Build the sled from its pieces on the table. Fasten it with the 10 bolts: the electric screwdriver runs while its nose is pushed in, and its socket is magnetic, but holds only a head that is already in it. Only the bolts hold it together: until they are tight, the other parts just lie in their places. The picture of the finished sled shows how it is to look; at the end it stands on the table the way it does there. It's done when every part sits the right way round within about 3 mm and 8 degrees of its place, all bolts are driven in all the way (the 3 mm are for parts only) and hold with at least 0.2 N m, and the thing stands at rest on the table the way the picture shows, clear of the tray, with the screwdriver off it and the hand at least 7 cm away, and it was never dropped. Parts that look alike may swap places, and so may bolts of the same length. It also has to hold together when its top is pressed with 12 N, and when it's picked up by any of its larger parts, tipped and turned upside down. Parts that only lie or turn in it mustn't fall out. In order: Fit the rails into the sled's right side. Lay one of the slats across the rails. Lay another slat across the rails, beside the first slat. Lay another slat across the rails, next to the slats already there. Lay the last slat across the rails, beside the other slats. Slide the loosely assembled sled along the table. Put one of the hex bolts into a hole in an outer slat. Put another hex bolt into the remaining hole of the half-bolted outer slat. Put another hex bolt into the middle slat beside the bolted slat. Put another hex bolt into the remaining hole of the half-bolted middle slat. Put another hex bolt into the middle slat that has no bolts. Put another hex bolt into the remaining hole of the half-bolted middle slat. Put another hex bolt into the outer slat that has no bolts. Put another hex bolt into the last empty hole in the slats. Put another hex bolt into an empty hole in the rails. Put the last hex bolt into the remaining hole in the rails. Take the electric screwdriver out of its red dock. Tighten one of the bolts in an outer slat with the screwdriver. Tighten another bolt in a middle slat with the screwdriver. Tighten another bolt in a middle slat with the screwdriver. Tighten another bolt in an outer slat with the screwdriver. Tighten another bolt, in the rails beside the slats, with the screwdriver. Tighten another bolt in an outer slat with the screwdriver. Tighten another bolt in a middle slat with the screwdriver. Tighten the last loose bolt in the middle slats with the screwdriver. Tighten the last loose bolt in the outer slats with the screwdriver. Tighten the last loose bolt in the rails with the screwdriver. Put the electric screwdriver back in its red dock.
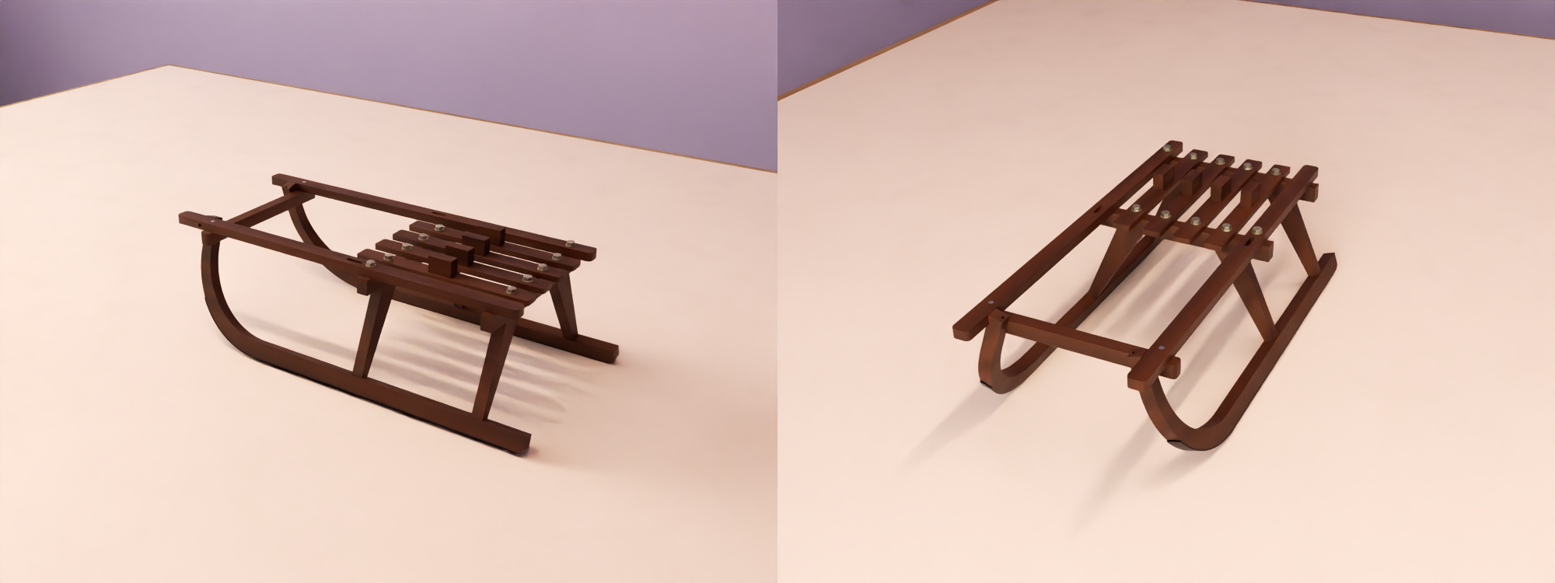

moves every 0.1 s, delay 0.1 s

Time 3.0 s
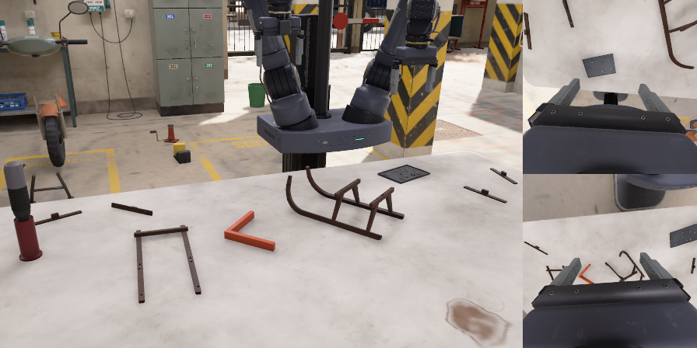C522 R514549589500600500595500532110e494492665 L612569589500600501405500468110e632495663

R500499501 L500499501
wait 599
B500494500
B500482500
B500468500
B500456500
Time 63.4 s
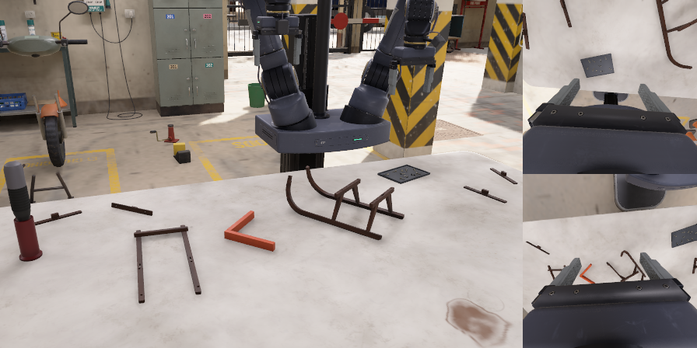C522 R511549588500600500595500532110e491492664 L609569588500600501405500468110e630495662

B500445500
R499500501 B499438500
B499436500
B500434500
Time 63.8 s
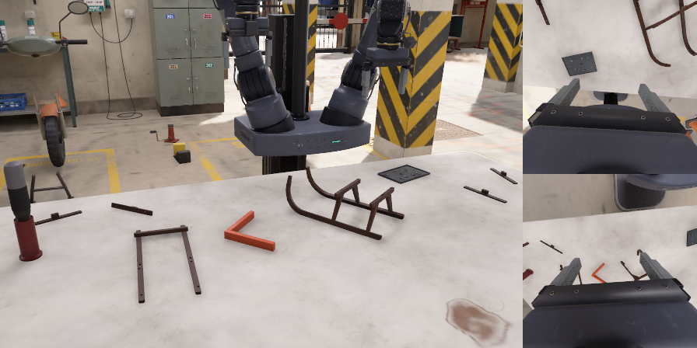C522 R489550581500600500595500532110e471492657 L586569581500600501405500468110e610495655

B500436500
B500442500
B500452500
B500464501
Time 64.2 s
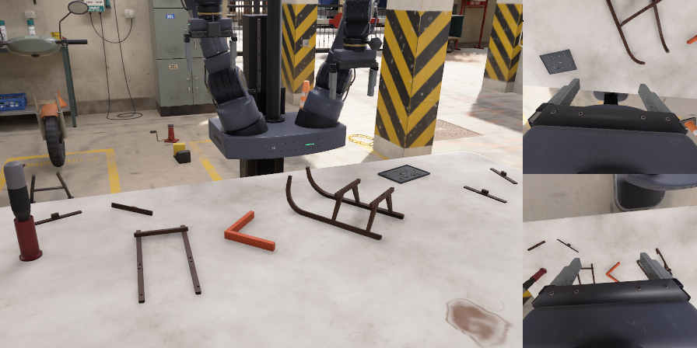C522 R465550573501600500595500532110e447492649 L563569573500600501405501468110e586495647

B500478500
hold
hold
hold
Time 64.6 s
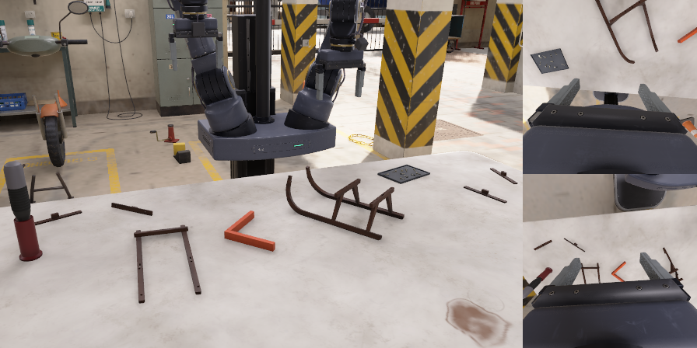C522 R458550570500600500595500532110e437492646 L556569570500600501405500468110e576494644

hold
hold
hold
hold
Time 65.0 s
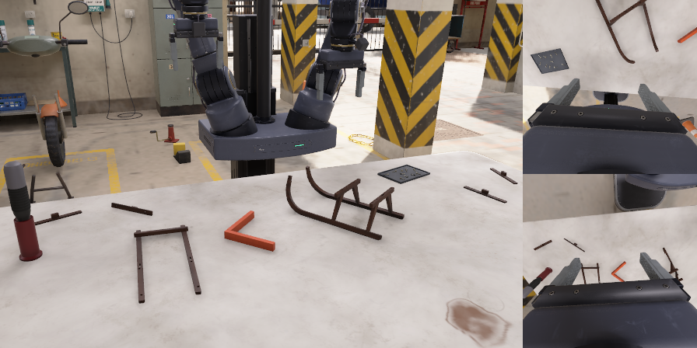C522 R458550570500600500595500532110e438492646 L556569570500600501405500468110e576495644

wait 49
R499503498500498500460
R498511490500493500460
R495522481500488500460
R491532472500482500500
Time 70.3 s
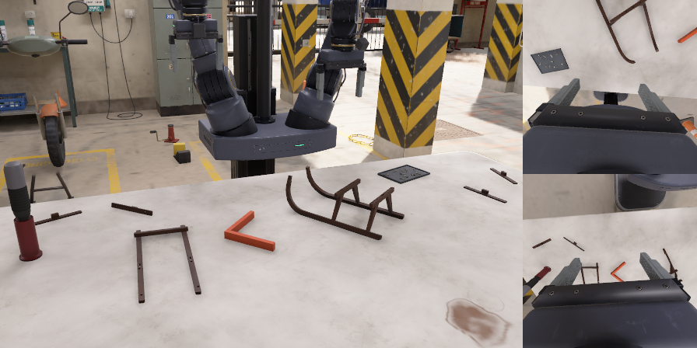C522 R458551569500600500593500536110e437492644 L556569570500600501405500468110e576495644

R489539465499478500460
R489541463499477500460
R490540464499477500460
R491541464499476500460
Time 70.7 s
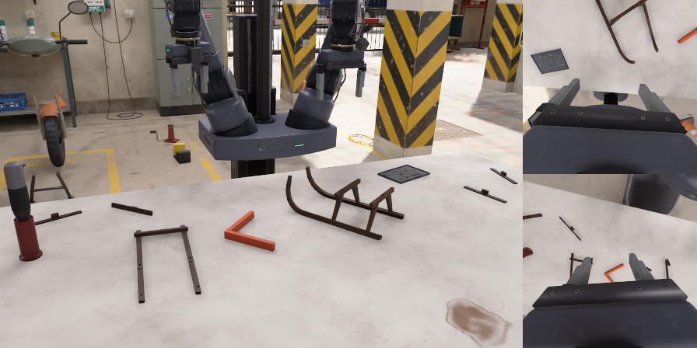C522 R454566555500600500580499560070e437493630 L556569570500600501405500468110e576495644

R490542463499476500460
R491542462499476500467
R491543462499476500500
R492541463499476500500
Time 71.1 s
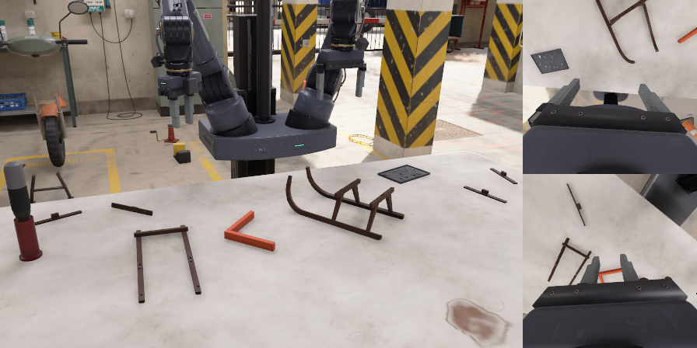C522 R450584540501600501555499584031e435498612 L556569570500600501405500468110e576494644

R491542464499476500500
R491542464499476500500
R490542464499477500500
R491541462499477500500
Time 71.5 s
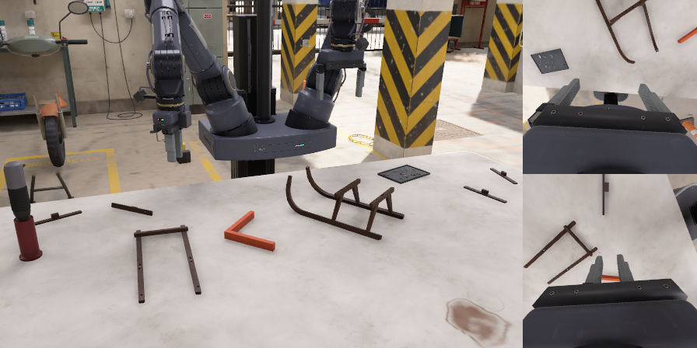C522 R446601524501600501524499597026e433509594 L556569570500600501405500468110e576494644

R490541460499476500500
R490540462498477500500
R490534468498480500500
R492527475499484500500
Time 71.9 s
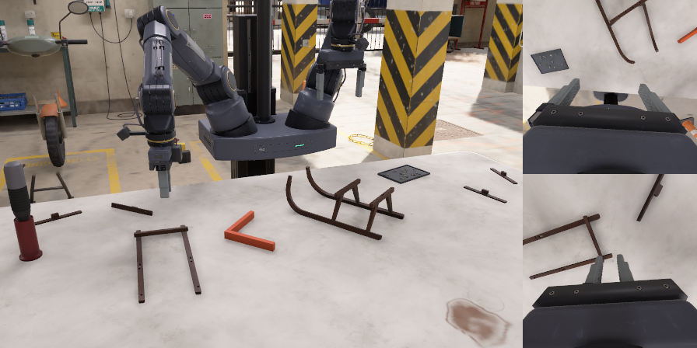C522 R442619509501600501491499600026e431525578 L556569570500600501405500468110e576494644

R495517483499489500500
R498508493
R500501499
hold
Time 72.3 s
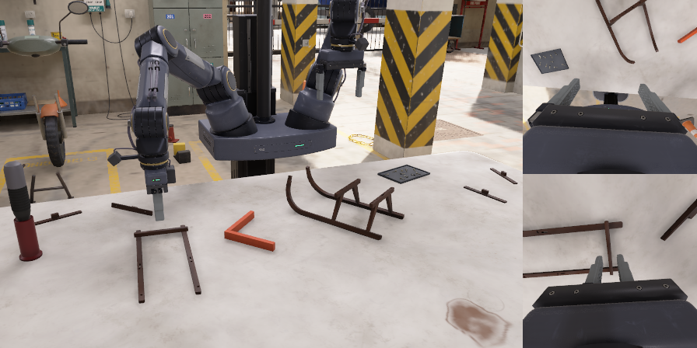C522 R439627501501600500475500597026e431535572 L556569570500600501405500468110e576494644

hold
hold
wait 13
R501507501500500501500
R502518501e499512494
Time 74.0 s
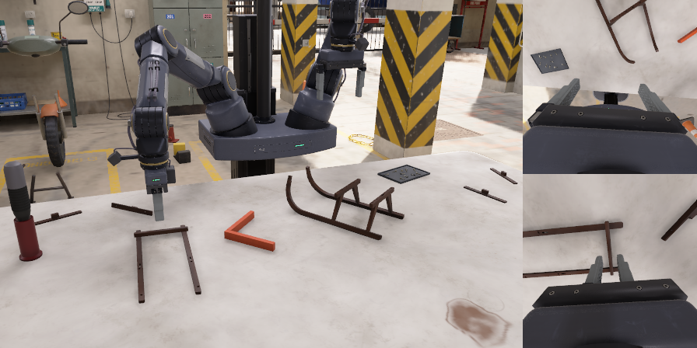C522 R439627501501600500475501597026e431535571 L556569570500600501405500468110e576494644

R502523501
R501520502
R500514502
R500509501
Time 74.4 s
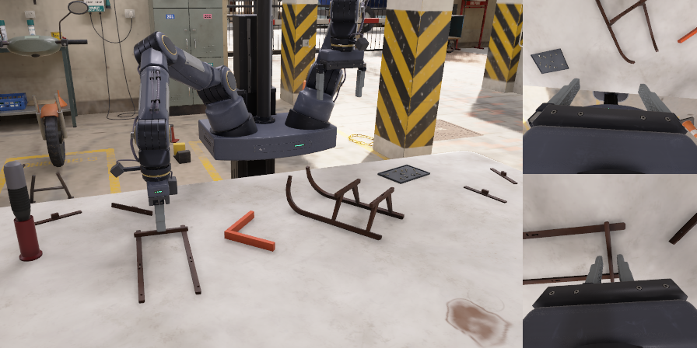C522 R440635501500600500475500597026e431539570 L556569570500600501405500468110e576494644

R500506501
R501504501
hold
hold
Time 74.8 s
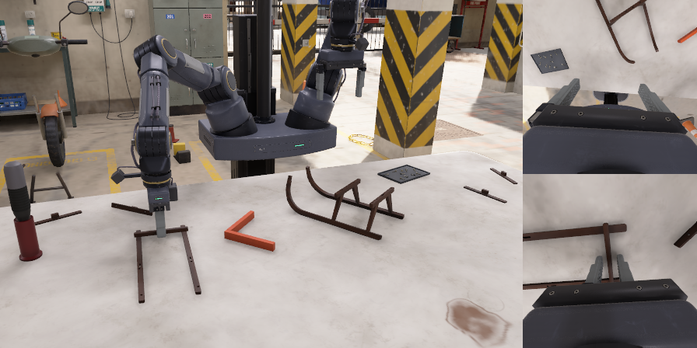C522 R440639501500600500475500597026e431541569 L556569570500600501405500468110e576494644

R500498501500500500474
hold
R500499501
hold
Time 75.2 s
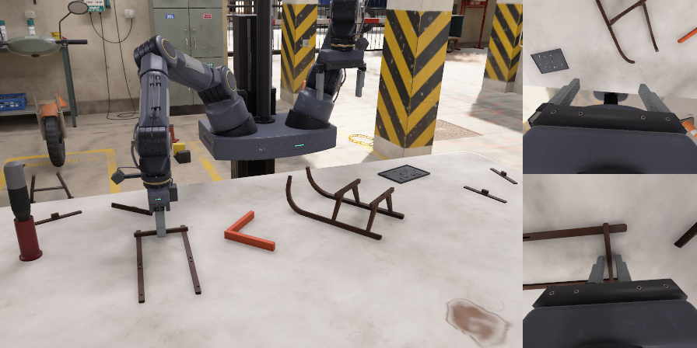C522 R440639501500600500475500597014e431541569 L556569570500600501405500468110e576494644

hold
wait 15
R501498501 L501500501499500501460
R501489501 L501504498497500509460
R501477502 L500510495494500519460
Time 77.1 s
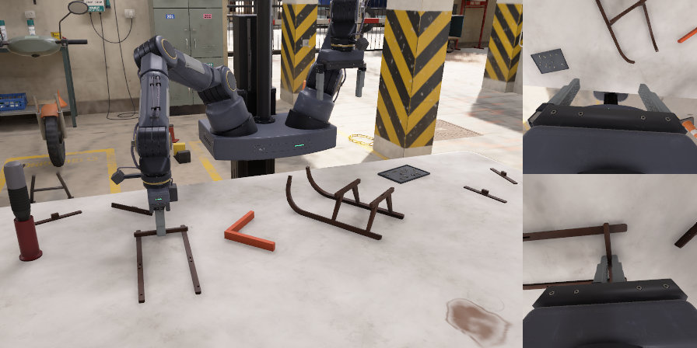C522 R440639501500600500475500597007e431541569 L556569570500600500405500468110e576494645

R504466503500500499500 L501514492491500527500
R508461506501499497500 L501516489489500531460
R521465514503499492500 L501515488488500533460
R535470523505499486500 L501514488488500534460
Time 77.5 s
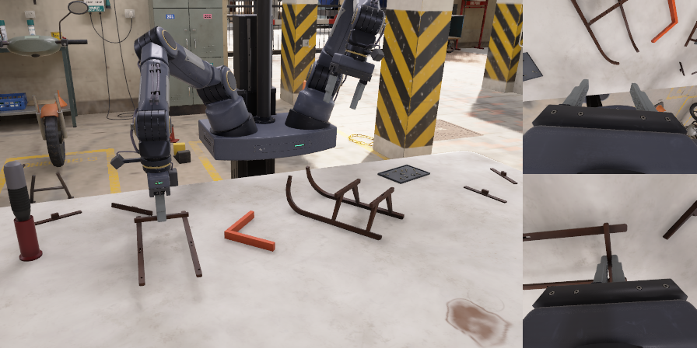C522 R442625503503600501474500597007e430533573 L556575566462592488413460471063e588497647

R546475530506500481500 L502513488488500534500
R549477531506500480500 L502512489488499533500
R551478532507499479500 L503511488488499534500
R551477533507499479500 L504511489489500534500
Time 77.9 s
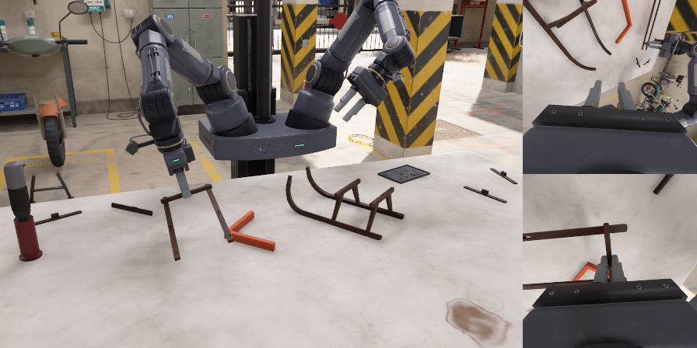C522 R460616514527596509473499596007e427527579 L556581561425561475442421480030e602506642

R551476533507499479500 L505511488488500534500
R550476531507499479500 L505510490488499532500
R549476531507499479500 L506508492490499528500
R548476530506499479500 L506506494492500522500
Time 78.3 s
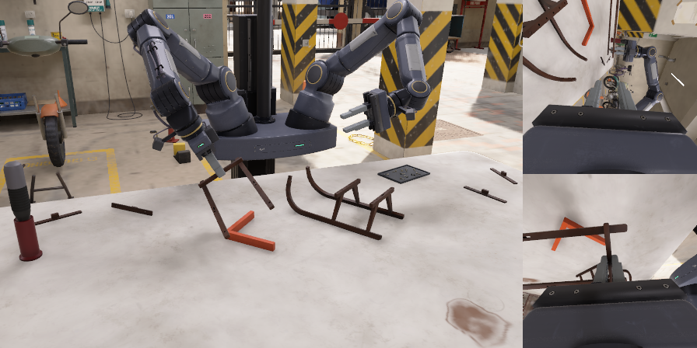C522 R481606527553583518471497596007e423525583 L558585556407517468484401495030e619527633

R548475531506500479500 L503503497495500514500
R549475532507500479500e488508502
R549474534507499478500
R546475533506499479500
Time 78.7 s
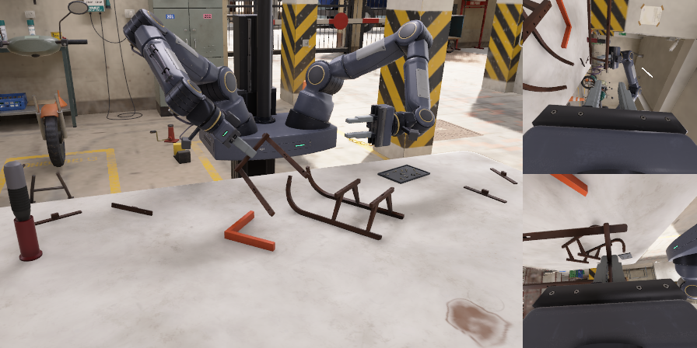C522 R498598538572565524470497595007e420526585 L559586554405499468501400500030e623534631

R547474533506500478500
R547473532506500479500
R547473532506500479500
R547472532506500479500
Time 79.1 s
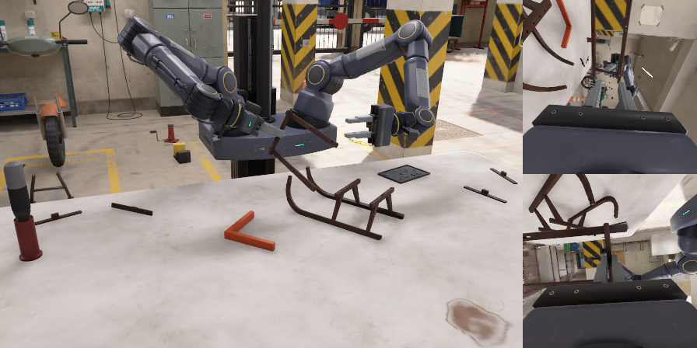C522 R517587550587539529469498595007e416531584 L559586554405499468501400500030e623534631

R545473531506500479500
R542474529506500480500
R533479523504500484500
R524485517503500489500
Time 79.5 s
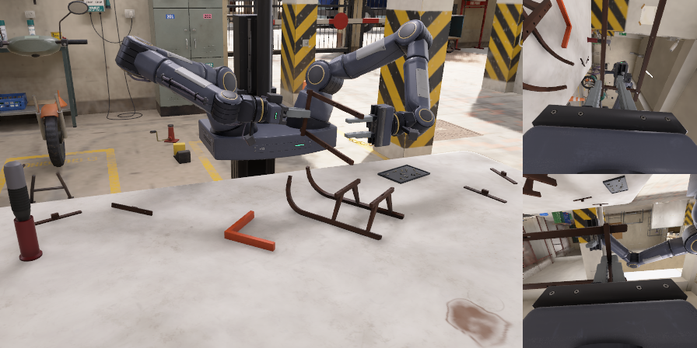C522 R536577562594511532468499595007e415544577 L559586554405499468501400500030e623534631

R513492509502500494500
R505497504
hold
hold
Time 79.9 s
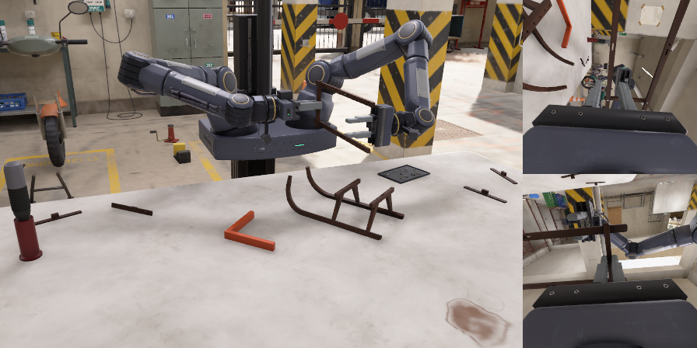C522 R542573567595500532468500595007e416551573 L559586554405499468501400500030e622534631

hold
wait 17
L492499499
L482499495
L476499493
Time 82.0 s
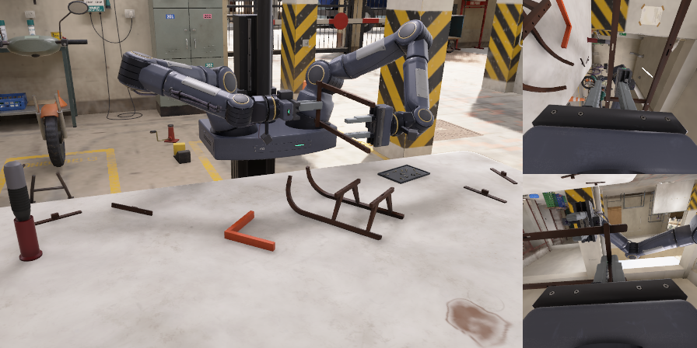C522 R542573567595500532468500595007e416551573 L557586554405499468501400500030e622534631

L477500492500499500500
L482500494
L487500497
L493499499
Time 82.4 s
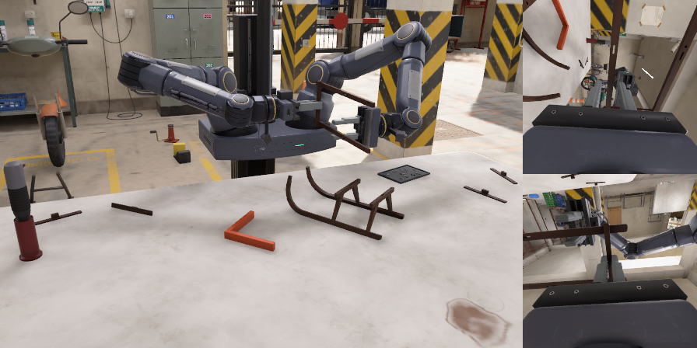C522 R542573567595500532468500595007e416551573 L549587551405499467501400500030e620535627

L495499500
hold
hold
L500499501500500500470
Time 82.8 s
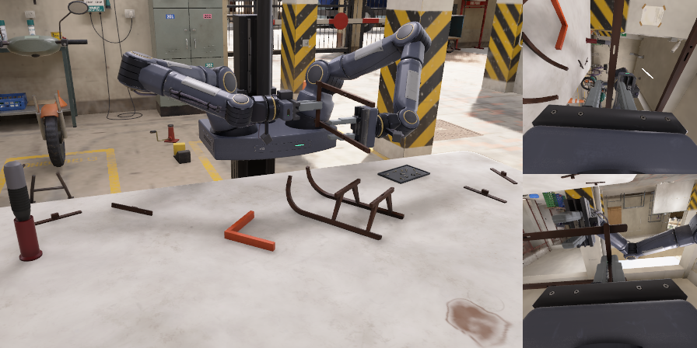C522 R542573567595500532468500595007e416551573 L547587550406499467501400500030e620535626

hold
hold
hold
hold
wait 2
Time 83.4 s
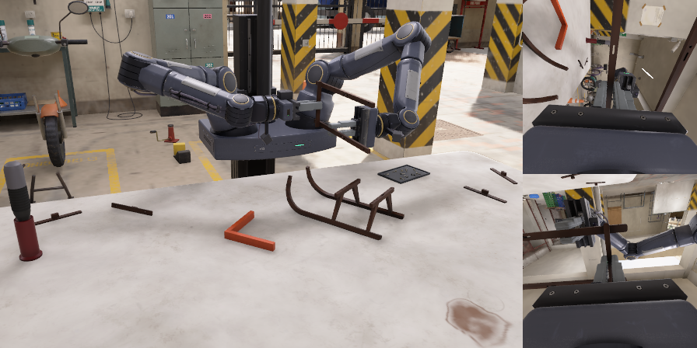C522 R542573567595500532468500595007e416551573 L547586550405499467501400500011e620535626

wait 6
R499499501499500500525
hold
hold
R500499501
hold
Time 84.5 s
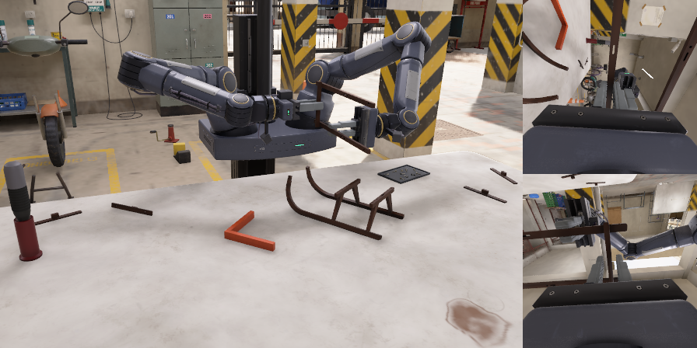C522 R542573567595500532468500595030e416551574 L547587550406499467501400500011e620535626

L500499501
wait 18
R499500501
R490500498
R479500495 L500500501501500499500
R467500490501501501500 L499505501507500491500
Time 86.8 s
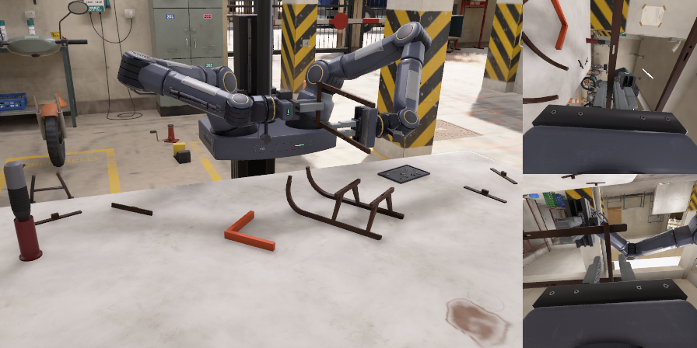C522 R540573566595500532468500595032e414550576 L547587550405499467501400500011e620535626

R460501488502500503503 L499511501514499482500
R457504489506501511500 L498516501520498474500
R461508492510502521500 L499519502523496470500
R466510495513504528496 L501519502524494469500
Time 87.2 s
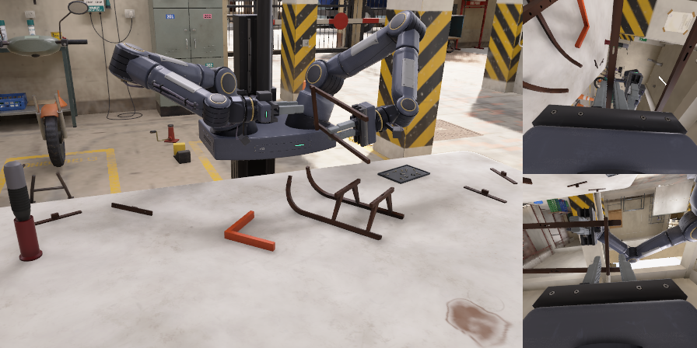C522 R524574561595508531470491595035e408538586 L547592550410531469474406478011e608520627

R469512496515505531500 L503518502523493468500
R470512496515507532500 L504517502522491467500
R469512496514510532505 L504516503521490466500
R468511495513512532500 L505516503520488466500
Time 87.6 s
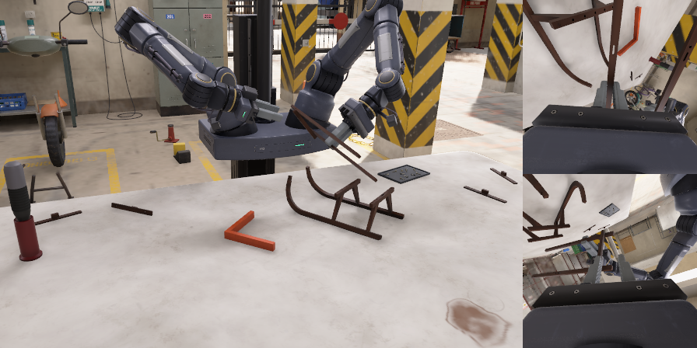C522 R512579559588537529484465592030e414521594 L548599551433571477445432451011e592509626

R468510495512514532500 L505516503519487465500
R469510495510516531500 L506516503517487466500
R468510495509518531500 L506516503515488467500
R467510494507520530500 L505518503510491476500
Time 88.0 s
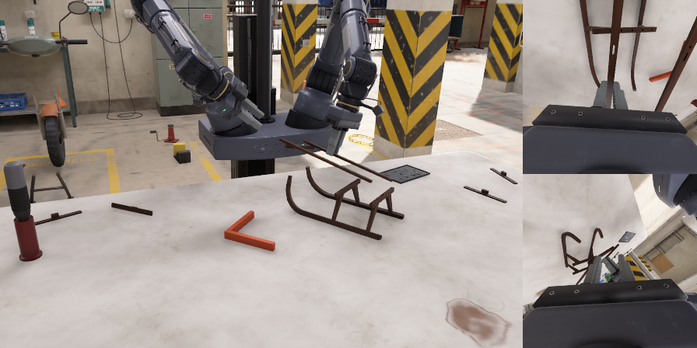C522 R499583557569569523522450584030e424507604 L550606551478597492434479428011e565505622

R466510493506522530500 L502520503505496488500
R467509494504522528500 L502515503501499497500
R467508494502523528500 Le495504497
R466508494499524528500 L500501502500500500500
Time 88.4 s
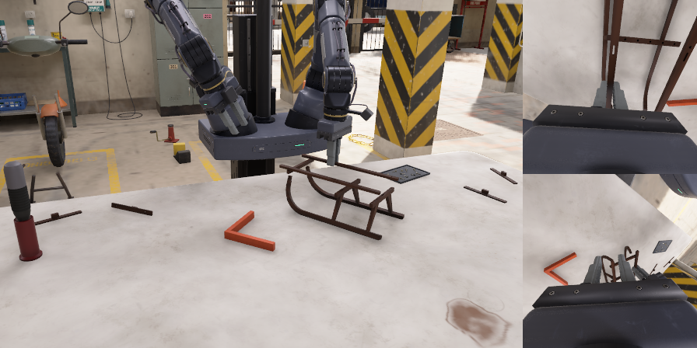C522 R485588554541590513563461567030e431501610 L551612552500600500438500422011e552509617

R466507495497525527500
R471505496496522523500
R477504497497518517500
R487502498498511510500
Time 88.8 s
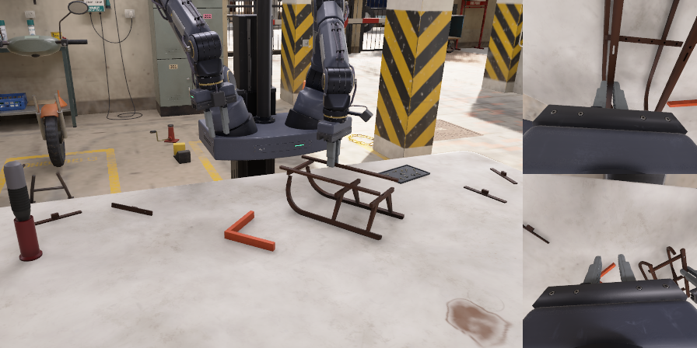C522 R472591551509600502591491541030e434498613 L551613552500600500438500422011e551509617

hold
hold
R501499502
hold
hold
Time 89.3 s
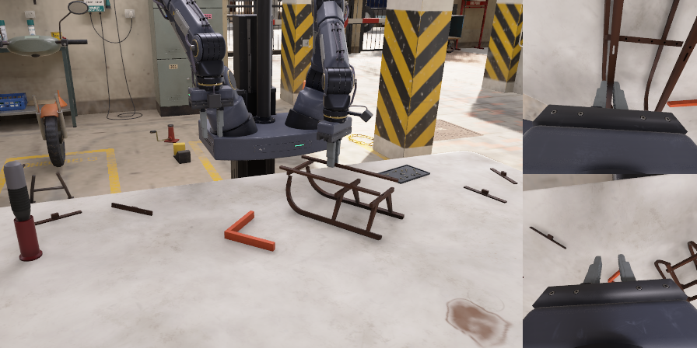C522 R468592551500600500595500532030e435498612 L551613552500600500438500422011e551509617

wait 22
L503502500497500501500
L505505500494500502500
L505507501494500503500
L503507502
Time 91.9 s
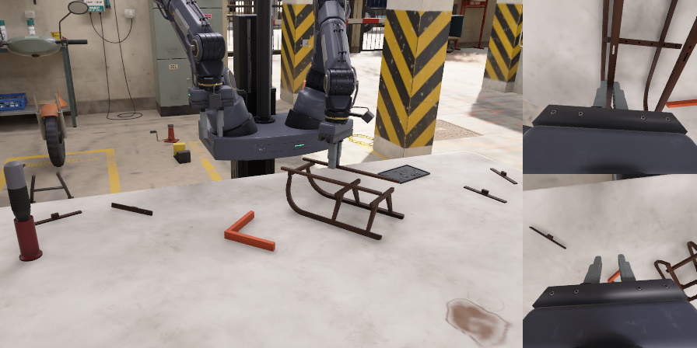C522 R468592551501600500595499532030e435498612 L552615552498600496438495422011e552509617

L501506502
L499504501
L499503501
L499502502
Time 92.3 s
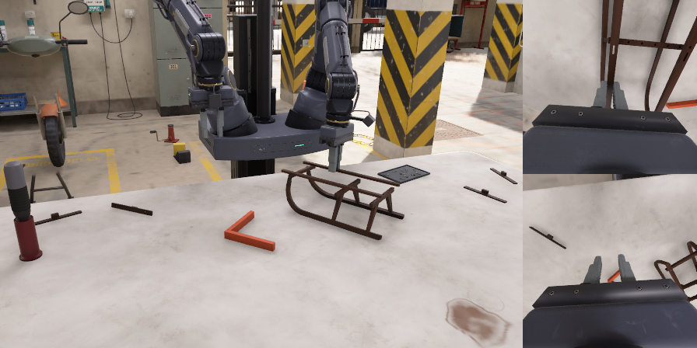C522 R468592551501600500595499532030e435498612 L552617552497600494438494422011e554509617

L500502501
L500501500
L500501500
L499500500501500499500
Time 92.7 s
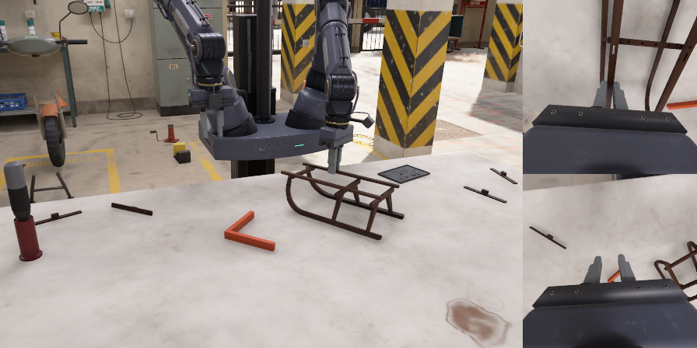C522 R468592551501600500595499532030e435498612 L552618552497600494438493422011e553509616

L499499500502500498500
L500499500502500497500
L501499501502500498500
L500500501502499498500
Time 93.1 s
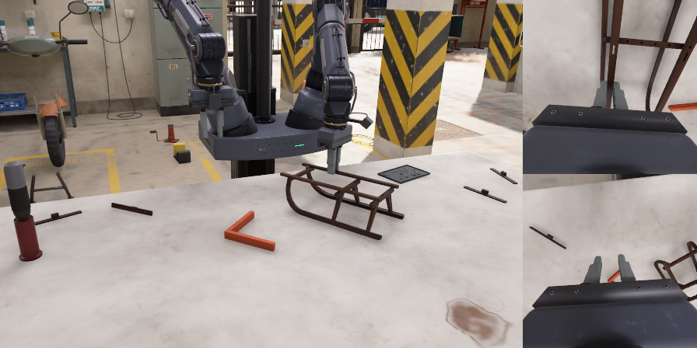C522 R468592551501600500595499532030e435498612 L552618552500600497438497422011e551510615

hold
hold
L501499502500500500500
hold
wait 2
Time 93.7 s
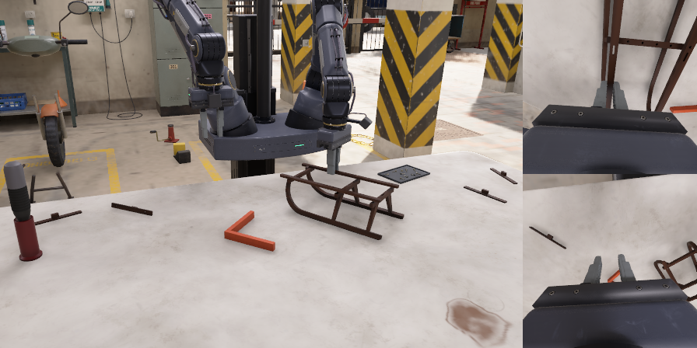C522 R468592551501600500595499532030e435498612 L552618552501600499438500421011e550511615

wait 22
L500500501
hold
L500501501
L500500501500500501500
L500501501501500501500
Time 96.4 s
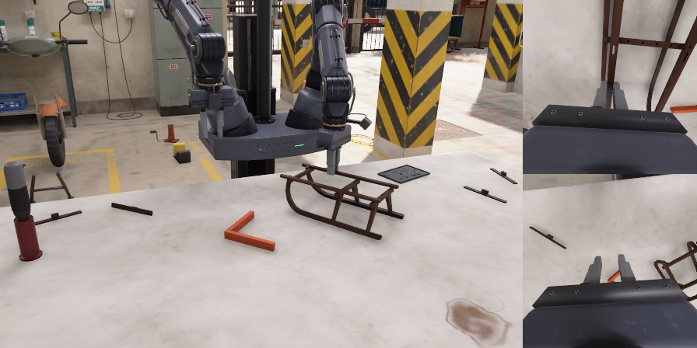C522 R468592551501600500595499532030e435498612 L551619552501600499438500421011e550511614

hold
L501501501
L500501501500500501500
hold
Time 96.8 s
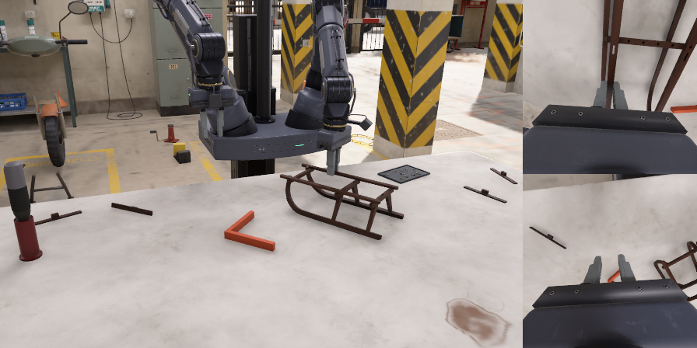C522 R468592551501600500595499532030e435498612 L551619552501600499438500421011e550512614

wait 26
L500500501500500500519
hold
hold
hold
hold
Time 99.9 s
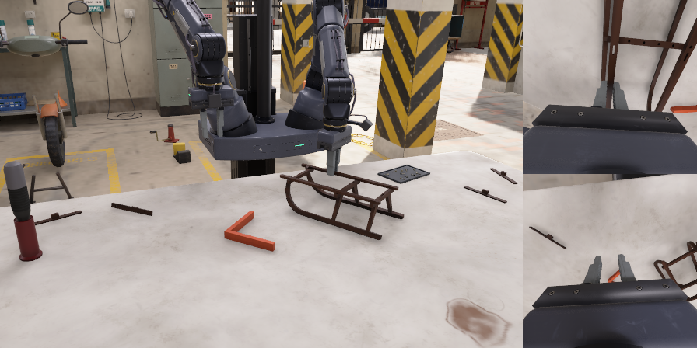C522 R468592551501600500595499532030e435498612 L551619552500600500439500421023e551512614

L501499501
hold
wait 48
L500496501
L500486501
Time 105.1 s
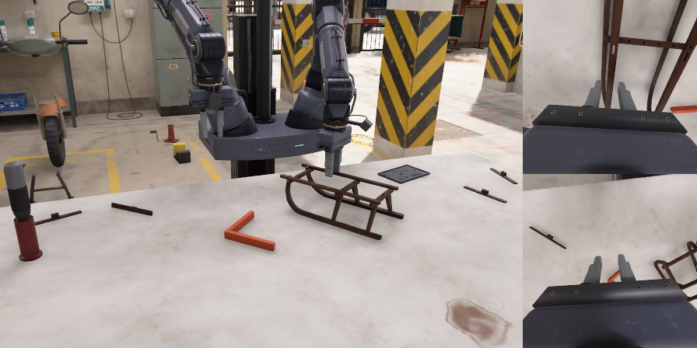C522 R468592551501600500595499532030e435498612 L551619552500600500438500421030e551512614

L503475501
L510467502500498500500
L520468502500494500500
L536484504500489500500
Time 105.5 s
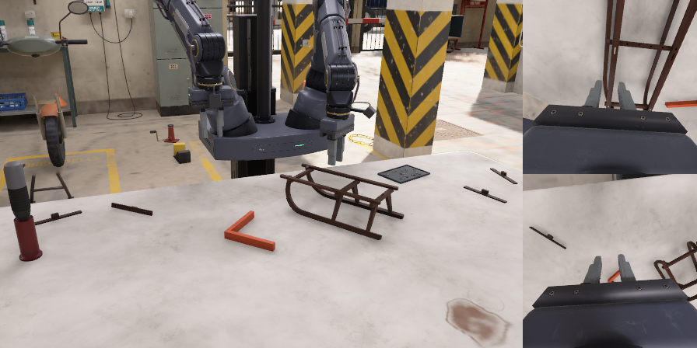C522 R468592551501600500595499532030e435498612 L554609552500600500440500420030e552508618

L549501505500486500500
L554510505500484501500
L555511505500483501500
L554510507500484500500
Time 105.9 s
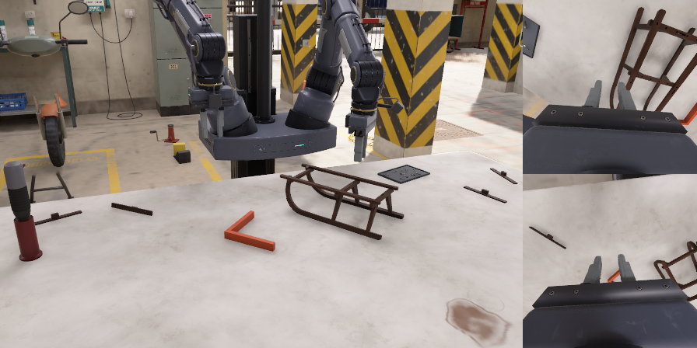C522 R468592551501600500595499532030e435498612 L575610553499600500460499408030e562508618

L554509508500484499500
L554509508500484500500
L553509508500484500500
L553510508500484500500
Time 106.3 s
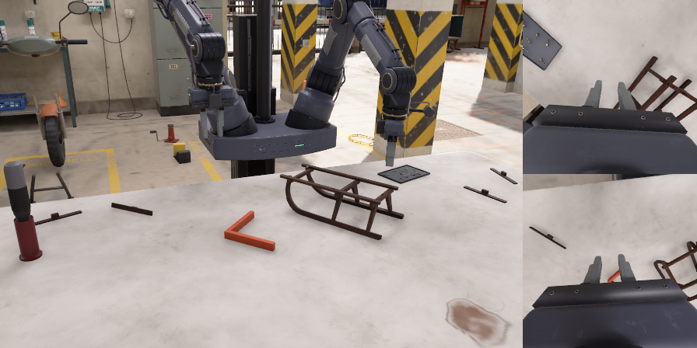C522 R468592551501600500595499532030e435498612 L594613556499600500479500402030e569510616

L552510508500484500500
L552510508500484500500
L553510507500484500500
L552509505500484500500
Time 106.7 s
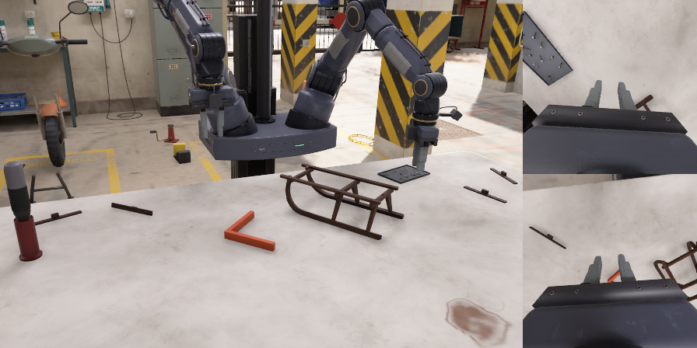C522 R469592551501600500595499532030e435498612 L618618559499600500504500400030e581516613

L554510505500483499500
L554510505500484499500
L555510505500484500500
L555510506499484500500
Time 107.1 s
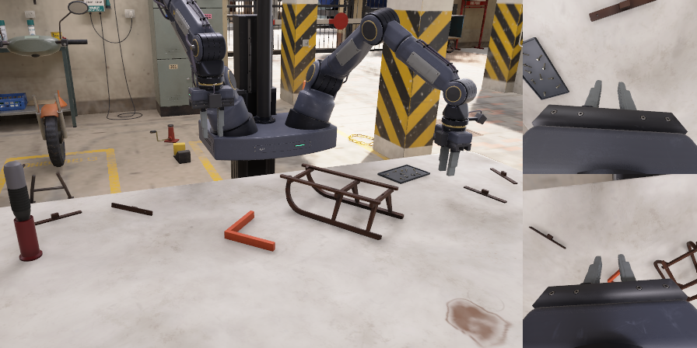C522 R469592551501600500595499532030e435498613 L638622560500600501524501403030e589523610

L555511507499484500500
L551510507500485499500
L546509507500486499500
L533507505499490500500
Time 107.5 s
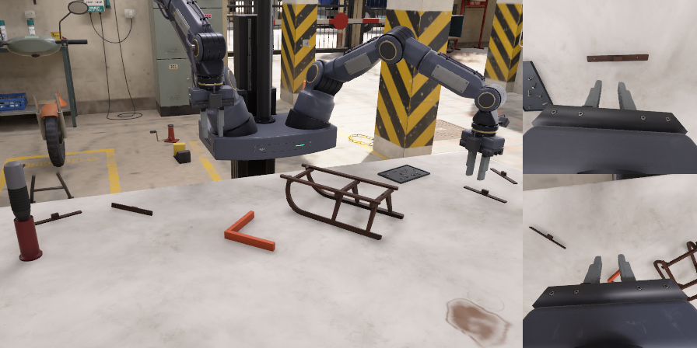C522 R469592551500600500595499532030e435498613 L662627563499600501547501412030e605540609

L523505504499493500500
L511502502
hold
hold
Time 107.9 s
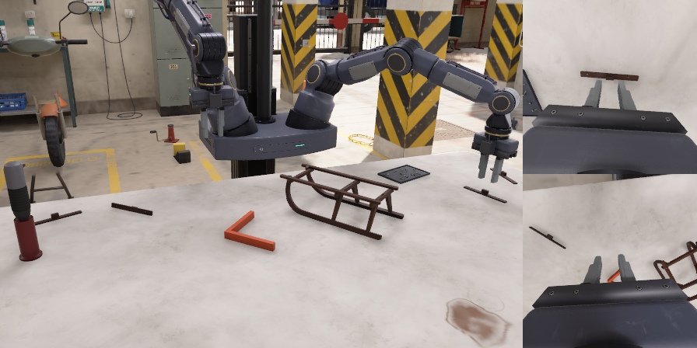C522 R469591551500600500595500532030e435498613 L668628564499600500553500415030e610545610

hold
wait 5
L499501500
L499510500
L500518501500499500500
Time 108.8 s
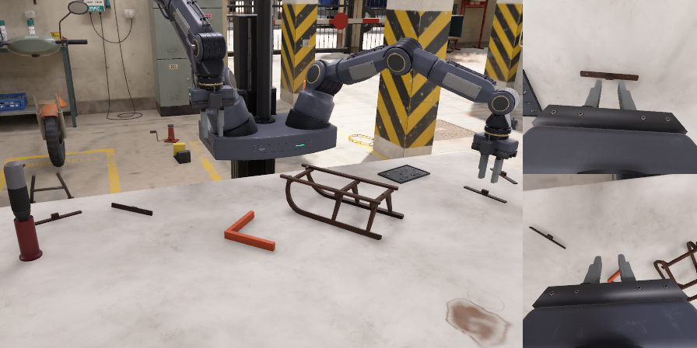C522 R469592551500600500595500532030e435498613 L668629563499600500553500415030e610545610

L500521502
L500517501
L499512501
L499508501
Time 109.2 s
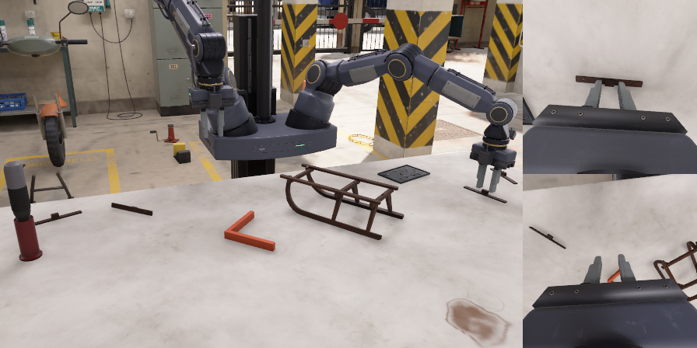C522 R469592551500600500595500532030e435498613 L668637563499600500553501415030e611550609

L500505501
L500503501
hold
hold
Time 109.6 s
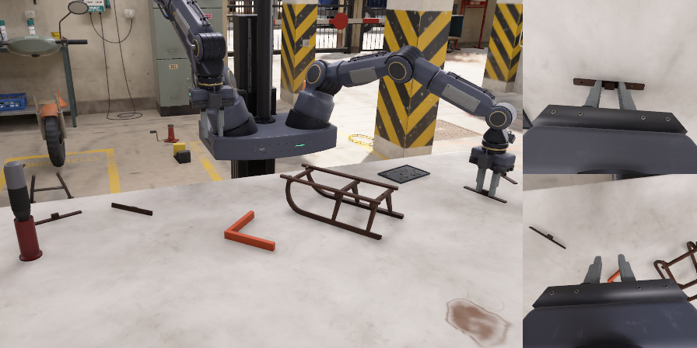C522 R469592551500600500595500532030e435498613 L668639563499600500553500415030e611551609

L499499501500500500470
hold
hold
hold
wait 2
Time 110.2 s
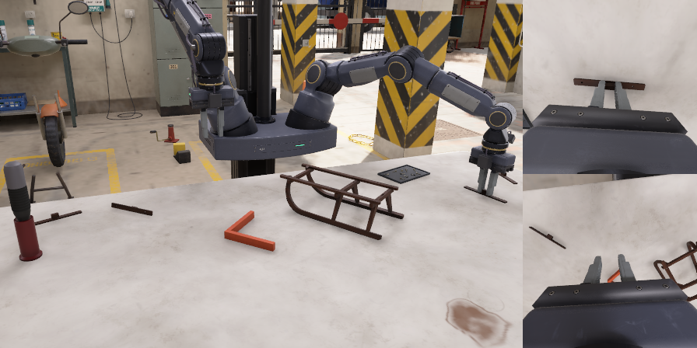C522 R469591551500600500595500532030e435498613 L668639563499600500553500415017e611551609

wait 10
L499496501
L499486501
L499473500
L498463499500502499500e492483501
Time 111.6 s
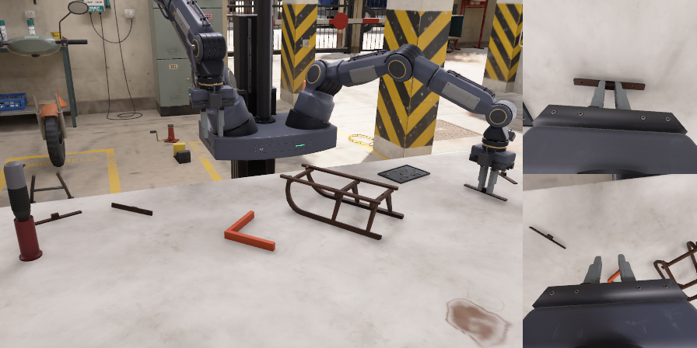C522 R469592551500600500595500532030e435498613 L668634563499600500553500415017e610548609

L491462498500507500500
L477467494500517500500
L465476490500528500500
L457484485500536500500
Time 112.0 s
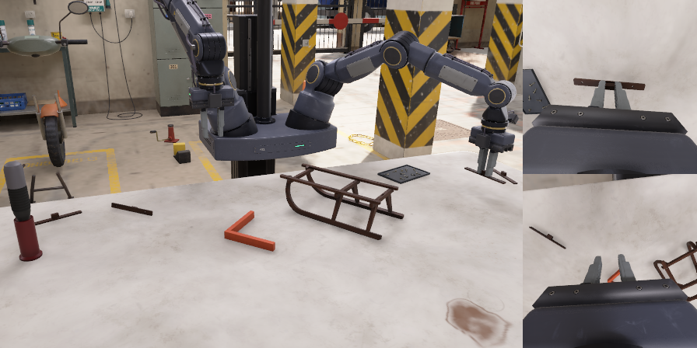C522 R469591551500600500595500532030e435498613 L662622562500600500539500408017e606540610

L455489484501539500500
L453492484501539500500
L453492483500540500500
L454492484500539500500
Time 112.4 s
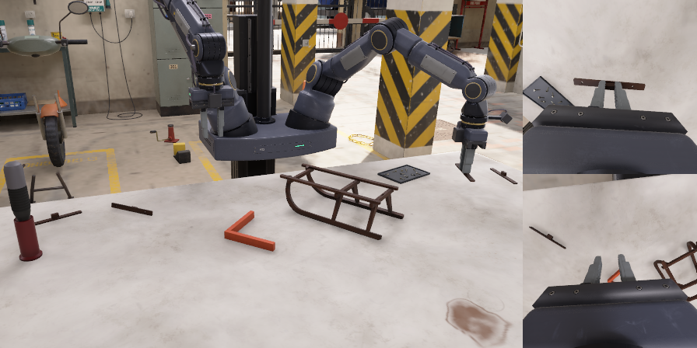C522 R469592551500600500595500532030e435498613 L643618555500600501485501401017e596530609

L453492484500540500500
L452492484500540501500
L452492484500539501500
L452493484500539500500
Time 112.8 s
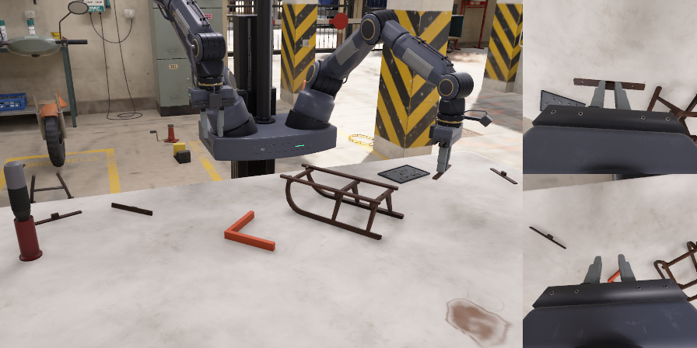C522 R469592551500600500595500532030e435498613 L624615548500600500434500425017e589524610

L451493484500540500500
L452492484500540500500e482496496
L453493485500539500500
L453494485500539500500
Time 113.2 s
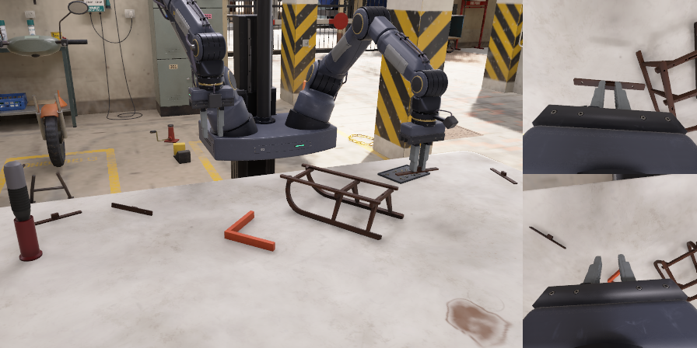C522 R469591551500600500595499532030e435498613 L602612540500600500402500478017e580521609

L452494484500540500500
L452493484500540500500
L452493484500539500500
L455496486500537501500
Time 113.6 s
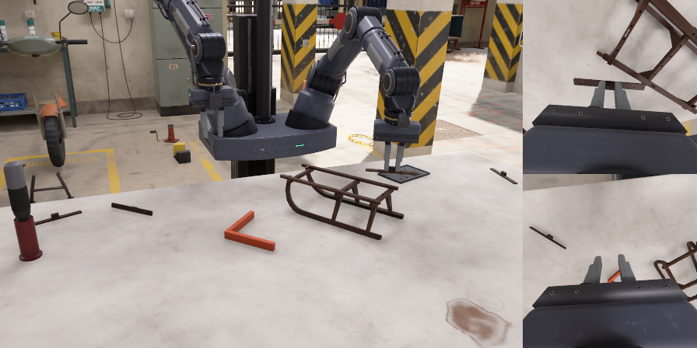C522 R468592551500600500595499532030e435498613 L585609534500600501404500528017e576521607

L461501488500532501500
L478509493499520500500
L492514497499509500500
L500510500
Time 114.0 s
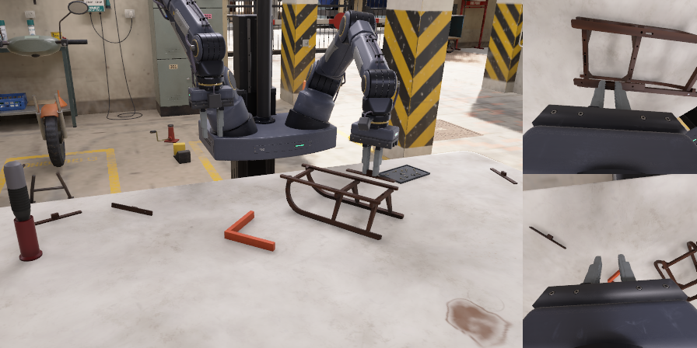C522 R468592551501600500595499532030e435498613 L572611530500600500421500561017e572525604

hold
hold
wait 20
L500500501
L500504500501500499500
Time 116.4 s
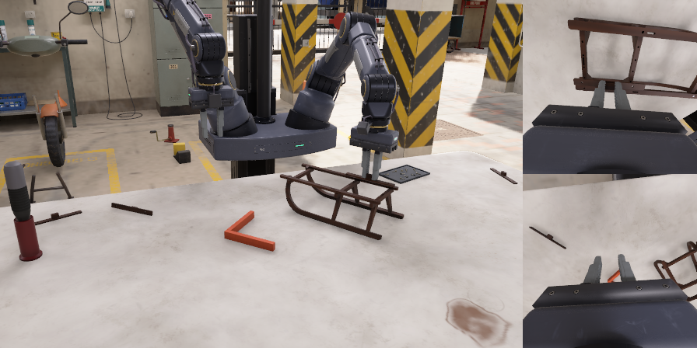C522 R468592551501600500595499532030e435498613 L572613530500600500421500562017e572526603

L500508500
L500508500
L501505501
L501503501500500500500
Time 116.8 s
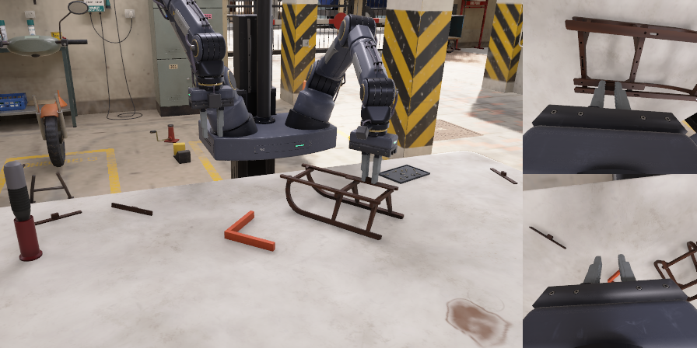C522 R468592551501600500595499532030e435498613 L572616529501600501421500562017e571527602

L500502501
L500502500
hold
L500501501
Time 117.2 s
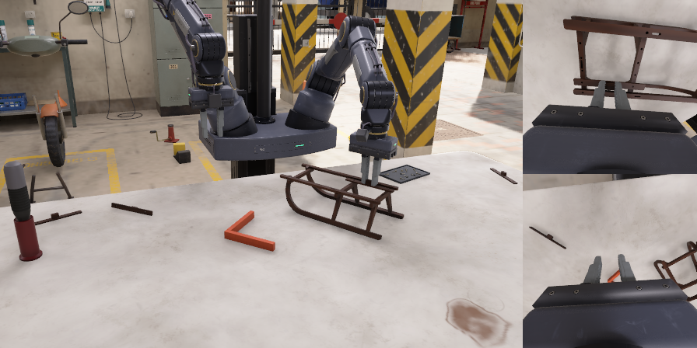C522 R468592551501600500595499532030e435498613 L572617529501600501421500562017e571528601

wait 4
L501500501500500500514
hold
hold
hold
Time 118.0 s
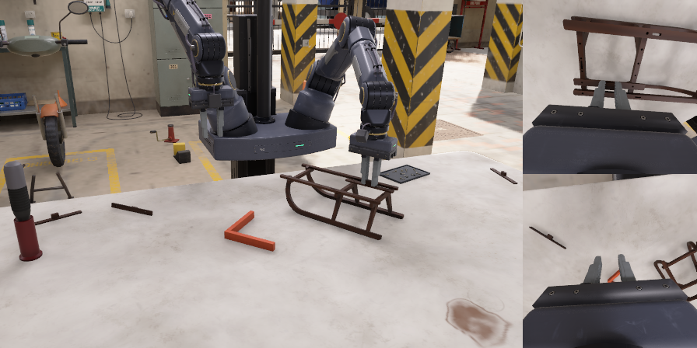C522 R468592551501600500595499532030e435498613 L572617529501600501421500562017e571528601

hold
hold
hold
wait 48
R493502500500505500500 L500494501
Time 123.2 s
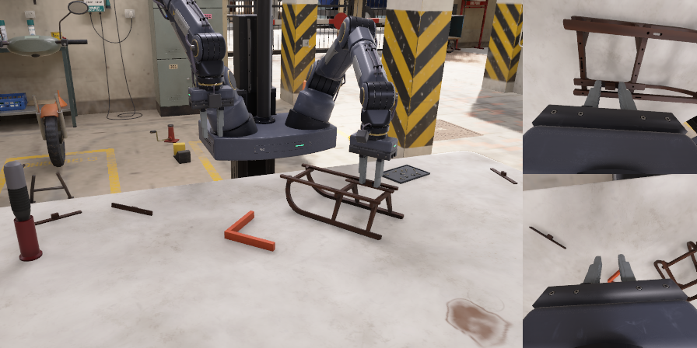C522 R468592551501600500595499532030e435498613 L572617529501600501421500562031e571528601

R482505497500513501500 L499485501
R470510494500524501500 L499476501
R460514491500533500500 L499470501
R453517489500538500500 L500470501
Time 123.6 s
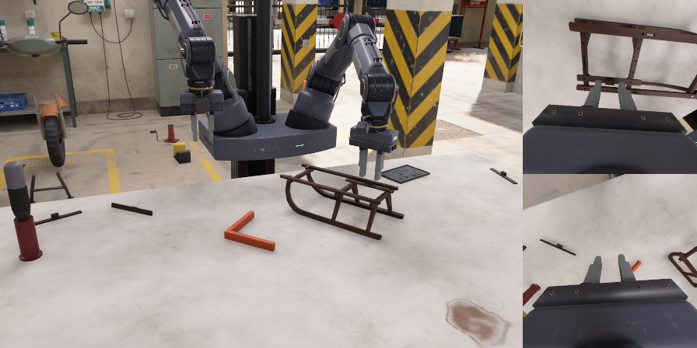C522 R460595549500600501600500509030e435498613 L572611529501600501421500561031e571526602

R451517488499540500500 L500475500
R449517487499541500500 L501484501
R448516487500540501500
R448517488500540501500
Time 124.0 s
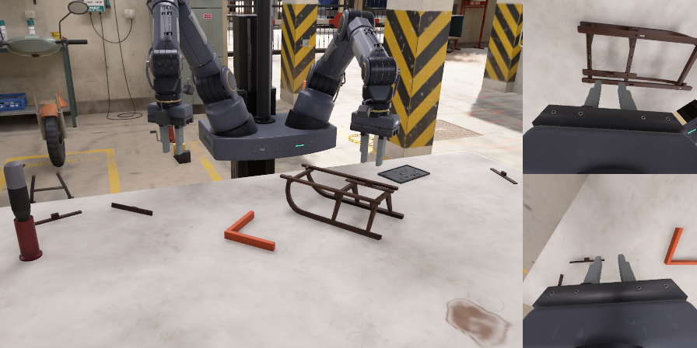C522 R437603542501600500586500449030e432501608 L572602529501600501421500562031e571523605

R448518488500541501500
R450516488499540500500e487515483
R451515488499539500500
R450516488499540501500
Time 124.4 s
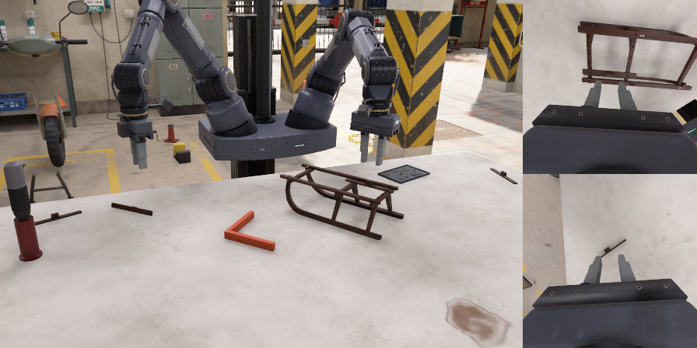C522 R418609538501600500550500413030e428505603 L572602529501600501421500562031e571523604

R451518487500539501500
R449518486500541501500
R449517487499541500500
R450516488499540500500 L500499501
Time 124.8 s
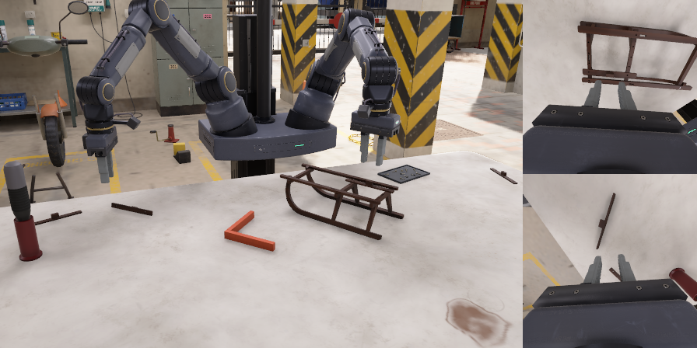C522 R398617532500600501495501400030e423514594 L572603529501600501421500562031e571523604

R450516487499540501500
R452516486500539501500
R452517486500538501500
R460514489499532500500
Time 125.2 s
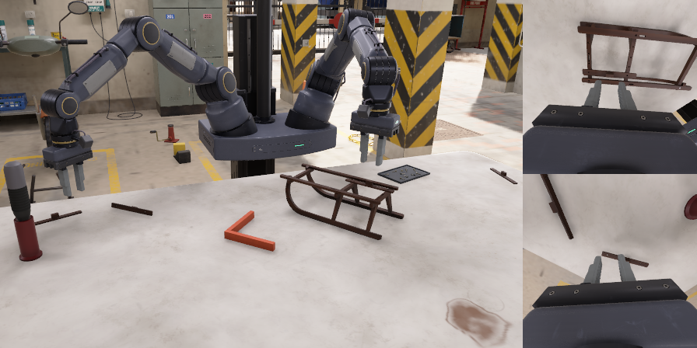C522 R374625525501600500437501422030e416532583 L572603529501600501421500562031e571523604

R471510494499523500500
R482504497499514501500
R493501500
hold
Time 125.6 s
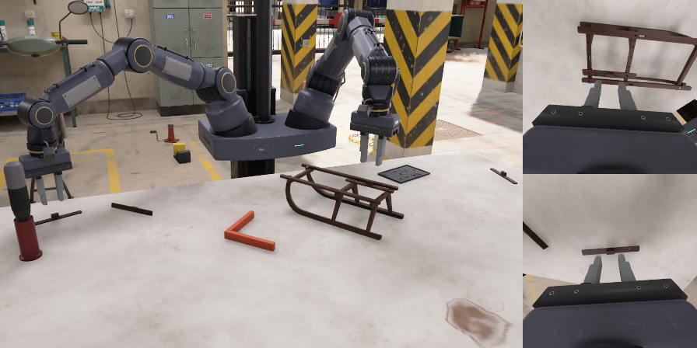C522 R366628523500600500421500439030e413541580 L572603529501600501421500562031e571523604

R501499501500500500500
hold
hold
hold
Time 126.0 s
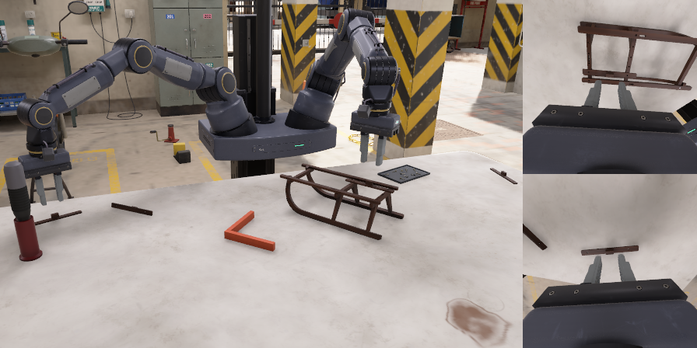C522 R366628523500600500421500439030e413541580 L572603529501600501421500562031e571523604

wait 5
R500502502
R500511502
R501519502
R501521501
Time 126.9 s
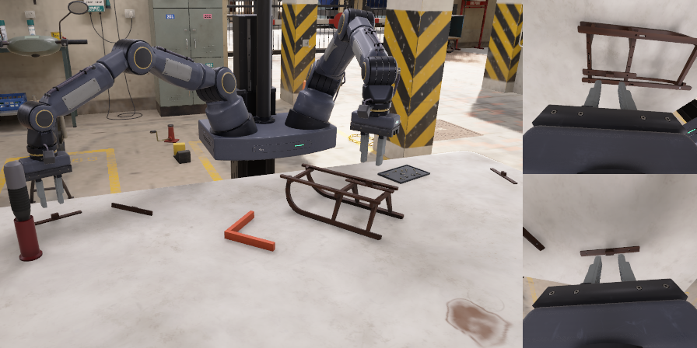C522 R366631523500600500421500439030e413542580 L572602529501600501421500562031e571523604

R501517501e495511499
R501512501
R501508502
R501505501
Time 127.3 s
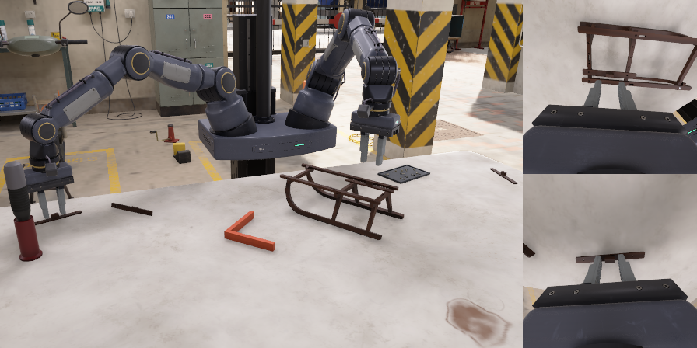C522 R366638523501600500421500439030e411546579 L572602529501600501421500562031e571523604

R501502501
hold
hold
R500499501500499500470
hold
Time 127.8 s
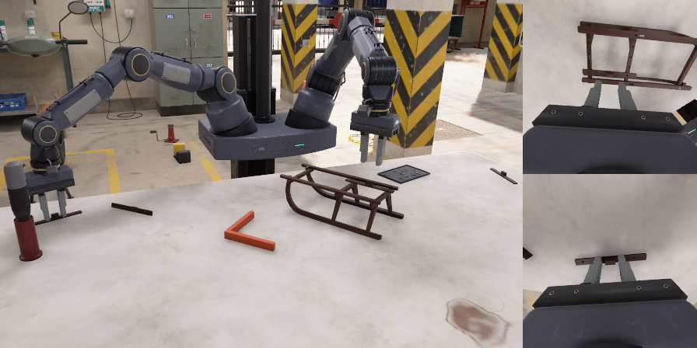C522 R366639523500600500421500439030e411547579 L572603529501600501421500562031e571523604

hold
hold
hold
hold
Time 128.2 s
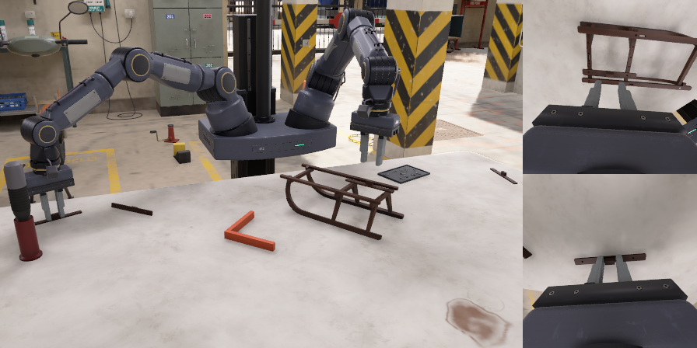C522 R366639523500600500421500438018e411547579 L572603529501600501421500562031e571523604

hold
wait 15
R501495501 L502499504500499500500
R501484501 L507498512500496500500
R501471501 L514496523500492500500
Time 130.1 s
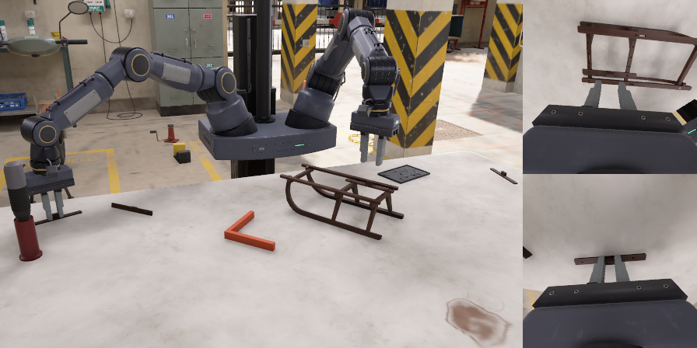C522 R366638523501600500421500438017e411546579 L572603530501600502421500561031e571522606

R504461501500498500500 L521494534500487500500
R512460502500493500500 L525493542500484500500
R529469502500481500500 L526492545499483500500
R545479503500469500500 L527492547499482500500
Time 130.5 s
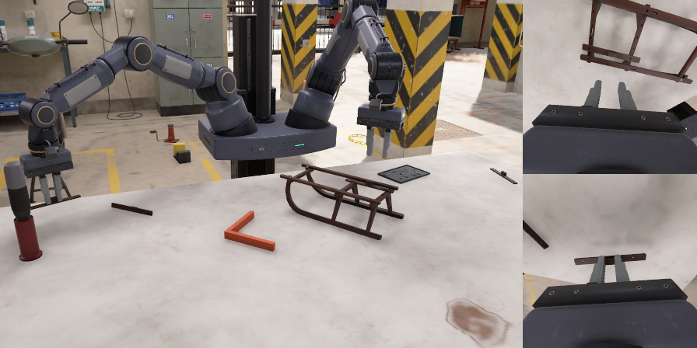C522 R368626523500600500424500435017e413538581 L579601541501600502412500548031e575513614

R556488503500461500500 L527492547500482500500
R558492502500459500500 L527493547501482500500e506480533
R558495501500459499500 L527493546500482500500
R557496501500459499500 L527493546500482500500
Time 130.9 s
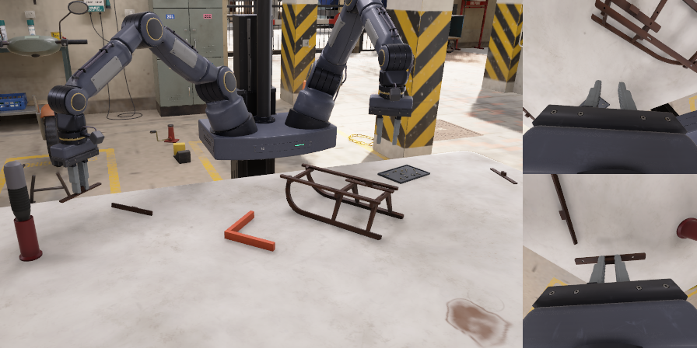C522 R388620524500600499464499407017e421524586 L590598560501600501403500524031e579503628

R558496501500458500500 L528492548500482501500
R557496501500459500500 L528492547500482501500
R560495501500458500500e510490504 L528492548500482500500
R559495502500459500500 L527493546501483500500
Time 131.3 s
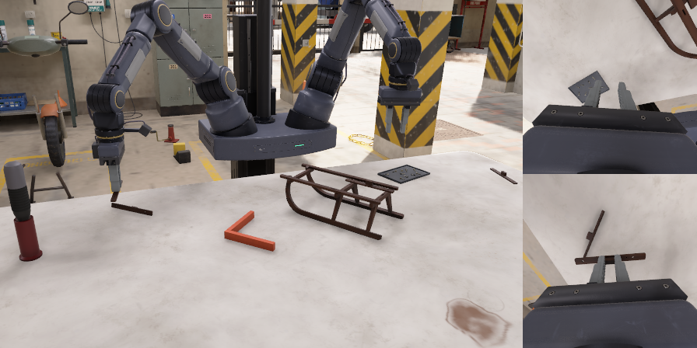C522 R411619524500600500522499402017e427517588 L601595578500600500400500498031e583496643

R560495501500460500500 L525494544501483500500
R561494500500459499500 L523494540500484500500
R559494500500460499500 L517495530500489500500
R558495501500459500500 L511496520500493500500
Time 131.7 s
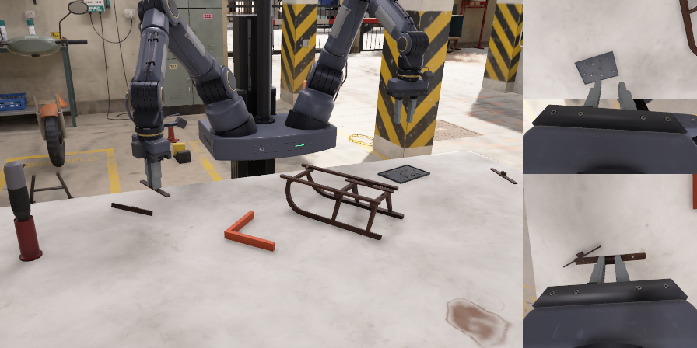C522 R436617524500600499572499430017e431514589 L611593596500600500403500475031e585493658

R557496500500459500500 L505498509501496500500
R559496500500459500500
R560496501500459500500e512506487
R559495502500459500500
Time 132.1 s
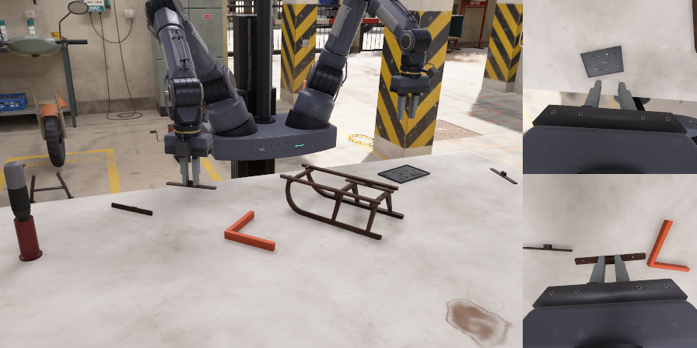C522 R460615524500600500598500482017e437514586 L614592601500600501405500468031e586493662

R558496501500459499500
R559496500499458499500
R559496500499459500500
R559496501499459500500
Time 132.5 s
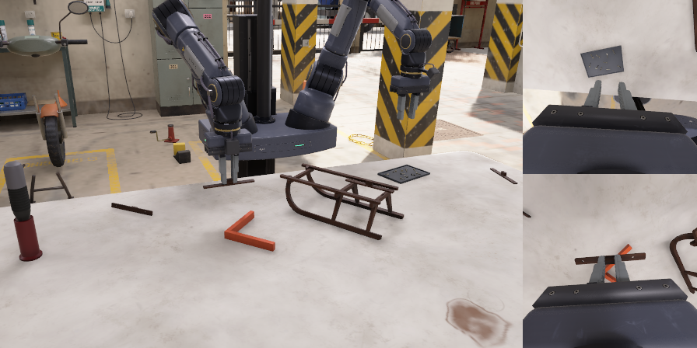C522 R484614524501600500592499540017e443517579 L614592601500600501405500468031e586493661

R559496501500459500500
R559496502500459500500
R558496502499460500500
R559495501499459500500e533521483
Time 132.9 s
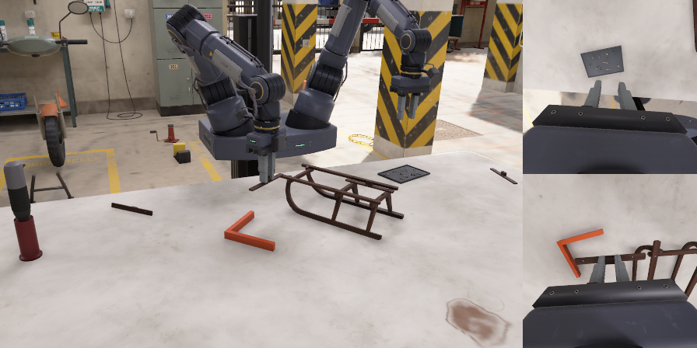C522 R511612524501600500548500588017e458524571 L614592601500600501405500468031e586493662

R557495501499459500500
R559495502500458500500
R558496502499459500500
R559496502499458500500
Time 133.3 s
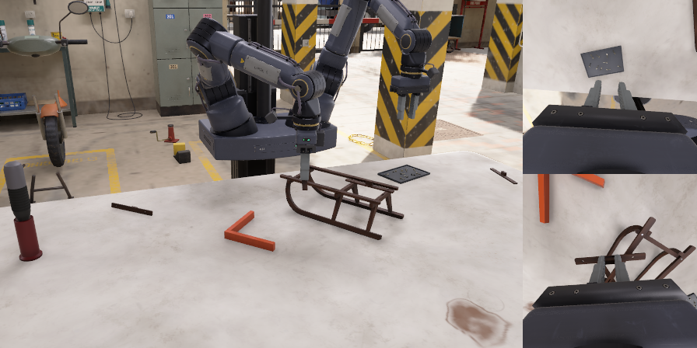C522 R532611524501600500500500600017e469531566 L614592601500600501405500468031e586493662

R556495502499459500500
R557494503500459500500
R555497502499461500500
R547503502499467500500
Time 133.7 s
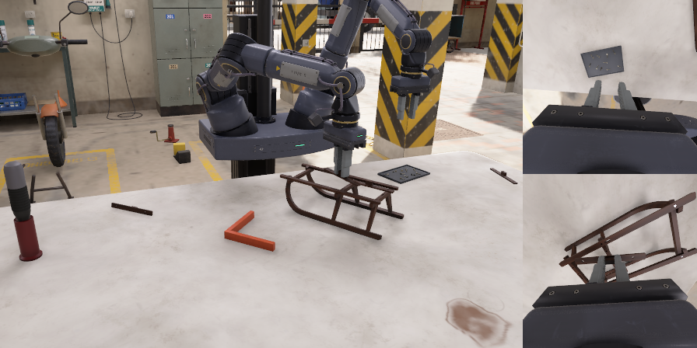C522 R558609525500600500439500579017e495543567 L614592601500600501405500468031e586493662

R527511501499480499500
R511515501500491499500
R500510499
hold
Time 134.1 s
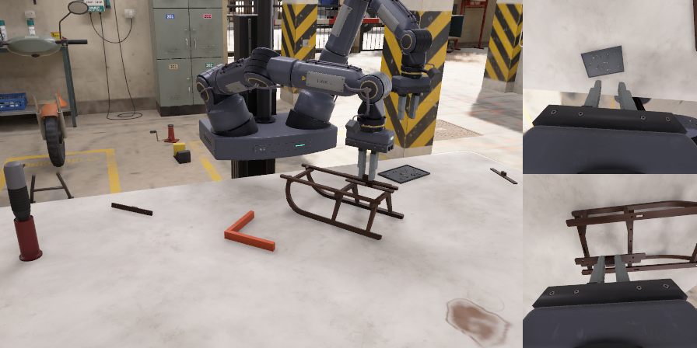C522 R569613525501600500421501561017e503549569 L614592601499600501405500468031e586493662

hold
R499499501
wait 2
R499499501500499500500
hold
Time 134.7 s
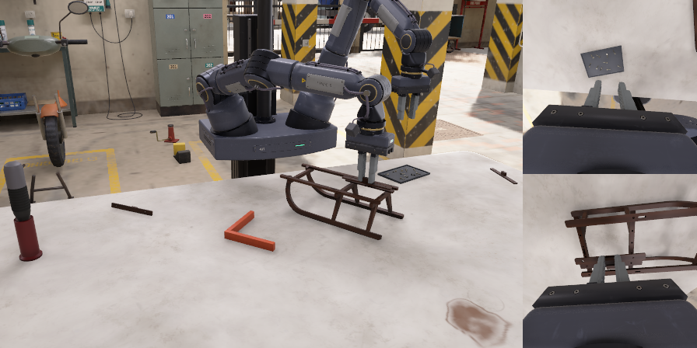C522 R569613525501600500421501561017e503549568 L614592601499600501405500468031e586493662

hold
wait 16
R499502501499500501500
R498506501498500502500
R498508501498500502500
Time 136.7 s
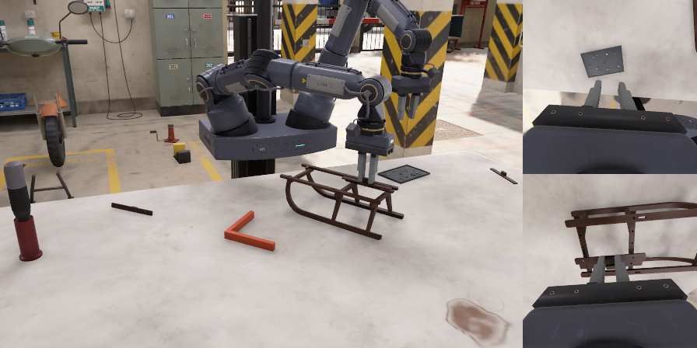C522 R569614525500600499421501561017e503549569 L614592601499600501405500468031e586493662

R498506500
R499503500500500501500
R499501500
R499501501
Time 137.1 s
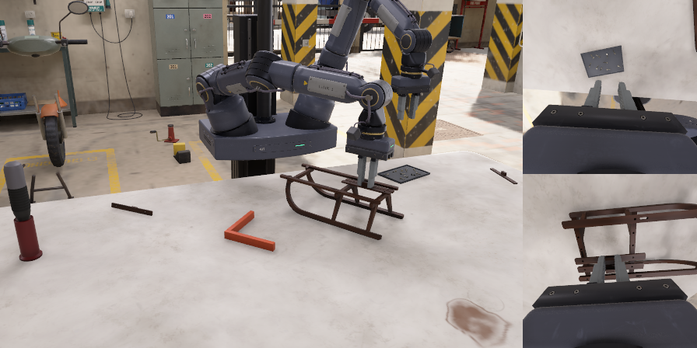C522 R568617525498600498421500561017e504550569 L614592601499600501405500468031e586493662

R499502501
hold
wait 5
R499500501500501500514
hold
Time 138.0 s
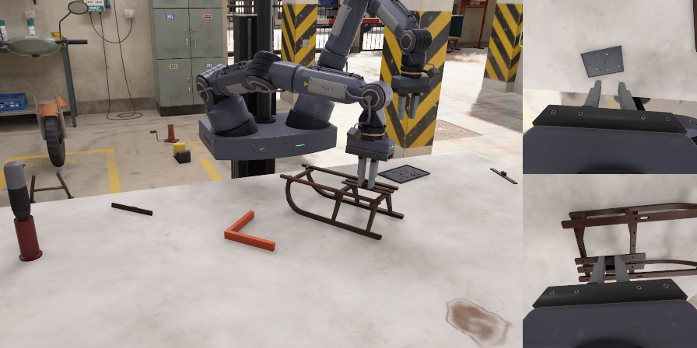C522 R569617525498600498421500561017e505551569 L614592601499600501405500468031e586493661

hold
hold
hold
hold
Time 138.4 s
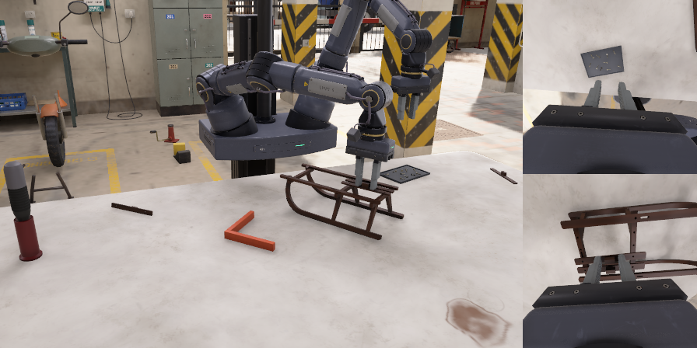C522 R569617525498600498421500561031e505551569 L614592601499600501405500468031e586493662

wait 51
R498493501 L507503501500505500500
R498485501 L519507501500512500500
R499475501 L533513500500520500500
R500469501 L543516499499527500500
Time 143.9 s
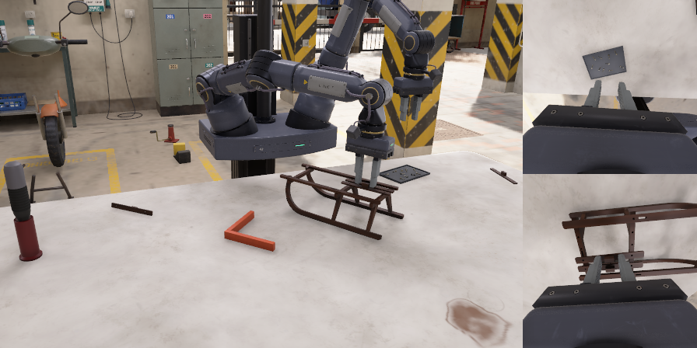C522 R568614525498600498421500561031e505549570 L620594601499600501402499478031e588494657

R501470501 L550519500499531500500
R500477501 L553520502500532499500
R499486501 L553521502500532499500
R499494501 L552521502499532500500
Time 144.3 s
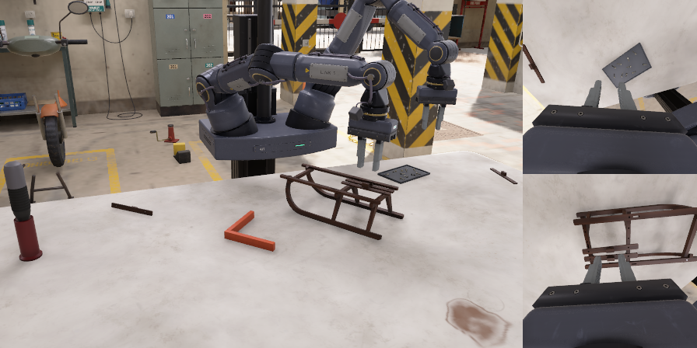C522 R569604525498600498421500561031e506546571 L638601601499600501401499516031e595499650

L552522501499532500500
L554523501499533499500
L553522501500533499500
L554522501500533499500
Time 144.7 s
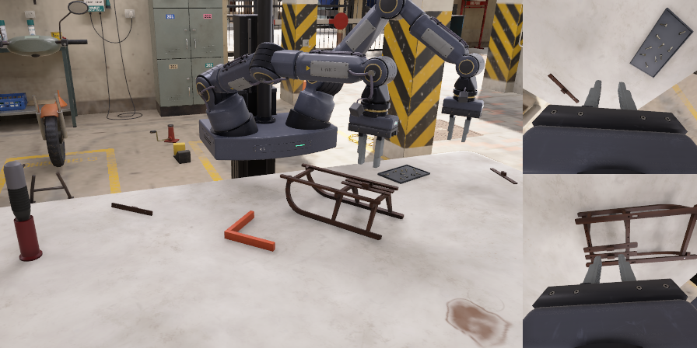C522 R569603525498600498421500561031e506545572 L662612601499600501421498562031e612514642

L553522501499533499500
L552521502499532499500
L552520502499532499500
L549519501500531499500
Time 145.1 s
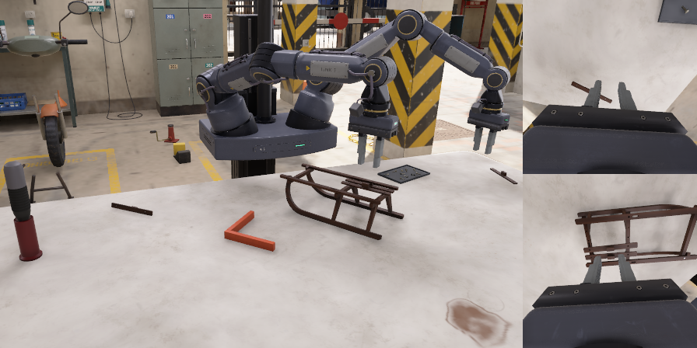C522 R569603525498600498421500561031e506545572 L681620601499600501452499587031e623527640

L540516500500526499500
L528512499500519499500
L515506499499511499500
L505502500
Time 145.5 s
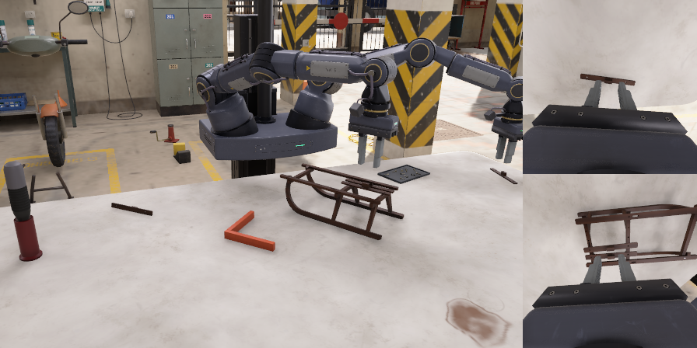C522 R569603525498600498421500561031e506545572 L700628601499600501488499599031e633550638

hold
hold
hold
hold
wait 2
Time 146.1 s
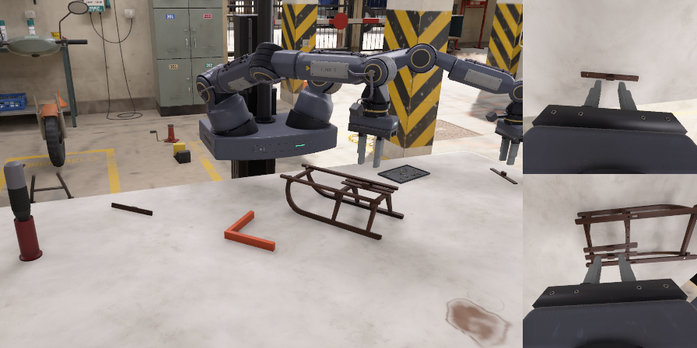C522 R569603525498600498421500561031e506545572 L700628601500600500490500599031e633550638

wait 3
L498506501
L498515500
L498520500
L499518500
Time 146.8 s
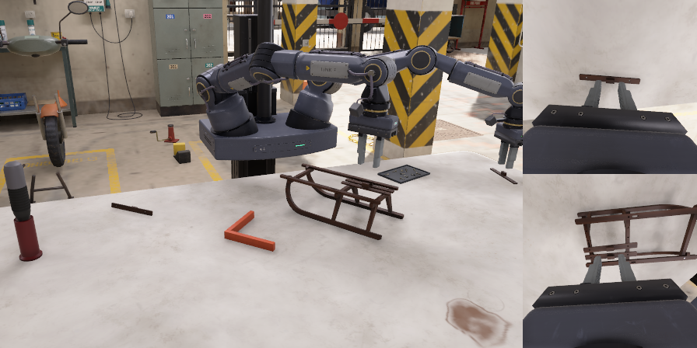C522 R569603525498600498421500561031e506545572 L700632601499600500490500599031e634552638

L499514501
L499509501
L499505501500500500500
L499503501
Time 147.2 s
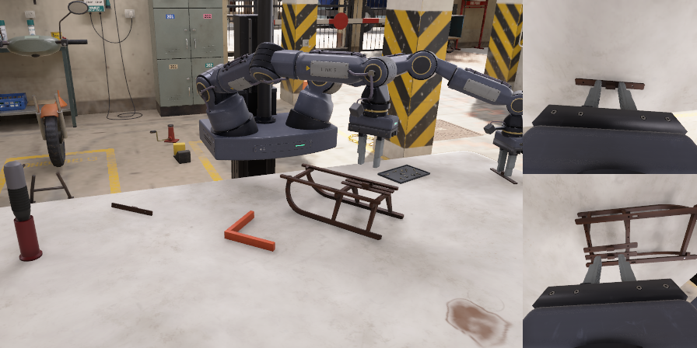C522 R569603525498600498421500561031e506545572 L700638601499600500490500599031e635555638

hold
L498499500
L498498500500500500469
hold
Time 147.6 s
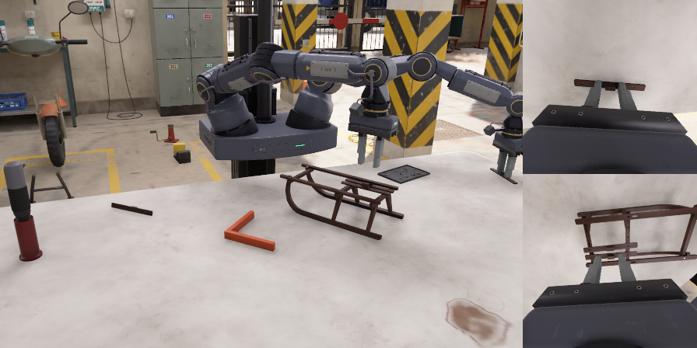C522 R569603525498600498421500561031e506545572 L700639601499600500490500599031e635556637

L499499501
hold
hold
hold
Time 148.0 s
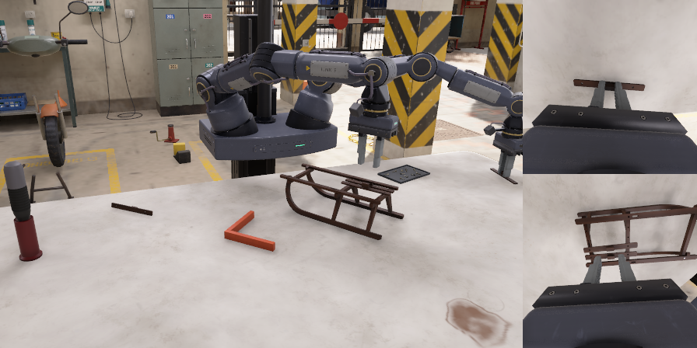C522 R569603525498600498421500561031e506545572 L700639601499600500490500599017e635557637

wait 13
R491498503500504500500e490498495 L498491501
R480496505500511500500 L498480501
R466495509500520499500 L497468501
R456495513499527499500 L496462500500499500500
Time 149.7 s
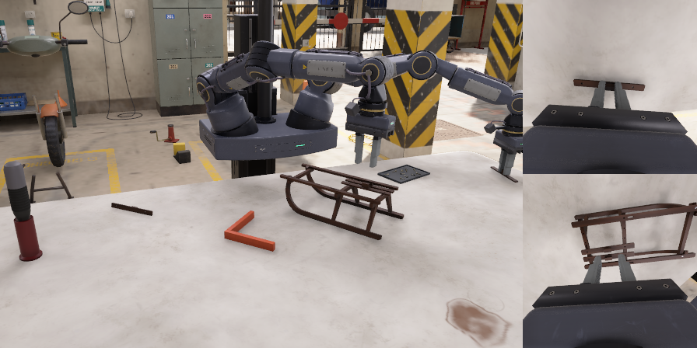C522 R566602526498600498425499567031e501543570 L700636601499600500490500599017e634554638

R448495515500532499500 L487463493500498500500
R446494515500534499500 L474471484500496500500
R446494515500535499500 L461481477500494500500e479463489
R446492516500535499500 L454488474500492500500
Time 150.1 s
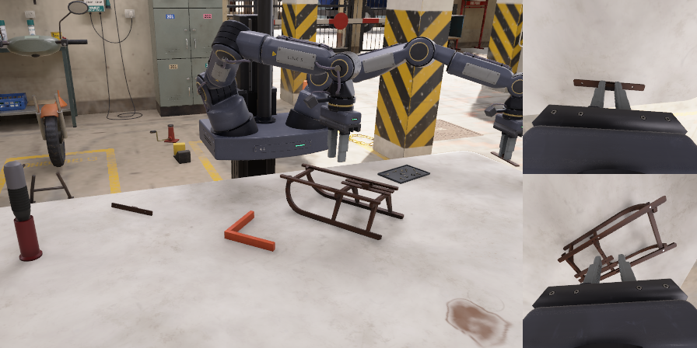C522 R547600531498600498459501591031e479530569 L695622598499600500487500599017e631543638

R445492517501535499500e453474516 L450493472500491500500
R445493518501534499500 L450494472500492500500
R445494518501535499500 L450494471500492500500
R447493516500534499500 L452494472500492500500
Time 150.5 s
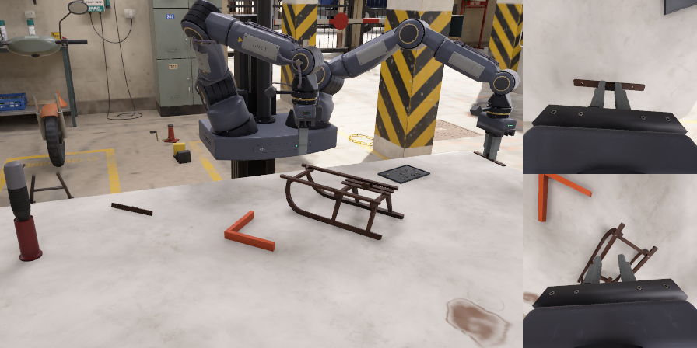C522 R525598538499600499508501600031e460518576 L676619587499600500476499597017e621529633

R447493515500534500500 L452495472500492500500
R446492515501535500500 L451494471500492501500
R446492516501534500500 L452494472500492501500
R445492516500534500500 L451494472500492500500
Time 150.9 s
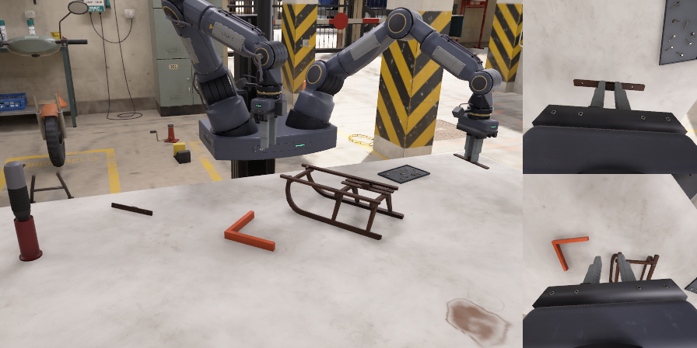C522 R503595544499600499554501584031e446507589 L657617575500600501464499593017e612522628

R446493516500534500500 L451493472500492500500
R449494516501532499500 L452493471500492500500
R459495514501527500500 L453495471500492501500
R470496511500520500500 L453496472500492500500
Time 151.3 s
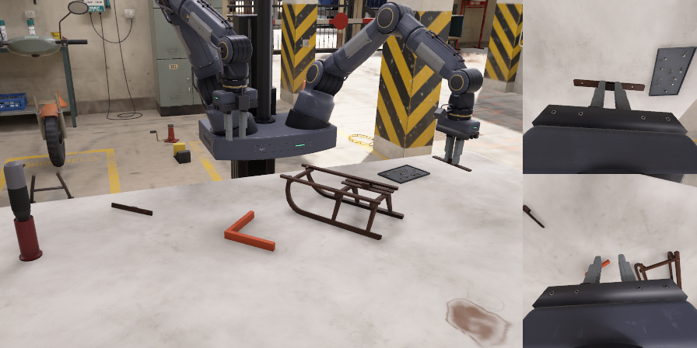C522 R482593550500600500587500550031e438500606 L637614563499600501454499589017e602519623

R483498507500511500500 L453495473499492500500e474499483
R493498503500504500500 L451494472499492500500
L452494472500492500500
L453493473500492500500
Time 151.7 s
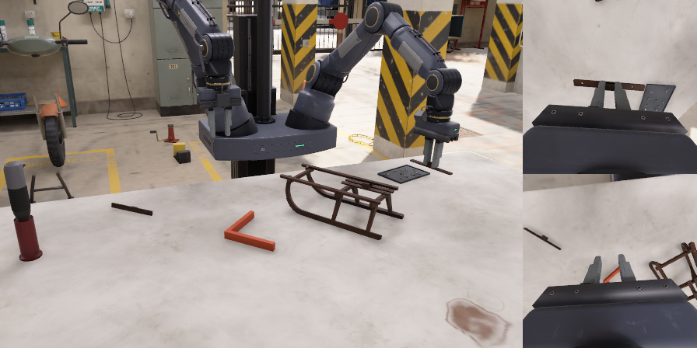C522 R473592553500600500595500532031e436498613 L615612550500600500443499582017e589519615

R500500501 L452494474500492501500
R500500501500500500500 L452495474500492501500
L452496473500492500500
R500499501 L452497471500492500500
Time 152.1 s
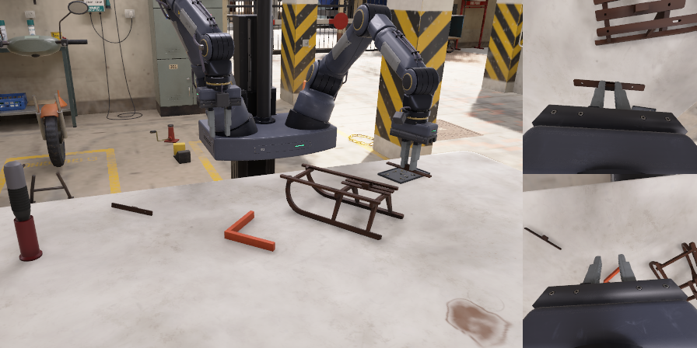C522 R473592553500600500595500532031e436498613 L598611540499600501435499576017e582520610

L454496472499492500500
L454495473499492500500
L453496474500492500500
L455499476500493501500
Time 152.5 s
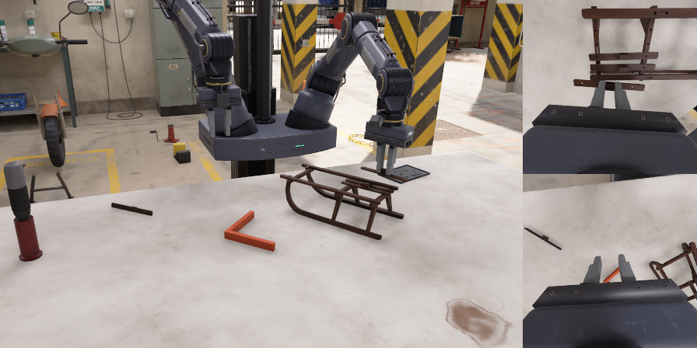C522 R473592553500600500595500532031e436498613 L576609527500600500425499567017e568529601

L467506482500495501500
L482513491
L497513499499499500500
L501506501
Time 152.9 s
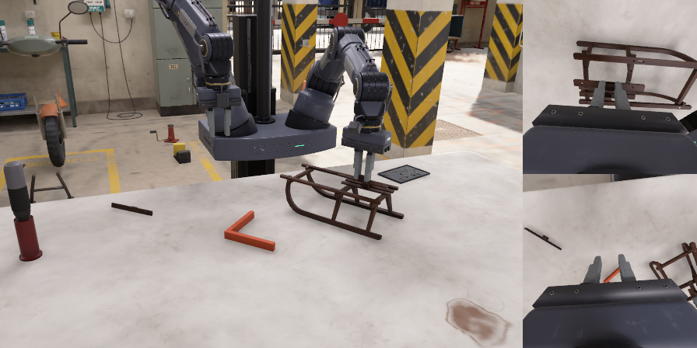C522 R473592553500600500595500532031e436498613 L564611520499600501422499562017e564535597

L501500501
hold
hold
hold
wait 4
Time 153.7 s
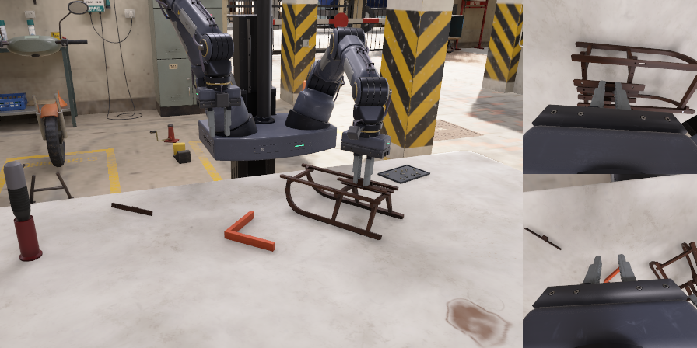C522 R473592553500600500595500532031e436498613 L565613520499600500421499562017e564535597

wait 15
L500501501
L501504501
L501507501500499499500
L501507501
L500505500
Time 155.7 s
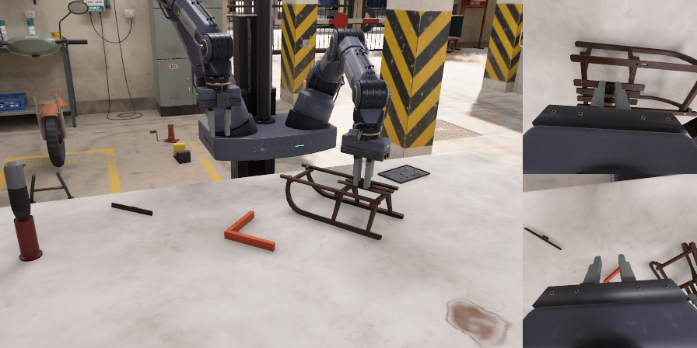C522 R473592553500600500595500532031e436498613 L565616520500600500421500561017e563536596

L500503500
L500502501
L500501501
L500501501
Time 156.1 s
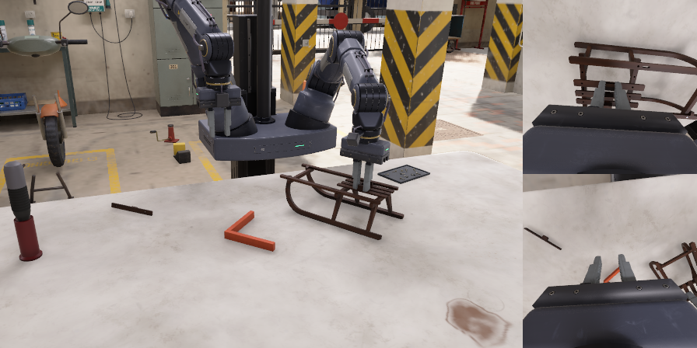C522 R473592553500600500595500532031e436498613 L565617520500600500421500561017e563537596

hold
hold
L501500501
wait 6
L501500502
hold
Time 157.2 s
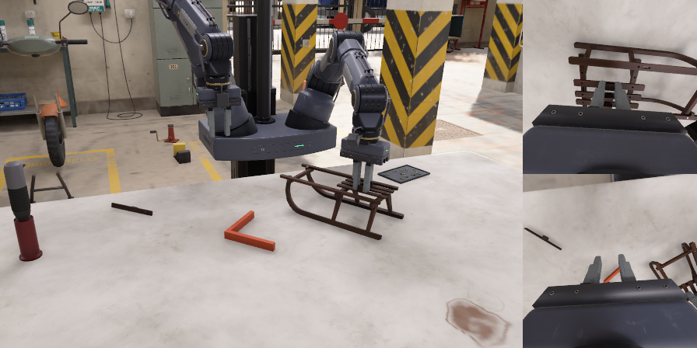C522 R473592553500600500595500532031e436498613 L565617520500600500421500561017e563537596

L501500503
hold
hold
hold
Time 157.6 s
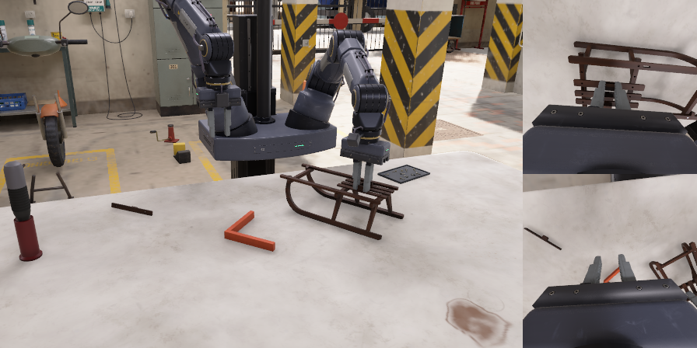C522 R473592553500600500595500532031e436498613 L565617520500600500421500561017e563537596

hold
hold
hold
L501500501500500500515
L501500501500500500513
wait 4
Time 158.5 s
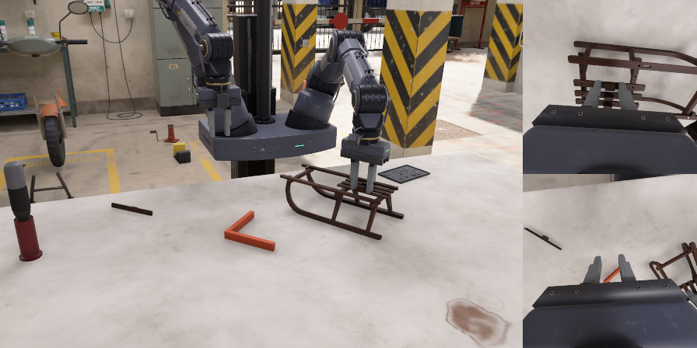C522 R473592553500600500595500532031e436498613 L565618520500600500421500561030e563537596

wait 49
R499500501500500500484
R493505498499496501500 L500492502
R484511494498492501500 L500482501
R473519491497487502500 L500472500
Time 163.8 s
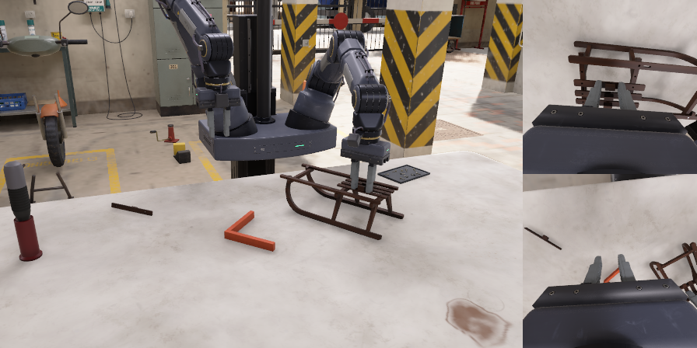C522 R471593552499600499593501536016e436498612 L565616520500600500421500561030e563536596

R466525488496483502500 L501468500
R461529486496481503500 L501471500
R460530484496480503500e487511486 L501478501
R460528484496480503500 L500489501
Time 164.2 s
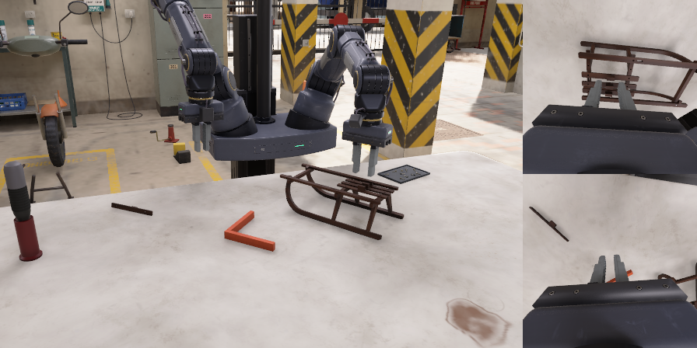C522 R457604547497600494582506556015e432501608 L565604520500600500421500561030e564533598

R458528483496480504500
R457528484496480505500
R458529484496480505500 L501499501
R460528485496481505500
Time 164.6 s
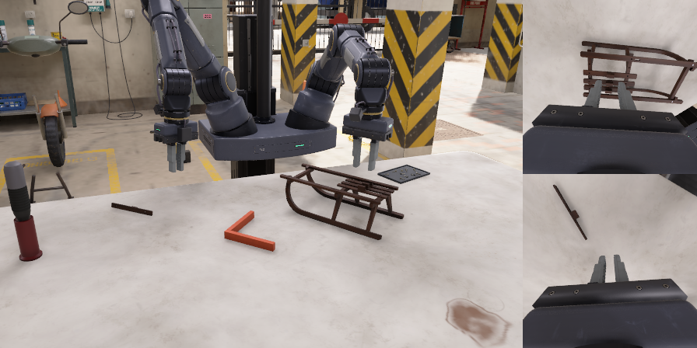C522 R442614540495599489566512575015e428505604 L565602520500600500421500561030e563533598

R464526485496482504500
R470521488497485504500
R479514492498490503500
R490506496498495502500
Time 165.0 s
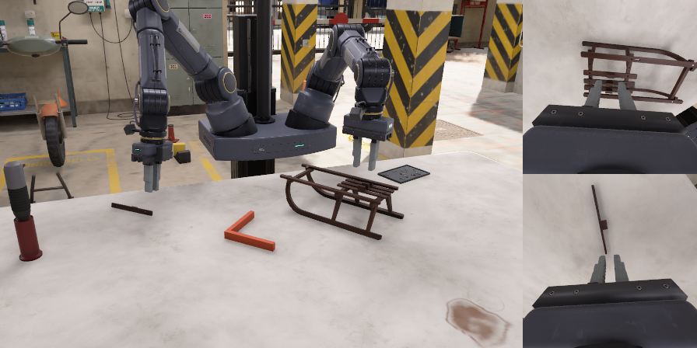C522 R427626534493598483544518588015e422512599 L565602520500600500421500561030e564533598

L501499502
R500499501
R500499501500500500500
hold
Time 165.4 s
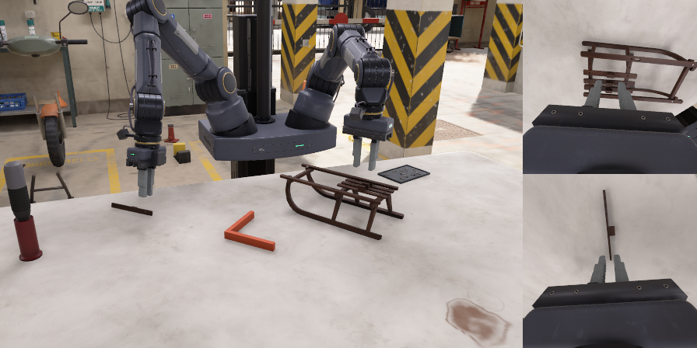C522 R424628533492598481540520590015e421513598 L565602520500600500421500561030e564533598

hold
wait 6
R501502500
R502512498
R502520497
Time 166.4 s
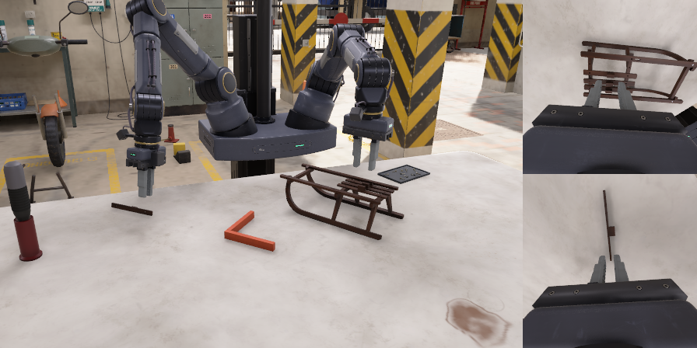C522 R424629533492598482540520590015e421515596 L565602520500600500421500561030e564533598

R501521497
R499516497
R499511498
R500507500
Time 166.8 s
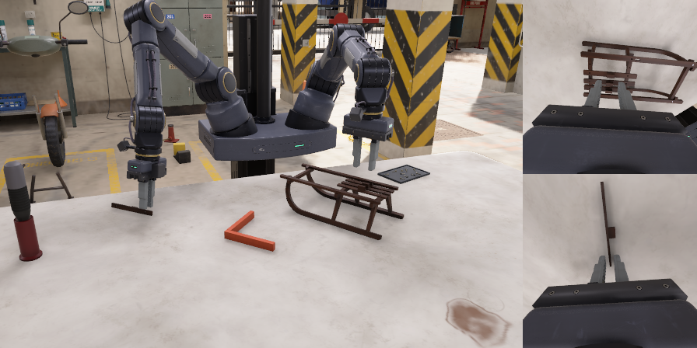C522 R424636531492598482540520590015e420519592 L565602520500600500421500561030e564533598

R500504501
R500503501
hold
hold
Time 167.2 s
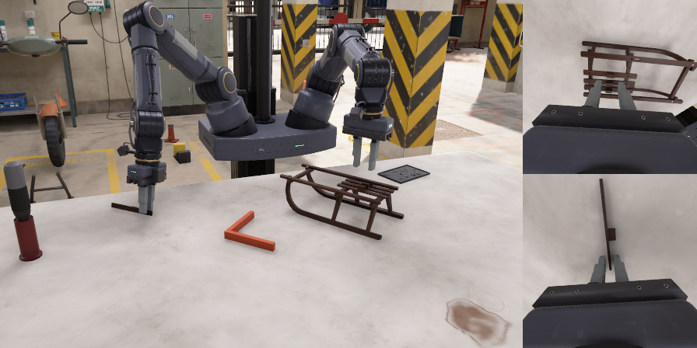C522 R424639531492598482540520590015e420520590 L565602520500600500421500561030e564533598

R500498501500500500485
hold
hold
R501499501
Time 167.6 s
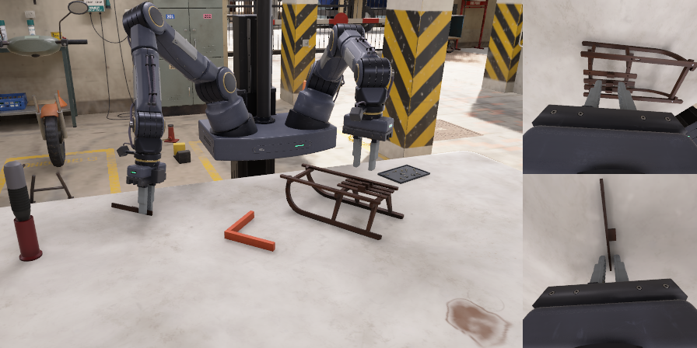C522 R424639531492598482540520590015e420520590 L565602520500600500421500561030e564533598

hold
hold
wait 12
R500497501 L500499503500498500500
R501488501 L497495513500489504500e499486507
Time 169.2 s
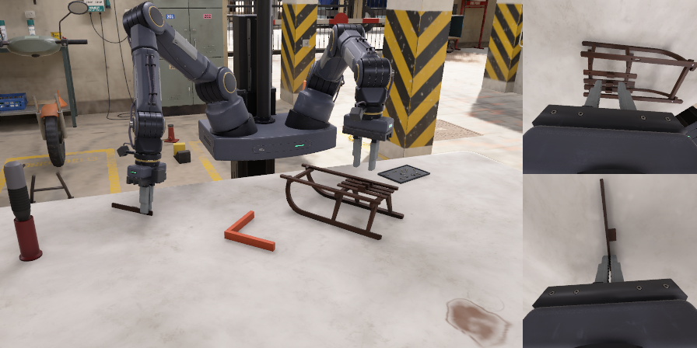C522 R424639531492598482540520590004e420520590 L565602520500600500421500561030e564533598

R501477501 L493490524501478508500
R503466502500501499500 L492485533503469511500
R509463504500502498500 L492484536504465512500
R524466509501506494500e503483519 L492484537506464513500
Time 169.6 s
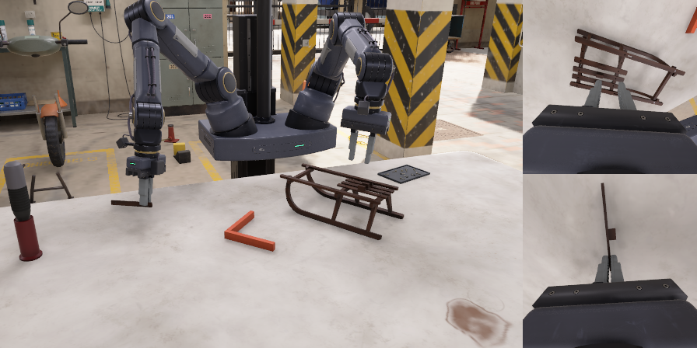C522 R424631531493598482540520589004e420516595 L563599527491600501408491538030e565523604

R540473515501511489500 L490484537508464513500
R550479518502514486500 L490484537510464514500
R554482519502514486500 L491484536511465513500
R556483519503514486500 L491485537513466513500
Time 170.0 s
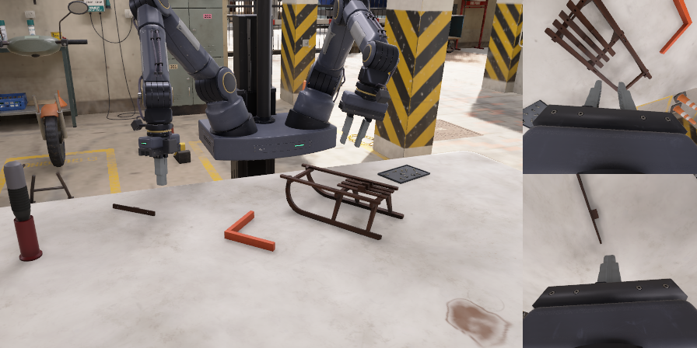C522 R438619536503599483554512583000e423509602 L559593542472596501405473486030e569511615

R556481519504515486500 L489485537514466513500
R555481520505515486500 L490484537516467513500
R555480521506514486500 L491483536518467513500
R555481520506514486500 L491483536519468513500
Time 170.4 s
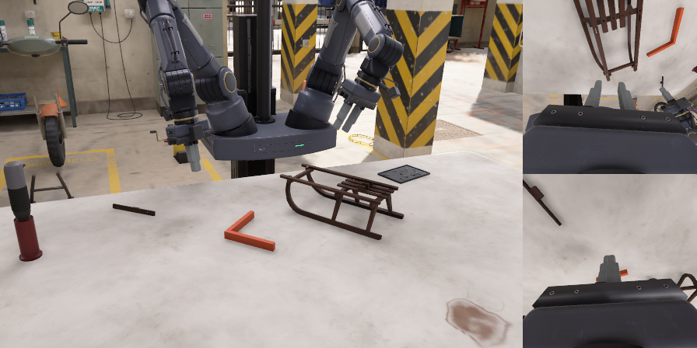C522 R460612543519597486571496570000e427504606 L555587557455589501429465439030e572502627

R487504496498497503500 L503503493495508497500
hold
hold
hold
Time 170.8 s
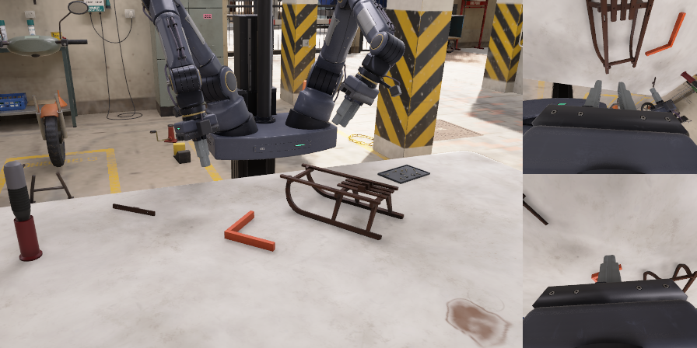C522 R463612544521597486573494568000e428504607 L554586558453588502433465434030e573502628

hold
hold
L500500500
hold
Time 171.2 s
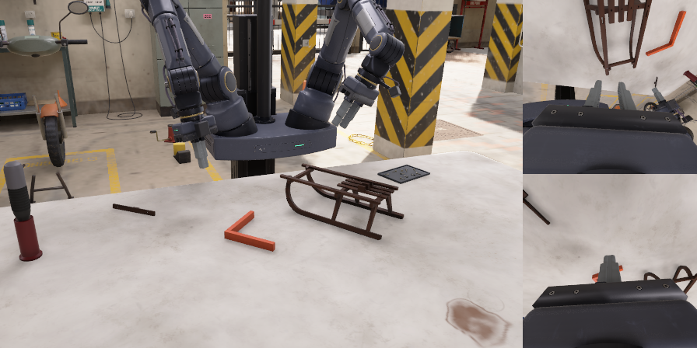C522 R463612544521597486572494569000e428504607 L554586558453588501433465434030e573501628

hold
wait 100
R499500501500499501515
R490503498499497503500
R480507494498494506500
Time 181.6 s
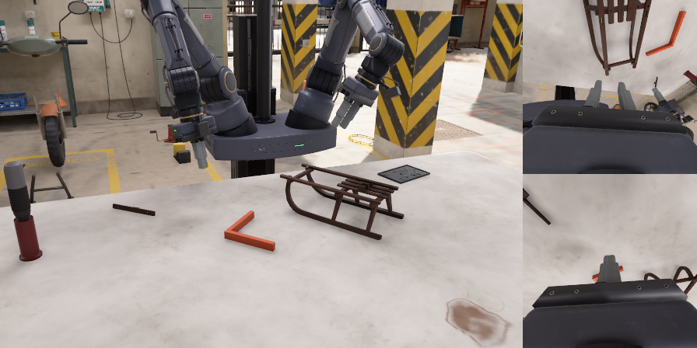C522 R461612544519597486571496570006e427504607 L554586558453588502433465435030e573502628

R468513491497490508500
R460518488496487511500
R454520486496485513500
R454520485497485513500
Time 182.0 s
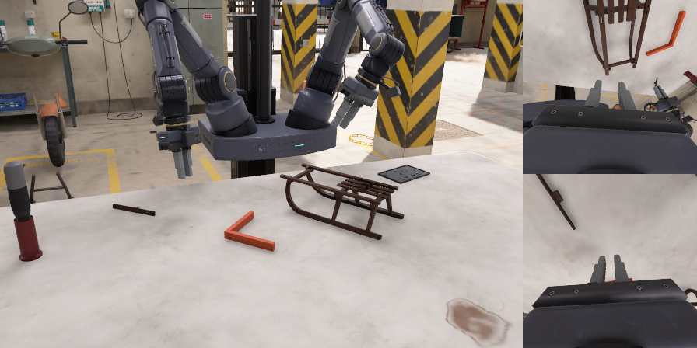C522 R448618539510598484561507579015e426506604 L554586558453588501433465435030e573502628

R455519486497485513500
R460517488498486512500
R468512492498489510500e493511491
R476508494499493507500
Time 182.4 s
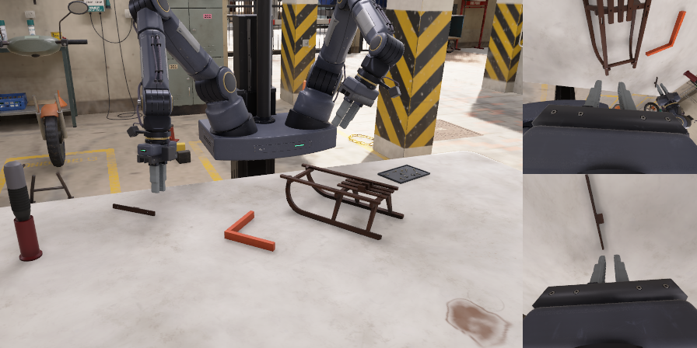C522 R429627533495598482539519590015e422513598 L554586558453588501433465435030e573501628

R488503497499496504500
hold
hold
hold
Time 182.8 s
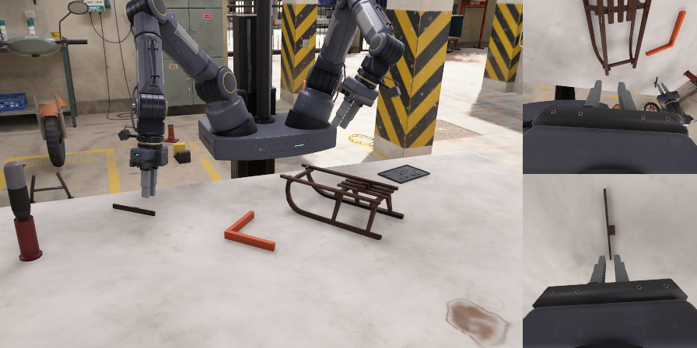C522 R426628532493598481535520591015e421514597 L554586558453588502433465435030e573501628

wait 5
R500500501
R499508500
R499517498
R499521497
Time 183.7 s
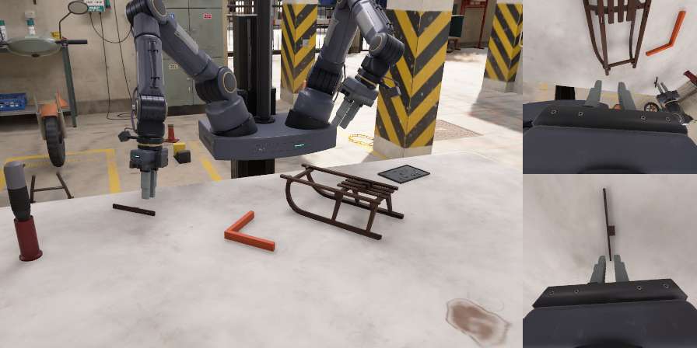C522 R426630532493598481535520591015e421514596 L554586558453588501433465435030e573501628

R500518496
R500514498
R501509500
R500505501
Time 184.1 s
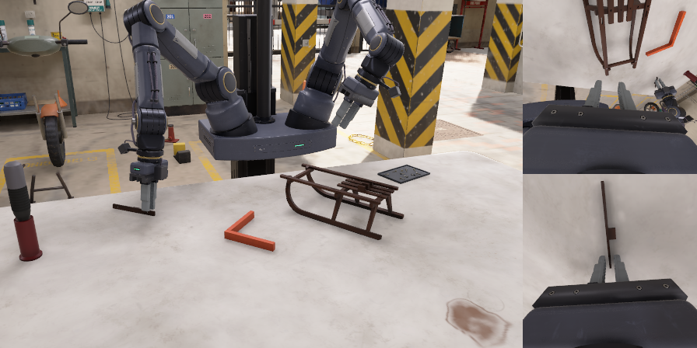C522 R426637530493598481535520591015e420519591 L554586558453588502433465435030e573501628

R500503501
hold
R500500501
R500499501500500500485
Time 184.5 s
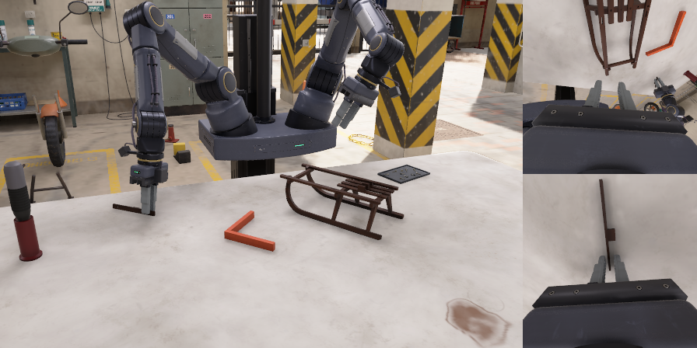C522 R425639530493598481535521591015e420520590 L554586558453588502433465435030e573501628

hold
hold
hold
hold
hold
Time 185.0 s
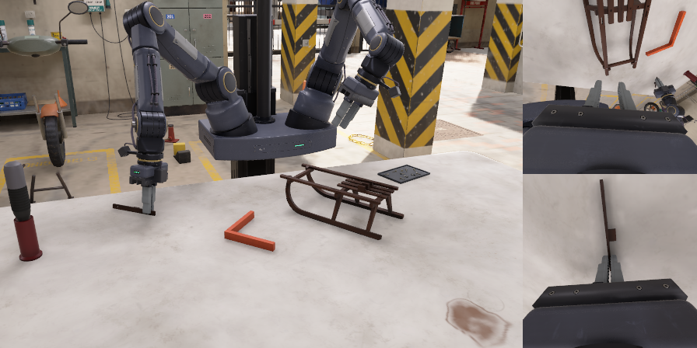C522 R425639530493598481535520591004e420520590 L554586558453588502433465435030e573501628

hold
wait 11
R501497501 L500498503501498501500
R501487501 L497494512506490504500
R502475501 L495489523512482507500
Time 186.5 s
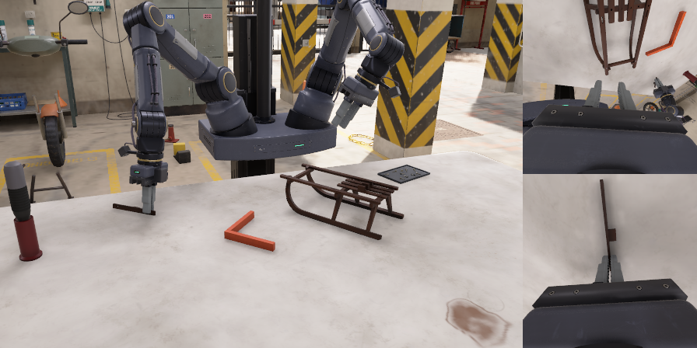C522 R425638530493598481535520591004e420520590 L554586559452588502434466433030e573501628

R504465503500502499500 L493486531516475510500
R511463505500503497500 L492486534519473511500
R526467510501507493500 L491485535521472512500
R541473514502511489500 L492484533521473512500
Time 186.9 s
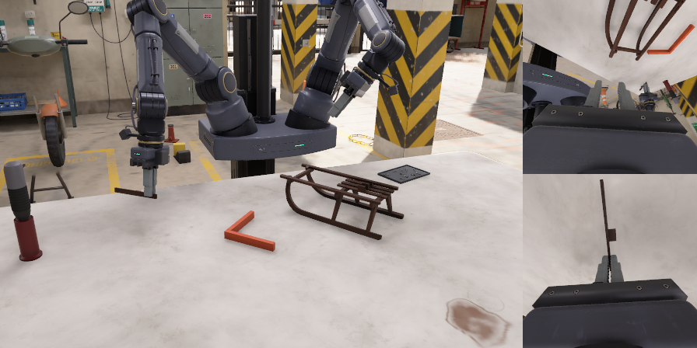C522 R428625532495598481539520590004e421514597 L551581571440580503466478408030e575497636

R551478518502514487500 L494486529519478510500
R552481519503515486500 L496489522515484508500
R552482519504515485500 L497494512508492504500
R552482519504515485500 L499498505503497501500
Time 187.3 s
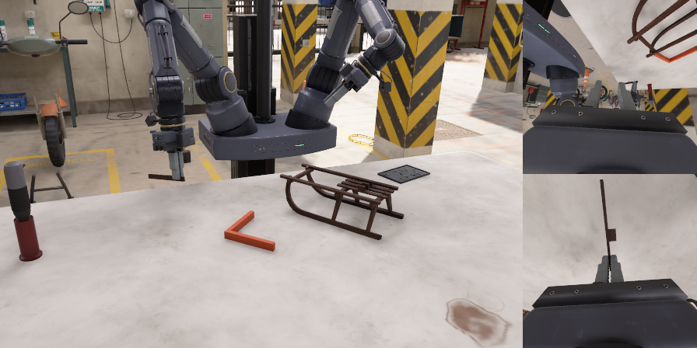C522 R451615539512598485561505579004e426506604 L548576581429571502497500400030e577494646

R553481519505515486500 L500499501
R555481519506515486500e505494508
R554481519506515486500
R554481519507515486500
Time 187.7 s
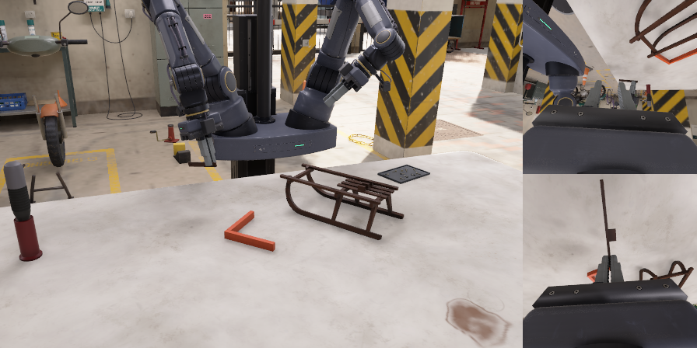C522 R473608547528595488576486564004e429503608 L548575581430571502497501400030e577494646

R554481518508514486500
R554482518508514486500
R552481518509514486500
R551480518509513487500
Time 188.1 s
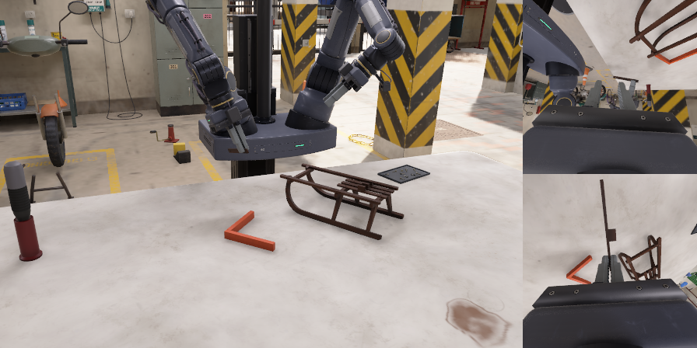C522 R492601553541591491582468548004e431501609 L548575581430571502497500400030e577494646

R553480520510513487500
R553480521511513487500
R553481521512513487500
R552482520512512487500
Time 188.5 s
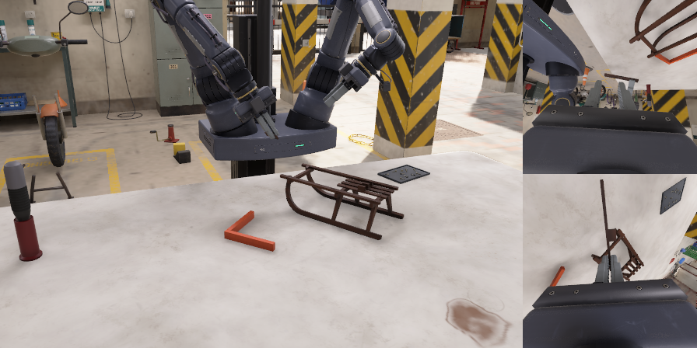C522 R516593562557582495580445522004e435500608 L548575581430571502497500400030e577494646

R552482519512511488500
R547483517511510489500
R536486513509507491500
R524491509506505493500
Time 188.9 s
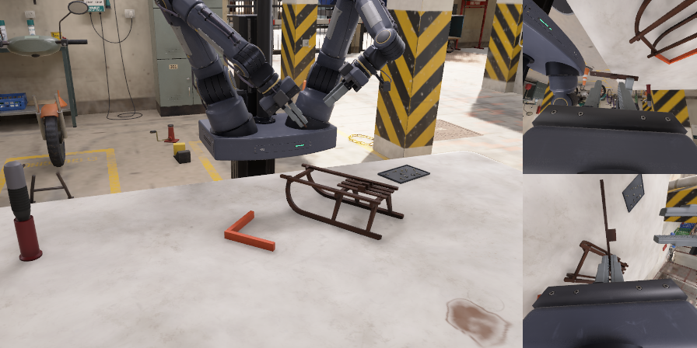C522 R534587568568574498574433504004e438501604 L548575581430571502497500400030e577494646

R513495505
R504498503501501499500e499502496
R500499501
hold
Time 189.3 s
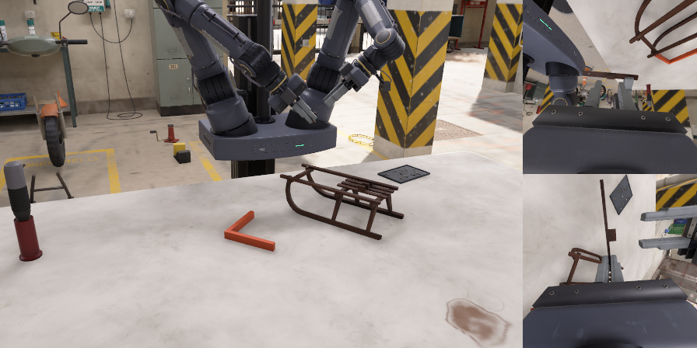C522 R539585570571571499571429498004e439502601 L548575581429571502497500400030e577494646

hold
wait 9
L500500501
L494506501
L486513500501500500500
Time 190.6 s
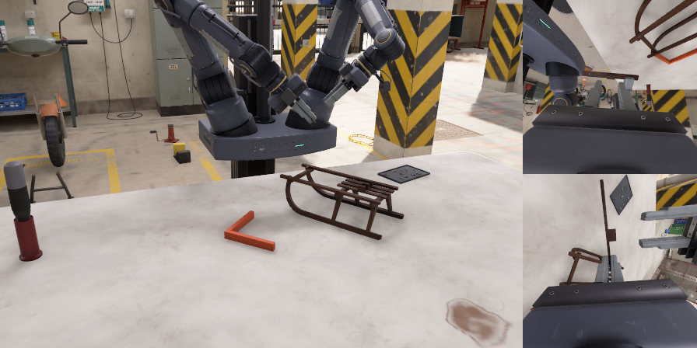C522 R538585570571571499571429498004e439502601 L548575581430571502497500400030e577494646

L481517500e490502488
L483516501501500500500
L487512502
L491507502
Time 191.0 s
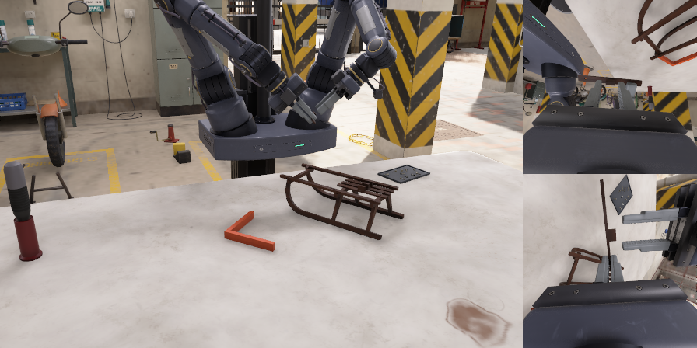C522 R538585570571571499571429498004e439502601 L542582581429571503497502400030e574495642

L495504501
L497502501
hold
L499500501
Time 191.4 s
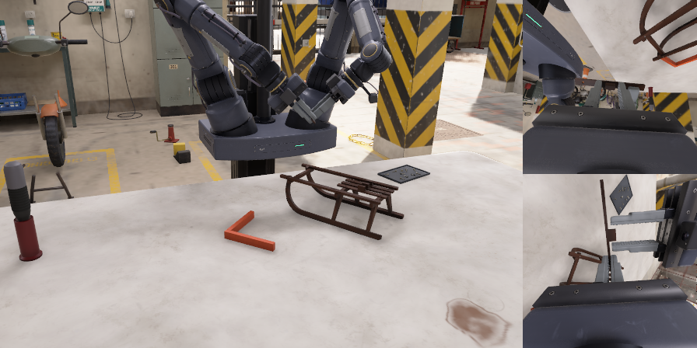C522 R538585570571571499571429498004e439502601 L540584581429571503497502400030e573495641

L500500501500500500470
hold
L500499501
hold
hold
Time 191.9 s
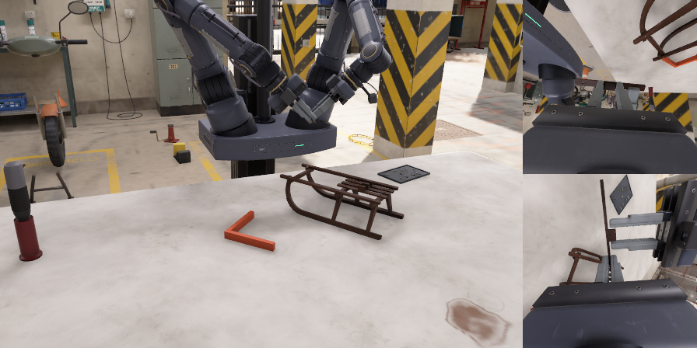C522 R538585570571571499571429498004e439502601 L539584581429571503497502400018e573495641

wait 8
R500500501500500500517
hold
hold
hold
R500499501
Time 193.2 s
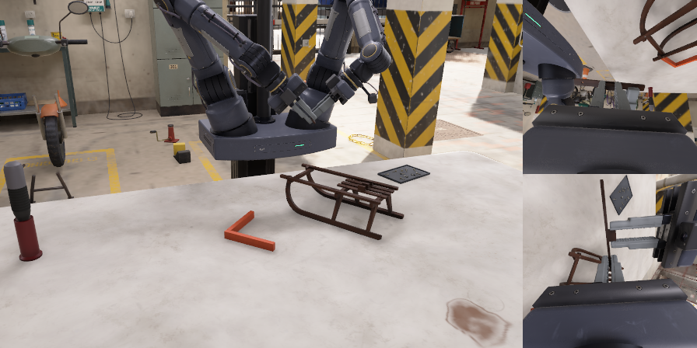C522 R538585570571571499571429498019e438502601 L539584581429571503497502400017e573495641

hold
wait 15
R496496501
R489488501
R481480501 L501501497497503498500
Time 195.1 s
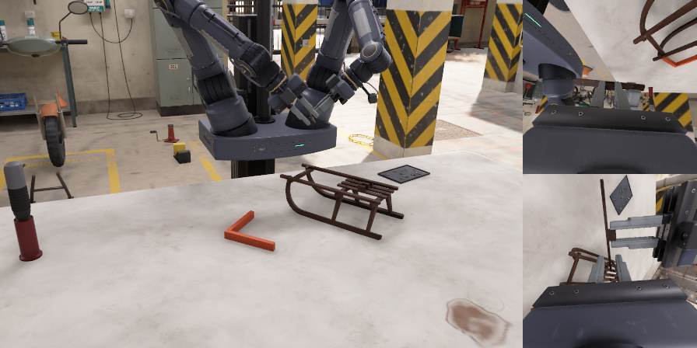C522 R538585570571571499571429498021e438502602 L539584581429571503497502400017e573495641

R473475500499500501500 L505504487490510495500
R464479497498499505509 L508508476484518492500
R455489493497496511500 L511511469480524490500
R448501488496494516500 L512513465478528489500
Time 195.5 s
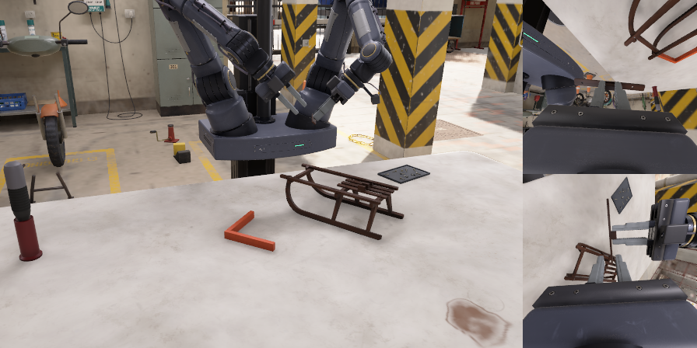C522 R528576569569573498573431499021e435497615 L541586576434575504484491402017e573497638

R444510485496493520500 L512514464477529489500
R443516483496492521500 L513515463479530488500
R444518482496491522500 L513514463480531488500
R444519482496491522500 L513513464482531488500
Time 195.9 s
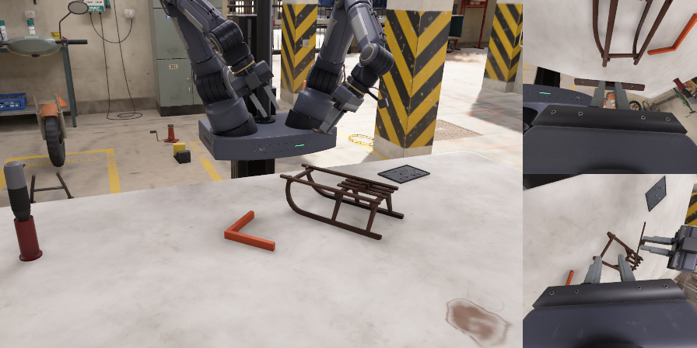C522 R503580563546589500588454512030e435496620 L547592559450587503439468427017e570504624

R443518483497491523500 L513512464483533488500
R445517485498491522500 L513512464485533488500
R448516485498491521500 L513512464487533488500
R455514486499492519500 L513513464488534488500e489526472
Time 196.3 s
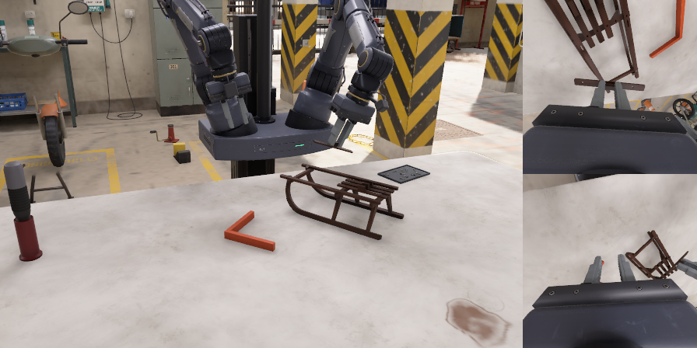C522 R484586556521598500595479523030e434497617 L551597546464593503412467465017e569510616

R467510489499494514500 L513514465490534488500
R478507493499496510500 L514515464491536487500
R490503497 L515514465493536487500
L514513466494535488500
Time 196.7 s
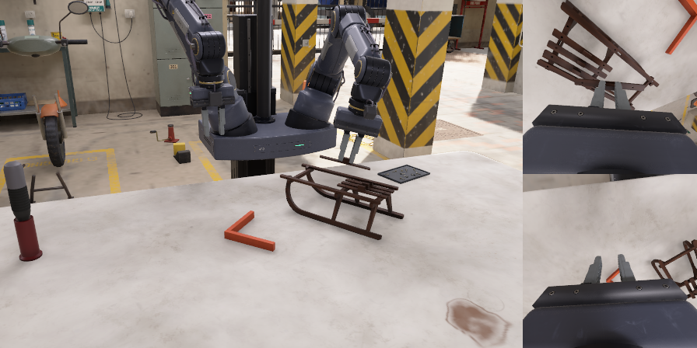C522 R468591551500600500595500532030e434498613 L557604529484599502404484523017e564526602

L512516467496533488500
L509518474497526491500
L505519487498515495500
L503515497
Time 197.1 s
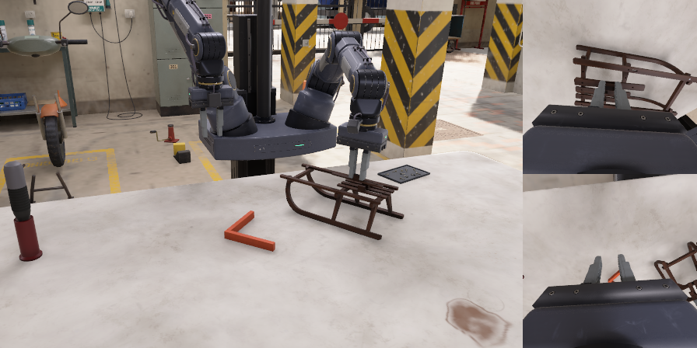C522 R468591551500600500595500532030e434498613 L561610517498600501419498558017e562539595

L501508501499501499500
hold
L500499501500500500500
hold
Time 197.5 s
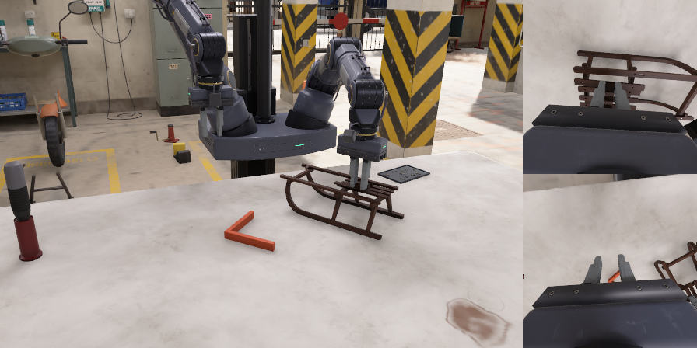C522 R468591551500600500595500532030e434498613 L562614516500600500422500562017e561541594

hold
L500499502
hold
hold
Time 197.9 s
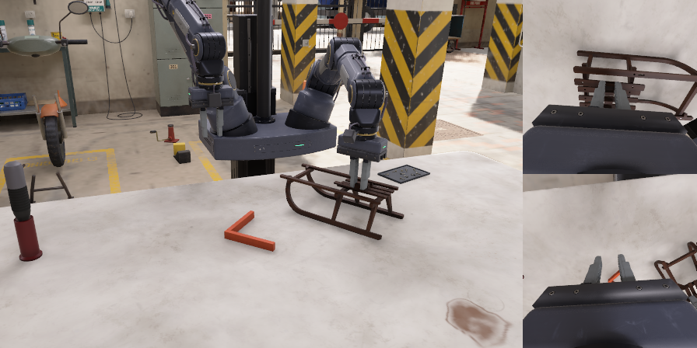C522 R468591551500600500595500532030e434498613 L562614516500600500422500562017e561542594

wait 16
L501500501
L500503501500500499500
L500505502
L500505502500499499500
L501504501500499499500
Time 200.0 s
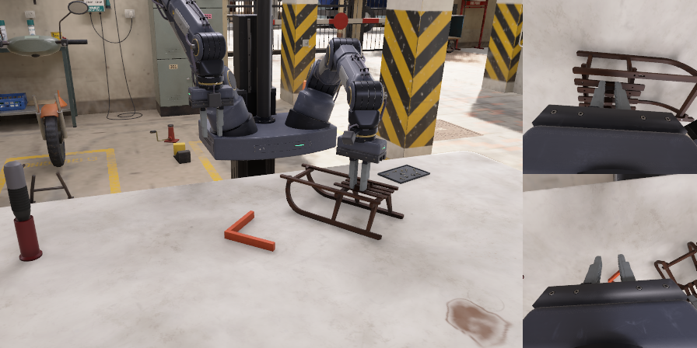C522 R468591551500600500595500532030e434498613 L562615516501600500422500562017e561542593

L500503501
L500502501
L501501502
L501501502
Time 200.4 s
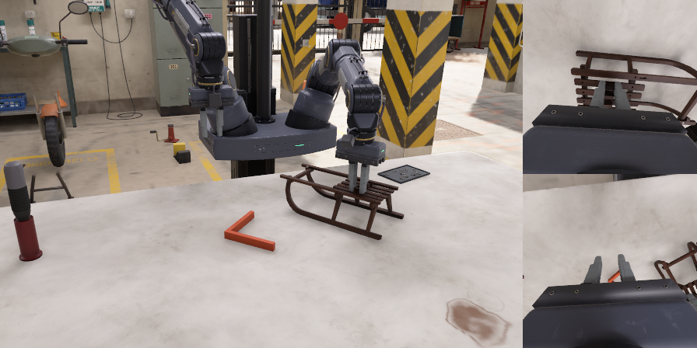C522 R468591551500600500595500532030e434498613 L561617516502600500421501561017e560543593

hold
hold
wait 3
L501500501500500500515
L501500501500500500513
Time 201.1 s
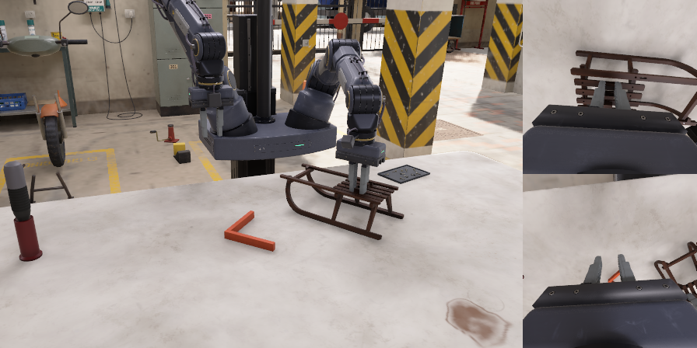C522 R468591551500600500595500532030e434498613 L562617516502600500421501561017e560543593

hold
hold
L500499502
hold
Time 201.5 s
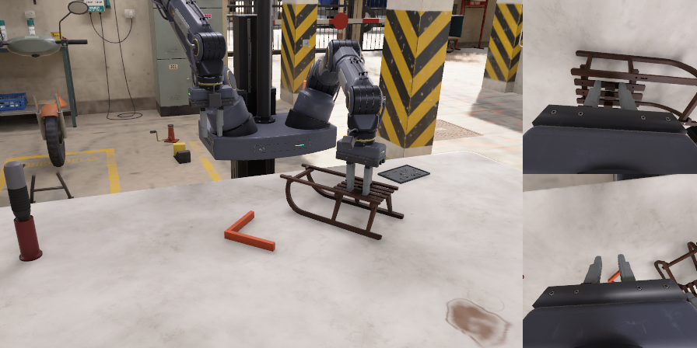C522 R468591551500600500595500532030e434498613 L562617516502600501421501561030e560543593

hold
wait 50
R501499501500500500492
R509502501502504499500e497505490 L501491501
R519506500503509498500 L501481502
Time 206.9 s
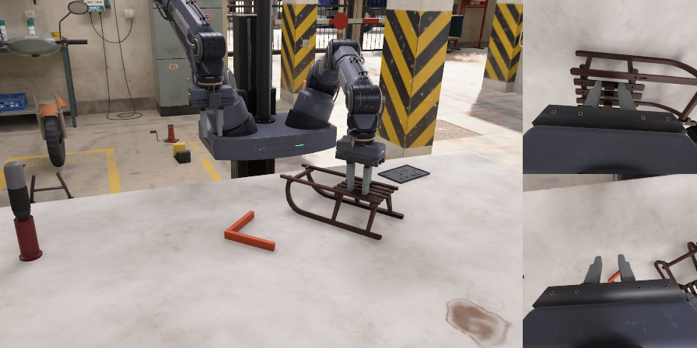C522 R469592551501600501595499530027e434499612 L562616516502600501421501561030e560543593

R531511500506515497500 L502468505500499500500
R542513499507520496500 L504461510500497500500
R548516498509523496500 L511465522500493500500
R548517498509523496500 L519479535500488501500
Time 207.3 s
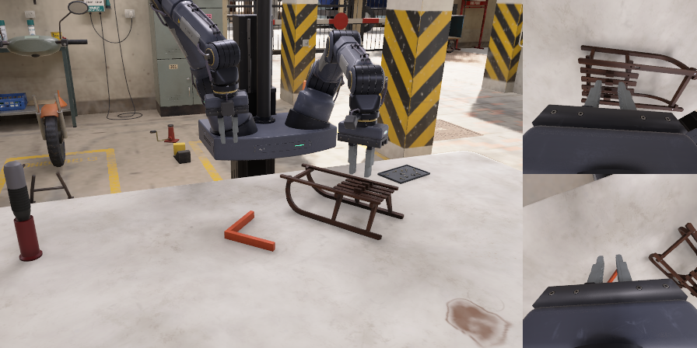C522 R484597550507599510600493505022e436504599 L563603520502600501418501558030e561533598

R550517499510523496500 L524487545500485501500
R552515499511524497500 L525491549500484501500
R551515499511523498500 L525492549500484500500
R549516499512523498500e524524467 L526493549500484500500e508468533
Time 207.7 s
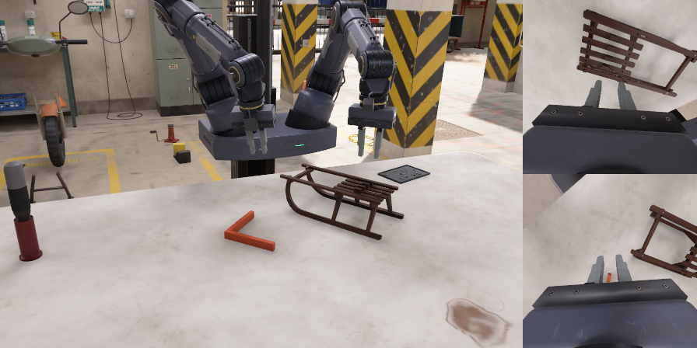C522 R505604549516596521595491471022e445511584 L573599538501600500408501539030e567513612

R548517499512523499500 L526493549501483500500
R545516500512521500500 L526493548501483500500
R538513500509517500500 L526493547500484500500
R527508499507512500500 L525493547500484501500
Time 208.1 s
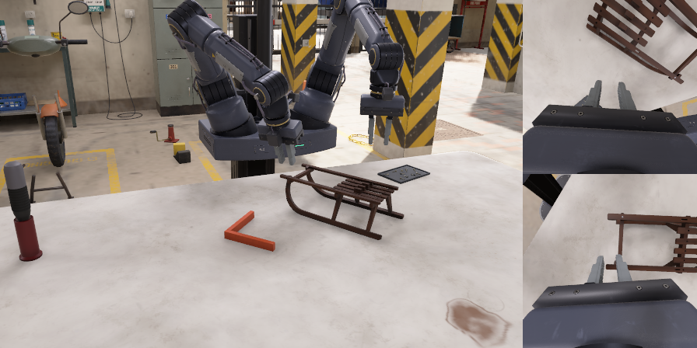C522 R523611548523592532583498444022e456520574 L584596557501600500401501516030e571502627

R515504499504507499500 L524493549501484501500
L525494550501484500500
R500500501 L525495550500484500500
L525495549500484500500
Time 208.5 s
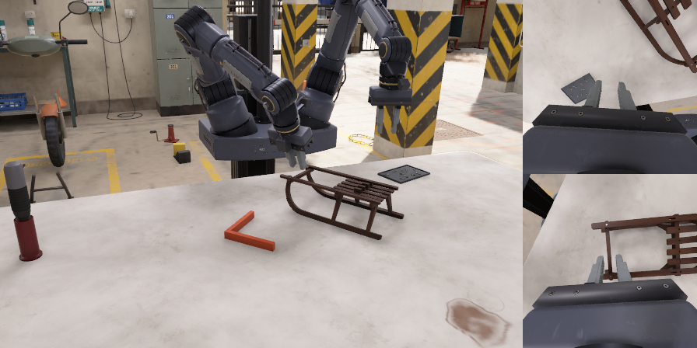C522 R527612548526590534579500439022e458522572 L593594575500600500400500496030e574497638

L523494546501484500500
L521493544501485500500
L518494536500488500500
L513495527500491500500
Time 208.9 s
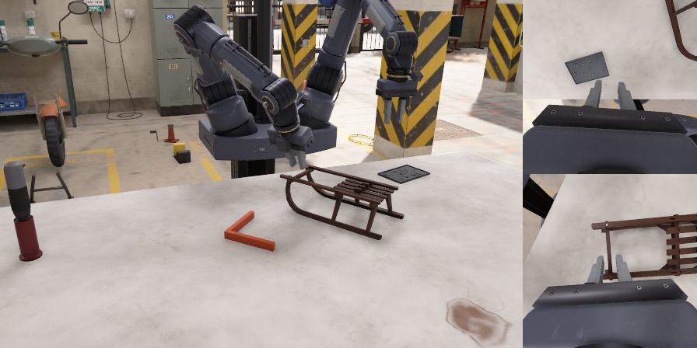C522 R527612548526590534579500439022e458522572 L603592593500600500403500474030e579492654

L507497515501495500500
hold
hold
hold
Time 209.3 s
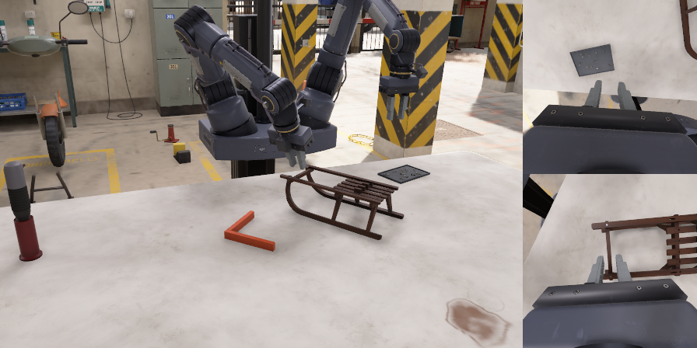C522 R527612548526590534579500439022e458522572 L605591598499600501405500468030e581492660

hold
L500499501
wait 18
R500500501
R501508504
R502517508
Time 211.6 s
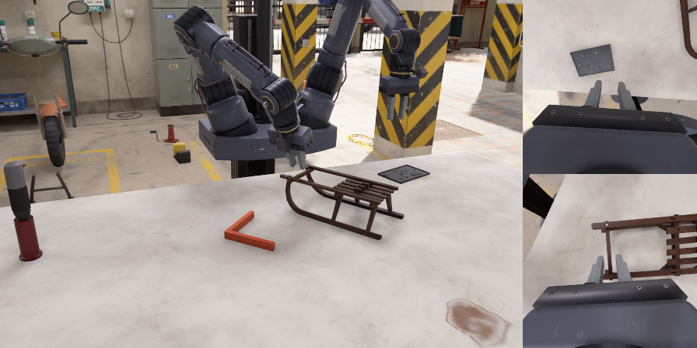C522 R527612548526590533579500439022e458522572 L605591598500600501405500468030e581492660

R503519509
R504515507
R503510505
R502507504
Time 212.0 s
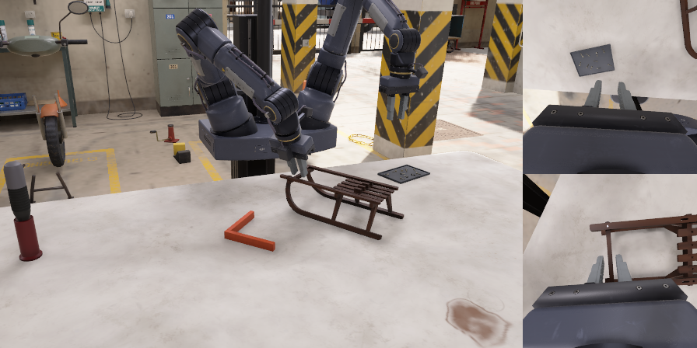C522 R529620551526590534579500439022e459525570 L605591598500600501405500468030e581492660

R501504503
R501503502
hold
hold
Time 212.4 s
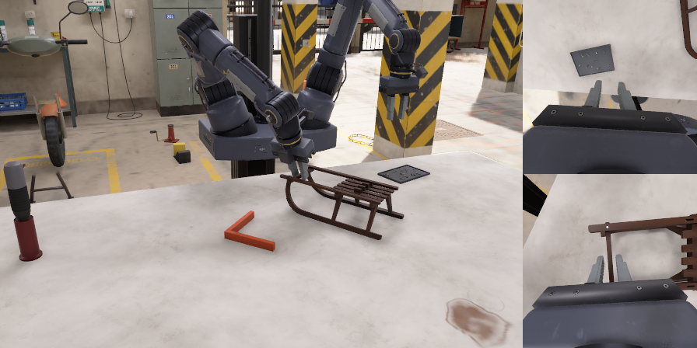C522 R529621552526591534579500439022e460525570 L605591598500600501405500468030e581492660

R499499501500500501489
hold
hold
hold
hold
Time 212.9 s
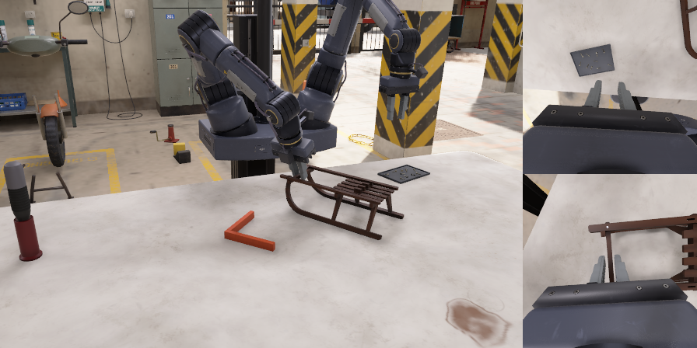C522 R529621552525591534579501439011e460525570 L605591598500600501405500468030e581492660

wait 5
R500500501
hold
hold
R498499502
R497499504
R493499507e491498502
R487499511
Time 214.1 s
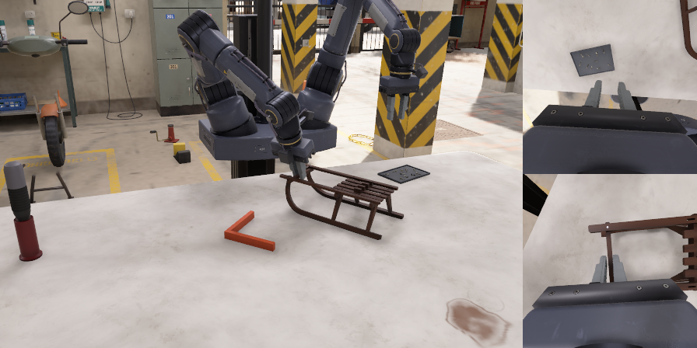C522 R529621552525591533579500439011e460525570 L605591598500600501405500468030e581492660

R483499513
R482499515
R481499515
R480499515
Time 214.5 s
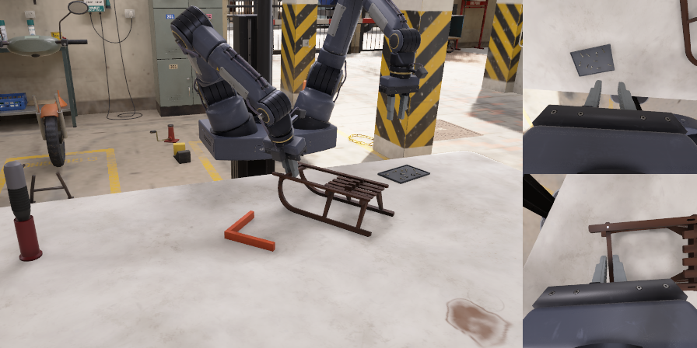C522 R523621557525591533579500439011e455522572 L605591598499600501405500468030e581492660

R480500515
R479500515
R480500516500500500500
R480499516
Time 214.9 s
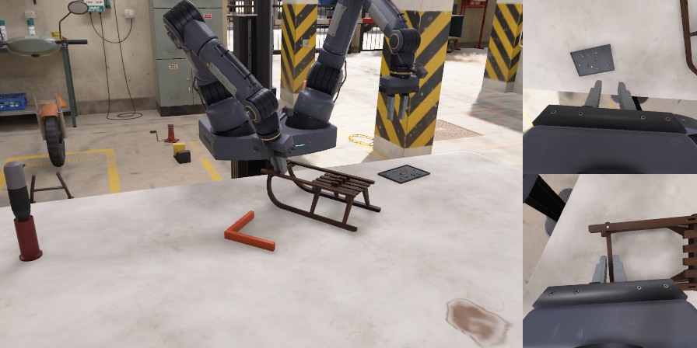C522 R515621563526591533579500439011e449519576 L605591598499600501405500468030e581492660

R482499515
R484499512
R489499510
R492499507500500500511
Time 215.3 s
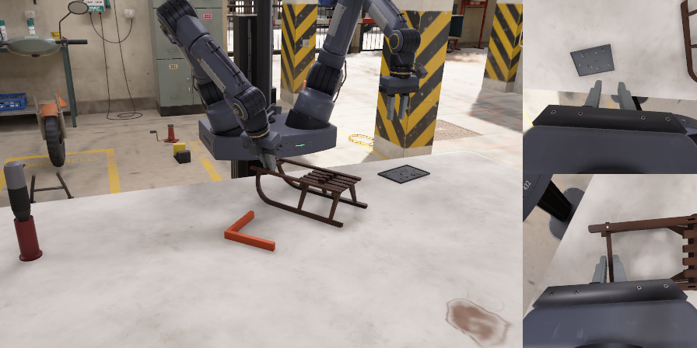C522 R508621568526591533579500439011e444515581 L605591598500600501405500468030e581492660

R496499504
R498500502
hold
hold
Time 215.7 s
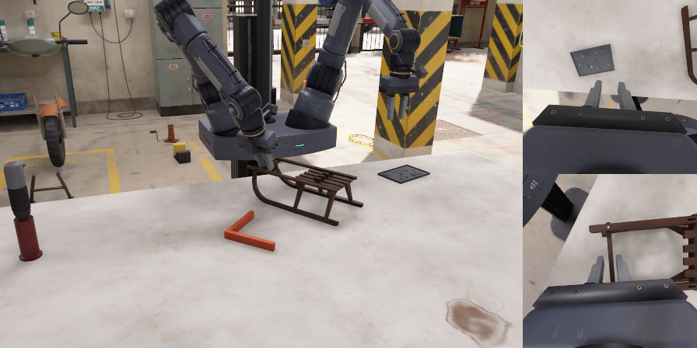C522 R506621570526591533579500439022e443514582 L605591598500600501405500468030e581492660

R500499501
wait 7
R498494499
R496487497
R495481495
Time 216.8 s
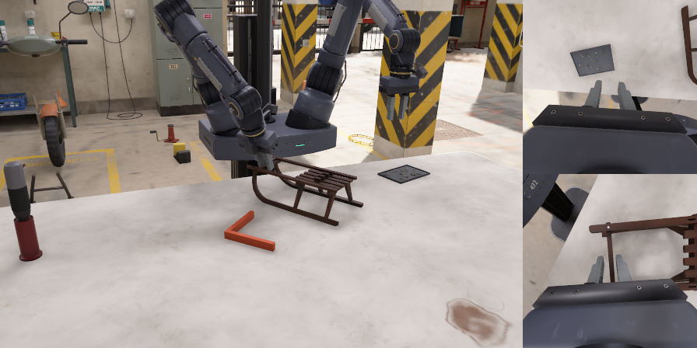C522 R506621570526591533579500439022e443514582 L605591598500600501405500468030e581492660

R495480494
R495482494e493496507
R496486495
R497492498
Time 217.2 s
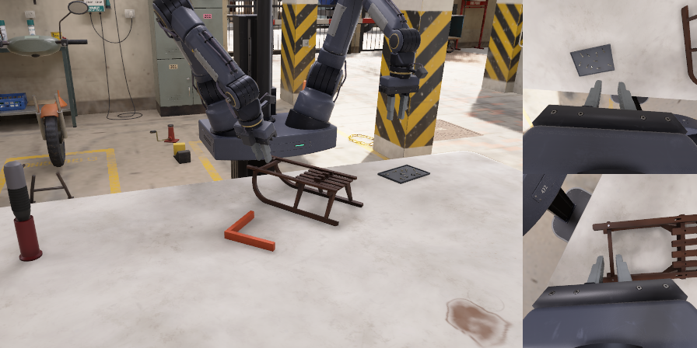C522 R503613567526591533579500439022e440511587 L605591598500600501405500468030e581492660

hold
hold
R500499501
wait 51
L502502502500500500480
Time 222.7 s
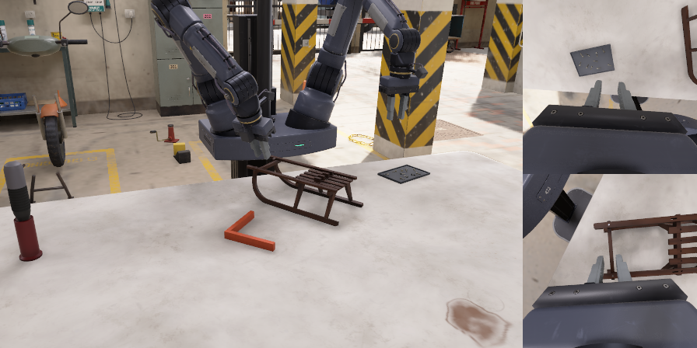C522 R503611567526591533579500439022e440511587 L605591598500600501405500468030e581492660

L507510504500502500500
L514520507500505500500
L521531510500508500500
L526538512499510500500
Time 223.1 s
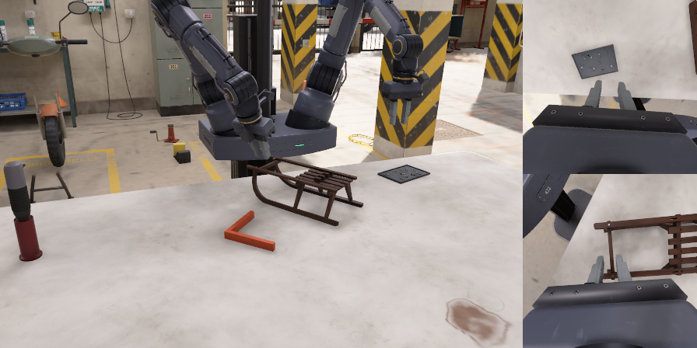C522 R503611567526591533579500439022e440511587 L610599600499600501403500474016e582493655

L529541513499510500500
L529540513499510500500
L529540514500511499500
L529540515500511499500
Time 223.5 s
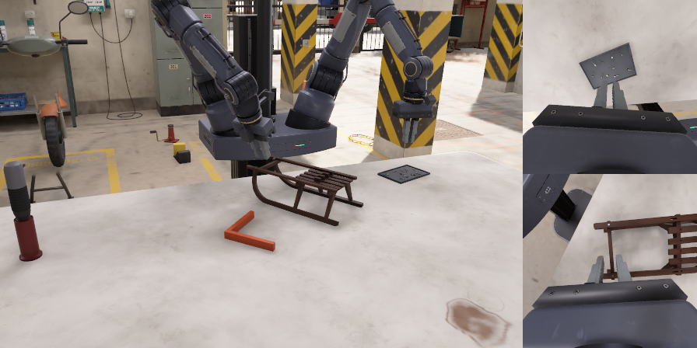C522 R503611567526591533579500439022e440511587 L621614604499600500401499487010e588497647

L525537512500509500500
L519534509499506500500e521520481
L509527505499504499500
L502519503
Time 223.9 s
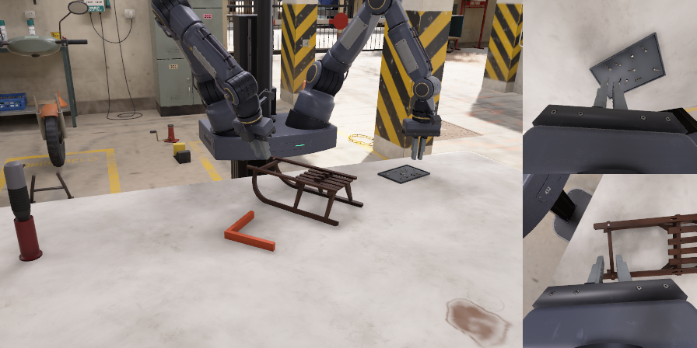C522 R503611567526591533579500439022e440511587 L630629608499600500400499499010e597505639

L499510501500500500500
hold
hold
hold
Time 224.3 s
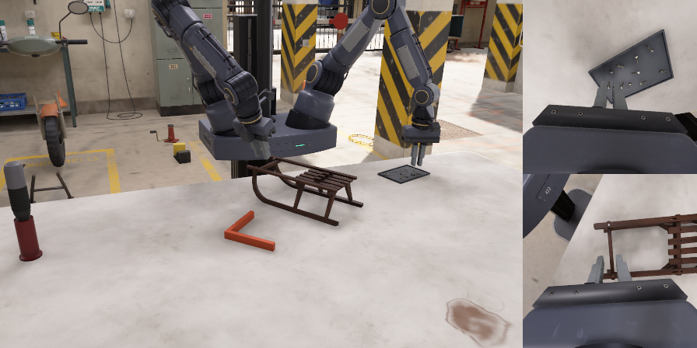C522 R503611567526591533579500439022e440511587 L630633609499600500400499499010e600508636

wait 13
L500503501
L500508501
L500512500
L500512500
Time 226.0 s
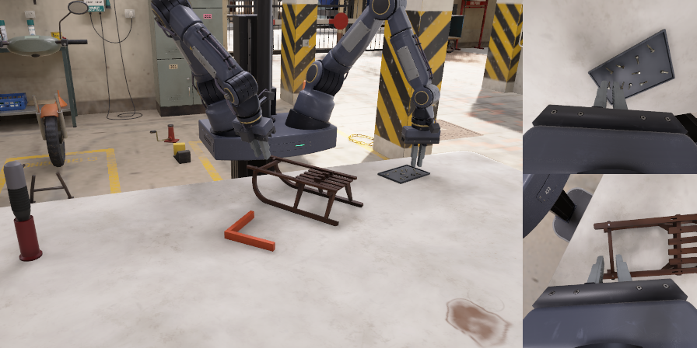C522 R503611567526591533579500439022e440511587 L630635609499600500400499499010e600509635

L500509501
L500505501
hold
L499501500
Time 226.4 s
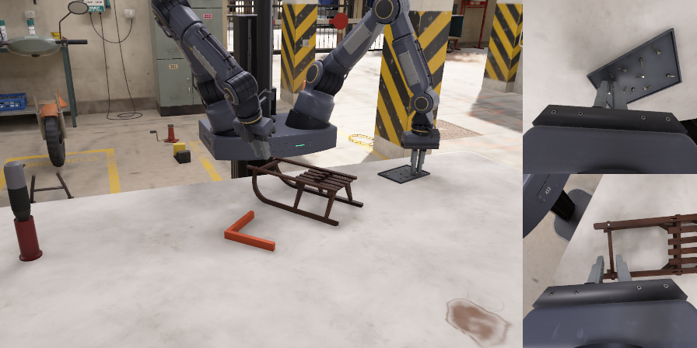C522 R503611567526591533579500439022e440511587 L630639609499600501400499499010e602511633

L500501501
L500502501
hold
hold
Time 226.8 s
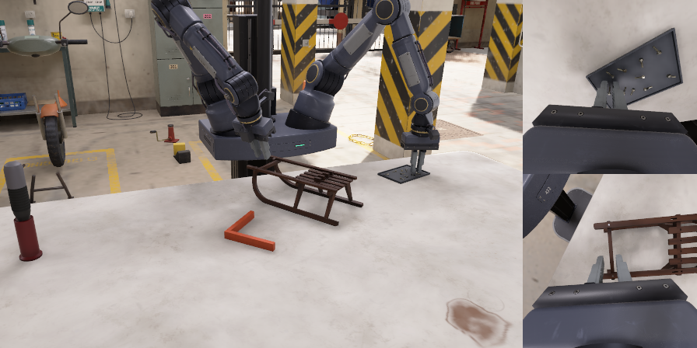C522 R503611567526591533579500439022e440511587 L630639609499600500400499499010e603512633

L500501500500500500491
hold
hold
hold
hold
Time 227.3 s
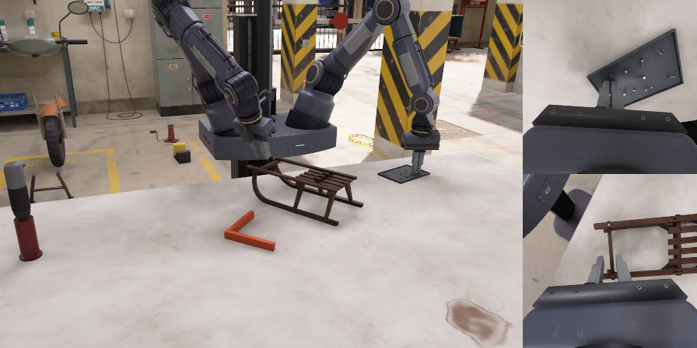C522 R503611567526591533579500439022e440511587 L631639609499600500400499499002e603512632

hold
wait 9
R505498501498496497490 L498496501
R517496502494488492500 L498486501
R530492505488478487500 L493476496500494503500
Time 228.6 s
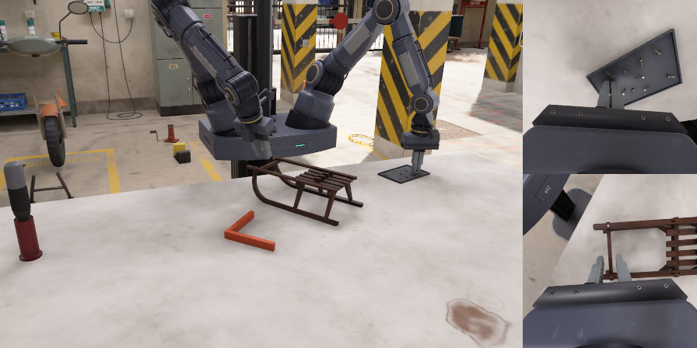C522 R505611567527591532581497442022e440511587 L630638609499600501400499499002e602511633

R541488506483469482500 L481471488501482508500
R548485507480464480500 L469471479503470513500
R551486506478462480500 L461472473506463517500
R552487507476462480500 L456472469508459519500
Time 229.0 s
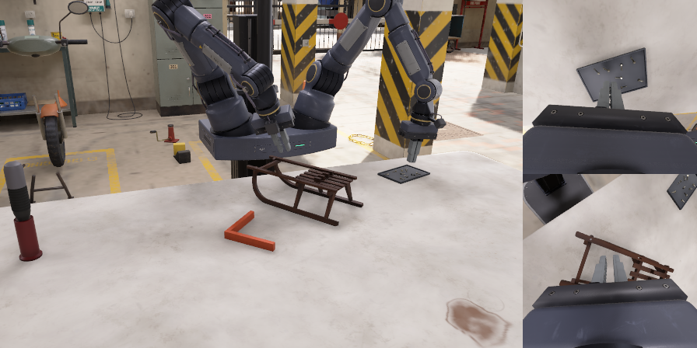C522 R522606569536590524593466486012e441512586 L622627603487599501405488470002e597506635

R551488507475462481500e509512485 L456473467511459519500
R550487508473463482500 L457473467514460519500
R551485507472464484500 L458472467516461519500
R551484507471465485500 L459472468518462519500
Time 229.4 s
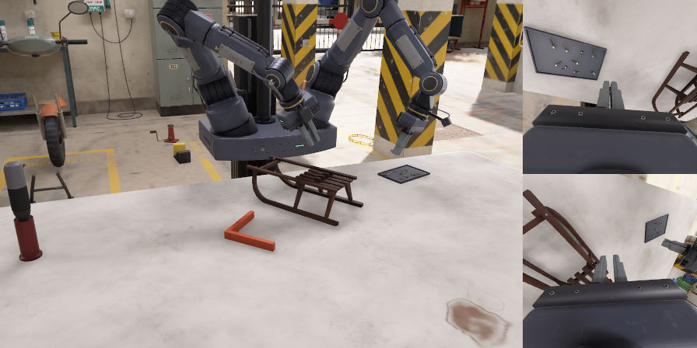C522 R543601571549586515572451549012e445516580 L604616589460592503442477422002e592506631

R552485507469465486500 L460473470520464518500
R552486508468466488500e529506490 L464477474520469516500e491508482
R551486508467467489500 L473483481515478512500
R547490507470472491500 L484489489510486508500
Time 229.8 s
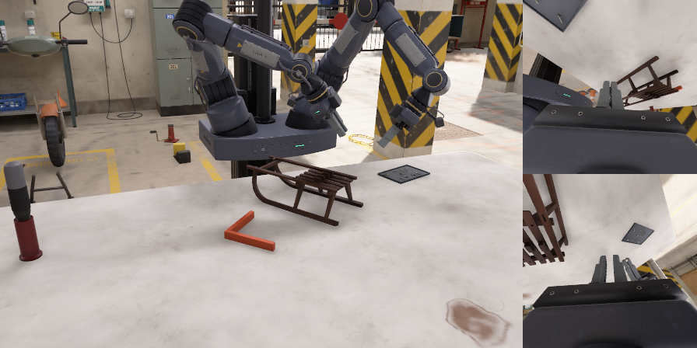C522 R564595574559581505529473592012e456518576 L589606577440580503489495401002e588509624

R541500505478479494500 L492494495
R531509503487489496500
R521514500494496498500
R512512500
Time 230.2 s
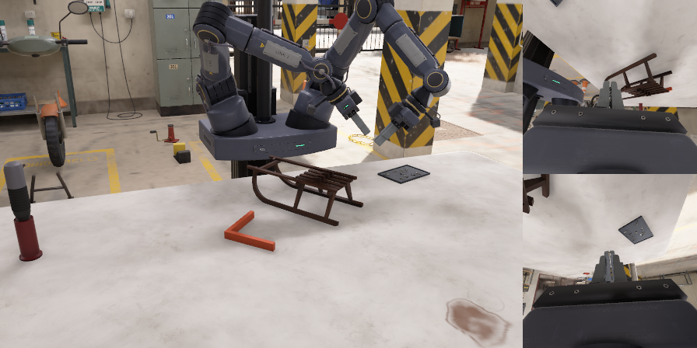C522 R581597576565576499502500600012e472520574 L587604575435576502497500400002e587510623

hold
hold
R498500501
hold
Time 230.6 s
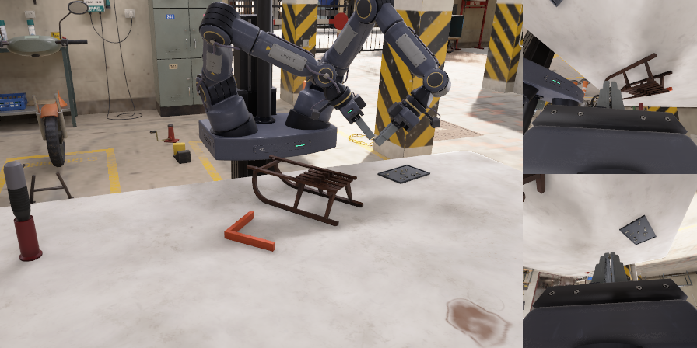C522 R582599576565576499502500600012e474520574 L587604575435576502497500400002e587510623

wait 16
R500500500
R502501500500500499500
R503502500
R503503501
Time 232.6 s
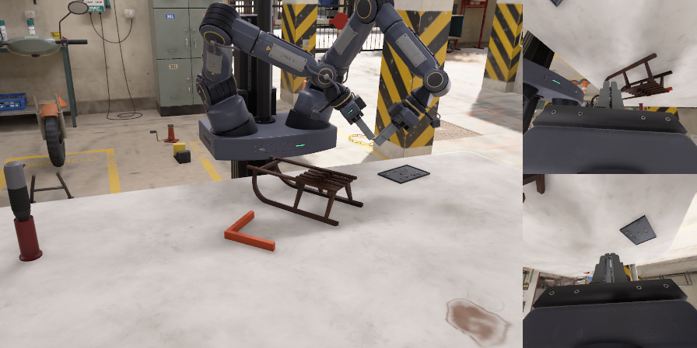C522 R582599575565576499503500600012e474521574 L587604575435576502497500400002e587510623

R502502501
R501501501
R501501501
hold
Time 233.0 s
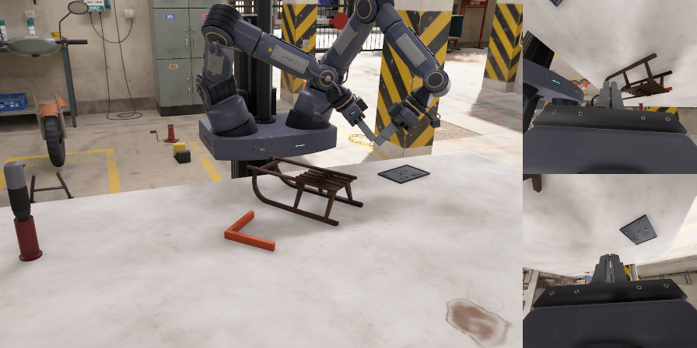C522 R584600576565576499502500600012e475521574 L587604575435576502497500400002e587510623

R500501501
R500500501
R500500501
hold
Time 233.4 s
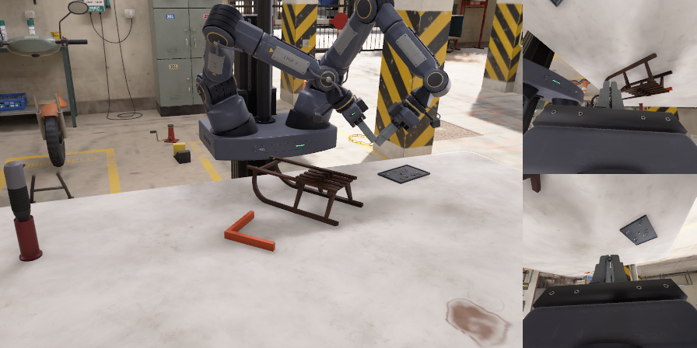C522 R584601576565576499503500600012e476521574 L587604575435576502497500400002e587510623

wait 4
R500499501500500499488
hold
hold
hold
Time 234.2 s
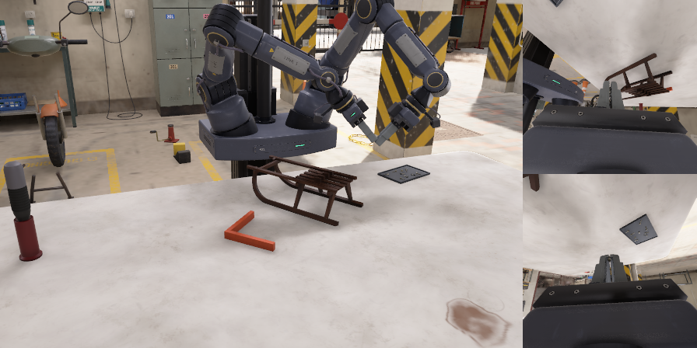C522 R584601576566575499503500600012e476521574 L587604575435576502497500400002e587510623

hold
R499499501
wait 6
L499499501500500500514
L499499501500500500509
hold
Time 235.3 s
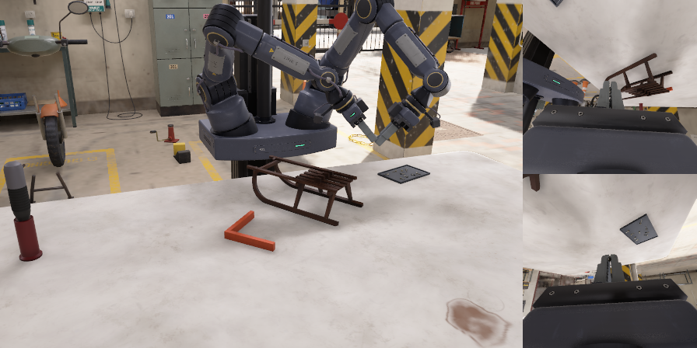C522 R584601576566575499503500600006e476521574 L587604575435576502497500400002e587510623

hold
hold
hold
hold
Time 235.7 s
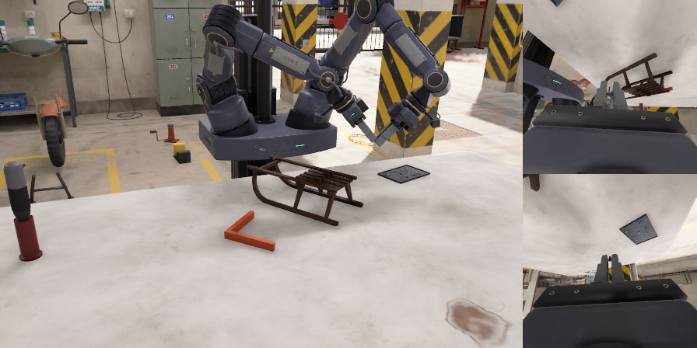C522 R584601576566575499503500600006e476521574 L586604575435576502497500400011e587510623

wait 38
R499499501 L500499500
R494494501500499500500 L504494501
R487488501498498501500 L510490502500499499503
R480489495490489503500 L518495509501497494500
R475495489481479505500 L525506518503495488500
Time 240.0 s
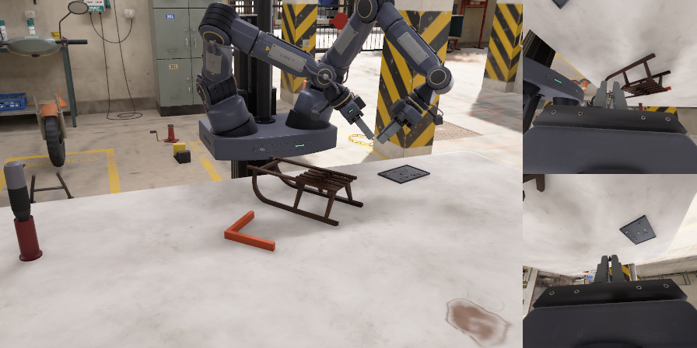C522 R581598575565576499500502600006e473521574 L589602576436577502498501400011e587509623

R472501483475471506500 L530518525505492483500
R471503482472468507500 L531526529505490479496e488492504
R469505481471465508500e476515490 L533530532505489477500
R469505482473465509500 L532530533504489477500
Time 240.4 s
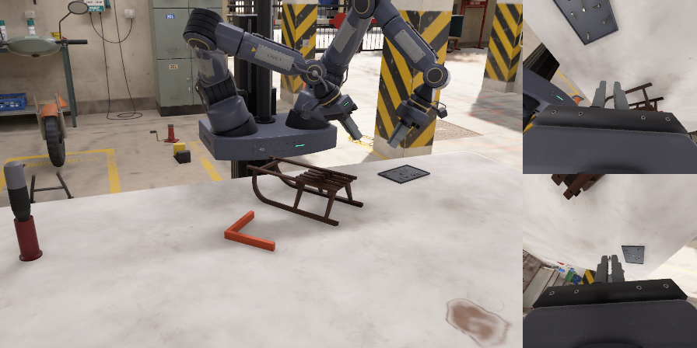C522 R570599569559581496460534585006e463524571 L602610586457590501511506401014e585506627

R469506481473464509500 L534530534503489476505
R471505481474463509500 L534530535502489476500
R471505482475463509500 L529529530502490480500
R470505481476462510500e480513496 L523530524501491483500
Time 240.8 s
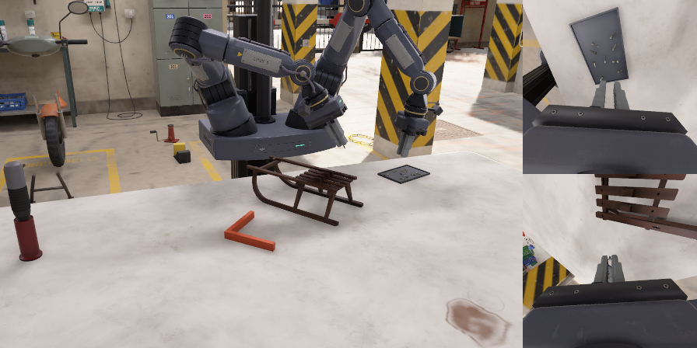C522 R558601561551586493422550538006e454529568 L615622599487599500528503404009e580504627

R470505481476462510500 L514526514500495489500
R472504481477462511500 L506520507500498495500
R473503481479462511500 L501511502
R472503480480461512500e484512498
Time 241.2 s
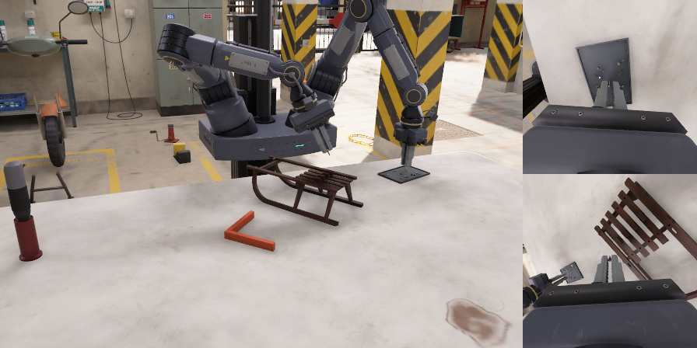C522 R546603552543590489411539475006e446533568 L620632604500600500534500406009e581508623

R471504481481460511500
R470506482481460512500
R473508484484463511500
R478511487486468510500
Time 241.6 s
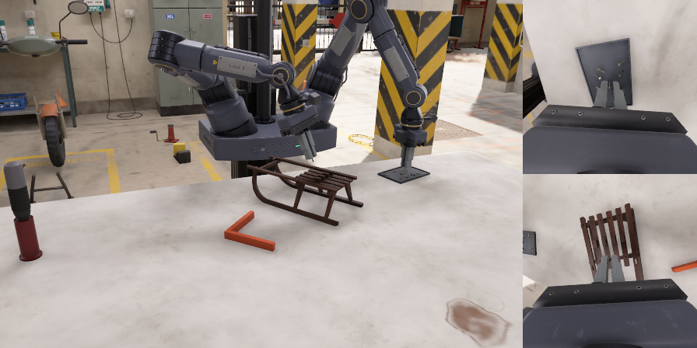C522 R534605545534593486436513425006e439537567 L620633604500600500534500406009e582508622

R485515492491479507500
R493517497
R498512500e500510495
R500504501500500500500
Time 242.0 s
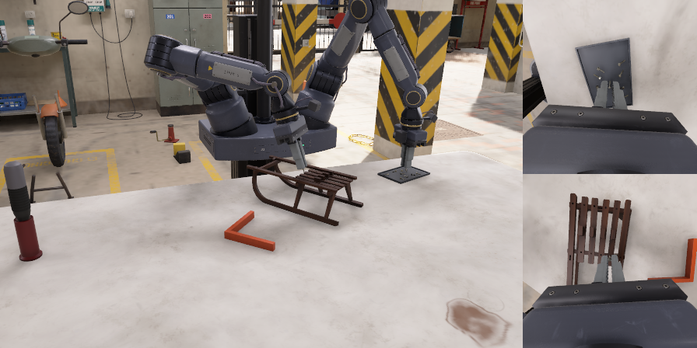C522 R529611541530594485456500410006e437540567 L620633604500600500534500406009e582508622

hold
hold
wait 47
R500501500
R500503499
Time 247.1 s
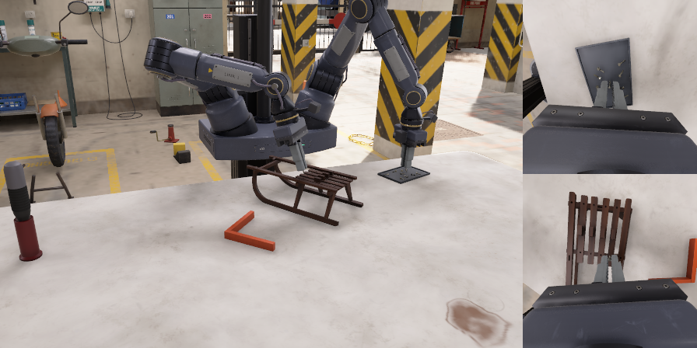C522 R529612541530594485456500410006e437541566 L620633604500600500534500406009e582508622

R500504499
R500504500
R499503500
hold
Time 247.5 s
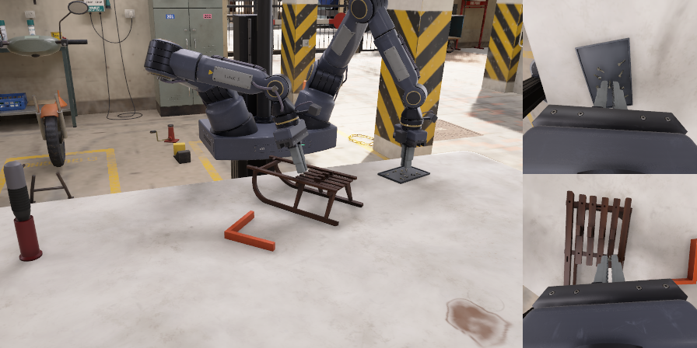C522 R529613541530594485456500410006e437542566 L620633604500600500534500406009e582508622

R499501501
R500501501
R500502501
hold
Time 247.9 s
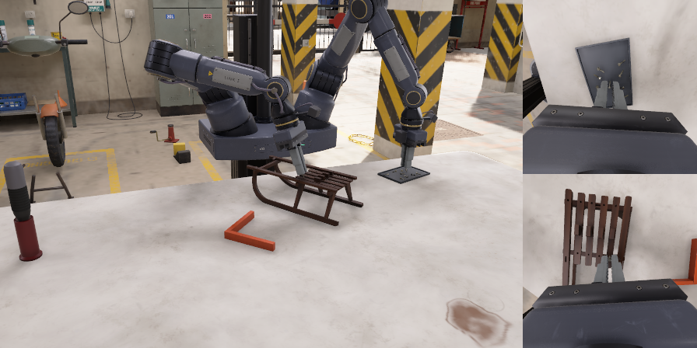C522 R529614541530594485456500410006e437542566 L620633604500600500534500406009e582508622

R499501501
hold
R499500501500500501500
R499500501501500502500
R500500501503500506500
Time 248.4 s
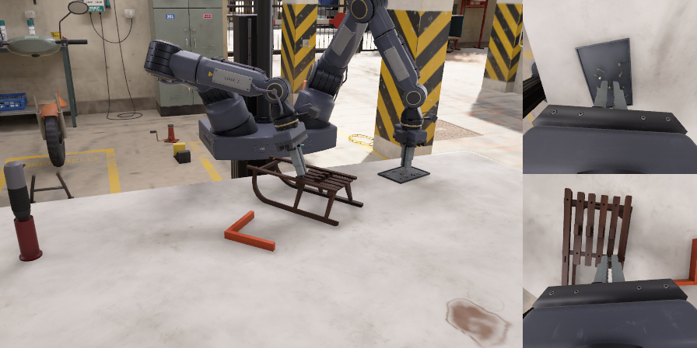C522 R529615541530594485456500410006e437543565 L620633604500600500534500406009e582508622

R500501500505500510500
R501501499506500513500
R502501499506500514500
R503499500506500514500
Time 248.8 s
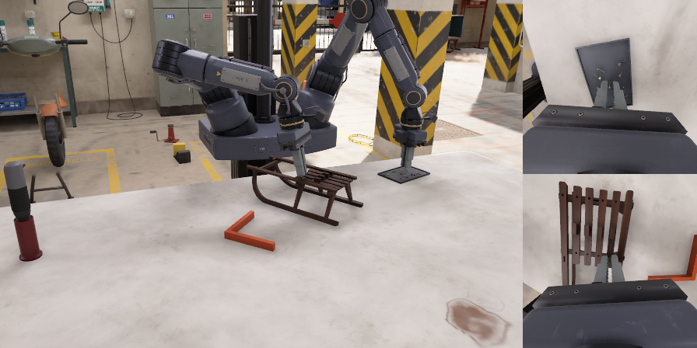C522 R529615540518598491456500410006e444542563 L620633604500600500534500406009e582508622

R502499500506500513500
R501499500505500510500
hold
hold
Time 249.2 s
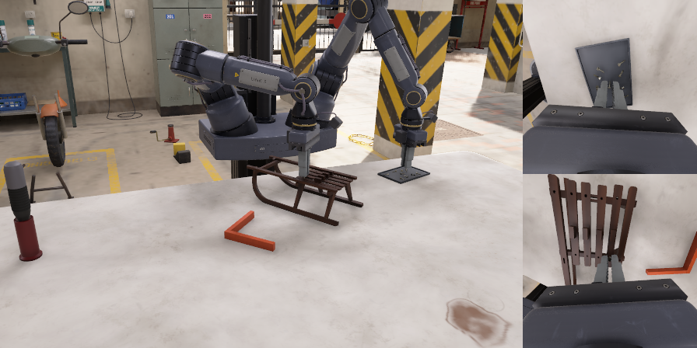C522 R530615540500600500456500410006e456543561 L620633604500600500534500406009e582508622

hold
hold
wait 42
R499500502500499500500
R499500502500498500500
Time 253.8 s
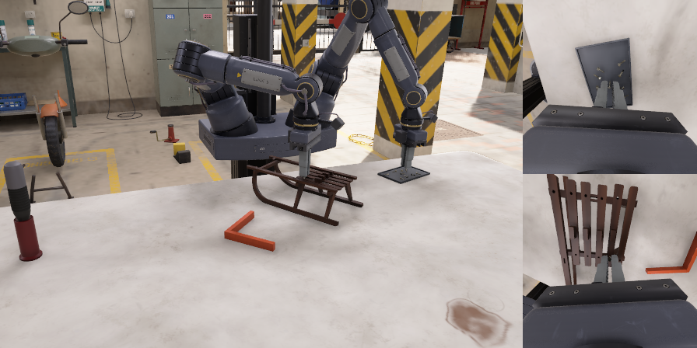C522 R530615540500600500456500410006e456543561 L620633604500600500534500406009e582508622

R498499502500498500500
hold
R499500501500499500500
hold
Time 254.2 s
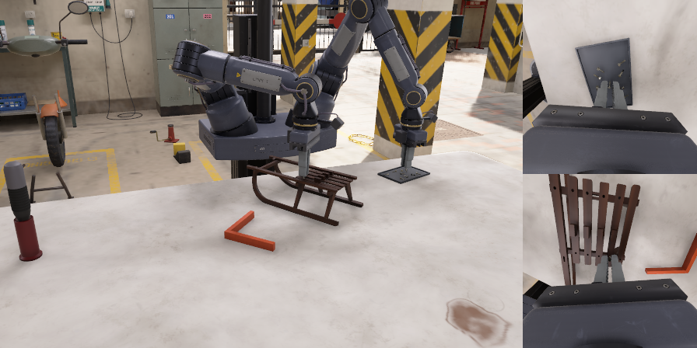C522 R530615540500600500458500409006e456543561 L620633604500600500534500406009e582508622

R499501501
R499501501
R499502501
hold
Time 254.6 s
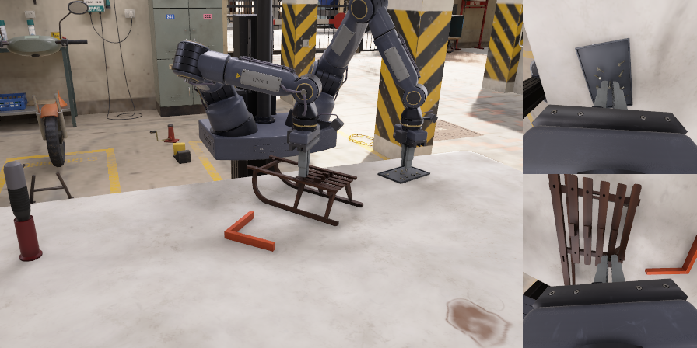C522 R530616540500600500459500409006e456543561 L620633604500600500534500406009e582508622

R500501501
R500501501
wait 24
R499501501
R499501502
hold
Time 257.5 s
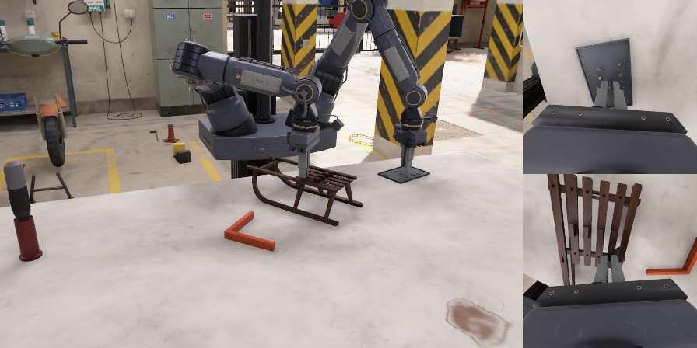C522 R530616540500600500459500409006e456543561 L620633604500600500534500406009e582508622

hold
hold
R499500500
R500501500
hold
hold
R500501501
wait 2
R499501501
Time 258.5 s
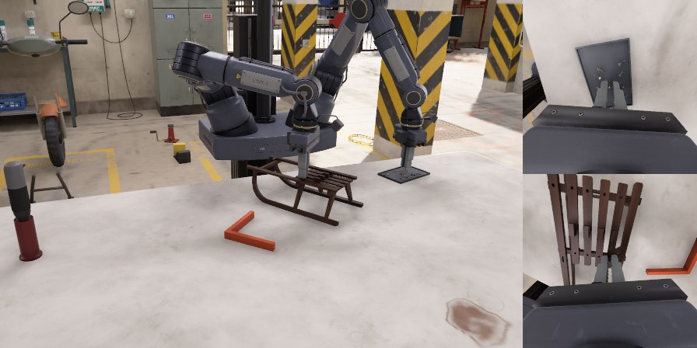C522 R530617541500600500459500409006e456543561 L620633604500600500534500406009e582508622

hold
R499501500
hold
R499500499
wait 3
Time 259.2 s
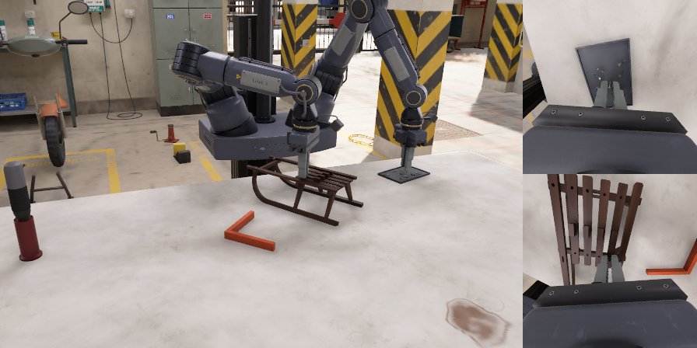C522 R530617541500600501459501409006e456543561 L620633604500600500534500406009e582508622

Re506483506
hold
hold
R499501500
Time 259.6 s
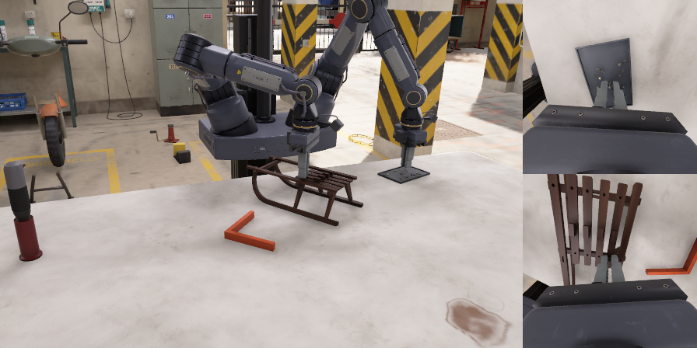C522 R530617541500600500459500409006e457539562 L620633604500600500534500406009e582508622

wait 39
R499501500499502500500
R499501500499517500500
R499501500499536500500
R499501500500548500500
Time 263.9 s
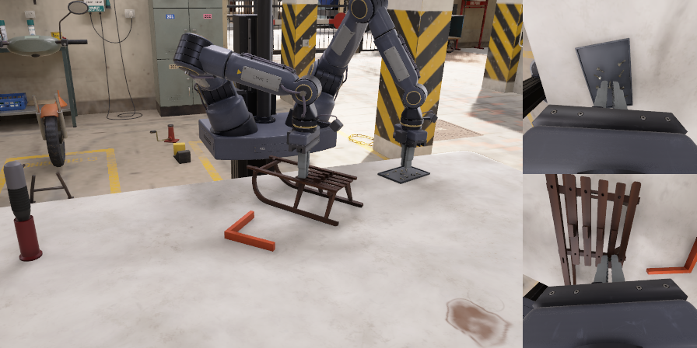C522 R530617541500600500445500416006e458537563 L620633604500600500534500406009e582508622

R500501500500550500500
R500501500499551501500
R500501500499550501500
R500501500499551500500
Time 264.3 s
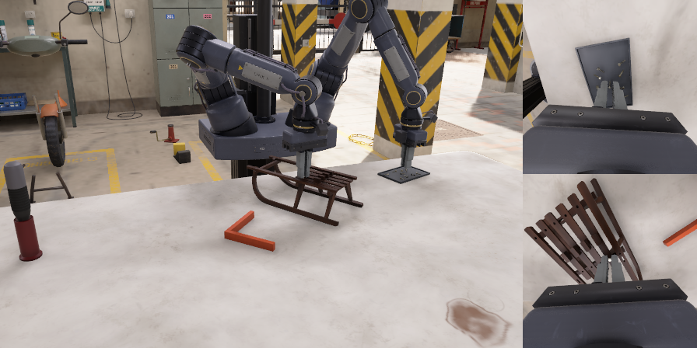C522 R530617541500600501407500462006e460533565 L620633604500600500534500406009e582508622

R500502500499551500500
R500502500499550500500
R500502500499550500500
R500501500499550500500
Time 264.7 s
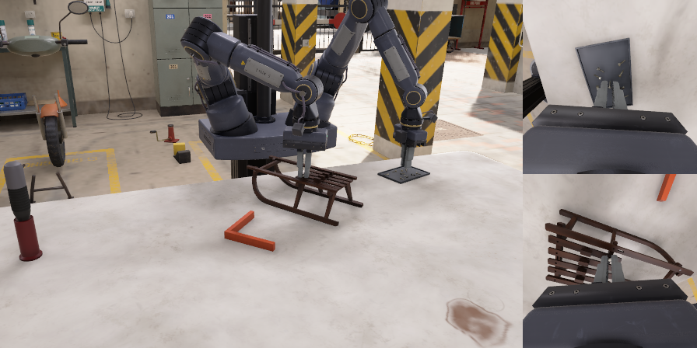C522 R530617541499600500405499532006e463529567 L620633604500600500534500406009e582508622

R500501500499551500500
R500501500500550500500
R500502500500550500500
R500501500499552500500
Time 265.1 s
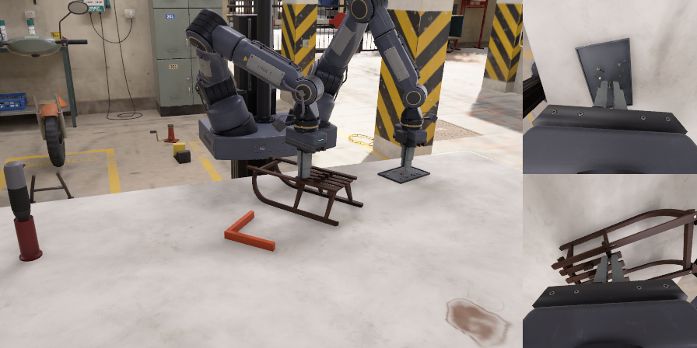C522 R530617541499600500447499585006e466524570 L620633604500600500534500406009e582508622

R500501500499552500500
R500501500499550500500
R500502500499551500500
R499502500499551500500
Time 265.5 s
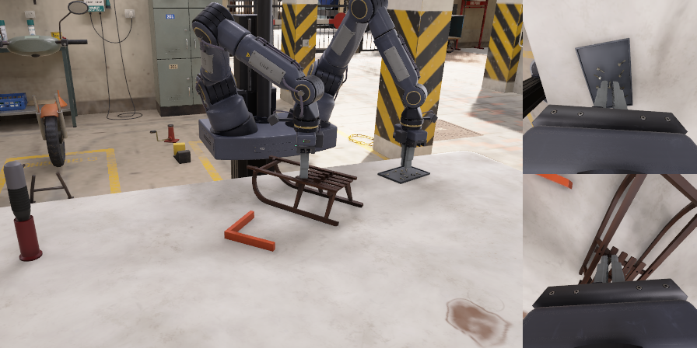C522 R530617541499600500524500597006e471519574 L620633604500600500534500406009e582508622

R499501500499551499500
R499501500500550499500
R500501500500551500500
R500502500500550500500
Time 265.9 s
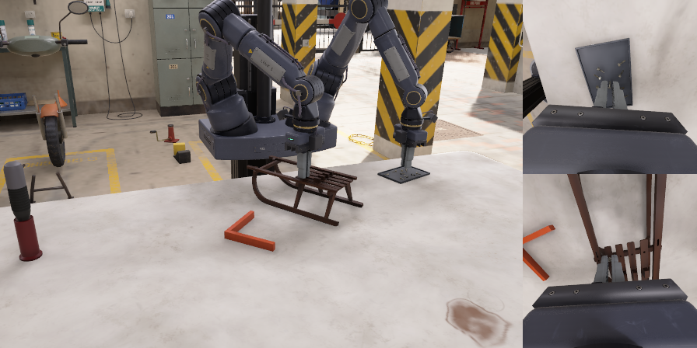C522 R530617540500600500576500565006e474517577 L620633604500600500534500406009e582508622

R500502500499551500500
R499501500499550500500
R499501500499550500500
R499501501499551500500
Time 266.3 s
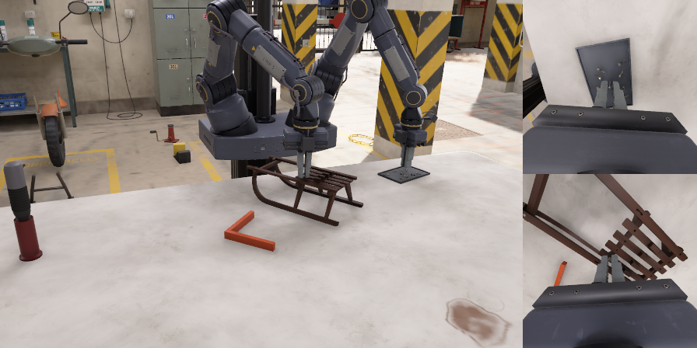C522 R530617540500600501600500501006e479514580 L620633604500600500534500406009e582508622

R499501501499550500500
R500501501499551500500
R500502501499551500500
R500502501500551500500
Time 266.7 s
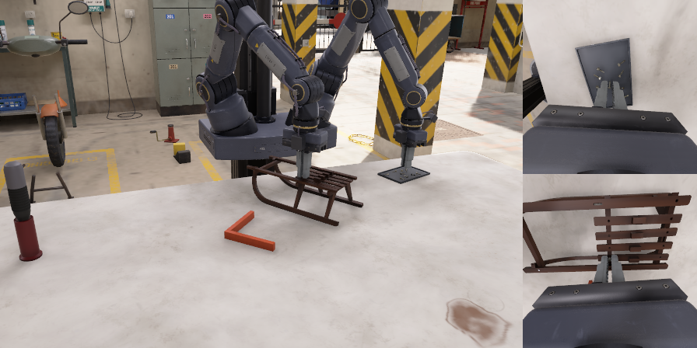C522 R530617540500600500577500436006e484512584 L620633604500600500534500406009e582508622

R500501501500551500500
R500501501499550500500
R500501501499551500500
R500501501499551500500
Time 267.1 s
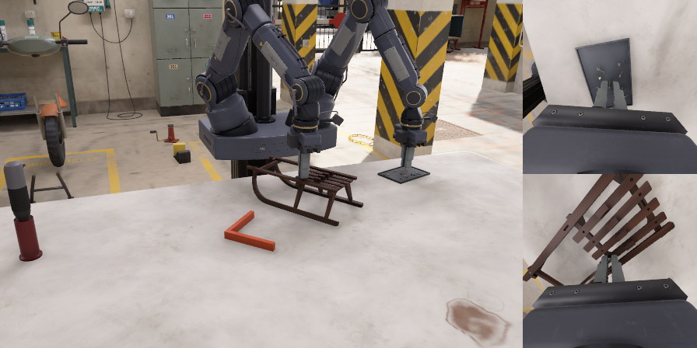C522 R530617540499600500508500400006e492510590 L620633604500600500534500406009e582508622

R500502501499551500500
R500502501499546500500
R500502501499529499500
R500502501500511500500
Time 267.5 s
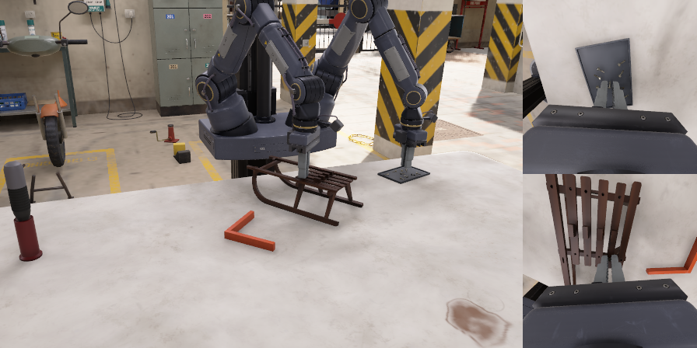C522 R530617541500600500445500416006e498510594 L620633604500600500534500406009e582508622

hold
R500502501500501500500
hold
hold
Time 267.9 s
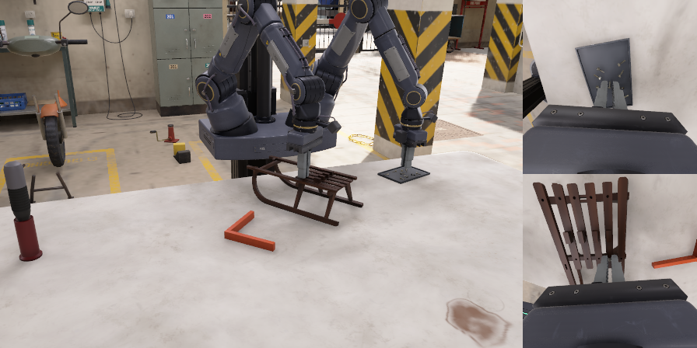C522 R530617541499600500442500419006e498510594 L620633604500600500534500406009e582508622

Re525506515
hold
hold
hold
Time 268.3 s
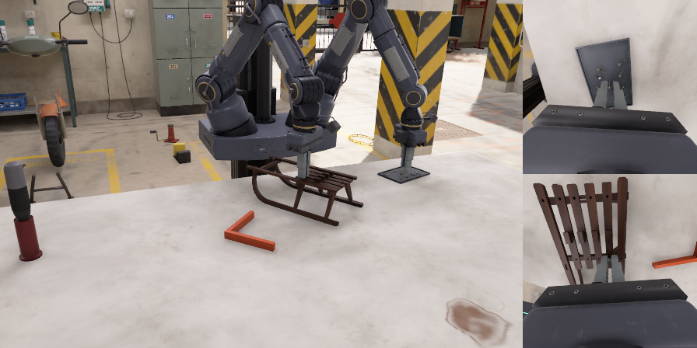C522 R530617541500600500442500419006e504511598 L620633604500600500534500406009e582508622

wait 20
R500501501
R500499501
R500498501
R500497501
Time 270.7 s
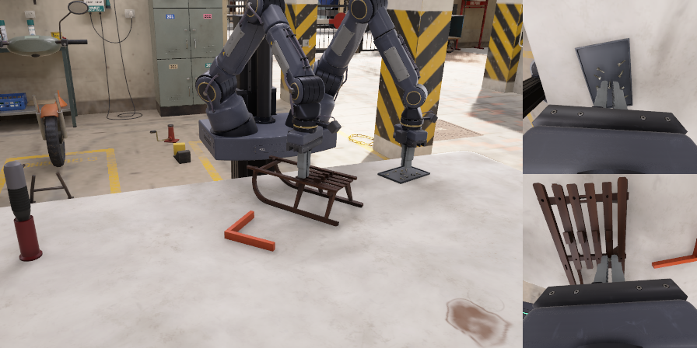C522 R530617541499600500442500419006e504511598 L620633604500600500534500406009e582508622

hold
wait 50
R499500501
hold
R499501500
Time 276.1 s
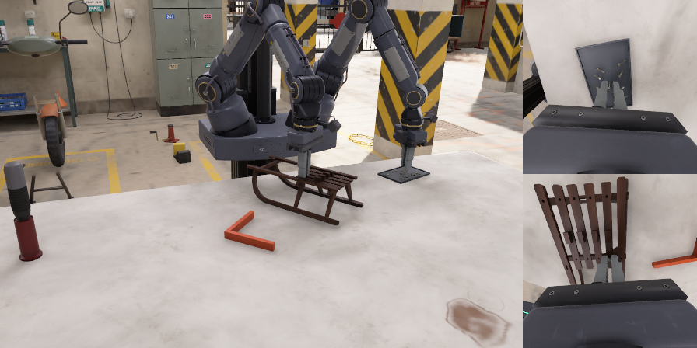C522 R530616541500600500442500419006e504511598 L620633604500600500534500406009e582508622

R500500500500500500514
R500500501500500500504
hold
hold
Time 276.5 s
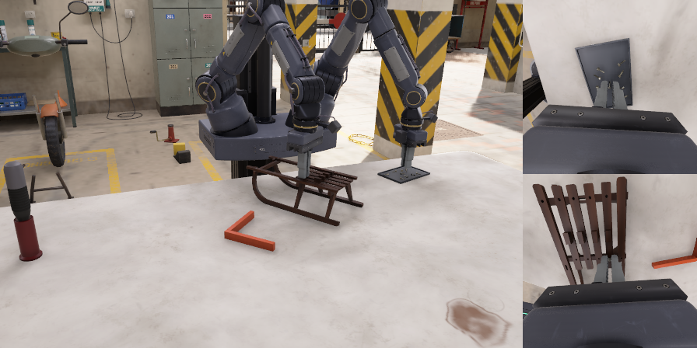C522 R530617540499600500442500419006e504511598 L620633604500600500534500406009e582508622

hold
hold
hold
hold
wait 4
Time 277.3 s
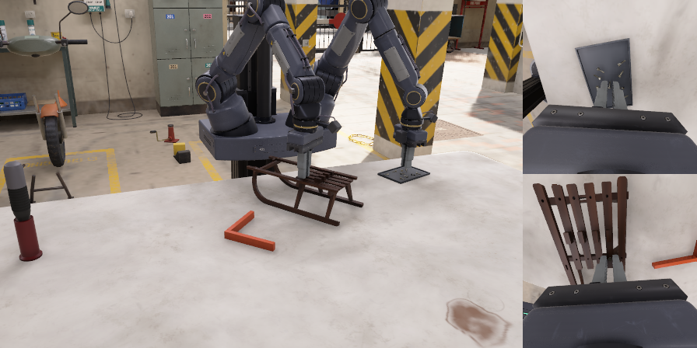C522 R530617541499600500442500419010e504511598 L620633604500600500534500406009e582508622

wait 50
L499501500
L499506500
L500511500
L500512501
L499509501500501500500
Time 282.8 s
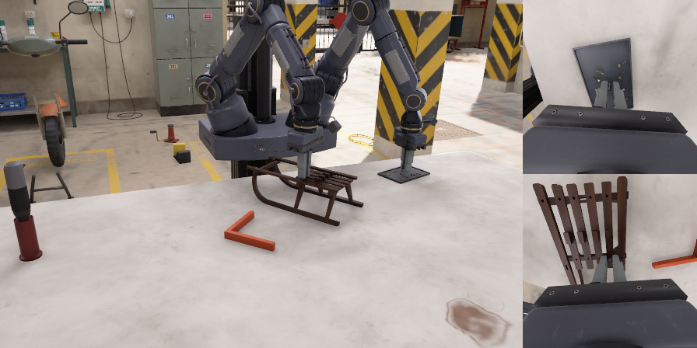C522 R530617541499600500442500419010e504511598 L621636604500600500534500406009e583510621

L499505501
L499502500
L499501500
L499501501
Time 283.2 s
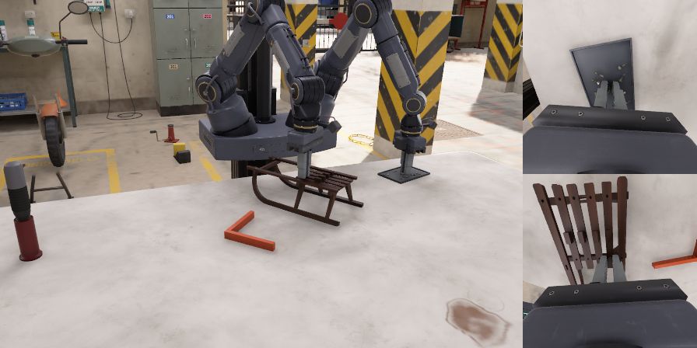C522 R530617541499600500442500419010e504511598 L620639604500600500533500406009e584512619

L499501501
L499501501
hold
hold
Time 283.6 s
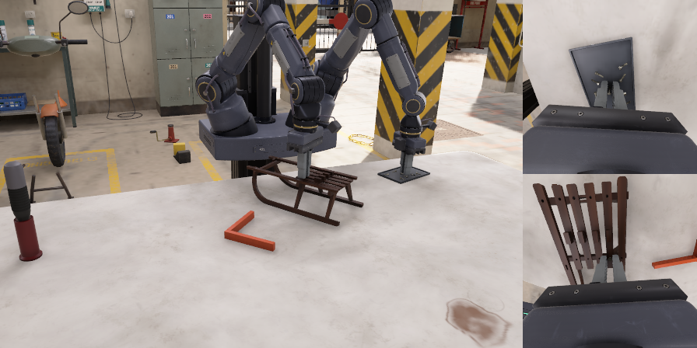C522 R530617541499600500442500419010e504511598 L620639604500600500533500406009e585512619

L499499500500500500491
hold
hold
hold
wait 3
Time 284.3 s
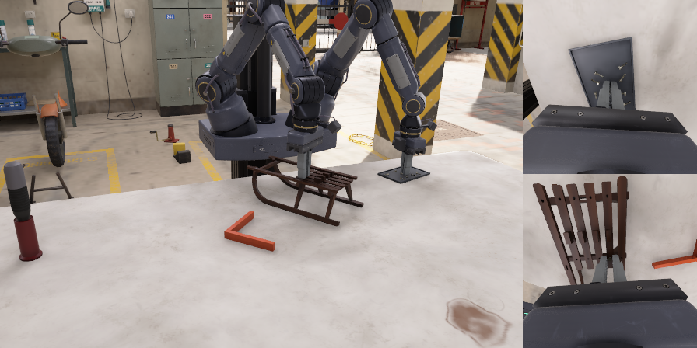C522 R530617541499600500442500419010e504511598 L620639604500600500533500406002e585512619

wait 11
R499497501 L500498501
R499487501500499499500 L499488501
R500477502500497499505 L497477499500500502500
R506474506499484497500 L486469490499504508500
R513479510499469494500 L475467480499507514500
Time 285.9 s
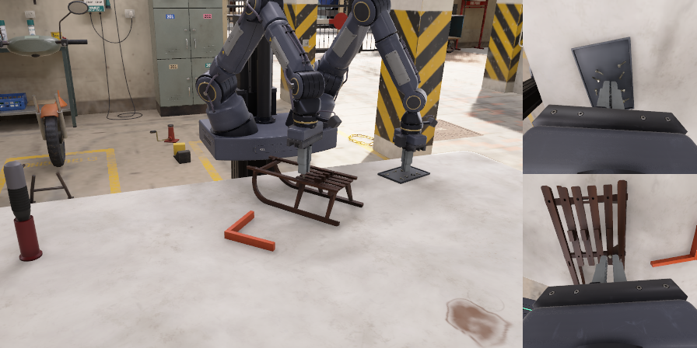C522 R530612541500600500443500418010e502509600 L620635604499600500533501406002e583509621

R518485514498459492497 L466466471499510519500
R519490515497455492500 L460467467499512523500
R520493516495454492500 L458468465497512525500e508503499
R520494516494453491500 L459468465496512525500
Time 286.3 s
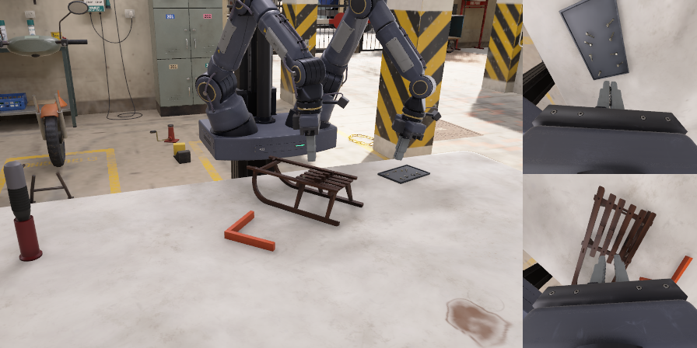C522 R537605546510600499491500400015e494504600 L608621593475597501520506402002e582506626

R519493515492453491500 L459467466495511524500
R518493515491455491500 L463469470494509522500
R519492516489455491500 L470474476495507519500
R520492516488455491500 L480482484496505514500
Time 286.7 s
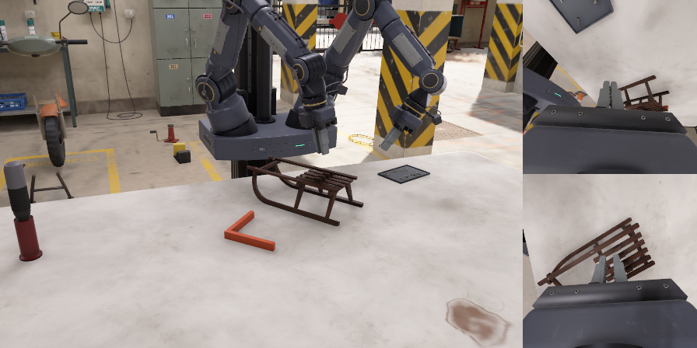C522 R546603552524597499559485421012e484502598 L590607578442582501501502400002e587509624

R519492516487455492500 L490491492498503507500
R519492516485455492500
R519493516484456492500
R520493516482457491500
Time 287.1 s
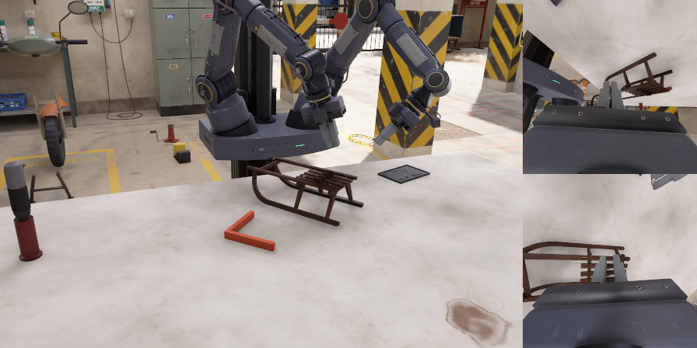C522 R553600558534594499589468467012e480502596 L587604575435576502497500400002e588510623

R519493516481457491500 L499500501
R518493516480458492500
R519493516479459492500
R520492516477459492500
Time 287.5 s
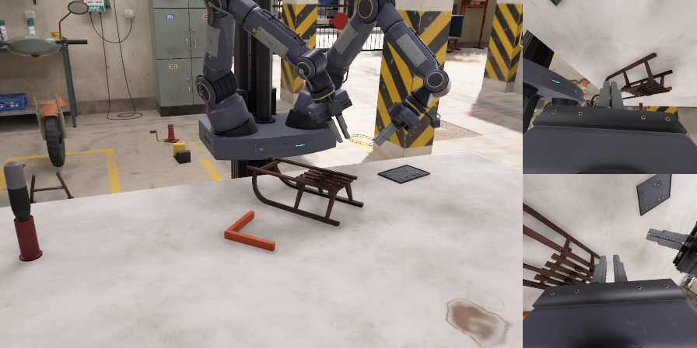C522 R562597565547588499581458541012e474503592 L586604575435576502497500400002e588510623

R520492517476460492500
R520491518475461491500
R520492517473462491500
R520494515474464492500
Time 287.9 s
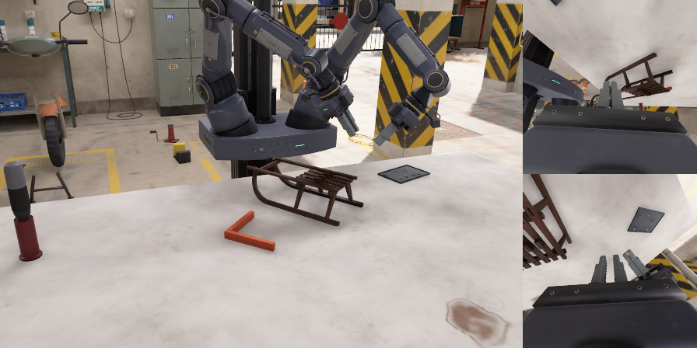C522 R570594571556583499545470584012e472505589 L586604575435576502497500400002e588510623

R521500512479472494500
R522508507484480496500
R519513504491490497500
R514514501497497499500
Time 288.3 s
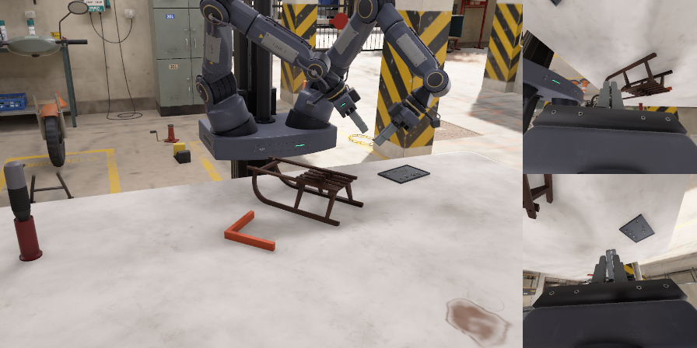C522 R578595575564577499505497600012e475509585 L586604575435576502497500400002e588510623

R507508501
R502503501
hold
hold
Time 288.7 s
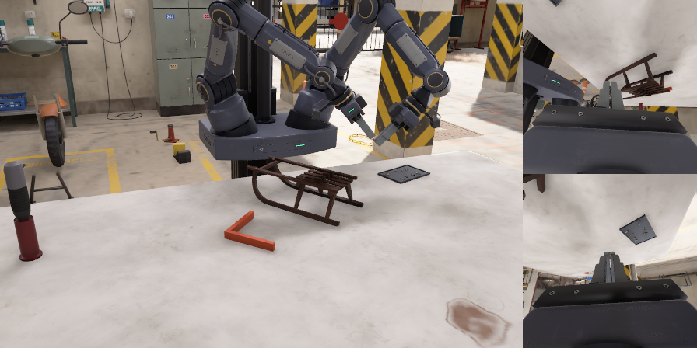C522 R582598575565576499502500600012e480511584 L586604575435576502497500400002e588510623

hold
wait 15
R500502501
R502506501500500499500
R502507501
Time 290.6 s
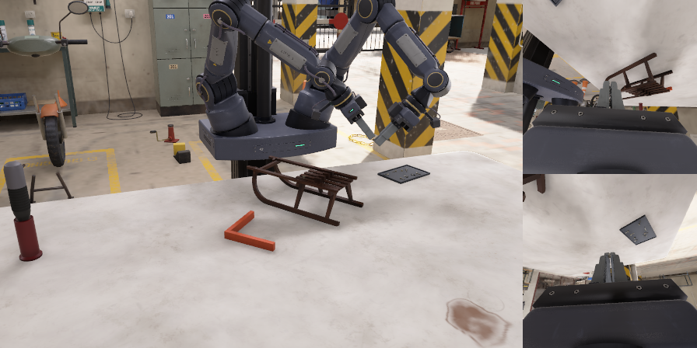C522 R583600575565576499502500600012e480511584 L586604575435576502497500400002e588510623

R502504500
R501501500
R501501501
R501501501
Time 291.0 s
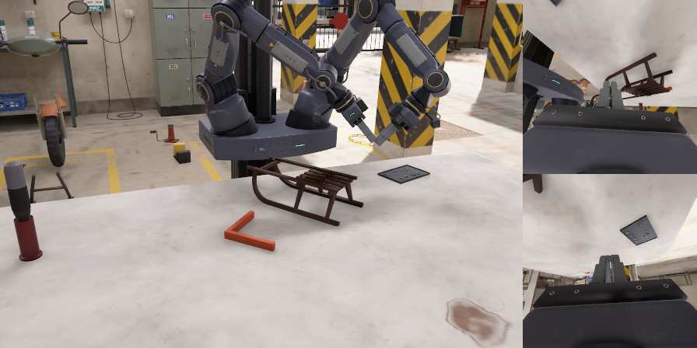C522 R584601575565576499502500600012e481512583 L587604575435576502497500400002e588510623

R501501501
hold
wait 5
R499500501500499500488
hold
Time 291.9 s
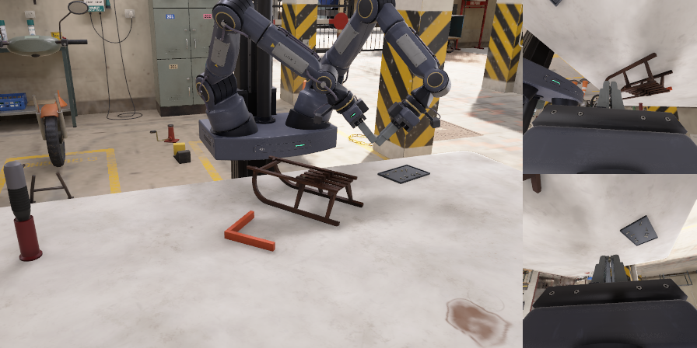C522 R584602575565576499502500600012e482512583 L587604575435576502497500400002e588510623

hold
hold
R499499501
hold
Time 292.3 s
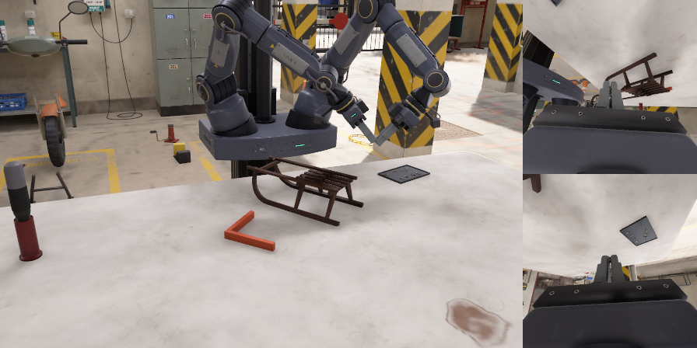C522 R584602575565576499502500600006e482513583 L586604575435576502497500400002e588510623

hold
hold
hold
hold
hold
hold
L499499501500500500515
L499499501500500500509
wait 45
R498498501 L501498500
R494492501 L506492501500499500500
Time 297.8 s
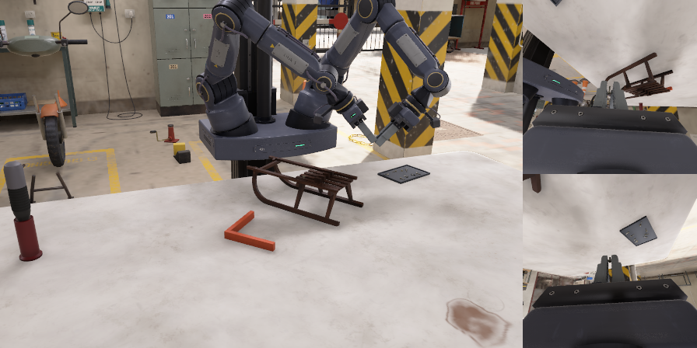C522 R584602575565576499501500600006e482513583 L586604575435576502497500400011e588510623

R488487498496497501500 L512488503502496498503
R482489488487486503500 L517495508510486494500
R478496478477475506500 L519506513518475489500
R477502470472468508500 L520515517523467487500
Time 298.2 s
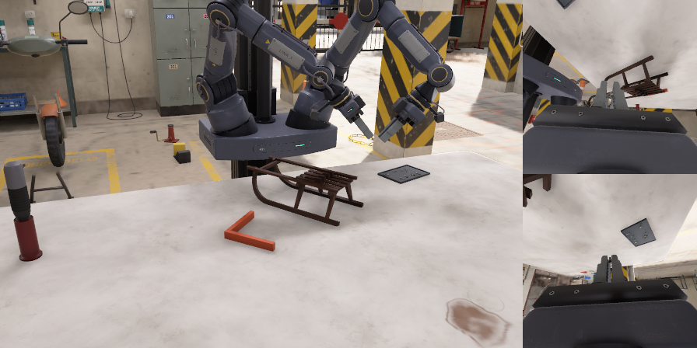C522 R580598574564577498494507600006e477511583 L591601576437578501505505400011e588508625

R479504469470466509500 L519518519523465486496e480496495
R479506469470465510500 L519520519521463485500
R478506469471464511500 L519520518519461484500
R478505469473463512500 L519518518517460485505
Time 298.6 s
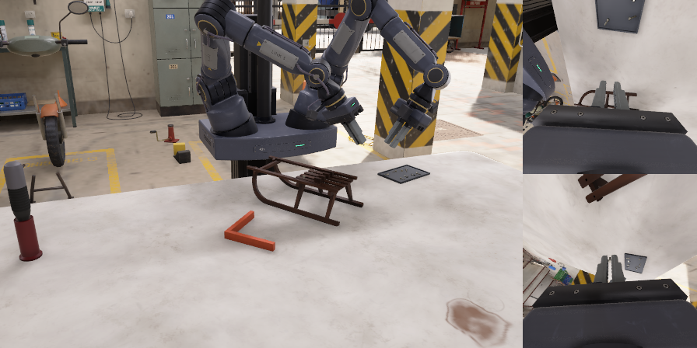C522 R570600559554584493443543570006e469517576 L600610584456590501560530426010e579507623

R479505469474463512500 L518518518515460485514
R479505469475462513500 L518519518513459485500e476506485
R479504469475461513500 L519519518511458485500
R479504468477460514500 L520519518509457485500
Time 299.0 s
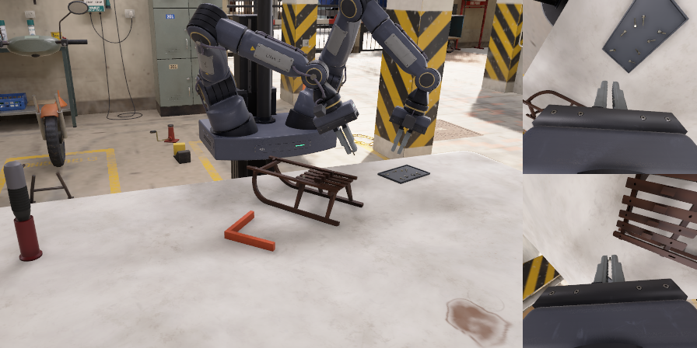C522 R562602547544589488412545514006e465523571 L608617591475597500594524477014e570508618

R479504468478460515500e493518489 L520519518507457486488
R480505469480459515500 L519521517504459486500
R481505470481461515500 L516522515502466488500
R481508472483463515500 L510522510501479492500
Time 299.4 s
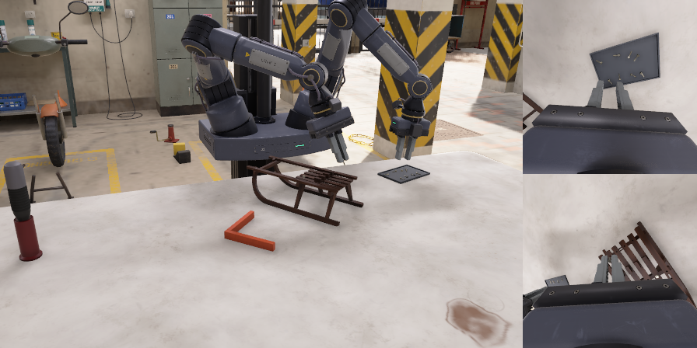C522 R553605533534593483415522452006e462530567 L616626598495600500593505536022e563514611

R484512477486468513500 L504520504
R490516487492481508500 L500512501500499499500
R496517495497492503500 L499504501500500500500
R499510501
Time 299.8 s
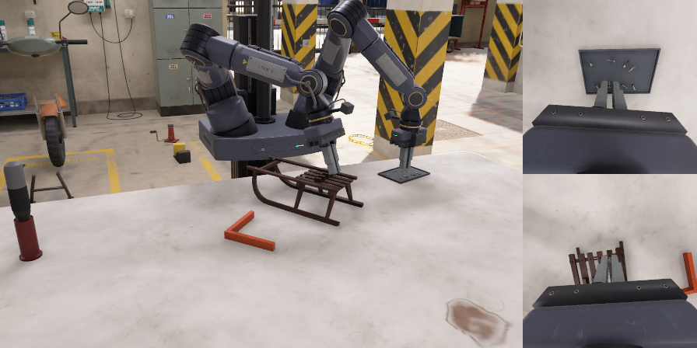C522 R548609525527594479436501423006e462533565 L618633599500600500588500547009e564518608

R499503501
hold
hold
hold
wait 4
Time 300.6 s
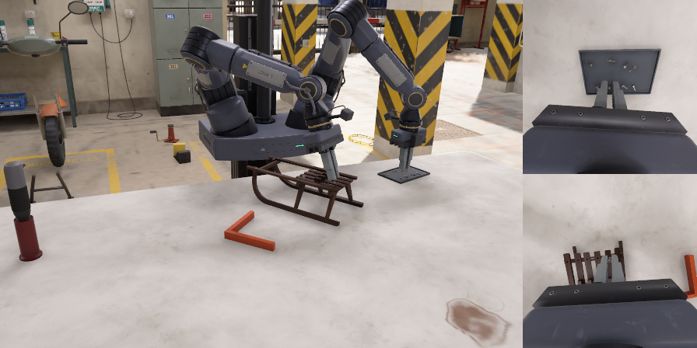C522 R548612525527594479437500422006e462534564 L617633599499600500588500547009e564518608

R500499501
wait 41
R500501502
R501503503
R501504503
R501504502
R501503501
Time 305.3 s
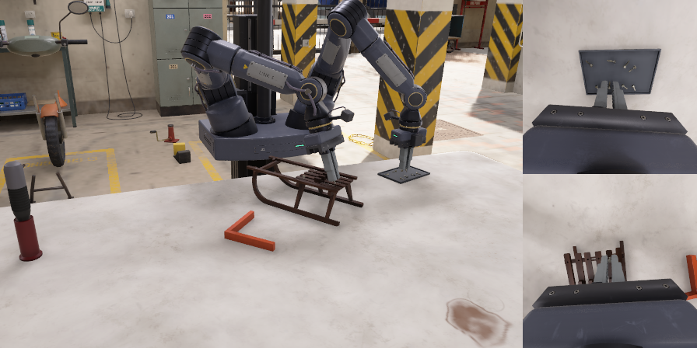C522 R548613526527594479437500422006e463535564 L617633599499600500588500547009e564518608

R500503500
hold
R499501501
R500501502
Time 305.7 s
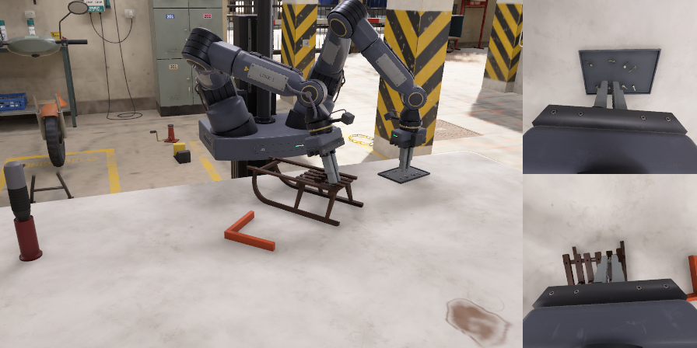C522 R549615525527594479437500422006e463535564 L617633599499600500588500547009e564518608

hold
R499501501
hold
R498501501500500501500
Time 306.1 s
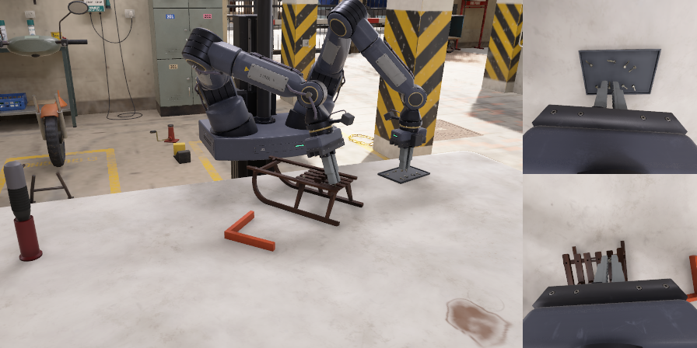C522 R549615526527594479437500422006e463535564 L617633599499600500588500547009e564518608

R499500501501500502500
R500500500503500505500
R500499500506500508500
R501500499509500511500
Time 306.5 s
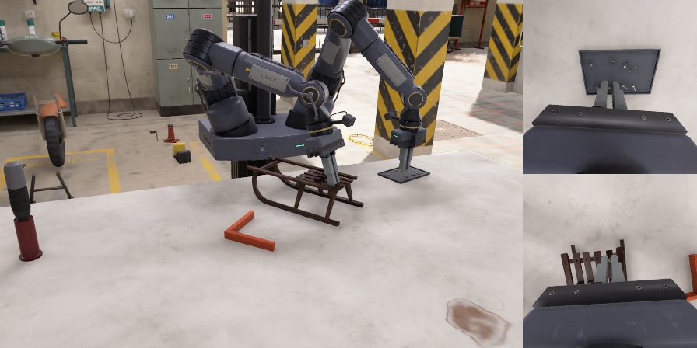C522 R548615526524595481437500422006e465536564 L617633599499600500588500547009e564518608

R502500499510500513500
R502500499510500513500
R502499500509500513500
R502499500506500508500
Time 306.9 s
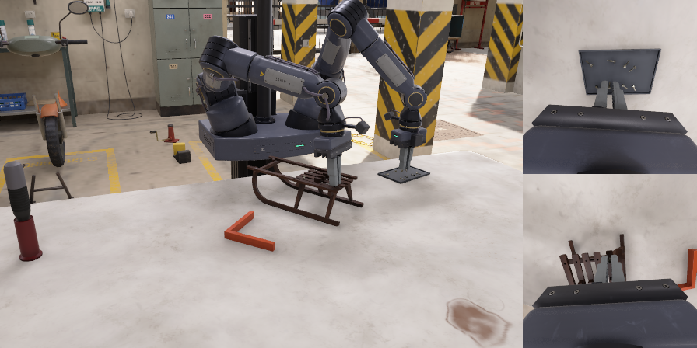C522 R549616525507600494437500422006e476541562 L618633599499600500588500547009e564518608

R501499501503500504500
hold
hold
hold
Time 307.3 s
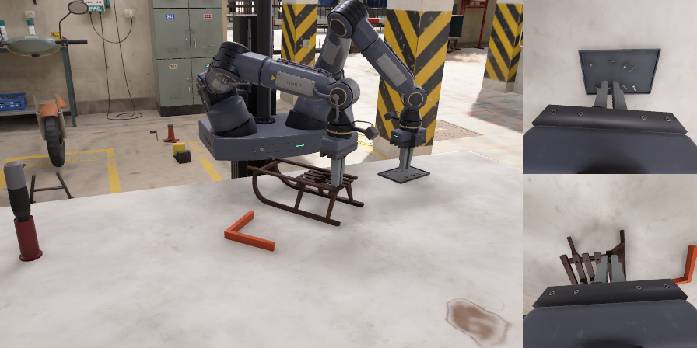C522 R550616525500600500437500422006e482544563 L618633599499600500588500547009e564517608

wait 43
R499500501
R499500502500499500500
R500501502
R500501501
hold
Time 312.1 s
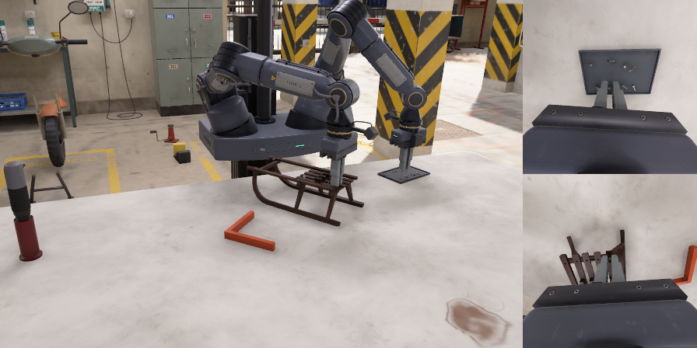C522 R550616525500600500438500422006e482544563 L618633599499600500588500547009e564517608

R499501501
R499501501
hold
hold
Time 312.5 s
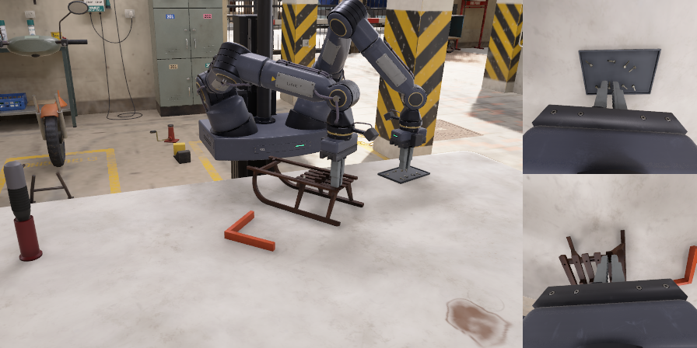C522 R550617525500600500438500422006e482544562 L618633599499600500588500547009e564517608

hold
hold
hold
hold
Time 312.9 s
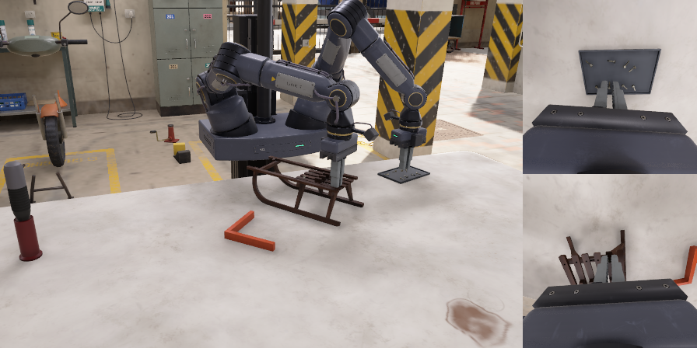C522 R550617525500600500438500422006e482544562 L618633599499600500588500547009e564518608

hold
hold
R499501501
hold
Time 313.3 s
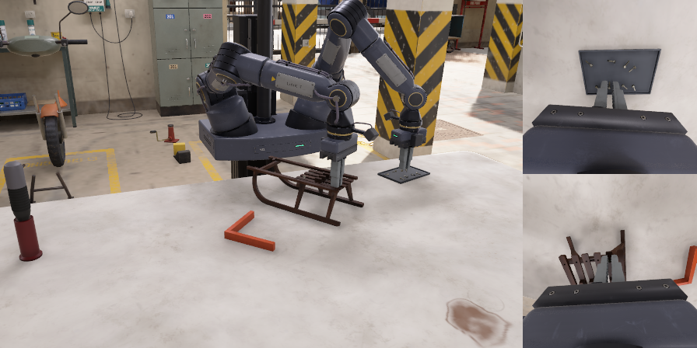C522 R550617525500600500438500422006e482544562 L618633599499600500588500547009e564518608

R500501501
R500501501500499500500
hold
hold
R499501501
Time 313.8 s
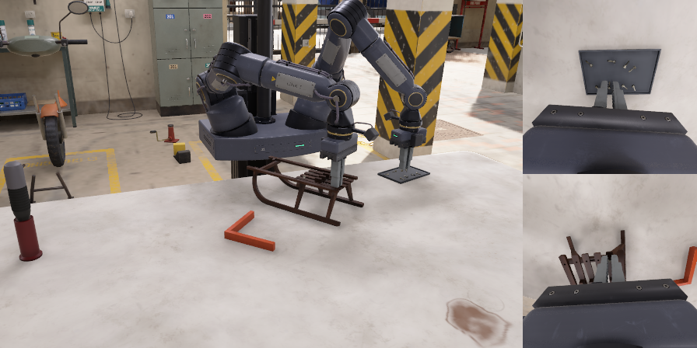C522 R550617525500600500439500421006e482544562 L618633599499600500588500547009e564518608

R498501501
hold
R499501500
hold
R500501500
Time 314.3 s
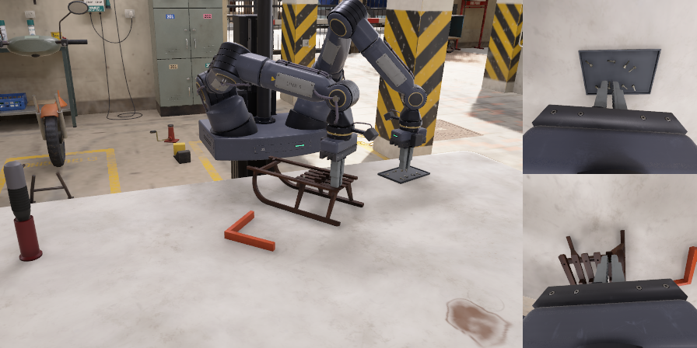C522 R550617525500600500439500421006e482544562 L618633599499600500588500547009e564518608

R501501501
hold
R500501502
R499501502
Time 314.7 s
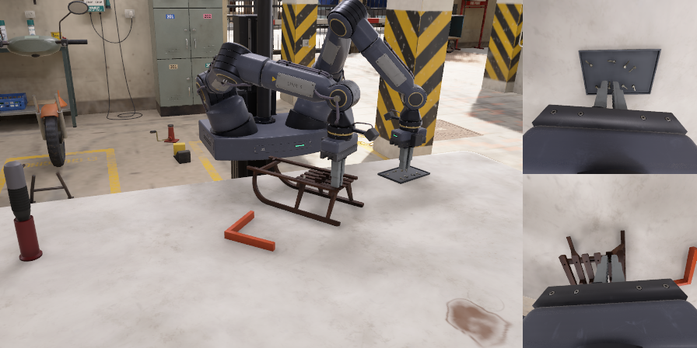C522 R550617525499600500439500421006e483544562 L617633599499600500588500547009e564518608

R498501502
hold
hold
hold
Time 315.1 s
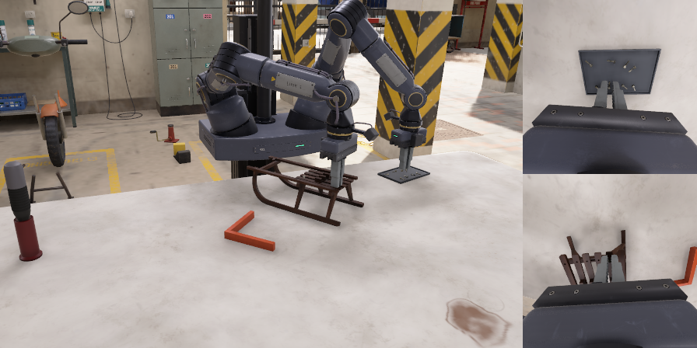C522 R550617525500600500439500421006e482544562 L618633599499600500588500547009e564518608

hold
Re508486507
hold
R499501501
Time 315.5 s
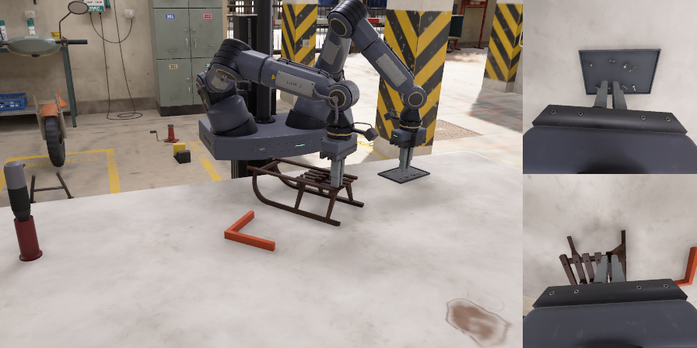C522 R550617525500600500439500421006e484540564 L618633599499600500588500547009e565517608

hold
hold
hold
hold
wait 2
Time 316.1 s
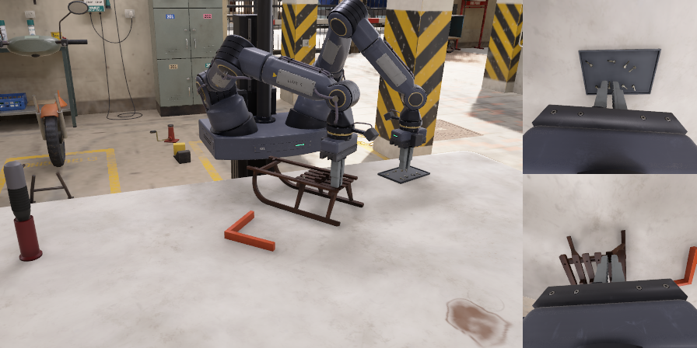C522 R550617525500600500439500421006e484540564 L618633599499600500588500547009e565517608

hold
hold
hold
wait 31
R499501501500505500500
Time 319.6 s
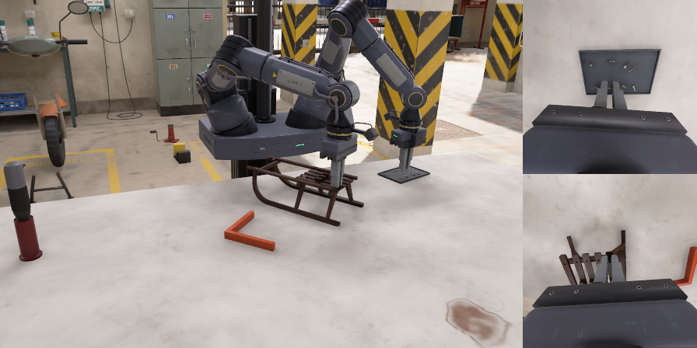C522 R550617525500600500439500421006e484540564 L618633599499600500588500547009e565517608

R499501501500521500500
R499501501500538500500
R499501501500548500500
R499501501499550500500
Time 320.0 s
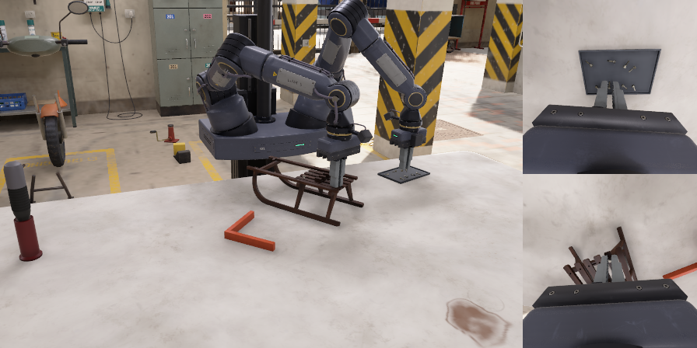C522 R550617525500600500415500447006e485539565 L618633599499600500588500547009e565517608

R499502501499550500500
R499502501500549500500
R499502501500550500500
R499501501500550500500
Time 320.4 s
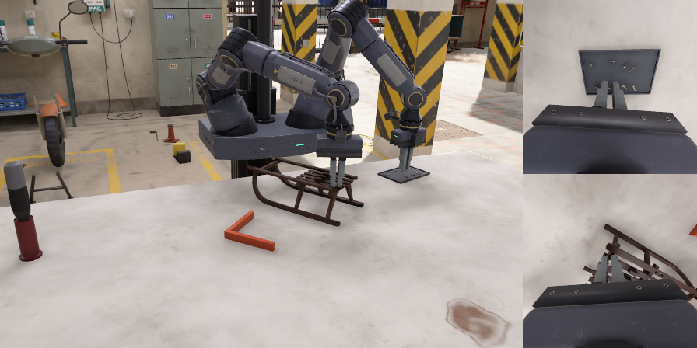C522 R549617525500600500401500513006e487536567 L617633599499600500588500547009e565517608

R499501501500550500500
R499501502500550500500
R499502502500550500500
R499501502500550500500
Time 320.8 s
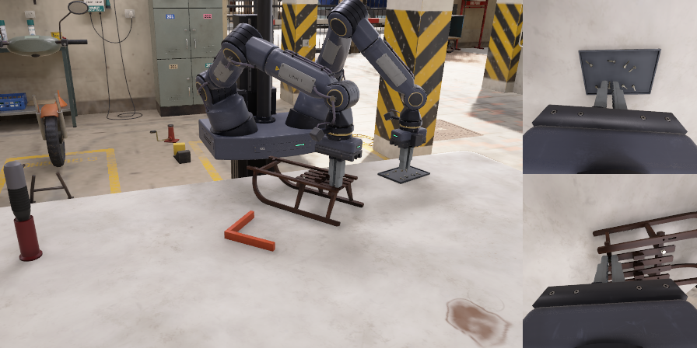C522 R549617525500600500432500573006e489533569 L618633599499600500588500547009e565517608

R500501502500550501500
R500501501500549501500
R500502501500549500500
R500502501499549499500
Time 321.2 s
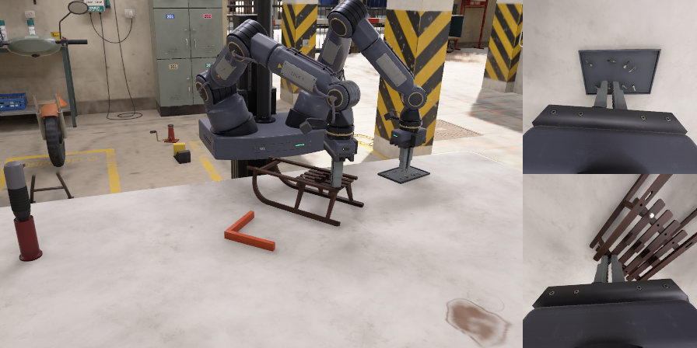C522 R549617526500600500504500600006e493531572 L618633599499600500588500547009e565517608

R500501501499550500500
R500501501500550500500
R500501501500550500500
R500502501500550500500
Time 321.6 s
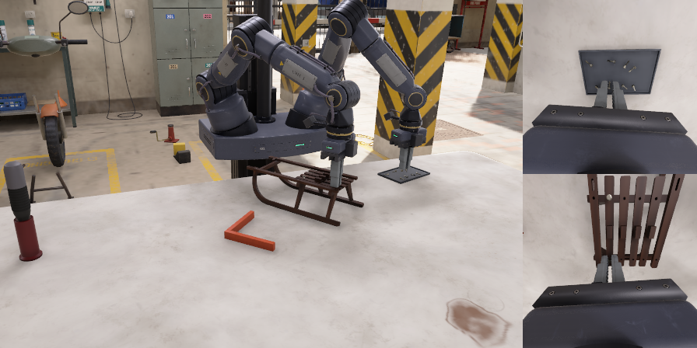C522 R549617526500600500560500580006e495529574 L618633599499600500588500547009e565517608

R500502501499549500500
R500502501499549500500
R500501501499550500500
R500502501500549500500
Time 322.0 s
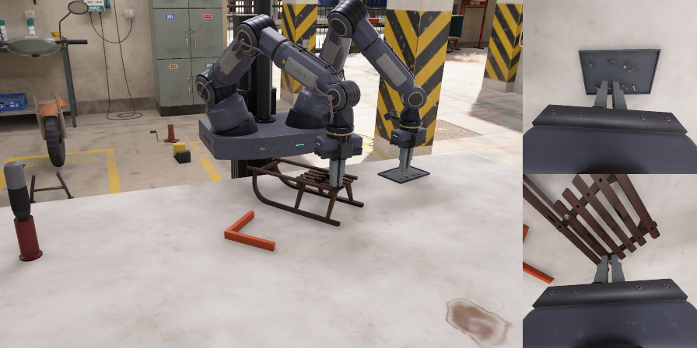C522 R550617526500600500599500514006e500527578 L618633599499600500588500547009e565517608

R500502501500549500500
R500501501500549500500
R500501501499550500500
R500501501499550500500
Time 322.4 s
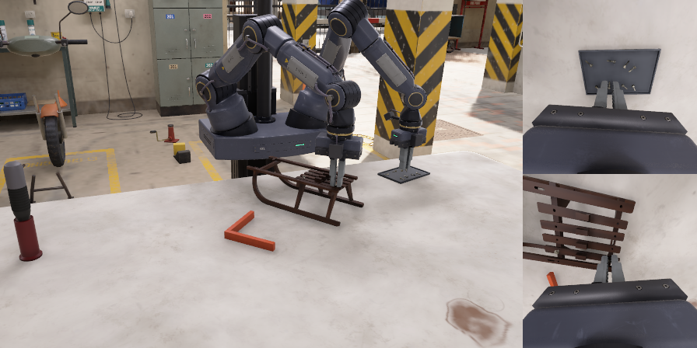C522 R550617526500600500590500455006e502527580 L618633599499600500588500547009e565517608

R500502501499549500500
R500502501500550499500
R500501501500550499500
R500501501500550500500
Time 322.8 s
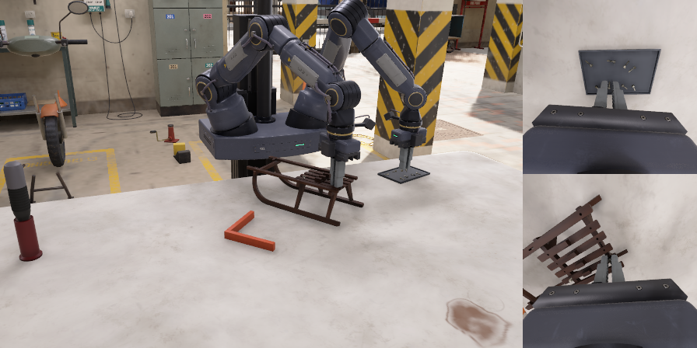C522 R550617526500600500540500409006e506526583 L618633599499600500588500547009e565517608

R499502501500550500500
R499502501500550500500
R499502501500550500500
R499502501500550501500
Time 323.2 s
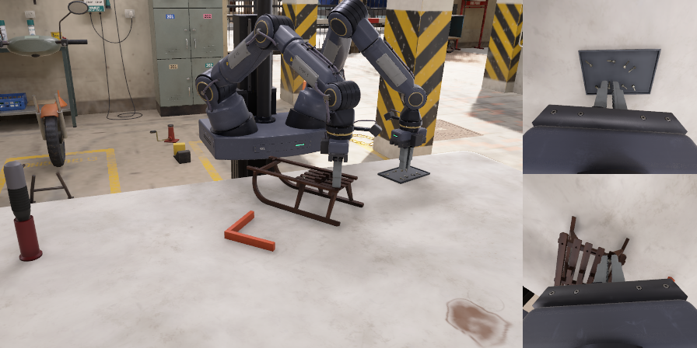C522 R550617525500600500465500406006e511527586 L618633599499600500588500547009e565517608

R499501501500543500500
R500501501500526500500
hold
hold
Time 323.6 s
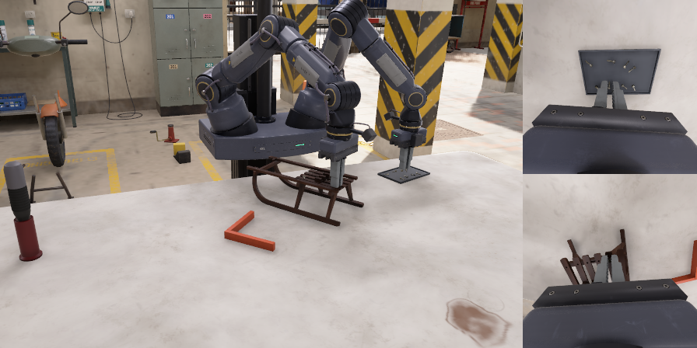C522 R550617525500600500432500427006e513527588 L618633599499600500588500547009e565517608

hold
Re507505505
hold
hold
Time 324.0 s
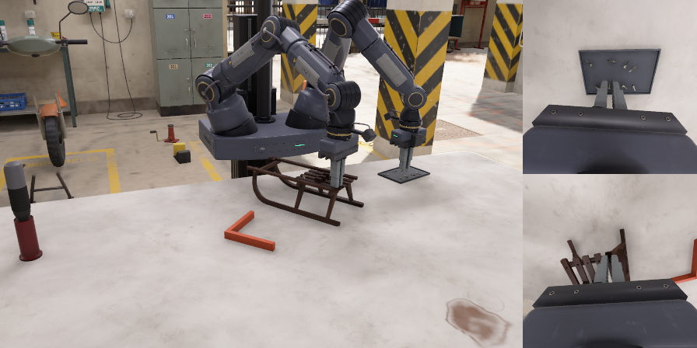C522 R550617525500600500431500427006e515528589 L618633599499600500588500547009e564517608

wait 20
R499500501
R500499501
R500498502
hold
hold
hold
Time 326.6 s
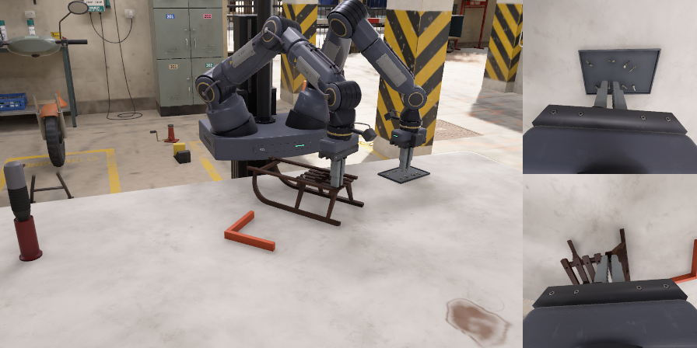C522 R550617526500600500431500427006e515528590 L618633599499600500588500547009e564517608

hold
hold
hold
hold
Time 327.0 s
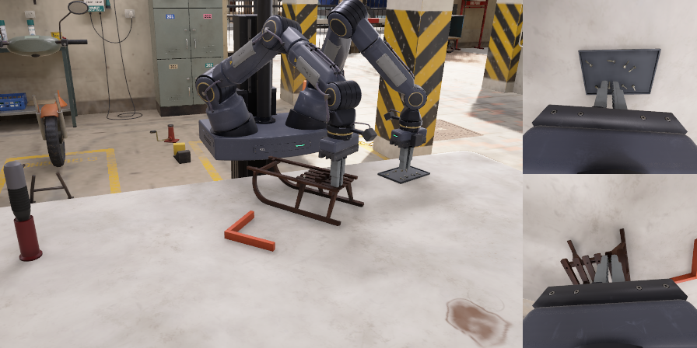C522 R550617526500600500431500427006e515528590 L618633599499600500588500547009e564517608

hold
hold
hold
hold
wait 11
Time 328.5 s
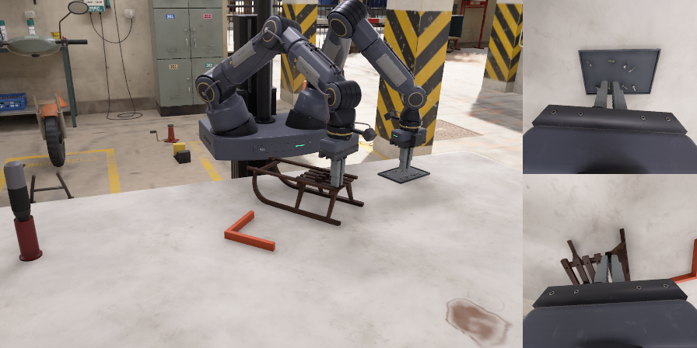C522 R550617526500600500431500427006e515528590 L618633599499600500588500547009e564517608

hold
hold
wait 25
R499499500
hold
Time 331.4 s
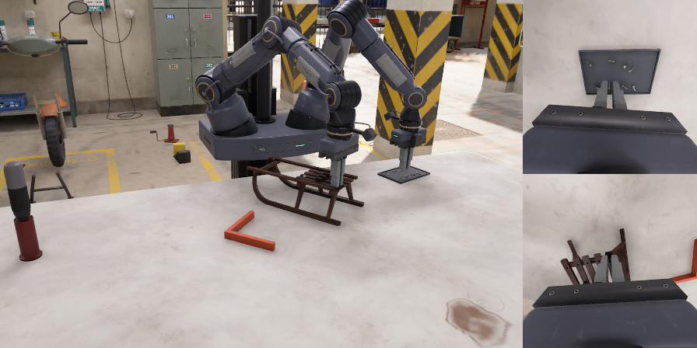C522 R550617526500600500431500427006e515528590 L618633599499600500588500547009e564517608

R499499500499500500514
R499499501499500500504
hold
hold
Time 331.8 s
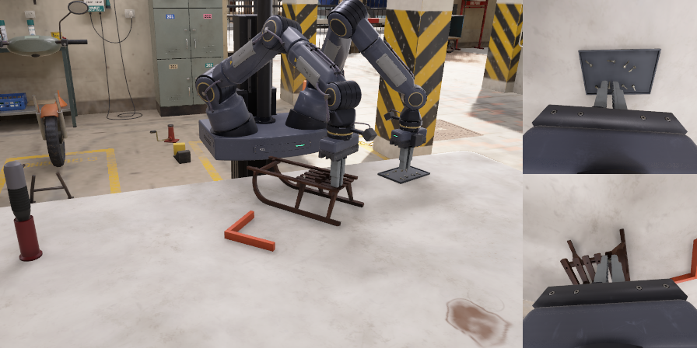C522 R550617525500600500431500427006e515528590 L618633599499600500588500547009e564517608

hold
hold
hold
hold
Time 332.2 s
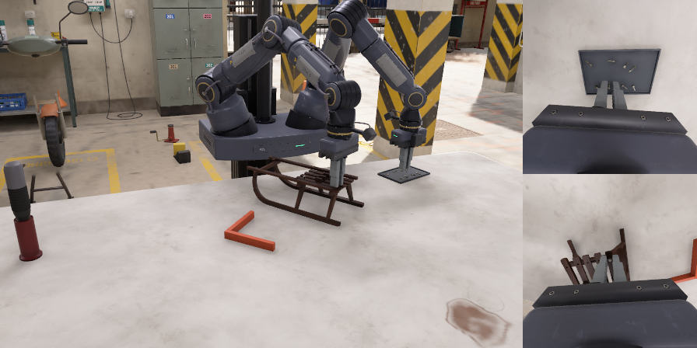C522 R550617525500600500431500427010e515528590 L618633599499600500588500547009e564517608

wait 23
L500500500
L500505500
L500511500500499500500
L499512500
L499510500
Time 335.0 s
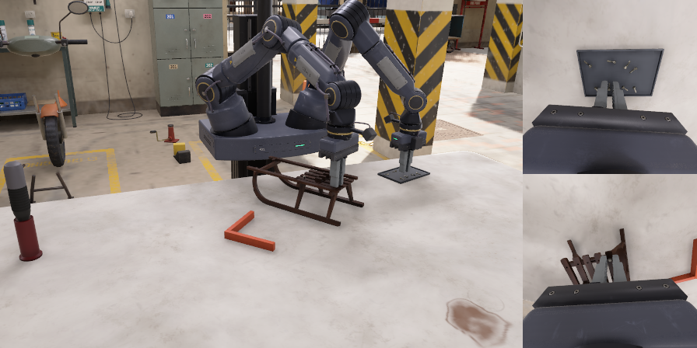C522 R550617525500600500431500427010e515528590 L618636599499600501588500548009e566520607

L499506500
L500504500
L499502500
L499502501
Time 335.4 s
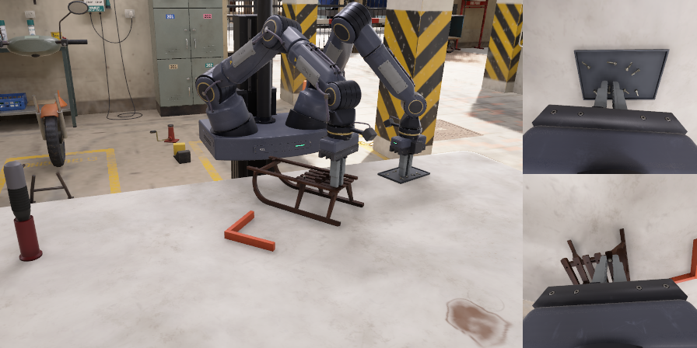C522 R550617525500600500431500427010e515528590 L618639599499600501588500548009e567521606

L499501501
L499501501
L499500500500500500492
hold
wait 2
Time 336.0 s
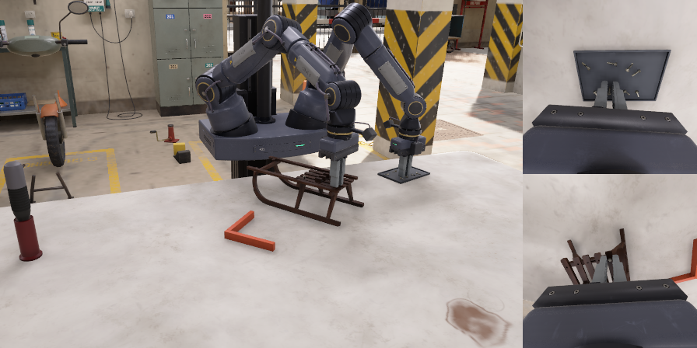C522 R550617525500600500431500427010e515528590 L618639599499600501588500548009e567521605

hold
hold
hold
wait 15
R500493501 L499494501
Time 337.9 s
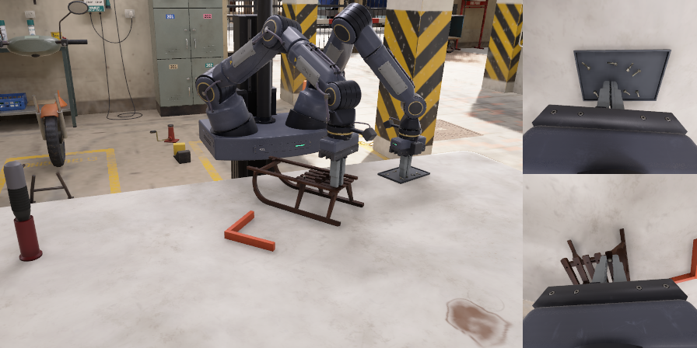C522 R550617525500600500431500427010e515528590 L618639599499600501588500548002e567521605

R500482501 L499484500500501500500
R502475505500490498505 L494475496499510503500
R506477513500474495500 L486472491498525508500e499483514
R509483519498461493500 L480472485497538512500
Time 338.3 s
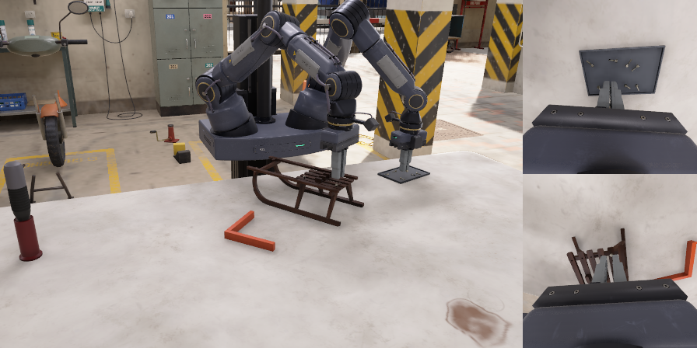C522 R551610527502600500439501421011e514525591 L616632598496600500592503540002e566518608

R510489521497456492497 L477476483495543514500
R510492522496453492500 L476478482493544515500
R510492522494452492500 L476479482490544516500
R510491523492452492500 L476479482488545516500
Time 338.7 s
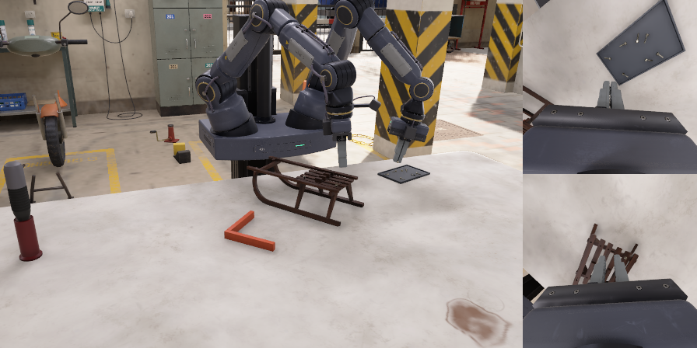C522 R556605536515599499505498400012e505514594 L606622590474597500593525472002e572510617

R510492522491452492500 L475478483485544516500
R510493522490452492500 L474478483482543516500
R510493521489454492500 L475478483480541516500
R511492522488454491500 L475478483479540515500
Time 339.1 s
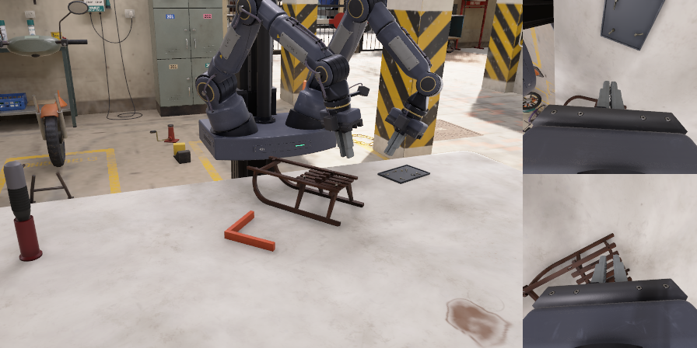C522 R560602544525597499559484421012e498510594 L597614583456590501559529424002e580508621

R511492522486454491500 L475477482476539516500e517504503
R510492522484455492500 L478479485477533514500
R511493522483456492500 L483483489481525511500
R511493522482456492500 L489489493488516507500
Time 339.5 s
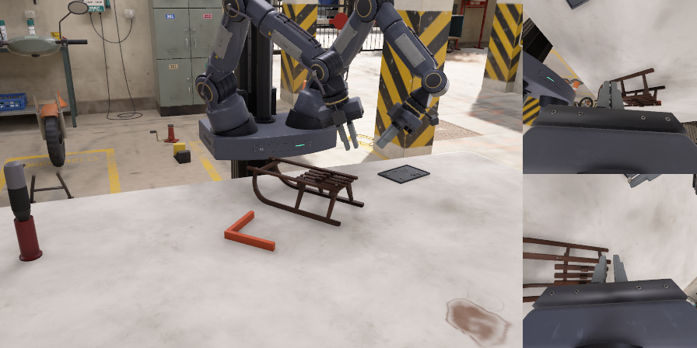C522 R565600553537593499590463477012e488506593 L588606577438579501508508401002e587509624

R510493521480457492500
R510492522478457492500 L498499499499502501500
R509492522477457492500
R510492523476458492500 L499499501
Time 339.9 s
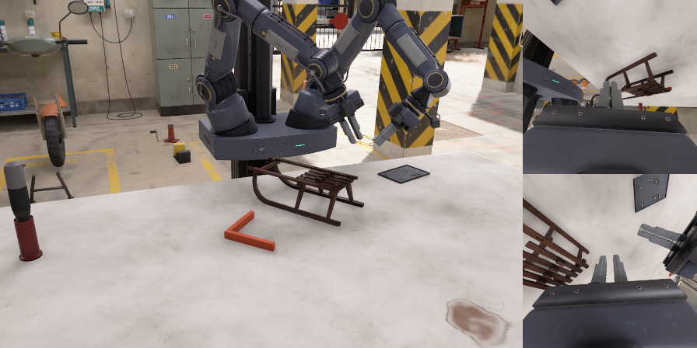C522 R570596562550587499575458551012e479505591 L586604575435576502498500400002e589510624

R510492522475460492500
R511492523474460492500
R511493522472460492500
R513497519475466493500
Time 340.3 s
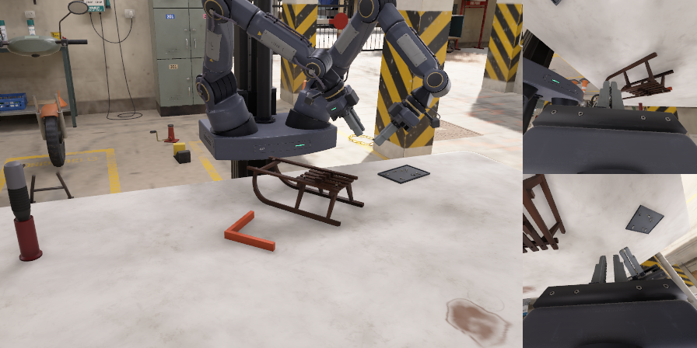C522 R574594571560580498529480594012e474506588 L586604575435576502498501400002e589510624

R517505516480474494500
R518512510488484496500
R516515505494492498500
R510511501
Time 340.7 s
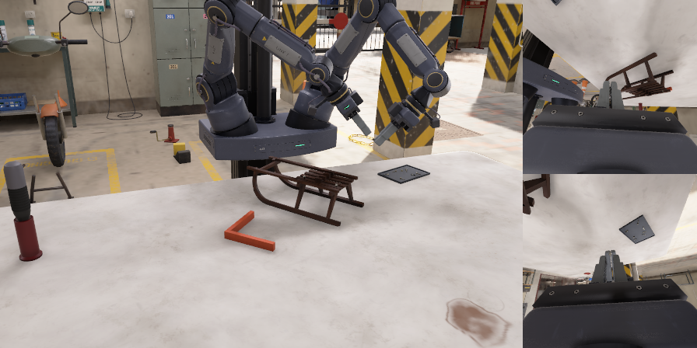C522 R580597575565576499502499600012e476509585 L586604575435576502498501400002e589510624

R504506501
hold
hold
hold
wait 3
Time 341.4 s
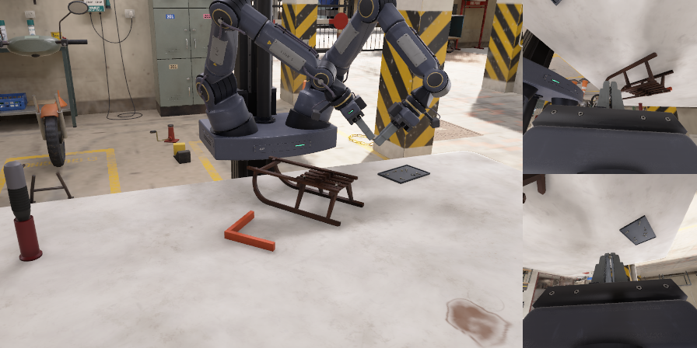C522 R582599575565576499502500600012e480511584 L586604575435576502498501400002e589510624

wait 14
R500501501
R502503501
R502503501
R501502501
R501501501
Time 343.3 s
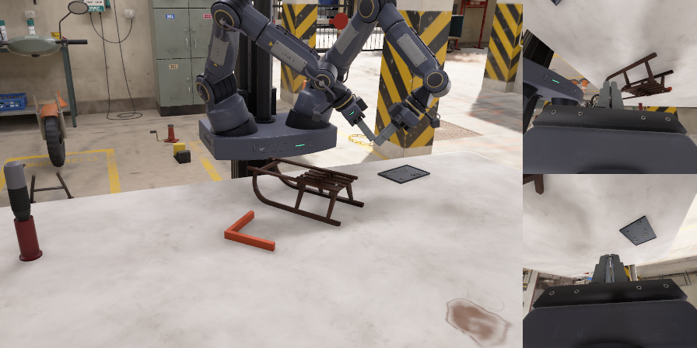C522 R583600575565576499502499600012e481511584 L586604575435576502498501400002e589510624

hold
R501500500
R500501500
hold
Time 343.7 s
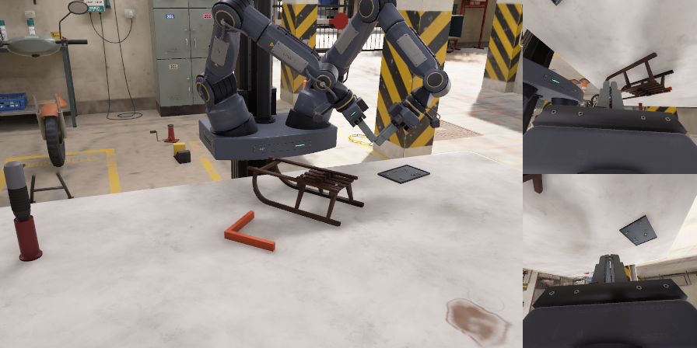C522 R584601575565576499502499600012e482511584 L586604575435576502498501400002e589510624

hold
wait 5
R500500501
hold
hold
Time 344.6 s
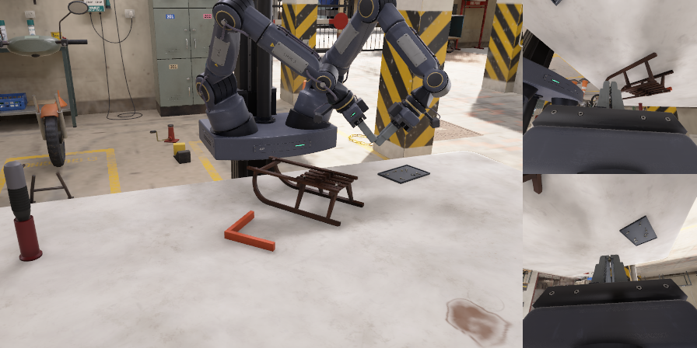C522 R584601576565576499502499600012e482512584 L586604575435576502498501400002e589510624

R500499500
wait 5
R499499501500500500488
hold
hold
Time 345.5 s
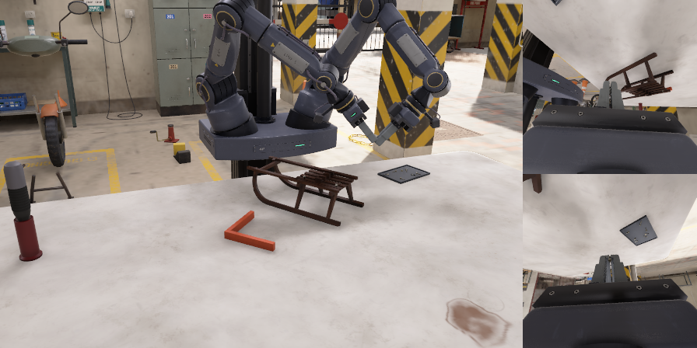C522 R584601575565576499502499600012e483512584 L586604575435576502498501400002e589510624

hold
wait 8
L499499501499500500514
L499499501499500500509
hold
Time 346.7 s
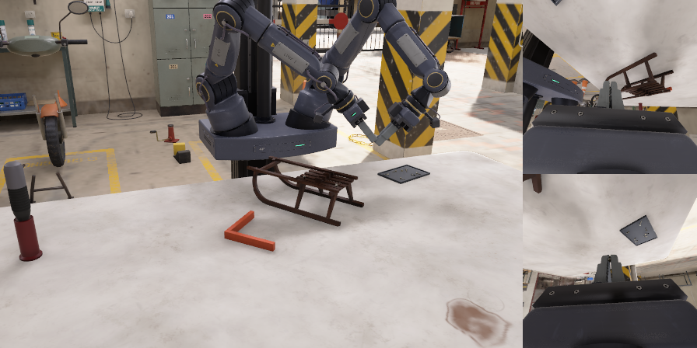C522 R584601575565576499502499600006e483512584 L586604575435576502498500400002e589510624

hold
hold
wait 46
R499499501 L500499500
R494494501499499500500 L504494500
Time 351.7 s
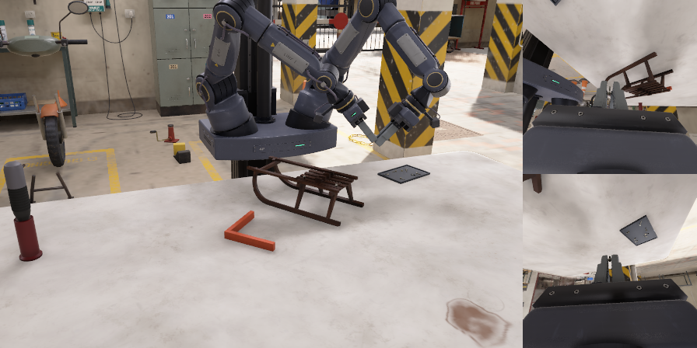C522 R584601575565576499502499600006e483512584 L586604575435576501498500400011e589509624

R487489500498498500500 L510489501499502499503
R479489495490489502500 L515492507492511496500
R473495489480477505500 L515501514483522493500
R469501484473469508500 L515511518478530490500
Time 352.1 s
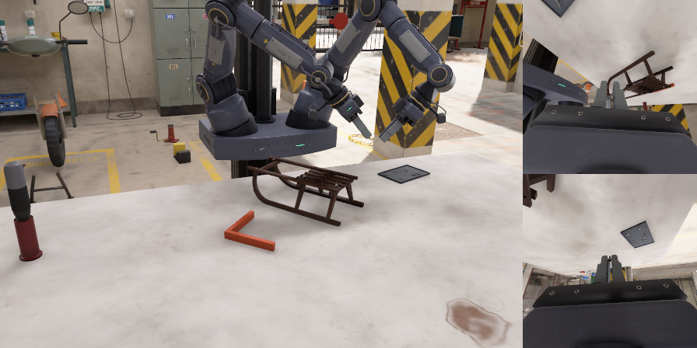C522 R578598574563577498491509599006e477510584 L591601577438578502488493401011e590509626

R469504482470466509500 L514515520476535488503
R470505481470464509500 L512517520477537488496
R469506480470462510500 L512517521478539488500
R469506481473462510500 L512516521480540488500
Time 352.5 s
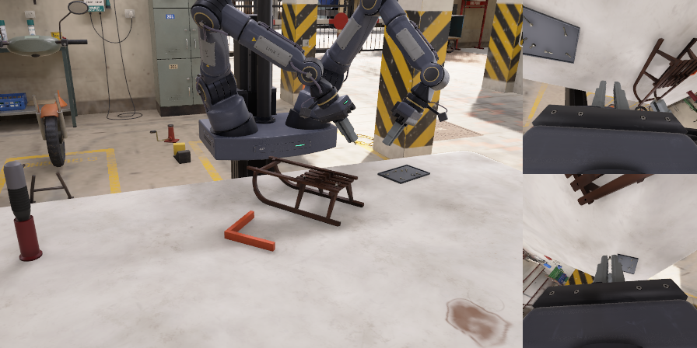C522 R564600565554584493439544565006e466512580 L597609585453588502435467431014e593505634

R470505481473462511500 L512515521482541487505
R469505481474461512500 L512516521484541487500
R470504481475461512500 L512516519485541488500
R470505481477460513500 L512516519487542488500e501497508
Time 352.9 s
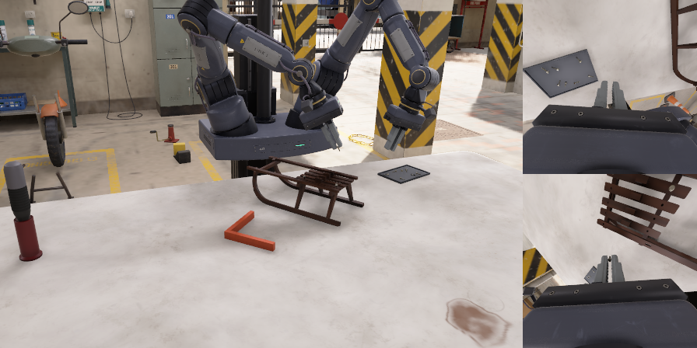C522 R554602558546588489413547514006e459515578 L602615593468595502407469479009e594503639

R470505481477459514500 L512517520489544488500
R469504481479458514500 L512517520492544487500
R470504482480459514500e481511495 L513516519494543487500
R471506483482460514500 L513518518495542488500
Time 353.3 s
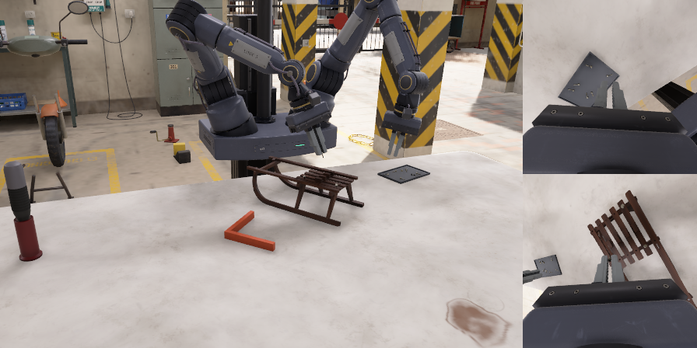C522 R542604550536592485416524451006e452518576 L607622600486599502410486541009e595502642

R473509485484463513500 L512520517497539489500
R482514490490476509500 L508520512498526492500
R492518496496489504500 L503519506499512496500
R498514500 L501514503
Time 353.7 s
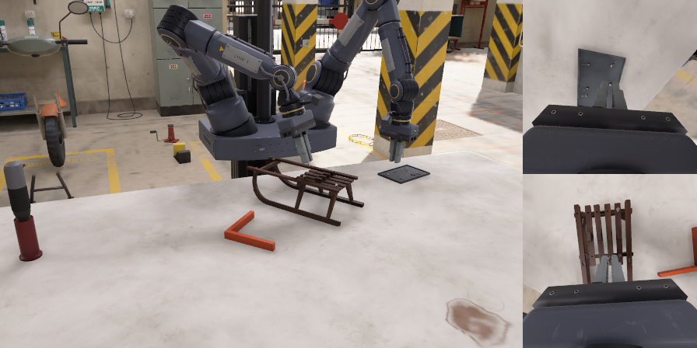C522 R532609545529594481443501418006e446522574 L611630606499600501437499578009e596503642

R500505501499500500500
L499500501
hold
hold
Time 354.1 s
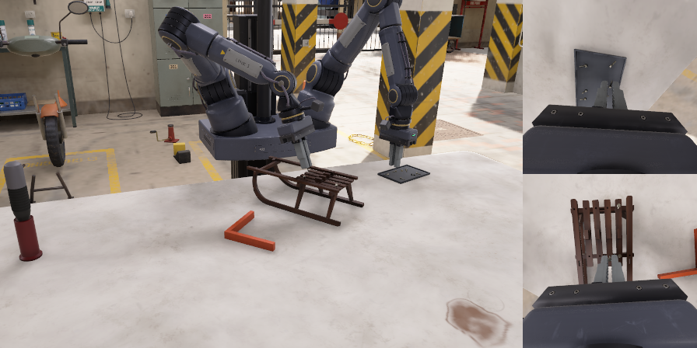C522 R532611545529594480444500417006e447523573 L611633606500600501438499578009e597505639

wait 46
R500502500
R500505500
R500506500
R500505501
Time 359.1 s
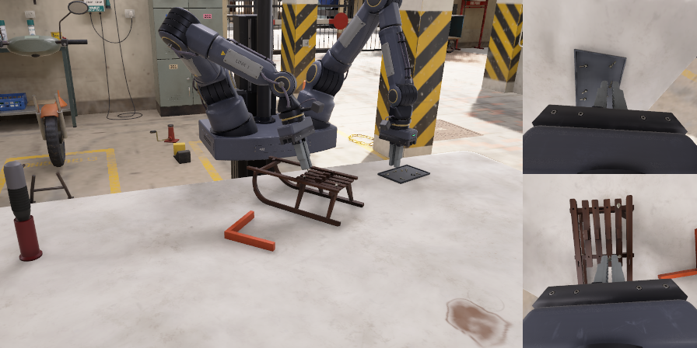C522 R533613544529594480444500417006e447524573 L611633606500600501438499578009e597505639

R500504501
R500503501
hold
R499501500
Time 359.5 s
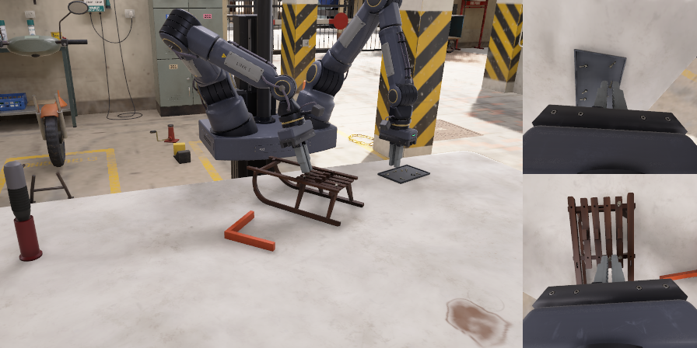C522 R533615544529594480444500417006e448525572 L611633606500600501438499578009e597505639

R499501501
R499502501
hold
R499502501
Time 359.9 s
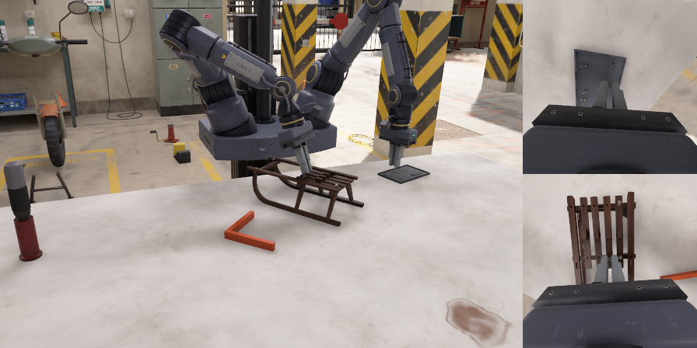C522 R533615544529594480444500417006e448525572 L611633606500600501438499578009e597505639

hold
hold
R499500500501500502500
R499500500502500504500
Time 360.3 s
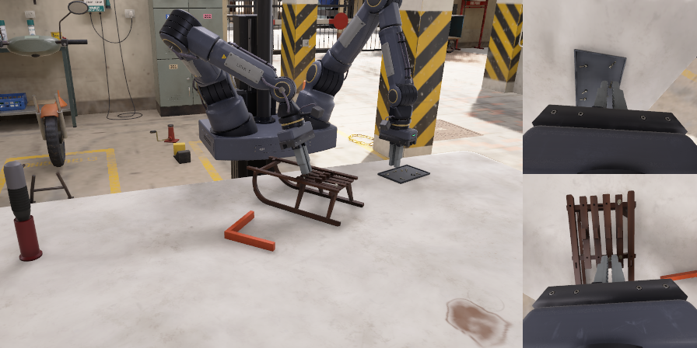C522 R533615544529594480444500417006e448525572 L611633606500600501438499578009e597505639

R500500500505500507500
R501500500507500510500
R502500500508500512500
R502500500508500512500
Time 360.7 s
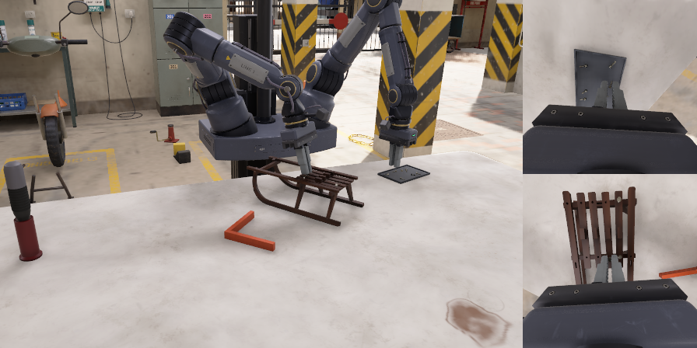C522 R533616544518598488444500417006e454528569 L611633606500600501438499578009e597505639

R502500500508500512500
R502500500508500511500
R501500500505500508500
hold
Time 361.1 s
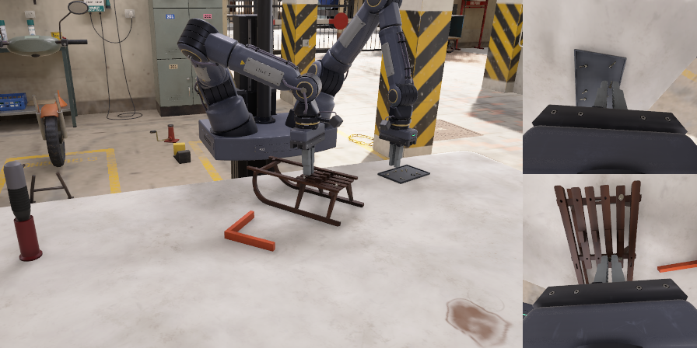C522 R534616544503600498444500417006e461531566 L611633606500600501438499578009e597505639

hold
R500499501
hold
hold
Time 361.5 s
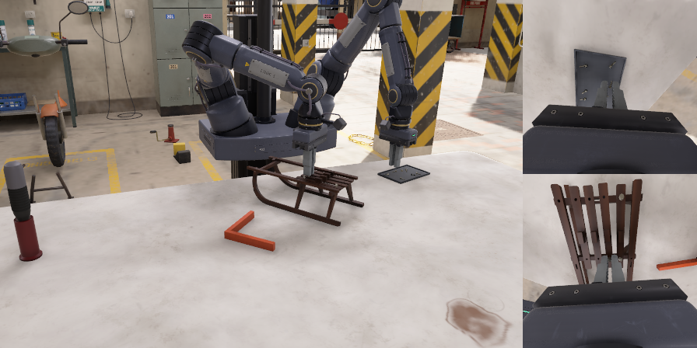C522 R534616544500600500444500417006e463531566 L611633606500600501438499578009e597505639

hold
hold
hold
hold
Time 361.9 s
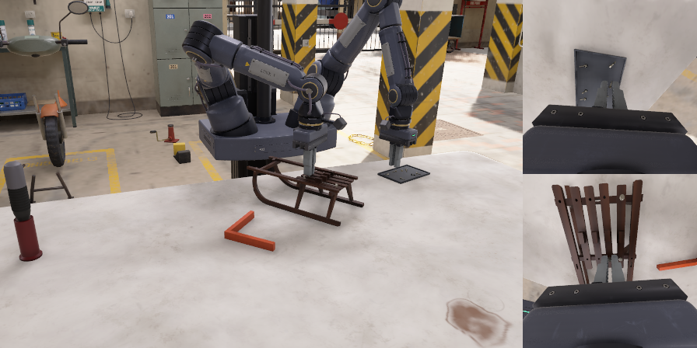C522 R534616544500600500444500417006e463531566 L611633606500600501438499578009e597505639

hold
hold
hold
hold
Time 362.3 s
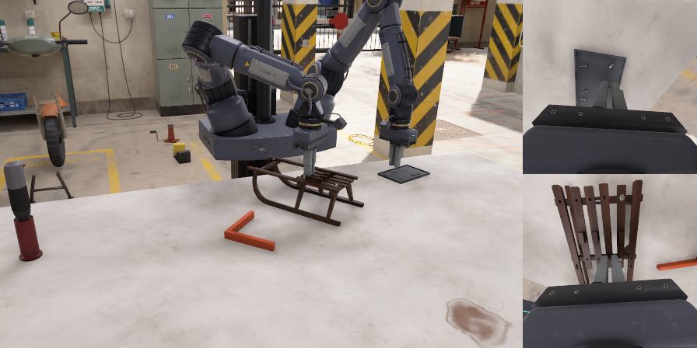C522 R534616544500600500444500417006e463531566 L611633606500600501438499578009e597505639

hold
hold
hold
hold
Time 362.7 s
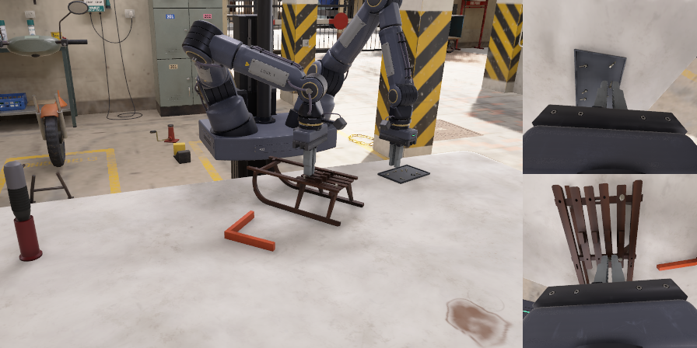C522 R534616544500600500444500417006e463531566 L611633606500600501438499578009e597505639

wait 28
R499499501500498500500
R498500501500494500500
R498500501500492500500
R498500502500491500500
R499500502500492500500
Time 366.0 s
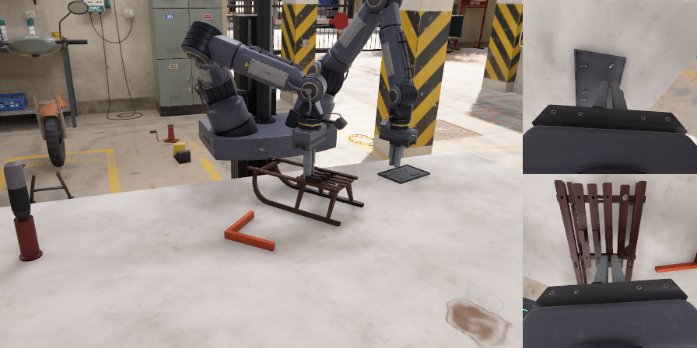C522 R534616544500600500450500414006e463532566 L611633606500600501438499578009e597505639

R499501501500495500500
R499501501500497500500
R499501501
R499501501
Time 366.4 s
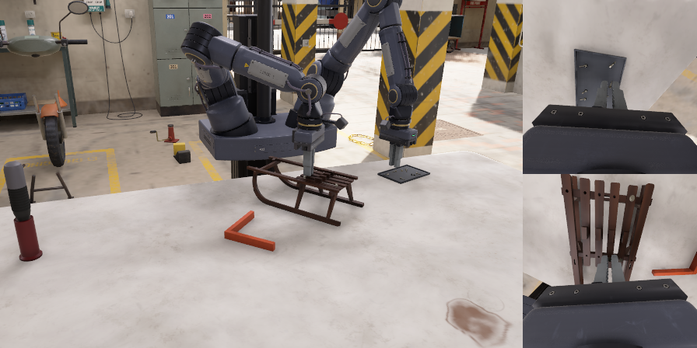C522 R533616544500600500457500410006e462532566 L611633606500600501438499578009e597505639

hold
hold
hold
hold
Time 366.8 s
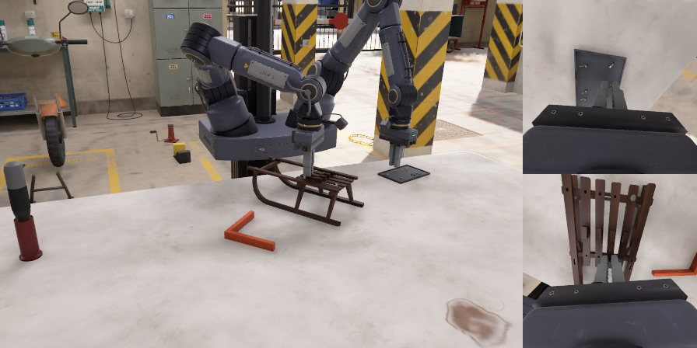C522 R533617544500600500457500410006e462532566 L611633606500600501438499578009e597505639

hold
hold
R500500501
hold
R500501501
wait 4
R499501501
R499501500
hold
hold
R499500499
R500501499
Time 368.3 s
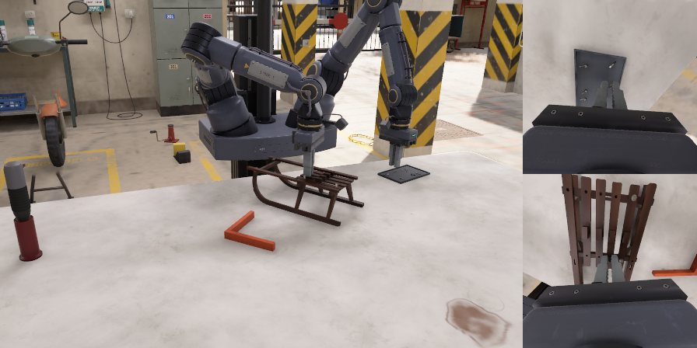C522 R533617544500600500457500410006e463532565 L611633606500600501438499578009e597505639

R500501500
R500501501
hold
R499500502
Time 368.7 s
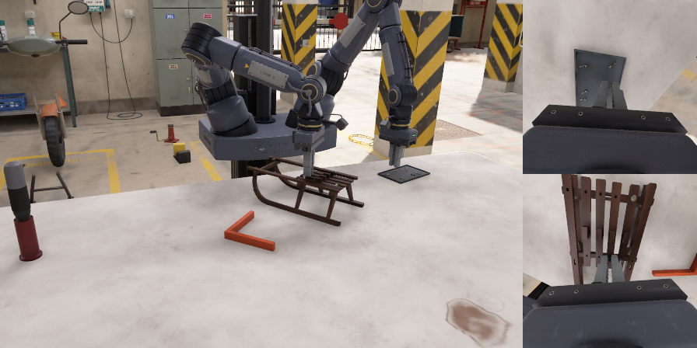C522 R533617544500600500457500410006e463532565 L611633606500600501438499578009e597505639

hold
hold
hold
hold
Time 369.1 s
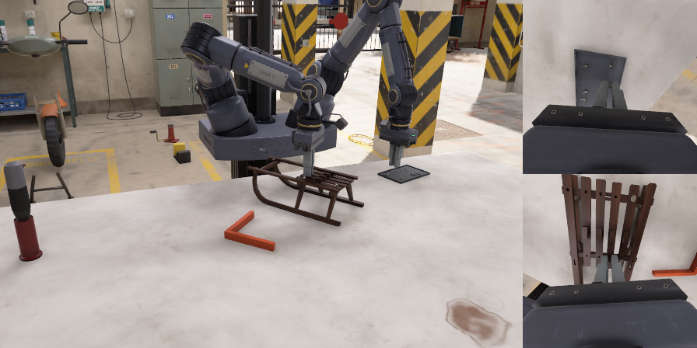C522 R533617544500600499457500410006e462532566 L611633606500600501438499578009e597505639

Re508489506
hold
hold
hold
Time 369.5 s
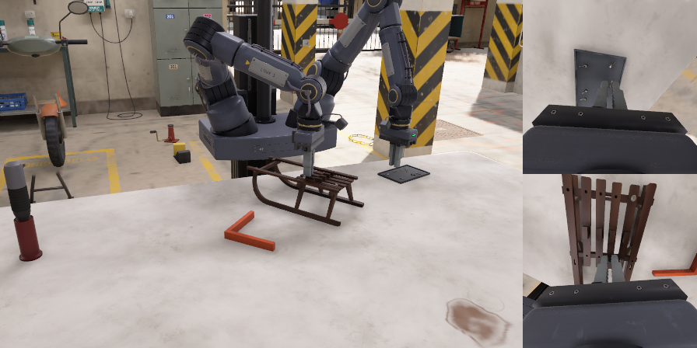C522 R533617544500600499457500410006e464529567 L611633606500600501438499578009e597504639

hold
hold
hold
hold
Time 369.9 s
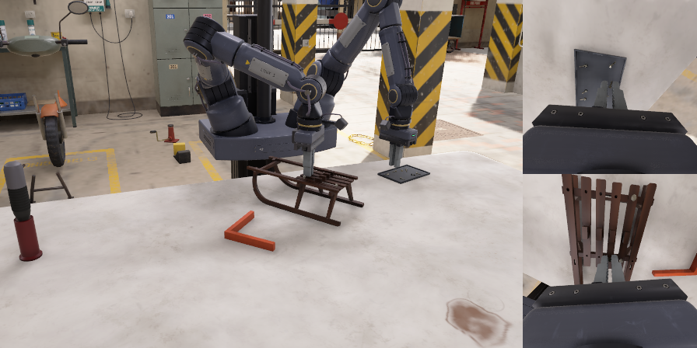C522 R533617544500600499457500410006e464529567 L611633606500600501438499578009e597505639

hold
hold
hold
hold
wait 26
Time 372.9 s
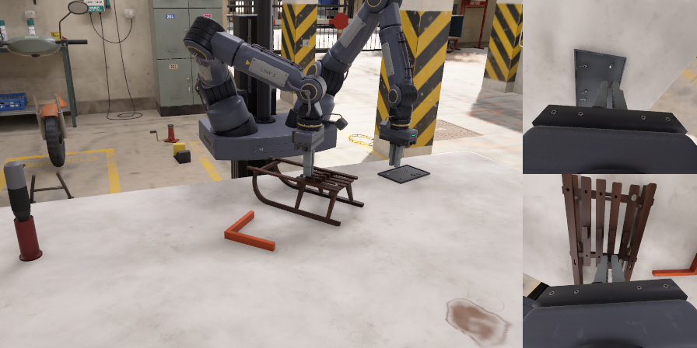C522 R533617544500600499457500410006e464529567 L611633606500600501438499578009e597505639

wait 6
R499500501500509500500
R500501501500527500500
R500501501500542500500
R500501501500549499500
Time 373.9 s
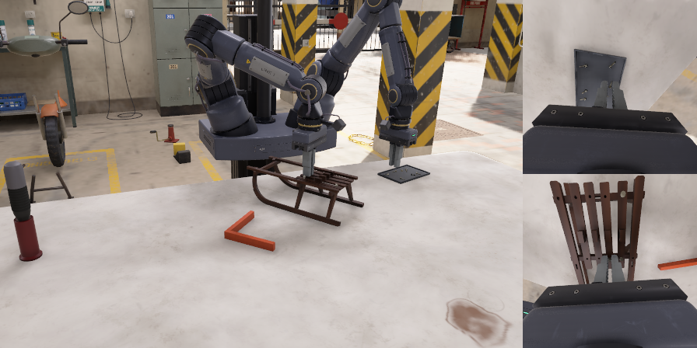C522 R533617544500600500431500427006e466527569 L611633606500600501438499578009e597505639

R500501501500550499500
R500502501500550500500
R500502501500550500500
R500501501500550500500
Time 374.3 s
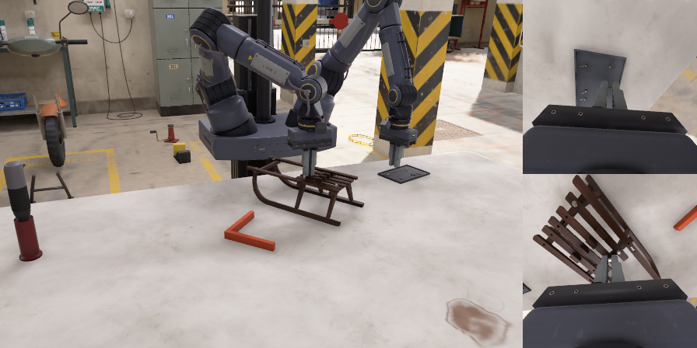C522 R533617545500600500402500481006e468524571 L611633606500600501438499578009e597505639

R500501501500549499500
R500501501500550500500
R500501501500550500500
R499501501500550500500
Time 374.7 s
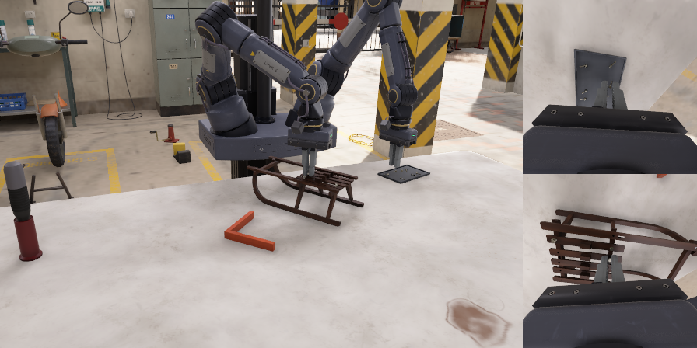C522 R534617545500600500412500548006e472520574 L611633606500600501438499578009e597505639

R499501501500550500500
R499501501500549500500
R499501501500550500500
R499501501500550500500
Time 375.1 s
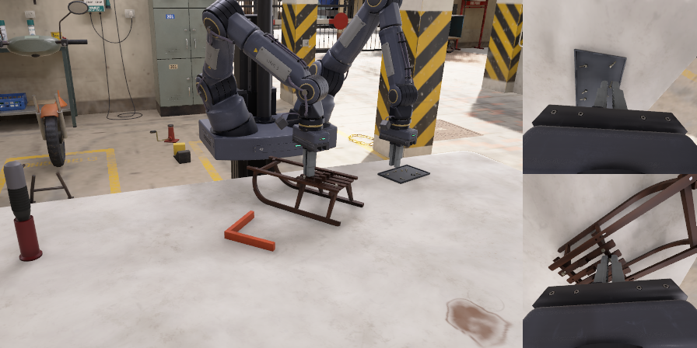C522 R534617545501600500463501593006e476517577 L611633606500600501438499578009e597505639

R499501501500550500500
R499501501500551500500
R499501501501550500500
R499501501501550500500
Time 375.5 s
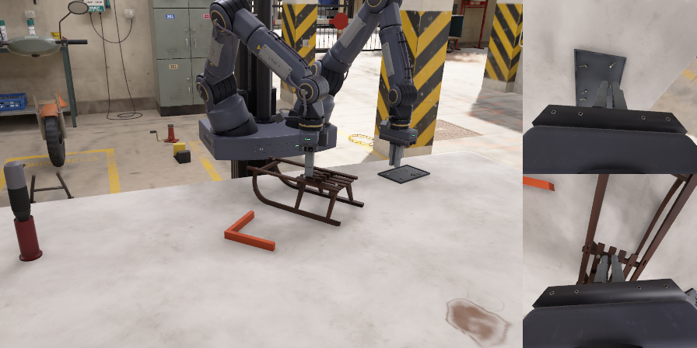C522 R534617545500600500540500592006e482513582 L611633606500600501438499578009e597505639

R499501501500549500500
R499501501500550500500
R499501501500549500500
R499502501500550500500
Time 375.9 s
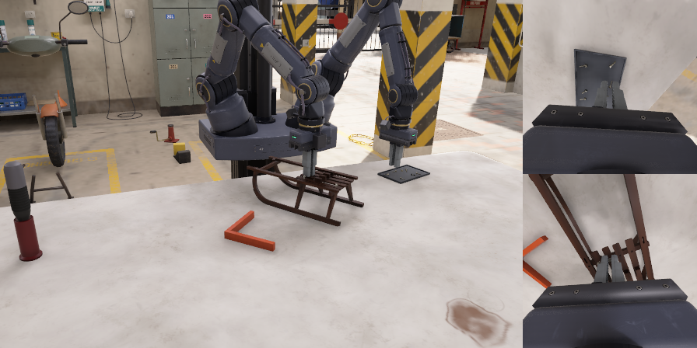C522 R534617544500600500585500553006e485512585 L611633606500600501438499578009e597505639

R499502501500550499500
R499501501500550499500
R499501501500550500500
R499501501500549500500
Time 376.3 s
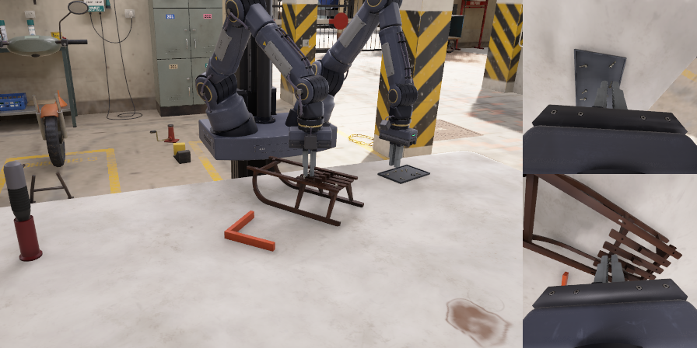C522 R534617544501600500598499478006e492510590 L611633606500600501438499578009e597505639

R499501502500550500500
R499501502500550499500
R499502502500550500500
R499501502501549500500
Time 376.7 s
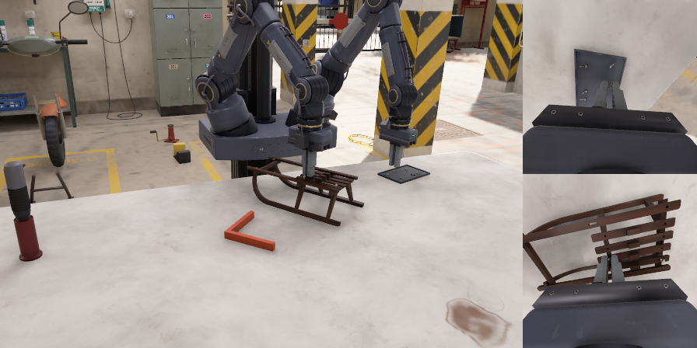C522 R534617544501600499567499426006e496509594 L611633606500600501438499578009e597505639

R500501502501550500500
R500501502500550500500
R500502502500550500500
R500501502500549499500
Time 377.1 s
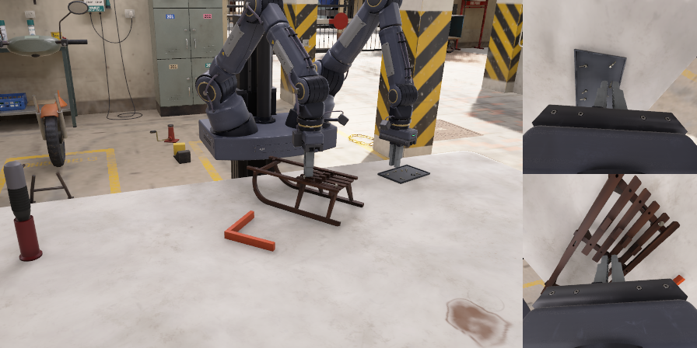C522 R534617544500600500504500400006e503510598 L611633606500600501438499578009e597505639

R500501502500549499500
R500501502500551500500
R500501501500550500500
R500501501500542500500
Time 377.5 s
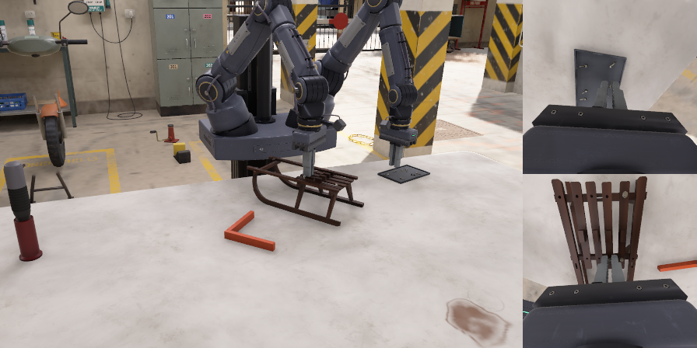C522 R534617544500600500439500421006e509511603 L611633606500600501438499578009e597505639

R500501501500524499500
hold
hold
R500501501500500500500
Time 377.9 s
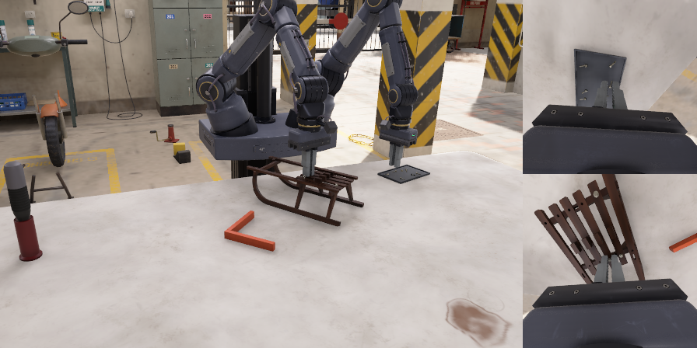C522 R534617545501600500418500443006e513513605 L611633606500600501438499578009e597505639

hold
Re508505504
hold
hold
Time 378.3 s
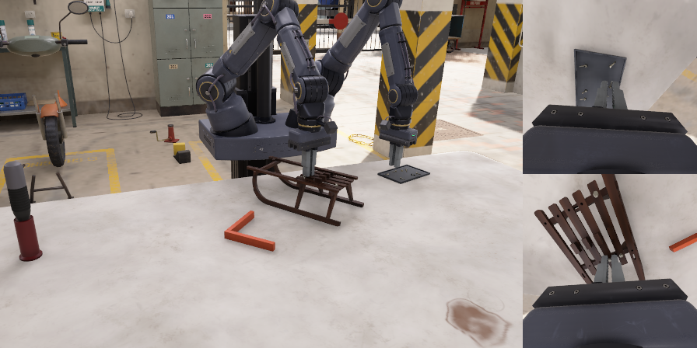C522 R534617545500600500418500443006e514513606 L611633606500600501438499578009e597505639

hold
hold
hold
hold
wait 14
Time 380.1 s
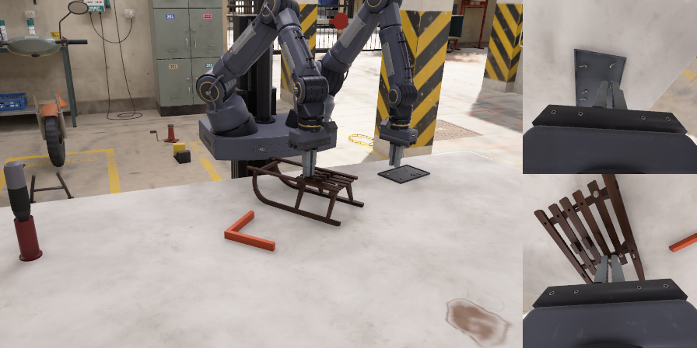C522 R534617545500600500418500443006e515514607 L611633606500600501438499578009e597505639

hold
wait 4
R500500501
R500499501
R500498501
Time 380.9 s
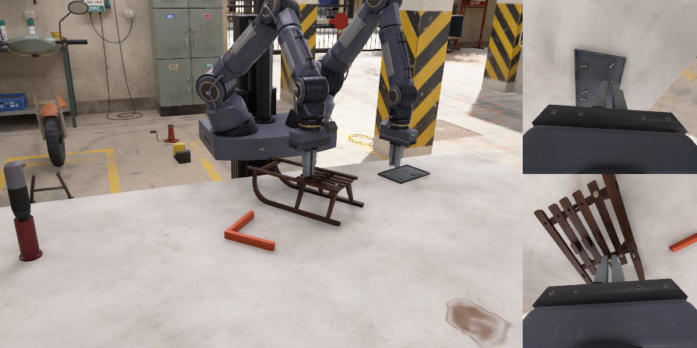C522 R534617545500600500418500443006e515514607 L611633606500600501438499578009e597505639

R500497501
hold
hold
hold
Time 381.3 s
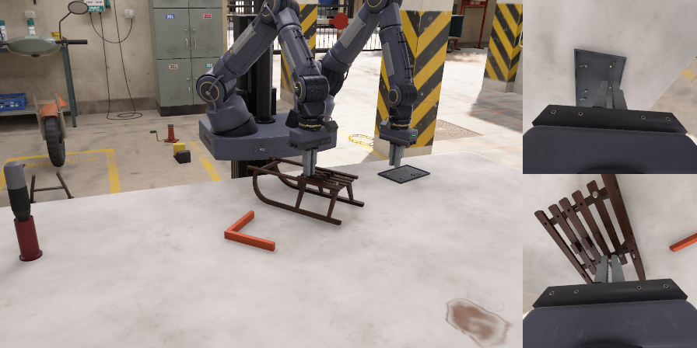C522 R534617545500600500418500443006e515514607 L611633606500600501438499578009e597505639

hold
hold
hold
hold
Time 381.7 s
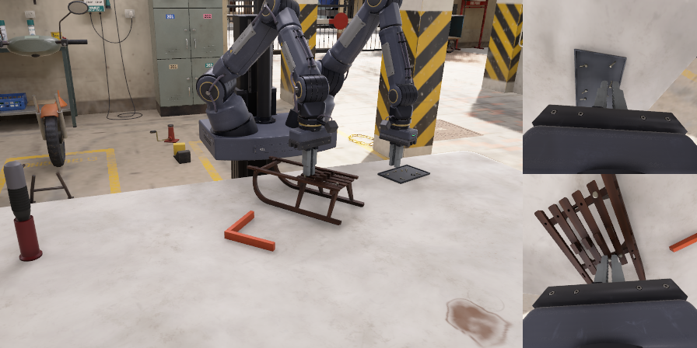C522 R534617545500600500418500443006e515513607 L611633606500600501438499578009e597505639

hold
hold
hold
hold
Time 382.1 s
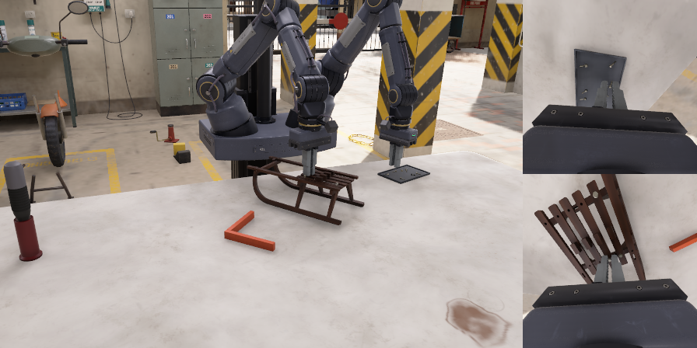C522 R534617545500600500418500443006e515513607 L611633606500600501438499578009e597505639

hold
hold
hold
hold
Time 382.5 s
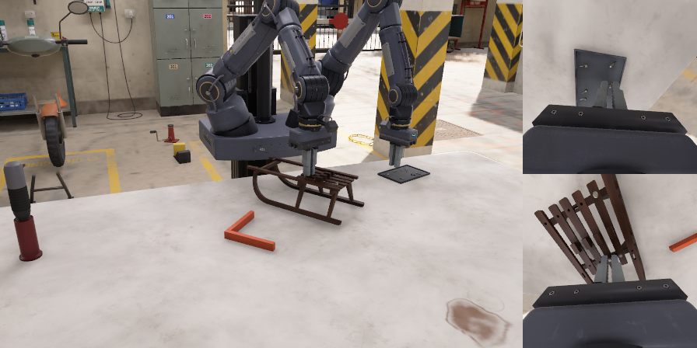C522 R534617545500600500418500443006e515513607 L611633606500600501438499578009e597505639

hold
hold
hold
hold
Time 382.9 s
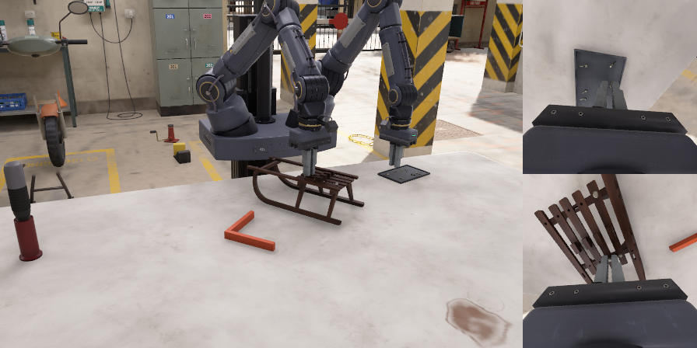C522 R534617545500600500418500443006e515513607 L611633606500600501438499578009e597505639

hold
hold
hold
hold
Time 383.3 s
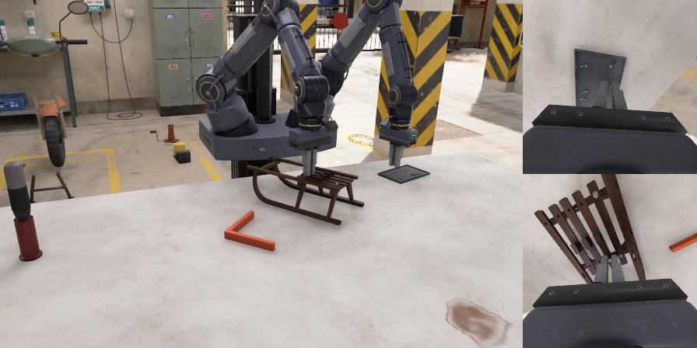C522 R534617545500600500418500443006e515513607 L611633606500600501438499578009e597505639

hold
hold
hold
hold
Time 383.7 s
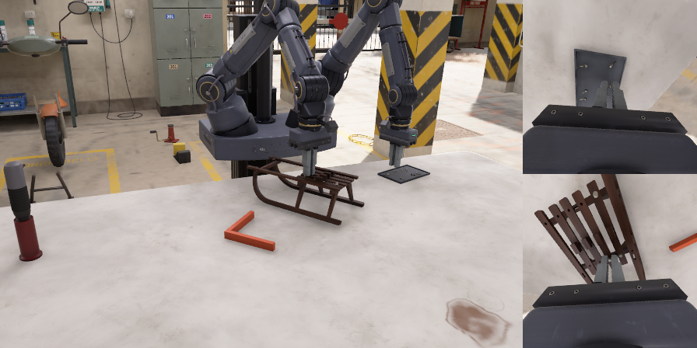C522 R534617545500600500418500443006e515513607 L611633606500600501438499578009e597505639

hold
hold
hold
hold
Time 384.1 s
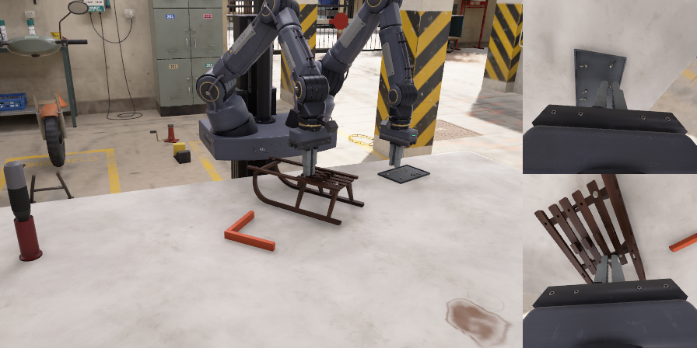C522 R534617545500600500418500443006e515513607 L611633606500600501438499578009e597505639

hold
hold
hold
hold
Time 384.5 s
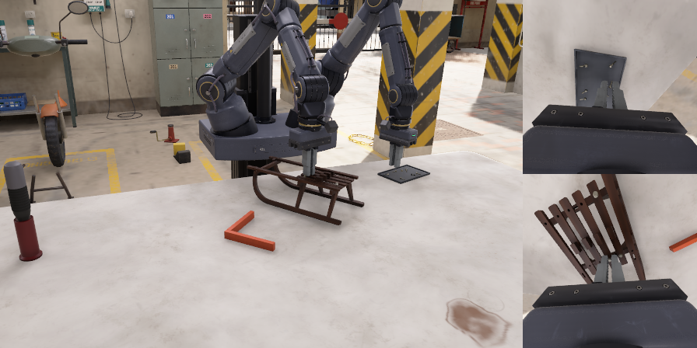C522 R534617545500600500418500443006e515513607 L611633606500600501438499578009e597505639

hold
hold
hold
hold
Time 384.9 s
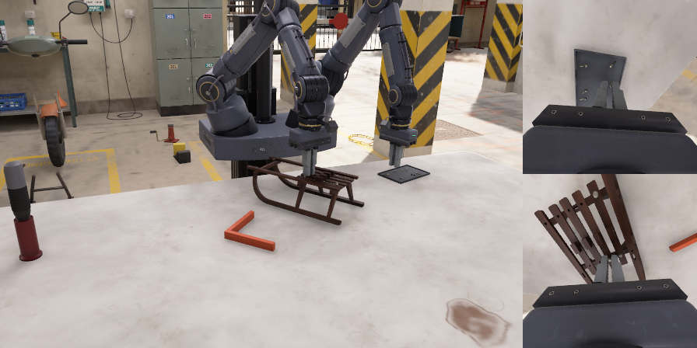C522 R534617545500600500418500443006e515513607 L611633606500600501438499578009e597505639

hold
hold
R499500501
hold
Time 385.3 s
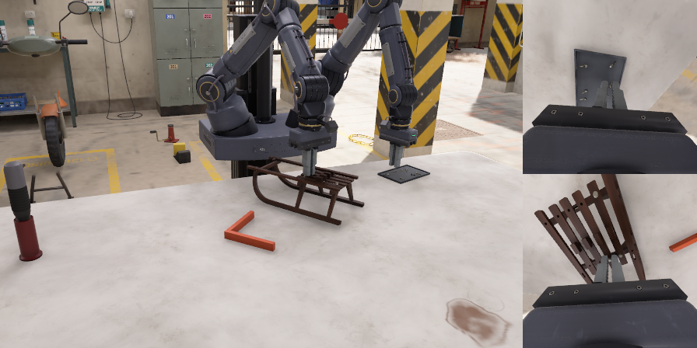C522 R534617545500600500418500443006e515513607 L611633606500600501438499578009e597505639

R499500501500500500514
R499499500500500500504
hold
hold
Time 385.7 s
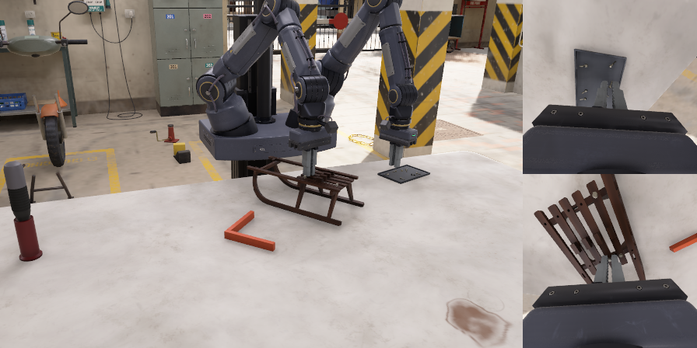C522 R534617545500600500418500443006e515514607 L611633606500600501438499578009e597505639

hold
hold
hold
hold
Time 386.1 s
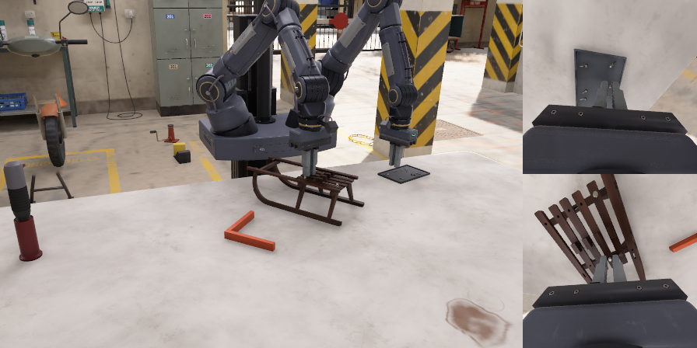C522 R534617545500600500418500443010e515514607 L611633606500600501438499578009e597505639

hold
hold
hold
hold
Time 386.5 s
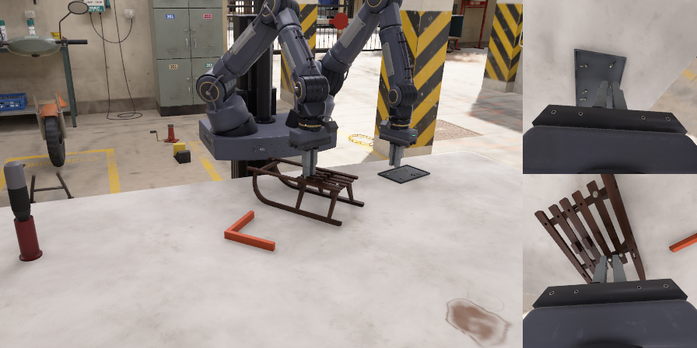C522 R534617545500600500418500443010e515514607 L611633606500600501438499578009e597505639

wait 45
L499501501
L498506502500499500500
L498510503
L498511503500499500500
L499509502
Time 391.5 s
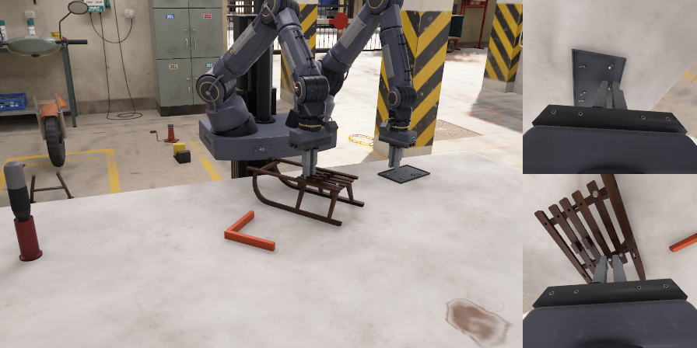C522 R534617545500600500418500443010e515514607 L611636607500600501437499578009e598506637

L499506501
L499503500
L498501500
L498501500
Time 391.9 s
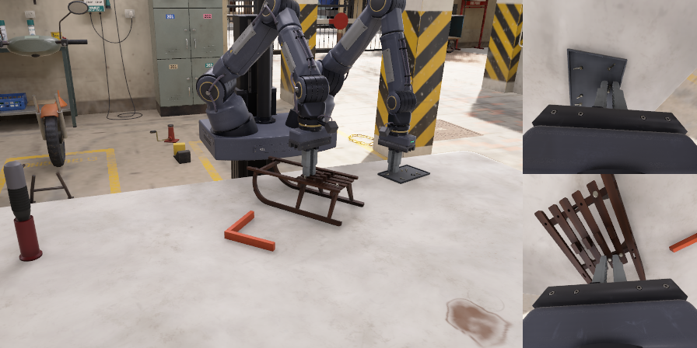C522 R534617545500600500418500443010e515514607 L611639607499600501437499577009e599508635

hold
L499501501
L499500501500500500491
hold
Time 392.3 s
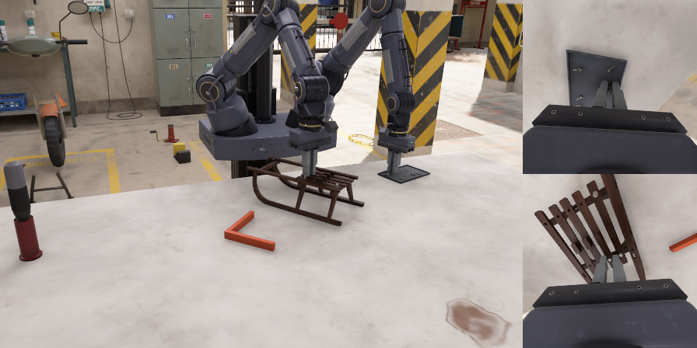C522 R534617545500600500418500443010e515514607 L611639607500600501437499577009e599508635

L499499500
hold
hold
hold
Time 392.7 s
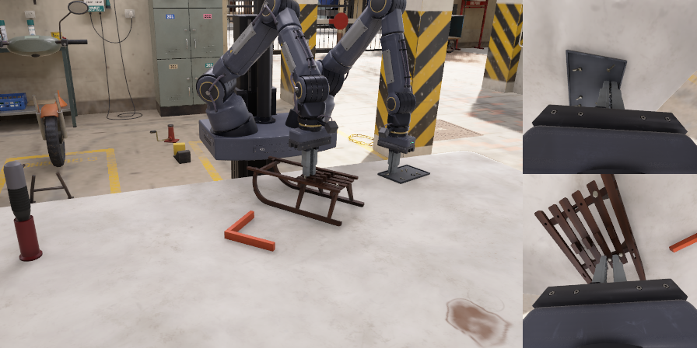C522 R534617545500600500418500443010e515514607 L611639607499600501437499577002e599508635

hold
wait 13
R499496501 L499495500
R499486501 L499485500500499500500
R501477503500494499505 L496475498500492502500
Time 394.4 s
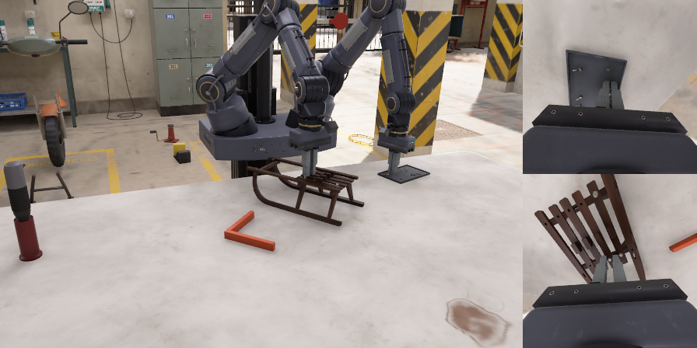C522 R534617545500600500418500443010e515513607 L611639607499600501437499577002e599508635

R507474506499479496500 L491472492501478506500
R513480510498465494500 L487475485503465510500
R516486511497457493497 L484478481505457512500
R516492512496454492500 L483481480507454513500
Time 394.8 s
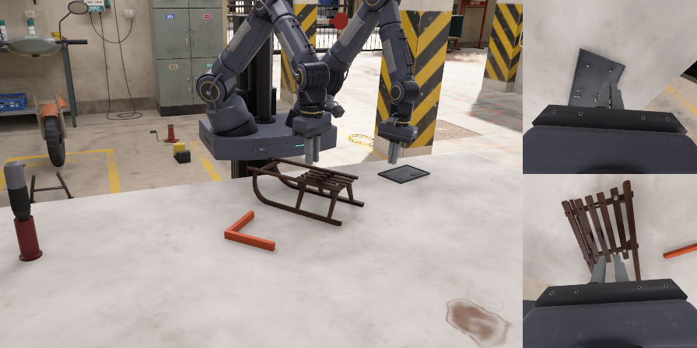C522 R538607547506600499441503419015e507506609 L607628603490599502415490551002e596503641

R516493513495453492500 L482482480509454513500
R516493513494453492500 L482482479510455513500e493502487
R516493513493454493500 L483482480512456513500
R516494513491454492500 L483481480515455513500
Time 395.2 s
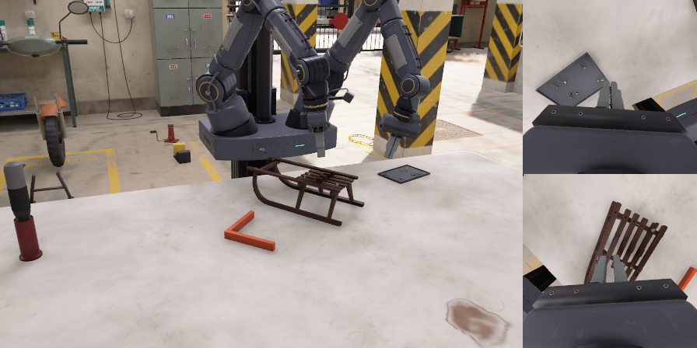C522 R544605552516599499495500400012e500503607 L601621595473596502404474496002e594504638

R516494514490454492500 L483482480517457513500
R515494514488455492500 L483482480519458513500
R516493514487454492500 L483482479521458513500
R516492513486455492500 L483481479523459512500
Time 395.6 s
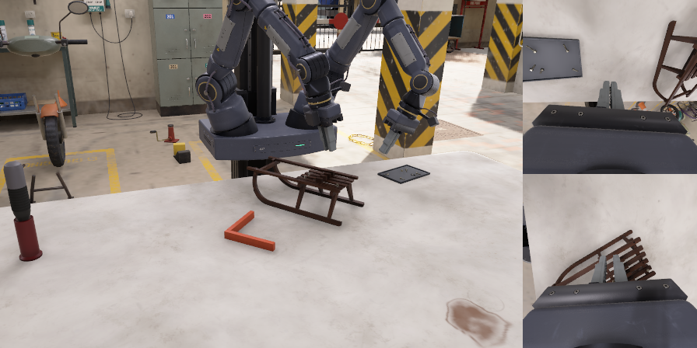C522 R551602557527596499555483418012e491500604 L595614587455589502431467436002e592505632

R517491512484455493500 L483480479525461512500
R516493513483457493500 L485482482524466512500
R517493514482457492500 L488486486520472510500
R516493513481457492500 L492490491514481506500
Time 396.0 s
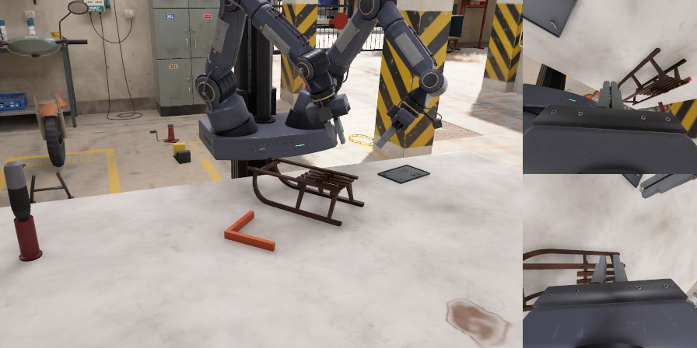C522 R558599562538593499589463472012e484500601 L588607578440580503480488403002e589509626

R516493512480457493500 L495494496507491503500
R516493512479459493500
R516493513477459492500
R515493513476460492500
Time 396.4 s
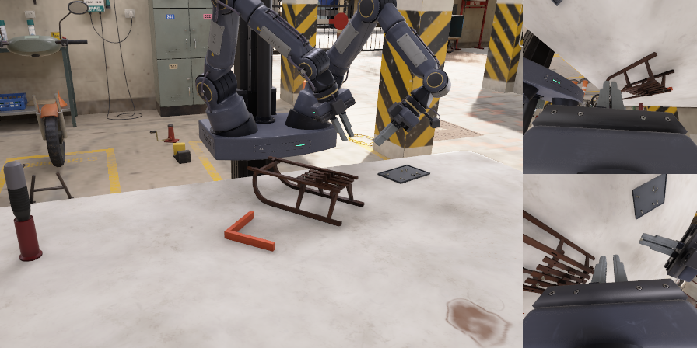C522 R565597567548588499582456537012e479501597 L586604576435576502498501400002e589510624

R515492512475461493500
R516492513474461493500
R516493514473462493500
R516497512474466493500
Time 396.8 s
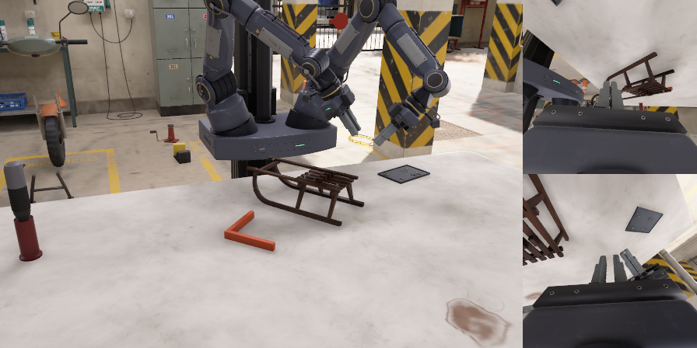C522 R571594572558582499542472586012e475503592 L586604576435576502497500400002e589510624

R519504509480474494500
R520511507487483496500
R518514504494492498500
R513512502
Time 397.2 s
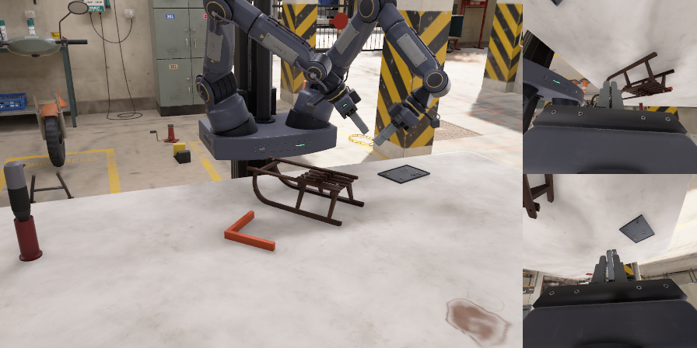C522 R579595575564577499504498600012e477507587 L586604576435576502497500400002e589510624

R506507501
R501502501
hold
hold
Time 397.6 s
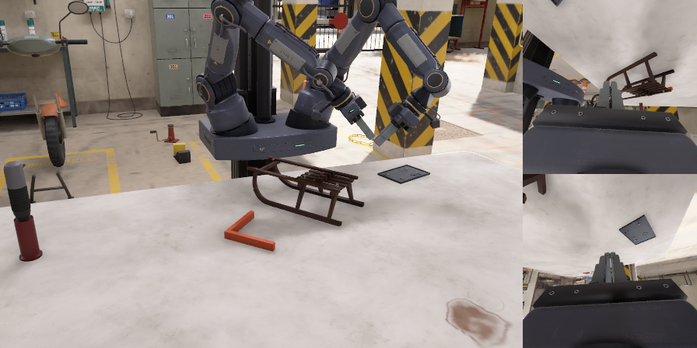C522 R582599576565576499502499600012e481509586 L586604576435576502497500400002e589510624

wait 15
R500500501
R501503501
R502505501500500499500
R501504501
R500502501
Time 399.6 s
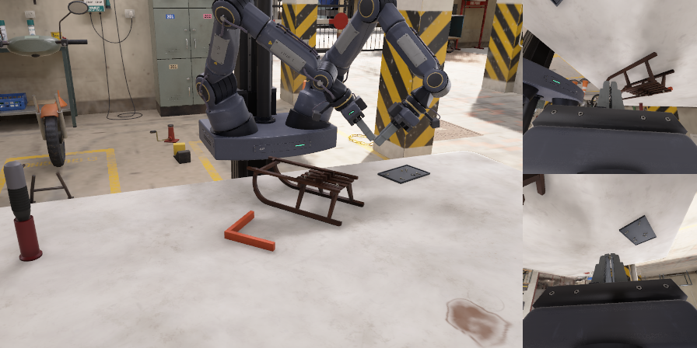C522 R583600576565576499502499600012e482510585 L586604576435576502497500400002e589510624

R500501501
R501502501
hold
hold
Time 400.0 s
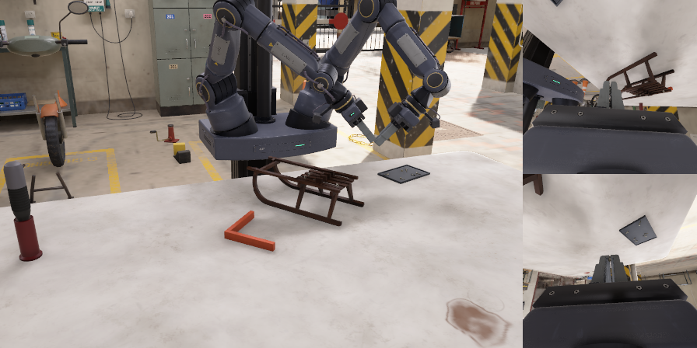C522 R584601576565576499502499600012e483511585 L586604576435576502497500400002e589510624

hold
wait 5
R500500501
hold
R500499500
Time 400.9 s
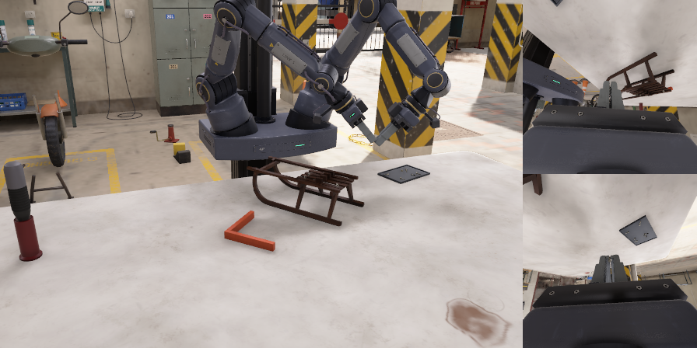C522 R584602576565576499502499600012e483511585 L586604576435576502497500400002e589510624

R500499500
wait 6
R499499501500500500488
hold
hold
hold
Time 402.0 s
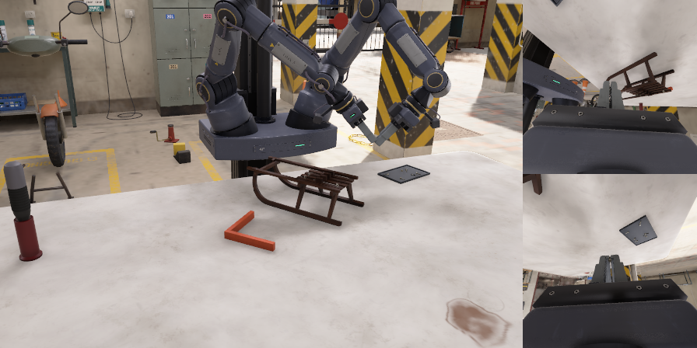C522 R584602576565576499502499600012e483511585 L586604576435576502497500400002e589510624

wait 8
L499499500500500500514
L499499500500500500509
hold
hold
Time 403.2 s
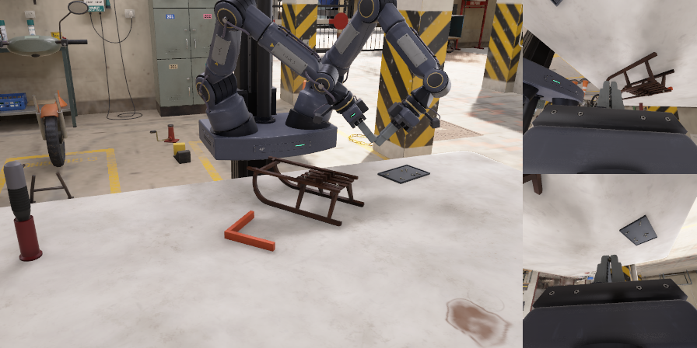C522 R584602576565576499502499600006e483511585 L586604575435576502497500400002e589510624

hold
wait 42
L500499501
R494494500499499500500 L504494501
R487488499497497501500 L511489502500500499500
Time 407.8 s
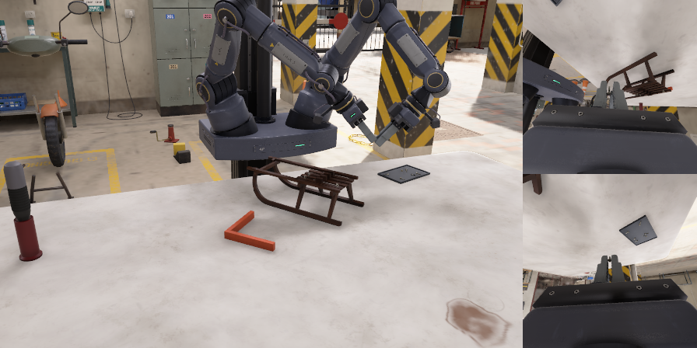C522 R584601576565576499502500600006e482510585 L587603575435576502497500400011e589510624

R482489491488488503500 L520495507499500494500
R481496482479478506500 L527507514499500488500
R481501474472469508500 L533520522499501482500e494494505
R482504473471467509500 L535526527499501479500
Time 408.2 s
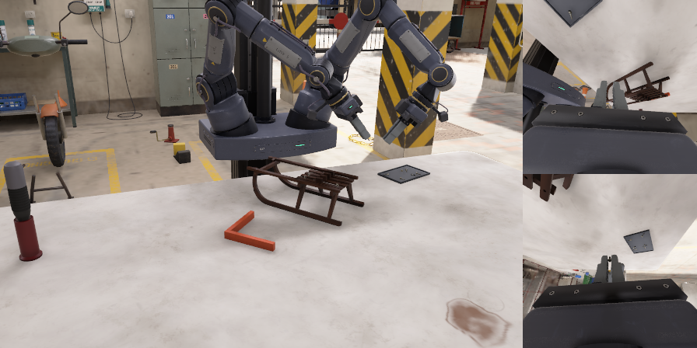C522 R577598571561579497481519596006e477509585 L596604579443582501497500400011e590508626

R481505472470465510500 L537530530499501477500
R481505472471464511500 L537530530499501477500
R482504472473464511500 L536529529499502477500
R483505473474463512500 L535528529500502477500
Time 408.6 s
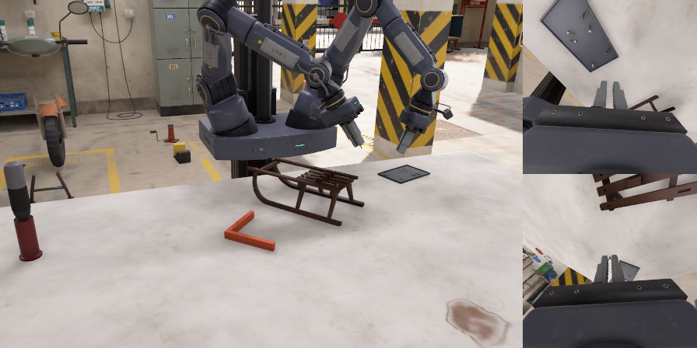C522 R569601557551586491430547554006e471515578 L613618592475597500495499400011e587505629

R483505473475462512500 L532529526500501479500
R482504473476461513500 L527528520500501483500
R482504472477461514500 L517524512500501490500
R482505473478461514500 L507519506
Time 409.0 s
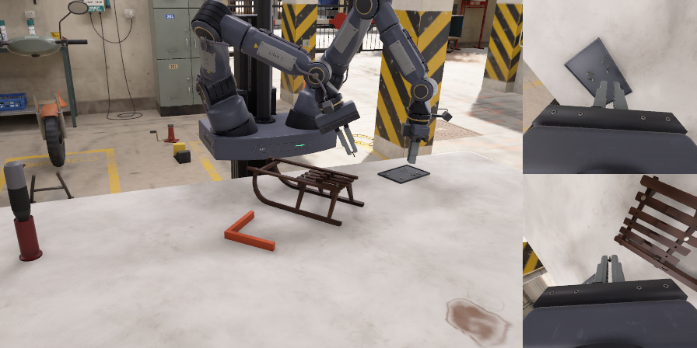C522 R563603547542590487410543500006e469519575 L623628600497600500493500400011e586506627

R482505473479460515500 L500511502
R482505474481460515500 L499504501499500499500
R483506476483462515500
R485510478486467513500
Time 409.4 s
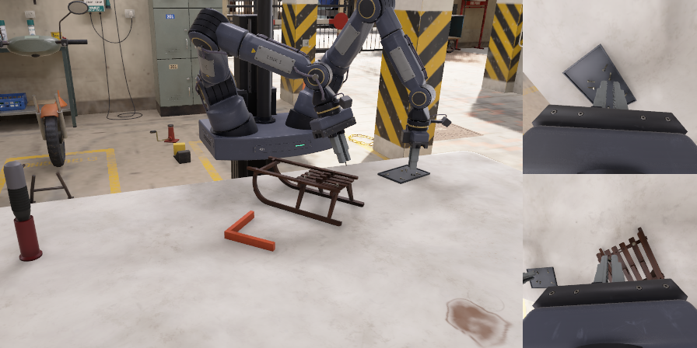C522 R556605536532593482420516442006e467524570 L624633601499600500493500400011e588509624

R490515486491478509500 L499499500
R495518493496490504500
R499512499
hold
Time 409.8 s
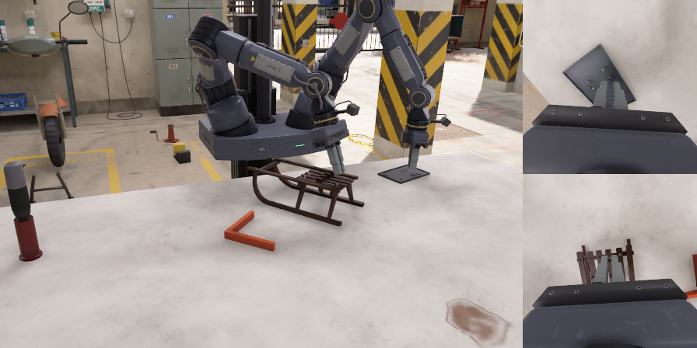C522 R553611531527594479438501422006e467529568 L624633600500600500493500400011e588509625

hold
hold
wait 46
R500500501
R500502502
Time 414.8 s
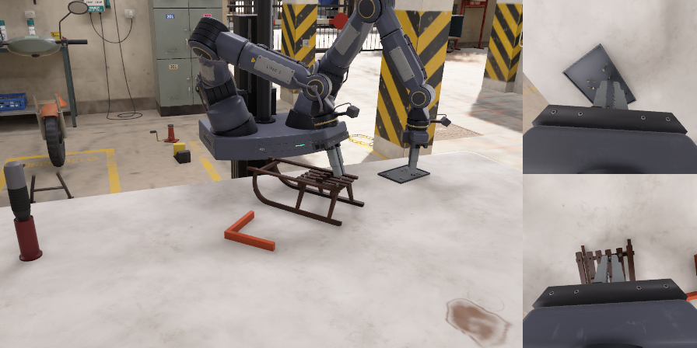C522 R553612531527594479438501422006e467529567 L624633600500600500493500400011e588509625

R500503502
R500504501
R500504501
R500503501
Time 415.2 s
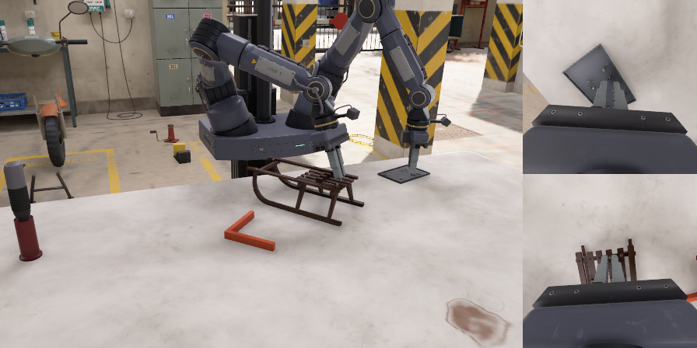C522 R553613531527594479438501422006e468530567 L624633600500600500493500400011e588509625

R499502501
R499502501
R499502501
hold
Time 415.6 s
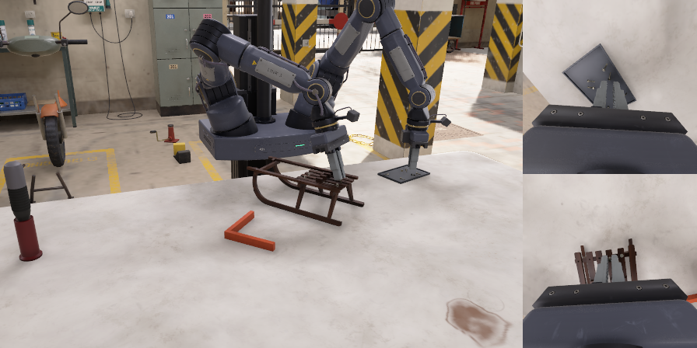C522 R553615531527594479437501422006e468530567 L624633600500600500493500400011e588509625

R499501501
hold
R499501501
hold
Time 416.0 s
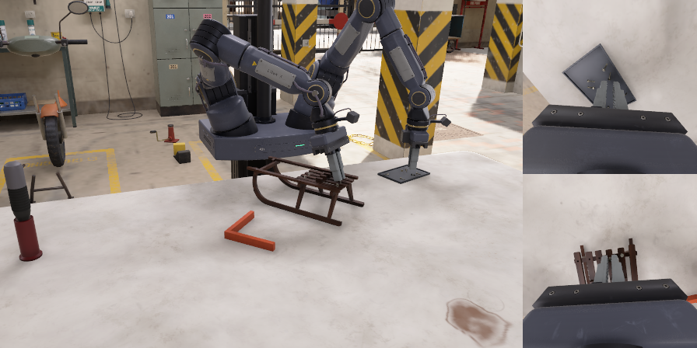C522 R553615531527594479437501422006e468530567 L624633600500600500493500400011e588509625

R499500501500500501500
R499499501501500503500
R500500500503500505500
R500500500506500508500
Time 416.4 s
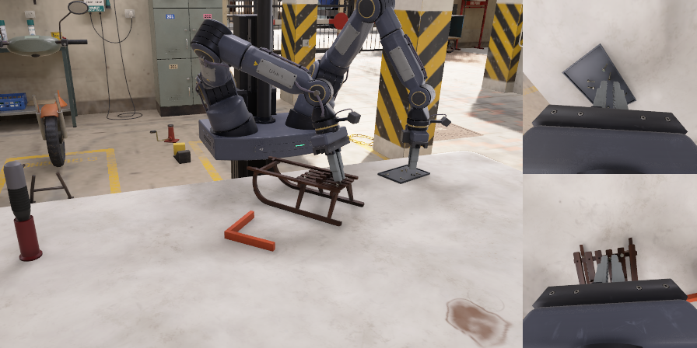C522 R553615531525595480438500422006e469531567 L624633600500600500493500400011e588509625

R500500499508500510500
R501499499509500512500
R501499499509500512500
R502499500509500511500
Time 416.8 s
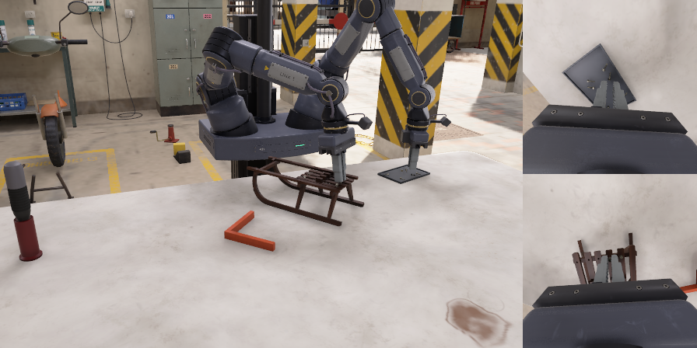C522 R553615530511599491438500422006e476535565 L624633600500600500493500400011e588509625

R501500500508500509500
R501500500504500505500
hold
hold
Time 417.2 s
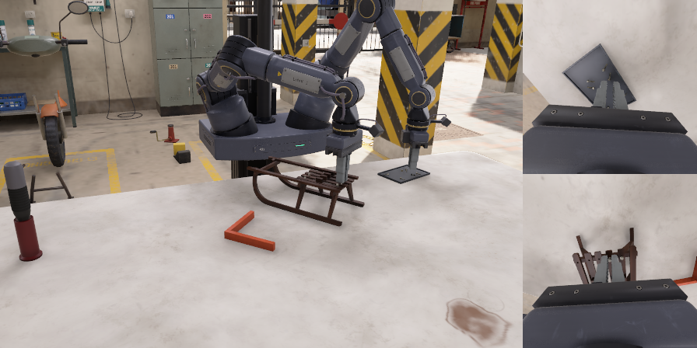C522 R554616530500600501438500422006e486540565 L624633600500600500493500400011e588509625

hold
hold
hold
hold
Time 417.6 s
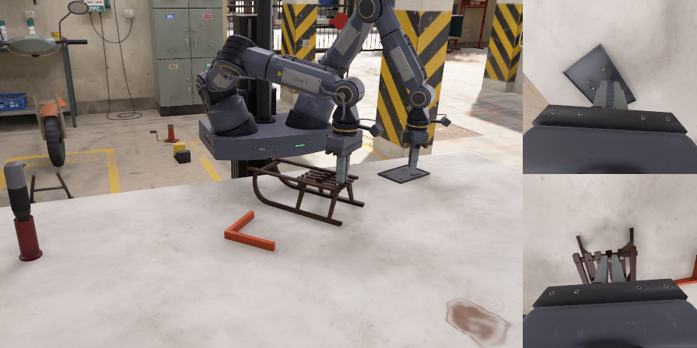C522 R554616530500600500438500422006e486540565 L624633600499600500493500400011e588509625

hold
hold
hold
hold
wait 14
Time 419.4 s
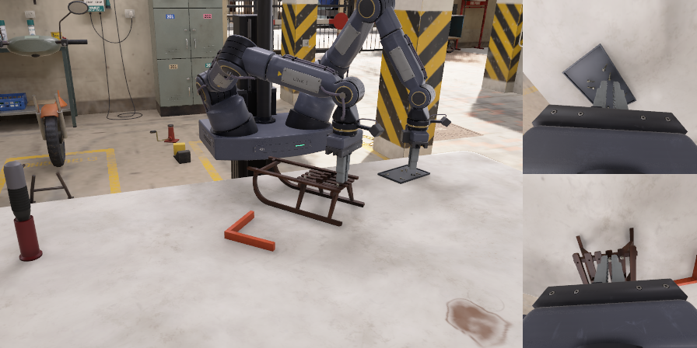C522 R554616530500600500438500422006e486540565 L624633600499600500493500400011e588509625

hold
hold
hold
hold
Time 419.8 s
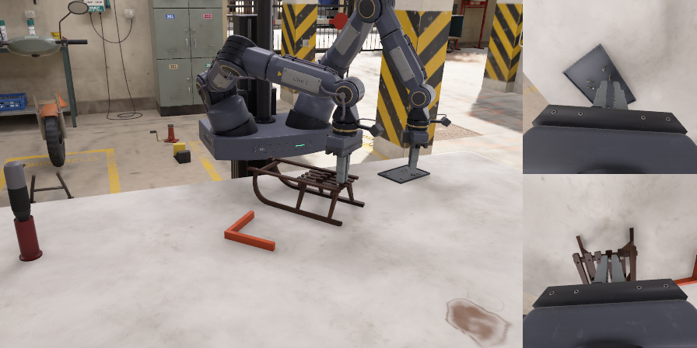C522 R554616530500600500438500422006e486540565 L624633600499600500493500400011e588509625

hold
hold
hold
hold
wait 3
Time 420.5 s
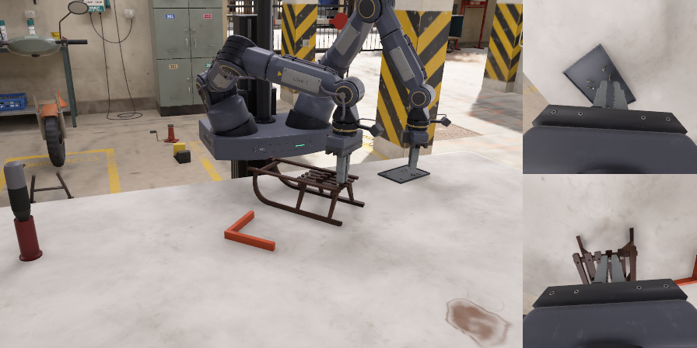C522 R554616530500600500438500422006e486540565 L624633600499600500493500400011e588509625

hold
hold
hold
hold
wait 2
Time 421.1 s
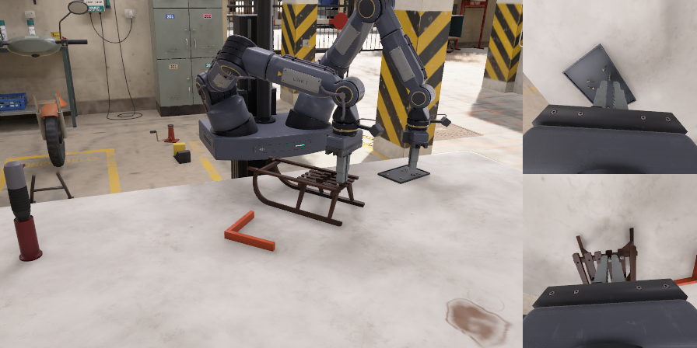C522 R554616530500600500438500422006e486540565 L624633600499600500493500400011e588509625

hold
hold
hold
hold
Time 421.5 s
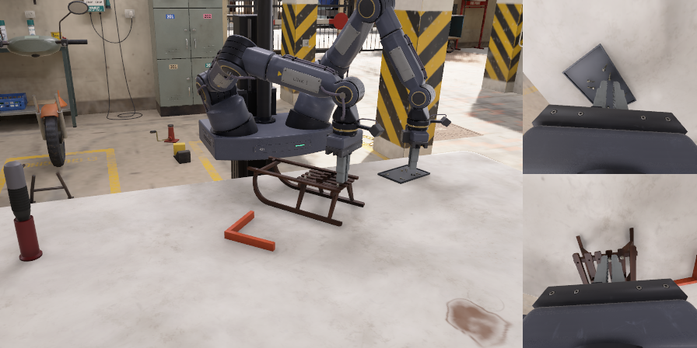C522 R554616530500600500438500422006e486540565 L624633600499600500493500400011e588509625

hold
R499499500500499500500
R499499500500497500500
R498500500500496500500
R498501500500496500500
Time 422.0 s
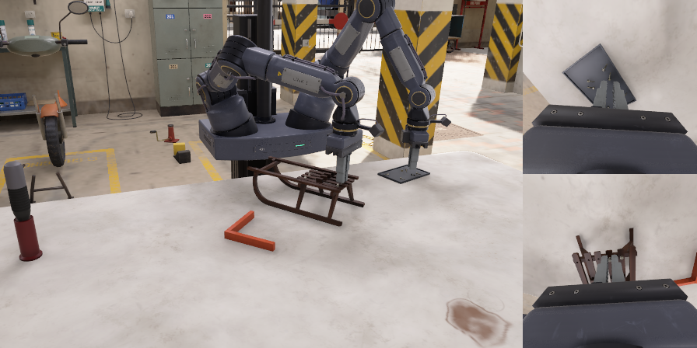C522 R554616530500600500439500421006e486540565 L624633600499600500493500400011e588509625

hold
R500501501
R500501501
R499502501
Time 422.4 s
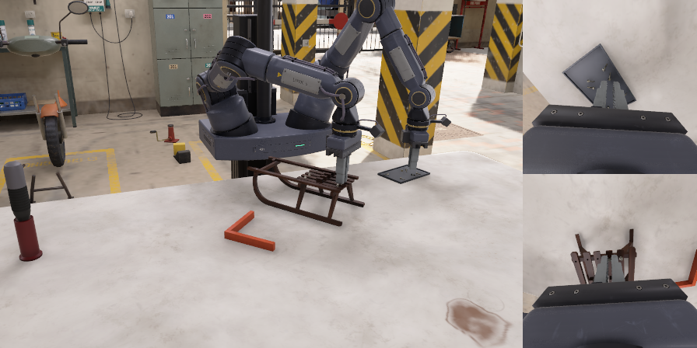C522 R554616530500600500442500419006e486541565 L624633600499600500493500400011e588509625

R499501501
hold
hold
hold
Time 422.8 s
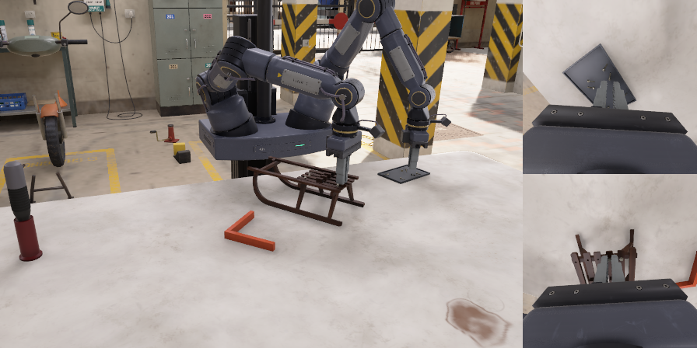C522 R554617530500600500442500419006e486541564 L624633600499600500493500400011e588509625

hold
hold
hold
hold
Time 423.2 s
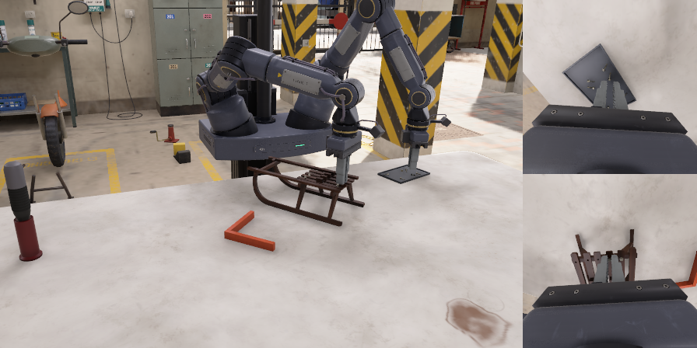C522 R554617530500600500442500419006e486541564 L624633600499600500493500400011e588509625

hold
hold
hold
hold
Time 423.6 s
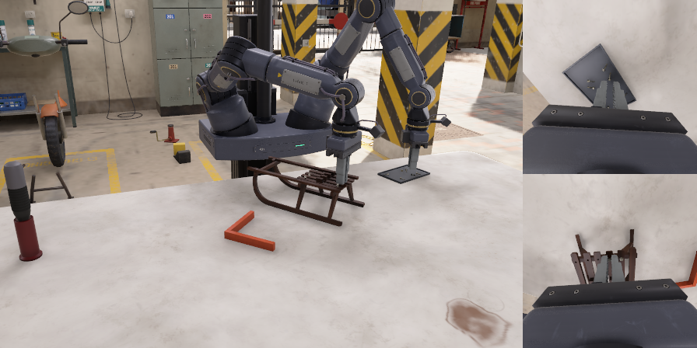C522 R554617530500600500442500419006e486541565 L624633600499600500493500400011e588509625

hold
R499501502
R498501502
R498501501
hold
R499501500
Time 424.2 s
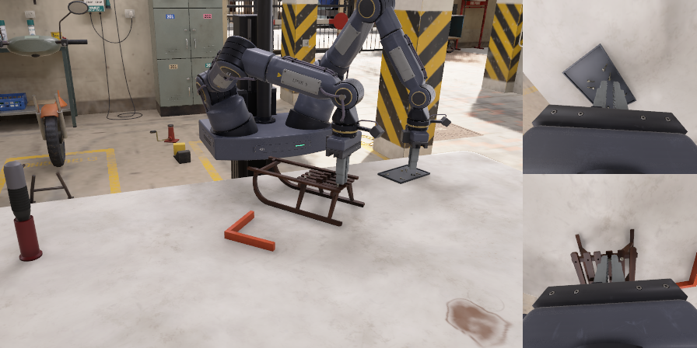C522 R554617530500600500442500419006e485541564 L624633600499600500493500400011e588509625

hold
R500501500
hold
R500501501
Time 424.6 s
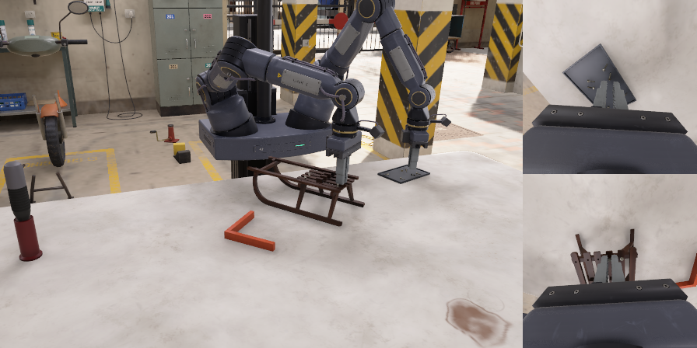C522 R554617530500600501442500419006e486541564 L624633600499600500493500400011e588509625

hold
R499501502
hold
hold
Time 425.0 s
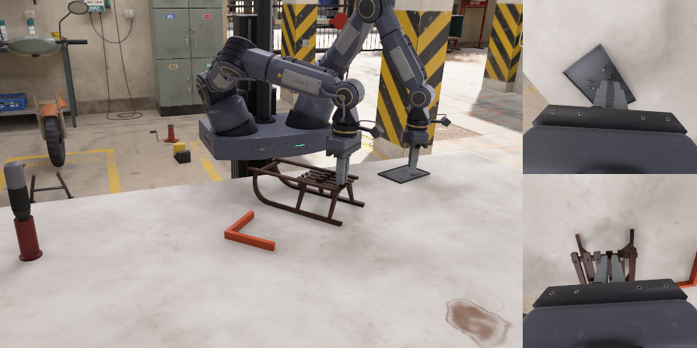C522 R554617530500600500442500419006e486541565 L624633600499600500493500400011e588509625

hold
hold
Re506492505
hold
hold
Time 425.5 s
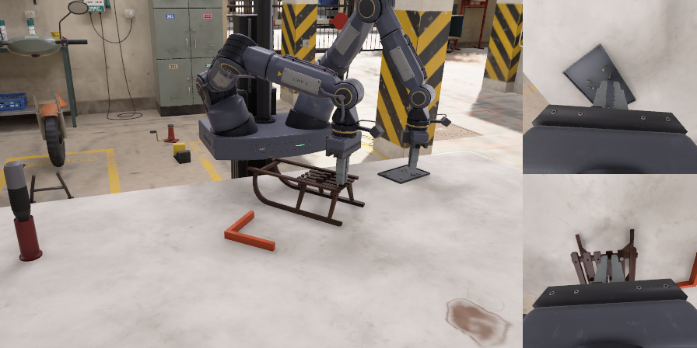C522 R554617530500600500442500419006e486539565 L624633600499600500493500400011e588509625

hold
hold
hold
hold
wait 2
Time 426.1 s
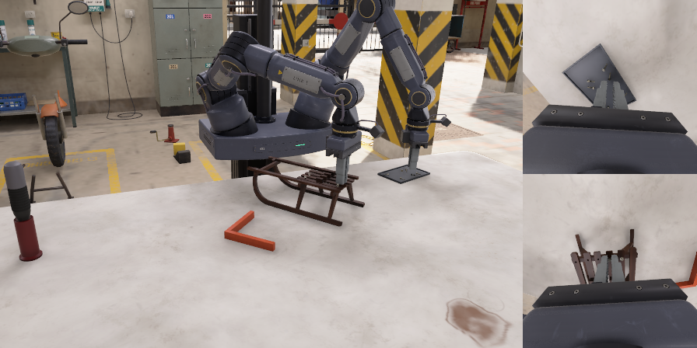C522 R554617530500600500442500419006e487538566 L624633600499600500493500400011e588509624

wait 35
R499501501500505500500
R499501501500523500500
R499502501500540500500
R499502501500549500500
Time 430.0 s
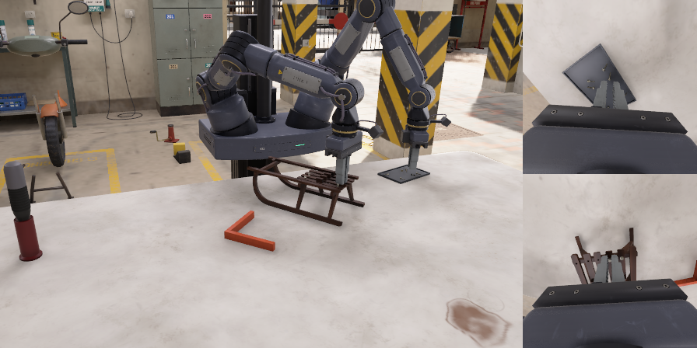C522 R554617530500600500432500427006e487537566 L624633600499600500493500400011e588509624

R499501502500550500500
R499502502500550500500
R499502502500549500500
R499502502500551500500
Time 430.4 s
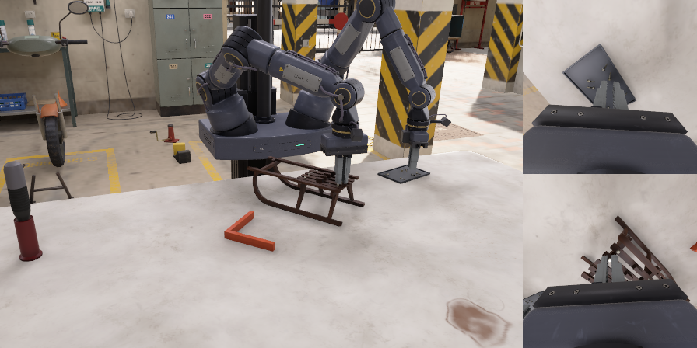C522 R554617530500600500400500495006e490534569 L624633600499600500493500400011e588509624

R500501502500551500500
R500501501500550500500
R500501501500550500500
R500501501500551500500
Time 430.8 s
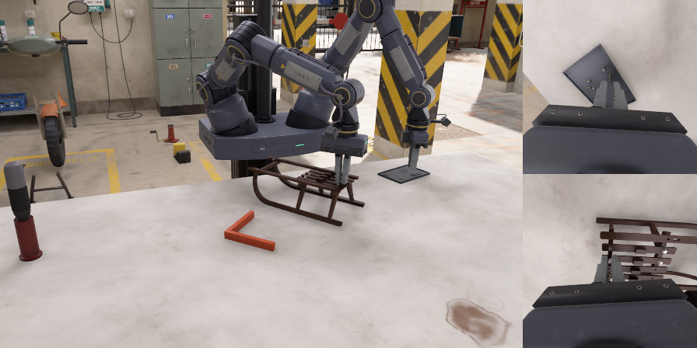C522 R554617530500600499415500553006e492532571 L624633600500600500493500400011e588509624

R500501501500550500500
R500501501500551500500
R500502501500550500500
R499502501500550500500
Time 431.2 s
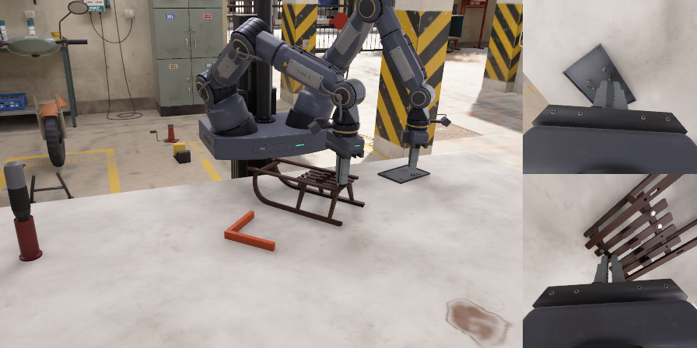C522 R554617530500600500471500596006e495530574 L624633600500600500493500400011e588509624

R499501501500551499500
R499501501500551499500
R500502501500551500500
R500502501500550501500
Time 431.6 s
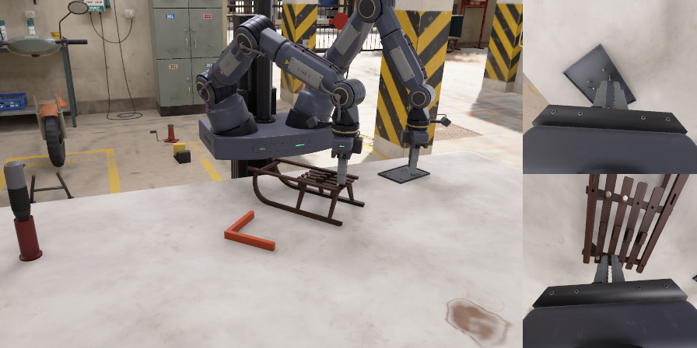C522 R554617530500600500540500592006e498528576 L624633600499600500493500400011e588509624

R500502501500551500500
R499501501500551500500
R499501501500550500500
R499501501499551500500
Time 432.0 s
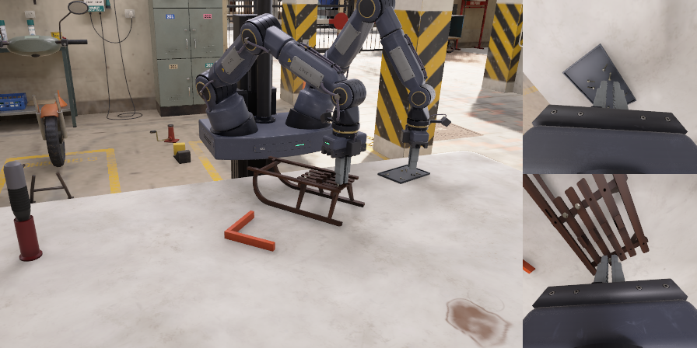C522 R554617530500600501589500545006e502527579 L624633600499600500493500400011e588509624

R499502501499550500500
R499502501500551500500
R499502501500551500500
R499502501500550500500
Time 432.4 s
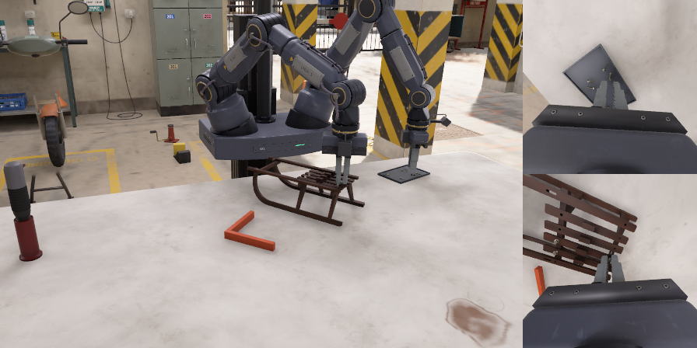C522 R554617530500600500597500476006e505526583 L624633600499600500493500400011e588509624

R499501501500550500500
R499501502500551500500
R499502502499550500500
R499502502499550500500
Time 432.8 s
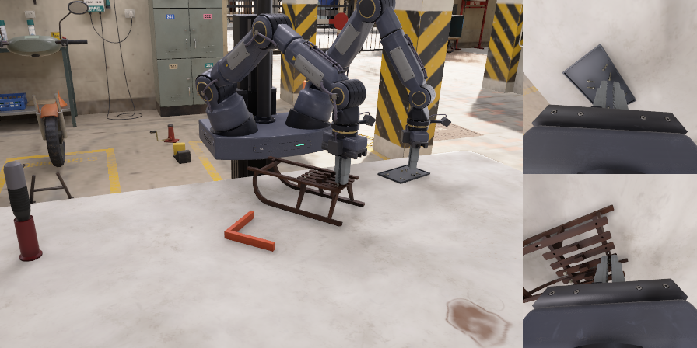C522 R554617530500600501558500419006e509525586 L624633600499600500493500400011e588509624

R499502502500551500500
R499502502501550500500
R499502502501550500500
R500501502500550500500
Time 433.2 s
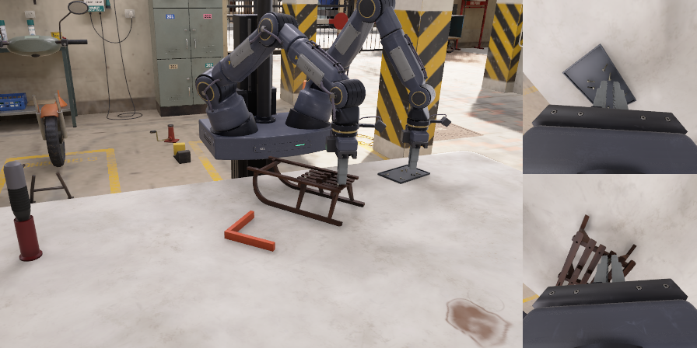C522 R554617530501600500492500400006e513525589 L624633600499600500493500400011e588509624

R500501502500550500500
R500502502500542500500
R500502502500523500500
hold
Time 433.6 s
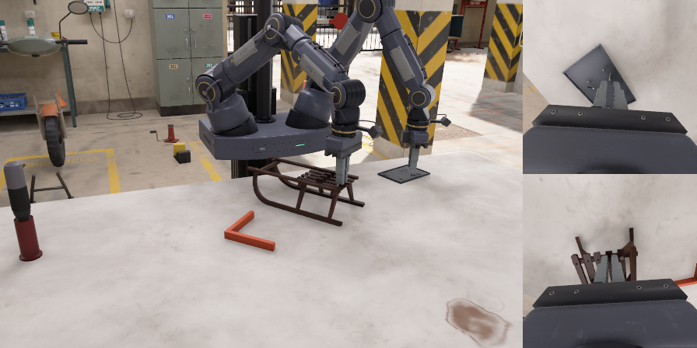C522 R554617530501600500432500426006e517526593 L624633600499600500493500400011e588509624

hold
R500502502501500500500
hold
hold
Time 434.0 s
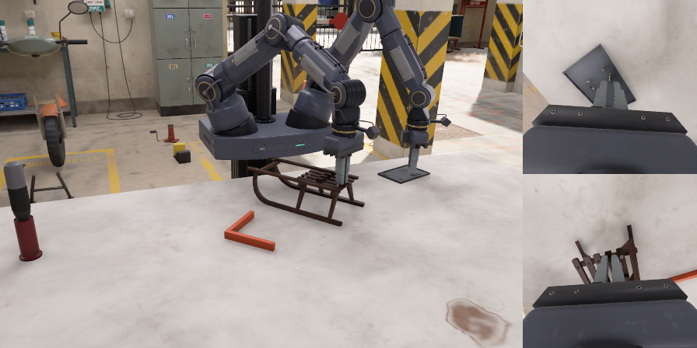C522 R554617530500600499427500431006e518527593 L624633600499600500493500400011e588509624

Re503504501
hold
hold
hold
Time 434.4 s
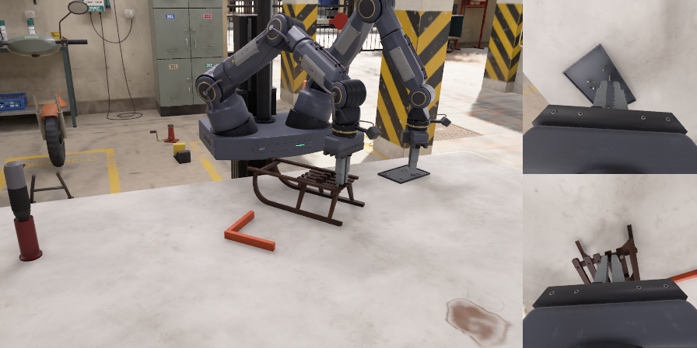C522 R554617530500600500427500431006e519527594 L624633600499600500493500400011e588509625

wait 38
R499501502
R499500501
R499499501
R499498501
hold
R499498501
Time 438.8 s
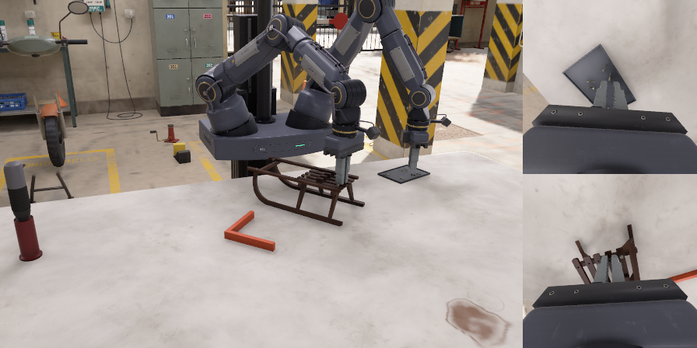C522 R554617530500600500427500431006e518527593 L624633600499600500493500400011e588509625

hold
hold
hold
hold
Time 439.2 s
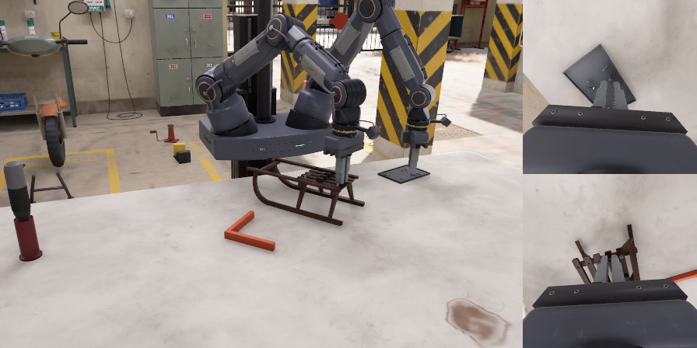C522 R554616530500600500428500431006e518527594 L624633600499600500493500400011e588509625

hold
hold
hold
hold
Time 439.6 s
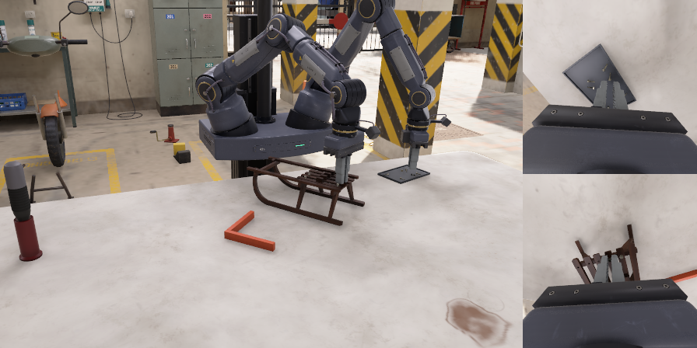C522 R554616530500600500428500431006e518527594 L624633600499600500493500400011e588509625

hold
hold
hold
hold
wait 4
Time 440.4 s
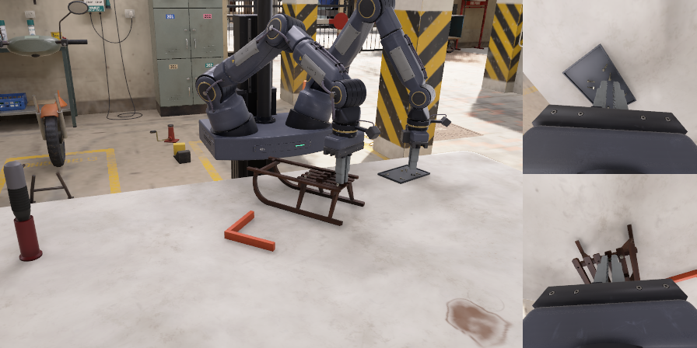C522 R554616530500600500428500431006e518527594 L624633600499600500493500400011e588509625

hold
hold
hold
hold
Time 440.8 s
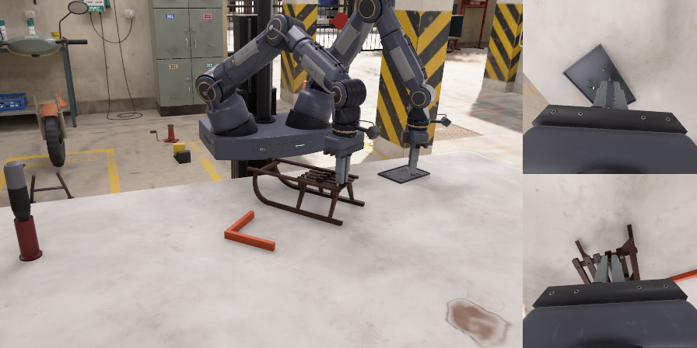C522 R554616530500600500428500431006e518527594 L624633600499600500493500400011e588509625

hold
hold
hold
hold
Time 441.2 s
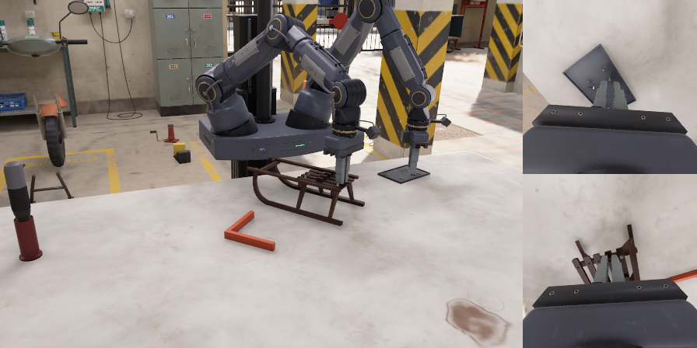C522 R554616530500600500428500431006e518527594 L624633600499600500493500400011e588509625

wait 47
R499499501
hold
hold
R499499501500500500514
R499499501500500500504
hold
hold
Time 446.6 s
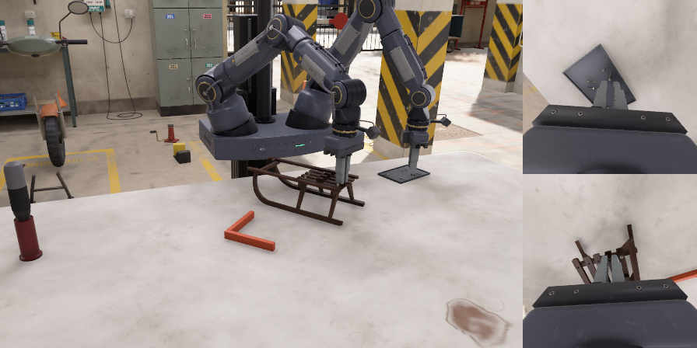C522 R554616530500600500427500431010e518527594 L624633600499600500493500400011e588509625

hold
hold
hold
hold
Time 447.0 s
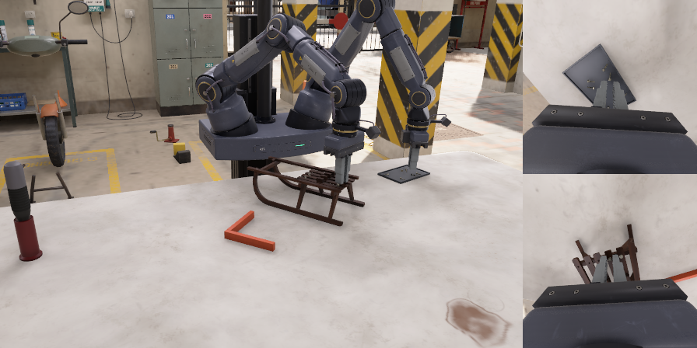C522 R554616530500600500428500431010e518527594 L624633600499600500493500400011e588509625

hold
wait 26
L500501501
L501507501500503500500
L501511501500505500500
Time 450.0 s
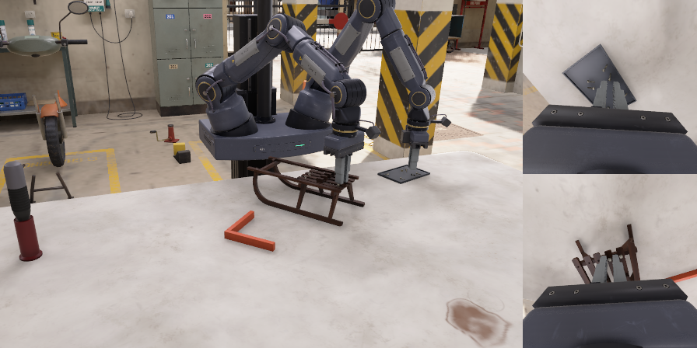C522 R554616530500600500427500431010e518527594 L624633601499600500493500400011e588509624

L501511501500504500500
L500509501500503500500
L500506501
L499503500
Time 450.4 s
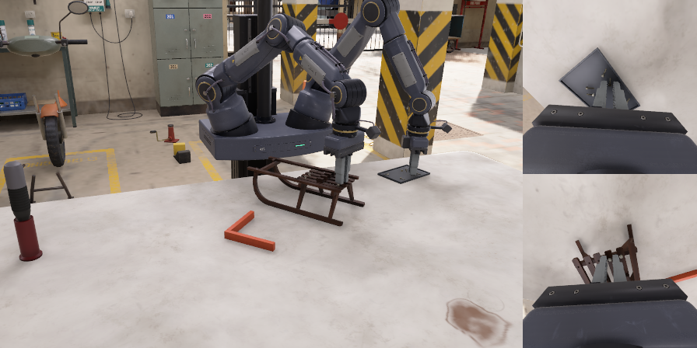C522 R554616530500600500428500431010e518527594 L625638601499600500487500401011e591512623

L499502500
L499501501
L499501502
L499500501
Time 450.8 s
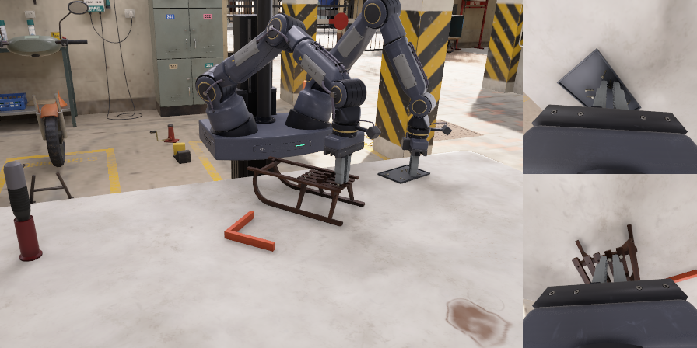C522 R554616530500600500427500431010e518527594 L625639601499600500487500401011e592513622

hold
hold
L499499501500500500489
hold
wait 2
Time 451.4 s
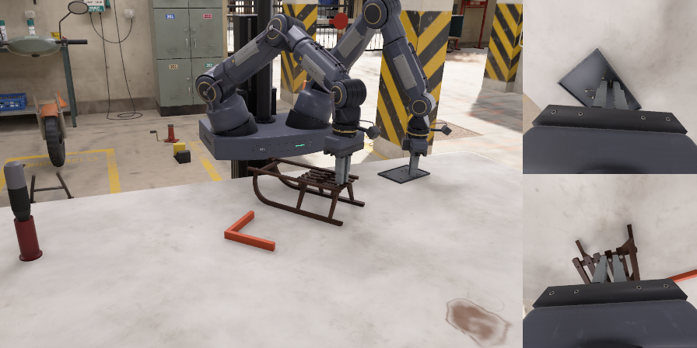C522 R554616530500600500428500431010e518527594 L625639601499600500487500401007e592513622

hold
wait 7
L498497501
L496493502
L492492503
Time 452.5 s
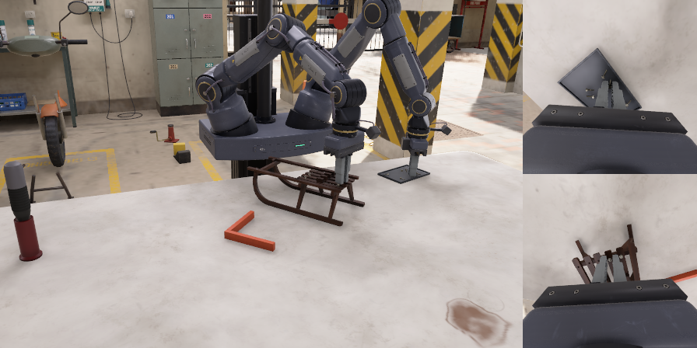C522 R554616530500600500428500431010e518527594 L625639601499600500487500401006e592513622

L489495505
L490500505
L493504503
L496505501
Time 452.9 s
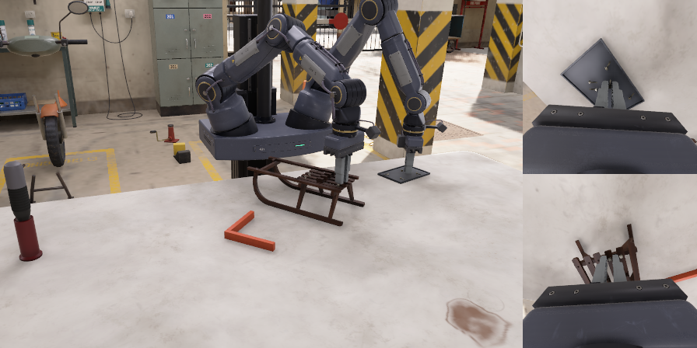C522 R554616530500600500427500431010e518527594 L622638602499600500487500401006e590510624

L498504501
L499501501500500499514
L499500501500500499504
hold
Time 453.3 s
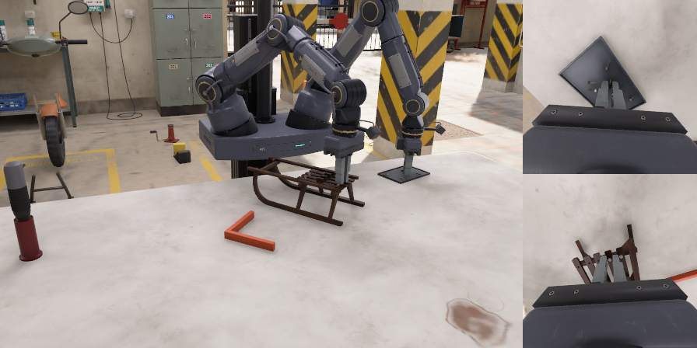C522 R554616530500600500428500431010e518527594 L621639603500600500487500401006e590511623

hold
hold
hold
L501499500
L505498499
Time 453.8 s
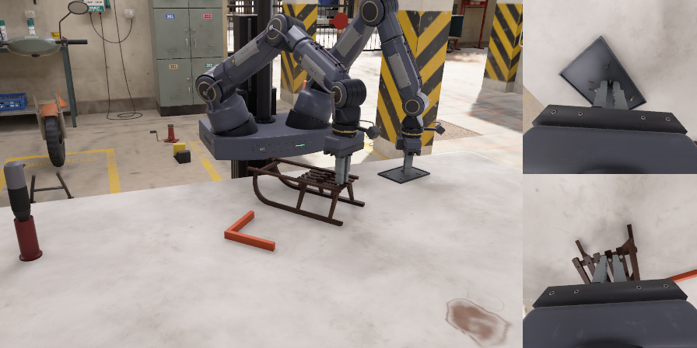C522 R554616530500600500427500431010e518527594 L621639603500600500487500401010e590511623

L507498499
L508499499
L506499500
L503500500
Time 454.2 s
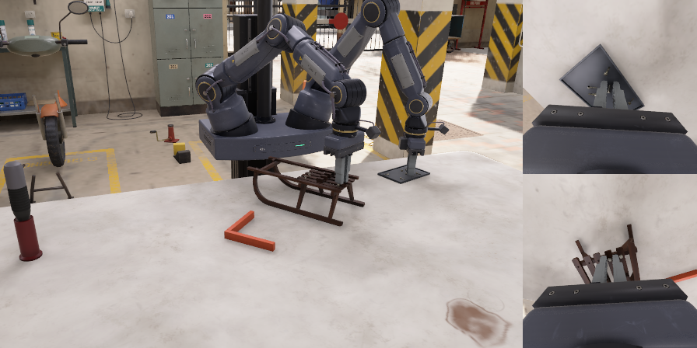C522 R554616530500600500428500431010e518527594 L625639602500600500487500401010e592512622

hold
hold
L500499501500500500490
hold
hold
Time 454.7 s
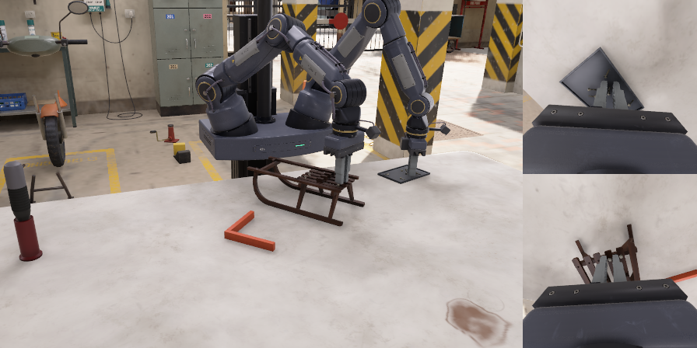C522 R554616530500600500427500431010e518527594 L625639602500600500487500401010e592512622

L499499500
hold
hold
hold
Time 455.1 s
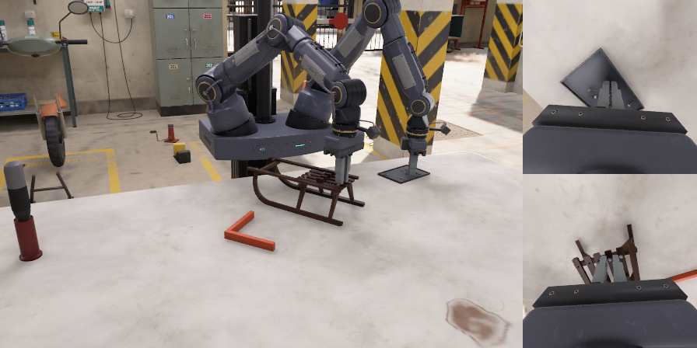C522 R554616530500600500428500431010e518527594 L625639602500600500487500401002e592512622

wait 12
R499499501 L499498501
R499490501 L498490501
R499479502500498499505 L496480500500500501500
R502474507499485497500 L485471492500499507500
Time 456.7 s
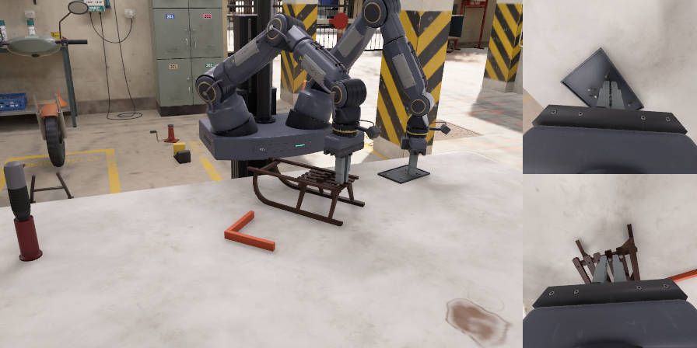C522 R554616530500600500427500431010e518527594 L625638602500600500487500401002e591512623

R505477514499469494500 L472467483501497514500e489489509
R507484518498458493500 L462467475501497519500
R507489519497453492497 L456467470501497522500
R509492520495452492500 L453467468501497524500
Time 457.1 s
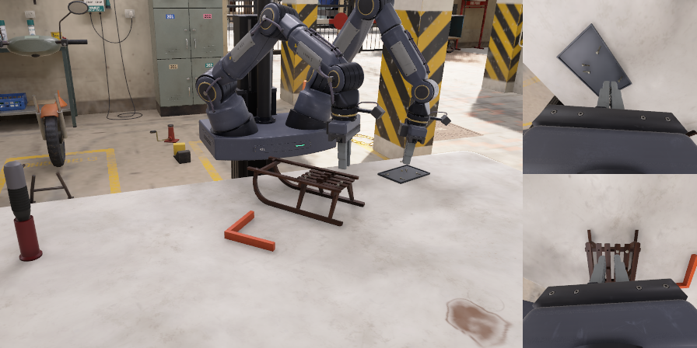C522 R556607535507600500457503410015e513519596 L616626596484599501490499400002e587507627

R509492519493452491500 L452466468502496525500
R509492519492452491500 L454467469502496524500
R508492520491452492500 L456468469502497523500
R508493521489452492500 L465475475501498519500
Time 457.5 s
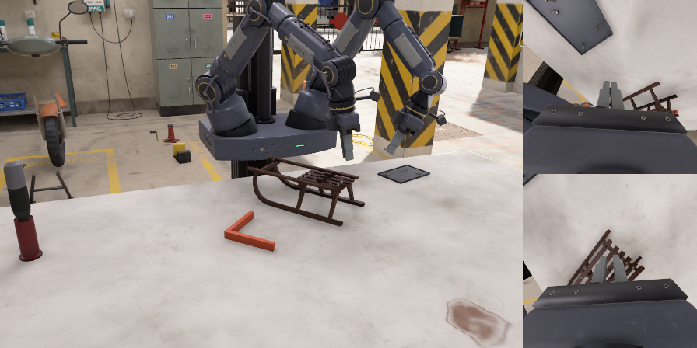C522 R561603543521598499531493405012e501510597 L595611582450586502496500400002e589508626

R508493521488452492500 L474481482501498515500
R508493519487454492500 L486489491
R508493519485454492500 L494495497500499503500
R508493519483454491500
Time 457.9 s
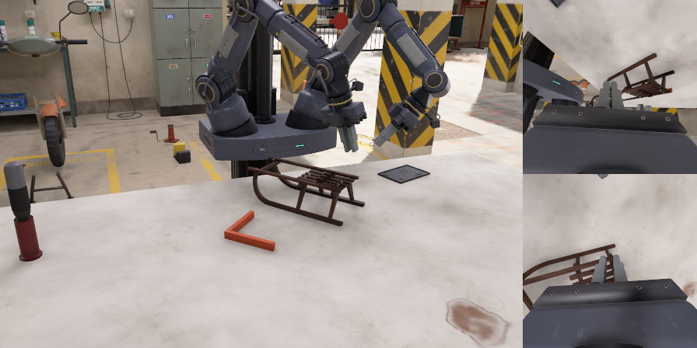C522 R564601551531595499576475440012e494507596 L586604575436576502498501400002e590510625

R509492520482455492500
R509492520481455492500
R509492521480455492500
R508492521478456492500
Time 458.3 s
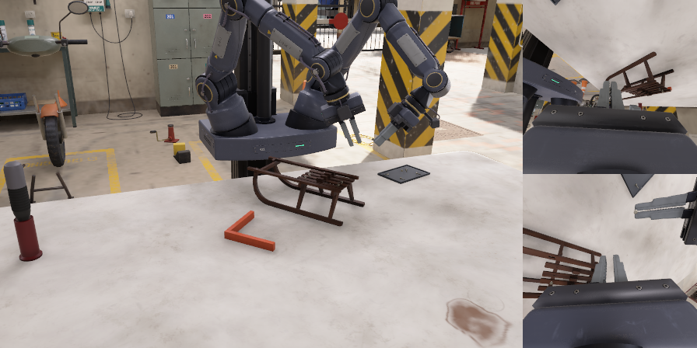C522 R568598558542591499591458504012e485505594 L586604575435576501498500400002e590510625

R508492521476457492500
R508492520475459492500
R508492520474459492500
R508492520474460492500
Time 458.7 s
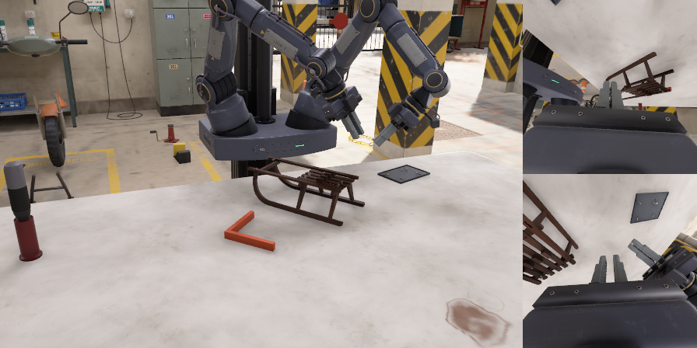C522 R571595566553585498563462568012e478505591 L586604575435576501498500400002e590510625

R509493520472460492500
R512499516475467493500
R516506513481476495500
R516512507489487497500
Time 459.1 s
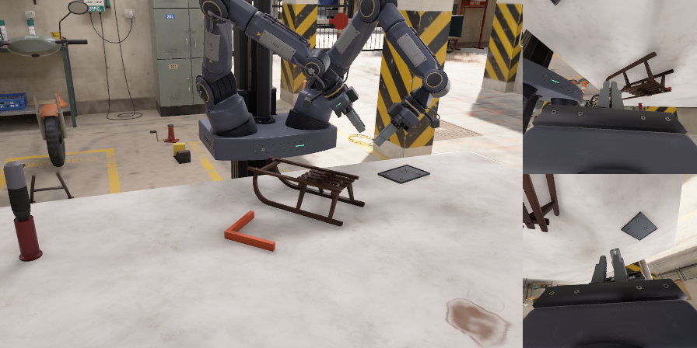C522 R576593574562578498514491599012e474506588 L586604575435576501498500400002e590510625

R514514503
R509510500
R504504501500500500500
hold
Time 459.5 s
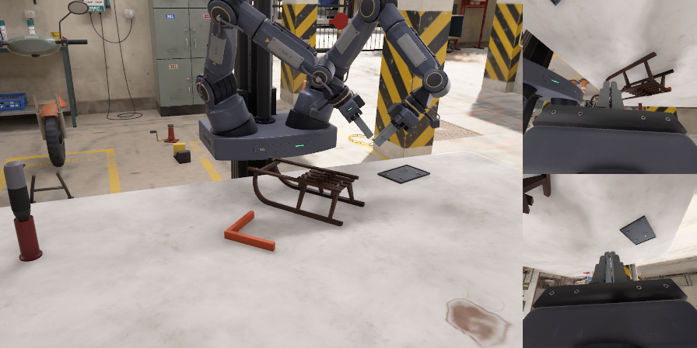C522 R582598575565576498502500600012e479510586 L586604575435576501498500400002e590510625

hold
hold
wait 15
R500501500500500499500
R502504500501499498500
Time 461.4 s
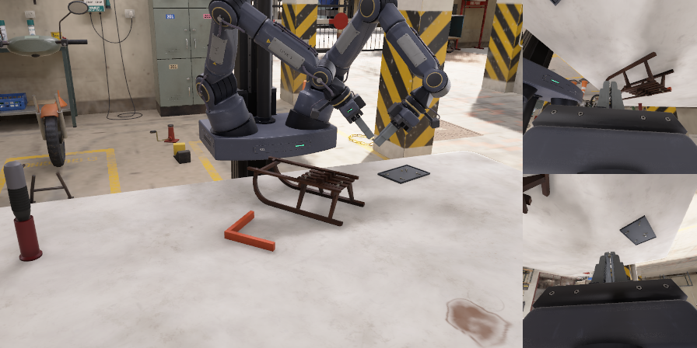C522 R582598575564576498502500600012e480510586 L586604575435576501498500400002e590510625

R503506500501499498500
R503504501
R502502501
R501501501
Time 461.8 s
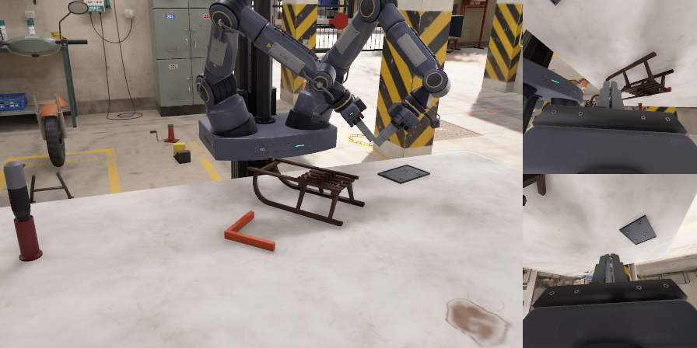C522 R583600575566575500502499600012e480512583 L586604575435576501498500400002e590510625

R500501501
R500501501
hold
R500500501
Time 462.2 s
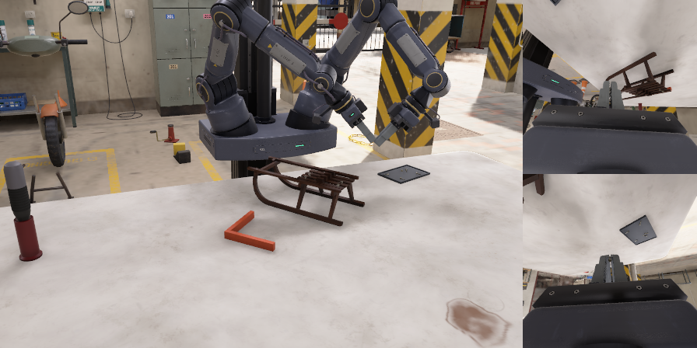C522 R583601575566575500502499600012e481512583 L586604575435576501498500400002e590510625

hold
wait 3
R499499500500500500488
hold
hold
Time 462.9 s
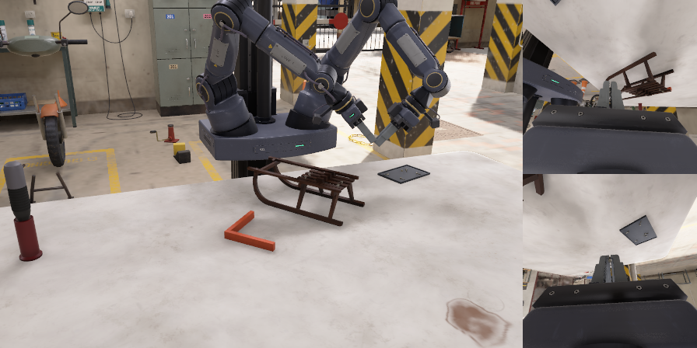C522 R584601575566575500502499600011e481512583 L586604575435576501498500400002e590510625

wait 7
L499499500500500500514
L499499500500500500509
hold
hold
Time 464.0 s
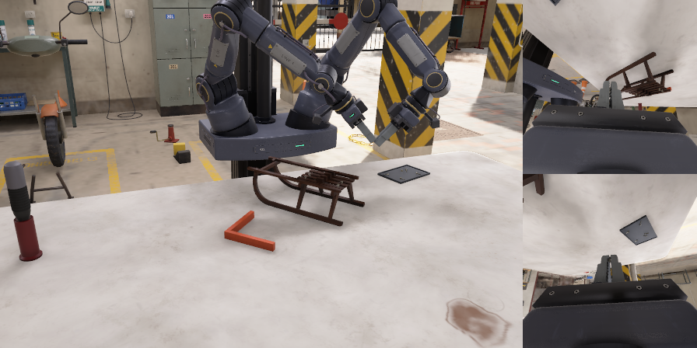C522 R584601575566575500502499600006e481512583 L586604575435576501498500400006e590510624

hold
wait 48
R498498501 L500498501
R493493501499499500500 L506493502500501500500
R487488499496497500500 L512488503498503499500
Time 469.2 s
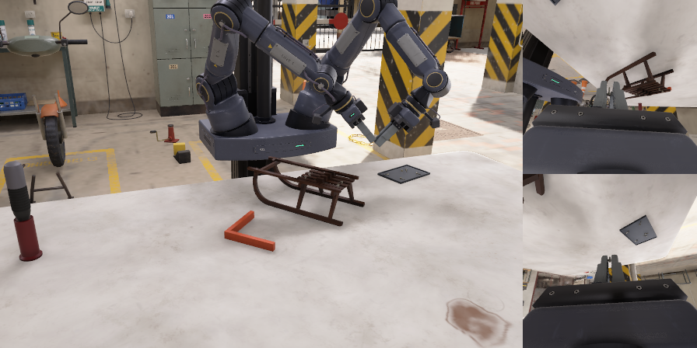C522 R583601575566575500502499600006e481512583 L586604575435576502498500400011e590510625

R479491494487486503500 L514491506489514496500
R475498489477475506500 L511500510480526494500e502494509
R472503485471468508500 L509508513475534492500
R472504484470465509500 L508512513474536491500
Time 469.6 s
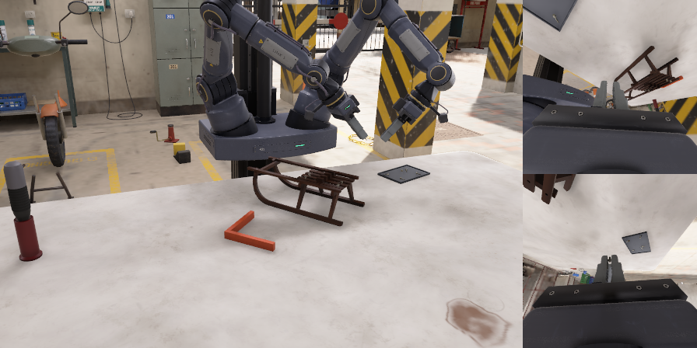C522 R575598572562578498477521595006e474511583 L592602578440580502473483405011e591508628

R472504484469463509500 L508513514475538490500
R473504483470463510500 L508513514476540490500
R472504484472463510500 L508512514478540491500
R471504483473461511500 L509513515479542491500
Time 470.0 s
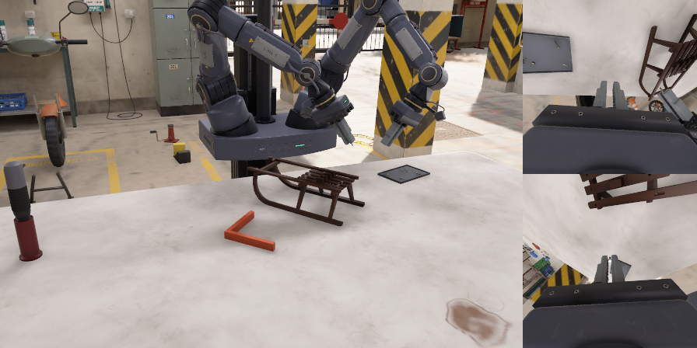C522 R564601565553584493432548555006e466513580 L595608583452588502427461444011e593505633

R472504484474461512500 L507512514481541491500
R472505484474460513500 L507513514482542490500
R472504485476459513500 L507513513483543490500
R473504485478459513500 L508513513485543490500
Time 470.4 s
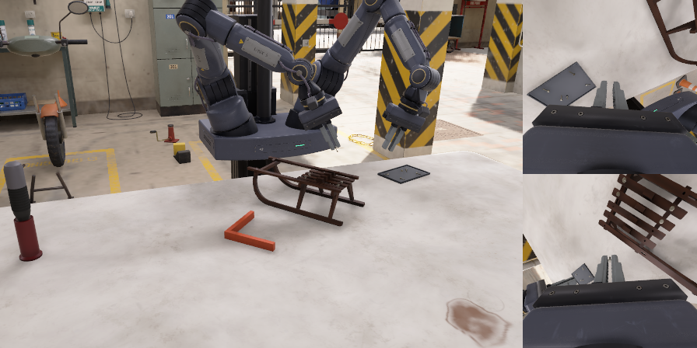C522 R551603557543590488410541484006e457516577 L599614589466594502407466512011e596504639

R473504483479458514500 L508513512486545490500
R473505483479458514500 L508514513488545490500
R475507484481459514500 L508513513490545490500
R478510487485465513500 L507512513492544491500e501499503
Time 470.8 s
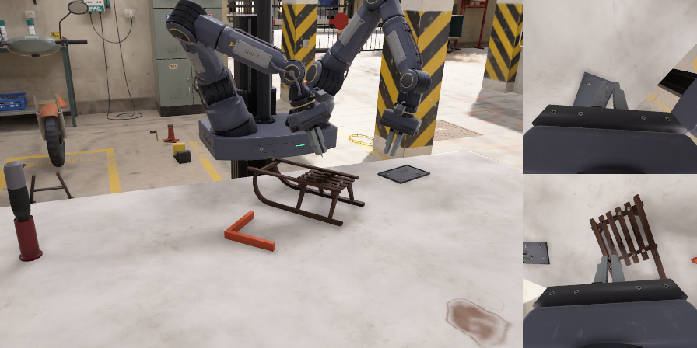C522 R542604551534593484427516434006e452519576 L602619593479598502425483564011e598503642

R485515491491477509500 L507512513493546491500
R493518497496491503500 L507513513494545490500
R499513500 L508515513496545490500
L507517513498540491500
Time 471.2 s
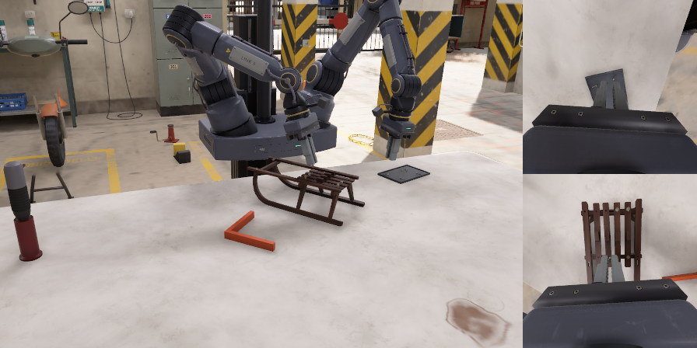C522 R537611548529594482447500415006e450523573 L606625599495600501486498599011e599503644

R500500501500500500500 L504519509499525495500
L501518505499511498500
L500512502
hold
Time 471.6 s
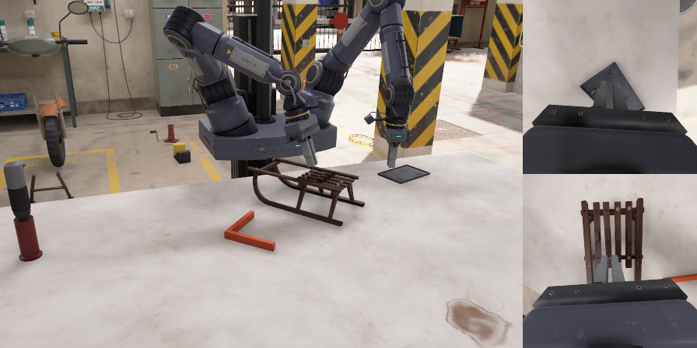C522 R537611548529594482447500415006e450523573 L607632601499600501510499600011e600506641

hold
hold
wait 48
R499501502
R499504503
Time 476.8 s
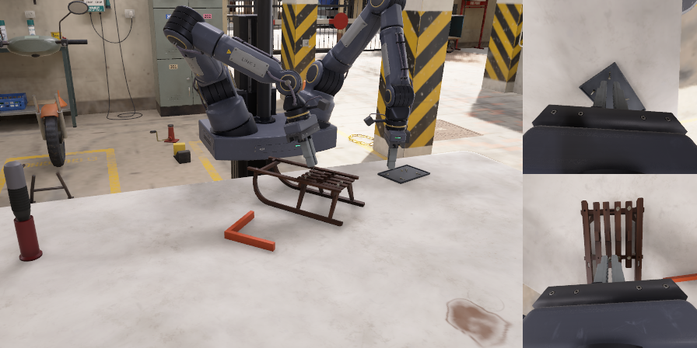C522 R537611548529594482447500415006e450523573 L607633601499600501509499600011e601506640

R499505503
R500505502
R500503501
R500502501
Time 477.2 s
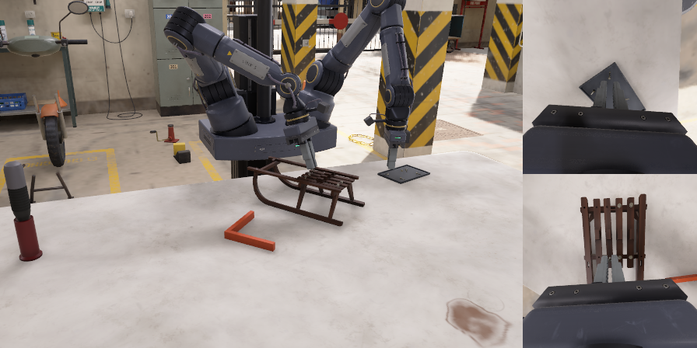C522 R537614549529594482447500415006e451523572 L607633601499600501509499600011e601506640

R500501501
R500502501
hold
R499501501
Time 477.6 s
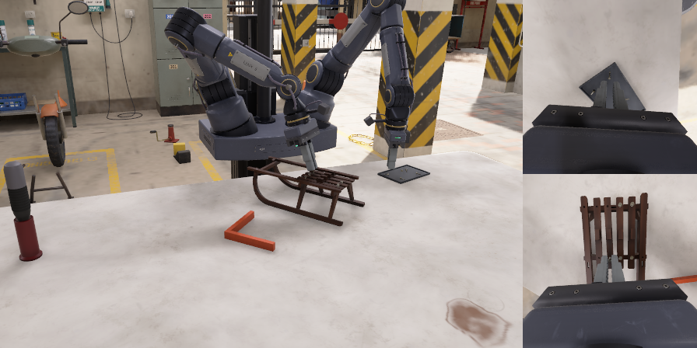C522 R537615549529594482447500415006e451523572 L607633601499600501509499600011e601506640

R499501501
R498501501
R498501501501500501500
R499501501501500502500
R500500500503500505500
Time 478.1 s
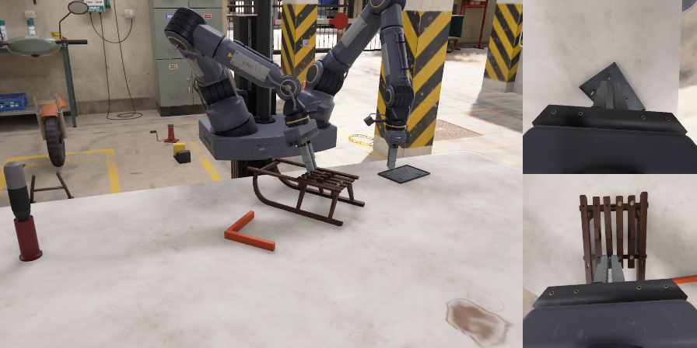C522 R537615549529594482447500415006e452524572 L607633601499600501509499600011e601506640

R501500499506500509500
R502500499508500513500
R503500499508500514500
R502500500508500514500
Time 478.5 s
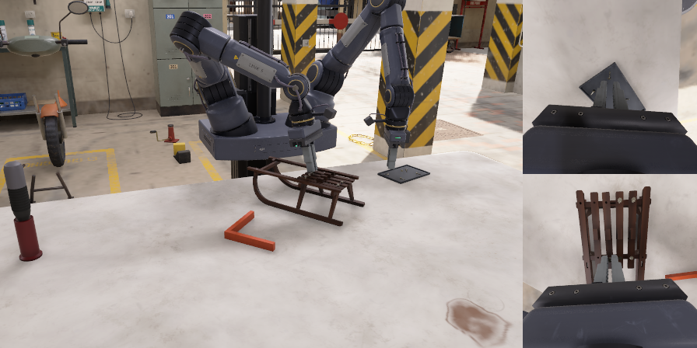C522 R537615548518598489447501415006e456526569 L607633601499600501509499600011e601506640

R501500500508500513500
R501500501505500509500
R500500501502500504500
hold
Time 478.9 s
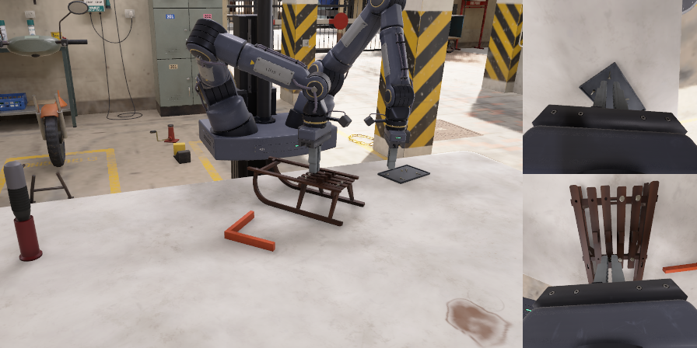C522 R538616548500600500447500415006e467530567 L607633601499600501509499600011e601506640

hold
hold
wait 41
R499499501500498500500
R499500501500495500500
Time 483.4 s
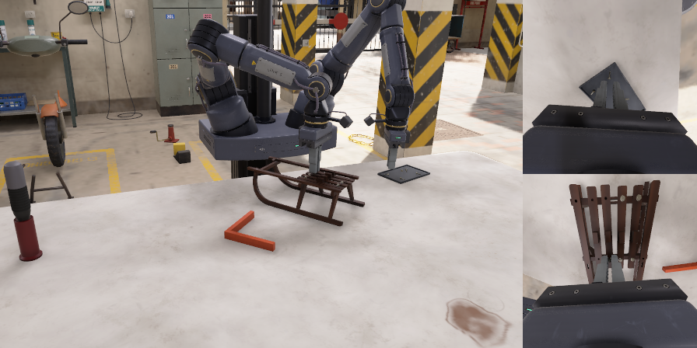C522 R538616548500600500447500415006e467530567 L607633601499600501509499600011e601506640

R499500501500493500500
R499500501500492500500
R499500502500492500500e497506497
R499500502500493500500
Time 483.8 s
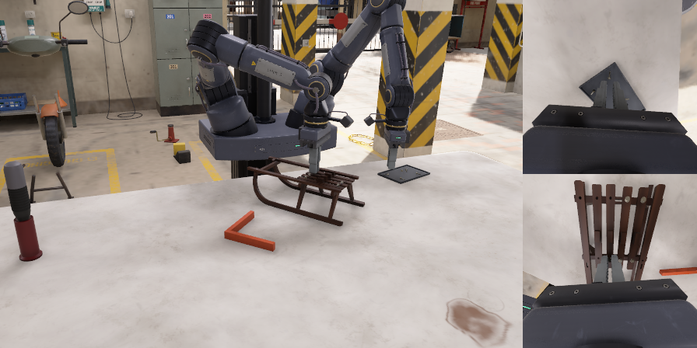C522 R538616548500600500454500411006e466531566 L607633601499600501509499600011e601506640

R499500502500495500500
R499500501
R499501501
R499501500
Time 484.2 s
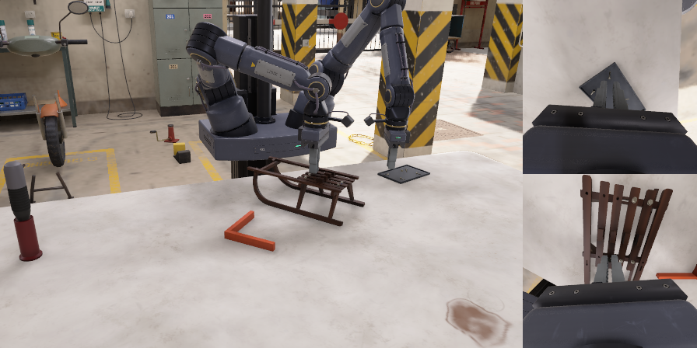C522 R538616548500600500461500408006e466532566 L607633601499600501509499600011e601506640

R500501501
hold
hold
hold
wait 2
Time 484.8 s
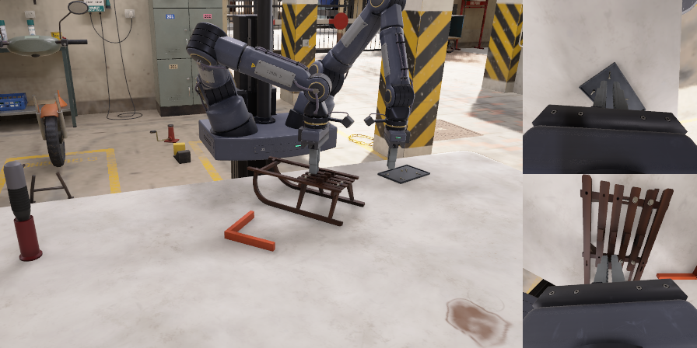C522 R538617548500600500461500408006e466532566 L607633601499600501509499600011e601506640

hold
hold
R499501500
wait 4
R499500501
R498501501
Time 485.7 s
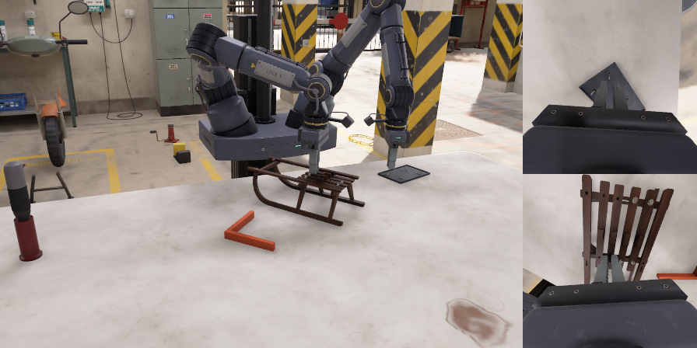C522 R538617548500600500461500408006e466532565 L607633601499600501509499600011e601506640

R498501500500499500500
hold
R499501499500500500500
hold
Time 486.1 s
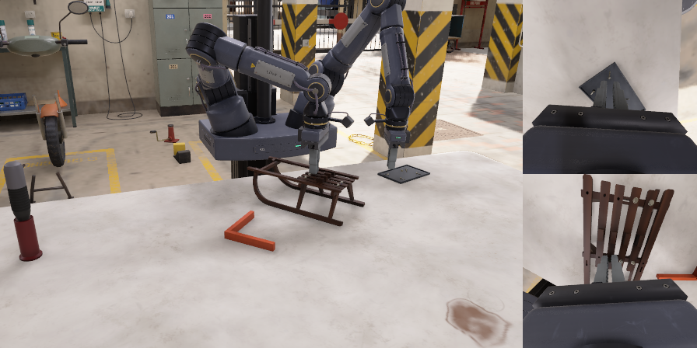C522 R538617548500600500462500408006e465532565 L607633601499600501509499600011e601506640

hold
R500501500
R500501501
R499501501
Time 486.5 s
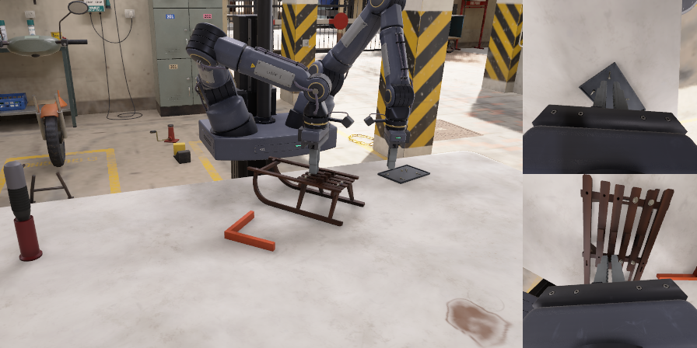C522 R538617548500600500462500408006e466533565 L607633601499600501509499600011e601506640

hold
hold
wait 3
Re508486508
hold
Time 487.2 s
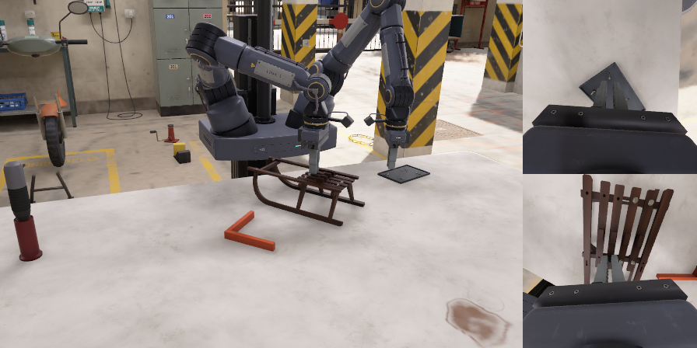C522 R538617548500600500462500408006e466530567 L607633601499600501509499600011e601506640

hold
hold
hold
hold
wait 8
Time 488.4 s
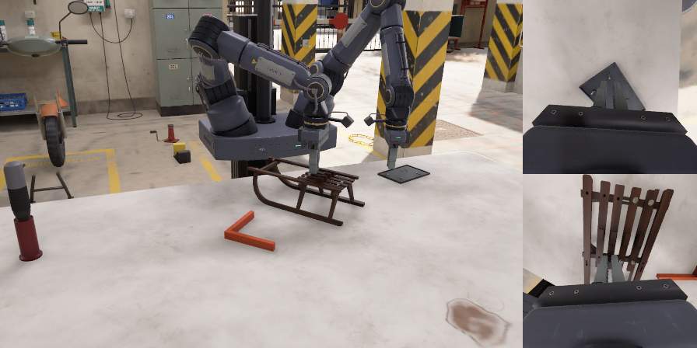C522 R538617549500600500462500408006e467528568 L607633601499600501509499600011e601506640

hold
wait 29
R499501501500514500500
R499501501500533500500
R499501501500545500500
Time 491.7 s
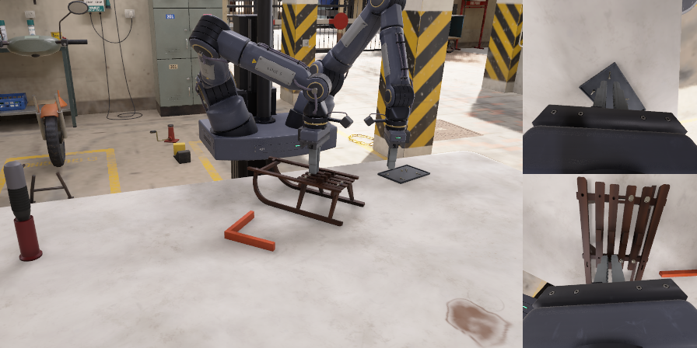C522 R538617548501600500444500417006e468527569 L607633601499600501509499600011e601506640

R499501501500549500500
R499501501500550500500
R498501501500551500500
R498501501500551500500
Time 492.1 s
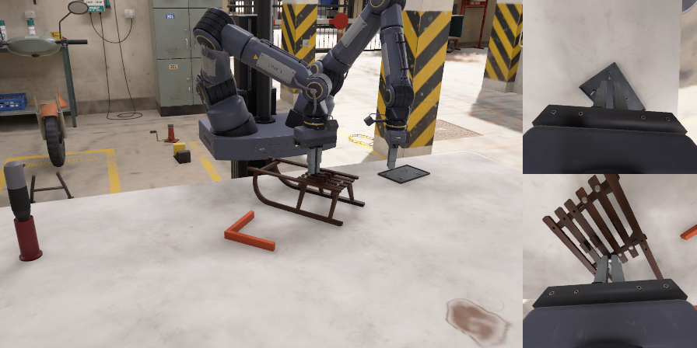C522 R538617548501600500407500464006e470524571 L607633601499600501509499600011e601506640

R498502501500550500500
R498501501501550501500
R498502501501550501500
R498502502500550500500
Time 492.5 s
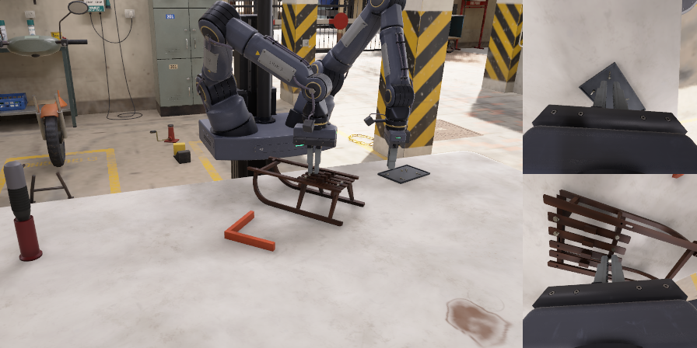C522 R537617548501600500405500533006e474520574 L607633601499600501509499600011e601506640

R498502502499549500500
R498501502500550500500
R499502502501550501500
R499502502501550501500
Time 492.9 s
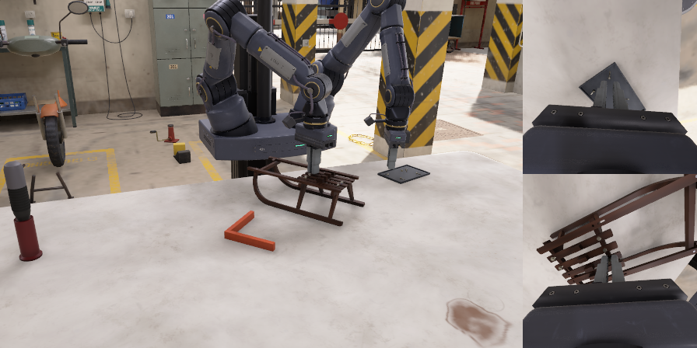C522 R537617549501600500456501590006e479515579 L607633601499600501509499600011e601506640

R499502502500550500500
R499502502500550500500
R499501502501550500500
R499501502501550500500
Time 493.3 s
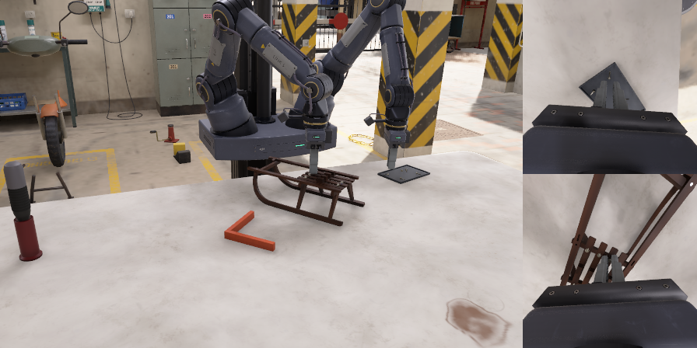C522 R537617549500600499514500599006e482513582 L607633601499600501509499600011e601506640

R499502502500551500500
R499502502500550500500
R499502502501551500500
R499502502501550500500
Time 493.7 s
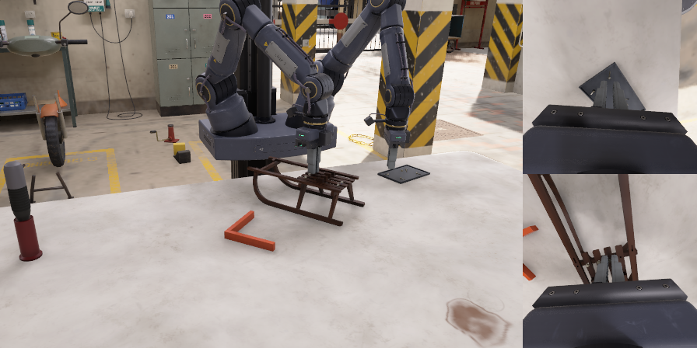C522 R537617549501600500575500567006e487511586 L607633601499600501509499600011e601506640

R499502502500550501500
R499501502500549501500
R499501502500551500500
R499502502501550500500
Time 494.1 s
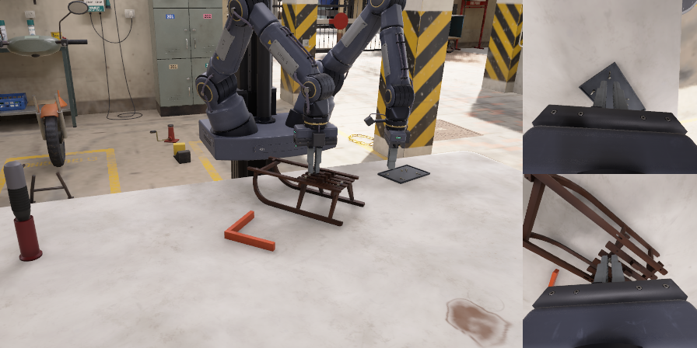C522 R538617549500600500600500504006e492510591 L607633601499600501509499600011e601506640

R500502502501551500500
R500502502500550500500
R500502502500550500500
R500502502500550500500
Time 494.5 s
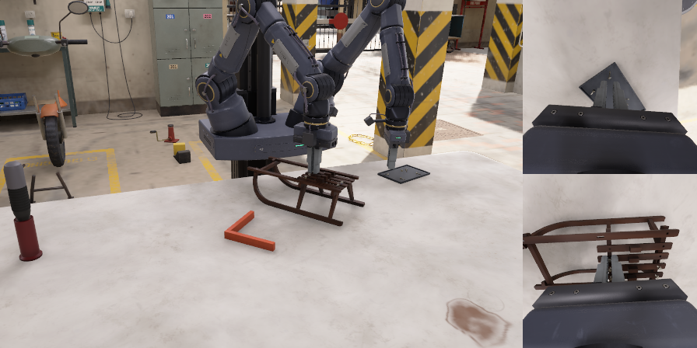C522 R538617549500600500579499439006e498509595 L607633601499600501509499600011e601506640

R500501502501550500500
R500502502500551500500
R500502502500551500500
R500502502500549500500
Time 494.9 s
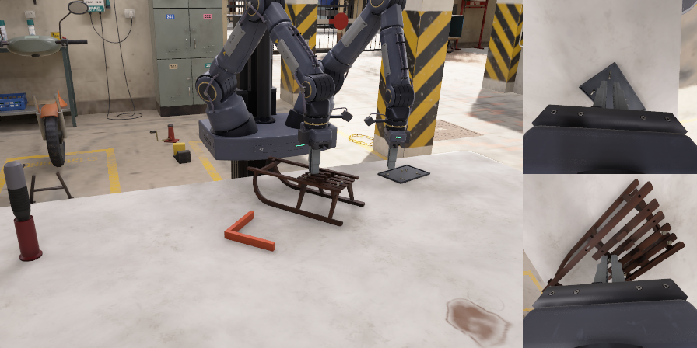C522 R538617549500600500521500402006e504509600 L607633601499600501509499600011e601506640

R499502502501550500500
R499502501501550500500
R499502501500551500500
R499502502500550500500
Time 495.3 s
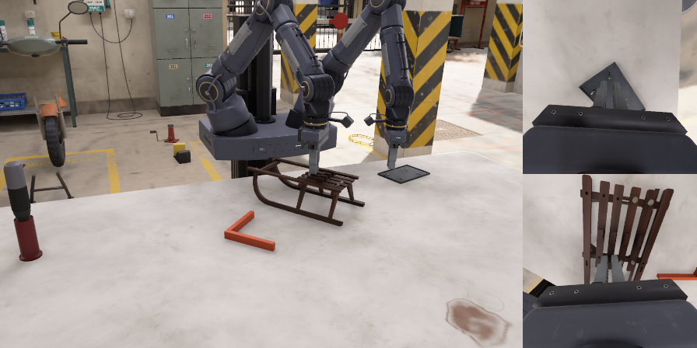C522 R538617548501600501454501411006e510511605 L607633601499600501509499600011e601506640

R499501502500538500500
R500501502500519500500
hold
hold
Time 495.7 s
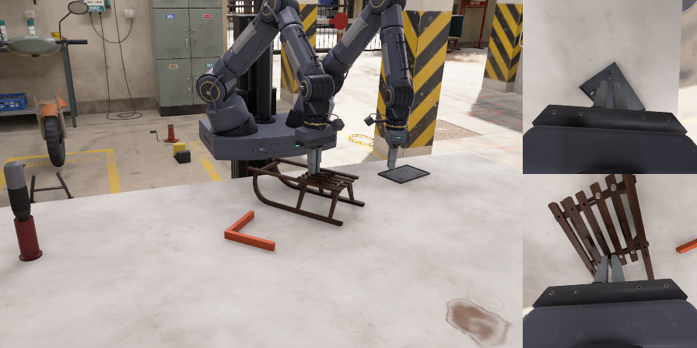C522 R538617548500600499420500439006e515513609 L607633601499600501509499600011e601506640

hold
Re506504501
hold
hold
hold
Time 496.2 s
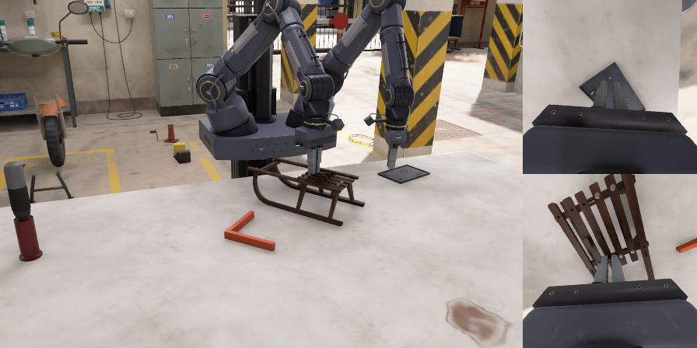C522 R538617548501600500420500439006e516513610 L607633601499600501509499600011e601506640

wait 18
R499500501
R499499501
hold
R499498501
hold
hold
hold
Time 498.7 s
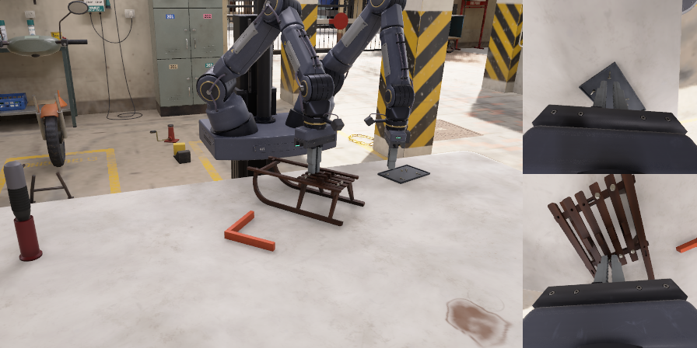C522 R538616549501600500421500439006e516513610 L607633601499600501509499600011e601506640

hold
hold
hold
R499499501
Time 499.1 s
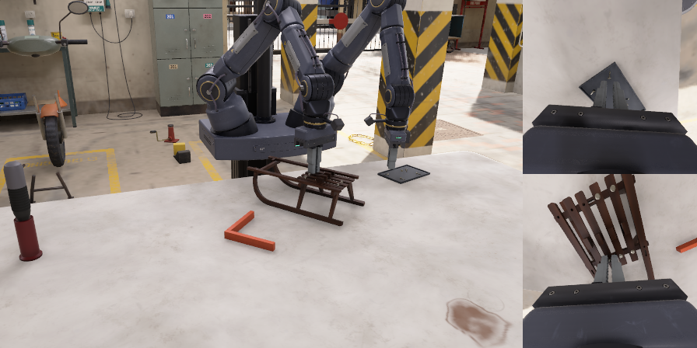C522 R538616549501600500421500439006e516513610 L607633601499600501509499600011e601506640

hold
hold
hold
hold
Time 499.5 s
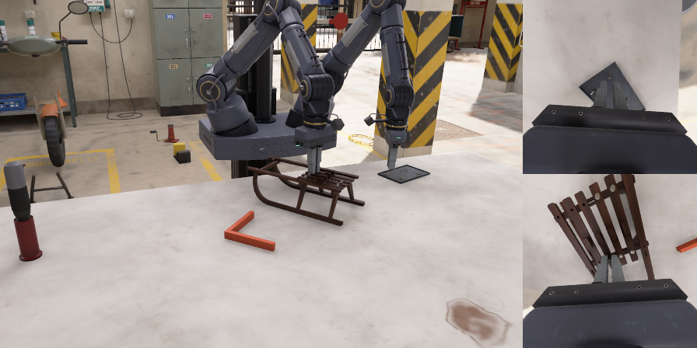C522 R538616549501600500421500439006e516513610 L607633601499600501509499600011e601506640

hold
hold
hold
hold
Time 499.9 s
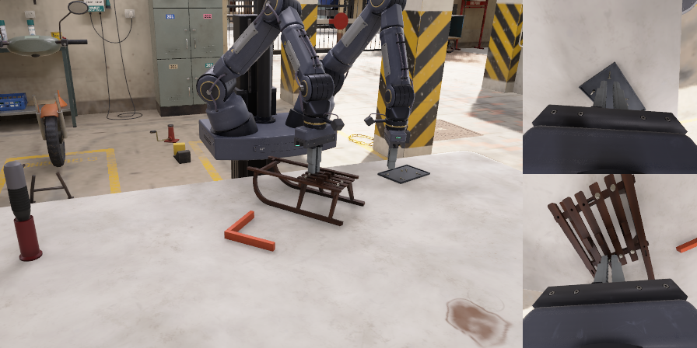C522 R538616549501600500421500439006e516513610 L607633601499600501509499600011e601506640

hold
hold
hold
hold
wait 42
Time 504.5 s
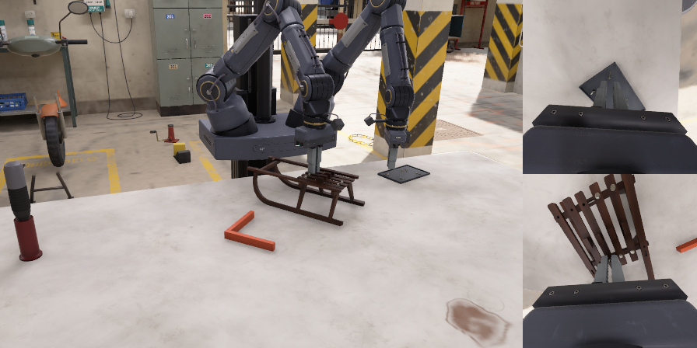C522 R538616549501600500421500439006e516513610 L607633601499600501509499600011e601506640

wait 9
R499500501
R499500501500500500514
R499499501500500500504
hold
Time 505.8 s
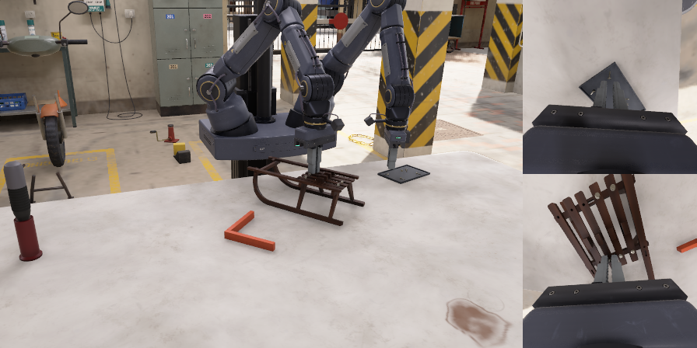C522 R538617549501600500421501439006e516513610 L607633601499600501509499600011e601506640

hold
hold
hold
hold
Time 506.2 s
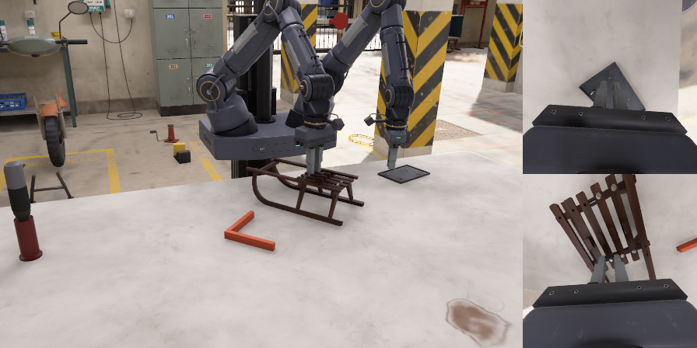C522 R538616549501600500421500439010e516513610 L607633601499600501509499600011e601506640

hold
hold
hold
hold
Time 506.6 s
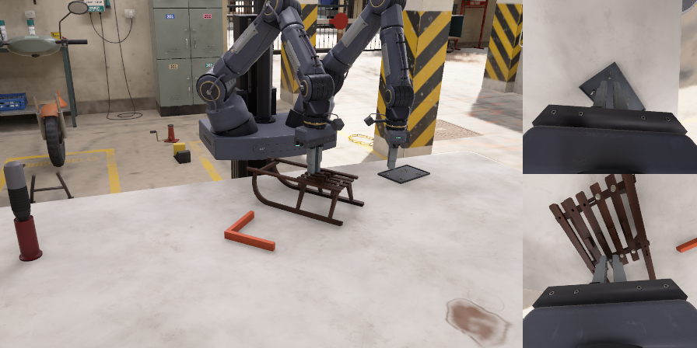C522 R538616549501600500421500439010e516513610 L607633601499600501509499600011e601506640

hold
hold
hold
hold
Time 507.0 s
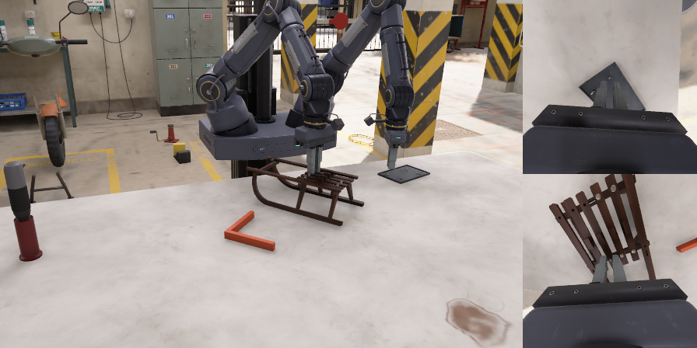C522 R538616549500600500421500439010e516513610 L607633601499600501509499600011e601506640

hold
hold
hold
hold
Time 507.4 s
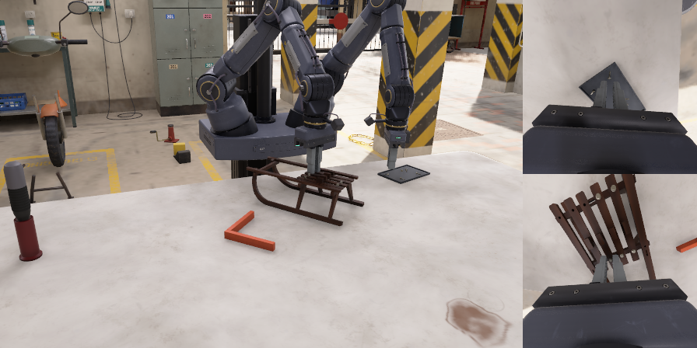C522 R538616549500600500421500439010e516513610 L607633601499600501509499600011e601506640

hold
hold
hold
hold
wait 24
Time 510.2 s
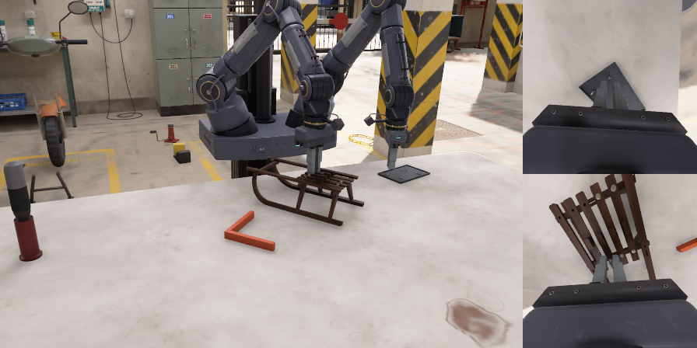C522 R538616549500600500421500439010e516513610 L607633601499600501509499600011e601506640

hold
hold
hold
hold
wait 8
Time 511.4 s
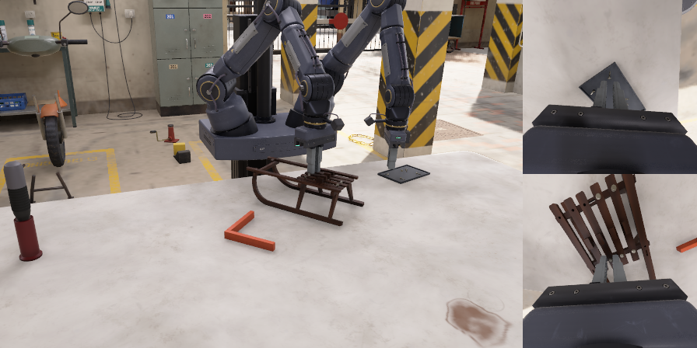C522 R538616549500600500421500439010e516513610 L607633601499600501509499600011e601506640

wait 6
L499503500
L499508500500499499500
L499512500
L498511499500499500500
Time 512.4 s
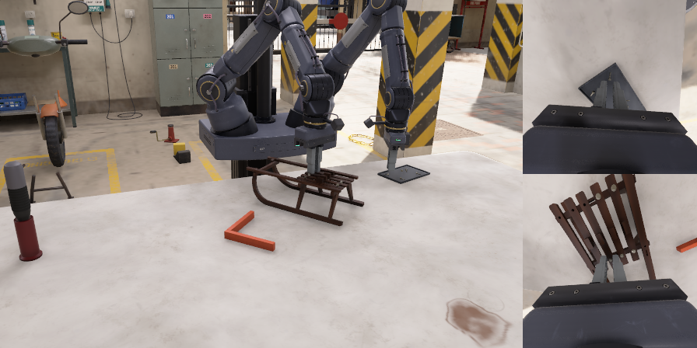C522 R538616549500600500421500439010e516513610 L607636601500600501508499600011e601508637

L499508500
L499505500
L499503501
hold
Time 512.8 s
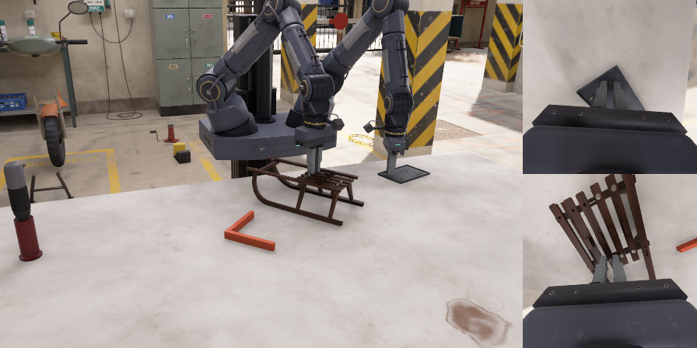C522 R538616549500600500421500439010e516513610 L607638601499600501508499600011e602509635

L499501501
L499501501
L500501501500500500489
hold
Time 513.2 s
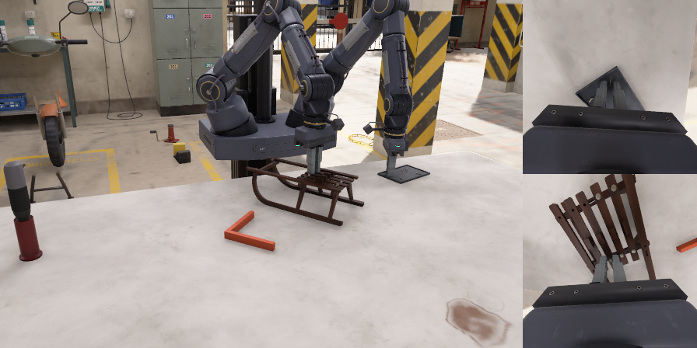C522 R538616549500600500421500439010e516513610 L607639601500600501508499600011e602510634

hold
L499499501
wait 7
L500498500
L502495500
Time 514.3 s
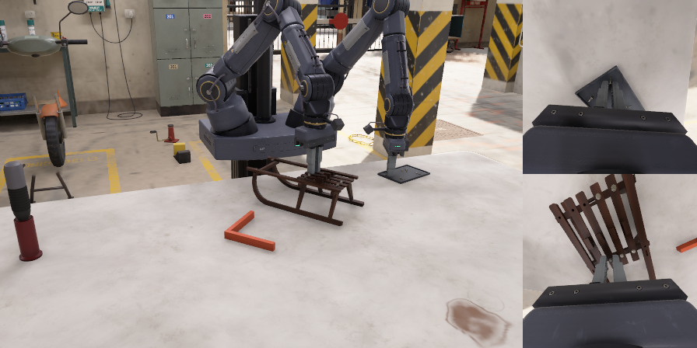C522 R538616549500600500421500439010e516513610 L607639601499600501508499600006e602510635

L505492501
L509494502
L511498502
L508502501
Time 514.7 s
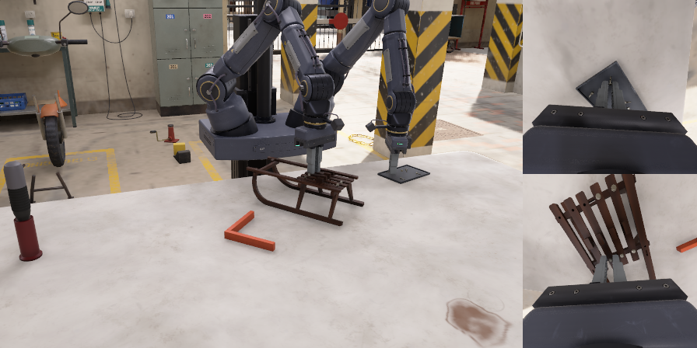C522 R538616549501600500421500439010e516513610 L610637602499600501508499600006e603509637

L503504500
L500504500
L499502501500500499514
L499501501500500499504
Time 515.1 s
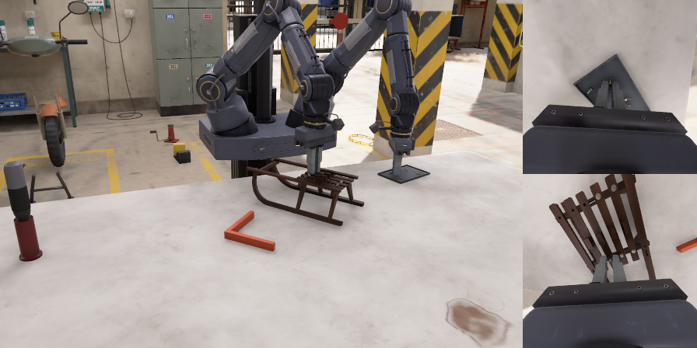C522 R538616549500600500421500439010e516513610 L612639601499600501508499600006e604510636

hold
hold
hold
hold
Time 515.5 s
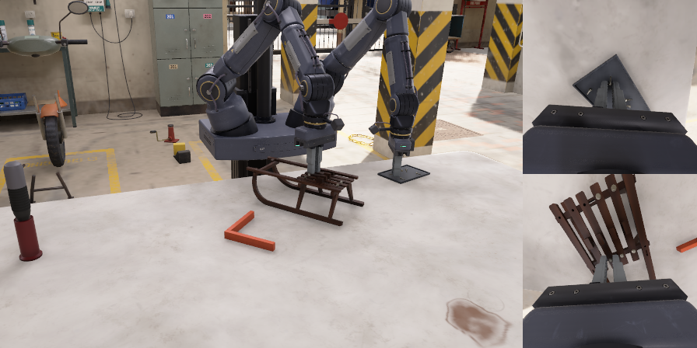C522 R538616549500600500421500439010e516513610 L612639601500600501508499600010e604511636

L498498500
L495498500
L492498501
L490498502
L489498502
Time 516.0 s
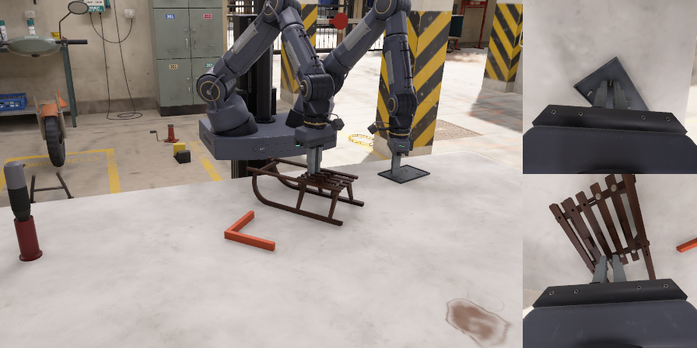C522 R538616549500600500421500439010e516513610 L610639601500600501508499600010e603510635

L491499501
L494500501
L496501501
L497501501
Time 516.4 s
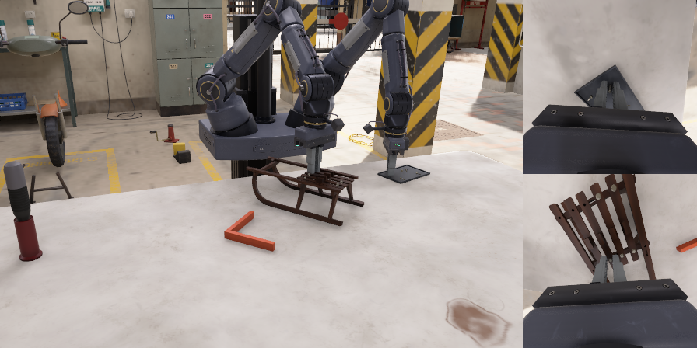C522 R538616549500600500421500439010e516513610 L607639602500600501508499600010e601509635

hold
hold
L499499501500500500490
hold
hold
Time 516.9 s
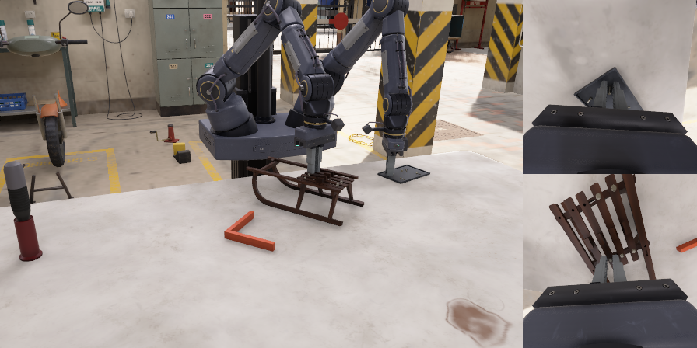C522 R538616549500600500421500439010e516513610 L606639602500600501508499600010e601509634

L499499500
hold
hold
hold
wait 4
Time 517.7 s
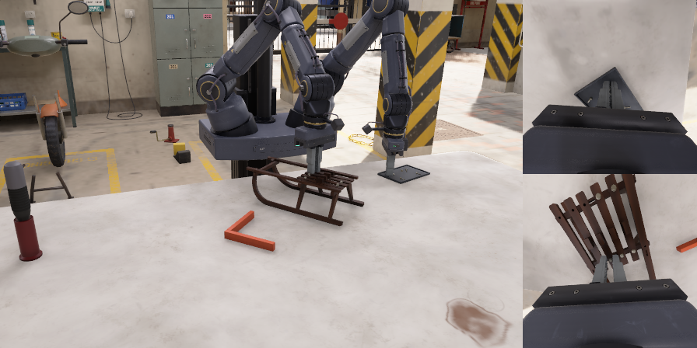C522 R538616549501600500421500439010e516513610 L606639602500600501508499600002e601509634

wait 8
R499498501 L499497501
R499489501 L499488501500499500500
R500478501500497499505 L498478500500496501500
R504475504499484497500 L494474495500482504500
R508479508499469495500 L491476490502466507500
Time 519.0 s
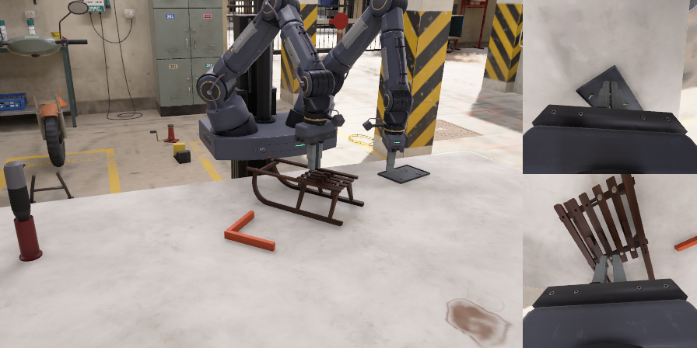C522 R538612549501600500421501438010e515511611 L606635602500600501506499600002e601507638

R513486511498459493500 L489480487503456510500e494496502
R514491511497455492504 L489484487505453510500
R514494511495455492497 L489487487507453510500
R515494511494454492500 L489487487508454510500
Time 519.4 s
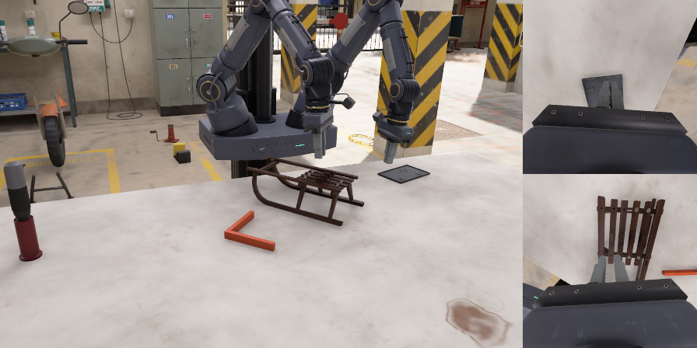C522 R543606553510600500463503407015e506505611 L603627597487599501452493588002e598504640

R516494511493454492500 L489486487510453510500
R515493511492455492500 L489486487511455510500
R515492511490455492500 L489486487514454510500
R514493511489455492500 L489485487515455510500
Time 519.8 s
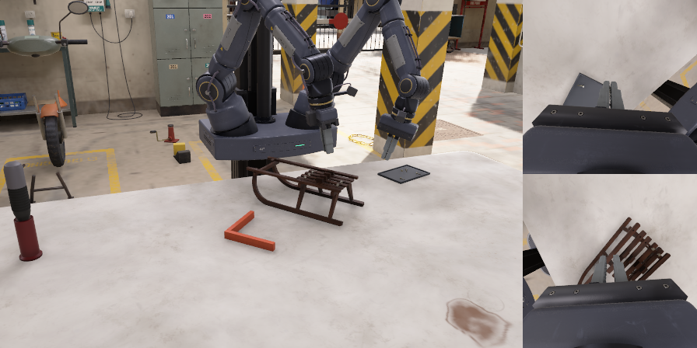C522 R550604557521598500526494404012e497502608 L598621591472596502411474538002e597505638

R514493511487456493500 L489485487517456509500
R514493511486456492500 L490485487518456509500
R514494512485456492500 L489485487520457510500
R514494511484456492500 L489485487522457510500
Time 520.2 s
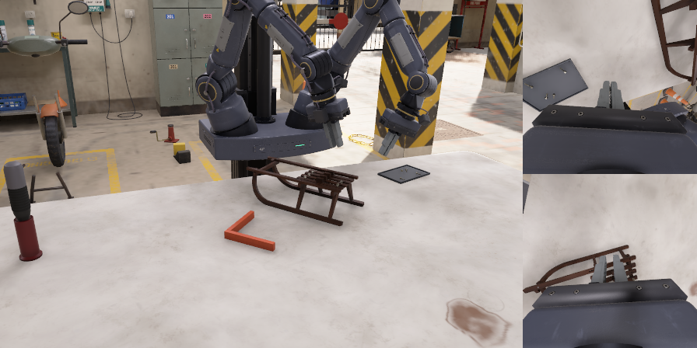C522 R557601562533594499580471447012e487500603 L594615585457590502416461463002e594506633

R514494511483458493500 L489485487523459510500
R515493511482458492500 L489485487524459509500e491506485
R515492512480458492500 L488484488526460510500
R515492512479458492500 L488485488527463509500
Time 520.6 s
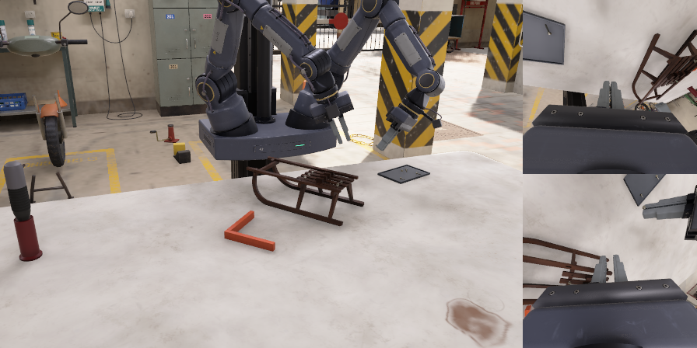C522 R562599565542591499591458501012e483500600 L590609580446584502451470418002e591507629

R516492512477459493500 L491488490523469508500
R515493512476460493500 L494491492517477506500
R515493512475461492500 L496495497509488503500
R514493512474461492500 L498497499504496501500
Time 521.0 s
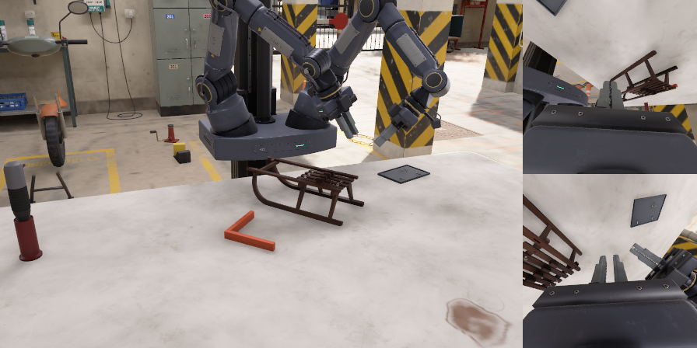C522 R568596570552585498568460562012e478502596 L587605576436577502494497400002e589510624

R514493512473461493500
R514494511474464493500
R517501509479472494500
R519510506485481496500
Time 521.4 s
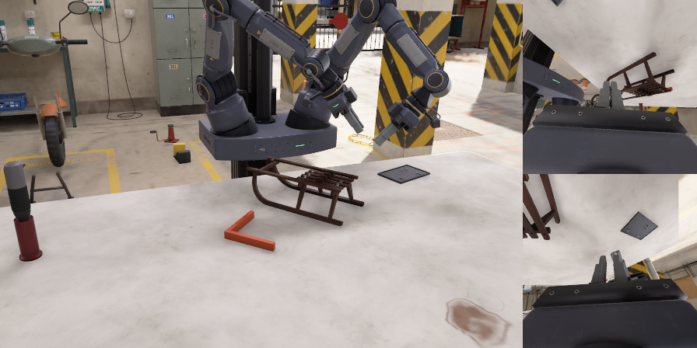C522 R575593575563578499514490599012e475506589 L587604575435576502497501400002e589510624

R517514503492491498500
R513515501
R506509500
hold
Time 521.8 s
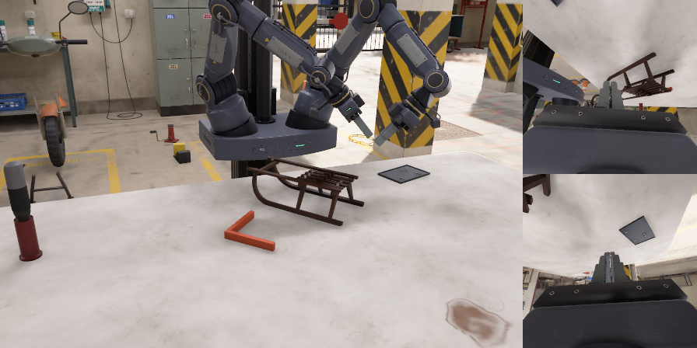C522 R582598576565576499502500600012e480509587 L587604575435576502497501400002e589510624

R499499501500500500500
R499499501
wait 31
R500500501
R503502500500500499500
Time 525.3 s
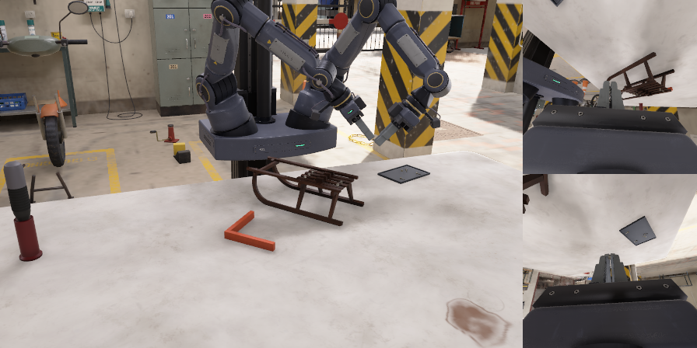C522 R582599576565576499502500600012e481509586 L587604575435576502497501400002e589510624

R504504500
R503503500
R501502501
R501501501
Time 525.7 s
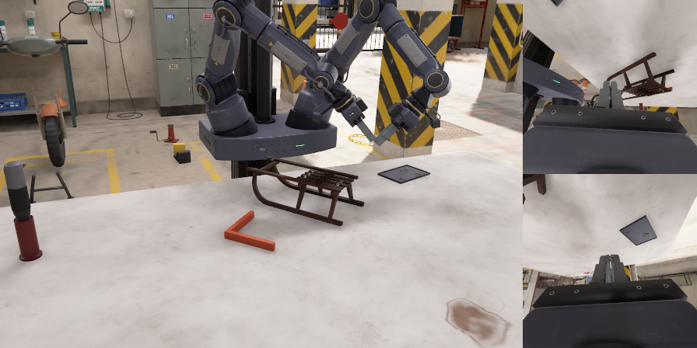C522 R584601575565576499502500600012e483510586 L587604575435576502497501400002e589510624

hold
R501500501
hold
hold
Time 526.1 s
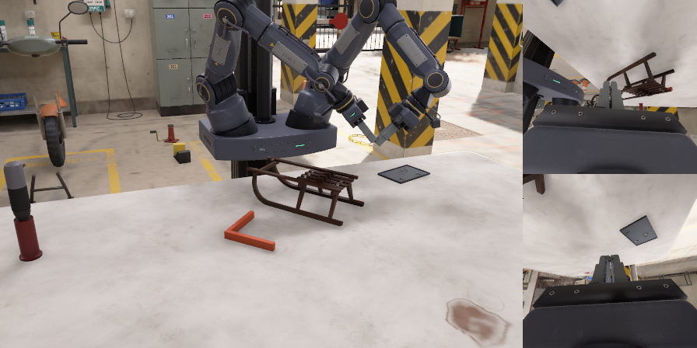C522 R584601576565576499502500600012e483511586 L587604575435576502497501400002e589510624

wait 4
R499499500500500500488
hold
hold
R500500501
hold
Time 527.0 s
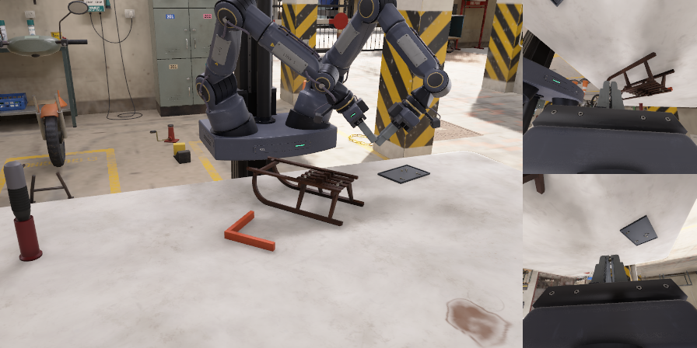C522 R584601575565576499502500600007e483511585 L587604575435576502497501400002e589510624

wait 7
L499499501500500500514
L499499501500500500509
hold
hold
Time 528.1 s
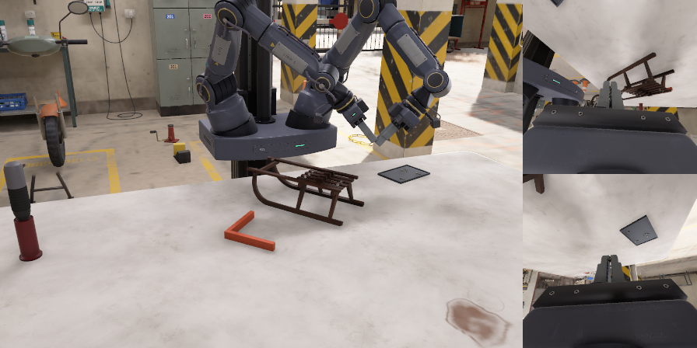C522 R584601576565576499502500600006e484511585 L587604575435576502497501400009e589510624

R499499501
hold
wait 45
R495495500 L503494501
R488489500498498500500 L508488501499500499500
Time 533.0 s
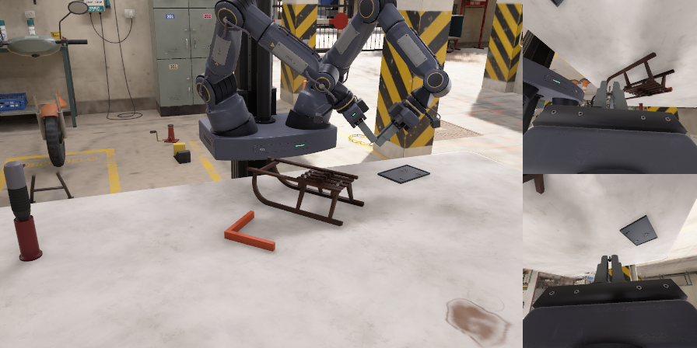C522 R584601576565576499502500600006e484511586 L587604575435576502497501400011e589510624

R484489494490490502500 L517495506496504494500
R483495486480479505500 L525510513493510486500
R484500479473470508500 L531526519490516478500
R483503476470466509500 L532535522489520473500
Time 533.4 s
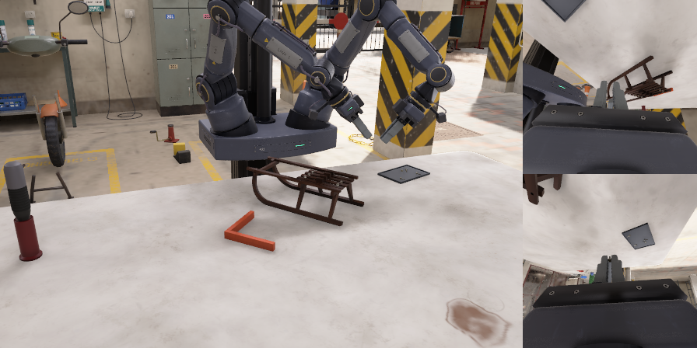C522 R579598573563578497488513598006e478509585 L593604578442581502491496400011e589508626

R484504475470464510500 L532540525490523471500
R484505475471464511500 L534540526492524470500
R484505474472463511500 L530537523495522473500
R484505475473462511500 L525534519497518478500e489504488
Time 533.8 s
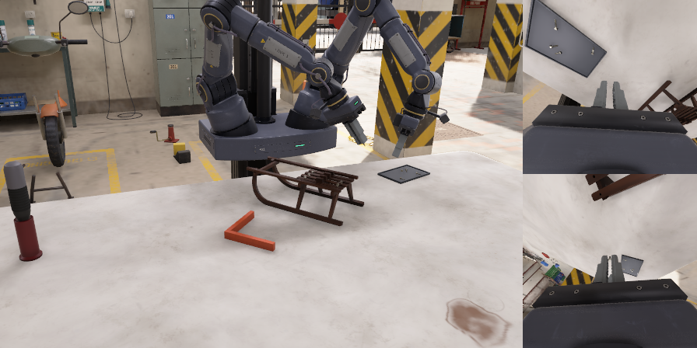C522 R572600561553585492436546562006e473514579 L608621588482598501455493411011e585505628

R484505475474461512500 L515529513498512485500
R485505476475461513500 L506523507
R484504477477461513500 L500514502
R484503476478460514500
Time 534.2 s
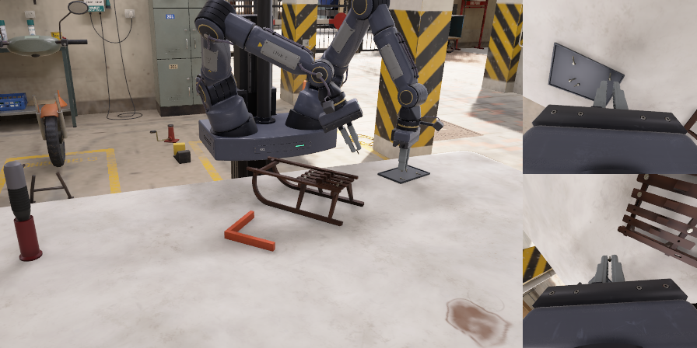C522 R567602552545589488412546509006e471518575 L614631592499600500443500418011e584508624

R484503476479460514500
R484503477480460515500
R485506478482461514500
R486510478484463514500
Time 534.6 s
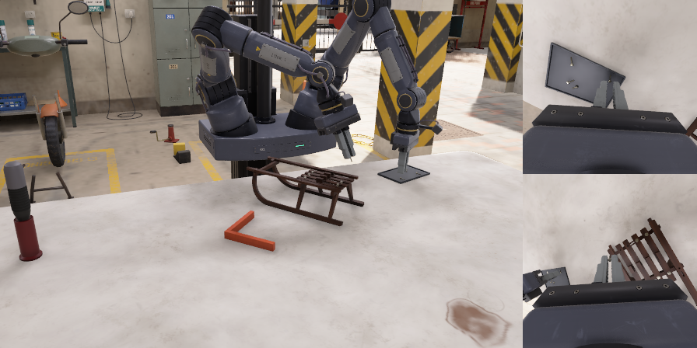C522 R560604542534592483417521448006e469523571 L614633592499600500443500418011e585509623

R490515485490475510500
R495518493495488505500
R499514499
R500507501
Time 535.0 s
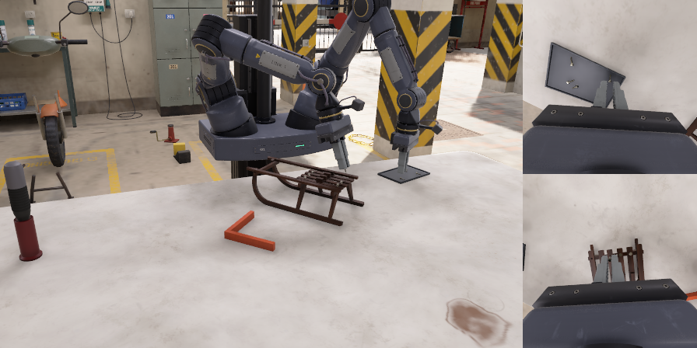C522 R556611535528594480441500420006e470529568 L614633592499600500443500418011e585509623

hold
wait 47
R499500501
R499502501
R499504501
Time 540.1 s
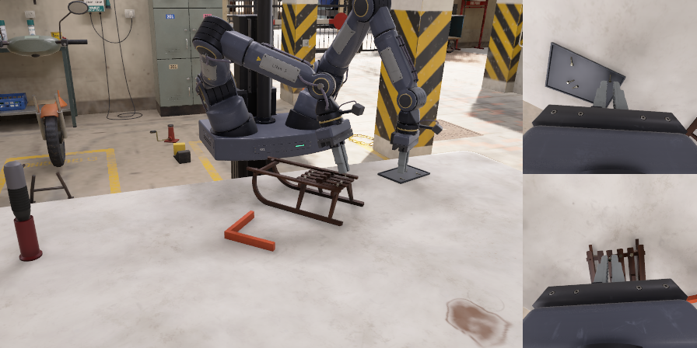C522 R557612535528594480440500420006e470529568 L614633592499600500443500418011e585509623

R499505501
R499504501
R499503501
R499502501
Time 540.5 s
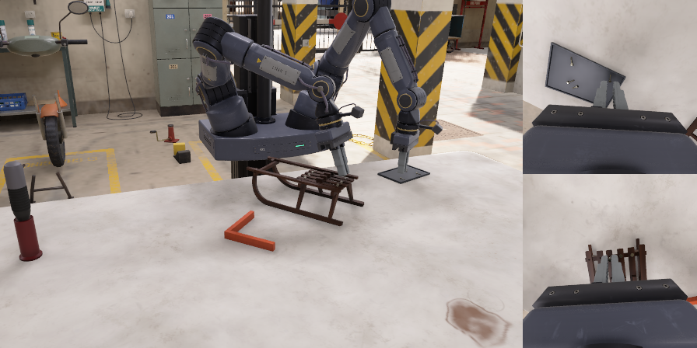C522 R556613535528594480440500420006e470529567 L614633592499600500443500418011e585509623

R499502501500499500500
hold
R500501502
R500501502
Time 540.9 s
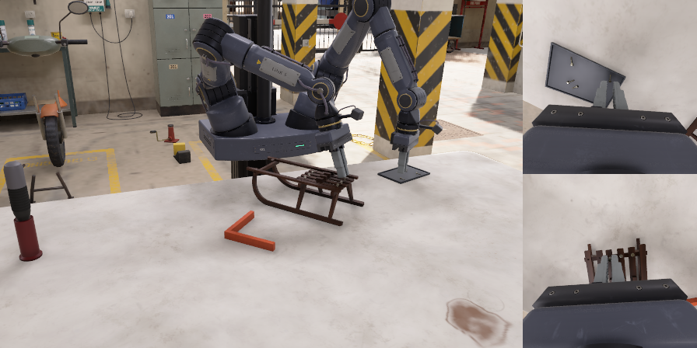C522 R556614536528594480441500419006e470530567 L614633592499600500443500418011e585509623

R499501501
R498500501500500501500
R498500501501500502500
R499499500503500504500
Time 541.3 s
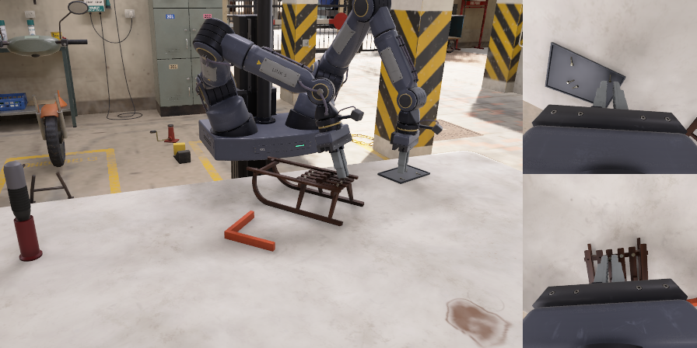C522 R556615536528594480441500419006e470530567 L614633592499600500443500418011e585509623

R500500499506500508500
R501500499508501511500
R503500501509500513500
R502499500509500513500
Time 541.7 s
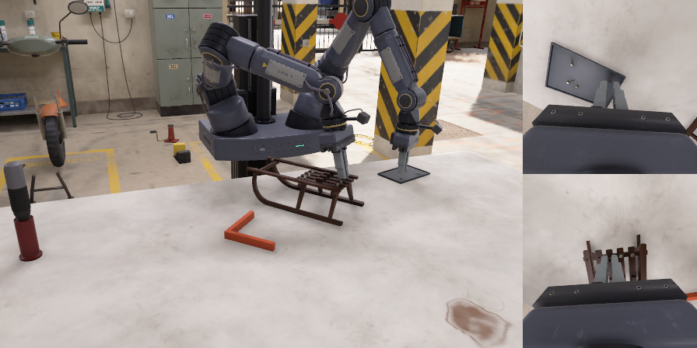C522 R556615535518598487441501419006e475533566 L614633592499600500443500418011e585509623

R502499499509500512500
R501499499507500509500
R501500500503500505500
hold
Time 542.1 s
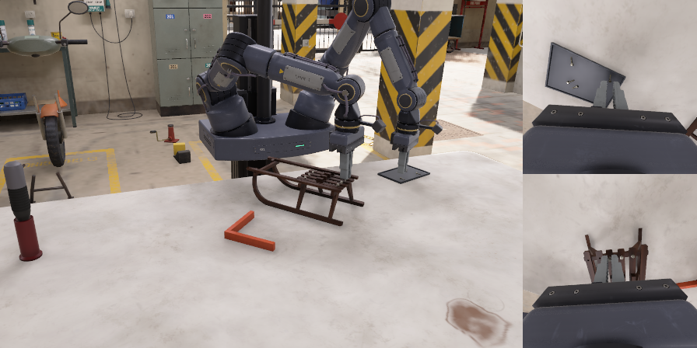C522 R557615535501600500441501419006e487539566 L614633592499600500443500418011e585508623

hold
hold
hold
hold
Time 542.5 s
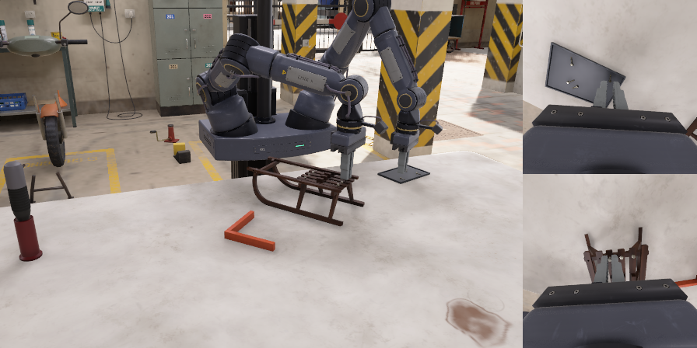C522 R557615535500600500441500419006e488539566 L614633592499600500443500418011e585508623

hold
hold
hold
hold
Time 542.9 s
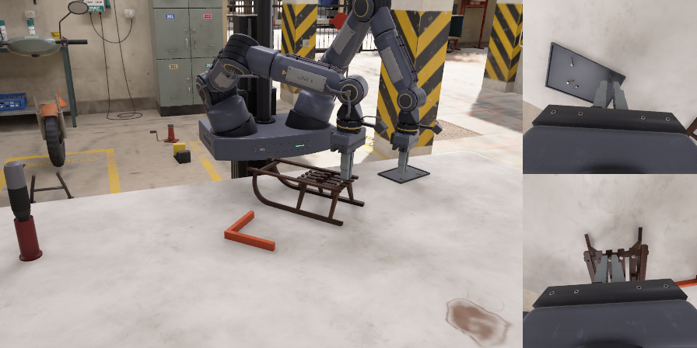C522 R557615535500600500441500419006e488539566 L614633592499600500443500418011e585509623

hold
hold
hold
hold
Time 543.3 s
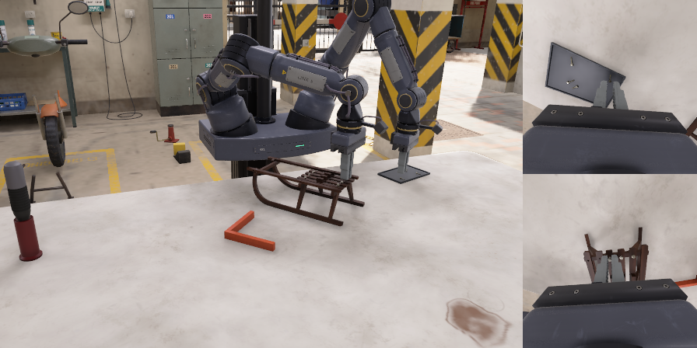C522 R557615535500600500441500419006e488539566 L614633592499600500443500418011e585509623

hold
hold
hold
hold
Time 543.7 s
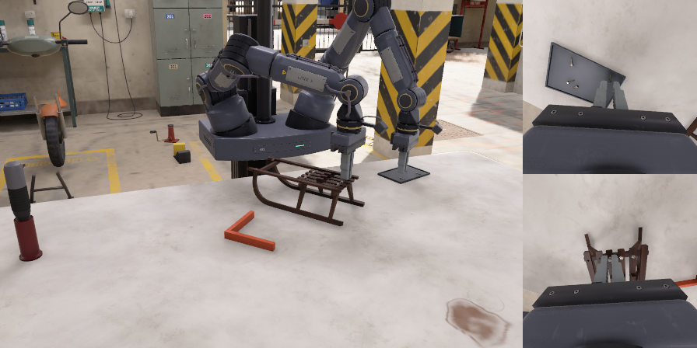C522 R558615535500600500441500419006e488539566 L614633592499600500443500418011e585509623

hold
hold
hold
hold
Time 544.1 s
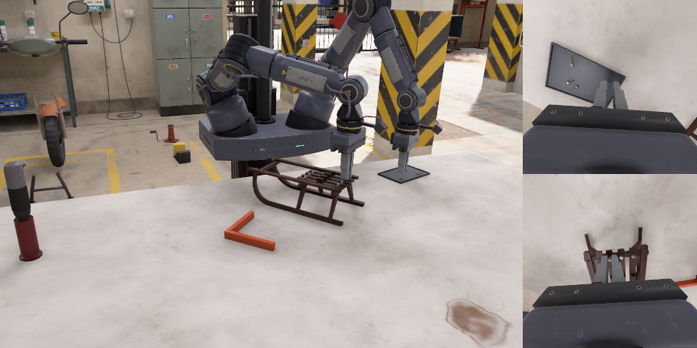C522 R558615535500600500441500419006e488539566 L614633592499600500443500418011e585509623

hold
hold
hold
hold
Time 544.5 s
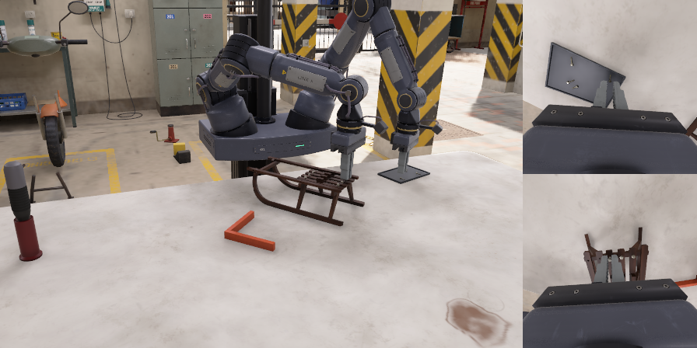C522 R558615535500600500441500419006e488539566 L614633592499600500443500418011e585509623

hold
hold
hold
hold
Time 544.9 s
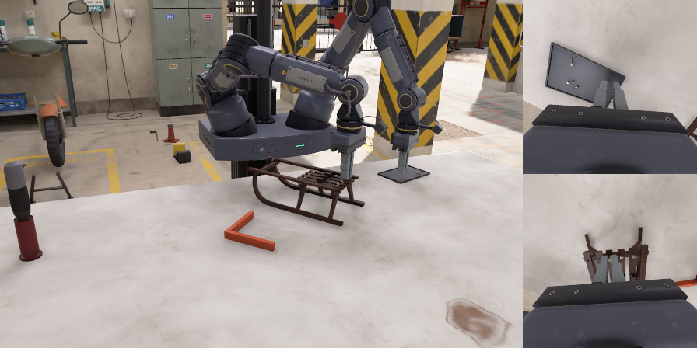C522 R558615535500600500441500419006e488539566 L614633592499600500443500418011e585509623

hold
hold
hold
hold
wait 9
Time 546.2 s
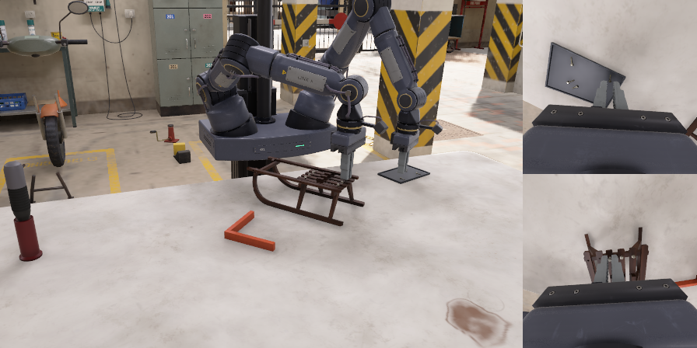C522 R558615535500600500441500419006e488539566 L614633592499600500443500418011e585508623

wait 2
R499499501500499500500
R499500500500496500500
R499500500500495500500
R499501501500496499500
R499501501500497499500
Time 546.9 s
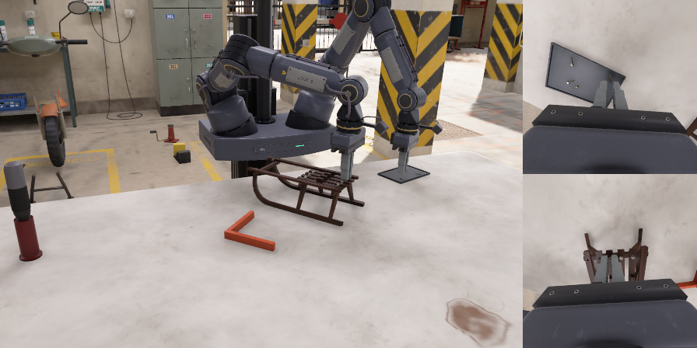C522 R557616535500600500444500417006e488540566 L614633592499600500443500418011e585509623

hold
R499501500
R499501501
R499501501
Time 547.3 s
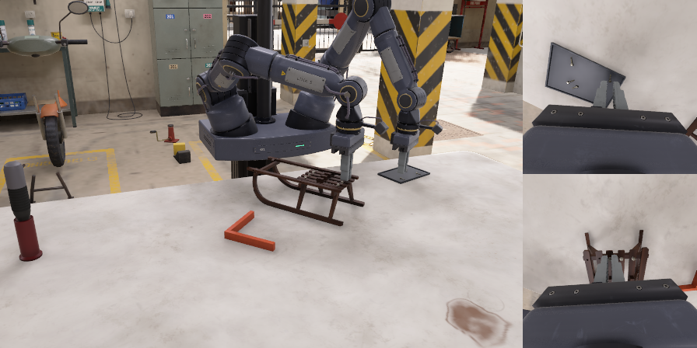C522 R557616535501600500446501416006e487540565 L614633592499600500443500418011e585508623

hold
hold
hold
hold
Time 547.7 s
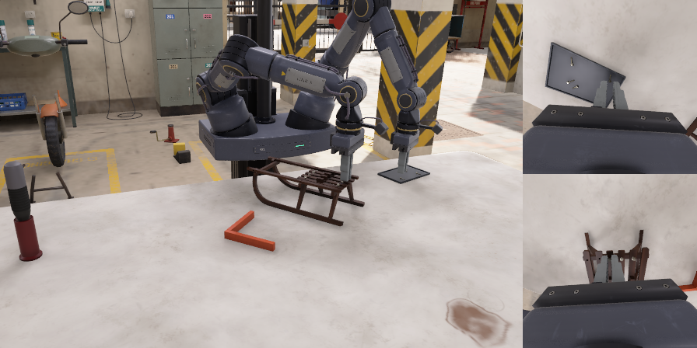C522 R557616535501600500446501416006e487540565 L614633592499600500443500418011e585508623

hold
hold
R499501500
hold
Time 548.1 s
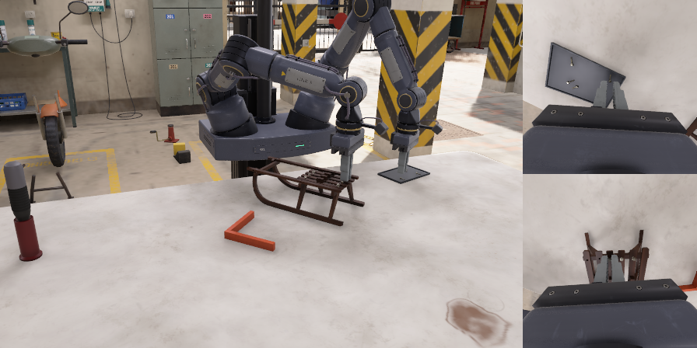C522 R557616535501600500446501416006e487540565 L614633592499600500443500418011e585509623

hold
hold
R499500501
hold
R498501501
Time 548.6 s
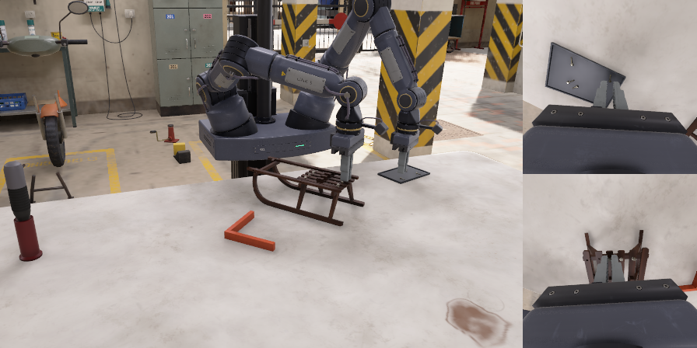C522 R557616535501600500446501416006e487540565 L614633592499600500443500418011e585509623

hold
R498501500
hold
R499500499
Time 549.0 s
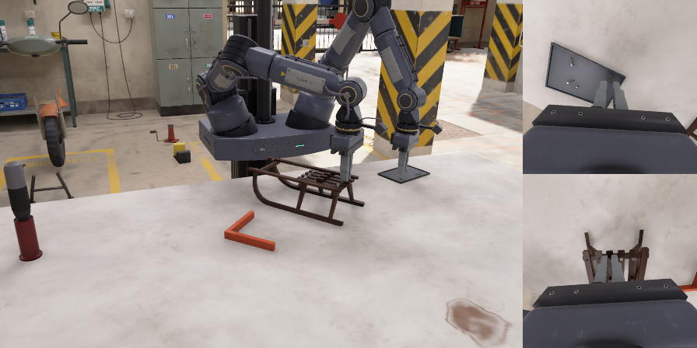C522 R557617535501600501446501416006e487540565 L614633592499600500443500418011e585509623

R500500499
R500501500
R500501501
R500500501499500500500
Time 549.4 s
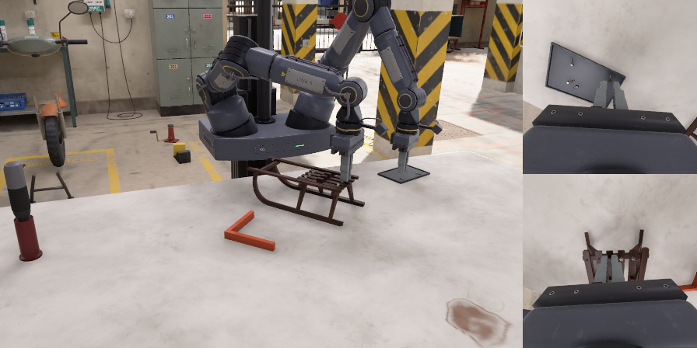C522 R557617535500600501446501416006e487540565 L614633592499600500443500418011e585509623

R499500502
hold
hold
hold
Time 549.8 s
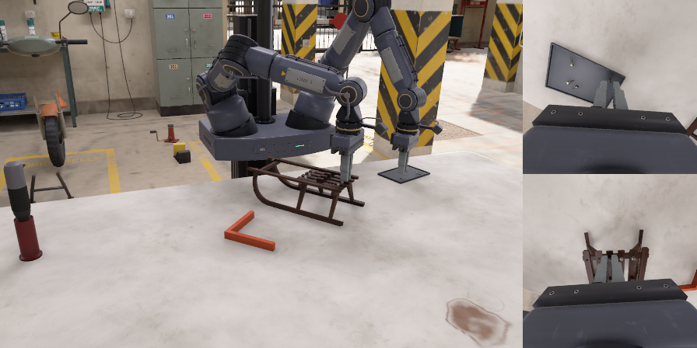C522 R557617535500600500446500416006e487540565 L614633592499600500443500418011e585509623

hold
Re507492505
hold
hold
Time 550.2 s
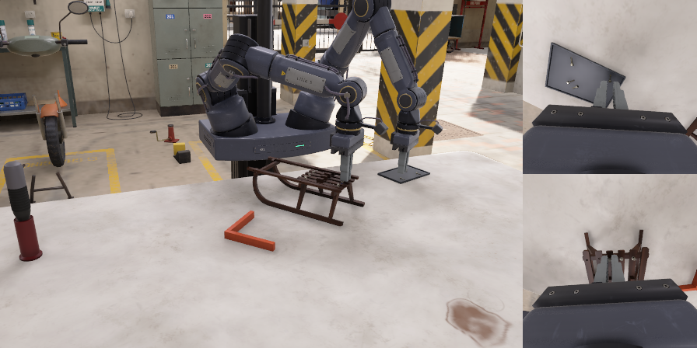C522 R557616535501600500446500416006e487539566 L614633592499600500443500418011e585508623

hold
hold
hold
hold
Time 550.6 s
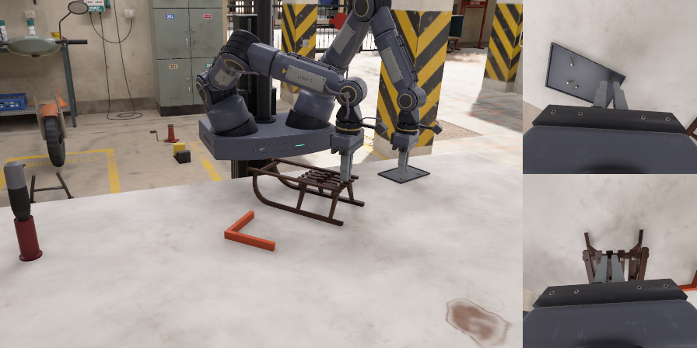C522 R557617535500600500446500416006e488537567 L614633592499600500443500418011e585508623

hold
hold
hold
hold
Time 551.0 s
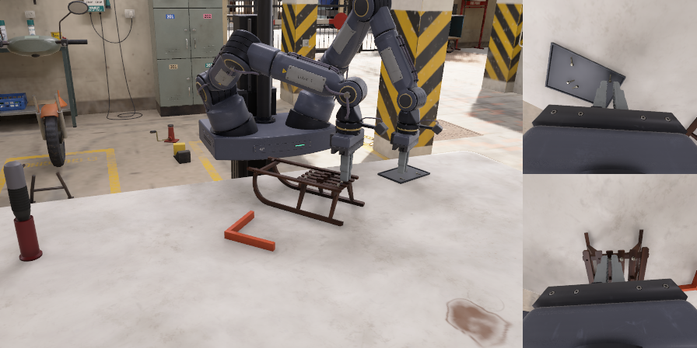C522 R557617535500600500446500416006e488537567 L614633592499600500443500418011e585508623

hold
hold
hold
hold
hold
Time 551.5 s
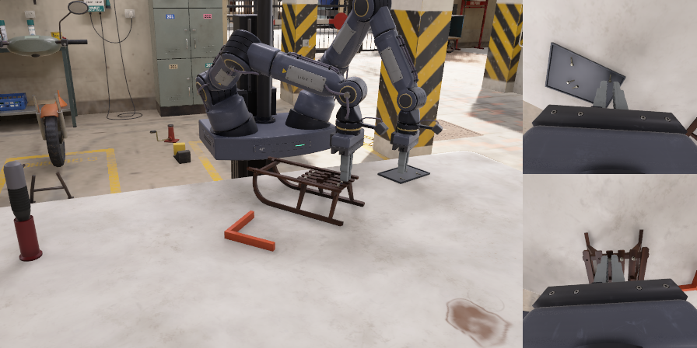C522 R557617535500600500446500416006e488537567 L614633592499600500443500418011e585508623

hold
hold
hold
hold
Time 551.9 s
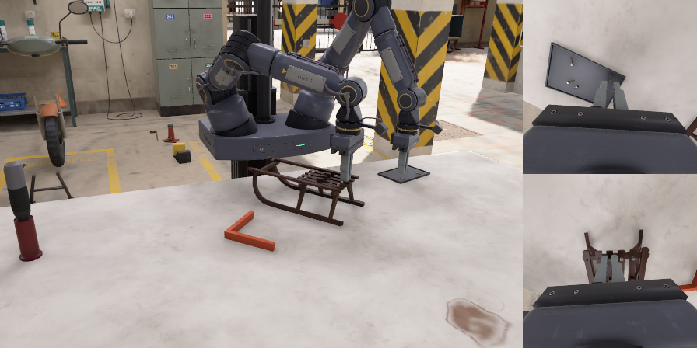C522 R557617535500600500446500416006e488537567 L614633592499600500443500418011e585508623

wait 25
R499501501500504500500
R499501501500522500500
R499501501500539500500
R499501501500549500500
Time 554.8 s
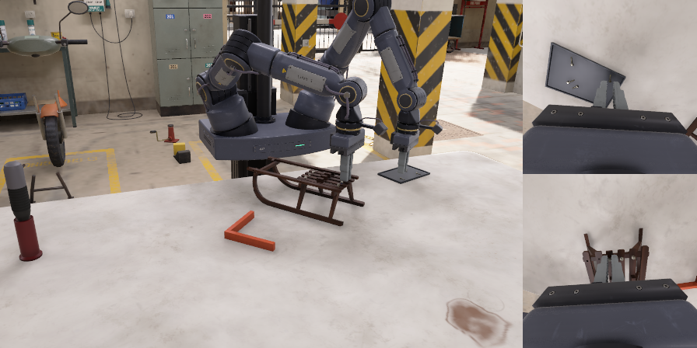C522 R557617535501600500438500422006e489537567 L614633592499600500443500418011e585508623

R499501501500551500500
R499501501500551500500
R499501501500552501500
R499501501500551500500
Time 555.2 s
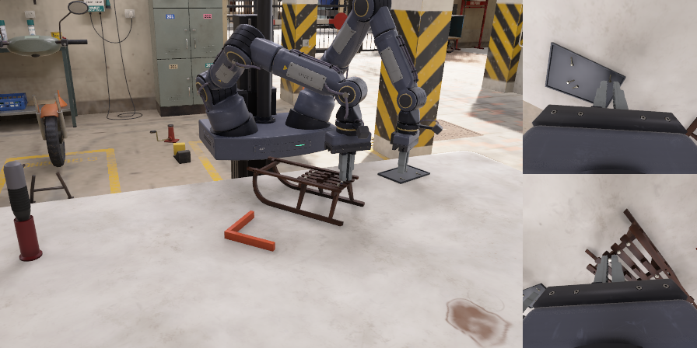C522 R557617535501600500402501480006e491534570 L614633592499600500443500418011e585508623

R499501501500551500500
R499501501500551500500
R499501501500551501500
R499501501500550500500
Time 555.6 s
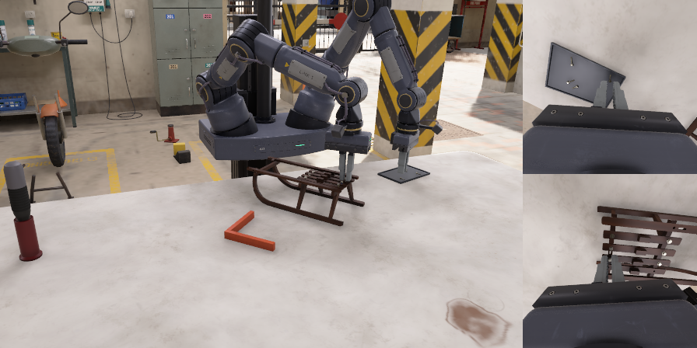C522 R557617535501600500413501549006e493531572 L614633592499600500443500418011e585508623

R499502501500550500500
R499501501500551500500
R499501501500552500500
R499501501500551500500
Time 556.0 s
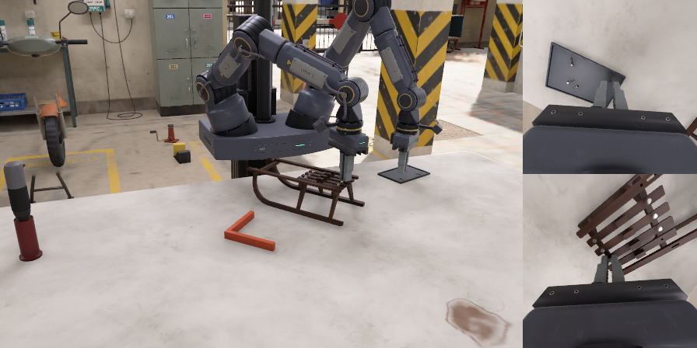C522 R557617535500600500465500594006e496528575 L614633592499600500443500418011e585508623

R499501501500551500500
R499501501500551500500
R499501501500551500500
R499501501501550500500
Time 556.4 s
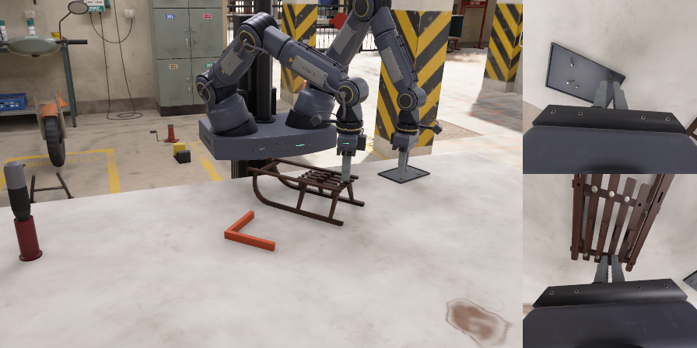C522 R557617535501600500535500594006e500526579 L614633592499600500443500418011e585508623

R499501501501550500500
R499501501500551500500
R499501501500551501500
R499501501500551500500
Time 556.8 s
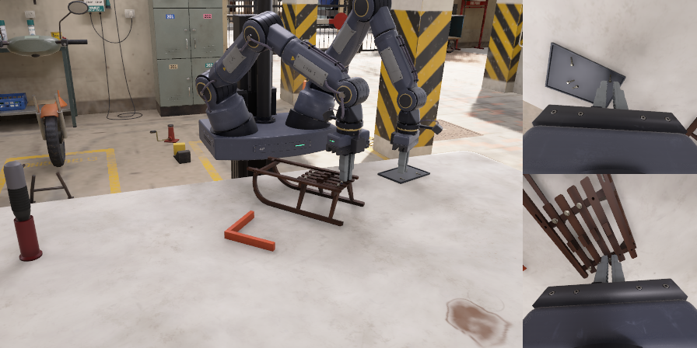C522 R557617535501600500587499549006e503525582 L614633592499600500443500418011e585508623

R499501501500551500500
R499501501500551500500
R499501501500550500500
R499501501500551500500
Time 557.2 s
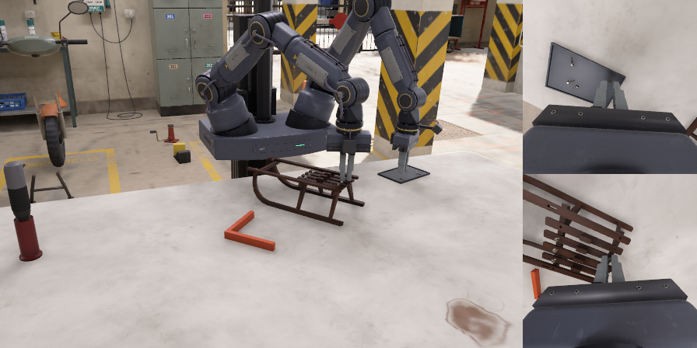C522 R557617535501600500598499481006e507524585 L614633592499600500443500418011e585508623

R499502501500551501500
R499502501500552501500
R499501502500550500500
R499501502499551500500
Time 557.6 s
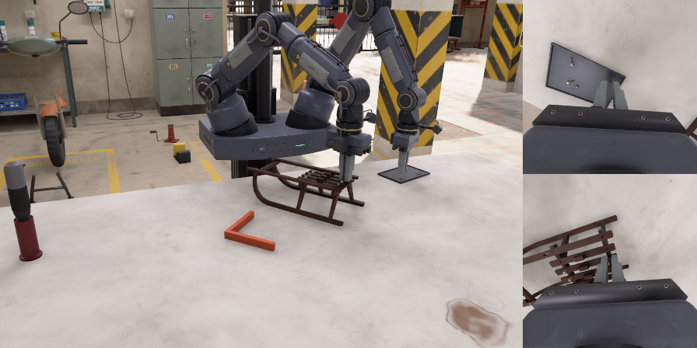C522 R557617535500600501562500422006e511524589 L614633592499600500443500418011e585508623

R499501502500550500500
R500502501500550500500
R500502501500551500500
R500502501500551500500
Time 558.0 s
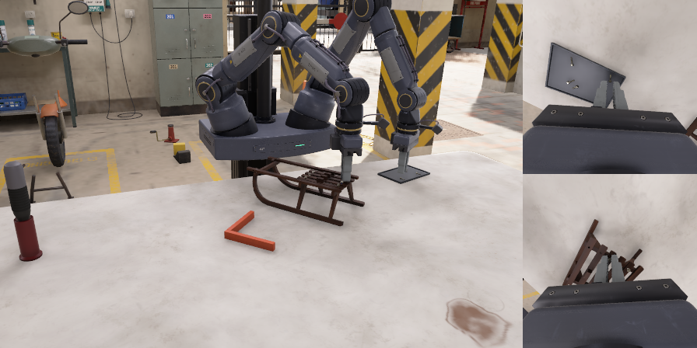C522 R557617535501600500487500401006e517525594 L614633592499600500443500418011e585508623

R500501501500550500500
R500501501500543500500
R500501501500525500500
hold
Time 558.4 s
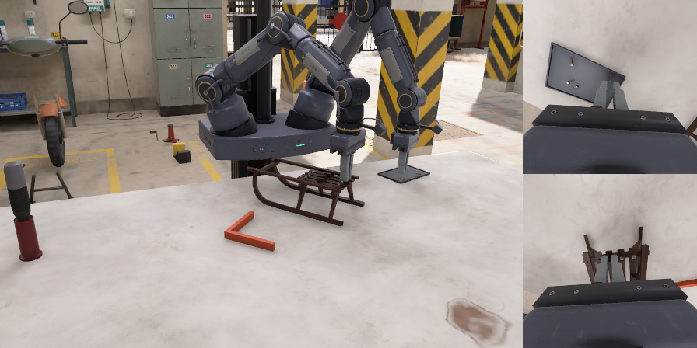C522 R557617535500600500435500424006e519526596 L614633592499600500443500418011e585508623

hold
hold
Re503503502
hold
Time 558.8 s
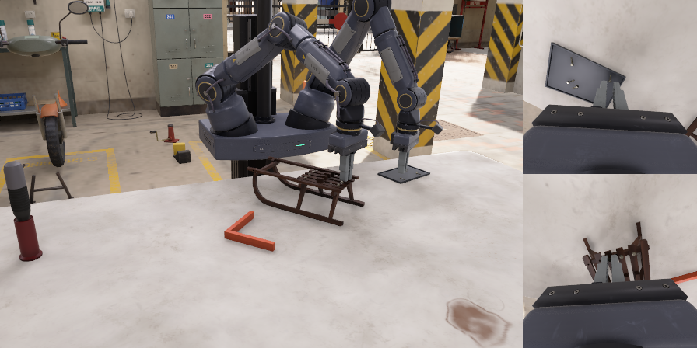C522 R557617535500600500429500430006e520526596 L614633592499600500443500418011e585508623

hold
hold
hold
hold
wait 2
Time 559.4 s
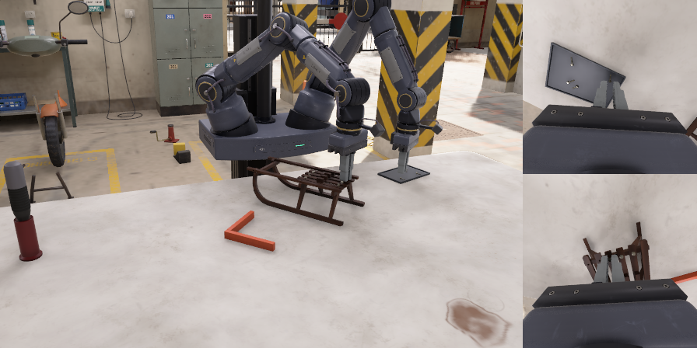C522 R557617535500600500429500430006e521527597 L614633592499600500443500418011e585508623

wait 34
R499500501
R499499501
R499498501
hold
R499497501
hold
hold
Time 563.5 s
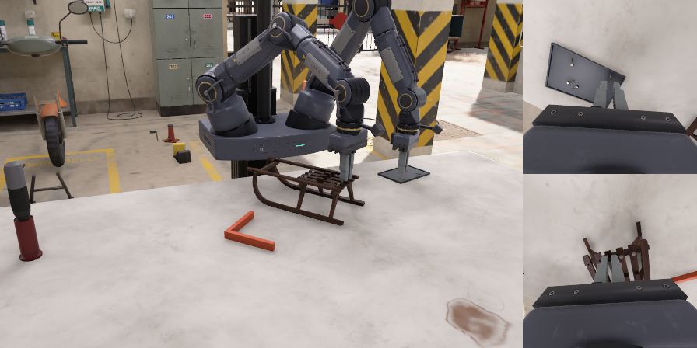C522 R557616535500600500429500430006e521526597 L614633592499600500443500418011e585508623

hold
hold
hold
hold
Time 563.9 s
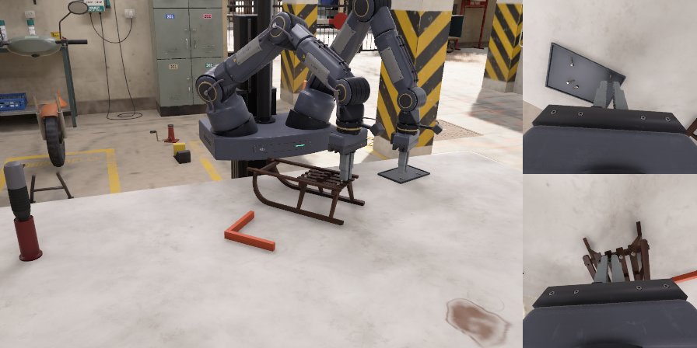C522 R557616535500600500429500430006e521526597 L614633592499600500443500418011e585508623

hold
hold
hold
hold
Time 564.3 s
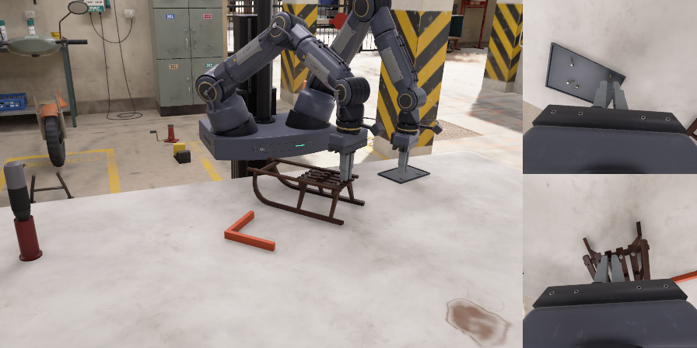C522 R557616535500600500429500430006e520526597 L614633592499600500443500418011e585508623

hold
hold
hold
hold
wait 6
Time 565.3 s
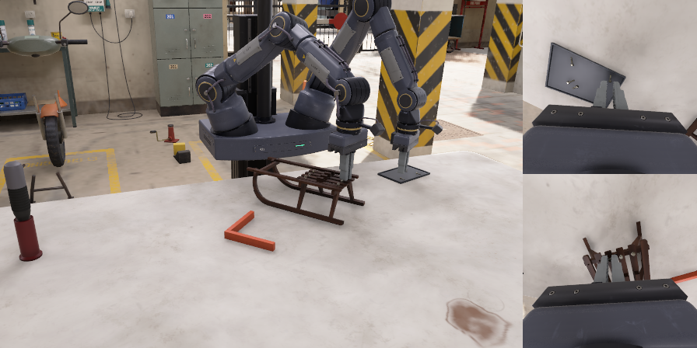C522 R557616535500600500429500430006e521526597 L614633592499600500443500418011e585508623

hold
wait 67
R499500500
hold
R499500501
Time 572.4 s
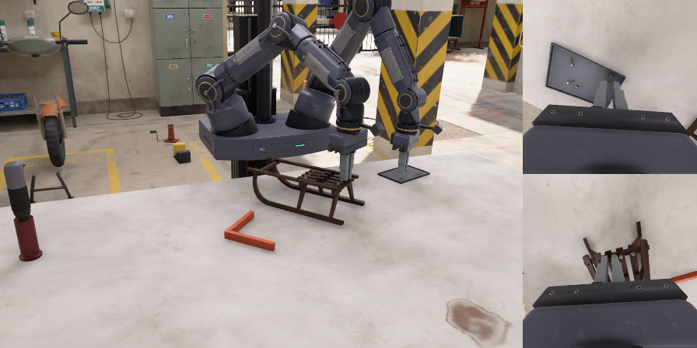C522 R557616535500600500429500430006e521526597 L614633592499600500443500418011e585508623

R499500501500500500515
R499500501500500500504
hold
hold
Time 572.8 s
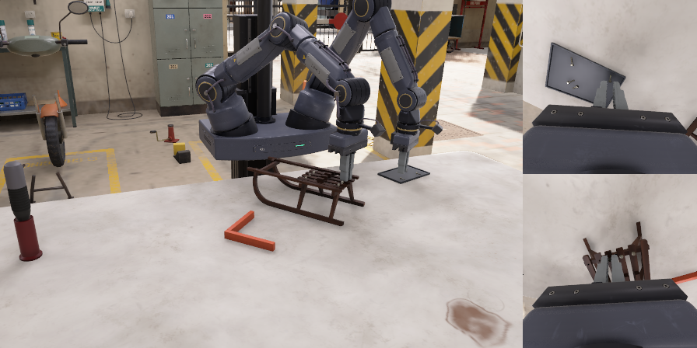C522 R557617535500600500429500430006e521526597 L614633592499600500443500418011e585508623

hold
hold
hold
R499499501
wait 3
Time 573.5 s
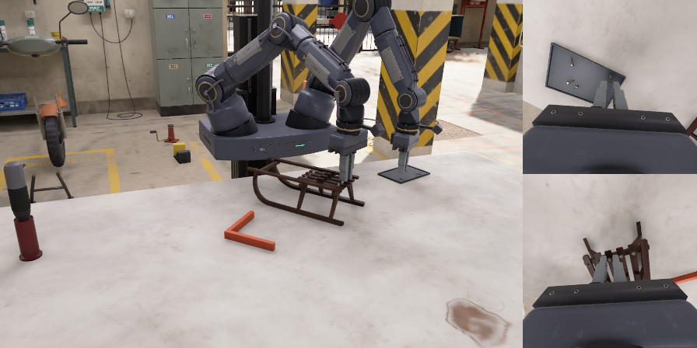C522 R557616535500600500429500430010e521526597 L614633592499600500443500418011e585508623

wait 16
L499502500
L498507500
L498511500
L498511501
L499508501
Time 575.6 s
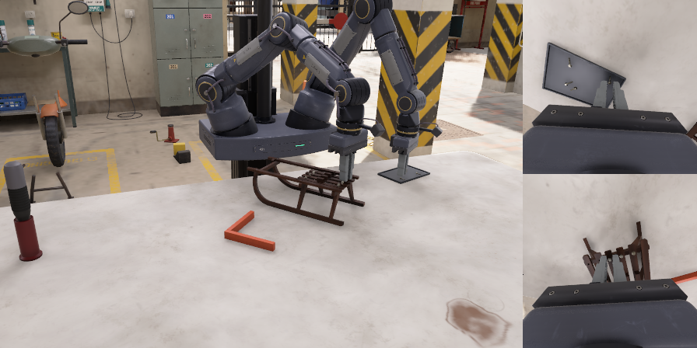C522 R557617535500600500429500430010e521526597 L613637592499600501443500418011e586511621

L499504501
L499502501
L499501500
L499501501
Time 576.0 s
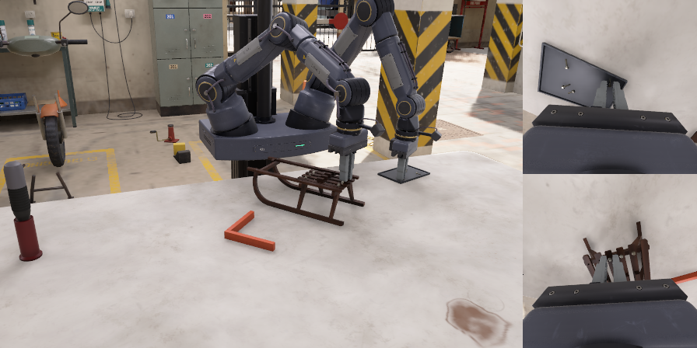C522 R557616535500600500429500430010e521526597 L613638592499600500443500418011e586512620

L499501501
hold
hold
L499499500500500500489
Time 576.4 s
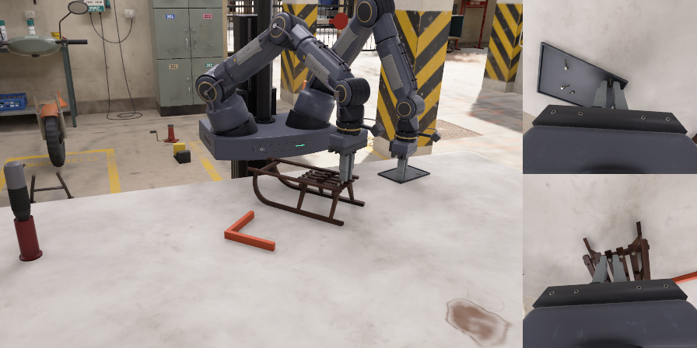C522 R557616535500600500429500430010e521526597 L613639592499600500443500418011e587512620

hold
hold
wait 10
L500498501
L500495504
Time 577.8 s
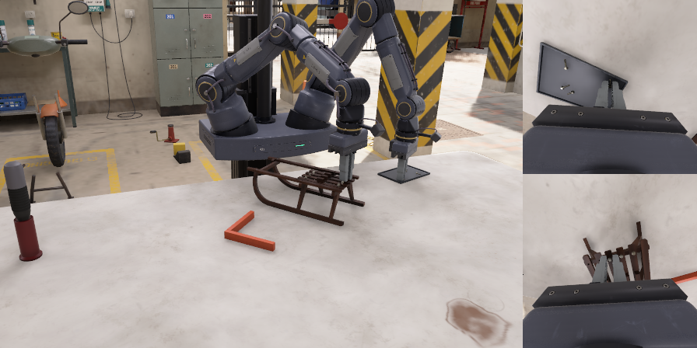C522 R557616535500600500429500430010e521526597 L613639592499600500443500418006e587512620

L499492507
L498494511
L498498512
L499502509500499499500
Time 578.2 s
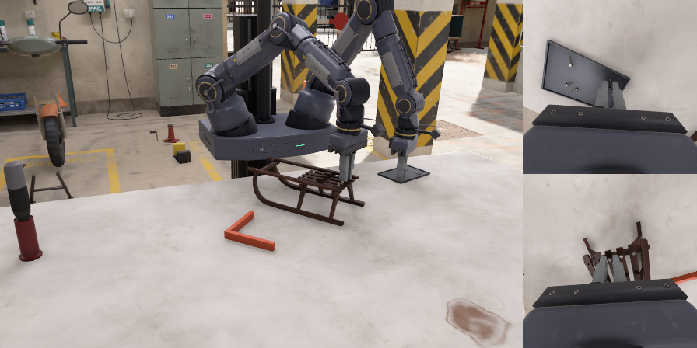C522 R557616535500600500429500430010e521526597 L613637595499600500443500418006e587510623

L499504504
L499504502
L499503501500500500514
L499501501500500500504
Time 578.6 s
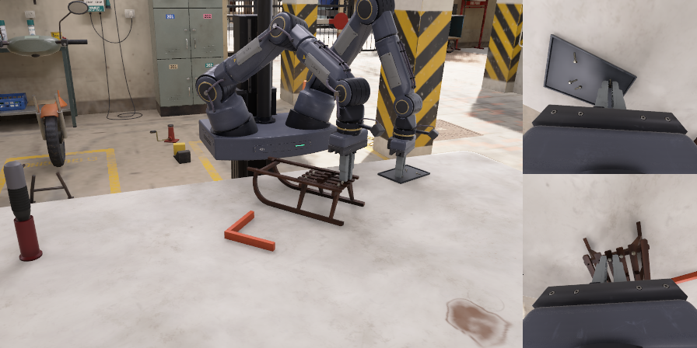C522 R557617535500600500429500430010e521526597 L613639597500600500444500417006e587511622

hold
L499499500
hold
hold
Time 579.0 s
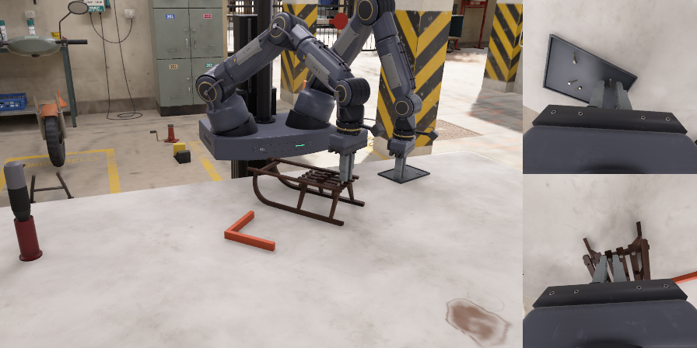C522 R557617535500600500429500430010e521526597 L613639597500600500444500417020e587511622

L500499500
L502498498
L504498497
L505499496
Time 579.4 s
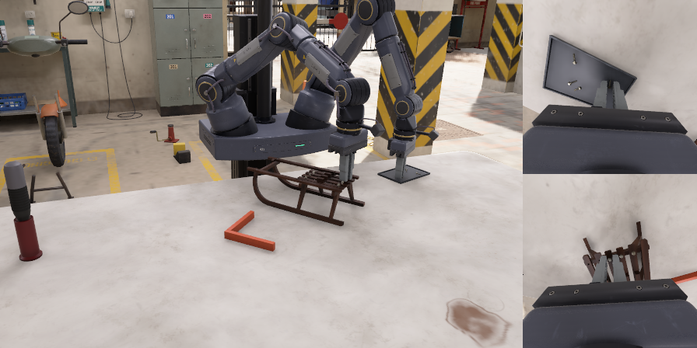C522 R557616535500600500429500430010e521526597 L614639596500600500444500417010e587511622

L505500497
L503500498
L501500499
hold
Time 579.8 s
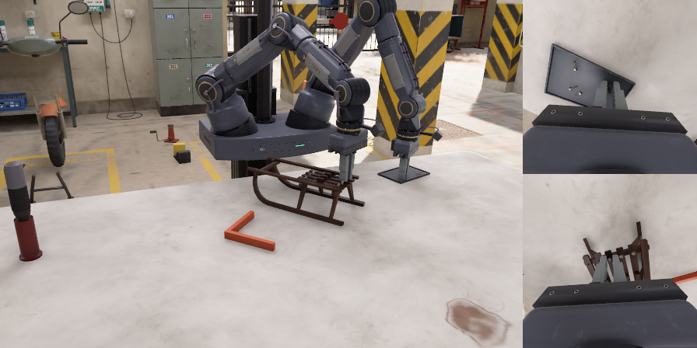C522 R557617535500600500429500430010e521526597 L616639595500600500444500417010e588512621

hold
L499499501500500500490
hold
hold
hold
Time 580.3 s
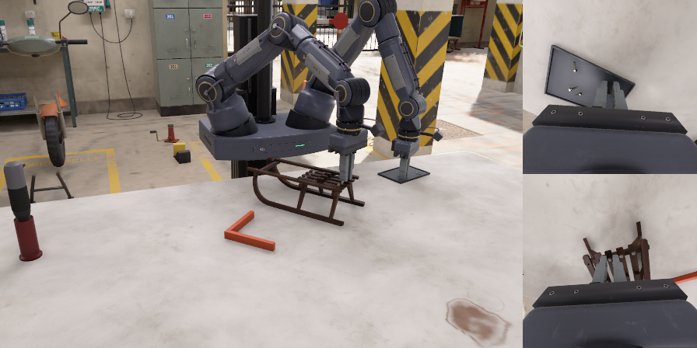C522 R557616535500600500429500430010e521526597 L616639595499600501444500417004e588512621

hold
hold
hold
hold
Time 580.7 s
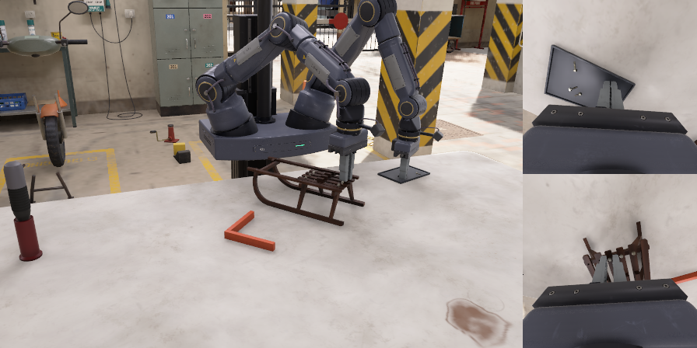C522 R557616535500600500429500430010e521526597 L616639595499600501444500417001e588512621

hold
hold
hold
hold
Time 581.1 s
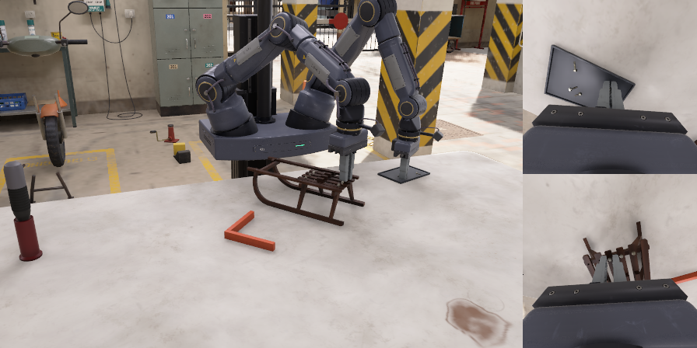C522 R557616535500600500429500430010e521526597 L616639595499600501444500417002e588512621

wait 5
R499492501 L499493501
R499480501500499500505 L499484501
R501473504499488498500 L493475497500497504500
R503476510499472495500 L484470492501492510500
R506484516498460493500 L474467485502487516500
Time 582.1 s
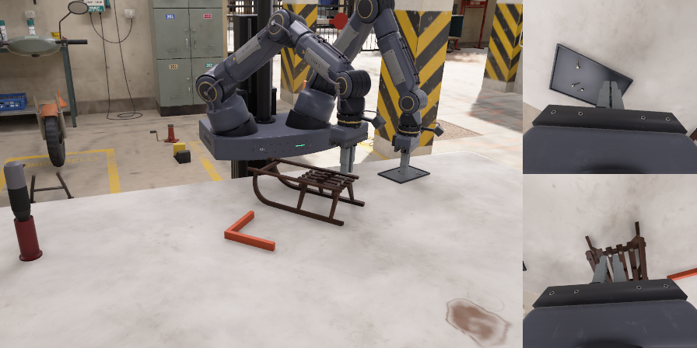C522 R558610536501600500433501426011e519523598 L615634595498600500445499417002e587509624

R507489518497454491497 L467465479504482522500
R507492518495453491500 L463465477506480525500
R507493517494452492500 L462464477507480526500
R508492519492451492500 L462464477508481525500
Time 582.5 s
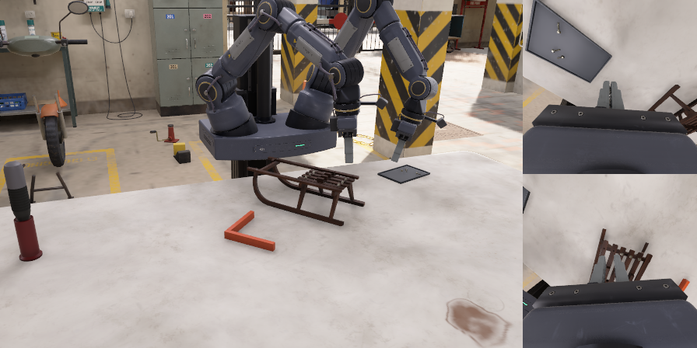C522 R561605543514599499496500400012e508513600 L601618586466594502470492405002e588507627

R507492518491453492500 L465467478509483523500
R507493518490453491500 L471473481509486520500
R507493518488453492500 L478480486507490515500
R507493519487454492500 L487488492504494509500
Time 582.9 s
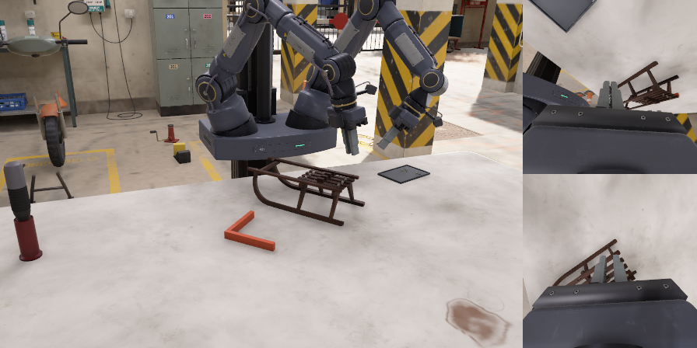C522 R564603549525597499552486416012e501508599 L590607578442581503492497400002e589508626

R508492519486455492500 L494495497501497504500
R508492518484455492500
R508492518482454492500
R507492518481454491500
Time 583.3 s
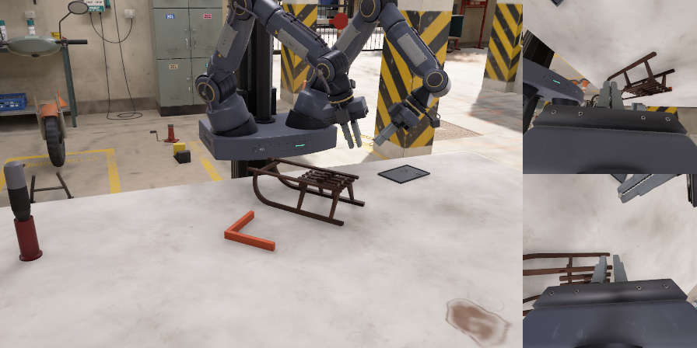C522 R568600557536593499588466468012e492505597 L587604576435576502498500400002e590510625

R507492518480456491500
R507493518478457492500
R508492518477458492500
R508492518475458492500
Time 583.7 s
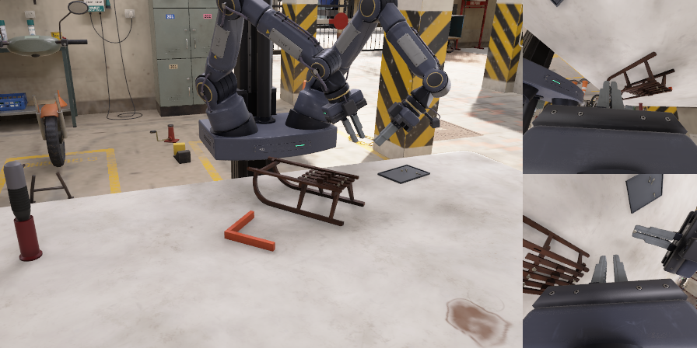C522 R571597564547588499583456535012e483504594 L587604576435576502498500400002e590510625

R507492517475460492500
R507493518473459492500
R507493518472460492500
R510497516474466493500
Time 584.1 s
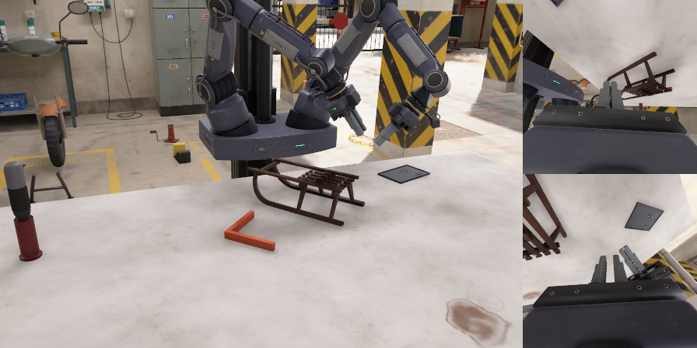C522 R574594571558582499542472587012e476505590 L587604576435576502498500400002e590510625

R514505512480475495500
R515513508488484497500
R515516504
R510512501
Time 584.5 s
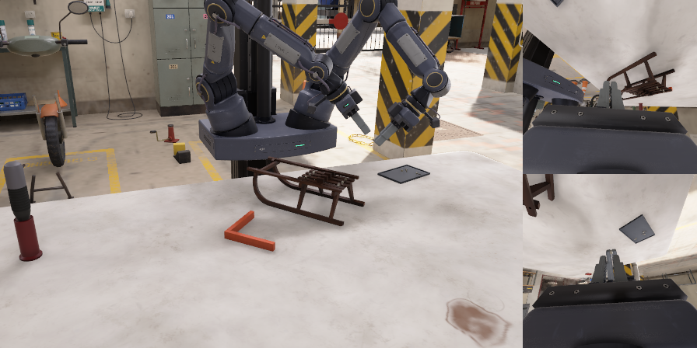C522 R580596576564577499503499600012e477508586 L587604576435576502498500400002e590510625

hold
hold
hold
hold
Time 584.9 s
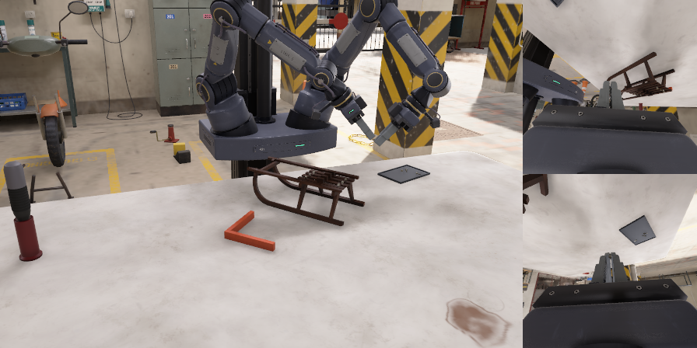C522 R582599576565576499502499600012e480510585 L587604576435576502498500400002e590510625

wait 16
R500500501499500499500
R501502501
R502503502499500499500
R503503502
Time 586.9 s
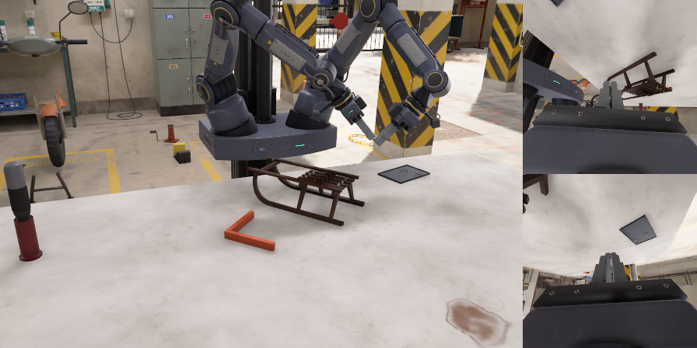C522 R583600576565576498502500600012e481510585 L587604576435576502498500400002e590510625

R502503502500500499500
R501502501
R501501501
R501500501
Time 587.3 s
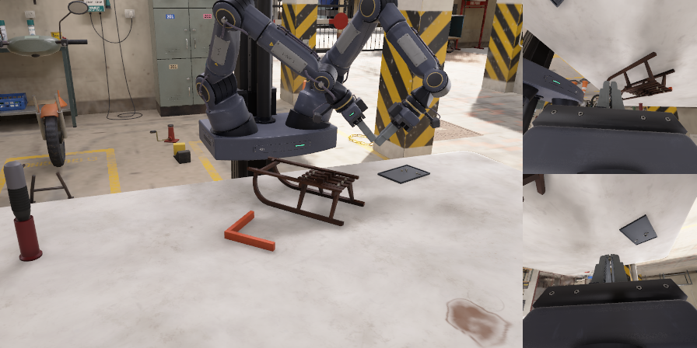C522 R584601576566575498502500600012e482511585 L587604576435576502498500400002e590510625

hold
R500500500
R500501500
hold
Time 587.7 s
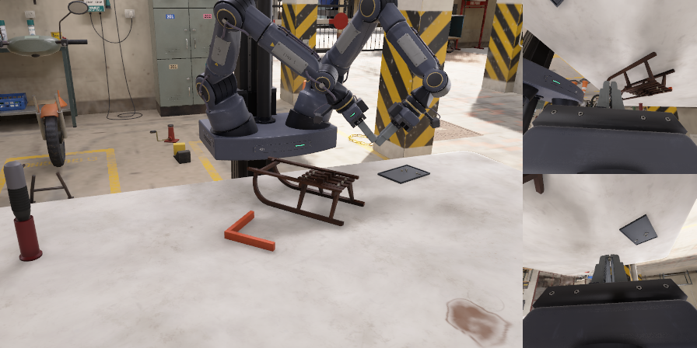C522 R585601576566575498502500600012e483511585 L587604576435576502498500400002e590510625

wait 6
R499499501500500500488
hold
hold
hold
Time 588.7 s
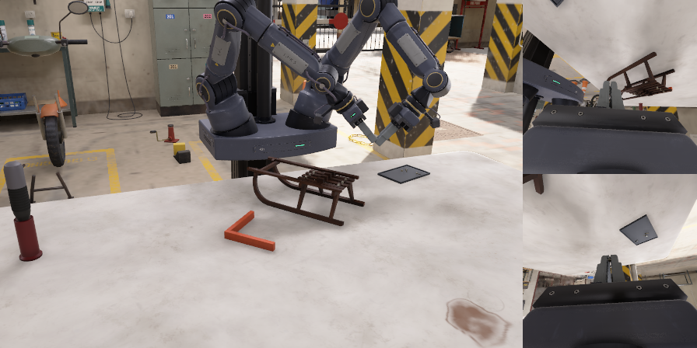C522 R585602576566575498502500600007e483511585 L587604576435576502497500400002e590510625

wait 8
L499499501500500500515
L499499501500500500509
hold
hold
hold
hold
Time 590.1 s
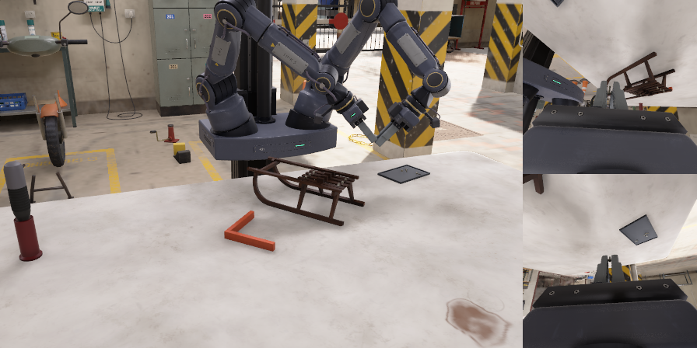C522 R585602576566575498502500600006e483511585 L587604576435576502497500400011e590510625

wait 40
R498498501 L501498501
R492493501499499500500 L506492501
R485488499495496501500 L514489503499501498500
R478490495485485503500 L523497511497504492500
R475497490476474506500 L531511520495507486500e498494507
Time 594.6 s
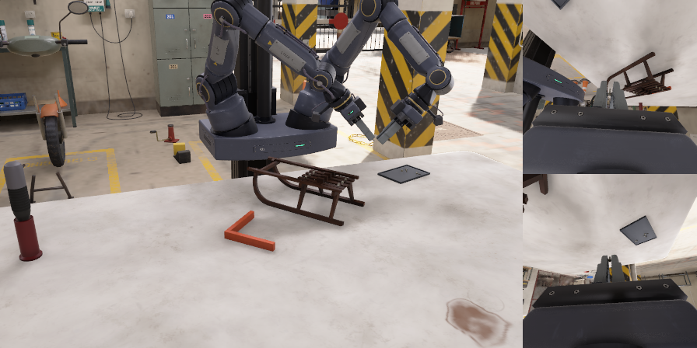C522 R581599576565576497498505600006e478509586 L591602576437577502496499400011e591508627

R473503487471467509500 L538522526494509482500
R474504486470464510500 L540529529494511480500
R475504486470463510500 L542530531494512478500
R475504486471463510500 L541528530494513478500
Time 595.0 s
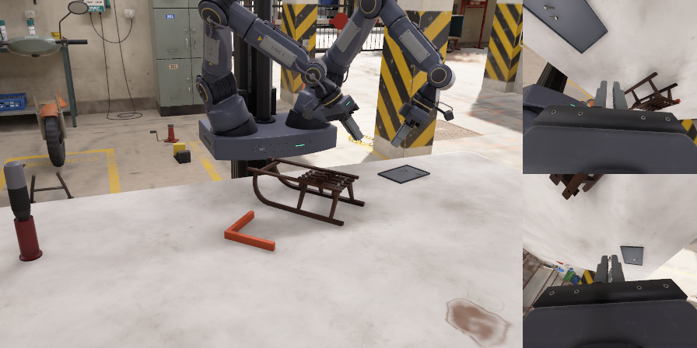C522 R570600570557582494452539578006e470511583 L606611587458591502482494402011e591506630

R474504486472461510500 L541527531495513478500
R474504486473460511500 L541527531497513478500
R474503486475460512500 L537527528498512480500
R475503487476460513500 L530527522499510484500
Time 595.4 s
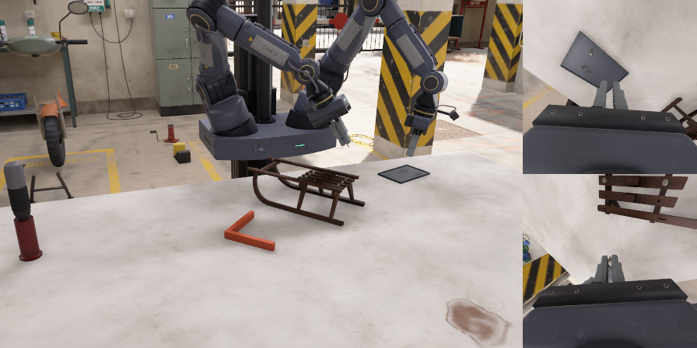C522 R561601565550586491419550529006e464513580 L621622598484599501465495407011e591505632

R474503487476459513500 L518525514499506490500
R474504487477459513500 L506520506
R473504487479458513500 L501511502500500498500
R474505488481458514500
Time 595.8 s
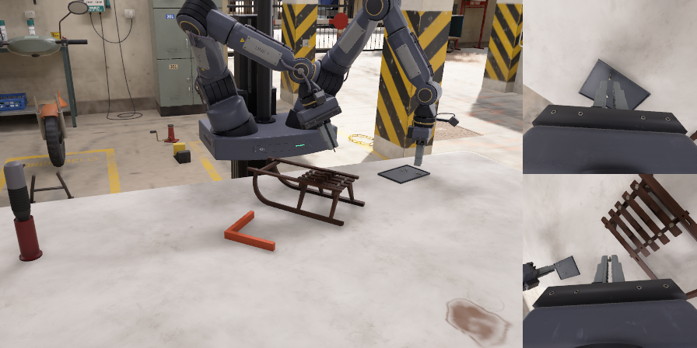C522 R551603559540591487413533464006e458516578 L630632604499600500455499410011e595508630

R475508488482459514500
R478511490485465512500
R486516494491478507500
R494518498496491503500
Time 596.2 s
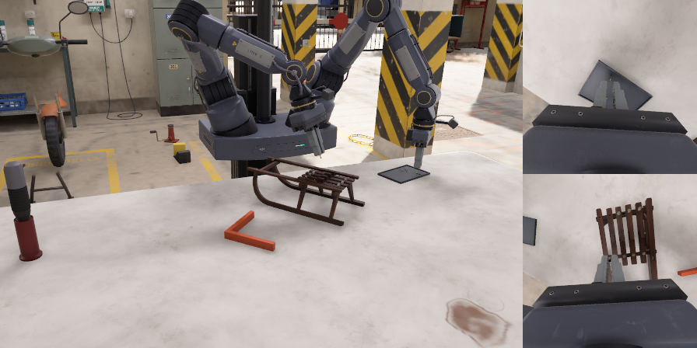C522 R541606554531594483443504418006e453519575 L630633604500600500456500410011e594509629

R499512500
hold
hold
hold
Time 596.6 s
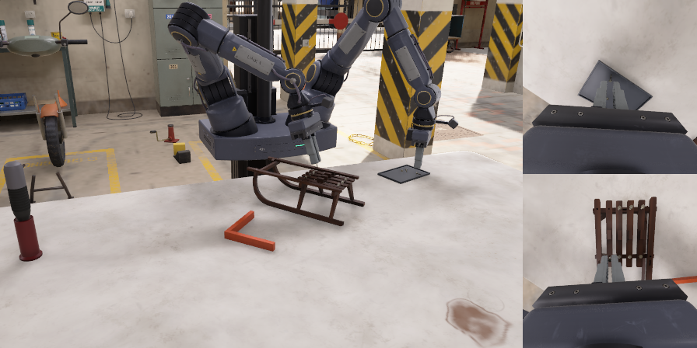C522 R540611553530594483449500414006e453521574 L630633604500600500456500410011e594509629

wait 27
R499500501
R499503501
R500505501
R500506501
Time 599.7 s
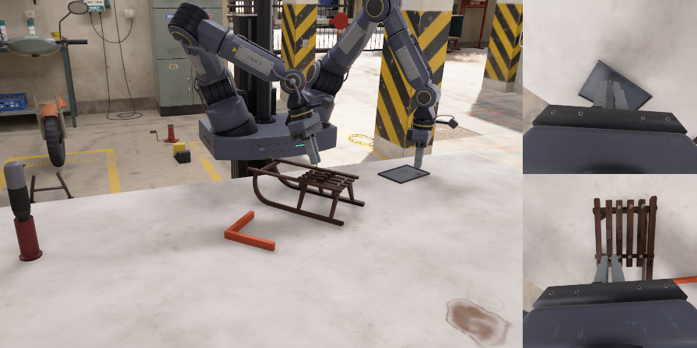C522 R540612553530594483449500414006e453521574 L630633604500600500456500410011e594509629

R500505501
R500504501
R500503500
R500502500
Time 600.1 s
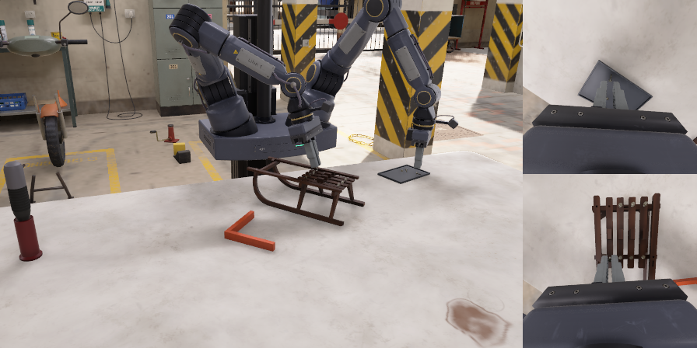C522 R540614553530594483449500414006e454522573 L630633604500600500456500410011e594509629

R500501500
R500501500
R499501500
R499501501
hold
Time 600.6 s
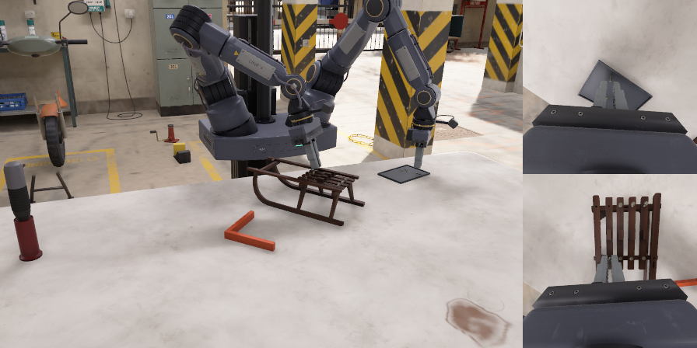C522 R540615553530594483449500414006e455522572 L630633604500600500456500410011e594509629

R498502501
R498502502
R498502502501500503500
R499502501503500505500
R501501500505500508500
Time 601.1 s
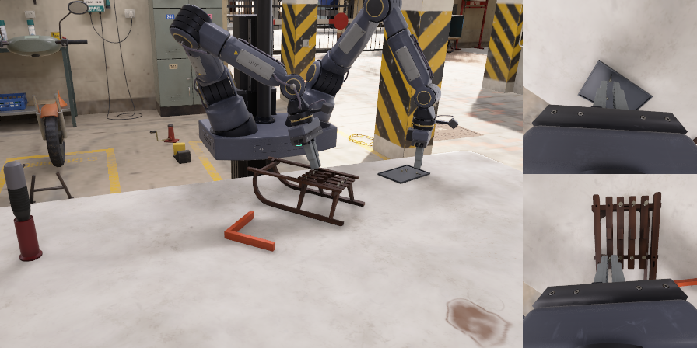C522 R540615553529594483449500414006e455522572 L630633604500600500456500410011e594509629

R501500500506500511500
R501500500507500513500
R501500499508500513500
R502500499507500512500
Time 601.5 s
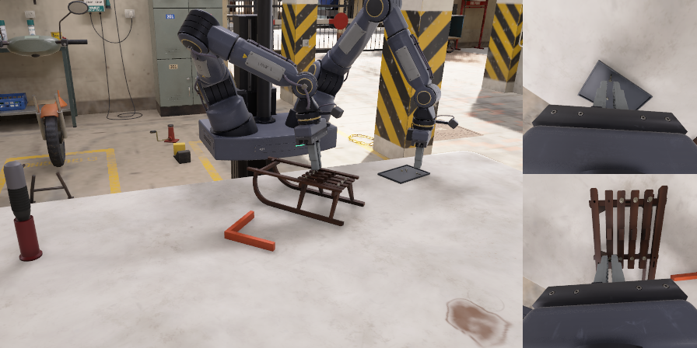C522 R541616553515598491449500414006e461525570 L630633604500600500456500410011e594509629

R502499500506500511500
R501500500504500507500
hold
hold
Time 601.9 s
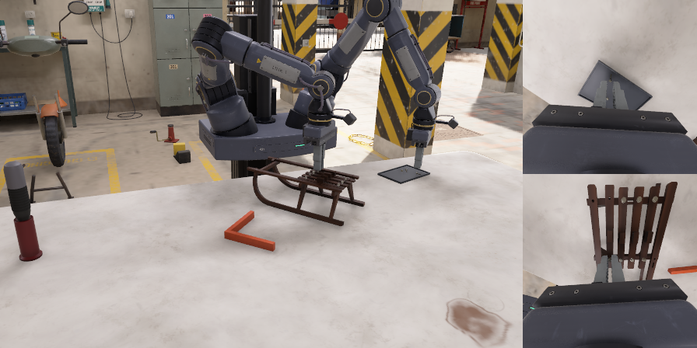C522 R541616552500600500449500414006e469529567 L630633604500600500456500410011e594509629

hold
hold
hold
hold
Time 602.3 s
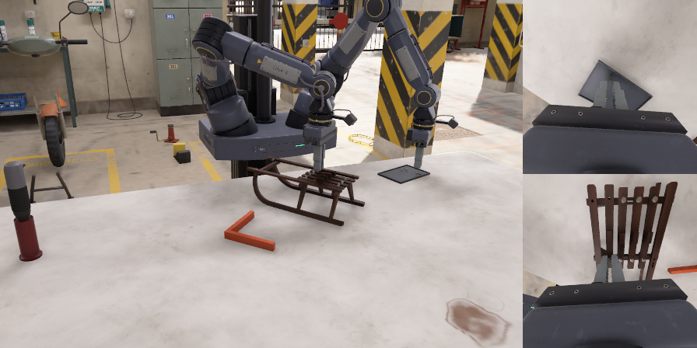C522 R541616552500600500449500414006e470529567 L630633604500600500456500410011e594509629

hold
hold
hold
hold
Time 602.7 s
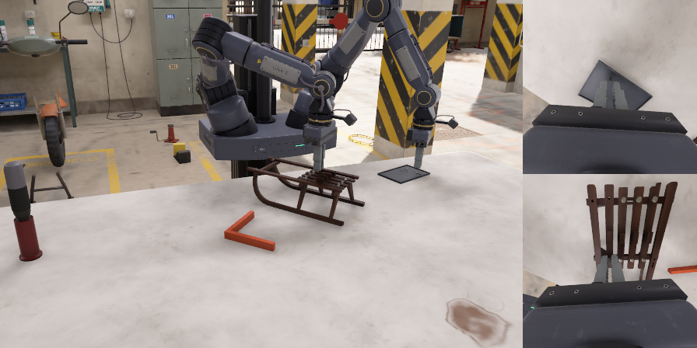C522 R541616552500600500449500414006e470529567 L630633604500600500456500410011e594509629

hold
hold
hold
hold
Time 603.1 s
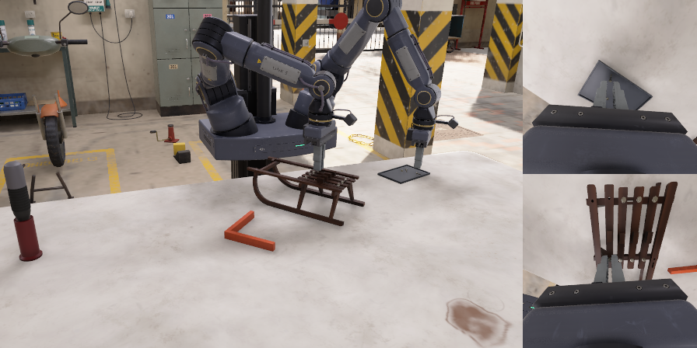C522 R541616552500600500449500414006e470529567 L630633604500600500456500410011e594509629

hold
hold
hold
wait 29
R499500501500507500500
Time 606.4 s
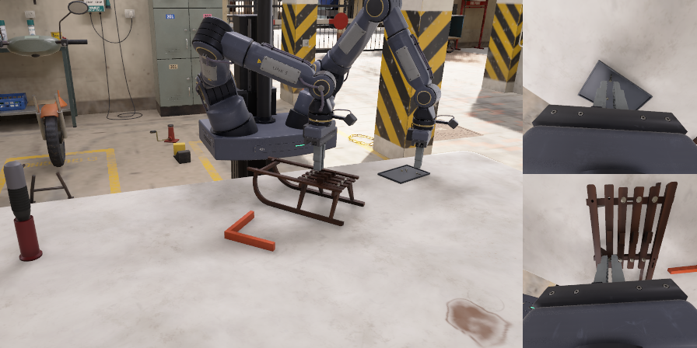C522 R541616552500600500449500414006e470529567 L630633604500600500456500410011e594509629

R500500501500527500500e503498502
R500500501500546500500
R500499500500556500500
R499499500500558500500
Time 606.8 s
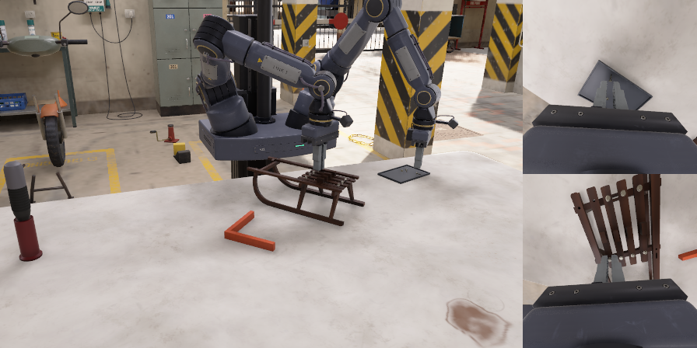C522 R542616552500600500423501436006e471528569 L630633604500600500456500410011e594509629

R499499501500558500500
R499499501500557500500
R499499501500559500500
R499499500500545501500
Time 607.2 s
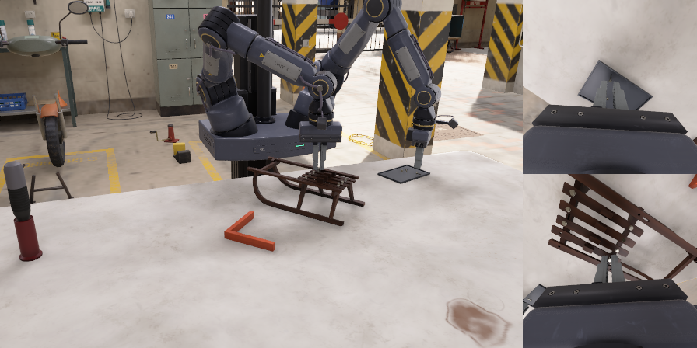C522 R541616552501600500401501512006e474522573 L630633604500600500456500410011e594509629

R499499501500503501500e500502498
R499499501500464500500
R498500500500445500500
R499499500500442499500
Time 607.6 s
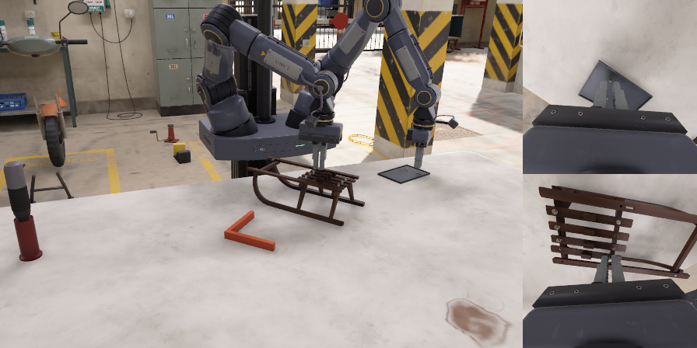C522 R541615553500600501403500526006e474522573 L630633604500600500456500410011e594509629

R499499501500442499500
R499499501500442500500
R499500501500441500500
R500500501500449500500
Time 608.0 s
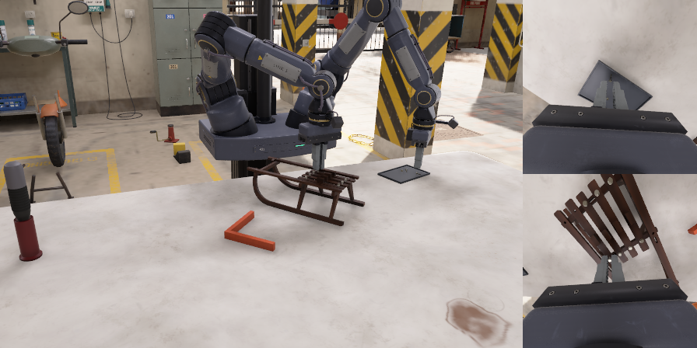C522 R541615552500600500415500447006e471526569 L630633604500600500456500410011e594509629

R500500501500470499500
hold
R499499501500499500500
R499499501
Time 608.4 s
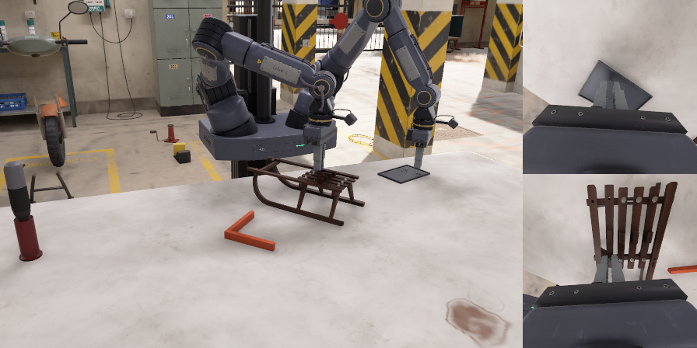C522 R541615552501600500449500414006e469529567 L630633604500600500456500410011e594509629

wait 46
R499499501
R498499501
R498499502
hold
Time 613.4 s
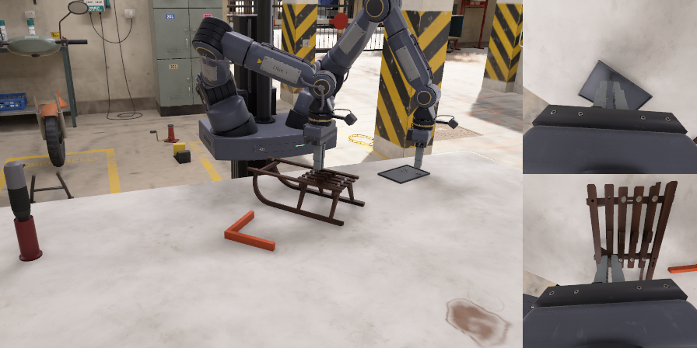C522 R541615552500600500449500414006e469529568 L630633604500600500456500410011e594509629

R499499502
hold
R499500502
R499501501
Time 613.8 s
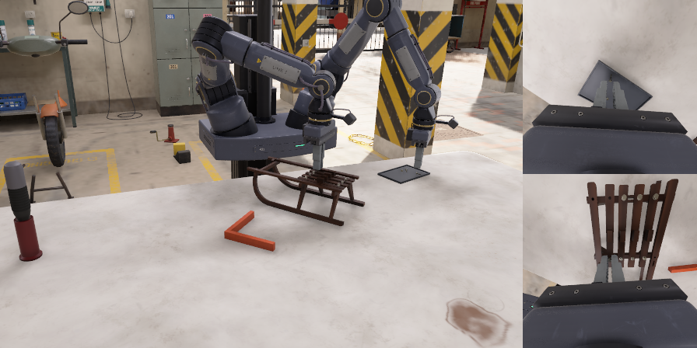C522 R541615553500600500449500414006e469529568 L630633604500600500456500410011e594509629

R499501501
R499501501
R499501501
R498502500
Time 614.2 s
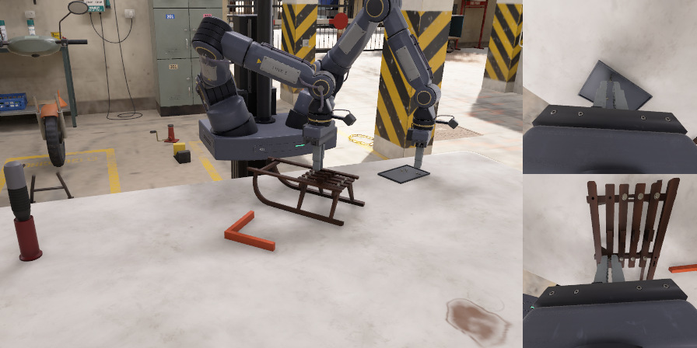C522 R541616553500600500449500414006e469529568 L630633604500600500456500410011e594509629

hold
hold
hold
hold
hold
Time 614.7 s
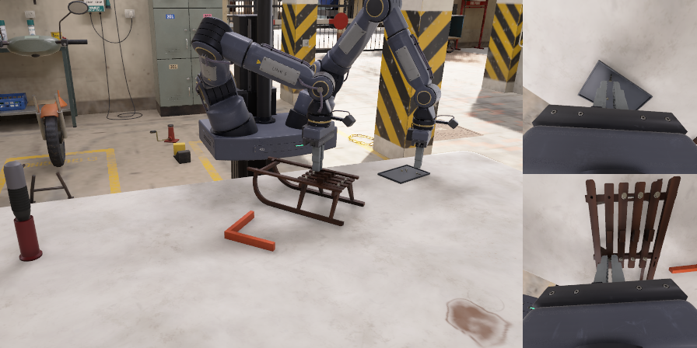C522 R541616553500600500449500414006e469529567 L630633604500600500456500410011e594509629

hold
hold
hold
hold
hold
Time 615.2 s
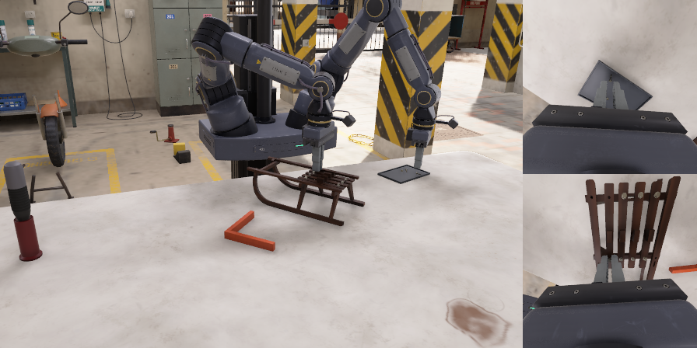C522 R541616553500600500449500414006e469529567 L630633604500600500456500410011e594509629

hold
hold
hold
hold
hold
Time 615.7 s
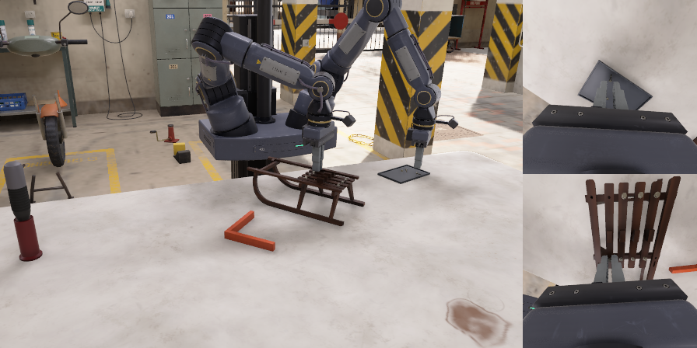C522 R541616553500600500449500414006e469529567 L630633604500600500456500410011e594509629

hold
hold
hold
hold
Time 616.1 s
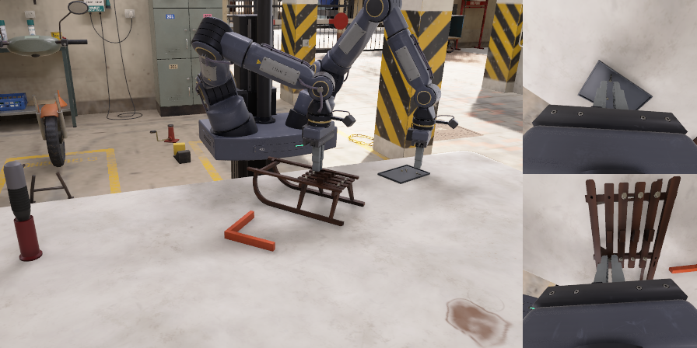C522 R541616553500600500449500414006e469529567 L630633604500600500456500410011e594509629

hold
hold
hold
hold
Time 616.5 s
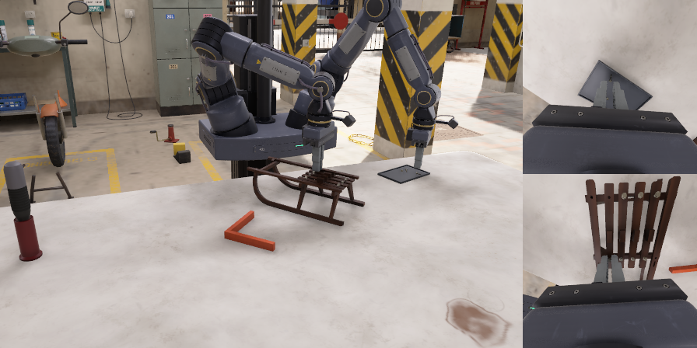C522 R541616553500600500449500414006e469529567 L630633604500600500456500410011e594509629

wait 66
R500500501
R500501501
hold
hold
R499501501
hold
hold
hold
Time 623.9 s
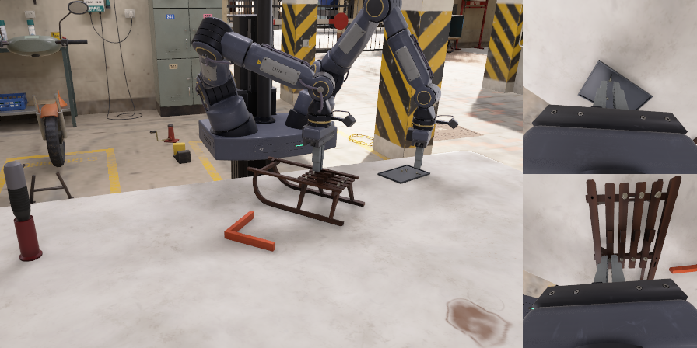C522 R541617553500600500449500414006e469529567 L630633604500600500456500410011e594509629

hold
R498501501
hold
R498501500
hold
R499501500
hold
R500501501
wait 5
Re507490507
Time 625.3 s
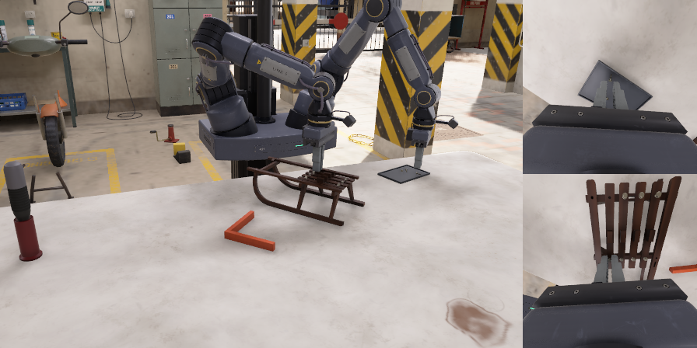C522 R541617553500600500449500414006e469529567 L630633604500600500456500410011e594509629

hold
hold
hold
hold
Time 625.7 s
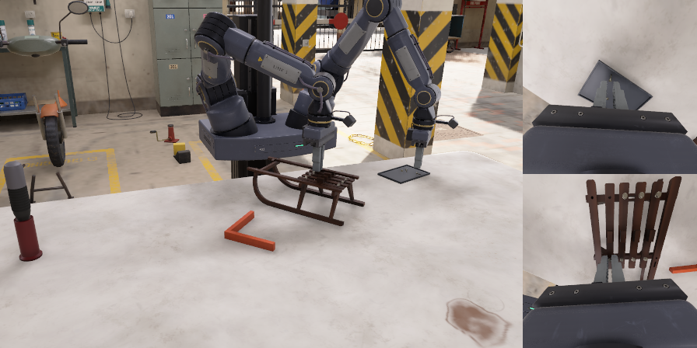C522 R541617553500600500449500414006e471526569 L630633604500600500456500410011e594509629

hold
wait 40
R500501501500510500500
R500501501500529500500
R500501501500545500500
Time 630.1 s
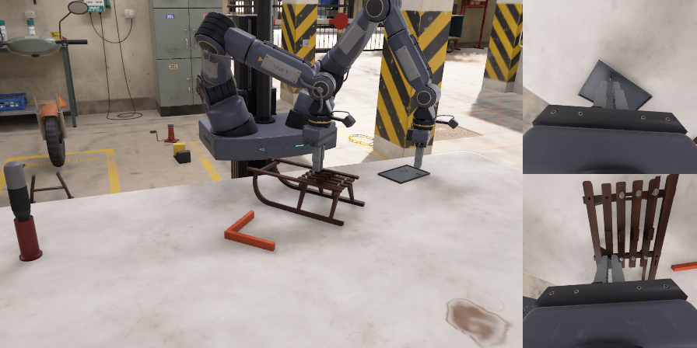C522 R541617553500600500435500424006e472525570 L630633604500600500456500410011e594509629

R500501501500551499500
R499501501499551499500
R499501501499550500500
R499501501500551500500
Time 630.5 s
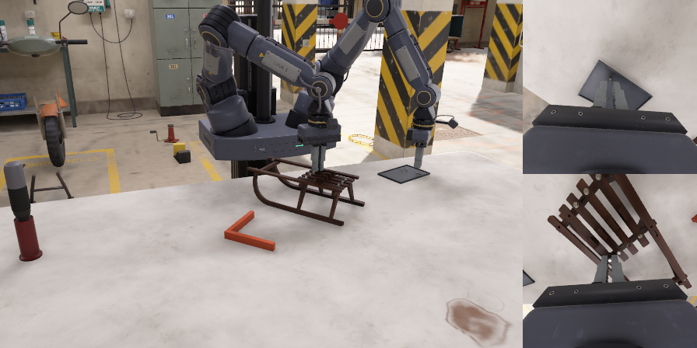C522 R541617553500600500401500485006e475521574 L630633604500600500456500410011e594509629

R499502501500551500500
R499502501500552500500
R499501501500552500500
R499501501500552500500
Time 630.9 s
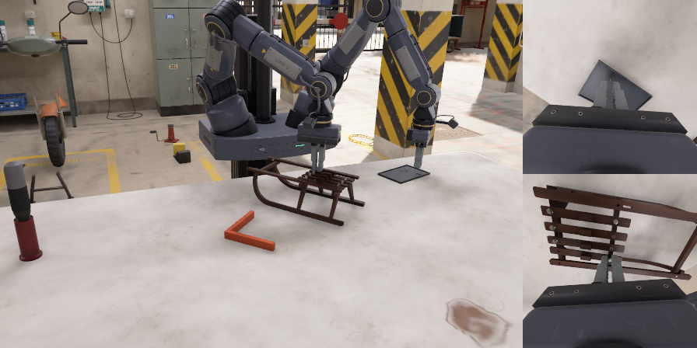C522 R541617553500600500416500554006e479517578 L630633604500600500456500410011e594509629

R500501501500551500500
R500502501500551500500
R500501501500552500500
R500501501500550500500
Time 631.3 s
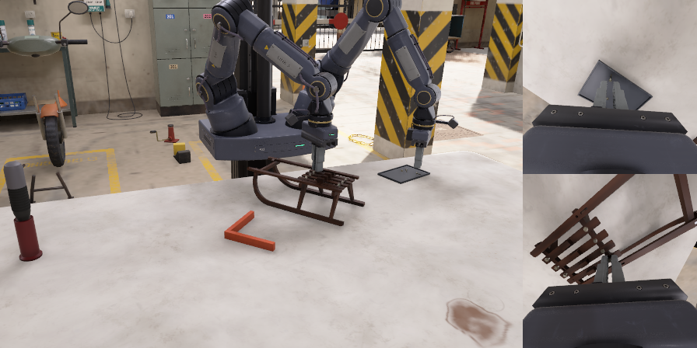C522 R541617553500600500470500596006e483514582 L630633604500600500456500410011e594509629

R500501501500552500500
R500501502500551500500
R500501502500551500500
R500502502500550499500
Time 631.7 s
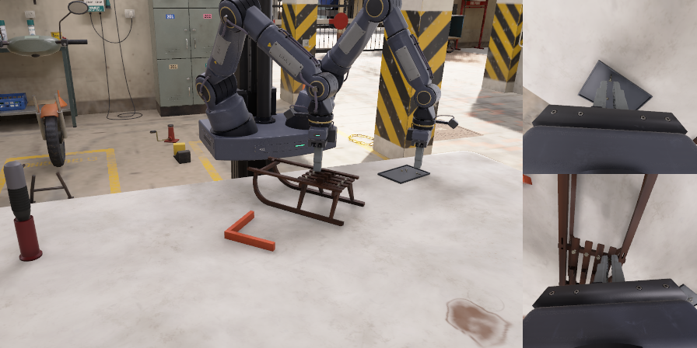C522 R541617553499600500532500595006e486512585 L630633604500600500456500410011e594509629

R500501502500552499500
R500501502500552500500
R500501502500552500500
R500501502500552500500
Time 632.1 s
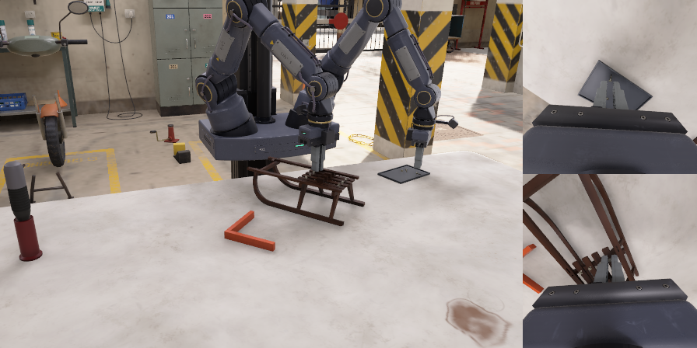C522 R541617553500600500587500550006e491510590 L630633604500600500456500410011e594509629

R500502501500551500500
R500501501500551500500
R500501501500551500500
R500501501499552499500
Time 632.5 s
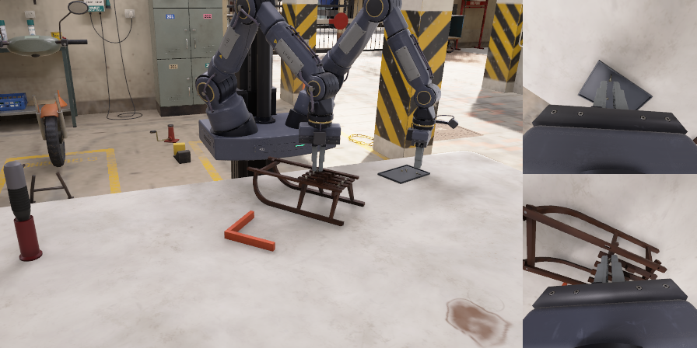C522 R541617553500600501596501472006e498509596 L630633604500600500456500410011e594509629

R500501501499551499500
R500501501500551500500
R500501501500551500500
R500501501500551500500
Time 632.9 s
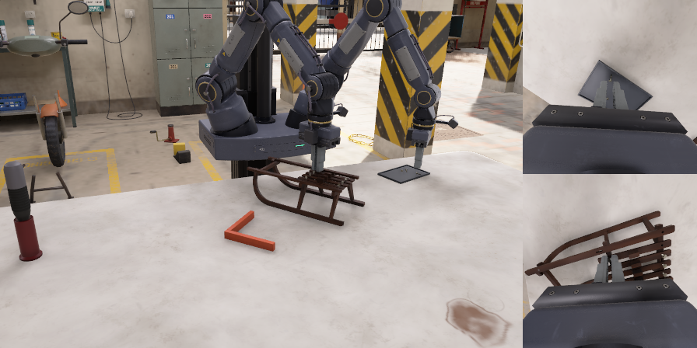C522 R541617553500600501554501416006e504509602 L630633604500600500456500410011e594509629

R500501501499551500500
R500502501500551500500
R500502501500551500500
R500501501499551499500
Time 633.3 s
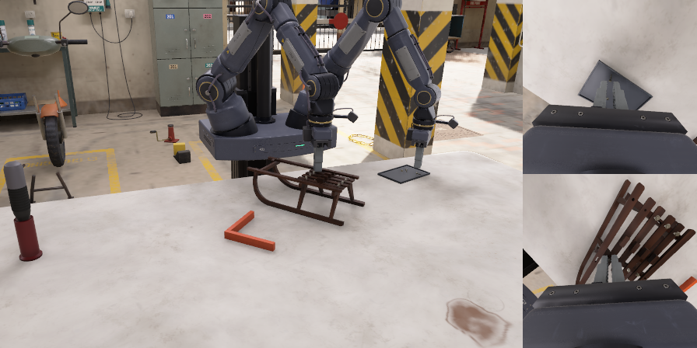C522 R541617553500600501486501401006e510510607 L630633604500600500456500410011e594509629

R500501501499551500500
R500501501499552500500
R500501501500547500500
R500501501500530499500
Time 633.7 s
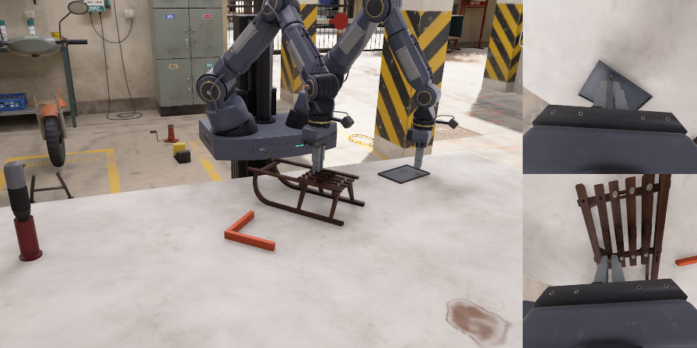C522 R541617553500600500431500427006e515512611 L630633604500600500456500410011e594509629

R500501501500512499500
hold
R500501501500501500500
hold
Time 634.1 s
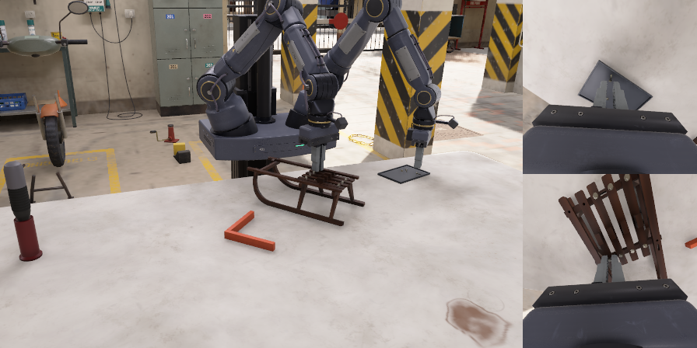C522 R541617553500600500419500441006e518513613 L630633604500600500456500410011e594509629

hold
Re504503501
hold
hold
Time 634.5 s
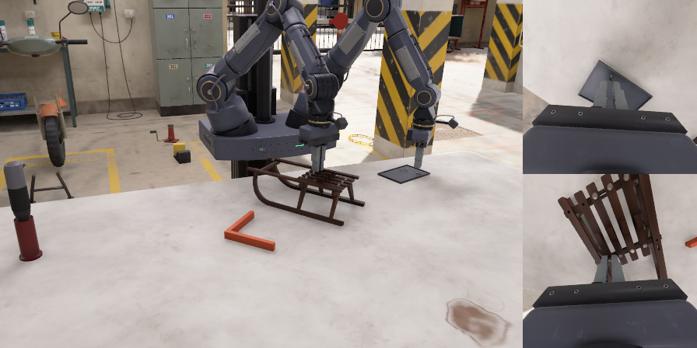C522 R541617553500600500419500441006e519514614 L630633604500600500456500410011e594509629

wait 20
R500500502
R500499502
R500498501
R500498501
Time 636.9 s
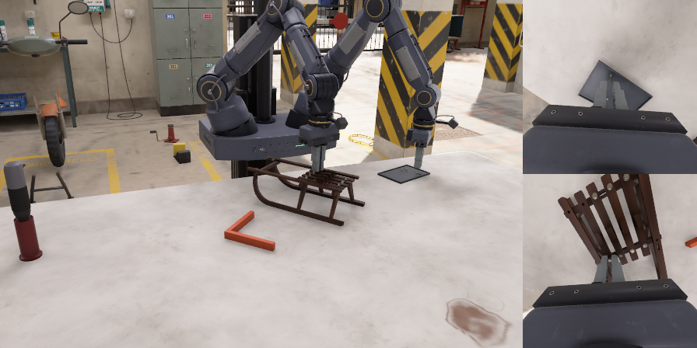C522 R541617553500600500419500441006e519513614 L630633604500600500456500410011e594509629

hold
hold
hold
hold
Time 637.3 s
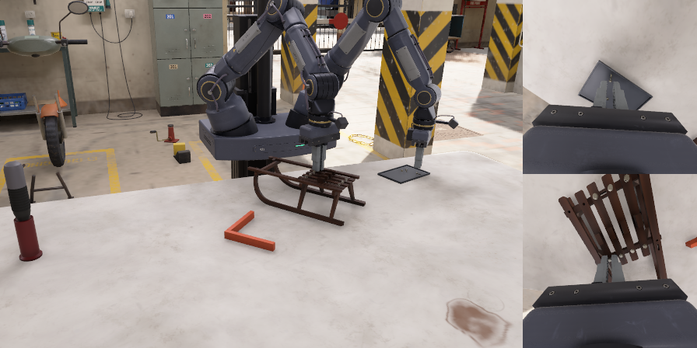C522 R541617553500600500419500441006e519513614 L630633604500600500456500410011e594509629

hold
hold
hold
hold
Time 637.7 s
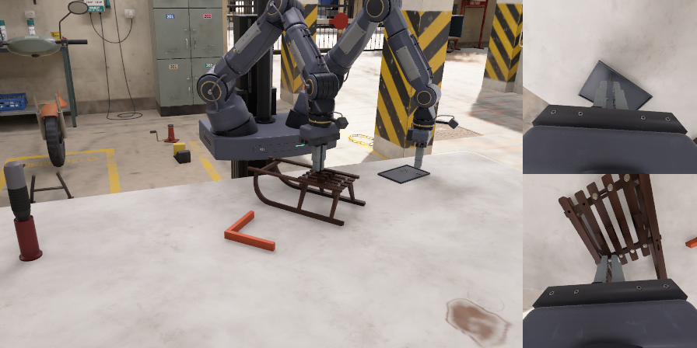C522 R541616553500600500419500441006e519513614 L630633604500600500456500410011e594509629

hold
hold
hold
hold
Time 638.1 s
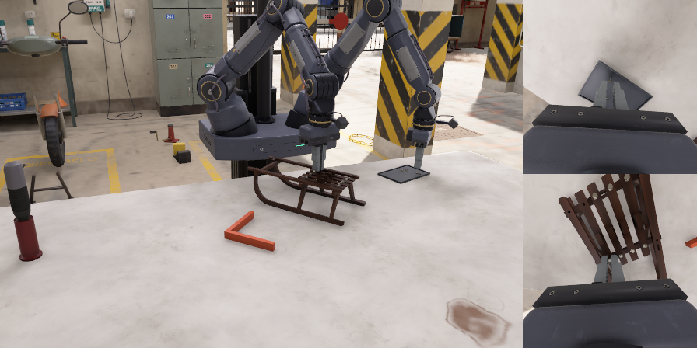C522 R541616553500600500419500441006e519513614 L630633604500600500456500410011e594509629

hold
hold
hold
hold
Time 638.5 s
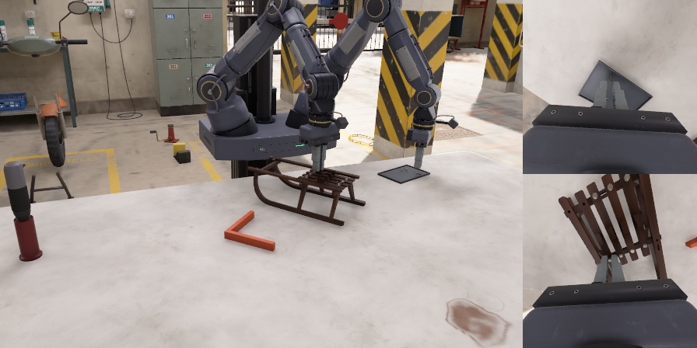C522 R541616553500600500419500441006e519513614 L630633604500600500456500410011e594509629

hold
hold
hold
hold
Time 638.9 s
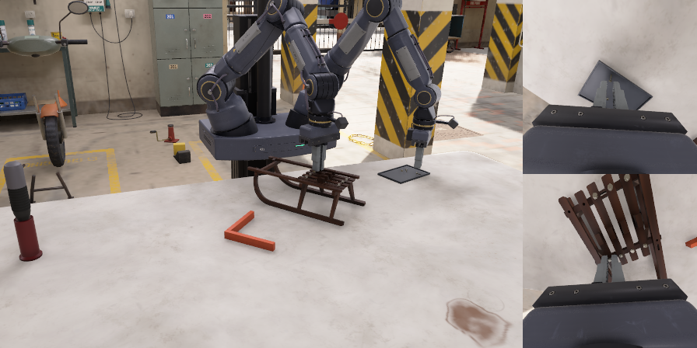C522 R541616553500600500419500441006e519513614 L630633604500600500456500410011e594509629

hold
hold
hold
hold
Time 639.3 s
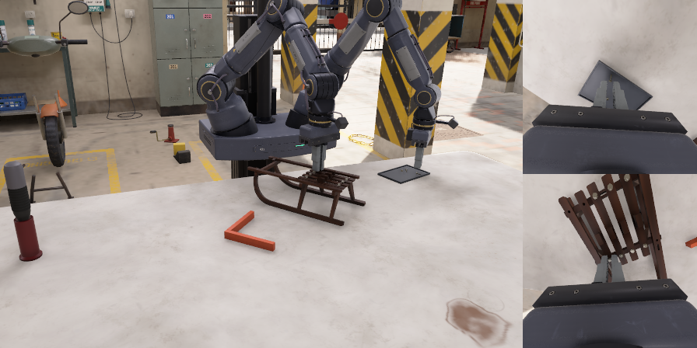C522 R541616553500600500419500441006e519513614 L630633604500600500456500410011e594509629

hold
hold
hold
hold
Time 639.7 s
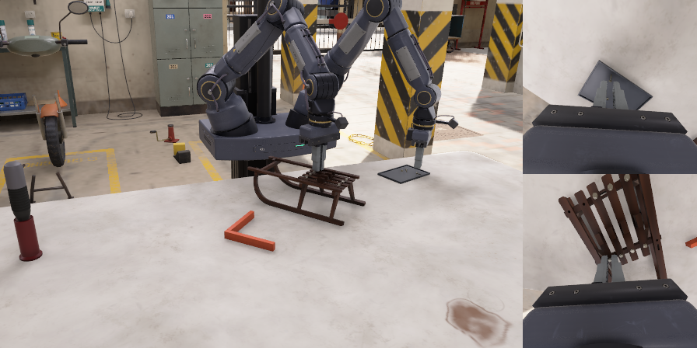C522 R541616553500600500419500441006e519513614 L630633604500600500456500410011e594509629

hold
hold
hold
hold
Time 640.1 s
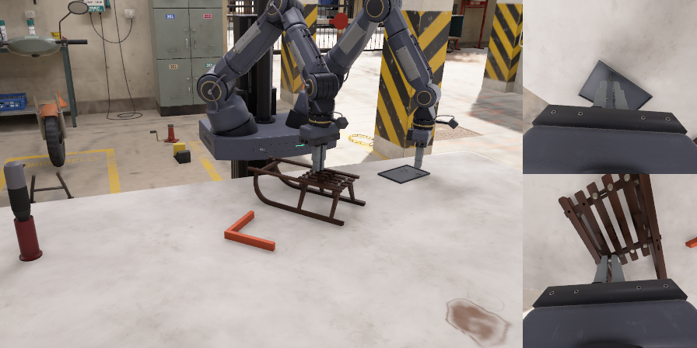C522 R541616553500600500419500441006e519513614 L630633604500600500456500410011e594509629

hold
hold
hold
hold
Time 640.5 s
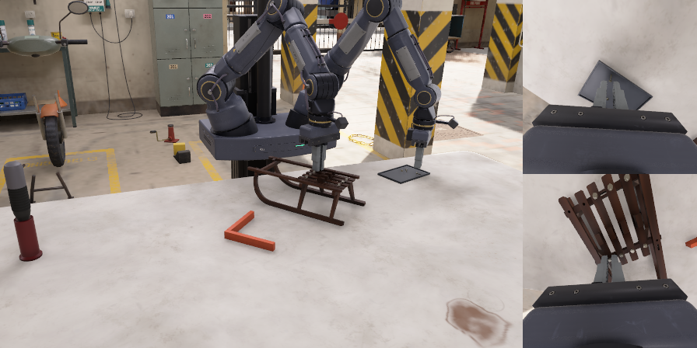C522 R541616553500600500419500441006e519513614 L630633604500600500456500410011e594509629

hold
hold
hold
hold
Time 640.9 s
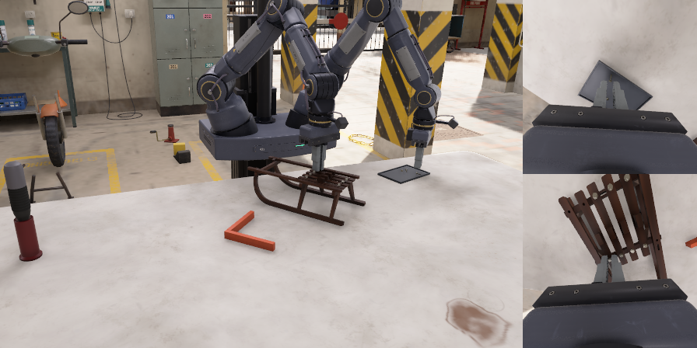C522 R541616553500600500419500441006e519513614 L630633604500600500456500410011e594509629

hold
hold
hold
hold
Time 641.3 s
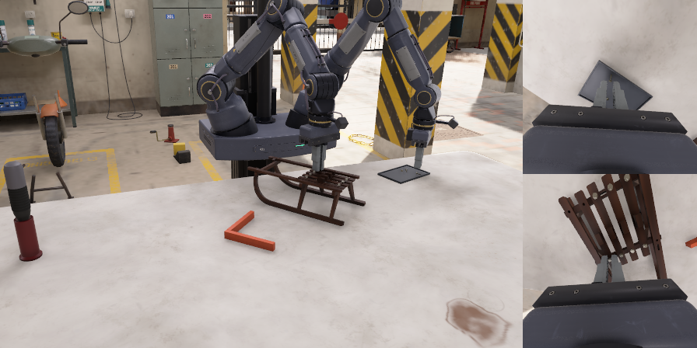C522 R541616553500600500419500441006e519513614 L630633604500600500456500410011e594509629

hold
hold
hold
hold
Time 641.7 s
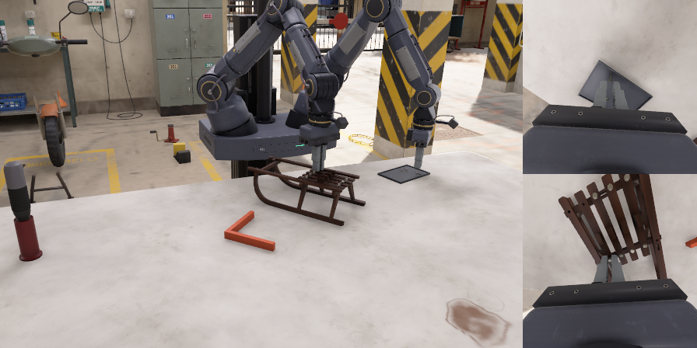C522 R541616553500600500419500441006e519513614 L630633604500600500456500410011e594509629

hold
hold
hold
R499500501500500500514
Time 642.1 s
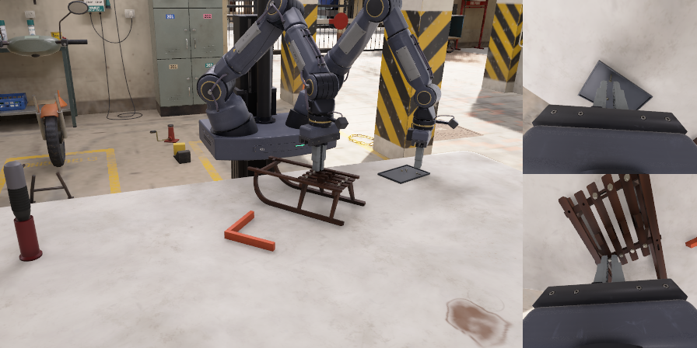C522 R541616553500600500419500441006e519513614 L630633604500600500456500410011e594509629

R499500501500500500504
hold
hold
hold
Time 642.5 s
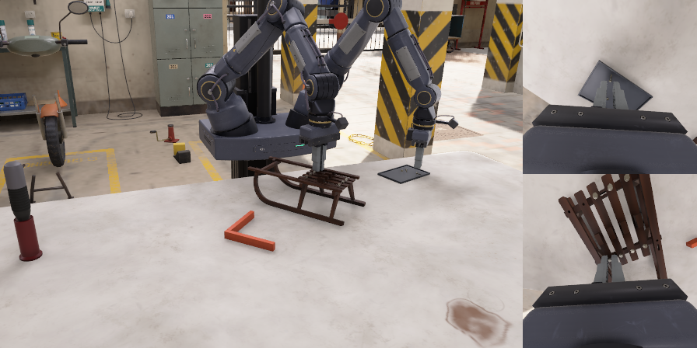C522 R541617553500600500419500441006e519513614 L630633604500600500456500410011e594509629

R499499500
hold
hold
hold
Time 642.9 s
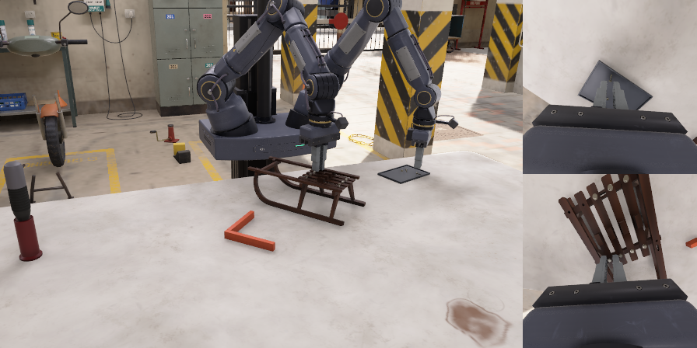C522 R541617553500600500419500441010e519513614 L630633604500600500456500410011e594509629

hold
hold
hold
hold
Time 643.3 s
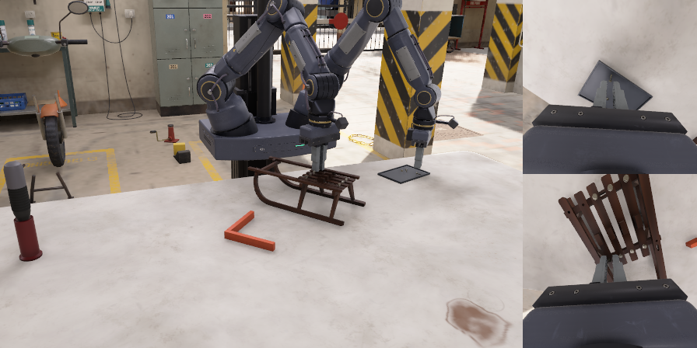C522 R541617553500600500419500441010e519513614 L630633604500600500456500410011e594509629

hold
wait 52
L498500500
L498504500500503500500
L498510499500506500500
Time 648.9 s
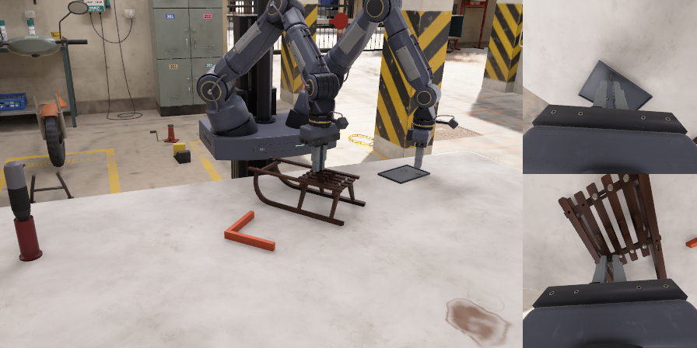C522 R541617553500600500419500441010e519513614 L630633604500600500456500410011e594509629

L499512500500506500500
L499510500500505500500
L500506500
L499503500
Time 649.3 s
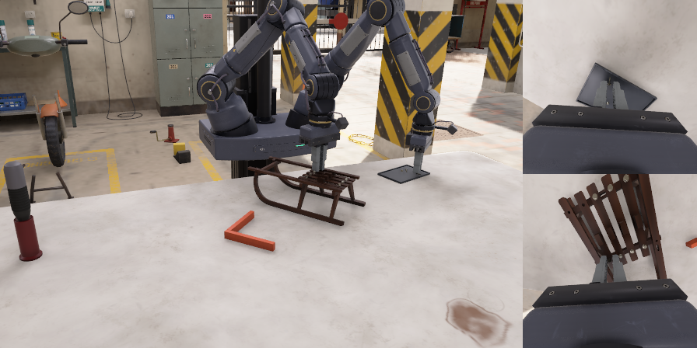C522 R541617553500600500419500441010e519513614 L630637603499600500449500414011e597512627

L499502501
hold
L499501501
L499501501
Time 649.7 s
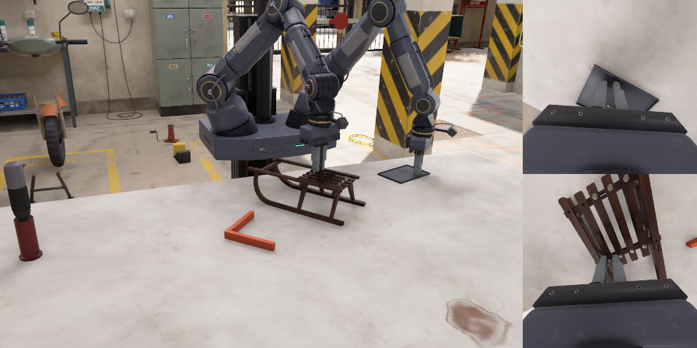C522 R541617553500600500419500441010e519513614 L630639604500600500448500414011e598512627

L499501501500500500489
hold
hold
hold
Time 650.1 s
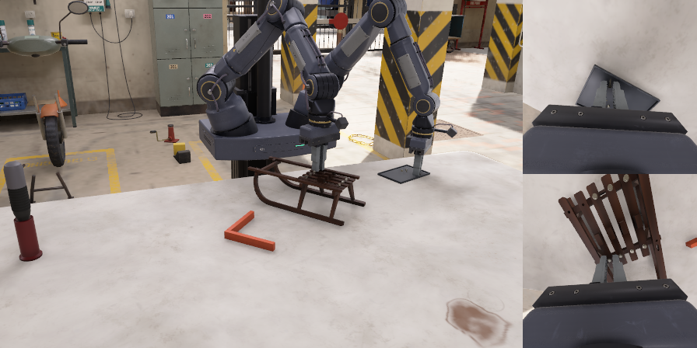C522 R541617553500600500419500441010e519513614 L630639604499600500448500414007e598513626

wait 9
L499499501
L500495503
L500492506
L499493510
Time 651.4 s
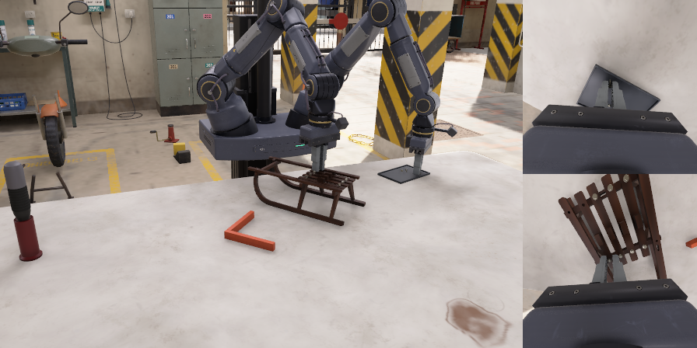C522 R541617553500600500419500441010e519514614 L630638604499600500448500414006e598512627

L498497512
L498501510
L499504505
L499504502
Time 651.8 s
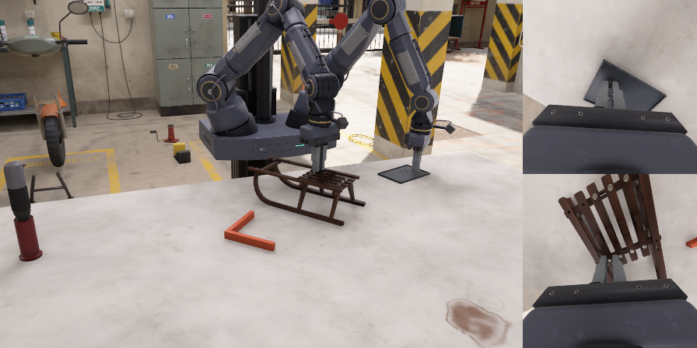C522 R541617553500600500419500441010e519513614 L630638608499600500448500414006e598511630

L499503500500500500515
L498501500500500500504
hold
hold
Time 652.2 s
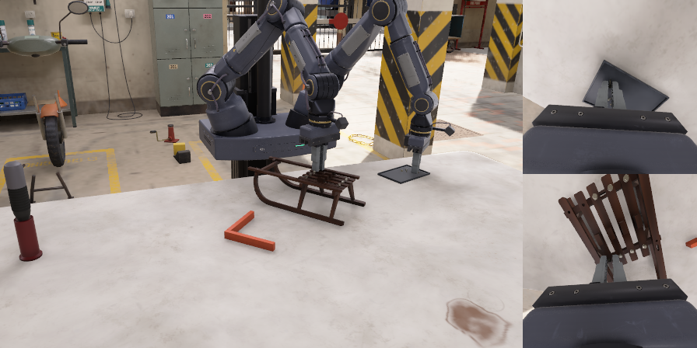C522 R541617553500600500419500441010e519513614 L630639608499600500448500414006e599512629

hold
hold
L500499500
L502498499
L504498497
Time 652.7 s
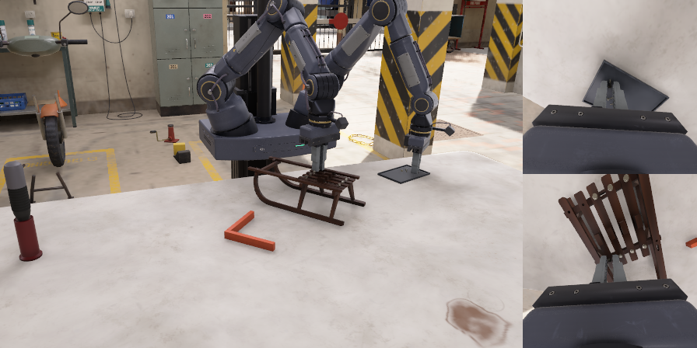C522 R541617553500600500419500441010e519513614 L630639608499600500448500414010e599512629

L506498496
L506499496
L503500498
L501500499
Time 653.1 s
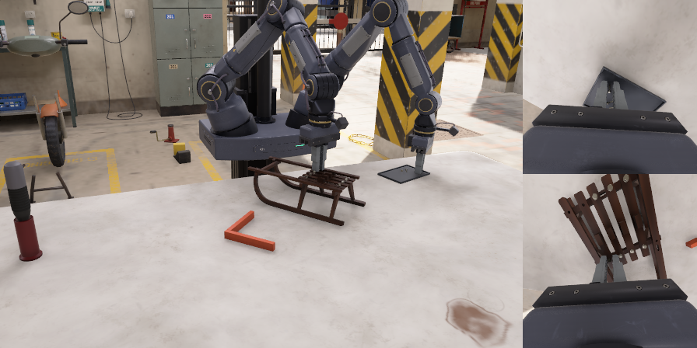C522 R541617553500600500419500441010e519513614 L632639606499600500449500414010e599512628

hold
hold
L499499501500500500490
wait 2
L499499500
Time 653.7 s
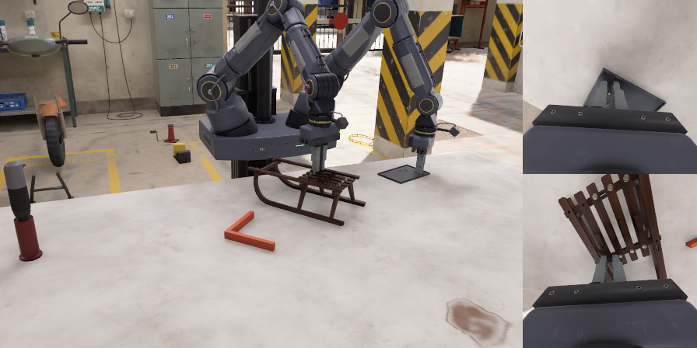C522 R541617553500600500419500441010e519513614 L633639606499600500448500414010e600513628

hold
hold
hold
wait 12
R498496501 L499497501
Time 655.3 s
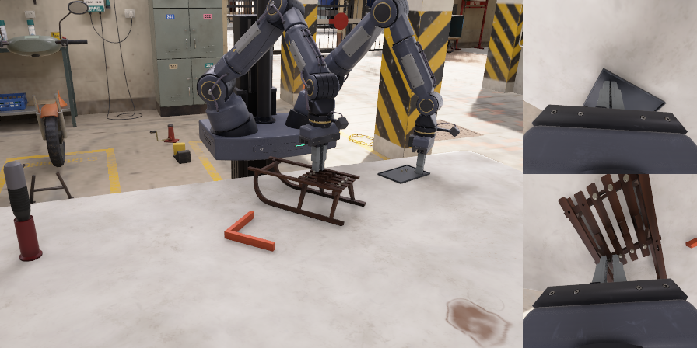C522 R541617553500600500419500441010e519513614 L633639606499600500448500414002e600513628

R498487501 L499488501
R499478501500496499505 L495478498500499501500
R504476503499482497500 L484472490500495506500
R509480506499468494500 L471471482501491512500e486490502
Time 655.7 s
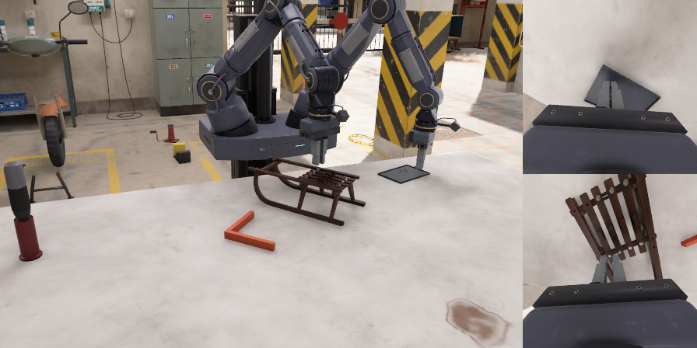C522 R541611553501600500422501438010e517511615 L632634605498600500449499414002e598510630

R512486509498458493497 L460471475502488516500
R512491509497455492500 L455474471503487518500
R514494510495453492500 L453474470504486520500
R514494509494454492500 L453474471504486520500
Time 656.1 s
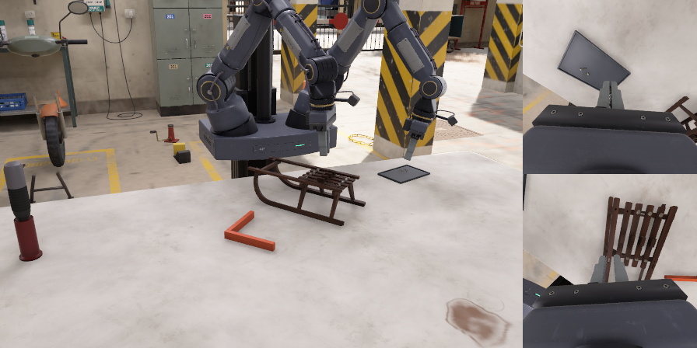C522 R547606557511599500470503405012e508505614 L616622595475597502466493406002e592507630

R514494509493455492500 L454474471505487520500
R514492509491454492500 L455473470506487520500
R513493510490455492500 L458473472507488519500
R513493510489455492500 L461475475507489517500
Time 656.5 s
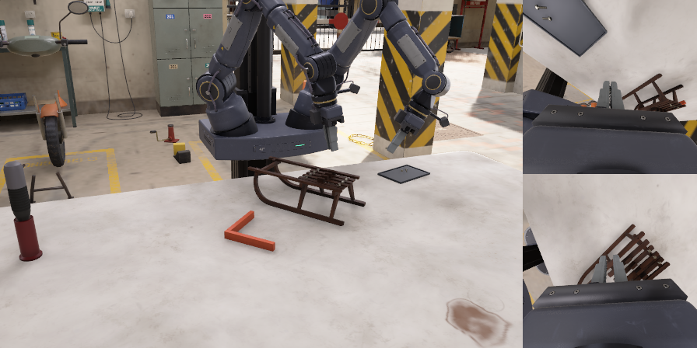C522 R553603560522597499533492406012e499501610 L598612583450586502486494401002e591508628

R513493509488455492500 L469480481505492514500
R513493509486455492500 L478485487503494509500
R513493510485456492500 L489492494502497505500
R513493510484456492500
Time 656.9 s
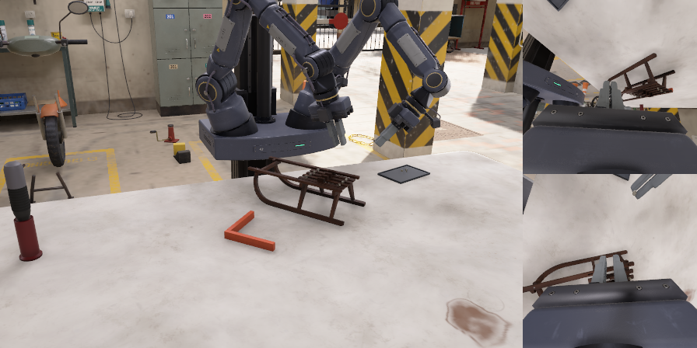C522 R559601564533594499580471447012e491500606 L586604576436577502497500400002e590509625

R513493510482457493500
R513493510481457492500
R513492511480458492500
R512493510479458492500
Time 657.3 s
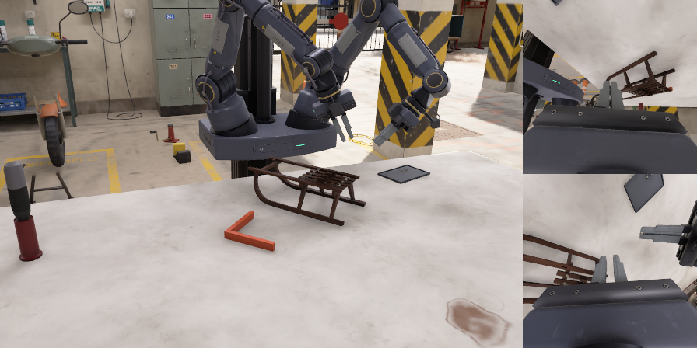C522 R564598568544590499589456511012e484500601 L586604575435576502497501400002e591510625

R513493510478460493500 L499499501
R512493509477461493500
R513492509475460492500
R512492509474461492500
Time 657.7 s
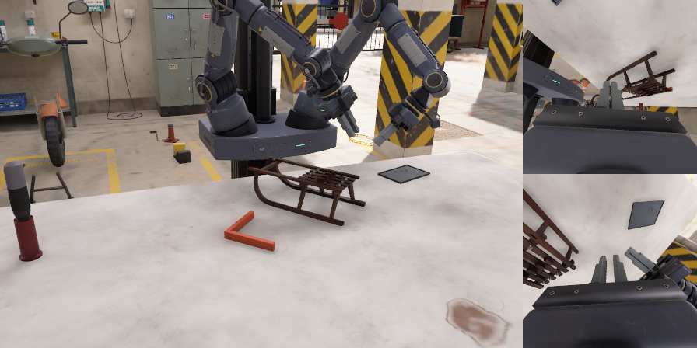C522 R570595572555584499556464575012e477502595 L586604575435576502497501400002e590510625

R513493510473462492500
R514495510474465493500
R517503508479472494500
R518511506485481496500
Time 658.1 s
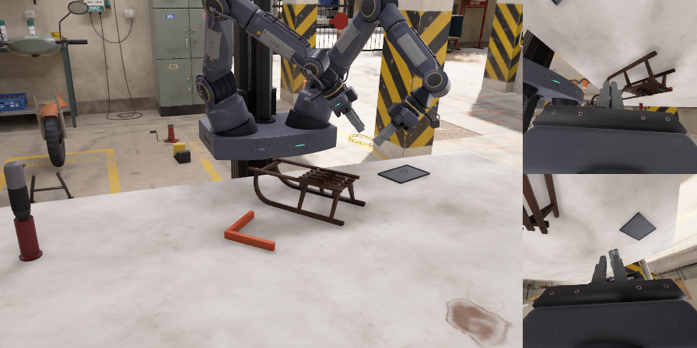C522 R575593575563578499514490598012e474504591 L586604575435576502497501400002e590510625

R517515503492491498500
R513512501
R507507500
hold
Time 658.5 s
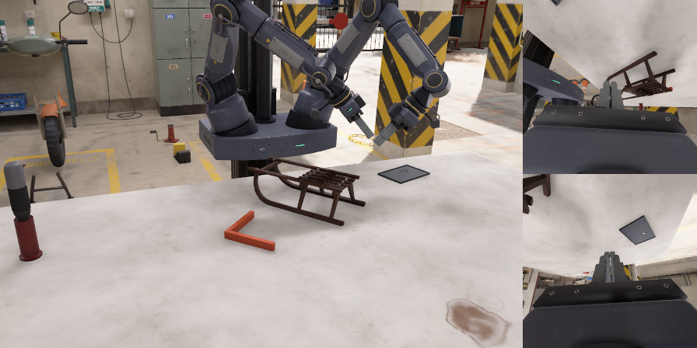C522 R582599576565576499502500600012e480508587 L586604575435576502497501400002e590510625

hold
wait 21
R500500501
R501502501
R502504501
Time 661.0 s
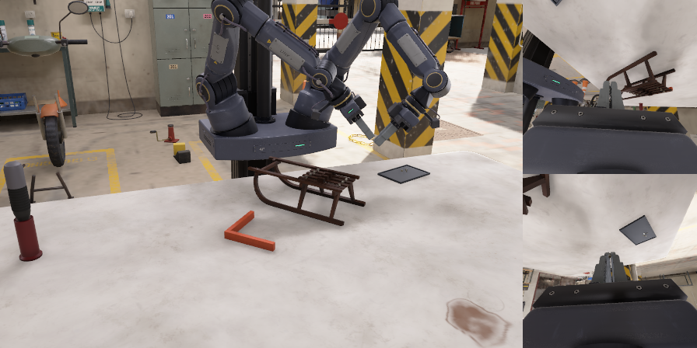C522 R582599576565576499503500600012e481509587 L586604575435576502497501400002e590510625

R502504501
R501503501
R501502501
hold
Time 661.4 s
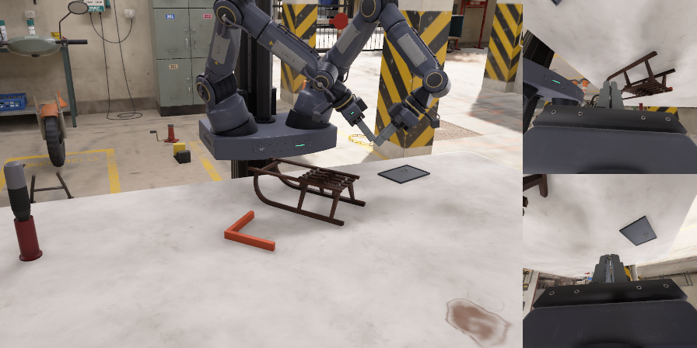C522 R583601576565576499503500600012e483510586 L586604575435576502497501400002e590510625

R500501500
R500501500
hold
R500500501
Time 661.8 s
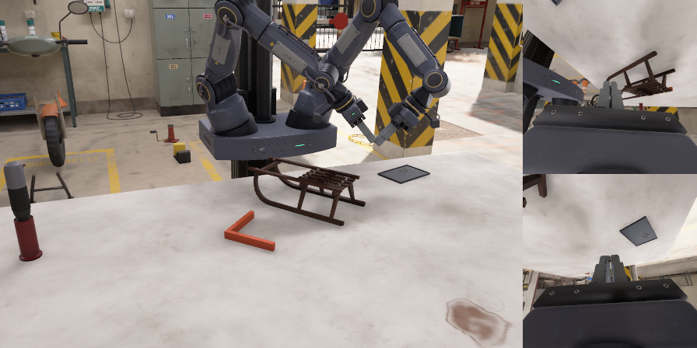C522 R584602576565576499503500600012e484510586 L586604575435576502497501400002e590510625

hold
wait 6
R500499500
hold
hold
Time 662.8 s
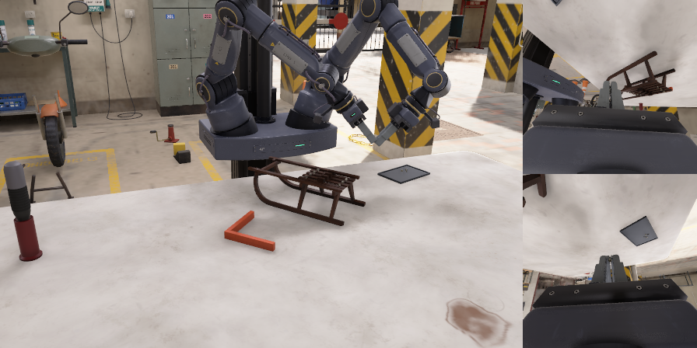C522 R584602576565576499503500600012e484510586 L586604575435576502497501400002e590510625

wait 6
R499500501500500499488
hold
hold
hold
hold
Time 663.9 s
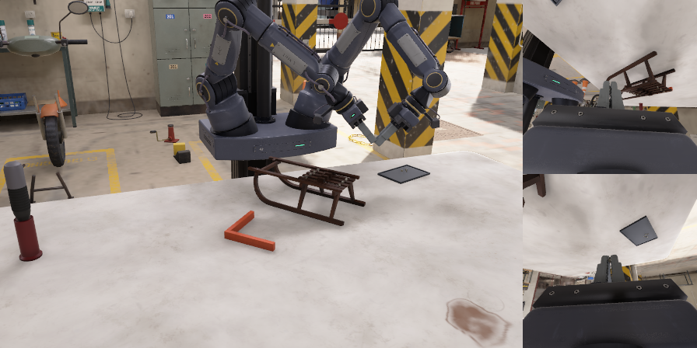C522 R584602576565576499503500600006e484511586 L586604575435576502497501400002e590510625

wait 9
L499500501500500500515
L499500501500500500509
hold
hold
hold
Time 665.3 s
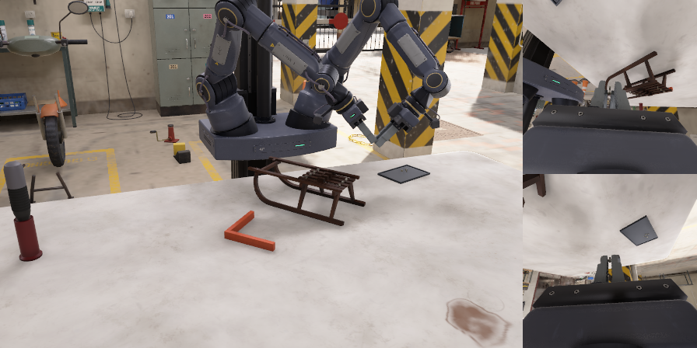C522 R584602576565576499503500600006e484511586 L586604575435576502497501400016e591510625

hold
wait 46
R495494501499499500500 L504494501
R489489500498498501500 L510488501500500499510
R484488495491490503500 L519493509499501494500
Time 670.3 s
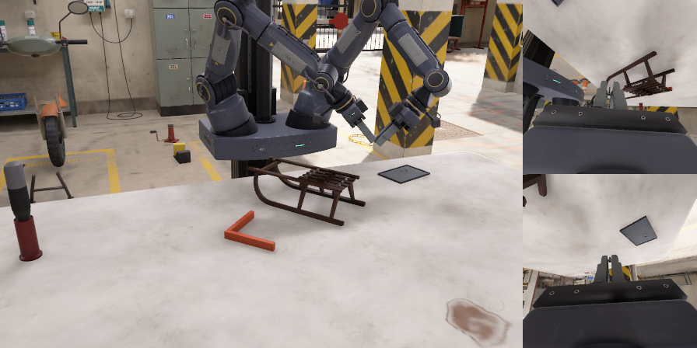C522 R583601575565576499502500600006e483510586 L588603575435576502497501400011e591510625

R483494487480478505500 L526505520498502488500
R484499480472469507500 L532518531497503483500
R487503478470465509500 L534525536497504480500
R487504478470464510500 L535529538498504478500e493490511
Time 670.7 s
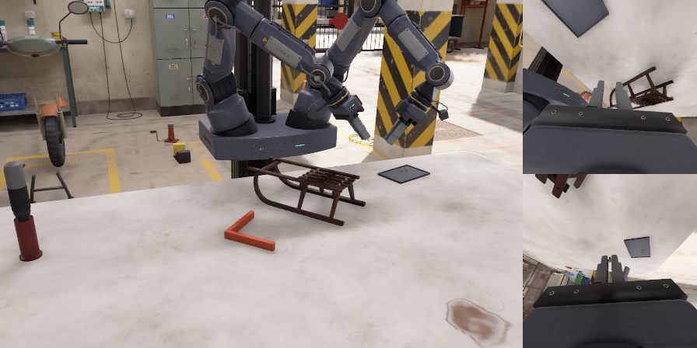C522 R577599570560580496469527591006e477510585 L599607584449586501494498400021e591506630

R486505478471463510500 L534529537498504478500
R485504478472463510500 L534528537498504478500
R486504477473462511500 L535529538498505477500
R487504477474461512500 L532528536499505479500
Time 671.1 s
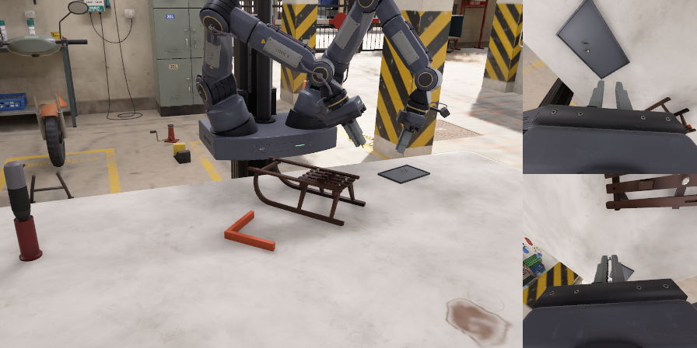C522 R571601560551586491426549546006e474514580 L613619599478597500488498401021e589503634

R487504478475461513500 L528527532500504482500
R487505478477461513500 L519525522500502488500
R487505478478459513500 L509523512500501493500
R487505478479459514500 L501515504
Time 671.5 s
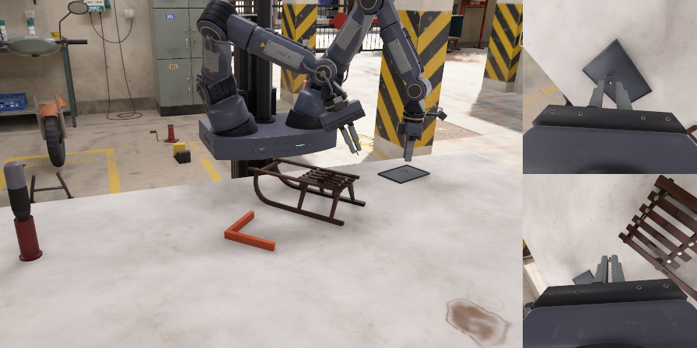C522 R566603551541590487409538484006e472519575 L623630610499600500483500401021e590504634

R487504478480459514500
R487506480482461514500 L499500501
R487510481484464513500
R491514488489474510500
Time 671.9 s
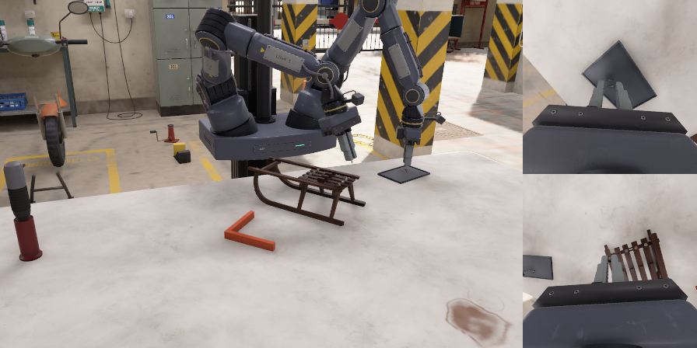C522 R561605542531593482430510430006e471524571 L623633610500600500483500402021e591506632

R496517495495487505500
R499513500
R499506501
hold
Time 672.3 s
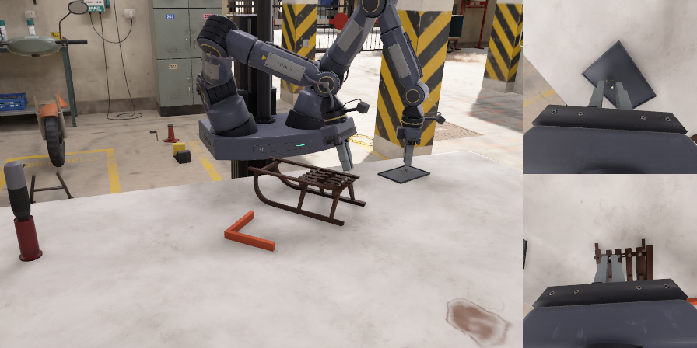C522 R560611539528594481443500418006e473528568 L623633610500600500483500402021e591506631

hold
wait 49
R500501501499499500500
R500504501
R500505501
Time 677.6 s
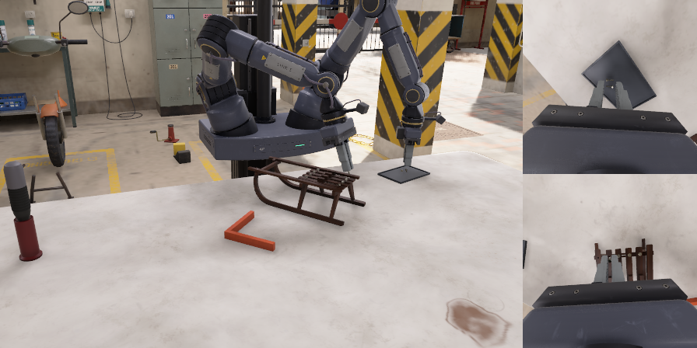C522 R560612539528594481443500418006e473528568 L623633610500600500483500401021e591506631

R500505501
R500503501
R500502501
R499501501
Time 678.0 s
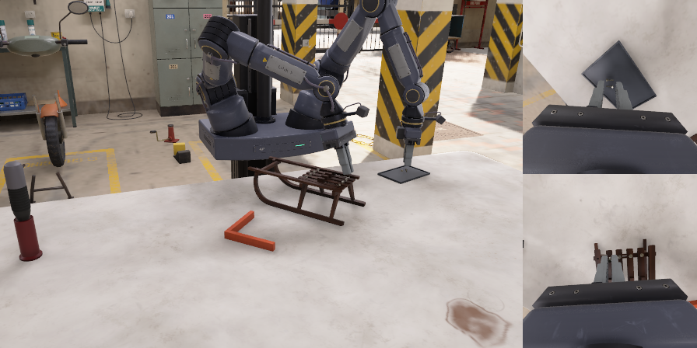C522 R560614539528594480443500418006e473529568 L623633610500600500483500401021e591506631

R499502501
hold
R500501500
R500501500
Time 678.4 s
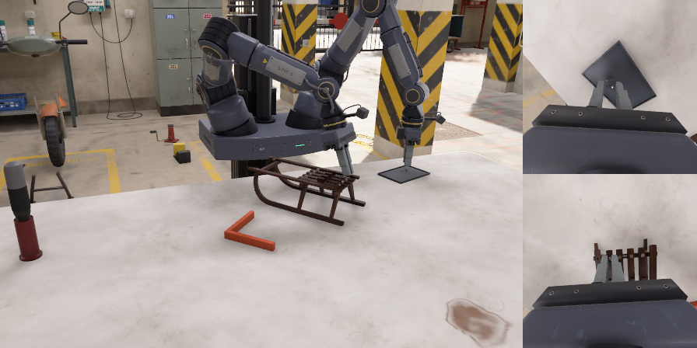C522 R560615540528594480443500418006e474529568 L623633610500600500483500401021e591506631

hold
R499501501
R498501501
R499501501501500501500
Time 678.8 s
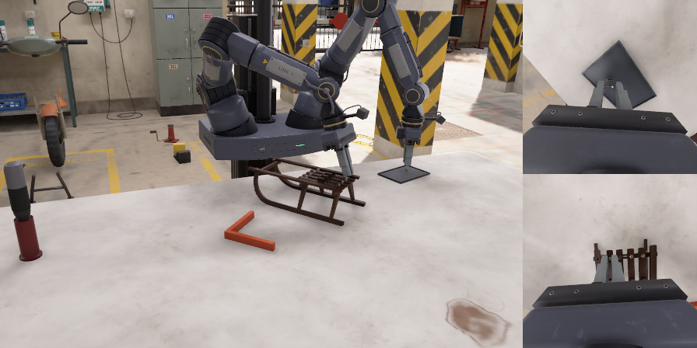C522 R560615540528594480443500418006e474529568 L623633610500600500483500401021e591506631

R499500500502500504500
R500500500505500507500
R501500500507500510500
R501500500508501512500
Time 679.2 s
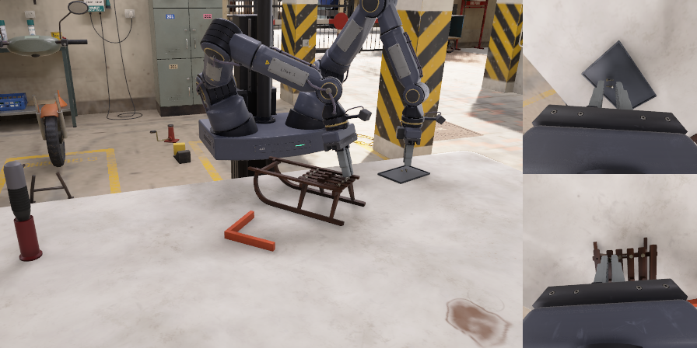C522 R560616539522596485443500418006e478532567 L623633610500600500483500401021e591506631

R501500499508500513500
R501500499508500512500
R501500499508500511500
R501500500505500507500
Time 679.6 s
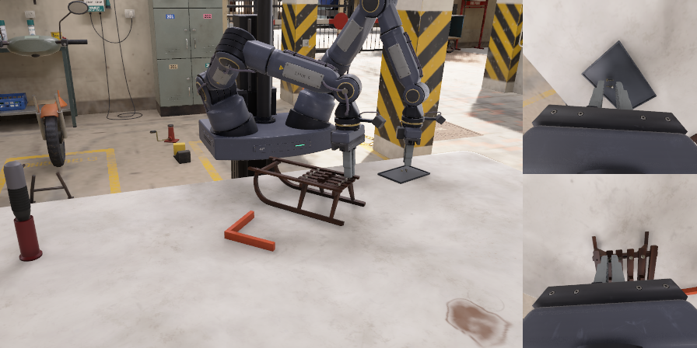C522 R561616539506600496443500418006e486536567 L623633610500600500483500401021e591506631

hold
hold
hold
hold
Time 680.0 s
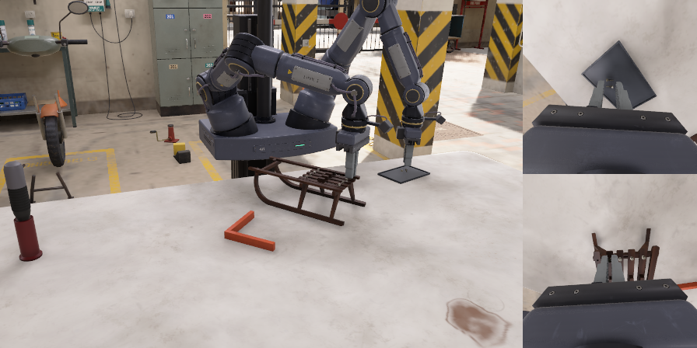C522 R561616539500600500443500418006e490539567 L623633610500600500483500402021e591506631

hold
hold
hold
hold
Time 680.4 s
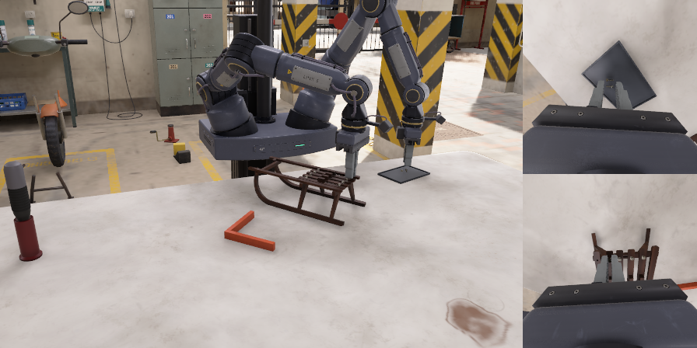C522 R561616539500600500443500418006e490539567 L623633610500600500483500401021e591506632

hold
hold
hold
hold
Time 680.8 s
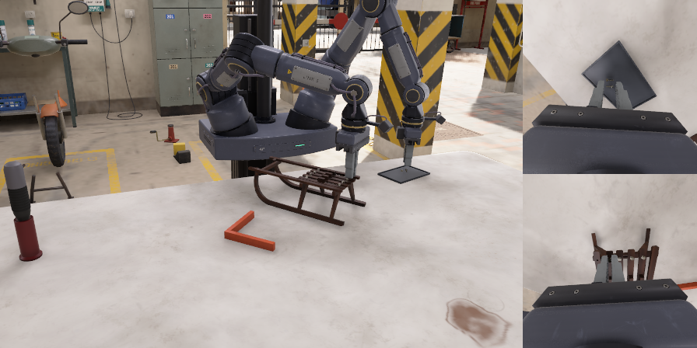C522 R561616539500600500443500418006e490539567 L623633610500600500483500401021e591506632

hold
hold
hold
hold
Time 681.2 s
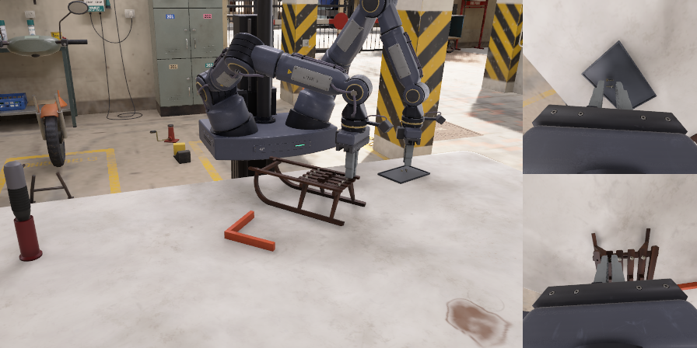C522 R561616539500600500443500418006e490539567 L623633610500600500483500401021e591506632

hold
hold
hold
hold
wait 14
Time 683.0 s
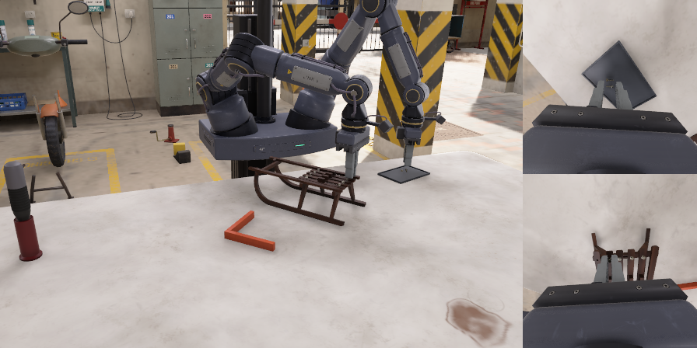C522 R561616539500600500443500418006e490539567 L623633610500600500483500401021e591506632

hold
hold
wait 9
R499499501500499500500
R499499501500497500500
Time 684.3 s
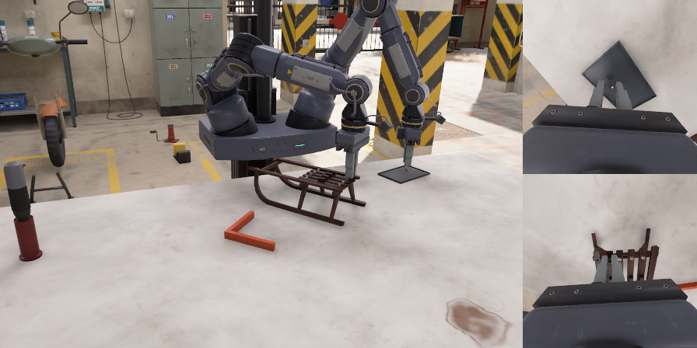C522 R561616539500600500443500418006e490539567 L623633610500600500483500401021e591506632

R499500502500496500500
R499500502500496500500
R500500502500496500500
R500500502500497500500
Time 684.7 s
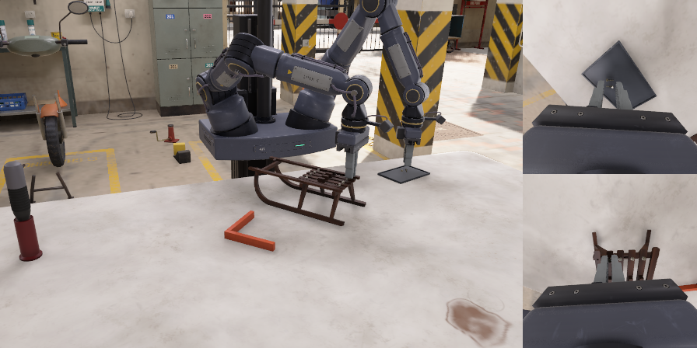C522 R561616539500600500447500415006e490539567 L623633610500600500483500401021e591506632

R500501502500498500500
R499501501
R499501501
R499501500
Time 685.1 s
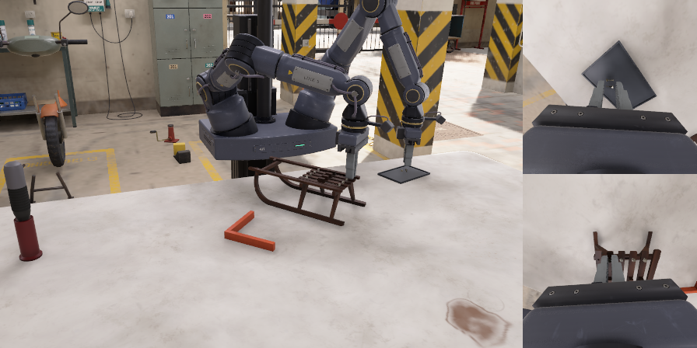C522 R562617539500600500450500414006e490539567 L623633610500600500483500401021e591506632

hold
hold
hold
hold
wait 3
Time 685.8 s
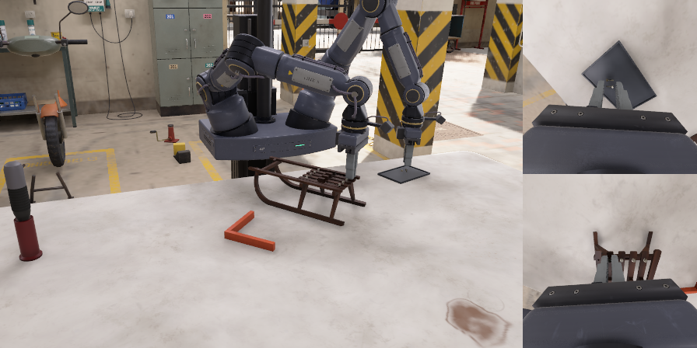C522 R562617539500600500450500414006e491540567 L623633610500600500483500401021e591506631

hold
hold
R499501500
hold
hold
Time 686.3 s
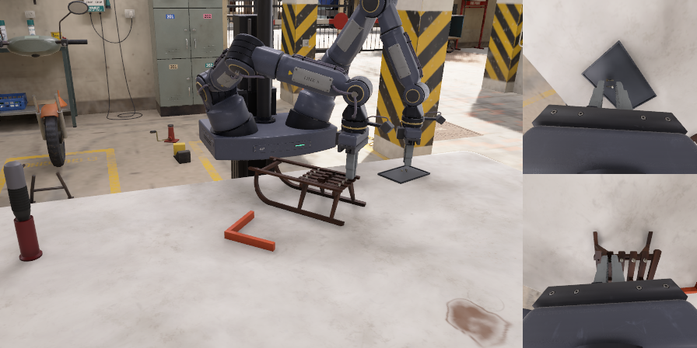C522 R562617539500600500450500414006e491540567 L623633610500600500483500401021e591506631

hold
hold
hold
hold
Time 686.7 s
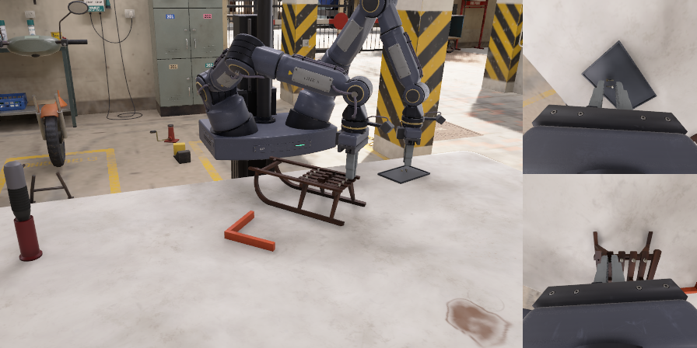C522 R562617539500600500450500414006e491540567 L623633610500600500483500401021e591506631

R498501500
hold
hold
R499501499
R500501499
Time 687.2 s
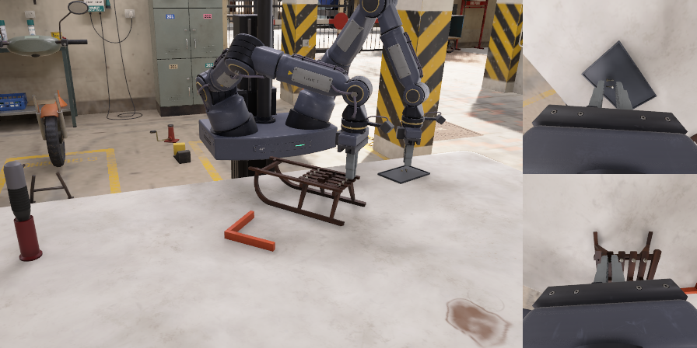C522 R562617539500600500450500414006e490540567 L623633610500600500483500401021e591506631

R500501500
hold
R499501501
R499501502
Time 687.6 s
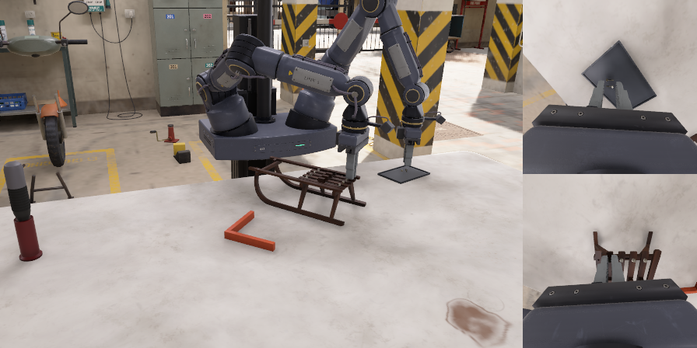C522 R562617539500600500450500414006e491540567 L623633610500600500483500401021e591506631

hold
hold
hold
hold
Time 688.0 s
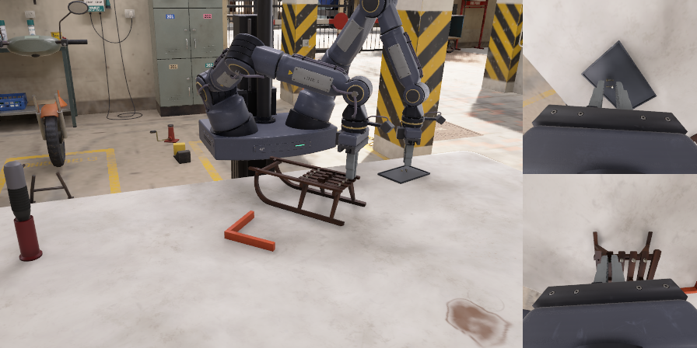C522 R562617539500600500450500414006e491539567 L623633610500600500483500402021e591506631

Re506490507
hold
hold
hold
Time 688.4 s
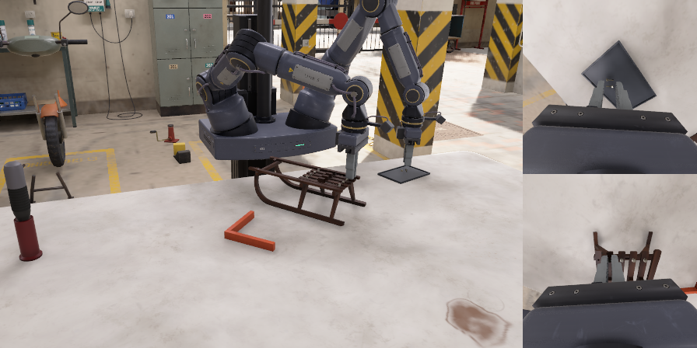C522 R562617539500600500450500414006e492536568 L623633610500600500483500402021e592505631

hold
hold
hold
hold
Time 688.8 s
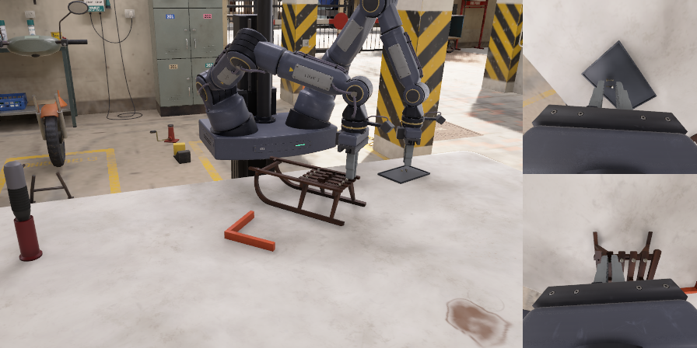C522 R562617539500600500450500414006e492536569 L623633610500600500483500402021e591505631

hold
hold
hold
hold
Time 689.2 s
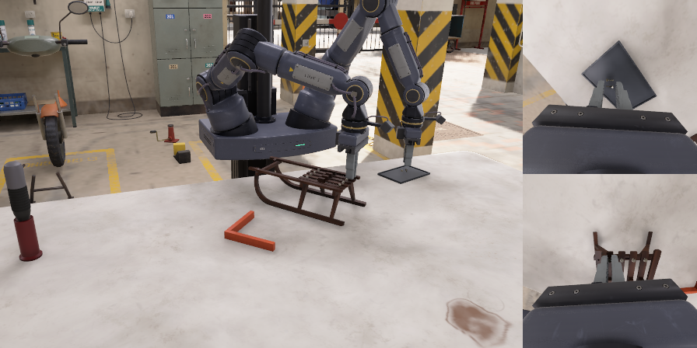C522 R562617539500600500450500414006e492536569 L623633610500600500483500401021e591505631

hold
hold
hold
hold
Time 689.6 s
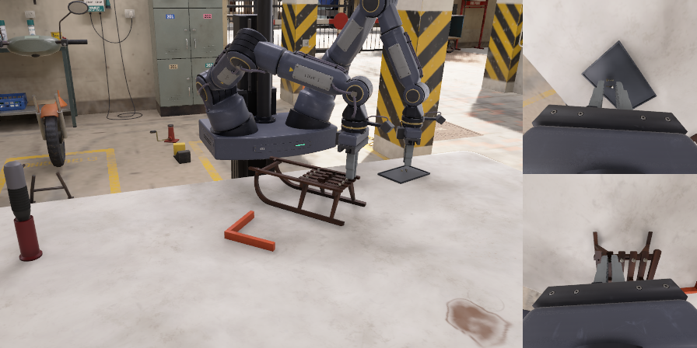C522 R562617539500600500450500414006e492536569 L623633610500600500483500401021e591505631

hold
hold
hold
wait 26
R499501501500512500500
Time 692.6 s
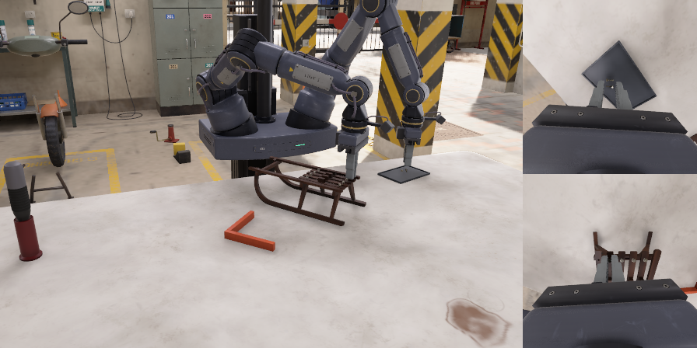C522 R562617539500600500450500414006e492536569 L623633610500600500483500401021e591505631

R498501501500531500500
R498501501500545500500
R498502501500550500500
R498502501500550500500
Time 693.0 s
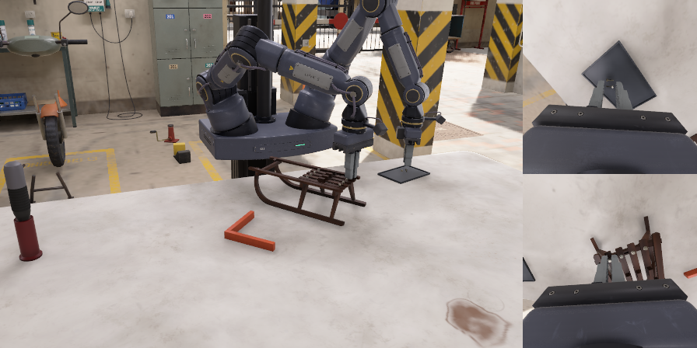C522 R562617539500600500417500444006e493535570 L623633610500600500483500401021e591505631

R498502501500551500500
R498501501500552500500
R498502502500550500500
R498502502500550500500
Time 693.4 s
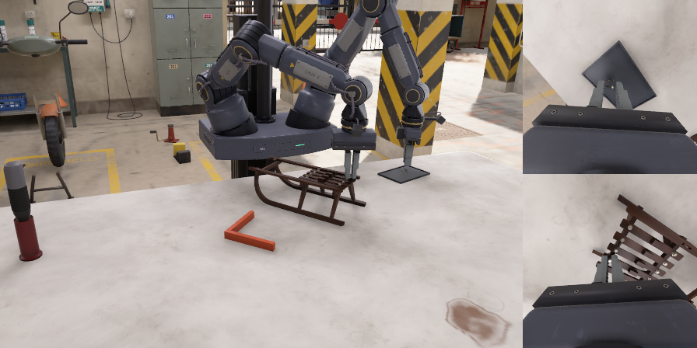C522 R561617539501600500401501512006e495532572 L623633610500600500483500401021e591505631

R498502502500550501500
R499502502500551501500
R499501502500551500500
R499501502500550500500
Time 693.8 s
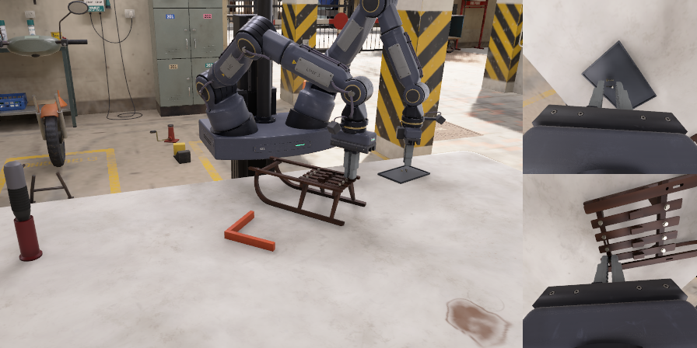C522 R561617540500600500432500573006e498529575 L623633610500600500483500401021e591505631

R499502502500551500500
R499502502500551500500
R499502502500551500500
R499502502500550500500
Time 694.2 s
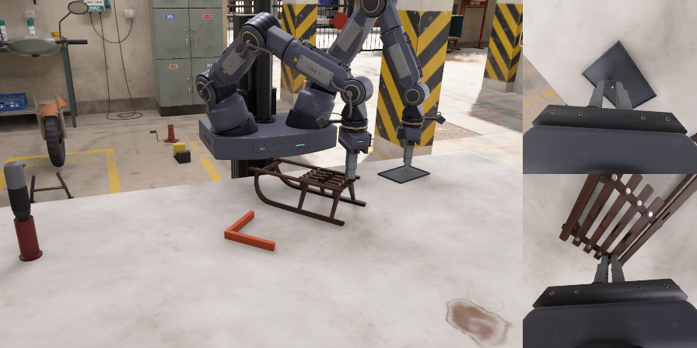C522 R561617540500600500496500600006e501527579 L623633610500600500483500401021e591505631

R499502502500550500500
R499502502500551500500
R499502502500551500500
R499502502500551500500
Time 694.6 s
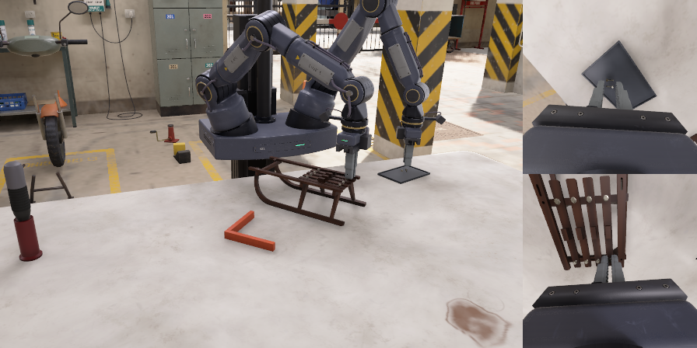C522 R561617540500600500561500579006e504525582 L623633610500600500483500401021e591505631

R499502502500552499500
R500502502500551500500
R500502502500551500500
R500502502500551500500
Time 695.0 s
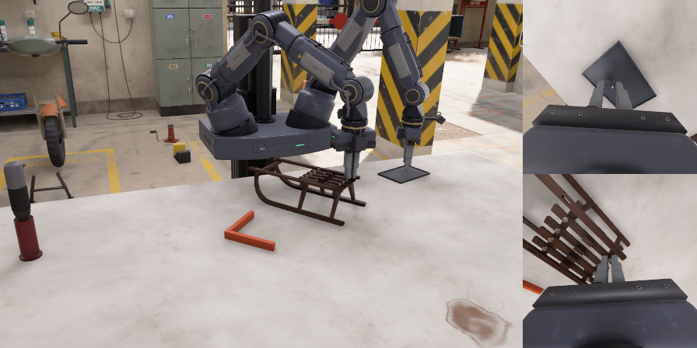C522 R561617540500600500599500510006e509524587 L623633610500600500483500401021e591505631

R500502502500550499500
R500502501500551499500
R500502501500551500500
R500502501500551500500
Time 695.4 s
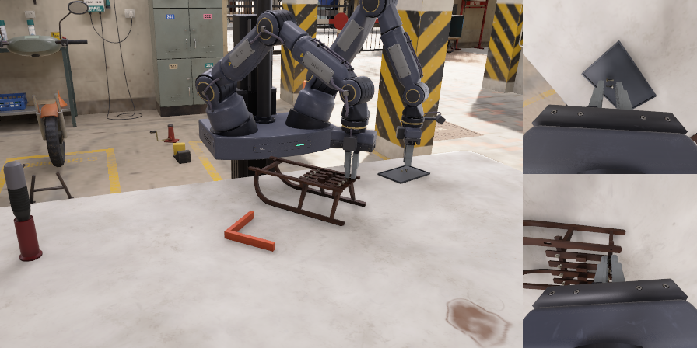C522 R562617540500600500587500451006e512523590 L623633610500600500483500402021e591505631

R499502501500551500500
R499501501500551499500
R499501501500552500500
R499502501500552500500
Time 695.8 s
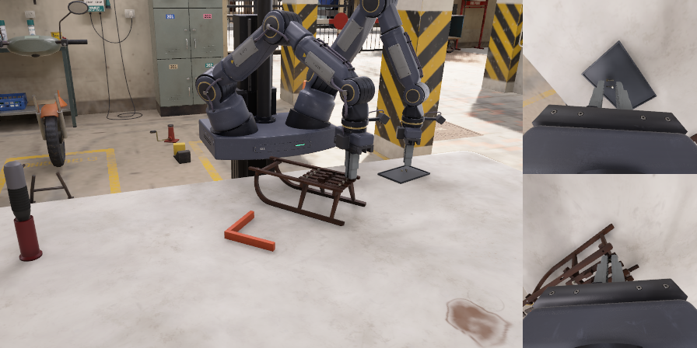C522 R562617540501600500534500406006e516524594 L623633610500600500483500401021e591505631

R499502501500550500500
R499502501499550500500
R499501501500550500500
R499501501500549500500
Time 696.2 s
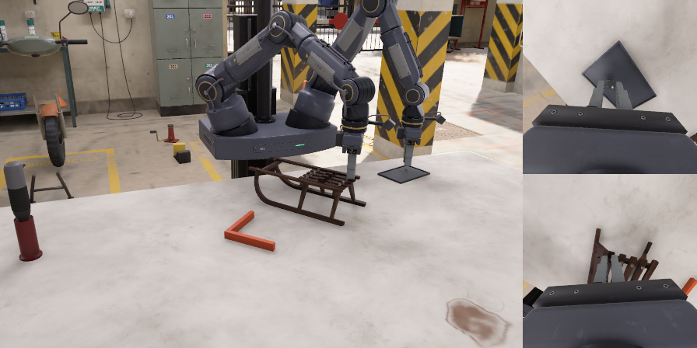C522 R562617539500600500464500407006e520525598 L623633610500600500483500401021e591505631

R499501502500534500500
R499501502500516500500
hold
hold
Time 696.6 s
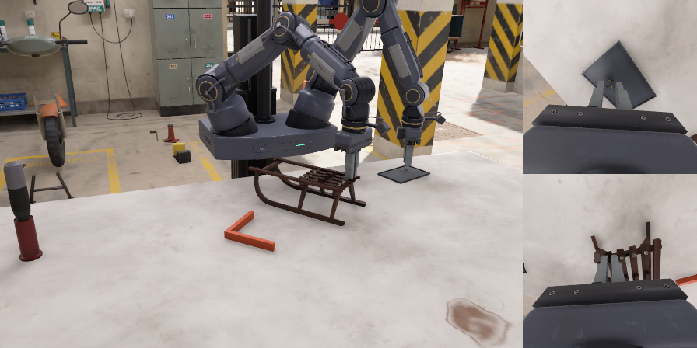C522 R562617539500600500431500428006e523526600 L623633610500600500483500401021e591505631

hold
hold
hold
hold
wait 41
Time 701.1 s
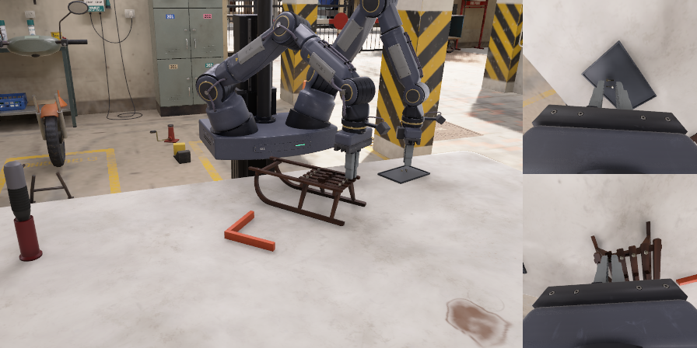C522 R562617539500600500431500428006e523526600 L623633610500600500483500401021e591505631

hold
R499500502
hold
R499499502
R499498502
hold
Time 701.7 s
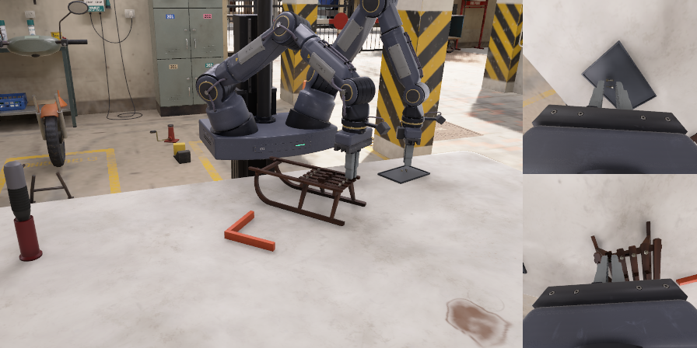C522 R562617540500600500431500428006e523526600 L623633610500600500483500401021e591505631

hold
hold
hold
hold
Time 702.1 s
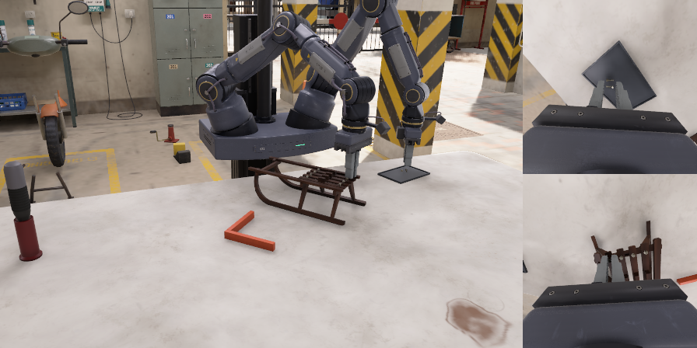C522 R562617540500600500431500428006e523526600 L623633610500600500483500401021e591505631

hold
hold
hold
hold
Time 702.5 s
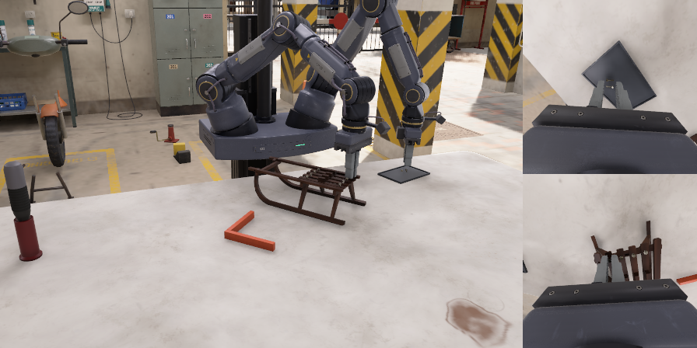C522 R562617540500600500431500428006e523526600 L623633610500600500483500401021e591505631

hold
hold
hold
hold
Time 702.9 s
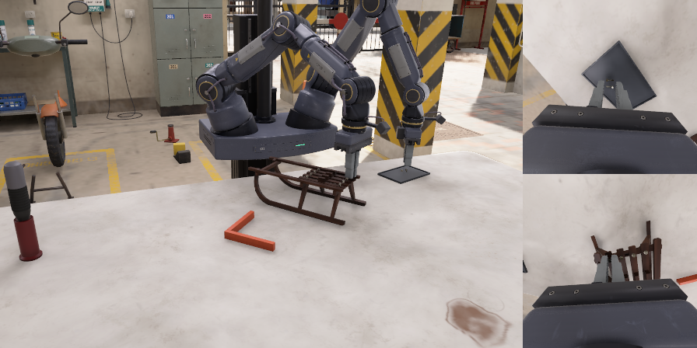C522 R562617540500600500431500428006e523526600 L623633610500600500483500401021e591505631

hold
hold
hold
hold
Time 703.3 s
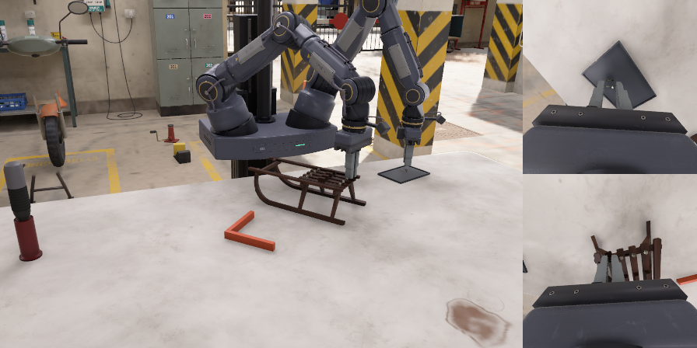C522 R562617540500600500431500428006e523526600 L623633610500600500483500401021e591505631

hold
hold
hold
hold
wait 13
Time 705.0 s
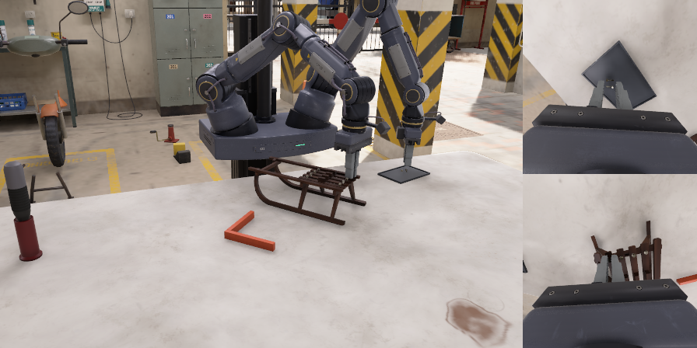C522 R562617540500600500431500428006e523526600 L623633610500600500483500401021e591505631

hold
hold
hold
hold
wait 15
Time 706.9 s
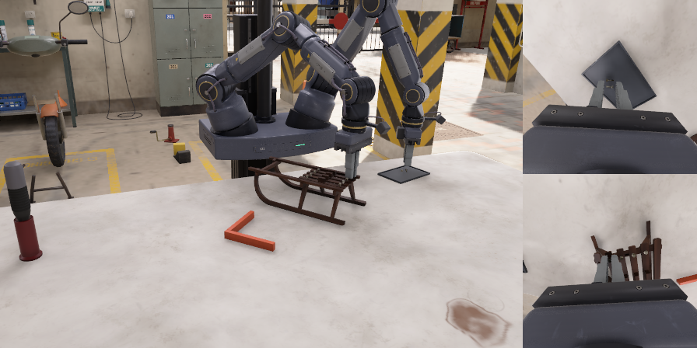C522 R562617540500600500431500428006e523526600 L623633610500600500483500401021e591505631

hold
hold
hold
hold
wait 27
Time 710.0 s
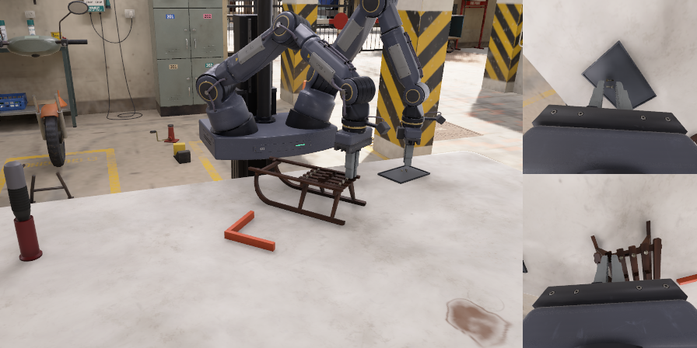C522 R562617540500600500431500428006e523526600 L623633610500600500483500401021e591505631

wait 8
R499499500
R499500500500500500514
R499500500500500500504
hold
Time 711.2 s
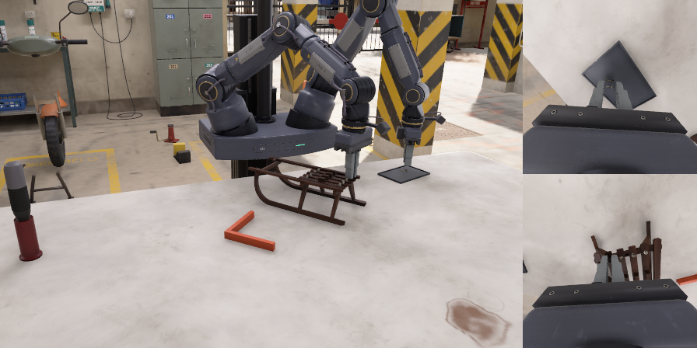C522 R562617540500600500431500428006e523526600 L623633610500600500483500401021e591505631

hold
hold
hold
hold
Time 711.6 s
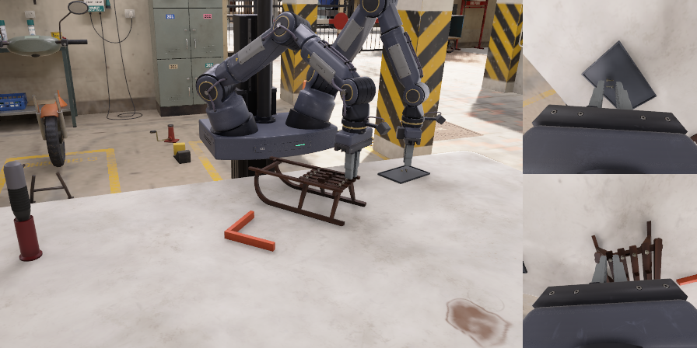C522 R562617540500600500431500428010e523526600 L623633610500600500483500401021e591505631

hold
hold
hold
hold
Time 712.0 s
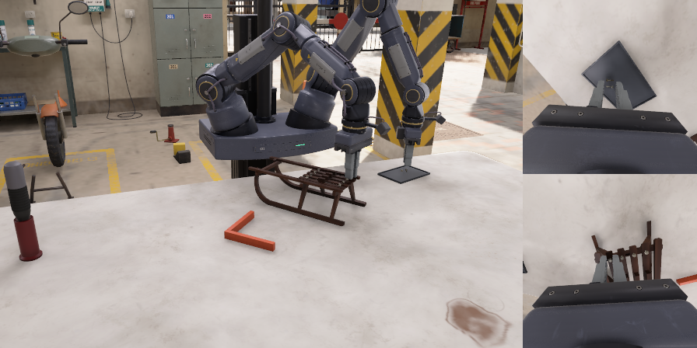C522 R562617540500600500431500428010e523526600 L623633610500600500483500401021e591505631

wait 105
L499500501
L499505501
L499510500500501500500
L499511500
L499509500
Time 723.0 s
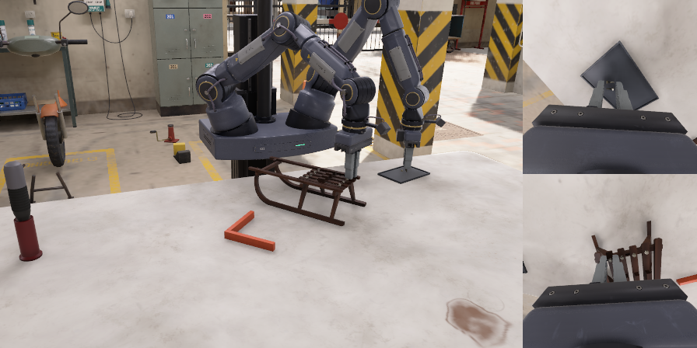C522 R562617540500600500431500428010e523526600 L623636610500600500482500402021e593508629

L499506501
L500503500
L499502500
L499501501
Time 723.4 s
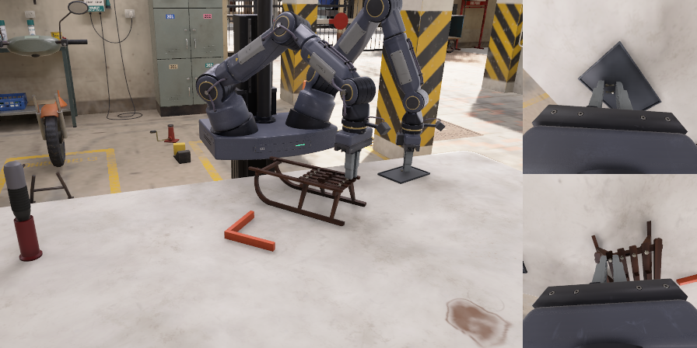C522 R562617540500600500431500428010e523526600 L623638610500600500482500402021e594509629

L499501501
hold
L499500501
hold
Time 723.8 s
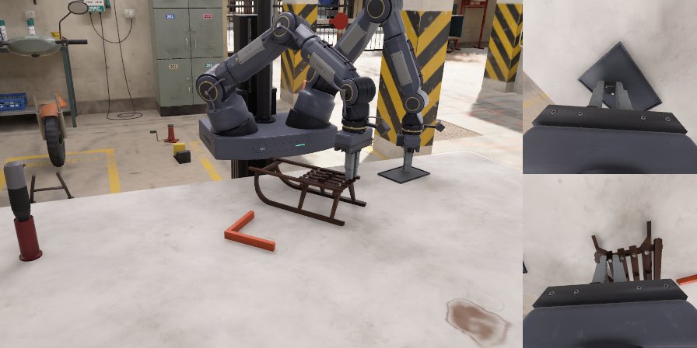C522 R562617540500600500431500428010e523526600 L623639611500600500482500402021e595509628

L499499501500500500479
hold
hold
hold
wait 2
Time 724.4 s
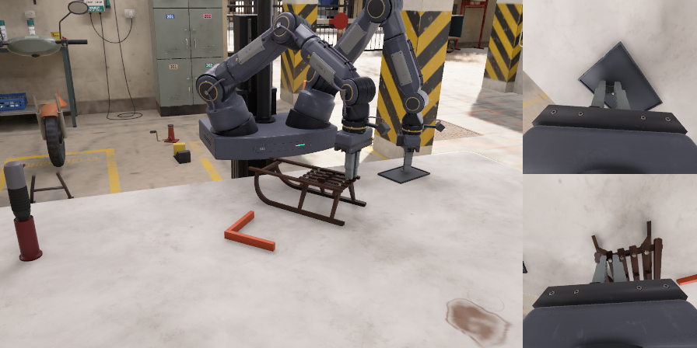C522 R562617540500600500431500428010e523526600 L623639611500600500482500402015e595509628

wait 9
L501495501
L502492502
L504494504
L505499505
L504503504
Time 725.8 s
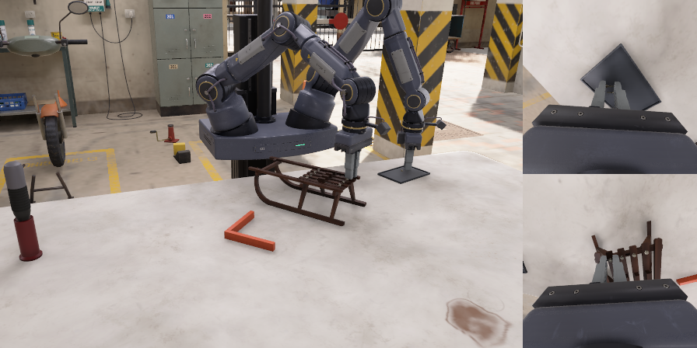C522 R562617540500600500431500428010e523526600 L625637612500600500482500402015e595508630

L501503501
L499503500
L499501500500500500515
L499500501500500500505
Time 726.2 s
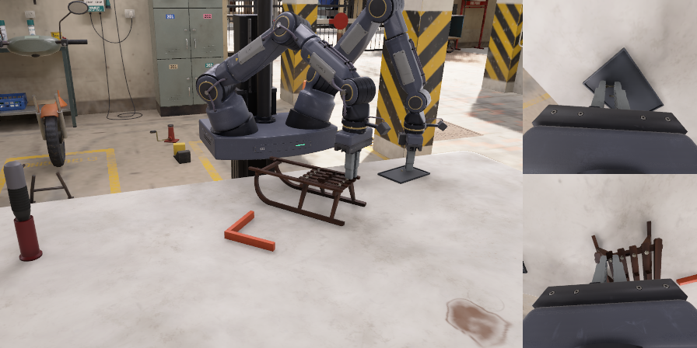C522 R562617540500600500431500428010e523526600 L626639612500600500482500402015e596509629

hold
hold
hold
hold
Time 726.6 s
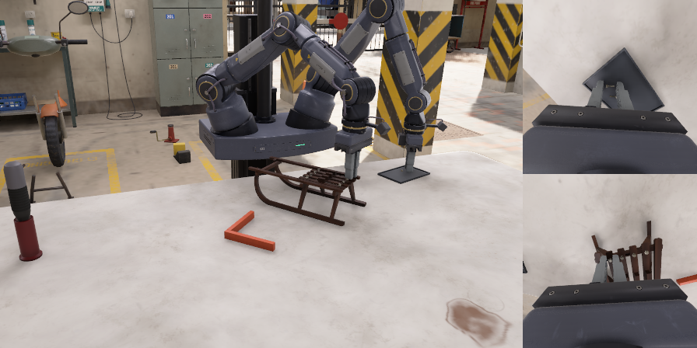C522 R562617540500600500431500428010e523526600 L626639612499600500482500402030e596510629

hold
hold
hold
hold
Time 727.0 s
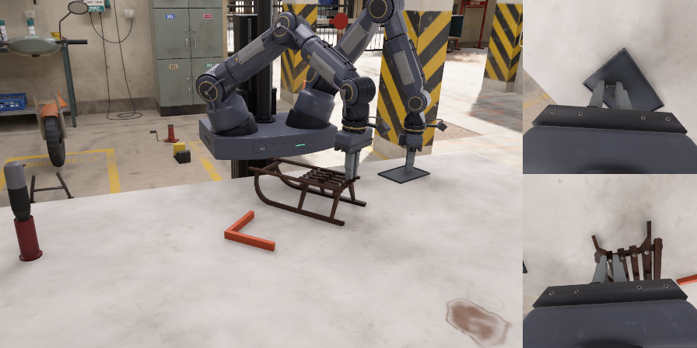C522 R562617540500600500431500428010e523526600 L626639612499600500482500402020e596509629

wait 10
R499498501 L499499500500501500500
R499490501 L498494501500503500500
R499482501 L498488501500508500489
R498477501 L499487500499520500500
R498480500 L499492499500533500500
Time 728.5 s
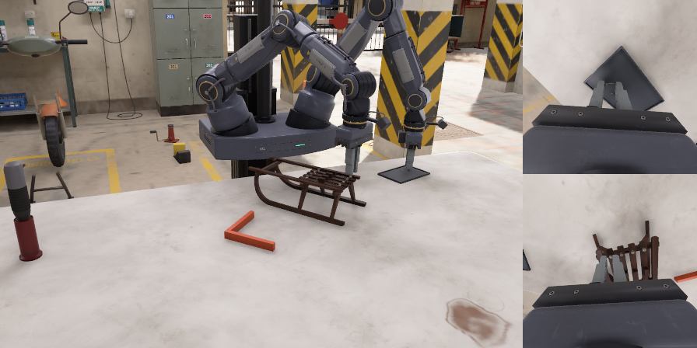C522 R562611540500600500431500428010e522524601 L625636612499600500469500405017e596507632

R499487500 L499496498500543500500
R499494500 L498497497500548500500
L499496498500549500500
L498496498500549499500
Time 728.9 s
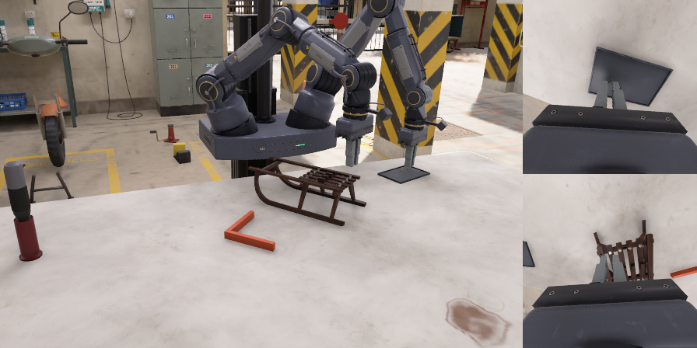C522 R562608540500600500431500428010e521523602 L625635611499600500423500436008e599507636

L498496498499548500500
L498496498499547500500
L500496499500540500500
L499497499500530500500
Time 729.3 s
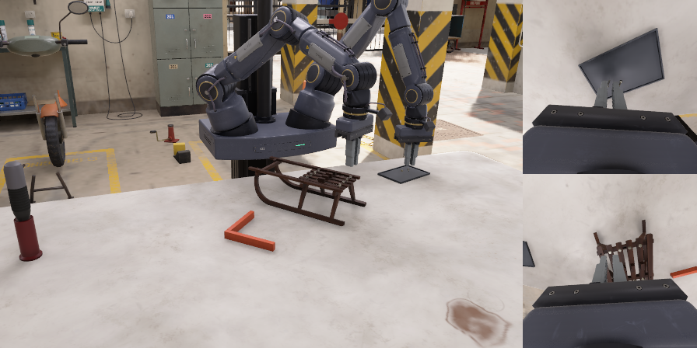C522 R562608540500600500431500428010e521523602 L625633610499600500400499498008e603506642

L499497499500517500500
hold
L499499500
hold
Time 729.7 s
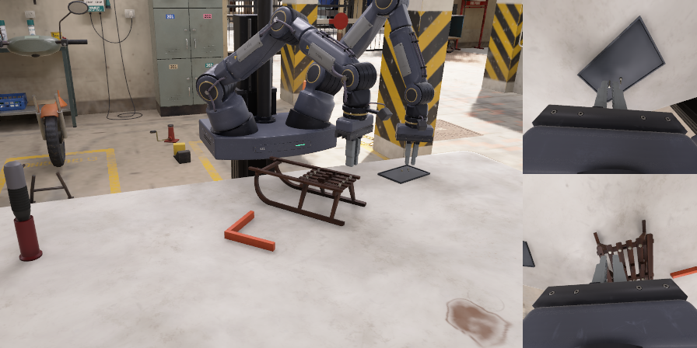C522 R562608540500600500431500428010e521523602 L625633610499600500402499519008e604506644

hold
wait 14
L499501501
L499506500
L498510500
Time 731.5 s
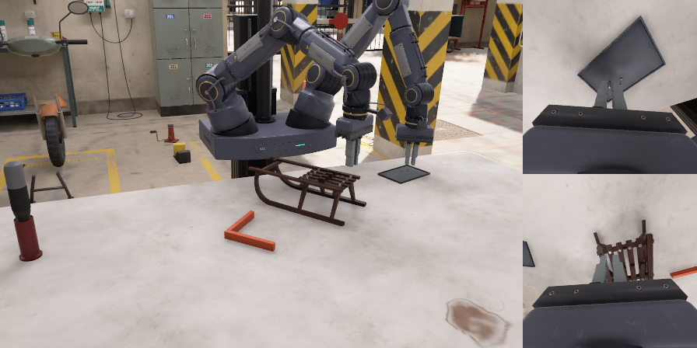C522 R562608540500600500431500428010e521523602 L625633610499600500402499518008e604507643

L499512500
L499510501
L499506500
L499503500
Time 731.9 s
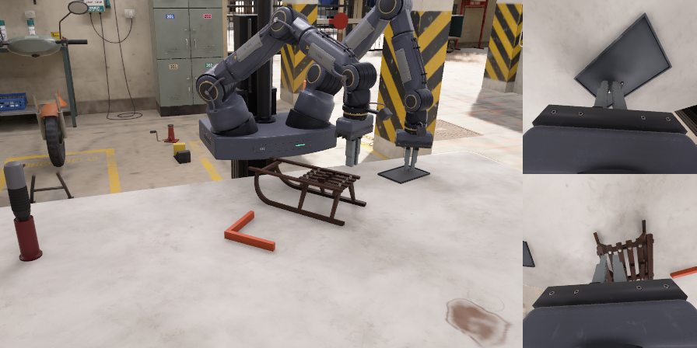C522 R562608540500600500431500428010e521523602 L625638610499600500402499518008e606509640

hold
L499501501
L498501500
L498501500500500500492
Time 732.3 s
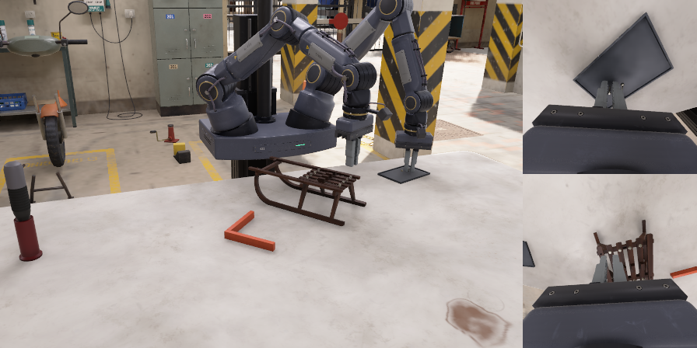C522 R562608540500600500431500428010e521523602 L625639610499600500402499518008e607510640

hold
hold
hold
hold
hold
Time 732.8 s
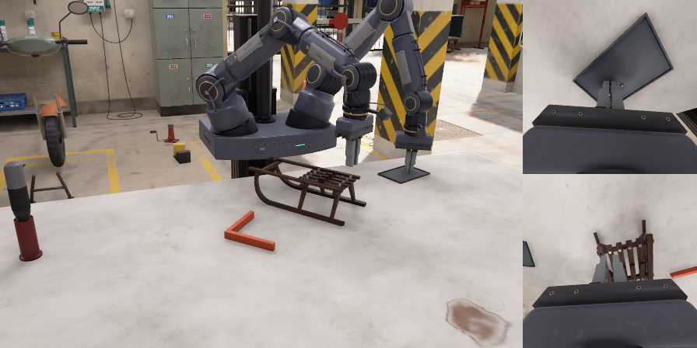C522 R562608540500600500431500428010e521523602 L625639610499600500402499518002e607510639

hold
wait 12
R499499501499498499505 L499497501
R500498504499489498500 L499488500
R502497508499477496500 L496477498500496501500
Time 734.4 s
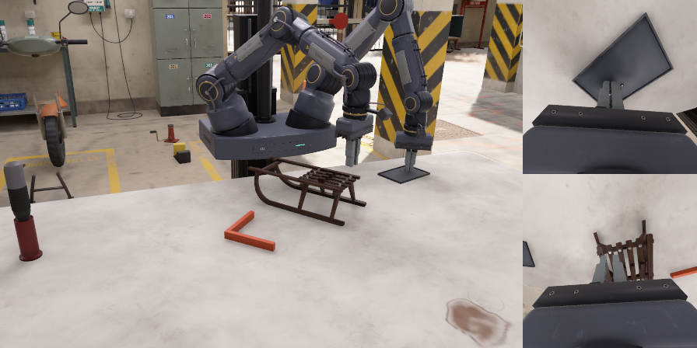C522 R562608540500600500432500427010e521522602 L625639610499600500402499518002e607510639

R504495511498466494497 L486470490501484506500e486488508
R504493514498459493500 L476469480503470512500
R505493515497455492500 L468472472506461516500
R505493515495454492500 L465474468508456518500
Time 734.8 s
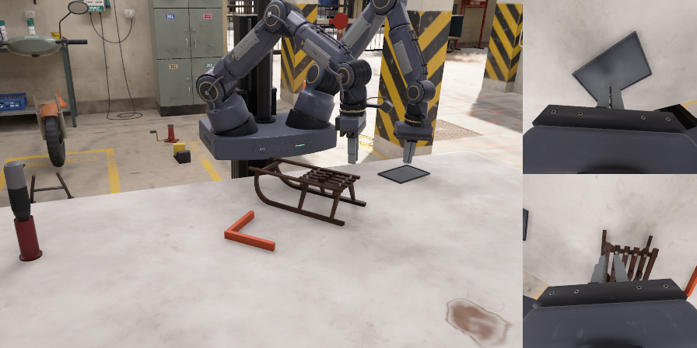C522 R563606544508600499468502405012e516517602 L620629606491600501400491497002e602506643

R504493515493455492500 L464476469511456518500
R505492516492455492500 L464475469513456518500
R504492516491455492500 L463475470516457518500
R504493516490455492500 L463475470519458518500
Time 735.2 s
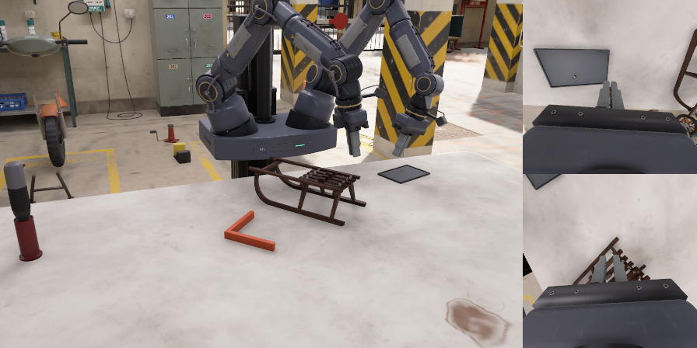C522 R566604550520598499531493405012e507510601 L606619593466594502425475439002e599506638

R505493516488456492500 L464475470522460517500
R505493515487456492500 L466475469523462517500
R505492515486457492500 L472479475520470514500
R505492515485457492500 L480484482515478511500
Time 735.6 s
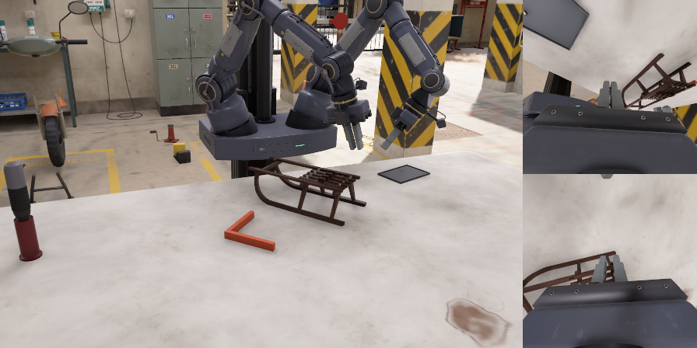C522 R568601556531595499578474443012e497506599 L592608580443582503476487404002e596509630

R505492516483457493500 L488490491508488506500
R504492515482458493500 L496496497503495502500
R504492515481459492500
R505493515480460492500
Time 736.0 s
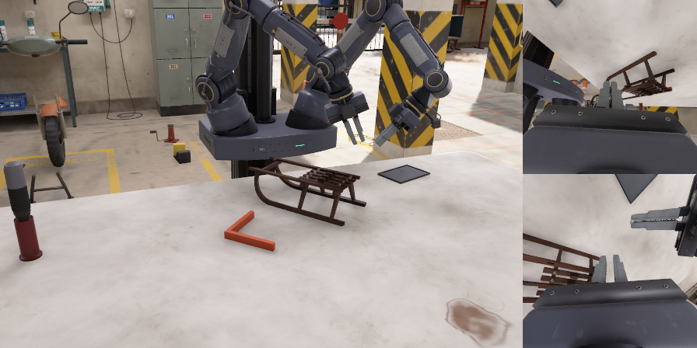C522 R571598562542591499591458505012e488504596 L587604575435576502498500400002e595510627

R506492515478460492500 L499500501
R505492515477460493500
R505492515476461493500
R505493515476462492500
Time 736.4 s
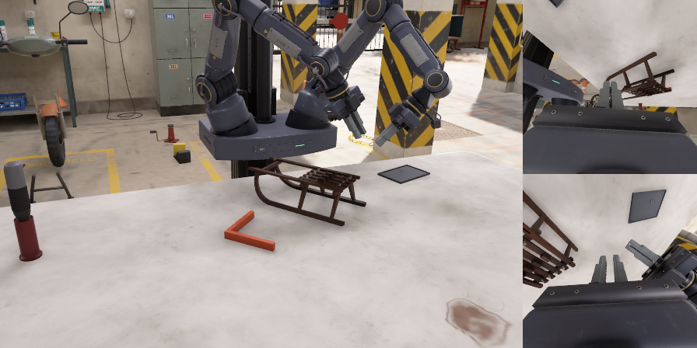C522 R573595568552585498566461564012e480504593 L587604575435576502498501400002e595510627

R506493515474462492500
R506494514474465493500
R510501512478472494500
R514510509485481496500
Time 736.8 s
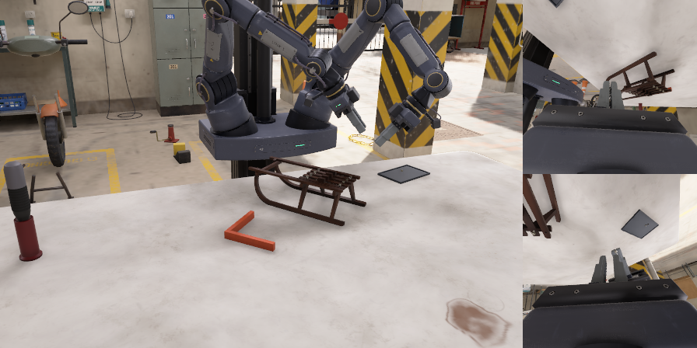C522 R576593573561579499520486597012e474506589 L587604575435576502498501400002e595510627

R515515505493491498500
R512514502
R506509501
R501503500500500500500
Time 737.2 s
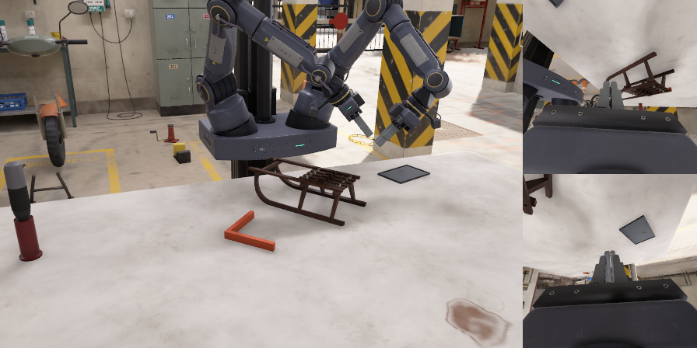C522 R582598576564576499502500600012e480510585 L587604575435576502498500400002e595510627

R499499500
hold
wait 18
R500500501
R502502501500500499500
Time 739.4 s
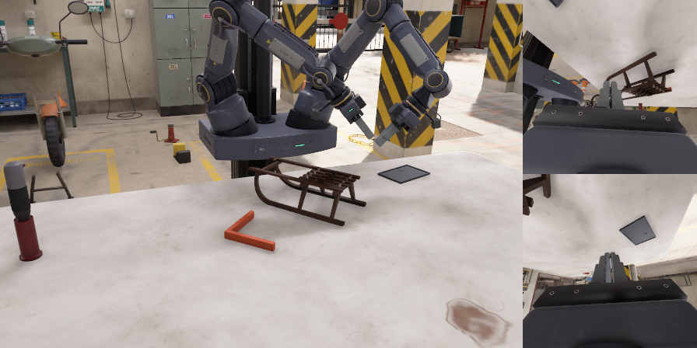C522 R582599575564576499502500600012e480510585 L587604575435576502498500400002e595510627

R504504501500500498500
R504505500
R503504501500500499500
R502502501
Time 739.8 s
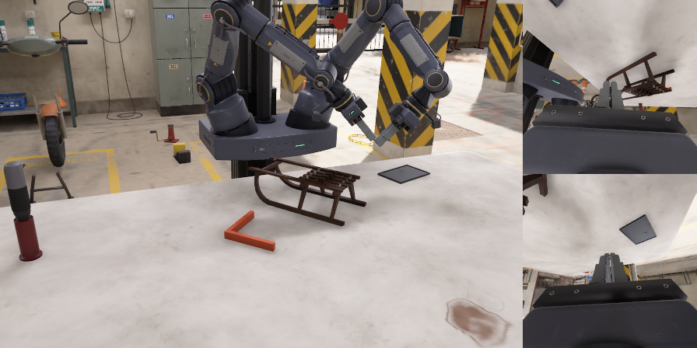C522 R583600575566575499502499600012e481511584 L587604575435576502498500400002e595510627

R501501501
hold
R500500501
R500501501
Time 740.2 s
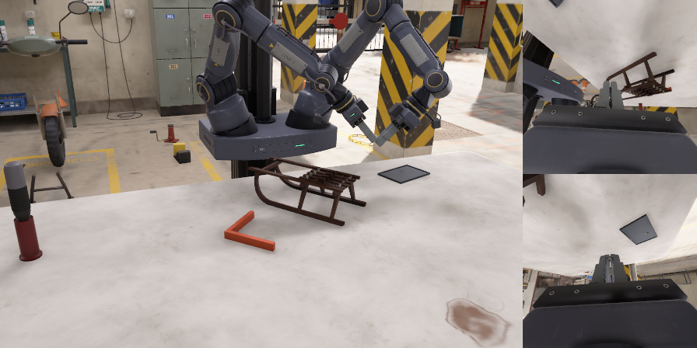C522 R584601575566575499502499600012e482512584 L587604575435576502498500400002e595510627

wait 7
R499500501500500500488
hold
hold
hold
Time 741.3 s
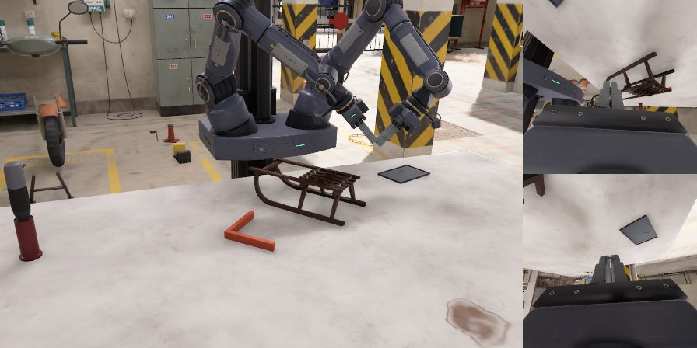C522 R584602576566575499502499600012e483512584 L587604575435576502498500400002e595510627

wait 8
L499499500500500500515
L499499500500500500509
hold
hold
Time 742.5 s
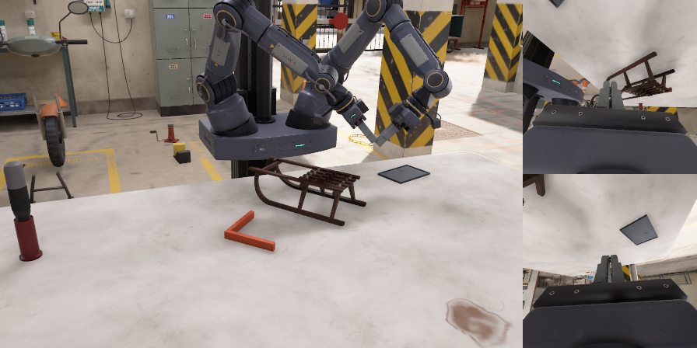C522 R584602575566575499502499600006e483512584 L587604575435576502497501400002e595510627

hold
hold
hold
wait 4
L499499501
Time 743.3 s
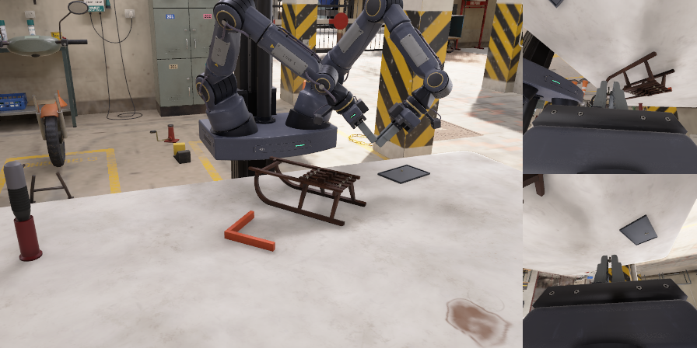C522 R584602576566575499502499600006e483512584 L587604575435576502498501400011e595510627

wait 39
R499498500 L500499501
R494494500499499500500 L505493501
R487489499497498500500 L512488503501497498500
R477491493489489503500 L520496512509487492500
R470496485479478506500 L525510523517476486500
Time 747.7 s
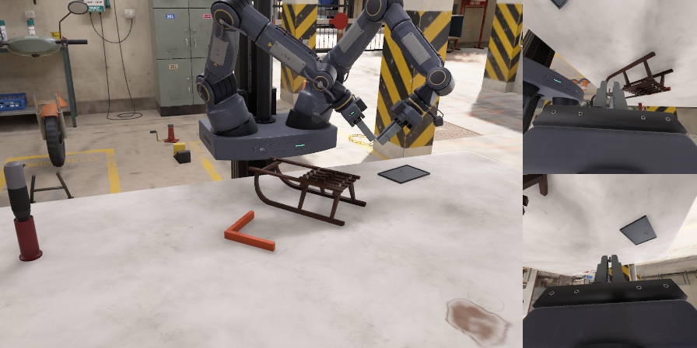C522 R582600575566575499501501600006e480510585 L590602575436576502499501400011e595509628

R466500477472470508500 L528522531522466481500
R465502475470466510500 L529526534522462479500
R467502476471465511500 L528527535519460480500
R468502476472465511500 L528526535516459480500
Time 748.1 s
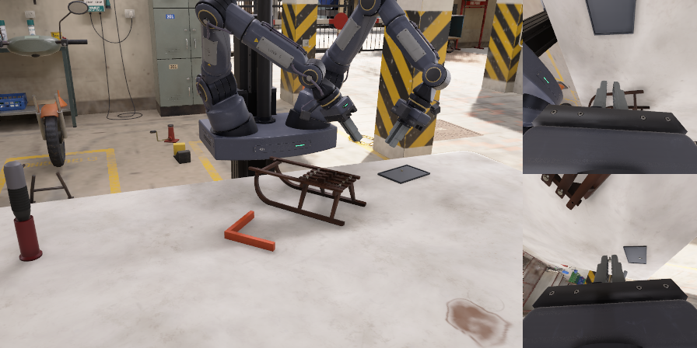C522 R568599566557582494457536583006e467512581 L602611588458591501549524416011e588504632

R468503476472464511500 L528526536513458479500e479495495
R467504476473463512500 L528526535510458479500
R467505476475462513500 L527527534507459480500
R467505475476461514500 L526527532504461482500
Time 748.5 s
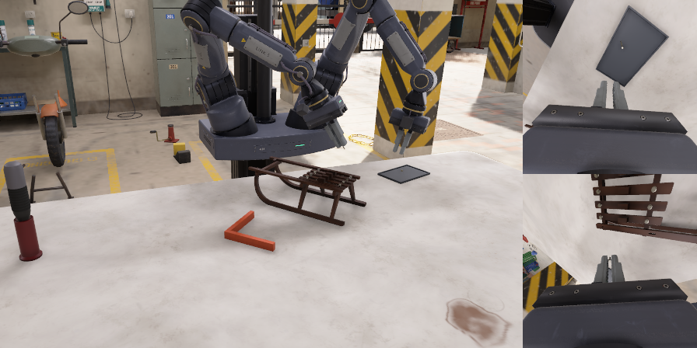C522 R556601557549587489422549540006e460514579 L612620600482598500589517457011e582503630

R467504475477461514500 L517525521502474488500
R467504475478461514500 L508522510501488494500
R467504476479460515500 L502514503
R466505476481459516500
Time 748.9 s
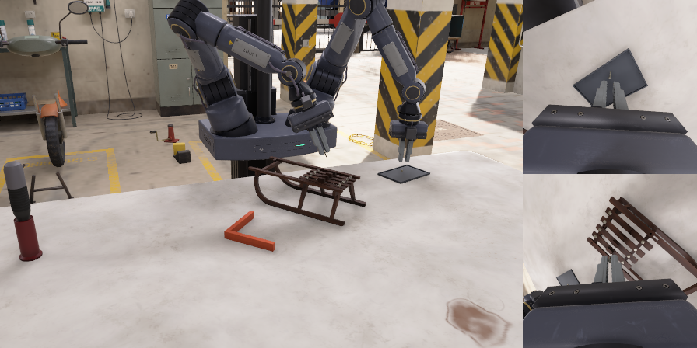C522 R543603546539591484409535478006e452517577 L620631609499600501600501494011e581506624

R468507477483462516500 L499500501
R471510479485466514500
R483514487491478509500
R493517495496491504500
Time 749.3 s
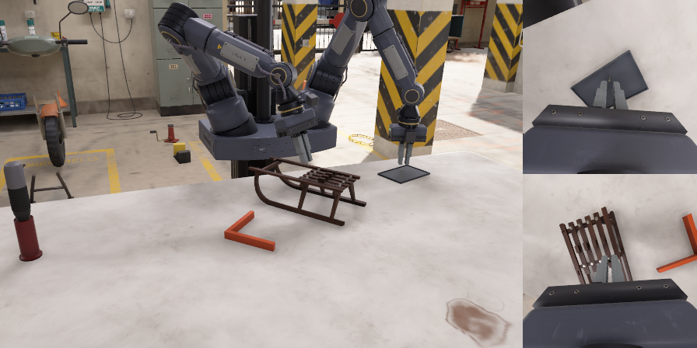C522 R530606537528594479431505428006e446521575 L620633609500600501600500494011e581507623

R499513500
hold
hold
hold
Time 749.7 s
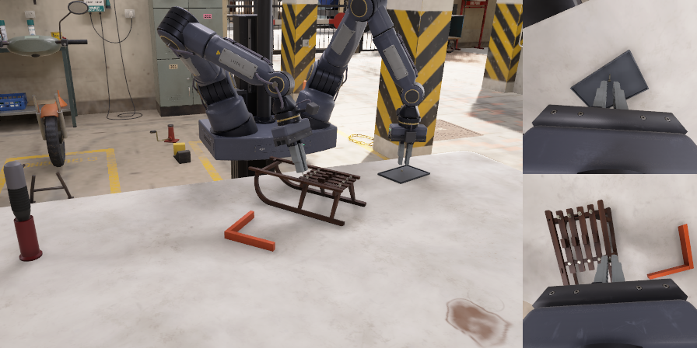C522 R529611535527594478437500423006e446523573 L620633609500600501600501494011e581507623

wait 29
R500501501
R500503501
R500505502
R500505501
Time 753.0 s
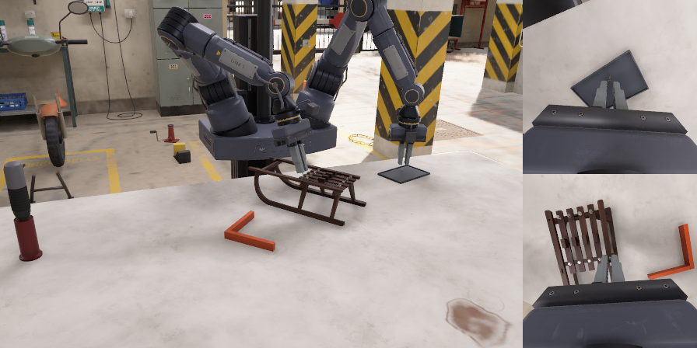C522 R529612535527594478436500423006e447524573 L620633609500600501600501494011e581507623

R500504501
R500502501
R500502501
R500502501
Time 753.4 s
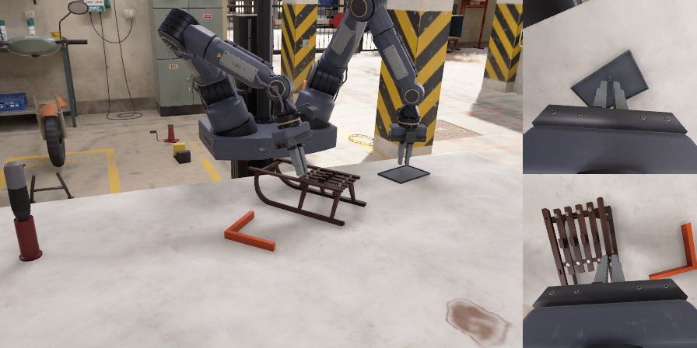C522 R529613536527594478436500423006e447524573 L620633609500600501600501494011e581507623

R500502500
hold
R499501501
hold
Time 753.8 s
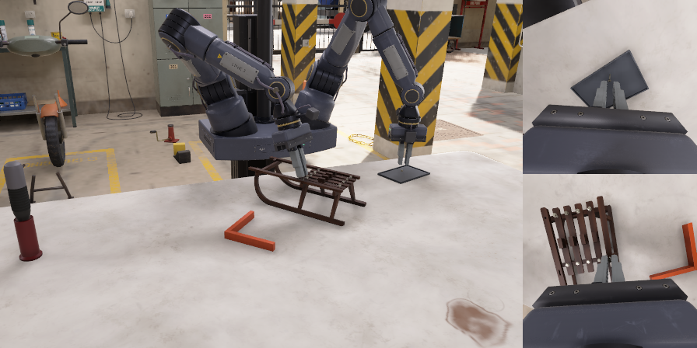C522 R529614535527594478436500423006e447524572 L620632609500600501600501494011e581507623

R499501501501500501500
R499501501502500502500
R499502501503500504500
R500501500506500508500
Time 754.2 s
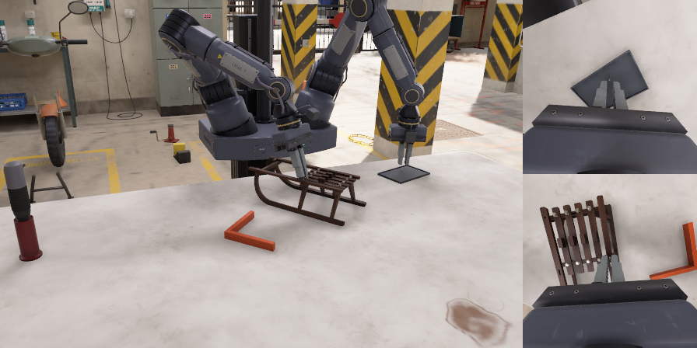C522 R529614536525595480437500423006e448525572 L620633609500600501600501494011e581507623

R501500499508500511500
R501500499510500512500
R502500499510500512500
R503500500510500512500
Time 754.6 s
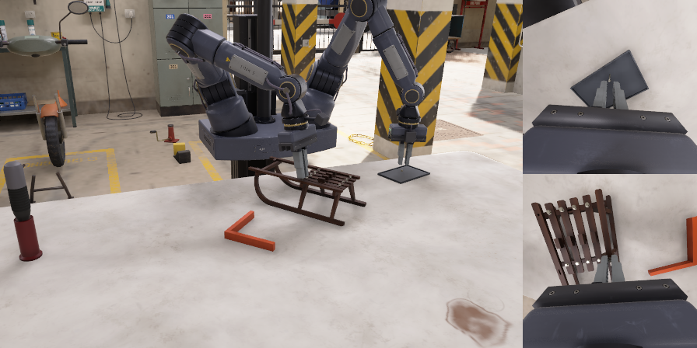C522 R529615535513599490437500423006e454528569 L620633609500600501600501494011e581507623

R503500500507500510500
hold
hold
hold
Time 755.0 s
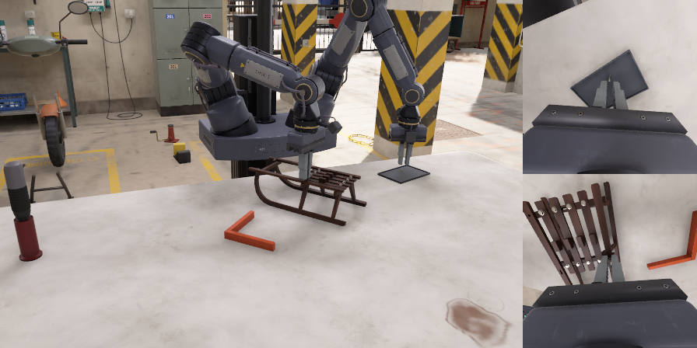C522 R530615535500600500437500423006e463532566 L620633609500600501600501494011e581507623

hold
hold
hold
hold
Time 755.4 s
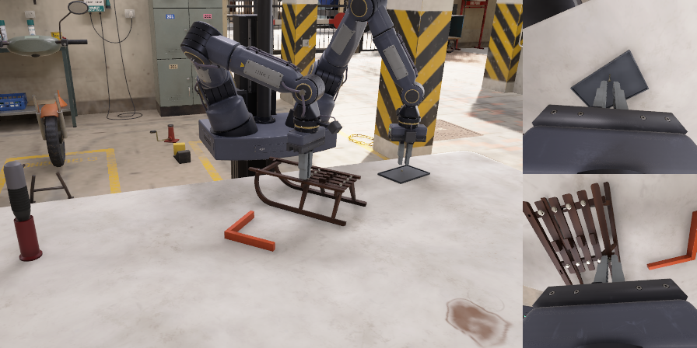C522 R530615535500600500437500423006e462532566 L620633609500600501600501494011e581507623

hold
hold
hold
hold
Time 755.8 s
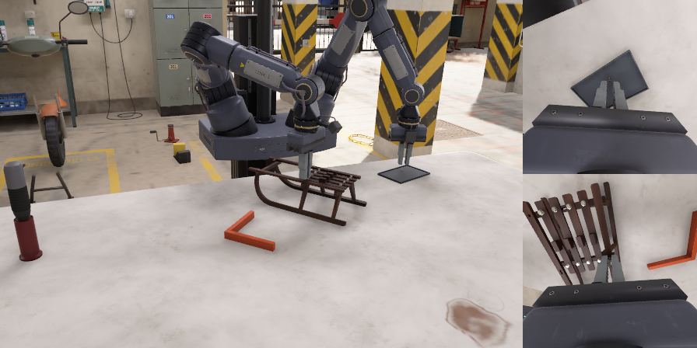C522 R530615535500600500437500423006e462532566 L620633609500600501600501494011e581507623

hold
hold
hold
hold
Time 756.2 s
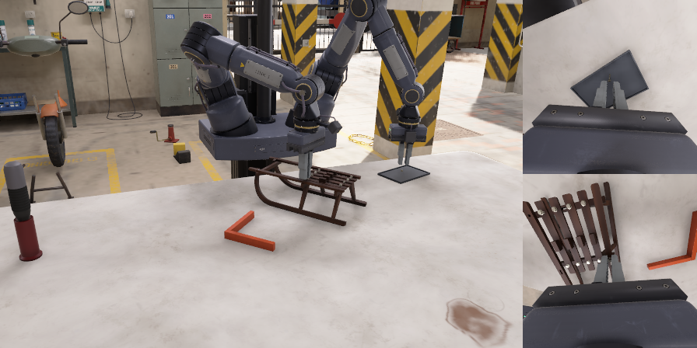C522 R530615535500600500437500423006e462532566 L620633609500600501600501494011e581507623

hold
hold
hold
hold
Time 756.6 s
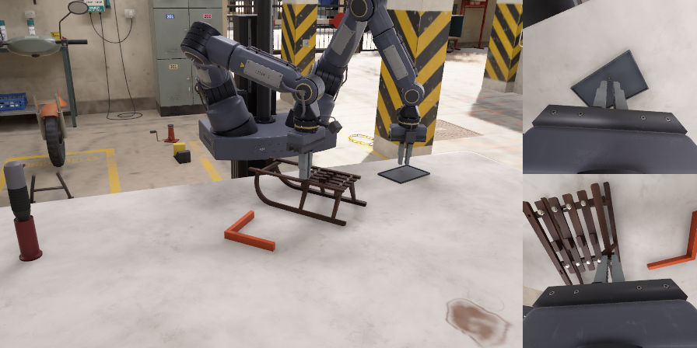C522 R530615535500600500437500423006e462532566 L620633609500600501600501494011e581507623

hold
hold
hold
hold
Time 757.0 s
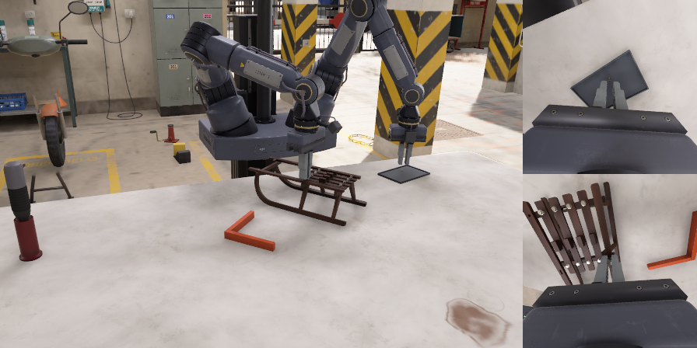C522 R530615535500600500437500423006e462532566 L620633609500600501600501494011e581507623

hold
hold
hold
hold
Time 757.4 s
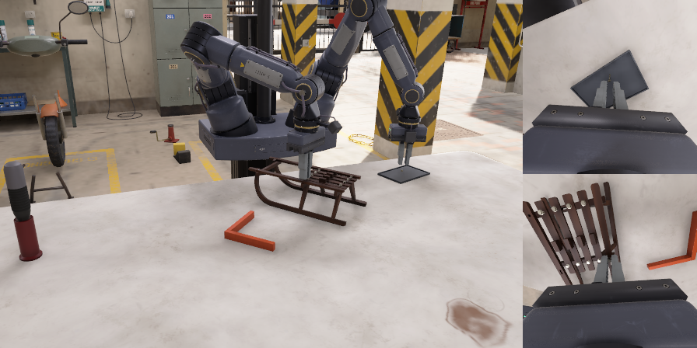C522 R530615535500600500437500423006e462532566 L620633609500600501600501494011e581507623

hold
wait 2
R499500501500497500500
R499500501500493500500
R499501501500492500500
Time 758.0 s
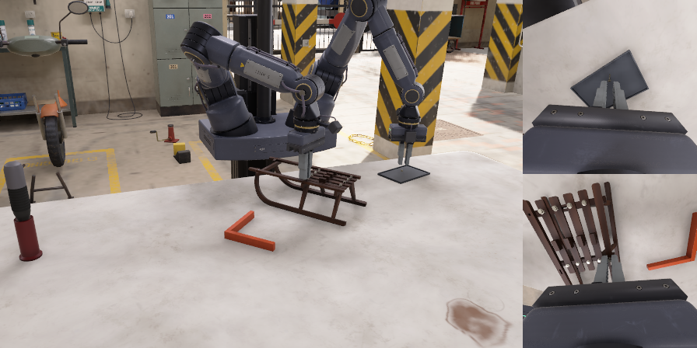C522 R530615535500600500439500421006e462532566 L620633609500600501600501494011e581507623

R499501501500493500500
R499501501500495500500
hold
R499501501
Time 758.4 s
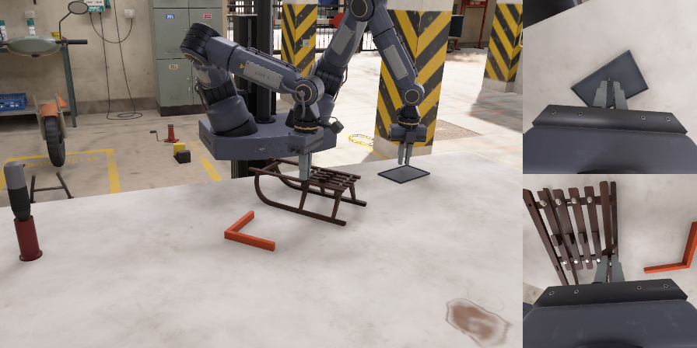C522 R530616535500600500446500416006e462533565 L620633609500600501600501494011e581507623

hold
hold
hold
hold
hold
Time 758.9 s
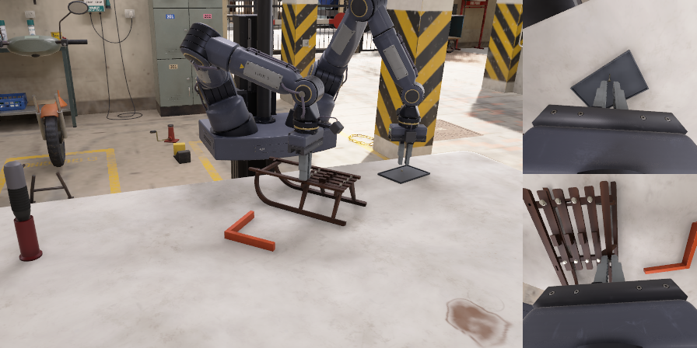C522 R530616535500600500446500416006e462533565 L620633609499600501600501494011e581507623

hold
hold
hold
hold
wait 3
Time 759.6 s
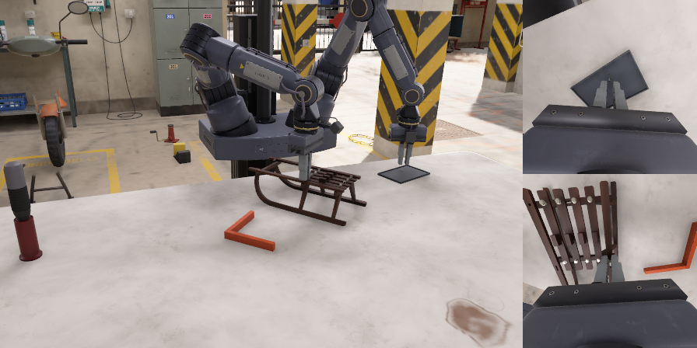C522 R530616535500600500446500416006e462533565 L620633609499600501600501494011e581507623

hold
hold
hold
hold
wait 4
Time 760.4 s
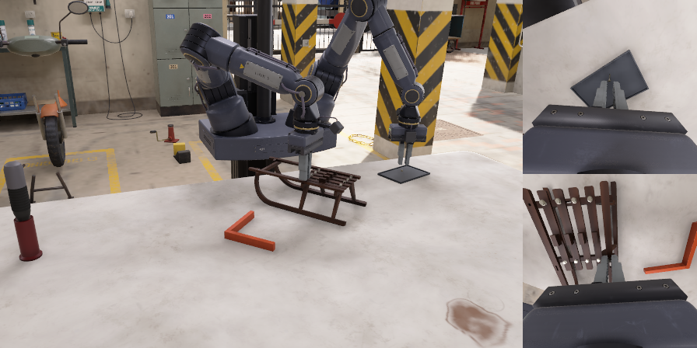C522 R530616535500600500446500416006e462533565 L620633609500600501600501494011e581507623

hold
hold
hold
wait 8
R499501501500506500500
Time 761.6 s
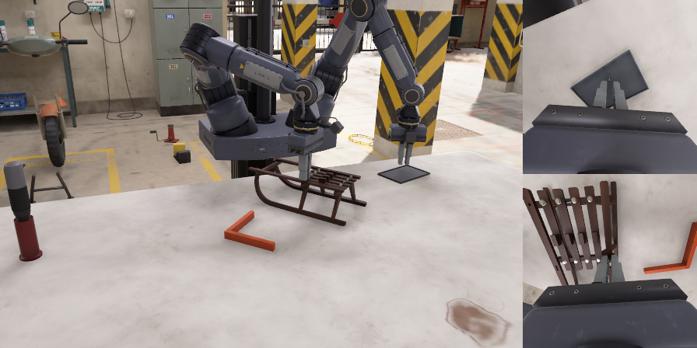C522 R530616535500600500446500416006e462533565 L620633609499600501600501494011e581507623

R499501501500523500500
R499501501500539500500
R499501501500547500500
R499501501500549500500
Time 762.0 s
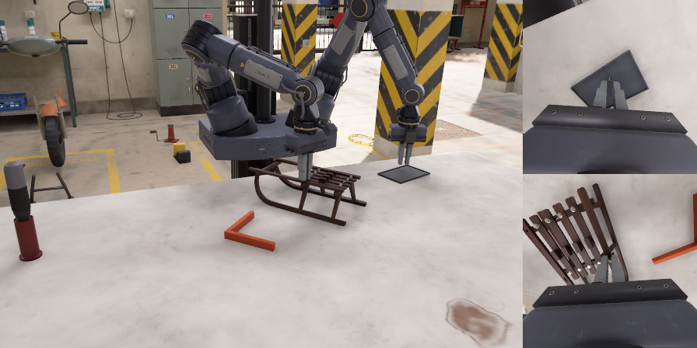C522 R530616535500600500419500441006e463531566 L620633609500600501600501494011e581507623

R499501501500549500500
R499502501500549500500
R499502501500550500500
R499502501500549500500
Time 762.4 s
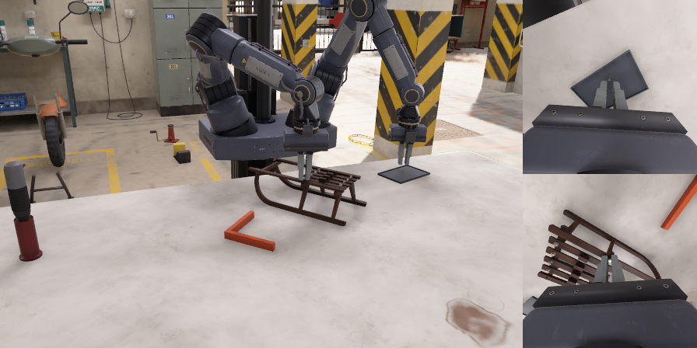C522 R530616535500600500400500506006e466527569 L620633609500600501600501494011e581507623

R499501501500549500500
R499501501500550500500
R499501501500550500500
R499501501500550501500
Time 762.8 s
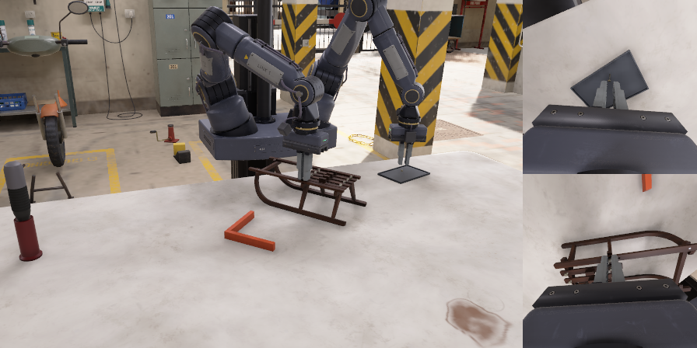C522 R529616535500600500427500568006e469523571 L620633609500600501600501494011e581507623

R499501502500549501500
R500501502500550500500
R500501502500549500500
R500501502500549500500
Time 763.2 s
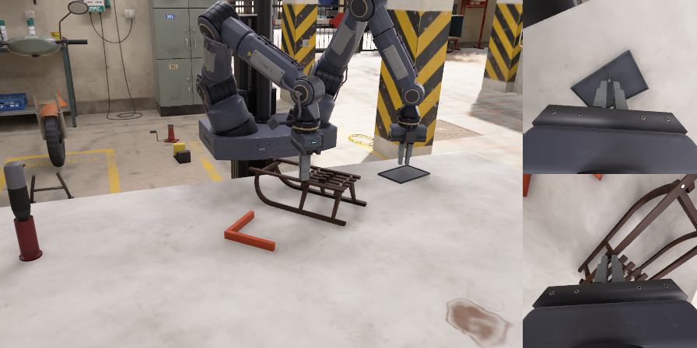C522 R529616535500600500486500599006e473520574 L620633609500600501600501494011e581507623

R500501502500550500500
R500501502500550500500
R500501502500550500500
R500502502500549500500
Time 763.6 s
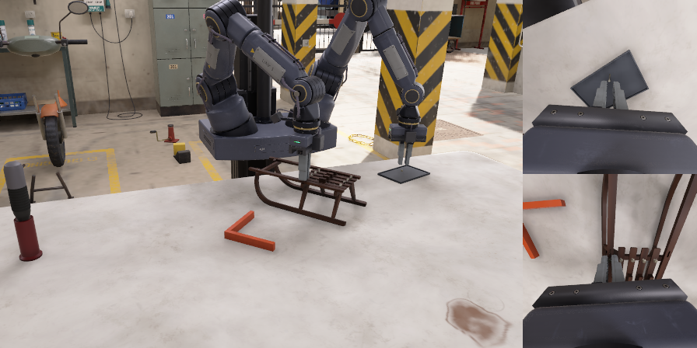C522 R530616535500600500552500585006e478517577 L620633609500600501600501494011e581507623

R500502501500550500500
R500502501500549500500
R500501501500549500500
R500502501500550500500
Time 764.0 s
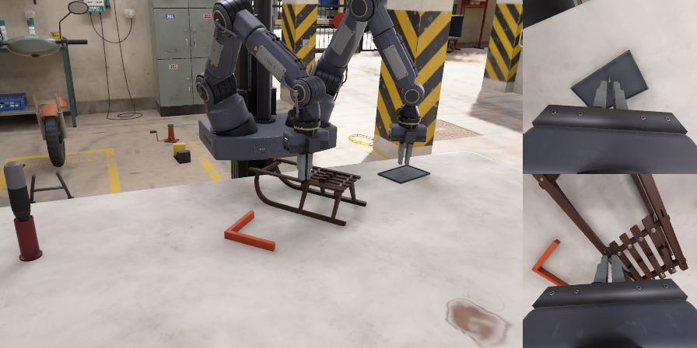C522 R530616535500600500597500525006e484514582 L620633609500600501600501494011e581507623

R500502501500550500500
R500501501499550500500
R500501501499549500500
R500501501500549500500
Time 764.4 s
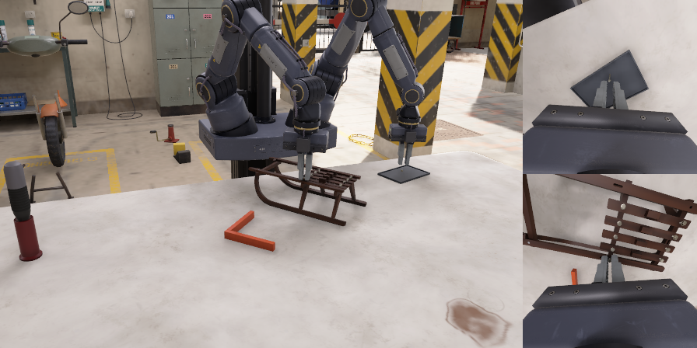C522 R530616535500600500590500457006e489513585 L620633609500600501600501494011e581507623

R500502501500550500500
R500502501500549500500
R500501501499550500500
R500501501500549500500
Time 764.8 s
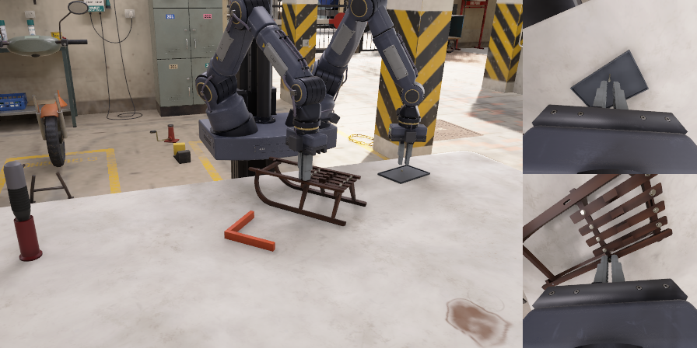C522 R530616535500600500550500413006e493512588 L620633609500600501600501494011e581507623

R500501501500549500500
R500502501500550500500
R500502501500550500500
R500501501500549500500
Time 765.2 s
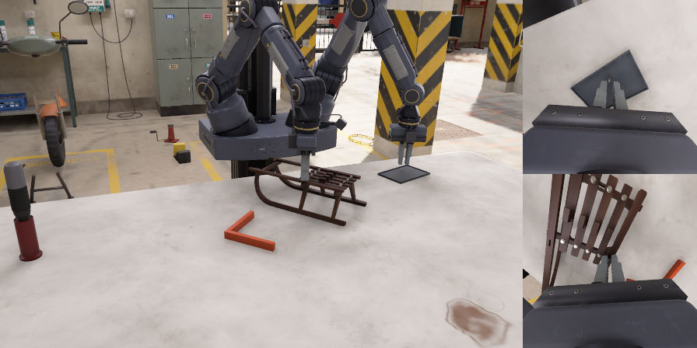C522 R530616535500600500475500403006e501513593 L620633609500600501600501494011e581507623

R500501501500549500500
R500501501499550500500
R500502501499545500500
R500502501500528500500
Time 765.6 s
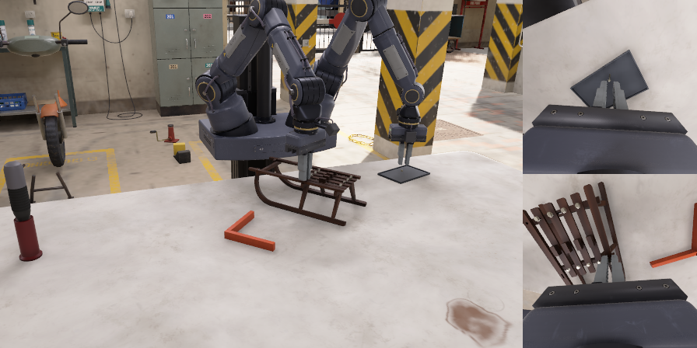C522 R530616535500600500425500434006e506514595 L620633609499600501600501494011e581507623

R500502501500511500500
R500502501500502500500
hold
Re511506505
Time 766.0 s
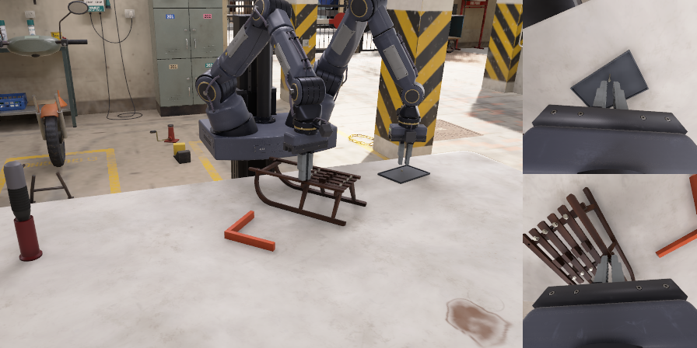C522 R530616535500600500415500448006e508515597 L620633609499600501600501494011e581507623

hold
hold
hold
hold
hold
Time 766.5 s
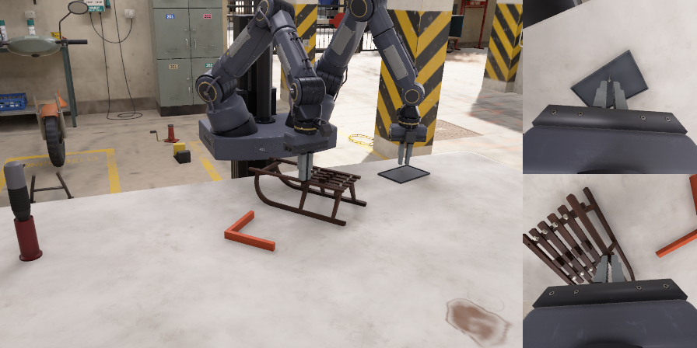C522 R530616535500600500415500448006e511516599 L620633609499600501600501494011e581507623

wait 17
R500500501
R500499502e504502502
R500498502
R500497502e507502504
hold
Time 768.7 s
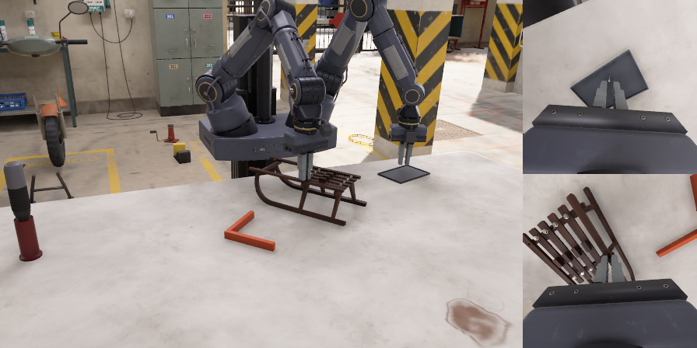C522 R530616535500600500415500448006e512516599 L620633609499600501600501494011e581507623

hold
hold
hold
hold
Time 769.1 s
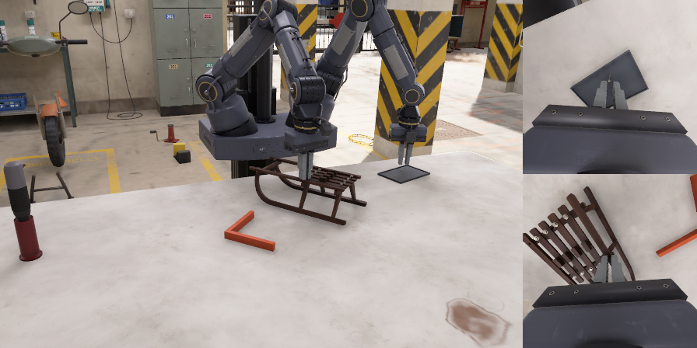C522 R530616535500600500415500448006e513516600 L620633609499600501600501494011e581507623

hold
hold
hold
hold
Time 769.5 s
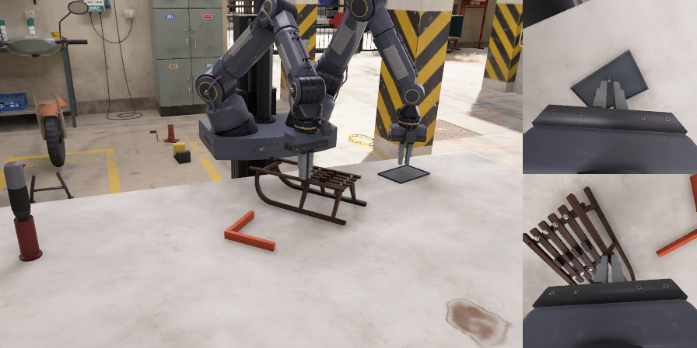C522 R530616535500600500415500448006e513516600 L620633609499600501600501494011e581507623

hold
hold
hold
hold
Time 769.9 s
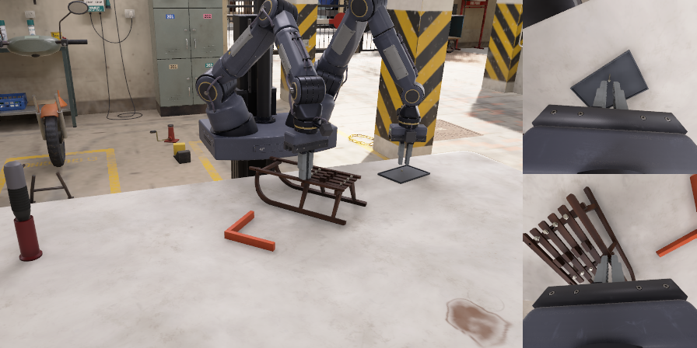C522 R530616535500600500415500448006e513516600 L620633609499600501600501494011e581507623

hold
hold
hold
hold
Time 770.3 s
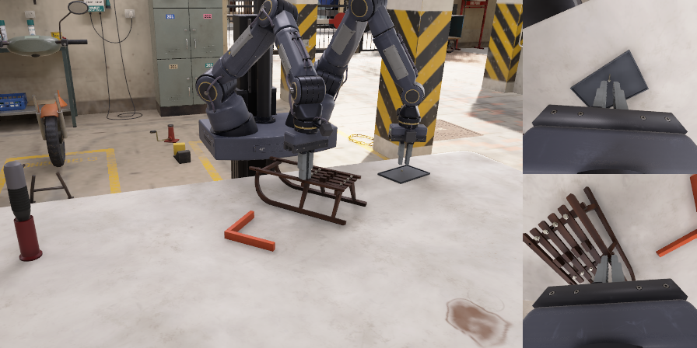C522 R530616535500600500415500448006e513516600 L620633609499600501600501494011e581507623

hold
hold
hold
hold
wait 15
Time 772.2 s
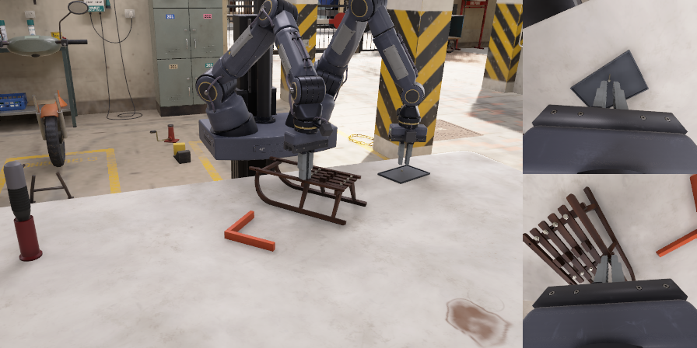C522 R530616535500600500415500448006e513516600 L620633609499600501600501494011e581507623

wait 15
R499500500
hold
R499500500500500500514
R499500500500500500504
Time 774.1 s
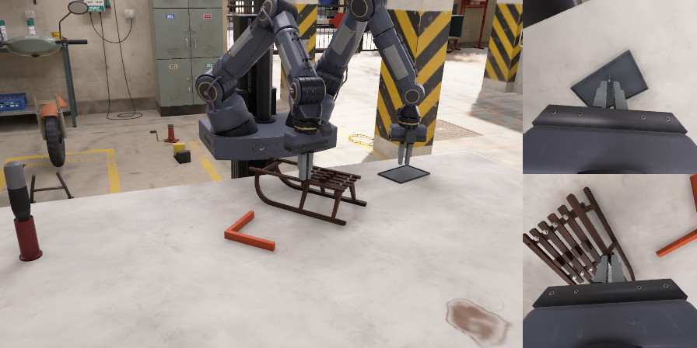C522 R530616535500600500415500448006e513516600 L620633609499600501600501494011e581507623

hold
hold
hold
hold
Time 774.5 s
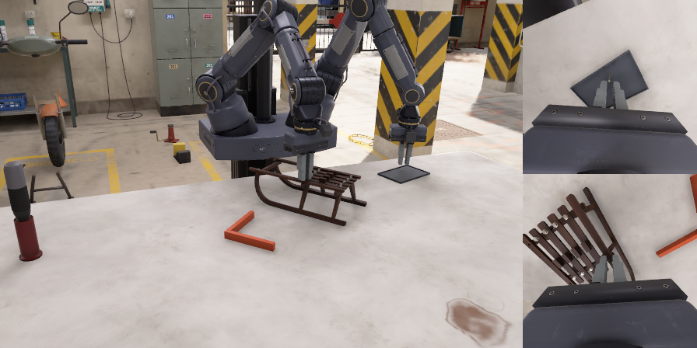C522 R530616535500600500415500448010e513517600 L620633609499600501600501494011e581507623

hold
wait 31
R499495501 L499499500500505500503
R499486501 L499498500500516500500
R499479500 L499498501499527500500
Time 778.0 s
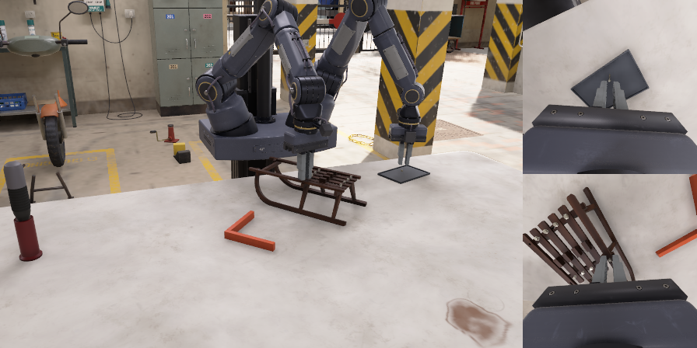C522 R530615535500600500415500448010e513516600 L620633609499600501599501489011e582507623

R499478500 L498497501499537500500
R500483500 L498497500500543500503
R500491500 L498497499500545500496
L499497500500546500500
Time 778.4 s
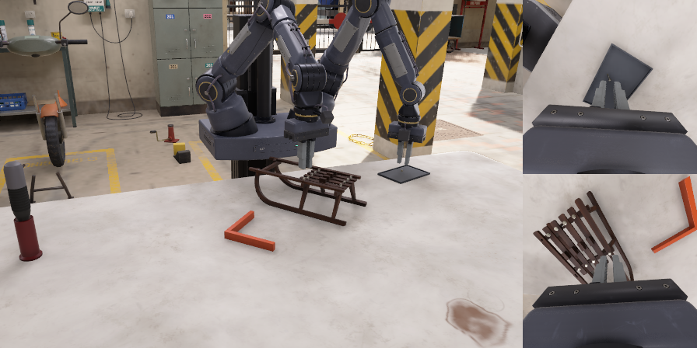C522 R530607534500600500415500448010e511513602 L619632609500600500576501434014e587505629

L499496500500546500500
L498496500500546500505
L498496499500545500514
L498497499500545500500
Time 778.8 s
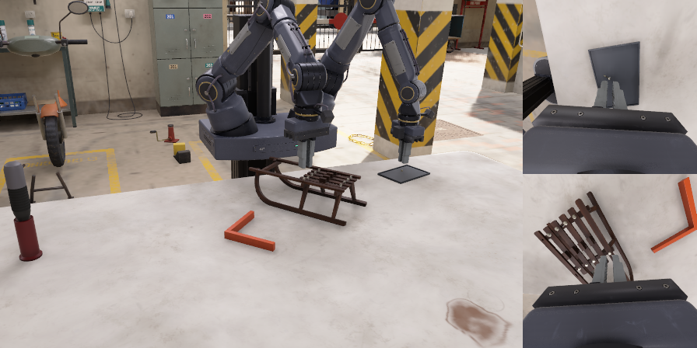C522 R530607534500600500415500448010e511513602 L619631609500600500528500404009e590504634

L499497499500546500500
R499499501 L499497500500545500500
L499496501500545500493
L499496500500545500500
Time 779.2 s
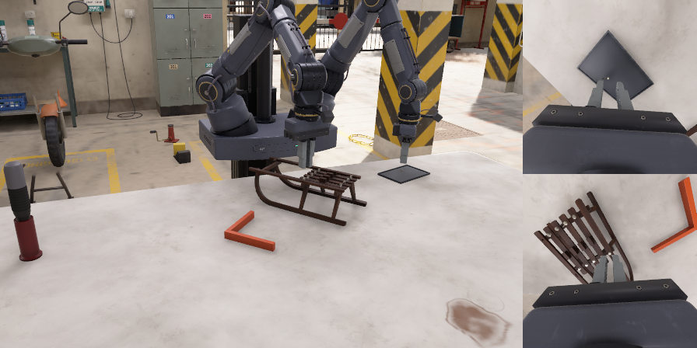C522 R530607534500600500415500448010e511513602 L619629608500600500458500409024e595503640

L499496500500546500500
L499496500500545500500
L498496500500546500500
L498496499500545500500
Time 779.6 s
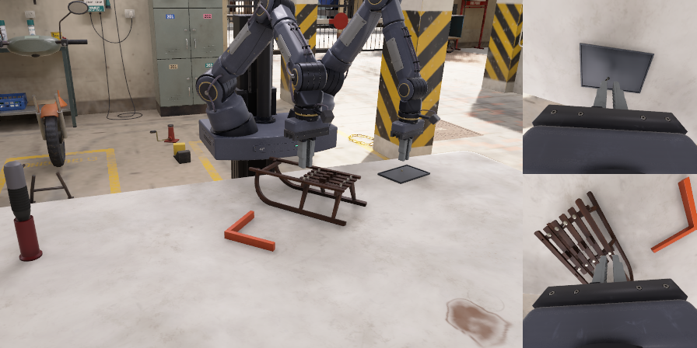C522 R530607534500600500415500448010e511513602 L619628608500600501411500454010e599503645

L498496499500544500500
L499498500500544500500
L499501500500543500500
L499507500500535500500
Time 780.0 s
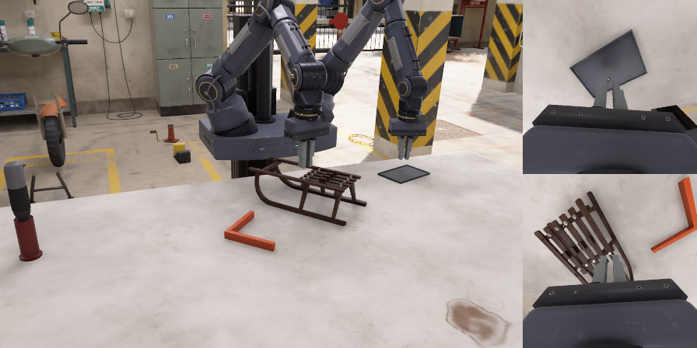C522 R530607534500600500415500448010e511513602 L619628608500600501401500514010e603504648

L499513500500520500500
L499514501
L499508501
L499502501
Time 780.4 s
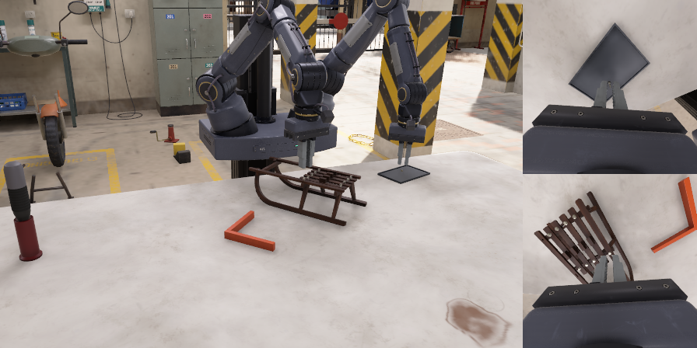C522 R530607534500600500415500448010e511513602 L619632608499600501405499531010e605506646

hold
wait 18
L499499501499497500500
L499499501499486500500
L499498502500473500500
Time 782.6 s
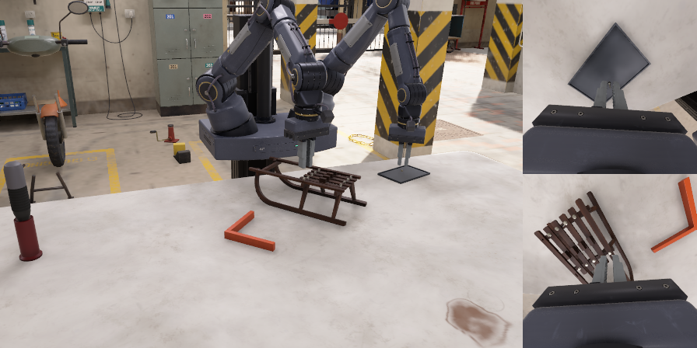C522 R530607534500600500415500448010e511513602 L619633608499600500405499530010e605507646

L499497502500461500500
L499496503500454500500
L499496503500452500500
L499496503500451500500
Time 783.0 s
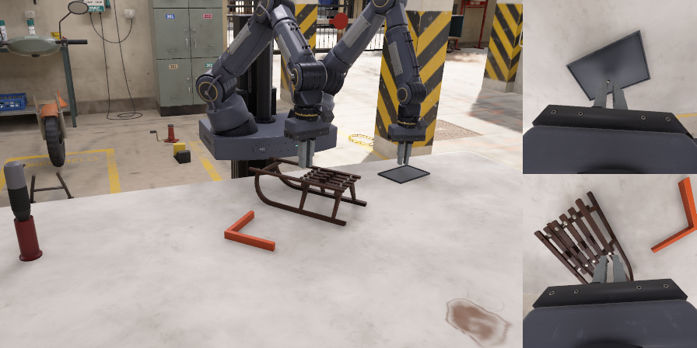C522 R530607534500600500415500448010e511513602 L619632609499600500404499473010e601505643

L499496503500451500500
L499496503500452500500
L500497503501452500500
L500497503501451500500
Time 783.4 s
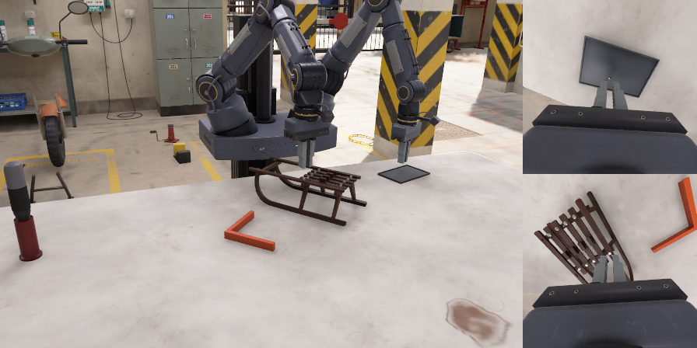C522 R530607534500600500415500448010e511513602 L619631610500600500436500423010e597503641

L500497502500452500500
L499496503500452500500
L499497503500452500500
L499497503500452499500
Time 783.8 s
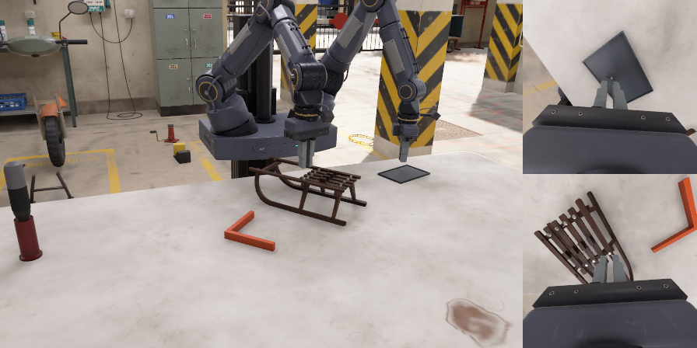C522 R530607534500600500415500448010e511513602 L619630611499600500500500400010e592503637

L499497503500452499500
L499496503500452500500
L499496503500451500500
L500496503500452500500
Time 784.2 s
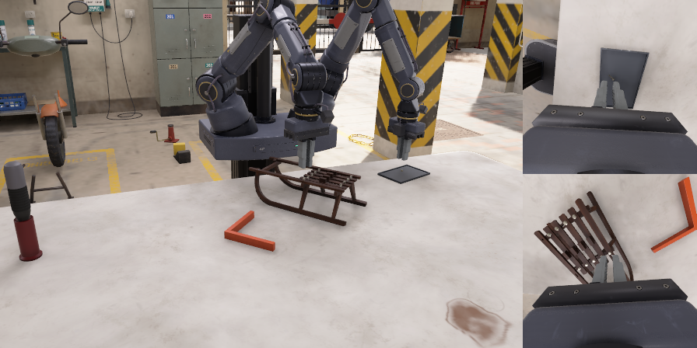C522 R530607534500600500415500448010e511513602 L619629612500600501564501423010e586502633

L499496503500452500500
L499497503500451500500
L499500503500453500500
L500504503500459500500
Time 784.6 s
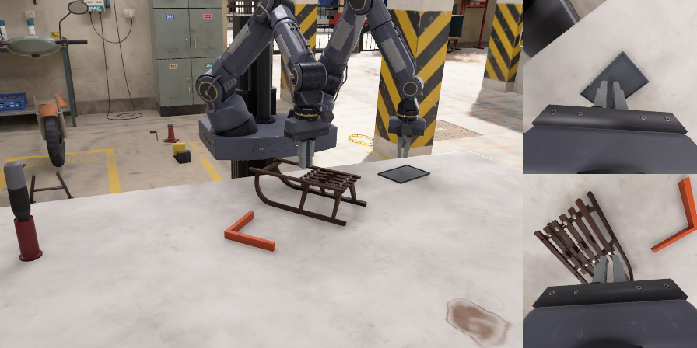C522 R530607534500600500415500448010e511513602 L619627613499600500599501490010e578504627

L500512503500475500500
L499516502500489499500
L499512501
hold
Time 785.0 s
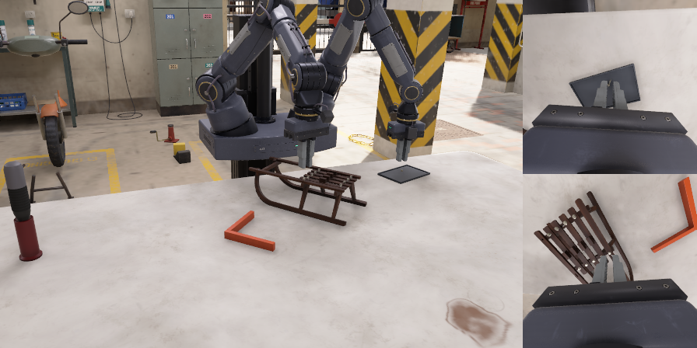C522 R530607534500600500415500448010e511513602 L619632613499600500598501521010e579507623

L500499501500501500500
hold
hold
hold
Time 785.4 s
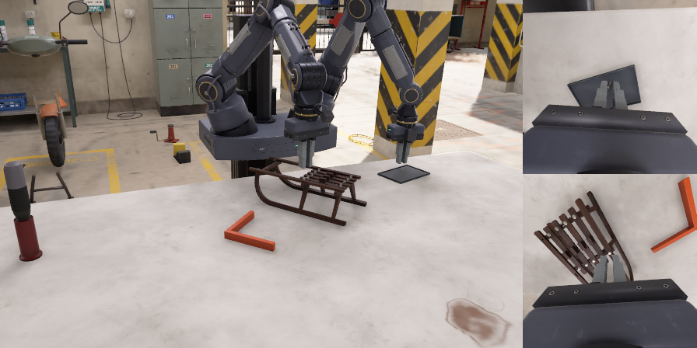C522 R530607534500600500415500448010e511513602 L619633613499600501598500521010e580507622

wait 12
L499503500
L499508500500502500500
L499512500500503500500
L499510500
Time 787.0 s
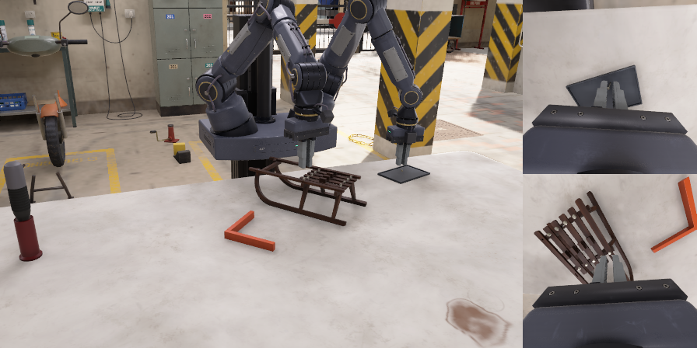C522 R530607534500600500415500448010e511513602 L619635613499600501598500519010e581508621

L499507501
L499504501
L499503501
L500502500
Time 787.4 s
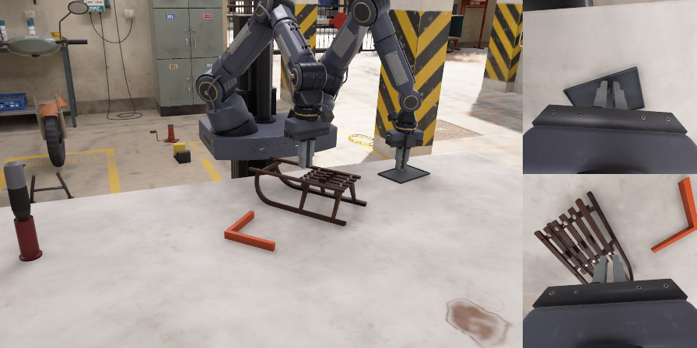C522 R530607534500600500415500448010e511513602 L619638613499600501598501518010e583510620

L500502500
hold
L499501501
hold
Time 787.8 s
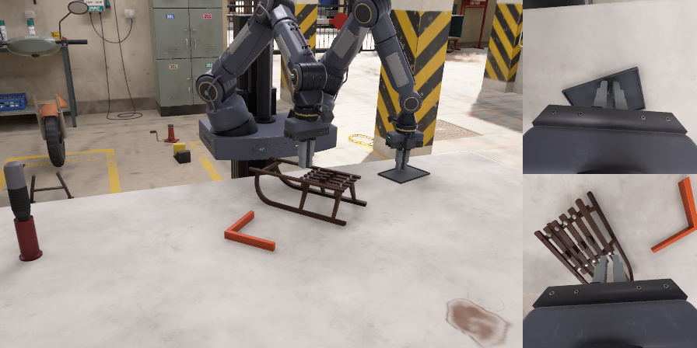C522 R530607534500600500415500448010e511513602 L619639613499600501598500518010e584511620

L499500501500501500490
hold
L499499500500500500500
hold
hold
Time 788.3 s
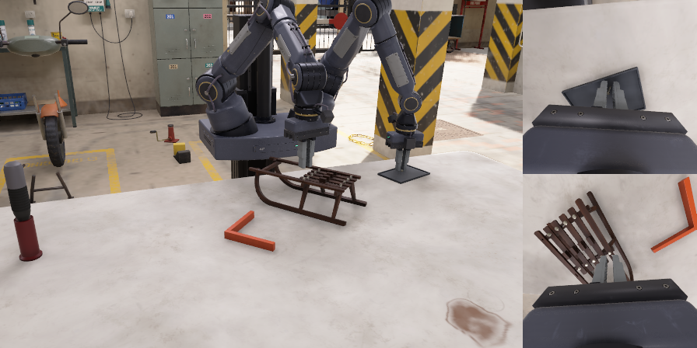C522 R530607534500600500415500448010e511513602 L619639613499600501598500518010e584511620

hold
hold
hold
hold
hold
L499500501
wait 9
R500499501500499499505 L499498501
R504498505500489498500 L499491501
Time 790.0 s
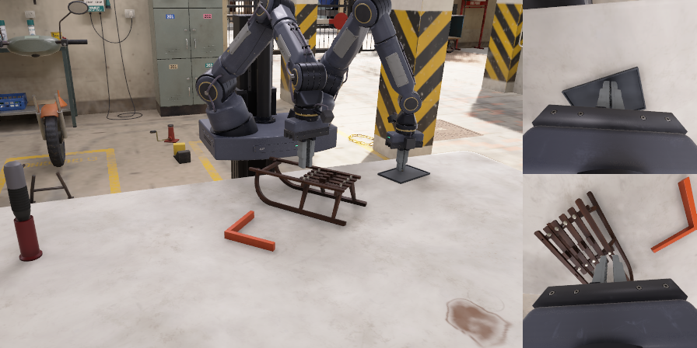C522 R530607534500600500415500448010e511513602 L619639613499600500598500518002e584511620

R508496509499477496500 L499481499500502501500
R513495514498464494500 L493474492499511504500
R516494516497456493497 L485471484498522508500
R518494517496453492500 L478473477497532512500
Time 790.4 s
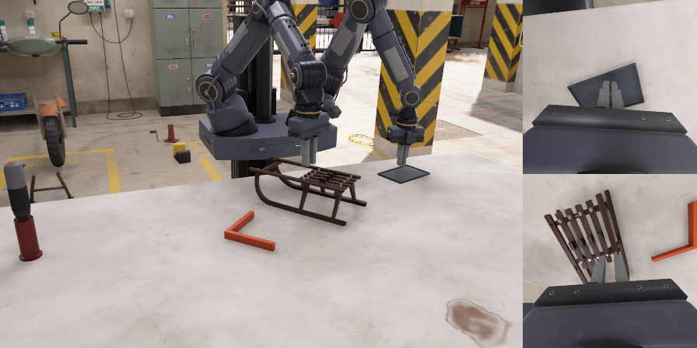C522 R534606538506600499440503420015e505508603 L617632611496600500600504508002e580506625

R519494518495452492500 L475476472496537515500
R518494518494452492507 L473478470494539516500
R518493518492452492500 L473478470491540517500
R517493518491453492500 L473477470488539516500
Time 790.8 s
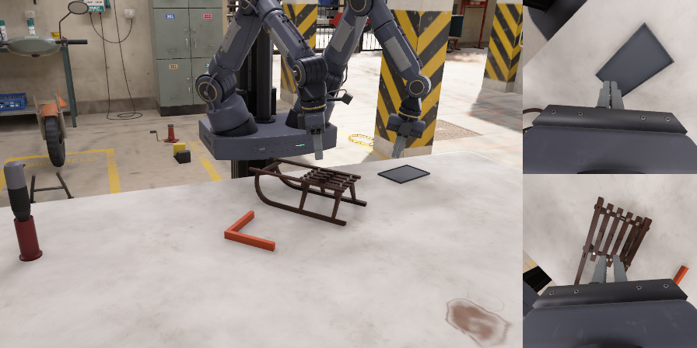C522 R541604544516599499495500400012e499505603 L609623601478598501591521463002e582504628

R518493518489453492500 L473477471486538516500
R518493517488454492500 L473477471484536516500
R518493517487454492500 L473477471482536517500
R518493517485454492500 L474478471480535517500
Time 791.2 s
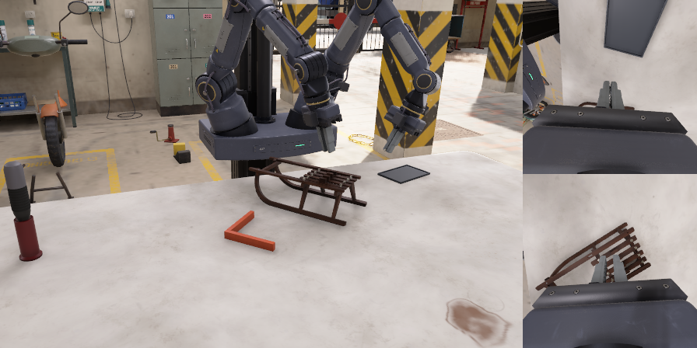C522 R550601552529596499563480425012e488501601 L597613587454589501546525415002e590505631

R517493517484455492500 L475479473480532516500
R517493517483455492500 L479482478482525513500
R517494516482456492500 L484486485486518509500
R518493516480456492500 L491492491492510506500
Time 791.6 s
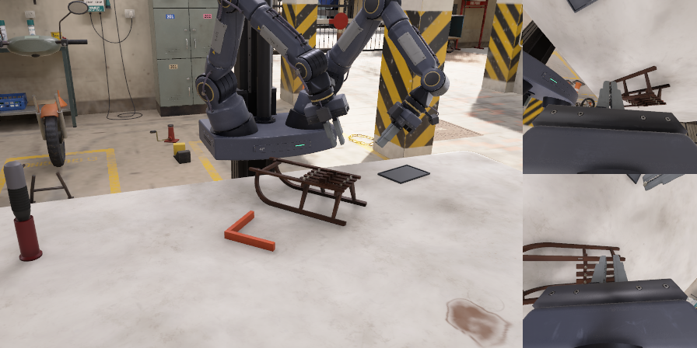C522 R556599558539592499589462474012e483501599 L589606578439579502507507401002e594509629

R518493517478456492500 L496496497
R518493517476457492500
R518493517475457492500
R518492517475459493500 L499500501
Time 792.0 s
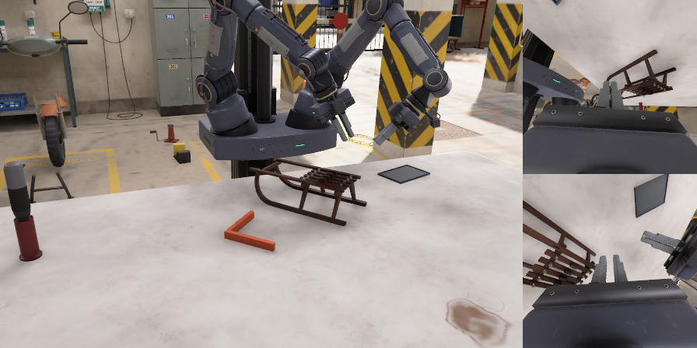C522 R565596565551586498575457549012e476502594 L586604576435576502498500400002e595510628

R518493517474460493500
R518493518473461493500
R518494517473463493500
R519500515477469493500
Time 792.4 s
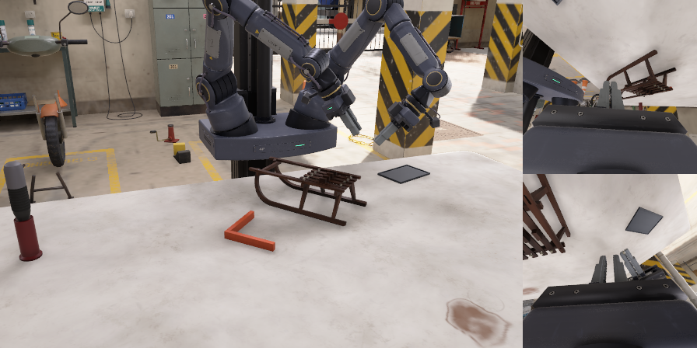C522 R572594571559581498537476590012e474504592 L586604576435576502498501400002e595510628

R520508511483478495500
R518514506490487497500
R516515503
R508510500
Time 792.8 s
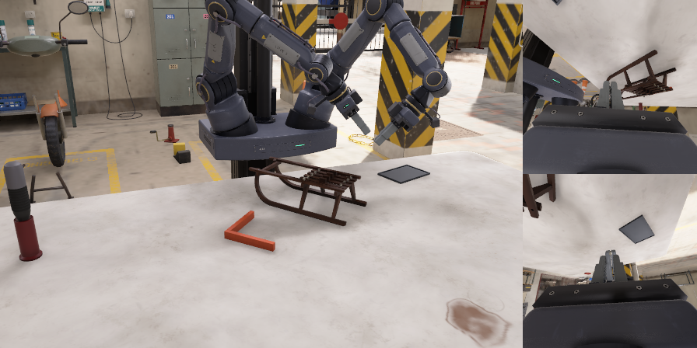C522 R580596576565576499503499600012e478508587 L586604576435576502498501400002e595510628

R503504501
hold
hold
R498499500
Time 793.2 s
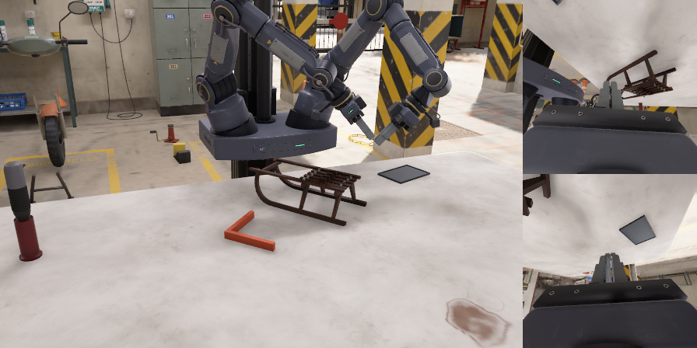C522 R582599576565576499502499600012e481509586 L586604576435576502498501400002e595510628

hold
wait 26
R500499501
R502501502
R504503502
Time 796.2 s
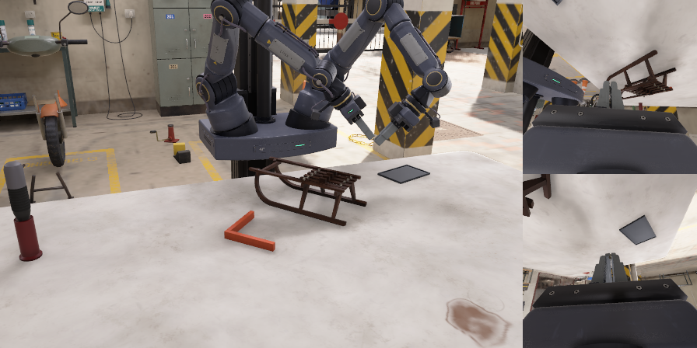C522 R582599576565576499502499600012e481509586 L586604576435576502498501400002e595510628

R504503502500500499500
R502502501
R501501501
R500501500
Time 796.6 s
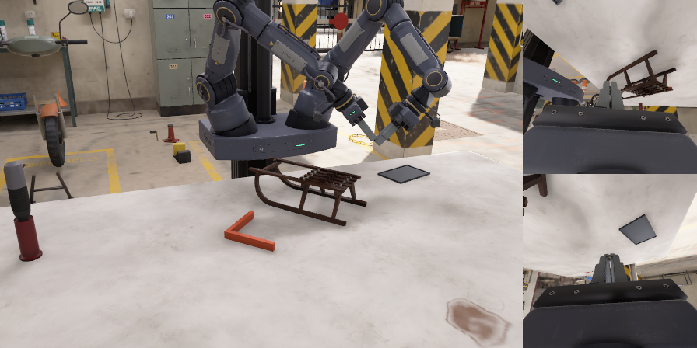C522 R584600576565576499502499600012e483510586 L586604576435576502498501400002e595510628

R501501501
R500501501
hold
hold
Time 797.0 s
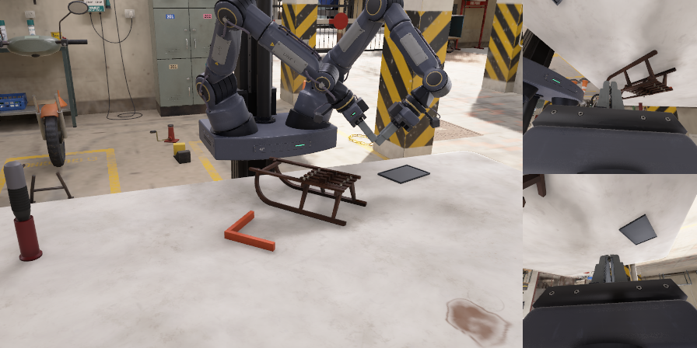C522 R584601576565576499502499600012e483510586 L586604576435576502498501400002e595510628

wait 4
R500499501500500500488
hold
hold
R499500501
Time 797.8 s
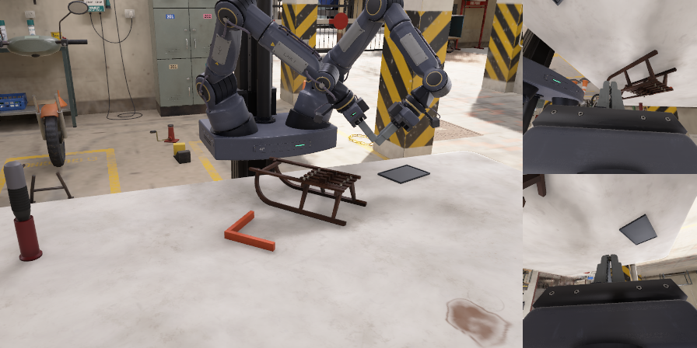C522 R585601576565576499502499600006e484510586 L586604576435576502498501400002e595510628

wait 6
L499499500499500500514
L499499500499500500509
hold
hold
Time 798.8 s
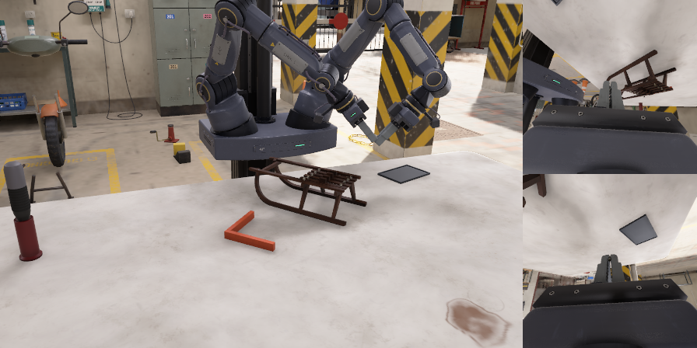C522 R585601576565576499502499600006e484510586 L586604576435576502498500400002e595510628

hold
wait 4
L499499501
hold
hold
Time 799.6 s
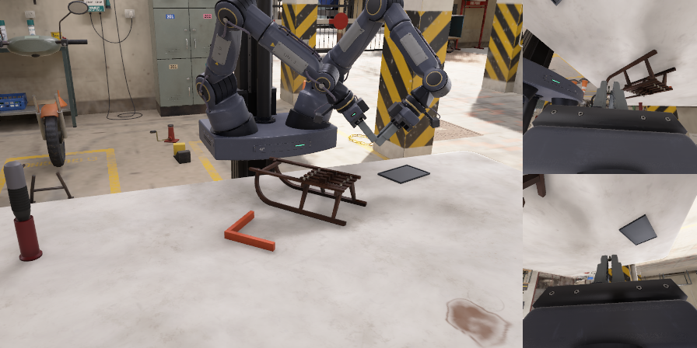C522 R585601576565576499502499600006e484511586 L586604576435576501498500400011e596510629

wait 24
R495495501499499500500 L503495501
R489488500498498500500 L509488501500501499500
R485487495491491502500 L515484506495508494500
R485494489481479505500 L519485515488517488500
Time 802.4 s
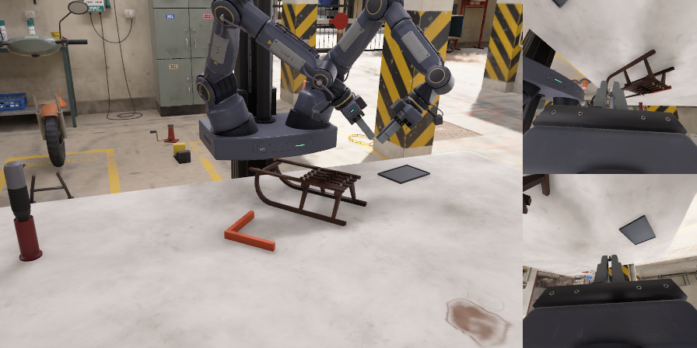C522 R582598576565576499500502600006e481509586 L589601576436577502496500400011e596509629

R487500484473469507500 L521487522482526483500
R488504482470465509500 L522490525481532479500
R489505481469464509500 L522491527482537478500
R489505481470463510500 L522490528485538477500
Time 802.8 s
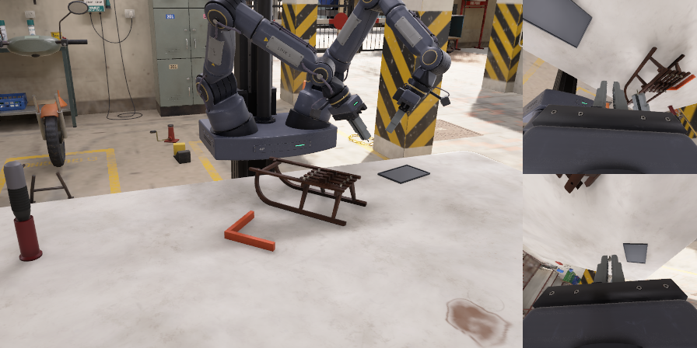C522 R577599568557582495452538579006e477511583 L599596586461592502451481415011e592500644

R489504480471462510500 L522490528488539477500
R489505481472461511500 L521490528491539477500
R489505481474461511500 L518491524495534481500
R488505481475460512500 L515492519497527485500
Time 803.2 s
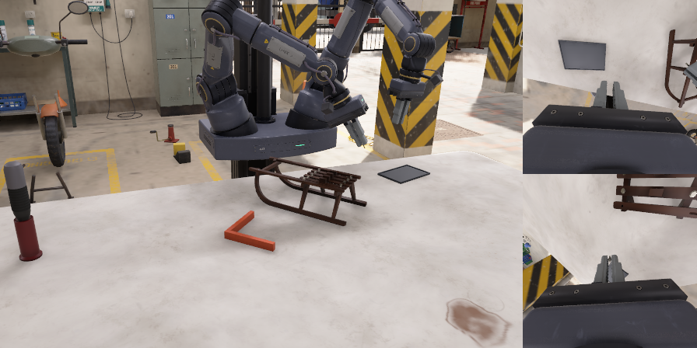C522 R572601560548587490416549524006e475516578 L608592596491600501411492455011e589494659

R488504481476459512500 L509495511499516491500
R488504482477460513500 L503498505500506496500
R488505482478459513500
R488505481479458514500
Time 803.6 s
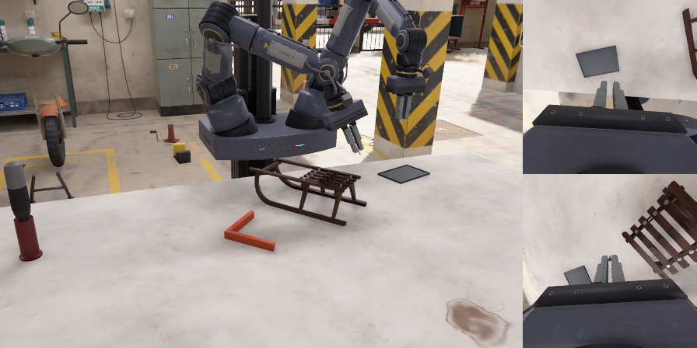C522 R568603553539591486412533466006e474520574 L610591599499600501405500468011e589494663

R489506483482459514500
R489509484483462513500
R492514488488471510500
R496517495494486505500
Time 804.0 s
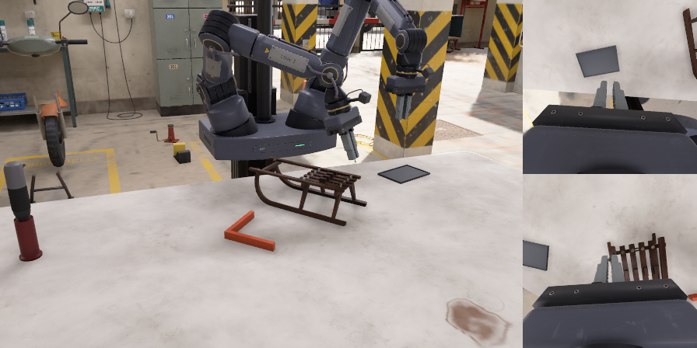C522 R564607545530594482444502417006e474526570 L610591599499600501405500468011e589494663

R499514500
R500506501
hold
hold
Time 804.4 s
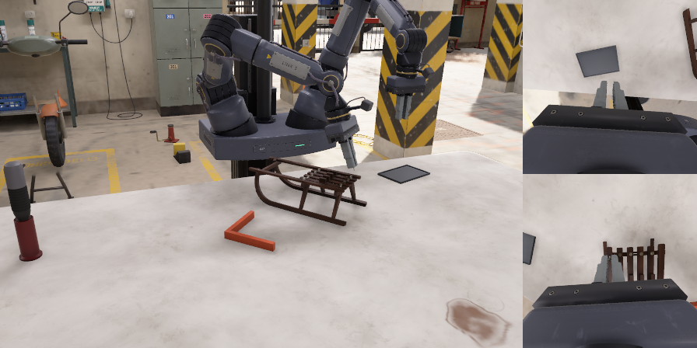C522 R564611545529594482446500416006e475527569 L610591599499600501405500468011e589494663

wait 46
R499501501
R500503501
R500504500
R501504500
R500503500
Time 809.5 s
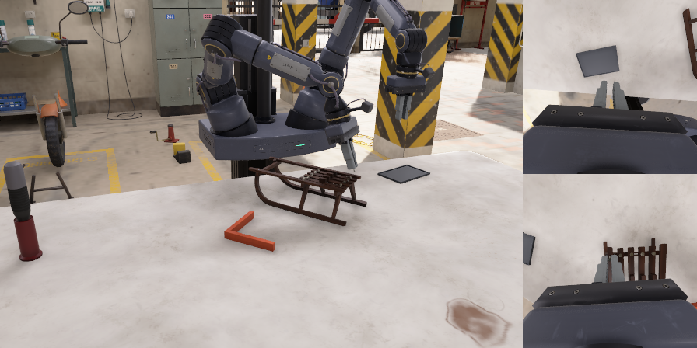C522 R564612545529594482446501416006e475528569 L610591599499600501405500468011e589494663

R500502500
R499501500
R499502501
R499502501
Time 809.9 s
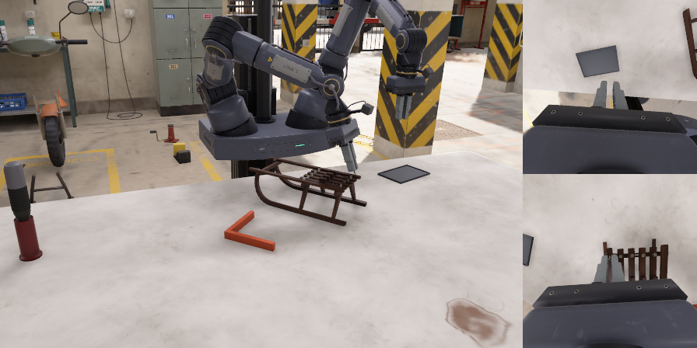C522 R564614545529594482446501416006e476529568 L610591599499600501405500468011e589494663

hold
R500500501
R499500501
R498500501500499501500
R498500502501499502500
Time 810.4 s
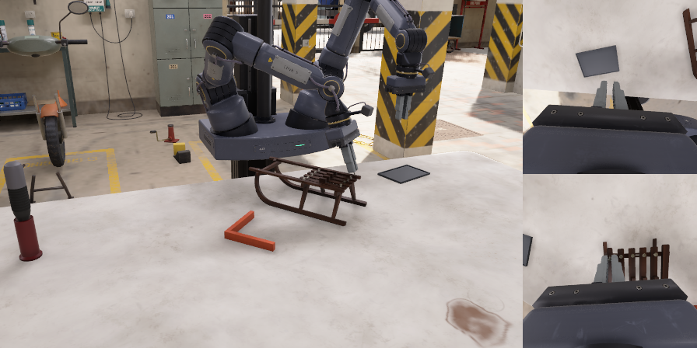C522 R564614545529594482446500416006e476529568 L610591599499600501405500468011e589494663

R499500501502500504500
R500500500504500507500
R501500500507500511500
R502499499508500513500
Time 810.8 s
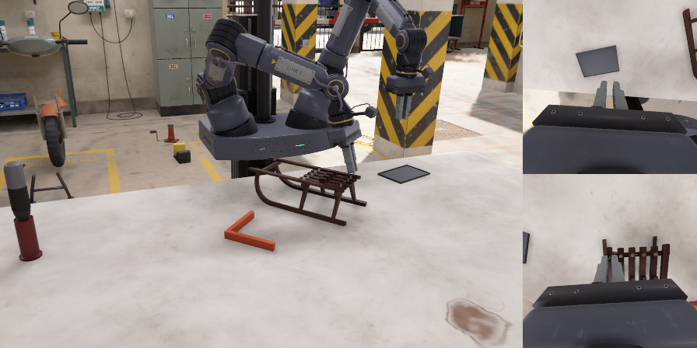C522 R564615545522596486447500415006e478530568 L610591599499600501405500468011e589494663

R502499499508500514500
R502500499508500513500
R501500500507500510500
hold
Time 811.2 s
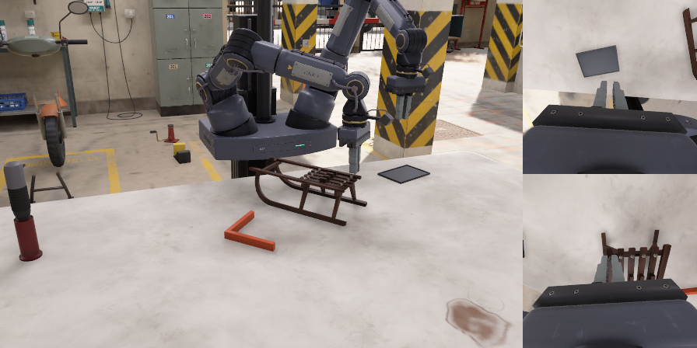C522 R565615544503600498447500415006e489536568 L610591599499600501405500468011e589494663

R500499501501500502500
hold
hold
R499500500
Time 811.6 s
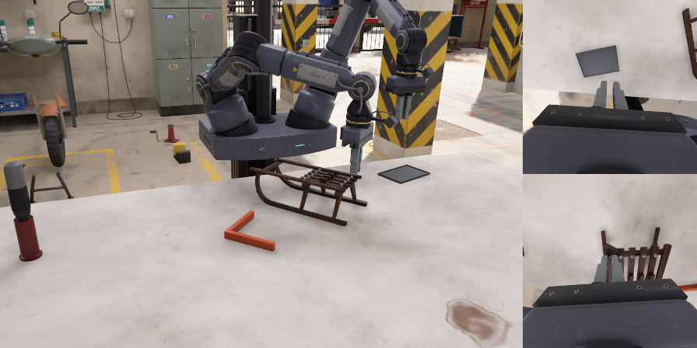C522 R565615544500600500447500415006e493538568 L610591599499600501405500468011e588494663

hold
hold
hold
hold
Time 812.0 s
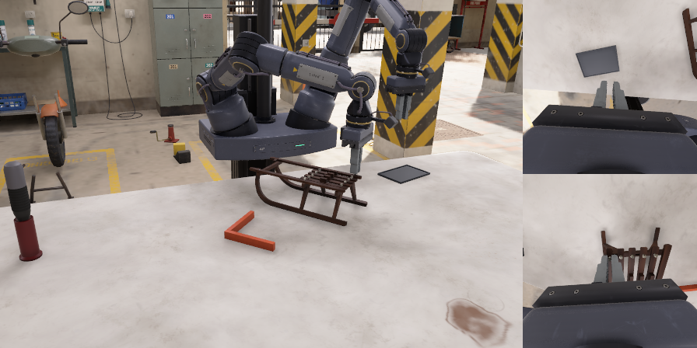C522 R565615544500600500447500415006e493538568 L610591599499600501405500468011e589494663

hold
hold
hold
hold
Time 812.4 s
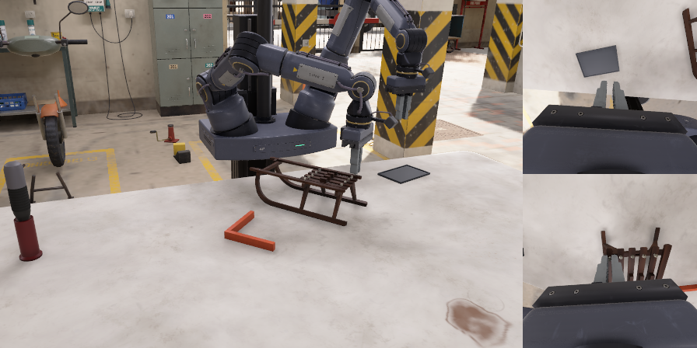C522 R565615544500600500447500415006e493538568 L610591599499600501405500468011e589494663

hold
hold
hold
hold
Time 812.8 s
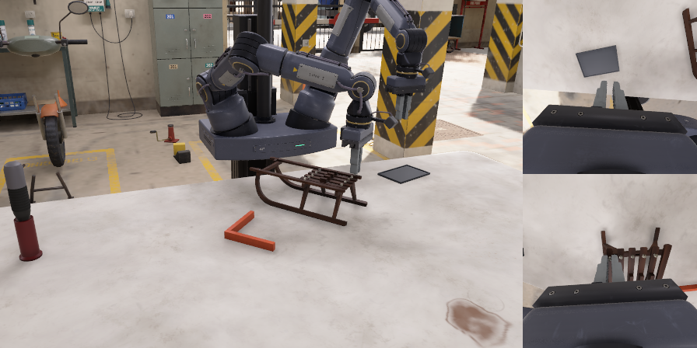C522 R565615544500600500447500415006e493538568 L610591599499600501405500468011e589494663

hold
hold
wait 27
R499499501500497499500
R499500501500493499500
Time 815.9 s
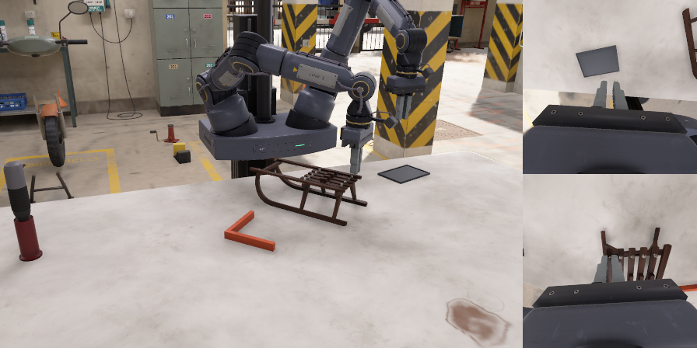C522 R565615544500600500447500415006e493538568 L610591599499600501405500468011e589494663

R499500501500493500500
R499501501500495500500
R499501501
R498501501500499500500
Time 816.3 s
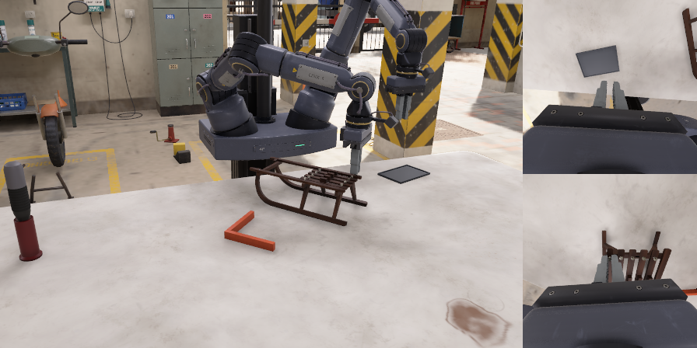C522 R565615544500600500454500411006e493539568 L610591599499600501405500468011e589494663

R499501501
hold
hold
R499500500
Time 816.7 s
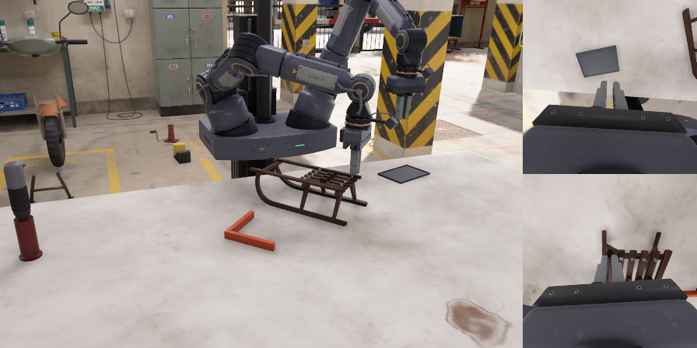C522 R565616544500600500455500411006e493539568 L610591599499600501405500468011e589494663

hold
hold
hold
hold
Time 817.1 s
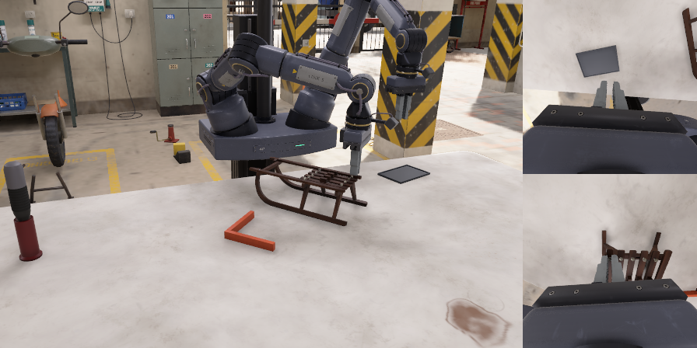C522 R565616544500600500455501411006e493539568 L610591599499600501405500468011e589493663

hold
hold
hold
hold
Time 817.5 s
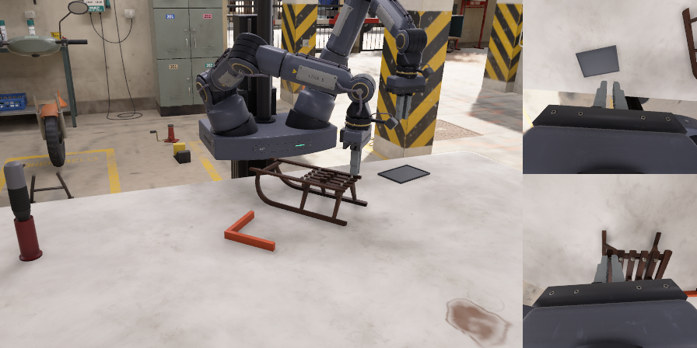C522 R565616544500600501455501411006e493539568 L610591599499600501405500468011e589494663

hold
hold
hold
hold
hold
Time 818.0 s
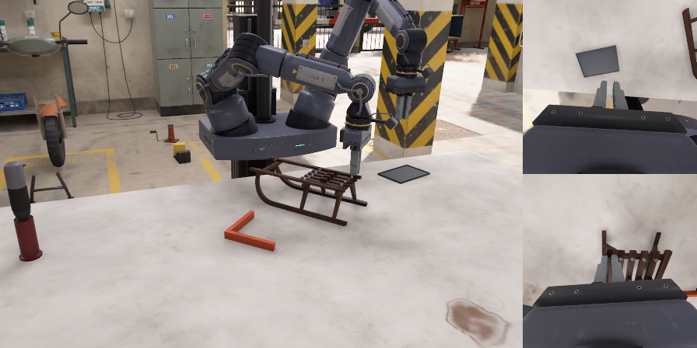C522 R565616544500600501455501411006e493539568 L610591599499600501405500468011e589494663

hold
hold
hold
hold
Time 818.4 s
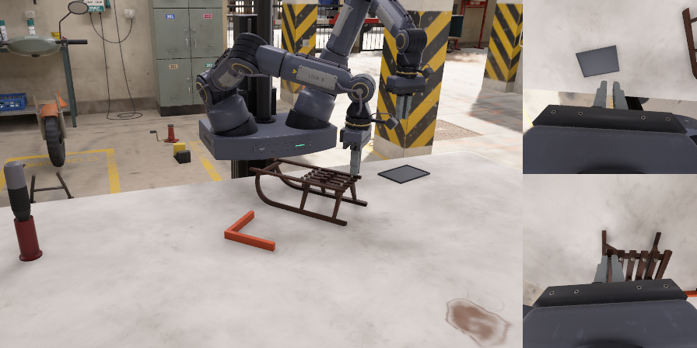C522 R565616544500600501455501411006e493539568 L610591599499600501405500468011e589494663

hold
hold
hold
hold
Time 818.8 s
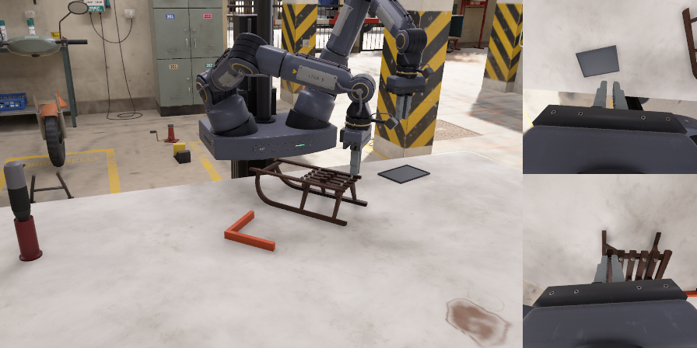C522 R565616544500600501455501411006e493539568 L610591599499600501405500468011e589494663

hold
hold
hold
hold
hold
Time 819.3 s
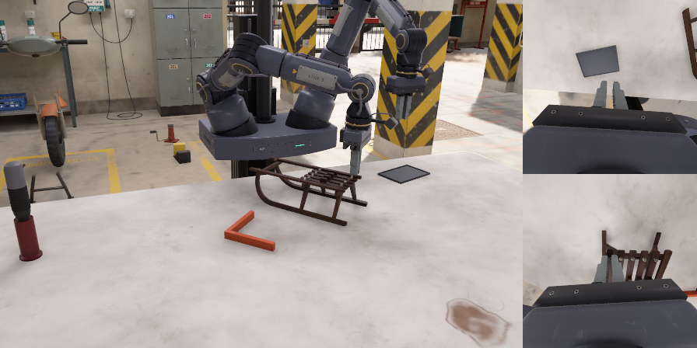C522 R565616544500600501455501411006e493539568 L610591599499600501405500468011e589494663

hold
hold
R499500501499514500500
R499501501499533500500
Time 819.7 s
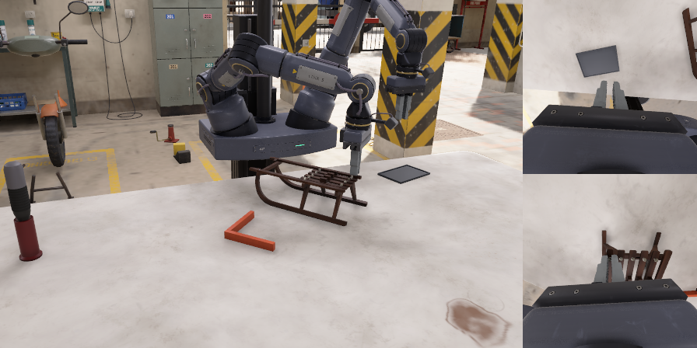C522 R565616544500600500449500414006e493539568 L610591599499600501405500468011e589494663

R500501501500546500500
R500502501500550500500
R500501501500551500500
R500501501500550500500
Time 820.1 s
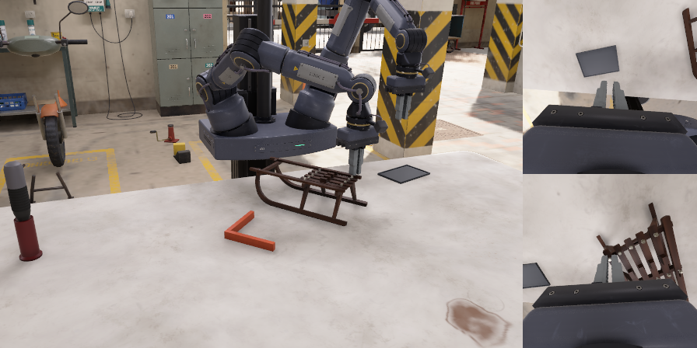C522 R565616544500600500410500456006e494536570 L610591599499600501405500468011e589493663

R500501501500551500500
R500501501499551500500
R500502501499551500500
R500501501500551500500
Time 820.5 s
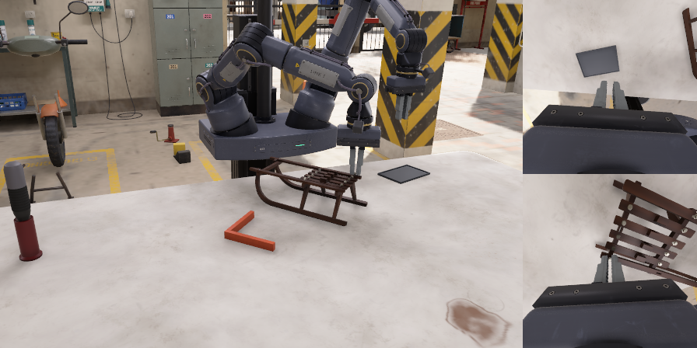C522 R566616545500600500403500525006e497533572 L610591599499600501405500468011e589494663

R500502501500550500500
R500502501500551500500
R499501501500550500500
R499501501500550500500
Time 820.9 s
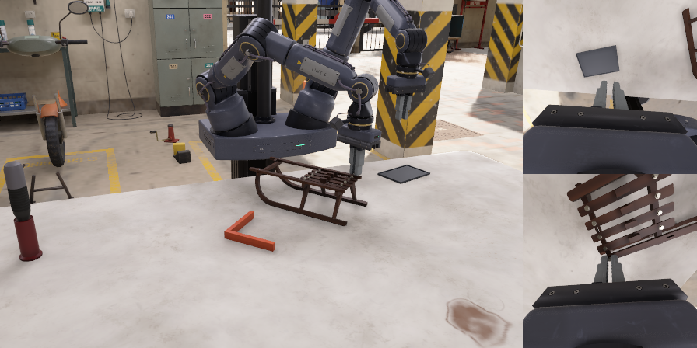C522 R566616545500600500444500583006e499530576 L610591599499600501405500468011e589494663

R499502501500550500500
R499502501500551500500
R499501501500551500500
R499501501500551500500
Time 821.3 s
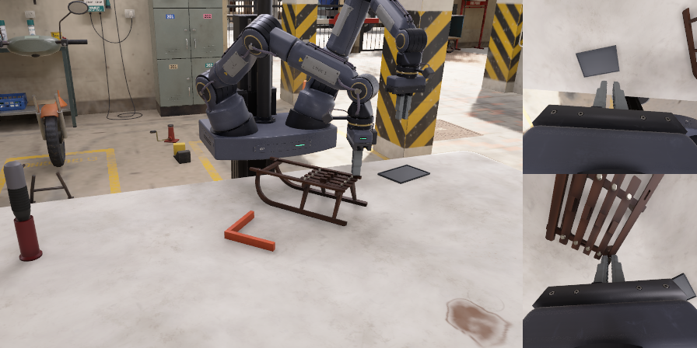C522 R566616544500600500519500598006e503527580 L610591599499600501405500468011e589494663

R499501501500551500500
R499502501500551500500
R499502501500550500500
R499501501500551500500
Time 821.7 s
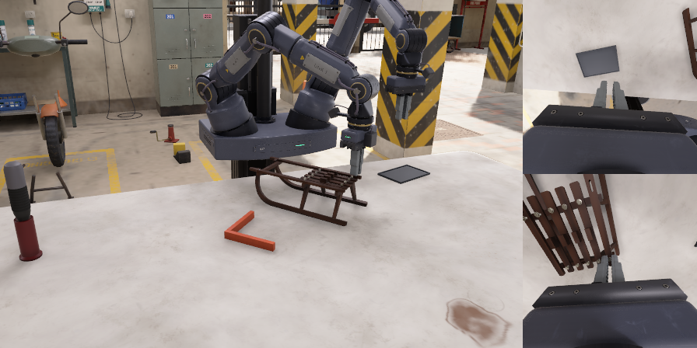C522 R566616544500600500573500569006e505526582 L610591599499600501405500468011e589494663

R499501501500551500500
R499502501500550499500
R499502501500551499500
R499501501500550500500
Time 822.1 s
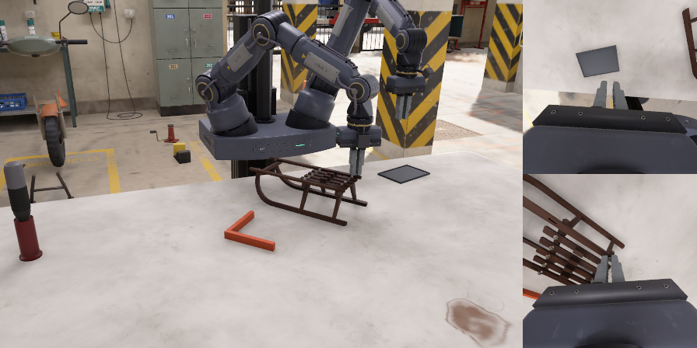C522 R566616544500600500600500504006e508525586 L610591599499600501405500468011e589494663

R499501502500550500500
R499502502500550500500
R499501502500551500500
R499501502500550500500
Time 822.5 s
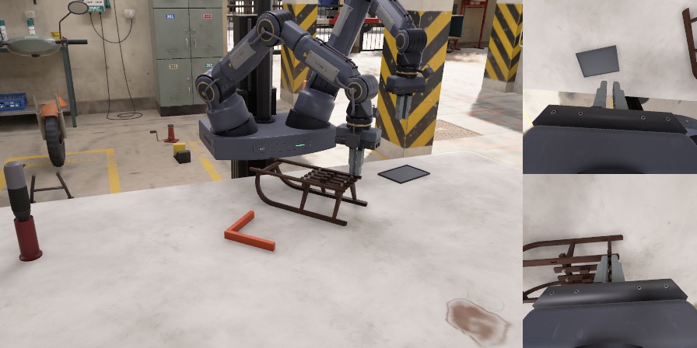C522 R565616544500600500578500438006e512523590 L610591599499600501405500468011e589494663

R499502502500550500500
R500502502500551500500
R500502502500551500500
R500501502499551500500
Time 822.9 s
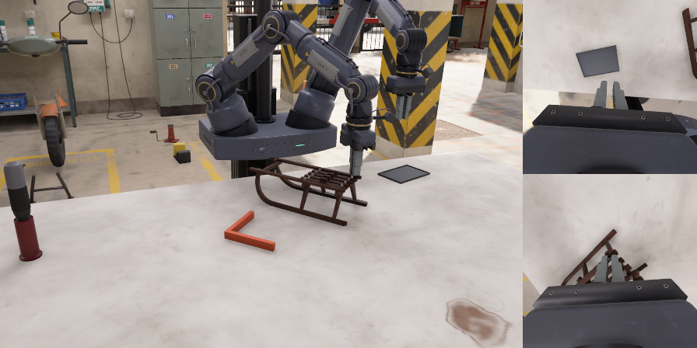C522 R565616544500600501519501402006e516523594 L610591599499600501405500468011e589494663

R500502502499551500500
R500502502500550500500
R500502502500549499500
R500502502500533499500
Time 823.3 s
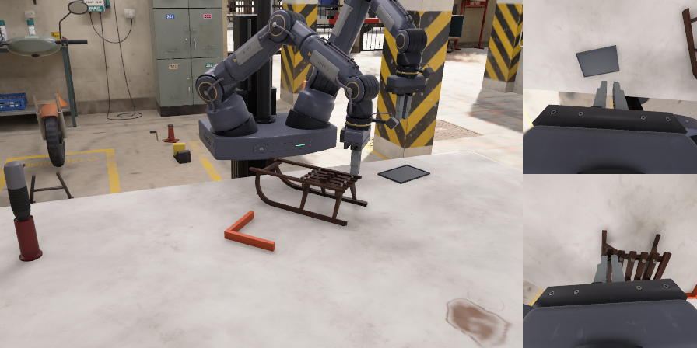C522 R565616544500600500451500413006e520524599 L610591599499600501405500468011e589494663

R500502501500514500500
R500502501500503500500
hold
hold
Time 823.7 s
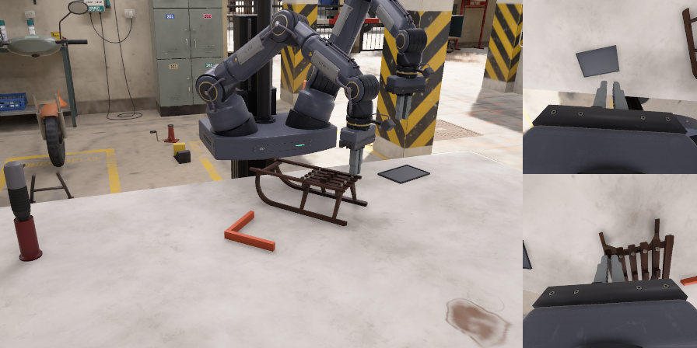C522 R565616544500600500433500425006e522524601 L610591599499600501405500468011e589494663

Re506504504
hold
hold
hold
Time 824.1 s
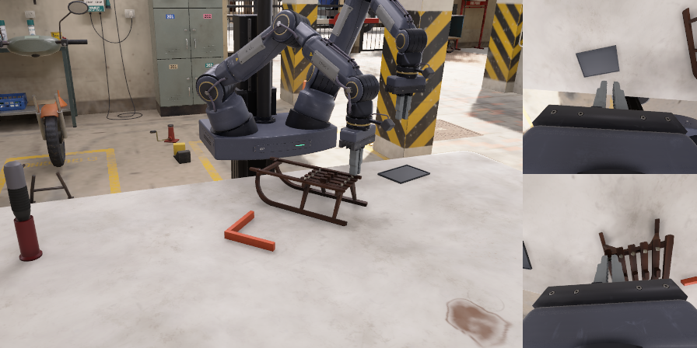C522 R565616544500600500433500425006e523525602 L610591599499600501405500468011e589494663

hold
hold
hold
hold
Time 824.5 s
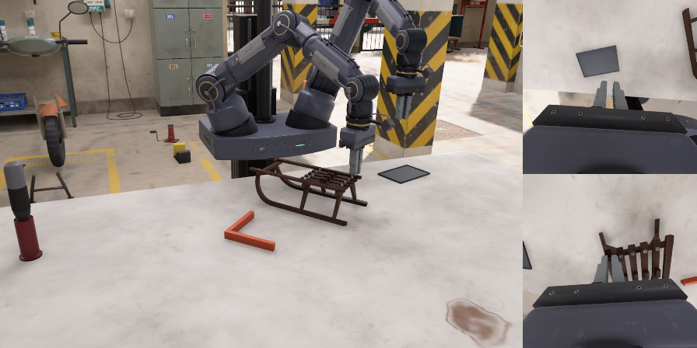C522 R565616544500600500433500425006e523525602 L610591599499600501405500468011e589494663

hold
hold
hold
hold
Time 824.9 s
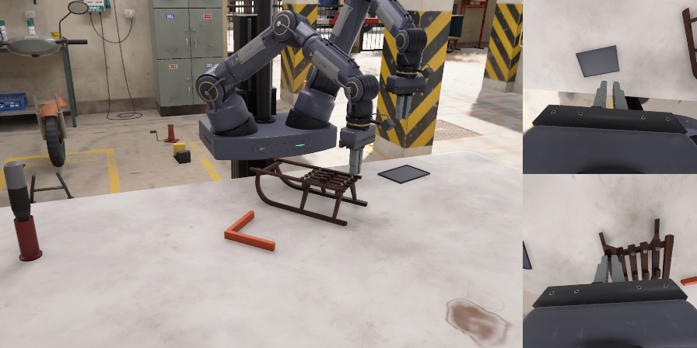C522 R565616544500600500433500425006e523525602 L610591599499600501405500468011e589494663

hold
hold
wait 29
R500500502
R500499502
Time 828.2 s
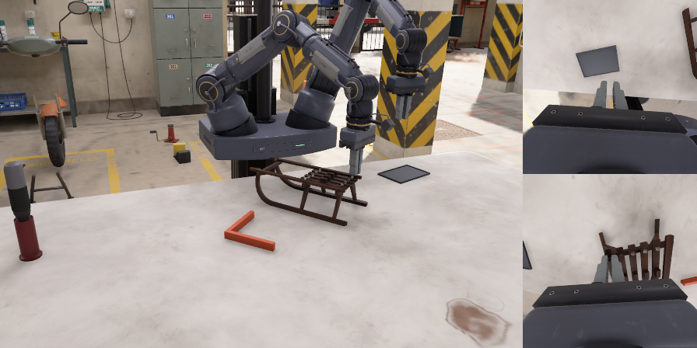C522 R565616544500600500433500425006e523525602 L610591599499600501405500468011e589494663

R500498502
R500497502
hold
hold
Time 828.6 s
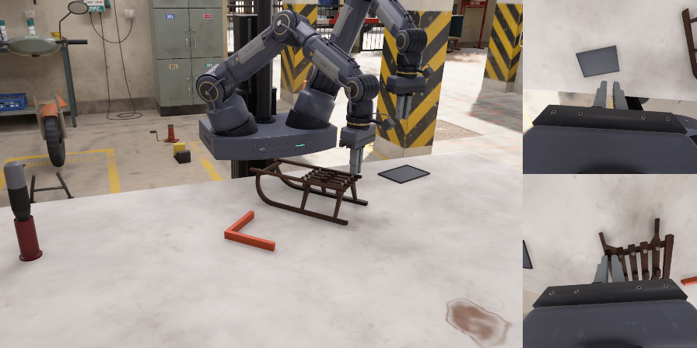C522 R566616545500600500434500425006e523525603 L610591599499600501405500468011e589494663

R499499500
hold
hold
hold
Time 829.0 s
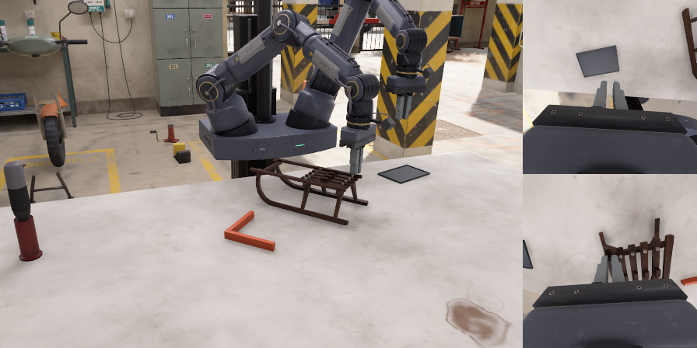C522 R566616545500600500434500425006e523525603 L610591599499600501405500468011e589494663

hold
hold
hold
hold
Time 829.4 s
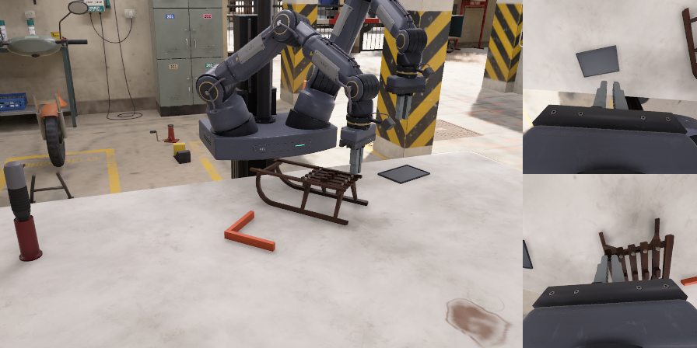C522 R566616545500600500434500425006e523525602 L610591599499600501405500468011e589494663

hold
hold
hold
hold
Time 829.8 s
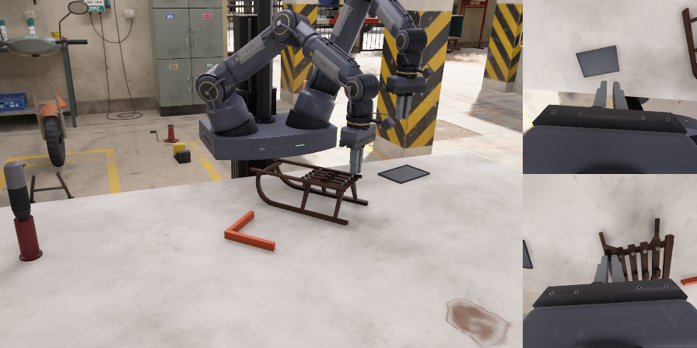C522 R566616545500600500434500425006e523525603 L610591599499600501405500468011e589494663

hold
hold
hold
hold
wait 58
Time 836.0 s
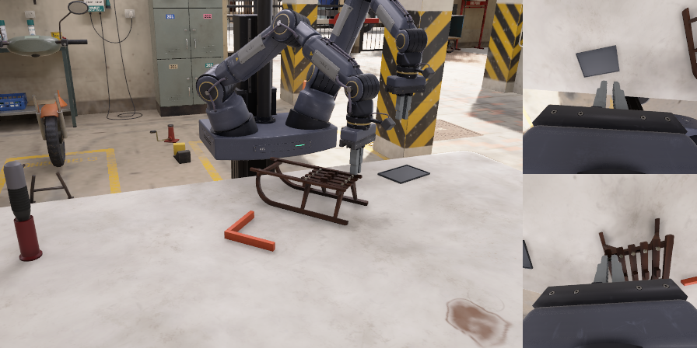C522 R566616545500600500434500425006e523525602 L610591599499600501405500468011e589494663

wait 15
R499500501
hold
R499501500500500500515
R498500500500500500504
hold
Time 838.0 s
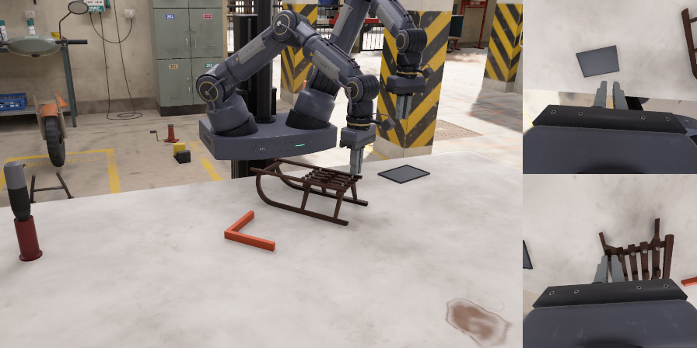C522 R566616545501600500434500425006e523525602 L610591599499600501405500468011e589494663

hold
hold
hold
hold
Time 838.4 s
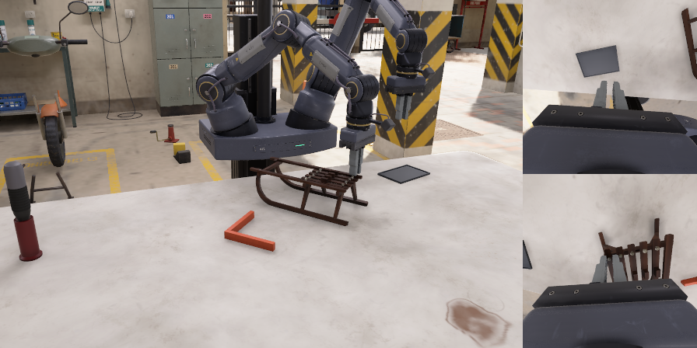C522 R565616545500600500434500425010e523525602 L610591599499600501405500468011e589494663

hold
hold
hold
hold
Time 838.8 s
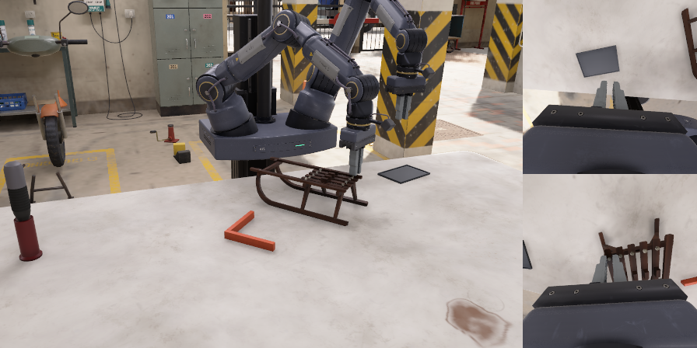C522 R566616545500600500434500425010e523525602 L610591599499600501405500468011e589494663

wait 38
R499493501
R499484501
R499478501
R499478501
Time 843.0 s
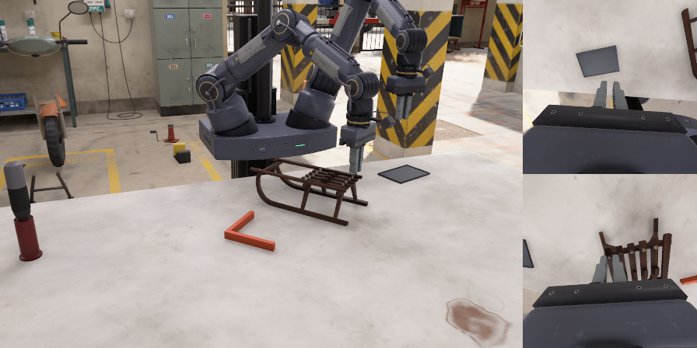C522 R566612545500600500434500425010e522523603 L610591599499600501405500468011e589494663

R499485500
hold
R499498500
hold
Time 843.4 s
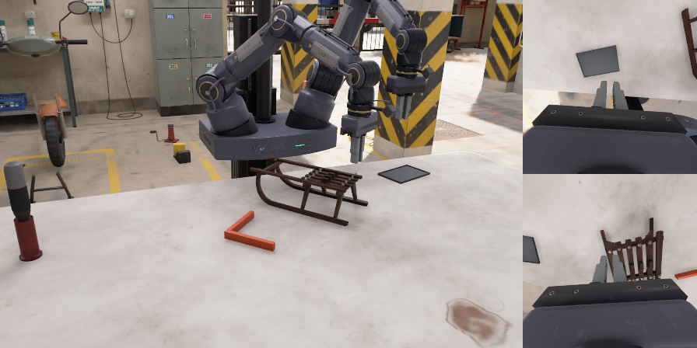C522 R566607545500600500434500425010e521521604 L610591599499600501405500468011e589494663

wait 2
B500499500
B500493500
B500482500
R497499500 B500468499
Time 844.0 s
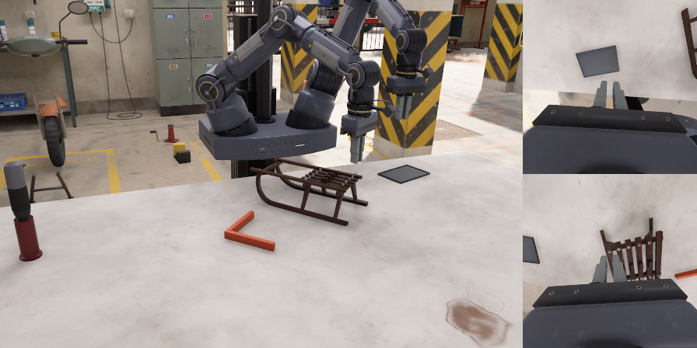C522 R565607544500600500434500425010e518522603 L609592599499600501405499468011e586494662

B500457499
B500447499
B500439499
B499433499
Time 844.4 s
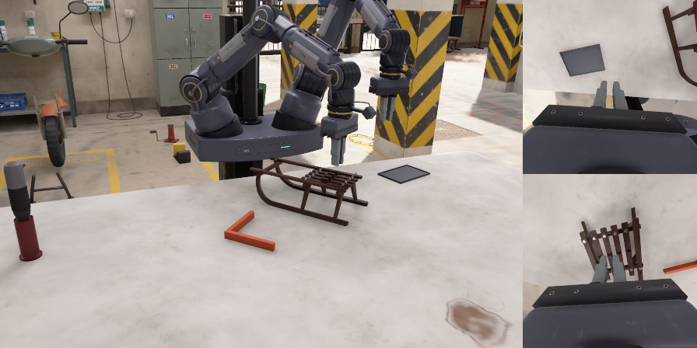C522 R549607539500600500434500425010e505521598 L594591593499600501405500468011e572493658

B499432499
B499432499
B500435498
B500441498
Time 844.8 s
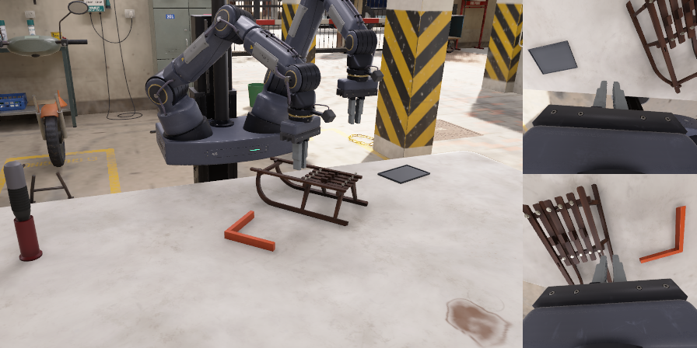C522 R519607529500600500433500425010e472521588 L564591583499600501405500468011e540494647

B500448499
B500457500
B500469500
B500483499
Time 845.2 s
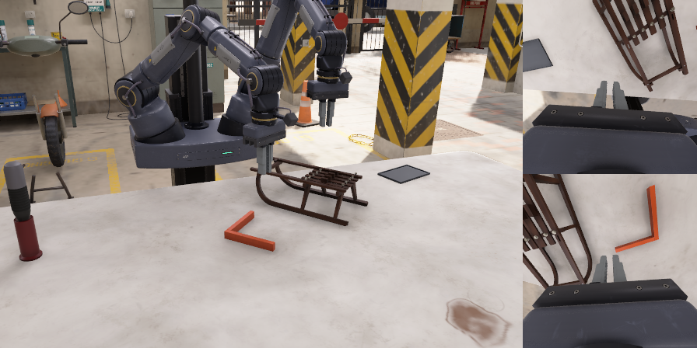C522 R501607523501600500433500426010e458522583 L546591577500600501405500469011e526494642

hold
hold
hold
hold
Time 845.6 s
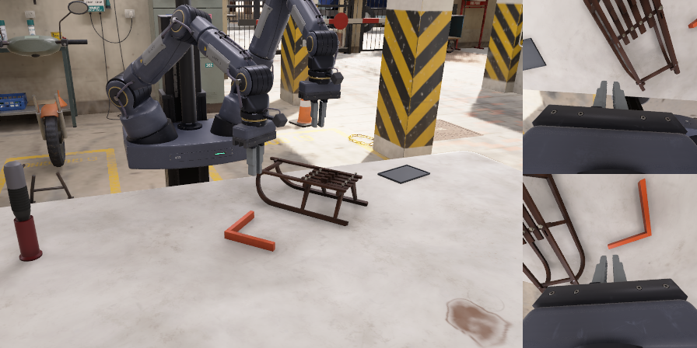C522 R498607522500600500433500426010e453521581 L543591576499600501405500469011e522494640

hold
hold
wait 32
R498499501500500500540
R491498498500496500540
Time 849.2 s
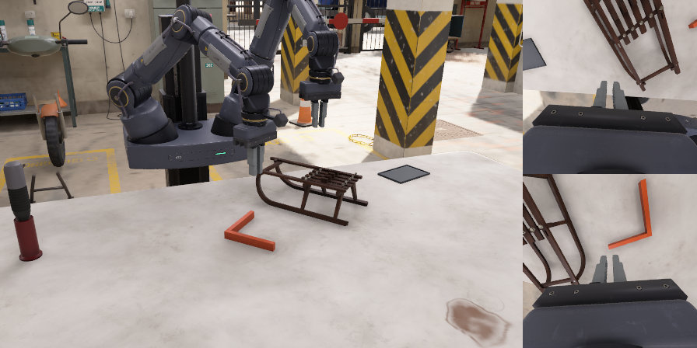C522 R497607522500600500433500426010e454521581 L543591576499600501405500469011e522494640

R480495494500491500540
R466492489500485500540
R454490486500479500500
R447488484500476500500
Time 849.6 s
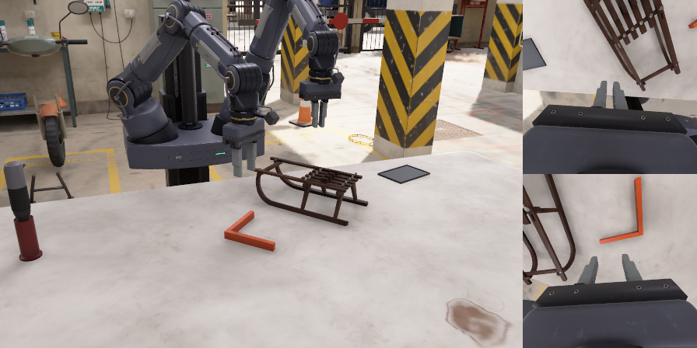C522 R488605519500600500445500416050e449518580 L543591576499600501405500469011e522494640

R446487483500475500500
R445487482500475500500
R445488482500475500500
R447489483500475500500
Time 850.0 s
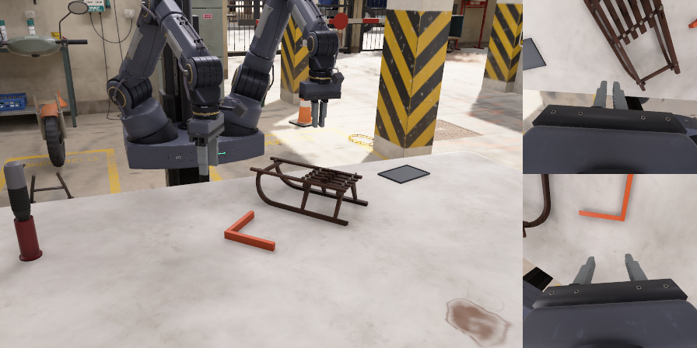C522 R467601511501600500477500403056e435510576 L543591576499600501405500469011e522494640

R449489483500475500500
R447489483500474500500
R447489483500475501500
R445488482500475501500
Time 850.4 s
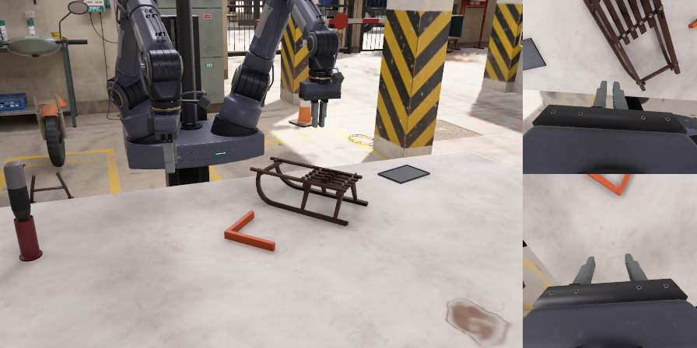C522 R445596504501600500513500401056e421506572 L543591576499600501405500469011e522494640

R447487482500475500500
R447488483500475500500
R446489482500475500500
R446489482500475500500
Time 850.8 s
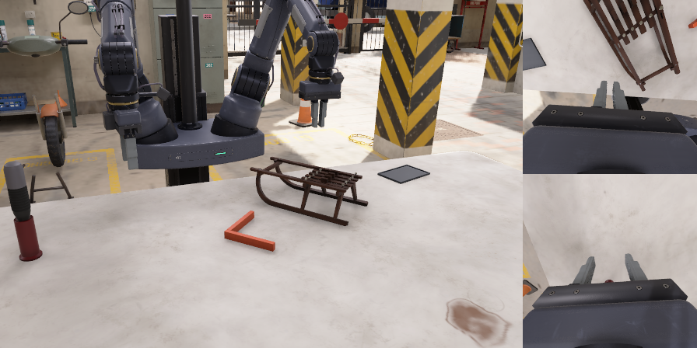C522 R424592497501600500547499412056e408505569 L543591576499600501405500469011e522494640

R447488483500475500500
R446487483500474501500
R449487484500475501500
R447487483500475500500
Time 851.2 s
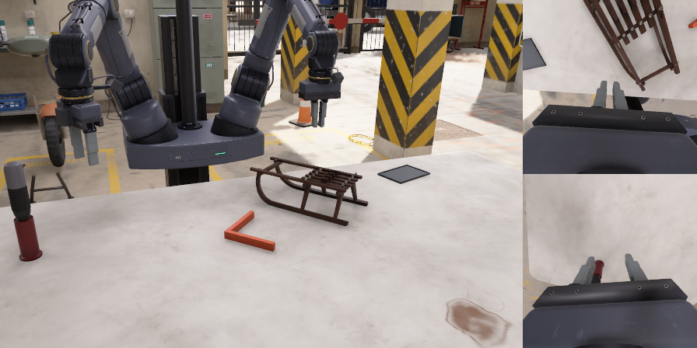C522 R402587489500600500575500434056e397506565 L543591576499600501405500469011e522494640

R448488482500475500500
R448489482500475500500
R449489483500476500500
R459490487500480500500
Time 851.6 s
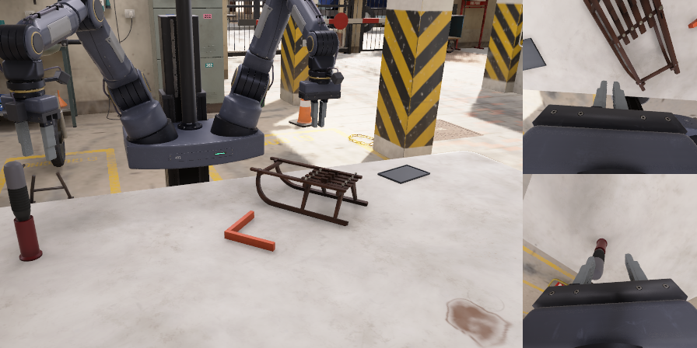C522 R381582482501600500593499463056e387512560 L542591576499600501405500469011e522494640

R471493491500486500500
R483496495499492501500
R493499499499497501500
R499499501
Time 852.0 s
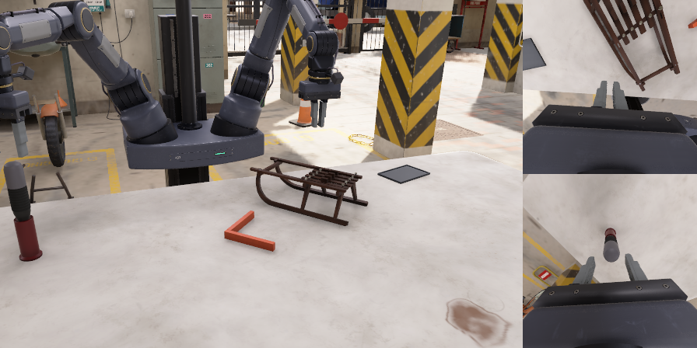C522 R370580478500600500598500480056e382517556 L542591576499600501405500469011e522494640

R501499501500500500500
hold
hold
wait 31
R501506501
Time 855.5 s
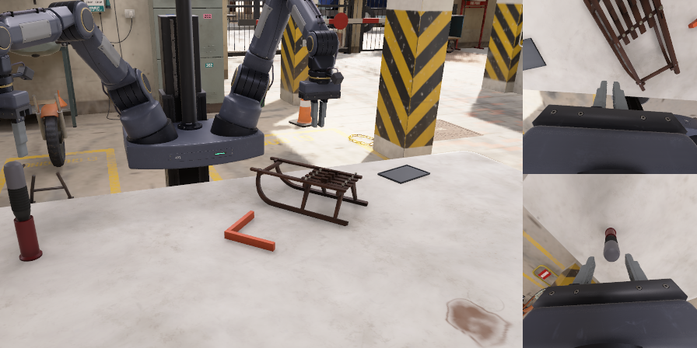C522 R370580478500600500598500480056e382518555 L542591576499600501405500469011e522494640

R503516501
R503525501
R501528500
R500531500
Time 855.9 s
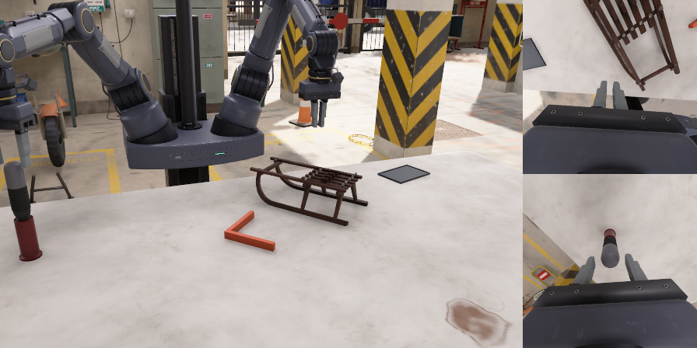C522 R371587478500600500598500480056e382518555 L542591576499600501405500469011e522494640

R501532500
R501529501
R500524501500500500500
R500517501
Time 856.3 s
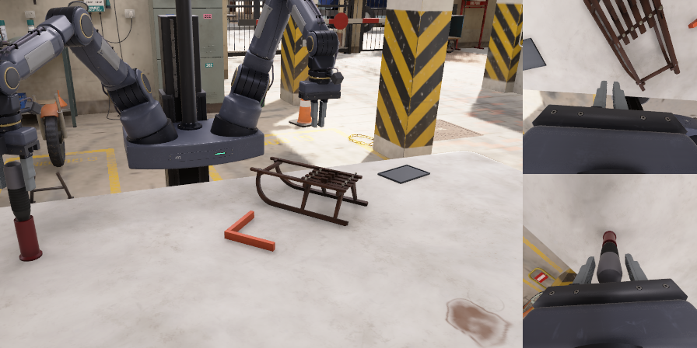C522 R371600478500600500598500480056e382521553 L542591576499600501405500469011e522494640

R500510501
R500506501
R500503501
R500501501
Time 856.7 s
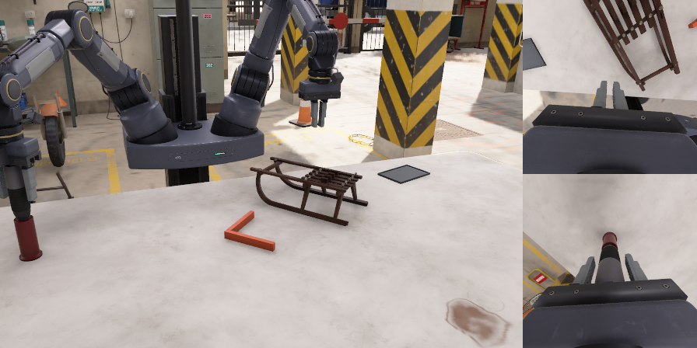C522 R371604478500600500598500480056e382522552 L542591576499600501405500469011e522494640

R500500501500500500460
R500499501500500500460
R500499501500500500460
R500499501500500500460
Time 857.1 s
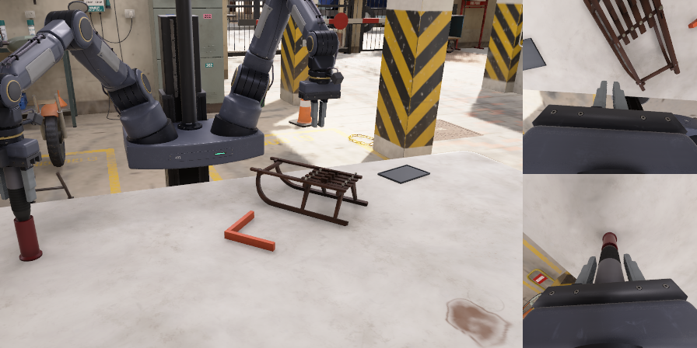C522 R371605477500600500598500480043e382523551 L542591576499600501405500469011e522494640

R501499501500500500490
R501499501500500500490
R501499501500500500490
hold
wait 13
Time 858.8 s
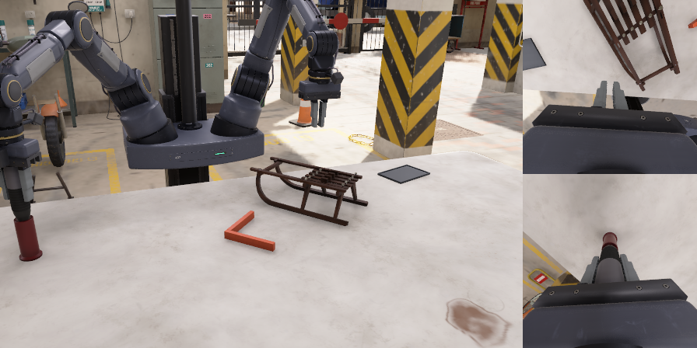C522 R371605477500600501598500480038e382523551 L542591576499600501405500469011e522494640

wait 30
R500495501
R500488501
R499476501
R498465501
R499459501
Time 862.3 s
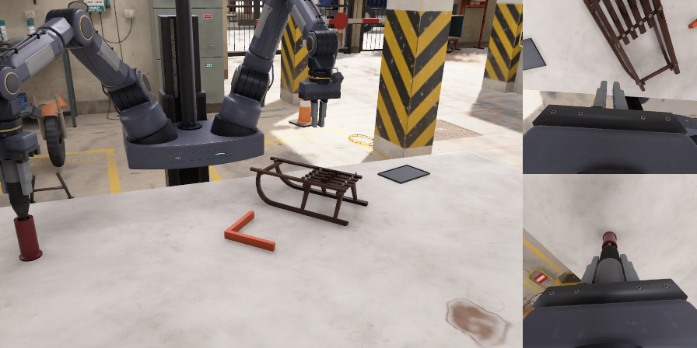C522 R371599477500600501598500480038e382522552 L542591576499600501405500469011e522494640

R500457501
R501456502
R500457502
R500462502
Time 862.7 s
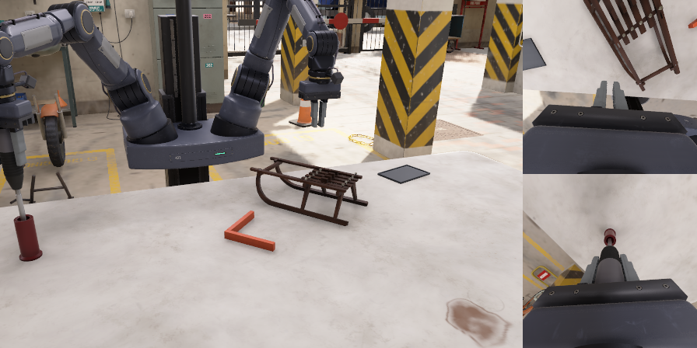C522 R371580478500600500598500480038e382518555 L542591576499600501405500469011e522494640

R500470501
R500481501
hold
hold
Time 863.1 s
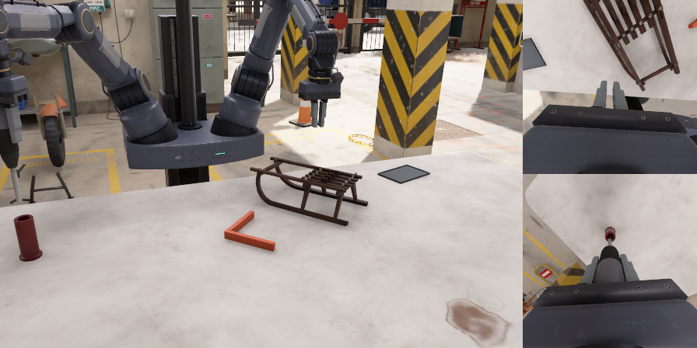C522 R370572478500600501598500480038e383518555 L542591576499600501405500469011e522494640

hold
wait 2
B500501500
B500508500
B500520500
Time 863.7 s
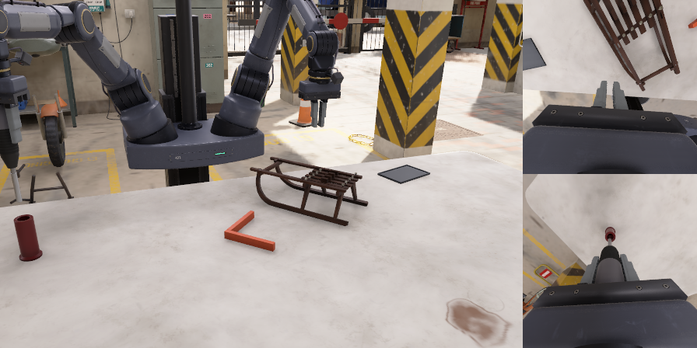C522 R370572478500600501598500480038e383518555 L543591576499600501405500469011e522494640

B500534500
B500546500
B500555500
B500563499
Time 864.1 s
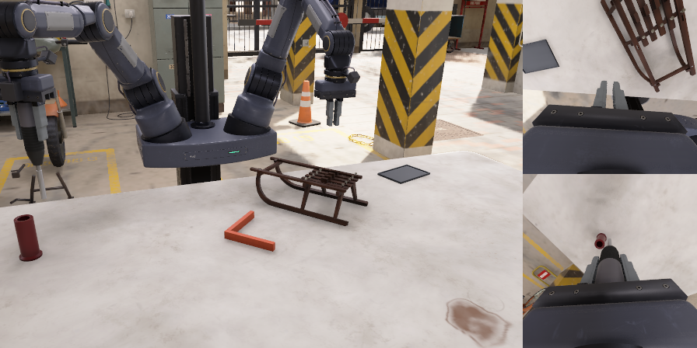C522 R385572482500600500598500481038e394518559 L557591580499600501405500469011e533494644

B500566499
B500568500
B500567500
R500498501 B500565500
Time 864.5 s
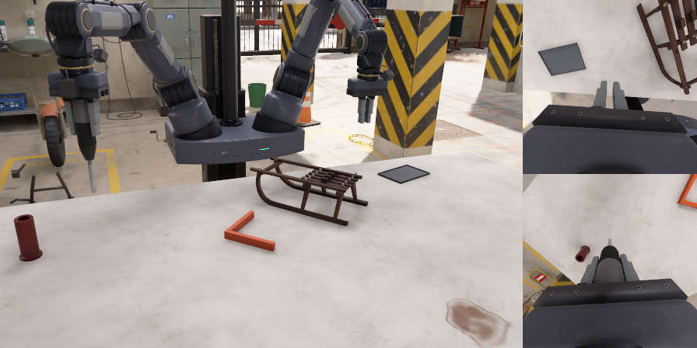C522 R410572491500600501598500480038e419518567 L582591589500600501405500469011e558494652

B500557500
B499548500
B500536500
B500523500
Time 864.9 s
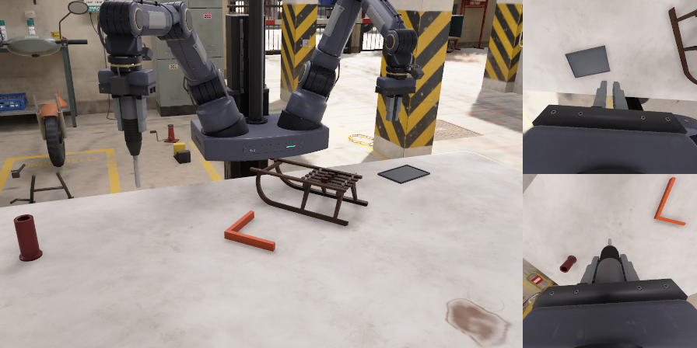C522 R432572498500600500598500480038e441518574 L604592596499600501405499469011e581494660

B500511500
hold
hold
hold
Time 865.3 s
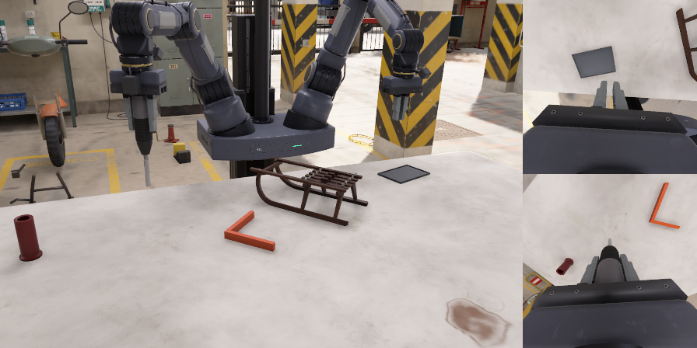C522 R435572499500600501598500480038e447518576 L607591597499600501405500469011e586494662

hold
hold
hold
hold
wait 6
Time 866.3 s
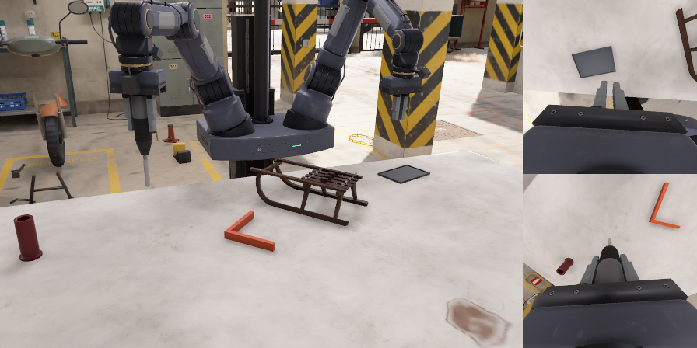C522 R435572499500600501598500480038e447518576 L607591597499600501405500469011e586494662

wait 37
L500500501500500500489
R507498504500496500500 L495501496498503502500
R516498509500491500500 L487503489495508505500
R529498516500484500500 L477506480491515509500
R539498522500478500500 L468509472487521512500
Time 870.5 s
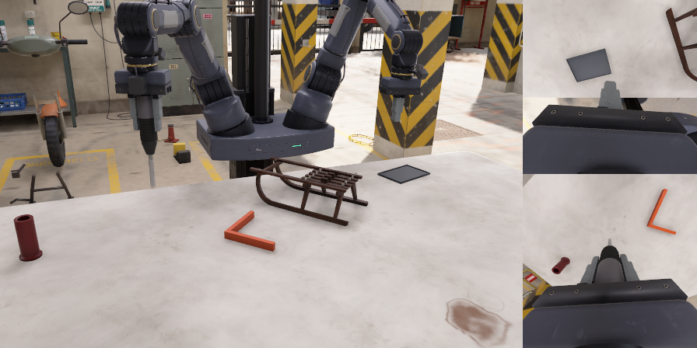C522 R439573501500600501599500488038e448516578 L603592594495600497403494476000e587494661

R547499526500474500500 L463511466484524514500
R548498527500474500500 L462512465482524514500
R550498527500473499500 L459512462479525513500
R549497526500473499500 L458511462478524511500
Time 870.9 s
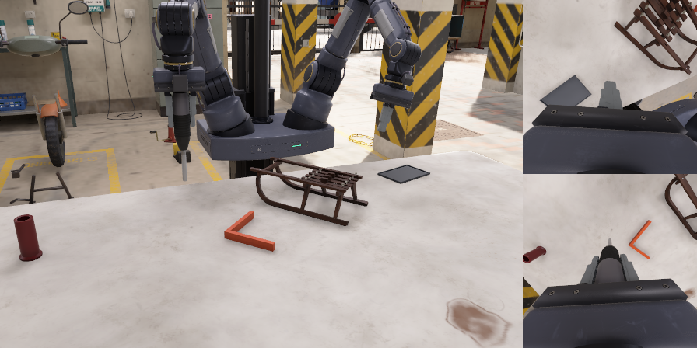C522 R458573511500600500597500524038e451507587 L588597580472594480404474512000e590496655

R549497526500473500500 L458509462476523510500
R549497527500473500500 L459509464475522509500
R549497527500472500500 L459509465473522509500
R546498524501473499500 L460510466472520508500
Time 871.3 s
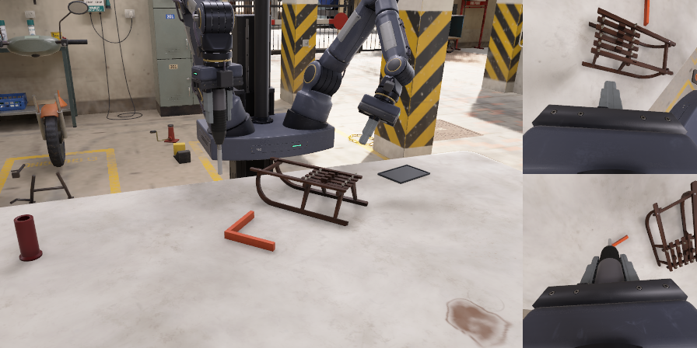C522 R478573521500600500581500559038e454501594 L571601564451580464418472551000e597502646

R548498524501473499500 L460510465471518507500
R547500524500473500500 L462508468473515505500
R547499525500473500500 L468505474477512504500
R548498526500473499500 L477503481482508503500
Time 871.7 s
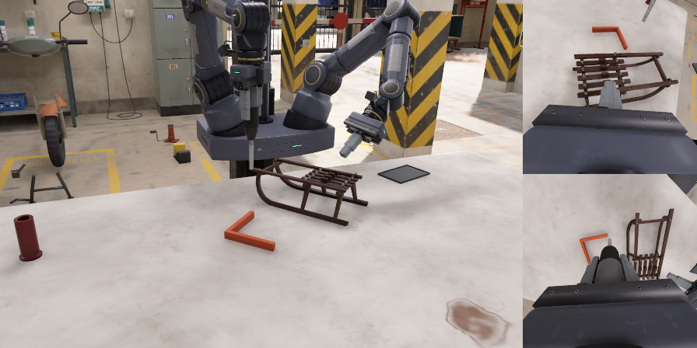C522 R500573532500600500548500588038e458500597 L554606550433556452438493578000e615523635

R549497526500473499500 L487501488488505502500
R549497526500473500500 L494499496
R550497526500473500500
R547498523500474500500
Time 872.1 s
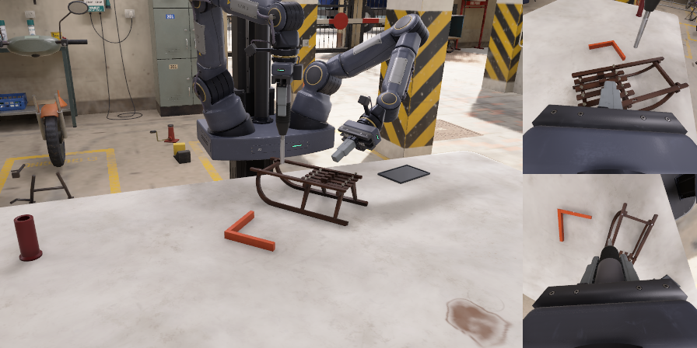C522 R520573542500600500511500599038e465500596 L551606546430550449441500581000e619530633

R547499522500473499500
R545500521500474500500
R539499519500479500500 L499500501
R530499516500484500500
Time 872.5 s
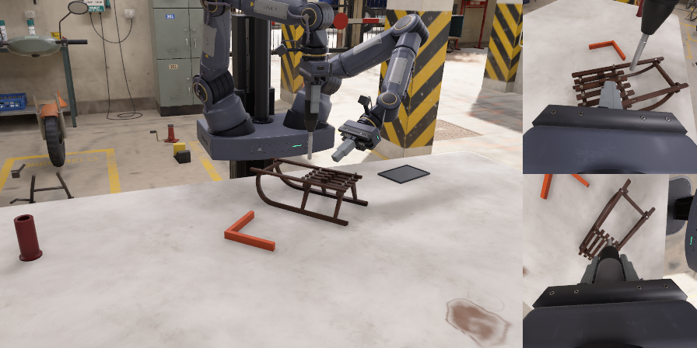C522 R537573550500600500479500598038e472502594 L551606546430550449441500581000e620530633

R516498510500491499500
R505498505
hold
R499498501
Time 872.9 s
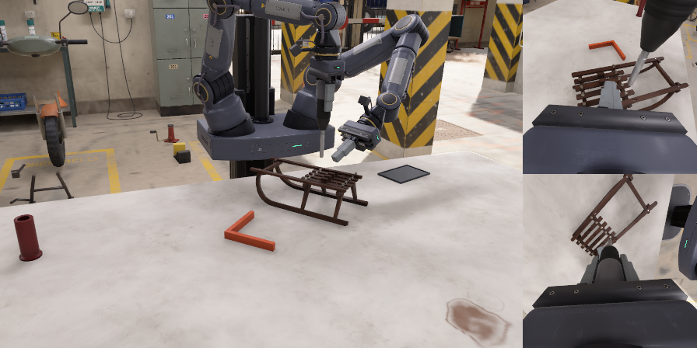C522 R543573553500600500468500595038e477503594 L551606547430550449441500581000e620530633

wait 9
L499500501
L500505501
L500510501500499500500
L501512501
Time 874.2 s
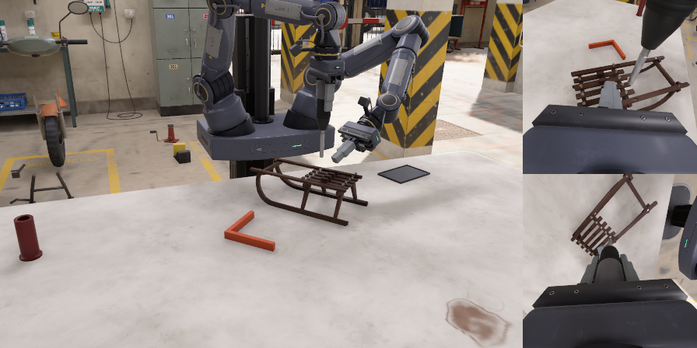C522 R543573553500600500468500595038e477503594 L551608547430550449441500581000e620530633

L500511502
L500508501
L500505501
L500503501
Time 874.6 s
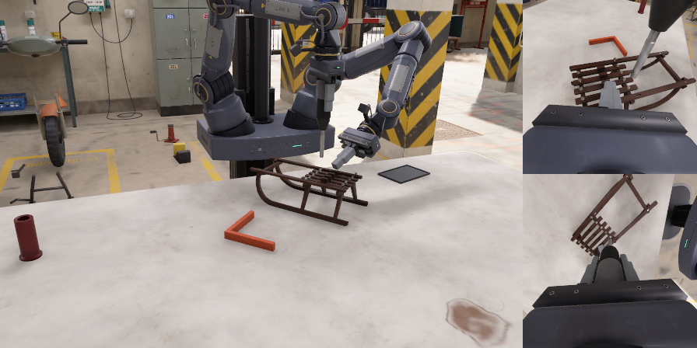C522 R543573553500600500468500595038e477503594 L551612547430550448440500580000e622535632

hold
L499500501
hold
L499500500
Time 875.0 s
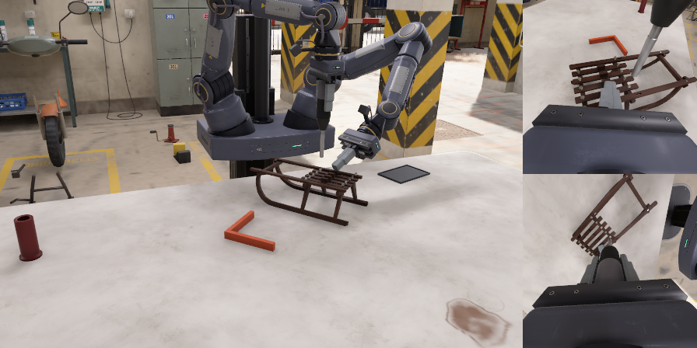C522 R543573553500600500468500595038e477503594 L552612547430550448440500580000e622535632

hold
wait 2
L499502501
L499505501
L500506501
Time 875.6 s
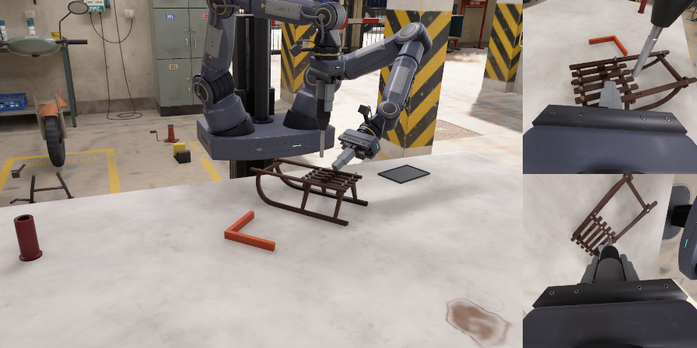C522 R543573553500600500468500595038e477503594 L551613547430549448440500580000e623536632

L500507501
L500508501
hold
hold
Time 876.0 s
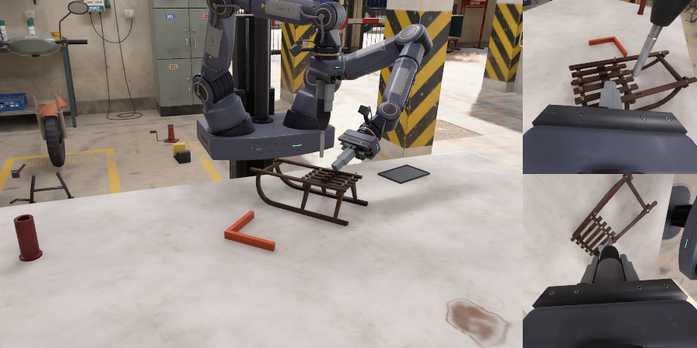C522 R543573553500600500468500595038e477503593 L551613547429548448441500581000e623537632

L500509501
hold
hold
hold
hold
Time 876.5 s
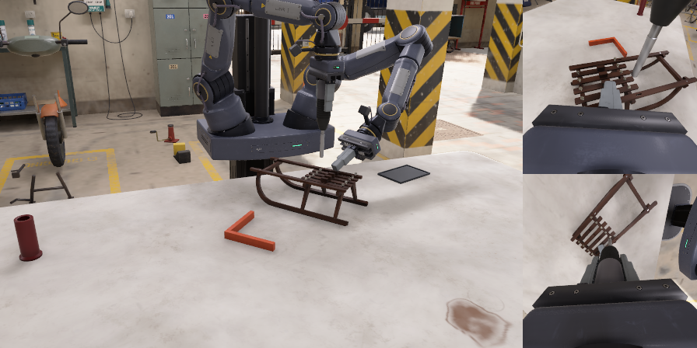C522 R543573553500600500468500595038e477503593 L551613547429548448441500581000e624538632

Le504508499
hold
hold
hold
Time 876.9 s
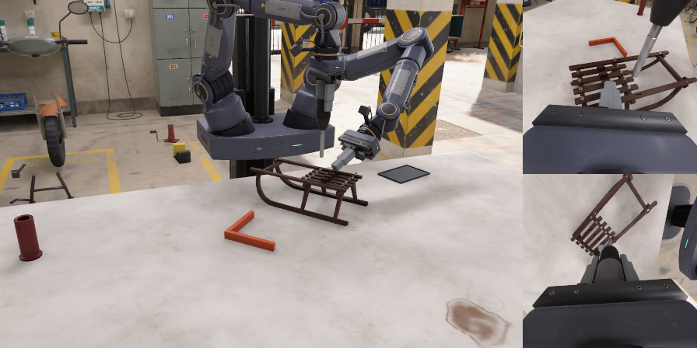C522 R543573553500600500468500595038e477503593 L551613547429548448441500581000e625540632

hold
hold
hold
hold
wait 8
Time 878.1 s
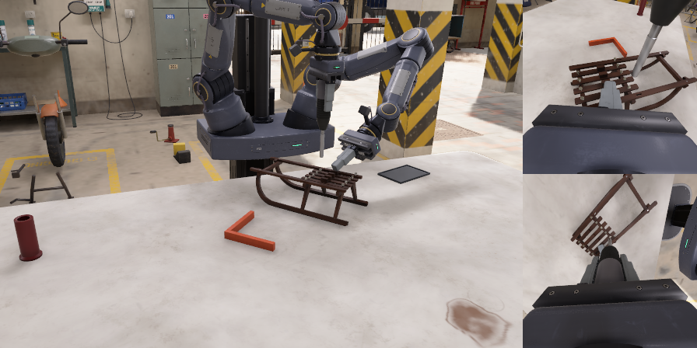C522 R543573553500600500468500595038e477503593 L551613547429548448441500581000e625540633

hold
hold
hold
hold
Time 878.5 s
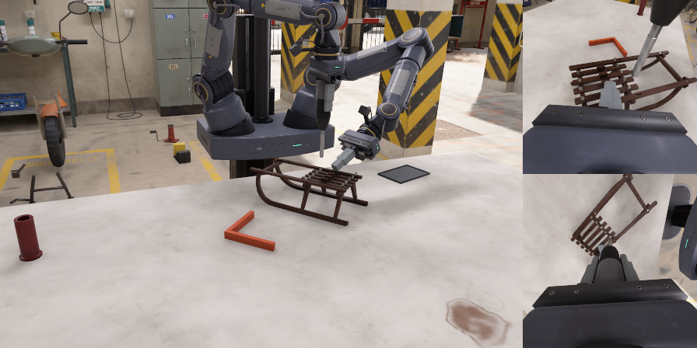C522 R543573553500600500468500595038e477503593 L551613547429548448441500581000e625540633

hold
hold
hold
hold
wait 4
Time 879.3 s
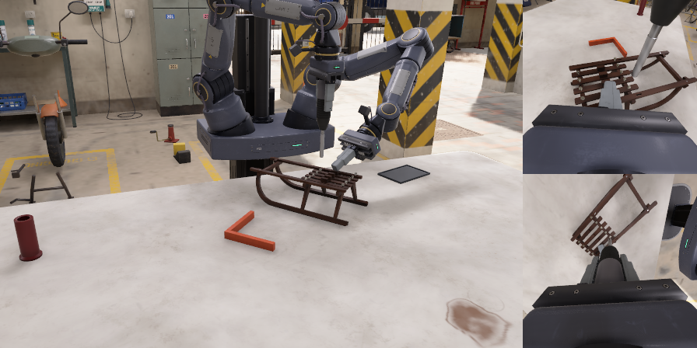C522 R543573553500600500468500595038e477503593 L551613547429548448441500581000e625540633

hold
hold
hold
hold
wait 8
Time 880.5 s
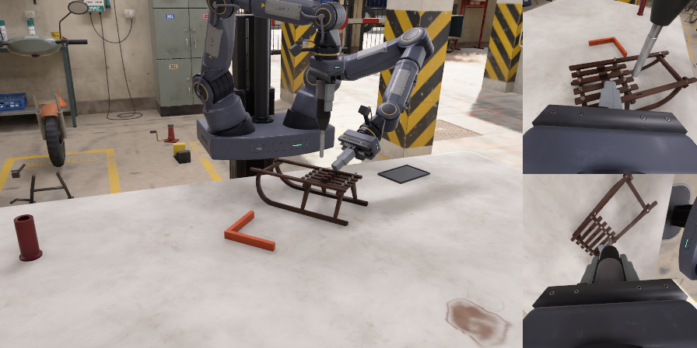C522 R543573553500600500468500595038e477503593 L551613547429548448441500581000e625540632

hold
hold
hold
hold
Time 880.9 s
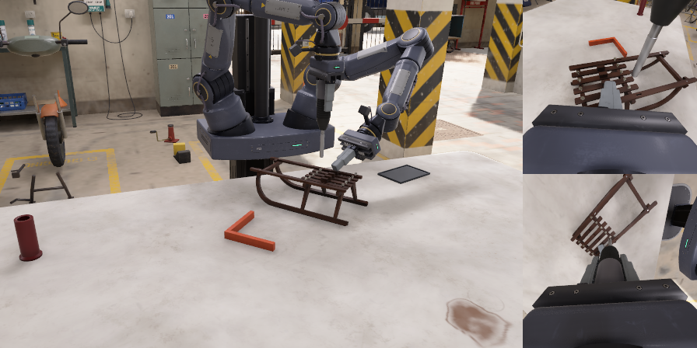C522 R543573553500600500468500595038e477503593 L551613547429548448441500581000e625540632

hold
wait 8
R499502501
R500511502
R500517502499499501500
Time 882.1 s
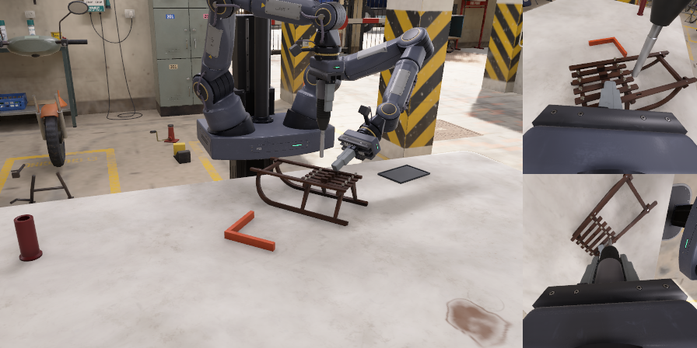C522 R543574553500600500468500595038e477503593 L551613547429548448441500581000e625540632

R499517502
R500511501500500500500
R499505501
hold
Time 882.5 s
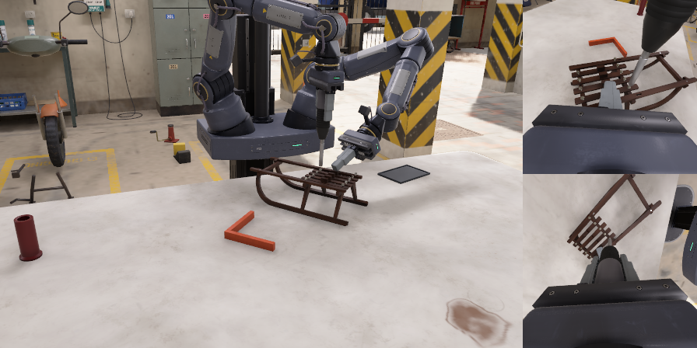C522 R543580554499600500468500595038e478504592 L551613547429548448441500581000e625540632

hold
hold
hold
hold
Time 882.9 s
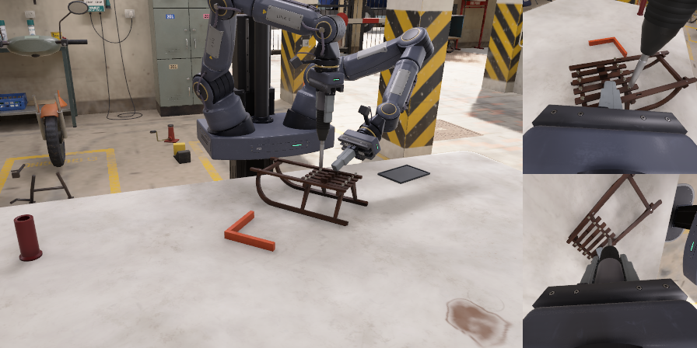C522 R543581554500600500468500595038e478504592 L551613547429548448441500581000e625540632

hold
hold
hold
hold
hold
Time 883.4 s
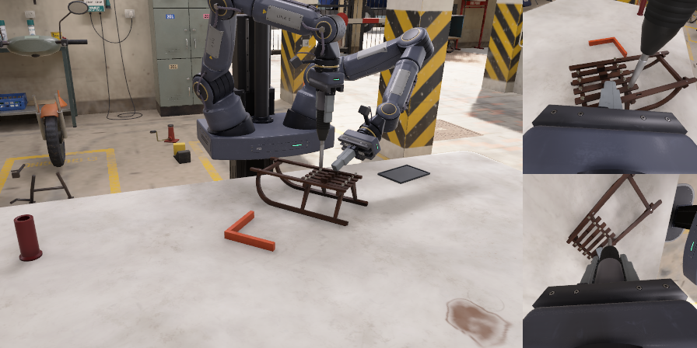C522 R543581554500600500468500595038e478504592 L551613547429548448441500581000e625540632

hold
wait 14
R499500500
R499502499
R499504500
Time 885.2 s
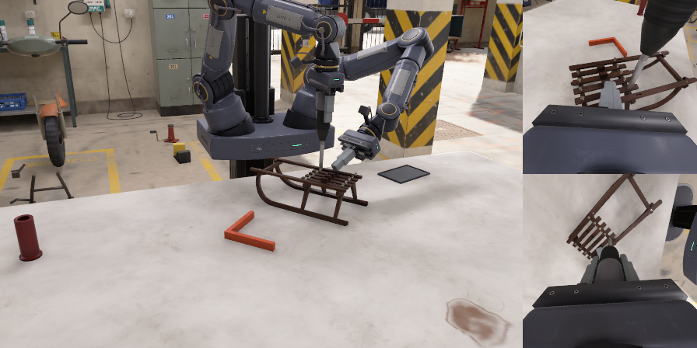C522 R543581553500600500468500595038e478504592 L551613547429548448441500581000e625540632

R499504500
R499504501
R499505500
hold
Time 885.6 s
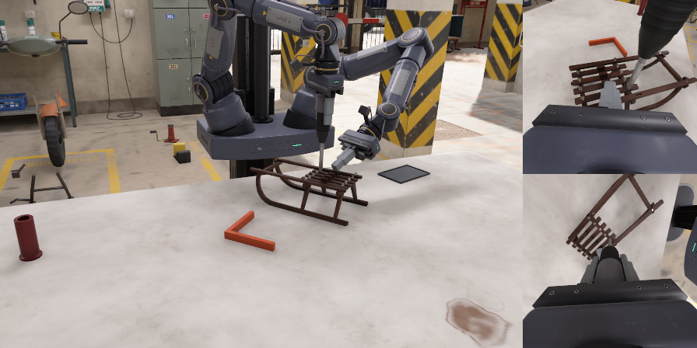C522 R543582553500600500468500595038e478504592 L551613547429548448441500580000e625540632

hold
hold
R500502501
R500502501
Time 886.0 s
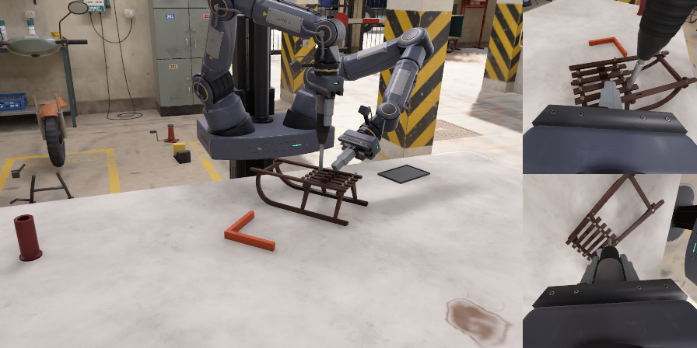C522 R543583553499600500468500595038e479505592 L551613547429548448441500581000e625540632

R500503501
R499503501
hold
hold
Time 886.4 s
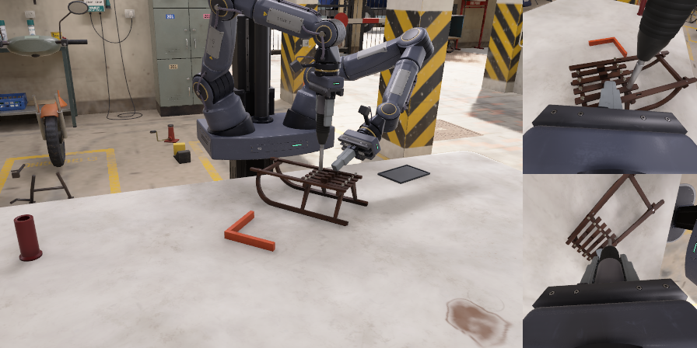C522 R543583553499600500468500595038e479505592 L551613547429548448441500581000e625540632

R499503501
hold
hold
R500503501
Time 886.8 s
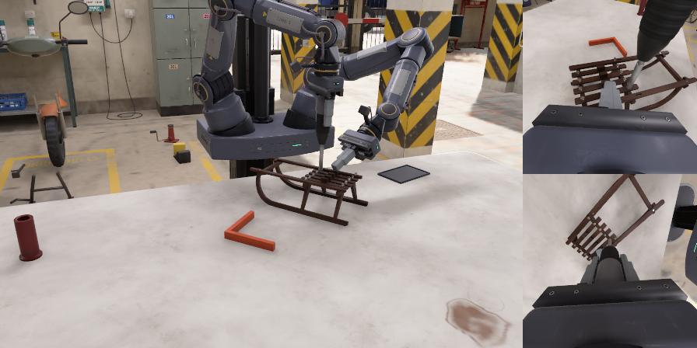C522 R543583553499600500468500595038e479505592 L551613547429548448441500581000e625540632

hold
hold
hold
R499503501
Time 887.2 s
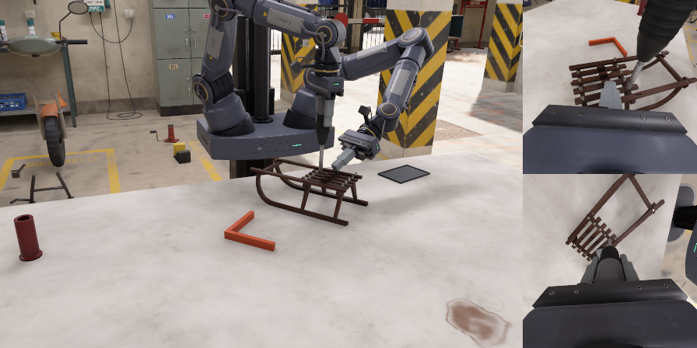C522 R543583553499600500468500595038e479505592 L551613547429548448441500581000e625540632

hold
hold
R499503501
hold
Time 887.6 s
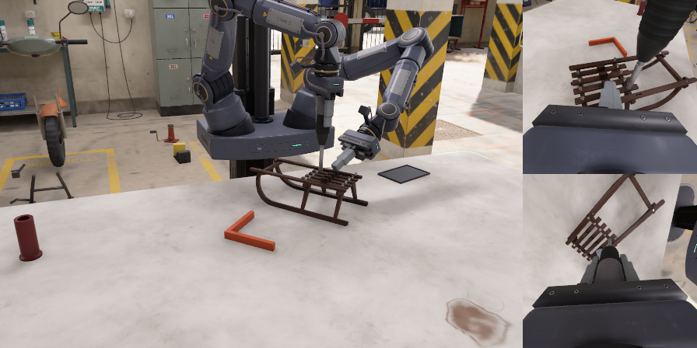C522 R543584553499600500468500595038e479505592 L551613547429548448441500581000e625540632

hold
R499503501
hold
hold
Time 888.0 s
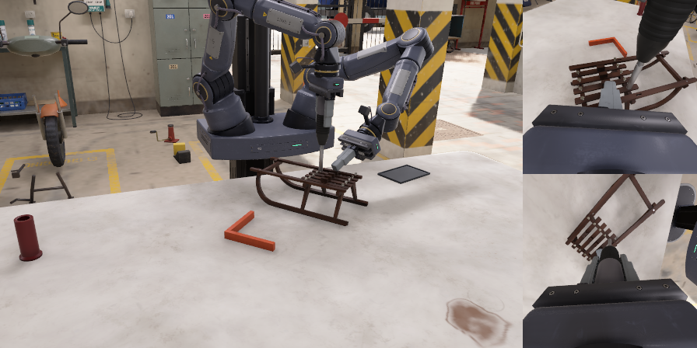C522 R543584553499600500468500595038e479505592 L551613547429548448441500581000e625540632

R500503501
hold
hold
R499503501
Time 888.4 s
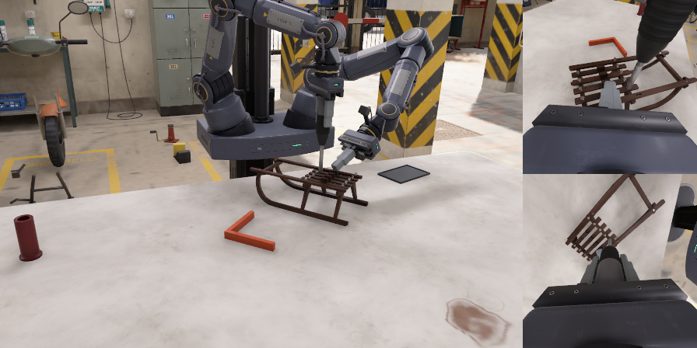C522 R543584553499600500468500595038e479505591 L551613547429548448441500581000e625540632

hold
R499504501
hold
R499503501
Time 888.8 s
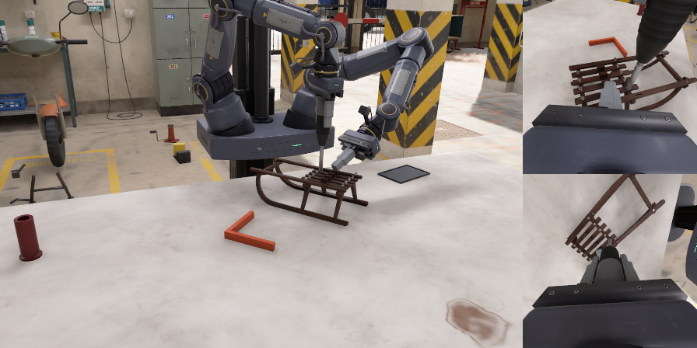C522 R543584553499600500468500595038e479505591 L551613547429548448441500581000e625540632

hold
hold
hold
R500503501
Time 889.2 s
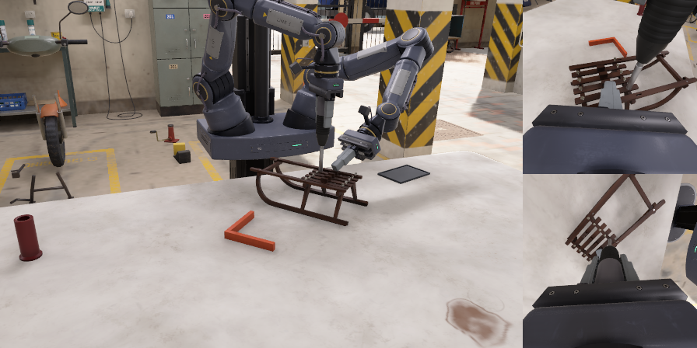C522 R543584553499600500468500595038e479505591 L551613547429548448441500581000e625540632

hold
hold
R499503501
R499504501
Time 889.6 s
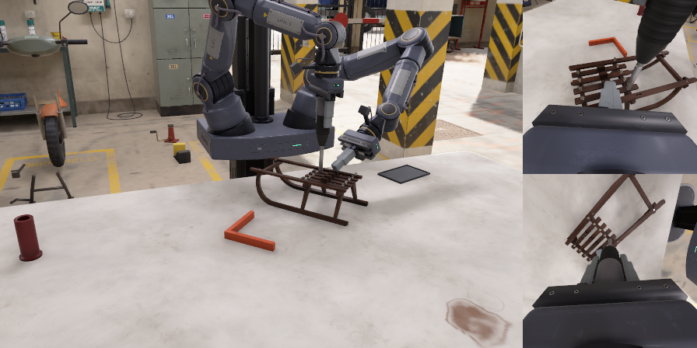C522 R543584553499600500468500595038e479505591 L551613547429548448441500581000e625540632

hold
hold
hold
hold
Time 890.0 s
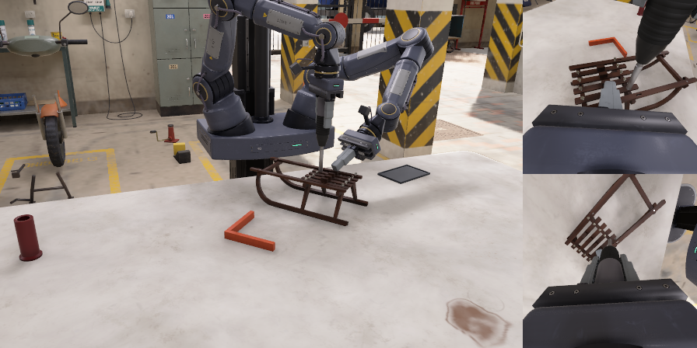C522 R543584553499600500468500595038e479505591 L551613547429548448441500581000e625540632

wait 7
R500501501
R500499501
R500498501
R499498502
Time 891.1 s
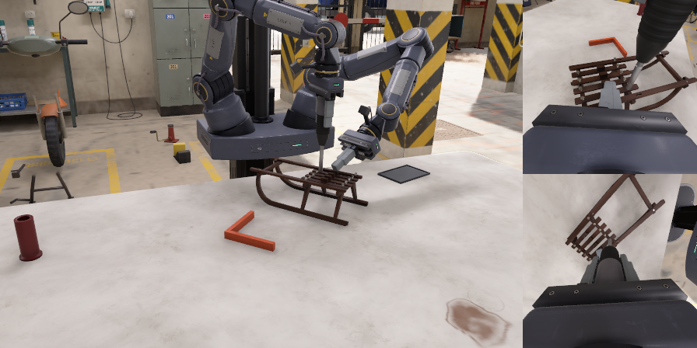C522 R543584553499600500468500595038e479505591 L551613547429548448441500581000e625540632

R498497501500500498500
R497496501501500497500
R498495499502500499500
R503494499502500503500
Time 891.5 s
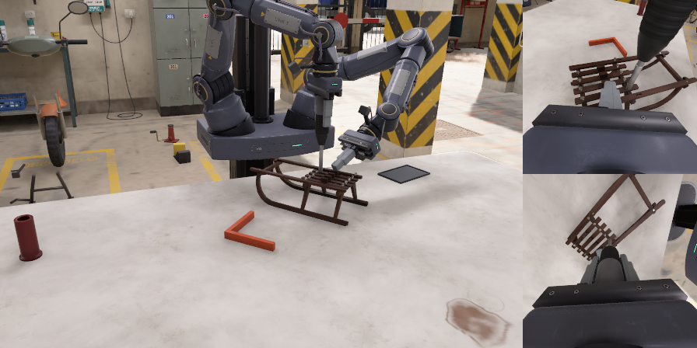C522 R543584553501600500468500595038e477504592 L551613547429548448441500581000e625540632

R504495500
R501497502499500501500
R497497502498500498500
hold
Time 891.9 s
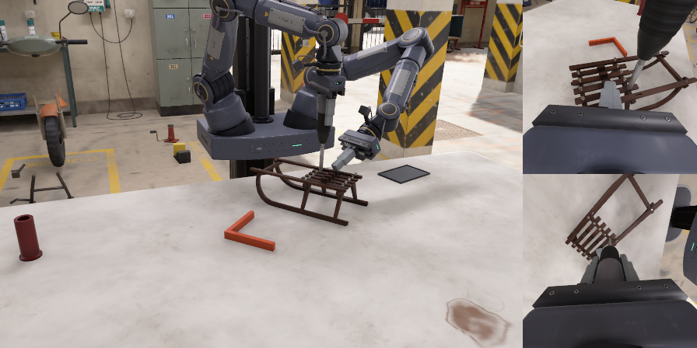C522 R543582554499600500468499595038e479504592 L551613547429548448441500580000e625540632

hold
hold
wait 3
R497496498
R494494494
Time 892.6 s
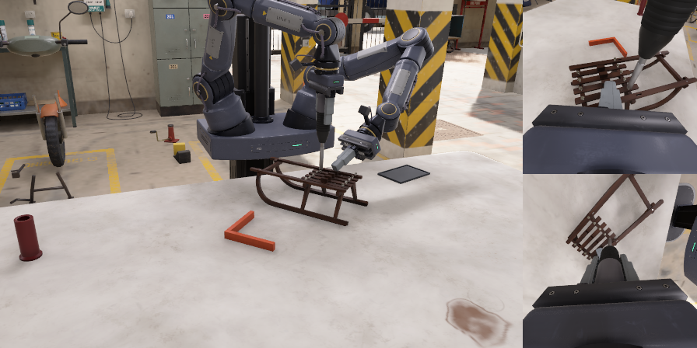C522 R543582553500600500468500595038e478504592 L551613547429548448441500581000e625540632

R492494490
R492497489
R494498492
hold
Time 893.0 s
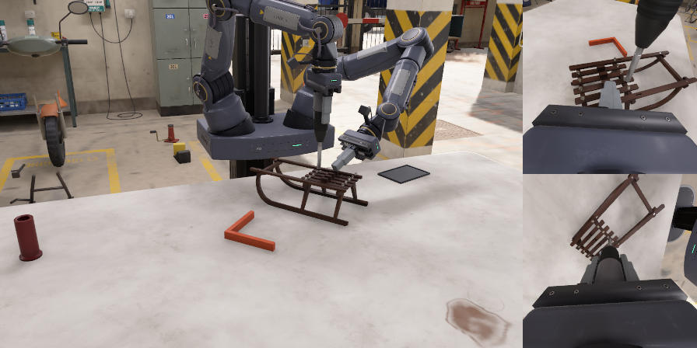C522 R541581550500600500468500595038e477505591 L551613547429548448441500581000e625540632

hold
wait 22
R499500500
R499502500
R499504500499500501500
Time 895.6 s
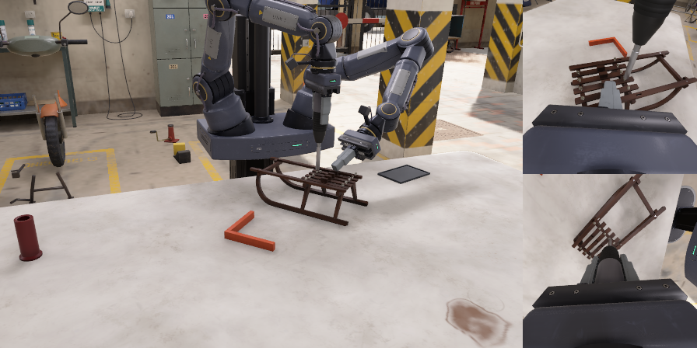C522 R540581549500600500468500595038e477505591 L551613547429548448441500581000e625540632

R499504500
R499504501500500500500
R499505500
R499503500
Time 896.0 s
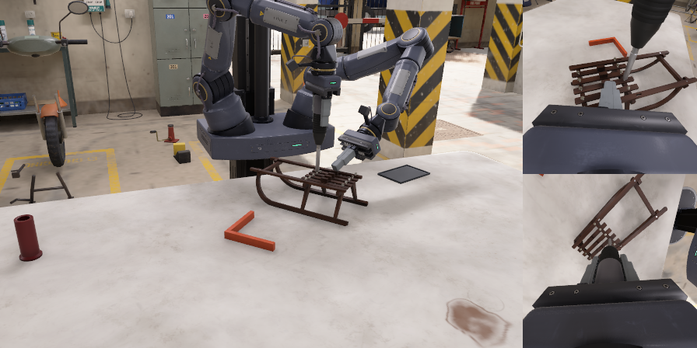C522 R540582549499600499468501595038e477505591 L551613547429548448441500580000e625540632

hold
R499502501
hold
R499503501
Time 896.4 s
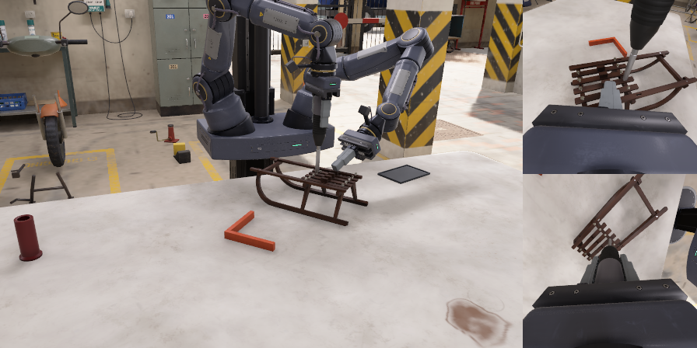C522 R540583549499600499468500595038e477505590 L551613547429548448441500581000e625540632

hold
hold
hold
hold
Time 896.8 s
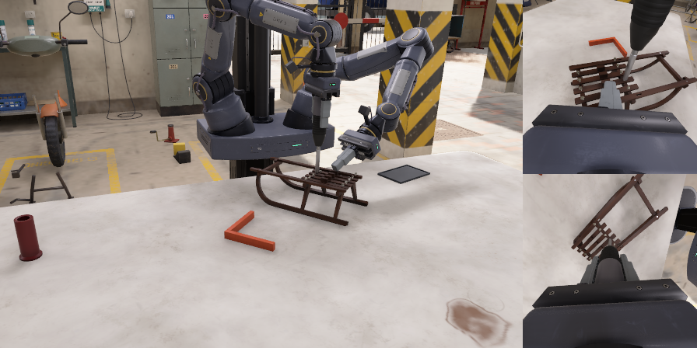C522 R540583549499600499468500595038e477505590 L551613547429548448441500581000e625540632

R499503500
hold
hold
R500503501
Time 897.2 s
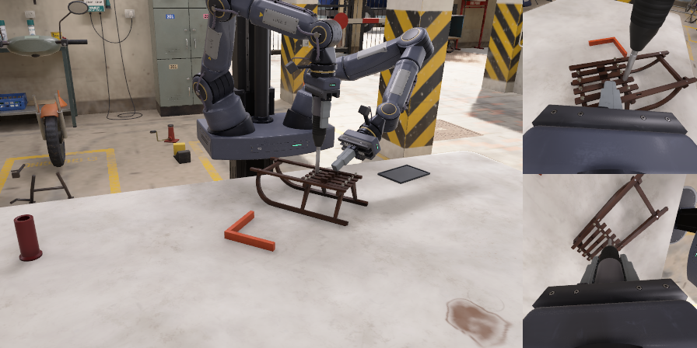C522 R540583549499600500468500595038e477505590 L551613547429548448441500581000e625540632

hold
hold
hold
hold
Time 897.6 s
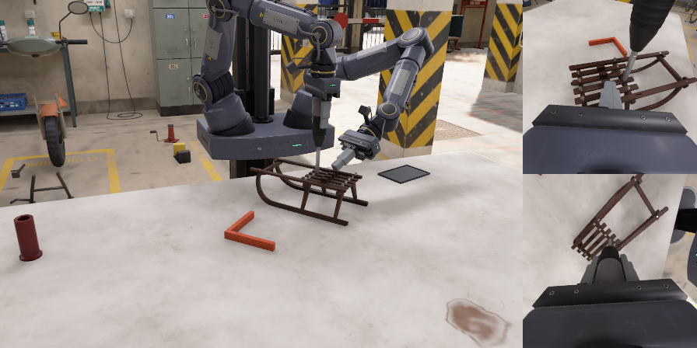C522 R540583549499600499468500595038e478505590 L551613547429548448441500581000e625540632

R499503501
hold
hold
hold
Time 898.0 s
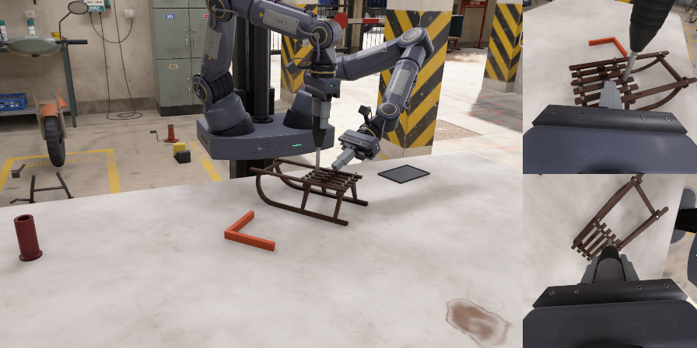C522 R540584549499600499468500595038e477505590 L551613547429548448441500581000e625540632

hold
R499503501
hold
hold
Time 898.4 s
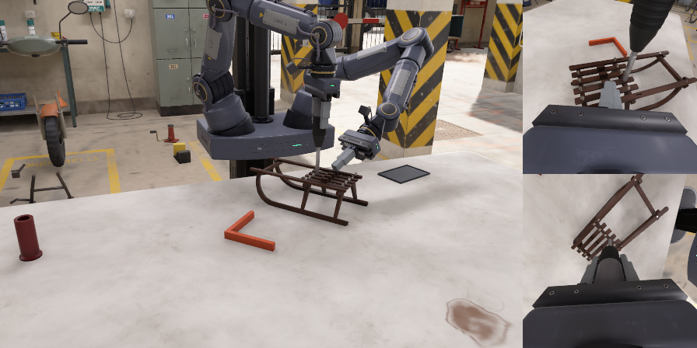C522 R540584549499600499468500595038e477505590 L551613547429548448441500581000e625540632

hold
hold
R499503500
hold
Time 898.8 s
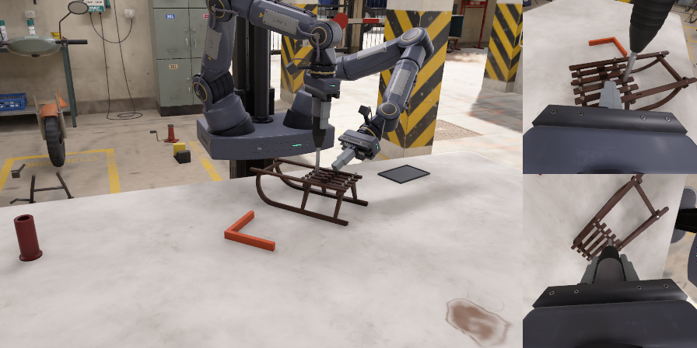C522 R540584549499600499468500595038e477505590 L551613547429548448441500581000e625540632

hold
hold
R500503501
hold
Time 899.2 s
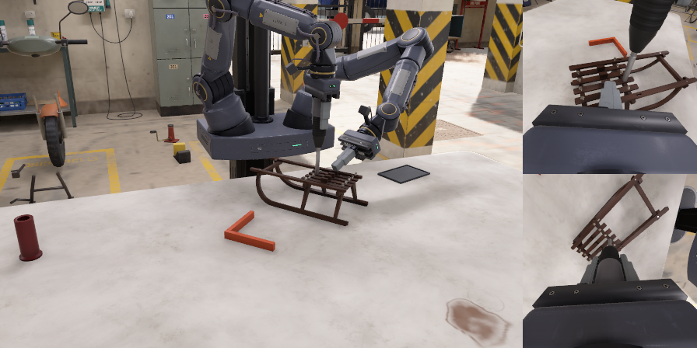C522 R540584549499600500468500595038e477505590 L551613547429548448441500581000e625540632

hold
hold
R499503501
hold
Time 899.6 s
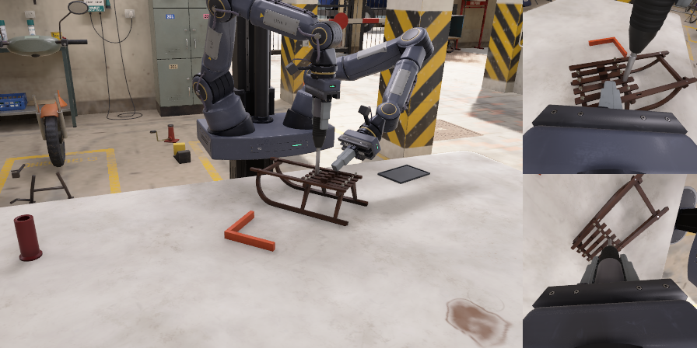C522 R540584549499600499468500595038e478505590 L551613547429548448441500581000e625540632

hold
hold
hold
hold
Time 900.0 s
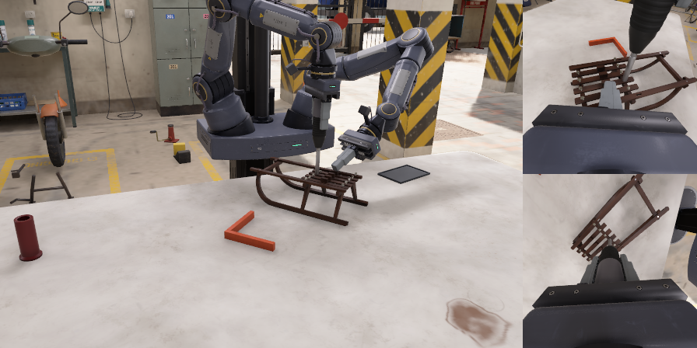C522 R540584549499600499468500595038e477505590 L551613547429548448441500581000e625540632

R499503501
hold
hold
hold
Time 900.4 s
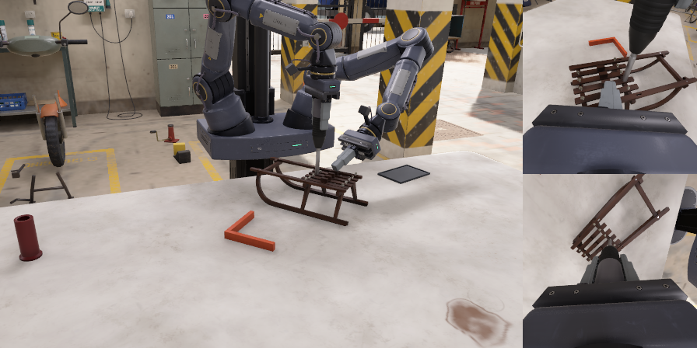C522 R540584549499600499467501594038e477505590 L551613547429548448441500581000e625540632

hold
hold
hold
R499503501
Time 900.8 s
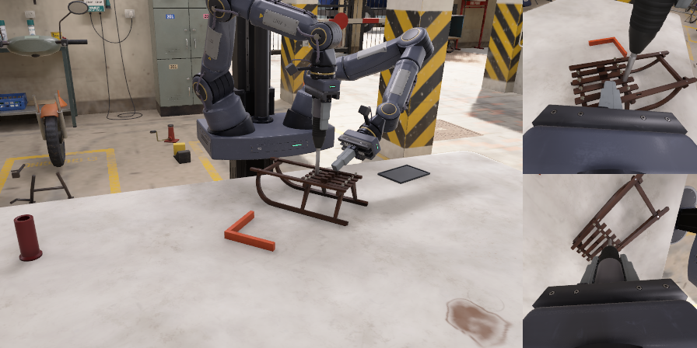C522 R540584549499600499468500595038e477505590 L551613547429548448441500581000e625540632

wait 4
R500501501
R500499501
R499498501
R499498500
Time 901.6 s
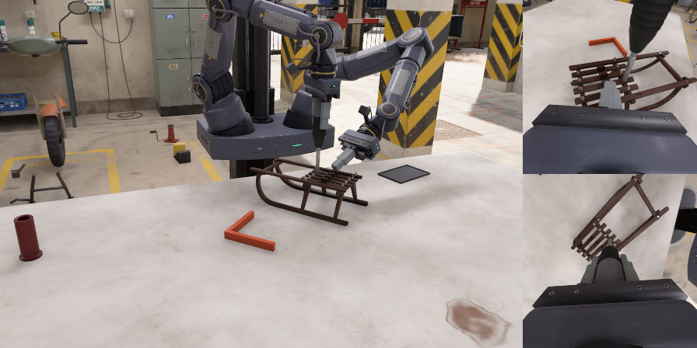C522 R540584549499600499468500595038e477505590 L551613547429548448441500581000e625540632

R497498500501500498500
R497497499501500498500
R500497499501500501500
R504496499501500504500
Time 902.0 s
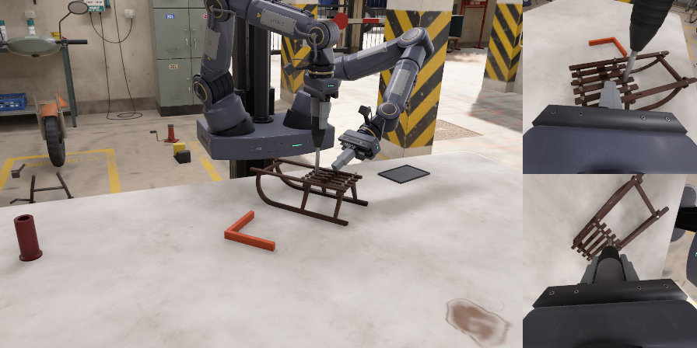C522 R540584548501600501468499595038e477506590 L551613547429548448441500581000e625540633

R502495501500500503500
R498494503498500499500
hold
hold
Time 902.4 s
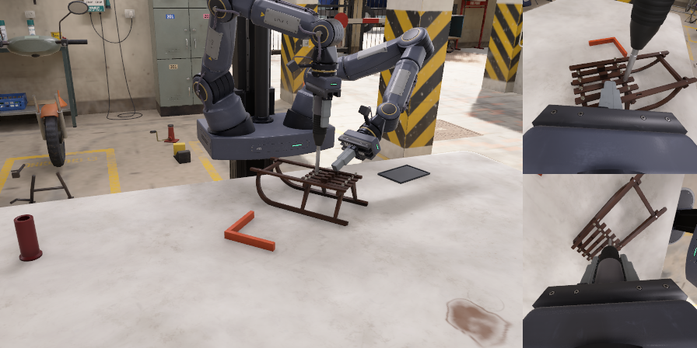C522 R540582549499600500468500595038e478506590 L551613547429548448441500580000e625540632

hold
hold
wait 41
R498497498
R495493494
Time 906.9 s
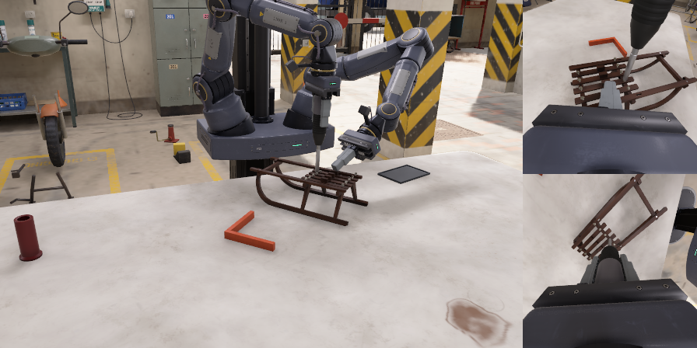C522 R540582549499600500468500595038e477505590 L551613547429548448441500581000e625540632

R492493491
R491495489
R494498491
R497499495
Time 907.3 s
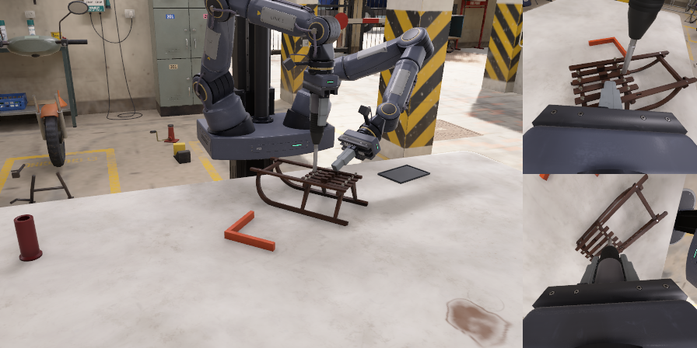C522 R537581545499600500468500595038e476506589 L551613547429548448441500581000e625540633

hold
hold
hold
hold
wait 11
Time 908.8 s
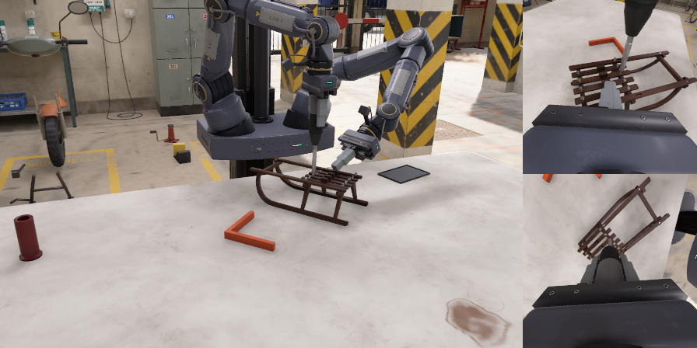C522 R537581544499600500468500595038e476506589 L551613547429548448441500581000e625540633

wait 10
R499499501
R498501501
R498503500
R499504500
R499504500
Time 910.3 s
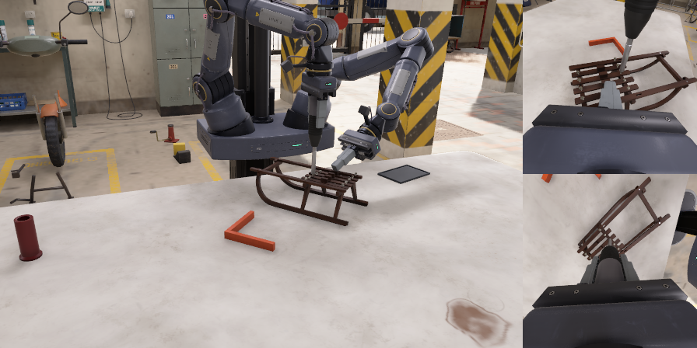C522 R537582544499600500468500595038e476506589 L551613547429548448441500581000e625540632

R499505501
hold
hold
hold
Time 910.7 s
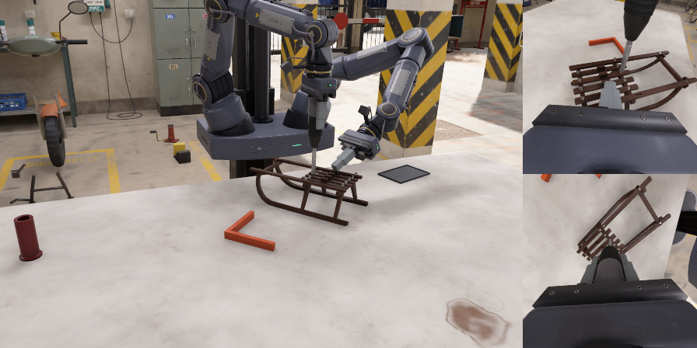C522 R537583544500600500468500595038e476506589 L551613547429548448441500580000e625540632

hold
hold
R499502501
R499503500
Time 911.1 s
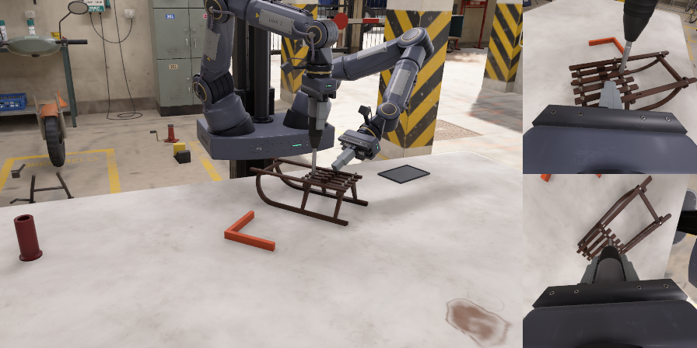C522 R537583544500600500468500595038e476506589 L551613547429548448441500581000e625540632

hold
hold
hold
R499503501
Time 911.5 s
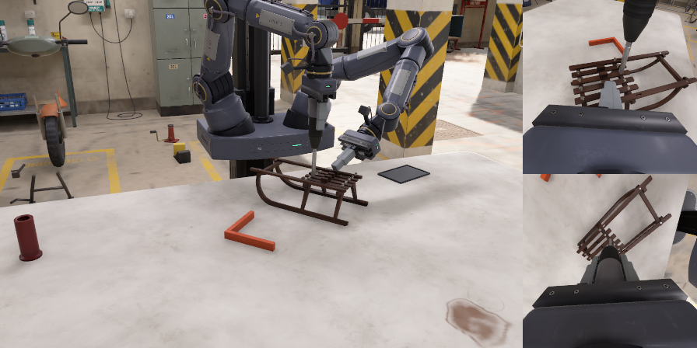C522 R537583544499600500468500595038e476506589 L551613547429548448441500581000e625540632

hold
hold
hold
R499503500
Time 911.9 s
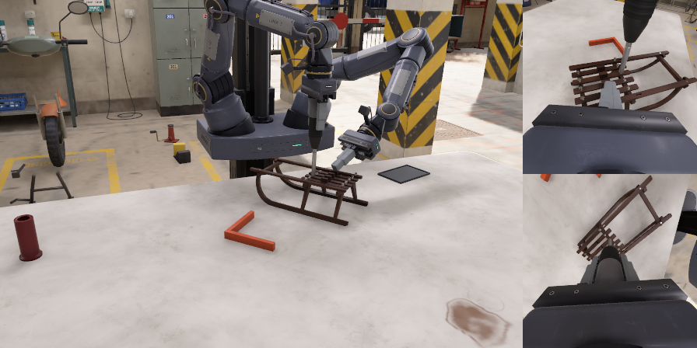C522 R537583544499600499468500595038e476506589 L551613547429548448441500581000e625540632

hold
hold
R499503501
hold
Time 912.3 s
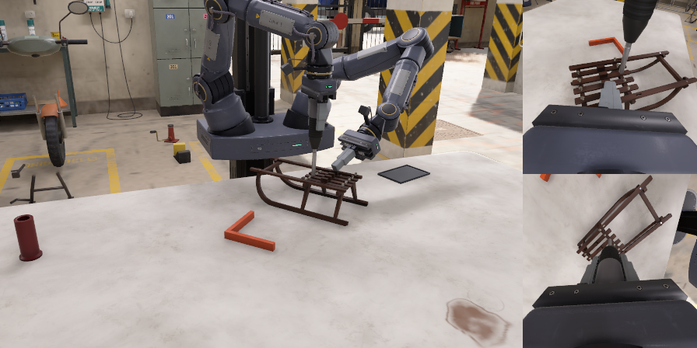C522 R537583544499600500468500595038e476506589 L551613547429548448441500581000e625540632

hold
hold
R499503500
hold
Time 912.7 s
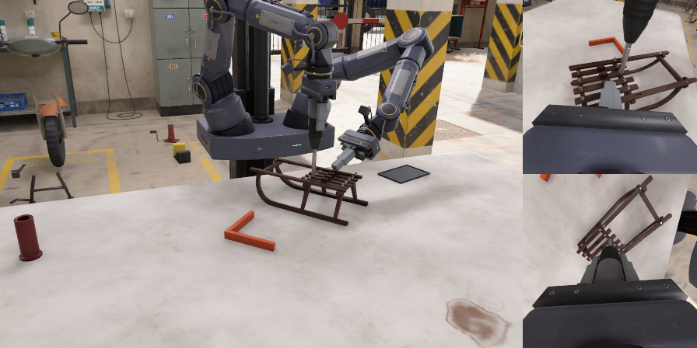C522 R537584544499600500468500595038e476506589 L551613547429548448441500581000e625540632

hold
R499503501
hold
hold
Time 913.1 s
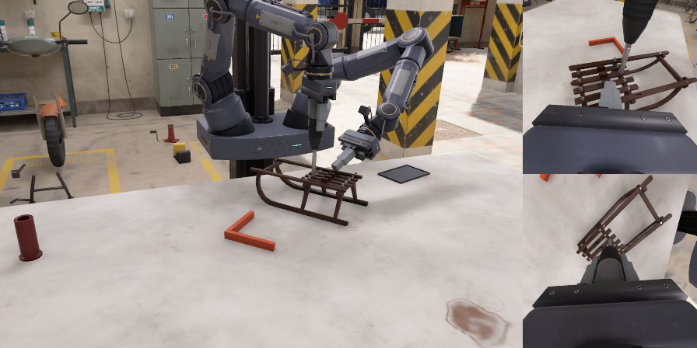C522 R537584544499600500468500595038e476506589 L551613547429548448441500581000e625540632

hold
R499503500
hold
hold
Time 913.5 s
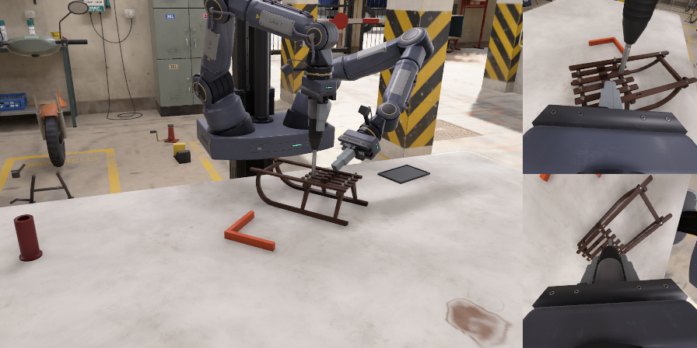C522 R537584544499600500468500595038e476506589 L551613547429548448441500581000e625540632

R499503501
hold
hold
hold
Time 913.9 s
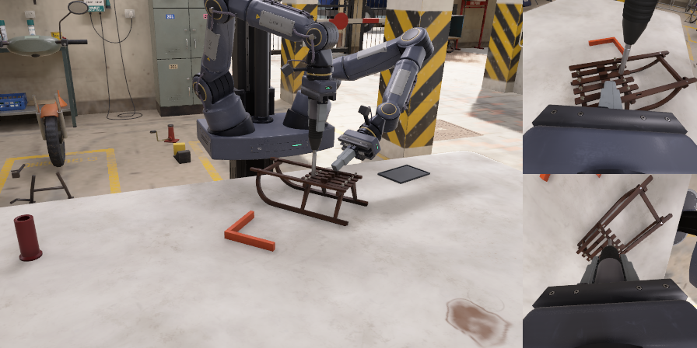C522 R537584544499600500468500595038e476506589 L551613547429548448441500581000e625540632

hold
hold
R499503500
hold
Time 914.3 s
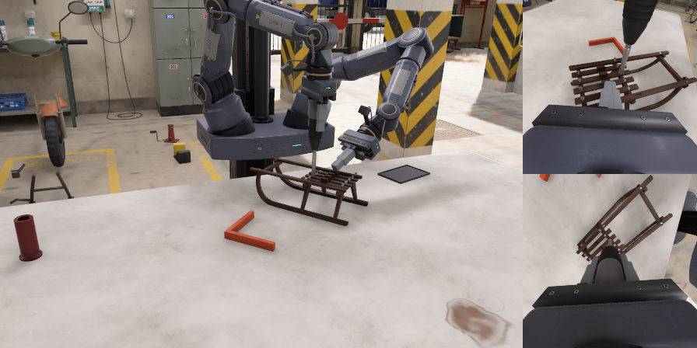C522 R537584544499600500468500595038e476506589 L551613547429548448441500581000e625540632

hold
R499503501
hold
hold
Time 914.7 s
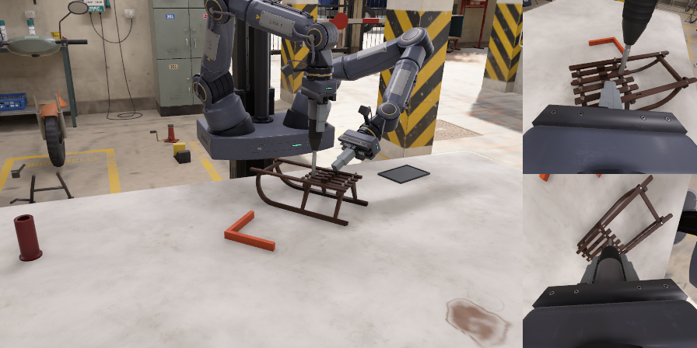C522 R537584544499600500467500595038e476506588 L551613547429548448441500581000e625540632

hold
R499503500500501500500
hold
hold
R499503501
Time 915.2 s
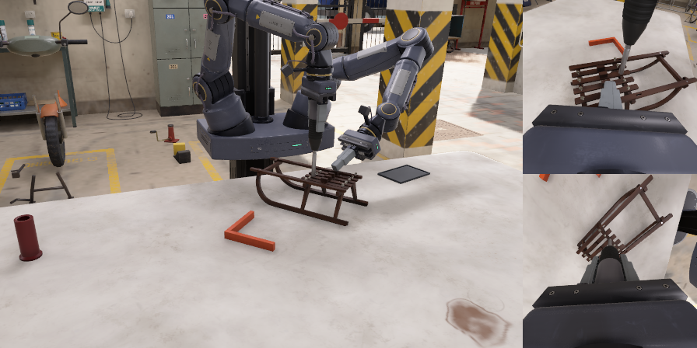C522 R537584544499600500468500595038e476506588 L551613547429548448441500581000e625540632

hold
hold
hold
hold
hold
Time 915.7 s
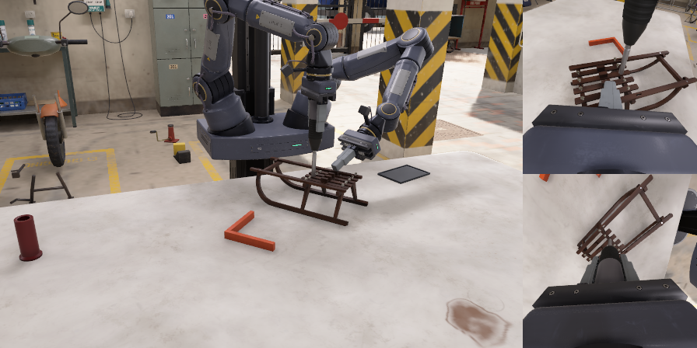C522 R537584544499600500468500595038e476506589 L551613547429548448441500581000e625540632

R499502500
R499499500
R499498500
R499497501
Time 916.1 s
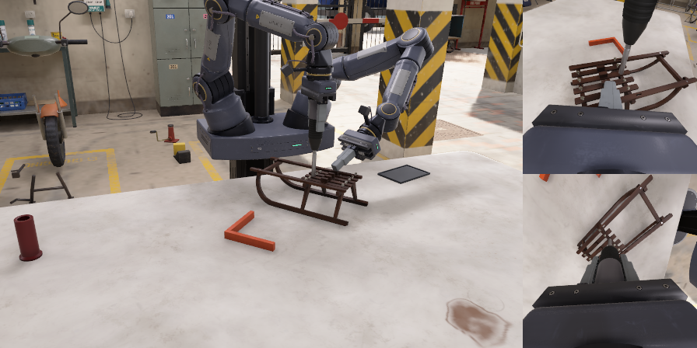C522 R537584544499600500468500595038e476506588 L551613547429548448441500581000e625540632

R498497500500500499500
R496497499501500497500
R497496499501500499500
R502495499501500503500
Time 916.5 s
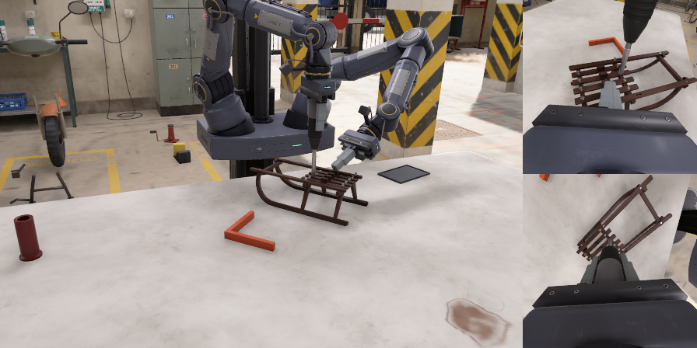C522 R536584544502600501468500595038e475506588 L551613547429548448441500581000e625540633

R504494500500500504500
R500495501499500501500
R497496503498500499500
R497497502
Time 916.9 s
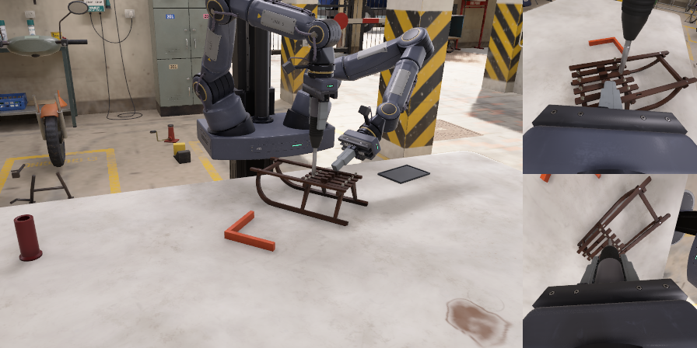C522 R537582544499600501468499595038e477507588 L551613547429548448441500581000e625540632

hold
hold
hold
hold
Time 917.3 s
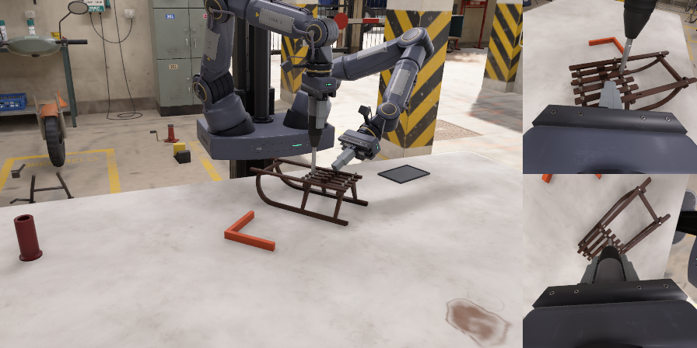C522 R537582544499600500468500595038e476506589 L551613547429548448441500581000e625540632

R499498500
R497496497
R494493493
R492495490
R491497489
R494500493
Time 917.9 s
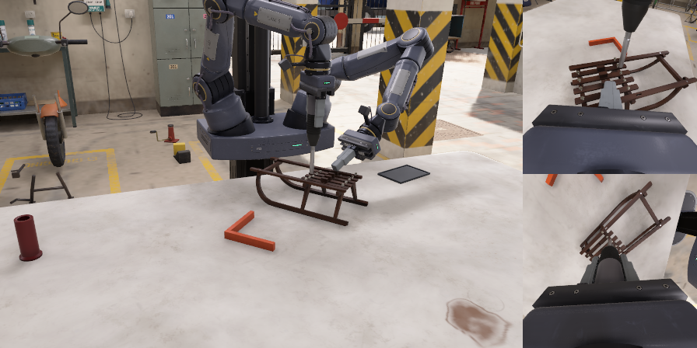C522 R535581541499600500468500595038e475506588 L551613547429548448441500581000e625540632

hold
hold
R499498501
hold
hold
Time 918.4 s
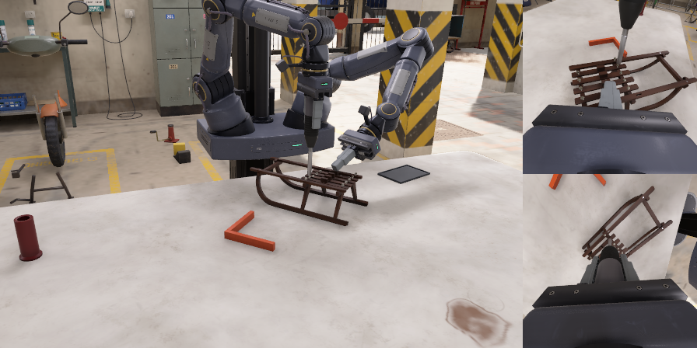C522 R534581540499600500468500595038e475507588 L551613547429548448441500581000e625540632

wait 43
R500499500
R500501500
R500503500
R500504501
R500504501
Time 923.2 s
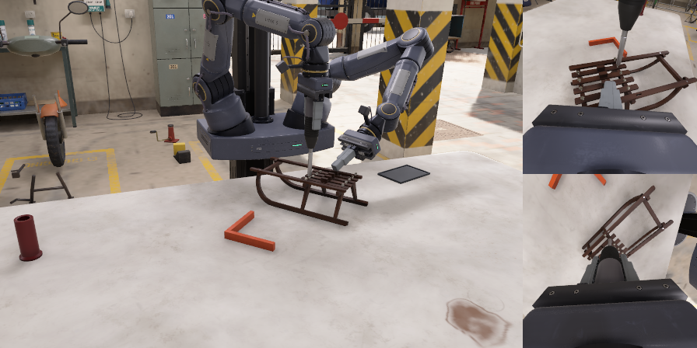C522 R534582539499600500468500595038e475507587 L551613547429548448441500581000e625540633

R499505501
R499503500
hold
R499503500
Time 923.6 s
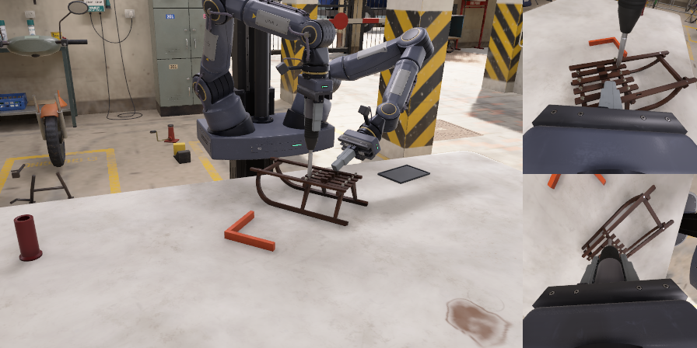C522 R534582540499600500468500595038e475507587 L551613547429548448441500580000e625540632

hold
hold
hold
R499503501
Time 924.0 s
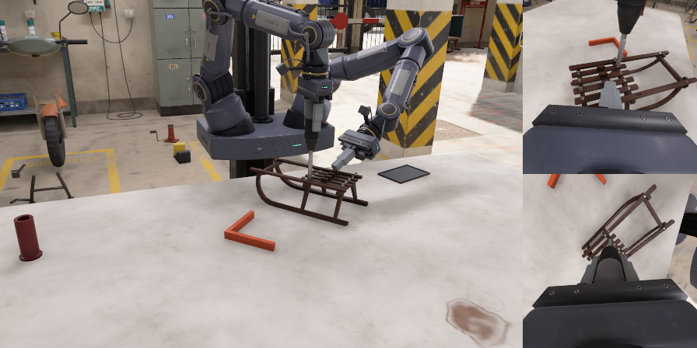C522 R534583540499600500468500595038e475507587 L551613547429548448441500581000e625540632

hold
hold
hold
hold
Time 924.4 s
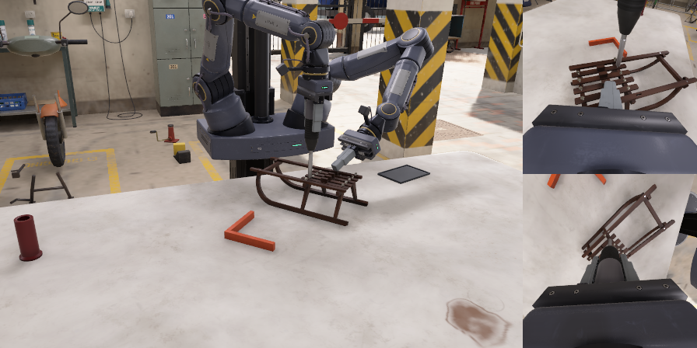C522 R534583540499600499468500595038e475507587 L551613547429548448441500581000e625540632

R498503500
hold
hold
hold
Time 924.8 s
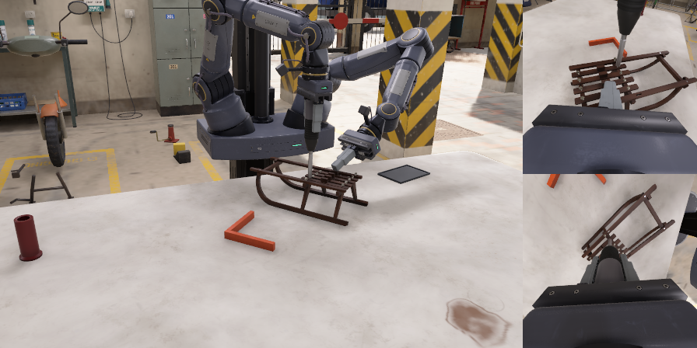C522 R534583540500600500468500595038e475507587 L551613547429548448441500580000e625540632

hold
R499503501
hold
hold
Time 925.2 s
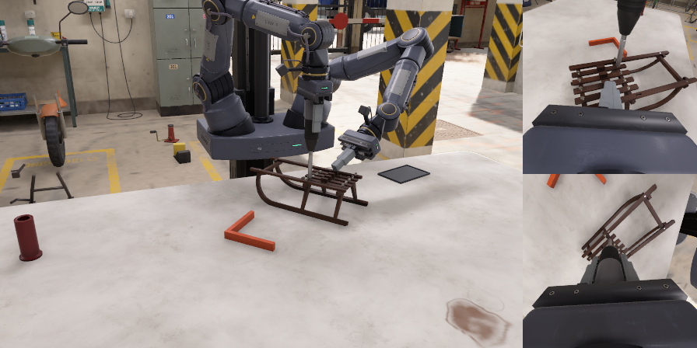C522 R534583540500600500468500595038e475507587 L551613547429548448441500581000e625540632

hold
hold
R498503500
hold
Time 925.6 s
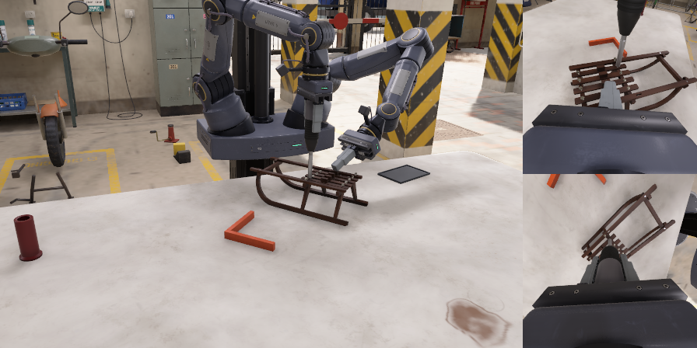C522 R534583540500600500468500595038e475507587 L551613547429548448441500581000e625540632

hold
R499503501
hold
hold
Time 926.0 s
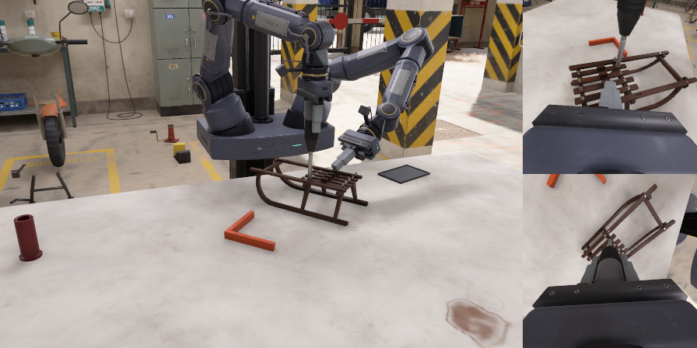C522 R534584540500600500468500595038e475507587 L551613547429548448441500581000e625540632

hold
hold
R499503500
hold
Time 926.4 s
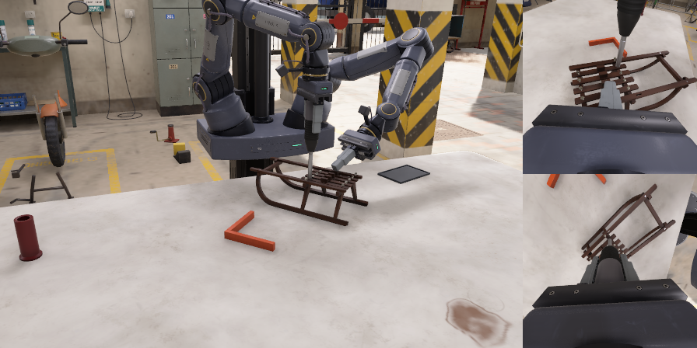C522 R534584540500600499468500595038e475507587 L551613547429548448441500581000e625540632

hold
hold
R498503501
hold
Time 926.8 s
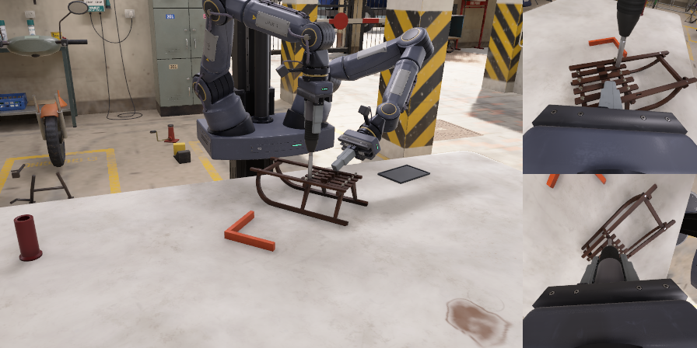C522 R534584540499600500468500595038e475507587 L551613547429548448441500580000e625540632

hold
hold
hold
hold
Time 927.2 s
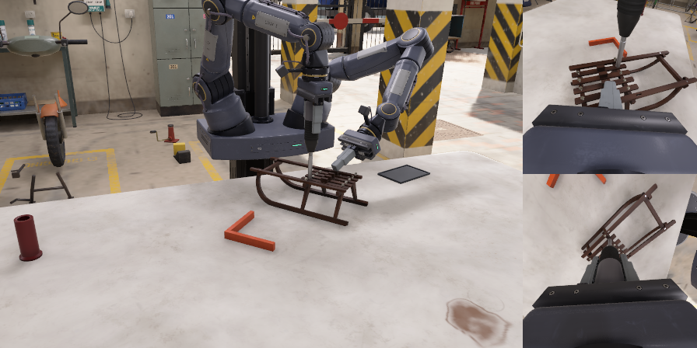C522 R534584540500600499468500595038e475507587 L551613547429548448441500581000e625540632

R499503500
hold
hold
hold
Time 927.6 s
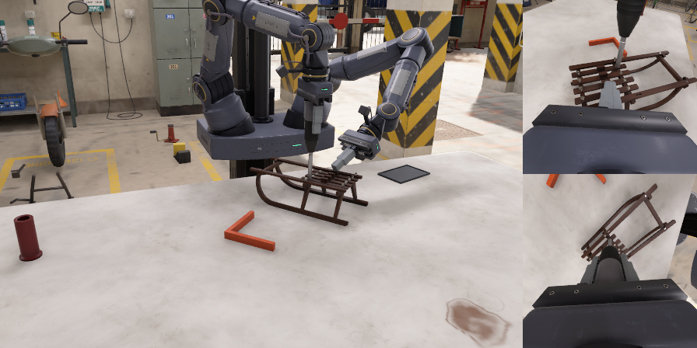C522 R534584540499600500468500595038e475507587 L551613547429548448441500581000e625540632

hold
hold
R498503501
hold
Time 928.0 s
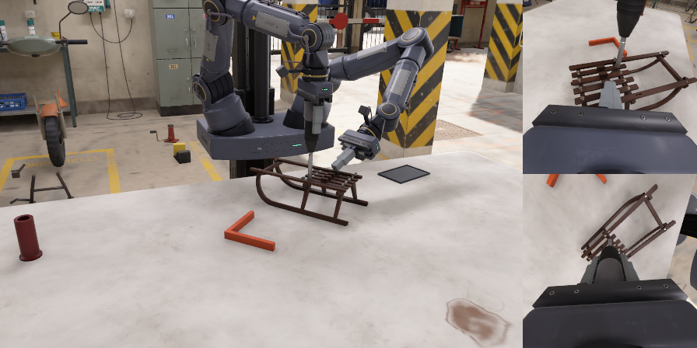C522 R534584540500600500467500595038e475507587 L551613547429548448441500581000e625540632

R499503500500501500500
R499503500
hold
hold
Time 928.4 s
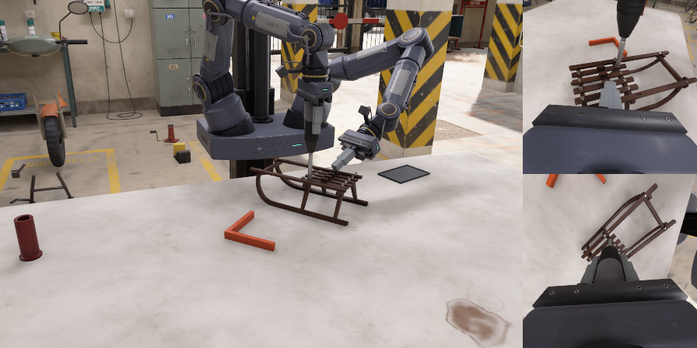C522 R534584540500600500468500595038e475507587 L551613547429548448441500580000e625540632

hold
hold
R499500501
R499498501
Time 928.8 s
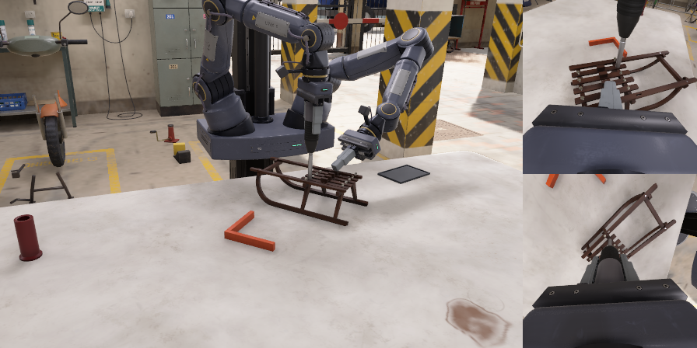C522 R534584540500600500468500595038e475507587 L551613547429548448441500580000e625540632

R499497500
R499497500
R497497500500500498500
R496496500501500497500
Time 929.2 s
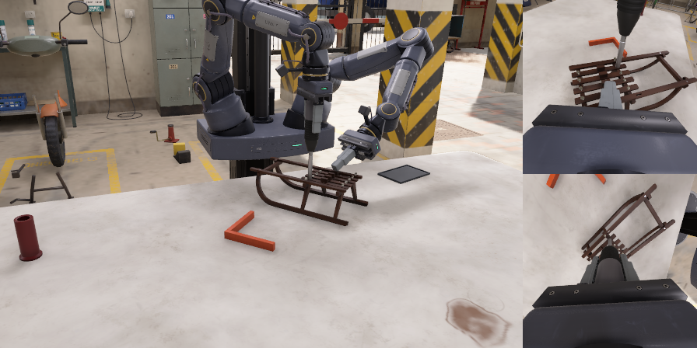C522 R534584539500600500468500595038e475507587 L551613547429548448441500581000e625540632

R499495499501500500500
R504494499501500504500
R504495501
R499497503498500500500
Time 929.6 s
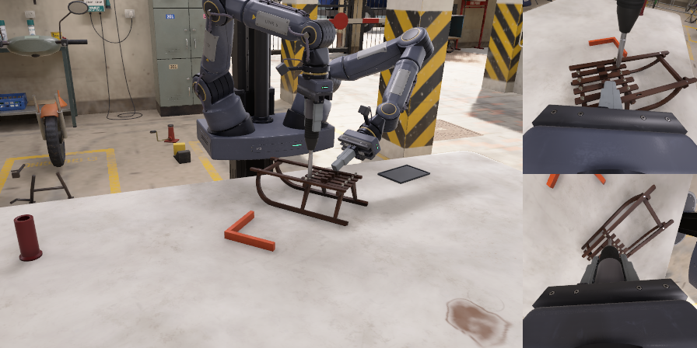C522 R535582539498600501468498595038e476508587 L551613547429548448441500581000e625540632

hold
hold
hold
hold
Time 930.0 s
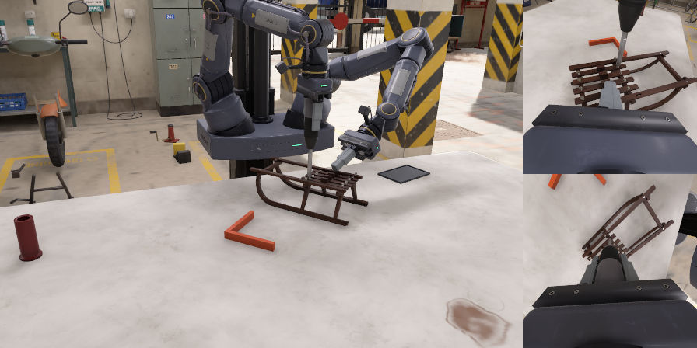C522 R534582540499600499468500595038e475507588 L551613547429548448441500581000e625540632

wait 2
R499497500
R497495496
R494493492
R491494489
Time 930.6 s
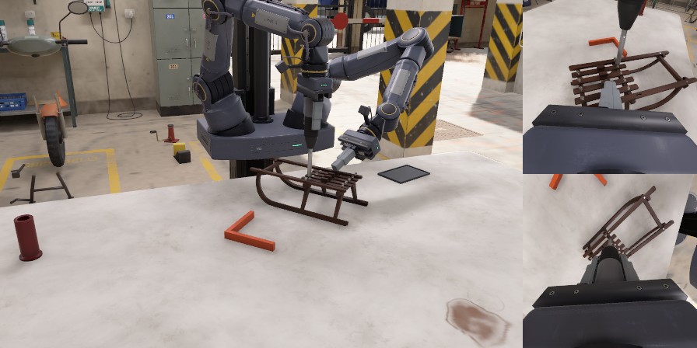C522 R533581539499600499468500595038e475507588 L551613547429548448441500581000e625540632

R491496489
R494497493
R498498498
hold
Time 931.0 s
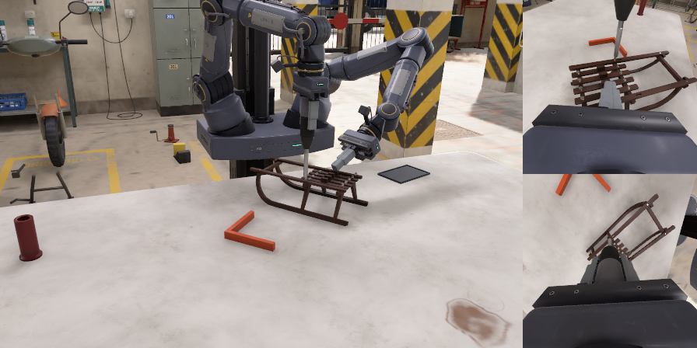C522 R531580535499600500468500595038e474508586 L551613547429548448441500581000e625540633

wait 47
R500500500
R500502500
R500503500
R499504501
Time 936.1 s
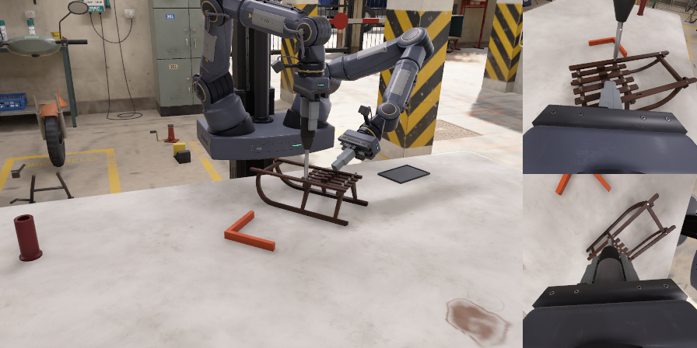C522 R531581535499600499468500595038e474508586 L551613547429548448441500581000e625540633

R499504501
R499504500
R499504500
hold
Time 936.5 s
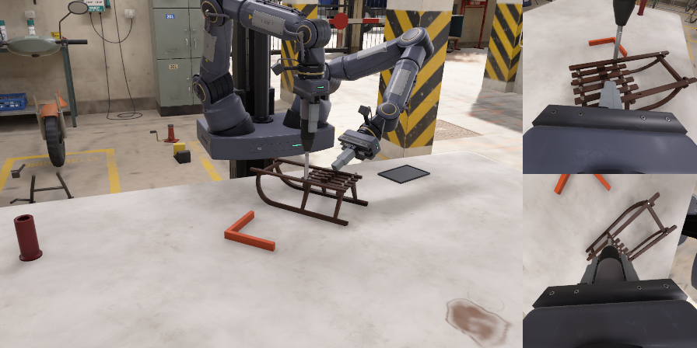C522 R531582535500600500468500595038e474508586 L551613547429548448441500580000e625540632

hold
hold
R499503500
hold
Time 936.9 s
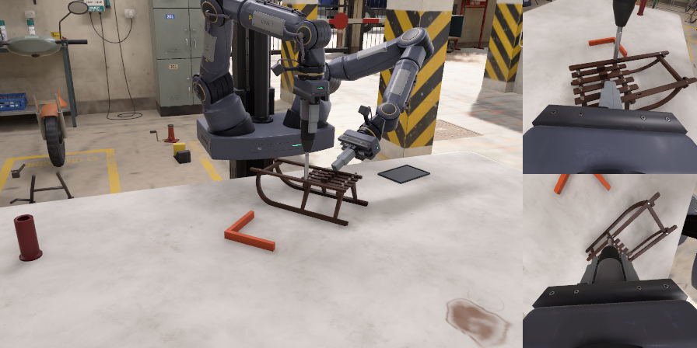C522 R531582535500600500468500595038e474508586 L551613547429548448441500580000e625540632

hold
hold
hold
R499503500
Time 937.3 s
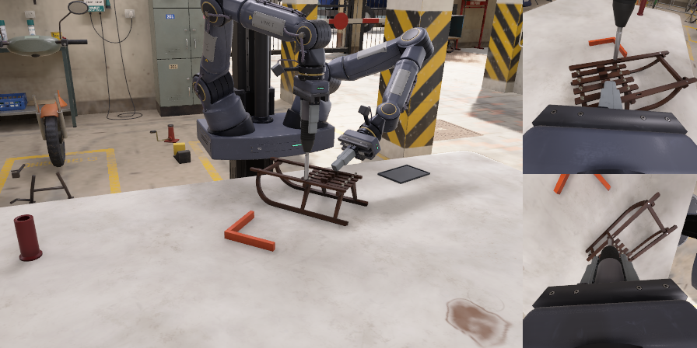C522 R531583535500600500468500595038e474508586 L551613547429548448441500581000e625540632

hold
hold
hold
hold
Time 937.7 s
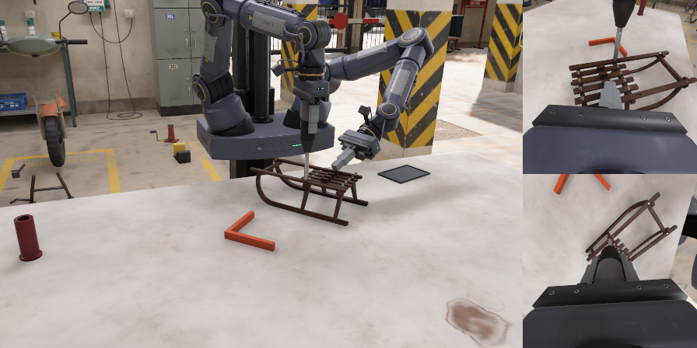C522 R531583535500600500468500595038e474508586 L551613547429548448441500581000e625540632

R499503500
hold
hold
hold
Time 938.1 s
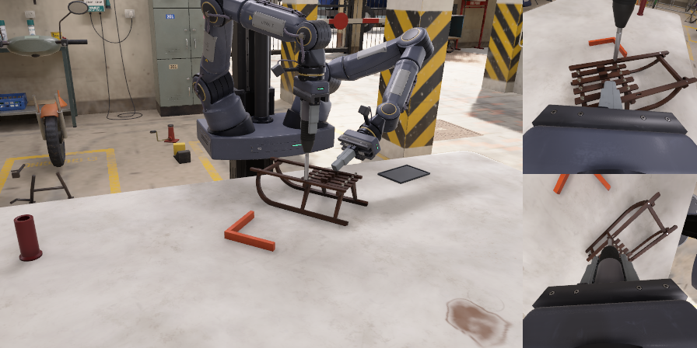C522 R531583535500600500468500595038e474508586 L551613547429548448441500581000e625540632

R498503500
hold
hold
R499503500
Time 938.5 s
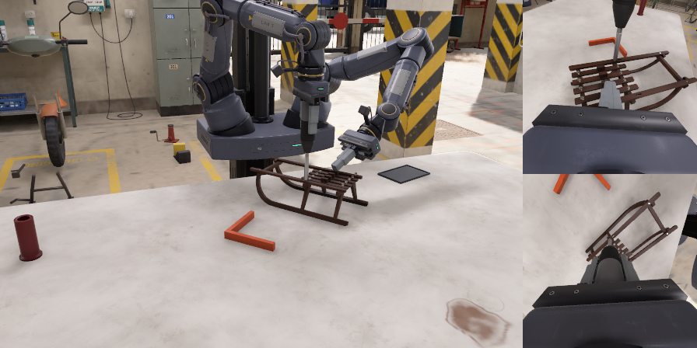C522 R531583535500600500468500595038e474508586 L551613547429548448441500581000e625540632

hold
hold
hold
hold
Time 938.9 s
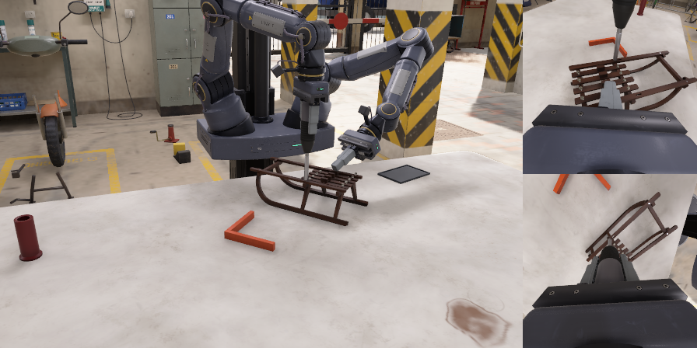C522 R531583535500600500468500595038e474508585 L551613547429548448441500581000e625540632

R499503500
hold
hold
R499503500
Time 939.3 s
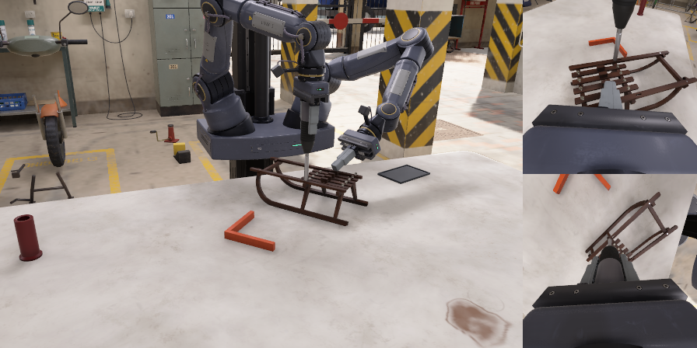C522 R531583535500600500468500595038e474508585 L551613547429548448441500581000e625540632

hold
hold
hold
R499503500
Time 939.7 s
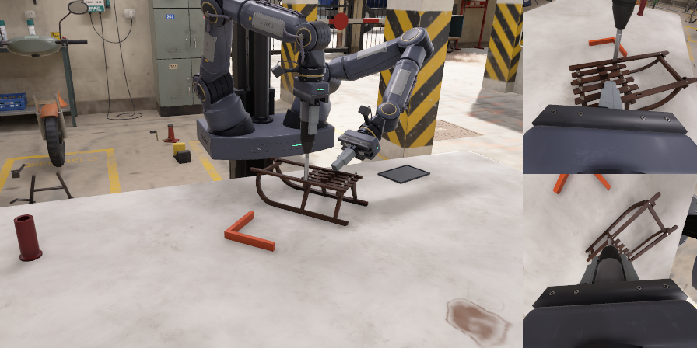C522 R531583535500600500468500595038e474508585 L551613547429548448441500581000e625540632

hold
hold
R498503500
hold
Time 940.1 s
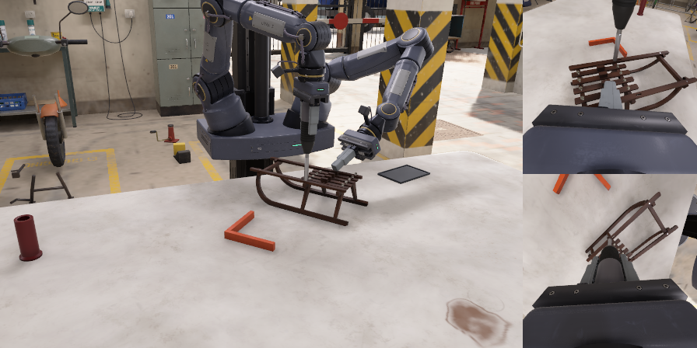C522 R531583535500600500468500595038e474508585 L551613547429548448441500581000e625540632

R499503500
R499503500
hold
hold
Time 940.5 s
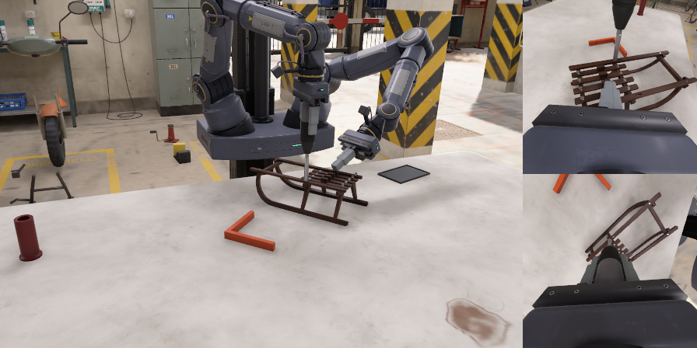C522 R531584535500600500467500595038e474508585 L551613547429548448441500581000e625540632

hold
R499504500
hold
R499503500
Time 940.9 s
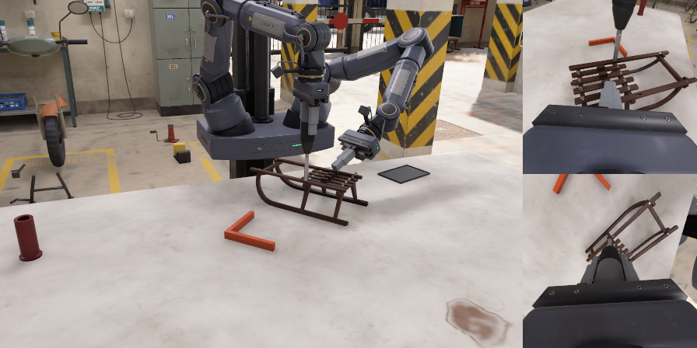C522 R531584535500600500468500595038e474509585 L551613547429548448441500580000e625540632

hold
hold
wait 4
R499502500
R498500500
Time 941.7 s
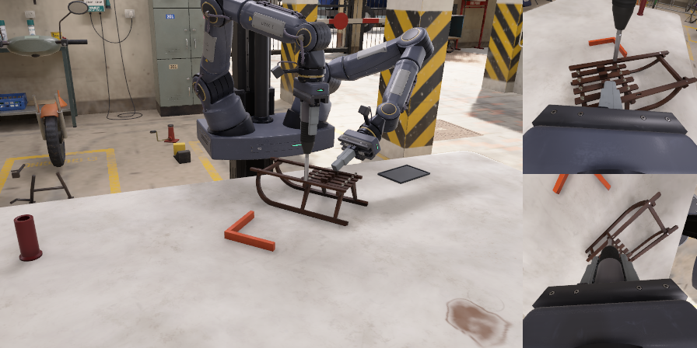C522 R531584535500600500468500595038e474509585 L551613547429548448441500581000e625540632

R498498500
R499497500
R498497500500500500500
R496497499500500498500
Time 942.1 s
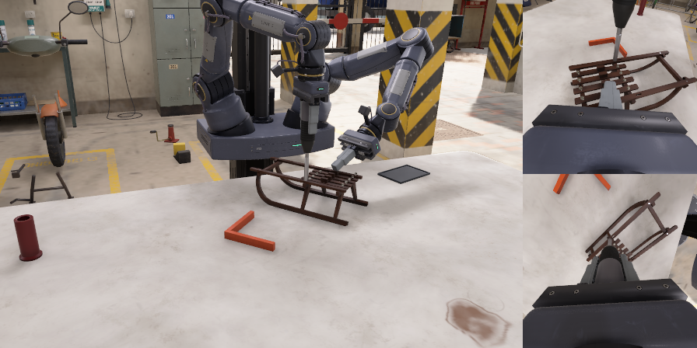C522 R531583535500600500468500595038e474508586 L551613547429548448441500581000e625540632

R496496499501500498500
R501495499501500502500
R504494500500500505500
R502495502498500503500
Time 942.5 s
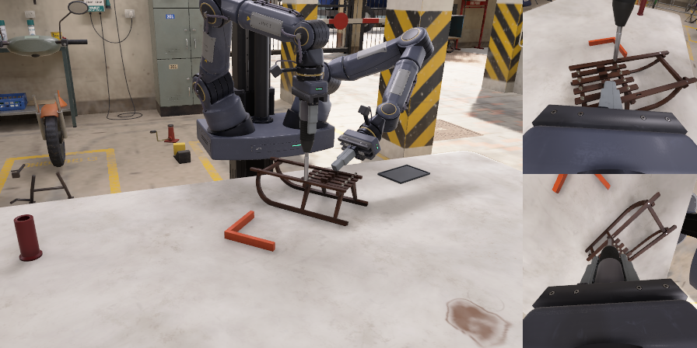C522 R531582534500600502468498595038e473509585 L551613547429548448441500581000e625540633

R498497503498500499500
hold
hold
hold
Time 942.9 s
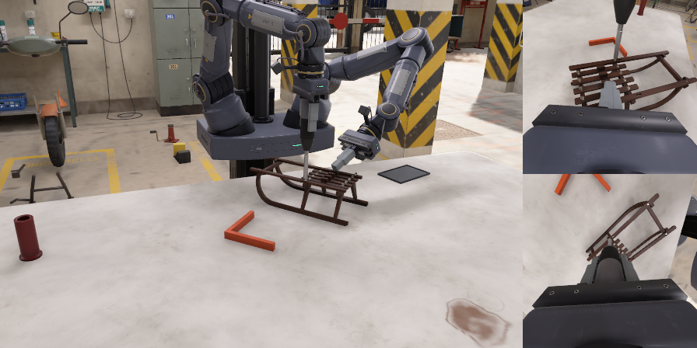C522 R531582535499600500468500595038e474508586 L551613547429548448441500581000e625540632

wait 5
R503494499
R509489497
R520489495
R528495492
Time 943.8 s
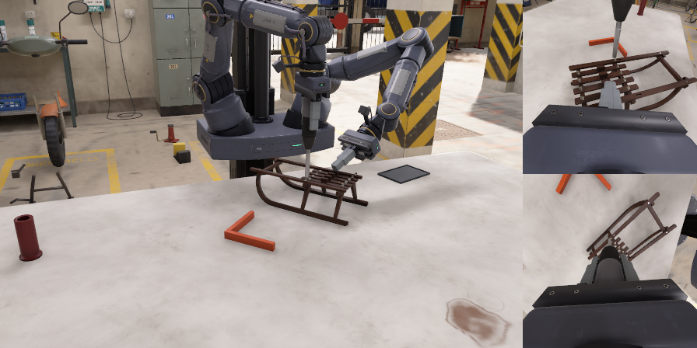C522 R533580534500600500468500595038e475509586 L551613547429548448441500580000e625540633

R532499489
R534499487
R533498488
R530499489
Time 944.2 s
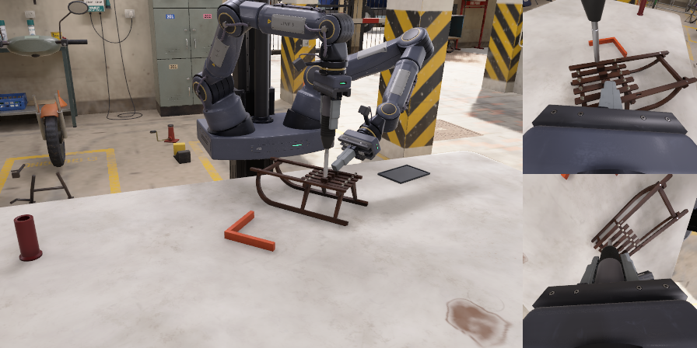C522 R545579530499600500468500595038e487516582 L551613547429548448441500581000e625540633

R520502493
R509506496
R501504499
R498501500
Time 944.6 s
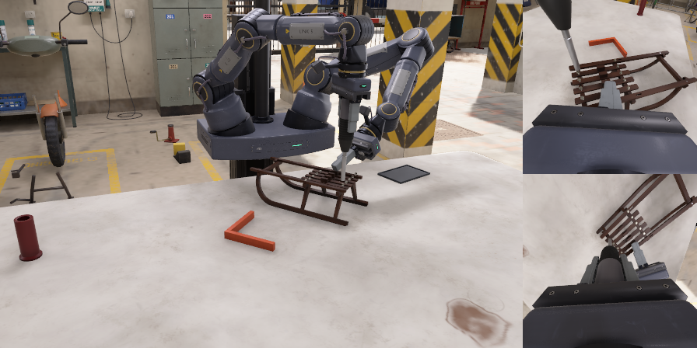C522 R554580526499600500468500595038e497525579 L551613547429548448441500581000e625540633

hold
hold
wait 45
R499500500
R499502500
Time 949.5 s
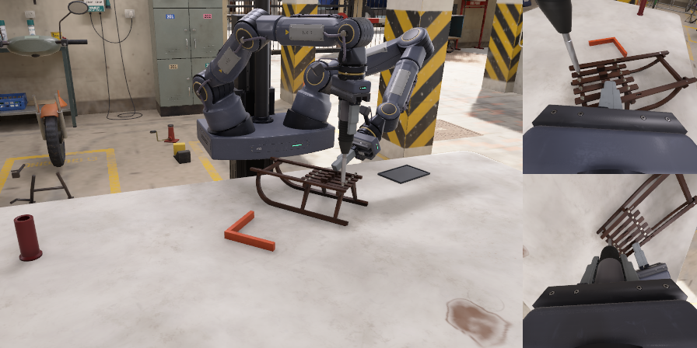C522 R554581526499600500468500595038e497524579 L551613547429548448441500581000e625540633

R499504500
R499504500
R499504500
R499505500
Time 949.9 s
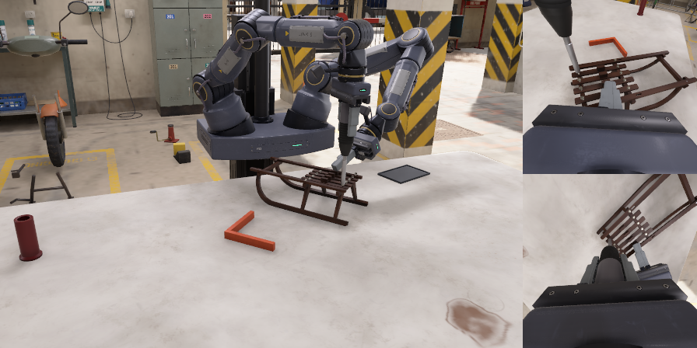C522 R554582526500600500468500595038e497525579 L551613547429548448441500580000e625540633

hold
hold
hold
R499502501
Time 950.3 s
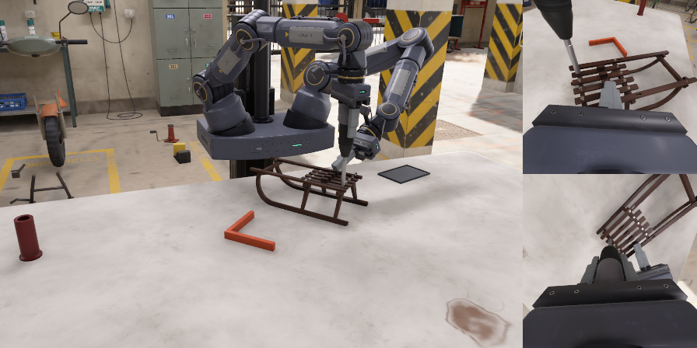C522 R554583526500600500468500595038e497525579 L551613547429548448441500580000e625540632

R499503501
hold
hold
R499503500
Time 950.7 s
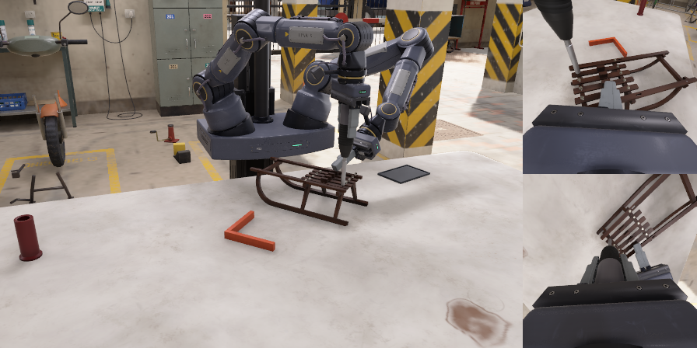C522 R554583526500600500468500595038e497525579 L551613547429548448441500581000e625540632

hold
hold
hold
hold
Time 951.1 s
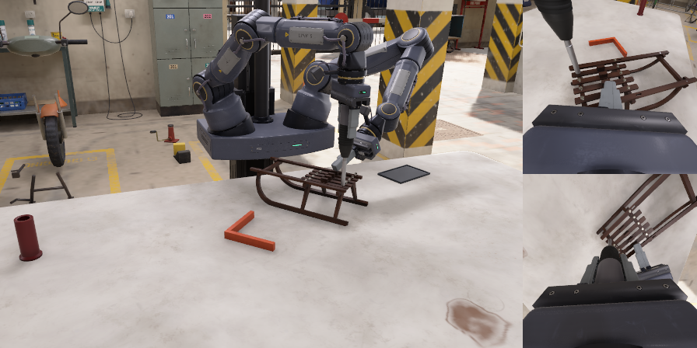C522 R554583526500600500468500595038e497525579 L551613547429548448441500581000e625540632

R499503501
hold
hold
R499503500
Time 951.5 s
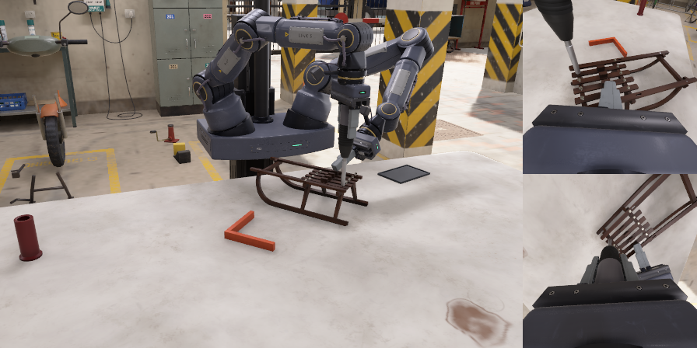C522 R554583526500600500468500595038e497525579 L551613547429548448441500581000e625540632

hold
hold
hold
hold
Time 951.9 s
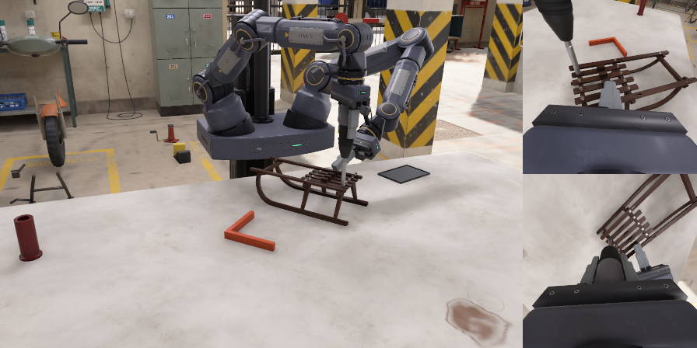C522 R554583526500600500468500595038e497525579 L551613547429548448441500581000e625540632

R499503501
hold
hold
R499503500
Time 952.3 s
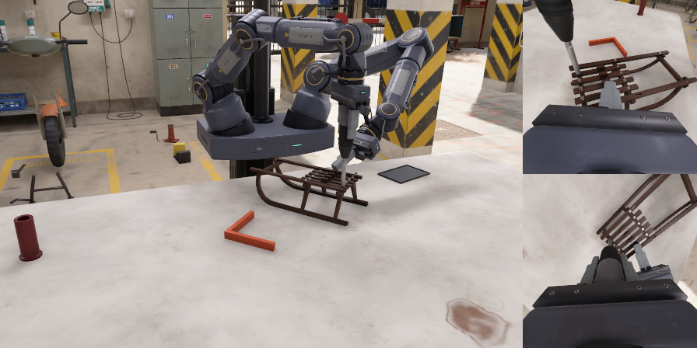C522 R554584526500600500468500595038e497525579 L551613547429548448441500581000e625540632

hold
hold
hold
R499503501
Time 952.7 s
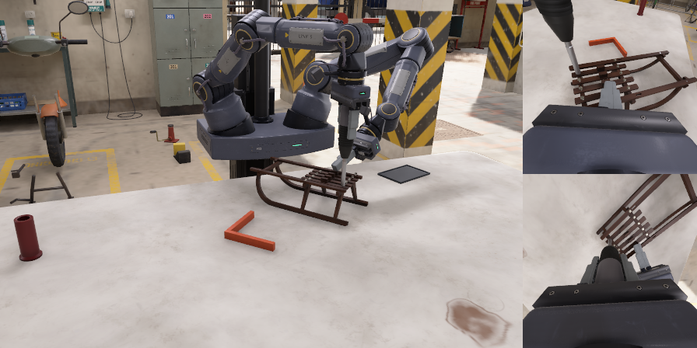C522 R554584526500600500468500595038e497525579 L551613547429548448441500581000e625540632

hold
hold
R499503500
hold
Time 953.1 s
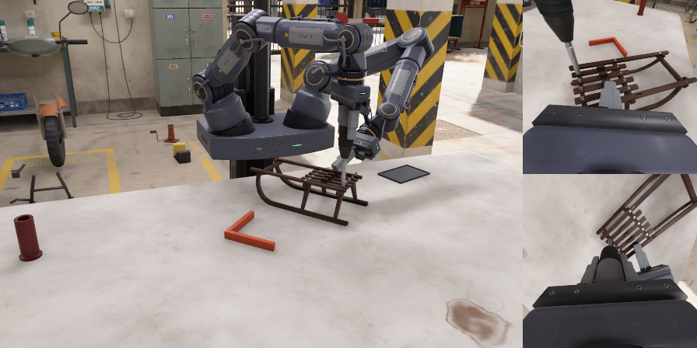C522 R554584526500600500468500595038e497525579 L551613547429548448441500581000e625540632

hold
hold
R499503501
hold
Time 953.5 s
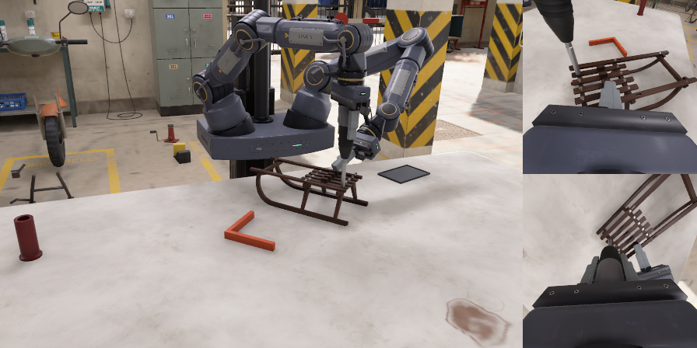C522 R554584526500600500468500595038e497525579 L551613547429548448441500581000e625540632

hold
R499503500
hold
hold
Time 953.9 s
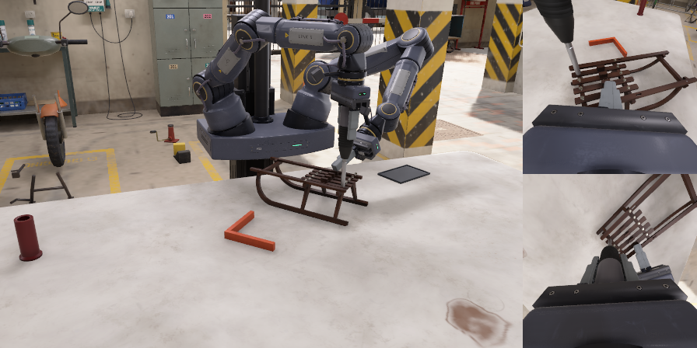C522 R554584526500600500468500595038e497525579 L551613547429548448441500581000e625540632

hold
R499503501
hold
hold
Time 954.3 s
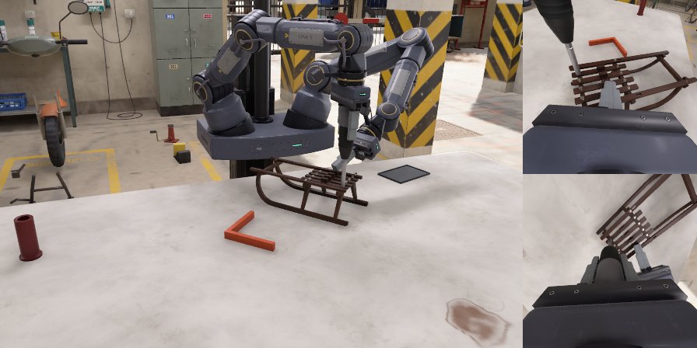C522 R554584526500600500467500594038e497525579 L551613547429548448441500581000e625540632

hold
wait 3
R498504500
hold
hold
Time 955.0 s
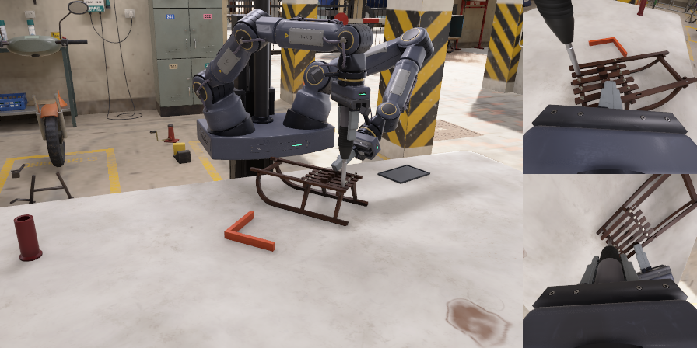C522 R554584526500600500468500595038e496525579 L551613547429548448441500581000e625540632

R499503501e504499504
R499502501
R499500501
R499499500
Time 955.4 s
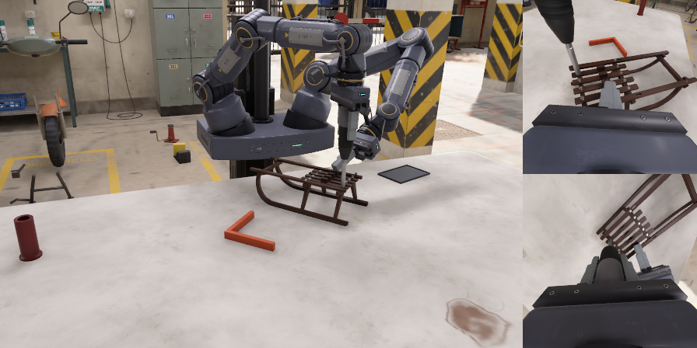C522 R554584526500600500468500595038e497524580 L551613547429548448441500581000e625540632

R499498500
R499497500
R497497500500500498500
R496496500501500497500
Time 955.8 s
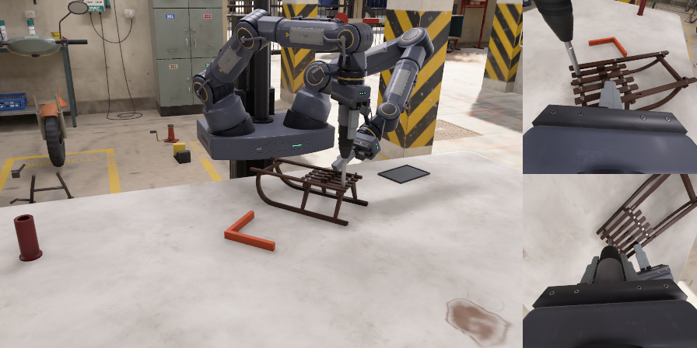C522 R554584526500600500468500595038e498525580 L551613547429548448441500581000e625540633

R499495499501500500500
R503495499501500504500
R502495501499500503500
R499497503498500500500
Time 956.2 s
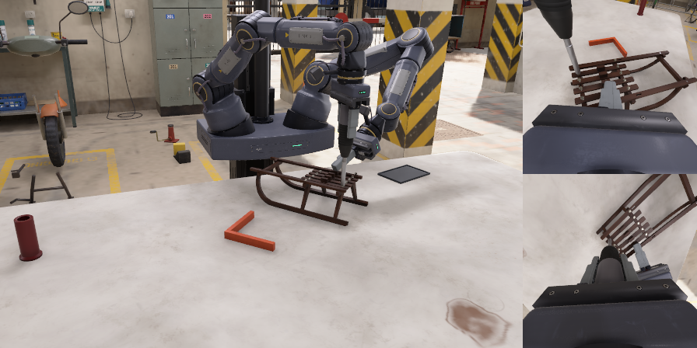C522 R554583526498600501468498595038e499527579 L551613547429548448441500581000e625540633

hold
hold
hold
hold
hold
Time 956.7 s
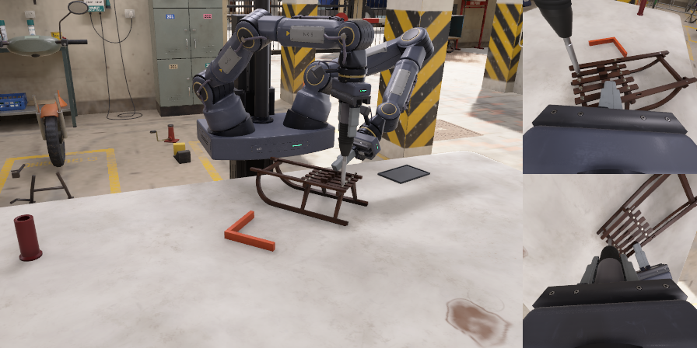C522 R554582526499600500468500595038e498525580 L551613547429548448441500581000e625540633

R498498501
hold
hold
R499499500
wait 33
R500497502
R503494506
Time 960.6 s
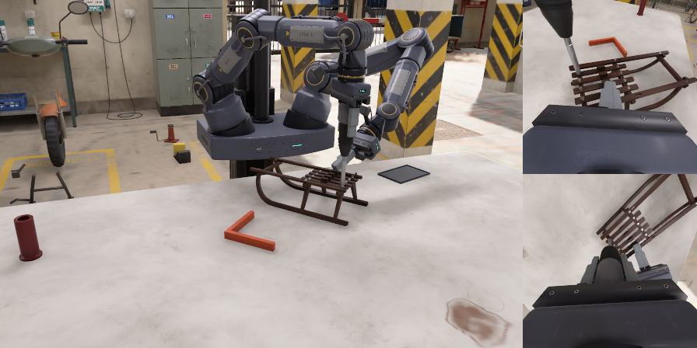C522 R554582526499600500468500595038e498524580 L551613547429548448441500581000e625540633

R506493510
R507495513
R505498511
R503499506500500499500
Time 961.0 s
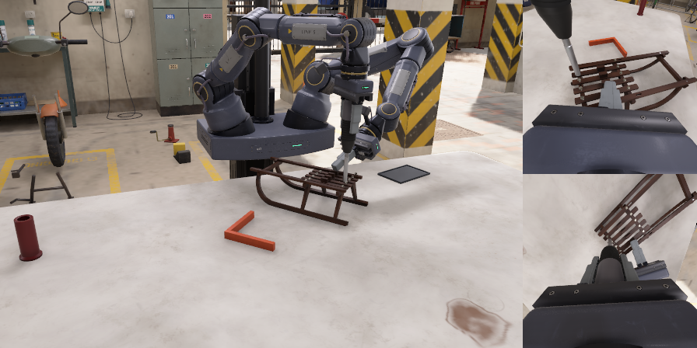C522 R556581529499600500468500595038e499523582 L551613547429548448441500581000e625540633

hold
hold
hold
hold
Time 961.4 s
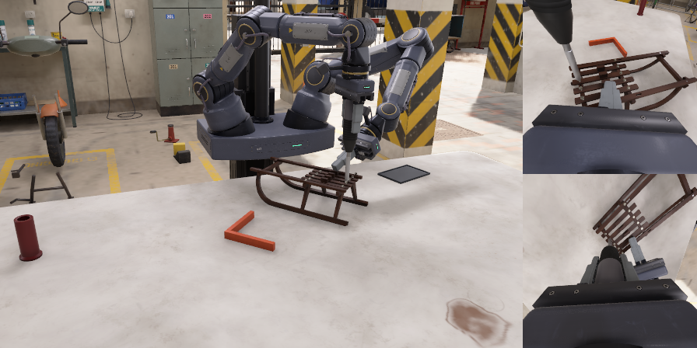C522 R557581531500600500468500595038e498522582 L551613547429548448441500581000e625540633

R499498501
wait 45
R498500500
R498502500
R498504500
R499504501
R499505501
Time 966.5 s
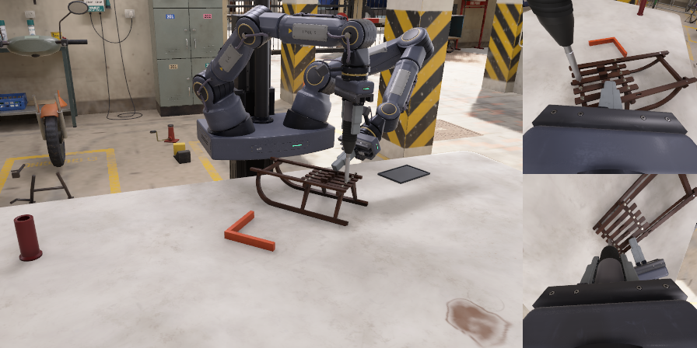C522 R557582531500600500468500595038e498522582 L551613547429548448441500581000e625540633

hold
hold
R499502500
hold
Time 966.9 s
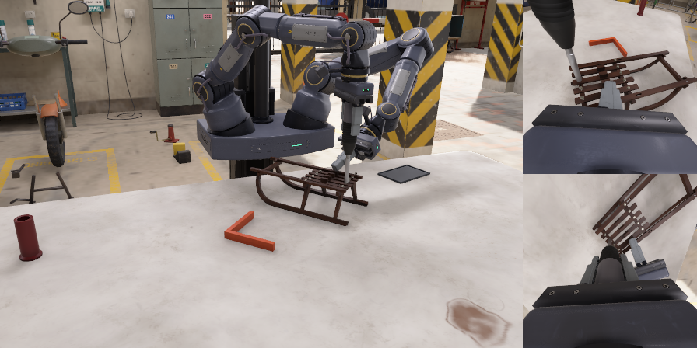C522 R557583531500600500468500595038e498522582 L551613547429548448441500580000e625540632

R499503500
hold
hold
R499503500
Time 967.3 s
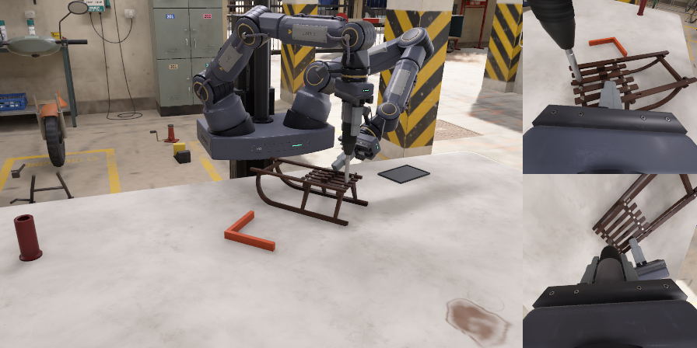C522 R557583531500600500468500595038e498522582 L551613547429548448441500580000e625540632

hold
hold
R499503501
hold
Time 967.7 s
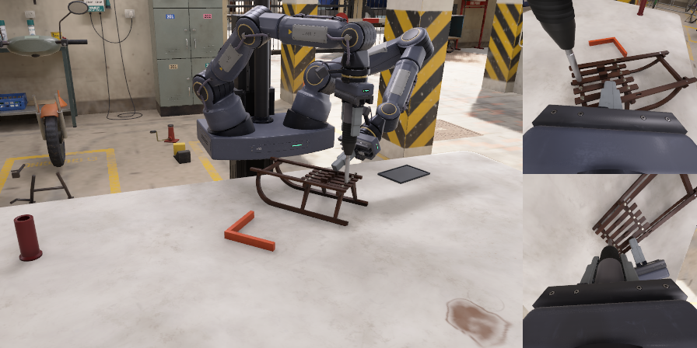C522 R557583531500600500468500595038e498522582 L551613547429548448441500580000e625540632

R499503500
R499503500
hold
hold
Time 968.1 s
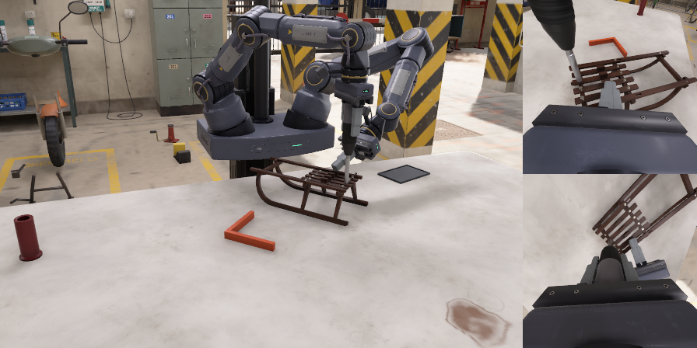C522 R557583531500600500468500595038e498522582 L551613547429548448441500580000e625540632

hold
R499503501
hold
R499503500
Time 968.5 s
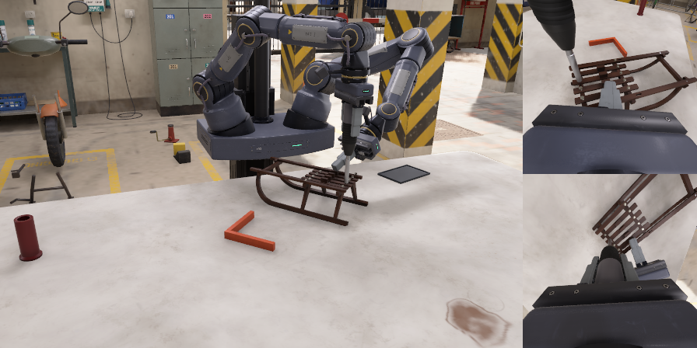C522 R557583531500600500468500595038e498522582 L551613547429548448441500580000e625540632

R499503500
hold
hold
R499503501
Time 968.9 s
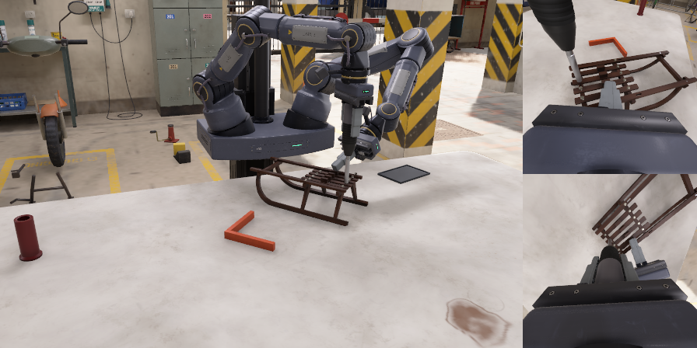C522 R557584531500600500468500595038e498522582 L551613547429548448441500580000e625540632

hold
hold
R499503500
hold
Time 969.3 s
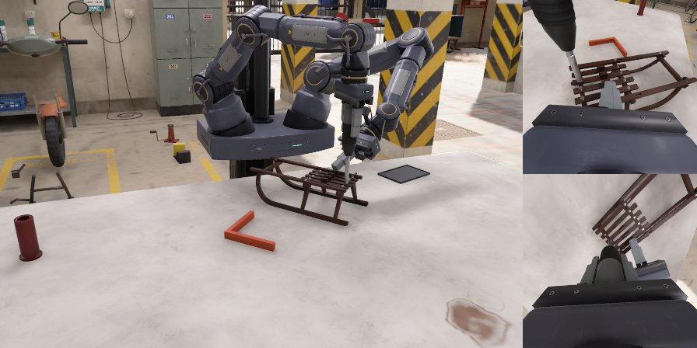C522 R557584531500600499468500595038e498522582 L551613547429548448441500580000e625540632

R499504500
hold
hold
hold
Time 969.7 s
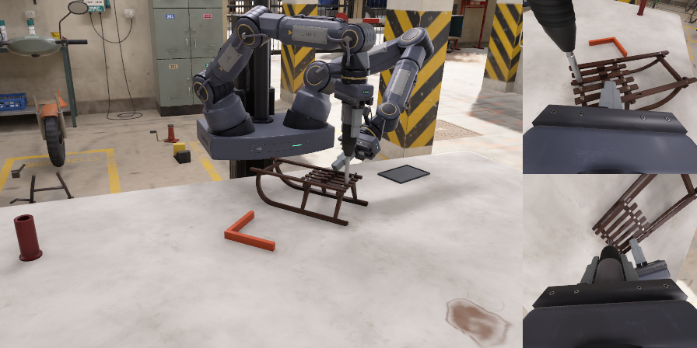C522 R557584531500600500468500595038e498523582 L551613547429548448441500580000e625540632

hold
hold
hold
hold
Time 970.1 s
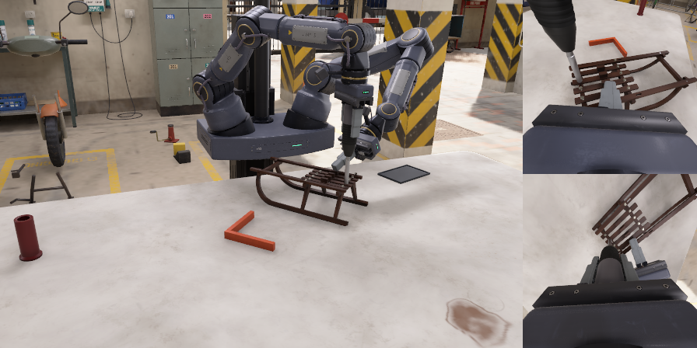C522 R557584531500600500468500595038e498523582 L551613547429548448441500580000e625540632

R499503501
hold
hold
R499504500
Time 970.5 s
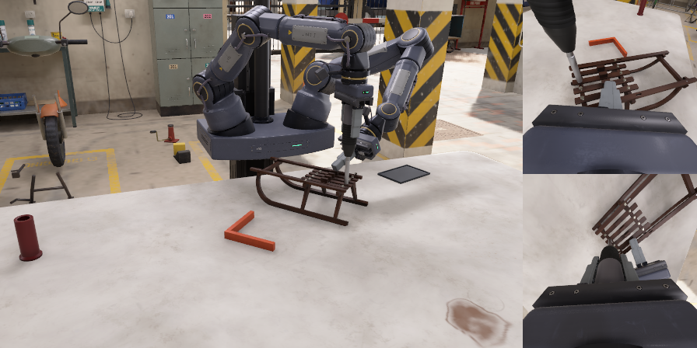C522 R557584531500600499468500595038e498522582 L551613547429548448441500580000e625540632

hold
R499503500
hold
hold
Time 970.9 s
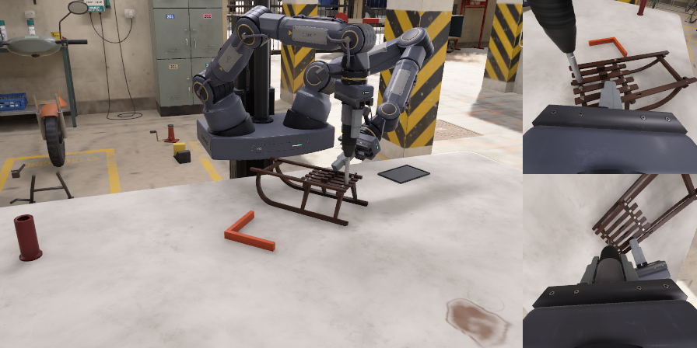C522 R557584531500600500467500594038e498523582 L551613547429548448441500580000e625540632

R499504501
hold
hold
R499503500
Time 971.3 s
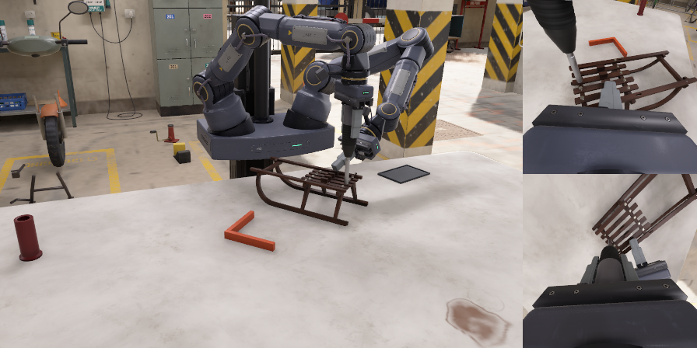C522 R557584531500600499468500595038e498522582 L551613547429548448441500580000e625540632

hold
hold
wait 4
R499501501
R499499501
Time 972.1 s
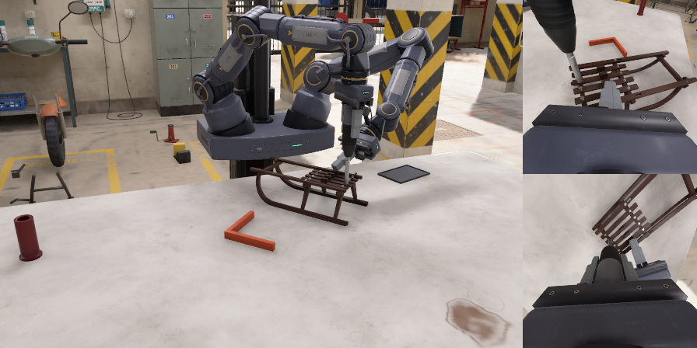C522 R557584531500600500468500595038e498523582 L551613547429548448441500580000e625540632

R499497500
R498497500
R497497499501500498500
R496496499
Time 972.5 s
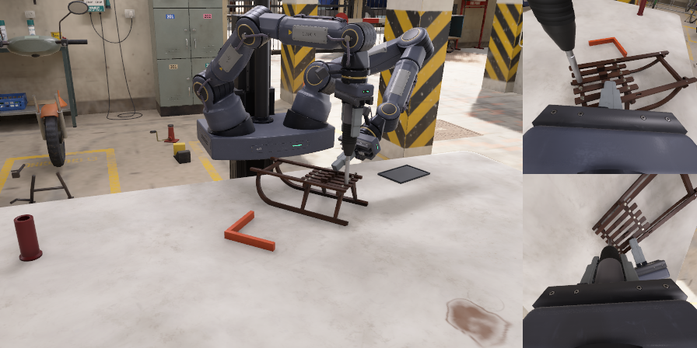C522 R557584531500600500468500595038e498523582 L551613547429548448441500581000e625540633

R500496498501500501500
R504495499501500504500
R502495501499500503500
R498496503498500499500
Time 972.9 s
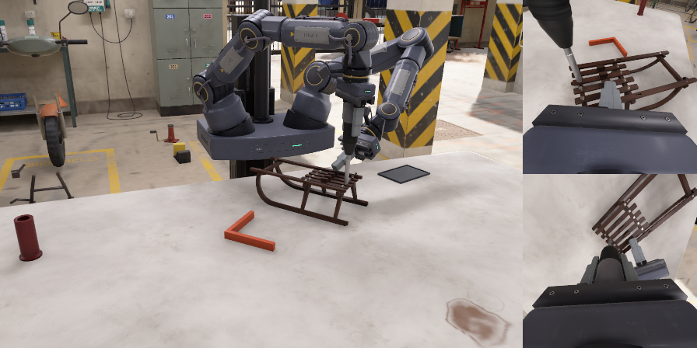C522 R558583530498600501468498595038e500525581 L551613547429548448441500581000e625540633

hold
hold
hold
hold
hold
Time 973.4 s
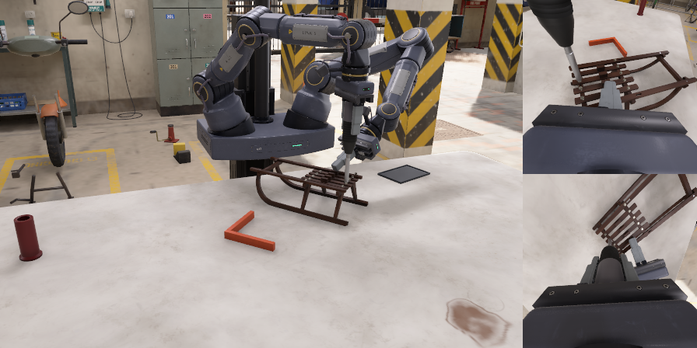C522 R557582531500600500468500595038e498523582 L551613547429548448441500581000e625540633

hold
R500497503
R503494507
R506493511
R508495513
R506498510
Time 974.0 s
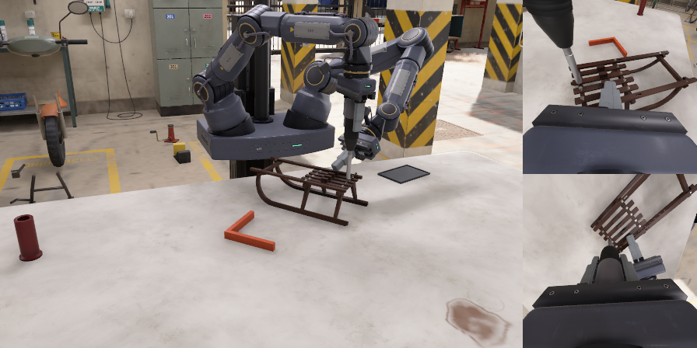C522 R559581534500600500468500595038e499522583 L551613547429548448441500581000e625540633

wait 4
R499498501
hold
hold
hold
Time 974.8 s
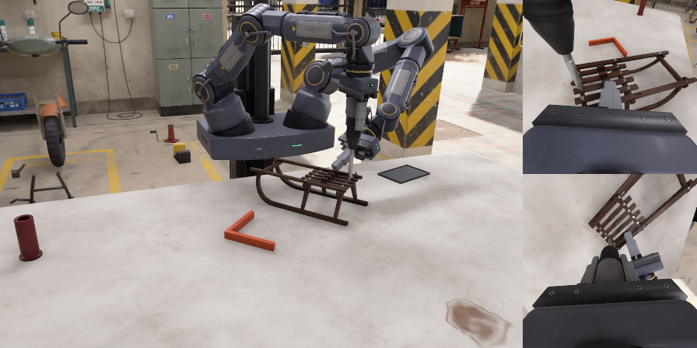C522 R560581536500600500468500595038e500521584 L551613547429548448441500581000e625540633

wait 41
R498500501
R498502501
R498503500
R499504500
R499504500
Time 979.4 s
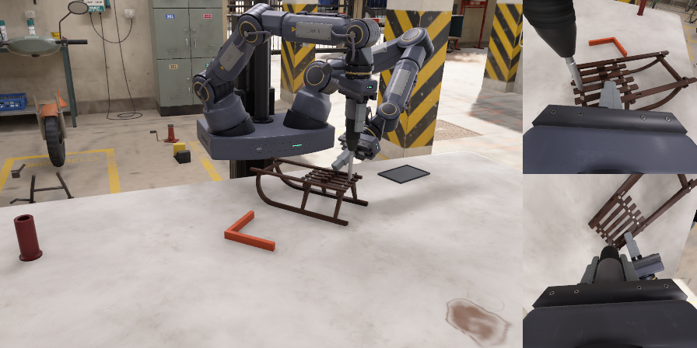C522 R560582535500600500468500595038e499521584 L551613547429548448441500581000e625540633

R499506501
hold
R499503501
hold
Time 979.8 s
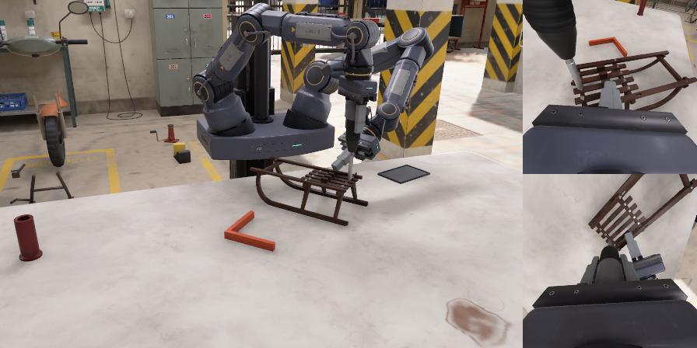C522 R560583536500600500468500595038e499521584 L551613547429548448441500581000e625540632

hold
hold
R499503501
hold
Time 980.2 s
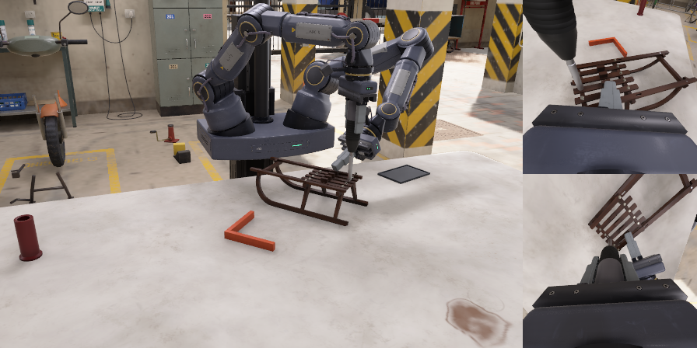C522 R560583536500600500468500595038e499521584 L551613547429548448441500581000e625540632

hold
R499503500
hold
hold
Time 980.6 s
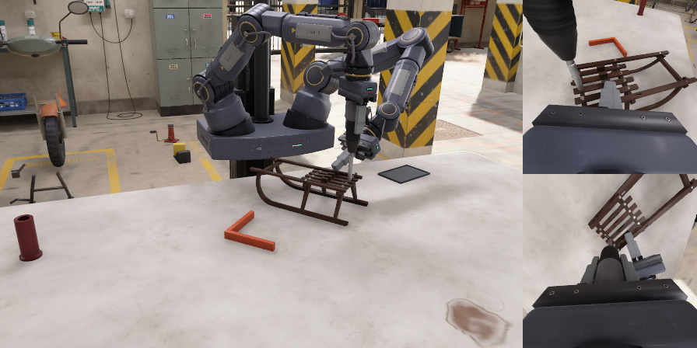C522 R560583535500600500468500595038e499521584 L551613547429548448441500581000e625540632

R499503501
hold
hold
hold
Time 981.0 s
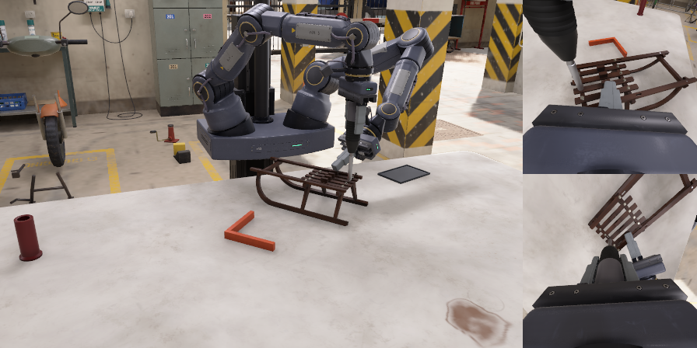C522 R560583536500600500468500595038e499521584 L551613547429548448441500581000e625540632

hold
hold
R499503501
hold
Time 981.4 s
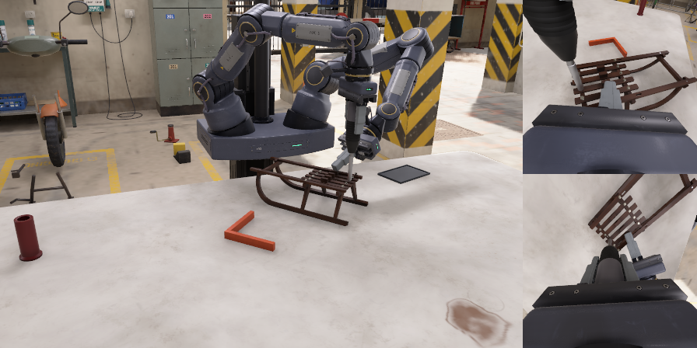C522 R560583536500600500468500595038e499521584 L551613547429548448441500581000e625540632

R499503501
hold
hold
R499504500
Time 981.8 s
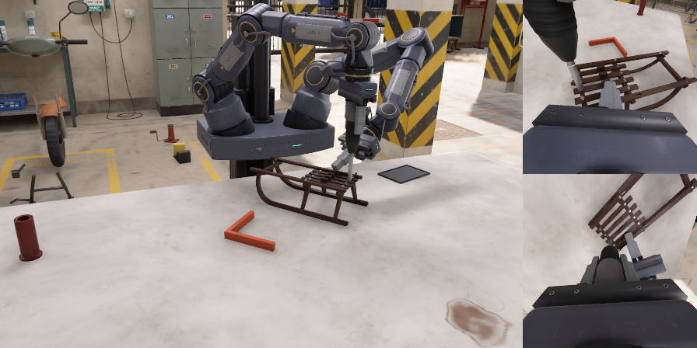C522 R560583536500600500468500595038e499521584 L551613547429548448441500581000e625540632

hold
hold
hold
hold
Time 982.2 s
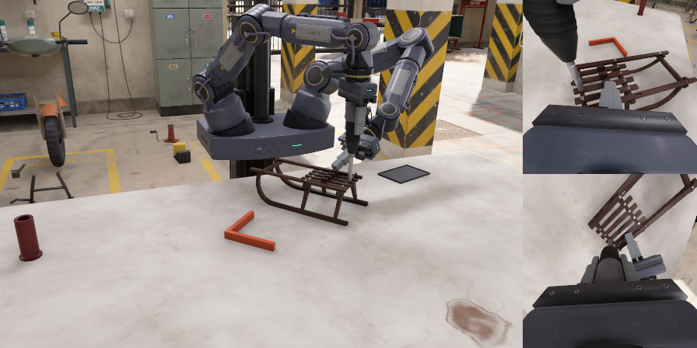C522 R560584535500600500468500595038e499521584 L551613547429548448441500581000e625540632

hold
hold
R499503501
hold
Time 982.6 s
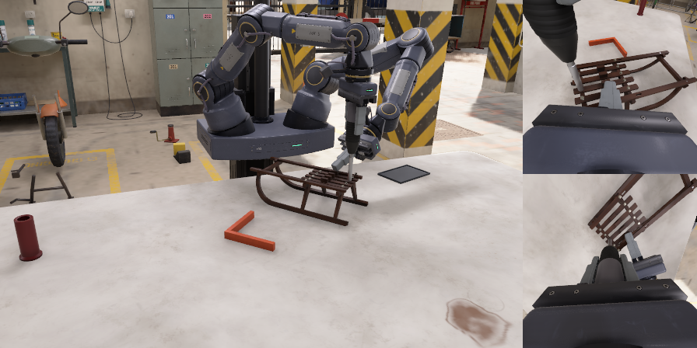C522 R560584535500600500468500595038e499521584 L551613547429548448441500581000e625540632

hold
hold
hold
R499504501
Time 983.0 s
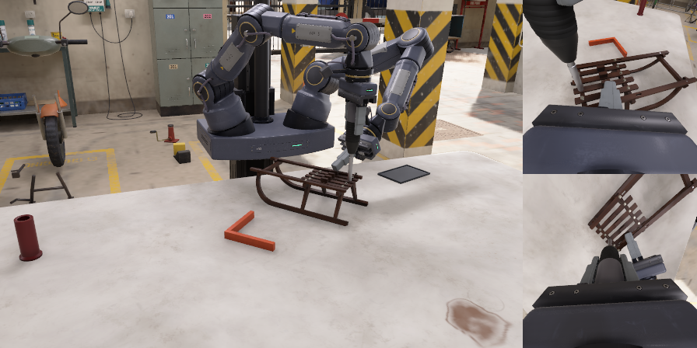C522 R560584535500600500468500595038e499521584 L551613547429548448441500581000e625540632

hold
hold
hold
hold
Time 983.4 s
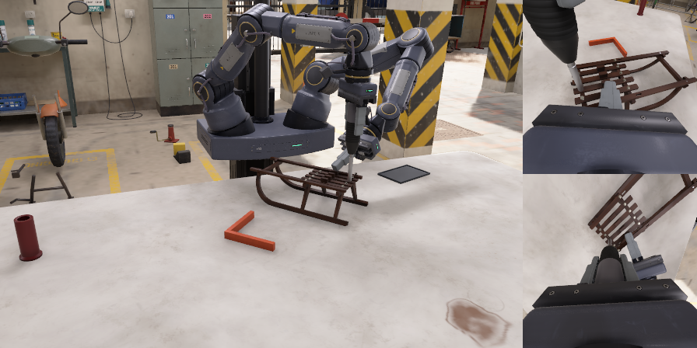C522 R560584536500600500468500595038e499521584 L551613547429548448441500581000e625540632

hold
hold
hold
hold
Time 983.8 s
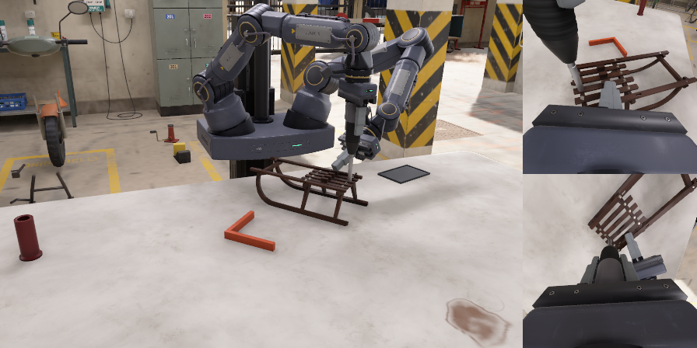C522 R560584536500600500468500595038e499521584 L551613547429548448441500581000e625540632

R499504500
hold
hold
hold
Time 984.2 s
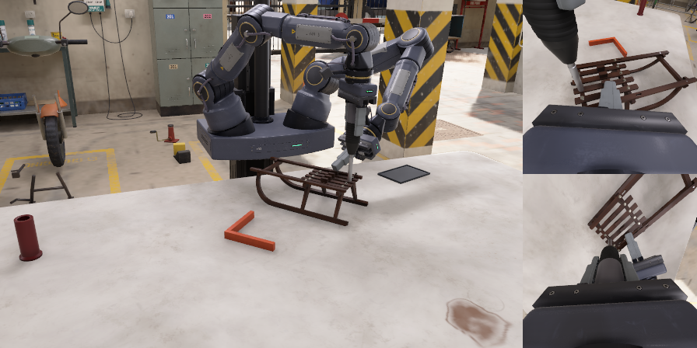C522 R560584535500600500468500595038e499521583 L551613547429548448441500581000e625540632

R499503501
hold
R499503501500501500500
hold
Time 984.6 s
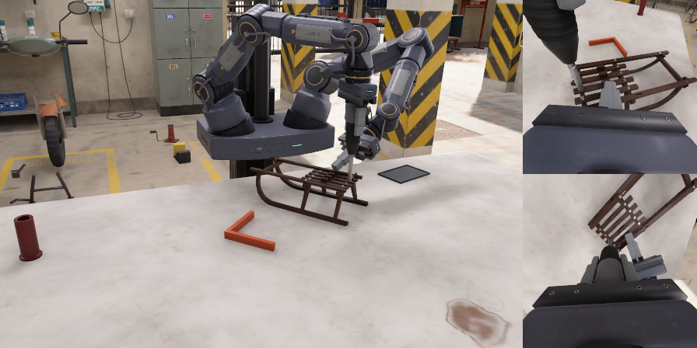C522 R560584536500600500468500595038e499521584 L551613547429548448441500581000e625540632

hold
hold
R499502500
R499501500
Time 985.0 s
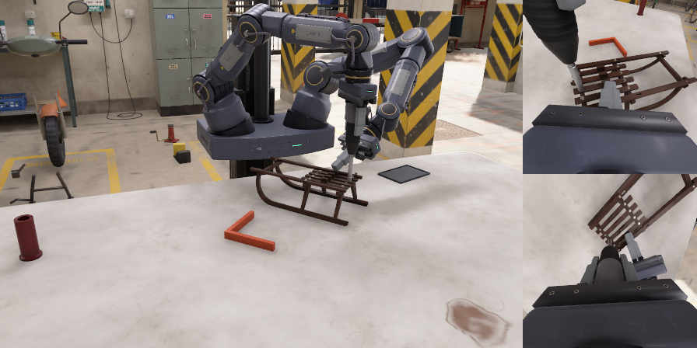C522 R560584536500600500468500595038e499521584 L551613547429548448441500581000e625540632

R499499500
R499498501
R499498501500500499500
R497498500500500498500
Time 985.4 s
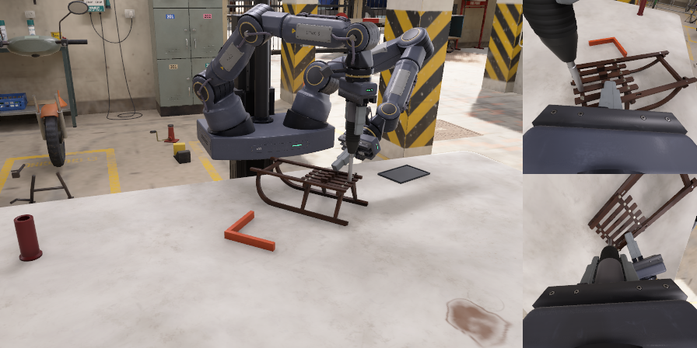C522 R560584536500600500468500595038e499521584 L551613547429548448441500581000e625540633

R497497499501500497500
R500496499502500501500
R504495500501500504500
R502495502499500502500
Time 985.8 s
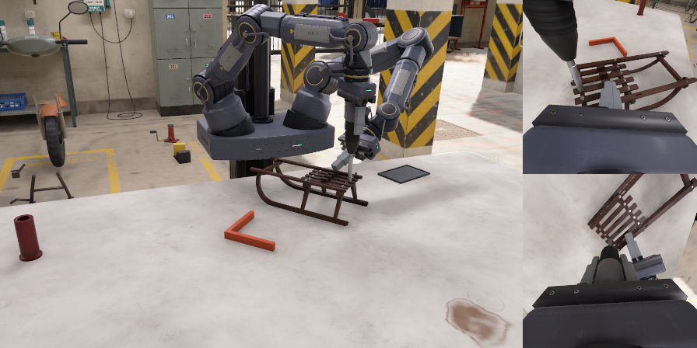C522 R560583535500600502468498595038e498521583 L551613547429548448441500581000e625540633

R498496503498500499500
hold
R498497501
hold
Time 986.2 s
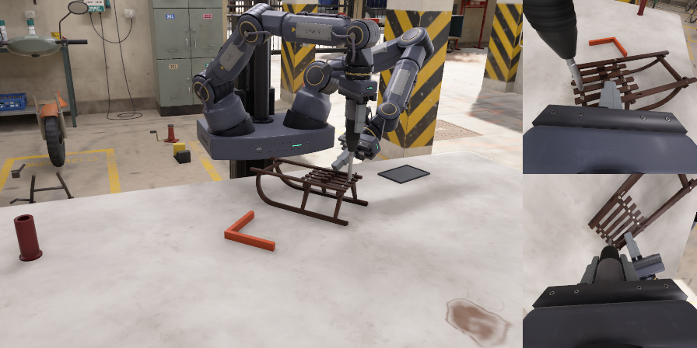C522 R560582536499600500468500595038e499521584 L551613547429548448441500580000e625540633

hold
hold
hold
R500497502
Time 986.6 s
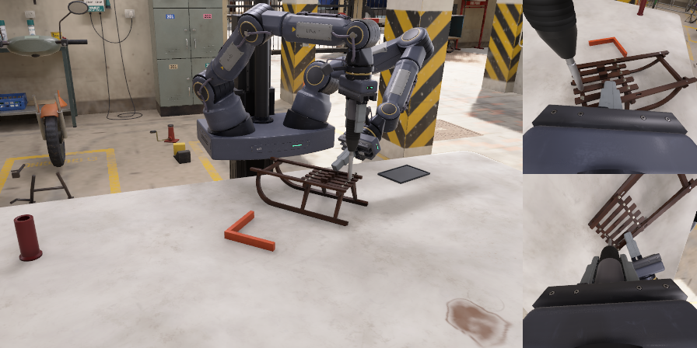C522 R560582536499600500468500595038e499521584 L551613547429548448441500581000e625540633

R503494506
R506493510
R507495513
R505498511
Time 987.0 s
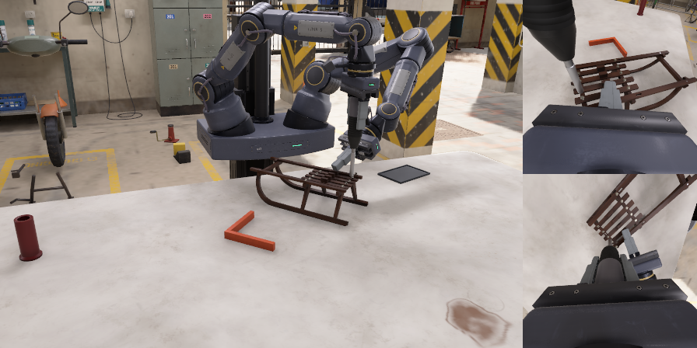C522 R562581538499600500468500595038e500520585 L551613547429548448441500581000e625540633

hold
R500498502
hold
hold
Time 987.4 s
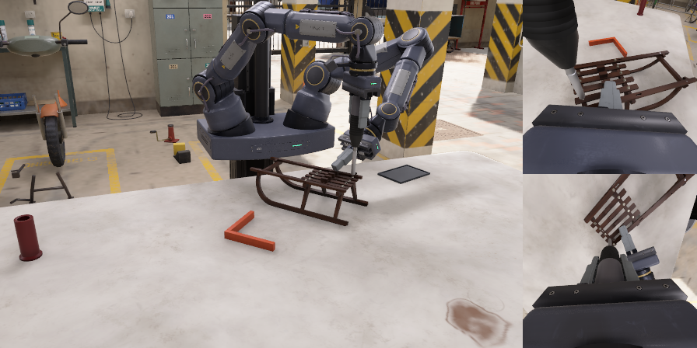C522 R563581540499600500468500595038e500520586 L551613547429548448441500581000e625540633

hold
hold
hold
hold
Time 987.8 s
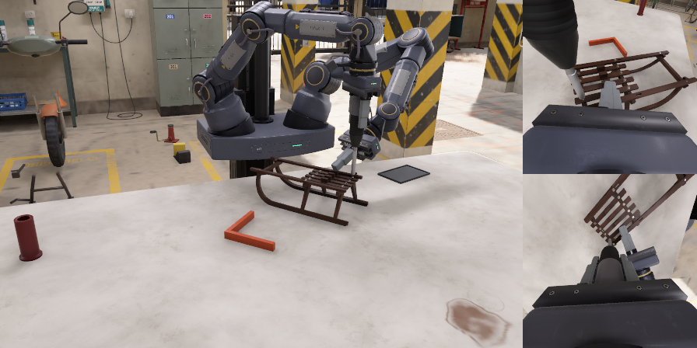C522 R563581540499600500468500595038e501520586 L551613547429548448441500581000e625540633

hold
hold
hold
hold
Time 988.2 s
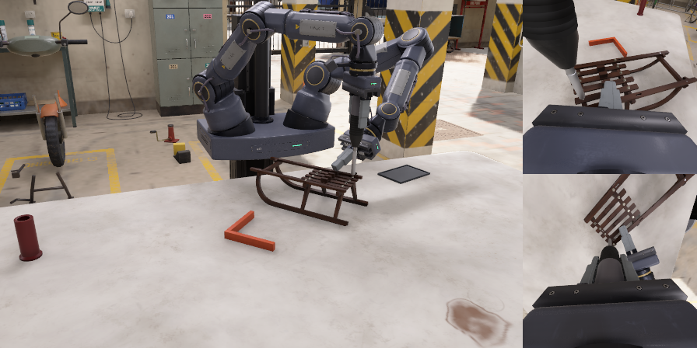C522 R563581540499600500468500595038e501520586 L551613547429548448441500581000e625540633

hold
hold
hold
hold
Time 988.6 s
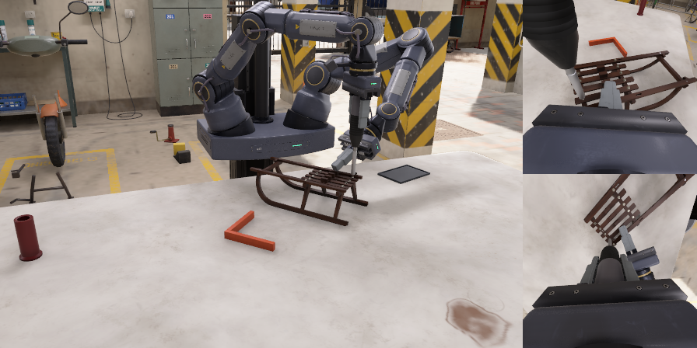C522 R563581540499600500468500595038e500520586 L551613547429548448441500581000e625540633

hold
hold
hold
hold
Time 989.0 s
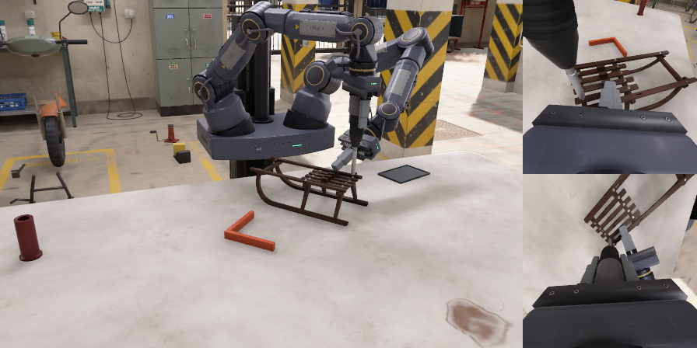C522 R563581540499600500468500595038e500520586 L551613547429548448441500581000e625540633

hold
hold
hold
hold
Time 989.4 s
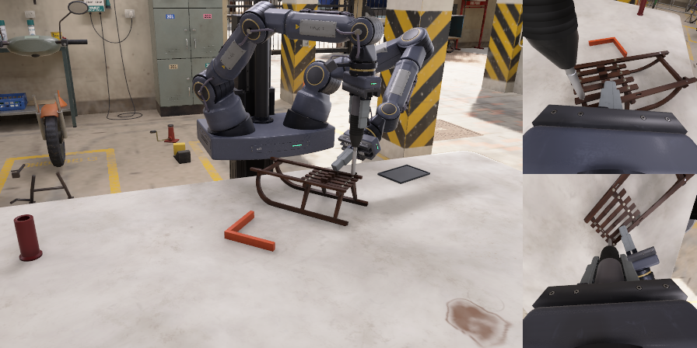C522 R563581540499600500468500595038e500520586 L551613547429548448441500581000e625540633

hold
hold
hold
hold
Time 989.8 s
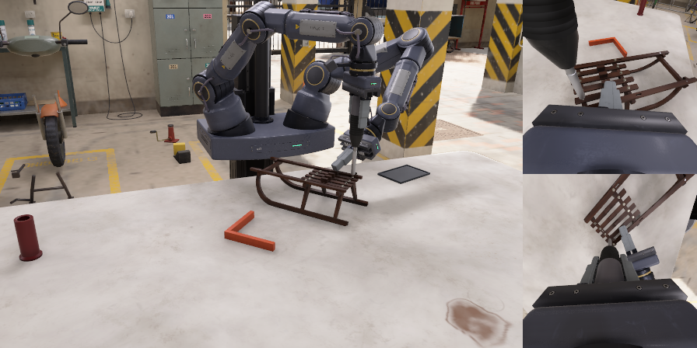C522 R563581540499600500468500595038e500520586 L551613547429548448441500581000e625540633

hold
hold
hold
hold
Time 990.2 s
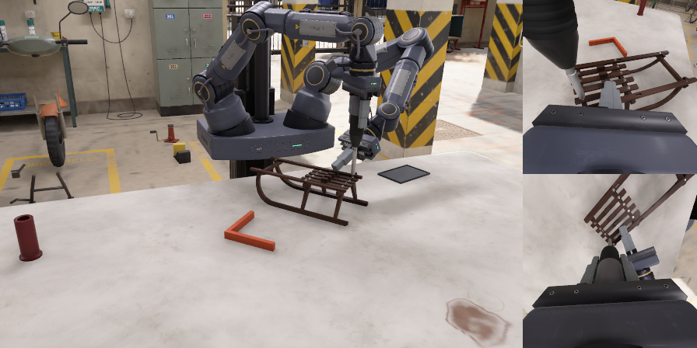C522 R563581540499600500468500595038e500520586 L551613547429548448441500581000e625540633

hold
hold
hold
hold
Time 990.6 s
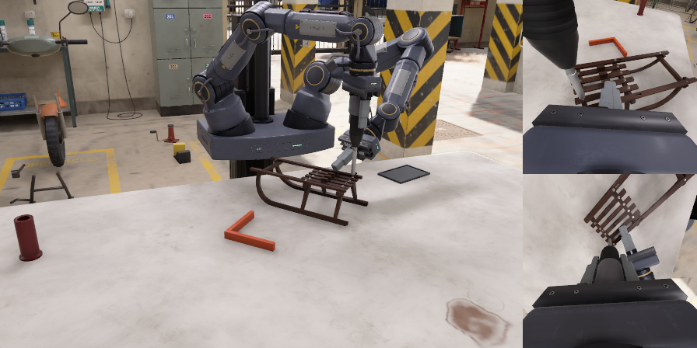C522 R563581540499600500468500595038e500520586 L551613547429548448441500581000e625540633

hold
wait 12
R499499500
R499502500
R498504500
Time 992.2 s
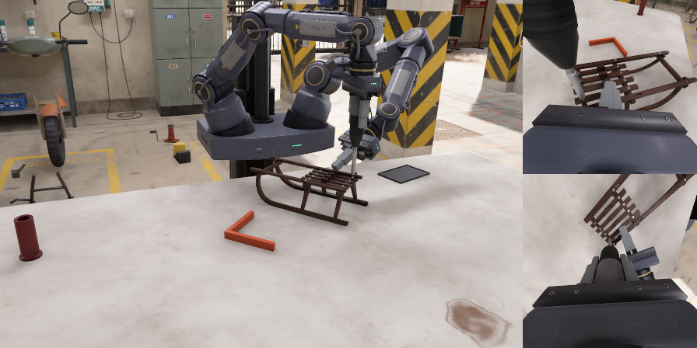C522 R563581540499600500468500595038e501520586 L551613547429548448441500581000e625540633

R498505500
R498504500
R499505500
hold
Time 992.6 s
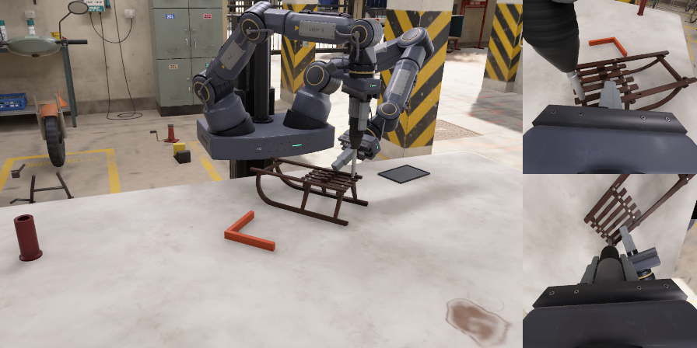C522 R563582540500600500468500595038e500520586 L551613547429548448441500580000e625540632

hold
R499503501
hold
R499503501
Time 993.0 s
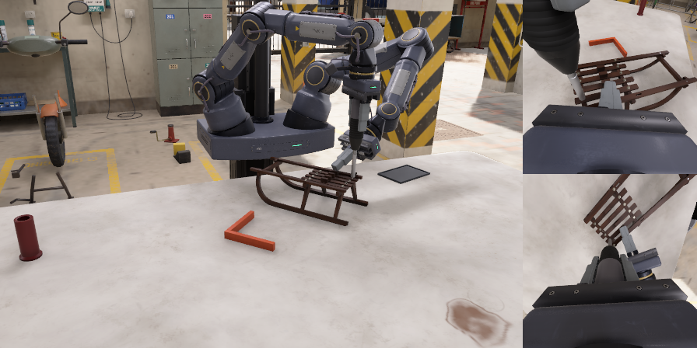C522 R563583540499600500468500595038e500520586 L551613547429548448441500581000e625540632

hold
hold
hold
R499503501
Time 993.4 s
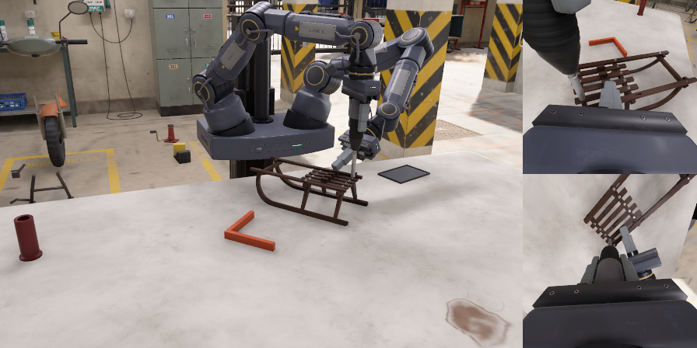C522 R563583540500600500468500595038e500520586 L551613547429548448441500581000e625540632

hold
R499503501
hold
R499504501
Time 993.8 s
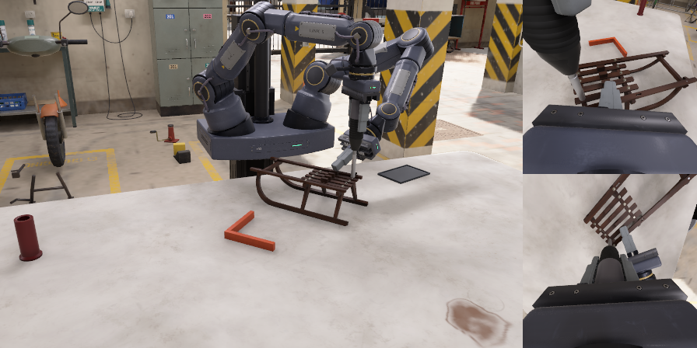C522 R563583540500600500468500595038e500520586 L551613547429548448441500580000e625540632

hold
hold
hold
hold
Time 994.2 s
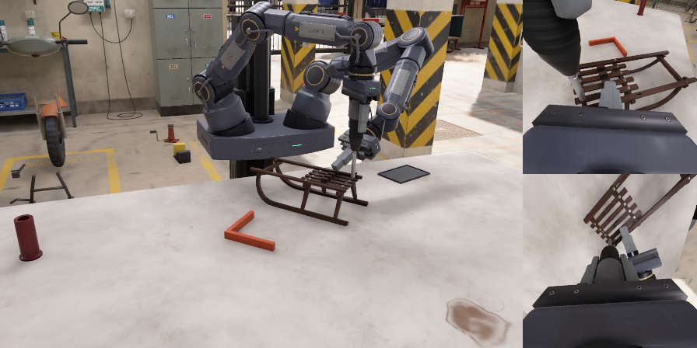C522 R563583540500600499468500595038e500520586 L551613547429548448441500580000e625540632

hold
hold
R499504501
hold
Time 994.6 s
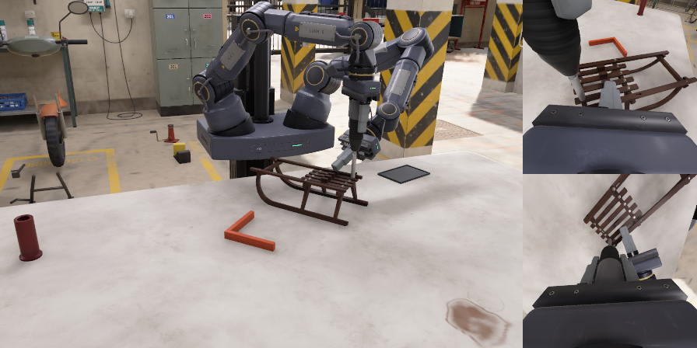C522 R563583540500600500468500595038e500520586 L551613547429548448441500581000e625540632

hold
hold
hold
hold
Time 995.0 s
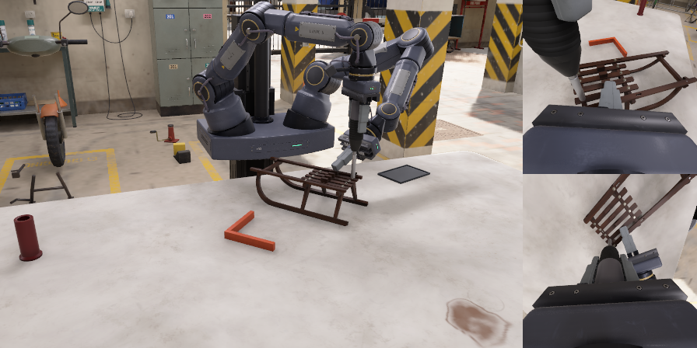C522 R563584540500600499468500595038e500520586 L551613547429548448441500580000e625540632

hold
R499504500
hold
hold
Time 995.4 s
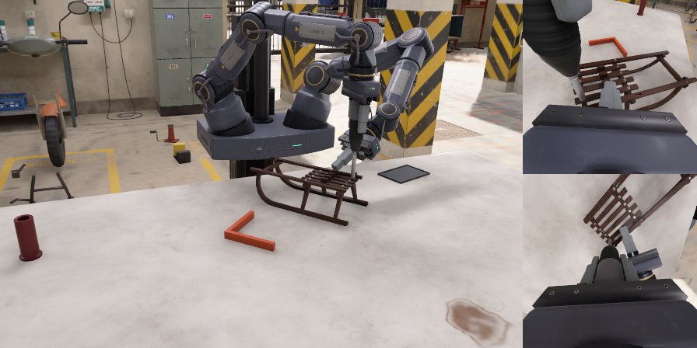C522 R563584540499600500468500595038e500520586 L551613547429548448441500580000e625540632

R499503501
hold
hold
R499504501
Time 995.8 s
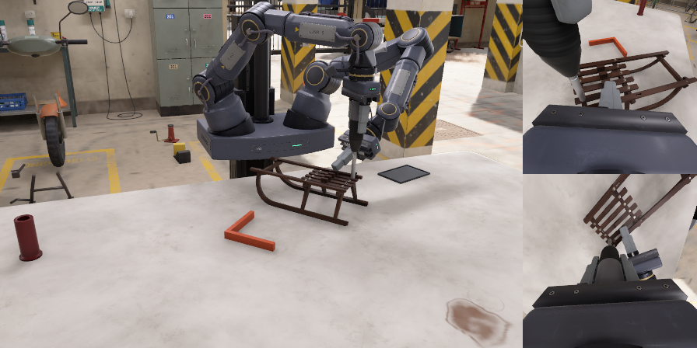C522 R563584540499600500468500595038e500520586 L551613547429548448441500580000e625540632

hold
hold
hold
hold
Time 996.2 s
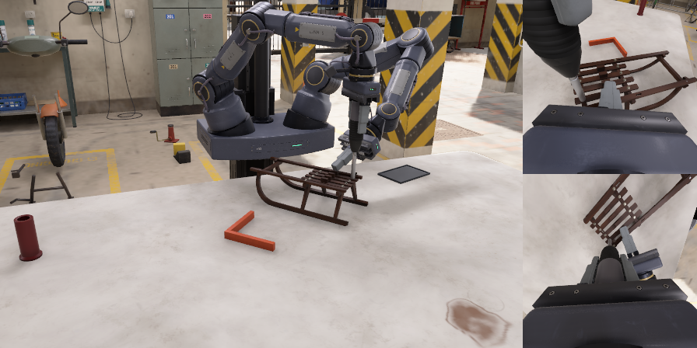C522 R563584540499600500468500595038e500520586 L551613547429548448441500580000e625540632

hold
hold
R499504501
hold
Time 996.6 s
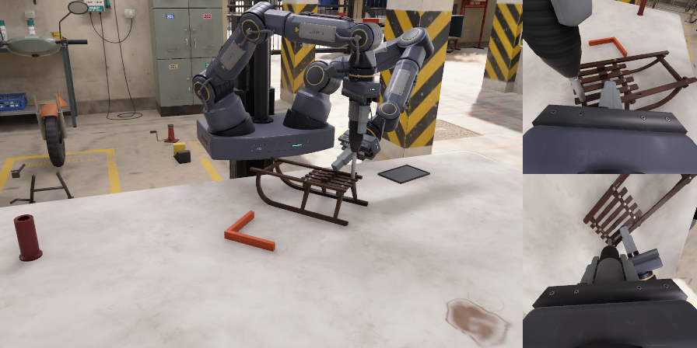C522 R563584540499600500468500595038e500520586 L551613547429548448441500580000e625540632

hold
hold
hold
hold
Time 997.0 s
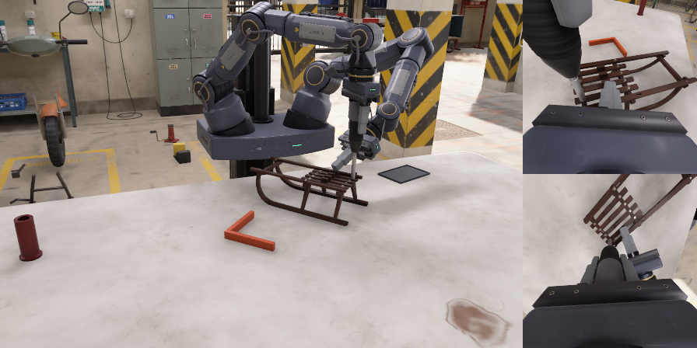C522 R563584540499600499468500595038e500520586 L551613547429548448441500580000e625540632

hold
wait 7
R499503501
R499501501
R499499501
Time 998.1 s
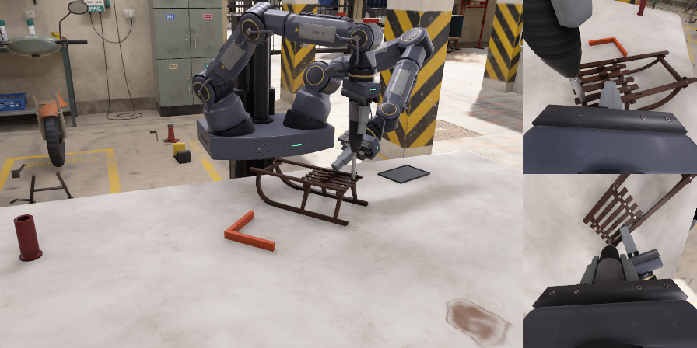C522 R563584540499600499468500595038e500520586 L551613547429548448441500580000e625540632

R499498501
R498498501501500499500
R496498500501500497500
R498497500501500498500
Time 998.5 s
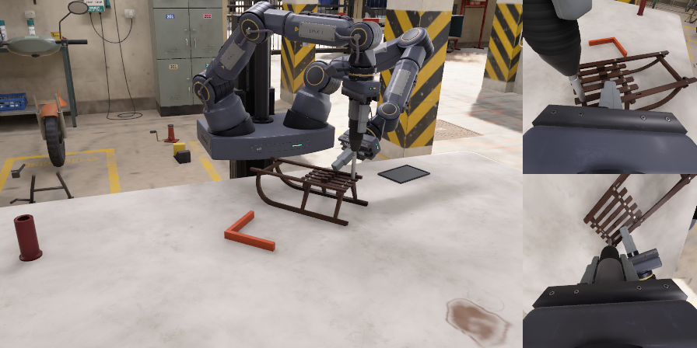C522 R563584540500600500468500595038e500520586 L551613547429548448441500581000e625540633

R502496499502500502500
R504495501501500504500
R501494502499500501500
R497495504
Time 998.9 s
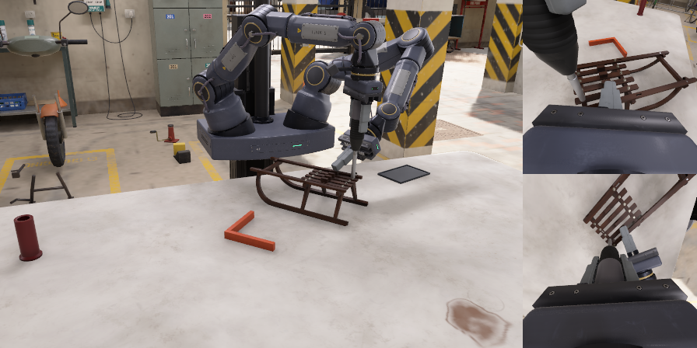C522 R564583540498600501468498595038e502522585 L551613547429548448441500581000e625540633

R496497501499500498500
hold
R499498500
hold
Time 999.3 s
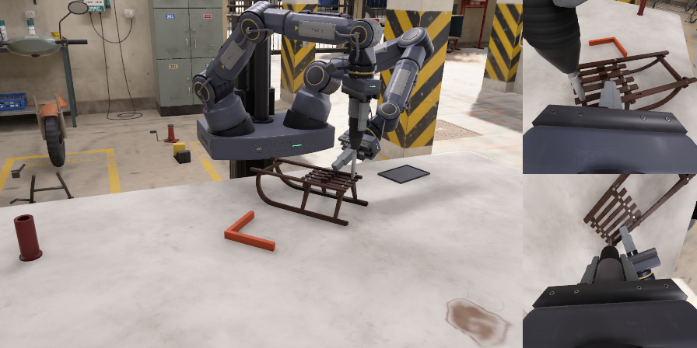C522 R563582540500600500468500595038e500519586 L551613547429548448441500581000e625540633

hold
R499498501
R501496504
R504493507
R506493510
R506495511
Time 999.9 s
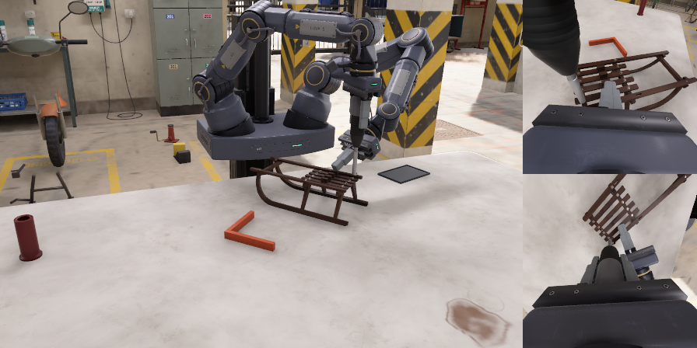C522 R565581542500600500468500595038e500519587 L551613547429548448441500581000e625540633

R503497508
hold
hold
hold
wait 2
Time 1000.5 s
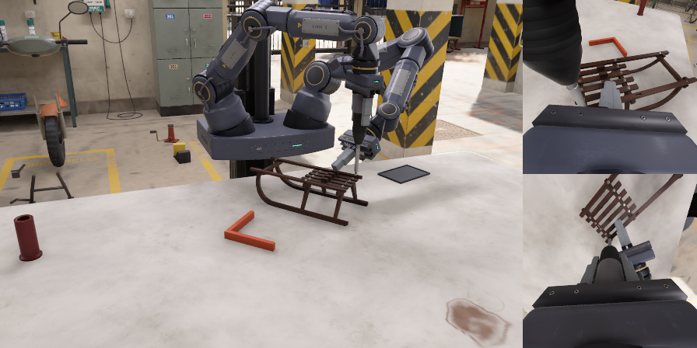C522 R566580545500600500468500595038e501518588 L551613547429548448441500581000e625540633

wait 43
R499499501
R499501501
R499503501
R499504500
R499505500
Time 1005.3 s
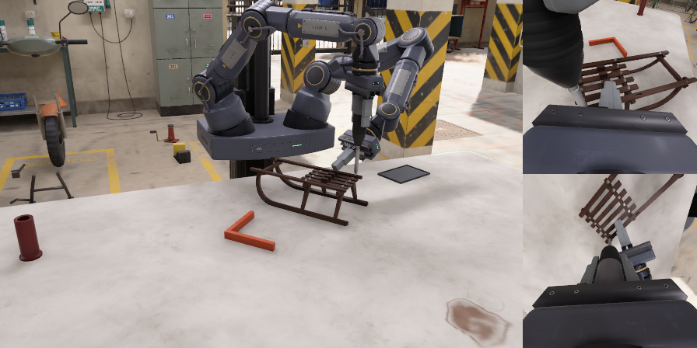C522 R566581545500600500468500595038e501518588 L551613547429548448441500580000e625540633

hold
hold
hold
hold
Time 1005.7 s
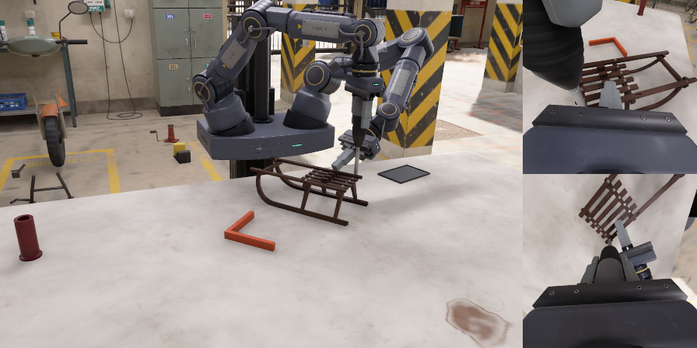C522 R566582545500600500468500595038e501519588 L551613547429548448441500580000e625540632

R498502500
R498503500
hold
hold
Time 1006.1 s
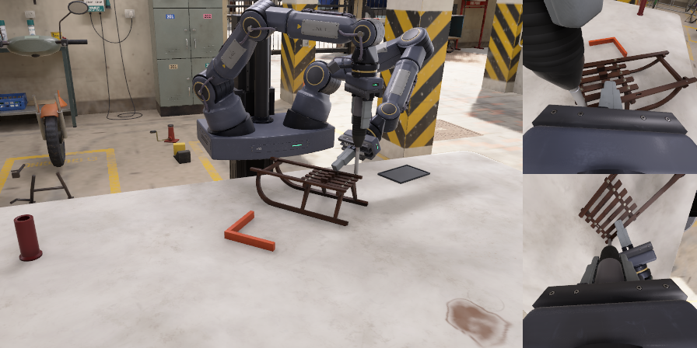C522 R566582545500600500468500595038e501518588 L551613547429548448441500580000e625540632

R499503501
hold
hold
R499503500
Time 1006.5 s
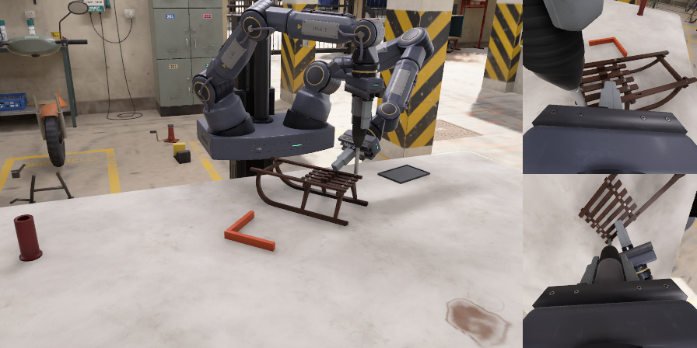C522 R566582545500600500468500595038e501518588 L551613547429548448441500580000e625540632

hold
hold
hold
R499503501
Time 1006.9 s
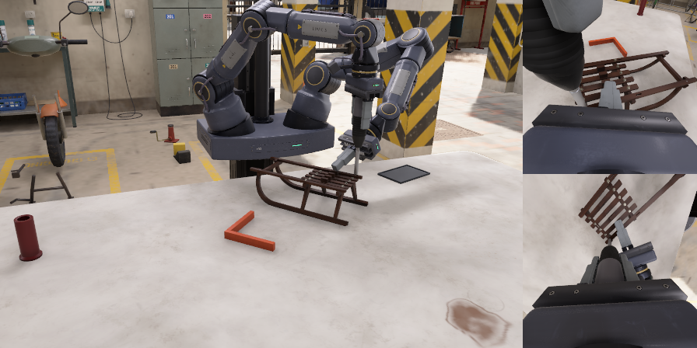C522 R566583545500600500468500595038e501519588 L551613547429548448441500580000e625540632

hold
R499503500
hold
hold
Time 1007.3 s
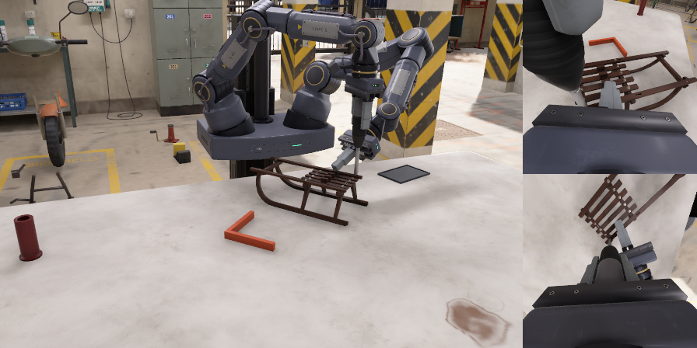C522 R566583545500600500468500595038e501519588 L551613547429548448441500580000e625540632

R498503501
hold
hold
R499503500
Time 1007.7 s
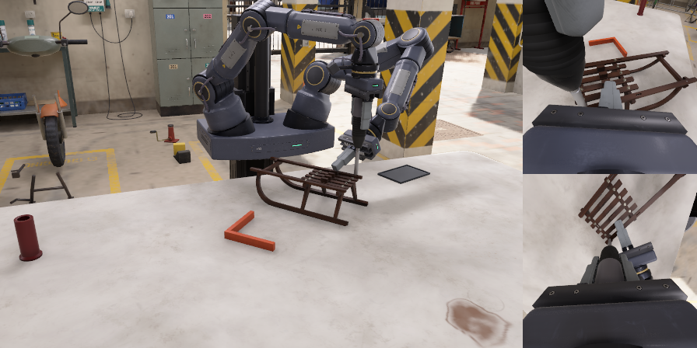C522 R566583545500600499468501595038e501518588 L551613547429548448441500580000e625540632

hold
R499504500
hold
hold
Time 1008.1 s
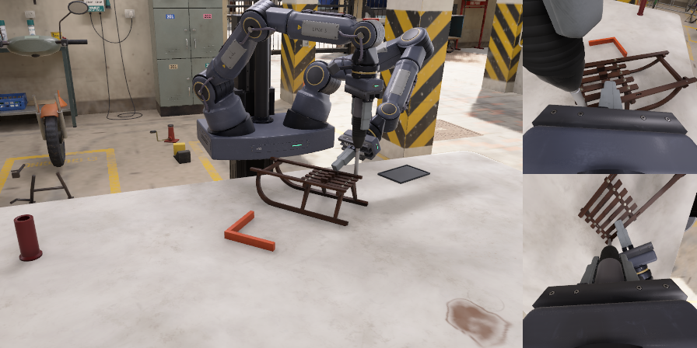C522 R566583545500600500468500595038e501519587 L551613547429548448441500580000e625540632

hold
hold
hold
hold
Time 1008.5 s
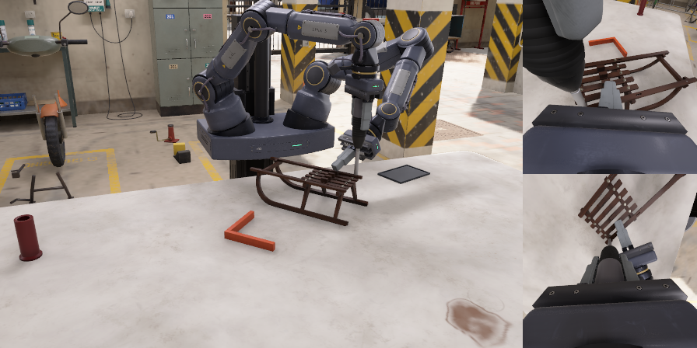C522 R566583545500600500468500595038e501519587 L551613547429548448441500580000e625540632

hold
hold
R499504501
hold
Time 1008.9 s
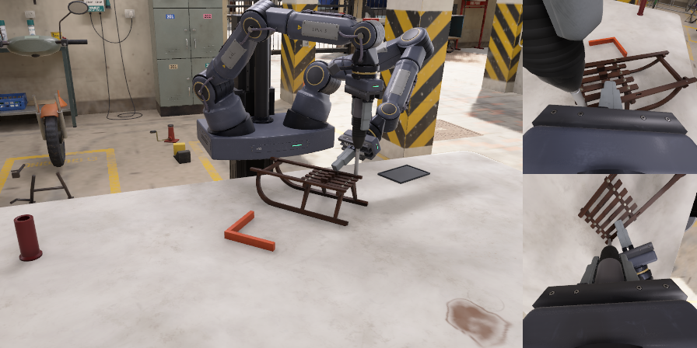C522 R566583545500600500468500595038e501519587 L551613547429548448441500580000e625540632

hold
hold
hold
hold
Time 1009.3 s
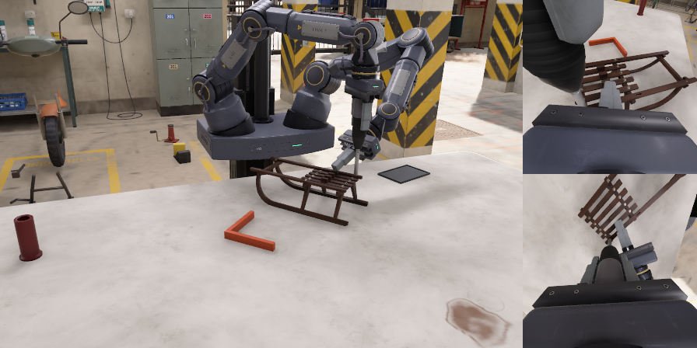C522 R566583545500600499468500595038e501519588 L551613547429548448441500580000e625540632

hold
hold
hold
R499503500
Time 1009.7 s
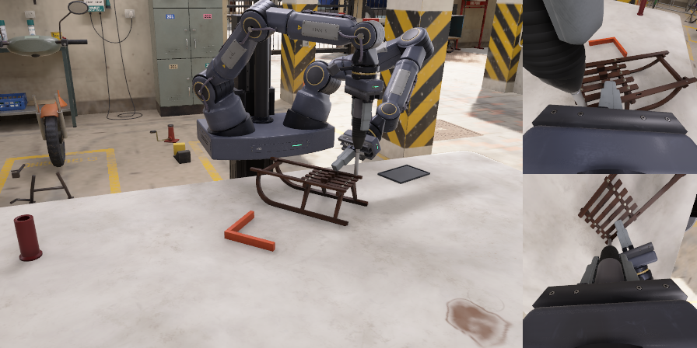C522 R566584545500600500468500595038e501519588 L551613547429548448441500580000e625540632

R499504500
hold
hold
hold
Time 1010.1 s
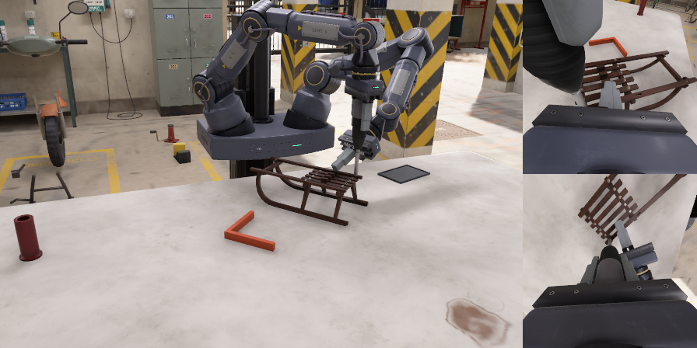C522 R566584545500600500468500595038e501519587 L551613547429548448441500580000e625540632

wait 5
R498502501
R498501501
R498499500
R499498500
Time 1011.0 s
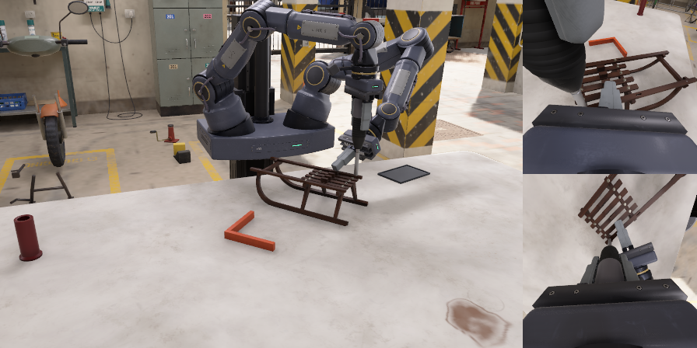C522 R566583545500600499468501595038e501518588 L551613547429548448441500581000e625540632

R499497500
R497497500500500499500
R496496499501500498500
R499495499501500500500
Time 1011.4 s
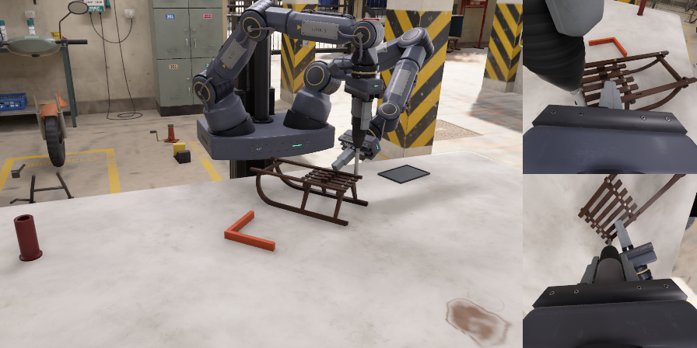C522 R566583545501600500468500595038e501518587 L551613547429548448441500581000e625540633

R503494499501500504500
R502495502500500503500
R499497503498500500500
R496497503498500498500
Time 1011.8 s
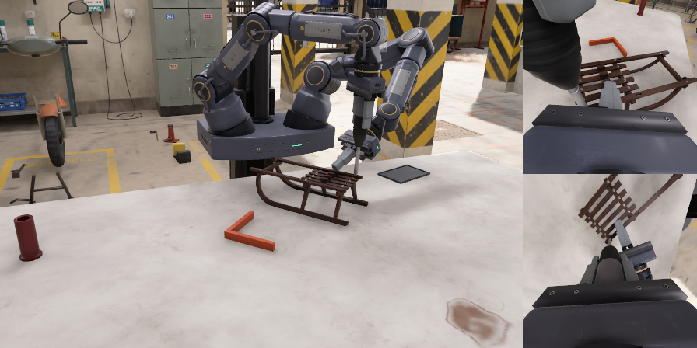C522 R567582544498600501468498595038e503520587 L551613547429548448441500581000e625540633

hold
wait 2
R499498500
hold
hold
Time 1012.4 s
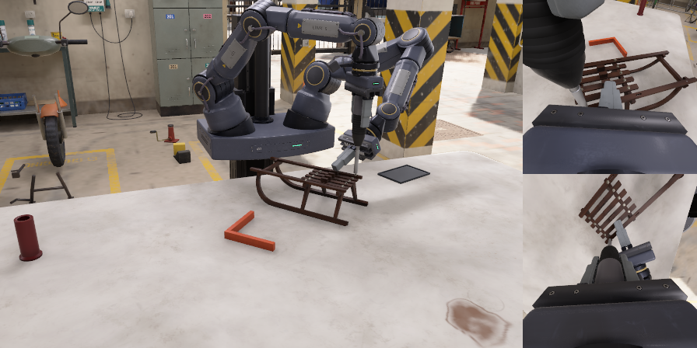C522 R566581545500600500468500595038e501518588 L551613547429548448441500581000e625540633

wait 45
R499494500 L500507501
R499485500 L500502502
R499478501 L501496503
R498477501 L504488505
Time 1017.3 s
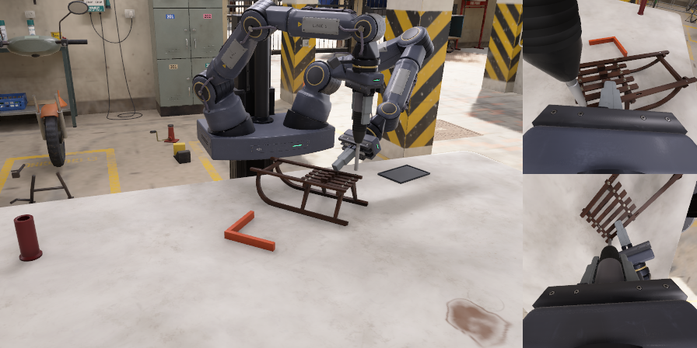C522 R566578545500600500468500595038e501518588 L552613547430549448440500580000e625539633

R498482501 L509479510503499499500
R498490501 L517476517507496498500
L526479524515492497500
L535487531525487496500
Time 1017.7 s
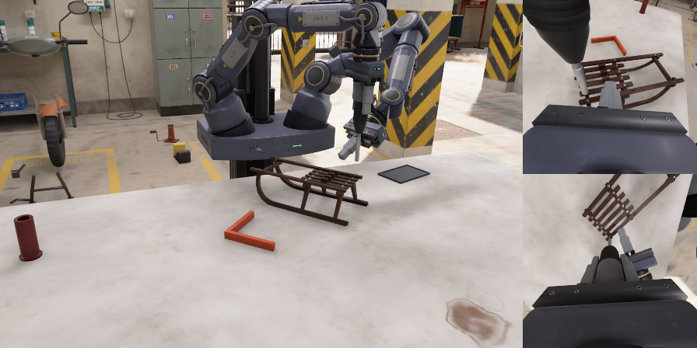C522 R566573545500600500468500595038e502518589 L557605552433554449437495578000e622528638

L541490536531482494500
L542490539533479492500
L542490540532476491500
L544490542531474490500
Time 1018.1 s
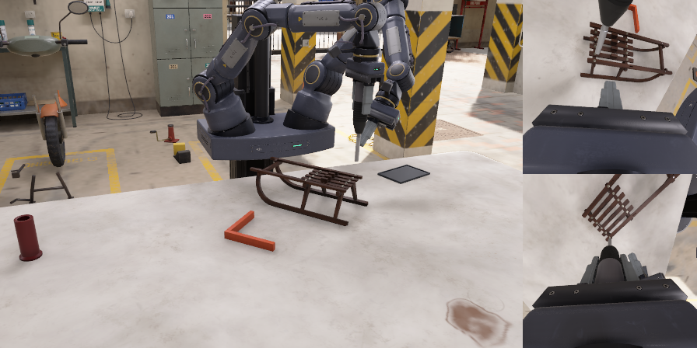C522 R566573545500600500468500595038e502518589 L576600568453581464416472547000e600503650

L544489543529473489500
L545489545527471486500
L544489544525471485500
L543489542522472484500
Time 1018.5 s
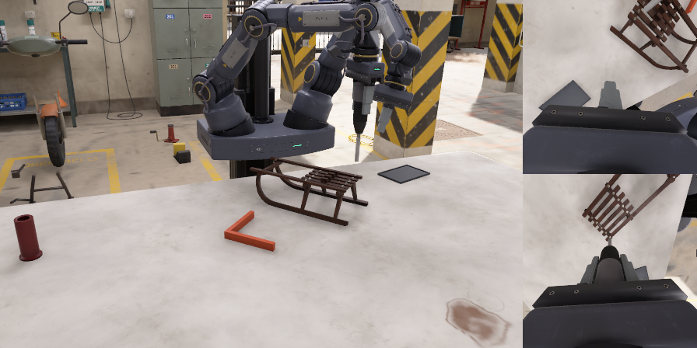C522 R566573545500600500468500595038e502518589 L592596583476595481403477507000e592497657

L539490536518475485500
L530492528513480487500
L519495518508487491500
L509497509
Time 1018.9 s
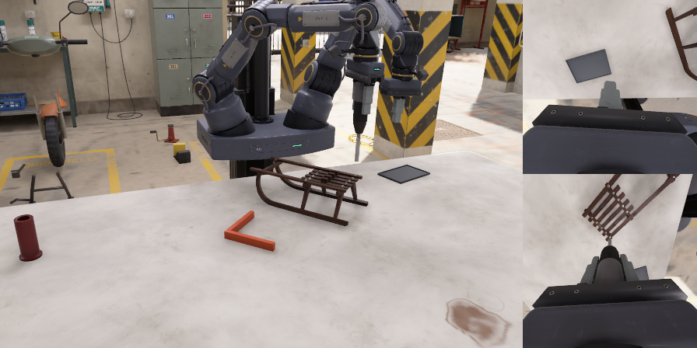C522 R566573545500600500468500595038e502518589 L606593596497600498404497472000e588494662

hold
L499500501501500500500
hold
hold
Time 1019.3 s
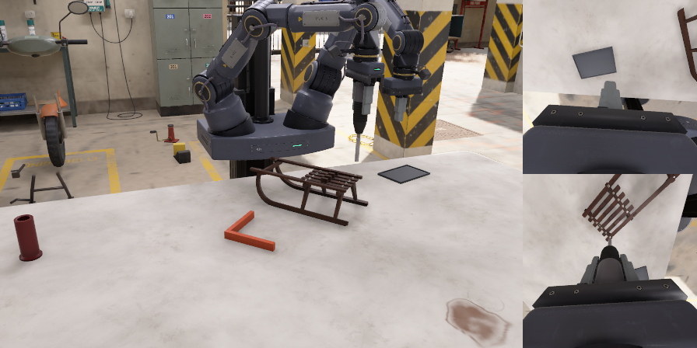C522 R566573545500600500468500595038e502518589 L608592597499600501405500469000e588494662

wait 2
B500498500
B500490500
B500477500
B500463500
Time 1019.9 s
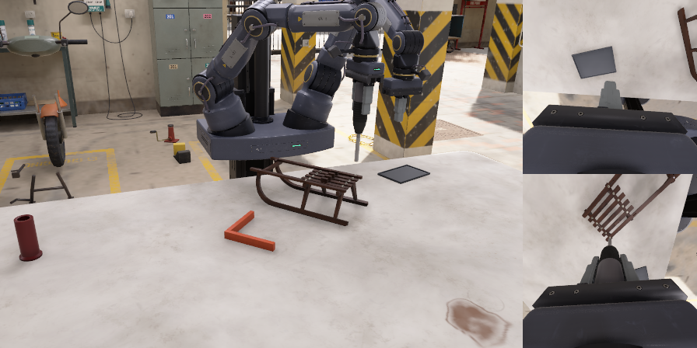C522 R565573544499600500468500595038e500518589 L607593597499600501405499469000e587494661

B500452500
B501443500
R499498501 B501437500
B500434500
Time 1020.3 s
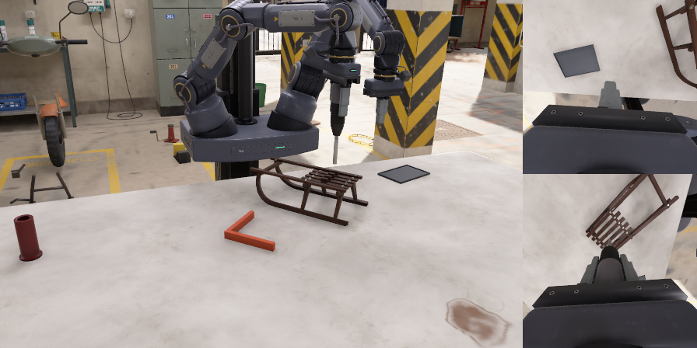C522 R547573538500600500468500595038e483517583 L589592591499600501405500469000e569494656

B500432500
B500432499
B501437499
B501444500
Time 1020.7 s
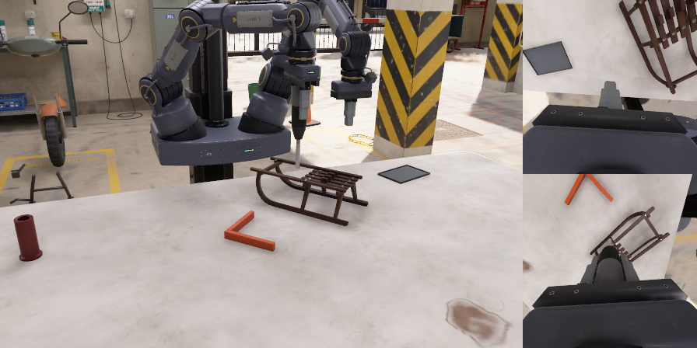C522 R518573529500600500468500595038e451518572 L560592581499600501405500469000e537494645

B500454500
B500465500
B500478500
hold
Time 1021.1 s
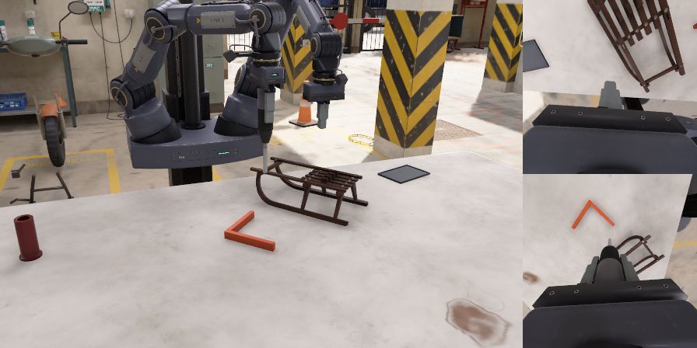C522 R501573523500600500468500595038e437518567 L543592576500600501405500469000e523494640

hold
hold
hold
hold
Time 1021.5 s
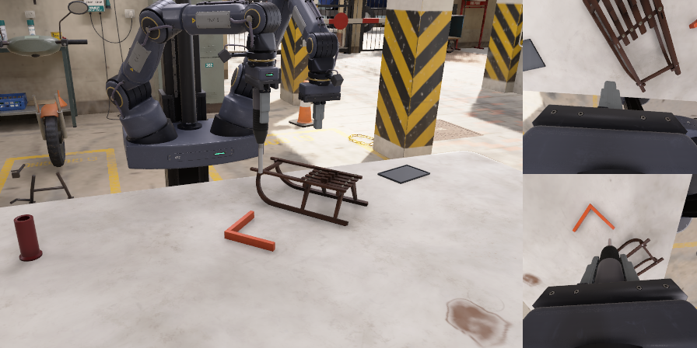C522 R501573523500600500468500595038e436518567 L543593575499600501405500469000e523494640

hold
hold
hold
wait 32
R490498498500499500500
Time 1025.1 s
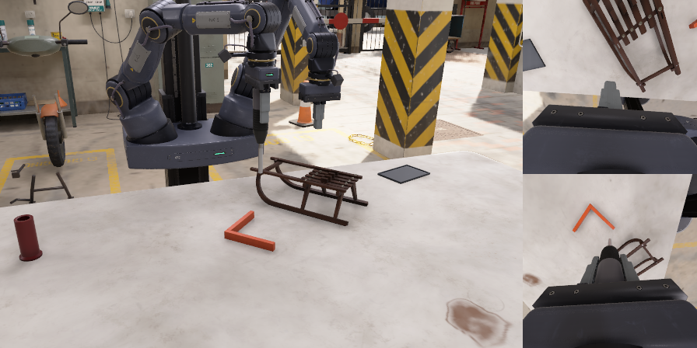C522 R501573523500600500468500595038e436518567 L542593575499600501405500469000e523494640

R479498494500498500500
R464498488500496500500
R453498486500495500500
R446499484500494500500
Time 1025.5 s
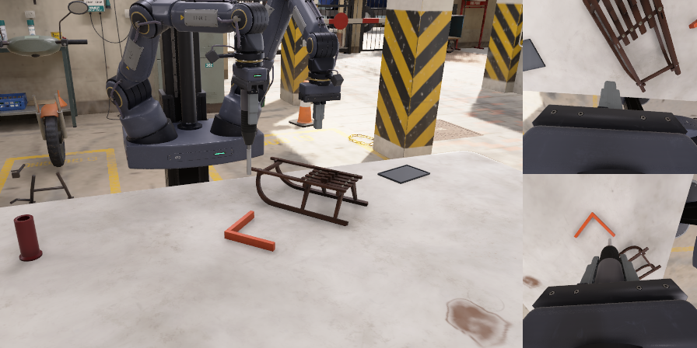C522 R491573519500600500464500593038e430514566 L542593575499600501405500469000e523494640

R444499484500494500500
R446499483500494500500
R447499482500494500500
R448500483500494500500
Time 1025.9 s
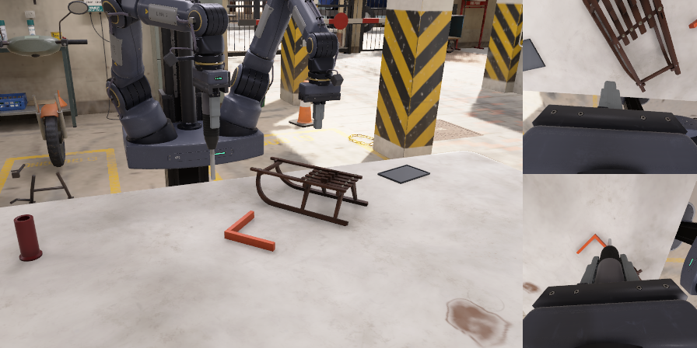C522 R469573512500600500456500590038e414508566 L542593575499600501405500469000e523494640

R446500483500494500500
R446501482500494500500
R447501481500493500500
R445502481500493500500
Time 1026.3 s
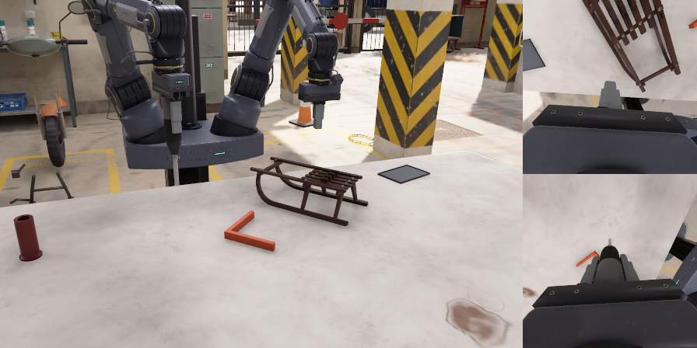C522 R447575504500600500449500586038e401506566 L542593575499600501405500469000e523494640

R446500483500494500500
R446500482500494501500
R449499482499494500500
R448499482499494500500
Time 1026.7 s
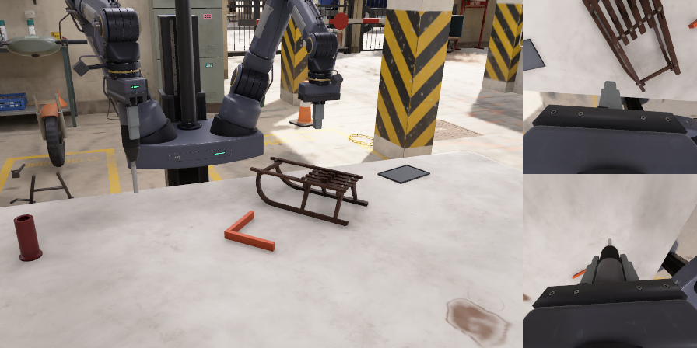C522 R426576497500600500441500581038e390506566 L542592575499600501405500469000e523494640

R445498483500494500500
R445499483500494501500
R447500483500494500500
R448500482500494500500
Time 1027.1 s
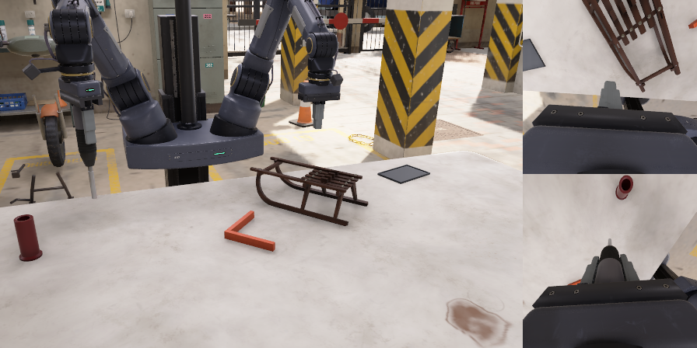C522 R404576489500600499434500575038e383508565 L542592575499600501405500469000e523494640

R447500481500494500500
R448499482499494501500
R449499485499494501500
R457498488499495500500
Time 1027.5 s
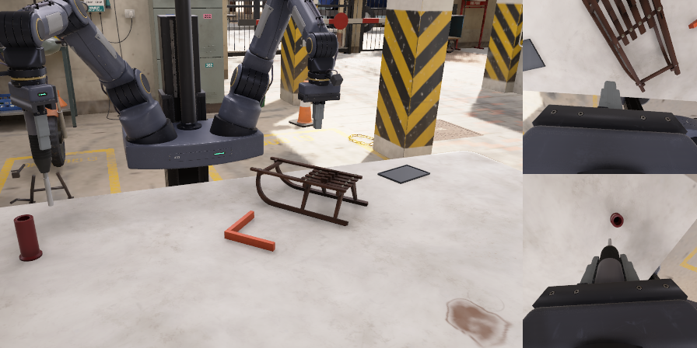C522 R382576481500600499428500569038e377514560 L542592575500600501405500469000e523494640

R468499491500497500500
R482499494500498500500
hold
hold
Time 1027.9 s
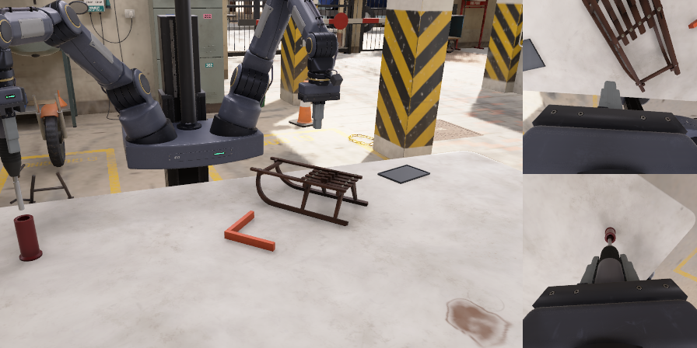C522 R370577477500600499425501566038e373519557 L542592575500600501405500469000e523494640

hold
hold
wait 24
R500499502
R499504503
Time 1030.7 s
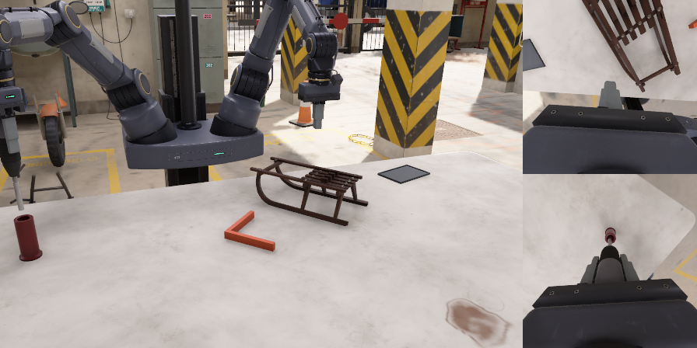C522 R371577477500600499425501566038e373519556 L542592575500600501405500469000e523494640

R499509503
R499513503
R499515502
R499518502
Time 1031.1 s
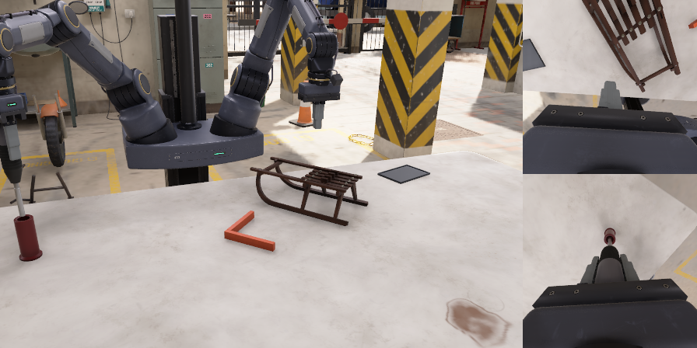C522 R370582478500600499425501566038e372519557 L542592575500600501405500469000e523494640

R499521502
R500524502
R501526501
R501525500
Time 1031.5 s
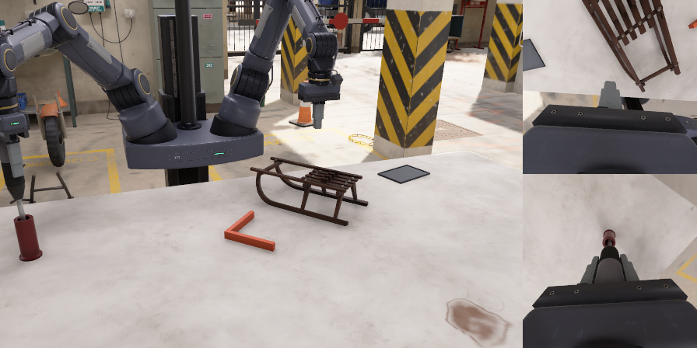C522 R370593478500600499425501566038e371521556 L542592575500600501405500469000e523494640

R500524500
R500518501
R500513501
R500507501
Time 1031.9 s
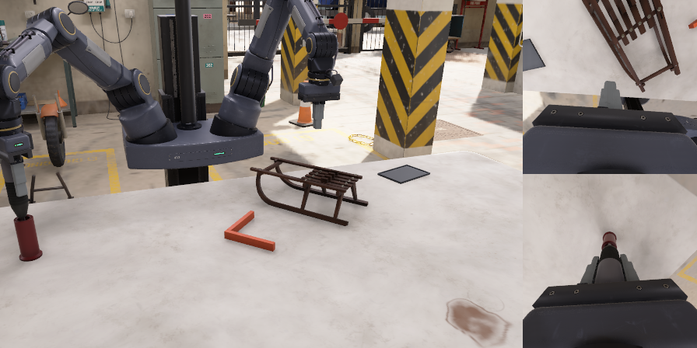C522 R370601478500600499425501566038e370523554 L542592575500600501405500469000e523494640

R500505502
R501503501
R500502501
R500501501
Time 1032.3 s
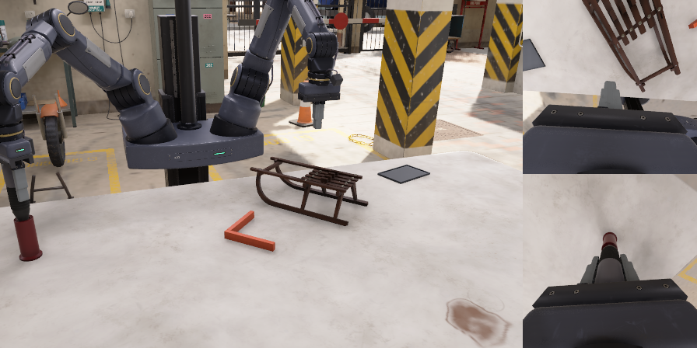C522 R371604478501600499425501566038e370524554 L542592575500600501405500469000e523494640

R499501502
hold
hold
R499500501500500501500
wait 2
R499500501500500501516
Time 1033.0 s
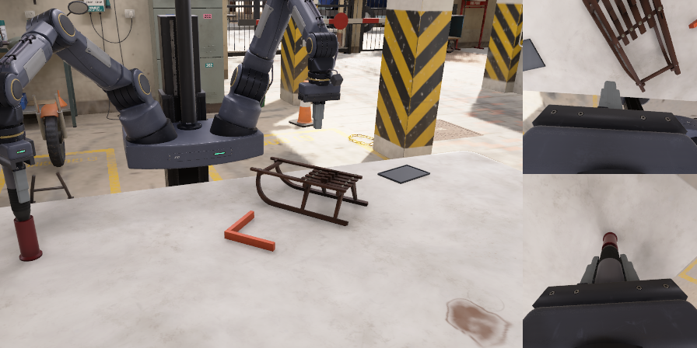C522 R371605478501600499425501566038e370524554 L542592575500600501405500469000e523494640

R499501501
hold
hold
hold
hold
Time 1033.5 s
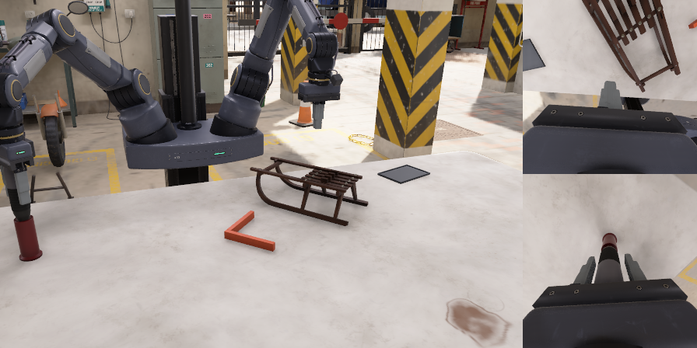C522 R370605478500600499425500566054e370524554 L542592575500600501405500469000e523494640

hold
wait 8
R500492502
R500481502
R500468502
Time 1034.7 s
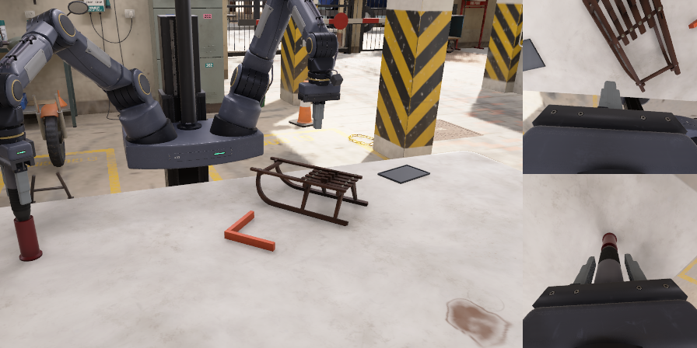C522 R370604478500600499425500566054e370524554 L542592575500600501405500469000e523494640

R500460501
R501457500
R501457500
R500463501
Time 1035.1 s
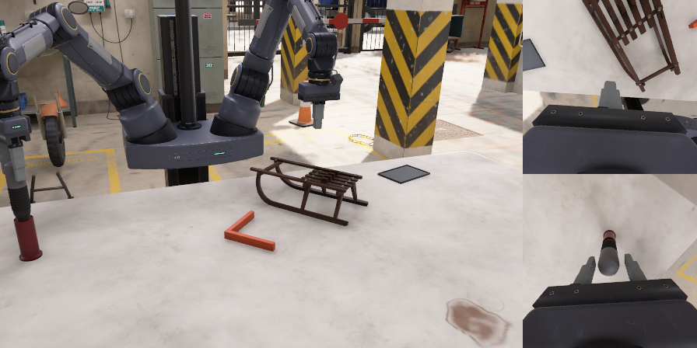C522 R370590478500600499425501566054e371520556 L542592575500600501405500469000e523494640

R500471502
R499483502
R500492501
R500498501
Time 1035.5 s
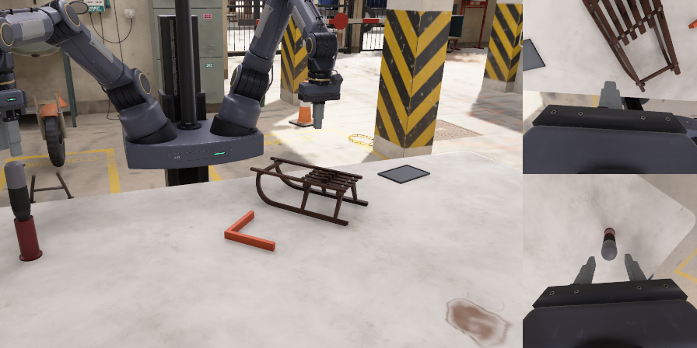C522 R370578478500600499425500566054e372518557 L542592575500600501405500469000e523494640

hold
hold
hold
R500499501
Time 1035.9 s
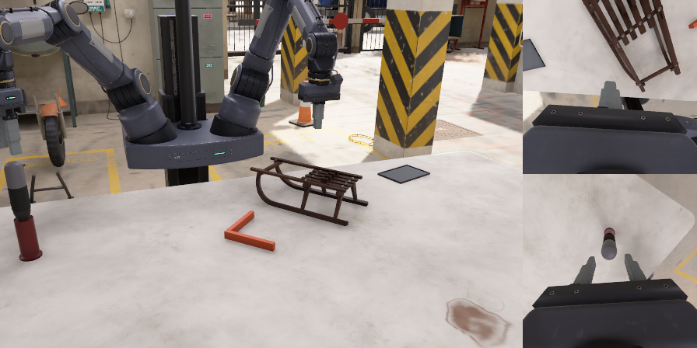C522 R370578478500600499425500566054e372518557 L542592575500600501405500469000e523494640

hold
hold
hold
hold
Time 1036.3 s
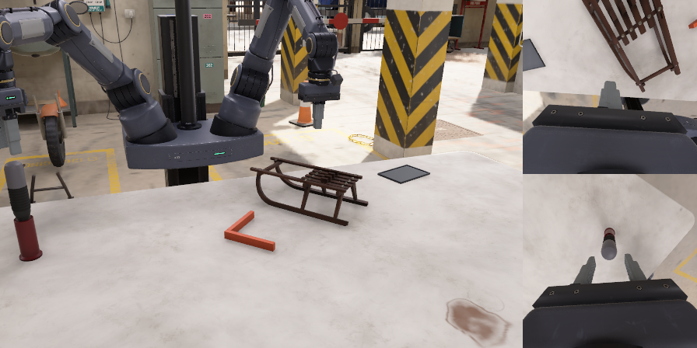C522 R370578478500600499425500566054e372518557 L542592575500600501405500469000e523494640

hold
hold
hold
hold
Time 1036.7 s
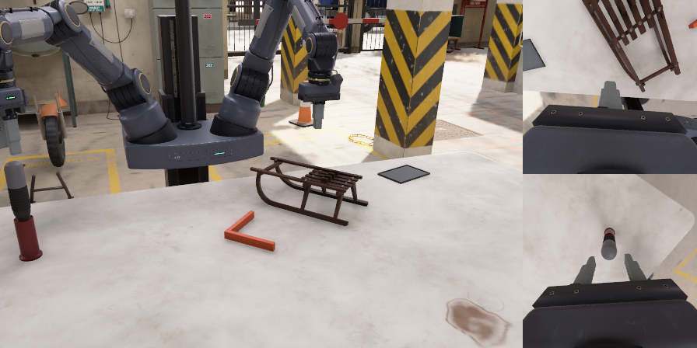C522 R370578478500600499425500566054e372518557 L542592575500600501405500469000e523494640

done
